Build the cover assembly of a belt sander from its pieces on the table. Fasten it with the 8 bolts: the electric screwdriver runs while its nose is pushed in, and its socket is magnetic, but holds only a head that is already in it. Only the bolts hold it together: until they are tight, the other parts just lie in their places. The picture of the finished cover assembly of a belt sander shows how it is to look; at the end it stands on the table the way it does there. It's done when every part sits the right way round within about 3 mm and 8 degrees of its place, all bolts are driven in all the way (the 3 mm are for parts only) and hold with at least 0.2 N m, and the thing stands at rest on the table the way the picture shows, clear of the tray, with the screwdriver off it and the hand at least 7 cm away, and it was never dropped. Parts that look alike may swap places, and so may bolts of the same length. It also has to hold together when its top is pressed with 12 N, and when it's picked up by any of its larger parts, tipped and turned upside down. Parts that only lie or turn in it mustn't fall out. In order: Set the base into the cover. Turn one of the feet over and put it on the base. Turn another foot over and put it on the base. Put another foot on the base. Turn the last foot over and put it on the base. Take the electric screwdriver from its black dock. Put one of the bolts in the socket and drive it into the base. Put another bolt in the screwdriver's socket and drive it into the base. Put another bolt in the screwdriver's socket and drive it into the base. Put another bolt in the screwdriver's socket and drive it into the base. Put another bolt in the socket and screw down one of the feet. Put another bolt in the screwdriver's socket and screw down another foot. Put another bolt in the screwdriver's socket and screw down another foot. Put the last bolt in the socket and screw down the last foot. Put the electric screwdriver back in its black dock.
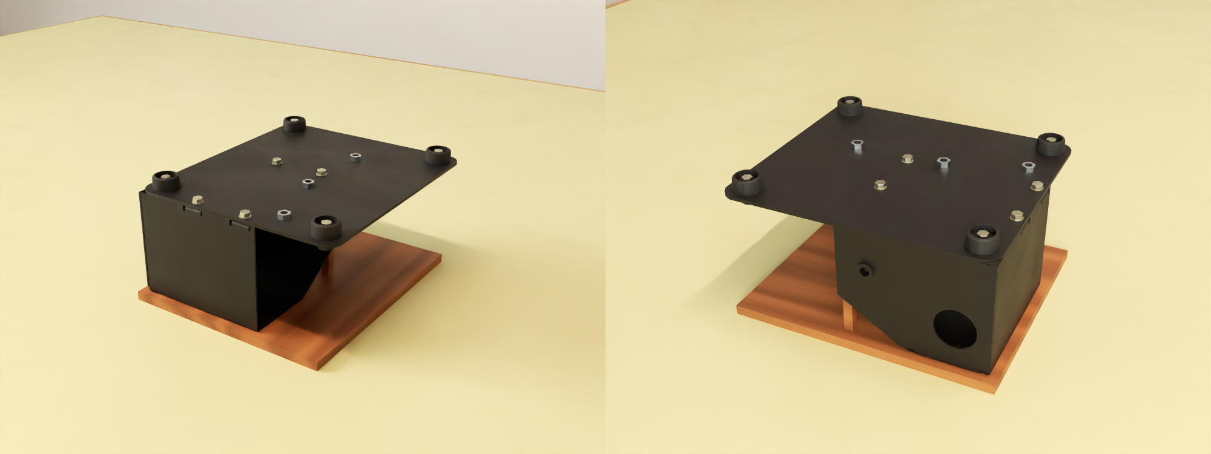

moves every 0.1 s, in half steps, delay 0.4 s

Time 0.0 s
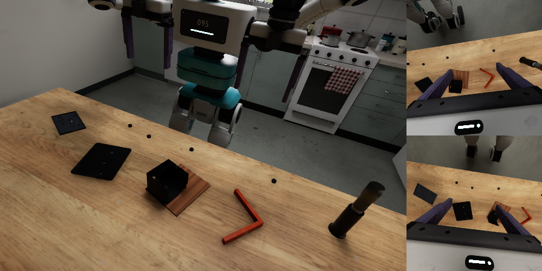C536 R464558423499600499591501459128e416520471 L549561392501600502591500460128e612490435

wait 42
E504495
E512484
E518475
E515478
hold
hold
hold
hold
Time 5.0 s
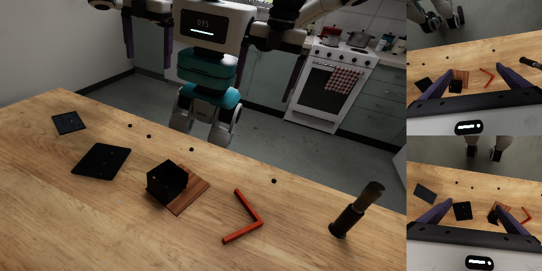C536 R464558423499600499591501459128e416520471 L549561392501600502591500460128e612490435

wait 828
B500500501
R504500498 L504500500 B500500507
R510500493500496500500 L515500504500496500500 B500500517
R521500488500494500500 L527500507500494500500 B500500528
R530500485500492500500 L537500510500492500500 B500500537
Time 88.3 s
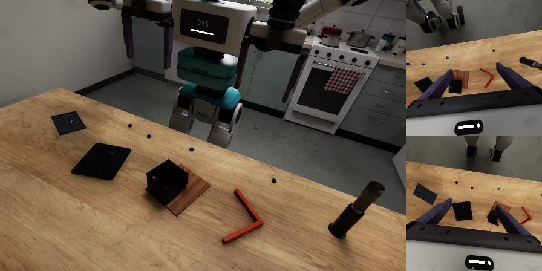C536 R464558422499600499591501459128e416520471 L550561392501600502591500460128e612490435

R531500486500492500500 L539500510500492500500 B500500546
R529500487500492500500 L535500513500492500500 B500500555
R530500490500492500500 L533500517500492500500 B500500562
R527500493498492501500 L531500514500492500500 B500500568
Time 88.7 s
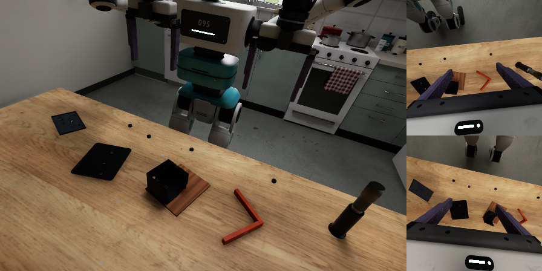C536 R476558416500600500595500470128e423520461 L564561396501600502596500471128e622492445

R523500495498494500500 L526500515502494500500 B500500573
R520500497500494500500 L518500513502494498500 B500500576
R514498499500496500500 L513500511 B500500578
R510498502 L508500508500498500500 B500500579
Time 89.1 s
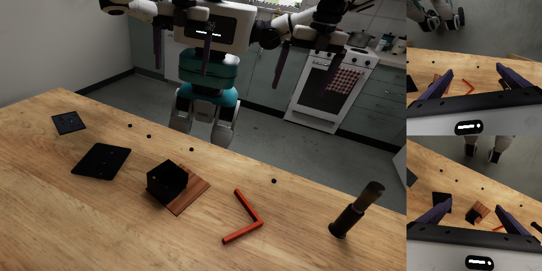C536 R498558409500600500600500491128e442519442 L589561407500600501600501492128e640496470

L504500506 B500500578
R500500500 L500500502 B500500575
R494500497 L497500495 B500500571
R491500496 L492500488500502498500 B500500566
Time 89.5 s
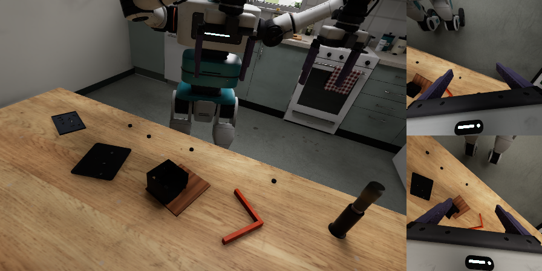C536 R532558407499600500598501521128e465518425 L619561432499600502598501522128e649498503

R484500496500504500500 L491500485500504498500 B500500560
R481500494500506500500 L489498482500506500500 B500500552
R477500492500506500500 L487498476500506500500 B500500544
R474500490500506500500 L486500471500506500500 B500500534
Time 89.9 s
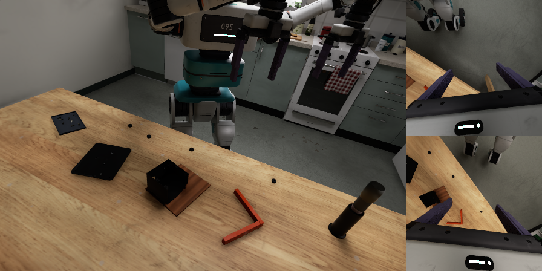C536 R553558411500600499592501539128e486519415 L633561453499600501591501540128e649498530

R472502490500508500500 L484500467500508500500 B500500524
R468502487500510500500 L484500464500510500500 B500500514
R469500487500508500500 L484500464500510500500 B502500505
R470500488501508498500 L484500465500508500500 B511500500
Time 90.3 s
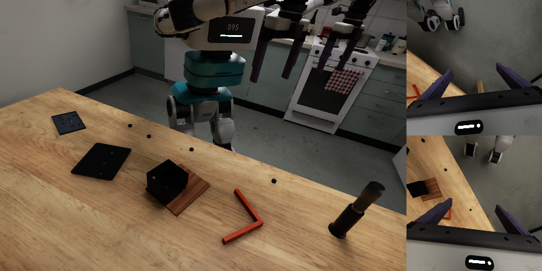C536 R565558415500600499587501550128e496519409 L640561466499600501586500550128e645494542

R478500491 L488500474500506500500 B526500499
R491502491502504501500 L495502482 B540500500
R499504493 L501504489 B551500500
B557500500
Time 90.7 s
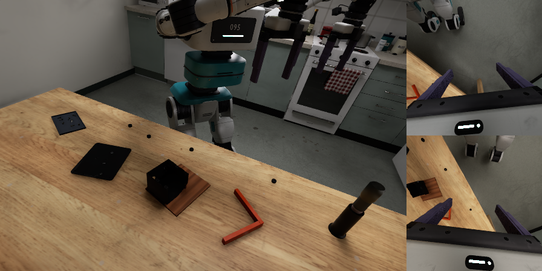C536 R561558412500600498589500546128e493520405 L638561460499600501588500547128e643491536

B558500500
B555500500
B548500500
B537500500
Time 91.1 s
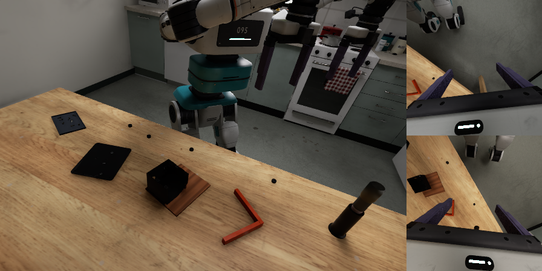C536 R569558392500600499590500544128e501520385 L647561439499600502589500545128e652490515

B522500500
hold
R496496504 L496496503 B500500494
R488498501498502499500 L493498492498504499500 B499500485
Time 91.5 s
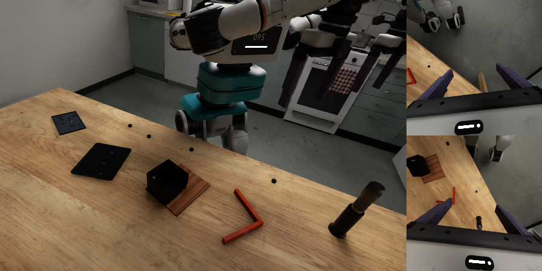C536 R578559374500600499590500544128e510520366 L656561421499600502589500546128e662490496

R478500489500506500500 L488500474500506500500 B500500474
R471502486500508500500 L483502466500508500500 B501500464
R466500492500510500500 L478500466500510500500 B502500454
R465500495500510500500 L478498469500508500500 B502500446
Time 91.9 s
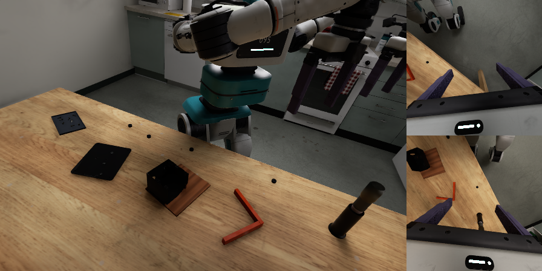C536 R576558371500600499591501542128e508520365 L655561415499600501590500543128e663490491

R468500495500508500500 L479500471500508500500 B502500439
R473500498502506501500 L479500474498508499500 B501500433
R477500500502506501500 L480500480498506499500 B501500428
R480500500500504500500 L482500486500504500500 B501500425
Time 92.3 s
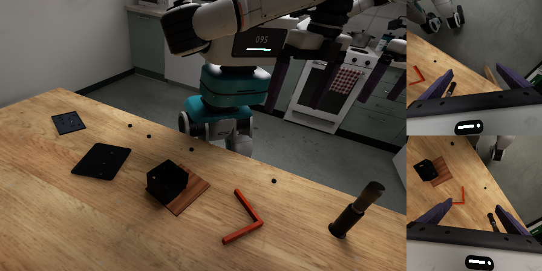C536 R558558366500600499597501526128e487521370 L644561397499600502596500527128e661488467

R484500500500504500500 L485500490500504500500 B502500423
R488500501 L489500493 B502500422
L494500496 B502500422
R498498502 B501500424
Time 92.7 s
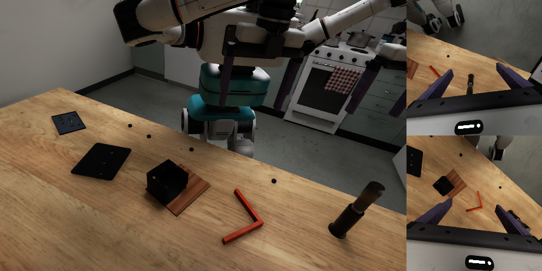C536 R529558365500600499600500500128e461522385 L620561372500600502600500501128e652487436

R502500500 L504500502 B501500427
R508500499 L509500505 B501500432
R513500495500498502500 L515500505500498500500 B501500438
R516500492501494502500 L522500505500494500500 B501500445
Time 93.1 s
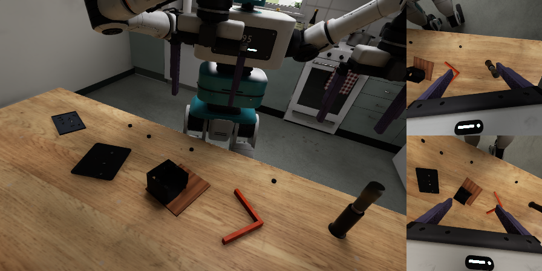C536 R502558371500600499597500475128e440522407 L591561355501600502597500476128e639486410

R519500488500494500500 L525500507500494500500 B501500453
R522500486500494500500 L528500507500494500500 B501500463
R524500484500492500500 L535500506500492500500 B501500472
R528500484500492500500 L537500506498492501500 B501500482
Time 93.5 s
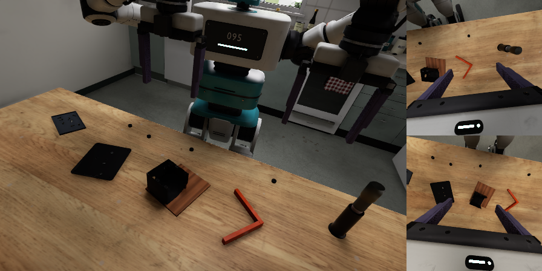C536 R482558381499600500590501456128e431522426 L567561348501600502590500457128e627487393

R529500482500492500500 L538500507500492500500
R529498482498492501500 L538500506501490502500
R524498484498492501500 L531500505500492500500
R514500491 L520500504
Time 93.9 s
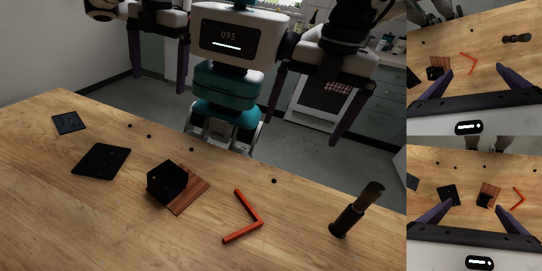C536 R479558383499600500588501453128e431521432 L562561347501600501589500454128e625488388

hold
L500500500
hold
R502500499
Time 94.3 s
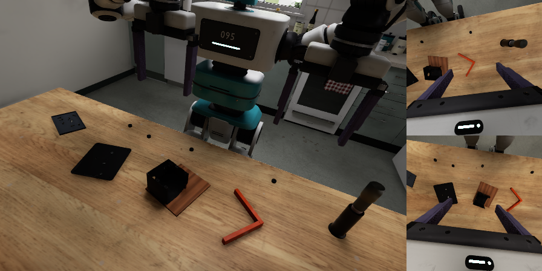C536 R484558380499600499591501458128e436520429 L568561348501600502591500458128e631490391

L500500500
hold
hold
hold
hold
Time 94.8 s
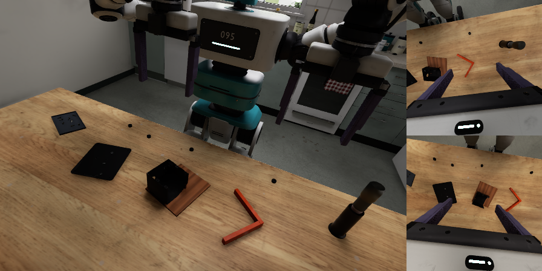C536 R484558380499600499590501457128e436521428 L568561348501600502591500458128e631490391

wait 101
L502500499
L508498498500498500500
L515496495498496501500
L523496493497494499500e513500514
L532496494497490499500
L539494493496488500500e523500520
L545494492496488500500
L549494492498488501500e528504527
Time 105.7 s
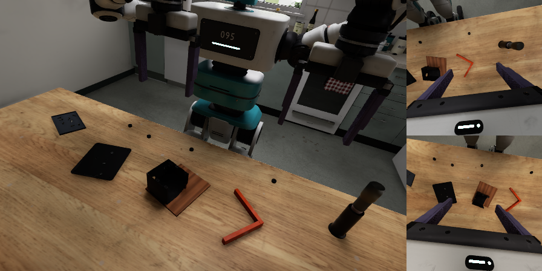C536 R484558380499600499590501457128e436521428 L572560347501600501592499461128e633490392

L555498494498486501500
L557498495496484502500e535510532
L561502498497482504500
L560506501499482503500e538520533
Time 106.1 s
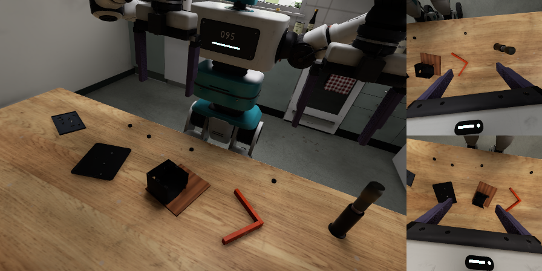C536 R484558380499600499590500457128e436521429 L580559345501600498595499468128e639491397

L560512505500482504500e534520535
L556516507500484504500
L552522511503486505500e537536527
L545528512503486507500
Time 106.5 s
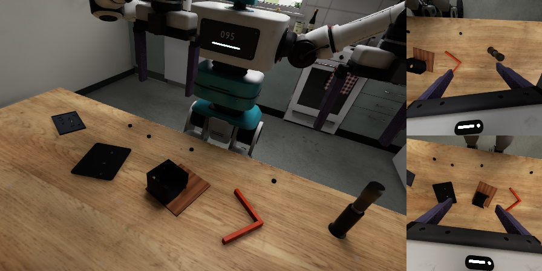C536 R484558380499600499590500457128e436521429 L594560344498600496598502482128e648496404

L535532514504488509500
L527538516506490508500e528546518
L517542517506492508500e525550511
L507544514506496508500e522556505
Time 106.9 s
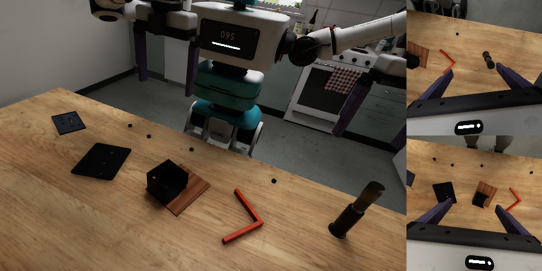C536 R484558380499600499590500457128e436521429 L604563346493600497599507492128e656504411

L498544514506500508500e519556498
L487544515506502508500e514558491
L477542513506504508500e508556485
L470540512507508506500e501554479
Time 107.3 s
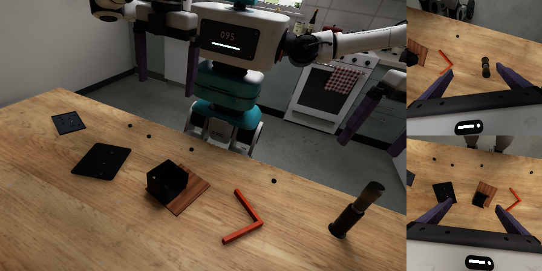C536 R484558380499600499590500457128e436521429 L609573350485599500599515499128e662515414

L465536510506510504500e496548473
L460532510506512504500e495546469
L457526507502514504500
L457524507500514500500
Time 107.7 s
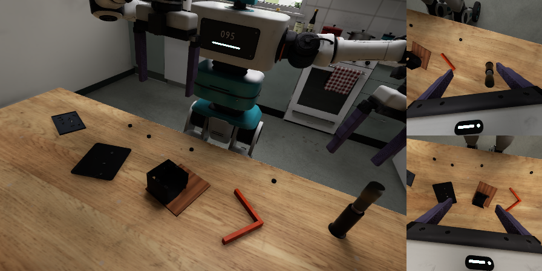C536 R484558380499600499590501457128e436521429 L606581352479598504598521498128e664527411

L458520504501514497500
L461514501498516496500e482522462
L463510502497516495500e482510466
L468508502497516495500e480502467
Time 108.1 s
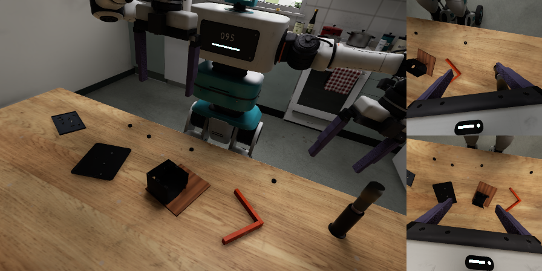C536 R484558380499600499590501457128e436521428 L597588354478597509597523489128e662535405

Re502504499 L471506500497514493500e481498469
L476504500494514492500
L477494498493514490500e479486470
Re503498501 L480492496493514490500
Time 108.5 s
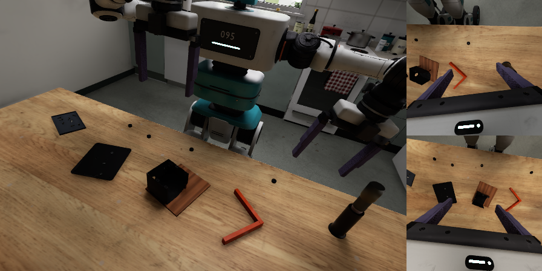C536 R484558380499600499590501457128e435519429 L588591355482598511595520477128e658538396

L488498497493510490500e484484479
Re503504501 L491498495494508492500
L493494494494508492500e488474488
Re503506501 L496498497496506491500
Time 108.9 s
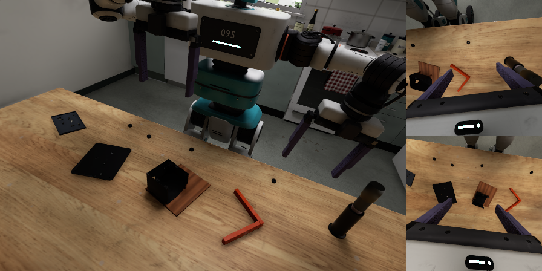C536 R483558380499600499590500457128e435520428 L583591355491599508593511466128e654538390

L496494495495506494500e492478493
Re503506501 L499500498497504495500
L498496496496502497500e495482498
L499500498499502498500
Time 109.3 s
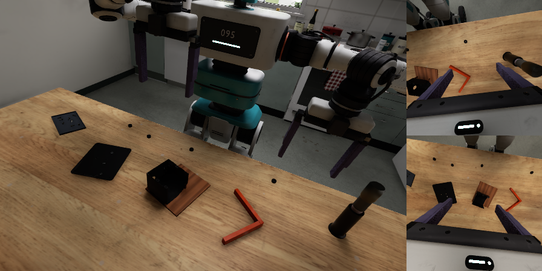C536 R484558380499600499590500457128e435520428 L581590353498600503592503460128e651534386

L499496498
hold
hold
hold
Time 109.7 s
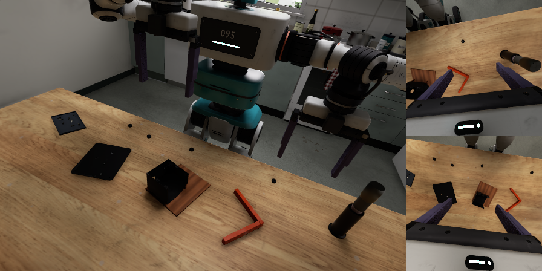C536 R484558380499600499590501457128e435520428 L581590353501600501591500458128e650531385

hold
hold
hold
hold
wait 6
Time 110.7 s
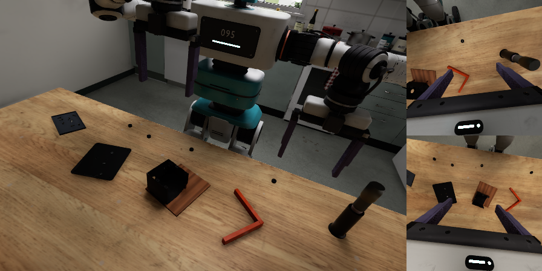C536 R484558380499600499590501457128e435520428 L581590353501600502591500458128e650532386

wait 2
R501506497500506500500
R504514494500514500500e499490503
R508528489500526500500e501480506
R513538485500536500500e503476505
R513546481500546500500e508476503
R514550478500550500500
R516554477499552498500
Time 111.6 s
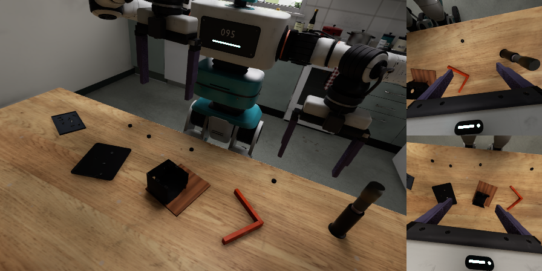C536 R484562378499600499585501448128e435518429 L581590353501600502591500458128e650532386

R517556475499552498500e513514485
R514558474500552500500
R515558475498552501500
R516558477498552501500
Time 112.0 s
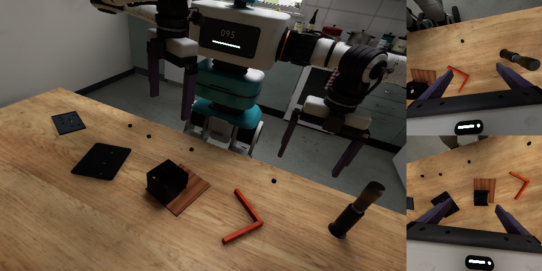C536 R488573374499600500560501420128e438517428 L581590353501600502591500458128e650532386

R516556477499552498500
R516556477499552498500
R516556477498552501500e518534483
R516556477498552501500
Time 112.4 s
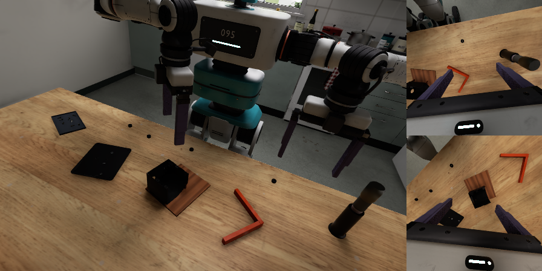C536 R491585369498600500524501403128e442521424 L581590353501600502591500458128e650532386

R518556478499552498500
R517556479500552500500
R513554481500552500500
R512550483498546501500
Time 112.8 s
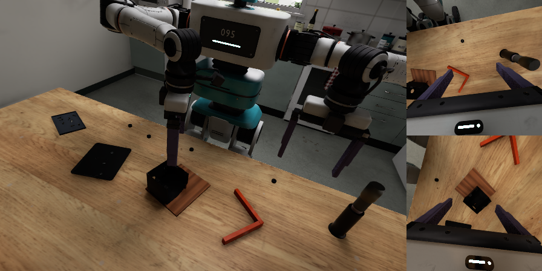C536 R495598365499600500484500401128e446528420 L581590353501600502591500458128e650531386

R510544489498538501500
R506530493497528499500
R502516495499516498500
R499506498500506500500
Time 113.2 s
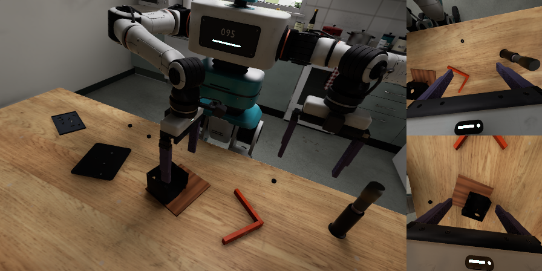C536 R499610361499600501448500414128e452534417 L581590353501600502591500458128e650531386

R502502499
hold
R500500500
hold
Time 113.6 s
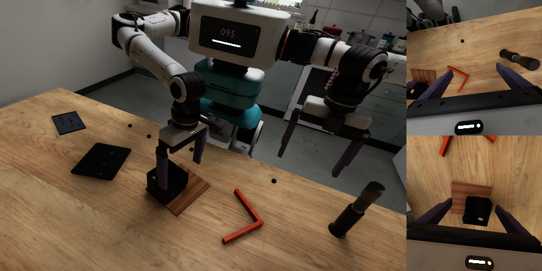C536 R500614360499600501436500423128e453537416 L581590353501600502591500458128e650531386

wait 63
R498498501500500500460
R493494503500498500460
R482490508500496500460
R460490519500490500500
R440492528500486500460
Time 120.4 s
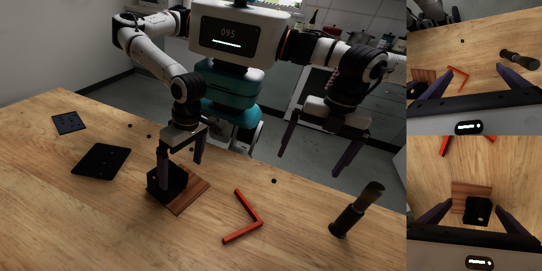C536 R500614360499600501437500423128e453536416 L581590353501600502591500458128e650531386

R424498536500484500473
R416504542502480499500
R413508545502480499500
R410512544500480500500
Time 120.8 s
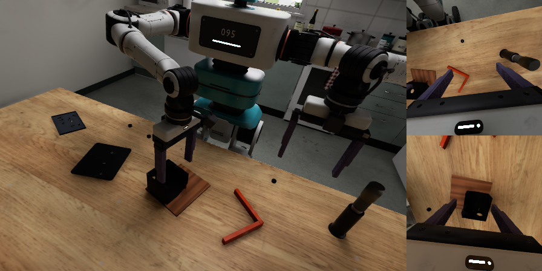C536 R489612364499600500443499418076e445535420 L581590353501600502591500458128e650531386

R410514540501480502500
R412518539503480501500
R412520539502480499500
R410520540500480500500
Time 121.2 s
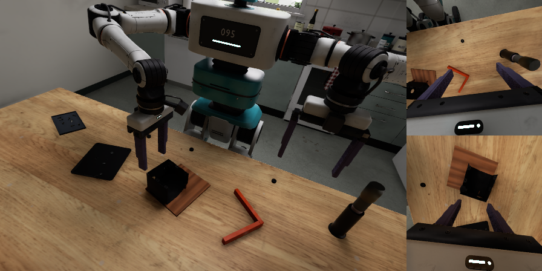C536 R469614374499600499457499410076e429535432 L581590353501600502591500458128e650531386

R413522541501480502500
R418526538503482501500
R429530533502484499500
R442530527500486500500e482504537
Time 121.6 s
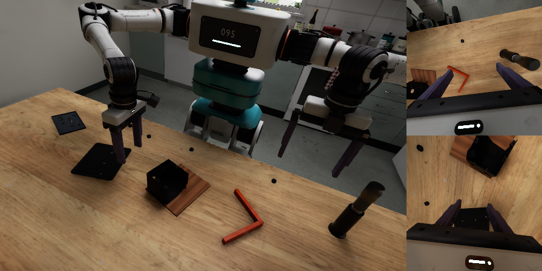C536 R452618381500600500470499405076e417537445 L581590353501600502591500458128e650531386

R462526518501490502500
R481520507501494502500
hold
R500502500
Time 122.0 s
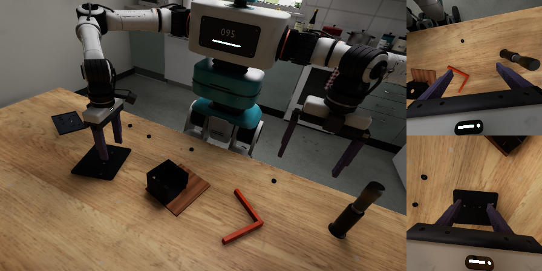C536 R437624389500600500482500402076e412539456 L581590353501600502591500458128e650531386

hold
hold
hold
hold
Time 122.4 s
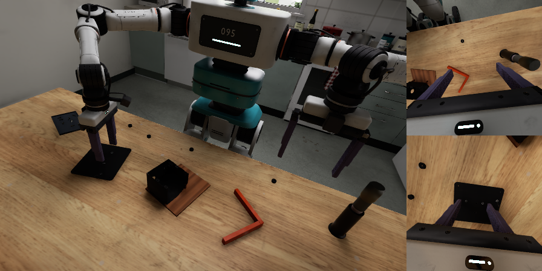C536 R434627390499600501485501401076e411539457 L581590353501600502591500458128e650531386

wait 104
R500502500
R501516497500498500500
R501534497
R500536500500498500500
R498528501
R500516500
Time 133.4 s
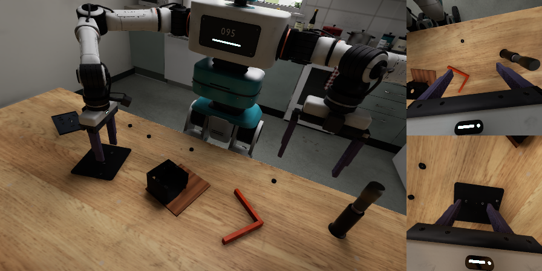C536 R434627390499600501485501401076e412540456 L581590353501600502591500458128e650531386

R501512502
hold
hold
R500502500500500500500
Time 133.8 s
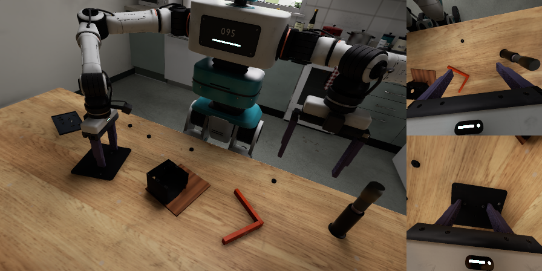C536 R434634389499600501486501401076e412543455 L581590353501600502591500458128e650531386

R500502500500500500474
hold
hold
hold
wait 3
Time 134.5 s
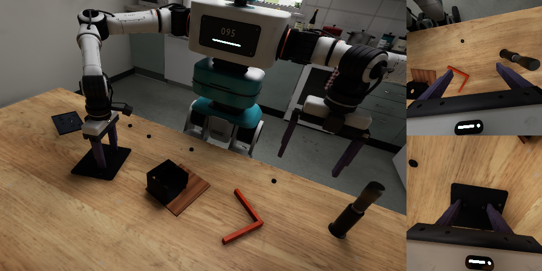C536 R434635389499600500486500401076e412543455 L581590353501600502591500458128e650531386

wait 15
R500500500
R500492500
R500484500
R502474499500502500500
R507464497500506500500
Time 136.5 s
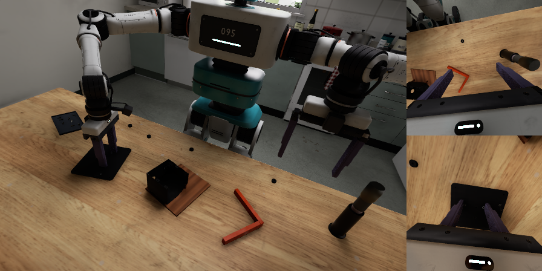C536 R434635389499600501486501401062e412543455 L581590353501600502591500458128e650531386

R520446491498510501500
R535434486498514501500
R557434480500516500500
R572440475500516500500
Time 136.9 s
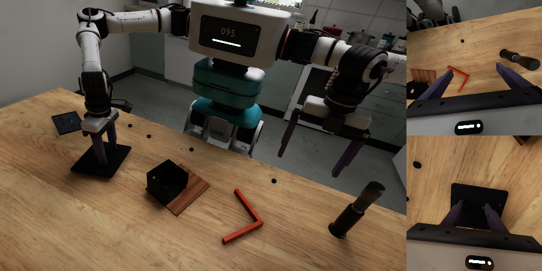C536 R436629389499600501483500401062e412541456 L581590353501600502591500458128e650531386

R582448473500516500500e529474449
R587458473500518500500
R589466469500518500500
R591472464500518500500
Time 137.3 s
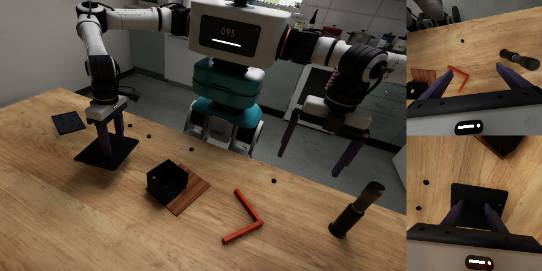C536 R449615385499600500471500404062e414536450 L581590353501600502591500458128e650531386

R591476464500518500500
R592482466500518500500e557488442
R595490467497516499500
R595496467497516499500
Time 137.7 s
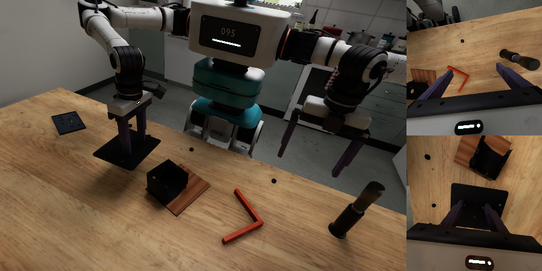C536 R466609378499600501459500409062e423532437 L581590353501600502591500458128e650531386

R595504467500518500500
R588512470500518500500
R574524474498514501500
R552530480498512501500
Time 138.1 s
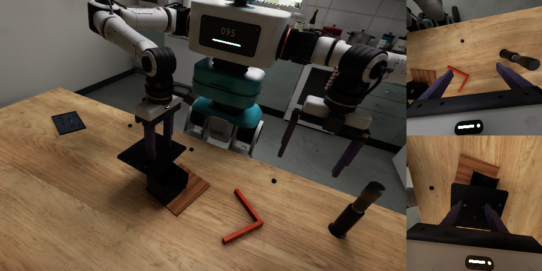C536 R490607370499600501446500416062e437531425 L581590353501600502591500458128e650531386

R528528489497508499500
R509520496499504498500
R502508499500502500500
hold
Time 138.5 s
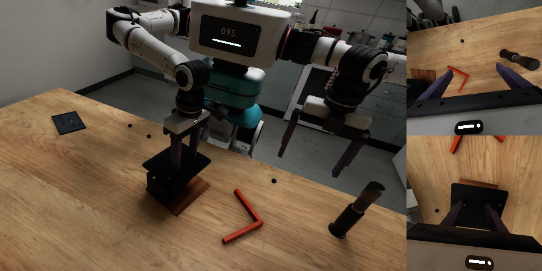C536 R504612365499600501438500422062e452535417 L581590353501600502591500458128e650531386

hold
hold
hold
hold
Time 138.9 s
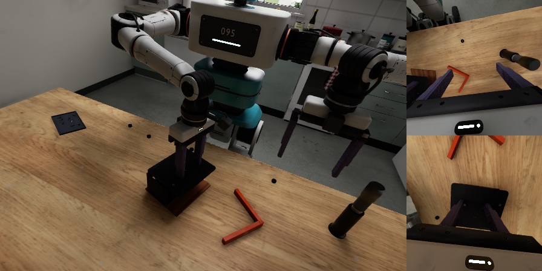C536 R505615365499600500436500423062e453536416 L581590353501600502591500458128e650531386

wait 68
R501502502
R501506502
R500506500
R502502499
R502500499
R501500502
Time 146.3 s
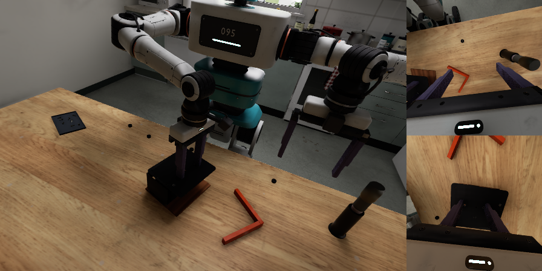C536 R505616365499600500436500423062e453537416 L581590353501600502591500458128e650531386

hold
hold
hold
hold
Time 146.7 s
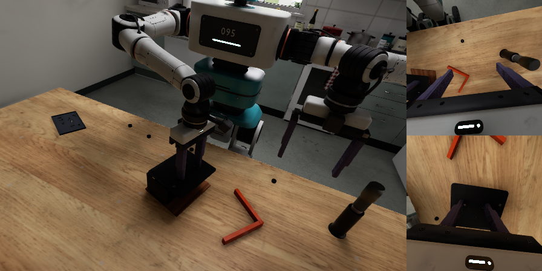C536 R505617365499600500436500423062e453537416 L581590353501600502591500458128e650531386

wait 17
R497498499
hold
hold
hold
hold
hold
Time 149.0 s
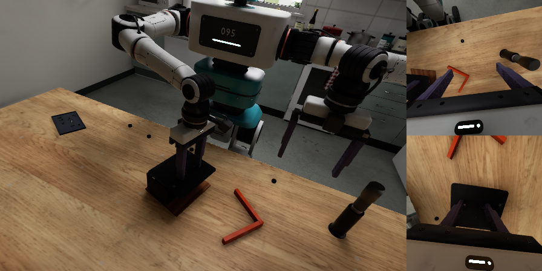C536 R505617365499600500436500423062e453537416 L581590353501600502591500458128e650531386

hold
hold
hold
hold
hold
hold
hold
hold
hold
hold
hold
hold
hold
hold
hold
R501498502
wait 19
R500500500
hold
R500500500
R500500500
hold
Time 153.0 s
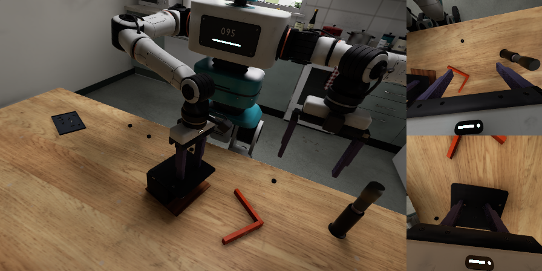C536 R505617365499600500436500423062e453537416 L581590353501600502591500458128e650531386

R500500500
hold
R500500500
hold
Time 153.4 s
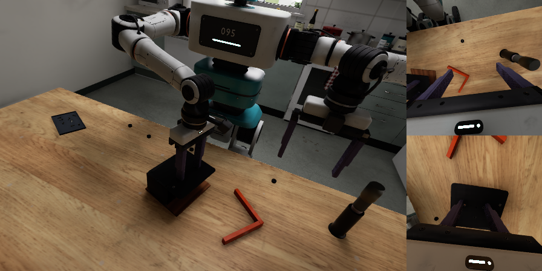C536 R505617365499600500436500423062e453538416 L581590353501600502591500458128e650531386

hold
hold
hold
hold
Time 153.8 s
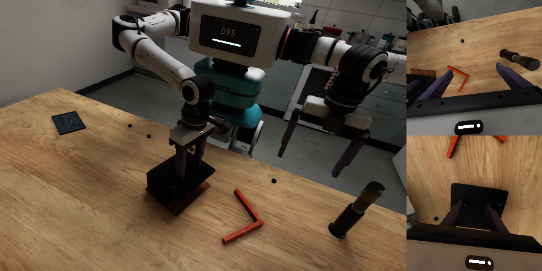C536 R505617365499600501436500423062e453538416 L581590353501600502591500458128e650531386

hold
hold
hold
hold
R500500500
R500502500
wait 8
Re496514502
Le500500500
hold
hold
hold
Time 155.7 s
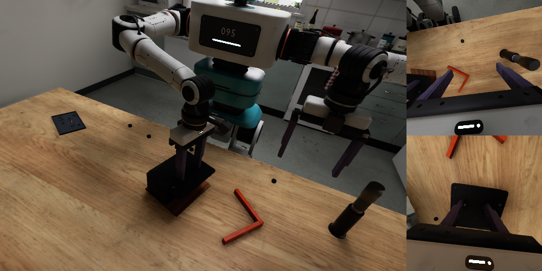C536 R505617365499600500436500423062e453539416 L581590353501600502591500458128e650532386

hold
hold
hold
hold
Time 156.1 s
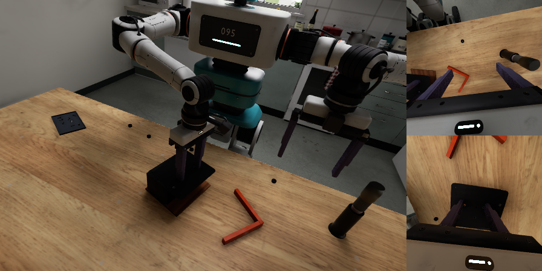C536 R505617365499600500436500423062e453538416 L581590353501600502591500458128e650531386

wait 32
R500506500500500500514
R500506500500500500510
hold
hold
hold
hold
R498498501
R498486501
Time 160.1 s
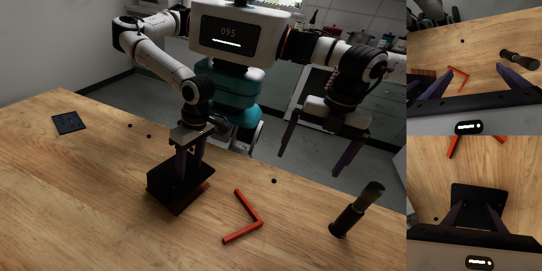C536 R505618365499600500436500423076e453538416 L581590353501600502591500458128e650531386

R499476498
R500478500
R500486500
hold
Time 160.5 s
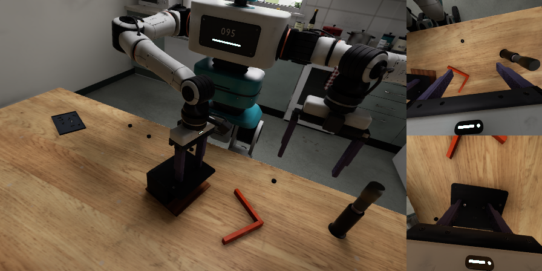C536 R505617365499600500436500423072e453538416 L581590353501600502591500458128e650531386

hold
hold
hold
hold
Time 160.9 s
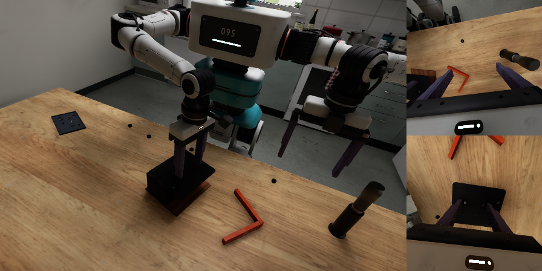C536 R505613365499600500436500423072e452536416 L581590353501600502591500458128e650531386

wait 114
R500494500 L500492500
R500478500 L500478500e500478500
R500462500 L500462500e500460500
R500454500 L500454500e500450500
R500454500 L500454500e500450500
R500460500 L500460500e500458500
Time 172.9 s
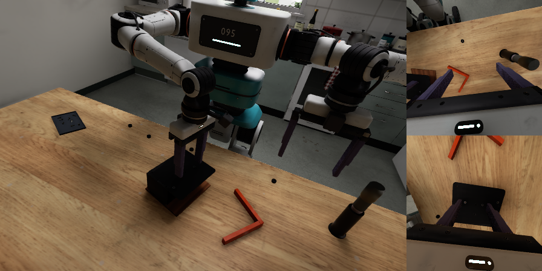C536 R505611365499600501436500423072e452534416 L581588353501600502591500458128e650529386

R500474500 L500474500
R500490500 L500490500
hold
hold
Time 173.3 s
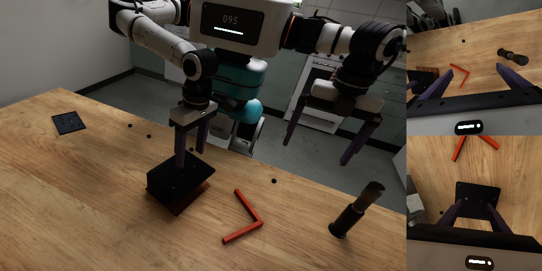C536 R505601365499600500436500423072e452524416 L581578353501600502591500458128e650519386

hold
hold
hold
hold
hold
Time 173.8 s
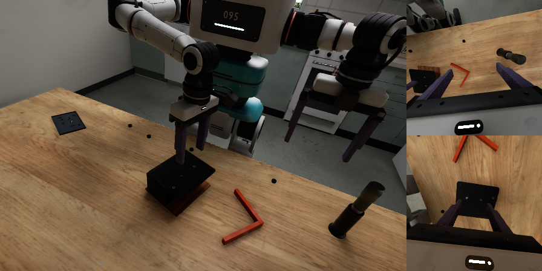C536 R505600365499600500436500423072e452523416 L581577353501600502591500458128e650518386

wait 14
R497498504500500500460
R494494511502502499460
R485494525504506500460
R469498543507510501500
R455504561512512501462
R447508571514516502500
R445512576517516503500
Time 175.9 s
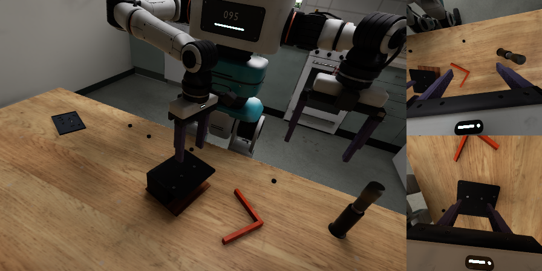C536 R503599368499600502434501425064e450523417 L581577353501600502591500458128e650518386

R444514579517516503500
R445516581515518504500
R443518582515518504500
R442522580516516506500
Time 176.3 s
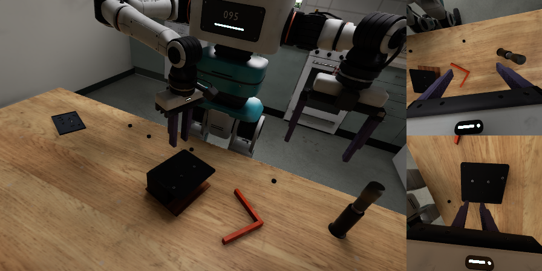C536 R493600382498599511427506432027e438523424 L581577353501600502591500458128e650518386

R442524580516516506500
R445524581516516506500
R447522580516516506500
R448522577514516507500
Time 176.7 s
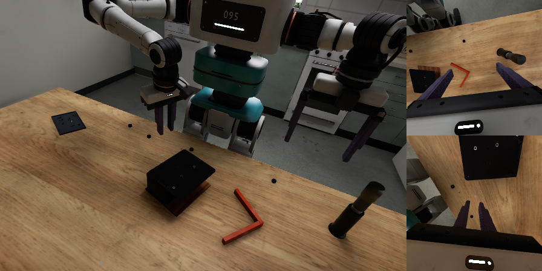C536 R480604400497598522418510444026e427525434 L581576353501600502591500458128e650518386

R448522577514516507500e469502547
R449522579515516508500
R449522579515516508500
R447522580515514508500
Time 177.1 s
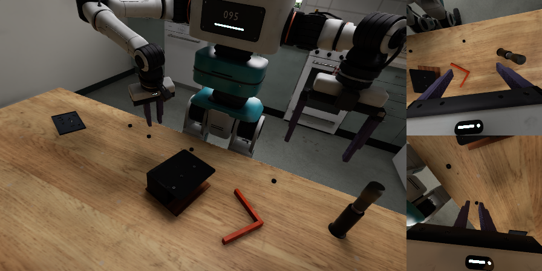C536 R468609417497595532411512456026e418527445 L581577353501600502591500458128e650518386

R445524581515514508500
R446526578515514508500
R445526576514514511500
R443528577514514511500
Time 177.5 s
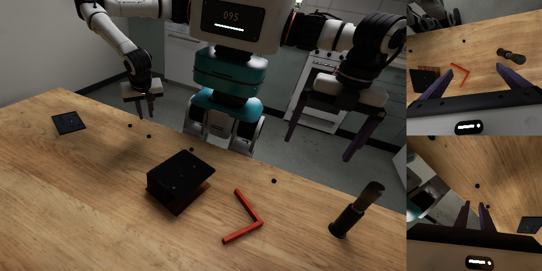C536 R456615437496590544405511469026e411528457 L581576353501600502591500458128e650518386

R443530577514514511500e490504549
R447532571514514511500
R456532562511512510500
R467528548510508507500
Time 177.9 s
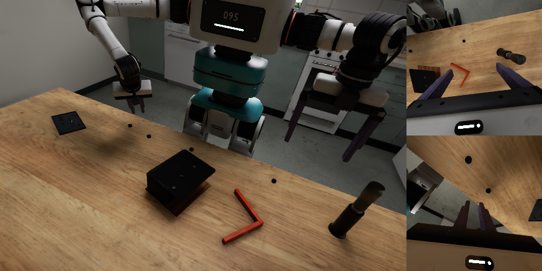C536 R445620452495585553402507479026e407530470 L581577353501600502591500458128e650518386

R480522529507506506500
R491516513
L500500500
hold
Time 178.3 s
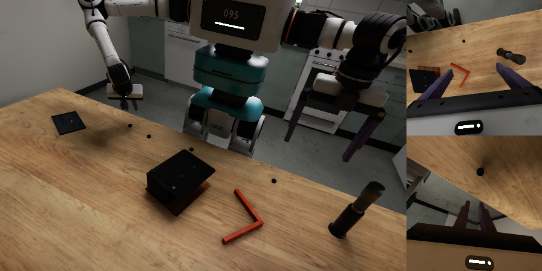C536 R435627466495579561401502489026e406532478 L581577353501600502591500458128e650517386

hold
hold
hold
hold
hold
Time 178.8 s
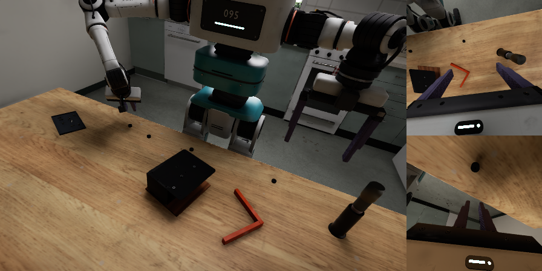C536 R434629467494578562400500490026e406533478 L581577353501600502591500458128e650517386

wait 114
R500500496496500500500
R502498486488500499500
R507500468475500498500
R510504451463500497500
R513508439454500495500
R516512431446500494500
R516512431447500496500
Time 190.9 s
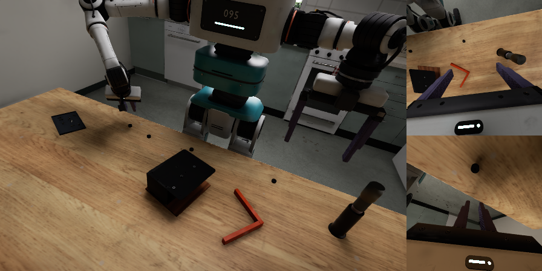C536 R435629464495584554401500490026e406531481 L581577353501600502591500458128e650517386

R515512438454502495500
R512510455465502496500
R505510473477500498500
R502512490
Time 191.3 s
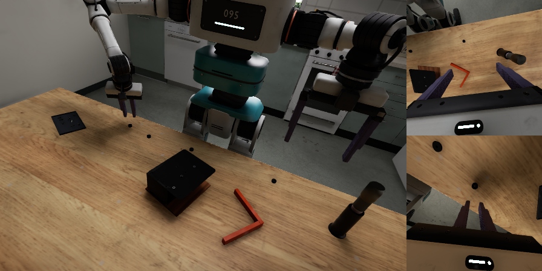C536 R438631451497597524401500490026e405530493 L581577353501600502591500458128e650517386

R499514498497500499500
R500512500
R501510502
R501510502
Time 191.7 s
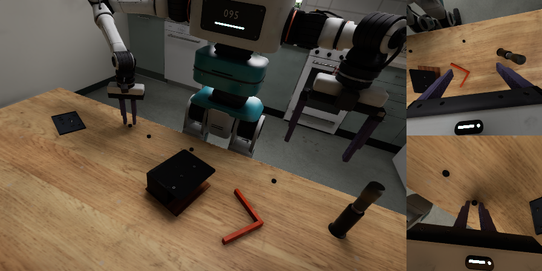C536 R440634443499600501400500490026e406530498 L581577353501600502591500458128e650517386

R498508501
hold
hold
hold
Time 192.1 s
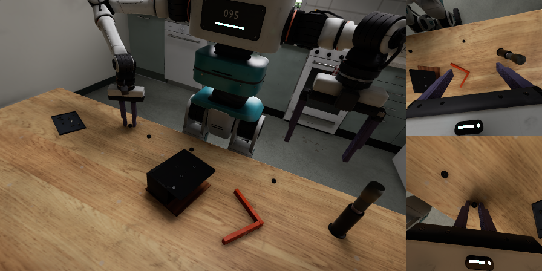C536 R440636443500600501400500490026e406531497 L581577353501600502591500458128e650517386

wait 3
R500502500
hold
R500500500
R500494500
R500490500500500500484
hold
hold
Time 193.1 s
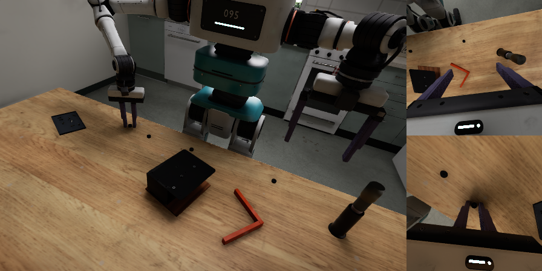C536 R440637443500600501400500490026e406531497 L581577353501600502591500458128e650517386

hold
hold
hold
R500500500500500500494
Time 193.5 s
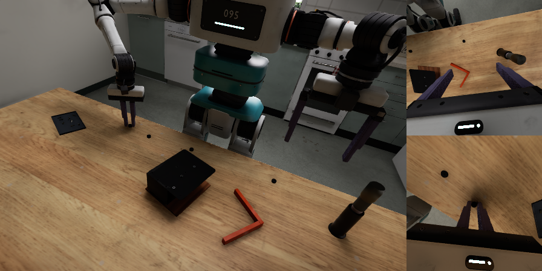C536 R440635443500600501400500490016e406530498 L581577353501600502591500458128e650517386

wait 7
R499498498
R499490498
R498478501
R498464501
R500456500500500500500
R502460499
R502470499
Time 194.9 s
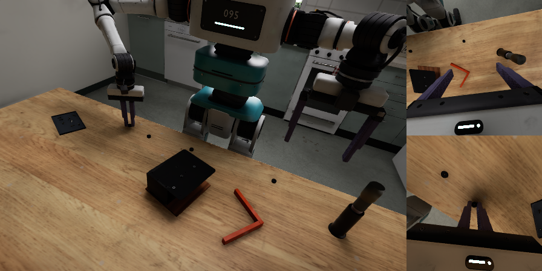C536 R439633443500600501400500490016e406530499 L581577353501600502591500458128e650517386

hold
R500496500
hold
hold
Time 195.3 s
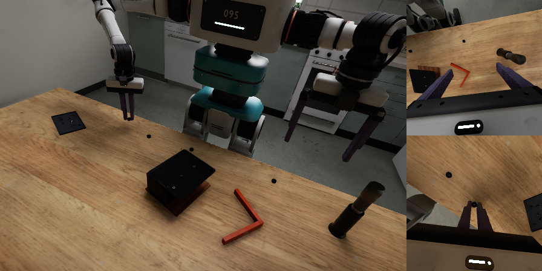C536 R439625443500600501400500490016e407528503 L581577353501600502591500458128e650517386

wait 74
Le499516498
Re499498498 Le498524496
Le498524496
Re499494498 Le498520496
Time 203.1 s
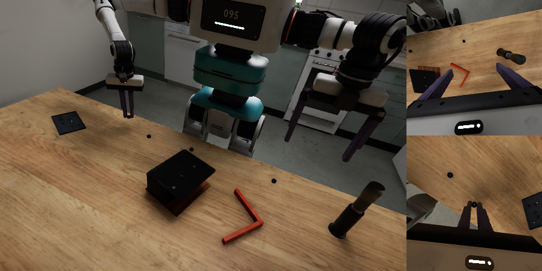C536 R440624443500600501400500490016e407528503 L581577353501600502591500458128e650517386

Le498522496
R499500498 Le496520497
Re499496498 Le496522495
Le496524495
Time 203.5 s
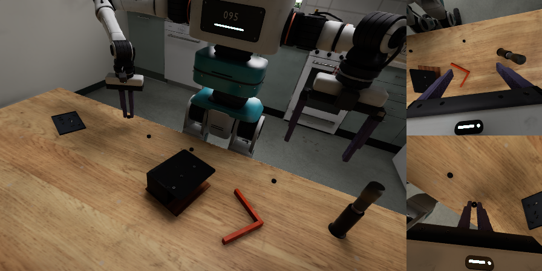C536 R440624443500600501400500490016e406528503 L581577353501600502591500458128e649523385

Re500492496 Le494524496
Le494528496
Le492526497
Re501502502 Le490530498
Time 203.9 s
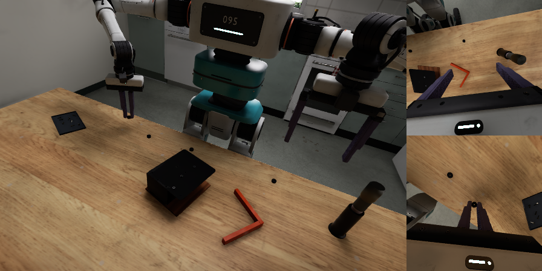C536 R439624443500600500400500490016e406528503 L581576353501600502591500458128e649527384

Le489534496
Le489536494
hold
hold
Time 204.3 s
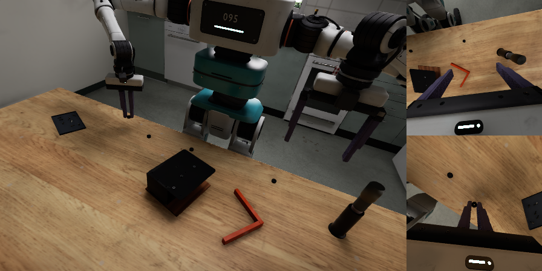C536 R440624443500600501400500490016e406526502 L581576353501600502591500458128e647533383

hold
hold
hold
hold
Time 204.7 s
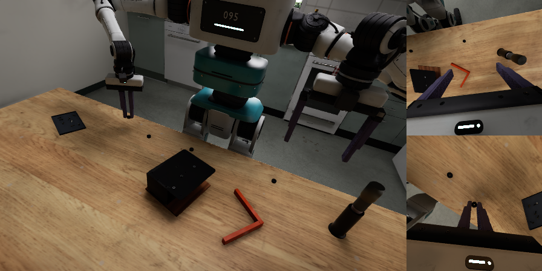C536 R439624443500600501400500490016e406528503 L581577353500600502591500458128e646538383

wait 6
L500500500500500500460
R501496497498498496500 L496498497501498502460
R504492489497494493500 L488496493503492505460
R517486479491488486500 L470502497507484514500e496498497
R535482471487482477500 L450514506512476521460
R555482466481478469500 L437524521517468527460
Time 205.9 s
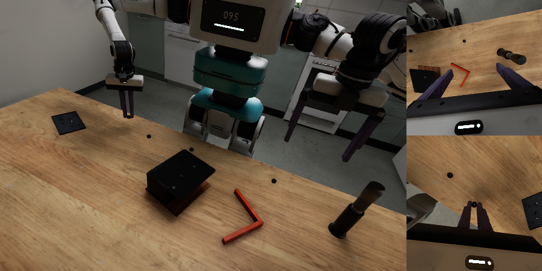C536 R440624443501600500401501490016e407528503 L581576353500600502591501458128e646538382

R571484463476474463500 L428532536522464532460
R577486462473472462500 L429536546526460532460
R578488464471472463500 L432538552530460532464
R578490464467472462500 L433538551533462533500
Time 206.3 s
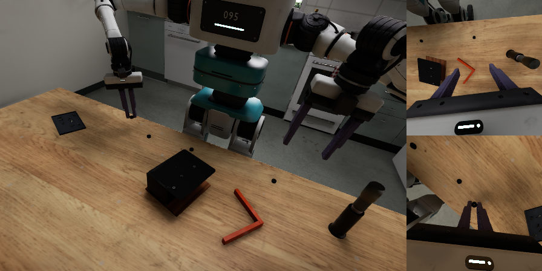C536 R447620437517598492404515476016e407527506 L571579354485598510595517476080e645539382

R579488465465474463500e498504486 L435536550534464530500
R580486469464476466500 L435534550538466529500e516512525
R582486468461478468500 L438534551540466528500
R583486470460480466500 L441536554543468526500
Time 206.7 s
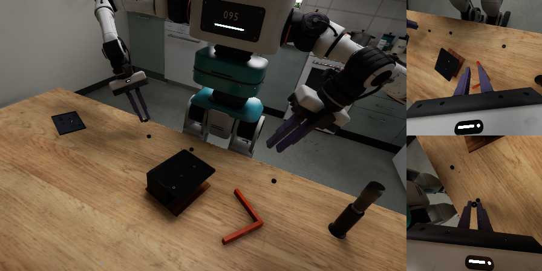C536 R464618429547586480419533451016e407529505 L556587364458588522591541510023e650541388

R579484472459482468500e501538469 L445534557545472525500
R580486474457484469500 L444534559547474525500
R580488474455486470500 L446532558547476525500
R578488477454488468500 L446532560549480524500
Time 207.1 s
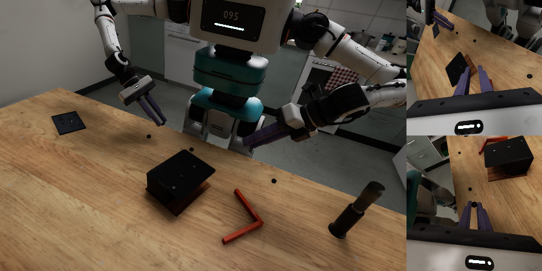C536 R481615422571563469438534429016e407533500 L543595375435568532574549545023e652545393

R577486480453490469500 L449530561550482521500
R571486482454494473500 L453528564551484520500
R563488488460498477500 L456526567554488521500
R548490495470500483500e530558493 L461520562551492518500
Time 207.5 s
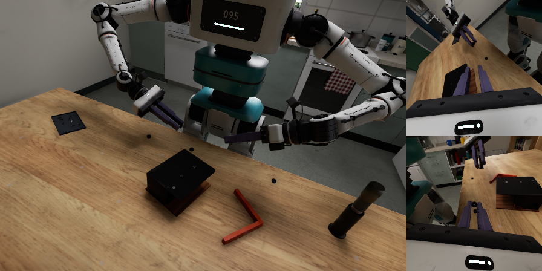C536 R501612416588529461455519412016e409548495 L530604390417538540553536577023e651556398

R531494501480500490500 L466514555543496517500
R515496504490500493500 L476508542533498513500
R505498502 L486502531521498508500
L494502516512500503500
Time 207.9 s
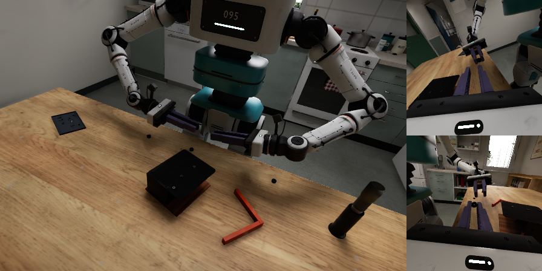C536 R512610413591505459458502409016e417565493 L521609402410512542543513589023e645572408

hold
L500500500
hold
hold
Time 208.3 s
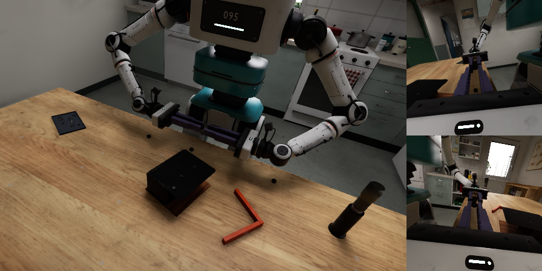C536 R515610414591500458458500409016e418567493 L518610409409498542542499591023e641579413

hold
hold
hold
hold
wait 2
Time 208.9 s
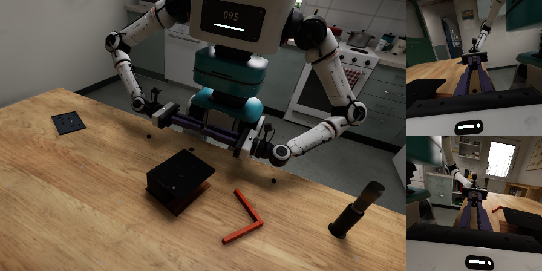C536 R514610414591501458458500409016e418567493 L518610409409498542542499591023e641579413

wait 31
L494500505
L485498511
L484498512
L486500509
L489500505
L493500503
L495498504
hold
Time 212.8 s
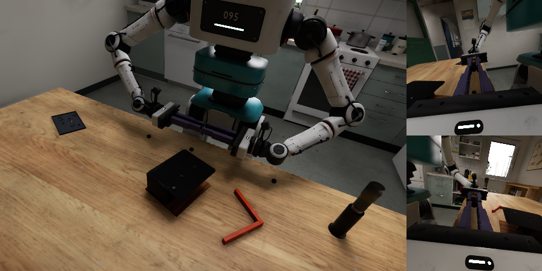C536 R514610414591501458458500409016e418567493 L514610412409498542542499591023e639581413

L497498504500500500488
hold
hold
hold
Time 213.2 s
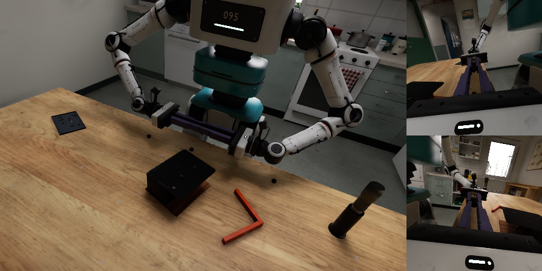C536 R514610414591500458458500409016e418567493 L514610412409498542542499591022e639581413

hold
hold
L497500504500500500494
hold
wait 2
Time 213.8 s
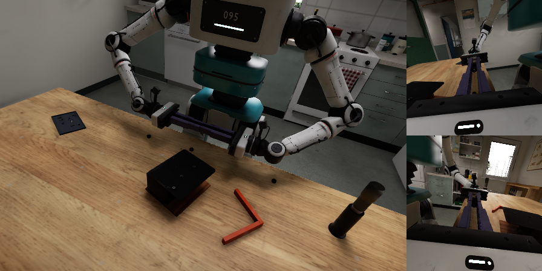C536 R514610414591501459459500409016e418567493 L514610412409498541541499591016e639581413

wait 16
R503498496500500500515
R503498496500500500510
hold
hold
R504500498
hold
R502500499
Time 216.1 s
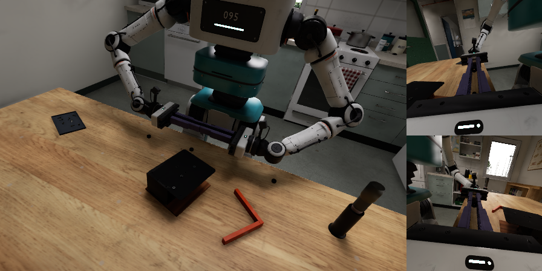C536 R514610414591501459459500409026e418567493 L514610412409498541541499591016e639581414

R491500504
R478500510498500501500
R478498510496500506500
R482494504495500513500
R472494502491498524500
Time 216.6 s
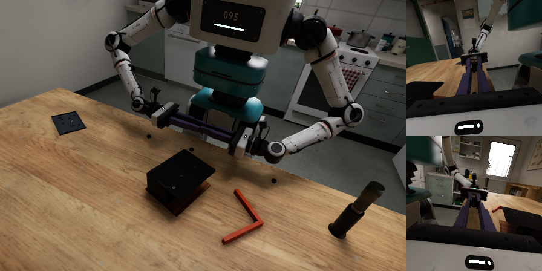C536 R513610414591501459459500409026e418567493 L514610412409498541541499591016e639581414

R460498503488496536500
R447500505484494545500
R438502505482492551500
R433504507481488553500
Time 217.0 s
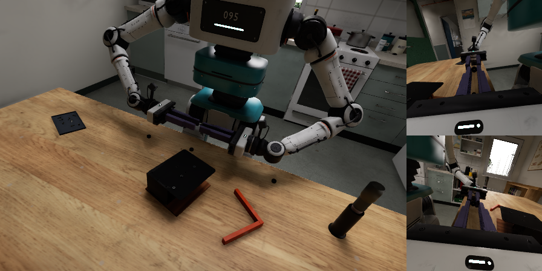C536 R508609416591508459460492409026e415561496 L513610412409498541541499591016e639581414

R431504508482484552500
R431506508484482551500
R430508506485478553500
R429508509487476552500
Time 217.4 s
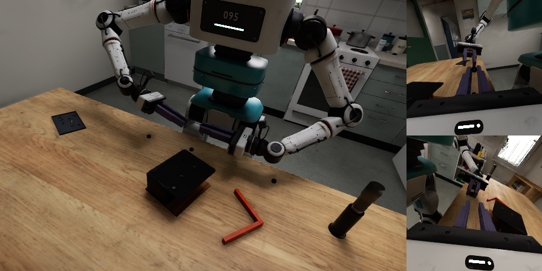C536 R492610417583540462477463410026e409546500 L513610412409498541541499591016e639581414

R429508509489474552500
R429508509490470549500
R428506507492468548500
R426506506496468548500e495484485
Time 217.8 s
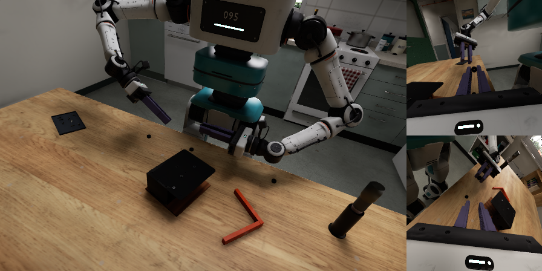C536 R478611418570563468504451413026e407536503 L513610412409498541541499591016e639581414

R426508506498466547500
R426506506500464547500
R426506508503462545500
R424504507507460543500
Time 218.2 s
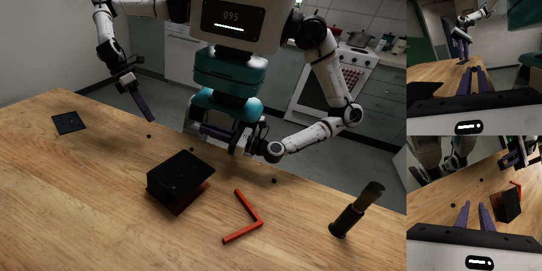C536 R460612420546586479546456423026e407532502 L513610412409498541541499591016e639581414

R425504509508462540500
R433502507508464536500
R442500507510468531500
R459500506508478523500
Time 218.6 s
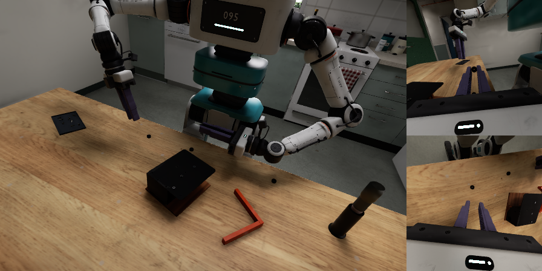C536 R445613421523597489574476438026e406531497 L513610412409498541541499591016e639581414

R476500505506488513500
R488500503503494507500
hold
hold
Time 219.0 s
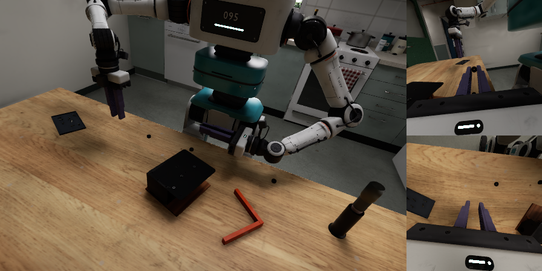C536 R432612422501600499590499457026e405531492 L513610412409498541541499591016e639581414

hold
hold
hold
hold
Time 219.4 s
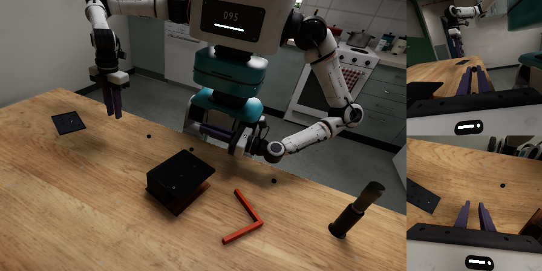C536 R431612422499600500591501458026e405531491 L513610412409498541541499591016e639581414

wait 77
L499496498497500499500
L501492497495500494500
L501490488488502484500
L501490478482502475500
L503492463476502467500
L505494454471504461500
L507498448470504459500
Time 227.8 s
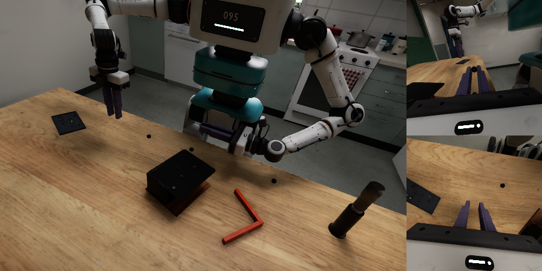C536 R431612422499600500591501458026e405531491 L513608411409505542542501591016e641578410

L508502446470504459500
L510504445469506457500
L510506442471506456500
L511506444471506456500e447476443
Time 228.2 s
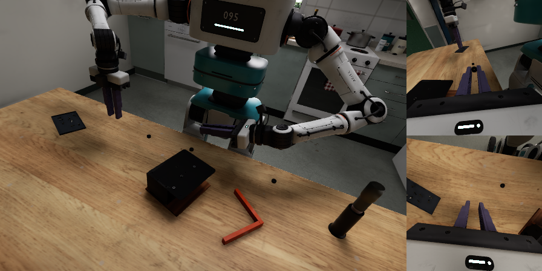C536 R431612422499600500591501458026e405531491 L514607402416538539545508589016e642564393

L513504443471508456500
L515504442473508455500
L514508445473508455500
L514508445472510454500
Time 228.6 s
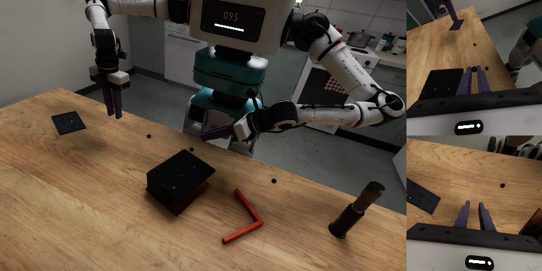C536 R431612422499600500591501458026e405531491 L516607391433567532552512585016e634558381

L515508442474512453500
L515512447478510457500
L515516456480508463500
L512516468484508470500
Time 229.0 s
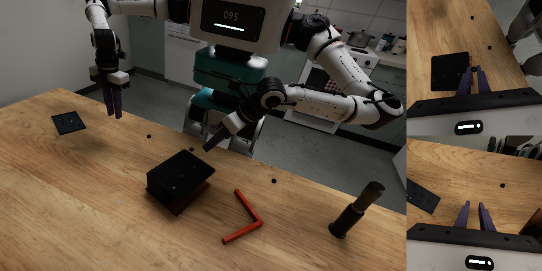C536 R431612422499600500591501458026e405531491 L520609377465592516562510578016e617554370

L506512484491506480500
L503512496495502489500
L499514498
L499514498
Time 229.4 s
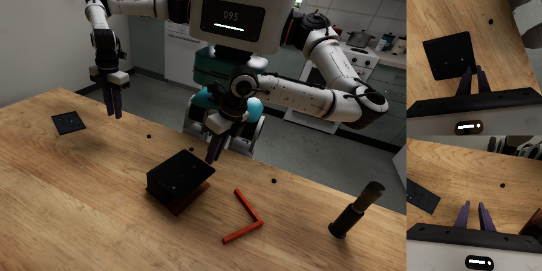C536 R431612422499600500591501458026e405531491 L522611368491600504568503573016e601550364

L500510500
L500506500
hold
hold
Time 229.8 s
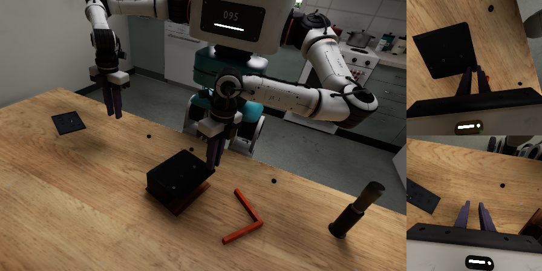C536 R431612422499600500591501459026e405531491 L522614366498600501570501572016e598551364

hold
hold
hold
hold
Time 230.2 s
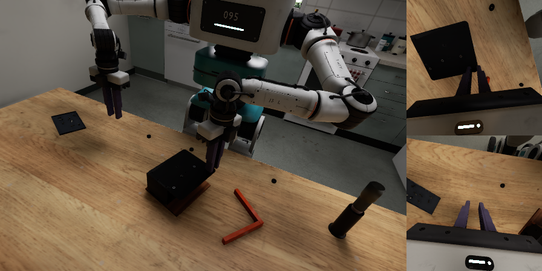C536 R431612422499600500591501458026e405531491 L522615366498600501570501572016e598551365

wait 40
L500502500
L501506502
L501508502
L500506500
L500504500
L501504502
hold
hold
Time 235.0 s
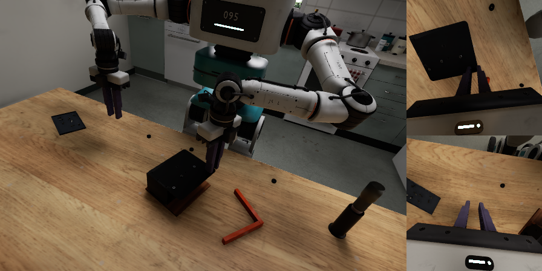C536 R431612422499600500591501459026e405531491 L523616366498600501570501572016e598552365

hold
hold
hold
hold
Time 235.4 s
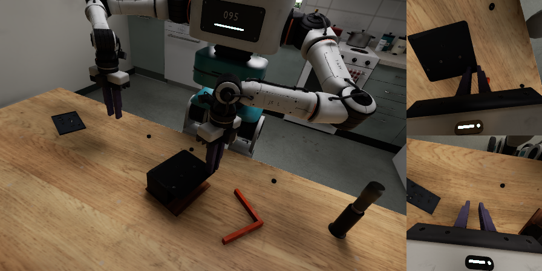C536 R431612422499600500591501459026e405531491 L523617366498600501570501572016e598552365

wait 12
L500500500500500500515
L500500500500500500508
hold
hold
hold
hold
L500498500
L500494500
L499486498
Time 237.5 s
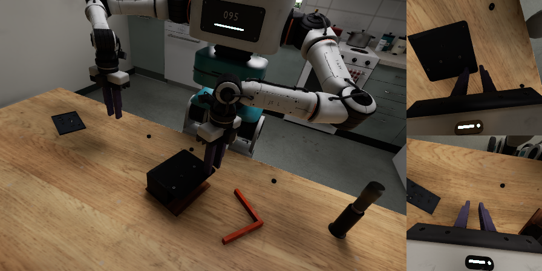C536 R431612422499600500591501458026e405531491 L523617366498600501570501572024e598552365

L499476498
L500474500e499482494
L500484500
L500496500
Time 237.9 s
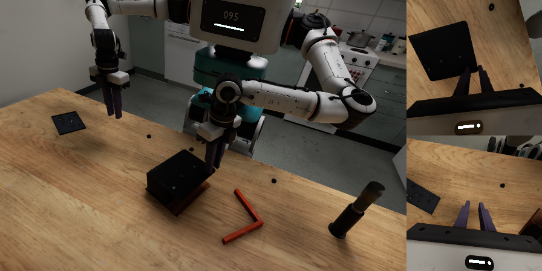C536 R431612422499600500591501459026e405531491 L523615366498600501570501572024e598552365

hold
hold
hold
hold
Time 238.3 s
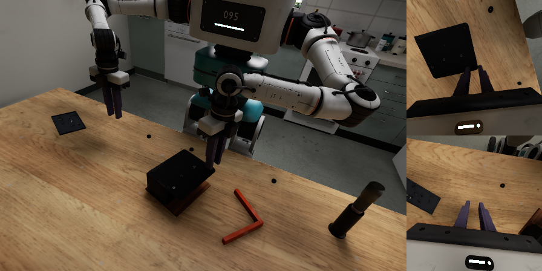C536 R431612422499600500591501459026e405531491 L523612366498600501570501572024e598549364

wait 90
R500500500500502500500
R500496500503508501500
R502494504504516503500
R508492512507528506500
R513496518509540509500
R515502524510548513500
R515508526511552515500
R515512526509554515500
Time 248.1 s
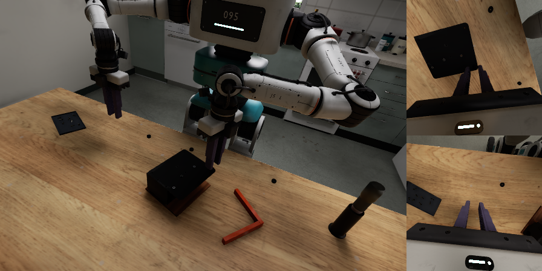C536 R432611424497600503585504447026e405531489 L523612366498600501570501572024e598549364

R515516526508554516500
R514516525508554518500
R514514525507554521500e505510464
R514516525506554522500
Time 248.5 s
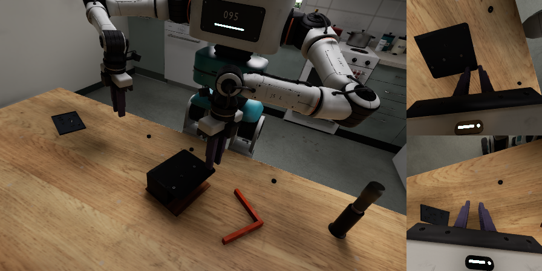C536 R435612429489599513558517420026e406533484 L523612366498600501570501572024e598549364

R513516523504552522500
R511518524505552524500
R512518521503552525500
R514518520502550528500
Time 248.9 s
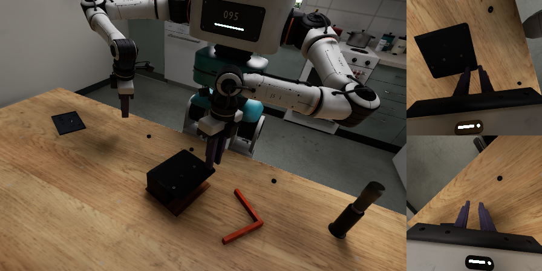C536 R438616435482595524518527405026e407536477 L523612366498600501570501572024e598549364

R512520521500550529500
R511522519498548529500e513516465
R511522519499548531500e514504458
R509522515497548532500e515496451
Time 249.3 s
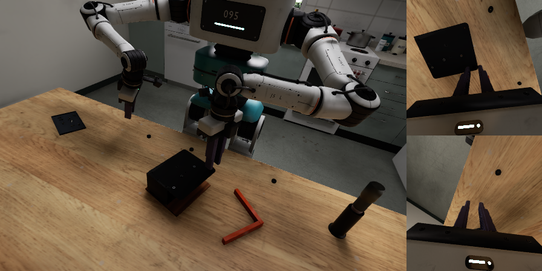C536 R441619440475590534475528407026e409542470 L523612366498600501570501572024e598549364

R507522514497544532500e516490449
R503520512497538530500e515498457
R501516506496532524500
R502512504497522517500e511504482
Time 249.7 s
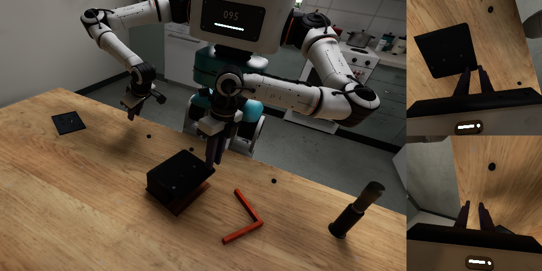C536 R444624444469585543442519421026e412543461 L522611366498600501570501572024e598549364

R501508502498512510500
hold
hold
hold
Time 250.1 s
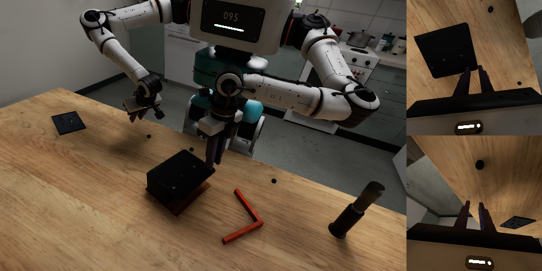C536 R445628446465579550421503439026e415544454 L523612366498600501570501572024e598549364

hold
hold
hold
hold
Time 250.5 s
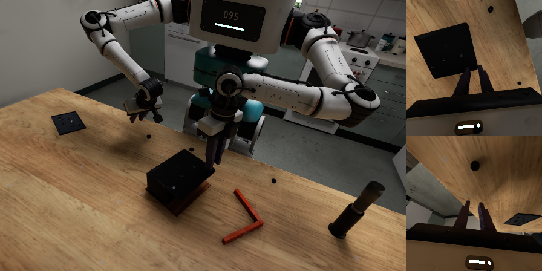C536 R445629446464579550419500442026e416544454 L523612366498600501570501572024e598549364

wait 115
R503500496497500499500
R507498492494500496500
R516498482486500489500
R529502467474500481500
R541506455464500475500
R548510447457500469500
R550512446457500469500
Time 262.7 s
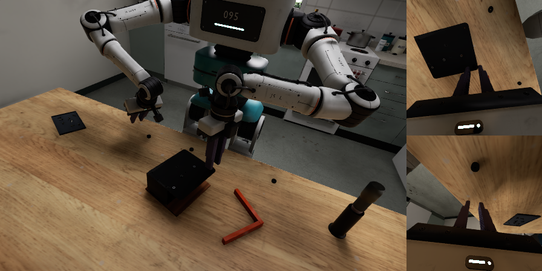C536 R446628445466581547419500442026e415543455 L523612366498600501570501572024e598549364

R546514452460500470500
R537514461468500475500
R524512476479500483500
R512510488487500491500
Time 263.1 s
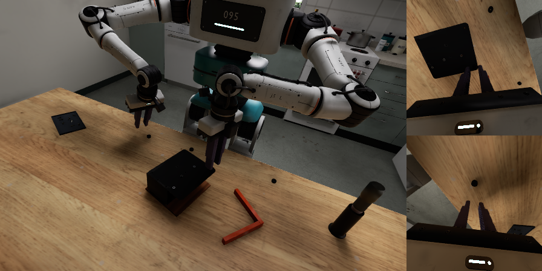C536 R455630435483596522419499442026e410541465 L523612366498600501570501572024e598549364

R505512496e498498505
R502514499
R500512500
R499510503
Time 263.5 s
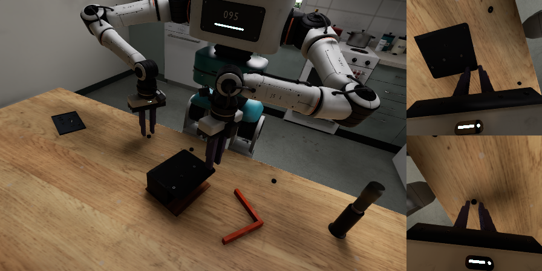C536 R462633428499600502419500442026e409542473 L523612366498600501570501572024e598549364

R498508501
R500506500
hold
hold
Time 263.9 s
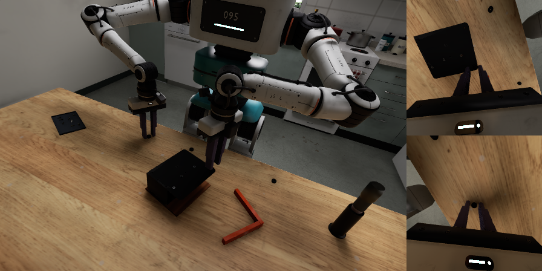C536 R462636427500600501419500442026e409542472 L523612366498600501570501572024e598549364

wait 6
R500496500
R500490500500500500484
R499490498
hold
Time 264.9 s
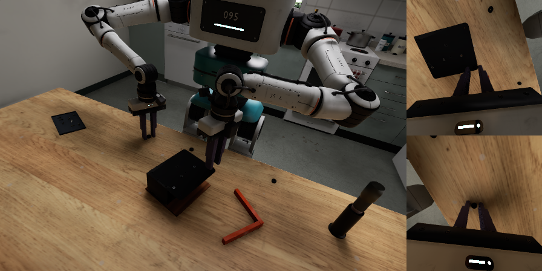C536 R462637427499600501419500442026e409543472 L523612366498600501570501572024e598549364

hold
hold
hold
hold
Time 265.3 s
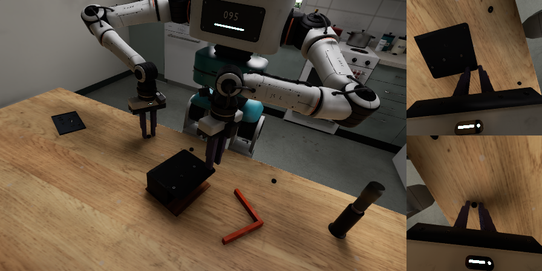C536 R462635427500600501419500442016e409542472 L523612366498600501570501572024e598549364

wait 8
R500494500
R500484500
R500472500
R501460502
R498458501
R498466501
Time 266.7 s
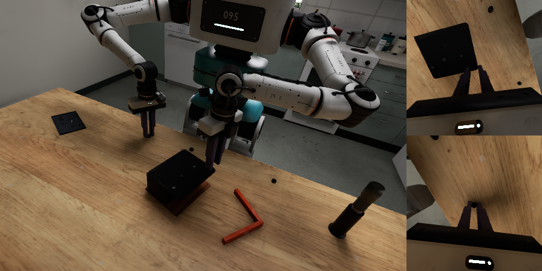C536 R462634427499600500419500442016e408541472 L523612366498600501570501572024e598549364

R497480499
R500492500
hold
hold
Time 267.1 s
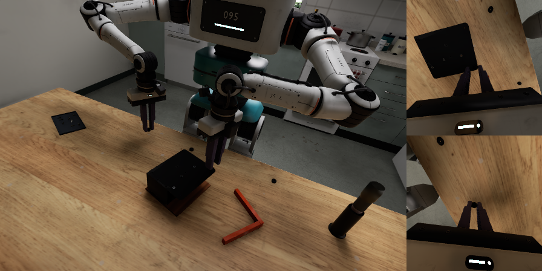C536 R462625427499600500419500442016e407538474 L523612366498600501570501572024e598549364

hold
hold
hold
hold
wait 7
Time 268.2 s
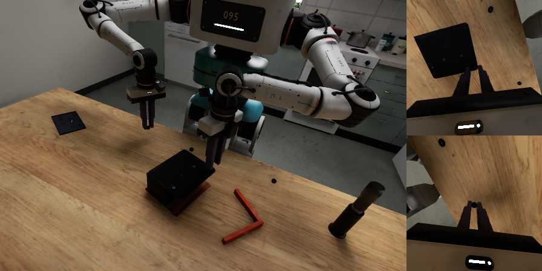C536 R462624428499600501419500442016e407538474 L523612366498600501570501572024e598549364

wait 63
L500500500500500500503
R502496499498500496500 L501496502502500504500
R506490499498498492500 L500492504503498507500
R519486498498494481500 L500490513508496516500
R534482493496490469500 L498488529515494526495
R550480490491486458500 L500492542520492537500
R562482486486484451500 L501498550522490543500
R567484487481486449500 L500502553526490545500
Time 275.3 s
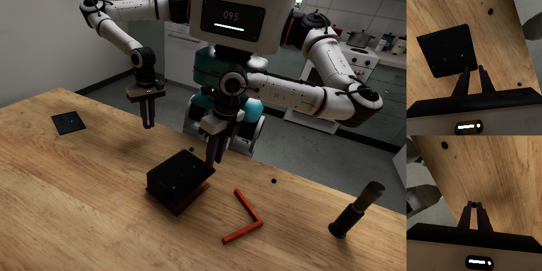C536 R465622427510600499421508439016e407537477 L522610369489599505568504573027e602550364

R566484485479486450500 L499502554527490545500
R566484485475486452500 L497502554527490545500
R563484484472488454500 L497502554527490545500
R561486485468492455500 L499500554529492544500
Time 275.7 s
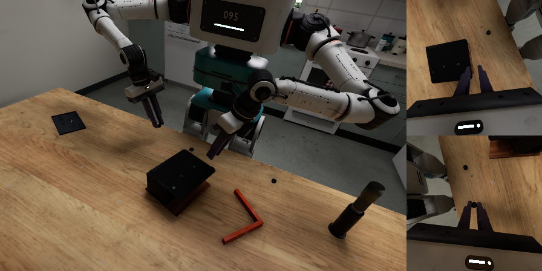C536 R478618425545589492435526429016e406537486 L523610379457588520560511579022e622554372

R560486483466492456500 L498500552530492546500
R560486481463494458500 L496500548531492543500
R560486481461496459500 L495500546531494543500
R558486482459500460500 L492500548529496544500
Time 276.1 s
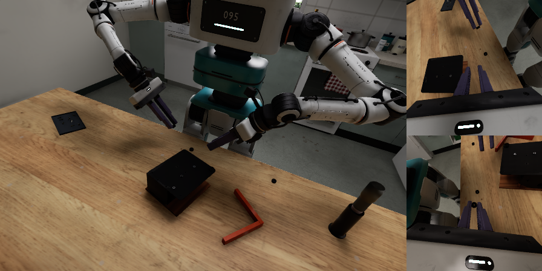C536 R491616421570569482450530419016e407541492 L522610390433567531552512585022e640556385

R555484481455502461500 L492500548531496543500
R551484481457504465500 L490496544530496541500
R543486484461506469500 L486494537526498536500
R532490489469508477500e540556510 L484494527520500528500
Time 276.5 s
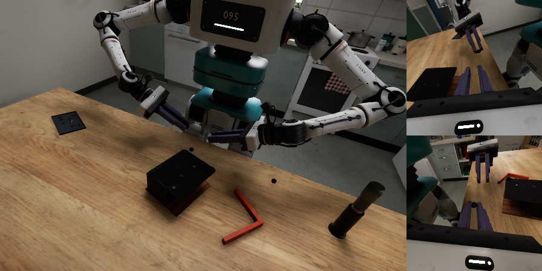C536 R504613417588537470461520410016e411554495 L521611401415534540544507589022e647561396

R521494493480506485500 L485496516513500518500
R511496495489502494500 L490498507506500508500
hold
R501500502500500500500 L500500500500500500500
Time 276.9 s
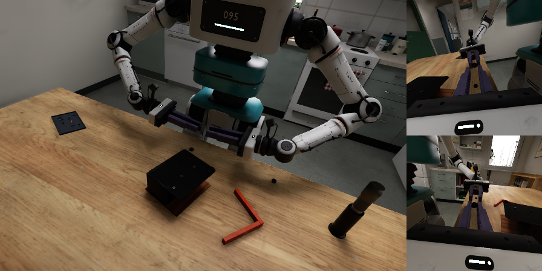C536 R513610414591505460460503409016e421570498 L519610409409502542542501591022e643575408

hold
hold
hold
hold
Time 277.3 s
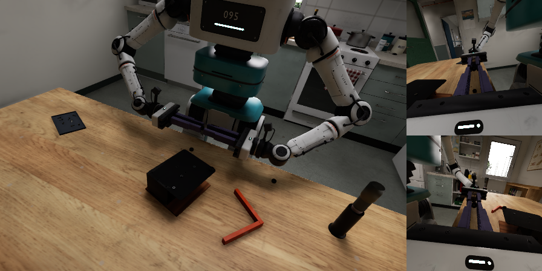C536 R515610413591501459459499409016e422572498 L517610410409498542542500591022e641577410

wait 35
L496500502
L489500505
L484500508
L484500508
L486500504e492504493
L492500502
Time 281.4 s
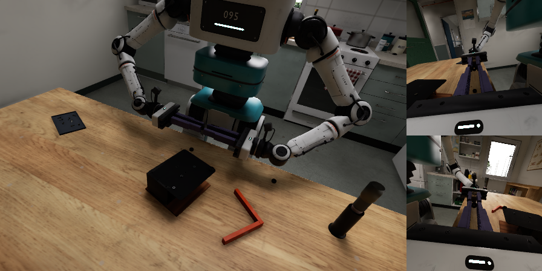C536 R515610413591501459459500409016e422572498 L517610410409498542542500591022e641578410

L495500503
hold
L496498502500500500488
hold
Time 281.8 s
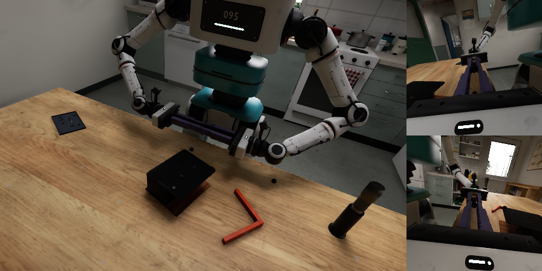C536 R514610413591501458458499409016e422572498 L514610411409498542542500591022e639579409

hold
hold
L496500502
hold
hold
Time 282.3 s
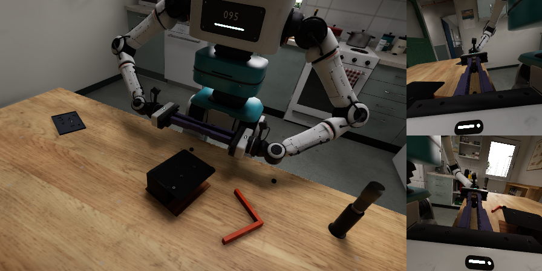C536 R514610413591501458458500409016e422572498 L514610411409498542542500591019e639579409

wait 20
R505500497500500500514
R505500497500500500510
hold
hold
hold
R504498500
R497498504
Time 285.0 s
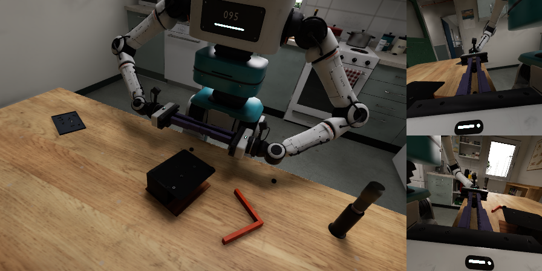C536 R514610413591501459459499409016e422572498 L514610411409498542542500591016e639579409

R486498509
R479498512499500503500
R480496509497500508500
R478494506493498519500
R466494503488496532500
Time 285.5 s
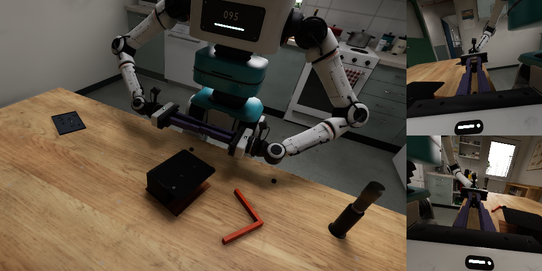C536 R514610414591501459459500409026e422571499 L513610412409498542542500591016e639579409

R450500506485496543500
R440502508483494548500
R435504508482488551500
R435504506481484553500
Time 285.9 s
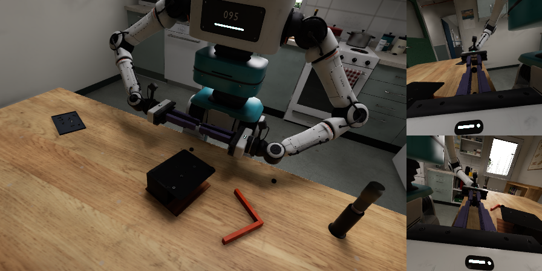C536 R507609415591512459461489409026e417564501 L513610412409498542542500591016e639579409

R432506505482484552500
R430506506484482551500
R430508506486478551500
R428510507489474552500
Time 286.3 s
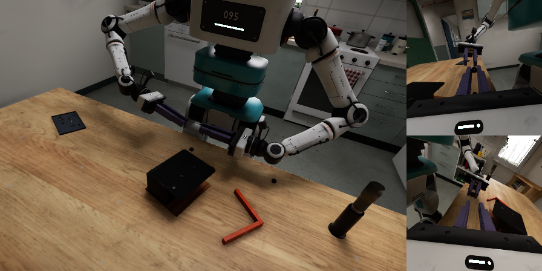C536 R493610417584540462477463410026e411549504 L513610411409498542542500591016e639579409

R426510508491472551500
R426508508492470550500
R428506507493468547500
R428506507495466546500
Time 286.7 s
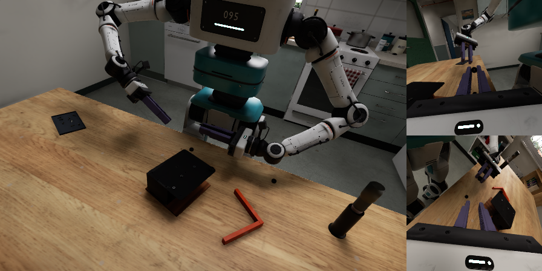C536 R477611418568566469509451414026e408540505 L513610412409498542542500591016e639579409

R426504508500464547500
R426502508501462546500
R425502509503462545500
R425504511506462541500
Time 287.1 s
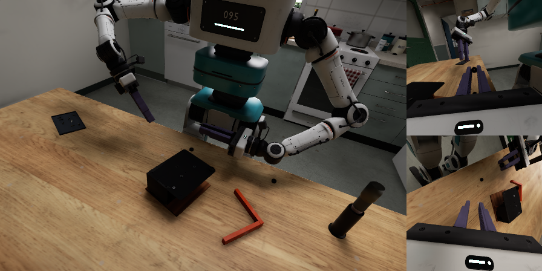C536 R462612419549584477542454421026e408537503 L513610412409498542542500591016e639579409

R429504509509462538500e496500469
R437502507512466534500
R450500506510474526500
R467502504506482517500
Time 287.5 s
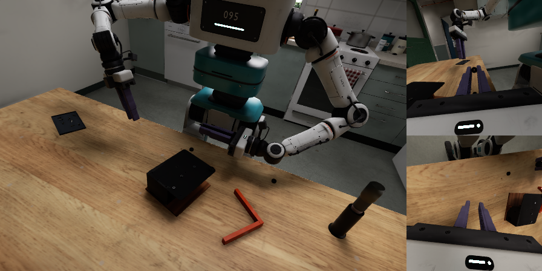C536 R445612421523597489574475438026e407538498 L513610412409498542542500591016e639579409

R481500502502490510500
hold
R500500500501500502500
hold
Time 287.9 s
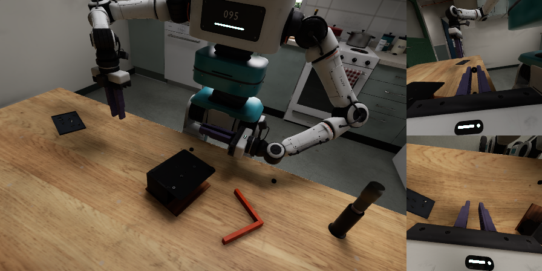C536 R432612422501600499590499457026e406538493 L513610411409498542542500591016e639579409

hold
hold
hold
hold
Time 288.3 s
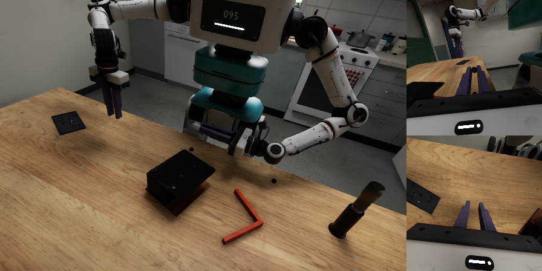C536 R431612422499600499591501459026e406538493 L513610412409498542542500591016e639579409

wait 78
L501494497495500498500
L498490492489500494500
L495488476477502489500
L490490460466504485500
L487492449458506482500
L485494443453508480500
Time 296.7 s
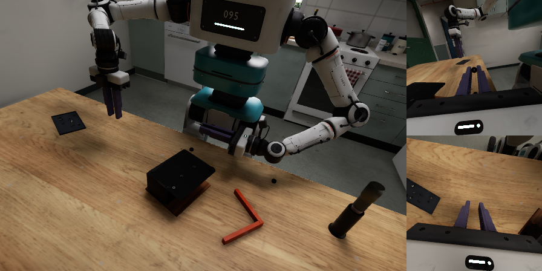C536 R431612422499600500591501458026e406538493 L513609410409503542542504591016e640577407

L485498439450510477500
L485500439451512476500
L486502436454516477500
L486504432455518475500
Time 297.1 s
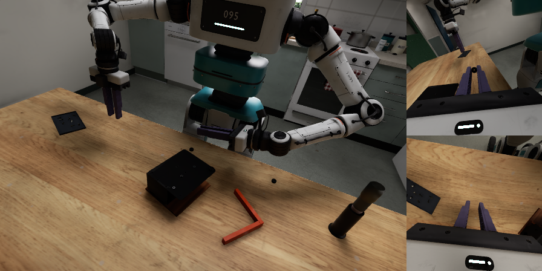C536 R431612422499600500591501458026e406538492 L510607400413526542547524585016e639568395

L488504431455520475500
L489506430457522474500
L490506432459526473500
L488504433460528472500
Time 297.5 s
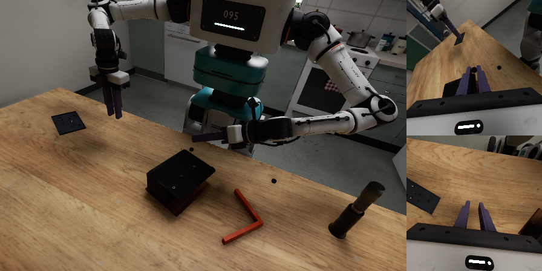C536 R431612422499600500591501458026e406538492 L507606386424554537562542566016e631561381

L488502433462528471500
L491504434464530470500e418460461
L493506433466532470500
L492506431468532469500
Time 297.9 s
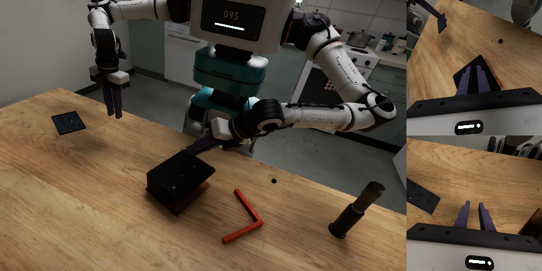C536 R431612422499600500591501458026e406538492 L504607369447580527583543535016e616555370

L492508431472534469500
L490510432474534468500
L492514440477532469500
L495514452481528474500
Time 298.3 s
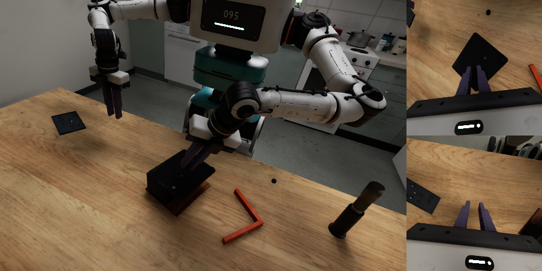C536 R431612422499600500591501458026e406538492 L502608356470594517595530507016e597547363

L498514468487520482500
L499514483492510488500
L500516496497504495500
L500514500
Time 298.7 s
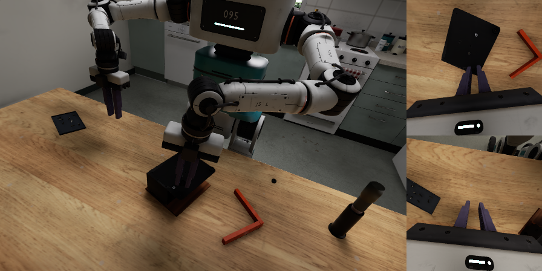C536 R431612422499600500591501458026e406538492 L500611344495600505598506480016e577541363

L500514500
L500510500
hold
hold
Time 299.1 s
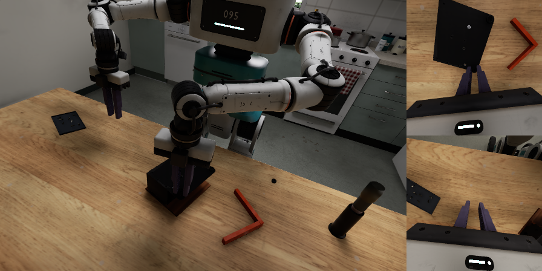C536 R431612422499600500591501458026e406538493 L500615341501600502597500475016e573541364

hold
hold
hold
hold
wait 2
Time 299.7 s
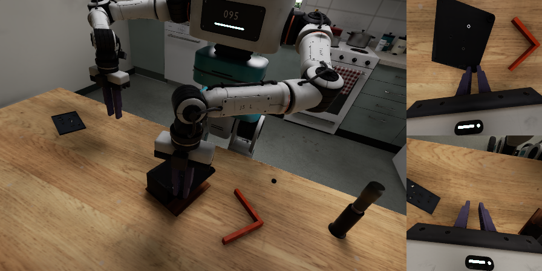C536 R431612422499600500591501458026e406538493 L500615341500600502597500475016e573542364

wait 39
L500504500
L500506500
L500506500
L499504498
L499504498
hold
L498502501
hold
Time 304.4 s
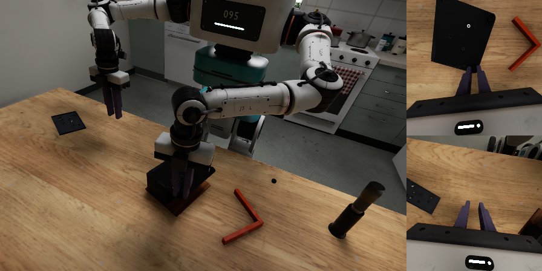C536 R431612422499600500591501458026e406538493 L500616341500600502597500475016e573543364

hold
hold
hold
hold
hold
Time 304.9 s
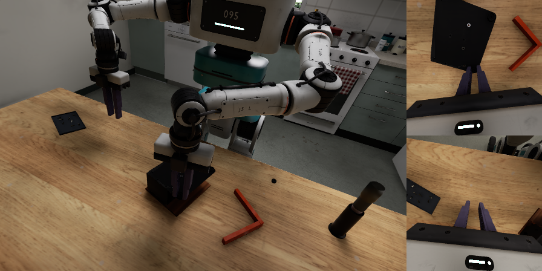C536 R431612422499600500591501458026e406538493 L499617341500600502597500475016e572543364

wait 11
L500500500500500500515
L500500500500500500508
hold
hold
hold
L500494500
L500488500
L500478500
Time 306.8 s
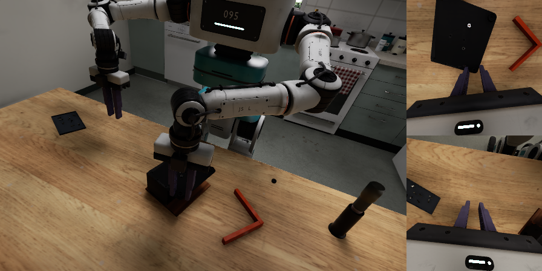C536 R431612422499600500591501458026e406538493 L499617341500600502597500475024e572543364

L500474500
L500482500
hold
hold
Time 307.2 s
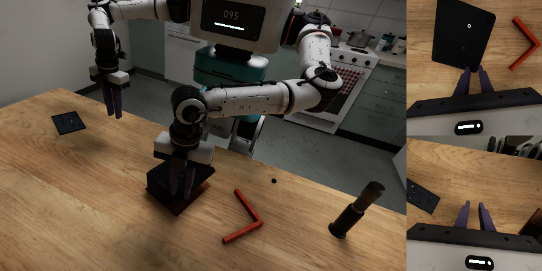C536 R431612422499600500591501458026e406538493 L499613341500600502597500475024e573542364

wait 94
R502500499
R508496498499496498500
R519494498498492496500
R541492489495484494500
R565494483491474491500
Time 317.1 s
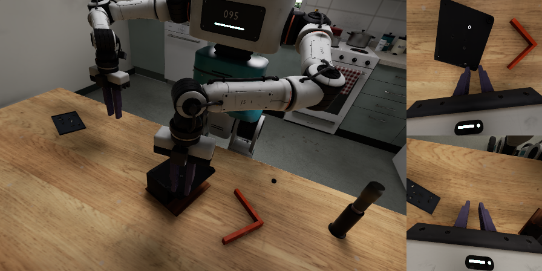C536 R431612422499600500591501458026e406538492 L500612341500600502597500475024e573541364

R585500478488468488500
R596504475485464487500
R600508473483462488500
R600512473482464489500
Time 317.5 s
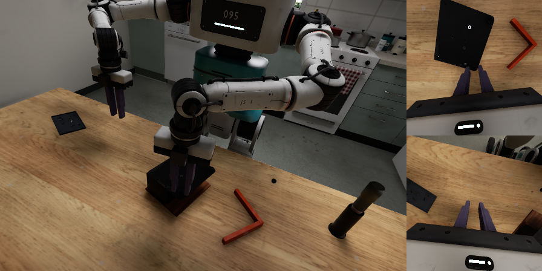C536 R438611420503600497594496467026e406539491 L500612341500600502597500475024e573541364

R600514473482464491500
R600512473481462491500e511528457
R598514474478464490500 Le501494497
R597516477478464490500
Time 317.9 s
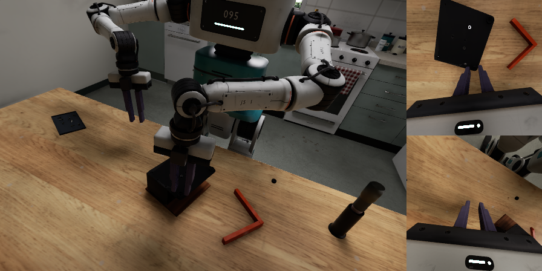C536 R462613414515598486599485499026e408545484 L500612341500600502597500475024e573541364

R597518477477464493500
R596518475475466494500
R595518477475466494500
R594518478474466497500
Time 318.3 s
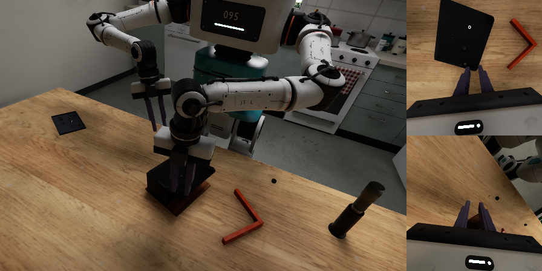C536 R484616408526594478594481529026e411552474 L499612341500600502597500475024e573540363

R594522478474468497500
R593524477472468497500
R583528479474472497500
R572530484477476498500
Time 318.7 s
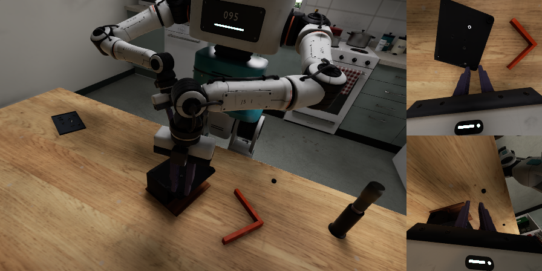C536 R505620403536588469582486556026e418562465 L500612341500600502597500475024e573540363

R548528489482482500500
R524522495489490501500e510506493
R508514498496496500500
R502504499
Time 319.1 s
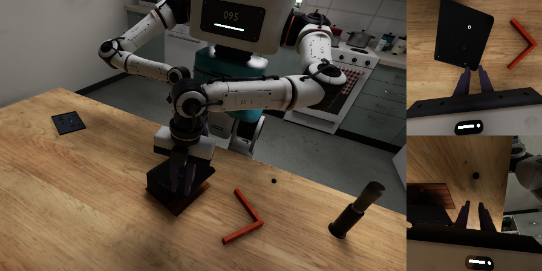C536 R524626398545581462567497574026e427570459 L500612341500600502597500475024e573540363

hold
hold
hold
hold
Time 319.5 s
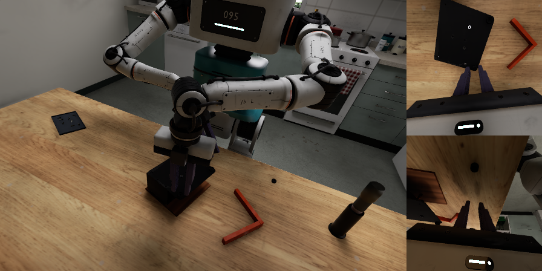C536 R528629398547579460564501577026e429571458 L500612341500600502597500475024e573540363

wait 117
R495500503502500504500
R487498506507500510500
R475500516517500518500e499466454
R460504528524500528500e501450436
R447506533531500538500
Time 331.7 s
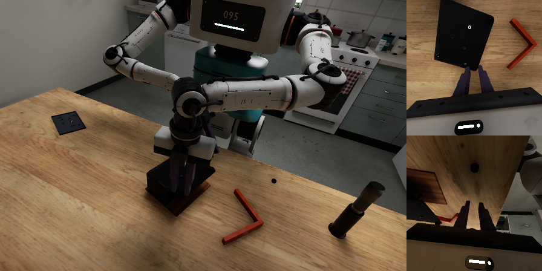C536 R527629398545580461564501577026e429571458 L500612341500600502597500475024e573540363

R440510541536500543500
R441512539535500541500
R447514533530500537500
R463512524523500527500
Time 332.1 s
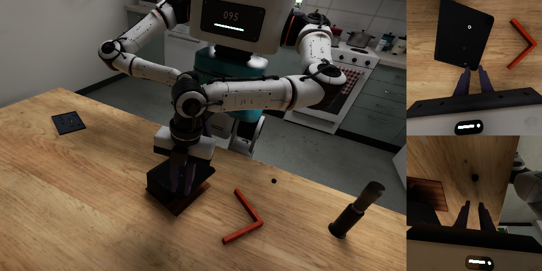C536 R518630404525594478564501577026e429563446 L500612341500600502597500475024e573540363

R478510515515500517500
R490512507
R496514502
R500514500
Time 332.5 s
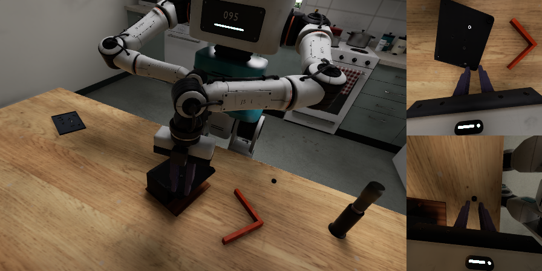C536 R508633410502600497564501577026e435558437 L500612341500600502597500475024e573540363

R500512500
R500508500
R500506500
hold
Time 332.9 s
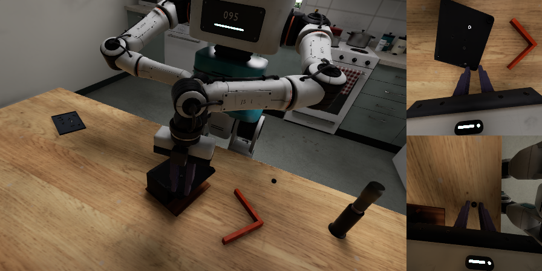C536 R507636411500600499564501577026e436559436 L499612341500600502597500475024e573540363

hold
hold
hold
hold
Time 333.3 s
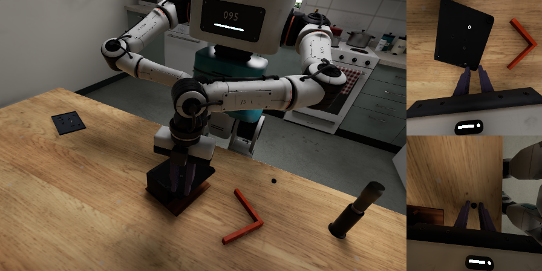C536 R507637411500600499564501577026e436560436 L500612341500600502597500475024e573540363

hold
hold
hold
R500498500
R500494500
R500492500500500500484
hold
R500498500
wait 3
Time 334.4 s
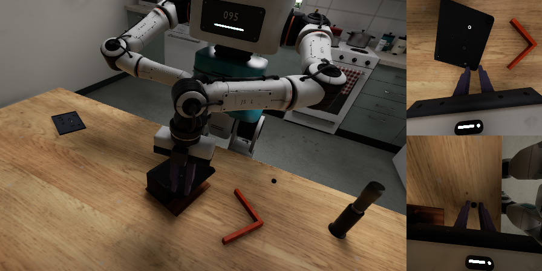C536 R507635411500600499563501577016e436559436 L500612341500600502597500475024e573540363

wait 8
R500498500
R500488500
R499474498
R499462498
R499456498
R499462498e500488496
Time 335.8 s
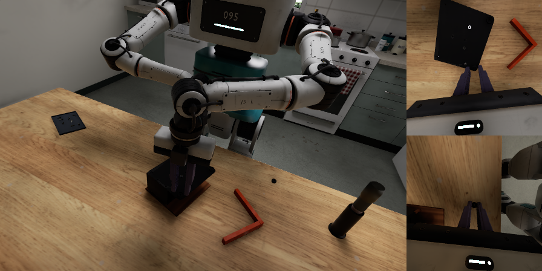C536 R507633411500600499563501577015e436559436 L500612341500600502597500475024e573540363

R500474500
hold
hold
hold
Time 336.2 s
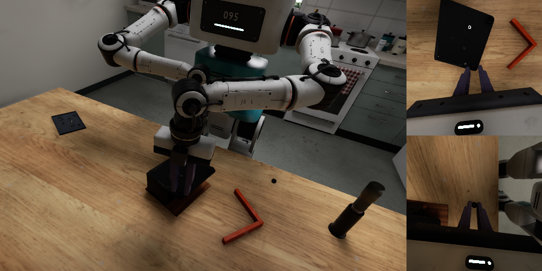C536 R507626410500600499564501577015e435555435 L500612341500600502597500475024e573540363

hold
hold
hold
hold
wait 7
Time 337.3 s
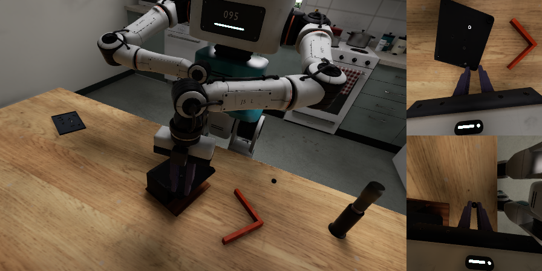C536 R507624411500600499564501577015e435555435 L500612341500600502597500475024e573540363

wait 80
R499496498500502500500 L503498501
R499490498500508500500 L510492502
R497480495500516500500 L523488502
R492470484500528500500 L544488508
R487462473501538502500 L564490514
R480460463501546502500 L581494522
R476462454500552500500 L587496526
R470468450500554500500 L590498527
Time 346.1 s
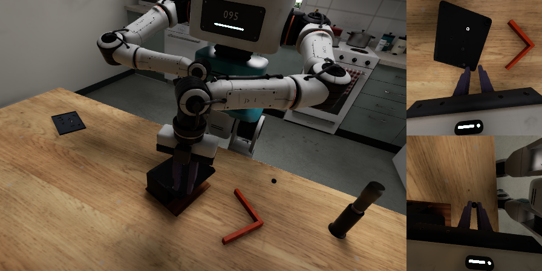C536 R506621409500600499570501571015e435553434 L503610342500600502597500475024e579539362

R468472446500552500500 L589502525
R467474443500552500500 L589506525e587494512
R468478442500552500500 L587506526
R468482440498554501500 L587508526
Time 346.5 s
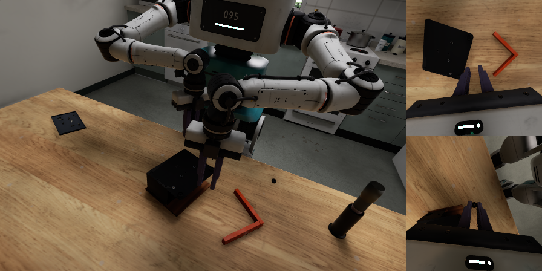C536 R501613401500600499591501541015e434550433 L521609347500600501597500475024e599540361

R467484438498554501500 L589510525
R465488439498552501500 L591510524
R466492441498552501500 L588508523
R468496440498552501500 L577508519
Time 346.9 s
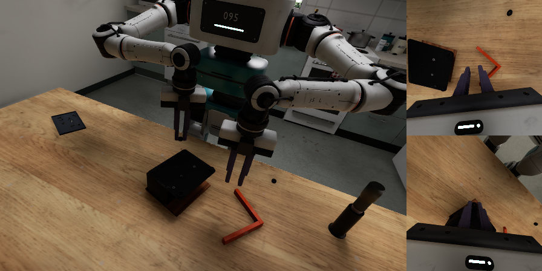C536 R493607387500600500600500497015e434548432 L543610353500600501597501475024e619539365

R469500437500552500500 L560506516
R467508438500552500500 L540504510
R470516446498550501500 L523502507
R474524455496546502500 L511500504
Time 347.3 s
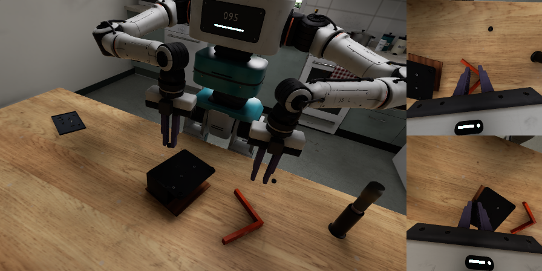C536 R486605376499600500592501462015e436546429 L560612357500600501597500475024e636537374

R483528468498538501500
R492524484498524501500
R497520495498514501500
R499518498
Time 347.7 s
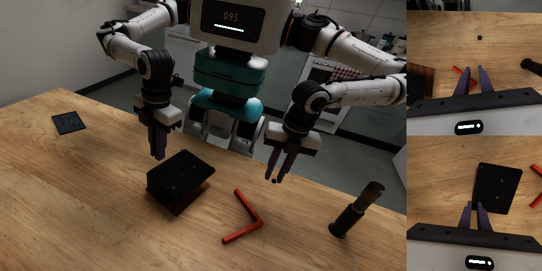C536 R478608363499600500568501427015e440546426 L567613359500600502597500475024e641536378

R500514500
R500510500e504512505
R500508500
hold
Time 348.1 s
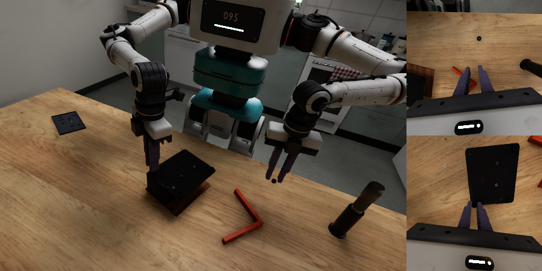C536 R477613361499600500558501418015e442548426 L568613359500600502597500475024e641536378

R500502500
hold
L500500500
hold
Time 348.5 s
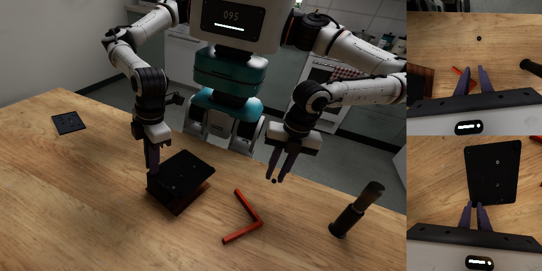C536 R477615361499600500558501419015e443549426 L568613359500600502597500475024e641535378

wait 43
R500504500
R500506500
R502506499
R502504499
R501504502
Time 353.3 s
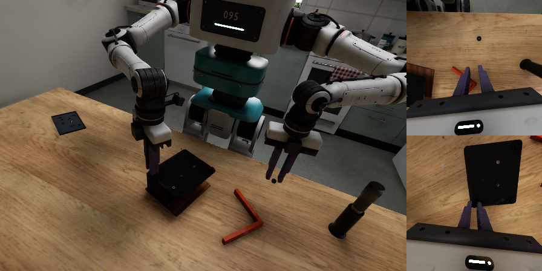C536 R477615361499600500558501419015e443549426 L568613359500600502597500475024e641535378

R501504502
R500502500
hold
hold
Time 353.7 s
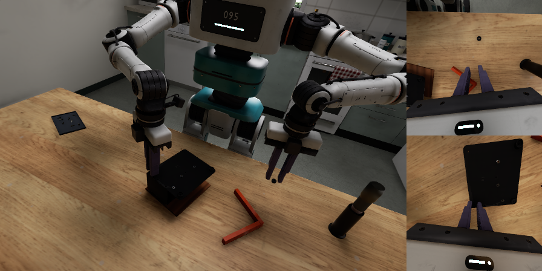C536 R478616361499600500558501419015e443550426 L568613359500600502597500475024e641535378

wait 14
R500502500500500500514
R500502500500500500509
hold
hold
hold
R500494500
R502488499
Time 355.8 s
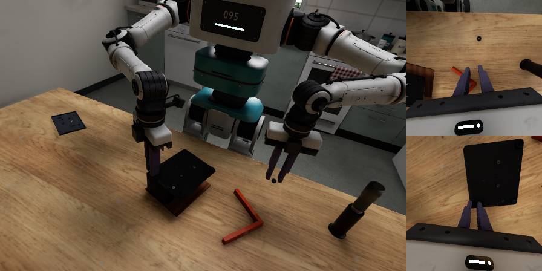C536 R478617361499600500558501419024e443550426 L568613359500600502597500475024e641535378

R501480497
R501472497
R500478500
hold
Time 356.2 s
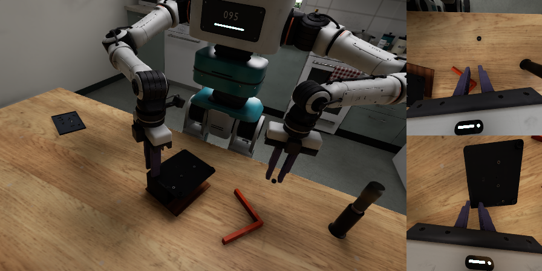C536 R478615361499600500558501419024e443550426 L568613359500600502597500475024e641535378

R500498500
hold
hold
hold
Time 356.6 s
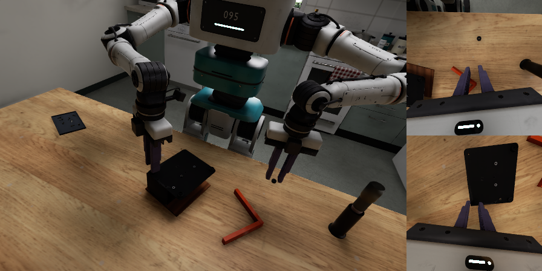C536 R478611361499600500558501419024e443548426 L567613359500600502597500475024e641535378

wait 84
L500500500500500500505
L504494498495496498500
L509490496489490496500
L523500493480482496500
L539514489472474493500
L546530485465466492497
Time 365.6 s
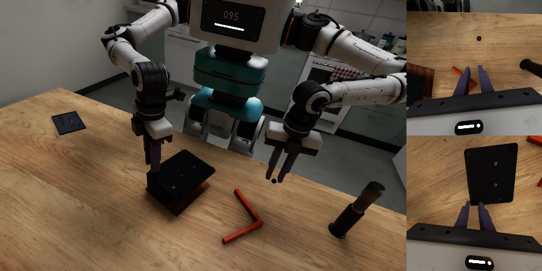C536 R478611361499600500558501419024e443548426 L568612359501600499597499477024e641535378

L547538482459462493500
L543544484454464497500
L538546487453464500500
L529544491457468502500
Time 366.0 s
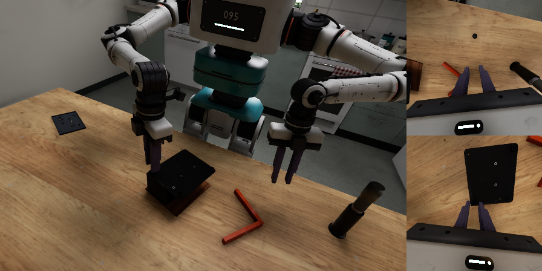C536 R478611361499600500558501419024e443548426 L575615356507598481600492496029e645536381

L519540493463474502500e478540495
L510528493472482502500
L504516494484490503500
L501508497492496502500
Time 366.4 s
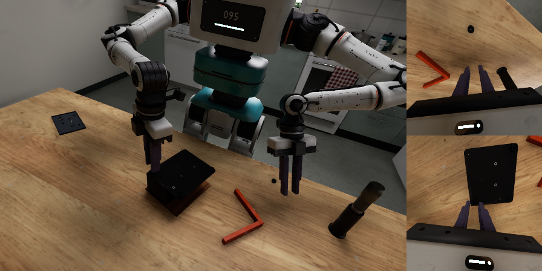C536 R478611361499600500558501419024e443548426 L584626353517586451596496528026e644543383

hold
L500500500500500500500
hold
hold
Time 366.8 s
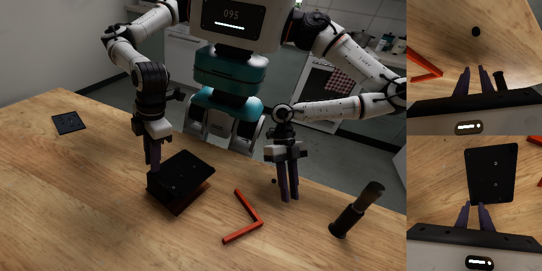C536 R478611361499600500558501419024e443547426 L585629353520580444594501535026e641548382

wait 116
L500500504503500501500
L498498510510500502500
L496500524521500508500
L492504544533500513500
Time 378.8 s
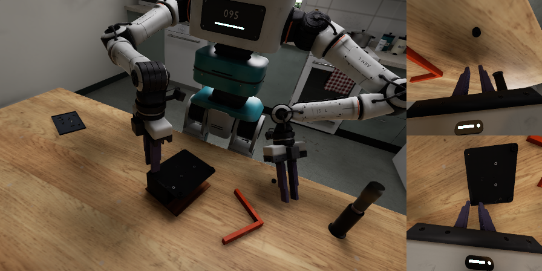C536 R478611361499600500558501419024e443547426 L585629353520580444594501535026e641548382

L491508562543500515500
L489510571551500518500
L487510572551500518500
L488512563545500516500
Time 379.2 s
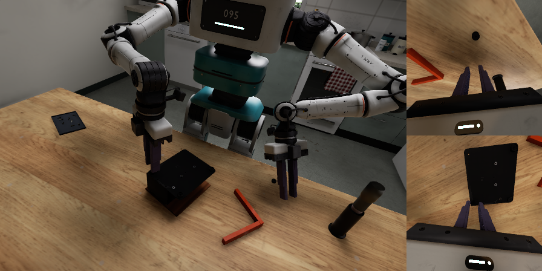C536 R478611361499600500558501419024e443547426 L584629360514591460594501535026e644544384

L491512546535500514500
L495510527522498510500
L498512514513500505500
L498514505505500502500
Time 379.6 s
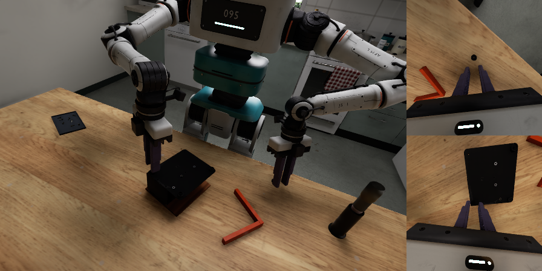C536 R478611361499600500558501419024e443547426 L582632373503599490594500535026e650538388

L499514503
L501512502
L500510500
L500508500
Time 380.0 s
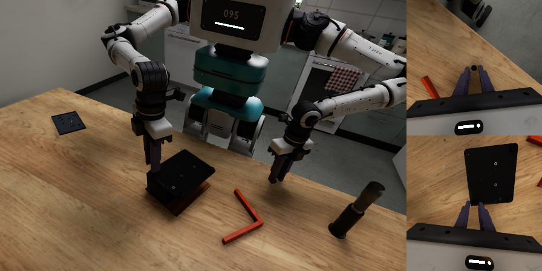C536 R478611361499600500558501419024e443547426 L581635377499600502594501535026e651538388

hold
hold
hold
L500504500
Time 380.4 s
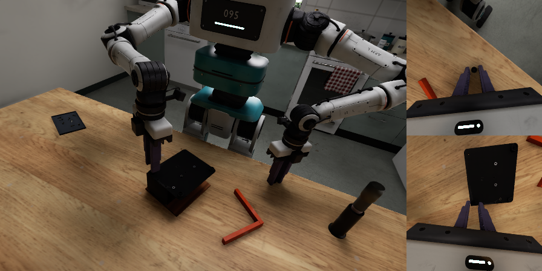C536 R478611361499600500558501419024e443547426 L581636377499600502594501535026e650539388

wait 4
L500502500
L500496500
L500492500500500500484
L500492500
hold
hold
hold
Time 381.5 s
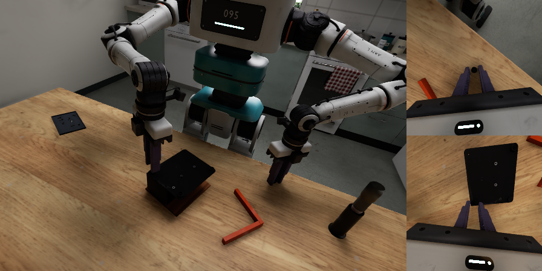C536 R478611361499600500558501419024e443547426 L581636377499600502594500535026e650539388

hold
hold
hold
hold
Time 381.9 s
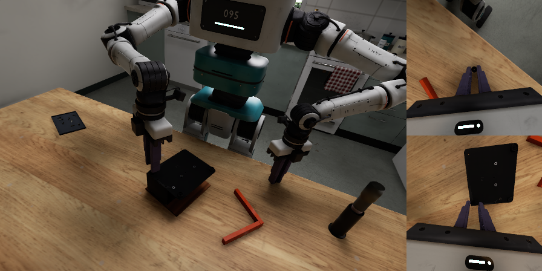C536 R478611361499600500558501419024e443547426 L581635377499600502594500535016e650538388

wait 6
L500492500
L500480500
L500468500
L500458500
L500458500
L500468500
L499482498
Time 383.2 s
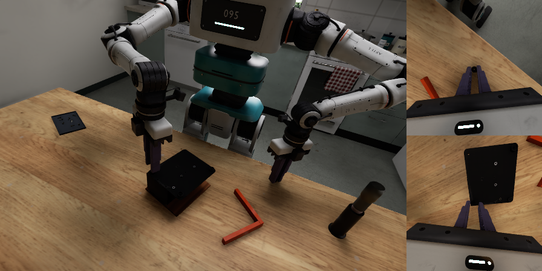C536 R478611361499600500558501419024e443547426 L581632377499600502594500535016e651537389

hold
hold
hold
hold
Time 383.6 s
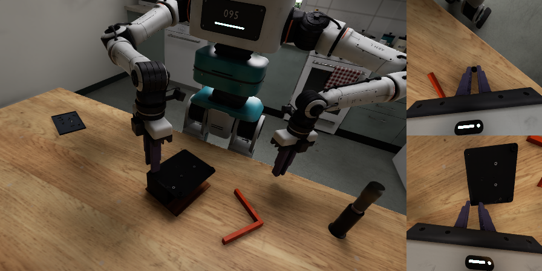C536 R478611361499600500558501419024e443547426 L581624377499600502594500535016e653534390

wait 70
R500500500500500500503
R502498504498502496500 L497496499502498504500
R505492506497506493500 L489490496504496509500
R508490518493512486500 L471484500508492516500
R515492533491518476495 L450480510513486527500
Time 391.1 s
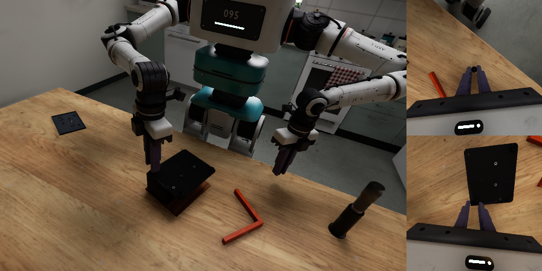C536 R478611361499600500558500419024e443547426 L581624377499600502594500535016e653534390

R521494545488522466500 L431480521519480535500
R529496553489526457500 L419482529526476541500
R531500556491528453505 L413484536529476544500
R529500557493528452500e456554604 L413484536532476545500
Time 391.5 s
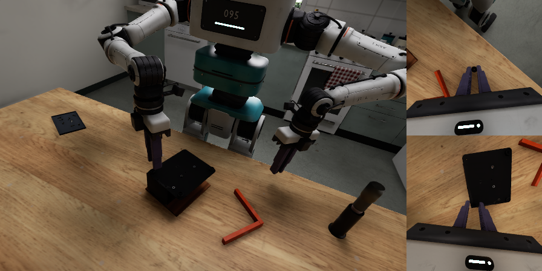C536 R480610365510599494550490414027e436550432 L575621377486599508591509541016e654532391

R527500558495528452500 L416486537533478542500e496510495
R529502557497526451500 L417486539535480541500
R531502556499522450500 L418486538536480540500
R532504558500522449500 L422488541539482541500
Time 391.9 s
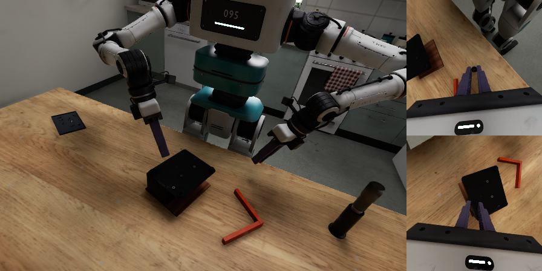C536 R486610377539590481525470408022e424561453 L557618384454586522576525560016e655533393

R532502558500520449500 L423486543540484539500
R532498560502518448500 L423486543542486538500
R532498558504516447500 L425486544542488538500
R533502555506514446500 L428484545542490538500e470596521
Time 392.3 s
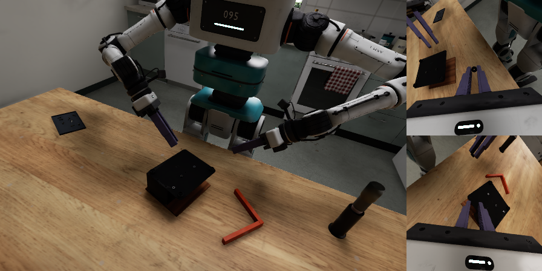C536 R494611392568567469491466407022e420568478 L538615394425556536556524579016e652539390

R533504555506510446500 L436484543540492534500e469604539
R533500557508508446500 L447486542539496531500e468598550
R534498550508506450500 L461490536529496524500
R537498540506504455500 L479494525518498516500e483548534
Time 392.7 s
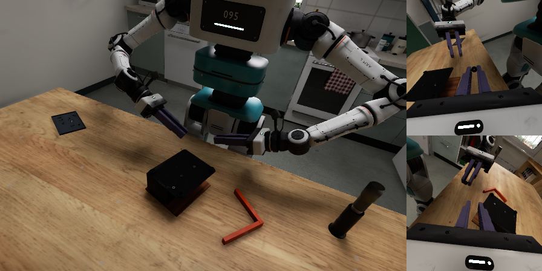C536 R501611403583541462470475408022e422571498 L523612403412525541545513588016e646556391

R532498527505502464500 L491496513510500507500
R523498511504500476500
R513498500501500488500 L498500501500500500500
hold
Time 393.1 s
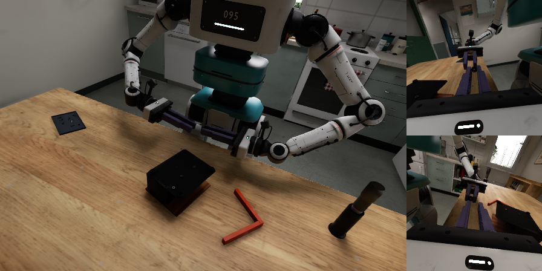C536 R509610414591510459459493409022e432578510 L514610411409499542542501591016e640573400

hold
hold
hold
hold
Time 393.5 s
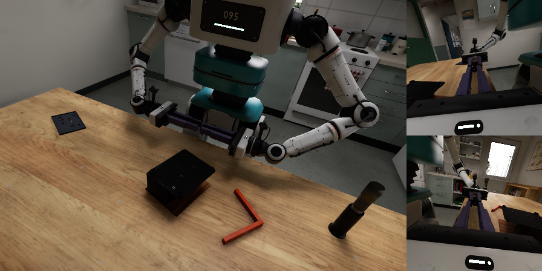C536 R512610415591501458458499409022e436582511 L514610411409497542542500591016e639574401

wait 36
R504500498
R508500494
R514500491
R514500491
R510500493
R507500497
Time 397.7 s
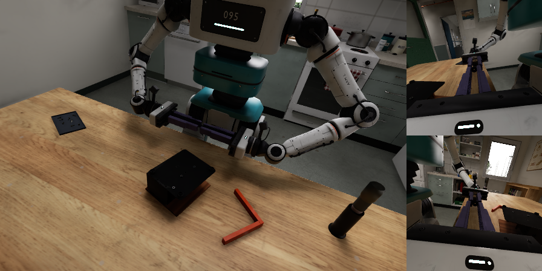C536 R513610415591501459459499409022e437582510 L514610411409497542542500591016e640574401

R507500497
R505498497
hold
R504498498500500500488
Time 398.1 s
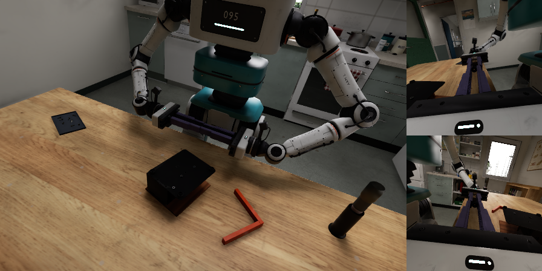C536 R515610413591501459459499409022e437583509 L514610411409498541541500591016e640573401

hold
hold
hold
hold
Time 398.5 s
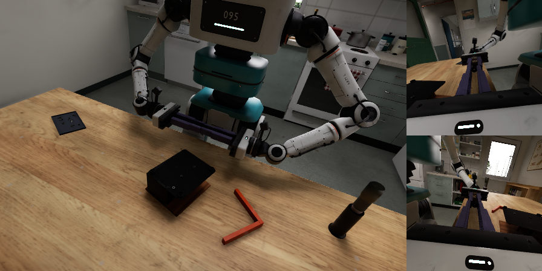C536 R515610413591501458458499409022e437583509 L514610411409498541541500591016e640573401

R504498500500498500494
hold
hold
hold
hold
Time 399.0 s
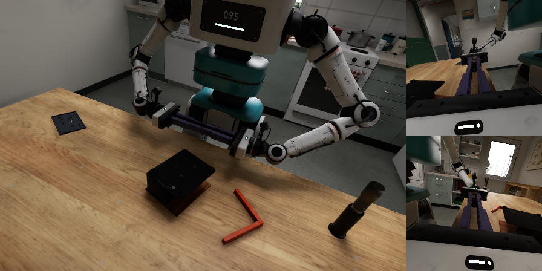C536 R515610413591501459459499409016e437583509 L515610411409498542542500591016e640573401

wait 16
L496498502500500500515
L496498502500500500510
hold
hold
L502500499
L516498492e509500514
L522496490497500499500
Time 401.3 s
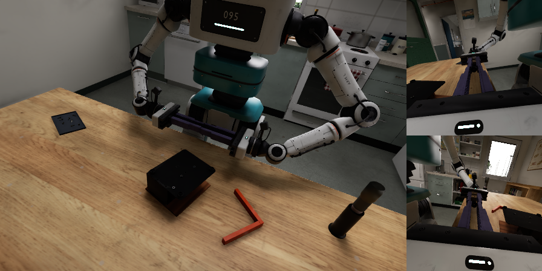C536 R515610413591501459459499409016e437583509 L515610411409498541541500591031e640573401

L518496492492500497500e517488508
L516494486481502493500e521480501
L521496479468502488500
L532498470457504485500
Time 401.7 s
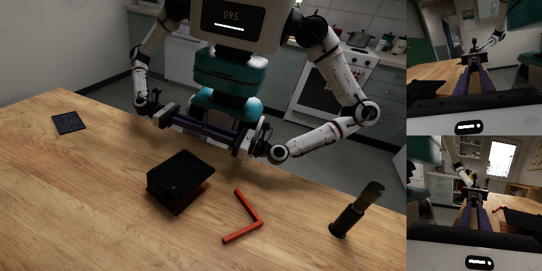C536 R516610413591501459459499409016e437583508 L517610410409498541541500591026e642572403

L541500461451508481500
L543504456449512480500
L543506456449514480500
L543506456450516479500
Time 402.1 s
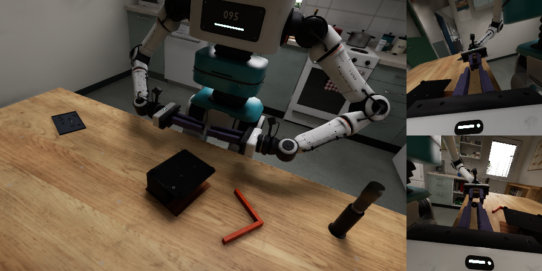C536 R516610413591501459459499409016e437584508 L523608404411519541545520587026e647564401

L545506455450520477500
L545508455451522476500
L545508455454524477500
L545508455456528476500
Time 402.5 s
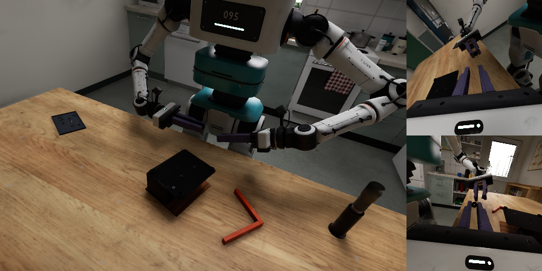C536 R516610413591501459459499409016e437584508 L532609395419544538556541572026e652550395

L546506452457530474500
L548506451460532472500
L549504453462534471500
L550504452464536470500
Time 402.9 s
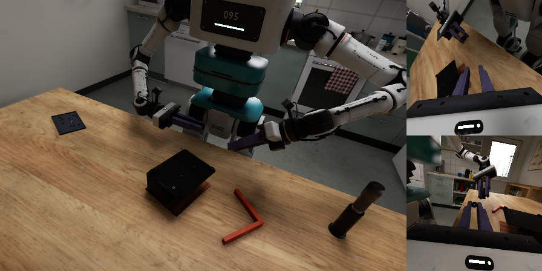C536 R516610413591501459459499409016e437584509 L542610385436570531575550542026e653543393

L549502453466536470500
L548504451470538470500
L550504450474540468500
L549504453476538467500
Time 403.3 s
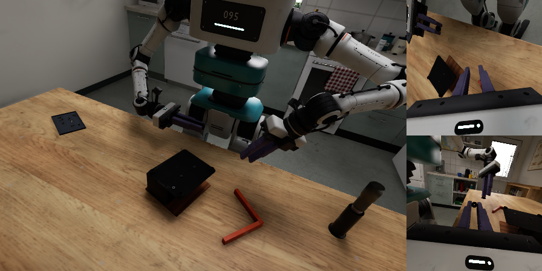C536 R515610413591501459459499409016e437584509 L552611375460589521591540507026e650542389

L542502458479534470500
L531502468486526475500
L521502479492516484500
L512502488496510491500
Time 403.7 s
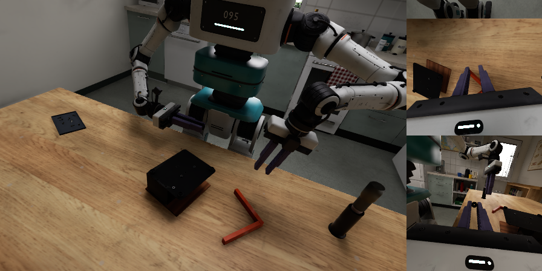C536 R515610413591501459459499409016e437583509 L563612363489599507595512470026e645544384

hold
hold
hold
hold
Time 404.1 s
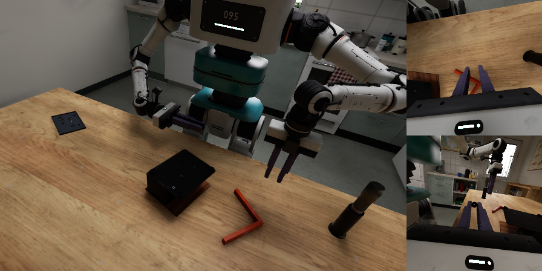C536 R515610413591501459459499409016e437583509 L567612359500600502591501459026e641545381

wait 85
R500500500502500499500
R500498500507498501500
R499496498513496505500
R497492495524492513500
R497490488535490519500
R495492485544488524500
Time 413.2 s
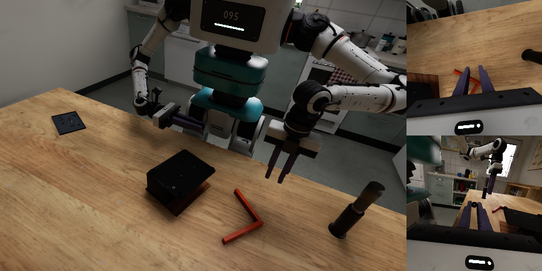C536 R515610413591502460460501409016e437583508 L567612359500600502591500459026e641546381

R493496481549490525500
R490498478549494530500
R489500476546496532500
R488500475544498532500
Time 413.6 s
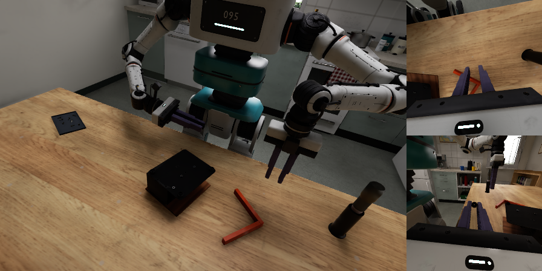C536 R515608411592519467464516408016e425575499 L567612359500600502591500459026e641546381

R487500473541502536500
R486502471538506539500
R484504470535508541500
R482504471528510542500
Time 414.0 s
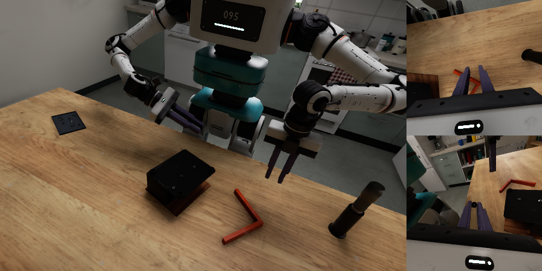C536 R513608407586549484462539416016e419567480 L567612359501600502591500459026e641546381

R482502471525512544500
R483504468521516545500
R482508466516518548500
R478510468510518550500
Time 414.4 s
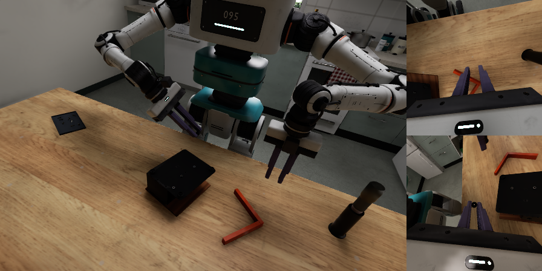C536 R509608400567574497445547430016e420561459 L567612359501600502591500459026e641546381

R478510471506518550500
R480512472502518547500
R483516477499516540500
R490512487496510529500
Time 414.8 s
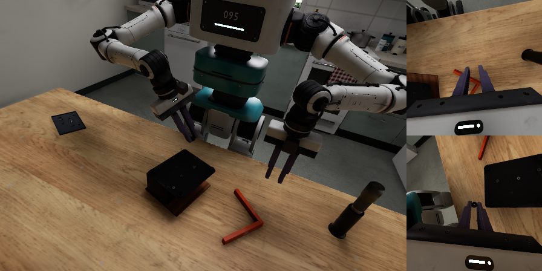C536 R505609392533595503421529446016e428553441 L567612359501600502591500459026e641546381

R496508495497506517500
R499510498500502509500
R500514500
R501512502500500500500
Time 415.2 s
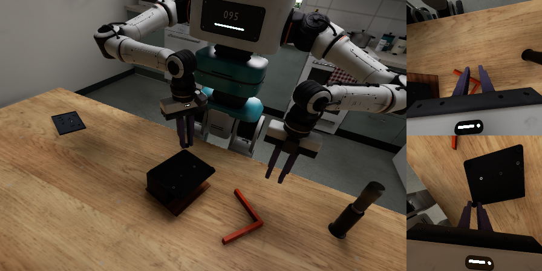C536 R501612388505600502411505455016e437548429 L567612359501600502591500459026e641546381

R501510502
hold
hold
hold
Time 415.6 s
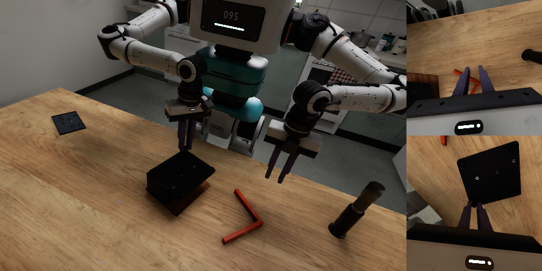C536 R501614387499600501410500457016e439548428 L567612359500600502591500459026e641546381

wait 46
R500502500
R501506502
R501508502
R500506500
R498504501
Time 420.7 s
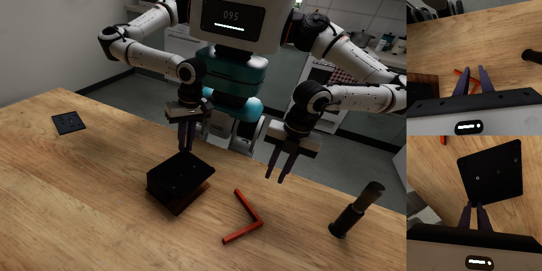C536 R501615387499600501410500457016e439549429 L567612359500600502591500459026e641546381

R500504500
hold
hold
R501500502
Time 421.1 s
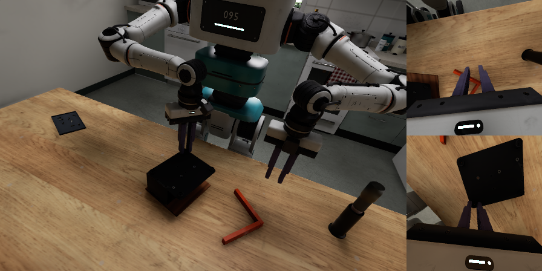C536 R501617388499600501410500457016e439549429 L567612359500600502591500459026e641546381

hold
hold
hold
hold
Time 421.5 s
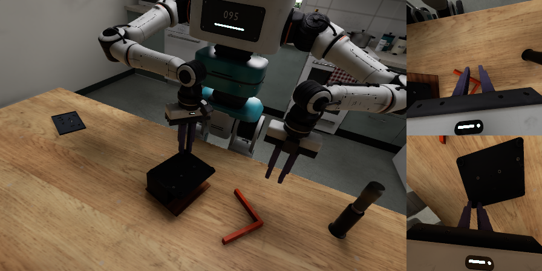C536 R501617388499600501410500457016e439549429 L567612359500600502591500459026e641546381

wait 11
R500500500500500500515
R500500500500500500508
hold
hold
hold
hold
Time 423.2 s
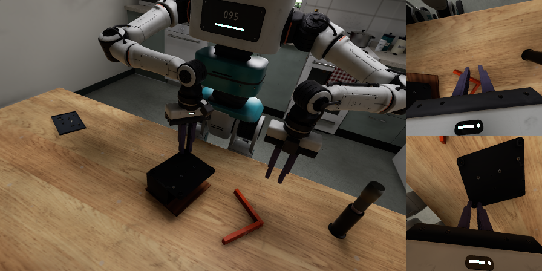C536 R501617388499600501410500457024e439549429 L567612359500600502591500459026e641546381

hold
R500494500
R500488500
R500480500
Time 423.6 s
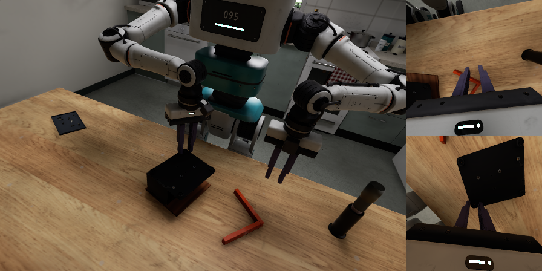C536 R501617388499600501410500457024e439549429 L567612359500600502591500459026e641546381

R498474501
R500482500
R500494500
hold
hold
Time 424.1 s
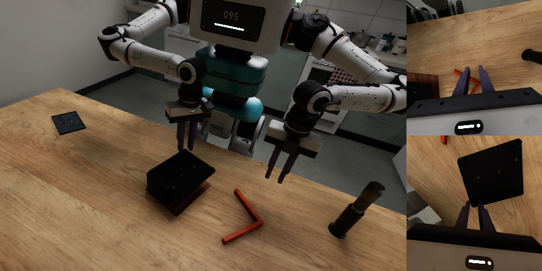C536 R501614388499600501410500457024e439548428 L567612359500600502591500459026e641546381

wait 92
R500498500500500500486 L502498499500498500536
R493494503500504500500 L502492499500494500500
R484490508500508500500 L504482498500488500500
R464490517500512500500 L509464496500476500500
R444492526500518500500 L517448490500462500500
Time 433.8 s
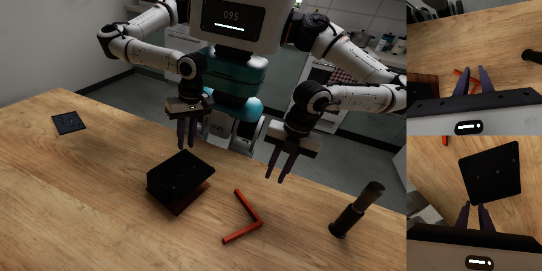C536 R501612388499600501410500457024e438547428 L567612359500600502591500459026e641545381

R427498537500526500500 L535438481499450498500
R418504543500530500500 L553436475500444500500
R415506544500530500500 L563438469500442500500
R414506547502530499500 L566444467500442500500
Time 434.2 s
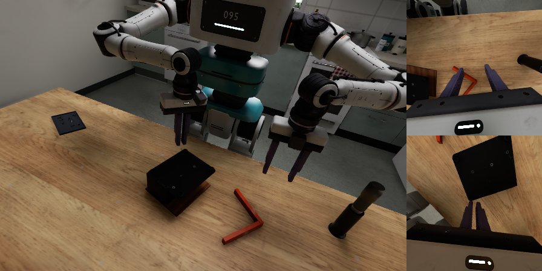C536 R492610392500600500405500468010e432546433 L571603357500600502598501481062e643543381

R414508547503530501500 L568452466500442500500
R414510547501530502500 L572456464502442499500
R416510546500530500500 L575460463502442499500
R416508546500530500500 L575462463499442498500
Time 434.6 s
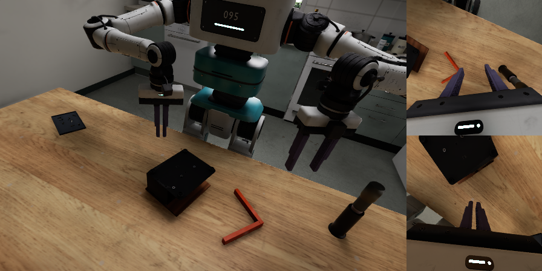C536 R475611401500600500401500488010e418546450 L583591351499600501598501520062e650534387

R413508545501530502500 L577468462499442498500
R413508545503530501500 L578472464500442500500
R415510544502530499500 L572486466500448500500
R417512545500530500500 L564500468499456498500
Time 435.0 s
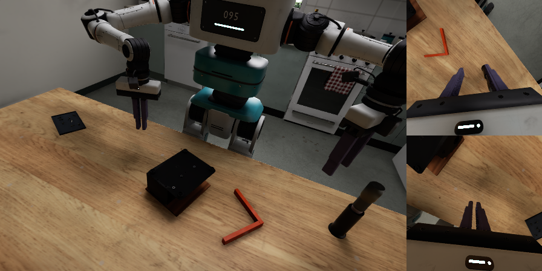C536 R457613411500600500401500511010e410544470 L600582342498600501580501560062e656528393

R414512547501530502500 L543510478499468498500
R412512548501530502500 L519516489499480498500
R414512547500530500500 L505512497499490498500
R416514546500530500500
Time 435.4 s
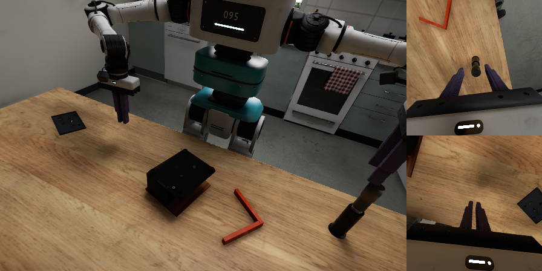C536 R436615422500600500407500536010e406539489 L617579334497600501547500588062e658525397

R416514546500530500500
R414514547500530500500
R412514548501530502500
R414516547501530502500
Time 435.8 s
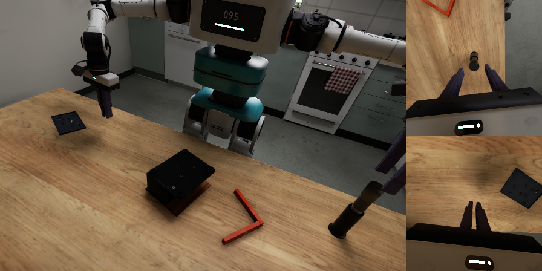C536 R419618431500600500416500554010e407533503 L619581333498600501541500591062e659525398

R422516541500528500500
R435516535500524500500
R456516523501516502500
R475514514501510502500
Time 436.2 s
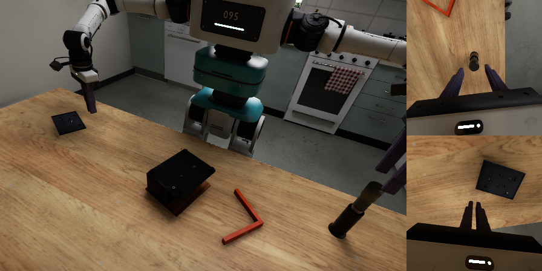C536 R400621441500600501431500572010e409529511 L619581333498600500541500591062e659525398

R489508505
hold
hold
hold
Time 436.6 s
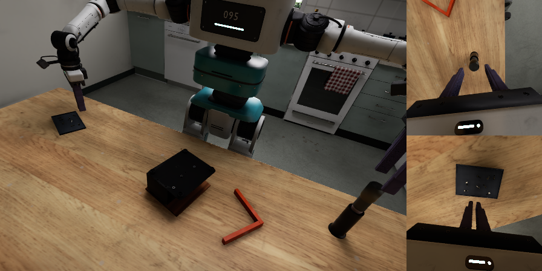C536 R390624447501600501441500581010e409529513 L619581333498600500541500591062e659525398

hold
hold
hold
hold
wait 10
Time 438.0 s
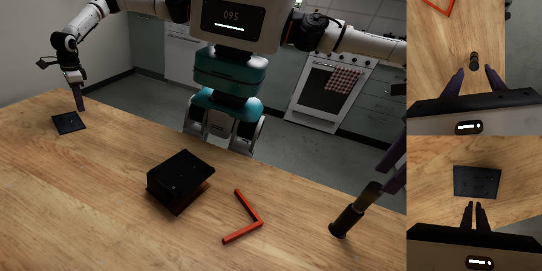C536 R389625447500600501441500581010e409529513 L619581333498600500541500591062e659525398

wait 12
L500502500
L500512500
L498526501
L498532501
L500536500
L500550500
L500564500
L499560498
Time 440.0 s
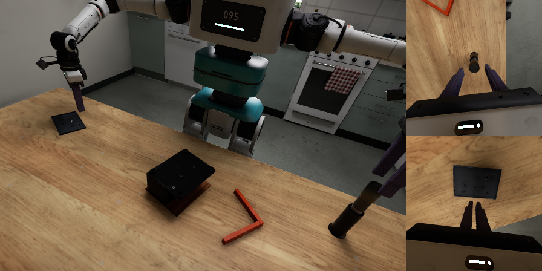C536 R389625447500600501441500581010e409529513 L618587333498600501541500591062e659525398

L498546501
L499526503
hold
hold
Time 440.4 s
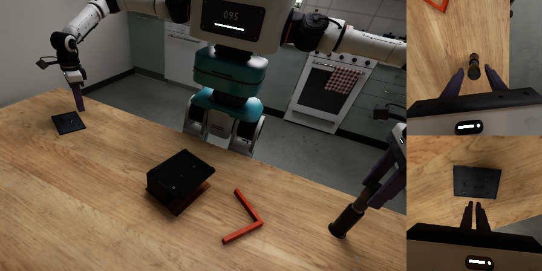C536 R389625447500600501441500581010e409529513 L618599333498600501541500591062e659526398

L502500499500500500460
L499500498500500500460
L500500500500500500460
L500500500500500500460
L500500500500500500466
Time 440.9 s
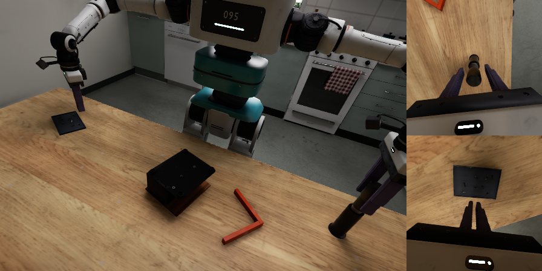C536 R389625447500600501441500581010e409529513 L618601334498600501541500591062e659526398

hold
hold
hold
hold
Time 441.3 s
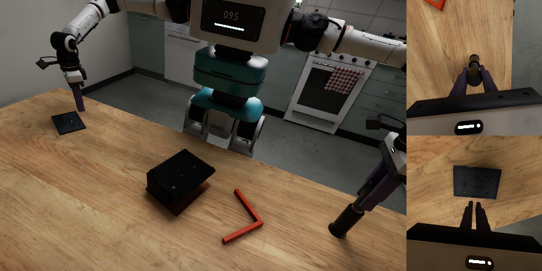C536 R389625447500600501441500581010e409529513 L618601334498600501541500591035e659526398

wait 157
R500500500500502500500 L500496500
R502498499500508500500 L502484499
R502494499500516500500 L502466499
R500490500500528500500 L500444500
R498488496500540500500 L498428501
R495486494500550500500 L498418501
R494486492500556500500 L498416501
R491490491500558500500 L498420501
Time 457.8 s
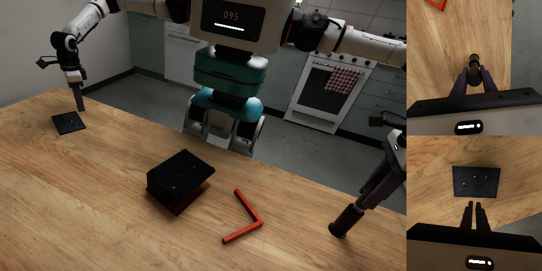C536 R389624447500600501449500586010e409528513 L619597333498600501541500591035e659525398

R490494487500560500500 L500430500
R486496484500560500500 L500460500
R485500487500558500500 L500488500
R486504489500558500500
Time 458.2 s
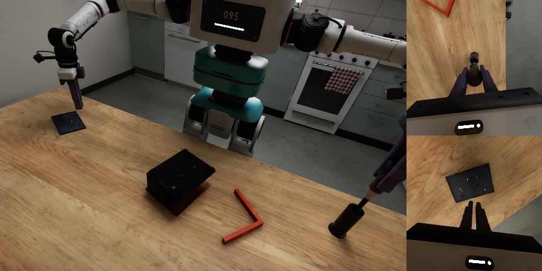C536 R388621444500600500491500600010e409529512 L618577334498600500541500591035e658525397

R488506488500558500500e495502485
R487506486501558502500
R487506486501558502500
R489510490500558500500
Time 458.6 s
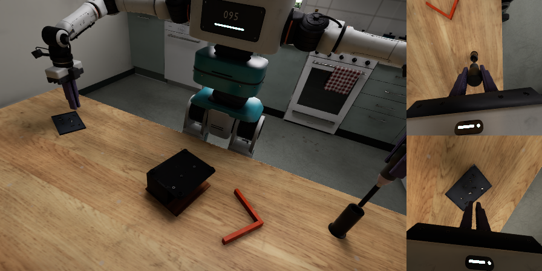C536 R385621441501600500536500593010e408531509 L618572334498600501541500591035e658526396

R489512490498560501500
R490514489500560500500
R491514491500556500500
R495514494500550500500
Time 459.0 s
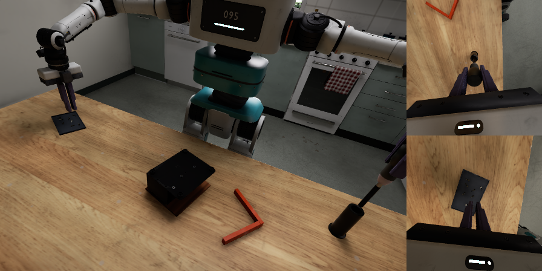C536 R381622438500600500573500569010e407532505 L618572334498600501541500591035e658525396

R496512497500544500500
R497508499500532500500
R498506501500518500500
hold
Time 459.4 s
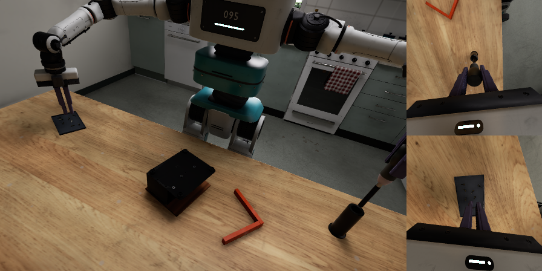C536 R379625436500600500593500537010e407534503 L618572334498600501541500591035e658525396

hold
hold
hold
hold
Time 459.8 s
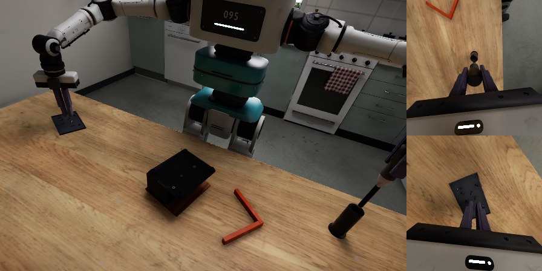C536 R378627436500600500599500517010e407535502 L618572334498600501541500591035e658525396

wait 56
R500508500
R502530499
R502544499
R500536500
R500522500
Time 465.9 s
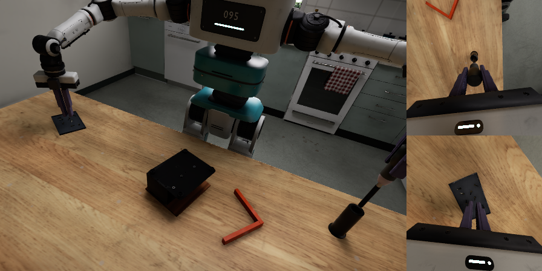C536 R379628436500600500599500517010e407535502 L618572334498600501541500591035e658525396

R501516502
R500510500
R500504500
R500502500500502500490
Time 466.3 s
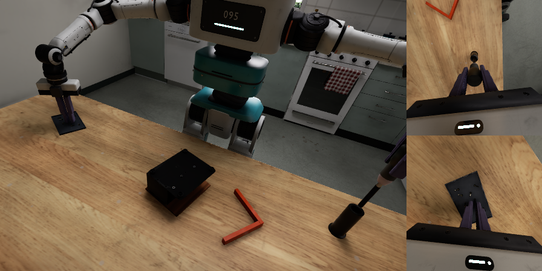C536 R379635436500600500599500517010e407538500 L618572334498600501541500591035e658525396

hold
R498502501500500500500
hold
hold
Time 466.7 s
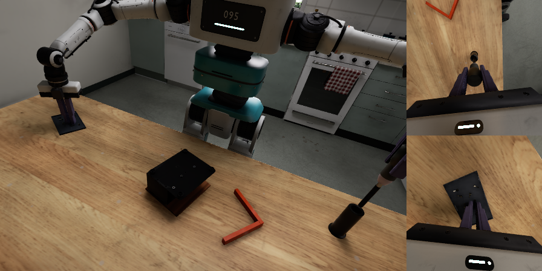C536 R379636436500600500599500517010e407538500 L618572334498600501541500591035e658525396

hold
hold
hold
hold
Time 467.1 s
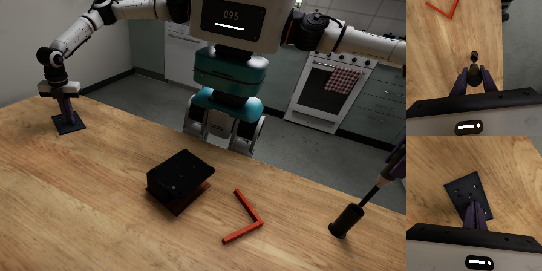C536 R379636436500600500599500517002e407538500 L618572334498600501541500591035e658525396

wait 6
R500500500500500500507
R500492500
R500484500
R500480500
R500484500
hold
hold
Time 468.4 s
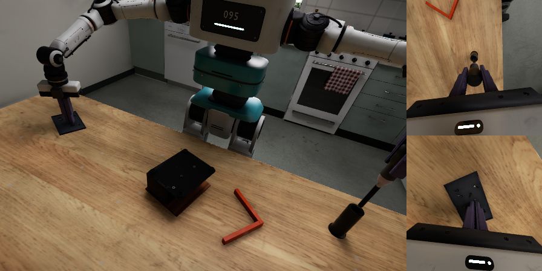C536 R379634436500600500599500517002e407537500 L618572334498600501541500591035e658525396

hold
hold
hold
hold
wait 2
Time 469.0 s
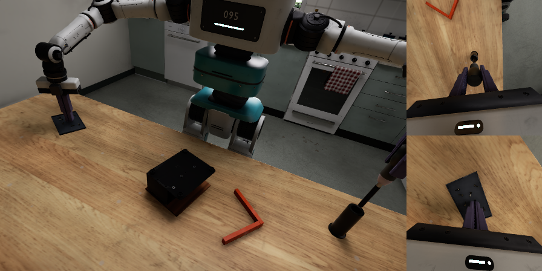C536 R379632436500600500599500517002e407537501 L618572334498600501541500591035e658525396

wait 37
R503496501500496500500 L494496505500502500500
R508492498499490498500 L486494509500506500500
R520488495497478493500 L469492519500514500500
R532484494492468488500 L449494533500522500500
R545484492490458487500 L433492545500528500500
R557486489489450485500 L423490553500532500500e488504484
R562490486486448484500 L420490555501532502500
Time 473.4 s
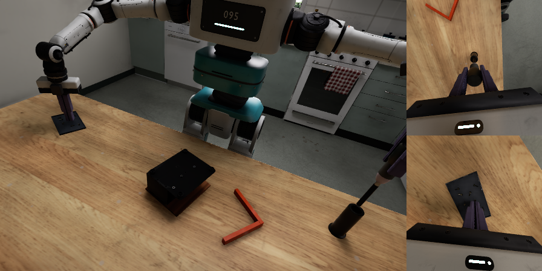C536 R380631436501600499597499522002e407536502 L616571335498600501544500590035e657526395

R560492487484448485500 L419490558503534501500
R561492489482448486500 L419490558503534501500e468516460
R563492488481448487500 L418492556501534502500
R563492488477448489500 L421494557501534502500e459502455
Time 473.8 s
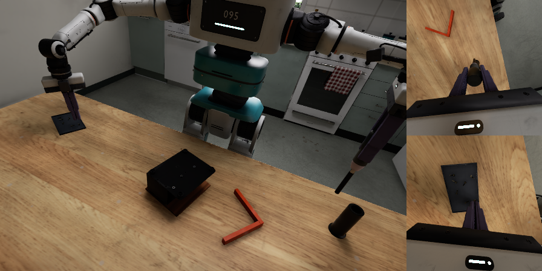C536 R391628434512599494584493554002e407533504 L601569345499600500563501578035e655527392

R560492487475448489500e500498509 L421496557500534500500e457486456
R560492487475450489500 L421494557500534500500e452476454
R560492487473450490500 L418496556503534501500e446470455
R563496488472450491500e502502504 L418498556503534501500e439468454
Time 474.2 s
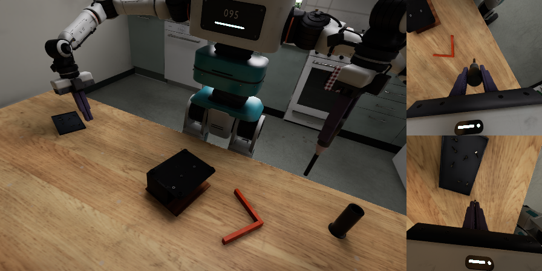C536 R406626431526596488556495583002e408533507 L582568358498600501581501559035e647530382

R563494488470452492500 L419496558501534502500e431464455
R564494490470454492500 L420494560501534502500e421470458
R560490487466454494500 L419492558501534502500e414462463
R560492487464454495500 L419494558500534500500e405464467
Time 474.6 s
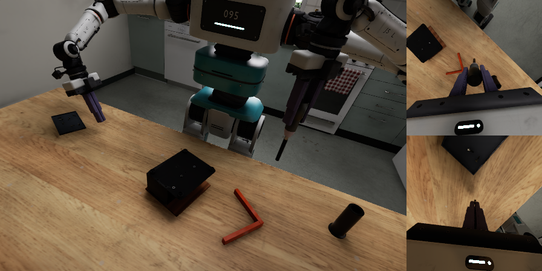C536 R421624428540590481516513598002e408532508 L562567372499600502594500533035e634523372

R557490485464456495500 L417492559501534502500
R560492487463458495500e499502494 L417496559501534502500
R562492486461458496500 L418498556501534502500
R560492487459460497500 L415500555501534502500
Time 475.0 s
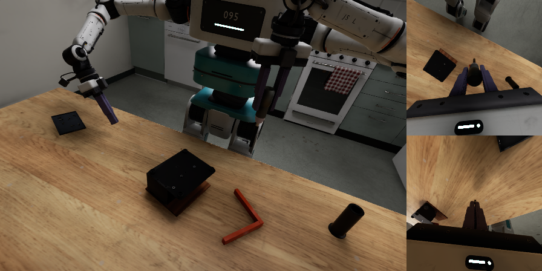C536 R433623426550583477486534593002e408534509 L547567384500600501599500510035e614516363

R561494489459460497500 L416500557501534502500
R561492489457462498500 L423498552501530502500
R561490489455464499500 L431498546501526502500
R559488490453466500500 L449498533501520502500
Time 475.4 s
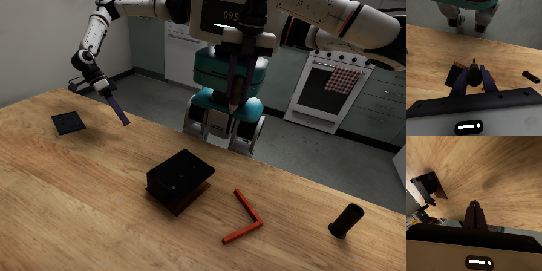C536 R447621424561574473460559571002e408535508 L528566397500600502599500484035e590513360

R559490490453466500500 L468500522501514502500
R559492490452468500500 L485500509
R559492490452470500500 L496500502500502500500
R560492487450472501500
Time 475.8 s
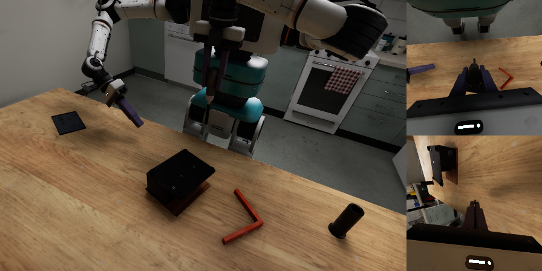C536 R462619422571562468445578529002e409539507 L511566409501600502592500462035e571512363

R559494490450474501500
R559494490448476502500
R560494487446478503500 L500498500
R560494487446478503500
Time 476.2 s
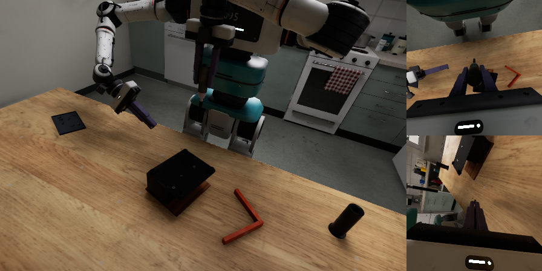C536 R473617420578552465442581491002e410544505 L509566410501600502591500459035e568512364

R558494488446480503500
R558492491446482503500
R558492491444486504500
R557492489444488504500
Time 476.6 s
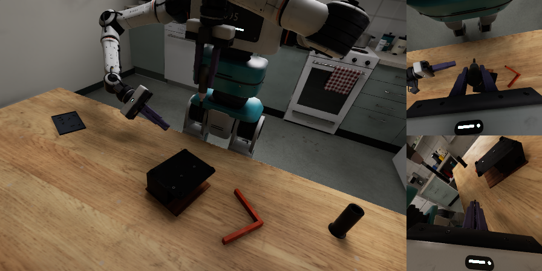C536 R488616417585537462447566446002e412553504 L509566410501600502591500459035e568512364

R556492487445488506500
R552492489448490507500
R549492491453494504500
R537494494466496503500
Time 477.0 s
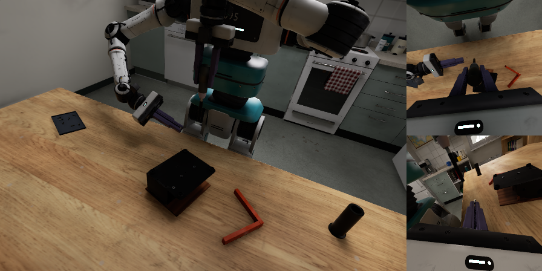C536 R501615415589522460454536419002e418564503 L509566410501600502591500459035e568512364

R522498496478498501500
R511500499489500501500e506506495 L500508500
R504500498496500500500 L500522500
L500526500
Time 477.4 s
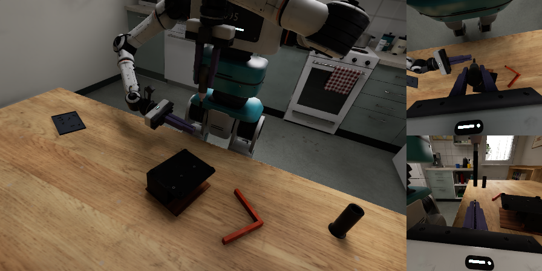C536 R510614413590512459458507409002e425574503 L509566410501600502591500459035e568512364

L500522500
L500512500
hold
hold
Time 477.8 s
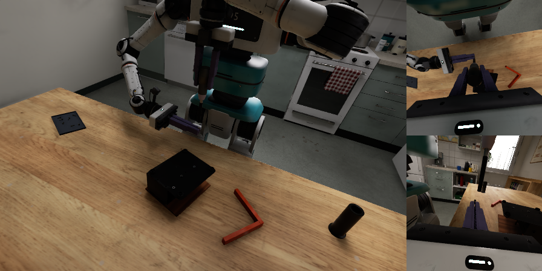C536 R512614412591509459459500409002e426575502 L509570410501600502591500459035e568514364

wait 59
L501500502
L503506505
L504510509
L503508507
hold
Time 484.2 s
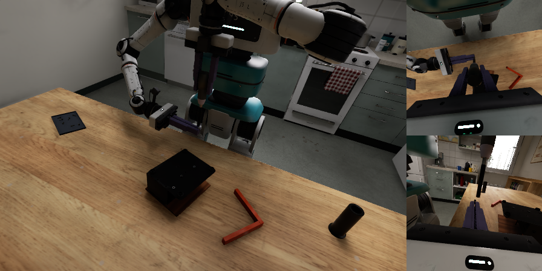C536 R512614412591509459459500409002e426575502 L509572410501600502591500459035e569515363

R500498500
hold
hold
hold
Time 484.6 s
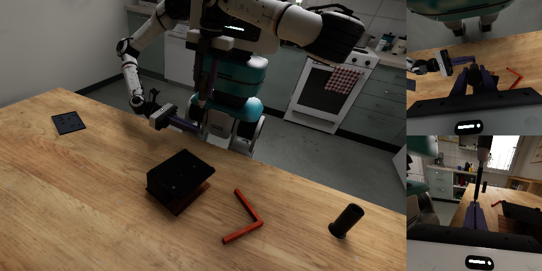C536 R512614412591509459459500409002e426575502 L510574411501600502591500459035e568516363

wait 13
L502498499
hold
hold
hold
hold
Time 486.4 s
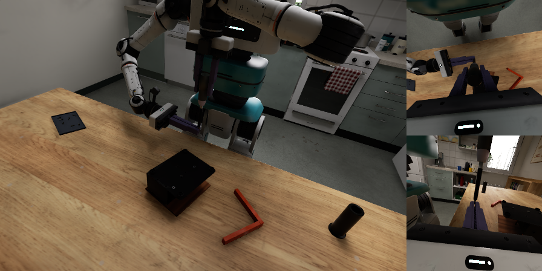C536 R512614412591509459459500409002e426575502 L510574411501600502591500459035e568516363

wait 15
L500502500
L500508500
L501512502
R501498502 L500514500
R501496502500500500507 L500512500
L502508499
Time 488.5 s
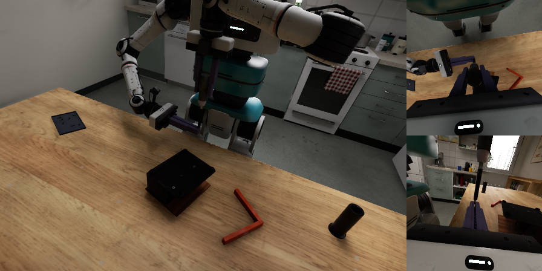C536 R512614412591510459459500409002e426575502 L510575411501600502591500459035e569516363

L502508499
L500510500
L500510500
L500508500
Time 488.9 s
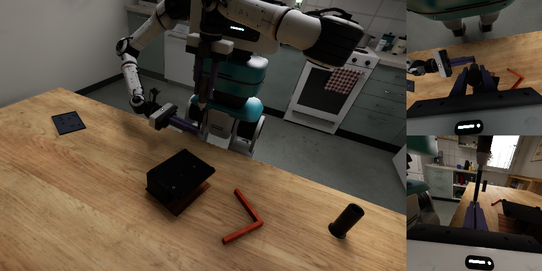C536 R512615412590511459458500409002e425574502 L510576411501600503591501459035e569517363

R502494499 L500510500
hold
hold
R502492499496500497500 L500510500
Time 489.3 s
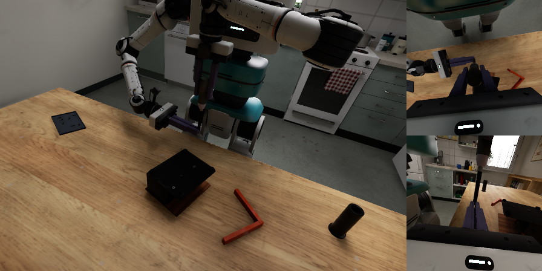C536 R512614412590511458458500409003e425574502 L510577411501600502591500459035e569517363

L503512501
R500492500
R500494500498500496507 L503512501
L503512501
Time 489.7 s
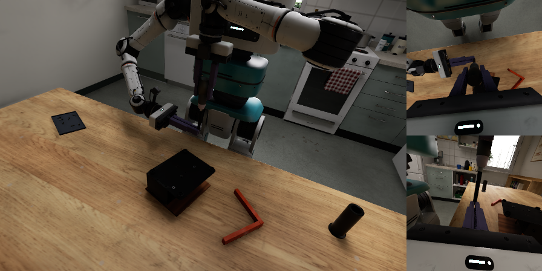C536 R512615412590511458458500409002e425574502 L510577411501600502591500459034e568518363

hold
L503514501
hold
hold
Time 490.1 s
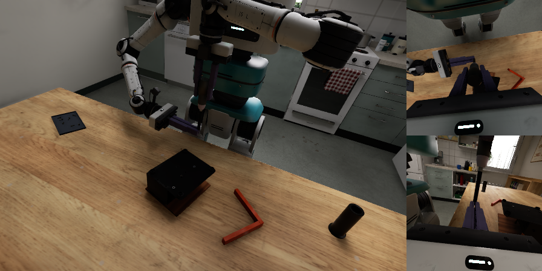C536 R512615412590510459458499409003e426575502 L510578411500600502591501459035e569518363

hold
hold
hold
hold
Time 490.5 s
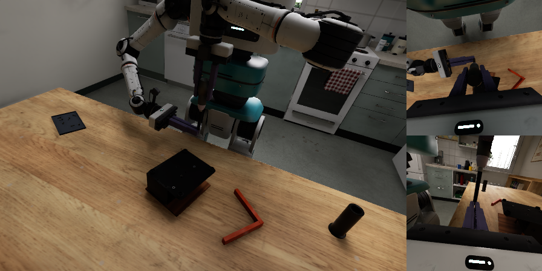C536 R512615412590511459459499409003e425575502 L510578411500600502591501459035e569518363

hold
R500490500
hold
hold
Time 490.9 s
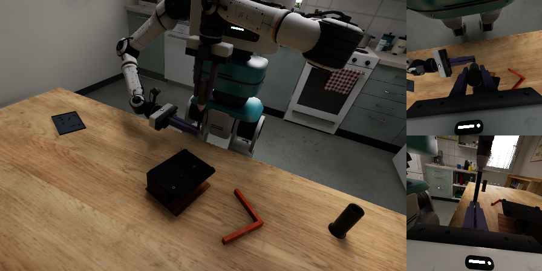C536 R512615412590512458458499409003e425574502 L510578411500600502591501459034e569518363

Le496536500
hold
hold
L503510501
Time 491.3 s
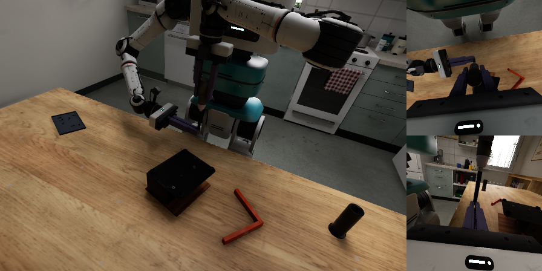C536 R512615412590511458458499409003e426575502 L510578411500600502591501459034e569518363

L501502502
R503492501498500496515 L500496500
R500496500498500496509 L501498502
hold
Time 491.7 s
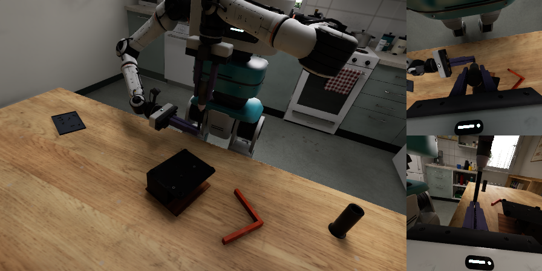C536 R512615412591511459459499409003e425575502 L510578411500600502591501459034e568521363

hold
R499506503502498499497
hold
R498504501 L500496500
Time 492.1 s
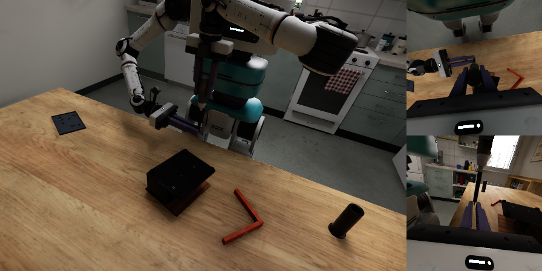C536 R512613412591509458458499409017e425575502 L510577411501600502591500459034e568521363

L500488500
R500502500500500500497 L500480500
L500480500
L500484500
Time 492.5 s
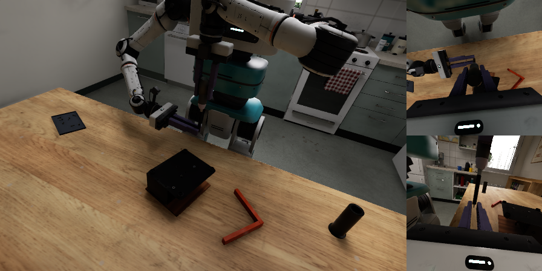C536 R512614412591509459459500409015e425575502 L510577411501600502591500459034e568521363

L500490500
L500494500
hold
hold
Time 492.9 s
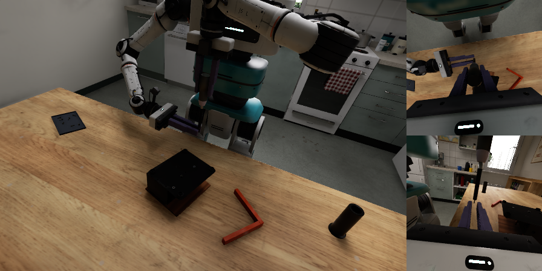C536 R512614412591509459459500409012e425575502 L510573411501600502591500459034e568519363

hold
hold
L500498500
hold
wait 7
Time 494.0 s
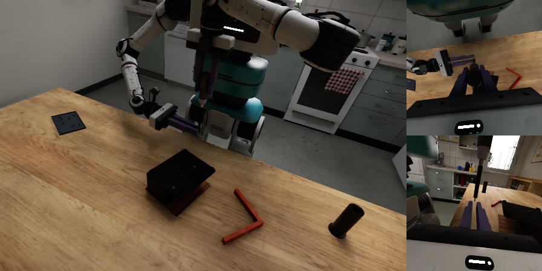C536 R512614412591509459459500409012e425575502 L510573411501600502591500459034e568519363

hold
hold
hold
hold
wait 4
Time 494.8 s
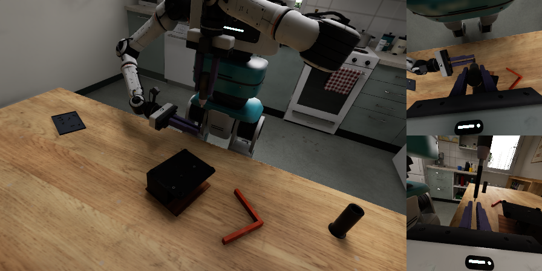C536 R512614412591509459459500409012e425575502 L510573411501600502591500459034e568519363

hold
hold
hold
hold
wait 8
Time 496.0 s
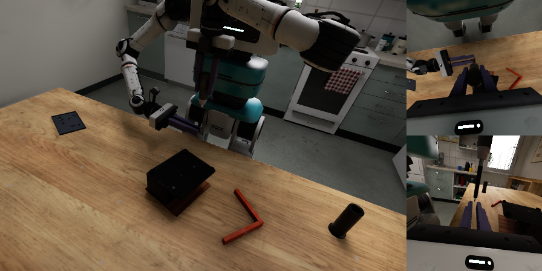C536 R512614412591509459459500409012e425575502 L510573411501600502591500459034e568519363

hold
hold
hold
hold
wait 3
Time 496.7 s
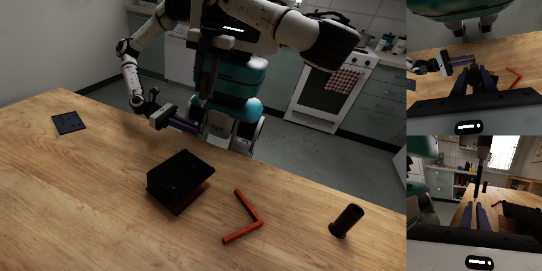C536 R512614412591509459459500409012e425575502 L510573411501600502591500459034e568519363

hold
hold
hold
hold
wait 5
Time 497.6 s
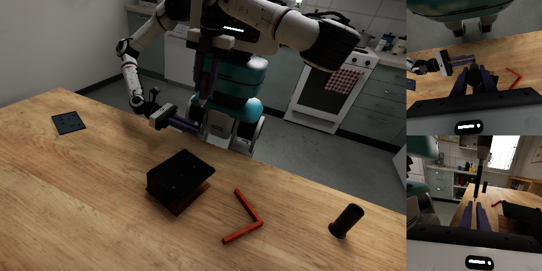C536 R512614412591509459459500409012e425575502 L510573411501600502591500459034e568519363

hold
hold
hold
hold
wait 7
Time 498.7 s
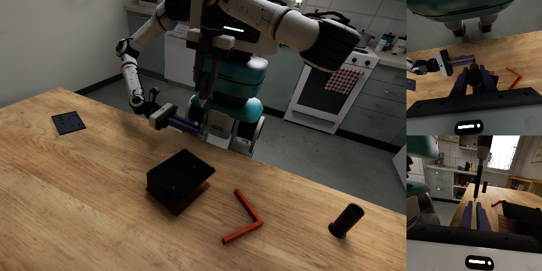C536 R512614412591509459459500409012e425575502 L510573411501600502591500459034e568519363

hold
hold
hold
hold
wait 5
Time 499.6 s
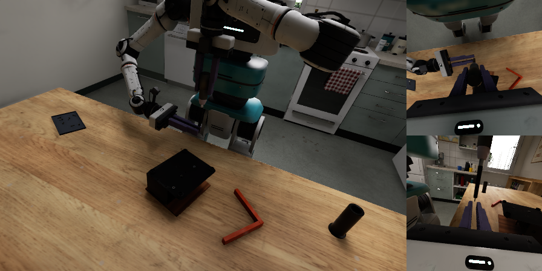C536 R512614412591509459459500409012e425575502 L510573411501600502591500459034e568519363

hold
hold
hold
hold
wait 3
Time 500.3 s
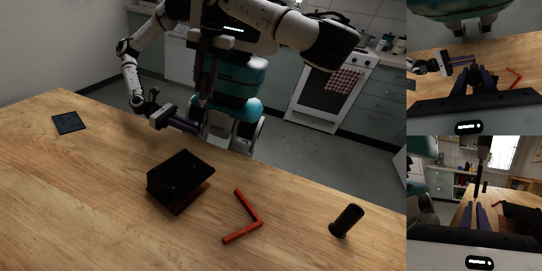C536 R512614412591509459459500409012e425575502 L510573411501600502591500459034e568519363

hold
hold
hold
hold
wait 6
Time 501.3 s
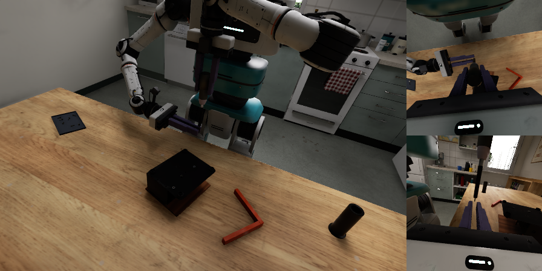C536 R512614412591509459459500409012e425575502 L510573411501600502591500459034e568519363

hold
hold
hold
hold
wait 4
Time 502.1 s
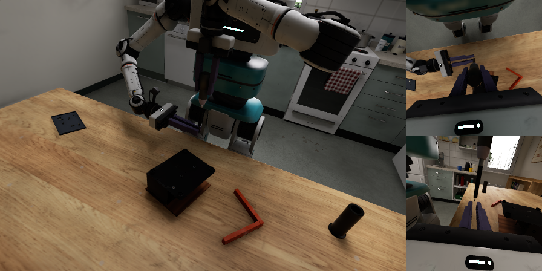C536 R512614412591509459459500409012e425575502 L510573411501600502591500459034e568519363

hold
hold
hold
hold
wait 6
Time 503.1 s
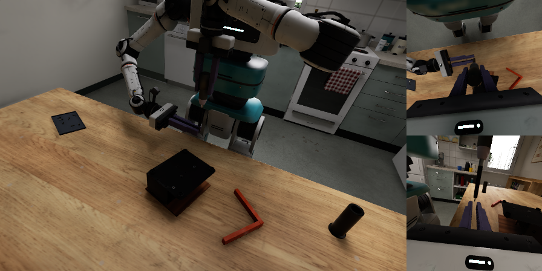C536 R512614412591509459459500409012e425575502 L510573411501600502591500459034e568519363

hold
hold
hold
hold
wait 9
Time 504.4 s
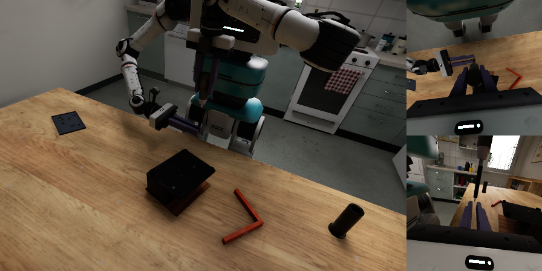C536 R512614412591509459459500409012e425575502 L510573411501600502591500459034e568519363

hold
hold
hold
hold
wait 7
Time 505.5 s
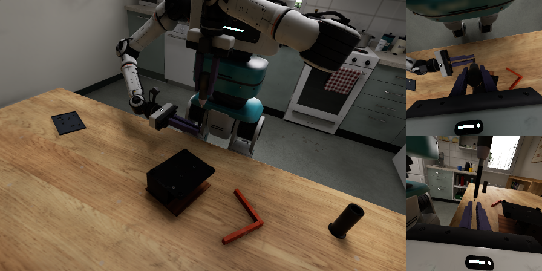C536 R512614412591509459459500409012e425575502 L510573411501600502591500459034e568519363

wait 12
R486500507
R466502516498500501503
R462504513503500501500
R474502506511502499500
R476502500521502497500
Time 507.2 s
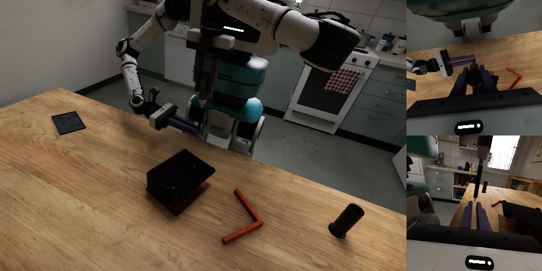C536 R511614413591509459459500409012e425575502 L510573411501600502591500459034e568519363

R467504500533504496495
R456506501544506495500
R449506504551508496500
R445504506553510495504
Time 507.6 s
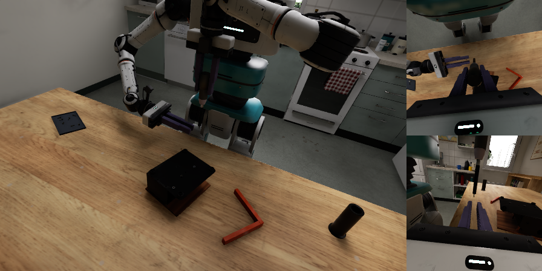C536 R503614414590513459458511410015e422571504 L510573411501600502591500459034e568519363

R444506508555514494500
R444506508555516494500
R443506507556516496500
R444506508554518497500
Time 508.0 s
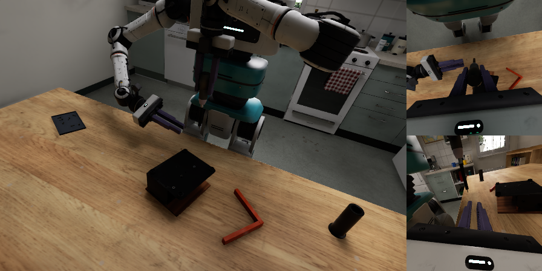C536 R493615415589524460454541421009e416561504 L510573411501600502591500459034e568519363

R444504508553520495500
R444504508553522495500
R442504509551522496500
R442504509549524497500
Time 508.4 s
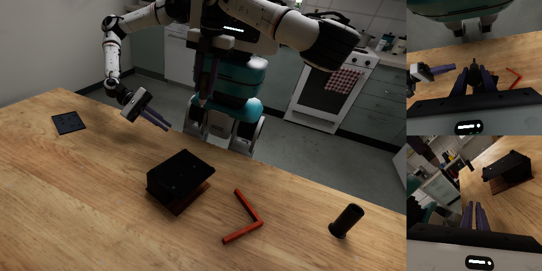C536 R481616417584538462447569451009e412552505 L510573411501600502591500459034e568519363

R442504509550528499500
R444506508550530499500
R446506508549530497500
R444506508547530498500
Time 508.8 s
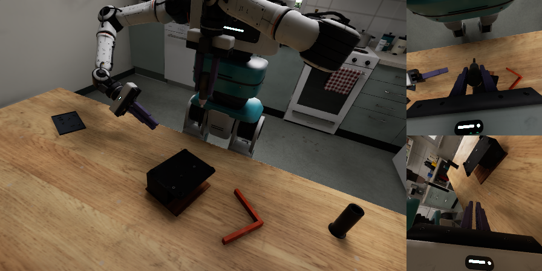C536 R469616419579549465445583491009e410544506 L510573411501600502591500459034e568519363

R443506511547532500500
R442506512545536501500e497476504
R442506512544538499500
R442506512542538500500
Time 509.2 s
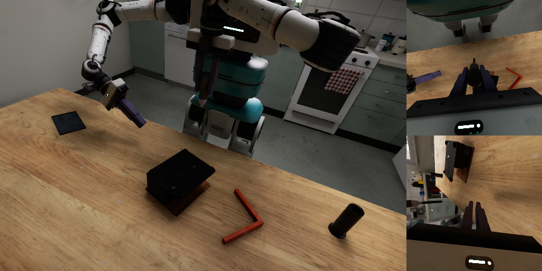C536 R455617421571563468450577539009e409540507 L510573411501600502591500459034e568519363

R442506514543538502500
R443504511541540503500
R443504511538542502500
R443504511537542503500
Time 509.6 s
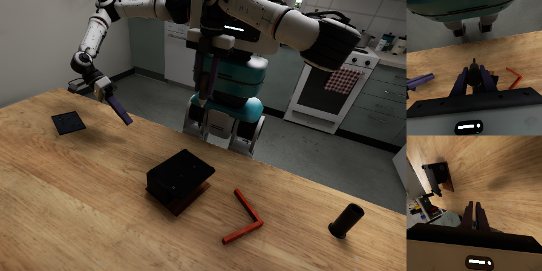C536 R444619423563572471464561571009e408536508 L510573411501600502591500459034e568519363

R443504511537544503500
R442504509535544504500
R441504510534546506500
R442504512532546507500
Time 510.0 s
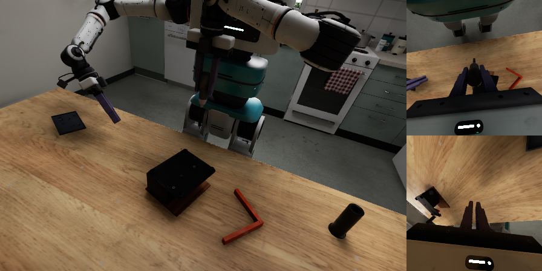C536 R431619425554581475489536593009e408534508 L510573411501600502591500459034e568519363

R441506516532548507500
R441506516529548506500
R441506515526550508500
R442506514525550511500
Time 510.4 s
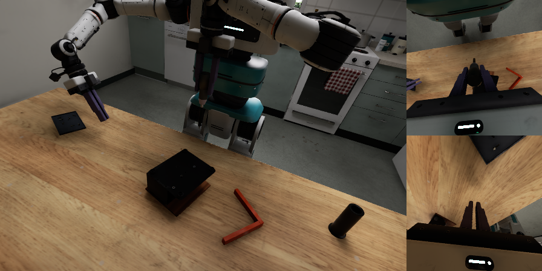C536 R416621427541589481526508596009e408533507 L510573411501600502591500459034e568519363

R442504514525550511500
R442504512522552510500
R442504512520552510500
R443504515519552513500
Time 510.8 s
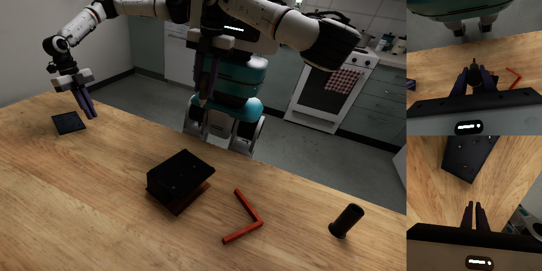C536 R403622430529595486560493580009e408533507 L510573411501600502591500459034e568519363

R443504515518552514500
R444506517517552512500
R444508517515554513500
R449510517511550515500
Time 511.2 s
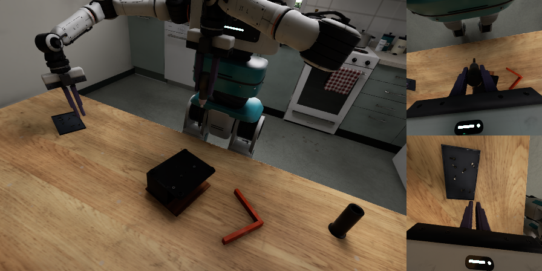C536 R391623433518598491584489553009e407534505 L510573411501600502591500459034e568519363

R454510519509544514500
R469510519507534510500
R483510515503522507500
R495508509503512505500
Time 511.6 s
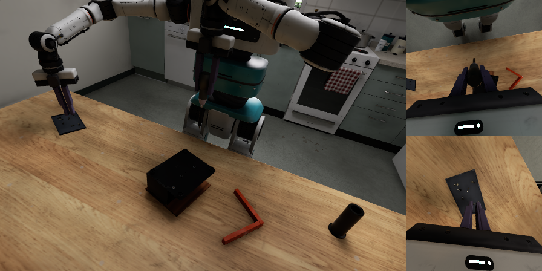C536 R379625437506600497599495515009e407534503 L510573411501600502591500459034e568519363

hold
R500500500
hold
hold
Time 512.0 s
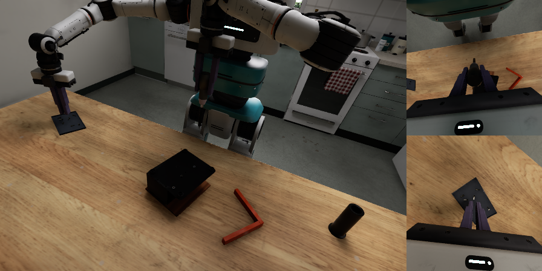C536 R374627440500600500600500496009e407535503 L510573411501600502591500459034e568519363

hold
hold
hold
hold
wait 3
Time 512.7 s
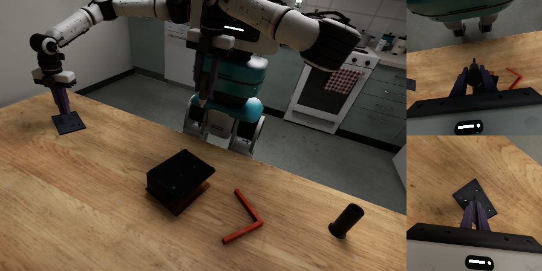C536 R374627440499600500600501496009e407535503 L510573411501600502591500459034e568519363

hold
hold
hold
hold
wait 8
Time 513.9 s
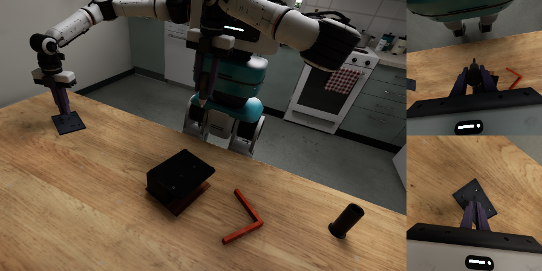C536 R374627440499600500600501496009e407535503 L510573411501600502591500459034e568519363

hold
hold
hold
hold
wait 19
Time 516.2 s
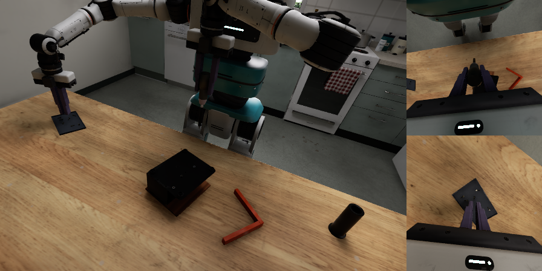C536 R374627440499600500600501496009e407535503 L510573411501600502591500459034e568519363

hold
hold
hold
hold
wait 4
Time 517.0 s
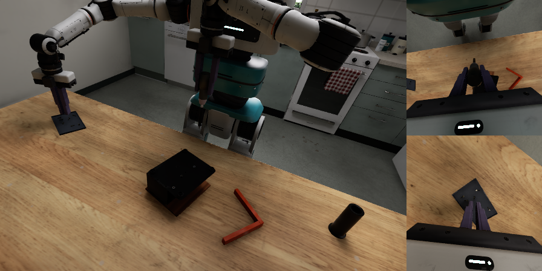C536 R374627440499600500600501496009e407535503 L510573411501600502591500459034e568519363

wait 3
R500502500
R498518501e499498494
R496538502
R498538501
R501528502
R499518503
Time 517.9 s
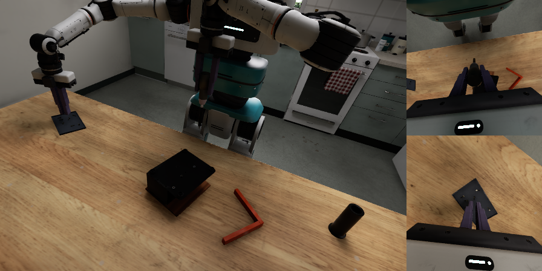C536 R374627440499600500600501496009e407535503 L510573411501600502591500459034e568518363

R498514501
R500508500
hold
hold
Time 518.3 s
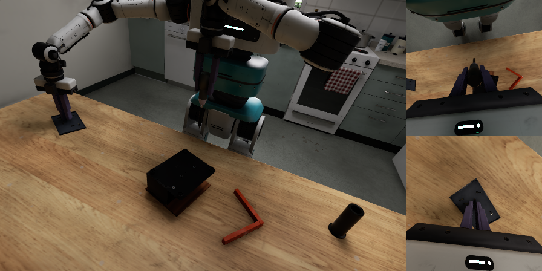C536 R373634440499600500600501496009e407537501 L510573411501600502591500459034e568518363

R500500500500500500491
hold
hold
hold
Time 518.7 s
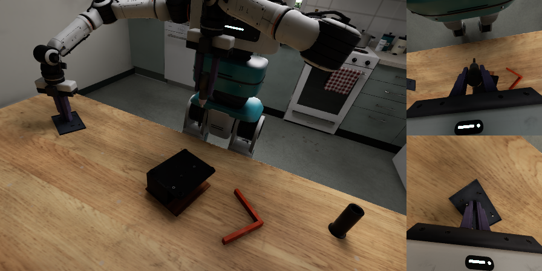C536 R373636440499600500600501496009e407537500 L510573411501600502591500459034e568518363

hold
hold
hold
hold
hold
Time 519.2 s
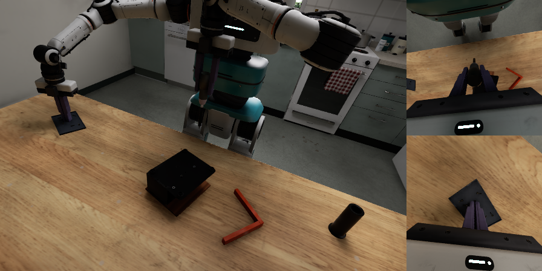C536 R373636440499600500600501496002e407537500 L510573411501600502591500459034e568518363

hold
hold
hold
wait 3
R500498500500500500507
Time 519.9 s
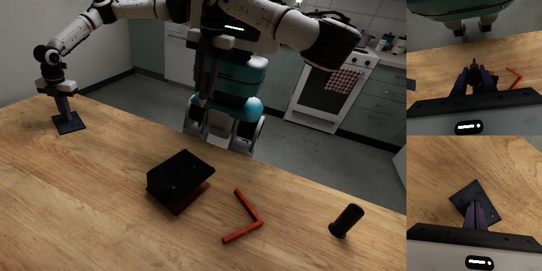C536 R373636440499600500600501496002e407537500 L510573411501600502591500459034e568518363

R500490500
R500482500
R500482500
R500486500
hold
R500498500
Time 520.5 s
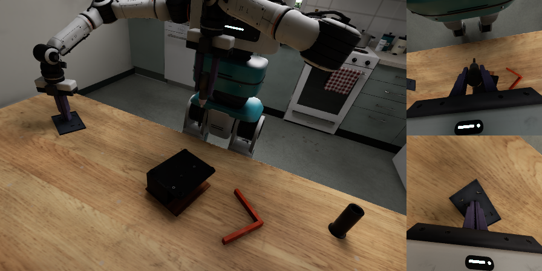C536 R373633440499600500600501496002e407536501 L510573411501600502591500459034e568518363

hold
hold
hold
hold
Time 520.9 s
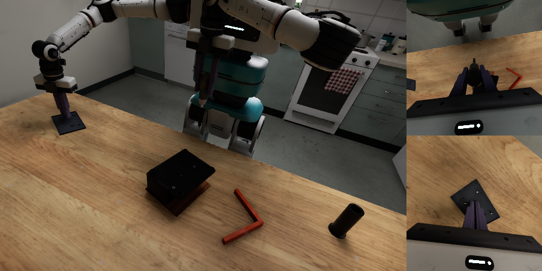C536 R373632440499600500600501496002e407536502 L510573411501600502591500459034e568518363

hold
hold
hold
hold
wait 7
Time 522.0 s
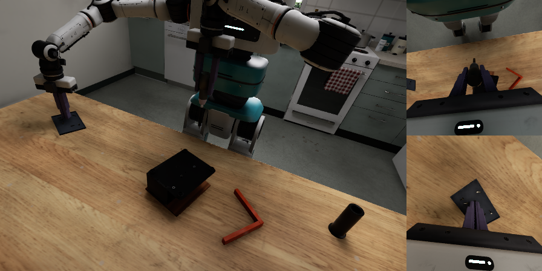C536 R373632440499600500600501496002e407536502 L510573411501600502591500459034e568518363

hold
hold
hold
hold
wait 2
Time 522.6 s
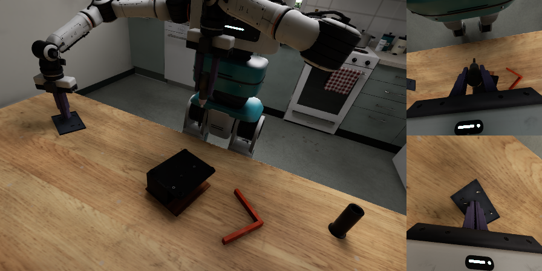C536 R373632440499600500600501496002e407536502 L510573411501600502591500459034e568518363

hold
hold
hold
hold
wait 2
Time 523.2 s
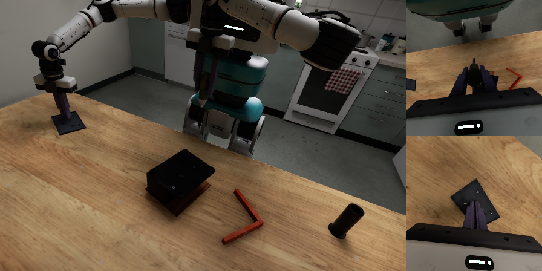C536 R373632440499600500600501496002e407536502 L510573411501600502591500459034e568518363

hold
hold
hold
hold
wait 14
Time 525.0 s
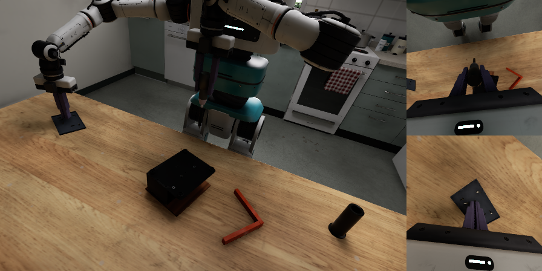C536 R373632440499600500600501496002e407536502 L510573411501600502591500459034e568518363

hold
hold
hold
hold
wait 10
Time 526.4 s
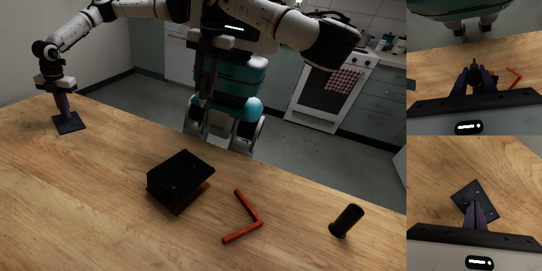C536 R373632440499600500600501496002e407536502 L510573411501600502591500459034e568518363

hold
R502494499499494498500
R505488497498486496500
R519480489497476495500
R532474478495464494500
R543474469493454490500
R549476464490446489500
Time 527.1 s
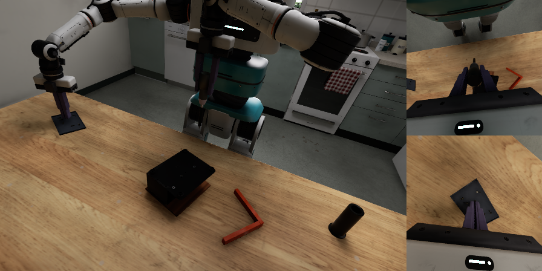C536 R374631440501600499600499501002e407535502 L510573411501600502591500459034e568518363

R555480461489444490500
R557482462489444490500
R559484461487444491500
R557484462485444492500
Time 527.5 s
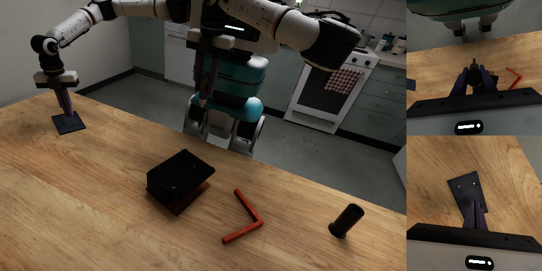C536 R383625434508600496594494534002e407534502 L510573411501600502591500459034e568518363

R556486463485446492500
R556486463483446492500
R556486463481446491500
R556488465480446494500
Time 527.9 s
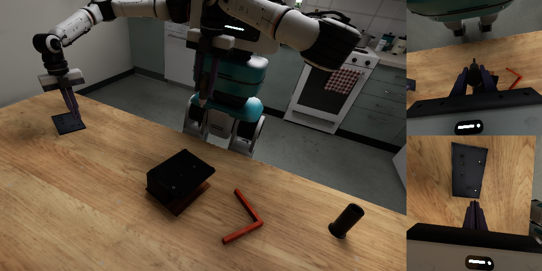C536 R396622425517598492571494571002e407535500 L510573411501600502591500459034e568518363

R557488462480446494500
R558488460478448495500
R559486461475448494500e499502483
R558488464474448497500
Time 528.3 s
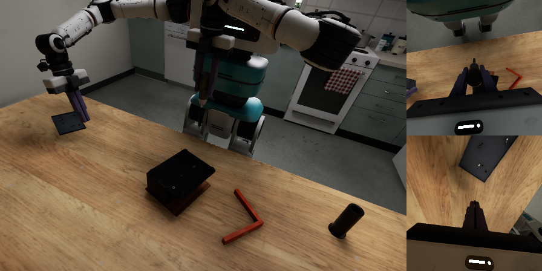C536 R409619417527595487536502593002e407537497 L510573411501600502591500459034e568518363

R556488465472448497500
R558490464472450497500
R557490462472450497500
R557490460471450498500 L499498498
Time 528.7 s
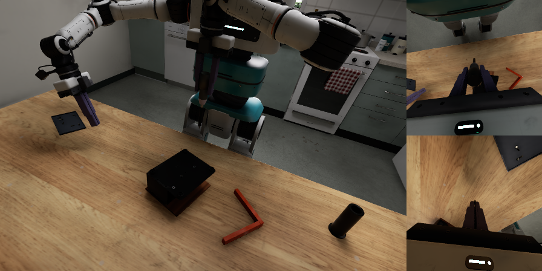C536 R424615408537591483492521597002e406538493 L510573411501600502591500459034e568518363

R557490460468452497500 L496496491
R557490460466452498500 L493494479
R554490459467452500500 L488496459
R556490459465454501500 L480498439e524480495
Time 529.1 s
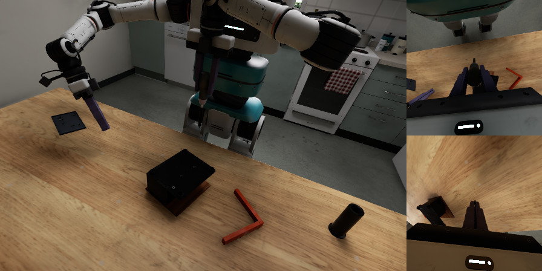C536 R436613400546587480457542580002e407541489 L510573411501600502591500459034e568518363

R557492460463456502500 L474498420
R557492462463456502500 L467496410498500501500
R557492462463456502500e511514471 L466500403e507498497
R559494461461458503500 L467504401
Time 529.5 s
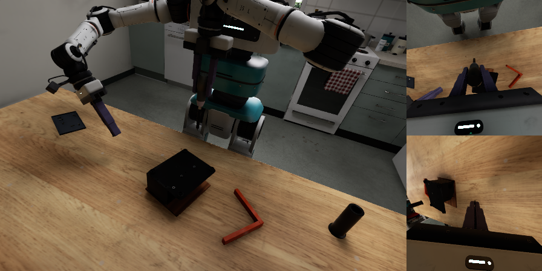C536 R447611393553582476436557552002e408546483 L507573402501600502591500459034e571517363

R559494461460458503500 L468502403
R557494462458458504500 L469502404
R556494463458460504500 L467504405
R555494461458462504500 L467508405
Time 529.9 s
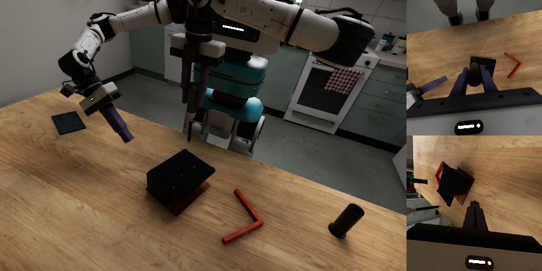C536 R460610385560575473424564510002e411550476 L500573382501600502591500459034e573516362

R555496461456464505500 L469512415
R557496460454464506500 L474514426
R557496462454464506500 L482512447e479498507
R556496465454466506500e528528469 L489508468
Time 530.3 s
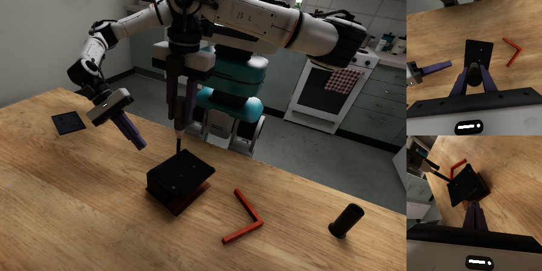C536 R474609375568567470427556462002e414556470 L492574358501600502591500459034e568518363

R557498462452468507500 L494504487e495500503
R558504464452468507500e531536468
R552506465455472508500 Le502494499
R542512472460478505500e529530478 L501500502
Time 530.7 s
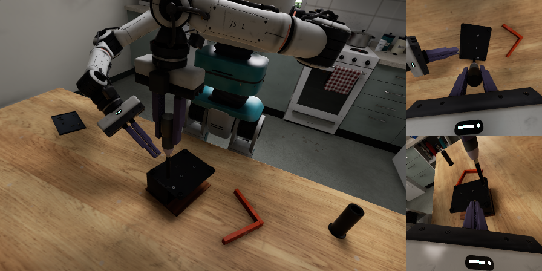C536 R484608368573560467438537431002e420562463 L489576348501600502591500459034e563518365

R526510479471484505500 Le503494501
R514516491484490503500
R505512496492496502500 L499498498
R503522501 L501510502
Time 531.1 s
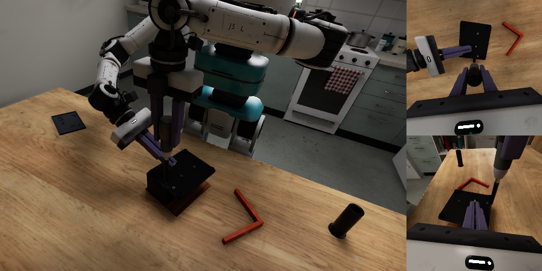C536 R495610360578552465454508411002e428568456 L489577348501600501591500459034e563519365

R500522500 L500512500
R500518500500500500500 L500508500
R500510500 L500504500
R500508500 L498502501
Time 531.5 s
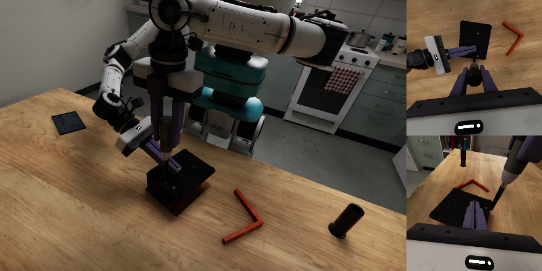C536 R497615359578551464459500409002e430571456 L489578348501600501591500459034e563519365

R500510500
hold
hold
hold
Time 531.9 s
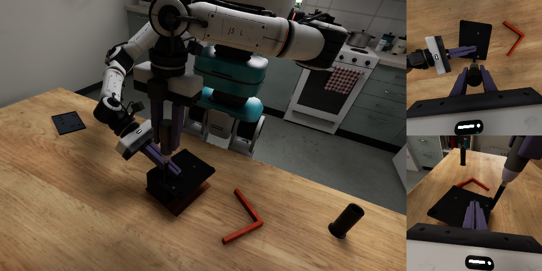C536 R497616359579550464459500409002e431572456 L489580348501600501591500459034e563519365

hold
hold
hold
hold
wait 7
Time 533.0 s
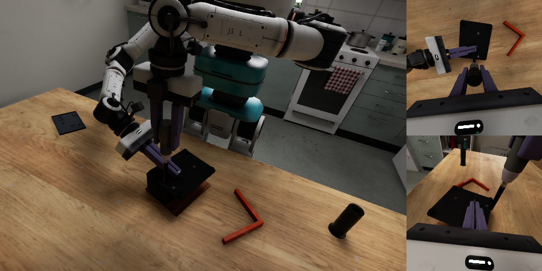C536 R497616359579550464459500409002e431572455 L489580348501600501591500459034e563519365

hold
hold
hold
hold
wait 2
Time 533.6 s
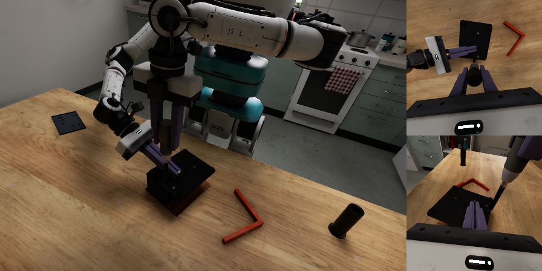C536 R497616359579550464459500409002e431572455 L489580348501600501591500459034e563519365

hold
hold
hold
hold
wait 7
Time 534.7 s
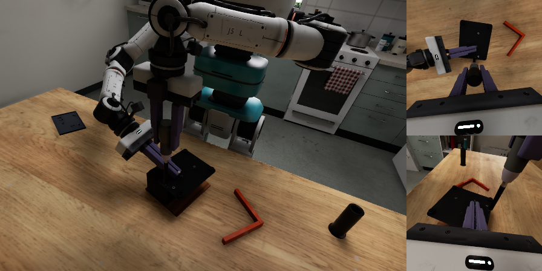C536 R497616359579550464459500409002e431572455 L489580348501600501591500459034e563519365

hold
hold
hold
hold
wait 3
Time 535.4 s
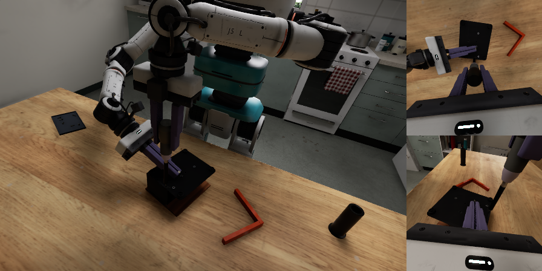C536 R497616359579550464459500409002e431572455 L489580348501600501591500459034e563519365

hold
hold
hold
hold
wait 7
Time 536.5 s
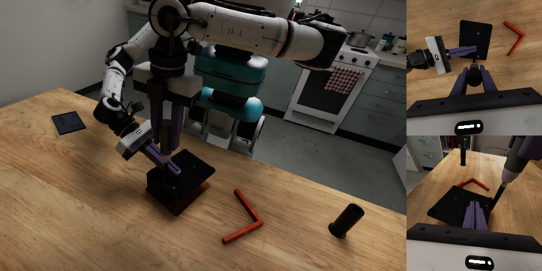C536 R497616359579550464459500409002e431572455 L489580348501600501591500459034e563519365

hold
hold
hold
hold
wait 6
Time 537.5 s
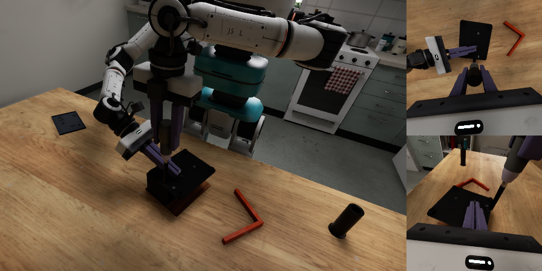C536 R497616359579550464459500409002e431572455 L489580348501600501591500459034e563519365

hold
hold
hold
hold
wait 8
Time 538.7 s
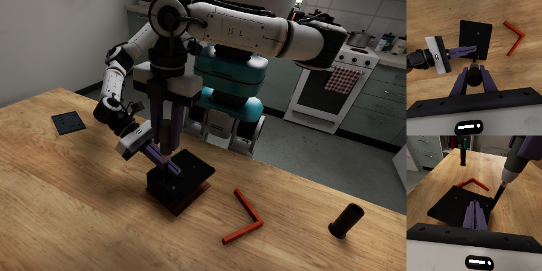C536 R497616359579550464459500409002e431572455 L489580348501600501591500459034e563519365

hold
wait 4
L500502500
L499504503
L499506503
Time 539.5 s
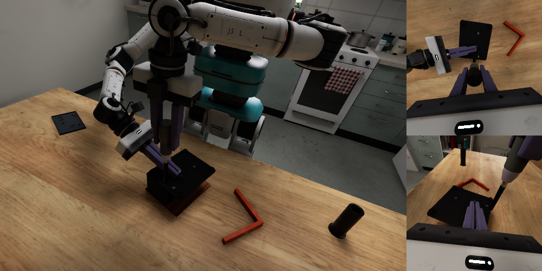C536 R497616359579550464459500409002e431572455 L489580348501600501591500459034e563519365

L500506500
hold
L499504498
hold
hold
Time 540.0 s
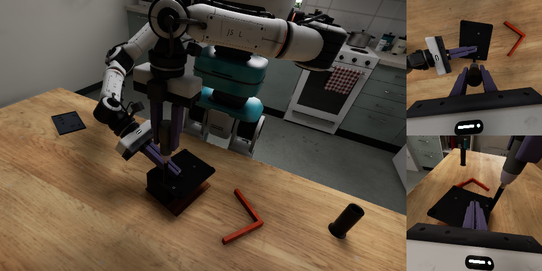C536 R497616359579550464459500409002e431572455 L488581349501600501591500459034e563520365

hold
hold
L499504498
hold
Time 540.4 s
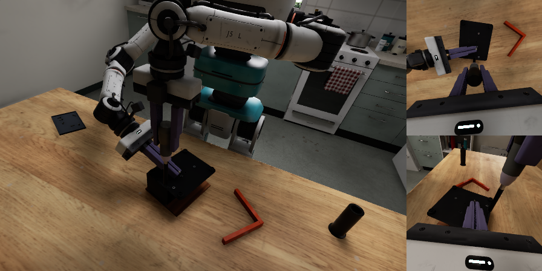C536 R497616359579550464459500409002e431572455 L488581349501600501591500459034e563520365

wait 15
L502502499
hold
L501500497
L501500497
L502500499
hold
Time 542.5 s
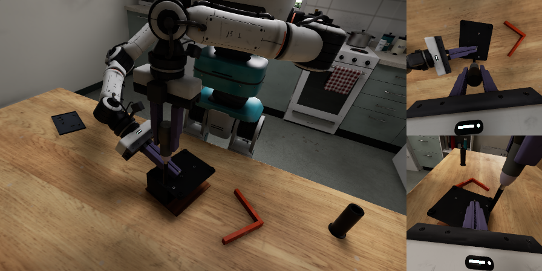C536 R497616359579550464459500409002e431572455 L489581349501600501591500459034e563520365

L504500498
L502500499
L498500501
L496500502
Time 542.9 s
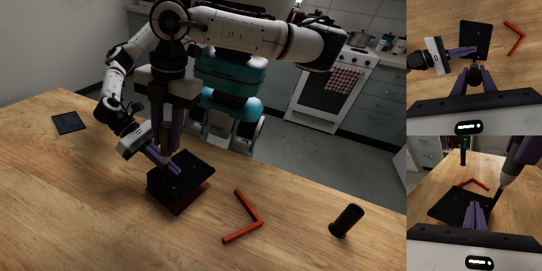C536 R497616359579550464459500409002e431572455 L489581348501600501591500459034e563520365

hold
L498502501
hold
hold
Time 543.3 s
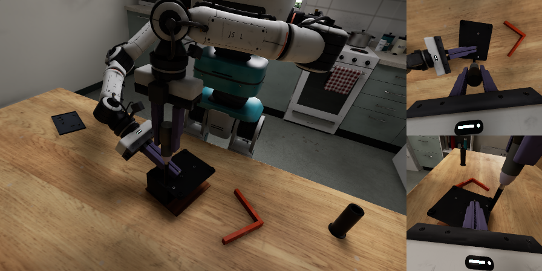C536 R497616359579550464459500409002e431572455 L489581348501600501591500459034e563520365

hold
L500498500503500501500
hold
hold
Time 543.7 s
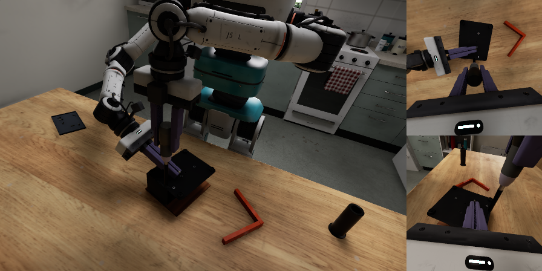C536 R497616359579550464459500409002e431572455 L489581349501600501591499459034e563521365

hold
hold
hold
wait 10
L498500501
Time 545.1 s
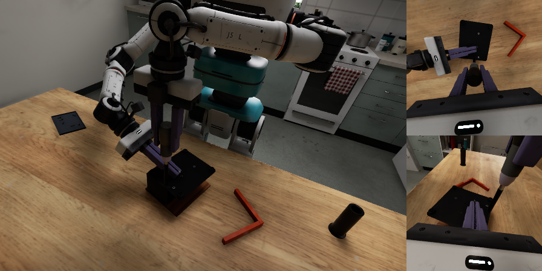C536 R497616359579550464459500409002e431572455 L489581349501600501591500459034e563521365

L498502501
L498504501
L500504500
L500504500
L500504500
hold
L498502501
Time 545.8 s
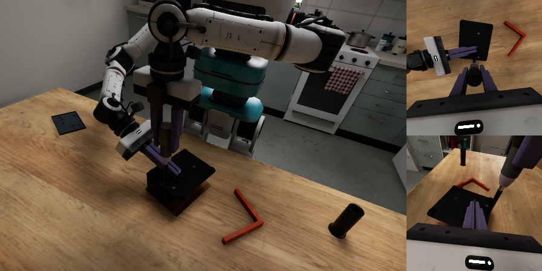C536 R497616359579550464459500409002e431572455 L489582349501600501591499459034e563521365

hold
hold
hold
hold
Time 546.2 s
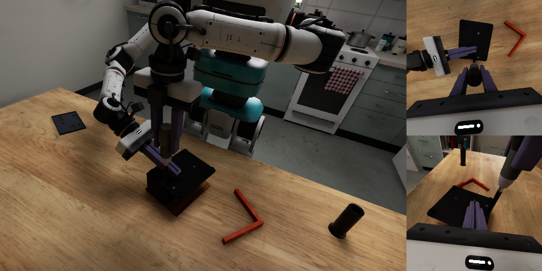C536 R497616359579550464459500409002e431572455 L489583349501600501591499459034e563521365

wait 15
L498506501
L498510501
L500512500
L500512500
hold
L500510500
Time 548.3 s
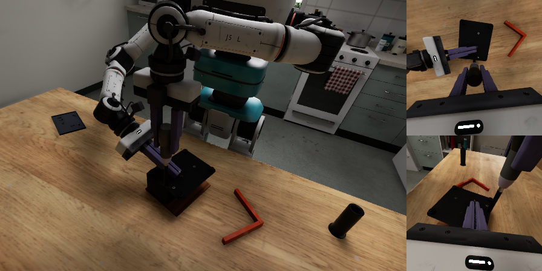C536 R497616359579550464459500409002e431572455 L488583349501600501591499459034e563521365

hold
L498510501
L498512501
hold
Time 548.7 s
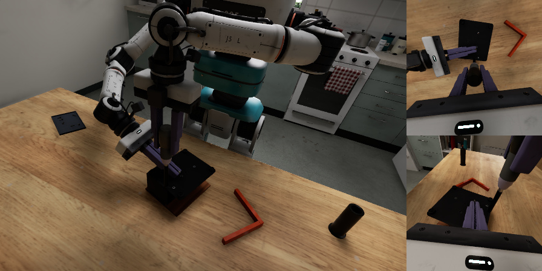C536 R497616359579550464459500409002e431572455 L489583348501600501591499459034e563522365

hold
hold
hold
hold
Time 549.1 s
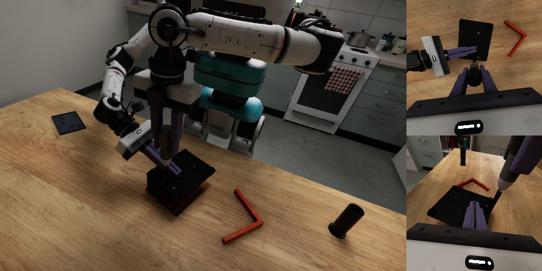C536 R497616359579550464459500409002e431572455 L489584348501600501591499459034e563522365

hold
hold
hold
hold
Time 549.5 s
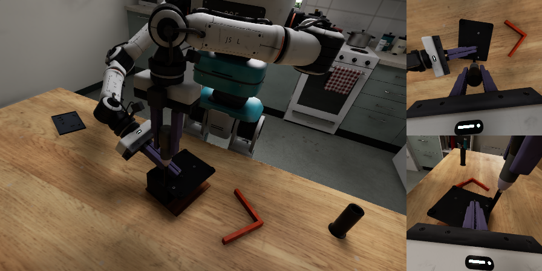C536 R497616359579550464459500409002e431572455 L489584348501600501591499459034e563522365

hold
hold
hold
hold
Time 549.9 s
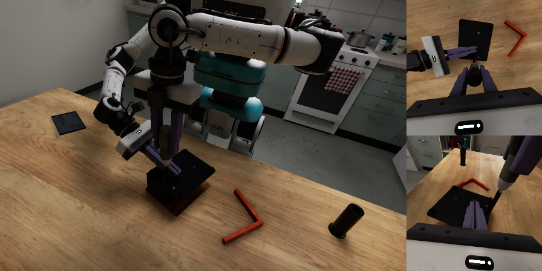C536 R497616359579550464459500409002e431572455 L489584348501600501591499459034e563522365

hold
hold
hold
hold
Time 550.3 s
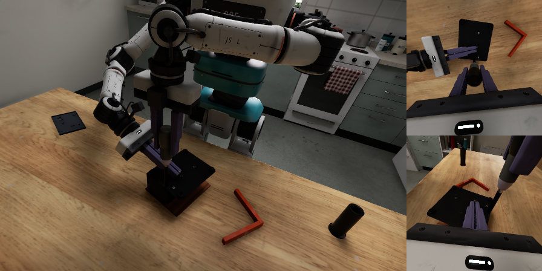C536 R497616359579550464459500409002e431572455 L489584348501600501591499459034e563522365

hold
hold
hold
L500510500
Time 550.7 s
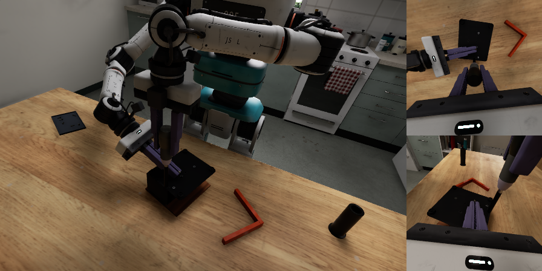C536 R497616359579550464459500409002e431572455 L489584348501600501591499459034e563522365

hold
hold
L499510503
hold
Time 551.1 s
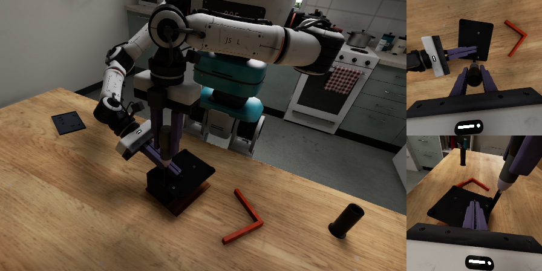C536 R497616359579550464459500409002e431572455 L489584348501600501591499459034e563522365

hold
hold
L500510500
L498512501
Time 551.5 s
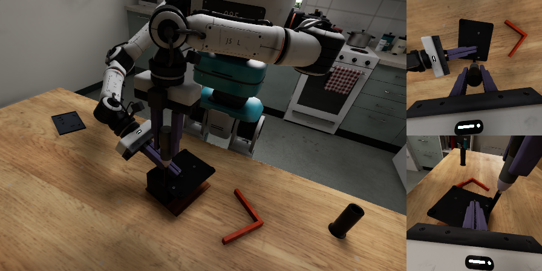C536 R497616359579550464459500409002e431572455 L489584349501600501591499459034e563522365

hold
L499510503
hold
hold
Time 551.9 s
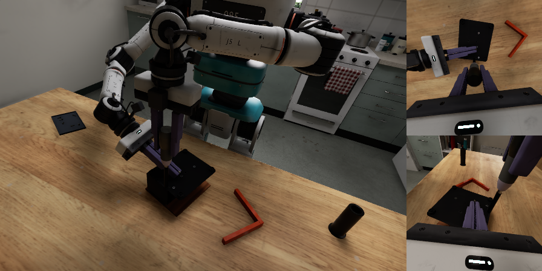C536 R497616359579550464459500409002e431572455 L489584348501600501591500459034e563522365

hold
hold
hold
hold
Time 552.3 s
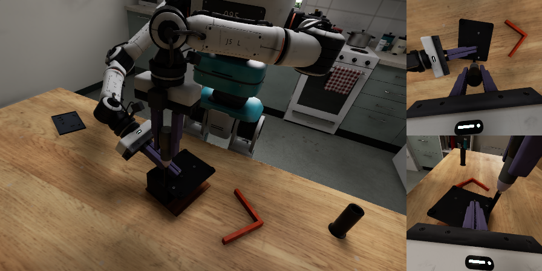C536 R497616359579550464459500409002e431572455 L489584348501600501591499459034e563522365

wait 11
L498508501
L498500501
L498492501
L498486501
L498478501
L498470501
R499504503 L501476497
R499492503 L501488497
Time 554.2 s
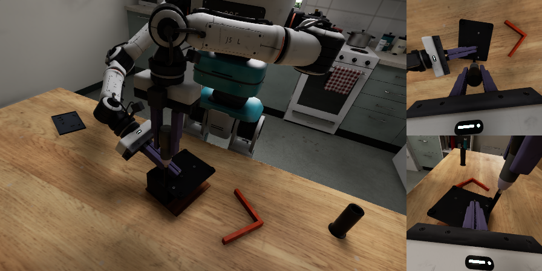C536 R497616359579550464459500409002e431572455 L489584348501600501591499459034e563522365

R499480503 L502496499
R500474504499500498500
R504476518497498495500 L502496504
R509474538495500489500 L503492512
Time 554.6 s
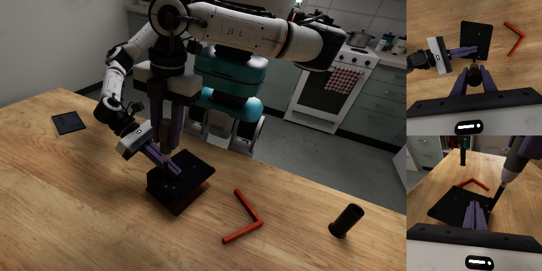C536 R497615359578551464459500409002e430572456 L488579348501600502591500459034e563520365

R515474557493500486500 L508488527
R519482575492500484500 L517484551e527488492
R522492585492498482500 L526482570
R523496587492498482500 L530482583
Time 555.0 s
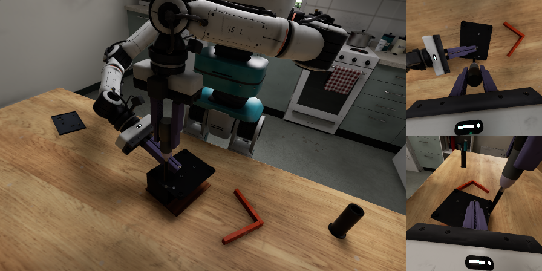C536 R498610362580548464459500409002e428571460 L489578349501600502591500459034e564519365

R522498585492500482500 L531482589
R522504585493500481500 L532482593
R524510584493498481500 L533480595e513486499
R524514584492498482500 L531480596
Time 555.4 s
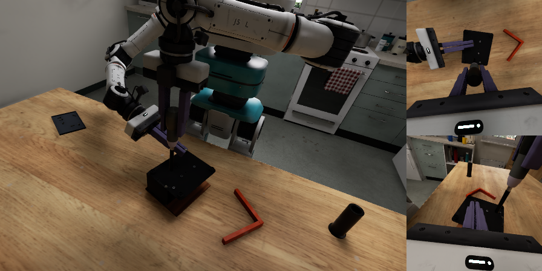C536 R503607381585535461459499409002e425575478 L494575364500600501591500459034e570518363

R523518582492498484500 L530480598
R523520573493500486500 L532482597
R522520556494500487500 L533486590
R514518531496498491500 L529488581
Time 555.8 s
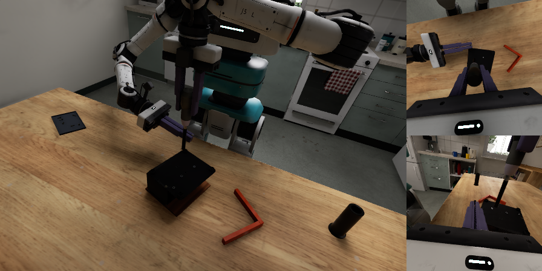C536 R507608397589522460459500409002e427579496 L500571381500600501591500459034e573515362

R508514512497498495500 L521490569
R502508504 L514496549
L507504530
L501516513
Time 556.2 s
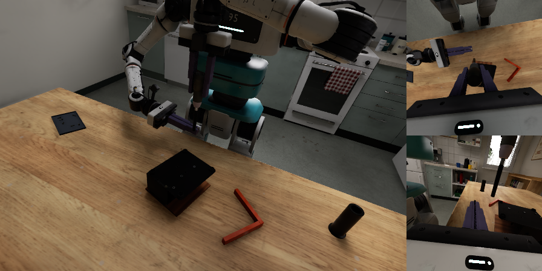C536 R512613411590511459458500409002e432581507 L507568402500600501591500459034e571513363

R502500499 L500524504
L501524502
L501518502
L500508500
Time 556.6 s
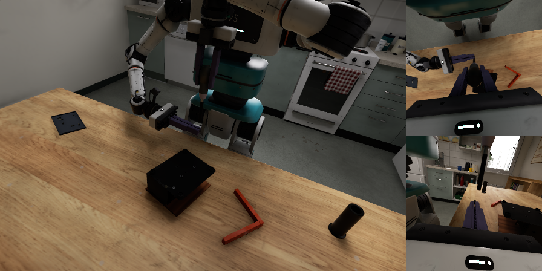C536 R512614412591509459459499409002e433582507 L510568411500600502591500459034e569513364

hold
hold
hold
hold
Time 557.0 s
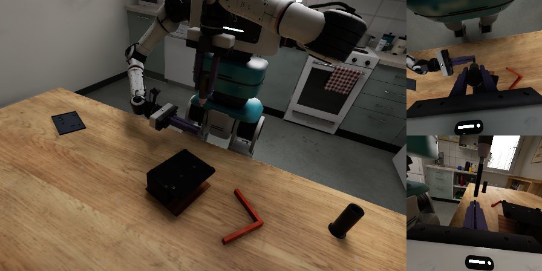C536 R513614412591509459459499409002e433582507 L510573411500600502591500459034e569515363

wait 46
L502500499
L501504497
L501508497
L502506499
hold
hold
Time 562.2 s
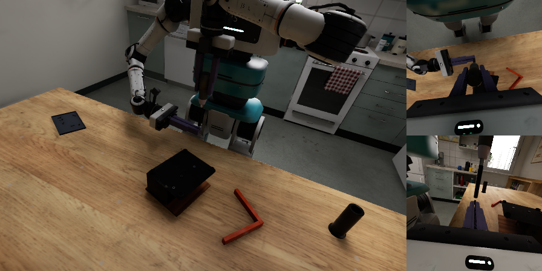C536 R513614412591509459459499409002e433582507 L510574411500600502591501459034e569515363

L500498500
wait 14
L500502500
L500508500
L500512500
L500512500
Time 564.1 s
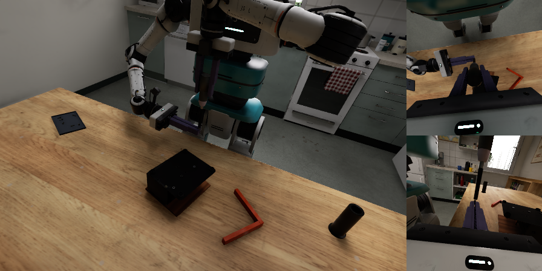C536 R513614412591509459459499409002e433582507 L510574411500600502591501459034e569516363

L500512500
R500494500499500498507 L500510500
hold
L502508499
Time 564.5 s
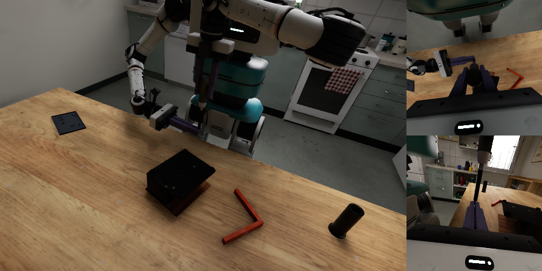C536 R512615412591510459459499409002e433582507 L510576411500600502591501459034e569517363

L500510500
hold
L500508500
L500510500
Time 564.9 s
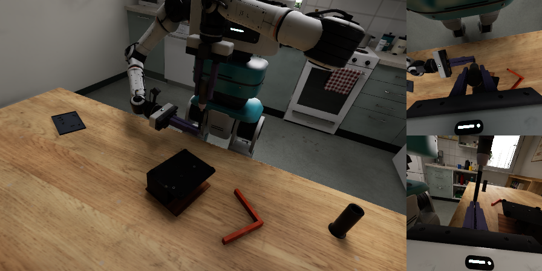C536 R512615412591510459459499409002e433581507 L510577411501600502591500459034e569517363

hold
L502510499
L500512500
hold
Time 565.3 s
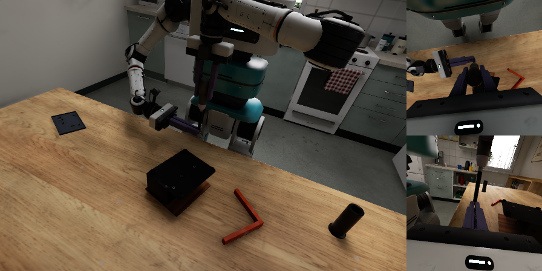C536 R512615412590510459458500409003e433581507 L510578411500600503591501459034e569518363

hold
L503512501
hold
L502510499
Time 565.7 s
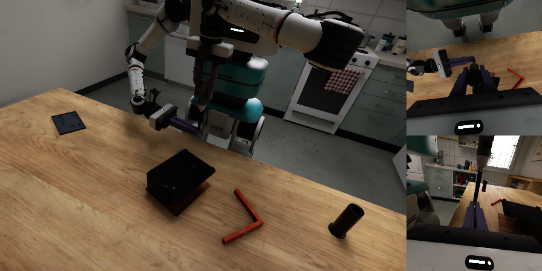C536 R512615412590511459458500409003e433581507 L510578411500600503591501459034e569518363

hold
hold
hold
R503492501498500496507
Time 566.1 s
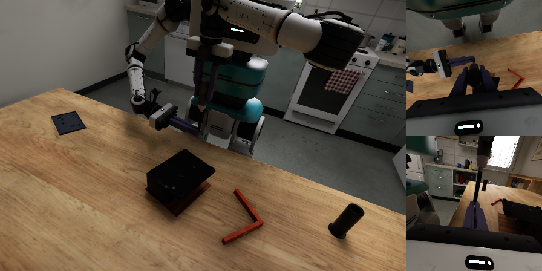C536 R512615412590511459458500409003e433581507 L510578411500600503591501459034e569518363

hold
L502512499
L502512499
hold
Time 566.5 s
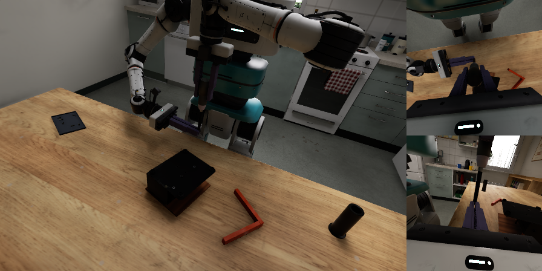C536 R512615412590511459458500409003e433582507 L510578411500600502591501459034e570518363

hold
hold
hold
hold
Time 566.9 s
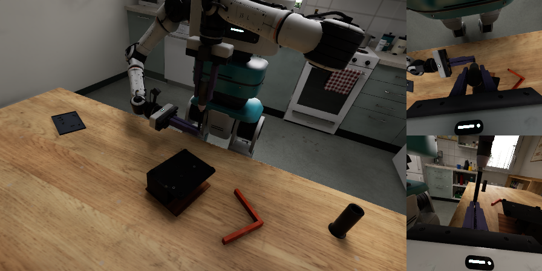C536 R512615412590511458458500409003e433581507 L510578411500600503591501459034e570518363

L503512501
Le491536500
Re501502497
hold
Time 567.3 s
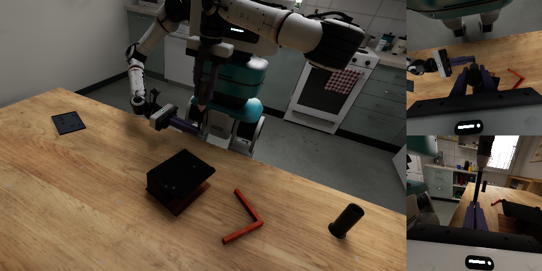C536 R512615412590510458458500409003e433582507 L510578411500600503591501459034e570518363

hold
L501506502e498492501
L501500502
R502494499498498496514 L501498502
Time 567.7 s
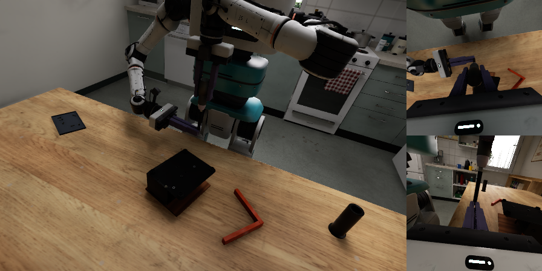C536 R512615412590510458458500409003e433582507 L510578410500600503591501459034e569523363

R501496502499498498509
hold
R500498500
L501504502
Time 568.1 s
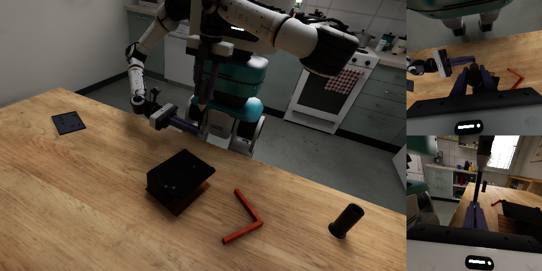C536 R513614412591510459459500409003e433581507 L510577411500600502591501459034e569521363

hold
L500494500
L501484502
L501480502
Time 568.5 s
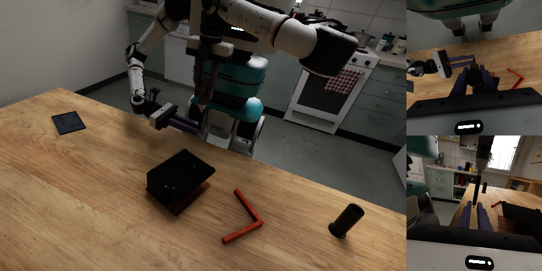C536 R513613412591509459459499409012e433581507 L510578411500600502591501459034e569522363

L500482500
L500486500
L500490500
L500494500
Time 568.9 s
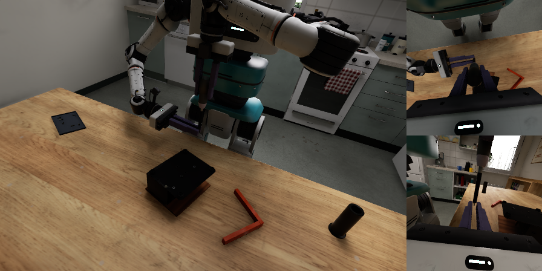C536 R513614412591509459459499409012e433581507 L510575411500600502591501459034e569520363

L500496500
hold
hold
hold
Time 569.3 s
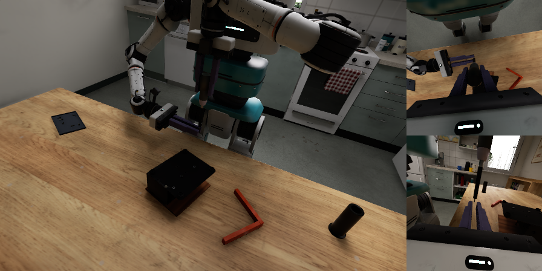C536 R512614412591509459459499409012e433581507 L511573411500600502591501459034e569519363

hold
hold
hold
hold
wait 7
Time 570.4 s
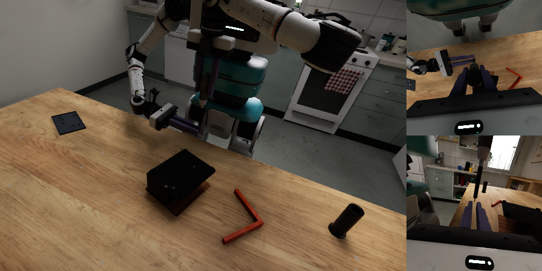C536 R512614412591509459459499409012e433581507 L511573411500600502591501459034e569519363

hold
hold
hold
hold
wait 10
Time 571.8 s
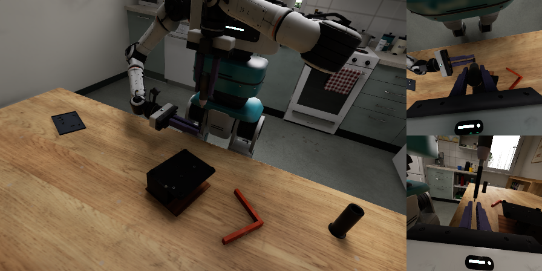C536 R512614412591509459459499409012e433581507 L511573411500600502591501459034e569519363

hold
hold
hold
hold
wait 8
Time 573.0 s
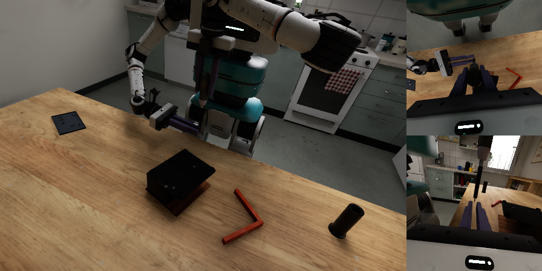C536 R512614412591509459459499409012e433581507 L511573411500600502591501459034e569519363

hold
hold
hold
hold
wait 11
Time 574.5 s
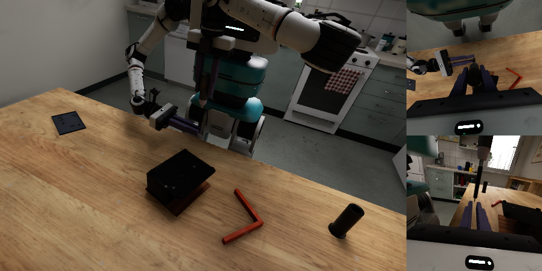C536 R512614412591509459459499409012e433581507 L511573411500600502591501459034e569519363

hold
hold
hold
hold
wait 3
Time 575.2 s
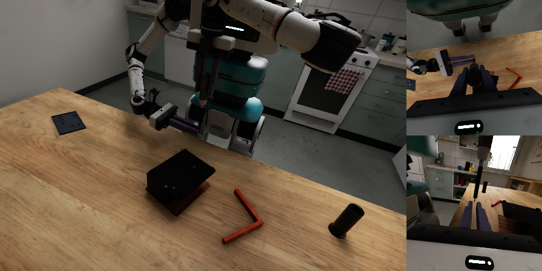C536 R512614412591509459459499409012e433581507 L511573411500600502591501459034e569519363

hold
hold
hold
hold
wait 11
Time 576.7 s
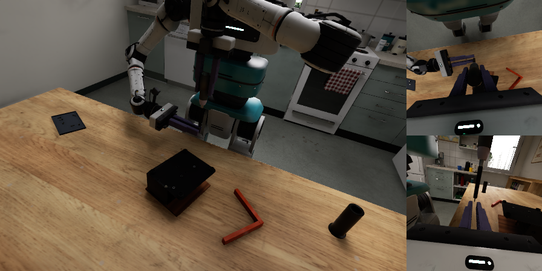C536 R512614412591509459459499409012e433581507 L511573411500600502591501459034e569519363

hold
hold
hold
hold
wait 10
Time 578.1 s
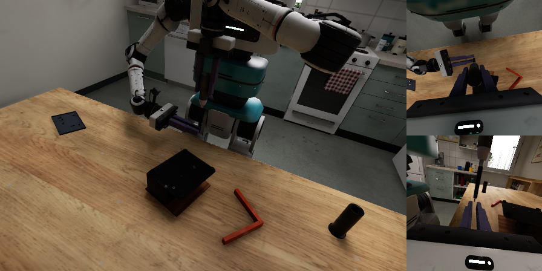C536 R512614412591509459459499409012e433581507 L511573411500600502591501459034e569519363

hold
hold
hold
hold
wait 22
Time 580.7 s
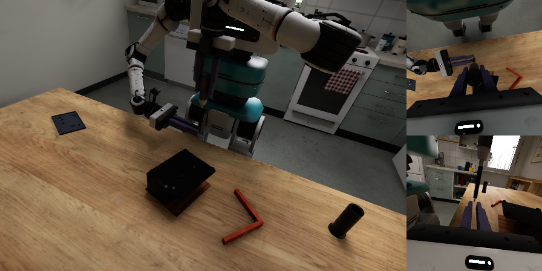C536 R512614412591509459459499409012e433581507 L511573411500600502591501459034e569519363

R495500503
R476502511
R460504519501500502503
R463504515504500503500
R467502509509502505500
R454504510516502510500
R433506513520502515503
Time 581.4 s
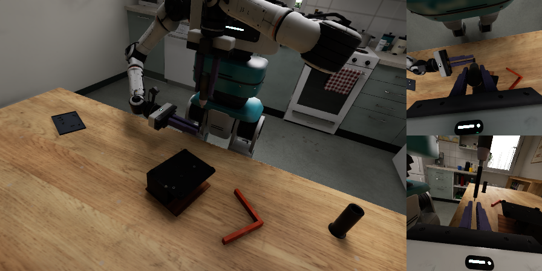C536 R508614414591510459459500409012e432579509 L511573411500600502591501459034e569519363

R415506516524502518495
R406508517527504520500
R403508519530506521500
R403508519530508521504
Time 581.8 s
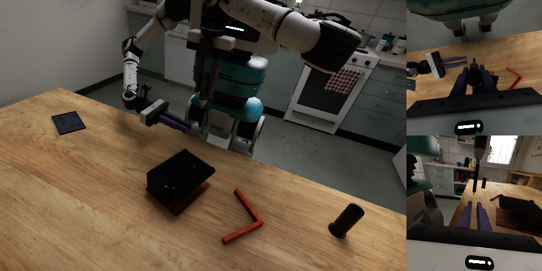C536 R497615417589521460457506410015e425571511 L511573411500600502591501459034e569519363

R400508518530508521500
R398510519528508522500
R398510519528510522500
R398510519527512525500
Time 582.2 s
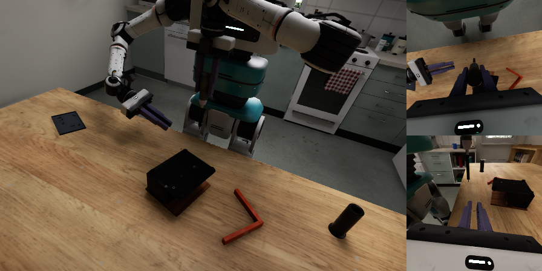C536 R478616420583541462452517414009e416555513 L511573411500600502591501459034e569519363

R398510519527512525500
R399510516526512523500
R399512516524514524500
R400512518524514524500
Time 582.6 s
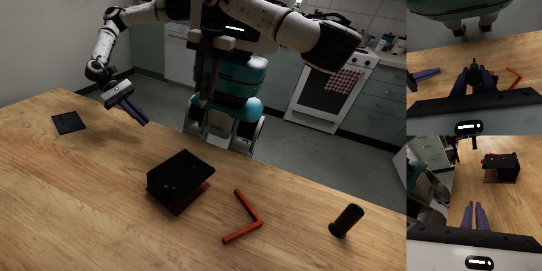C536 R453618425570564468441527424009e412543513 L510573411500600502591501459034e569519363

R398508519523514527500
R397506515523516527500
R395508516522516527500
R396510518521516526500
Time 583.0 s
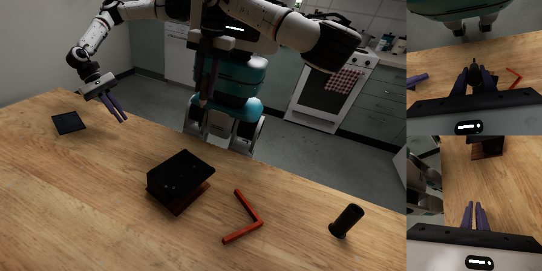C536 R431620429554581476429529436009e410539512 L511573411500600502591501459034e569519363

R394512519519518526500
R393512517520518528500
R395510516518518529500
R399508514515518528500
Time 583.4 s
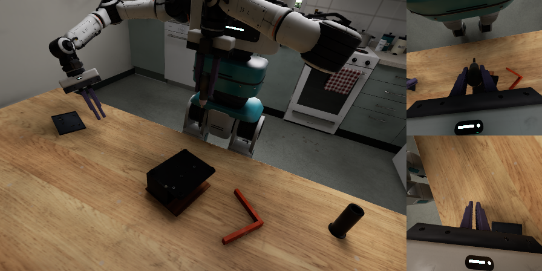C536 R411622432537592484418524448009e410540510 L511573411500600502591501459034e569519363

R408510516515516526500
R425514515513514523500
R451514509508508516500
R473512504503504512500
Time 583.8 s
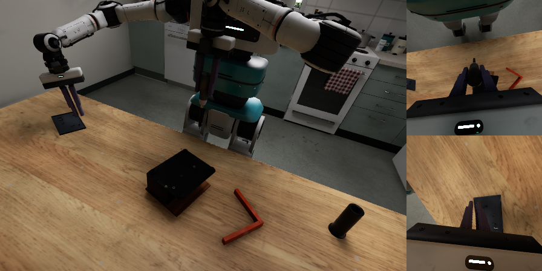C536 R387624436516599494408512463009e409543505 L511573411500600502591501459034e569519363

R487508501
hold
hold
hold
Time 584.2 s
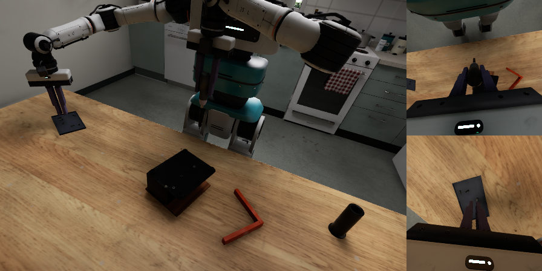C536 R373626439502600500404502472009e409545501 L510573411500600502591501459034e569519363

hold
hold
hold
hold
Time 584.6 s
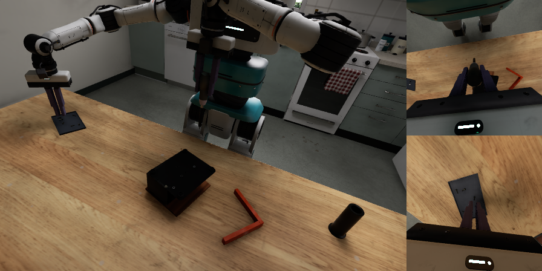C536 R372627439500600501404500473009e409545501 L511573411500600502591501459034e569519363

hold
hold
hold
hold
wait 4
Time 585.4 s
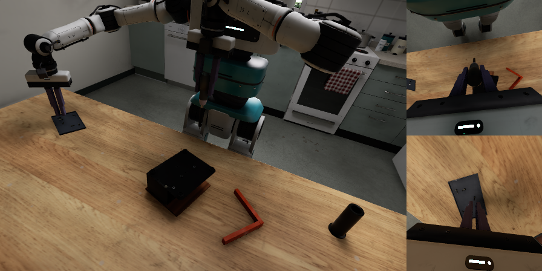C536 R373627439500600501404500473009e409545501 L511573411500600502591501459034e569519363

hold
hold
hold
hold
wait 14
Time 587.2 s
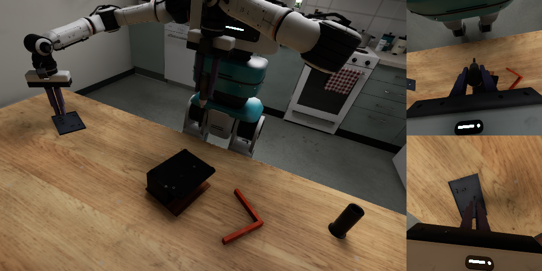C536 R373627439500600501404500473009e409545501 L511573411500600502591501459034e569519363

hold
hold
hold
hold
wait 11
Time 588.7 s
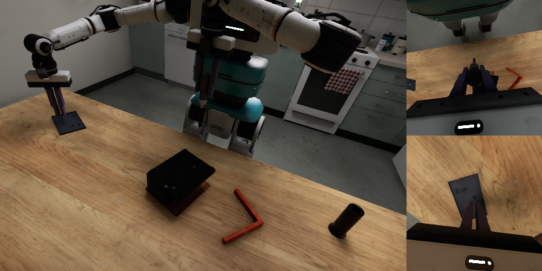C536 R373627439500600501404500473009e409545501 L511573411500600502591501459034e569519363

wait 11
R500510500
R500530500
R500540500
R499534498
R499522498
R500516500
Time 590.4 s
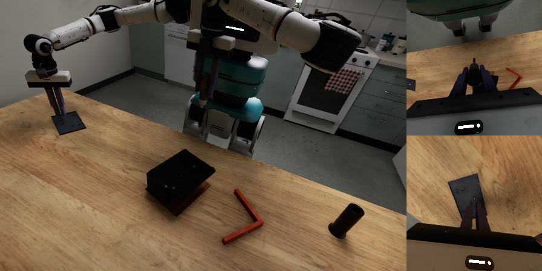C536 R373628439500600500404500473009e409546501 L511573411500600502591501459034e569519363

R502512499
hold
hold
R500502500500502500491
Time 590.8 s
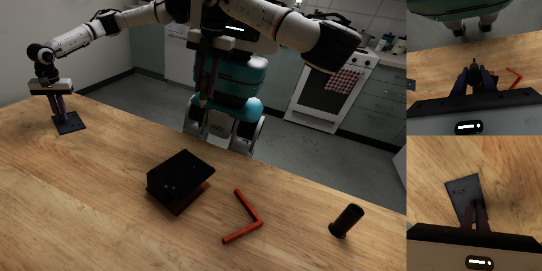C536 R372635438500600501404500473009e410549499 L511573411500600502591501459034e569519363

hold
hold
hold
hold
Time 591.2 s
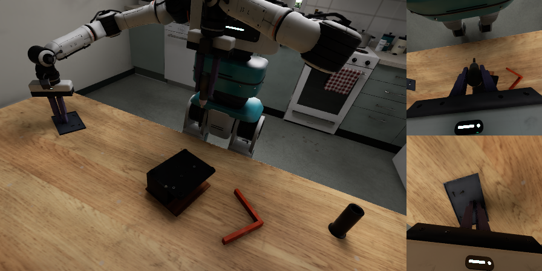C536 R372636438500600501404500473009e410549499 L511573411500600502591501459034e569519363

hold
hold
hold
hold
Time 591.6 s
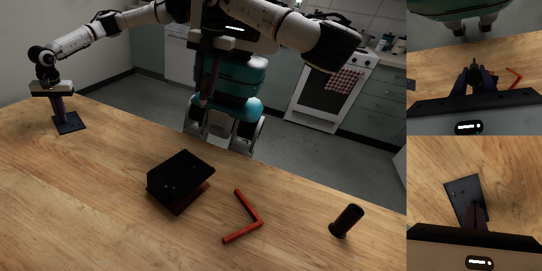C536 R373636438500600501404500474002e410549499 L511573411500600502591501459034e569519363

hold
hold
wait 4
R498498501500500500507
R498490501
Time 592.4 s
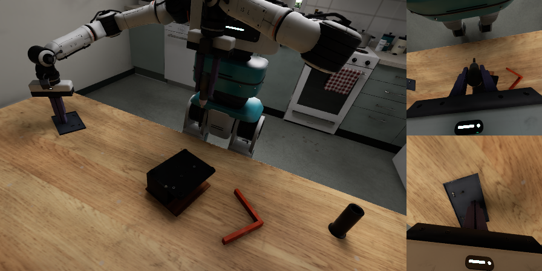C536 R373636438500600501404500474002e410549499 L511573411500600502591501459034e569519363

R498482501
R498480501
R500484500
hold
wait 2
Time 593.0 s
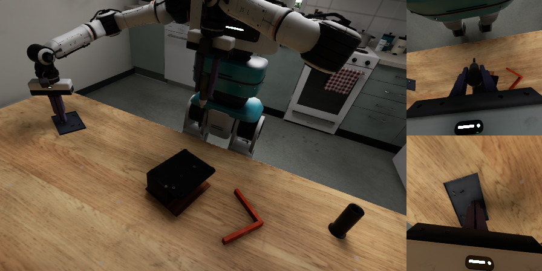C536 R372633439500600501404500474002e410548500 L511573411500600502591501459034e569519363

hold
hold
hold
hold
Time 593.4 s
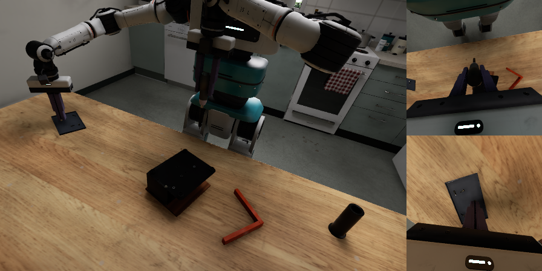C536 R372632439500600501404500474002e410548500 L511573411500600502591501459034e569519363

hold
hold
hold
hold
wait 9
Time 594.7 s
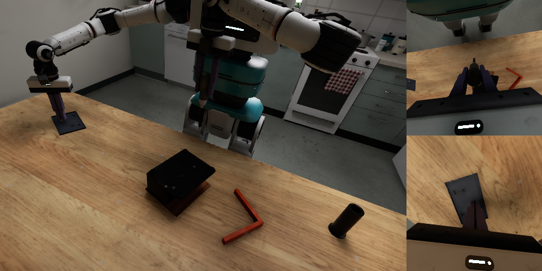C536 R372632439500600501404500474002e410548500 L511573411500600502591501459034e569519363

hold
hold
hold
hold
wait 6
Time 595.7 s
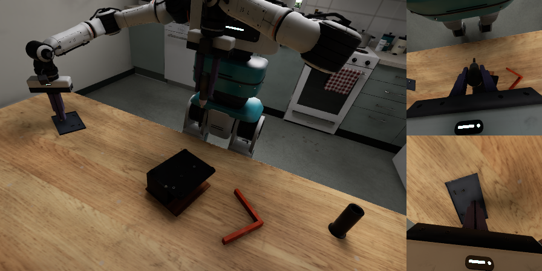C536 R372632439500600501404500474002e410548500 L511573411500600502591501459034e569519363

hold
hold
hold
hold
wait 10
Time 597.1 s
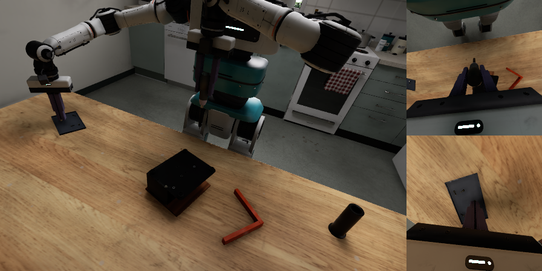C536 R372632439500600501404500474002e410548500 L511573411500600502591501459034e569519363

hold
hold
hold
hold
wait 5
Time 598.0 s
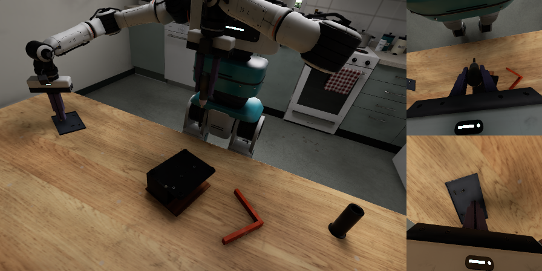C536 R372632439500600501404500474002e410548500 L511573411500600502591501459034e569519363

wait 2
R505494497501498497500
R513486494500494496500
R529480482498490492500
R549476468498486486500
R569476454495482480500
R578478446493480477500
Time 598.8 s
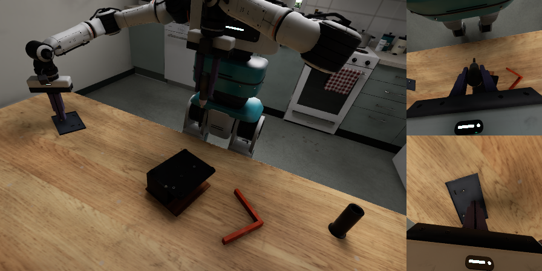C536 R374631438502600501404502472002e409547500 L510573411500600502591501459034e569519363

R582478444493478475500
R584478443490478474500
R589480445488478475500
R592480446489478476500
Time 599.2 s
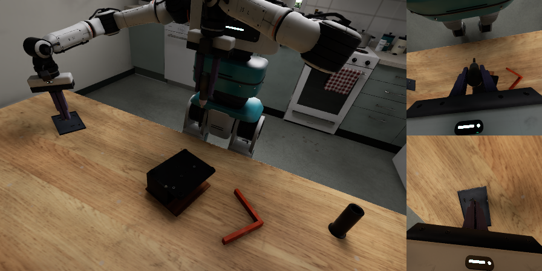C536 R387626429515599498410513459002e409549496 L511573411500600502591501459034e568519363

R592482446489478476500
R590486442486480475500
R588486443486480475500 L497496493
R588486443485480476500 L493494481
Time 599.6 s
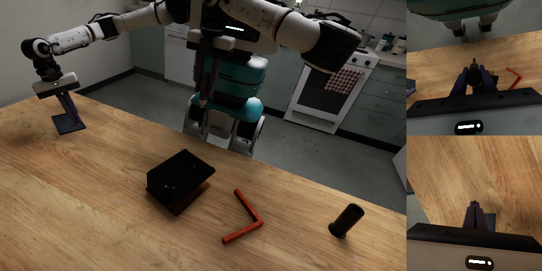C536 R406621417533594495421525443002e410553489 L510573411500600502591501459034e568519363

R589486445483482477500 L487494462e514484498
R587484446483482477500 L477496442e521474497
R587482446482482475500 L471498423498500501500
R587480446480484476500 L467502410
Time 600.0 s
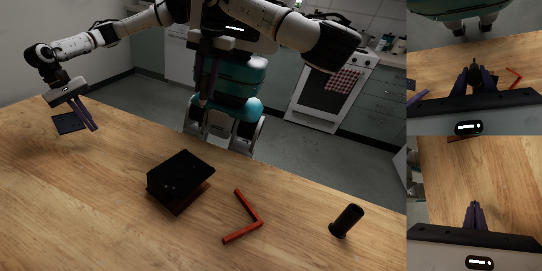C536 R426618404551586493437531429002e413558480 L510573409501600502591500459034e569519363

R587482446481484478500 L464506404
R586484447479484479500 L463510402
R586486447478486477500 L467512410
R586488449478486477500 L473512422e492502502
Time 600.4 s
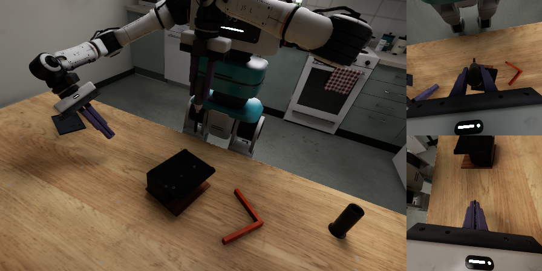C536 R443615394565576490451531418002e418564471 L505573396501600502591500459034e573517362

R588490448476488478500 L480510443
R587490446477488480500 L487510467
R585492445477490480500 L491508486
R582492444475490479500
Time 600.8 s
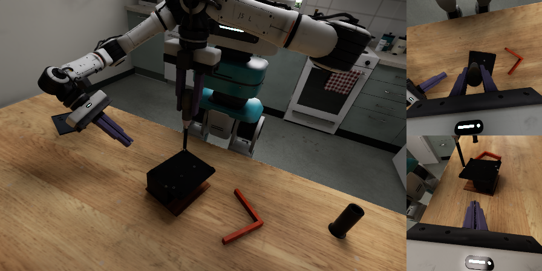C536 R464611380579560488468523408002e425570461 L497575374501600502591500459034e571519362

R576496449477492480500
R569500454479494483500
R551506467483496488500
R529510482490498493500
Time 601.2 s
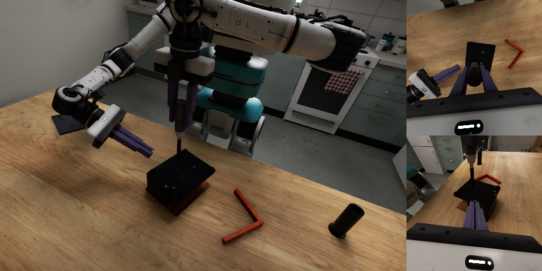C536 R483610368589543486480510403002e436574451 L495577369501600501591500459034e570519362

R512514492496500497500 L500502500
R504520498 L500508500
R500520500 L500512500
R498516501 L500510500
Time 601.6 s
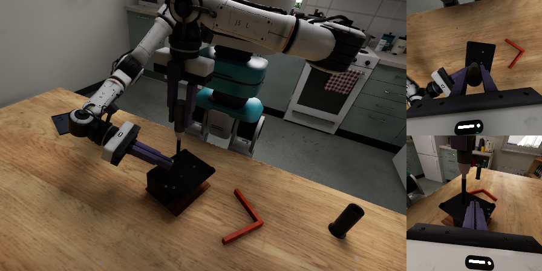C536 R494611361593532485484500401002e444575443 L495577369501600501591500459034e570519362

R498512501 L500506500
R501508502
L500500500
L500500500
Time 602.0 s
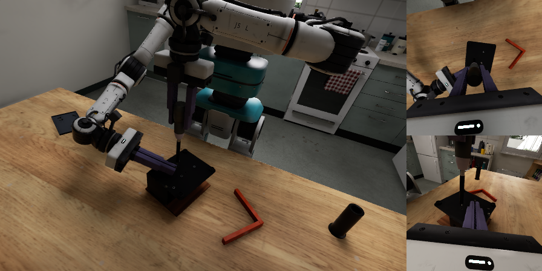C536 R495615361594532485484500401002e446575441 L495579369500600501591500459034e571521362

R500504500500500500500
hold
hold
hold
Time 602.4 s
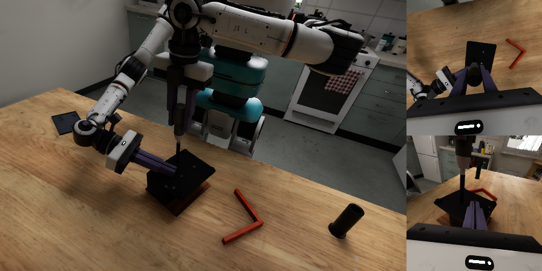C536 R495616361594532485484500401002e446575441 L495580369500600501591500459034e571521362

hold
hold
hold
hold
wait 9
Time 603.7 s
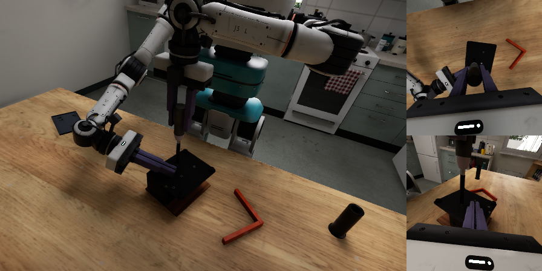C536 R495616361594531485484500401002e447575441 L495580369501600501591500459034e571521362

hold
hold
hold
hold
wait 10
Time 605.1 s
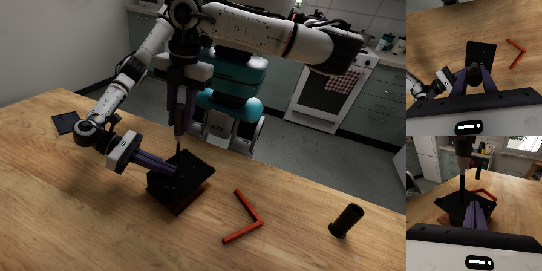C536 R495616361594531485484500401002e447575441 L495580369501600501591500459034e571521362

hold
hold
hold
hold
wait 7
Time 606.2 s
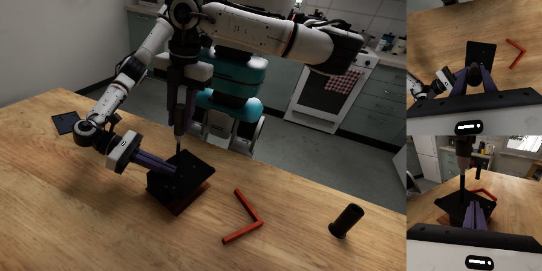C536 R495616361594531485484500401002e447575441 L495580369501600501591500459034e571521362

hold
hold
hold
hold
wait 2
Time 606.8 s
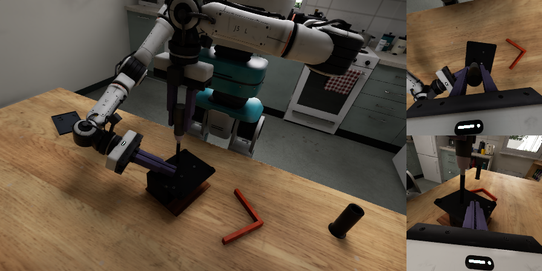C536 R495616361594531485484500401002e447575441 L495580369501600501591500459034e571521362

hold
hold
hold
hold
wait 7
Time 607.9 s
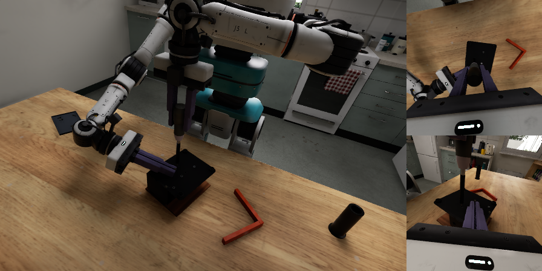C536 R495616361594531485484500401002e447575441 L495580369501600501591500459034e571521362

hold
hold
hold
hold
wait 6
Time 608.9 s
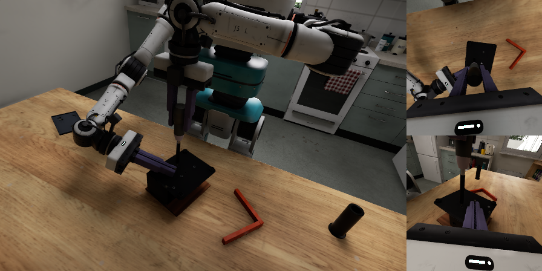C536 R495616361594531485484500401002e447575441 L495580369501600501591500459034e571521362

hold
L500502500
L502504499
L502504499
L500502500
L500502500
hold
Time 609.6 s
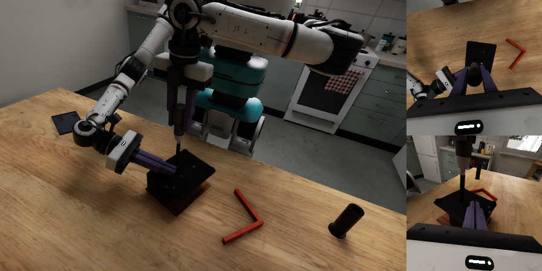C536 R495616361594531485484500401002e447575441 L495581369501600501591500459034e571521362

L500500500
L500500500
hold
hold
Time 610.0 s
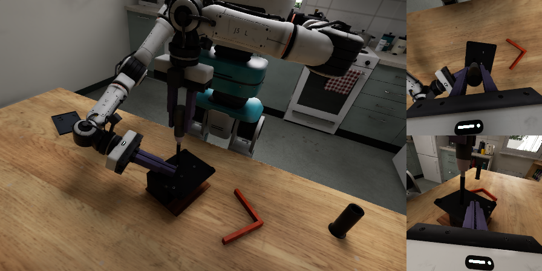C536 R495616361594531485484500401002e447575441 L495581369501600501591500459034e571522362

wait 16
L500500500
hold
L498502501
L500502500
L500504500
hold
L500502500
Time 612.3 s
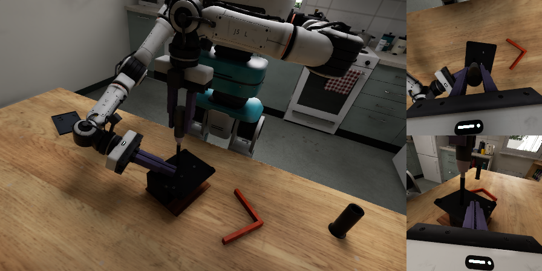C536 R495616361594531485484500401002e447575441 L495582369501600501591500459034e571522362

L498502501
hold
hold
hold
hold
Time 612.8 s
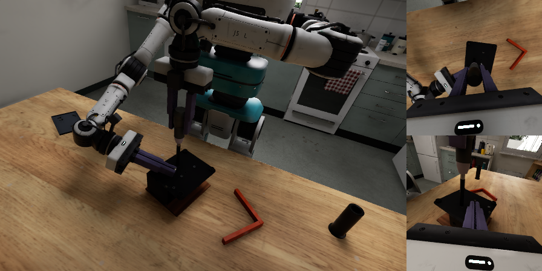C536 R495616361594531485484500401002e447575441 L495582369501600501591500459034e571522362

hold
L499502498
hold
hold
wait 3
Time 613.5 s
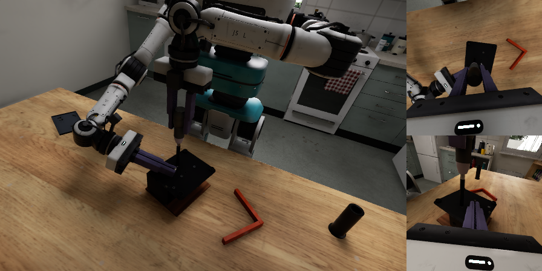C536 R495616361594531485484500401002e447575441 L495582369501600501591500459034e570522362

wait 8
L500502500501500502500
L504500498502500504500
L508500498503500507500
L512498497502500510500
L512498497504500509500
L510498498503500507500
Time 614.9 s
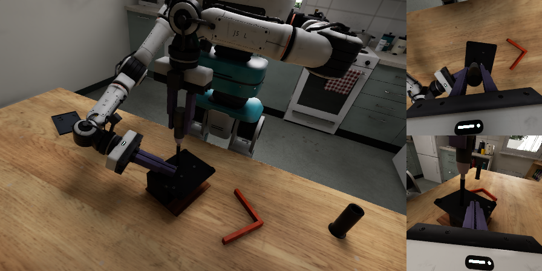C536 R495616361594531485484500401002e447575441 L495582368499600502591502459034e571522362

L504498500503500505500
hold
hold
L498502501
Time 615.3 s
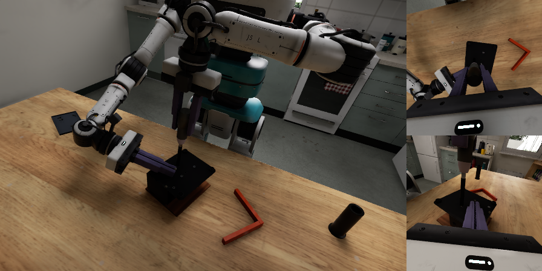C536 R495616361594531485484500401002e447575441 L497582368493600504591508459034e578524360

hold
L500504500
L500506500
L500510500
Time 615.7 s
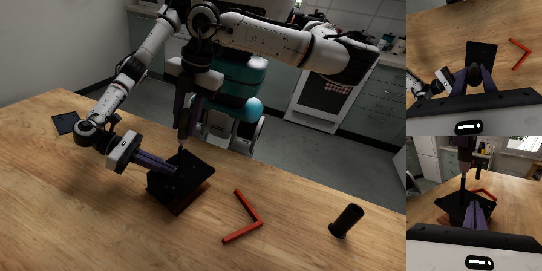C536 R495616361594531485484500401002e447575441 L497582368493600504591508459034e579524360

L498512501
L498512501
hold
hold
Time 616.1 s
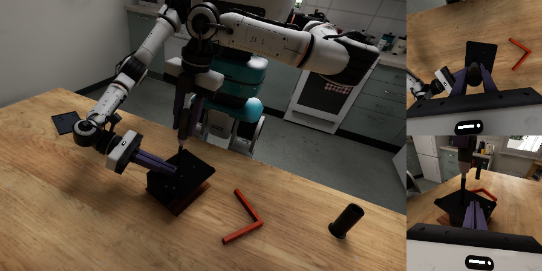C536 R495616361594531485484500401002e447575441 L498583368492600504591508459034e579525360

L500510500
hold
hold
hold
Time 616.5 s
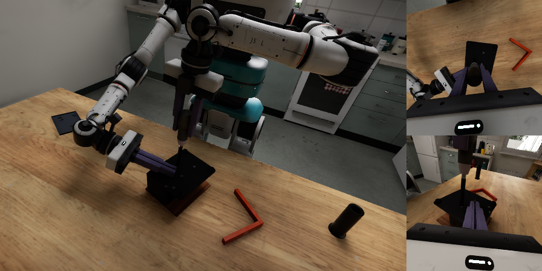C536 R495616361594531485484500401002e447575441 L497583368493600504591508459034e579525360

L498508501
L496508502501500497500
L495510503500500496500
L495510503
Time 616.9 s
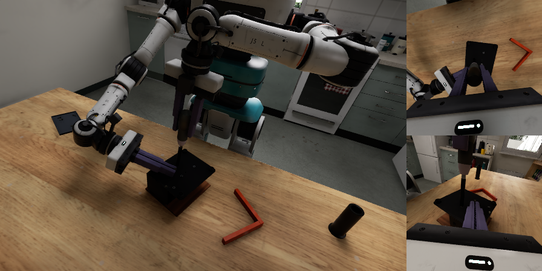C536 R495616361594531485484500401002e447575441 L497583368492600504591509459034e579525360

L496508502501500497500
L494508501501500497500
L495508503501502497500
L495508503501502497500
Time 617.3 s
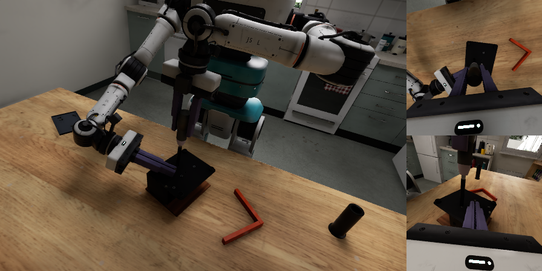C536 R495616361594531485484500401002e447575441 L497584368494600503591506459034e577525361

L495508503501500497500
L495508503501500497500
L495508503501500497500
L495508503501500497500
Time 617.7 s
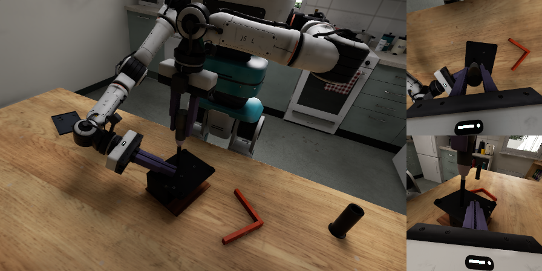C536 R495616361594531485484500401002e447575441 L495584368498600502591503459034e574524361

L495508503499500498500
L495508503499500498500
L495508503501500497500
hold
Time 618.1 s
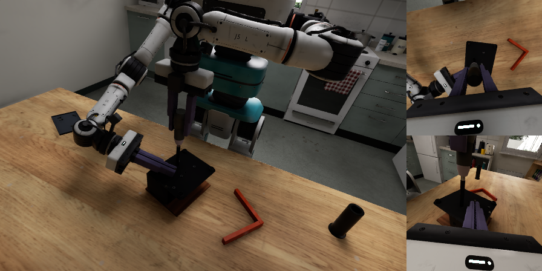C536 R495616361594531485484500401002e447575441 L495584368500600502591500459034e571523362

L496508502502500499500
L495506503501500497500
L493506503500500496500
L495508503
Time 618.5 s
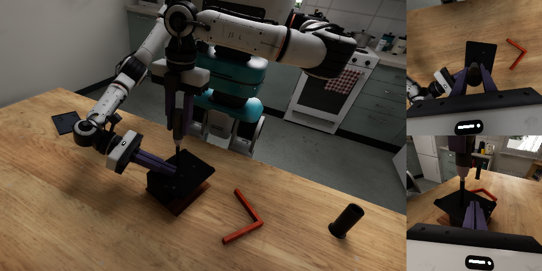C536 R495616361594531485484500401002e447575441 L494584369503600501591498459034e568523363

L496508502502502499500
hold
hold
hold
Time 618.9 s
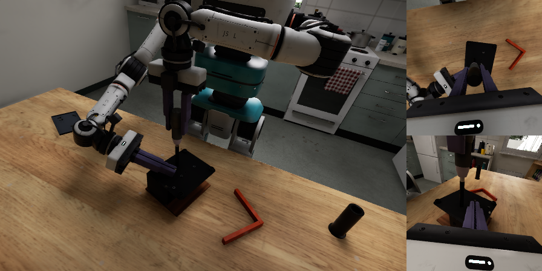C536 R495616361594531485484500401002e447575441 L493584369506600500591495459034e565522364

hold
hold
hold
L502506499502498504500
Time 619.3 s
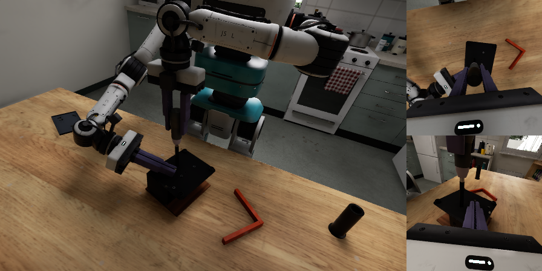C536 R495616361594531485484500401002e447575441 L493584369506600500591494458034e565522364

L505506497503498505500
L507506497503500507500e527500492
L510506498503500507500
L508506498
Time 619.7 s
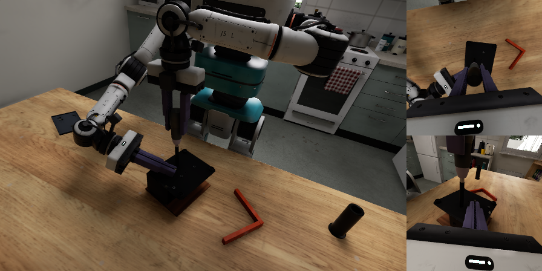C536 R495616361594531485484500401002e447575441 L493584369506600500591495459034e566523364

L506508499501500502500
hold
hold
L502506499
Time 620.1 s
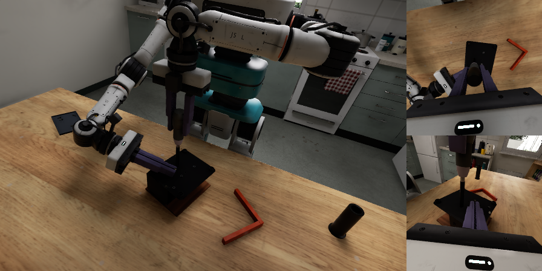C536 R495616361594531485484500401002e446576441 L494584369501600501591500459034e570522362

hold
hold
hold
hold
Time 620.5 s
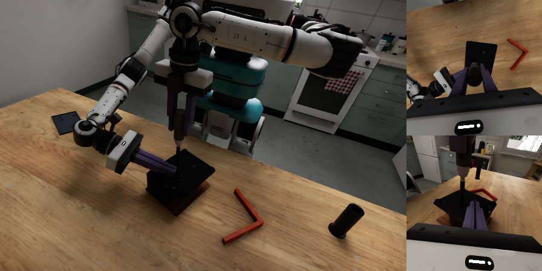C536 R495616361594531485484500401002e446576441 L495584369500600501591500459034e571523362

hold
L502508499
hold
hold
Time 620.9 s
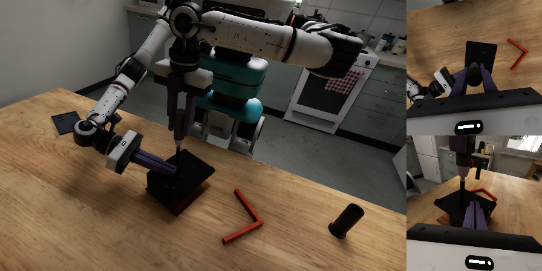C536 R495616361594531485484500401002e446576441 L495584369500600501591500459034e571523362

L502510499
hold
L500510500
hold
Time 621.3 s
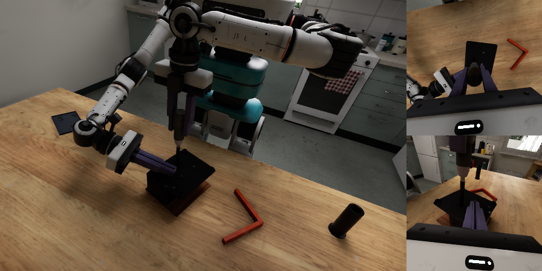C536 R495616361594531485484500401002e446576441 L495584369500600501591500459034e571523362

hold
hold
L502510499
L502510499502502499500
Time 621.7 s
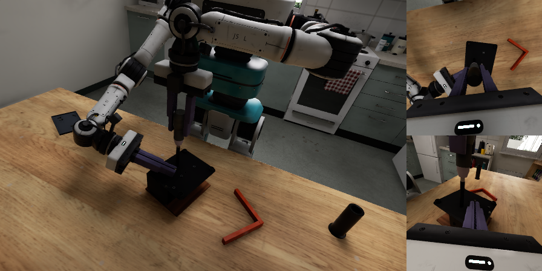C536 R495616361594531485484500401002e446576441 L495584369500600501591500459034e571523362

hold
hold
hold
hold
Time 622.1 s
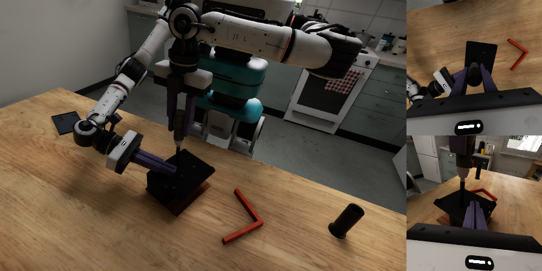C536 R495616361594531485484500401002e446576441 L495584369500600501591500459034e571523362

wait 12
L500504500
L500496500
L500490500
L502482499
L500472500
L500470500
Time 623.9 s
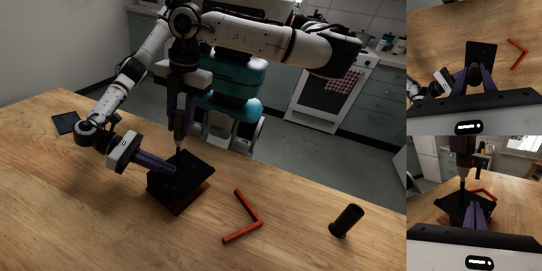C536 R495616361594531485484500401002e446576441 L494584368501600502591500459034e571522362

R500492500 L502476504
R500480500 L505484511
R504474503 L511484528
R503476507499502498500 L518480547
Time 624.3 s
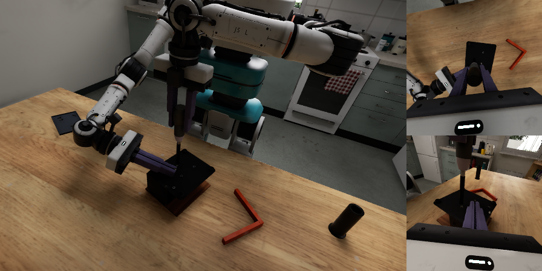C536 R495616361594531485484500401002e446576441 L495578369501600502591500459034e570521362

R507478523498506496500 L522478562
R512478545497508495500 L527478571
R518482567496510491500e486546597 L527478578e503482501
R522488580498512490500 L526480580
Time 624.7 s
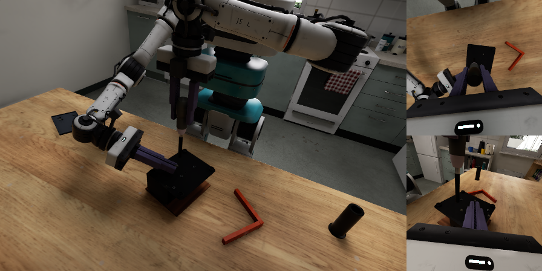C536 R495610362593532483483500402002e444577444 L498575376500600502591500459034e572519362

R524494584498512490500 L527482582
R526496585497510488500 L529484581
R526500585497510488500 L526484574
R526504583497510488500 L522488562
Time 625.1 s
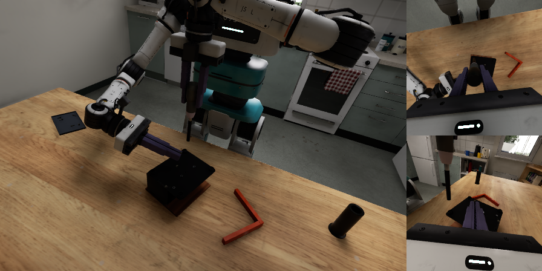C536 R500607377593527474474499404002e440586465 L503570393500600502591500459034e573516362

R525510581497508488500 L517492545
R525514581497508488500 L508496527
R526518574497508488500 L503498512
R524522561498508490500 L502498504
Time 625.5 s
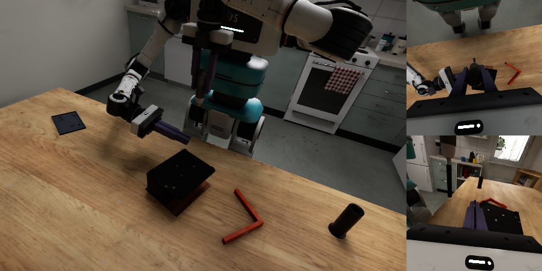C536 R505608395592519466465499406002e440590489 L509568408500600502591500459034e570513363

R519522540497506495500
R514522520498502496500 L500500500
R508514507 L498510501
L498522501
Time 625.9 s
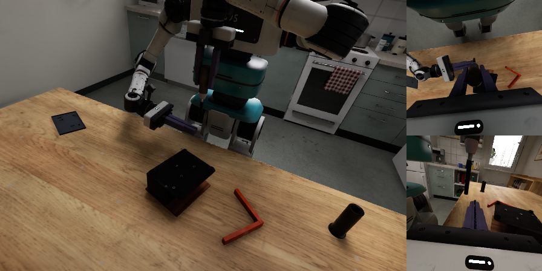C536 R510611409591511460460500408002e445590509 L510567411501600502591500459034e569513364

L500524500
L500520500
L500512500
hold
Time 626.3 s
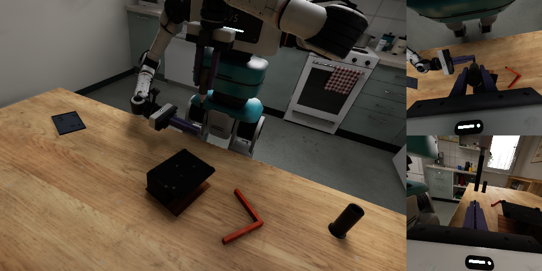C536 R512614412591509459459500409002e448590511 L510570411501600502591500459034e568514364

hold
hold
hold
hold
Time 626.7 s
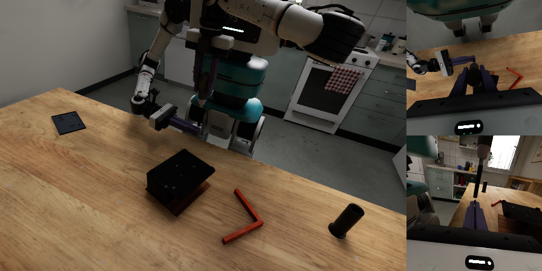C536 R512614412591510459459500409002e448590511 L510573411501600502591500459034e569516363

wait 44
L500500500
L501506497
L503508496
hold
L502500499
L500500500
hold
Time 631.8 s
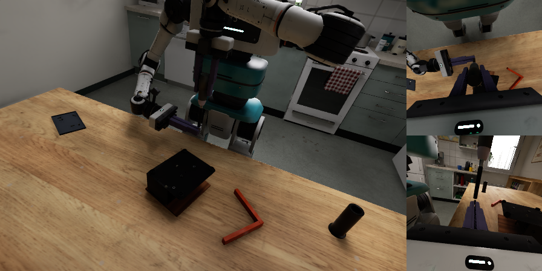C536 R512614412591510459459500409002e448590511 L510574410501600502591500459034e569516363

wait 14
L500502500
L500508500
L500512500
L500510500
L500510500
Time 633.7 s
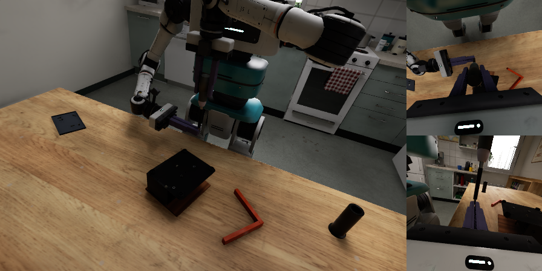C536 R512614412591510459459500409002e448590511 L510575410501600502591500459034e569517363

R502494499499500498507
L500508500
L501508502
L501510502
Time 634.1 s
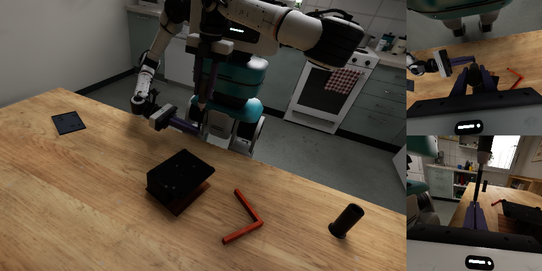C536 R512615412591511459459500409002e447590511 L510576410501600502591500459034e569518363

hold
L500508500
L500510500
hold
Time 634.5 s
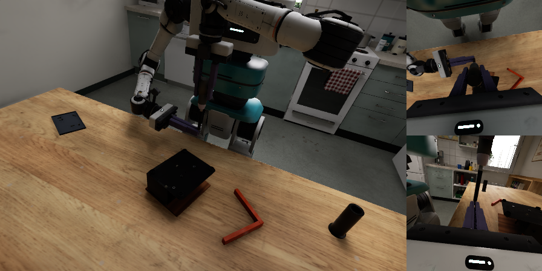C536 R512615412591510459459500409002e447590511 L510577410501600502591500459034e569518363

L501510502
hold
L500510500
L501512502
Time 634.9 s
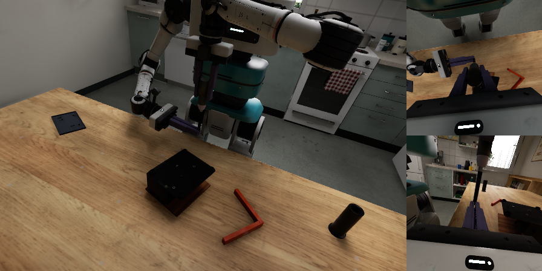C536 R512615412591511459459500409003e447590511 L510578410501600502591500459034e569518363

hold
hold
hold
hold
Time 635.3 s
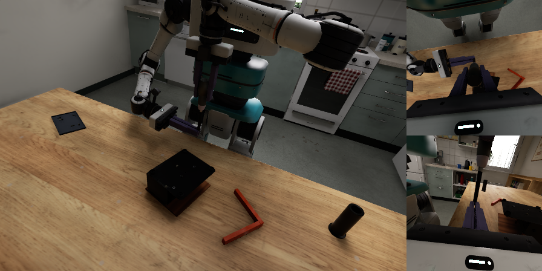C536 R512615412591511460459500409003e447590511 L510578410500600502591501459034e569518363

hold
R500492500 L502510499
hold
Le496534500
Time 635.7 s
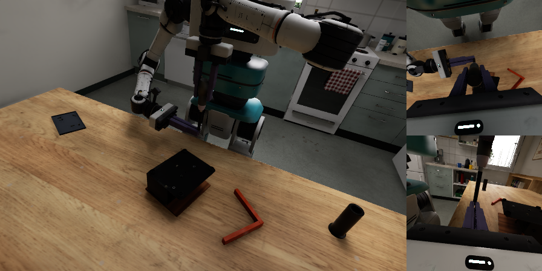C536 R512615412590512459459500409003e447590511 L510578410500600502591500459034e569518363

R502492499499500498507e509504500
hold
hold
L501508502
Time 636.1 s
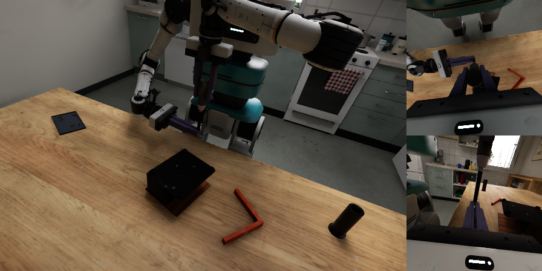C536 R512615412590511459459500409003e447590512 L510578410500600502591501459034e569521363

L500500500
R501494502498498496514 L501496502
R501496502499498498509
R500504500500500500500 L501500502
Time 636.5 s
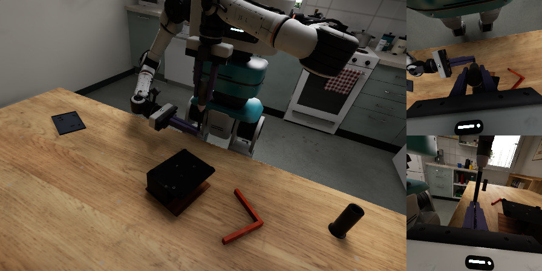C536 R512615411590512459459500409003e448590512 L510578410500600502591501459034e569522363

L500486500
L500478500
L500478500
L500484500
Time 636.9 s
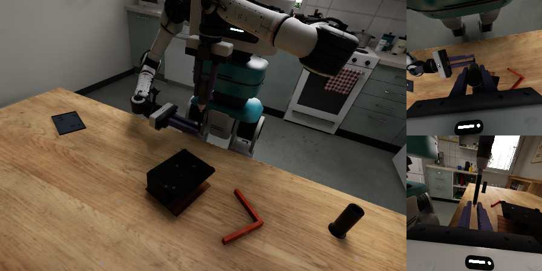C536 R512614411591509459459499409017e449591511 L510578410501600502591500459034e569522363

L498490501
L500494500
hold
hold
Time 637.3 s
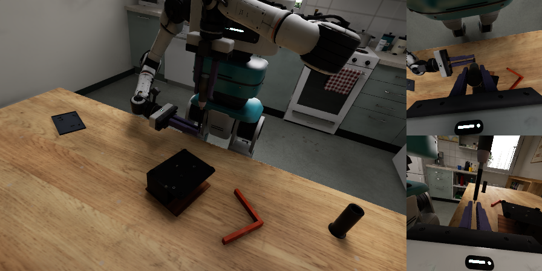C536 R512614411591510459459499409012e449591512 L510574410501600502591500459034e569519363

hold
hold
hold
hold
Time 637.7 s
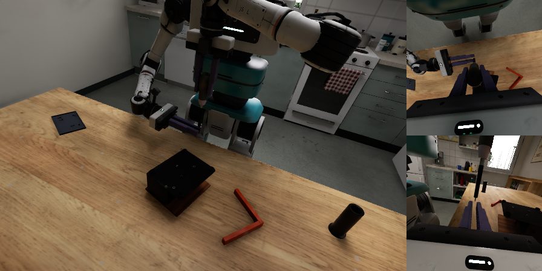C536 R512614412591510459459499409012e449591512 L510573410500600502591500459034e568519363

hold
hold
hold
hold
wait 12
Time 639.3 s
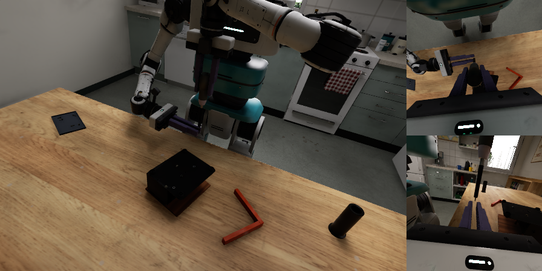C536 R512614412591510459459499409012e449591512 L510573410501600502591500459034e568519363

hold
hold
hold
hold
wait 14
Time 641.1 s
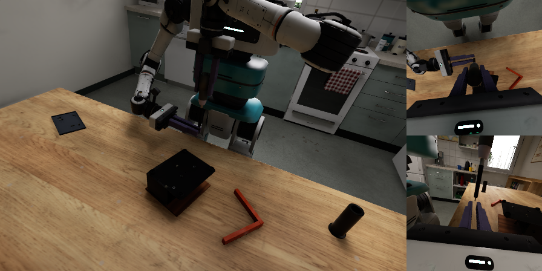C536 R512614412591510459459499409012e449591512 L510573410501600502591500459034e568519363

hold
hold
hold
hold
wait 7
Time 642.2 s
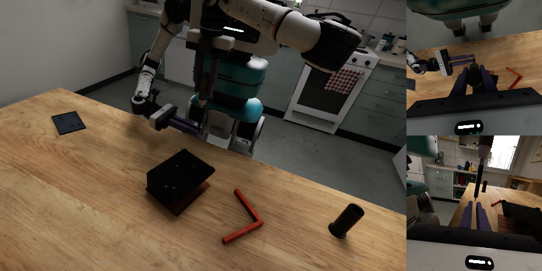C536 R512614412591510459459499409012e449591512 L510573410501600502591500459034e568519363

hold
hold
hold
hold
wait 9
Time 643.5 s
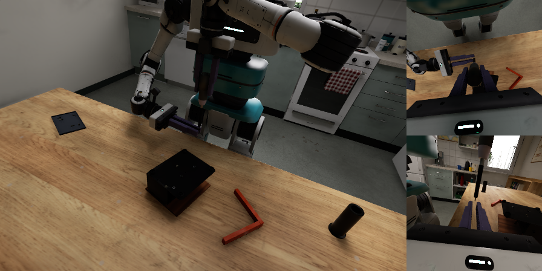C536 R512614412591510459459499409012e449591512 L510573410501600502591500459034e568519363

hold
hold
hold
hold
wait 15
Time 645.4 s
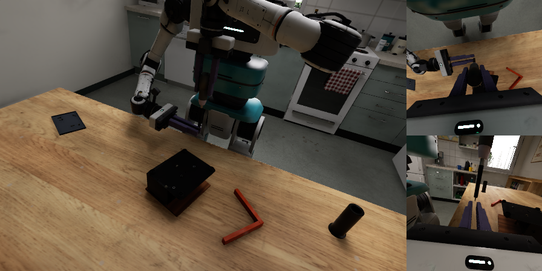C536 R512614412591510459459499409012e449591512 L510573410501600502591500459034e568519363

hold
hold
hold
hold
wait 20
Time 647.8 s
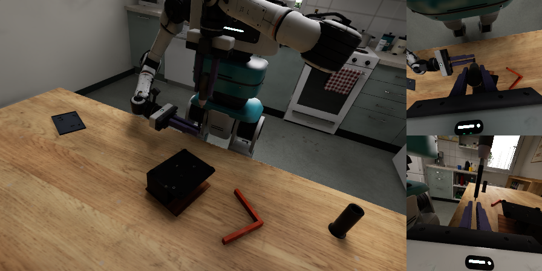C536 R512614412591510459459499409012e449591512 L510573410501600502591500459034e568519363

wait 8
R498500501
R484500508
R464504517500500500503
R460504519504500500500
R468502513510500502500
R462502509519502507500
R443504511529504511503
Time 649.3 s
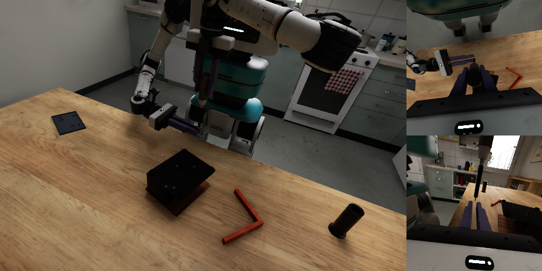C536 R508615413591510459459499409012e447589513 L510573410500600502591501459034e569519363

R424506513539506513496
R412506515544510515500
R404508516545512516500
R400510518545514516506
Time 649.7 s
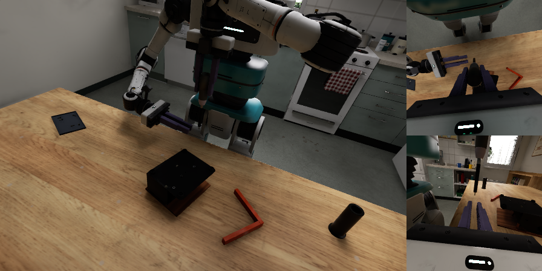C536 R501615416590518459458508410015e440583516 L510573410500600502591501459034e569519363

R400510518546516518500
R404508516546518518500
R404510516544522519500
R400512518542524520500
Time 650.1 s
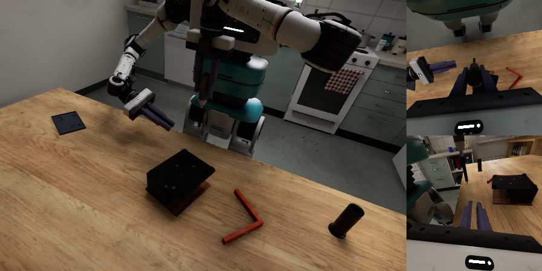C536 R481616419583541462448531420011e425569517 L510573410500600502591501459034e569519363

R398510519540524519500
R400510518538526520500
R400510518537528522500
R399508516535530523500
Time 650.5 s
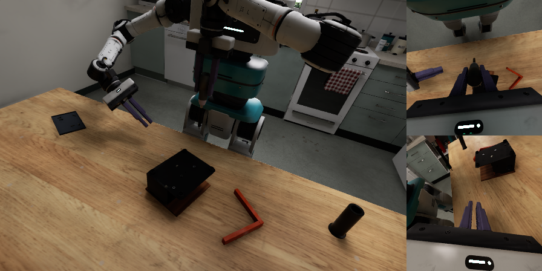C536 R459618423570564468432546443011e416554516 L510573410500600502591500459034e569519363

R398508517533532524500
R395508516532534525500
R396510518530534526500
R396510518528536527500
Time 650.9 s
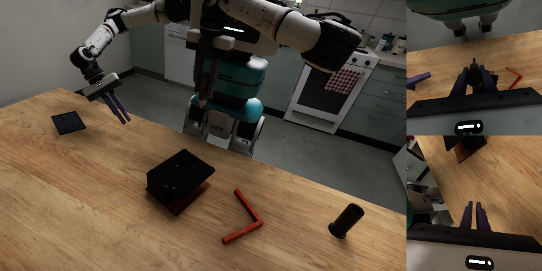C536 R434620427550583478414546477011e412546513 L510573410500600502591500459034e568519363

R398512517524536528500
R397512515522536529500
R405514514520534528500
R417516510516530525500
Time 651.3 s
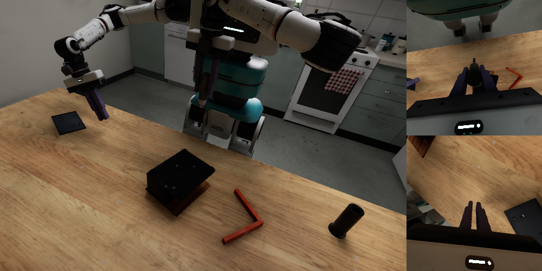C536 R414622431532594487406533506011e411546510 L510573410500600502591500459034e568519363

R440516508512522521500
R465516505507514514500
R484510503502508508500
R494504501
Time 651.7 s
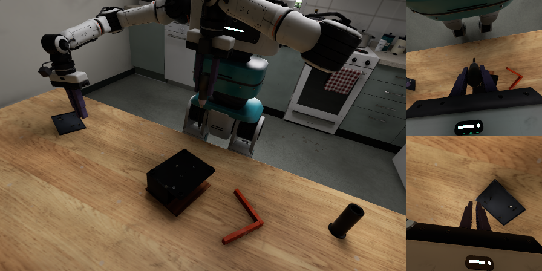C536 R391625434507600498408507538011e411549505 L510573410500600502591500459034e568519363

hold
hold
hold
hold
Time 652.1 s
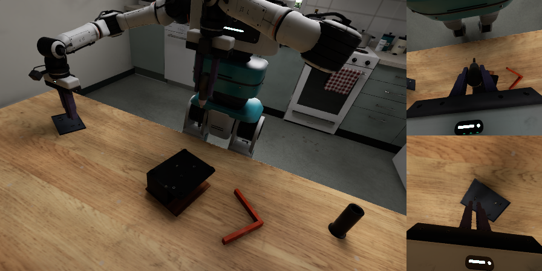C536 R386627434500600500411500545011e411550504 L510573410501600502591500459034e568519363

hold
hold
hold
hold
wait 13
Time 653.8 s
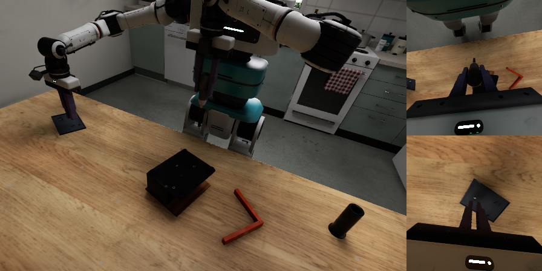C536 R386627434500600500411500545011e411550504 L510573410501600502591500459034e568519363

hold
hold
hold
hold
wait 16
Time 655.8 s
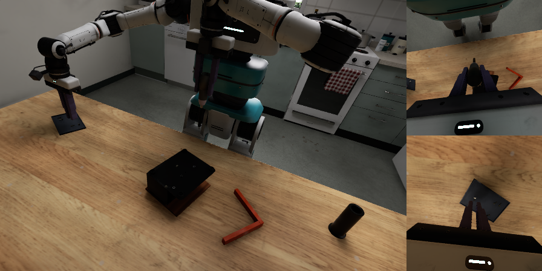C536 R386627434500600500411500545011e411550504 L510573410501600502591500459034e568519363

hold
hold
hold
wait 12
R498516496502504499500
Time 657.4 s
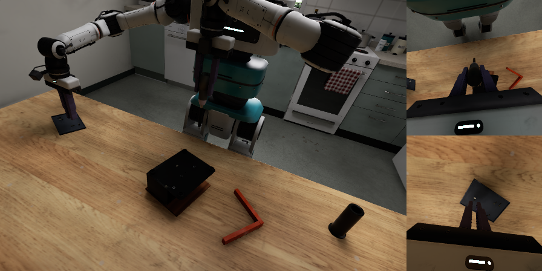C536 R386627434500600500411500545011e411550504 L510573410501600502591500459034e568519363

R493538490502510499500
R495540489500508500500
R498528496
R501518502 L501498502
R501514502
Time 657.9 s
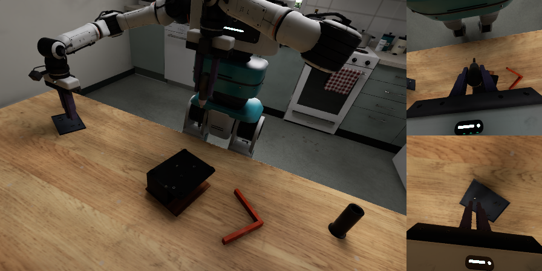C536 R385630434501600501412500547011e411553501 L510573410500600502591501459034e568519363

R500508500
hold
R500502500500500500496
hold
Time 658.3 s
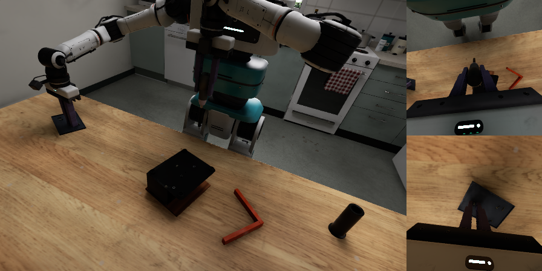C536 R385635433501600501413500549011e412555500 L510573410500600502591500459034e568519363

hold
hold
hold
hold
hold
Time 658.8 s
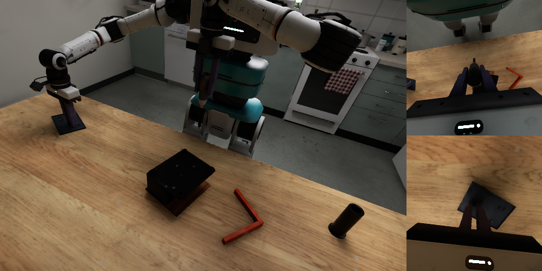C536 R385636433501600501413500549006e412555500 L510573410500600502591501459034e568519363

hold
hold
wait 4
R500498500
R500492500
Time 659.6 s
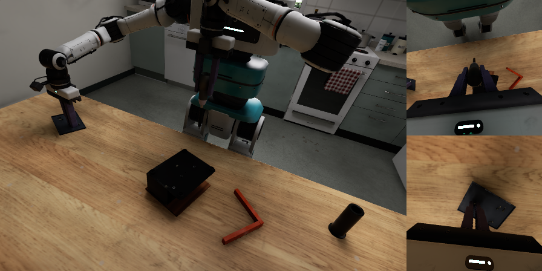C536 R385636433500600501413500549006e412555500 L510573410500600502591501459034e568519363

R496490495
R493494490
R496502491
R498508496
R499506498
hold
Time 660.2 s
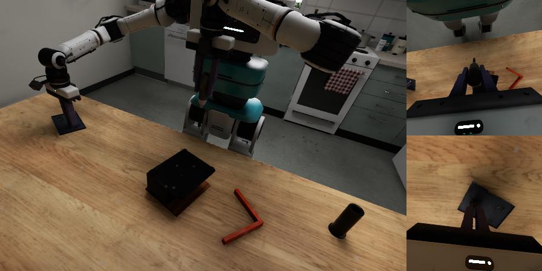C536 R384635432501600501413500549006e412555499 L510573410501600502591500459034e568519363

hold
hold
hold
hold
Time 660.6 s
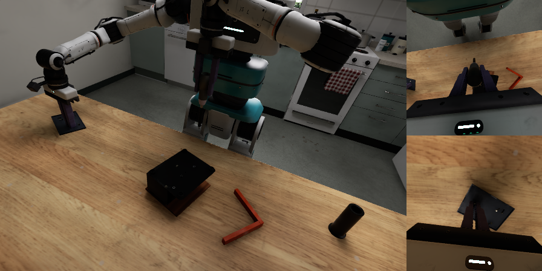C536 R384636431501600501413500549006e412556499 L510573410501600502591500459034e568519363

hold
hold
R498500501500500500504
hold
R500500500
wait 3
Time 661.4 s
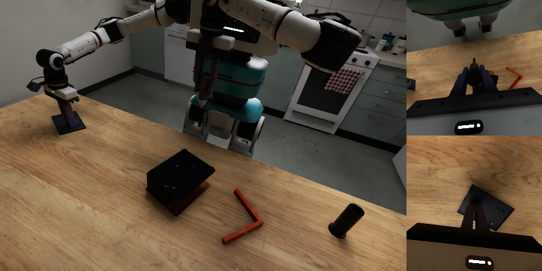C536 R384636431501600501413500549006e412556499 L510573410501600502591500459034e568519363

R502500504
R506498508
R507498510
R504504505
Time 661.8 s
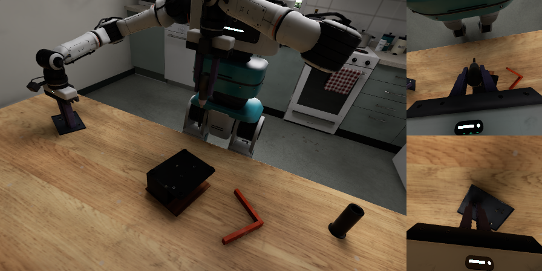C536 R384636431501600501413500549010e412556499 L510573410501600502591500459034e568519363

hold
hold
hold
hold
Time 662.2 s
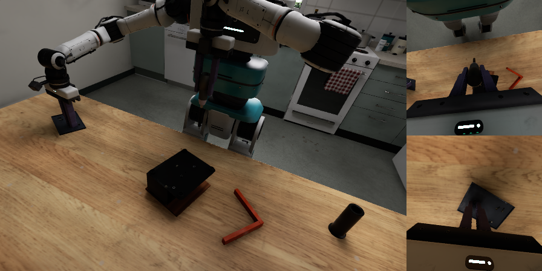C536 R385635433500600501413500549010e412555500 L510573410500600502591500459034e568519363

hold
hold
hold
hold
R500502500500500500490
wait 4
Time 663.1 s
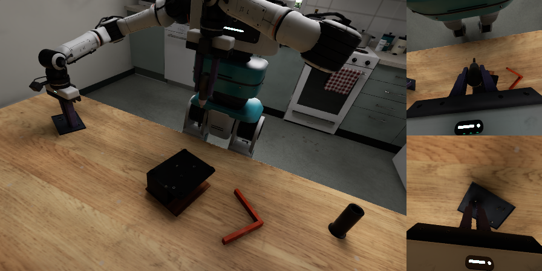C536 R385636433501600501413500549010e412555500 L510573410500600502591500459034e568519363

hold
hold
hold
hold
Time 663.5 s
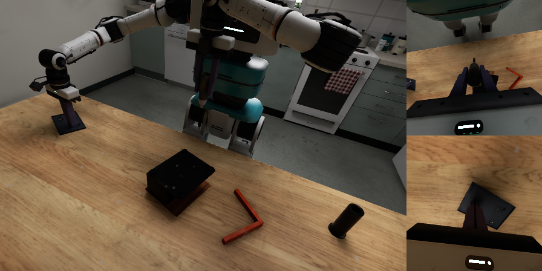C536 R385636433501600501413500549002e412555500 L510573410500600502591501459034e568519363

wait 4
R501498502501500502507
R501490502
R498482501
R497478499
R499484498
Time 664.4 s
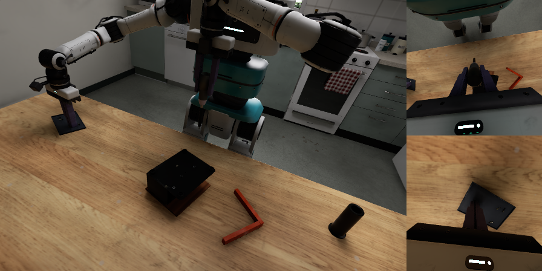C536 R385636433500600501413500549002e412555500 L510573410500600502591500459034e568519363

R500494500
hold
hold
hold
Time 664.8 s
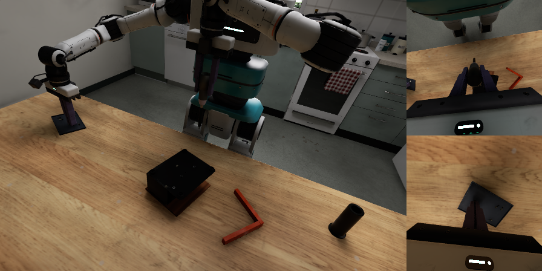C536 R385632433500600501413499549002e412553501 L510573410501600502591500459034e568519363

hold
hold
hold
hold
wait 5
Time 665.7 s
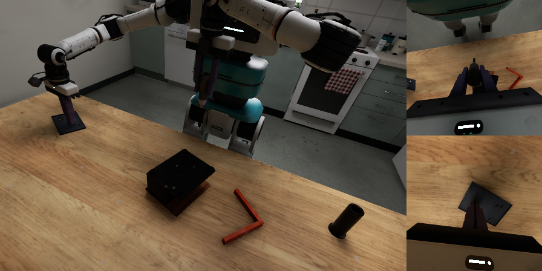C536 R385632433500600501413499549002e412553501 L510573410501600502591500459034e568519363

hold
hold
hold
hold
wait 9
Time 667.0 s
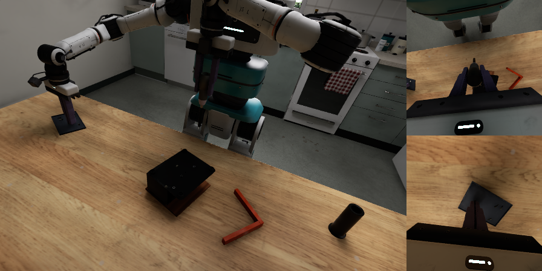C536 R385632433500600501413499549002e412553501 L510573410501600502591500459034e568519363

hold
hold
hold
hold
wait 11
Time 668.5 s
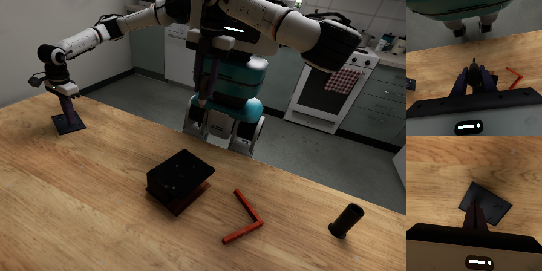C536 R385632433500600501413499549002e412553501 L510573410501600502591500459034e568519363

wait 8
R500498500499500498500
R505490497498496496500
R514480491497492495500
R534470478496484491500
R552464465492476488500
R572466455490470483500
R582468449486466480500e504518480 L499498498
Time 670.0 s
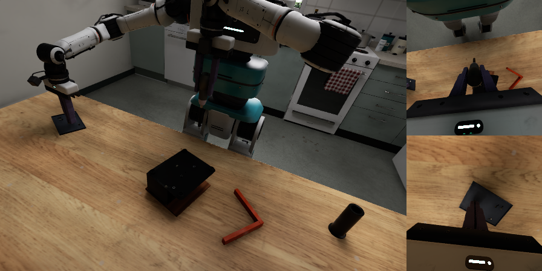C536 R387629432503600499411503545002e411553501 L510573410501600502591500459034e568519363

R586474447484464481500 L494498492
R586478447485464483500 L489496481
R586478444483466482500 L481496460
R588478443481466482500 L472498440498500501500
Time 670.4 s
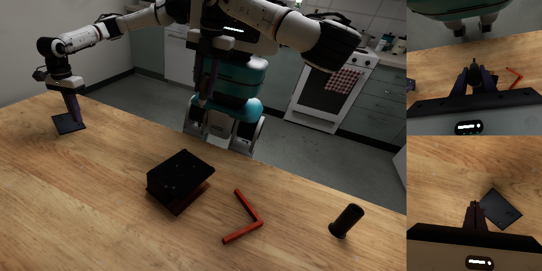C536 R400622423514599494404515525002e411554499 L510573410501600502591500459034e568519363

R589480441479466483500 L463500425
R591482440477468484500 L458500416
R590482442477468484500 L458500414
R589482445475468485500 L458502414
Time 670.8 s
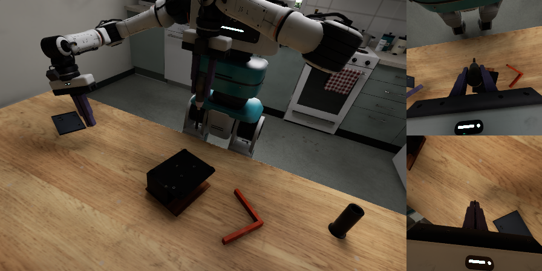C536 R419618411529595487404529496002e413559493 L506573402501600502591500459034e570519363

R589484445474468486500 L457506412
R589486445472470487500 L456508410
R588486443472472487500e527536463 L457508412
R589486445470472488500 L456508415
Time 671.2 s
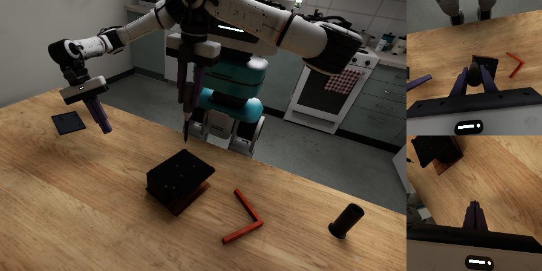C536 R439614399544588481413536467002e416565485 L497573383501600502591500459034e569520363

R590486447469472490500 L460506424
R590486447469474490500 L469506437
R587488446468476488500 L479506455e476492511
R585490445466476489500 L485506474
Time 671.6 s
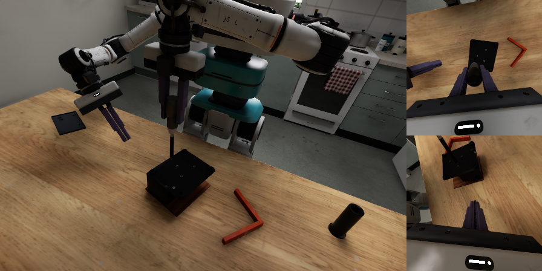C536 R458611386557578475427534441002e421572477 L487575364501600502591500459034e563521365

R585494445464478490500 L492502488
R586498447464480490500
R577504453468482493500
R565508461471486494500
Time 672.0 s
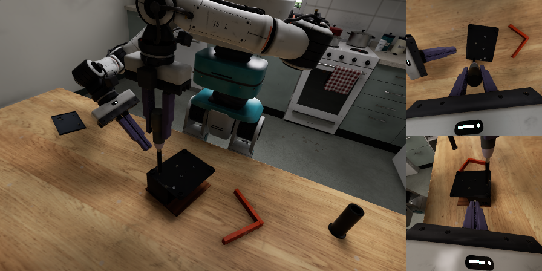C536 R478609374568566470443522421002e429578468 L482577354501600502591500459034e557520368

R544514475480490496500
R522520490488494497500e524516495
R506520495 L499504503
R499520498 L499510503
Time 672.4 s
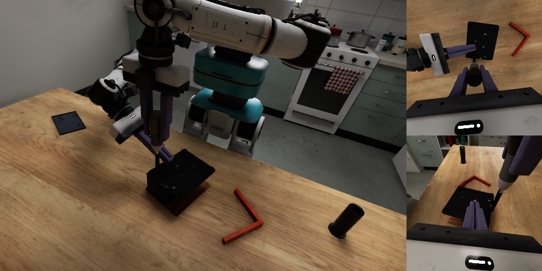C536 R494610364577554465456504410002e438583461 L482577353501600501591500459034e557520368

R498518501 L499510503
R498514501 L501508502
R500508500 L501506502
R500504500
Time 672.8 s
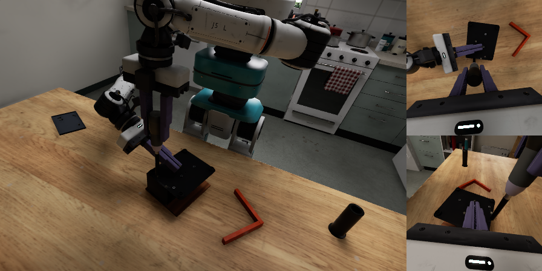C536 R497615362579551465459500409002e442585460 L482579354501600501591500459034e557521368

L500500500
hold
hold
hold
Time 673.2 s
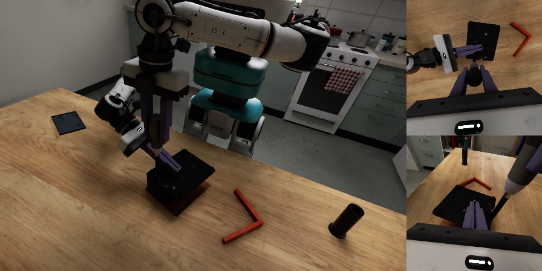C536 R497616362579551464459500409002e442585460 L482580354501600501591500459034e557522368

hold
hold
hold
hold
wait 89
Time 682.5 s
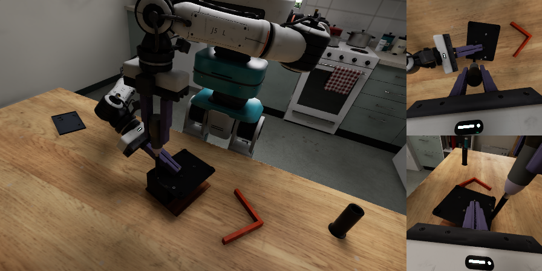C536 R497616362579550464459500409002e442585460 L482580354501600501591500459034e557522368

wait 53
L500500500
hold
L500502500
L500504500
L500504500
L500502500
L500504500
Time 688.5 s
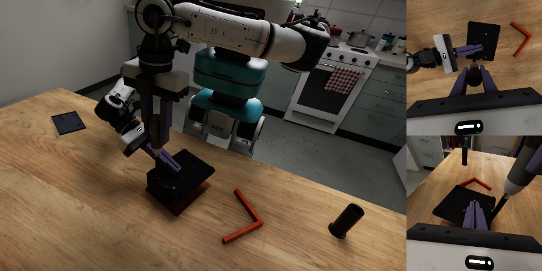C536 R497616362579550464459500409002e442585460 L482581354501600501591500459034e557522368

hold
hold
hold
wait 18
L501502497
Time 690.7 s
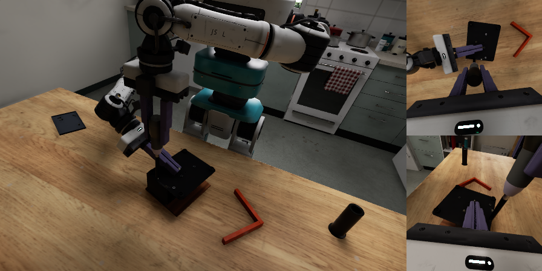C536 R497616362579550464459500409002e442585460 L482581354501600501591500459034e557522368

L501500497
L503500496
L501500497
hold
L501498497
hold
L500498500
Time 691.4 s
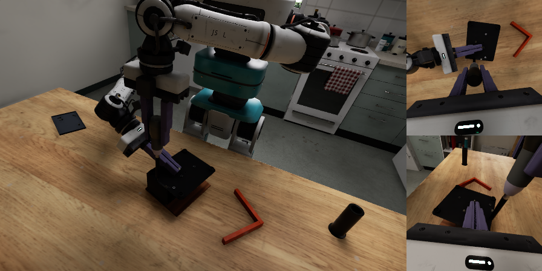C536 R497616362579550464459500409002e442585460 L482581353500600502591500459034e557523367

L497500504
L499502503
L501502502
hold
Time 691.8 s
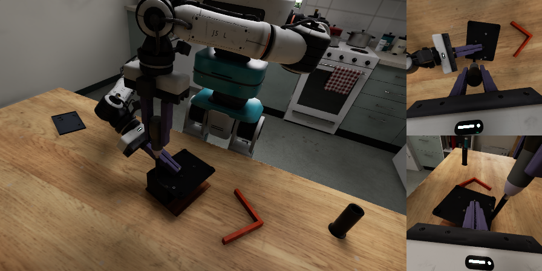C536 R497616362579550464459500409002e442585460 L482581353500600502591500459034e557523367

hold
hold
hold
hold
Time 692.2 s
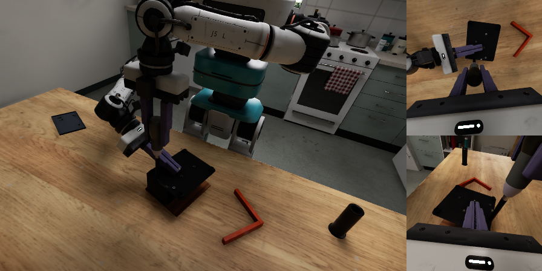C536 R497616362579550464459500409002e442585460 L482582354500600501591500459034e557523367

hold
hold
hold
hold
L500498500502500499500
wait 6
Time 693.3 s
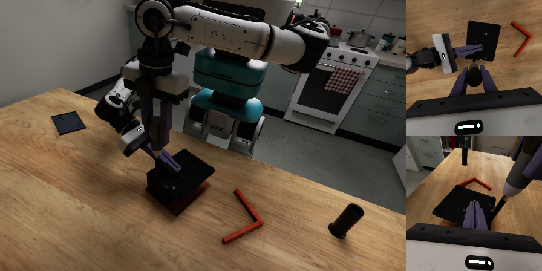C536 R497616362579550464459500409002e442585460 L482582354501600502591500459034e557523368

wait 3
L500502500
hold
L500504500
hold
L500502500
L501502502
L499502503
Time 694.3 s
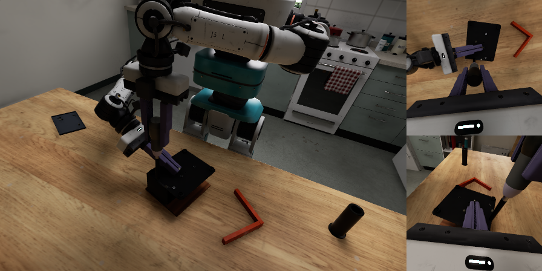C536 R497616362579550464459500409002e442585460 L482582353501600502591500459034e557523368

hold
L500502500
hold
hold
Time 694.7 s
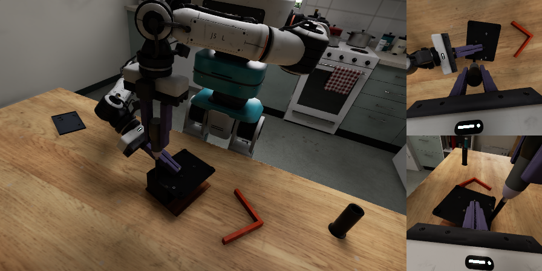C536 R497616362579550464459500409002e442585460 L482583354501600501591500459034e557523368

hold
hold
hold
hold
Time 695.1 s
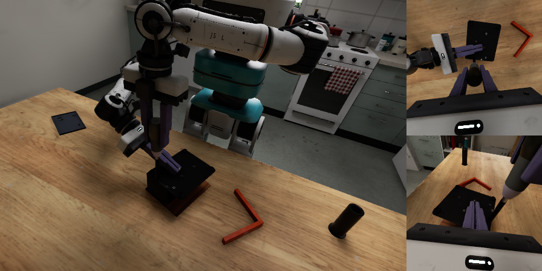C536 R497616362579550464459500409002e442585460 L482583354501600501591500459034e557523368

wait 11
L501506502
L501510502
L500512500
L500512500
hold
hold
hold
L500510500
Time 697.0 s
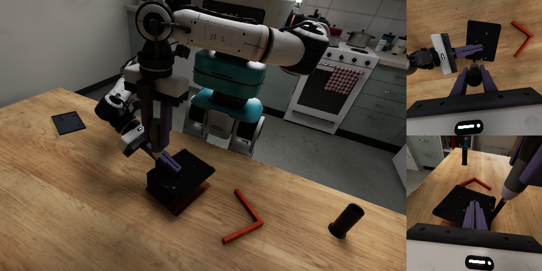C536 R497616362579550464459500409002e442585460 L482583354501600501591500459034e557524368

hold
L499510503
hold
L501508502
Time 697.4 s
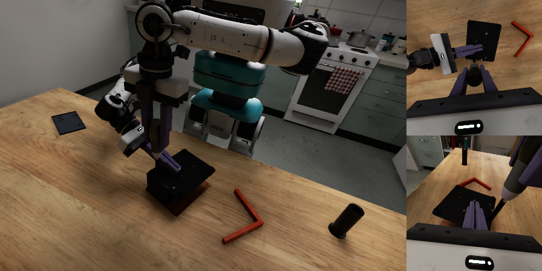C536 R497616362579550464459500409002e442585460 L482583354501600501591500459034e557524368

hold
L500510500
hold
hold
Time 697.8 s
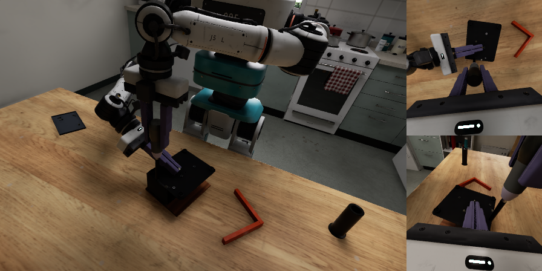C536 R497616362579550464459500409002e442585460 L482584354501600501591500459034e557524368

hold
hold
hold
hold
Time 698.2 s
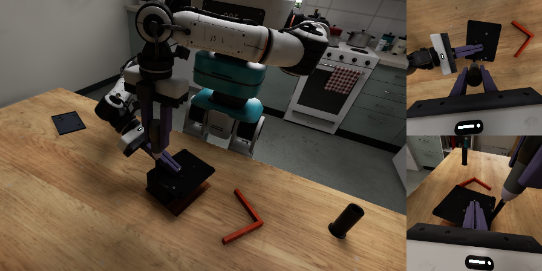C536 R497616362579550464459500409002e442585460 L482584354501600501591500459034e557524368

hold
hold
hold
hold
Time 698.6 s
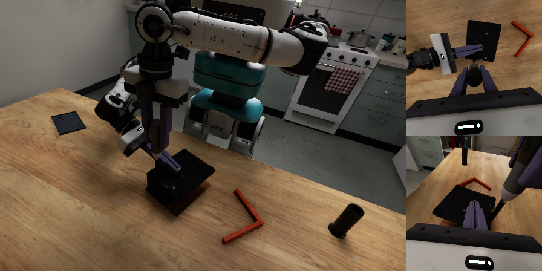C536 R497616362579550464459500409002e442585460 L482584354501600501591500459034e557524368

hold
hold
hold
hold
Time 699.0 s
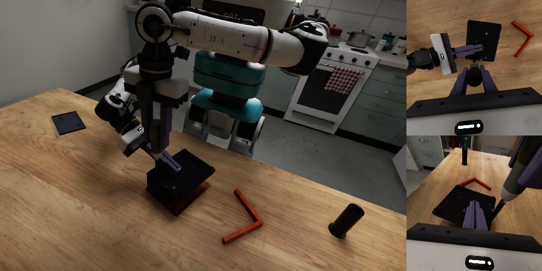C536 R497616362579550464459500409002e442585460 L482584354501600501591500459034e557524368

hold
hold
L498508501
hold
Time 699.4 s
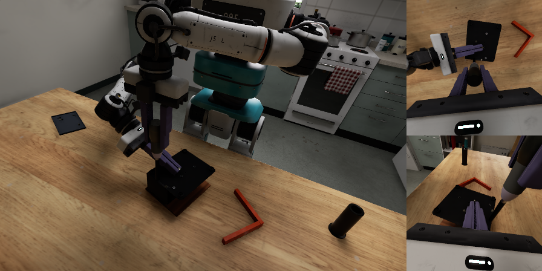C536 R497616362579550464459500409002e442585460 L482584354501600501591500459034e557524368

L500510500
hold
hold
L501510502
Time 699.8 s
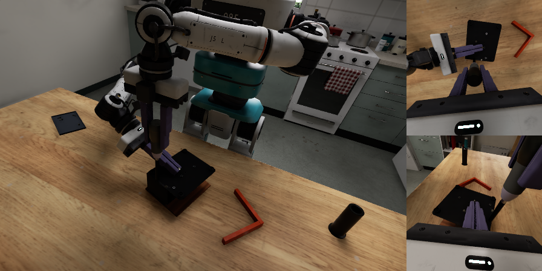C536 R497616362579550464459500409002e442585460 L482584354501600501591500459034e557524368

hold
hold
hold
hold
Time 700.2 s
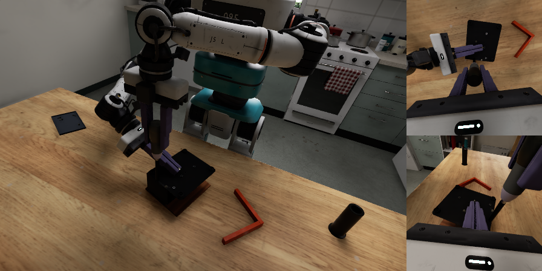C536 R497616362579550464459500409002e442585460 L482584354501600501591500459034e557525368

hold
hold
hold
hold
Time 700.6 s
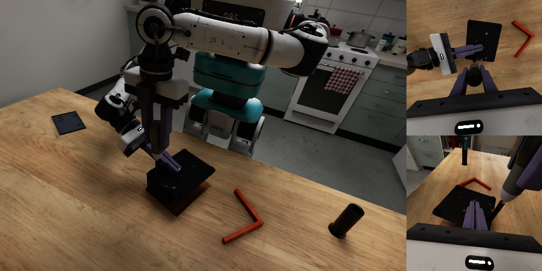C536 R497616362579550464459500409002e442585460 L482584354500600501591500460034e557525367

hold
hold
hold
hold
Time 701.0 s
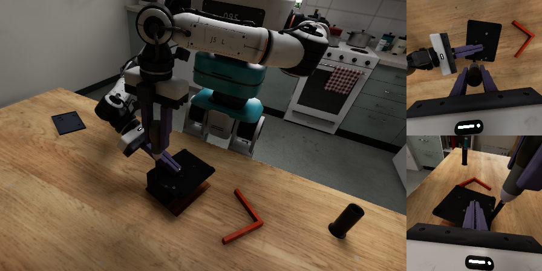C536 R497616362579550464459500409002e442585460 L482585354501600501591500459034e557525367

hold
hold
hold
hold
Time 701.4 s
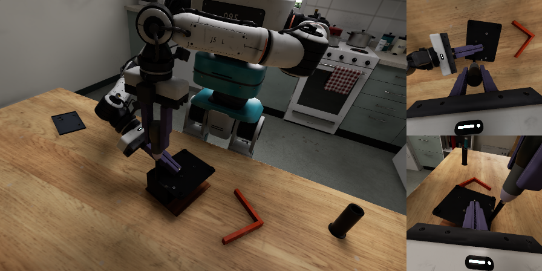C536 R497616362579550464459500409002e442585460 L482584354501600501591500459034e557525367

hold
hold
hold
hold
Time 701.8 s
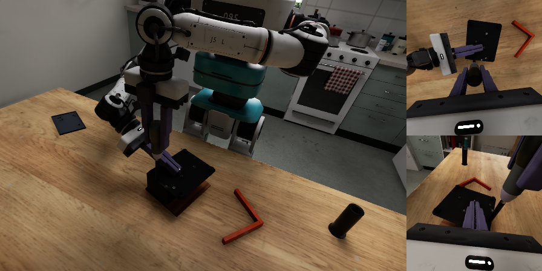C536 R497616362579550464459500409002e442585460 L482584354501600501591500459034e557525367

hold
hold
L500502500
L500494500
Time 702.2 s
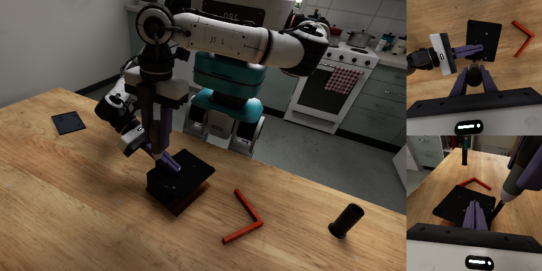C536 R497616362579550464459500409002e442585460 L482584354501600501591500459034e557525367

L498486501
L499480503
L501470502
R500502500 L502472499
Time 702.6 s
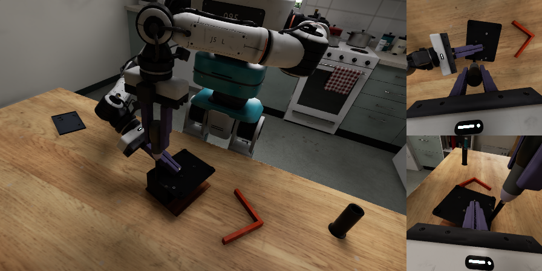C536 R497616362579550464459500409002e442585460 L482584354501600501591500459034e557524368

R500492500 L499482498
R501478502
R500472504499500498500
R503474512497500495500
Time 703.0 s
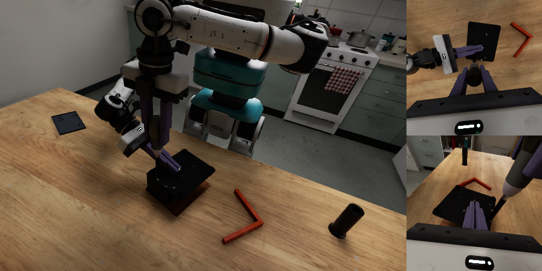C536 R497616362579550464459500409002e442585460 L482580354501600502591500459034e557522368

R511474537495500489500 L503494507
R516472563493500486500 L509490520e514490493
R519480584492500482500e501526588 L519484540
R521490592491498480500 L528482560
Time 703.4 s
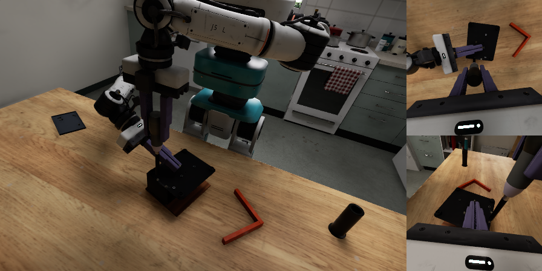C536 R497611363579549464459500409002e441585461 L482578354501600502591500459034e556522368

R524500599490498478500 L537482573
R528502602490498478500 L542478580e535490486
R530510601492498477500e532510606 L546482584
R527516596492498477500 L547484586e527494492
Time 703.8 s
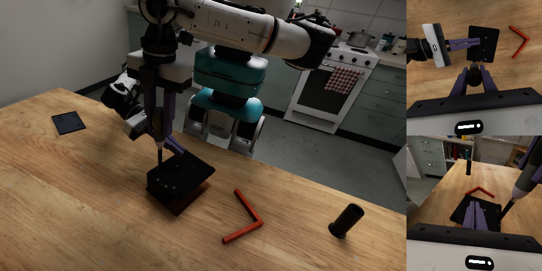C536 R501607377583539461458499409002e441590480 L485576360501600501591500459034e562521366

R526522583491500480500 L547486586e522476496
R524522566492500484500 L543480588e517458499
R520524543495498489500 L542484591
R514522520497498493500 L540484590
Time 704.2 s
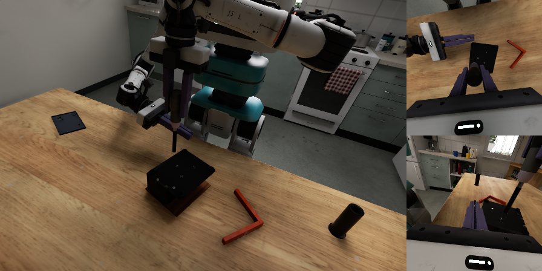C536 R507608399589523460459500409002e447592503 L494573378500600501591500459034e569520363

R508514507 L535488581
L529490568
L520494548
L512498530
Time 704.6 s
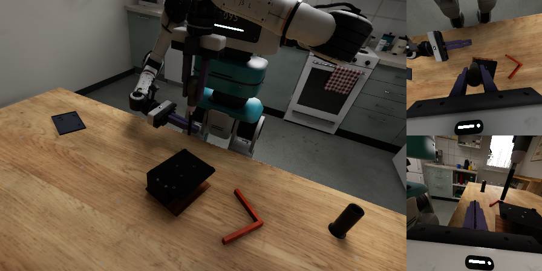C536 R511613412591510459459499409002e453592512 L504569397500600501591500459034e571514363

L505510515
L500522504
L498524501
L498518501
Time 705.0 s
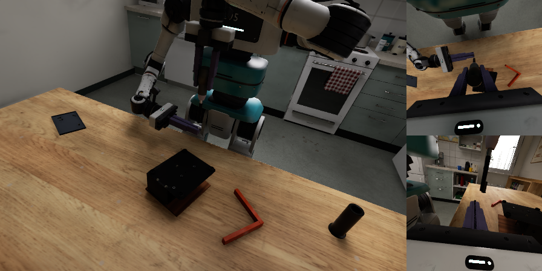C536 R512614412591509459459500409002e454592513 L510568410500600502591500459034e569512364

L500510500
L501502502
hold
hold
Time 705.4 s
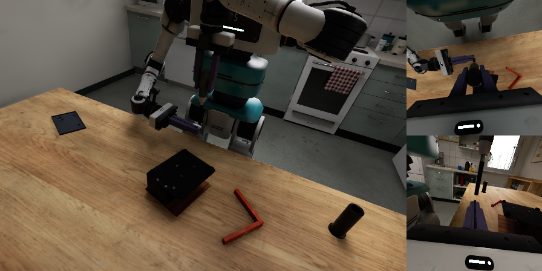C536 R512614412591509459459500409002e453592512 L510572411501600502591500459034e568515364

hold
hold
hold
hold
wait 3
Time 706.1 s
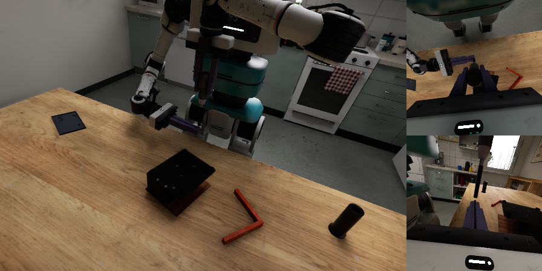C536 R512614412591509459459500409002e453592512 L510573411501600502591500459034e568515363

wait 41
L499502498
L499506498
L499506498
L500502500
R500498500
hold
hold
hold
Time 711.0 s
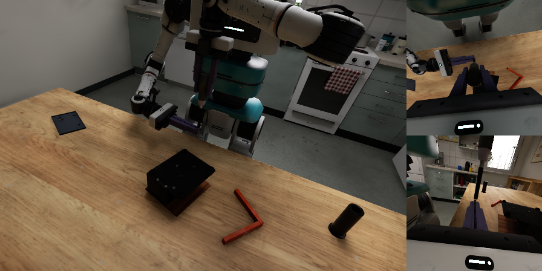C536 R512614412591509459459500409002e453592512 L510574411501600502591500459034e569516363

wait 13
L502498499
hold
hold
hold
hold
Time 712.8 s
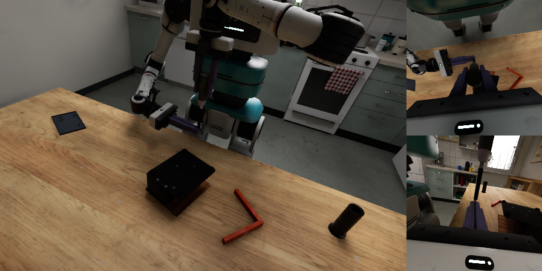C536 R512614412591509459459500409002e453592513 L510574411501600502591500459034e569516363

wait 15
L501498502
hold
L501500502
hold
hold
hold
hold
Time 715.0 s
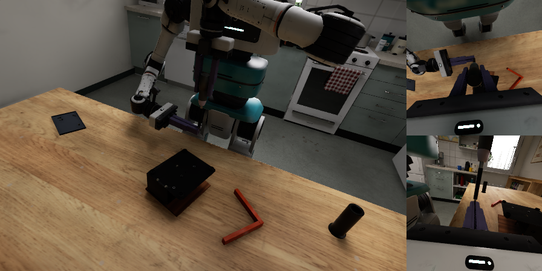C536 R512614412591509459459500409002e453592513 L510574411501600502591500459034e569516363

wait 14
L500504500
L500510500
L500512500
L500512500
R500496500499500498507 L501512502
R502494499499500498500
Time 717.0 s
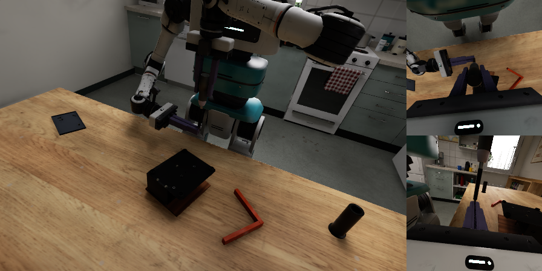C536 R512614412591510459459500409002e453592513 L510575411500600502591500459034e569517363

L501508502
L500508500
L500508500
R500496500 L500510500
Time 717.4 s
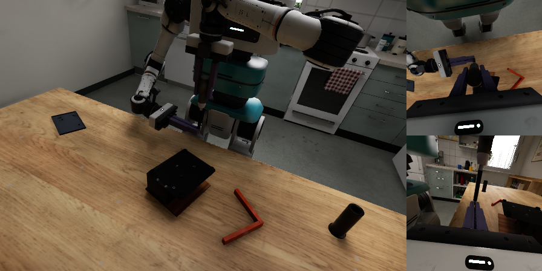C536 R512614412591510459459500409002e453592513 L510577411500600502591500459034e569517363

L501510502
L500510500
L501510502
hold
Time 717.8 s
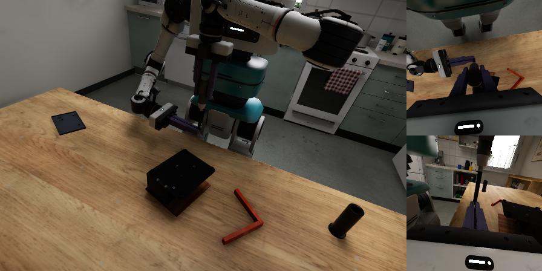C536 R512614412591510459459500409003e453592513 L510577411500600502591501459034e569518363

R502492499499500498507 L501510502
hold
hold
L501512502
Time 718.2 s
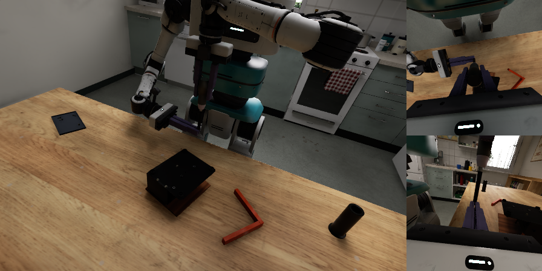C536 R512615412590510459458500409003e454592513 L510578411501600502591500459034e569518363

L503512501
L503512501
hold
hold
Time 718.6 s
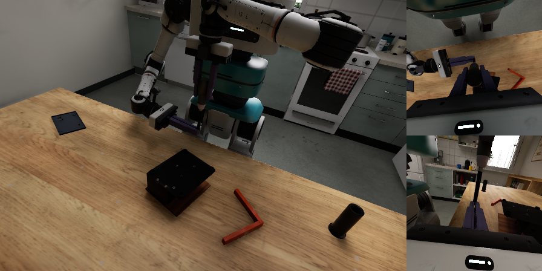C536 R512615412590511458458500409003e453592513 L510578411500600502591501459034e569518363

hold
hold
Le496532500
hold
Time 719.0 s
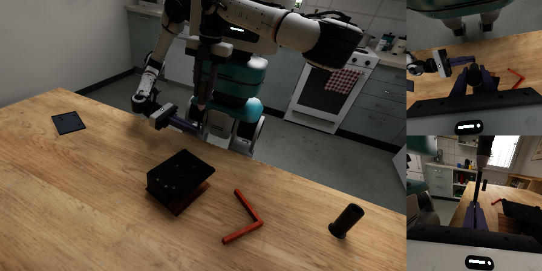C536 R512615412590513459458500409003e453592513 L510578411500600502591501459034e569518363

hold
hold
L501508502
R500492500497498495500 L501500502
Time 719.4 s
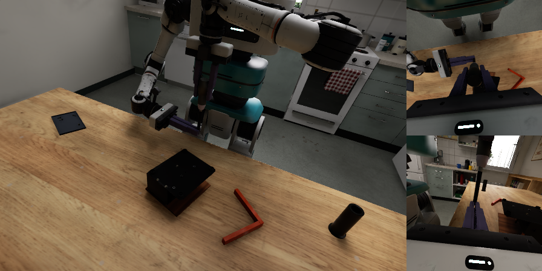C536 R512615412590512459458500409003e453592513 L510578411500600502591501459034e568521363

R500494500498498496514 L501498502
R500498500500500500509
L503504501
hold
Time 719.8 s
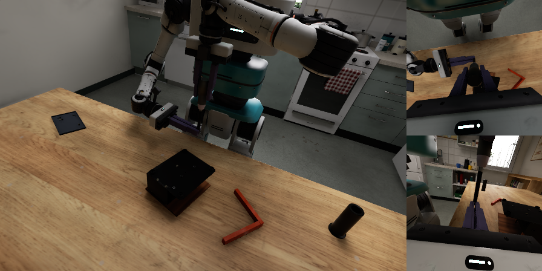C536 R512614412590511458458500409003e453593513 L510577411500600502591501459034e568521363

hold
hold
L500494500
L501484502
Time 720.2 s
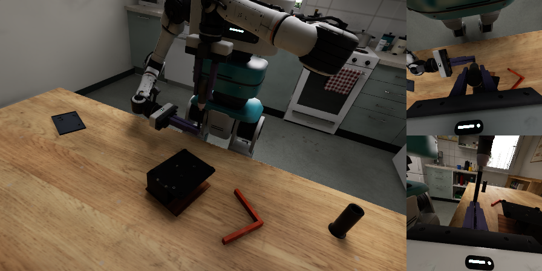C536 R512614412590510458458500409012e453593513 L510577411500600502591501459034e568521363

R498502501 L501478502
L500480500
L499486498
L498490501
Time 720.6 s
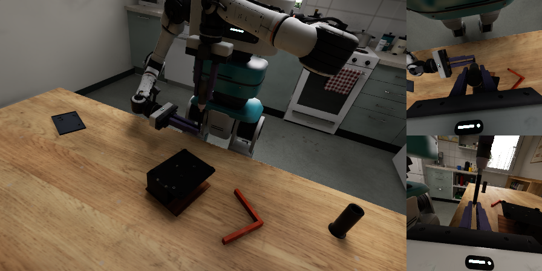C536 R512614412591509459459500409012e453593513 L510577411500600502591500459034e568520363

hold
L500496500
hold
hold
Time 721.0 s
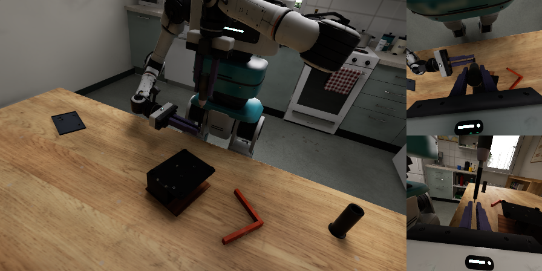C536 R512614412591510459458500409012e453593513 L510573411501600502591500459034e568519363

hold
hold
hold
hold
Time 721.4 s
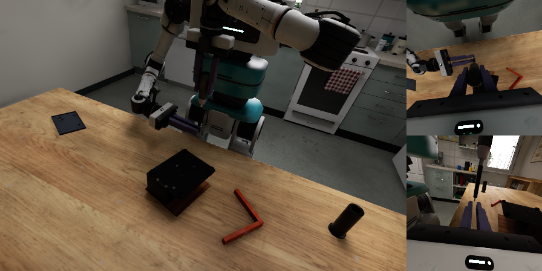C536 R512614412591510459458500409012e453593513 L510573411501600502591500459034e568519363

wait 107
R487500506
R467502515500500500503
R460504519499498503500
R467502513501498506500
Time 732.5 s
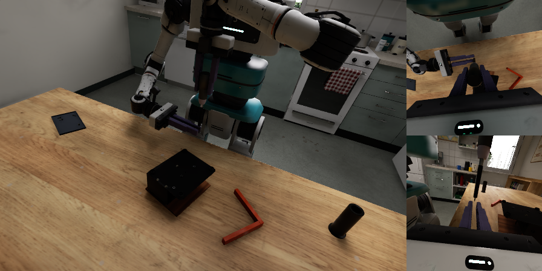C536 R512614412591510459458500409012e453593513 L510573411501600502591500459034e568519363

R460502510500500513496
R444504513499498521500
R422506517499498527500
R404508521500496533506
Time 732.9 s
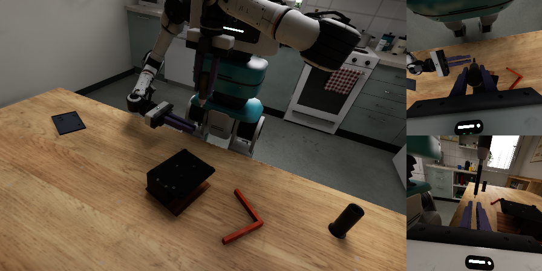C536 R505614415591511459459499409015e450590515 L510573411501600502591500459034e568519363

R397510521501494535500
R397508520501494535500
R398508519501494535500
R398508519501494535500
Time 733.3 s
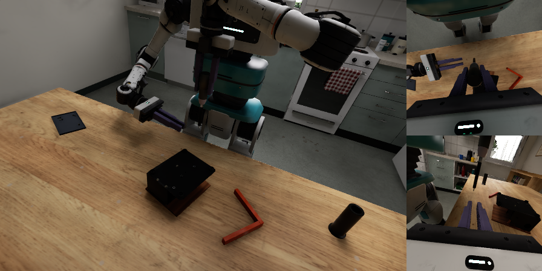C536 R491615418588527460461492408011e439582518 L510573411501600502591500459034e568519363

R396510518503492534500
R396510518503490534500
R395508516503490534500
R394508519503490534500
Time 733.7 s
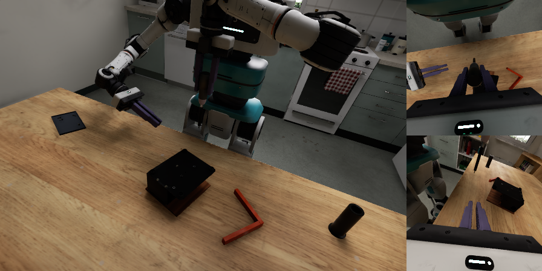C536 R468617423579549464468483407011e428571519 L510573411501600502591500459034e568519363

R392510519504490533500
R393512521505488535500
R390512520505488535500
R388510521506488532500
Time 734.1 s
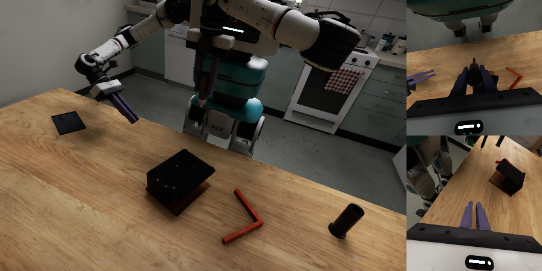C536 R444619426566569470480478405011e420562517 L510573411501600502591500459034e568519363

R388510521506488532500e485486478
R389512523507486534500
R392512524509486533500
R393508521509486533500
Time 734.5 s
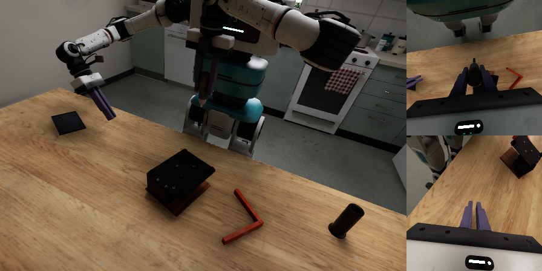C536 R420621431549584478495478403011e416555513 L510573411501600502591500459034e568519363

R391506518509486533500
R391508518511486532500
R399510516512486530500
R409514514510488526500
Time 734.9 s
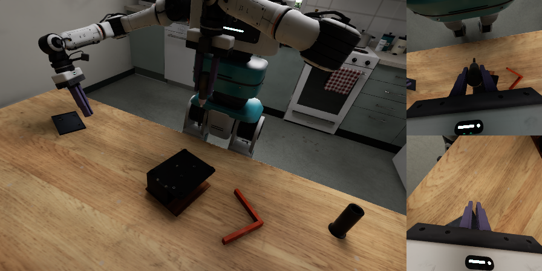C536 R392623436526596488511485402011e413553508 L510573411501600502591500459034e568518363

R433516512507490521500
R461516507505494515500
R481512502502496510500
hold
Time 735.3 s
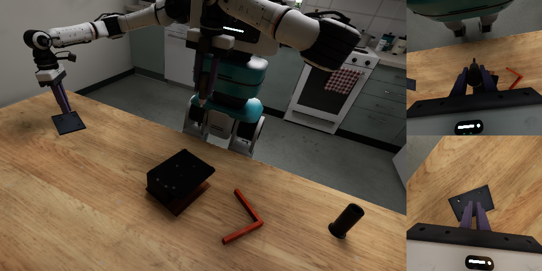C536 R372624440508600497522495403011e411553501 L510573411501600502591500459034e568518363

hold
hold
hold
hold
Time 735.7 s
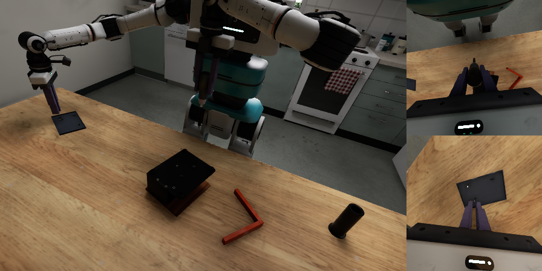C536 R364627441499600500527501404011e411553500 L510573411501600502591500459034e568518363

hold
hold
hold
hold
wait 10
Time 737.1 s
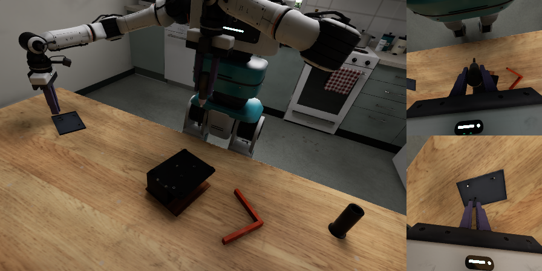C536 R365627441499600500527501404011e411553500 L510573411501600502591500459034e568519363

hold
hold
hold
hold
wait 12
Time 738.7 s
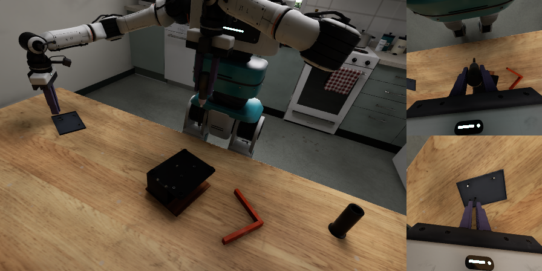C536 R365627441499600500527501404011e411553500 L510573411501600502591500459034e568519363

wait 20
R502502499
R516518501500506500500
R533538504500510500500
R527540505500508500500e510518513
R512528503
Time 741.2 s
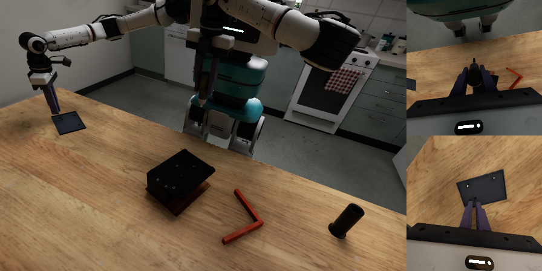C536 R365627441499600500527501404011e411554500 L510573411501600502591500459034e568519363

R503518501 L500500500
R500512500
R500506500
hold
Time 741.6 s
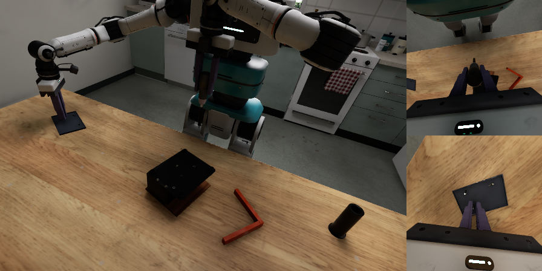C536 R370635442499600500522501402011e413556502 L510573411501600502591500459034e568518363

R498500501500500500497
hold
R500500500500500500504
hold
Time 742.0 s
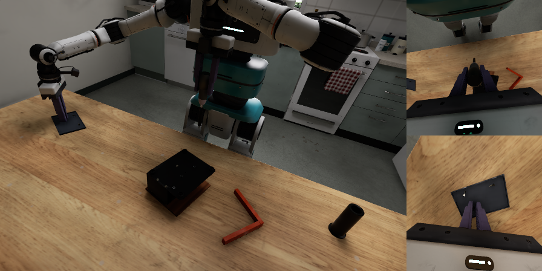C536 R370636442499600500522501402011e413557502 L510573411501600502591500459034e568519363

hold
hold
hold
hold
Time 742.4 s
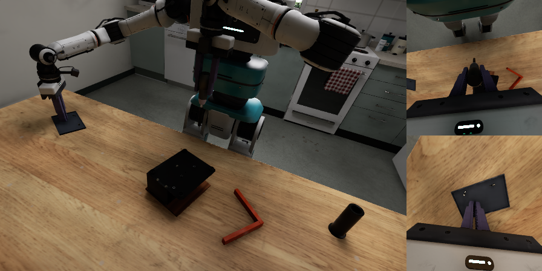C536 R369636442499600500522501402007e413557502 L510573411501600502591500459034e568519363

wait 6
R500496500
R502490499
R507488497
R514494493
R518502492
R511508495
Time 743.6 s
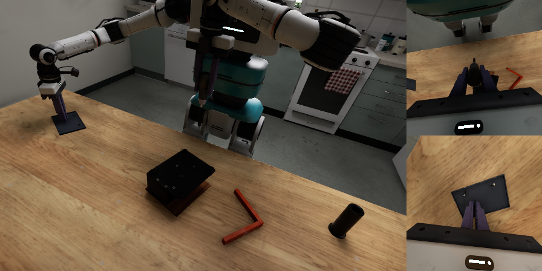C536 R369635442499600500522501402007e413557502 L510573411501600502591500459034e568519363

R505508496
hold
R500502500
hold
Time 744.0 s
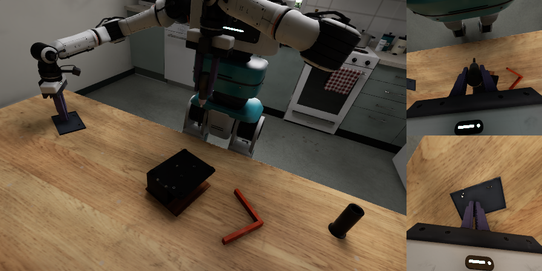C536 R372634441498600500522501402007e413557503 L510573411501600502591500459034e568519363

hold
hold
hold
hold
R500500500500500500515
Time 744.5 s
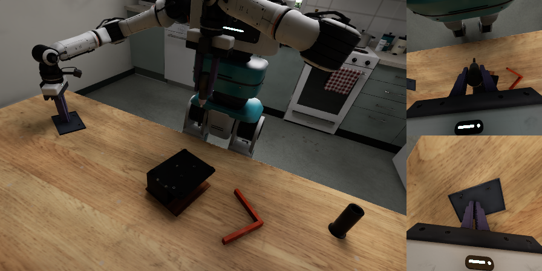C536 R372635440499600500522501402007e413557502 L510573411501600502591500459034e568519363

R500500500500500500504
R497500499
R489498496
R480498496
R476500496
R478502495
R488504497
R496504500
R498502501500500500500
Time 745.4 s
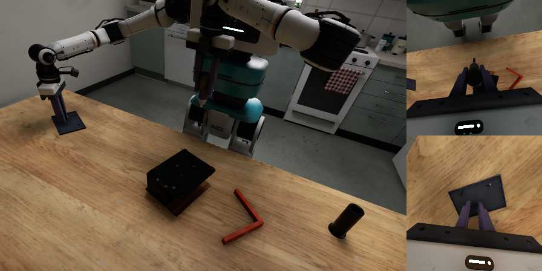C536 R369635440499600500522501402022e413558499 L510573411501600502591500459034e568519363

R500502500
hold
hold
hold
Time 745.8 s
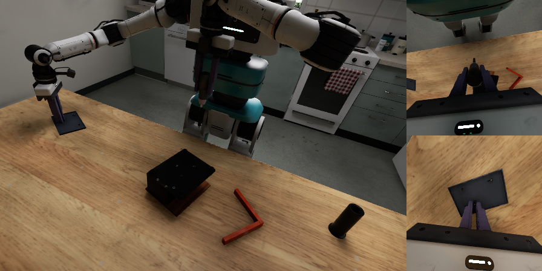C536 R367636439499600500522501402011e413558498 L510573411501600502591500459034e568519363

hold
hold
hold
R500502500500500500490
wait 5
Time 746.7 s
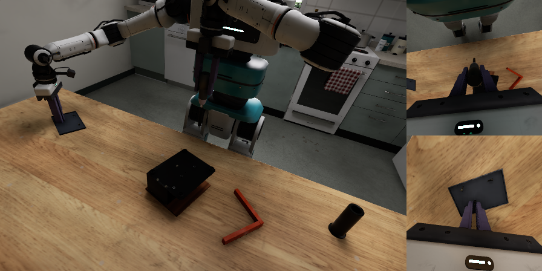C536 R367636439499600500522500402001e413558498 L510573411501600502591500459034e568519363

hold
hold
hold
hold
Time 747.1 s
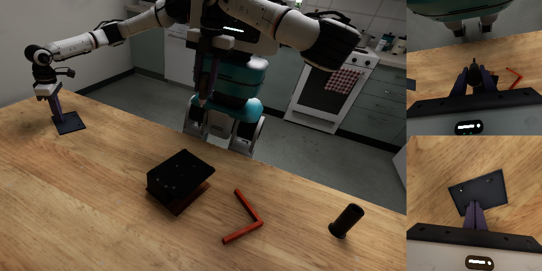C536 R367636439499600500522500402002e413558498 L510573411501600502591500459034e568519363

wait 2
R500500500500500500507
R500494500
R500486500
R500480500
R500480500
R500488500
hold
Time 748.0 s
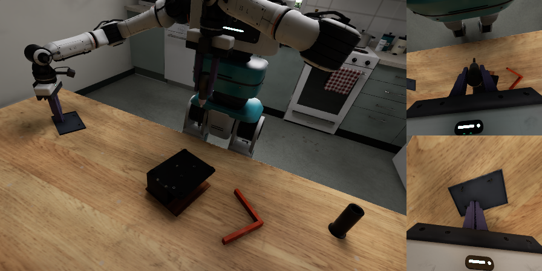C536 R367635439499600500522501402002e413558498 L510573411501600502591500459034e568519363

hold
hold
hold
hold
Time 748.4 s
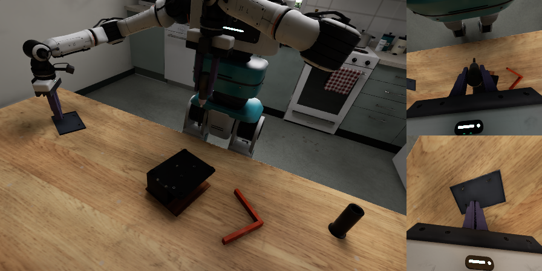C536 R367632439499600500522500402002e412557499 L510573411501600502591500459034e568519363

hold
hold
hold
hold
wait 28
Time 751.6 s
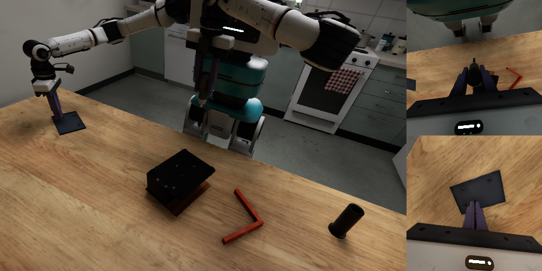C536 R367632439499600500522500402002e412557499 L510573411501600502591500459034e568519363

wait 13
R502496499
R509488496501502497500
R523480487499502494500
R544476475499504487500
R565474463499506483500
R582474453497508479500
R590476447497508479500e507522477
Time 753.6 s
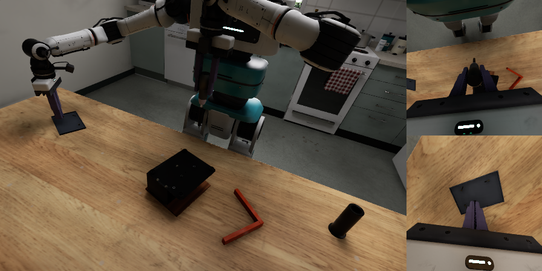C536 R370630438501600500521500402002e412556498 L510573411501600502591500459034e568519363

R592478446497508479500
R592482446498506477500
R592482446498506477500
R591484444499508478500 L500498496
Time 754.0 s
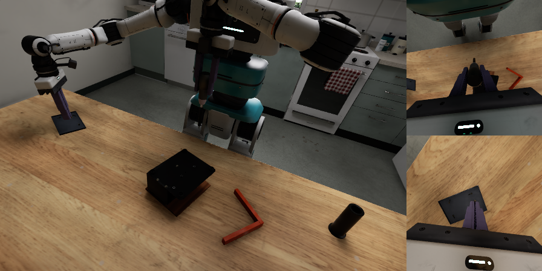C536 R386624428515599498515496401002e413559495 L510573411501600502591500459034e568519363

R589484445499508478500 L499496487
R590484447498508477500 L495496471
R590486447498506477500 L491498451
R590488447501506478500e514514465 L489500434
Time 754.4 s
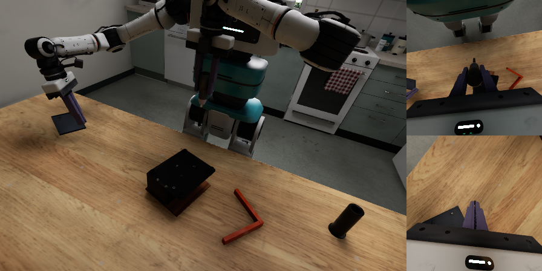C536 R406621416530595495509493401002e415563488 L510573411501600502591500459034e568519363

R591488449501506478500 L487502420498500501500
R591486449499508478500 L485504412
R588486448499508478500 L484506415
R586486447501506478500 L484506415
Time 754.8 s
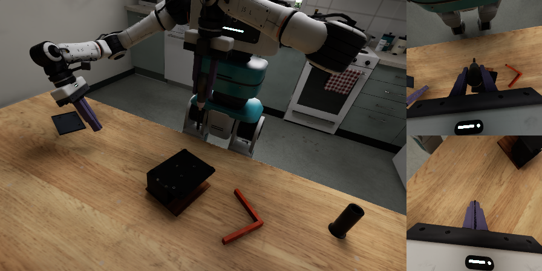C536 R429617403547588493501491400002e418567479 L508573399501600503591500459034e572520362

R588486448501506478500 L486506414
R590486447501506478500e536526459 L487506416
R588486448501506478500 L488508426
R587488446501506478500 L488508442
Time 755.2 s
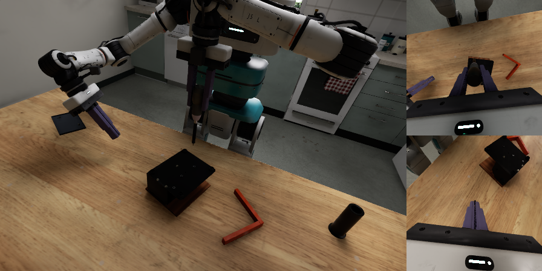C536 R446615393559580491496492400002e423572471 L505574382501600502591500459034e577521361

R589490445501506479500 L491508462
R590492447501506479500 L495506480
R589492445501506479500 L498502492
R586494447501506479500e550514457
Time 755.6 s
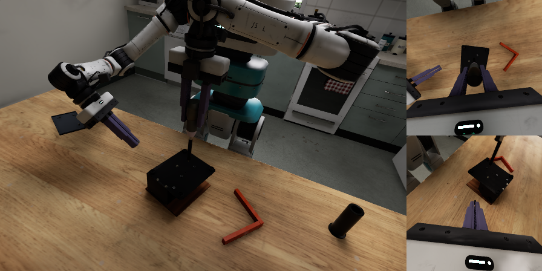C536 R466612381571570489490494401002e431576461 L502576366501600502591500459034e577523361

R576498454502504481500
R559502466501504484500
R536506479500504491500
R518514492500502496500 L501502502
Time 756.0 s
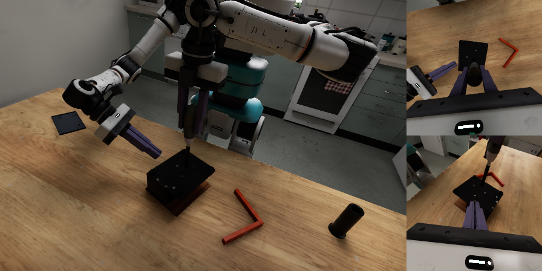C536 R486611369581558487486498401002e441579451 L502577363500600501591500459034e577523361

R506518499 L500508500
R500520500 L500510500
R500518500 L498510501
R500512500 L498508501
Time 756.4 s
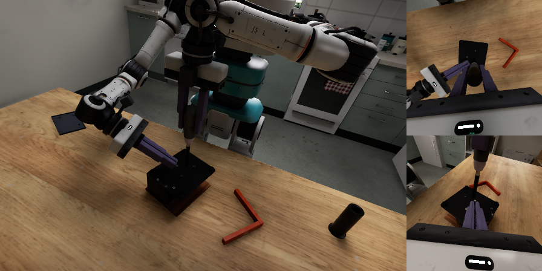C536 R495612364585551486484500401002e446580447 L502577363500600501591500459034e577523361

R498508501 L498504501
hold
hold
hold
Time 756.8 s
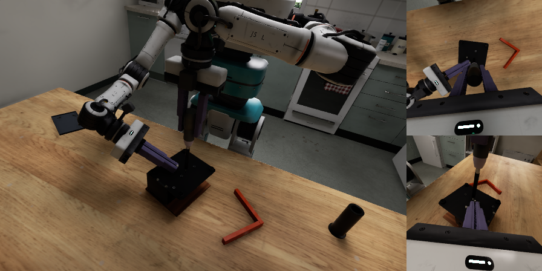C536 R495616364585551486484500401002e447581447 L501580363500600501591500459034e577524361

hold
hold
hold
hold
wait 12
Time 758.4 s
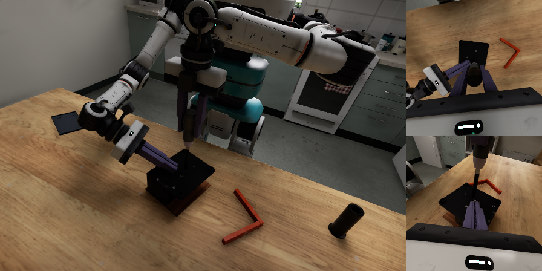C536 R495616364585550486484500401002e447581447 L501580363500600501591500459034e577525361

hold
hold
hold
hold
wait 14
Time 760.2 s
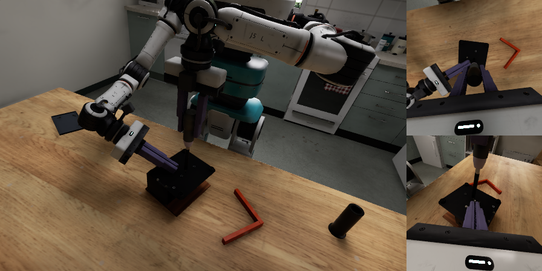C536 R495616364585550486484500401002e447581447 L501580363500600501591500459034e577525361

hold
hold
hold
hold
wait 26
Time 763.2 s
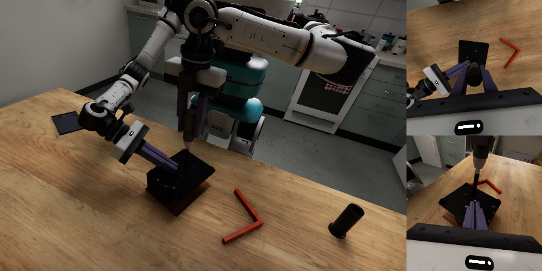C536 R495616364585550486484500401002e447581447 L501580363500600501591500459034e577525361

hold
hold
hold
hold
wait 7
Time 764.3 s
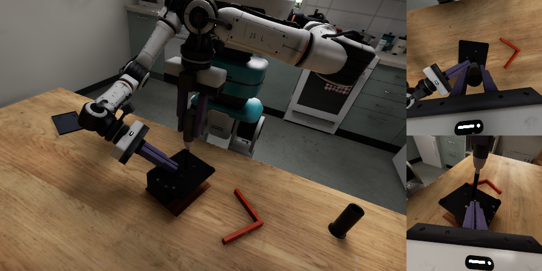C536 R495616364585550486484500401002e447581447 L501580363500600501591500459034e577525361

hold
hold
hold
hold
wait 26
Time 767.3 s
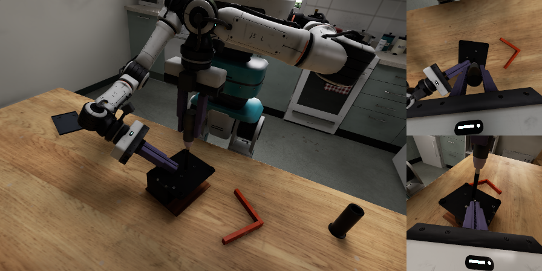C536 R495616364585550486484500401002e447581447 L501580363500600501591500459034e577525361

hold
hold
hold
hold
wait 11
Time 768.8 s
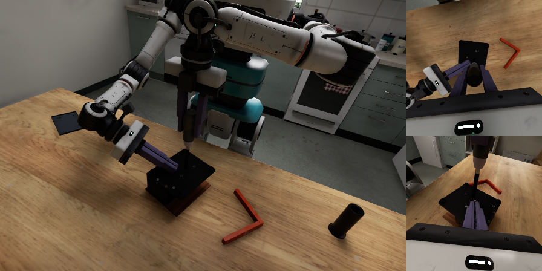C536 R495616364585550486484500401002e447581447 L501580363500600501591500459034e577525361

hold
hold
hold
hold
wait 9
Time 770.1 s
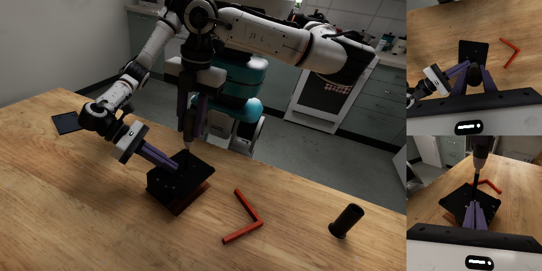C536 R495616364585550486484500401002e447581447 L501580363500600501591500459034e577525361

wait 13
L500500500
L500502500
L500504500
L500504500
L500504500
L500504500
L500502500
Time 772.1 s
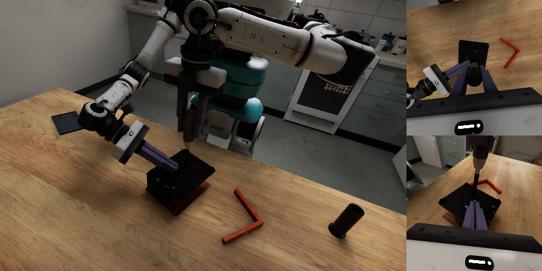C536 R495616364585550486484500401002e447581447 L501581363500600501591500459034e577525361

hold
hold
L500500500
hold
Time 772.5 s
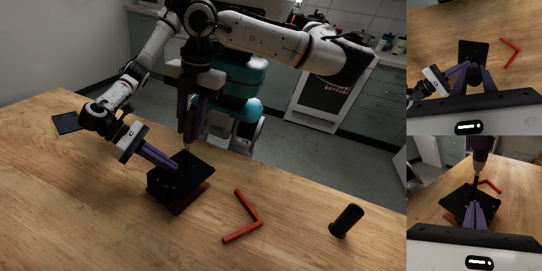C536 R495616364585550486484500401002e447581447 L501582363500600501591500459034e577525361

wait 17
L500500500
L500502500
L500504500
hold
L500502500
hold
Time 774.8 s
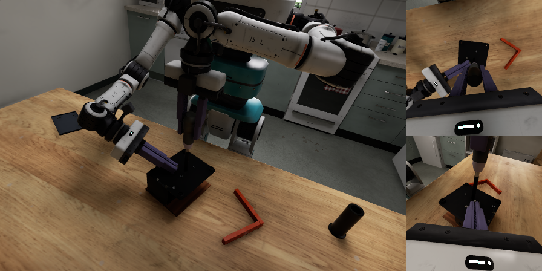C536 R495616364585550486484500401002e447581447 L501582363500600501591500459034e577526361

L500502500
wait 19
L500506500
L500510500
L500512500
L499512498
hold
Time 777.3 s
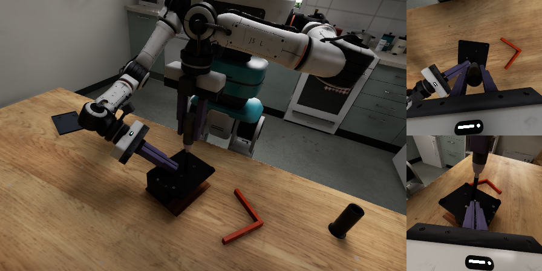C536 R495616364585551486484500401002e447581447 L501583363500600501591500459034e577526361

L500508500
hold
hold
hold
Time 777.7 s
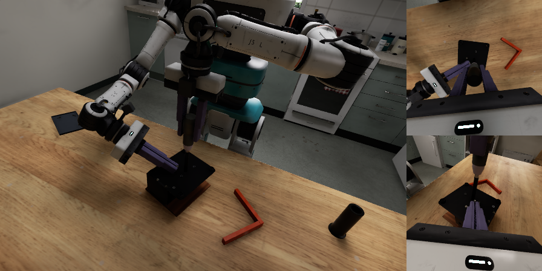C536 R495616364585551486484500401002e447581447 L501584363500600501591500459034e577526361

L499510498
hold
hold
L500508500
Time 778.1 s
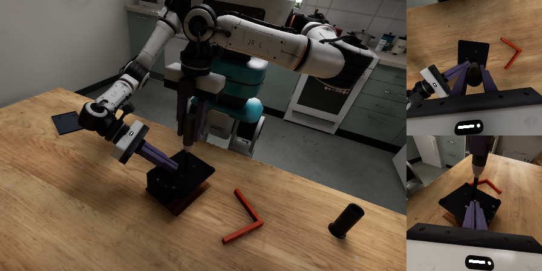C536 R495616364585551486484500401002e447581447 L501584363500600501591500459034e577526361

hold
hold
hold
hold
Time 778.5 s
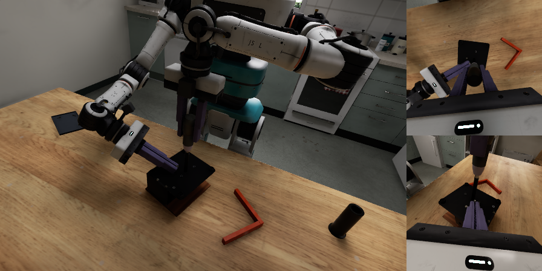C536 R495616364585551486484500401002e447581447 L501584363500600501591500459034e577527361

L499510498
hold
hold
hold
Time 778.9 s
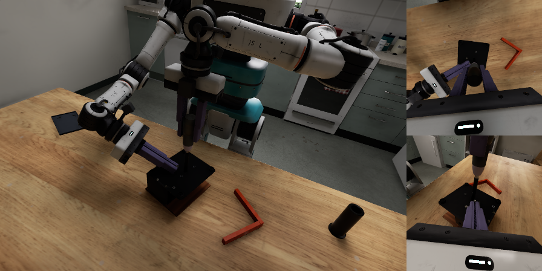C536 R495616364585551486484500401002e447581447 L501584363500600501591500459034e577527361

hold
L500508500
hold
hold
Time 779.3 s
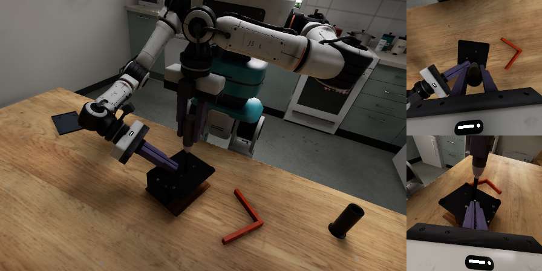C536 R495616364585551486484500401002e447581447 L501584363500600501591500459034e577527361

hold
hold
hold
hold
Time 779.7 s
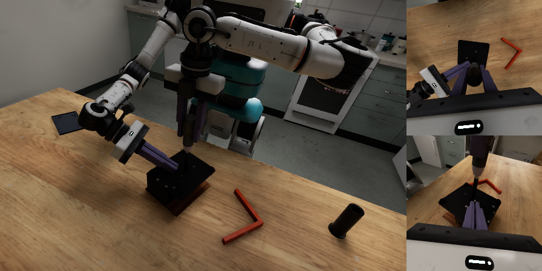C536 R495616364585551486484500401002e447581447 L501584363500600501591500459034e577527361

hold
L500508500
L500510500
Le500498500
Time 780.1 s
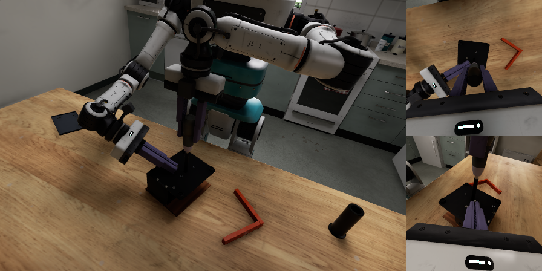C536 R495616364585551486484500401002e447581447 L501584363500600501591500459034e577527361

Re503502501 L499510498
R500504500
L500510500
hold
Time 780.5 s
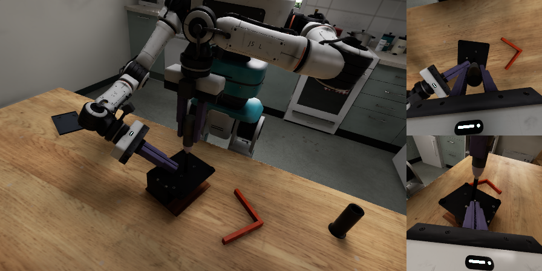C536 R495616364585551486484500401002e447580447 L501584363500600501591500459034e578526361

hold
L500510500
hold
hold
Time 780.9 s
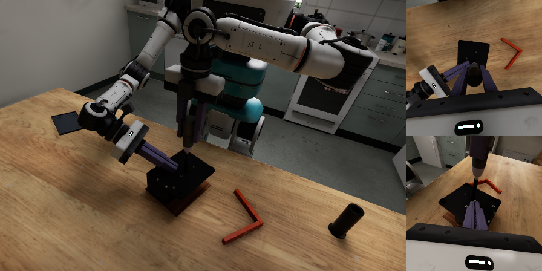C536 R495616364585551486484500401002e448581447 L501585363500600501591500459034e577527361

hold
hold
hold
hold
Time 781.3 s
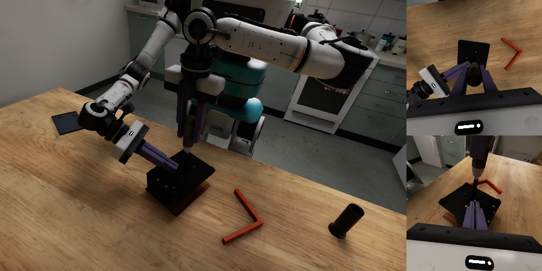C536 R495616364585551486484500401002e448581447 L501585363500600501591500459034e578527361

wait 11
L500504500
L500498500
L500490500
L500484500
L500476500
L500468500
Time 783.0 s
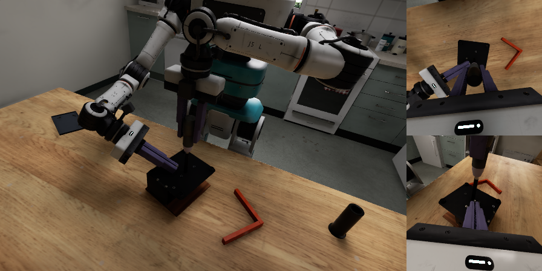C536 R495616364585551486484500401002e448581447 L501584363500600501591500459034e578526361

R500496500 L501474506
R500482500 L501480513
R501472502499502498500 L505482531e502486499
R502472508498502496500e494508516 L509480553
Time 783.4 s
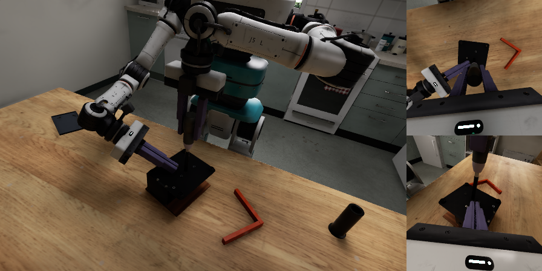C536 R495616364585551486484500401002e448581447 L501581363500600502591500459034e577525361

R509478529497506493500 L511480572e498488501
R518478553494510487500e493550576 L511480581
R524478575492512482500 L511474585e493462503
R530490592494512478500 L516478587e492456506
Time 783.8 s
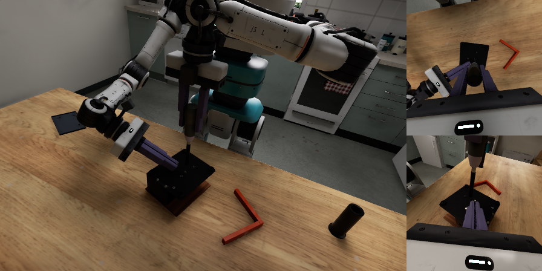C536 R495611364585550485483500401002e447580449 L502576368500600501591500459034e578522361

R530494597493512477500 L517478585502500499500
R530504597493512477500 L517486585
R529508595493512477500 L515486579
R531514594493512475500e549512625 L511488572
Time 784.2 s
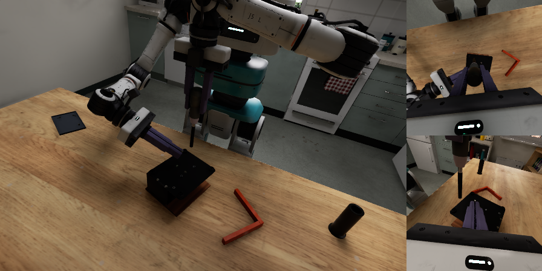C536 R499607377588541476475498403002e446591470 L505572386500600501591500459034e576516361

R531520585493510477500 L510492555
R528524573495508480500 L507496534
R521522550496504486500 L503498516
R515520524498502490500
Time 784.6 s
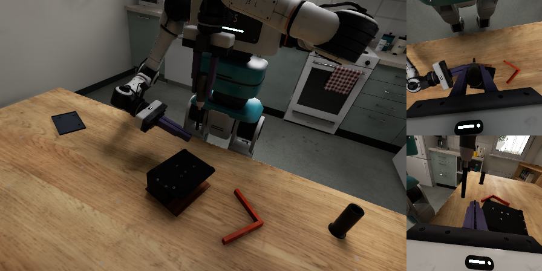C536 R507609401591522464463498407002e454596499 L509568406500600501591500459034e571513363

R508514507 L498508501
L498518501
R501502502 L498522501
L499520503
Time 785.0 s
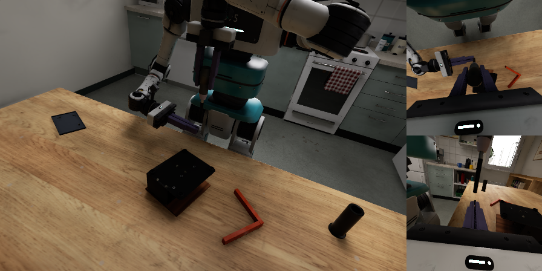C536 R512614412591510459459499409002e462596512 L510568410500600502591500459034e569512364

R500500500 L501514502
L500504500
hold
hold
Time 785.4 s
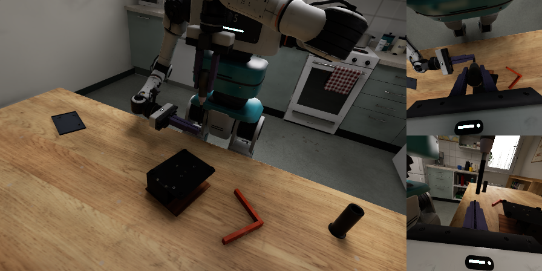C536 R512614413591510459459500409002e462596512 L510572411500600502591500459034e569515364

hold
hold
hold
hold
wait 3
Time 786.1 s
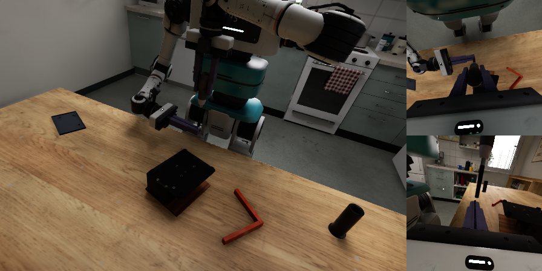C536 R512614413591510459459500409002e462596512 L510573411500600502591500459034e569515364

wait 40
L503502501
L504508503
L504508503
hold
hold
hold
hold
hold
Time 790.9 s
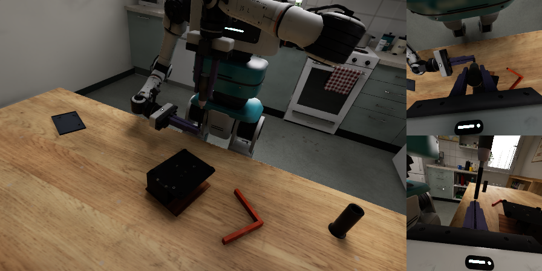C536 R512614413591510459459500409002e462596512 L510575411500600502591500459034e569516363

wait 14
L499498503
hold
hold
hold
hold
hold
hold
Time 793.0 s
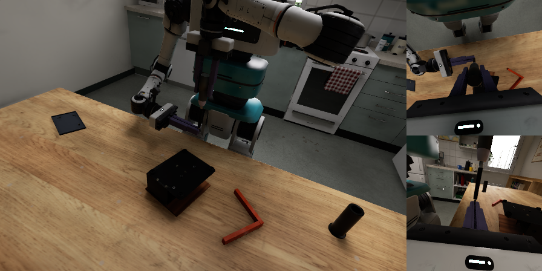C536 R512614413591510459459500409002e462596512 L510574411500600502591500459034e569516363

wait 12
L500502500
L500506500
L500508500
L500506500
L500506500
L500508500
L501508502
R500494500499500498507 L503508501
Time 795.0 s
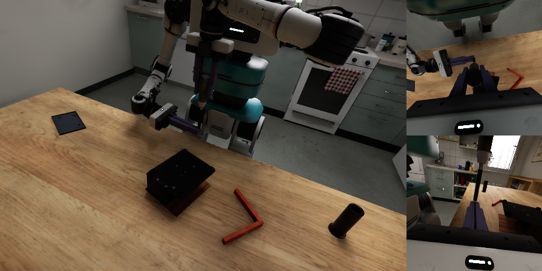C536 R512615413591510459459500409002e462596512 L510576411500600502591500459034e569517363

L500508500
L500508500
R502496499 L500508500
L503510501
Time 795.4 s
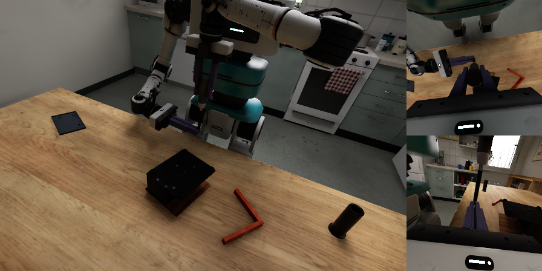C536 R512615413591511459459500409002e462596512 L510577411500600502591501459034e569517363

hold
R500494500 L500508500
L500508500
R500494500498500496507 L500510500
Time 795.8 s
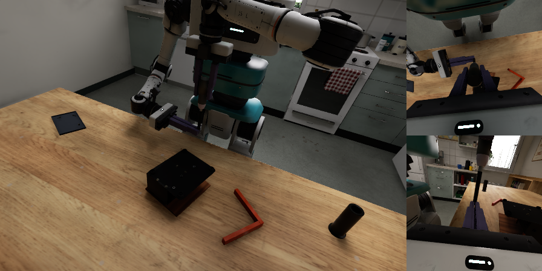C536 R512615413591511459459500409003e462596513 L510578411500600502591500459034e569518363

L502510499
L502510499
L500510500
L500512500
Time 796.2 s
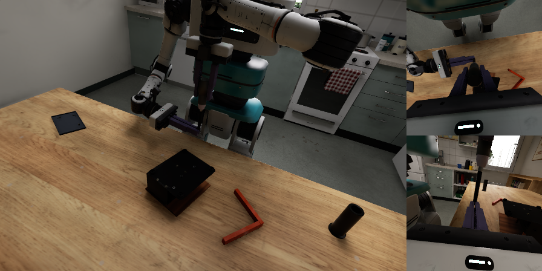C536 R512615413591511459459500409003e462596512 L510578411500600502591501459034e569518363

hold
hold
hold
hold
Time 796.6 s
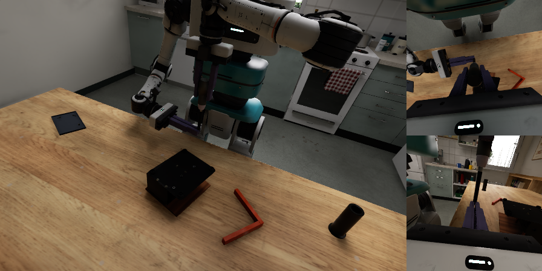C536 R512615413590512459458500409003e463596513 L510578411500600502591501459034e569518363

Le496532500
Re506504495
hold
hold
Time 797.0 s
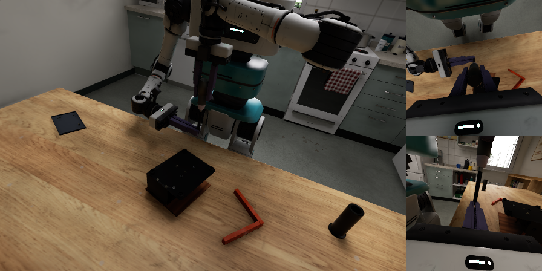C536 R512615413590512458458500409003e462596513 L510578411500600502591501459034e569518363

L503510501
L503500501
R500494500499498498514 L503496501
R500498500500498500509
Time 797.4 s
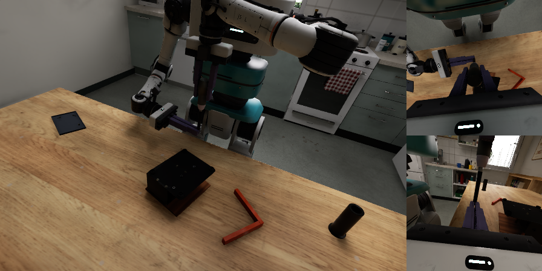C536 R512615413590511459458500409003e463596513 L510578411500600502591501459034e568521363

hold
R500498500499500498500 L501504502
L501498502
L500486500
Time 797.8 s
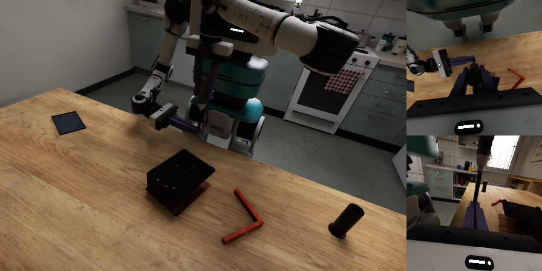C536 R512615412591510459459500409003e463596513 L510577411500600502591501459034e568520363

L500478500
L500478500
L501484497
L502490499
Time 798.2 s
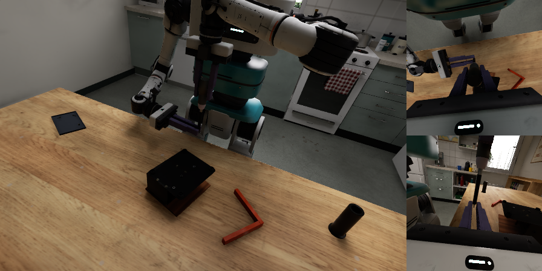C536 R512614412591509459459500409012e463596513 L510577411500600502591501459034e568520363

hold
hold
hold
hold
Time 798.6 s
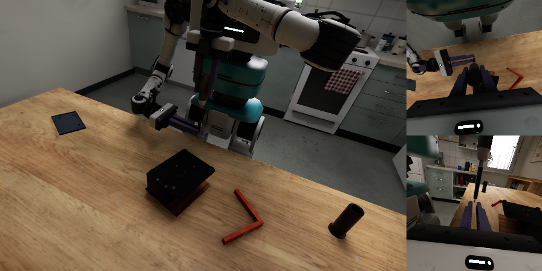C536 R512614412591509459459500409012e463596512 L510573411500600502591500459034e568518363

hold
hold
hold
hold
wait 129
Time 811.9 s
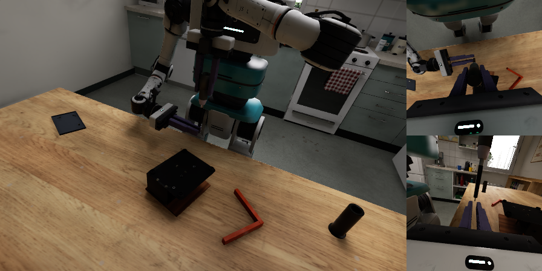C536 R512614412591510459459500409012e463596513 L510573411500600502591500459034e568518363

hold
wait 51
R486502507
R465502514500500500503
R461502516499500503500
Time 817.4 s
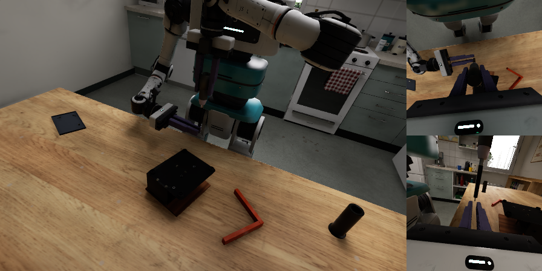C536 R512614412591510459459500409012e463596513 L510573411500600502591500459034e568518363

R469502510499498507500
R463504511498498514500
R442504512495498522503 L500498500
R422506517496496529496
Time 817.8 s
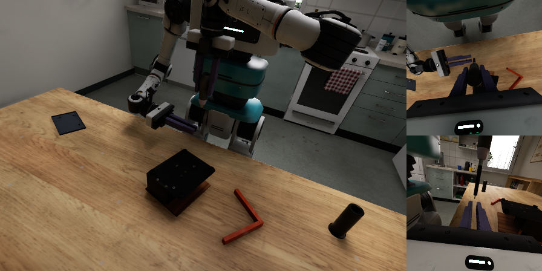C536 R506615415590510459459499409012e461595514 L510573411500600502591500459034e568518363

R410508520496496533500
R406510522494494534500
R404512521494492534506e451468503
R400510518496492535500
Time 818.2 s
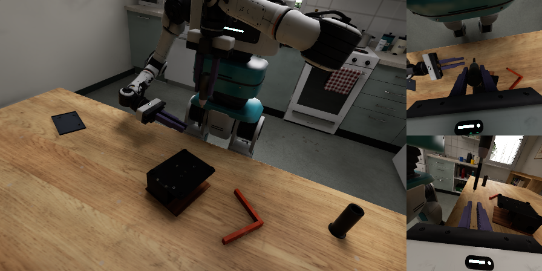C536 R491616418588526460462489408015e452591516 L510573411500600502591500459034e568518363

R400508518496492535500
R398510519496490535500
R397510520496488535500
R398508519496486535500e461466492
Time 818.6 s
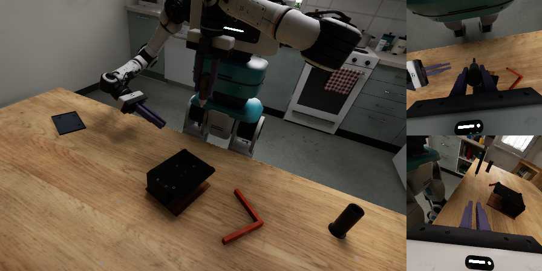C536 R472618422582544463470478407011e441583517 L510573411500600502591501459034e568518363

R398508519498486534500
R399506521500486533500
R398506519500486533500
R398506519500486533500
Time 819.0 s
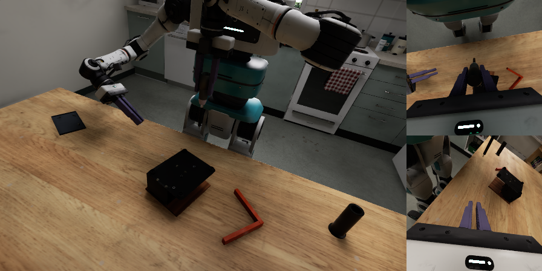C536 R447620427569565469488468406011e431575516 L510573411500600502591500459034e568518363

R399508521500484533500
R399510521503482534500e475472485
R399508521504482533500
R398508519504482531500
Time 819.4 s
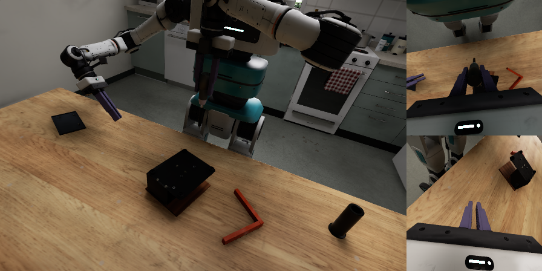C536 R424621431554581475506467406011e423567514 L510573411500600502591500459034e568518363

R397508520504482531500
R398508519506482532500
R398508519508480532500
R398508519507480530500e487492473
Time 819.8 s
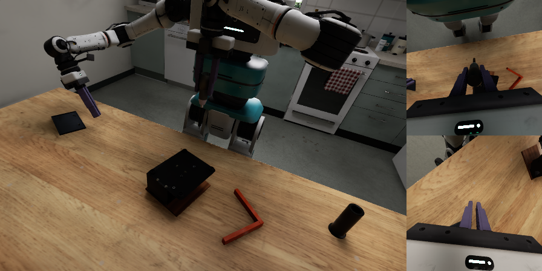C536 R404622435538591483524472407011e417561510 L510573411500600502591500459034e568518363

R399510521507480530500
R407512519509482529500
R416512515509484524500
R440514508507488519500
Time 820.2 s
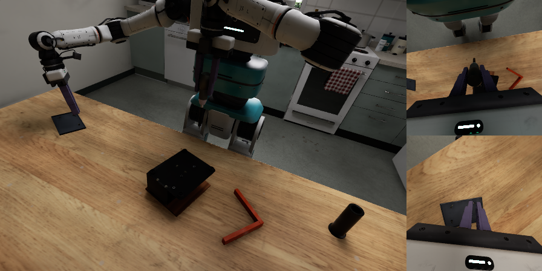C536 R381624439519598492543484411011e414557504 L510573411500600502591500459034e568518363

R464514504504492514500
R483510501
hold
hold
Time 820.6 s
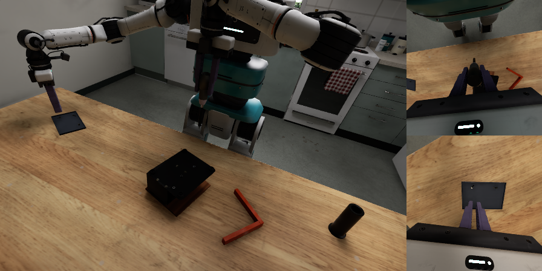C536 R363626442501600500556499417011e412556499 L510573411500600502591500459034e568518363

hold
hold
hold
hold
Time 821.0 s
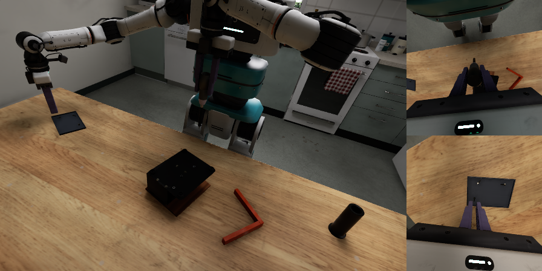C536 R361627443500600500557500418011e412556498 L510573411500600502591500459034e568518363

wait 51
R500506500
R504526503
R504542505
R504536503
R500522500
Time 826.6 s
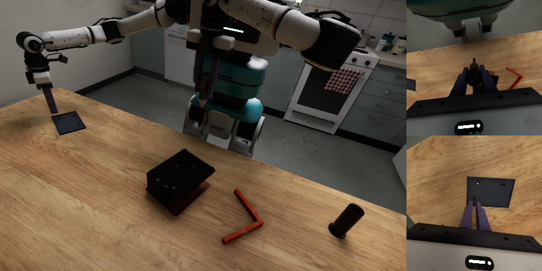C536 R361627442500600500557500417011e412556498 L510573411500600502591500459034e568518363

R500514500
R499510498
R499506498
hold
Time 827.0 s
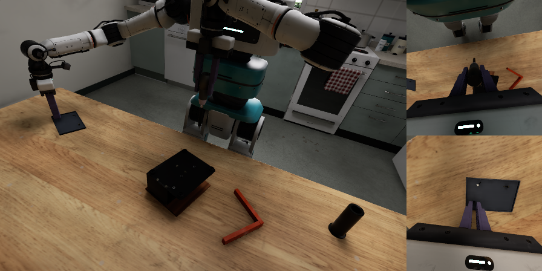C536 R362635443500600500556500417011e413559498 L510573411500600502591500459034e568518363

hold
R500502500500500500497
hold
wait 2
R500502500500500500497
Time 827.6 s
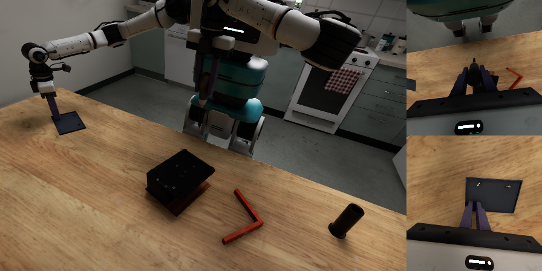C536 R362636443499600500556500417011e413559497 L510573411500600502591500459034e568518363

hold
hold
hold
hold
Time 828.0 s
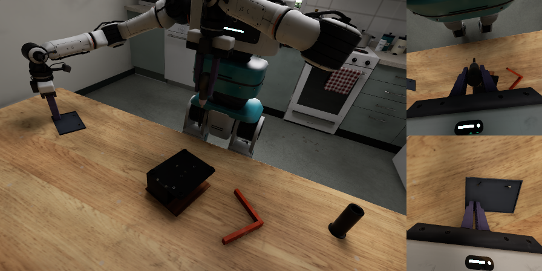C536 R362636443499600500556500417006e413559497 L510573411500600502591500459034e568518363

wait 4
R501498502
R501492502
R504490503e503502505
R506494504
R504504503
R500506500
R500506500
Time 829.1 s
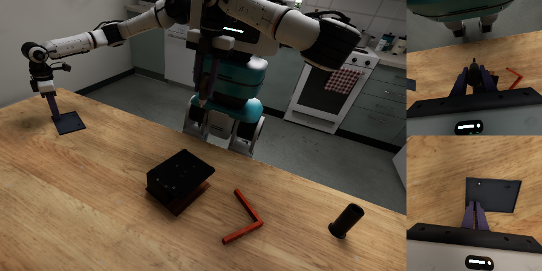C536 R362635443499600500557500417006e413559498 L510573411500600502591500459034e568518363

hold
hold
hold
hold
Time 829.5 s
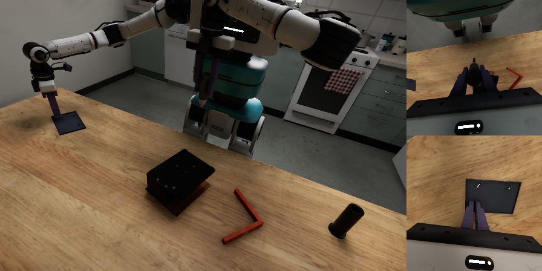C536 R363636443499600500556500417006e414560498 L510573411500600502591500459034e568518363

hold
hold
hold
R500500500500500500504
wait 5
R499500498
R496498495
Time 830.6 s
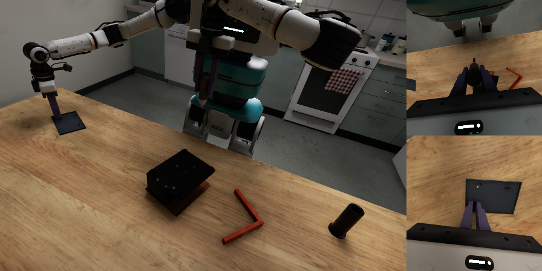C536 R363636444499600500556500417010e414560498 L510573411500600502591500459034e568518363

R494500496
R496502497
R499504498
hold
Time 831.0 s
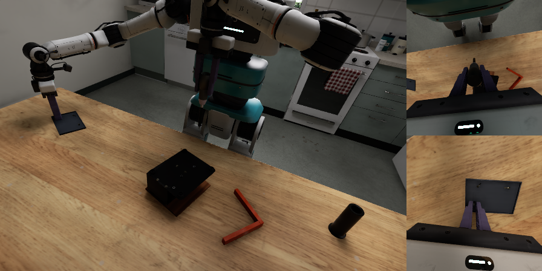C536 R362636443500600500556500417010e414560498 L510573411500600502591500459034e568518363

R500502500
hold
hold
hold
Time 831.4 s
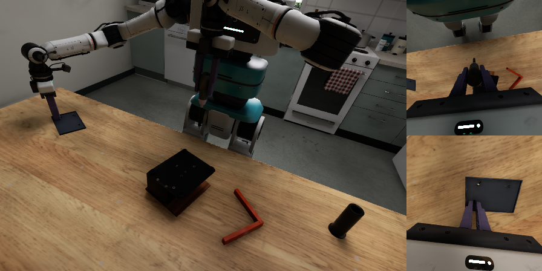C536 R362636443499600500556500417010e414560497 L510573411500600502591500459034e568518363

hold
hold
R500502500500500500490
hold
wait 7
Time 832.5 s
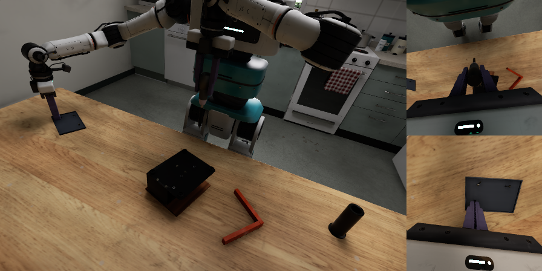C536 R362636443499600500556500417002e414560497 L510573411500600502591500459034e568518363

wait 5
R500502500500500500507
R500498500
R500490500
R500482500
R500480500
R498486501
R500494500
hold
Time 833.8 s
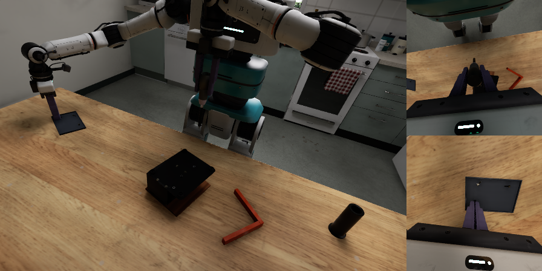C536 R362635443499600500556500417002e413559497 L510573411500600502591500459034e568518363

hold
hold
hold
hold
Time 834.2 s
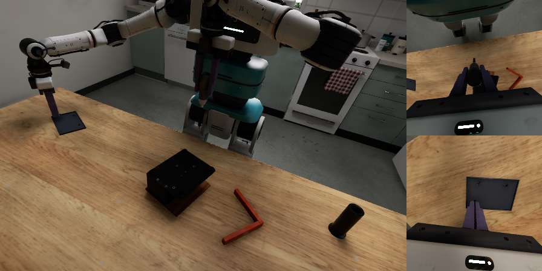C536 R362632443499600500556500417002e413558498 L510573411500600502591500459034e568518363

hold
hold
hold
hold
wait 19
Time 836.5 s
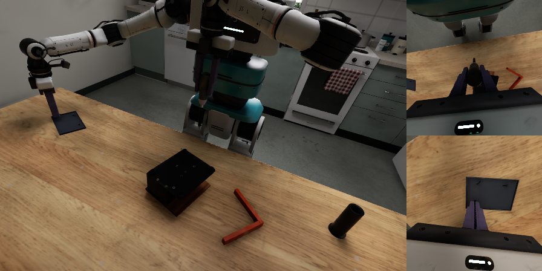C536 R362632443499600500556500417002e413558498 L510573411500600502591500459034e568518363

hold
hold
hold
hold
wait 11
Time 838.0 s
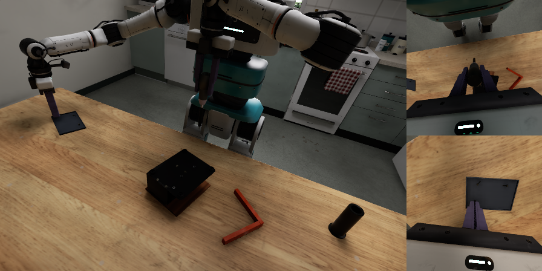C536 R362632443499600500556500417002e413558498 L510573411500600502591500459034e568518363

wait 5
R502496499
R505488497501502497500
R515480491499504494500
R536472477498506490500
R556468465499510487500
R573468453499512483500
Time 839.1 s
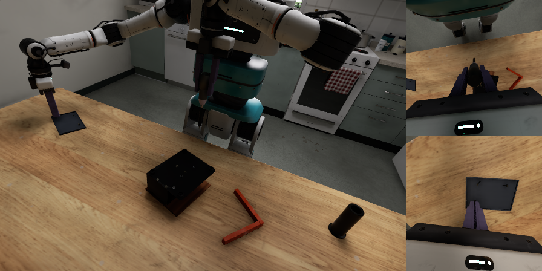C536 R362632443500600500556500417002e413558498 L510573411500600502591500459034e568518363

R583472446500512480500e506518475
R586476444500512480500
R586480444500512480500
R584480443500514480500
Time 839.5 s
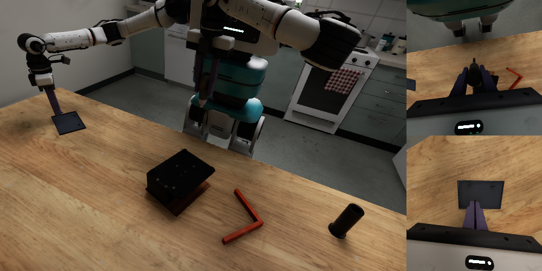C536 R374625435509600498550494413002e413558496 L510573411500600502591500459034e568518363

R584480443500514480500e504508471 L499498498
R585480445500512480500 L499496487
R584482448500512480500e502500475 L496494473
R585484449501512479500 L493496452
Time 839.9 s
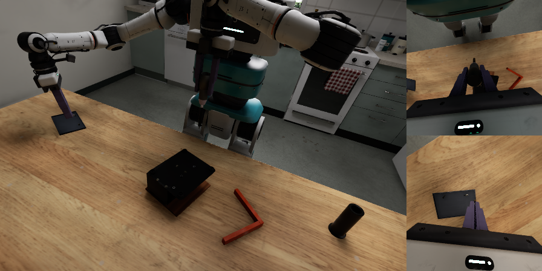C536 R390621424521598497541489410002e414562489 L510573411500600502591500459034e568518363

R584484448501512479500e504502471 L490498432
R585488445501512479500 L488498417
R584486443502512481500 L489496410
R582486444502512481500 L487498407
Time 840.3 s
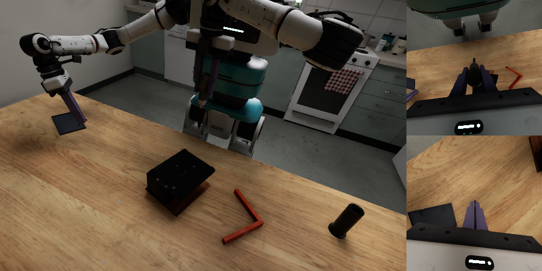C536 R409617412534594495530484406002e415563483 L509573407500600502591500459034e571519362

R582486444502512481500 L487500407
R584488443503512479500 L487502407
R585488445504512480500 L485504407
R585490445504512480500 L485506407
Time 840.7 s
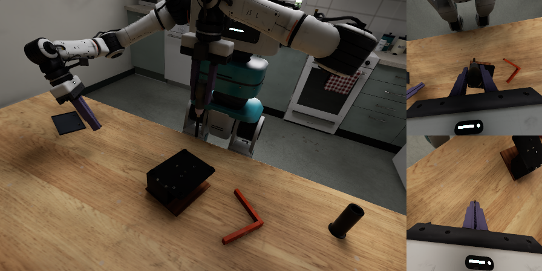C536 R427614400546588493519482403002e418566475 L507572389501600502591500459034e577520361

R584492443504510480500 L485504410
R583494441504510480500 L484504408
R583494441504510480500 L484506413
R585496445504510480500 L487510424e480494505
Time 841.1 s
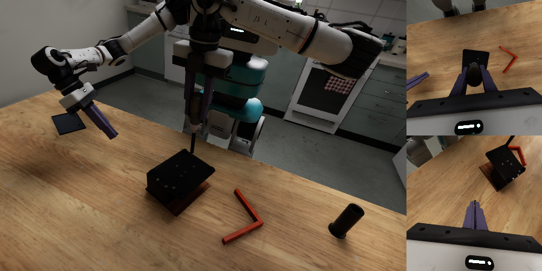C536 R446611388558581491507484402002e423570465 L504573368501600503591500459034e578521361

R586496447506510480500 L490510441
R585494445506510480500 L493506461
R585494445507510481500e552506456 L493504481
R583498446507510481500 L497502493
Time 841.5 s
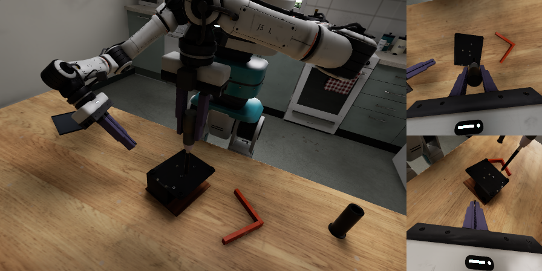C536 R465610375569571489498487401002e431573454 L501575348501600503591500459034e574521361

R579502448505508482500
R571504454506506484500 L500500500
R556508463505506487500
R534514478503506492500
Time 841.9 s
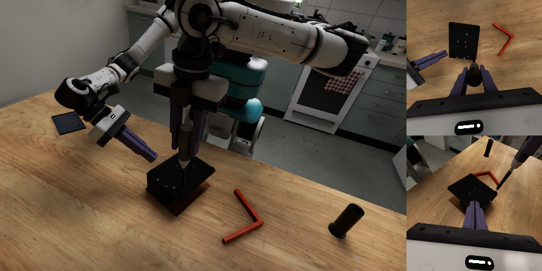C536 R484609364578561488490494401002e442575444 L499577341501600502591500459034e572521362

R517516490502504495500
R505518497 L497500504
R501518502 L496502502
R499516503 L498504501
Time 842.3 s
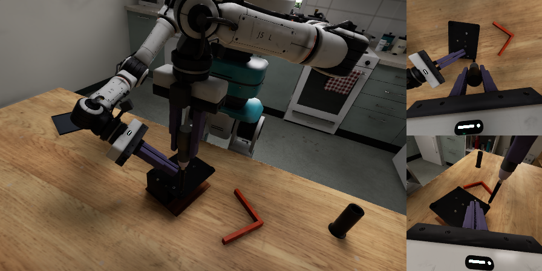C536 R498611354584552487485500401002e450574437 L500577341501600502591500459034e572521362

R500512500 L502502499
R500508500
R500504500
hold
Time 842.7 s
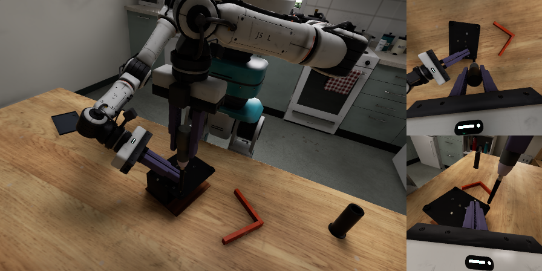C536 R499615354585551486484500401002e451575437 L499578341501600502591500459034e572521362

hold
L500500500
hold
hold
hold
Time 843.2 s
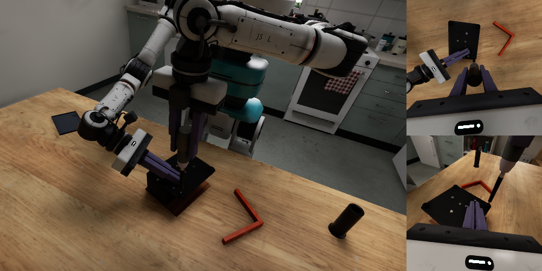C536 R499616354585551486484500401002e452574436 L499578341501600502591500459034e572521362

hold
hold
hold
hold
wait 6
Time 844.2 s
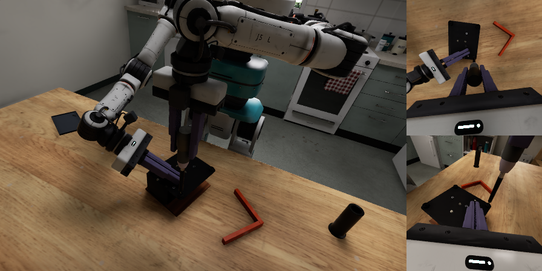C536 R499616354585550486484500401002e452574436 L499578341501600502591500459034e572521362

hold
hold
hold
hold
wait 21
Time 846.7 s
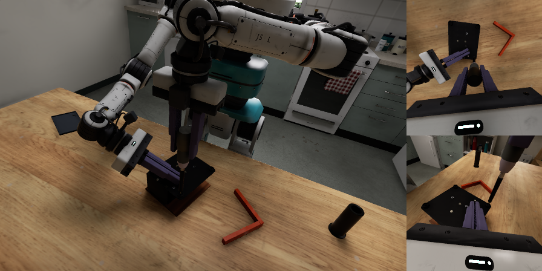C536 R499616354585550486484500401002e452574436 L499578341501600502591500459034e572521362

hold
hold
hold
hold
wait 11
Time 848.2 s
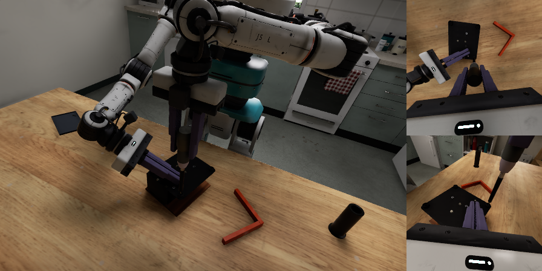C536 R499616354585550486484500401002e452574436 L499578341501600502591500459034e572521362

hold
hold
hold
hold
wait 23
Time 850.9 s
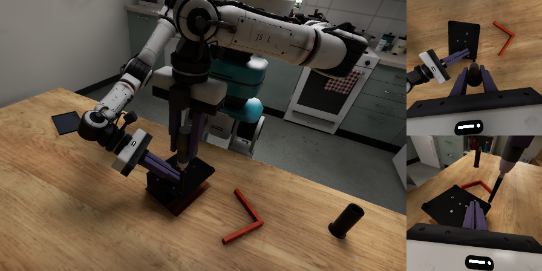C536 R499616354585550486484500401002e452574436 L499578341501600502591500459034e572521362

hold
hold
hold
hold
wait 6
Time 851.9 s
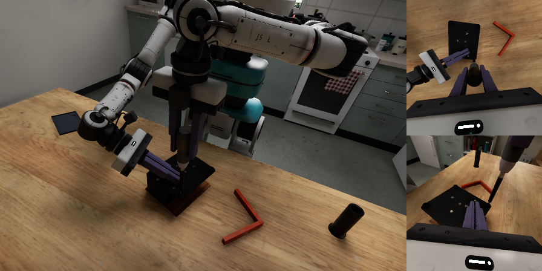C536 R499616354585550486484500401002e452574436 L499578341501600502591500459034e572521362

hold
hold
hold
hold
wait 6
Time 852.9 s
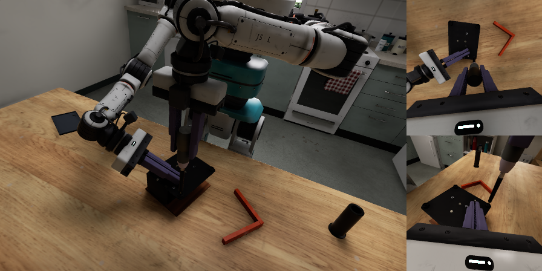C536 R499616354585550486484500401002e452574436 L499578341501600502591500459034e572521362

hold
hold
hold
hold
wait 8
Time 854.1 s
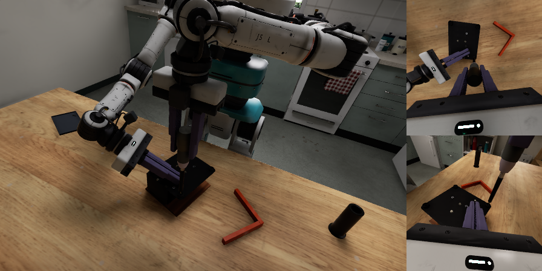C536 R499616354585551486484500401002e452574436 L499578341501600502591500459034e572521362

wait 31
L500504500
L500510500
L500510500
L499506498
L500504500
L500504500
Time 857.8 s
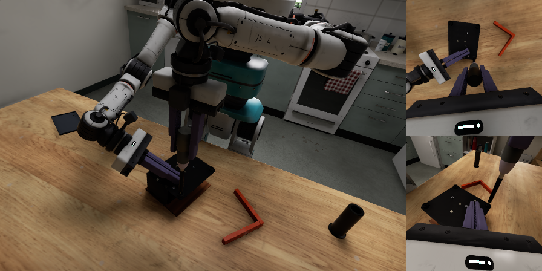C536 R499616354585551486484500401002e452574436 L499579341501600502591500459034e572522362

hold
hold
hold
hold
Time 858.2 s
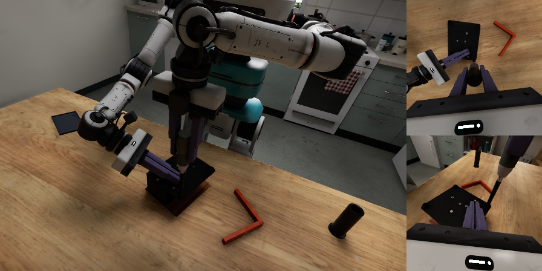C536 R499616354585550486484500401002e452574436 L499581341501600502591500459034e572523362

hold
hold
hold
L500500500
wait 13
L498500501
hold
L500502500
L500504500
hold
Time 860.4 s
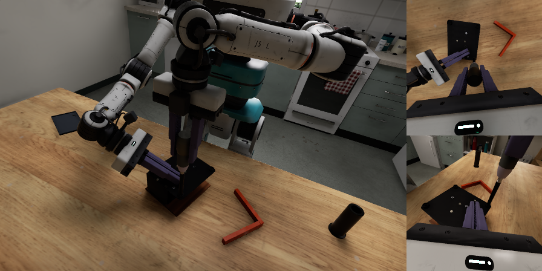C536 R499616354585550486484500401002e452574436 L499581341501600502591500459034e572523362

L500504500
hold
L500504500
hold
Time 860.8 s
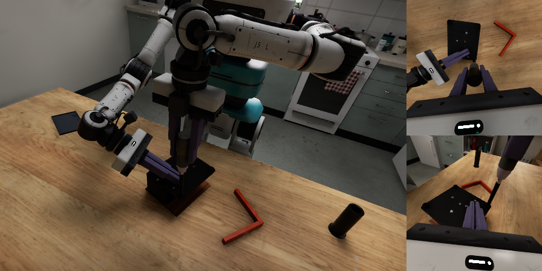C536 R499616354585551486484500401002e452574436 L499582341501600502591500459034e572523362

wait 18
L500502500
hold
L503502501
L504502503
L502502504
hold
L501500502
hold
L499500498
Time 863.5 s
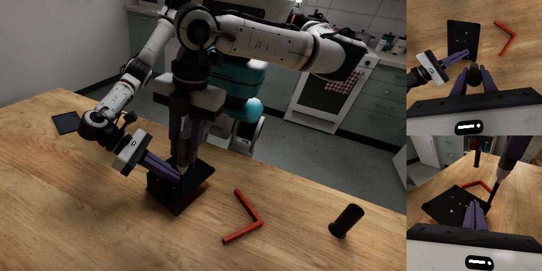C536 R499616354585551486484500401002e452574437 L499582341500600501591500459034e573524362

L496502497
hold
hold
hold
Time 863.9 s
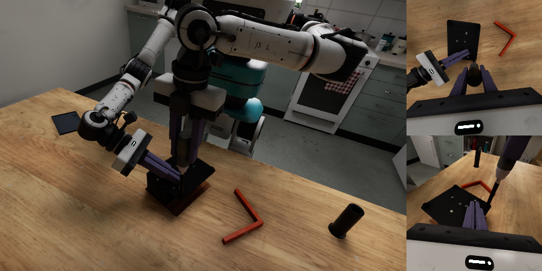C536 R499616354585551486484500401002e452574437 L499582341500600501591500459034e573524362

hold
hold
hold
hold
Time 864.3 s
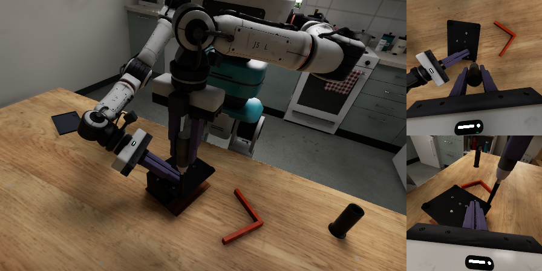C536 R499616354585551486484500401002e452574437 L499582341501600502591500459034e572523362

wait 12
L499504498
L499506498
L500510500
R500504500 L500512500
L499512498
L499512498
hold
hold
hold
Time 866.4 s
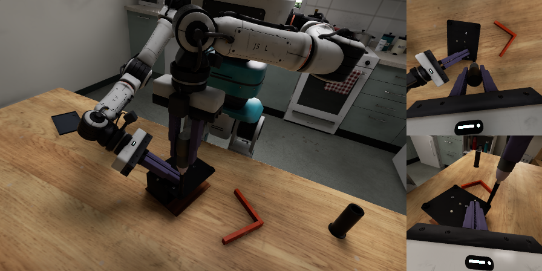C536 R499616354585550486483500401002e452574436 L499582341501600502591500459034e572524362

hold
hold
hold
hold
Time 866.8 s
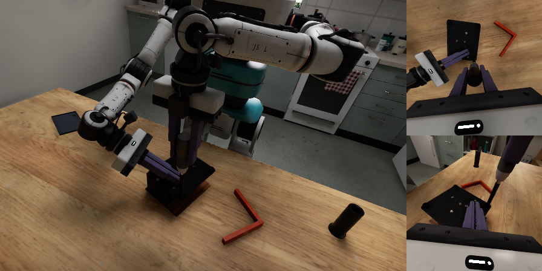C536 R499616354585550486483500401002e452574436 L499583341501600502591500459034e572524362

hold
hold
hold
hold
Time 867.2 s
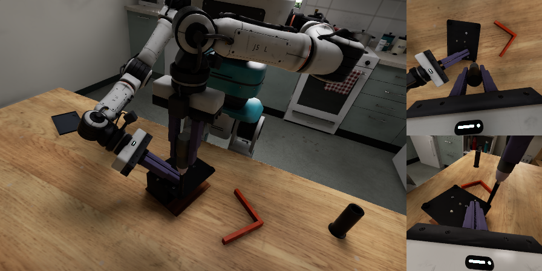C536 R499616354585550486483500401002e452574436 L499583341501600502591500459034e572524362

L499510498
hold
hold
L500510500
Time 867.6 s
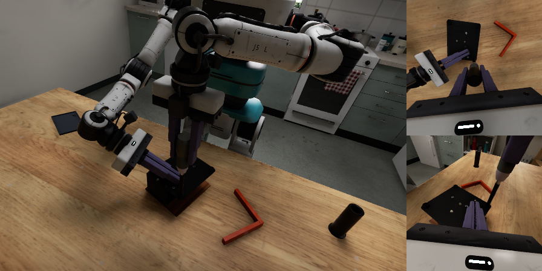C536 R499616354585550486483500401002e452574436 L499583341501600502591500459034e572524362

hold
hold
hold
hold
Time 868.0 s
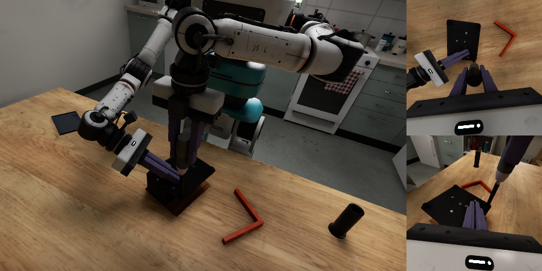C536 R499616354585550486483500401002e452574436 L499583341501600502591500459034e572524362

hold
hold
hold
hold
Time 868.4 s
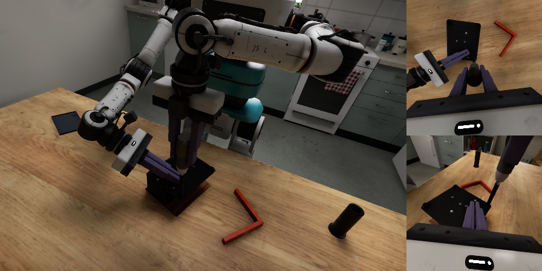C536 R499616354585550486483500401002e452574436 L499583341501600502591500459034e572524362

hold
hold
L499510498
hold
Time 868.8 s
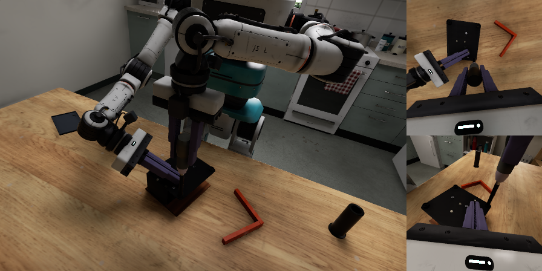C536 R499616354585550486483500401002e452574436 L499583341501600502591500459034e572524362

L499510498
hold
L499510498
hold
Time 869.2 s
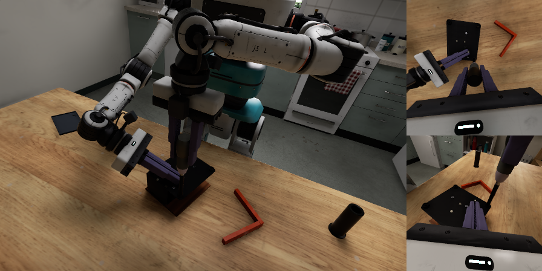C536 R499616354585551486483500401002e452574436 L499583341501600502591500459034e572524362

L499510498
hold
hold
L499510498
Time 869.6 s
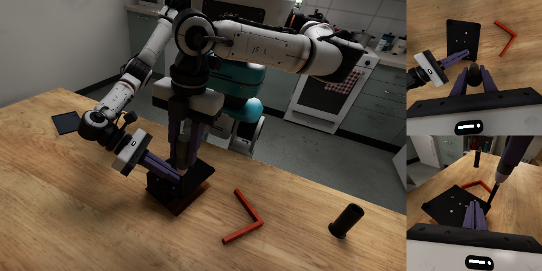C536 R499616354585551486483500401002e452574436 L499584341501600502591500459034e572525362

hold
hold
hold
hold
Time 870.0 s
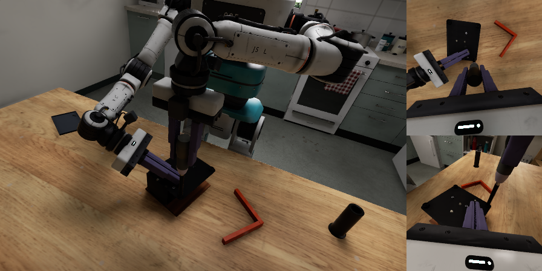C536 R499616354585551486483500401002e452574436 L499584341501600502591500459034e572525362

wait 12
L499508498
L500502500
L500494500
L500486500
L499480498
L499468498
R500500500 L500472500
R500488500 L500484500
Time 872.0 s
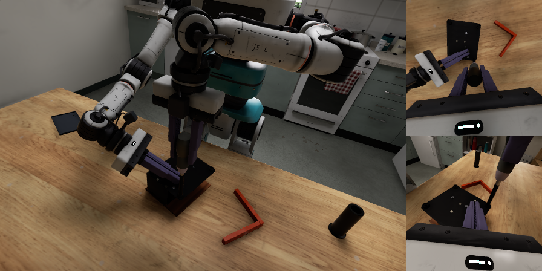C536 R499616354585550486484500401002e452574437 L499582341501600502591500459034e573524362

R501474502 L499492503
R503470505497500499500 L501494511
R503476516497504495500 L505490524
R507478539498508490500e491544557 L510488544
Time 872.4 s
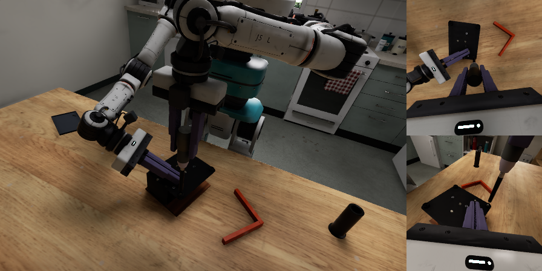C536 R499614354585551486483501401002e451575437 L499578341501600502591500459034e572522362

R514478562494508487500 L510486564
R517484583492510484500 L513484580e521492497
R517490594493512481500e496560619 L515484588
R516496596495510480500 L514484591
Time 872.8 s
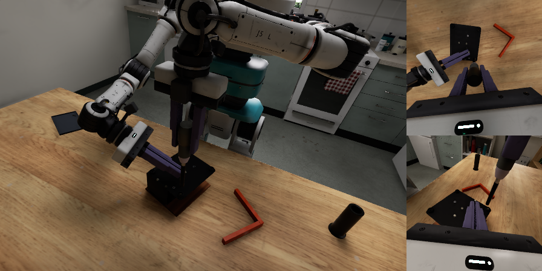C536 R500609358586548483480500402002e449579444 L500576346500600501591500459034e574521361

R518500595495510480500 L512484592
R518508595494510478500 L514488591
R515510594493508479500 L511482590e495472504
R517512594495508480500e535512614 L512484592
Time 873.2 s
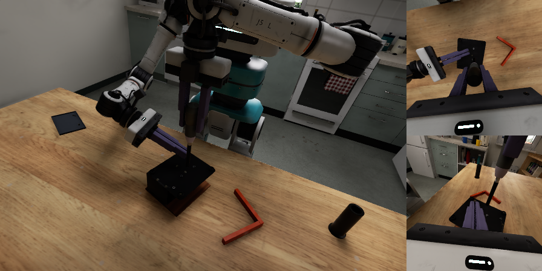C536 R504607380589535471470497405002e448592469 L503572367500600501591500459034e578519361

R519514588495508480500 L515486594
R520520577494508483500 L515486594
R519524560496506486500 L513488589
R515520537498502490500 L510492579
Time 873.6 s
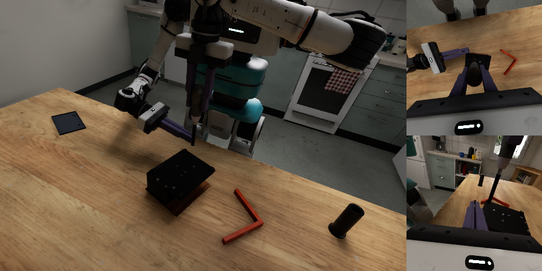C536 R508609398591522464464498407002e453597496 L506570385500600501591500459034e577515361

R510516517499500494500 L510494564
L508496545
L503502525
R500500500 L501516511
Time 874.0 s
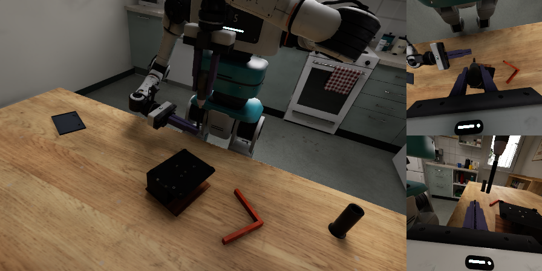C536 R512614412591510459459499409002e461596512 L509567406500600501591500459034e572513363

L499524503e499506498
L500524500
L502518499
L500510500
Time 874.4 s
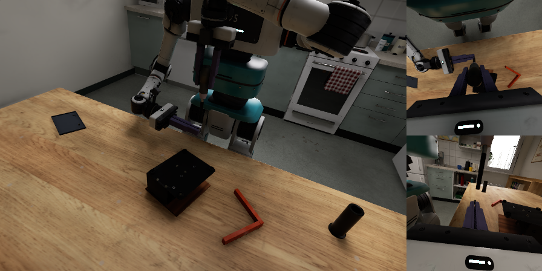C536 R512614412591510459459500409002e461596512 L510569411500600502591500459034e569512364

hold
hold
hold
hold
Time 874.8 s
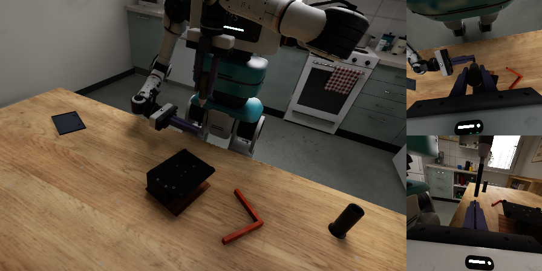C536 R512614412591510459459500409002e462595512 L510573411500600502591500459034e569514363

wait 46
L500502500
L502508499
L502510499
hold
hold
hold
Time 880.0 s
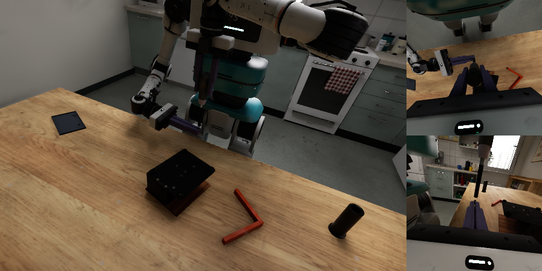C536 R512614412591510459459500409002e462595512 L510574411500600502591500459034e569514363

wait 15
L500502500
L500508500
L500512500
L500514500
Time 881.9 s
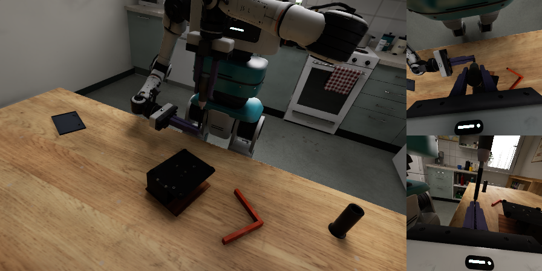C536 R512614412591510459459500409002e462595512 L510575411500600502591500459034e569515363

L500514500
R500494500499500498507 L500512500
hold
L500510500
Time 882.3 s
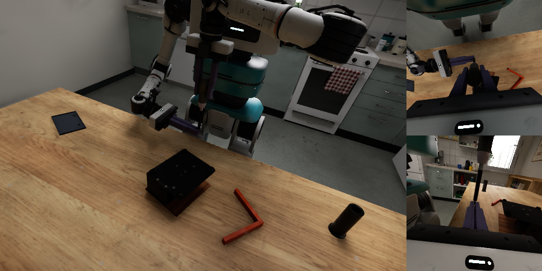C536 R512615412591511459459500409002e461595512 L510577411501600502591500459034e569516363

hold
L502510499
hold
L501510502
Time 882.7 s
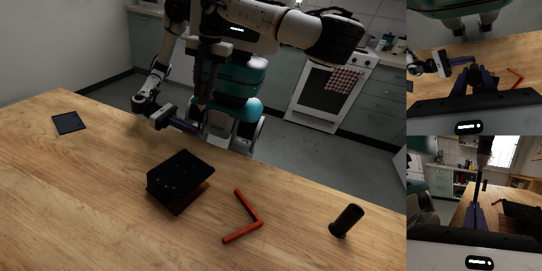C536 R512615412591511459459500409002e461595512 L510578411501600502591500459034e569516363

R502494499 L500510500
L500512500
hold
hold
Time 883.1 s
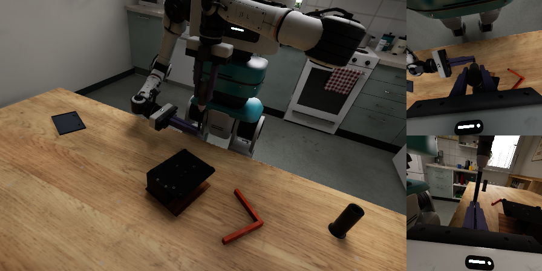C536 R512615412591512459459500409003e461595512 L510578411500600502591500459034e569517363

hold
hold
L502512499
hold
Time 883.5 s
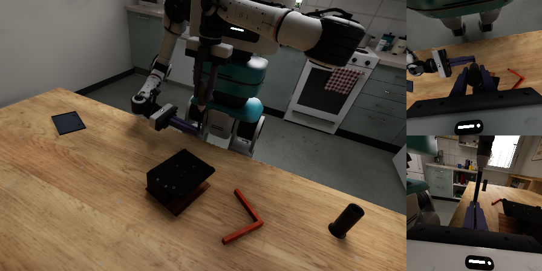C536 R512615412590512459459500409003e461595512 L510578411500600502591500459034e569517363

hold
hold
hold
hold
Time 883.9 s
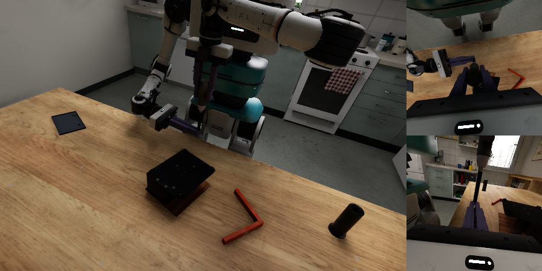C536 R512615412590512459459500409003e462595512 L510579410500600502591501459034e569517363

Le495542498
Re506508499
Le498518501
R500492500498500496500
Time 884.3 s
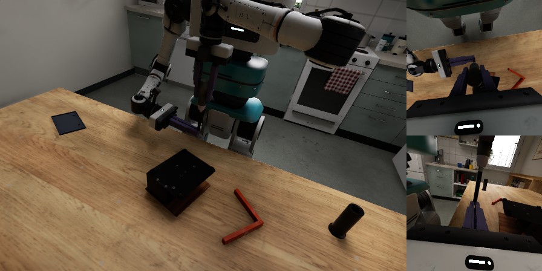C536 R512615412590512459459500409003e461595512 L510579410500600502591501459034e569517363

L501506502
L503500501
R502494499498500496514 L503496501
R500496500500500500509
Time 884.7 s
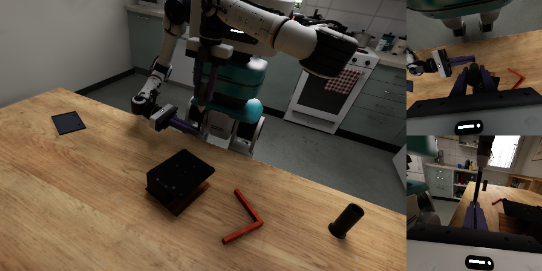C536 R512615412590511459459500409003e462597512 L510579410500600502591501459034e569522363

L500504500
hold
R500498500499500498500
R500498500
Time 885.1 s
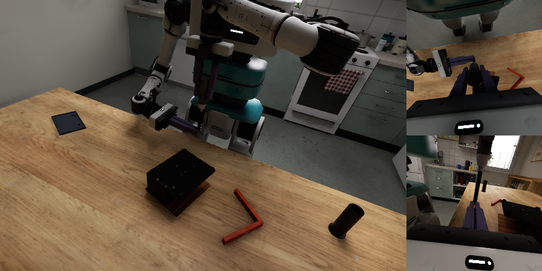C536 R512615412591510459459500409003e462597512 L510577411500600501591501459034e569521363

L502500504
L502492504
L502486504
L500482500
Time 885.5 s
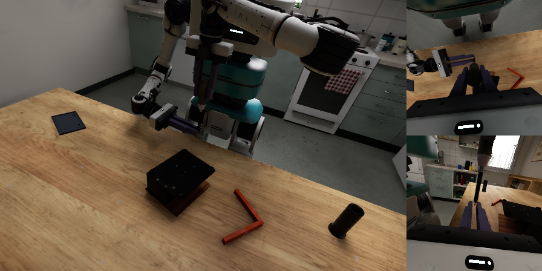C536 R512615412591510459459500409012e462597512 L510577410500600502591501459034e569521363

L500484500
L500490500
L500494500
hold
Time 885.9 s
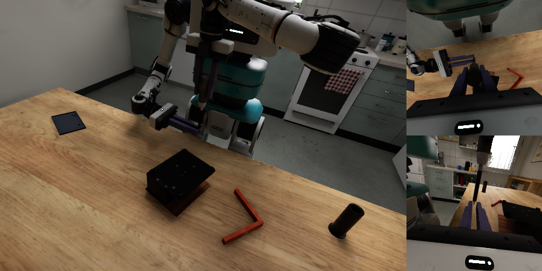C536 R512614412591510459459500409012e462597512 L510574411500600502591500459034e568519363

hold
hold
hold
hold
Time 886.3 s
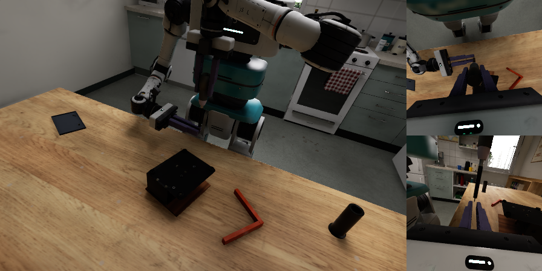C536 R512614412591510459459500409012e462597512 L510574411500600502591500459034e568519363

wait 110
R486502507
R465502514500500500503
R459502512501500502500
R467502504504500505500
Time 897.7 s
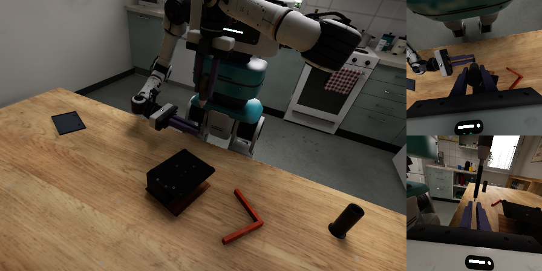C536 R512614412591510459459500409012e462597512 L510574411500600502591500459034e568519363

R458504500510500511496
R439506502513500518500
R424508507517502523500
R412508510519502526506
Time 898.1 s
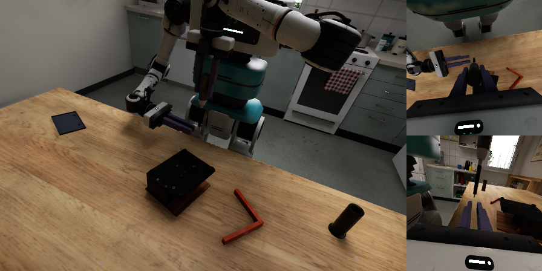C536 R505615414590512459459501409015e458595514 L510574411500600502591500459034e568519363

R407508513520502528500
R403508514522502529500
R401508515522504529500e446454497
R399510516521504530500
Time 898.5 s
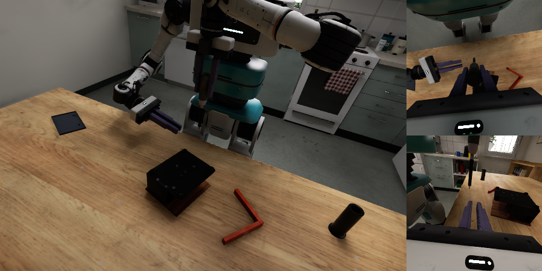C536 R486617416585535461457505410011e446589514 L510574411500600502591500459034e568519363

R401510515520504528500
R401508515522506527500
R399508516521506530500
R398510519519506531500
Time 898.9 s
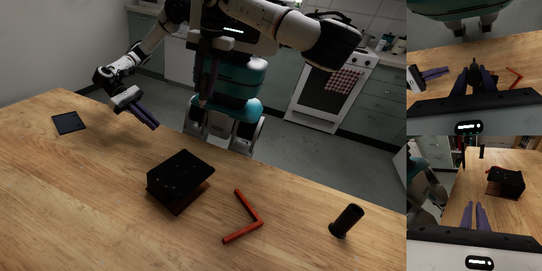C536 R464618419574559467453510412011e433579514 L510574411500600502591501459034e568518363

R399510521521506530500
R397508520521506530500e472466487
R397508521519506531500
R398510523517508532500
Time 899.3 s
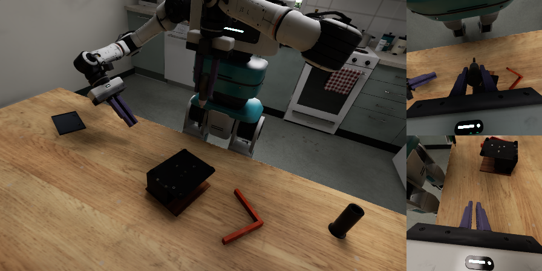C536 R444620423559576473447512416011e423569513 L510574411500600502591500459034e568518363

R398510523517508532500
R398508523519508531500
R396510524517508532500
R395510527515508533500e491488486
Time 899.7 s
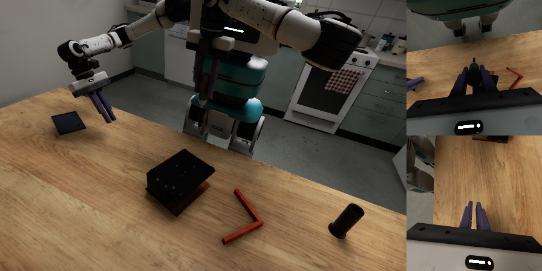C536 R422621427539590482440510421011e418561510 L510574411500600502591500459034e568518363

R407512528514506531500
R421516528513506527500
R445516524510506522500
R471514518507504514500
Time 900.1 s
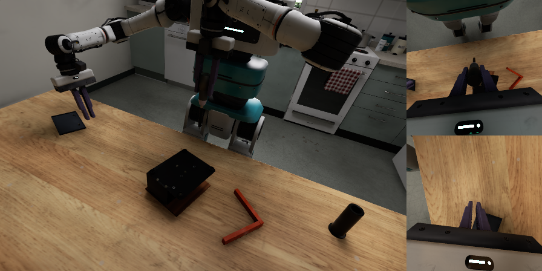C536 R396623434513599494433505426011e414557507 L510573411500600502591500459034e568518363

R489510510
R497504504
hold
hold
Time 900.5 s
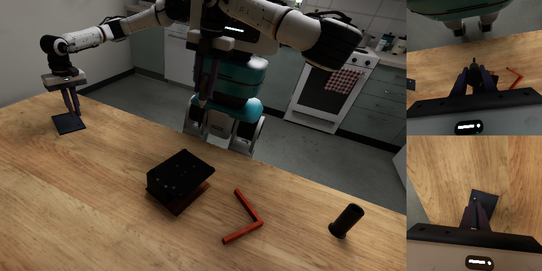C536 R386626438500600501430501429011e414556506 L510574411500600502591500459034e569518363

hold
hold
hold
hold
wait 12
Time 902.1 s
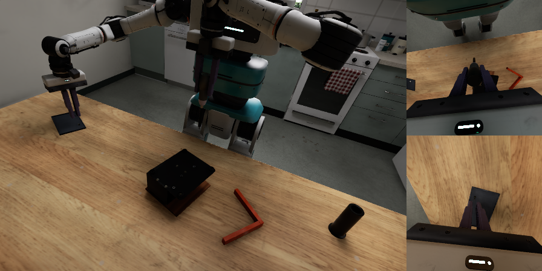C536 R386627439500600501430500429011e414555507 L510574411500600502591500459034e569518363

hold
hold
hold
hold
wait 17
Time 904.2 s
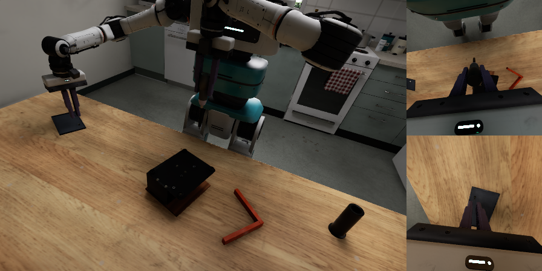C536 R386627439500600501430500429011e414555507 L510574411500600502591500459034e569518363

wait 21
R504510498500504500500
R506530495500508500500
R508538494500508500500
R505530496
R502520499500502500500
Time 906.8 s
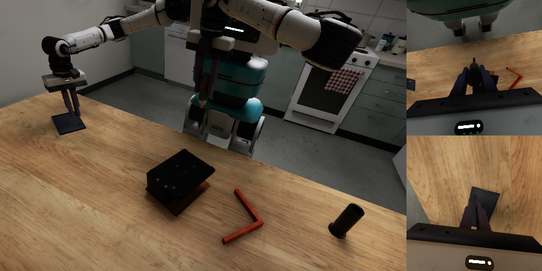C536 R386627438500600501429500429011e414556507 L510574411500600502591500459034e568518363

R500514500
R500510500
hold
R500504500501500502496
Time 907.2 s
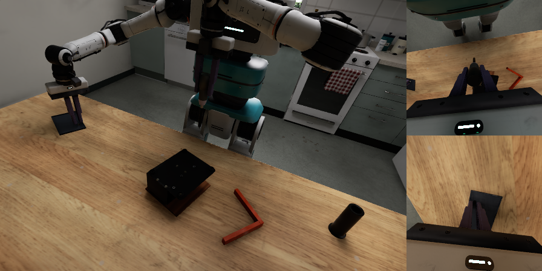C536 R387634438500600501426500432011e415559505 L510574411500600502591500459034e569518363

hold
R500504500500500500500
hold
hold
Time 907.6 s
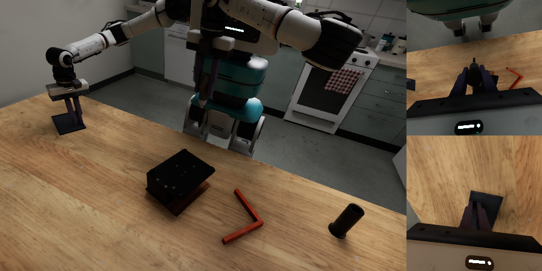C536 R388635438499600501426501432009e415560505 L510574411500600502591501459034e569518363

hold
hold
hold
hold
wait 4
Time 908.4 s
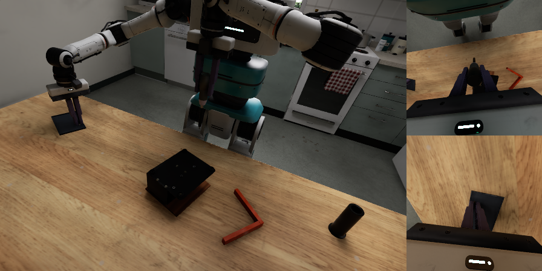C536 R388635438500600502426501432006e415560505 L510574411500600502591501459034e569518363

R496498497
R496492497
R496490495
R494494496
R494502496
R496506497
R499506498
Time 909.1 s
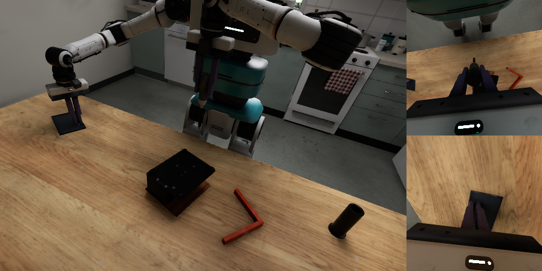C536 R387634437499600501426500432006e415559505 L510574411500600502591500459034e568518363

hold
hold
hold
hold
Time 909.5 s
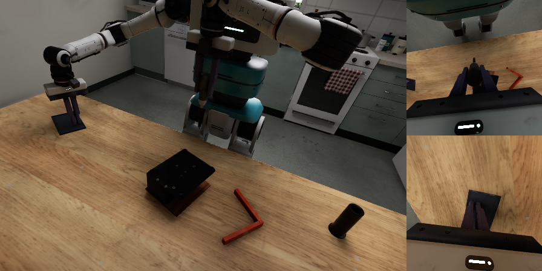C536 R386634437500600501426500432006e415560504 L510574411500600502591500459034e568518363

hold
hold
hold
R500500500500500500504
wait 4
R496502502
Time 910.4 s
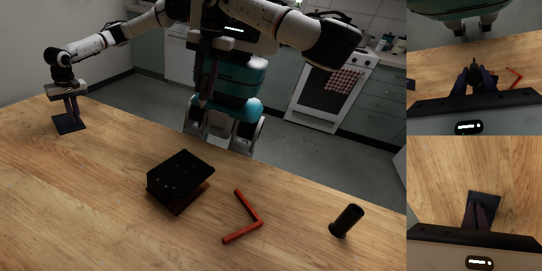C536 R386635437499600501426500432006e415560504 L510574411500600502591500459034e569518363

R492504506
R494506507
R499506503
R500504500
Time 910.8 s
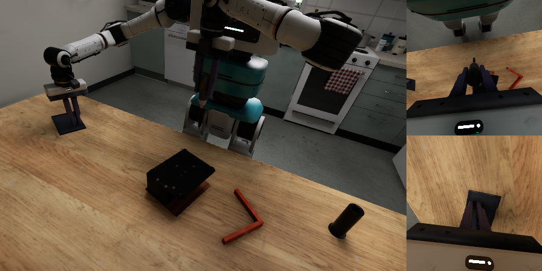C536 R386635437499600501426500432010e415560504 L510574411500600502591500459034e569518363

hold
hold
hold
hold
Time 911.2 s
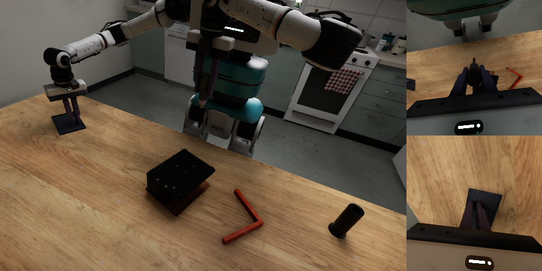C536 R385636438500600501426500432010e415560504 L510574411500600502591500459034e569518363

hold
hold
hold
R500500500500500500490
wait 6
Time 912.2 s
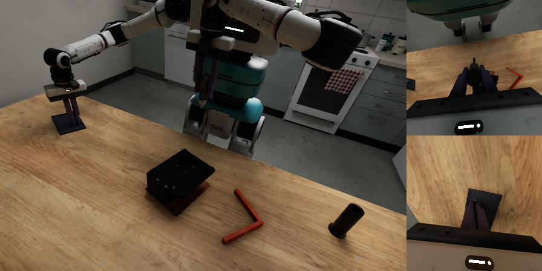C536 R385636438499600501426500432002e415560504 L510574411500600502591500459034e569518363

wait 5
R500500500500500500507
R500494500
R500486500
R500482500
R502482499
R500486500
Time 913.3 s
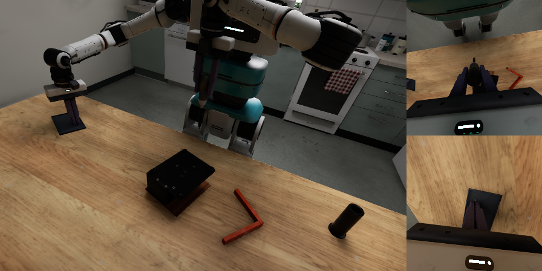C536 R385636438499600501426500432002e415560504 L510574411500600502591500459034e569518363

R500494500
hold
hold
hold
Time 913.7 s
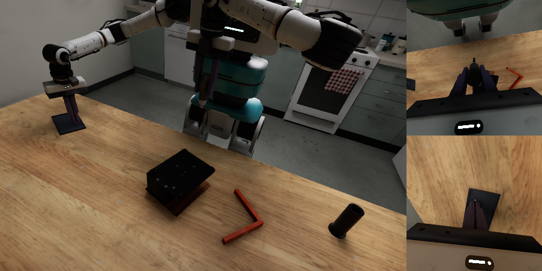C536 R385632437499600501426500432002e415558505 L510574411500600502591500459034e569518363

hold
hold
hold
hold
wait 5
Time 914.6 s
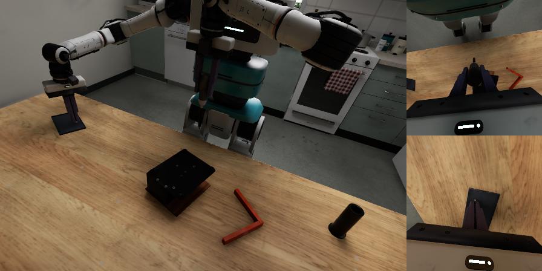C536 R385632437499600501426500432002e415558505 L510574411500600502591500459034e569518363

hold
hold
hold
hold
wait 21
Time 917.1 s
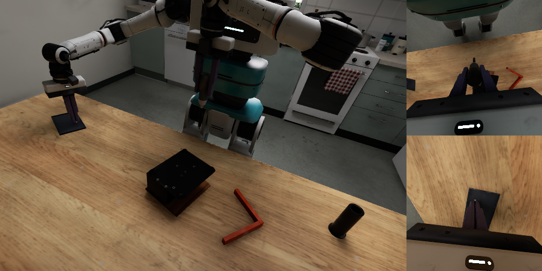C536 R385632437499600501426500432002e415558505 L510574411500600502591500459034e569518363

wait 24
R504494498499500498500
R510488493498498496500
R527480483496496491500e500506496
R547474469494494487500
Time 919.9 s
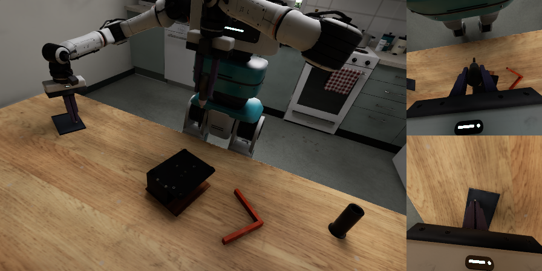C536 R385632437499600501426500432002e415558505 L510574411500600502591500459034e569518363

R569474459492492482500 L497496495
R583474450490492478500 L491494486
R589474445487490477500 L480494472
R591476444487490477500e512528474 L471494456
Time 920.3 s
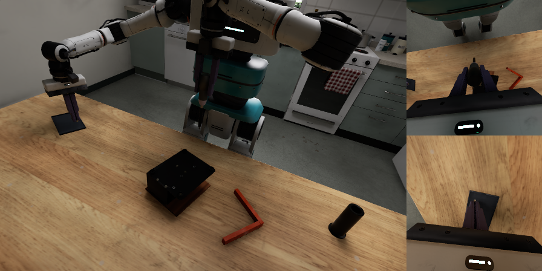C536 R390629435504600499428502431002e414559504 L510574411500600502591500459034e568519363

R591480444487492477500 L461496441
R591480444487492477500 L452500430
R590480442487490477500 L448502423
R589478441485490478500 L449502420
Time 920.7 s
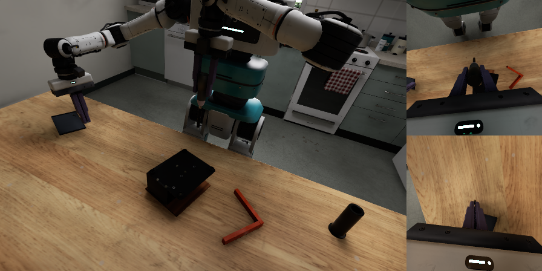C536 R408623424519598492433507426002e416563499 L507573406501600502591500459034e569518363

R589480441485492478500e521534464 L451504419
R589482441485492478500 L452504421
R589484441484492479500 L449504420
R590484442484492479500 L448506421
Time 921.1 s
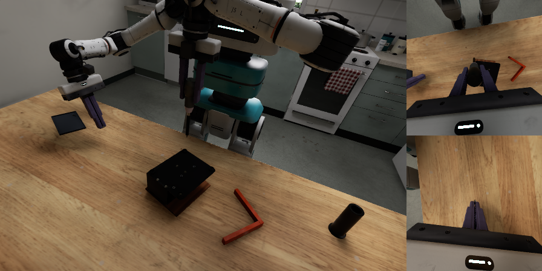C536 R428619411536592485440510420002e419569492 L497573390501600503591500459034e566519364

R593486443484494479500e534534464 L452508425
R592486442484494481500 L459508435
R590486442484494481500 L468508451
R586486444482494480500 L479508470
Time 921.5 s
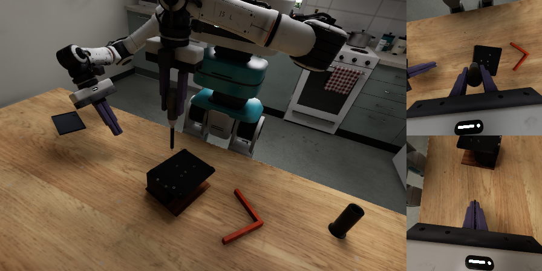C536 R447615398551583477447510416002e424576484 L486574373501600503591500459034e560520367

R588488443482494480500e545530464 L488504484
R590490442482494480500
R585492445483496482500
R571498454486496484500
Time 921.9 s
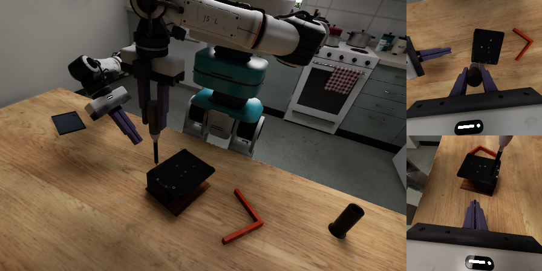C536 R467612385564571471453507412002e432583475 L478577360501600503591500459034e553520370

R552504465488498488500
R532508478492498493500
R515514491496500495500 L501500502
R504520498 L501502502
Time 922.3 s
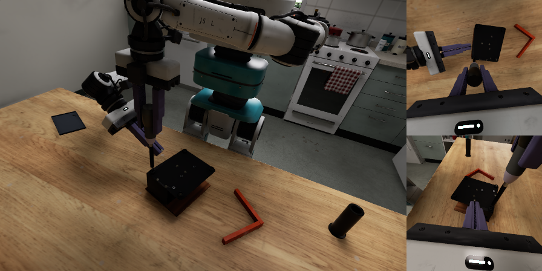C536 R486611373575557466458502409002e442588467 L477577359501600502591500459034e552520370

R502520504
R502516504e510506502 L498502501
R500512500
R499508498
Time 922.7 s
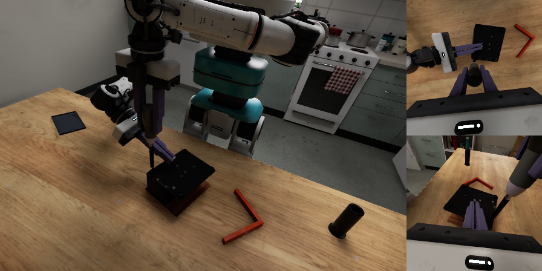C536 R493614369578551464459500409002e445590466 L477578359501600502591500459034e552520370

L500500500
hold
L500500500
hold
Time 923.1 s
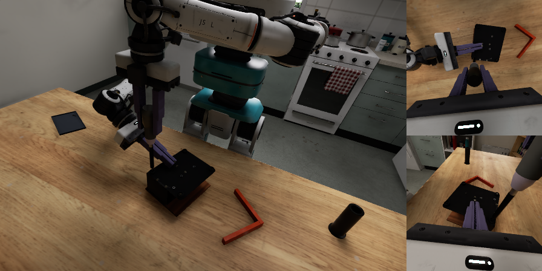C536 R493616369579550464459500409002e447590466 L477578359501600502591500459034e552521370

hold
hold
hold
hold
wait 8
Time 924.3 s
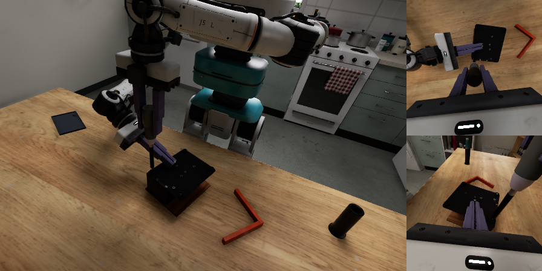C536 R493616369579550464459500409002e447590466 L477578360501600502591500459034e552521370

hold
hold
hold
hold
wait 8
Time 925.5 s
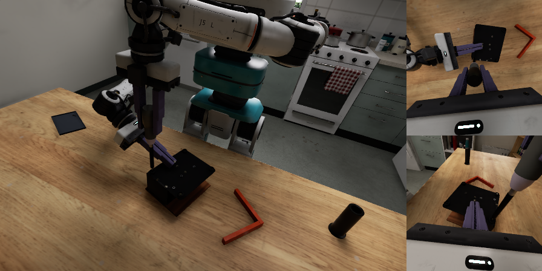C536 R493616369579550464459500409002e447590466 L477578360501600502591500459034e552521370

hold
hold
hold
hold
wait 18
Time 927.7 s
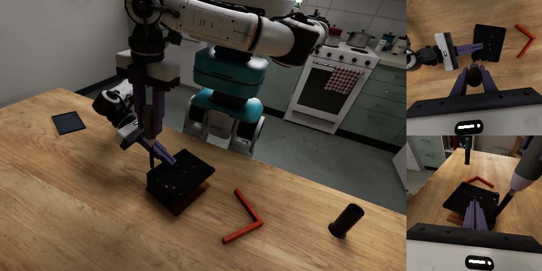C536 R493616369579550464459500409002e447590466 L477578360501600502591500459034e552521370

hold
hold
hold
hold
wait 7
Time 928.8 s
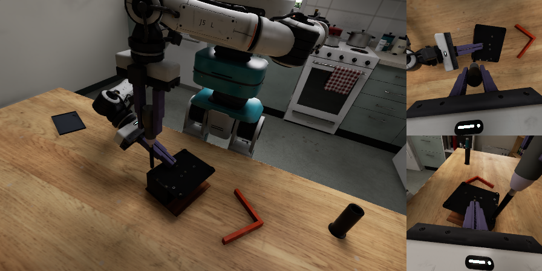C536 R493616369579550464459500409002e447590466 L477578360501600502591500459034e552521370

hold
hold
hold
hold
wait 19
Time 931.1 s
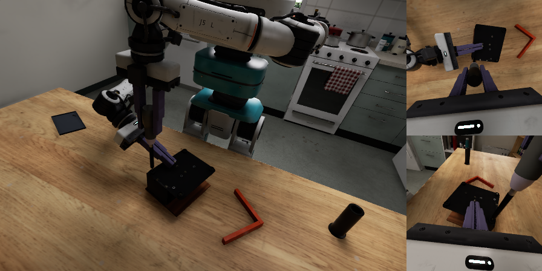C536 R493616369579550464459500409002e447590466 L477578360501600502591500459034e552521370

hold
hold
hold
hold
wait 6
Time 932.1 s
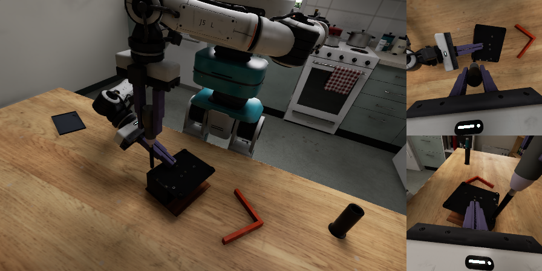C536 R493616369579550464459500409002e447590466 L477578360501600502591500459034e552521370

hold
hold
hold
hold
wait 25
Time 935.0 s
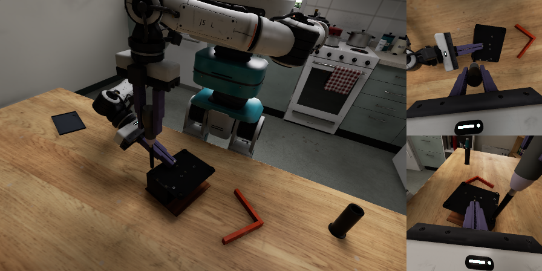C536 R493616369579550464459500409002e447590466 L477578360501600502591500459034e552521370

hold
hold
hold
hold
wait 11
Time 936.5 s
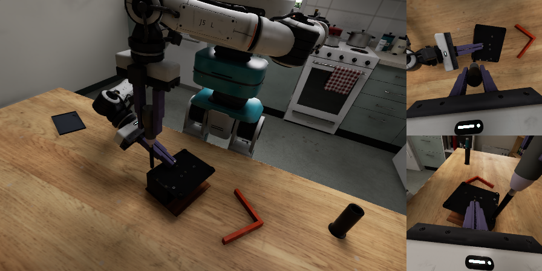C536 R493616369579550464459500409002e447590466 L477578360501600502591500459034e552521370

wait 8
L500504500
L500510500
L502510499
L499506498
L499504498
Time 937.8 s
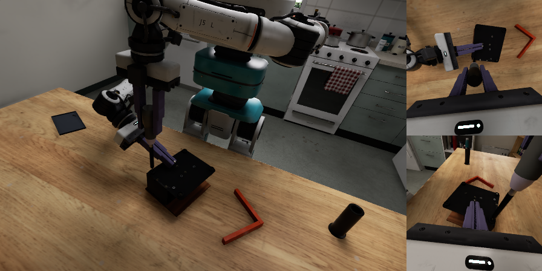C536 R493616369579550464459500409002e447590466 L477578360501600502591500459034e552521370

hold
hold
L500504500
hold
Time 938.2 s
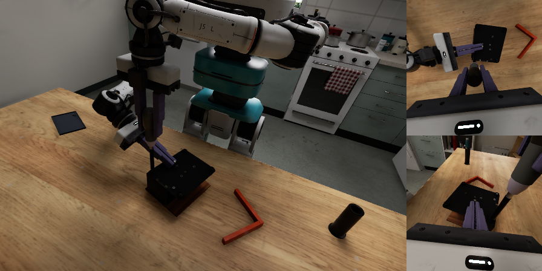C536 R493616369579550464459500409002e447590466 L477580359501600502591500459034e552522370

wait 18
L500502500
hold
hold
L498502501
hold
L499502503
L499502503
L499502503
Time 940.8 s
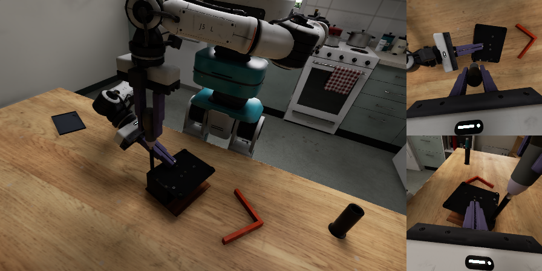C536 R493616369579550464459500409002e447590466 L477580360501600501591500459034e552522370

hold
L501502497
L501504497
hold
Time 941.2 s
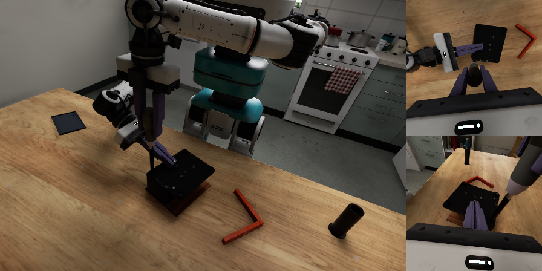C536 R493616369579550464459500409002e447590466 L477580360501600501591500459034e552522370

L499506498
hold
hold
hold
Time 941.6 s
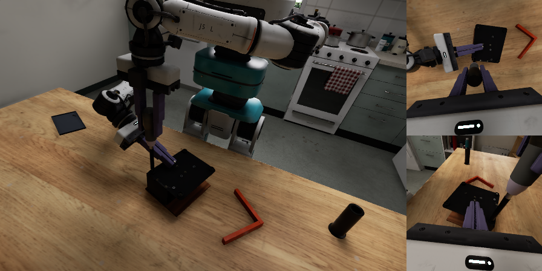C536 R493616369579550464459500409002e447590466 L477580360501600502591500459034e552522370

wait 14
L499504498
L499502498
L498502496
hold
L497502495
hold
L497502495
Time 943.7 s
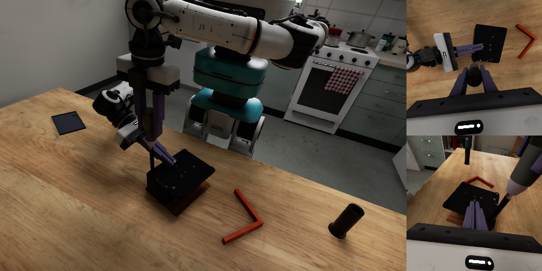C536 R493616369579550464459500409002e447590466 L477580360501600502591500459034e552522370

L497502495
hold
L500502500
L501502502
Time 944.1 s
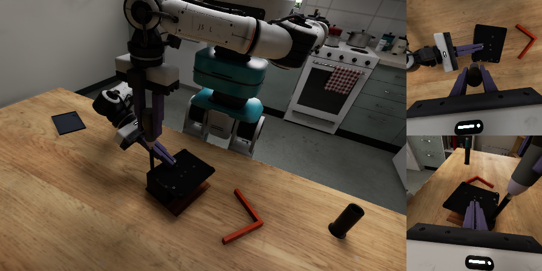C536 R493616369579550464459500409002e447590466 L477580360501600503591500459034e551522371

hold
L499504498
hold
hold
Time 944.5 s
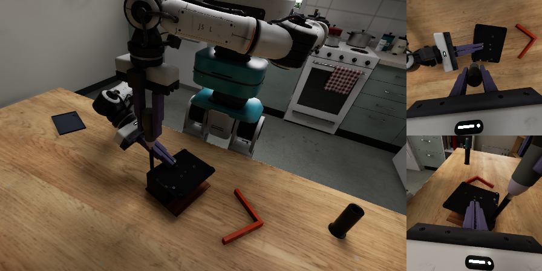C536 R493616369579550464459500409002e447590466 L477580360501600502591500459034e552522370

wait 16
L499502498
hold
L499502498
L498500496
hold
L498502496
L498502496
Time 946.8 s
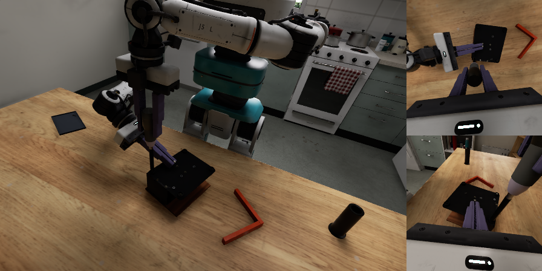C536 R493616369579550464459500409002e447590466 L477580360501600502591500459034e552522370

hold
L499502498e504494498
L501500502
L504498503
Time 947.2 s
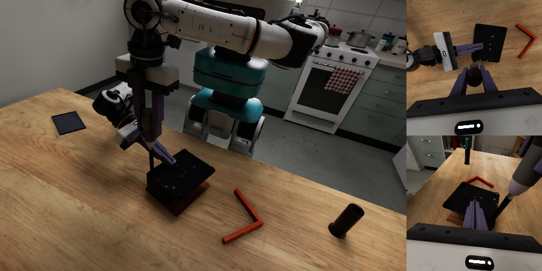C536 R493616369579550464459500409002e447590466 L477580359501600502591500459034e552522371

L501502502
hold
hold
hold
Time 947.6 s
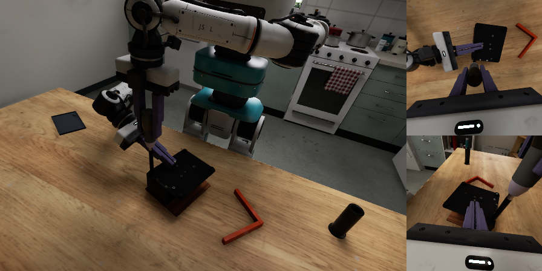C536 R493616369579550464459500409002e447590466 L477581359501600502591500459034e552521370

hold
L500498500
hold
hold
hold
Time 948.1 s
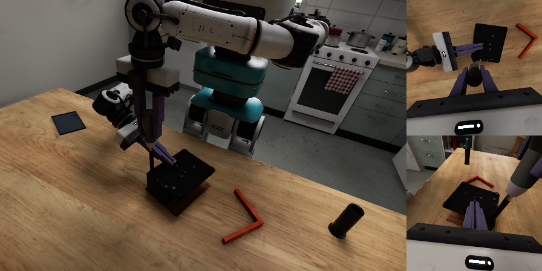C536 R493616369579550464459500409002e447590466 L477581360501600502591500459034e552522370

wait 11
L500500500
hold
L502502499
L502504499
hold
L499502498
L497502499
hold
hold
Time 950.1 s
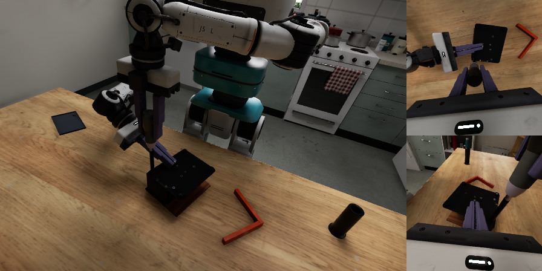C536 R493616369579550464459500409002e447590466 L477582359501600502591500459034e553522370

hold
hold
hold
hold
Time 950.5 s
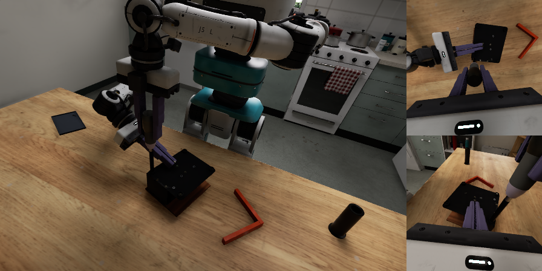C536 R493616369579550464459500409002e447590466 L477582359501600501591500459034e552522370

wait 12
L500502500
L500504500
L498508501
L498512501
L498512501
L500510500
L500510500
hold
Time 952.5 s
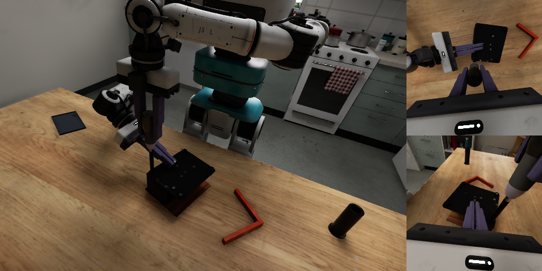C536 R493616369579550464459500409002e447590466 L477582360501600501591500459034e552522370

hold
hold
hold
hold
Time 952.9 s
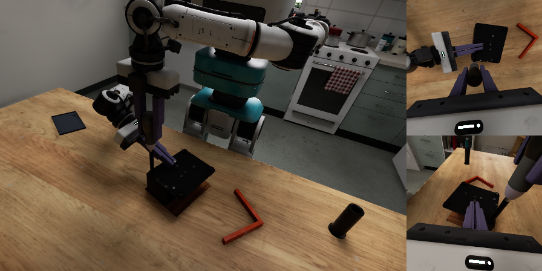C536 R493616369579550464459500409002e447590466 L477583360501600501591500459034e552523370

L500510500
hold
hold
hold
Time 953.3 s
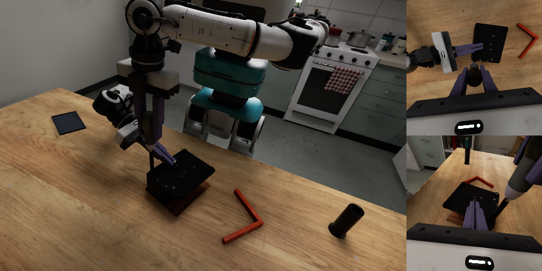C536 R493616369579550464459500409002e447590466 L477583360501600501591500459034e552523370

L500510500
hold
L500510500
hold
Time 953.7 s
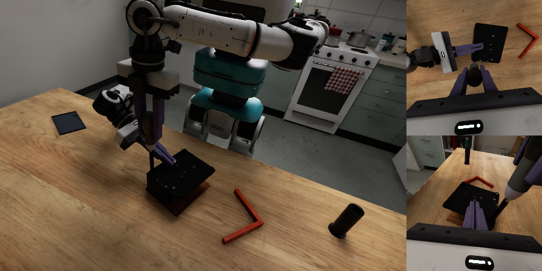C536 R493616369579550464459500409002e447590466 L477583360501600501591500459034e552523370

hold
hold
hold
hold
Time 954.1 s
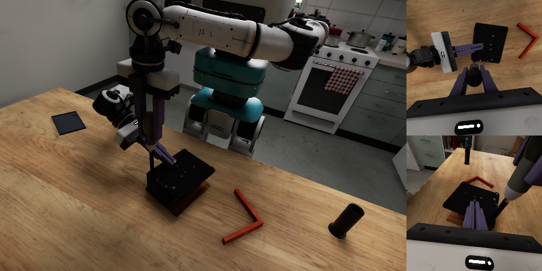C536 R493616369579550464459500409002e447590466 L477583360501600501591500459034e552523370

hold
hold
hold
hold
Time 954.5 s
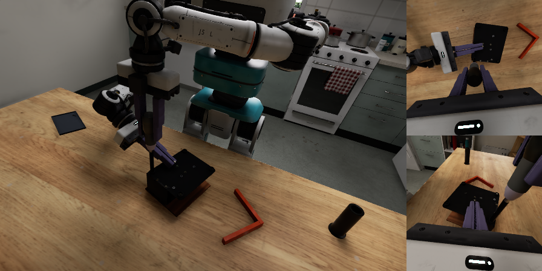C536 R493616369579550464459500409002e447590466 L477583360501600501591500459034e552523370

hold
hold
hold
L500510500
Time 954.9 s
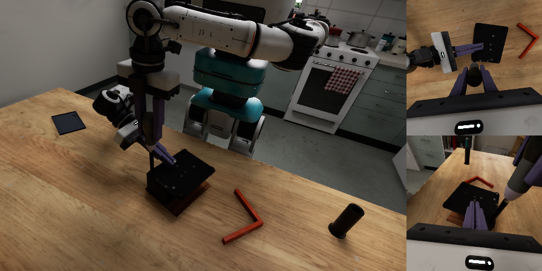C536 R493616369579550464459500409002e447590466 L477583360501600501591500459034e552523370

hold
L500510500
hold
L500510500
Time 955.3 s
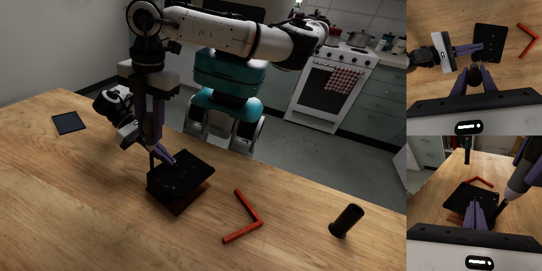C536 R493616369579550464459500409002e447590466 L477583359501600501591500459034e552523370

hold
L500510500
hold
L500510500
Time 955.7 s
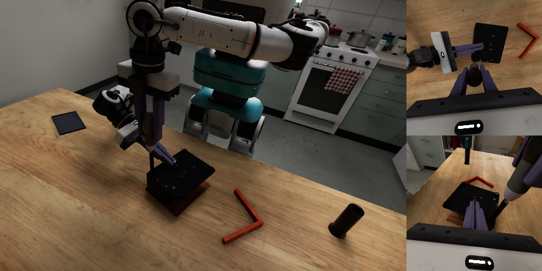C536 R493616369579550464459500409002e447590466 L477583359501600501591500459034e553523370

hold
hold
hold
hold
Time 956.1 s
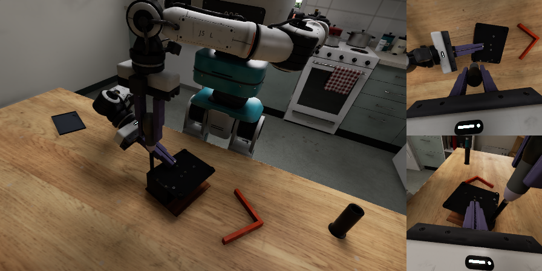C536 R493616369579550464459500409002e447590466 L477584360501600501591500459034e553523370

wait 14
L500504500
L500498500
L499490498
L499482498
L500472500
R498506501 L501472502
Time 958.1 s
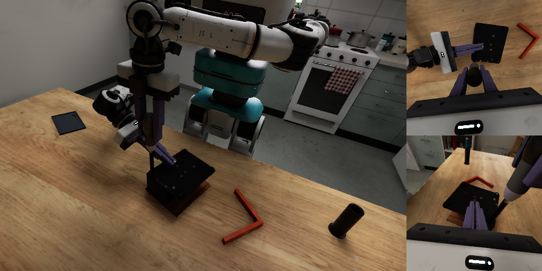C536 R493616369579550464459500409002e447590466 L477583360501600501591500459034e553523370

R498494501 L500484500
R498480501 L500494500
R501472502499500498500 L505494506
R504474509498498496500 L511490515
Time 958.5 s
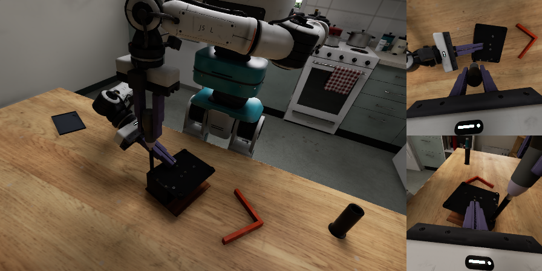C536 R493616369579550464459500409002e447590466 L477579360501600502591500459034e552521370

R512474530496498491500 L522486534e525492486
R522476552493500486500e508526556 L533484553
R529482572492500482500 L541482565e538494482
R533488584491500480500 L546480571
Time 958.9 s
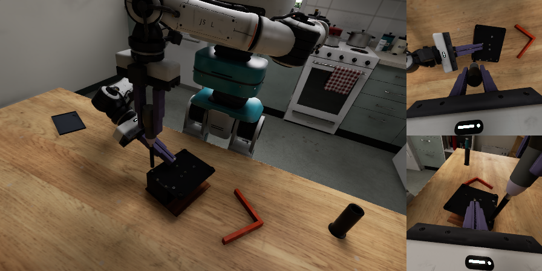C536 R493611370579550464459500409002e446589467 L478577361501600502591500459034e554520369

R533496586490500478500 L548480575
R536504587492498477500 L550484578
R537510584492498477500e542512591 L552486577e523492492
R536514582490498478500 L550486578e522476494
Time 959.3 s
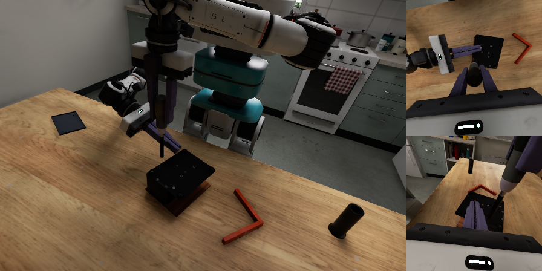C536 R499607384584538461458499409002e448594483 L486573374500600501591500459034e562519366

R537520573491498480500 L551486580e519464498
R532526560492498484500 L550486578
R521524536495500489500 L546490571
R515518517497500493500 L540492561
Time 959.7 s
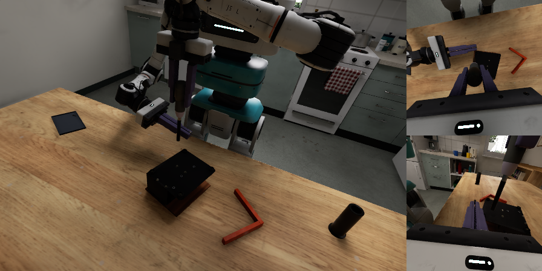C536 R507609403589520459458499409002e457596504 L497570391500600501591501459034e568517364

R508512507 L529496544
L517500527
L509510514
R499500498 L502520504
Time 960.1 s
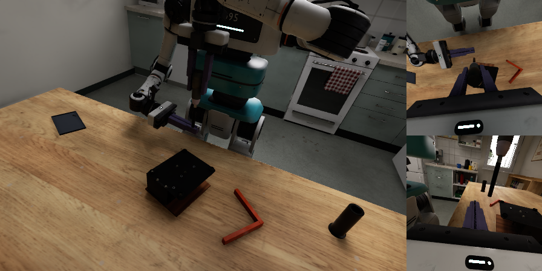C536 R512613411590511458458499409002e464596512 L507568405500600501591501459034e570512364

L498524501
L498520501
L500512500
hold
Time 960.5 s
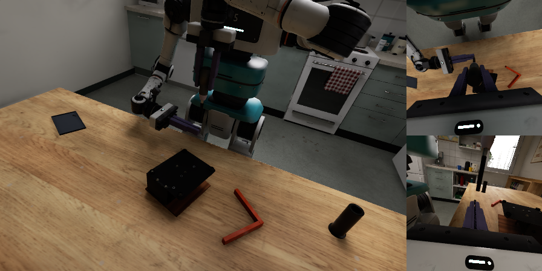C536 R512614412591510459459499409002e464596512 L510570410500600502591500459034e569513363

L500498500
hold
hold
hold
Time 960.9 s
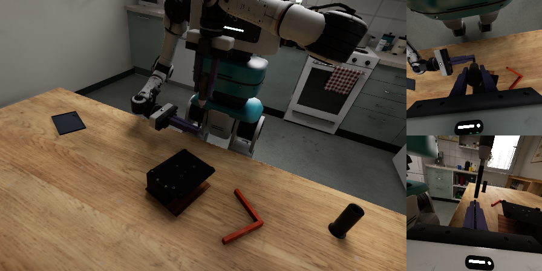C536 R512614412591510459459499409002e464596512 L510573410500600502591500459034e569515363

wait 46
L500500500
L500502500e503494501
L500506500
hold
L500500500
hold
hold
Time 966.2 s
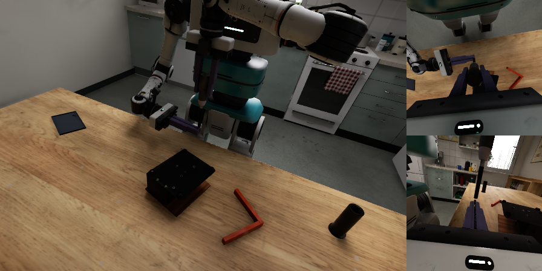C536 R512614412591510459459499409002e464597512 L510574410500600502591500459034e569515363

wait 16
L503498501
hold
hold
hold
hold
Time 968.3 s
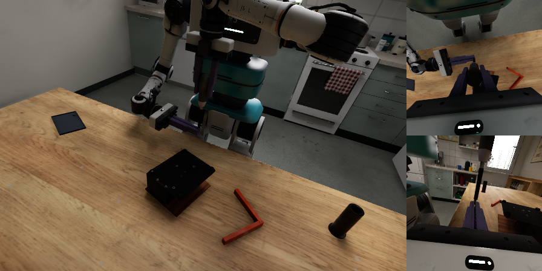C536 R512614412591510459459499409002e464597512 L510575410500600502591500459034e570515363

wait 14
L500502500
L500508500
L500512500
L500512500
R502496499499500498507 L500512500
L500510500
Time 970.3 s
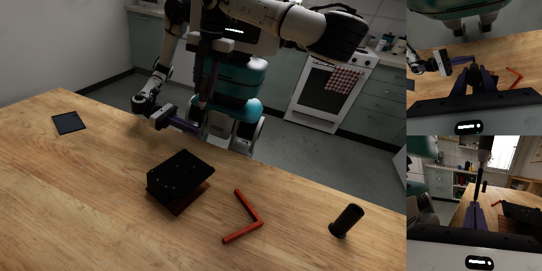C536 R512614412591510459459499409002e464597512 L510575410500600502591500459034e570515363

L500508500
L500508500
L500510500
L500510500
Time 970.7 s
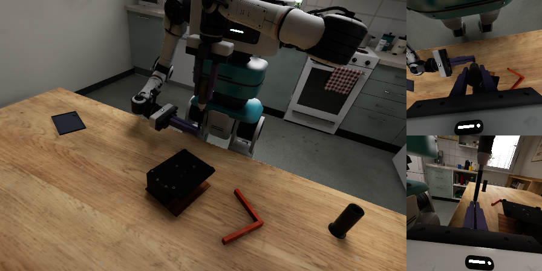C536 R512615412591511459459499409002e464597512 L510577410500600502591501459034e570516363

L500510500
hold
L500510500
hold
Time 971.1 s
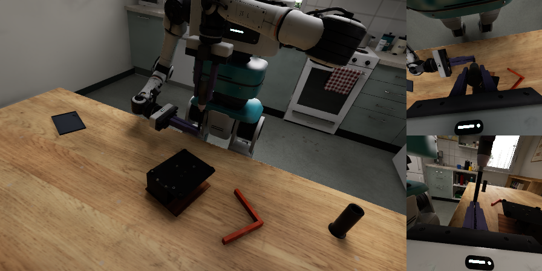C536 R512615412590510459458499409003e464597512 L510578410501600502591500459034e569517363

R500494500499500498507 L503510501
L503512501
hold
L500512500
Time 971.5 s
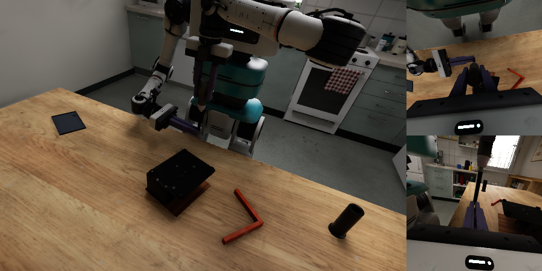C536 R512615412590511459458500409003e464597512 L510578410500600502591501459034e569517363

hold
hold
L503512501
hold
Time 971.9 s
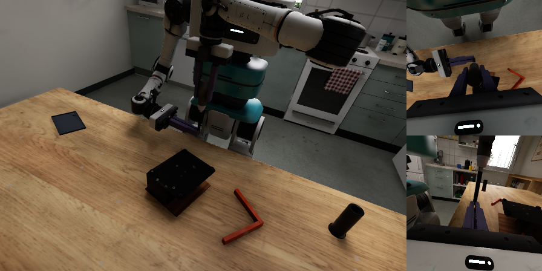C536 R512615412590512459458500409003e464597512 L510578410500600502591501459034e570517363

hold
hold
L501512502
Le493542499
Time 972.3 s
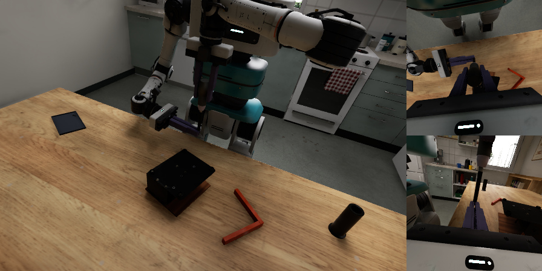C536 R512615412590511458458500409003e464597512 L510578410500600502591501459034e570517363

Re505498496
hold
hold
L503506501
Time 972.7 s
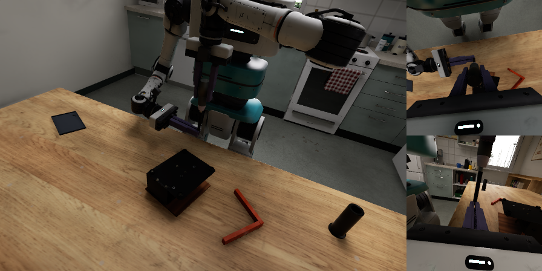C536 R512615412590512459458500409003e464597512 L510578410500600501591501459034e569520363

R502490499498498496515 L503498501
R501494502499498498509 L501500502
hold
hold
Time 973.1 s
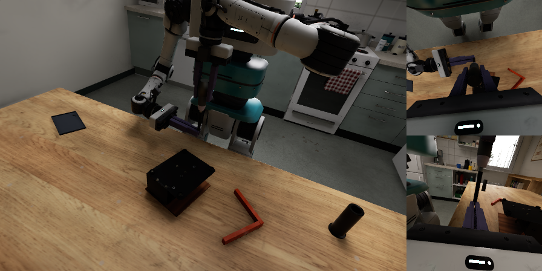C536 R512615412590511458458500409003e464597512 L510578410500600502591501459034e569521363

hold
R498506501500500500497 L500500500
L500496500
L500488500
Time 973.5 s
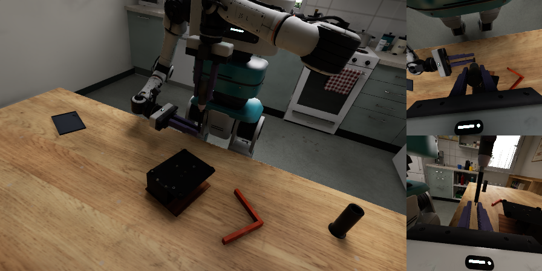C536 R513614412591509459459499409012e464597512 L510578410500600502591500459034e569521363

R500502500 L500480500
L501478502
R500500500501500502497 L500482500
L499488498
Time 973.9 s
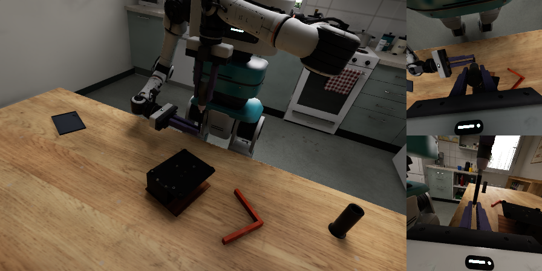C536 R512614412591509459459499409012e464597512 L510577410500600502591500459034e569521363

R501500502500500500500 L500494500
R501502502500500500507
hold
R500500500 L500498500
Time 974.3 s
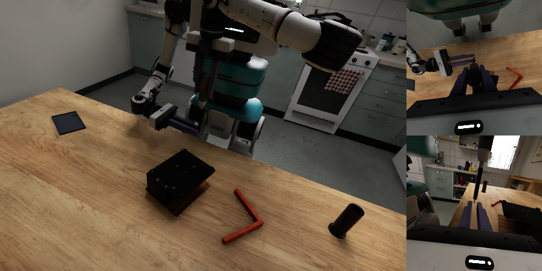C536 R512614412591510459459499409015e464597512 L510574410500600502591500459034e569519363

hold
hold
hold
hold
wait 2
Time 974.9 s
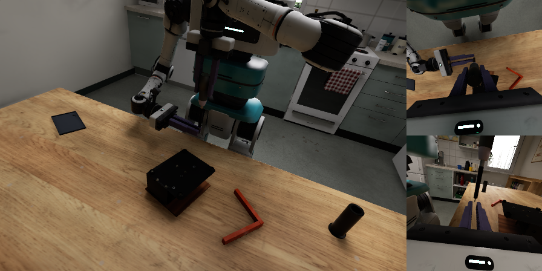C536 R512614412591510459459499409012e464597512 L510574410500600502591500459034e569519363

hold
hold
hold
hold
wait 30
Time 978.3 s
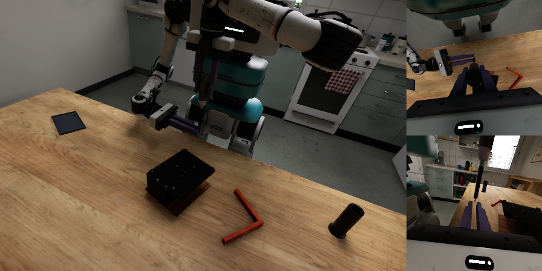C536 R512614412591510459459499409012e464597512 L510574410500600502591500459034e569519363

hold
hold
hold
hold
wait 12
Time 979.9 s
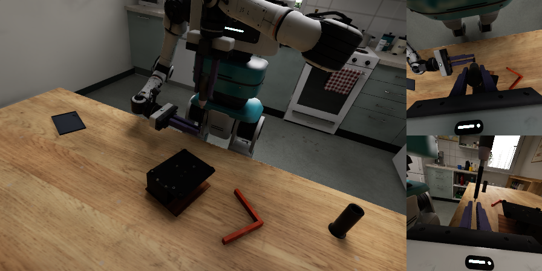C536 R512614412591510459459499409012e464597512 L510574410500600502591500459034e569519363

hold
hold
hold
hold
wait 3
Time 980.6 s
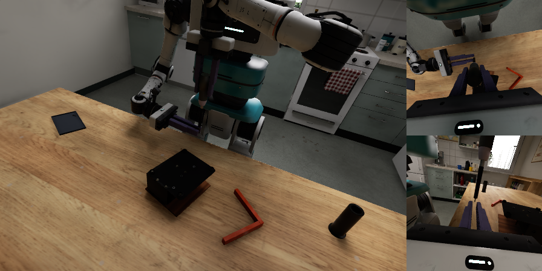C536 R512614412591510459459499409012e464597512 L510574410500600502591500459034e569519363

hold
hold
hold
hold
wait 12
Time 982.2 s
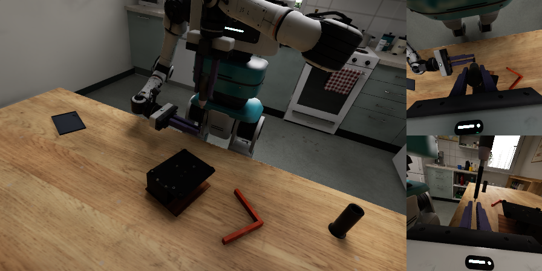C536 R512614412591510459459499409012e464597512 L510574410500600502591500459034e569519363

hold
hold
hold
hold
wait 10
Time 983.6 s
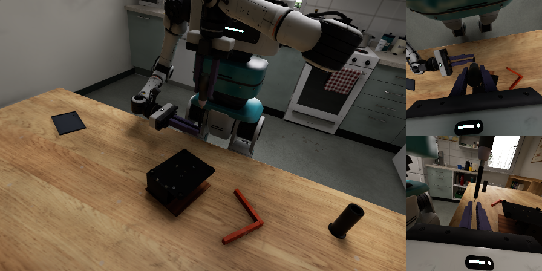C536 R512614412591510459459499409012e464597512 L510574410500600502591500459034e569519363

hold
hold
hold
hold
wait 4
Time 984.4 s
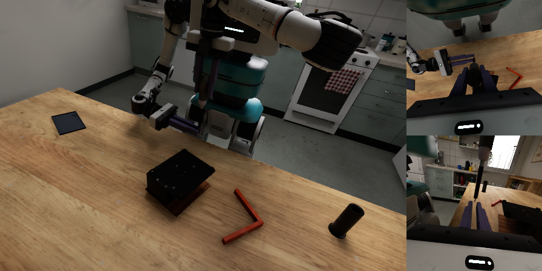C536 R512614412591510459459499409012e464597512 L510574410500600502591500459034e569519363

hold
hold
hold
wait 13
R496500502
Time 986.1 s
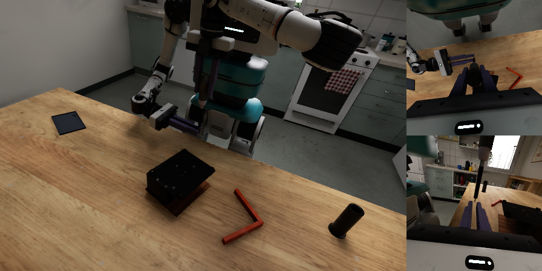C536 R512614412591510459459499409012e464597512 L510574410500600502591500459034e569519363

R478502510
R461504516502500499503
R464502512506500499500
R472500506513502500500
R466502503525504502500 L500498500
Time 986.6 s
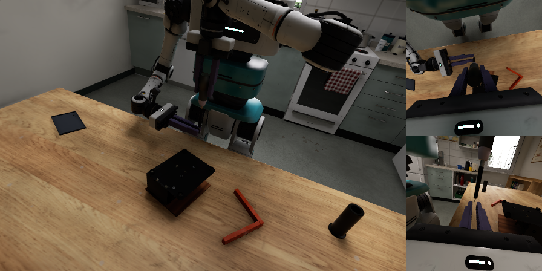C536 R510614413591510459459499409012e463596512 L510574410500600502591500459034e569519363

R450504506537504503496
R435504508546508503500
R428504511552512502500
R424506516554514501506
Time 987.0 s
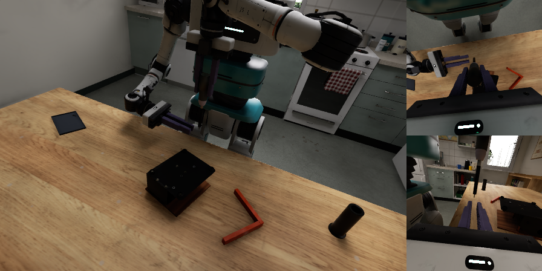C536 R504615415590513459458507410015e458594514 L510574410500600502591500459034e569519363

R422508517554516503500e448464507
R424510516553518504500
R424510516551520505500
R422510517551522505500
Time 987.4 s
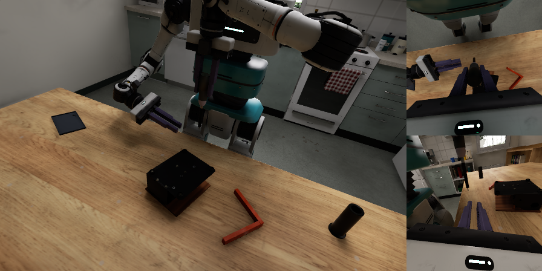C536 R489615417587530460451536421011e445587516 L510574410500600502591500459034e569519363

R423510519551524505500
R423510520549526506500
R423508520547530507500
R422506521545532507500
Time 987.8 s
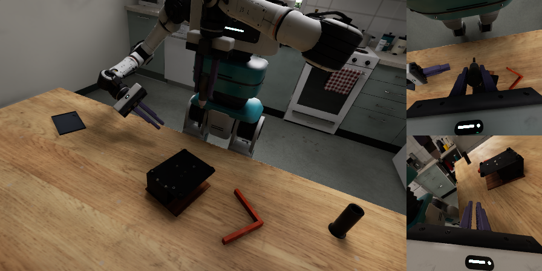C536 R472617421580548464440561449011e434578517 L510574410500600502591500459034e569518363

R422506521545532507500e470460501
R423506520544534508500
R426506521542536509500
R424506522540538510500
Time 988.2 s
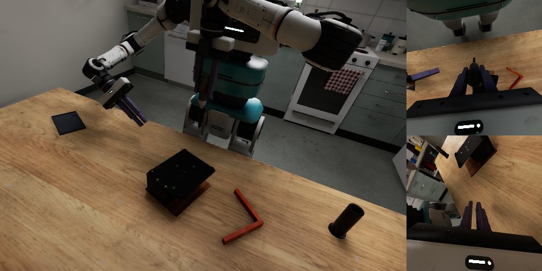C536 R455618425570564468430571488011e425568518 L510574410500600502591500459034e569518363

R422508523538540511500
R421508524536540512500
R417508526535542513500
R419508525533544513500e488472497
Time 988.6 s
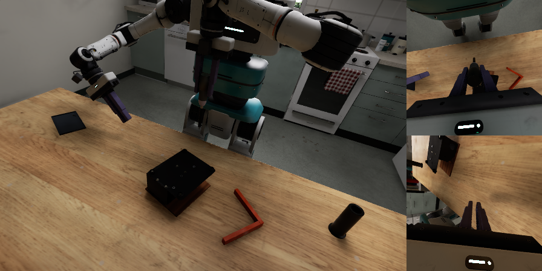C536 R436619430556579475429561534011e419559518 L510574410500600502591500459034e569519363

R421508524532544516500
R423508525530544517500
R423506525526546519500
R423506525524548518500
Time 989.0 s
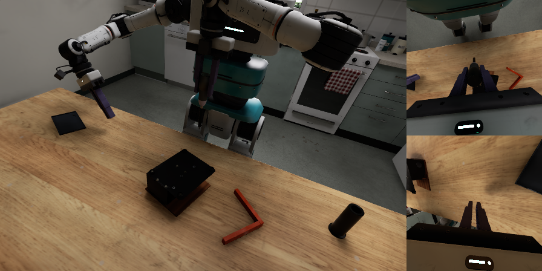C536 R421621434543588481439544566011e416551517 L510574410500600502591500459034e569518363

R421506526522548518500
R422510527520548519500
R425512528518548520500
R432512530514544520500
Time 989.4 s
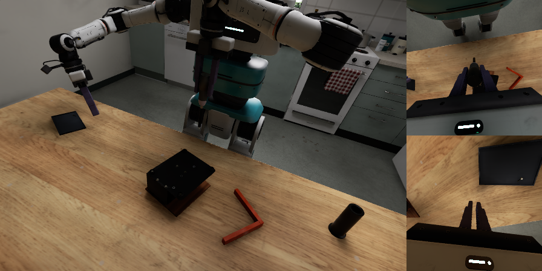C536 R404622439526596488463521590011e413547516 L510574410500600502591500459034e569518363

R443512529511538519500e501502502
R462510522509526514500
R483508515504516509500
R494504507
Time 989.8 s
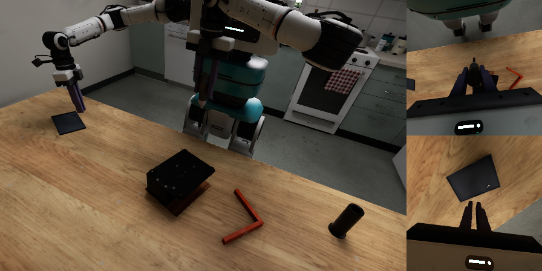C536 R387625445510599496497504600011e413545515 L510574410500600502591500459034e569518363

hold
R500500500
hold
hold
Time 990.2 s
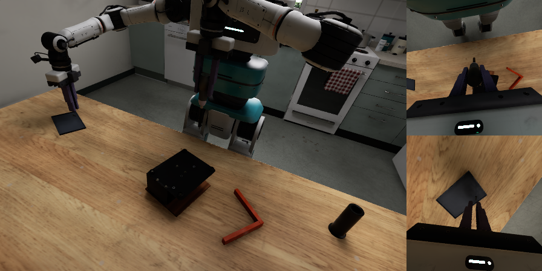C536 R380627449500600500515500599011e413545515 L510574410500600502591500459034e569518363

hold
hold
hold
hold
hold
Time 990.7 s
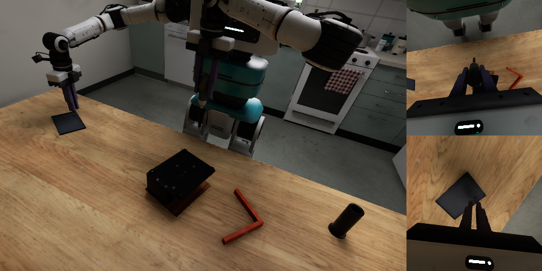C536 R380627449500600500514500599011e413545515 L510574410500600502591500459034e569518363

hold
hold
hold
hold
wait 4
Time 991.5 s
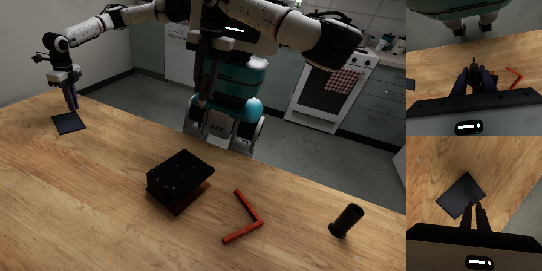C536 R380627449500600500514500599011e413545515 L510574410500600502591500459034e569518363

hold
hold
hold
hold
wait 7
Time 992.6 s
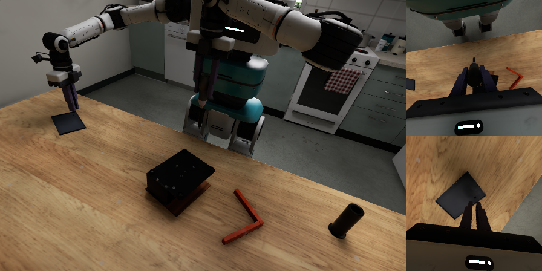C536 R380627449500600500514500599011e413545515 L510574410500600502591500459034e569518363

hold
hold
hold
hold
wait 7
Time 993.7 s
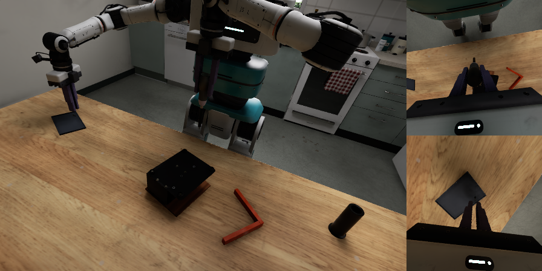C536 R380627449500600500514500599011e413545515 L510574410500600502591500459034e569518363

hold
hold
hold
hold
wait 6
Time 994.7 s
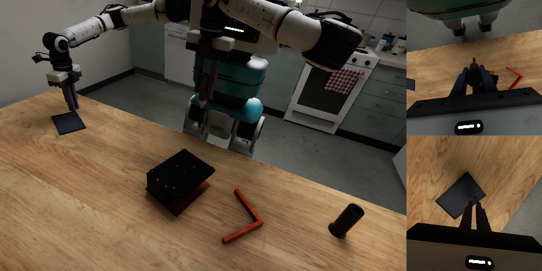C536 R380627449500600500514500599011e413545515 L510574410500600502591500459034e569518363

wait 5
R496512502502498499500
R490530502502492499500
R489536501500490500500
R496528500
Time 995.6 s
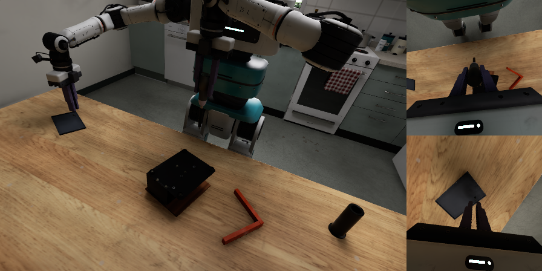C536 R380627449500600500514500599011e413545515 L510574410500600502591500459034e569518363

R498518501
R499514503
R499510503
hold
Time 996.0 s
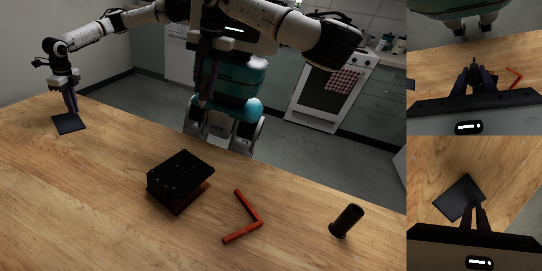C536 R378633449500600500509500600011e414550513 L510574410500600502591500459034e569518363

R500504500500500500496
hold
hold
hold
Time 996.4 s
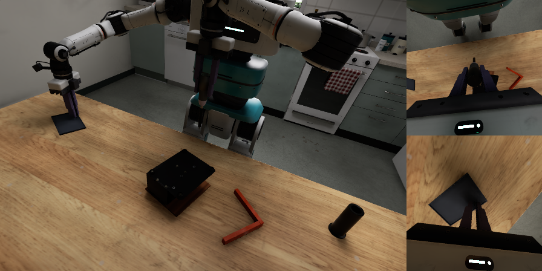C536 R378635449500600500509500600011e414551513 L510574410500600502591501459034e569518363

hold
hold
hold
hold
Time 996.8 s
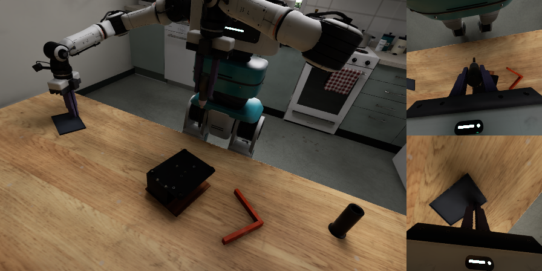C536 R378635449500600500509500600006e414551513 L510574410500600502591501459034e569518363

hold
hold
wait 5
R501498502
R498492501
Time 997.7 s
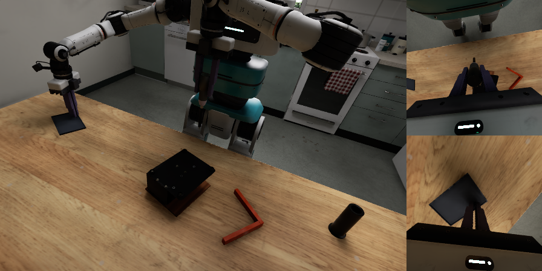C536 R378635449500600500509500600006e414551513 L510574410500600502591500459034e569518363

R490488493
R482492484
R483502483
R489508492
R495508498
hold
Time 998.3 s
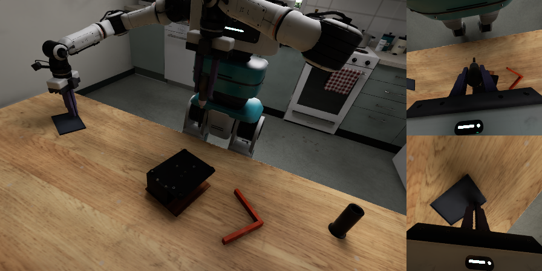C536 R377633448500600500509500600006e414552511 L510574410500600502591500459034e569518363

hold
hold
hold
hold
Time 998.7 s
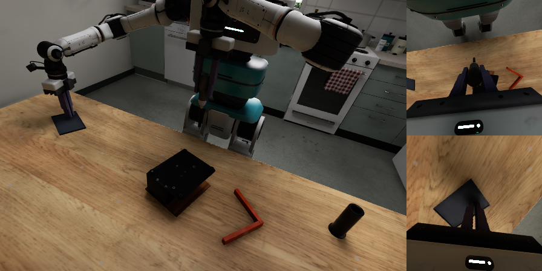C536 R375635447501600500509500600006e414554509 L510574410500600502591500459034e569518363

hold
hold
R501500502500500500504
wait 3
R502500499
R508502498
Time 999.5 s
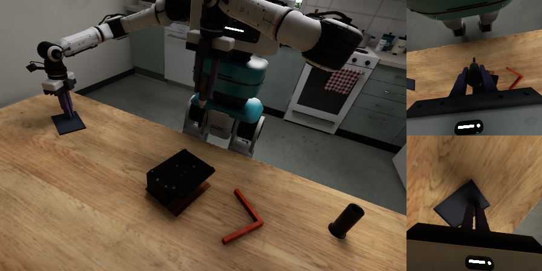C536 R375635447500600500509500600006e414554509 L510574410500600502591500459034e569518363

R511506499
R506506499
R502506499
hold
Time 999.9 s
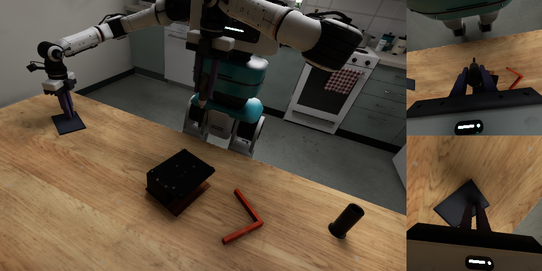C536 R375635447500600500509500600010e414554510 L510574410500600502591500459034e569518363

R500502500
hold
hold
hold
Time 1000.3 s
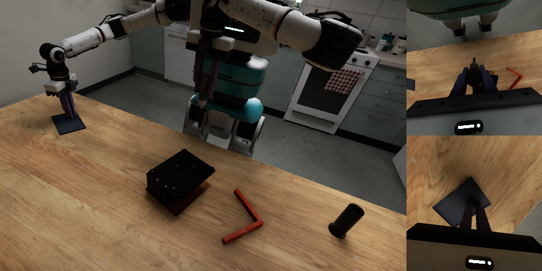C536 R376636447500600500509500600010e414554510 L510574410500600502591500459034e569518363

hold
hold
R500502500500500500490
hold
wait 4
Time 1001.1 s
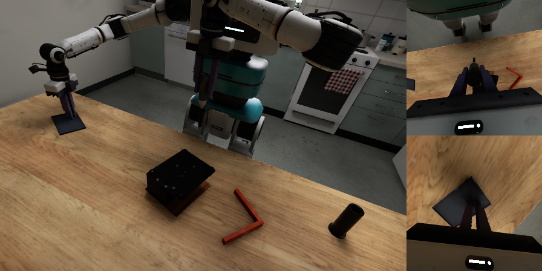C536 R376636447500600500509500600010e414554510 L510574410500600502591500459034e569518363

hold
hold
hold
hold
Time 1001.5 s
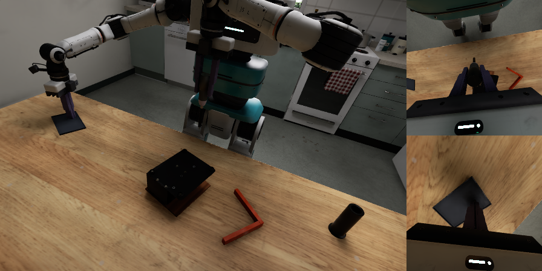C536 R376636446500600500509500600001e414554510 L510574410500600502591500459034e569518363

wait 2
R500502500500500500507
R500496500
R498490501
R498484501
R500482500
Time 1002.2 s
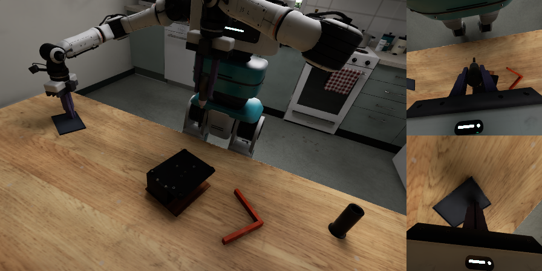C536 R376636446500600500509500600002e414554510 L510574410500600502591500459034e569518363

R502486499
hold
R500498500
hold
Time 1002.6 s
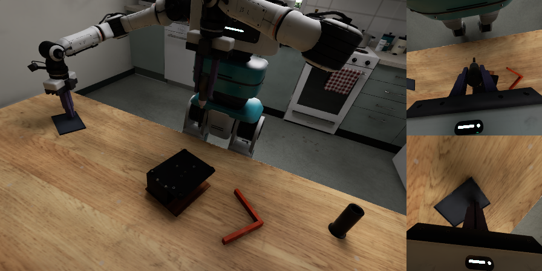C536 R376633446500600500509500600002e414553510 L510574410500600502591500459034e569518363

hold
hold
hold
hold
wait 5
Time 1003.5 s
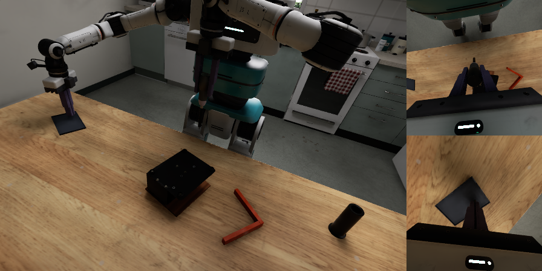C536 R376632446500600500509500600002e413552511 L510574410500600502591500459034e569518363

hold
hold
hold
hold
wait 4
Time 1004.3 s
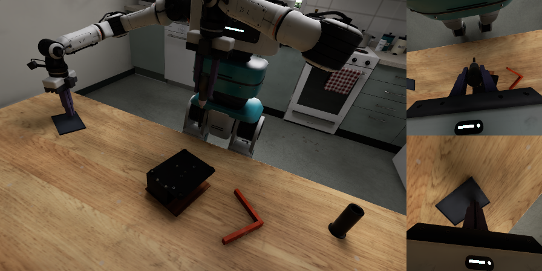C536 R376632446500600500509500600002e413552511 L510574410500600502591500459034e569518363

hold
hold
hold
hold
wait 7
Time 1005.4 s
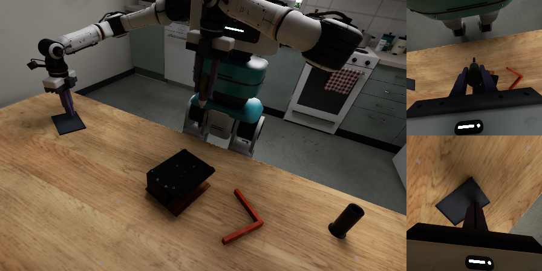C536 R376632446500600500509500600002e413552511 L510574410500600502591500459034e569518363

hold
hold
hold
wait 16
R502496499500498500500
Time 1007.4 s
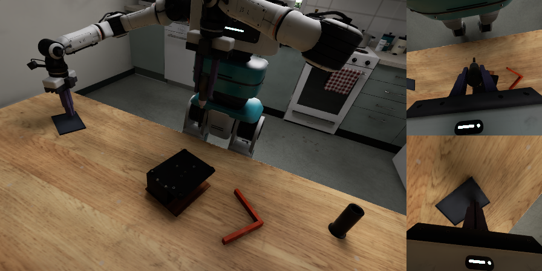C536 R376632446500600500509500600002e413552511 L510574410500600502591500459034e569518363

R505488497499492498500
R515478491499482494500
R535470481498470490500
R556468469496460486500
R570466461494454483500
R578470455492448482500
R580476454490446483500
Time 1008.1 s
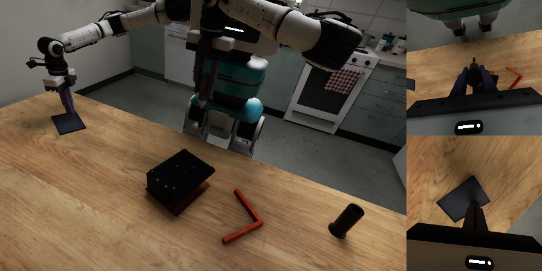C536 R379629445503600500499500600002e413550510 L510574410500600502591500459034e569518363

R580482454487448482500
R578484455485450483500e506528475
R578484455483450483500
R578482455482448484500
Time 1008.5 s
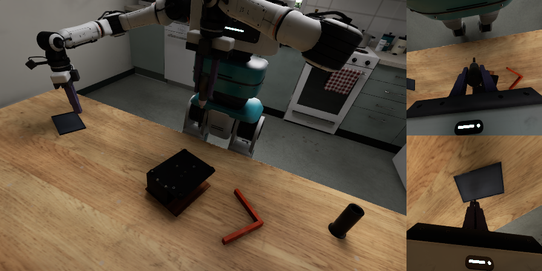C536 R395622436515599498464508593002e412552507 L510574410500600502591500459034e569518363

R580484454480450485500
R582484453479450483500
R580484454477452484500
R578486455475452485500
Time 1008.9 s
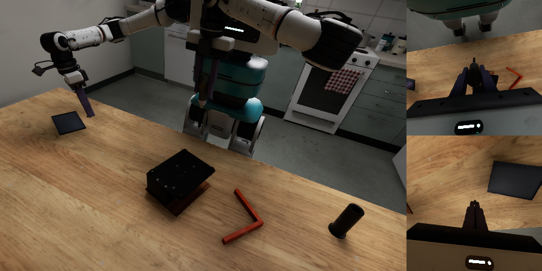C536 R414617426530595496430525566002e414558501 L510574410500600502591500459034e569518363

R578488455473452484500
R579488452471454485500e518534463
R579486452469456486500 L498498496
R576486456467456487500 L495494489
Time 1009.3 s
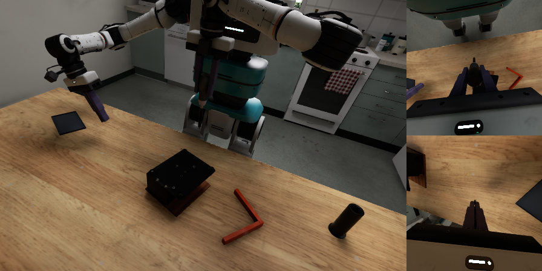C536 R429614417541591494416541536002e415564493 L510574410500600502591500459034e569518363

R576488456467456487500 L489492476
R579490452465458487500 L481496460
R579492452465460487500 L473500442
R579492452464460488500 L466506428
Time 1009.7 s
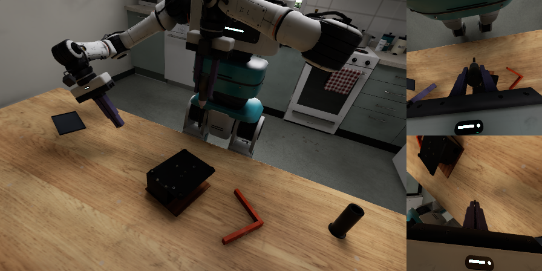C536 R449611406555583491417554489002e419570485 L510573409500600502591500459034e569518363

R580492454461462487500e534528460 L464510424
R579492456459462488500 L471512432
R579492456457464489500 L477512447
R576494456457466489500 L485512467
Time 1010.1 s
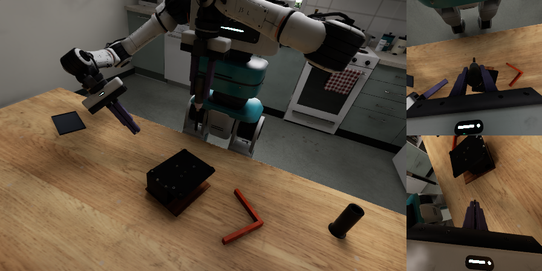C536 R466610396566575490432553450002e425575475 L504574397501600502591500459034e571520362

R576496454456466487500 L492510484
R575498452455468488500
R574502455456472490500
R567506460459476493500e546520470
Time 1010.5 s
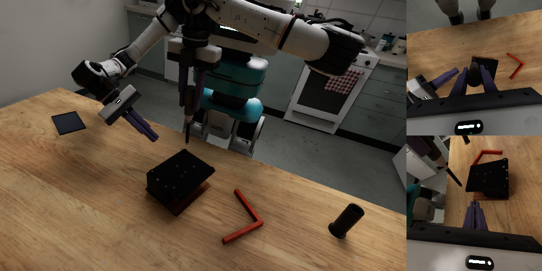C536 R481609387574566488452540422002e433580467 L499576386501600502591500459034e571522362

R553510471466482494500
R530514484478488495500
R512518492488494497500
R505520497 L498502501
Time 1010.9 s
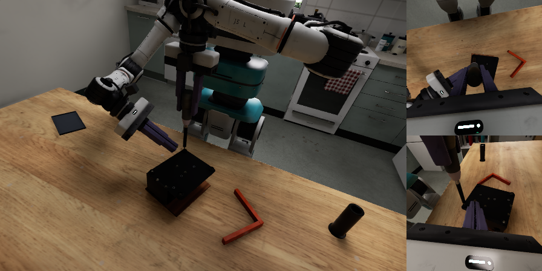C536 R497609377582555487476514404002e442584458 L498577385501600502591500459034e571522362

R503520501 L499504503
R500516500
R498512501 L500500500
R498508501 L502500499
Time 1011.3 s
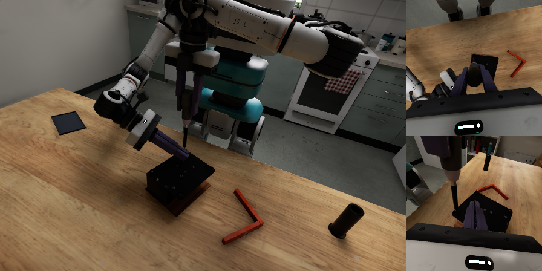C536 R503613374585550486484500401002e446586457 L498578385500600502591500459034e571522362

hold
R498504501501500502500 L500500500
hold
hold
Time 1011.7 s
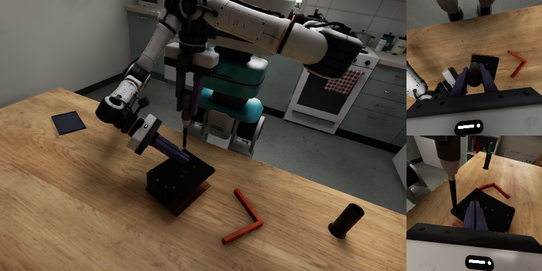C536 R503616374585550486484500401002e446586457 L498578385500600502591500459034e571522362

hold
hold
hold
hold
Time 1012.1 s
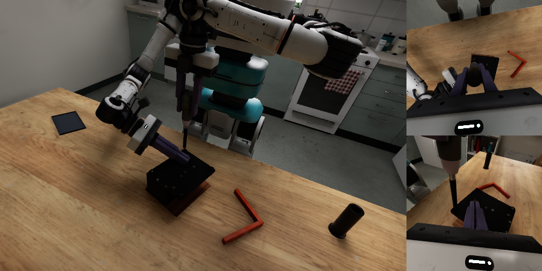C536 R503616374585550486484500401002e446586457 L498578385500600502591500459034e571523362

hold
hold
hold
hold
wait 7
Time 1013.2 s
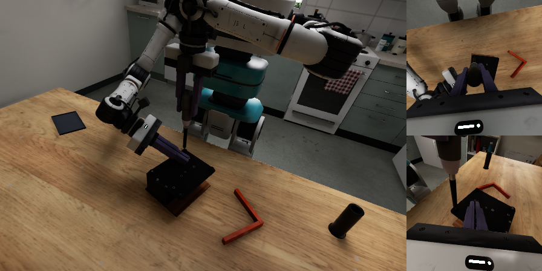C536 R503616374585550486484500401002e446586457 L498578385500600502591500459034e571523362

hold
hold
hold
hold
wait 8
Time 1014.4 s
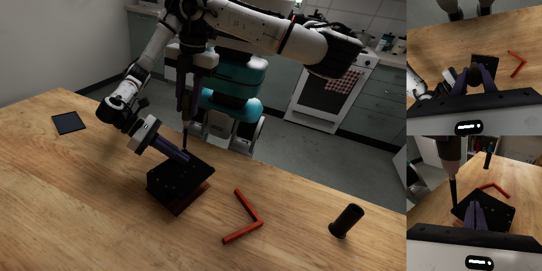C536 R503616374585550486484500401002e446586457 L498578385500600502591500459034e571523362

hold
hold
hold
hold
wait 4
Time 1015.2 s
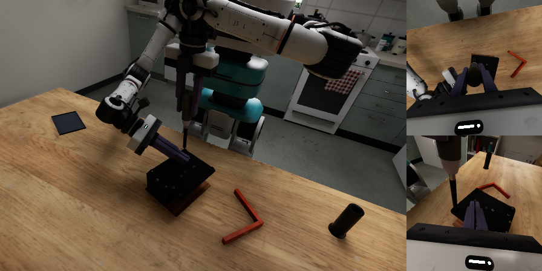C536 R503616374585550486484500401002e446586457 L498578385500600502591500459034e571523362

hold
hold
hold
hold
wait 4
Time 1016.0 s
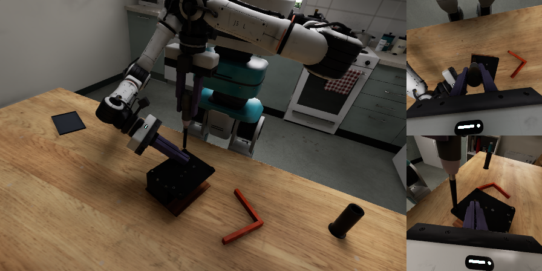C536 R503616374585550486484500401002e446586457 L498578385500600502591500459034e571523362

hold
hold
hold
hold
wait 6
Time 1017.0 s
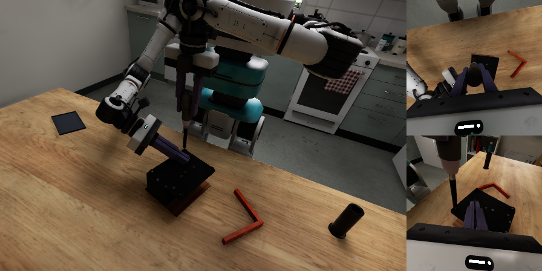C536 R503616374585550486484500401002e446586457 L498578385500600502591500459034e571522362

hold
hold
hold
hold
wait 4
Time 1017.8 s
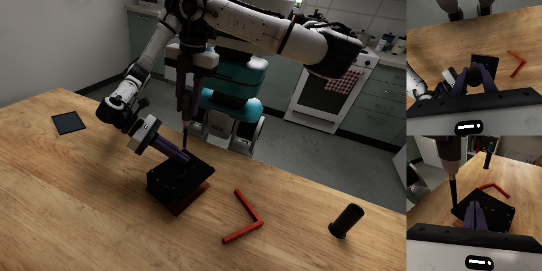C536 R503616374585550486484500401002e446586457 L498578385500600502591500459034e571523362

hold
hold
hold
hold
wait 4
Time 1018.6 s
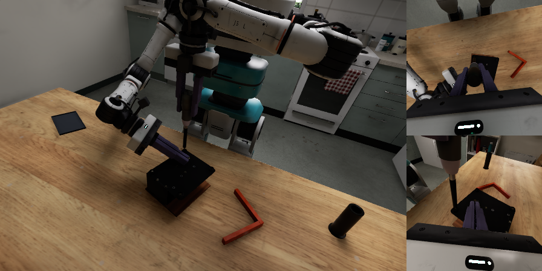C536 R503616374585550486484500401002e446586457 L498578385500600502591500459034e571522362

hold
hold
hold
hold
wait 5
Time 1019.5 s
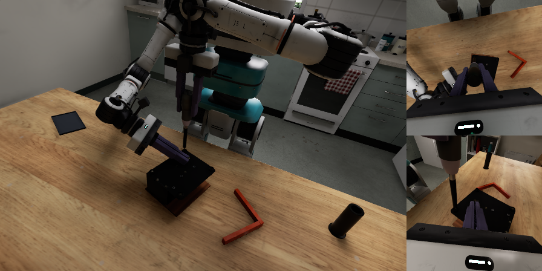C536 R503616374585550486484500401002e446586457 L498578385500600502591500459034e571522362

hold
hold
hold
hold
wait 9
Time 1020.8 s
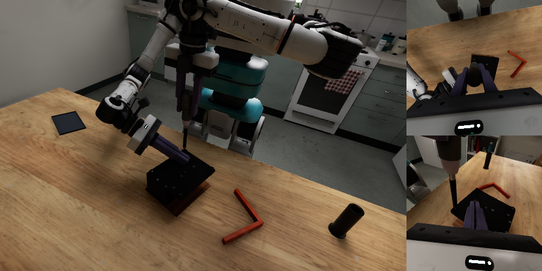C536 R503616374585550486484500401002e446586457 L498578385500600502591500459034e571522362

hold
hold
hold
hold
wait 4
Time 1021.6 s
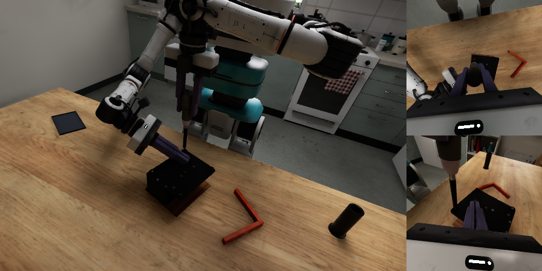C536 R503616374585550486484500401002e446586457 L498578385500600502591500459034e571523362

hold
hold
hold
hold
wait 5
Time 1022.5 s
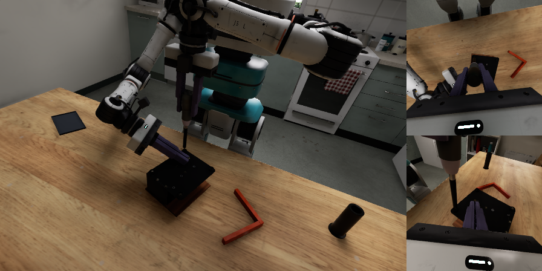C536 R503616374585550486484500401002e446586457 L498578385500600502591500459034e571522362

hold
hold
hold
hold
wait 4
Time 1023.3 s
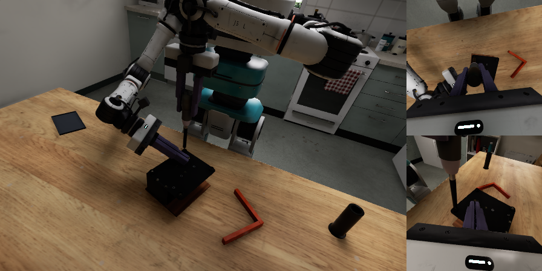C536 R503616374585550486484500401002e446586457 L498578385500600502591500459034e571522362

hold
hold
hold
hold
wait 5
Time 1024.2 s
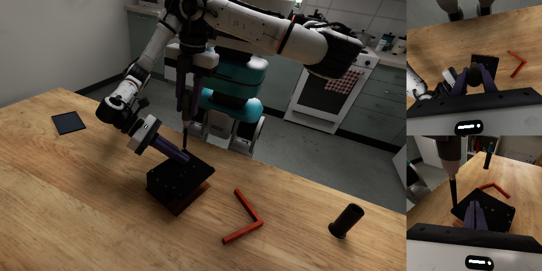C536 R503616374585550486484500401002e446586457 L498578385500600502591500459034e571523362

hold
hold
hold
hold
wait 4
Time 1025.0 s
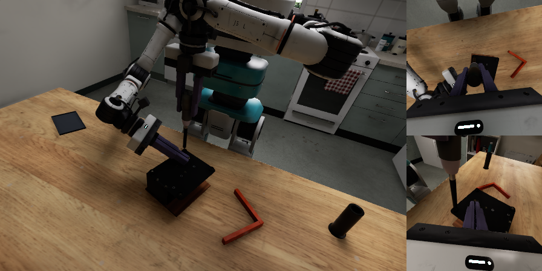C536 R503616374585550486484500401002e446586457 L498578385500600502591500459034e571523362

hold
hold
hold
hold
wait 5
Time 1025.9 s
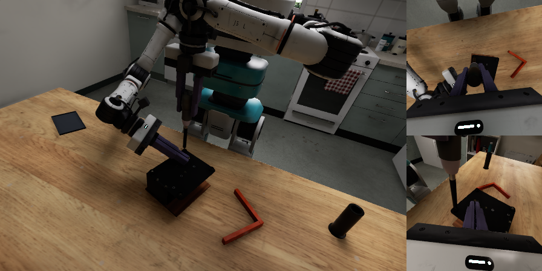C536 R503616374585550486484500401002e446586457 L498578385500600502591500459034e571522362

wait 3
L502502499
L504508498
L504508498
L502506499
L500504500
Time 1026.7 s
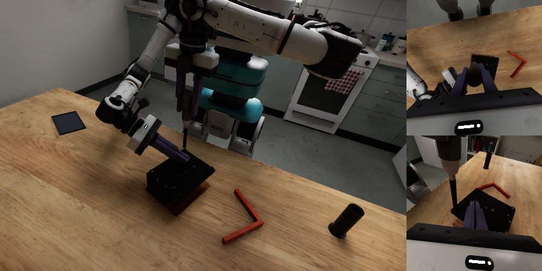C536 R503616374585550486484500401002e446586457 L499579385500600502591500459034e571523362

L501504502
hold
hold
L500504500
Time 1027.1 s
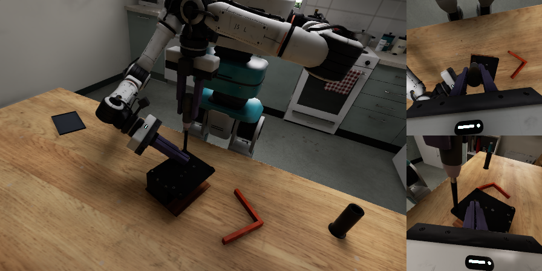C536 R503616374585551486484500401002e446586457 L499580385500600502591500459034e571524362

hold
hold
hold
hold
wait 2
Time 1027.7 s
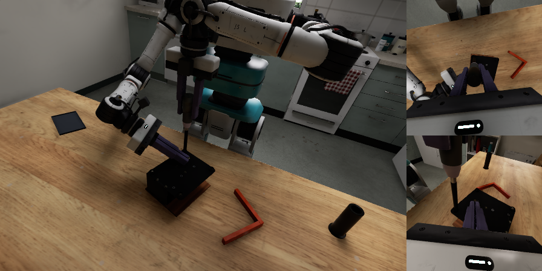C536 R503616374585551486484500401002e446586457 L499580385500600501591500459034e571524362

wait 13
L500502500
hold
L501502502
L500500504
L500500504
L500500504
hold
L499500498
L500502496
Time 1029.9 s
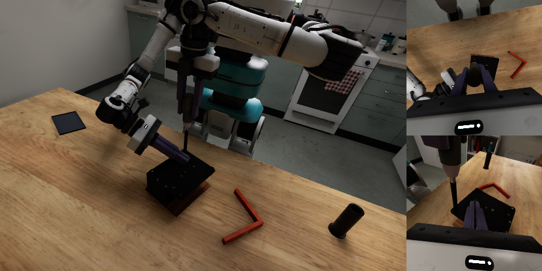C536 R503616374585550486484500401002e446586457 L499580385500600501591500459034e571523362

L500502496
L500504496
hold
hold
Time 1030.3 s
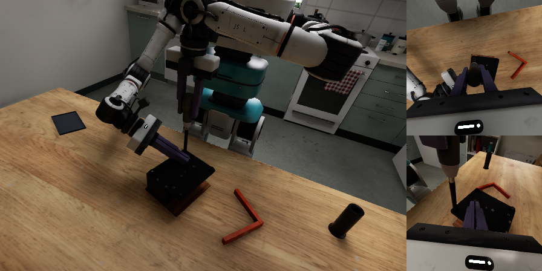C536 R503616374585551486484500401002e446586457 L499580385500600502591501459034e571524362

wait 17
L499502498
L499500498
hold
L498500496
L497500495
hold
L496500497
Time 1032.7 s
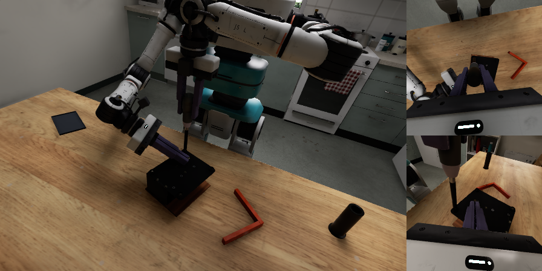C536 R503616374585550486484500401002e446586457 L499580385501600503591500459034e571524362

hold
L501500502
L504500503
L504502503
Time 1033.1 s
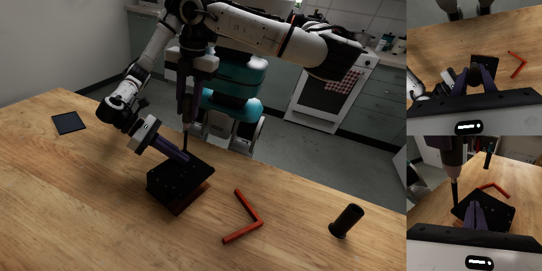C536 R503616374585551486484500401002e446586457 L499580384501600502591500459034e571524362

hold
hold
hold
hold
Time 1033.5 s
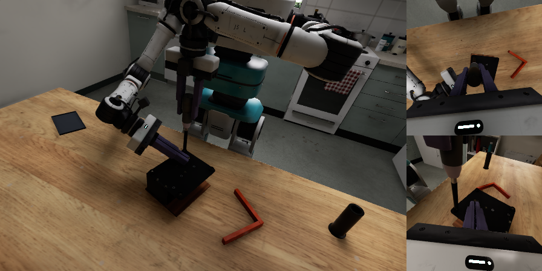C536 R503616374585550486484500401002e446586457 L499580385500600501591501459034e571524362

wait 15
L500502500
L500500500
hold
L499498503
L500498504
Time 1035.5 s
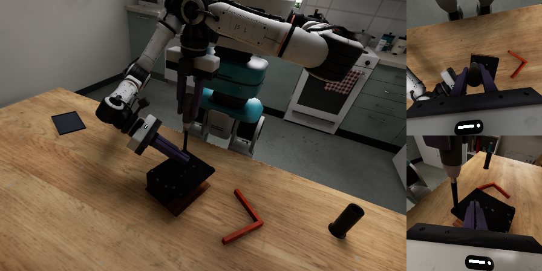C536 R503616374585550486484500401002e446586457 L499580385500600501591501459034e571524362

L500500504
L500500504
hold
L500500500
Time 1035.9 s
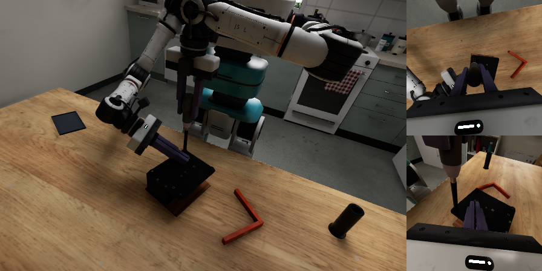C536 R503616374585550486484500401002e446586457 L499580385500600502591500459034e571524362

L499500494
L499502494
L498502496
hold
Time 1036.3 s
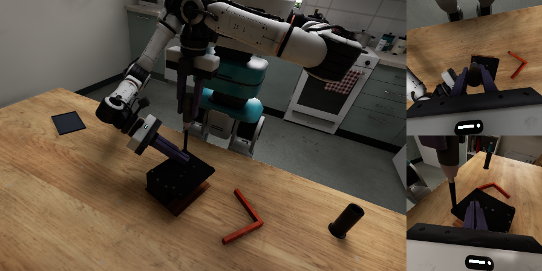C536 R503616374585550486484500401002e446586457 L499580386500600501591500459034e571524362

L500500500
hold
hold
hold
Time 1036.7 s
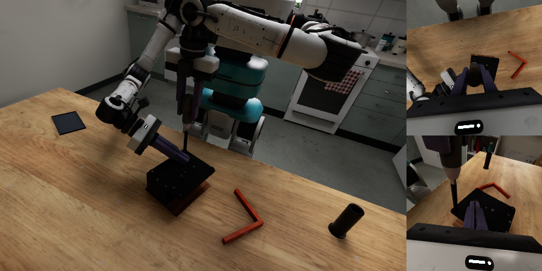C536 R503616374585550486484500401002e446586457 L499581385501600502591500459034e571524362

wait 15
L500500500
L500502500
L500504500
L498502501
L498502501
hold
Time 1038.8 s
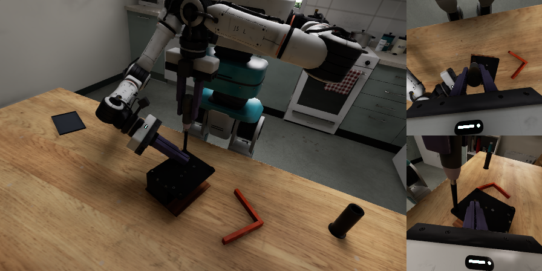C536 R503616374585550486484500401002e446586457 L499581385500600502591500459034e571524362

hold
hold
hold
hold
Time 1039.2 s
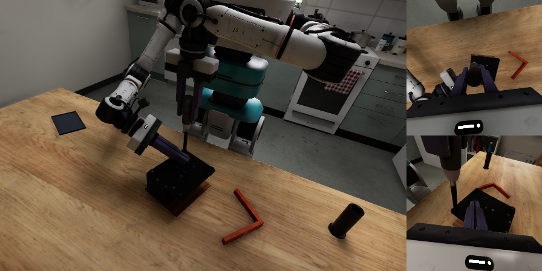C536 R503616374585551486484500401002e446586457 L499582385501600502591500459034e571525362

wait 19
L498502501
L499502503
L497500504
hold
hold
L501500497
hold
L501500497
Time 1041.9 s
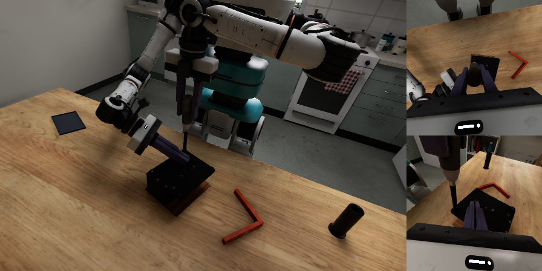C536 R503616374585550486484500401002e446586457 L498582385501600501591500459034e571525362

hold
hold
hold
hold
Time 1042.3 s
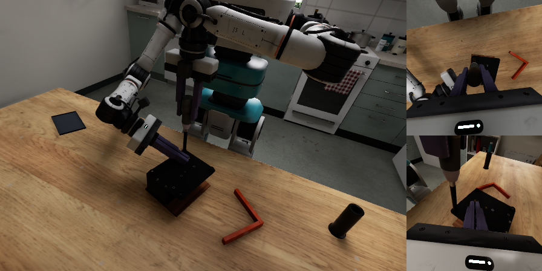C536 R503616374585551486484500401002e446586457 L499582385500600502591501459034e571525362

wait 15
L499502498
L499506498
L500508500
L502510499
L502510499
L501510497
hold
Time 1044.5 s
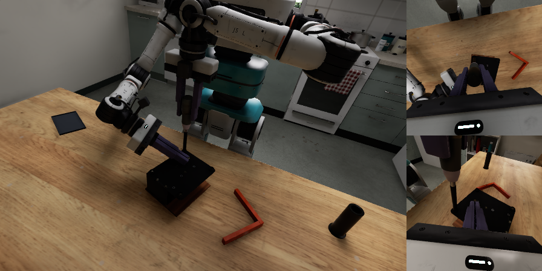C536 R503616374585551486484500401002e446586457 L499582385500600502591501459034e571525362

hold
L500510500
hold
hold
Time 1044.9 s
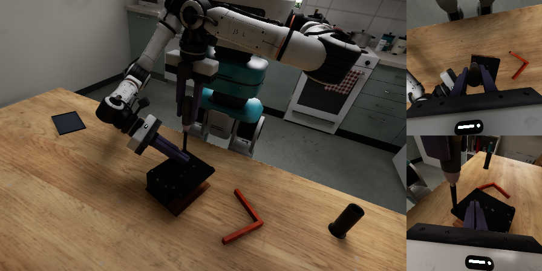C536 R503616374585551486484500401002e446586457 L499583385500600502591501459034e571525362

L501508497
hold
hold
hold
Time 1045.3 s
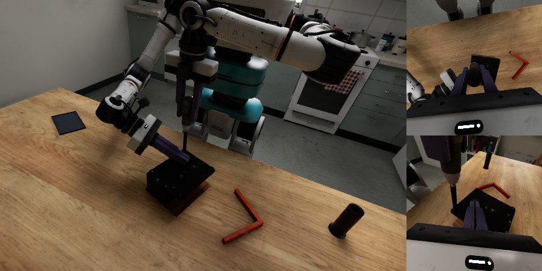C536 R503616374585551486484500401002e446586457 L499583385500600502591501459034e571525362

L502508499
hold
hold
hold
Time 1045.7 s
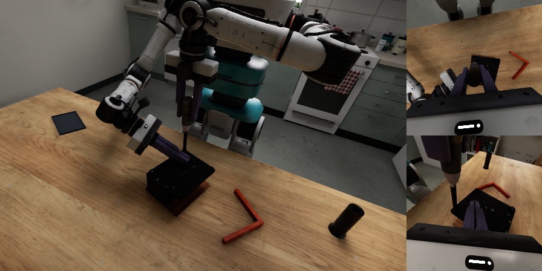C536 R503616374585551486484500401002e446586457 L499583385500600502591501459034e571525362

hold
hold
hold
hold
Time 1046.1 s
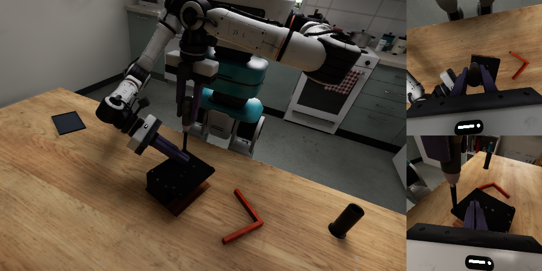C536 R503616374585551486484500401002e446586457 L499583385500600502591501459034e571525362

hold
hold
hold
hold
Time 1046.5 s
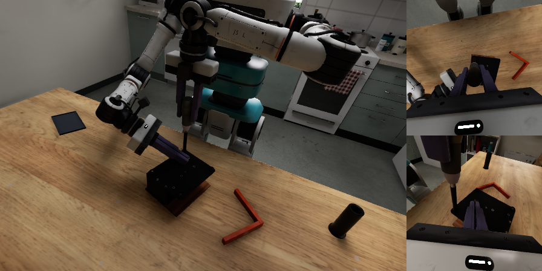C536 R503616374585551486484500401002e446586457 L499583385500600502591501459034e571526362

hold
hold
L501508497
hold
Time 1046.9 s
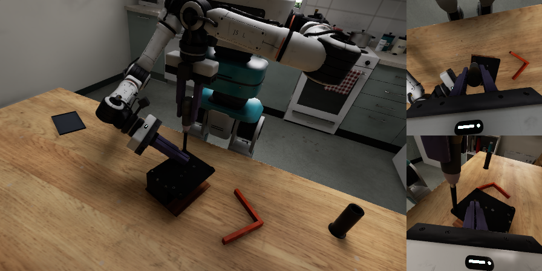C536 R503616374585551486484500401002e446586457 L499583385500600502591501459034e571526362

L501510497
hold
L501510497
hold
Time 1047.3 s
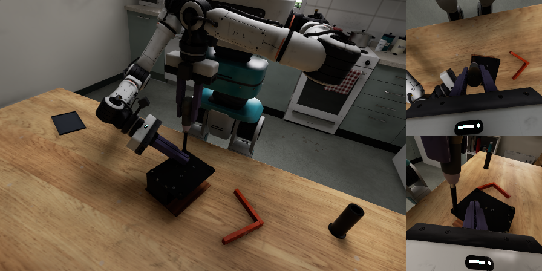C536 R503616374585551486484500401002e446586457 L499583385500600502591501459034e571526362

L502510499
L502510499
hold
hold
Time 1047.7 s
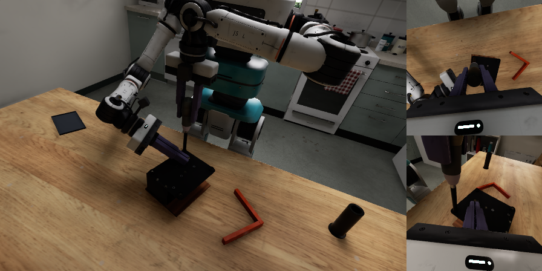C536 R503616374585551486484500401002e446586457 L499583385500600503591501459034e571526362

L501510497
hold
hold
hold
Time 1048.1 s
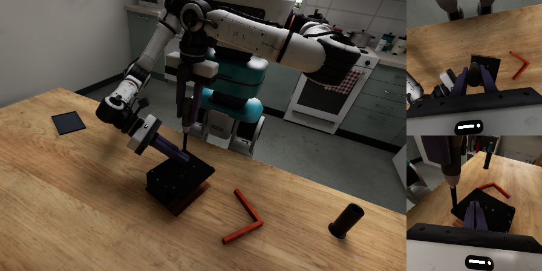C536 R503616374585551486484500401002e446586457 L499584385500600502591501460034e571526362

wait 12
L502508499
L502500499
L502494499
L499488498
L499480498
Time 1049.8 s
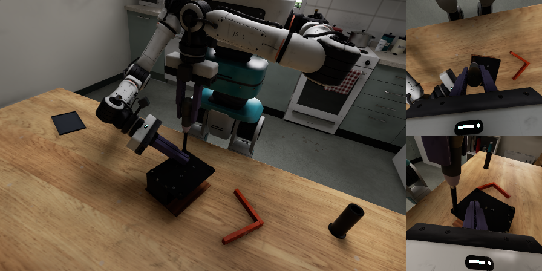C536 R503616374585551486484500401002e446586457 L499584385500600502591501459034e571526362

L500470500
R500500500 L502472504
R500488500 L504478509
R500476500500500500500 L508482518
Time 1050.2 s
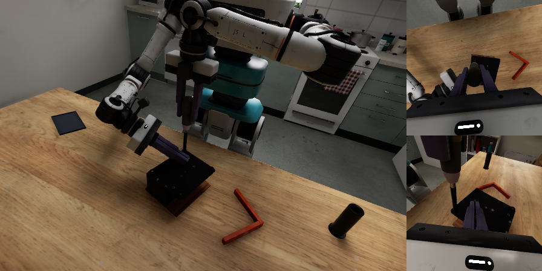C536 R503616374585550486484500401002e446586457 L499580385500600502591500459034e571525362

R499472503499502498500 L516478534e503482501
R501474513497504495500e497506521 L525474553
R505474531497508488500 L528470569
R507476548495510485500 L529470577e494458505
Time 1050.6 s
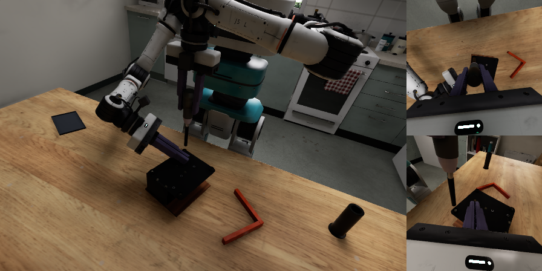C536 R503613374585551486484500401002e445586457 L500576387500600502591500459034e571522362

R512486567493512481500 L529480572
R514492577492514477500 L524484557
R517500578493514477500e522532618 L518490538
R517506578493512477500 L510494522e497490504
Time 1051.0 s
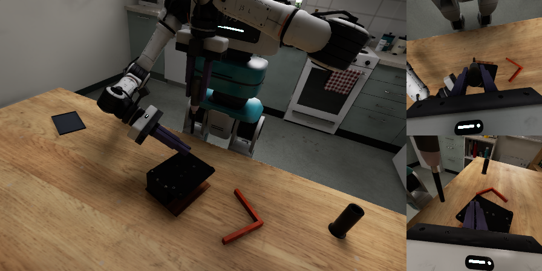C536 R504607382588543478477498403002e444589467 L506570403500600501591500459034e571515363

R519510577493512477500
R517516574493510477500
R516522563494508478500
R516526548494508483500
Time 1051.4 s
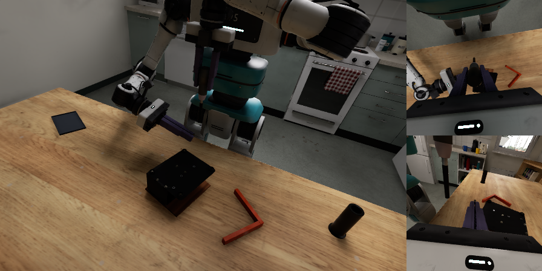C536 R507608397590529468467498406002e448595492 L510568410500600502591500459034e569512364

R513524527497506488500
R510516511499502494500 L500502500
R506508504 L500514500
L500522500
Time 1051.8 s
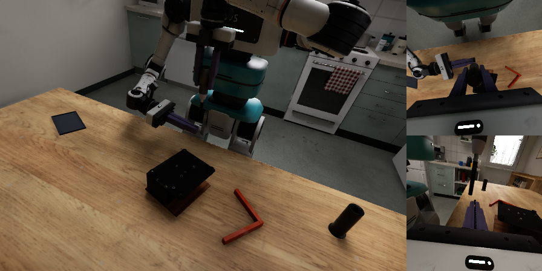C536 R511612411591513460460499408002e457595511 L510568410500600502591500459034e569512364

L500522500
L500518500
hold
hold
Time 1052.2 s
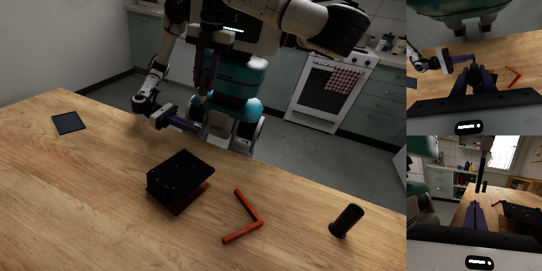C536 R513614412591510459459500409002e459595513 L510571410500600502591500459034e569513364

hold
hold
hold
L500500500
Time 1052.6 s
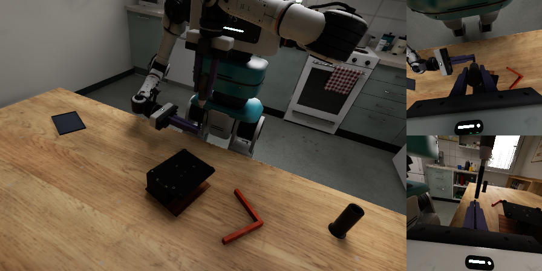C536 R513614412591510459459500409002e459595513 L510573410500600502591500459034e569515363

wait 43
L503500501
L505504502
L503504501
L500502500
hold
hold
hold
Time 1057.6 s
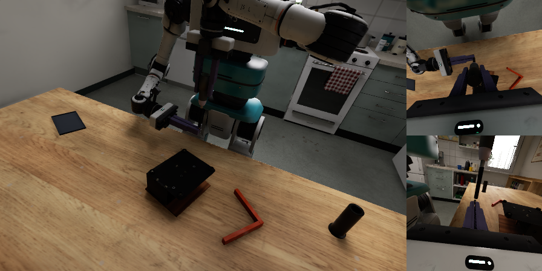C536 R513614412591510459459500409002e459595513 L510574410500600502591500459034e569515363

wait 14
L500504500
L500508500
L500508500
R500498500 L500506500
L500506500
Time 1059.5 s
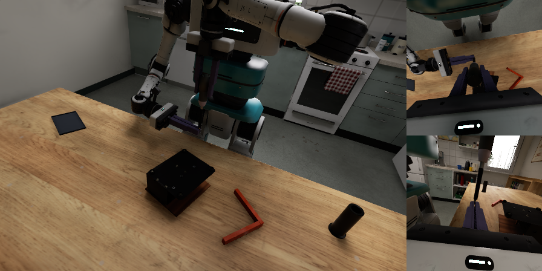C536 R513614412591510459459500409002e459595513 L510575410500600502591500459034e569515363

L502508499
R500496500499500498507 L502508499
L500508500
L500508500
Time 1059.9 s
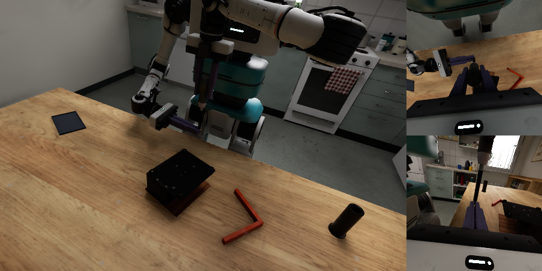C536 R512614412591511459459500409002e459595513 L510576410500600502591501459034e569516363

L500510500
L502510499
L503510501
L503510501
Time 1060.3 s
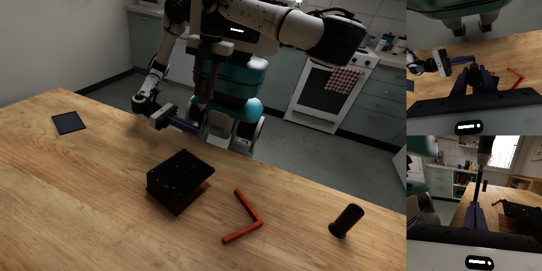C536 R512615412591511459459500409002e459595513 L510577410500600502591501459034e569517363

R502494499499500498507 L502510499
L500510500
L500512500
R500494500496498497500
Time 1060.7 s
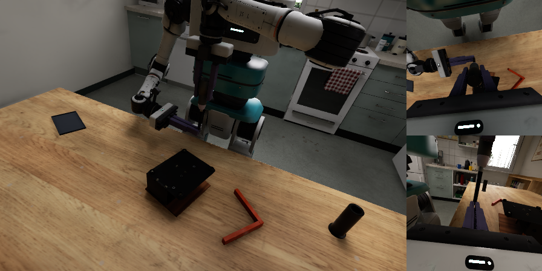C536 R512615412590511459459500409003e459595513 L510578410500600502591501459034e570517363

hold
L502512499
hold
hold
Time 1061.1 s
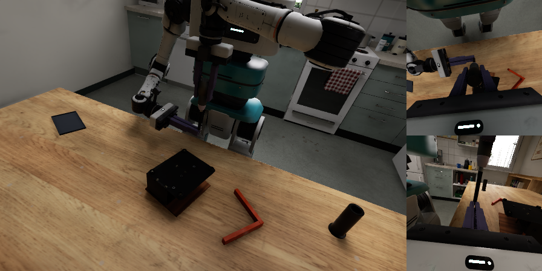C536 R512615412590512459458500409003e459595513 L510578410500600502591501459034e569517363

R502490499
hold
hold
Le493538499
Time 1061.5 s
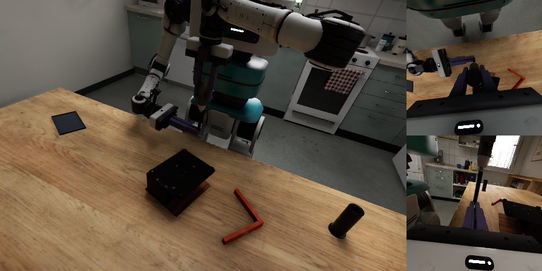C536 R512615412590510459458500409003e460595513 L510578410500600502591501459034e570518363

Re504502498
Le498518501
hold
L501504502
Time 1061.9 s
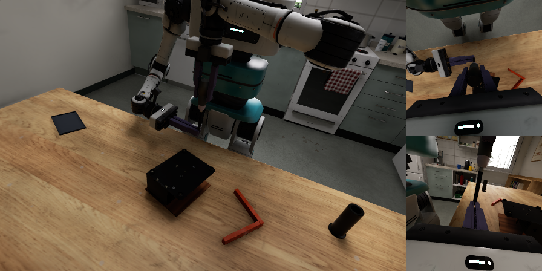C536 R512615412590512459459500409003e459594513 L510578410500600502591501459034e569520363

R502490499498498496515 L503498501
R500494500499498498509 L501496502
hold
hold
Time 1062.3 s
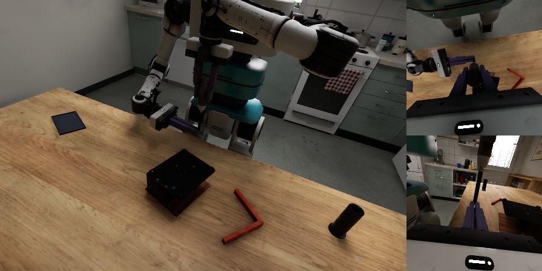C536 R512615412590511459458500409003e460596513 L510578410500600502591501459034e569522363

hold
hold
hold
L500492500
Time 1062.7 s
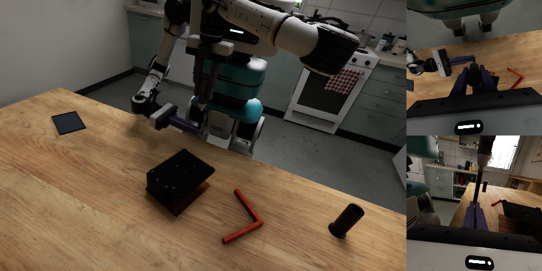C536 R512614412591510459459499409010e459596513 L510577411500600502591501459034e569521363

R500502500 L500482500
L500478500
L501482502
L500488500
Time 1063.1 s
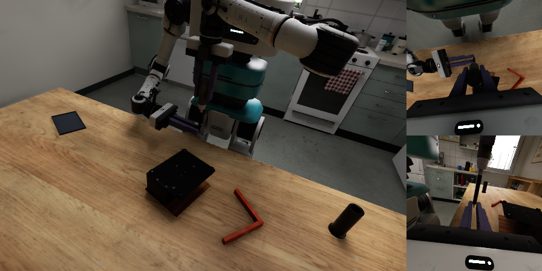C536 R512614412591509459459499409012e459596513 L510577410500600502591500459034e569521363

L500492500
L500494500
hold
hold
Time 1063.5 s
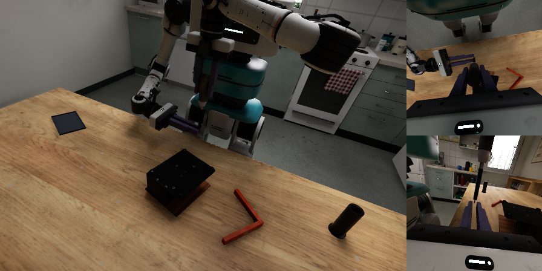C536 R512614412591510459459499409012e459596513 L510574410500600502591500459034e569519363

hold
hold
hold
hold
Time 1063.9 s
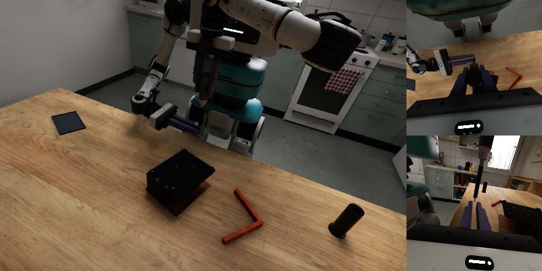C536 R512614412591510459459500409012e459596513 L510573410500600502591500459034e569519363

hold
hold
hold
hold
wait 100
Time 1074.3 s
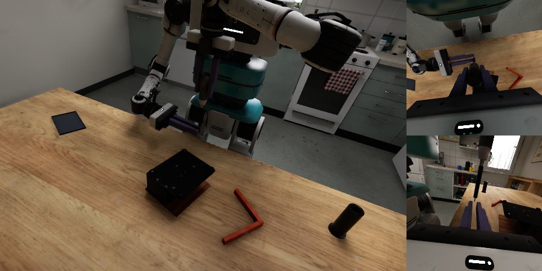C536 R512614412591510459459500409012e459596513 L510573410500600502591500459034e569519363

hold
R496500502500500500497
R478504510500500500507 L503496492
R463506515 L504494480
R472500506501500502500 L508494461
R492490488501498506500 L512496446
R506482460503494512497 L517498432e555482490
R508482437505492515500 L519500423e562476491
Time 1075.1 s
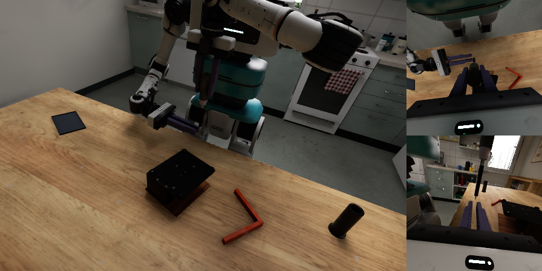C536 R508615414591510459459500409012e458595514 L511573409500600502591501459034e570519363

R507486420505490520500 L518502416
R509490410507490523505 L519506418
R508492404507488523500 L522508419
R505494403507488523500 L523508421
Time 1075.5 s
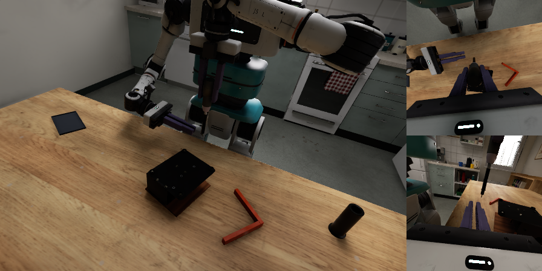C536 R508612406591518463463499407002e453595505 L514573394500600502591501459034e582517360

R506498404508488523500e498476368 L519508427
R507500406507488521500 L516510440
R509504414507488519500 L510512460
R506508429506490517500 L505510478
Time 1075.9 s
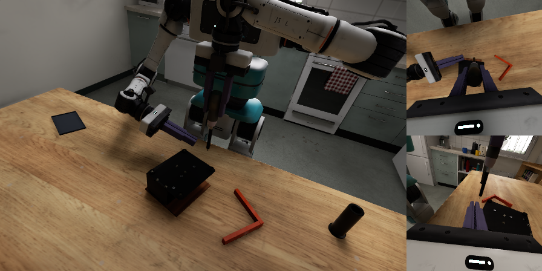C536 R509610383589537474473498404003e447594478 L519575374501600502591500459034e592520359

R504508452503492512500 L502504490
R501510473501496506500
R499516489 L500500500
R501520497499500503500 L501502502
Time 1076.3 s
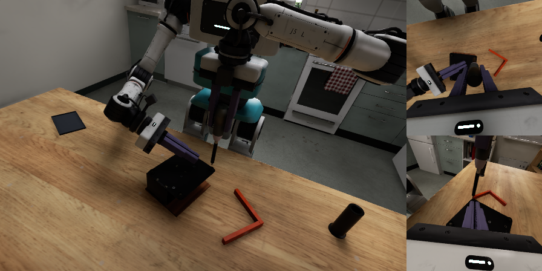C536 R511611366586549485483500402004e450585452 L521577366501600502591500459034e596521359

R503518501 L501502502
R501514502 L500502500
R498510501
R500506500
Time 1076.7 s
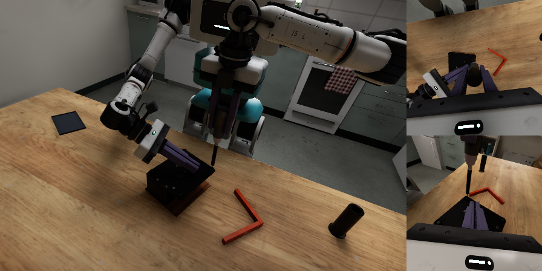C536 R511614364585551487484500401004e451583447 L521578366501600502591500459034e597522360

R500504500
hold
hold
hold
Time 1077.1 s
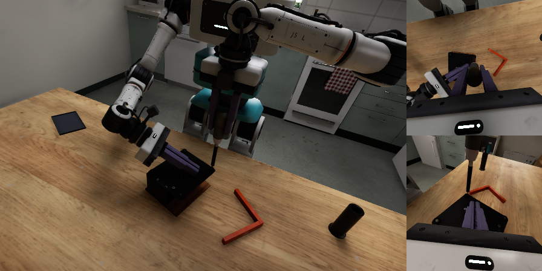C536 R511616364585551486484500401004e451583447 L521578366501600502591500459034e597522359

hold
hold
hold
hold
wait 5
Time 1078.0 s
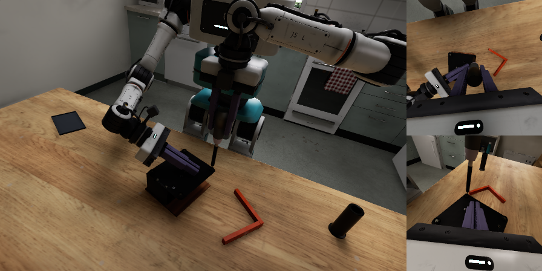C536 R511616364585551486484500401004e451583447 L521578366501600502591500459034e597522359

hold
hold
hold
hold
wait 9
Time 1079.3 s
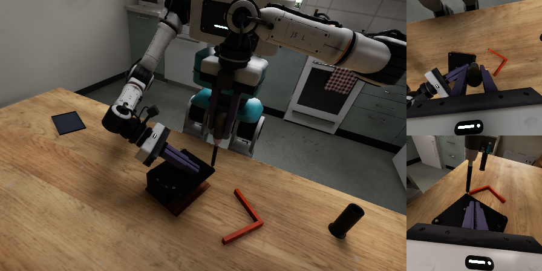C536 R511616364585551486484500401004e451583447 L521578366501600502591500459034e597522359

hold
hold
hold
hold
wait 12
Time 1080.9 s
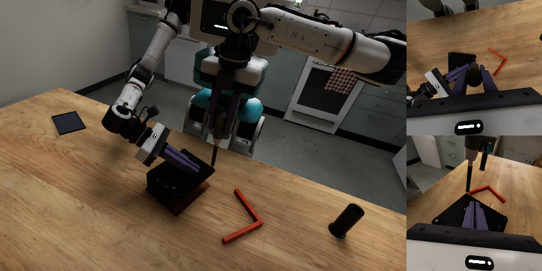C536 R511616364585551486484500401004e451583447 L521578366501600502591500459034e597522359

hold
hold
hold
hold
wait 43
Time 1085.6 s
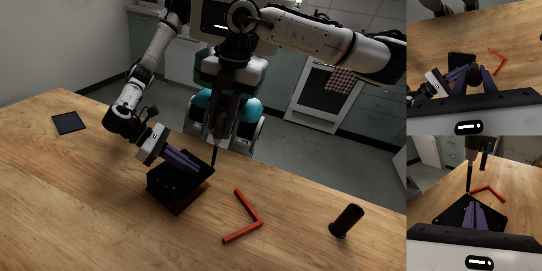C536 R511616364585551486484500401004e451583447 L521578366501600502591500459034e597522359

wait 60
L500500500
L500504500
L499508503
L499508503
L498506501
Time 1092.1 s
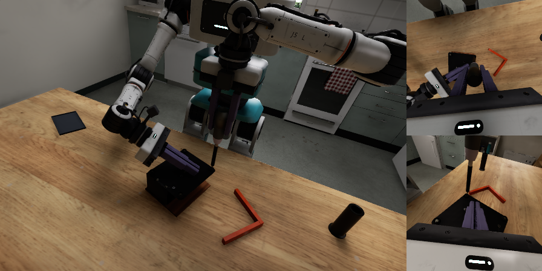C536 R511616364585551486484500401004e451583447 L521578366501600502591500459034e597522359

L500504500
hold
L500502500
hold
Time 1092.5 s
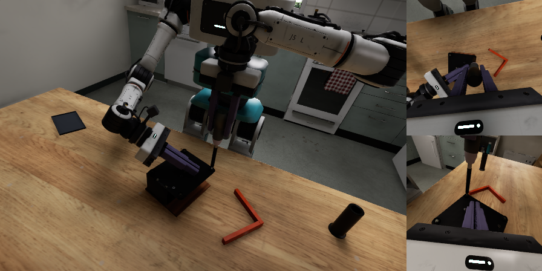C536 R511616364585551486484500401004e451583447 L521580367501600502591500459034e596523359

hold
hold
hold
hold
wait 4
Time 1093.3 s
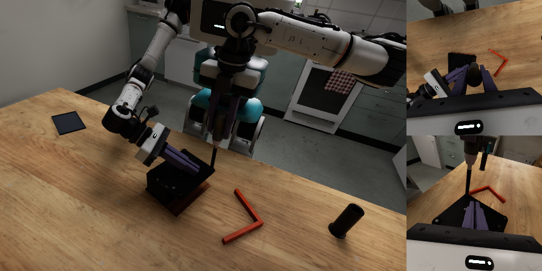C536 R511616364585551486484500401004e451583447 L521580367501600502591500459034e596523359

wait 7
L502502499
hold
hold
hold
hold
L498496501
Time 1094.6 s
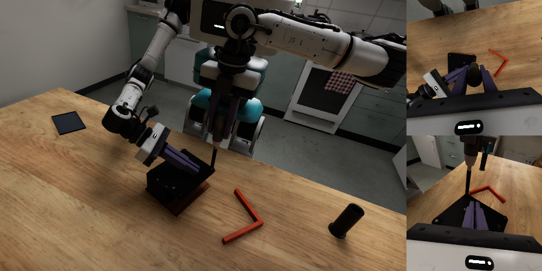C536 R511616364585551486484500401004e451583447 L521581367501600502591500459034e597523359

L499496503
hold
L501498502
L501498502
L501498502
hold
L499500498
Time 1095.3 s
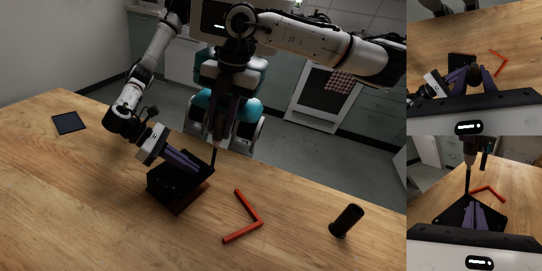C536 R511616364585551486484500401004e451583447 L521580367501600502591500459034e597523359

L497500495
hold
hold
hold
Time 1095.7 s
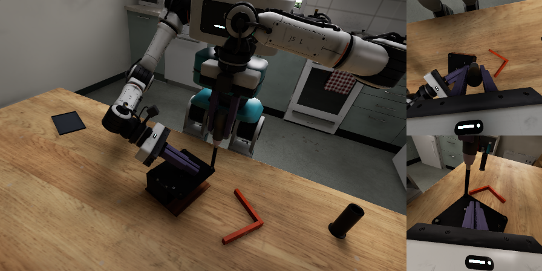C536 R511616364585551486484500401004e451583447 L521580367501600502591500459034e597523359

hold
hold
hold
hold
hold
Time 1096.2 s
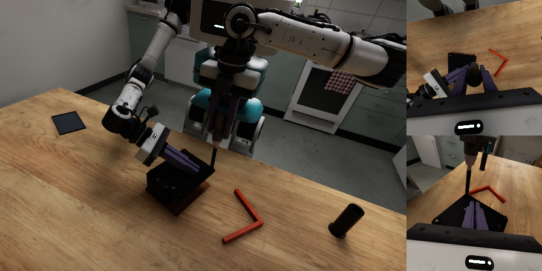C536 R511616364585551486484500401004e451583447 L521581367501600502591500459034e596523359

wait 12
L499500498
L501502497
L501504497
L502504499
L500502500
L500502500
hold
hold
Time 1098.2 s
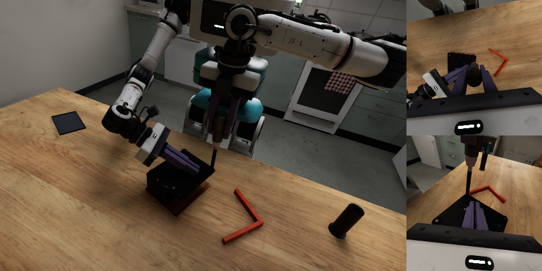C536 R511616364585551486484500401004e451583447 L521582366500600502591500459034e597524359

L500502500
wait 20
L500500500
hold
L499500503
hold
L499500503
hold
hold
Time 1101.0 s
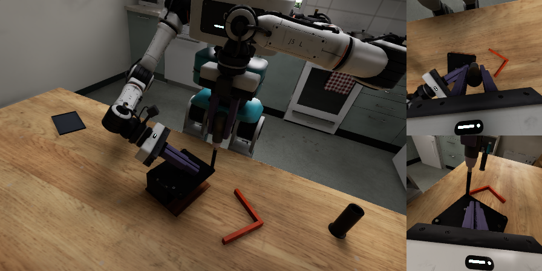C536 R511616364585551486484500401004e451583447 L521582366501600502591500459034e597524359

L501500497
hold
L501500497
hold
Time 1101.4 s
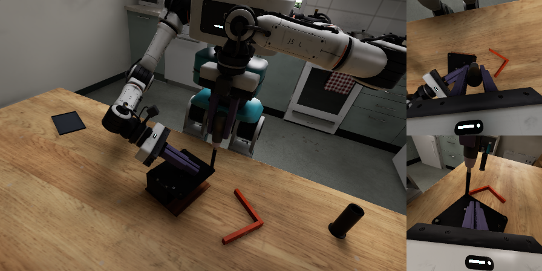C536 R511616364585551486484500401004e451583447 L521582367500600501591500459034e597524359

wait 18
L499504498
L499508498
L501510497
L501512497
hold
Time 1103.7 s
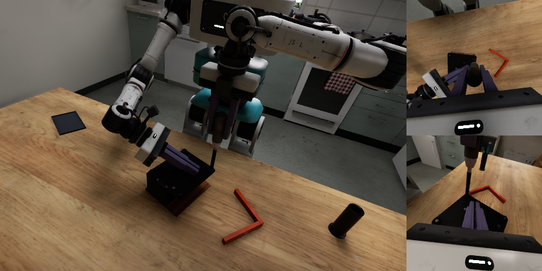C536 R511616364585551486484500401004e451583447 L521582366500600502591501459034e597524359

hold
hold
hold
hold
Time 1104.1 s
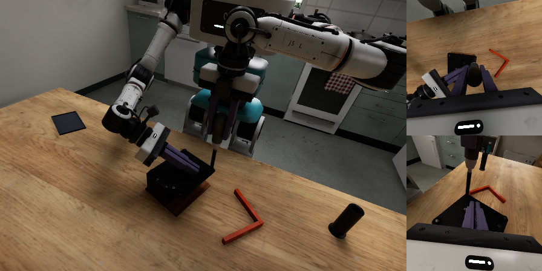C536 R511616364585551486484500401004e451583447 L521583366500600502591501459034e597524359

L501510497
hold
hold
hold
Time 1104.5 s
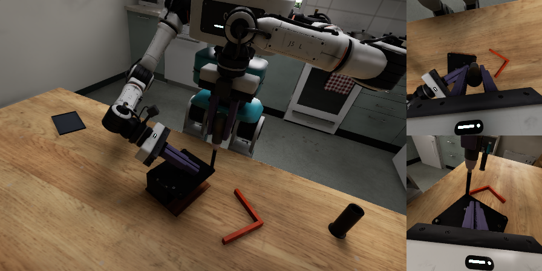C536 R511616364585551486484500401004e451583447 L521583366500600502591501459034e597525359

hold
L501510497
hold
L502508499
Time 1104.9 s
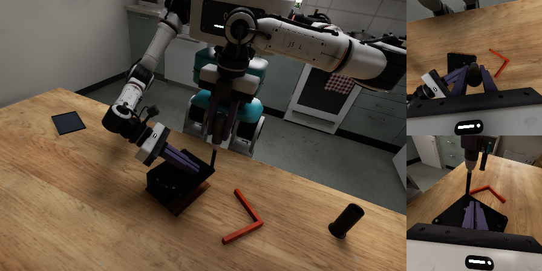C536 R511616364585551486484500401004e451583447 L521583366500600502591501459034e597525359

L502508499
hold
hold
hold
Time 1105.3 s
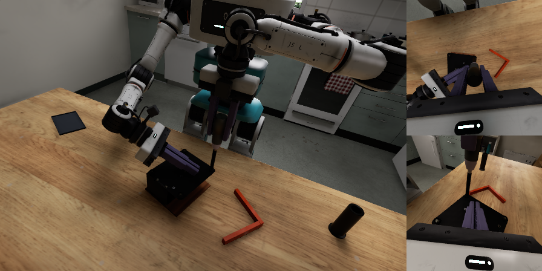C536 R511616364585551486484500401004e451583447 L521583366500600502591501459034e597525359

hold
hold
hold
hold
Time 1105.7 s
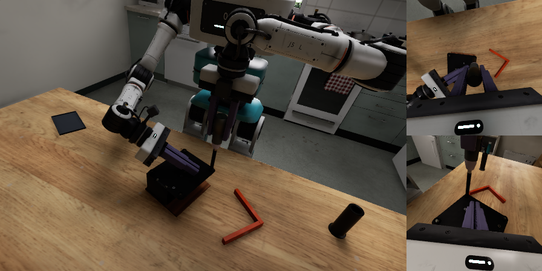C536 R511616364585551486484500401004e451583447 L521583366500600502591501459034e597525359

hold
hold
hold
hold
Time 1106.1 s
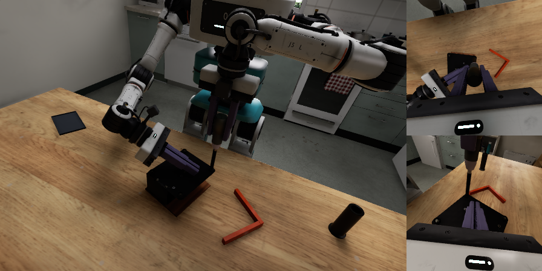C536 R511616364585551486484500401004e451583447 L521583366500600502591501459034e597525359

hold
L501508497
L501510497
hold
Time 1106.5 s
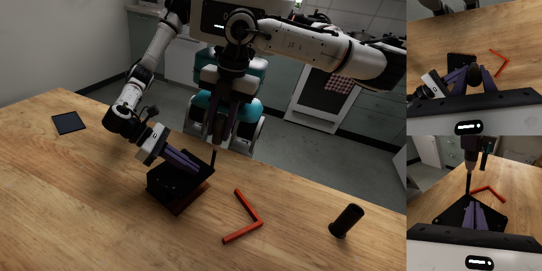C536 R511616364585551486484500401004e451583447 L521583366500600502591501459034e597525359

hold
L499510498
hold
hold
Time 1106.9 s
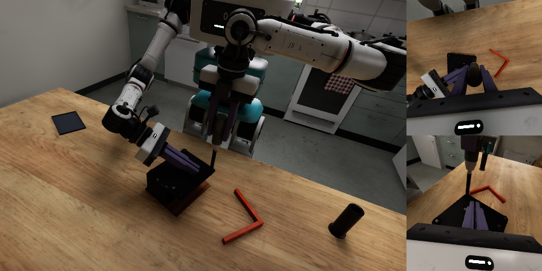C536 R511616364585551486484500401004e451583447 L521583366500600502591501459034e597525359

hold
L501510497
hold
hold
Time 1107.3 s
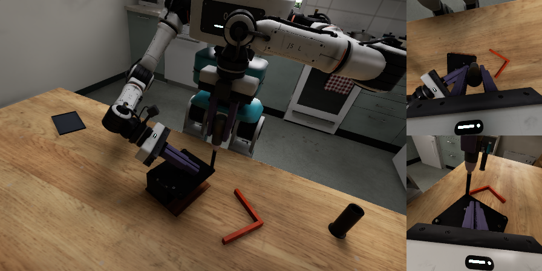C536 R511616364585551486484500401004e451583447 L521584366501600502591500459034e597525359

hold
hold
hold
hold
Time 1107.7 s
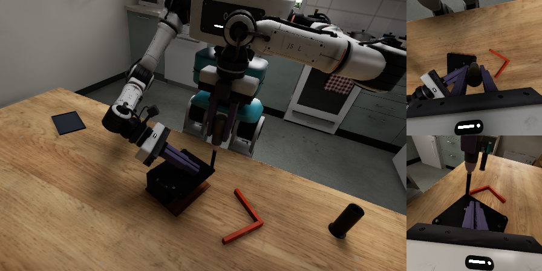C536 R511616364585551486484500401004e451583447 L521584366500600502591501459034e597525359

hold
hold
hold
hold
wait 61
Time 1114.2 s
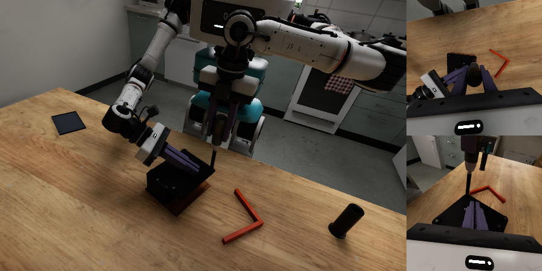C536 R511616364585551486484500401004e451583447 L521584366500600502591501459034e597525359

hold
hold
hold
hold
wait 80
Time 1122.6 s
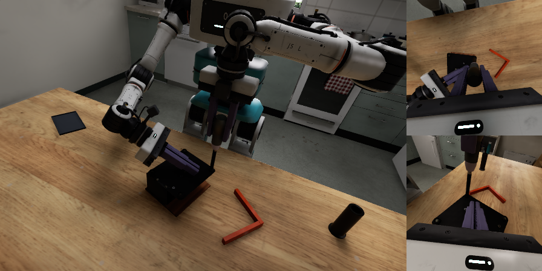C536 R511616364585551486484500401004e451583447 L521584366500600502591501459034e597525359

hold
hold
hold
hold
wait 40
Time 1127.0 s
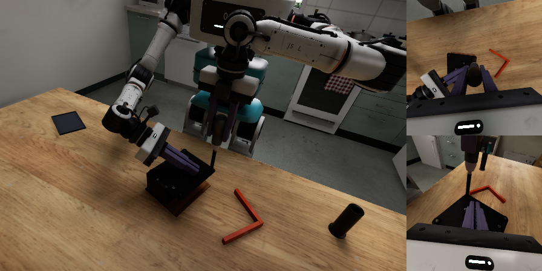C536 R511616364585551486484500401004e451583447 L521584366500600502591501459034e597525359

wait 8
L500502500
L500494500e500490500
L500488500
L499484498
L499472498
L500470500
R498492501 L507476497500498500500
R496478502 L519482493500494500500
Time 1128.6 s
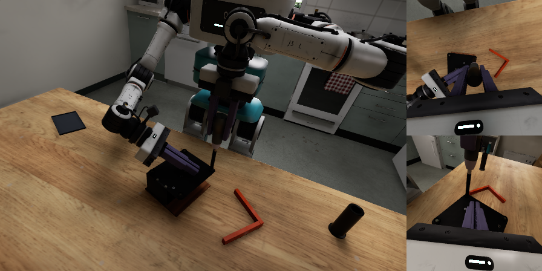C536 R511616364585551486484500401004e452583447 L521582366500600502591500459034e597523359

R475464503 L542486487500486500500
R449460508e472494506 L564488481500480500500
R428456511 L580490474500474500500e580494516
R423452514500500500540 L591492468499470498500
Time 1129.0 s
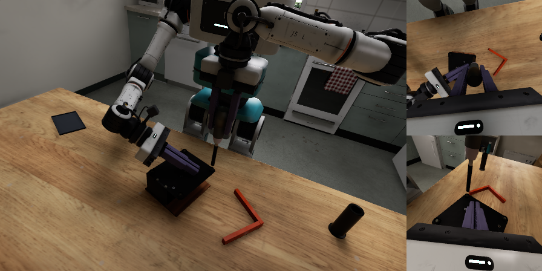C536 R511615364585551486484500401004e451582447 L522577366501600502592500460034e598521360

R441462516499500503540 L596492469499470498500
R467482520499498507540 L597496472499470498500
R467492529497494517540 L599496471499470498500
R451496543495492527540 L598496470499470498500
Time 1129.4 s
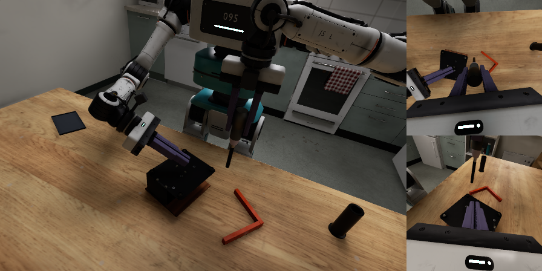C536 R498605365585551486484500401004e443579449 L537575360500600501597500476034e615520363

R433498560492490535500 L597496470499470498500
R421500572492486539500e449480546 L596496469499470498500
R418502576494484540500 L597494468499470498500
R419504573496484539500 L598494465499470498500
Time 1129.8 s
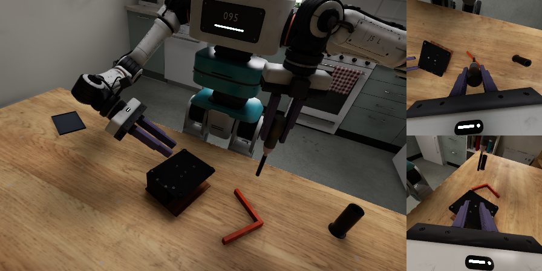C536 R489601371580559487486496401044e436577454 L559574353500600501600500499034e634522372

R419504573496482539500 L597496466500470500500
R420504575497482541500e449454552 L595498467500470500500
R421504577499482540500 L596500469497470499500
R420502575501482539500e457446555 L596500469496470497500
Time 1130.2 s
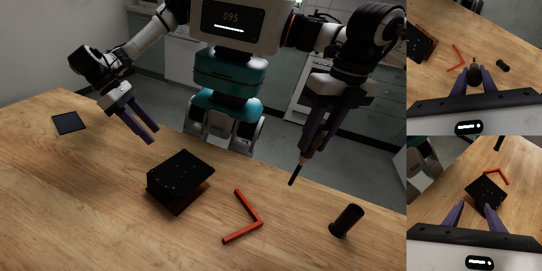C536 R469601388557581490500488401060e425571465 L583573345500600500597500524034e647523383

R419504577503480539500e460438556 L588498470499472498500
R419504577504480538500 L576498473499476498500
R425502570505482535500 L553500482497484499500
R436502561505486531500 L532500489497490499500
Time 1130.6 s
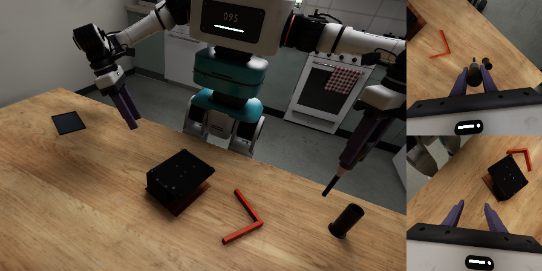C536 R451601405531595494517488402060e415561477 L605573338500600500589500546034e656524393

R454502544503490521500 L515500495
R472504526501492513500 L504498498500498500500
R485502511502496508500
hold
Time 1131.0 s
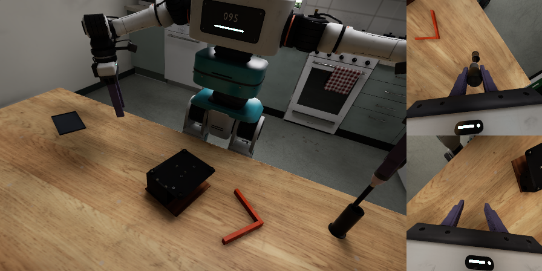C536 R437601418508600498531496405060e409551489 L617573333500600499582500557034e658524397

R500500500502500499500
hold
hold
hold
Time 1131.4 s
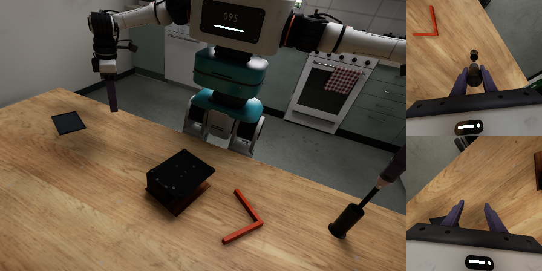C536 R431602423498600500535500406060e409549492 L618573333500600499581500558034e658524397

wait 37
L499506503
L499514503
L499528503
L500540500
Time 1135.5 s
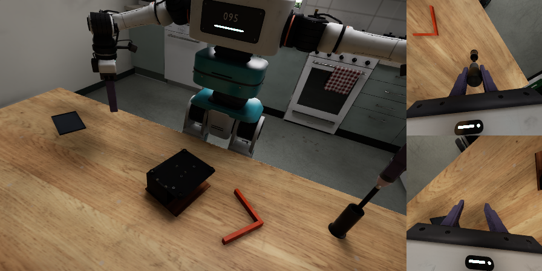C536 R431602423499600500535501406060e409549492 L618573333500600499581500558034e658524397

L500554500
L500562500
L499564503
L499560503
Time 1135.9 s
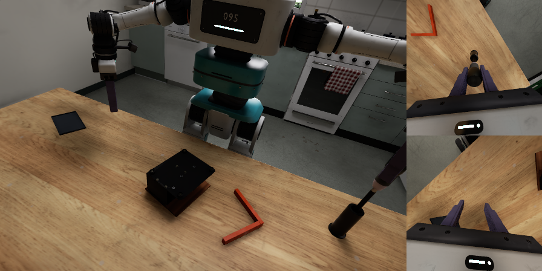C536 R431602423499600500535501406060e409549492 L618579333500600499581500558034e659524398

L498554501
L500546500
L502532499
L502518499
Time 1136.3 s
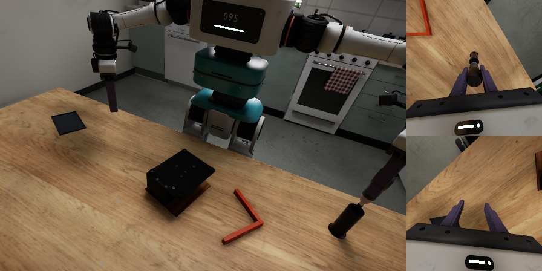C536 R431602423499600500535501406060e409549492 L617595334500600499581500558034e659525399

L500506500
hold
hold
hold
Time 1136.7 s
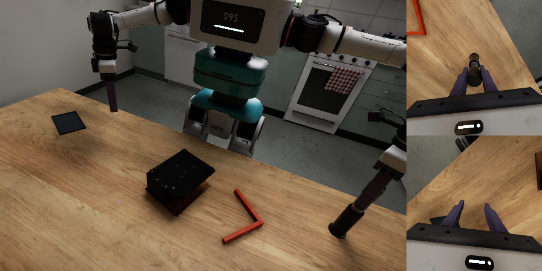C536 R431602423499600500535501406060e409549492 L618602333500600499581500558034e659526398

hold
hold
hold
hold
L498500501500500500528
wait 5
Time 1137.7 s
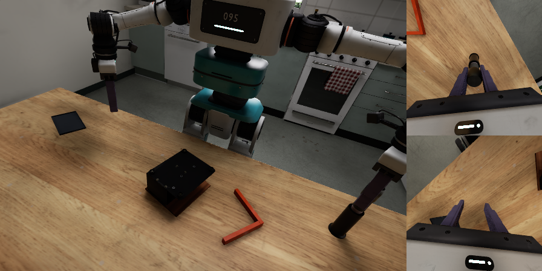C536 R431602423499600500535501406060e409549492 L618602333501600499581500558034e659526398

L502492499
L502472499
L502446499
L500422500
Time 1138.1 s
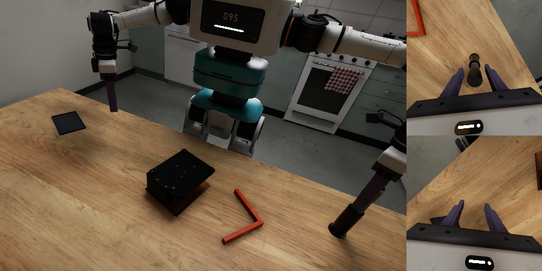C536 R431602423499600500535501406060e409549492 L617602333500600499581500558062e659526398

L498418501
L498434501
L499458498
L499482498
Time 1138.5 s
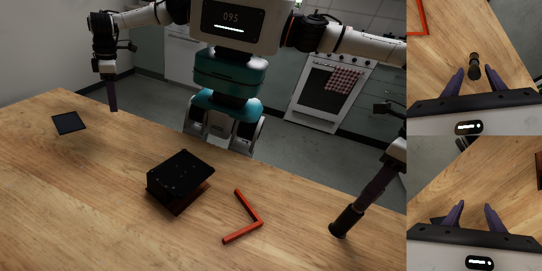C536 R431602423499600500535501406060e409549492 L618591333500600499581500558062e660525399

hold
hold
hold
hold
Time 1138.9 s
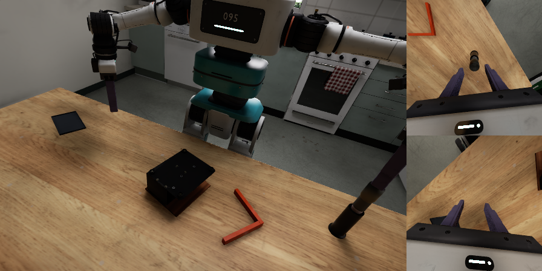C536 R431602423499600500535501406060e409549492 L617580333500600499581500558062e659524398

hold
hold
hold
hold
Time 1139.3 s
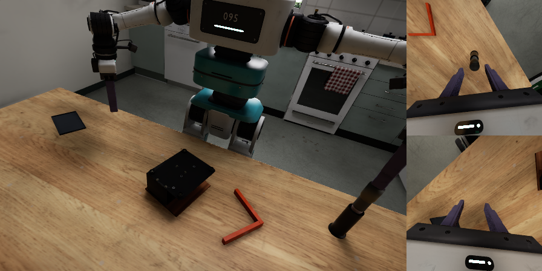C536 R431602423499600500535501406060e409549492 L617581333500600499581500558062e659524398

hold
hold
hold
hold
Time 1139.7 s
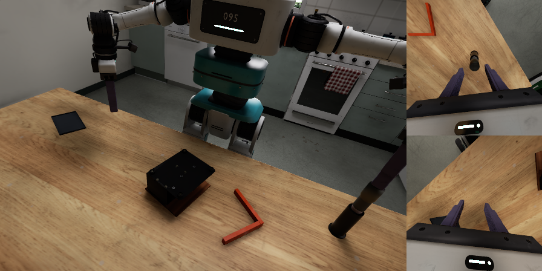C536 R431602423499600500535501406060e409549492 L617581333500600499581500558062e659524398

done
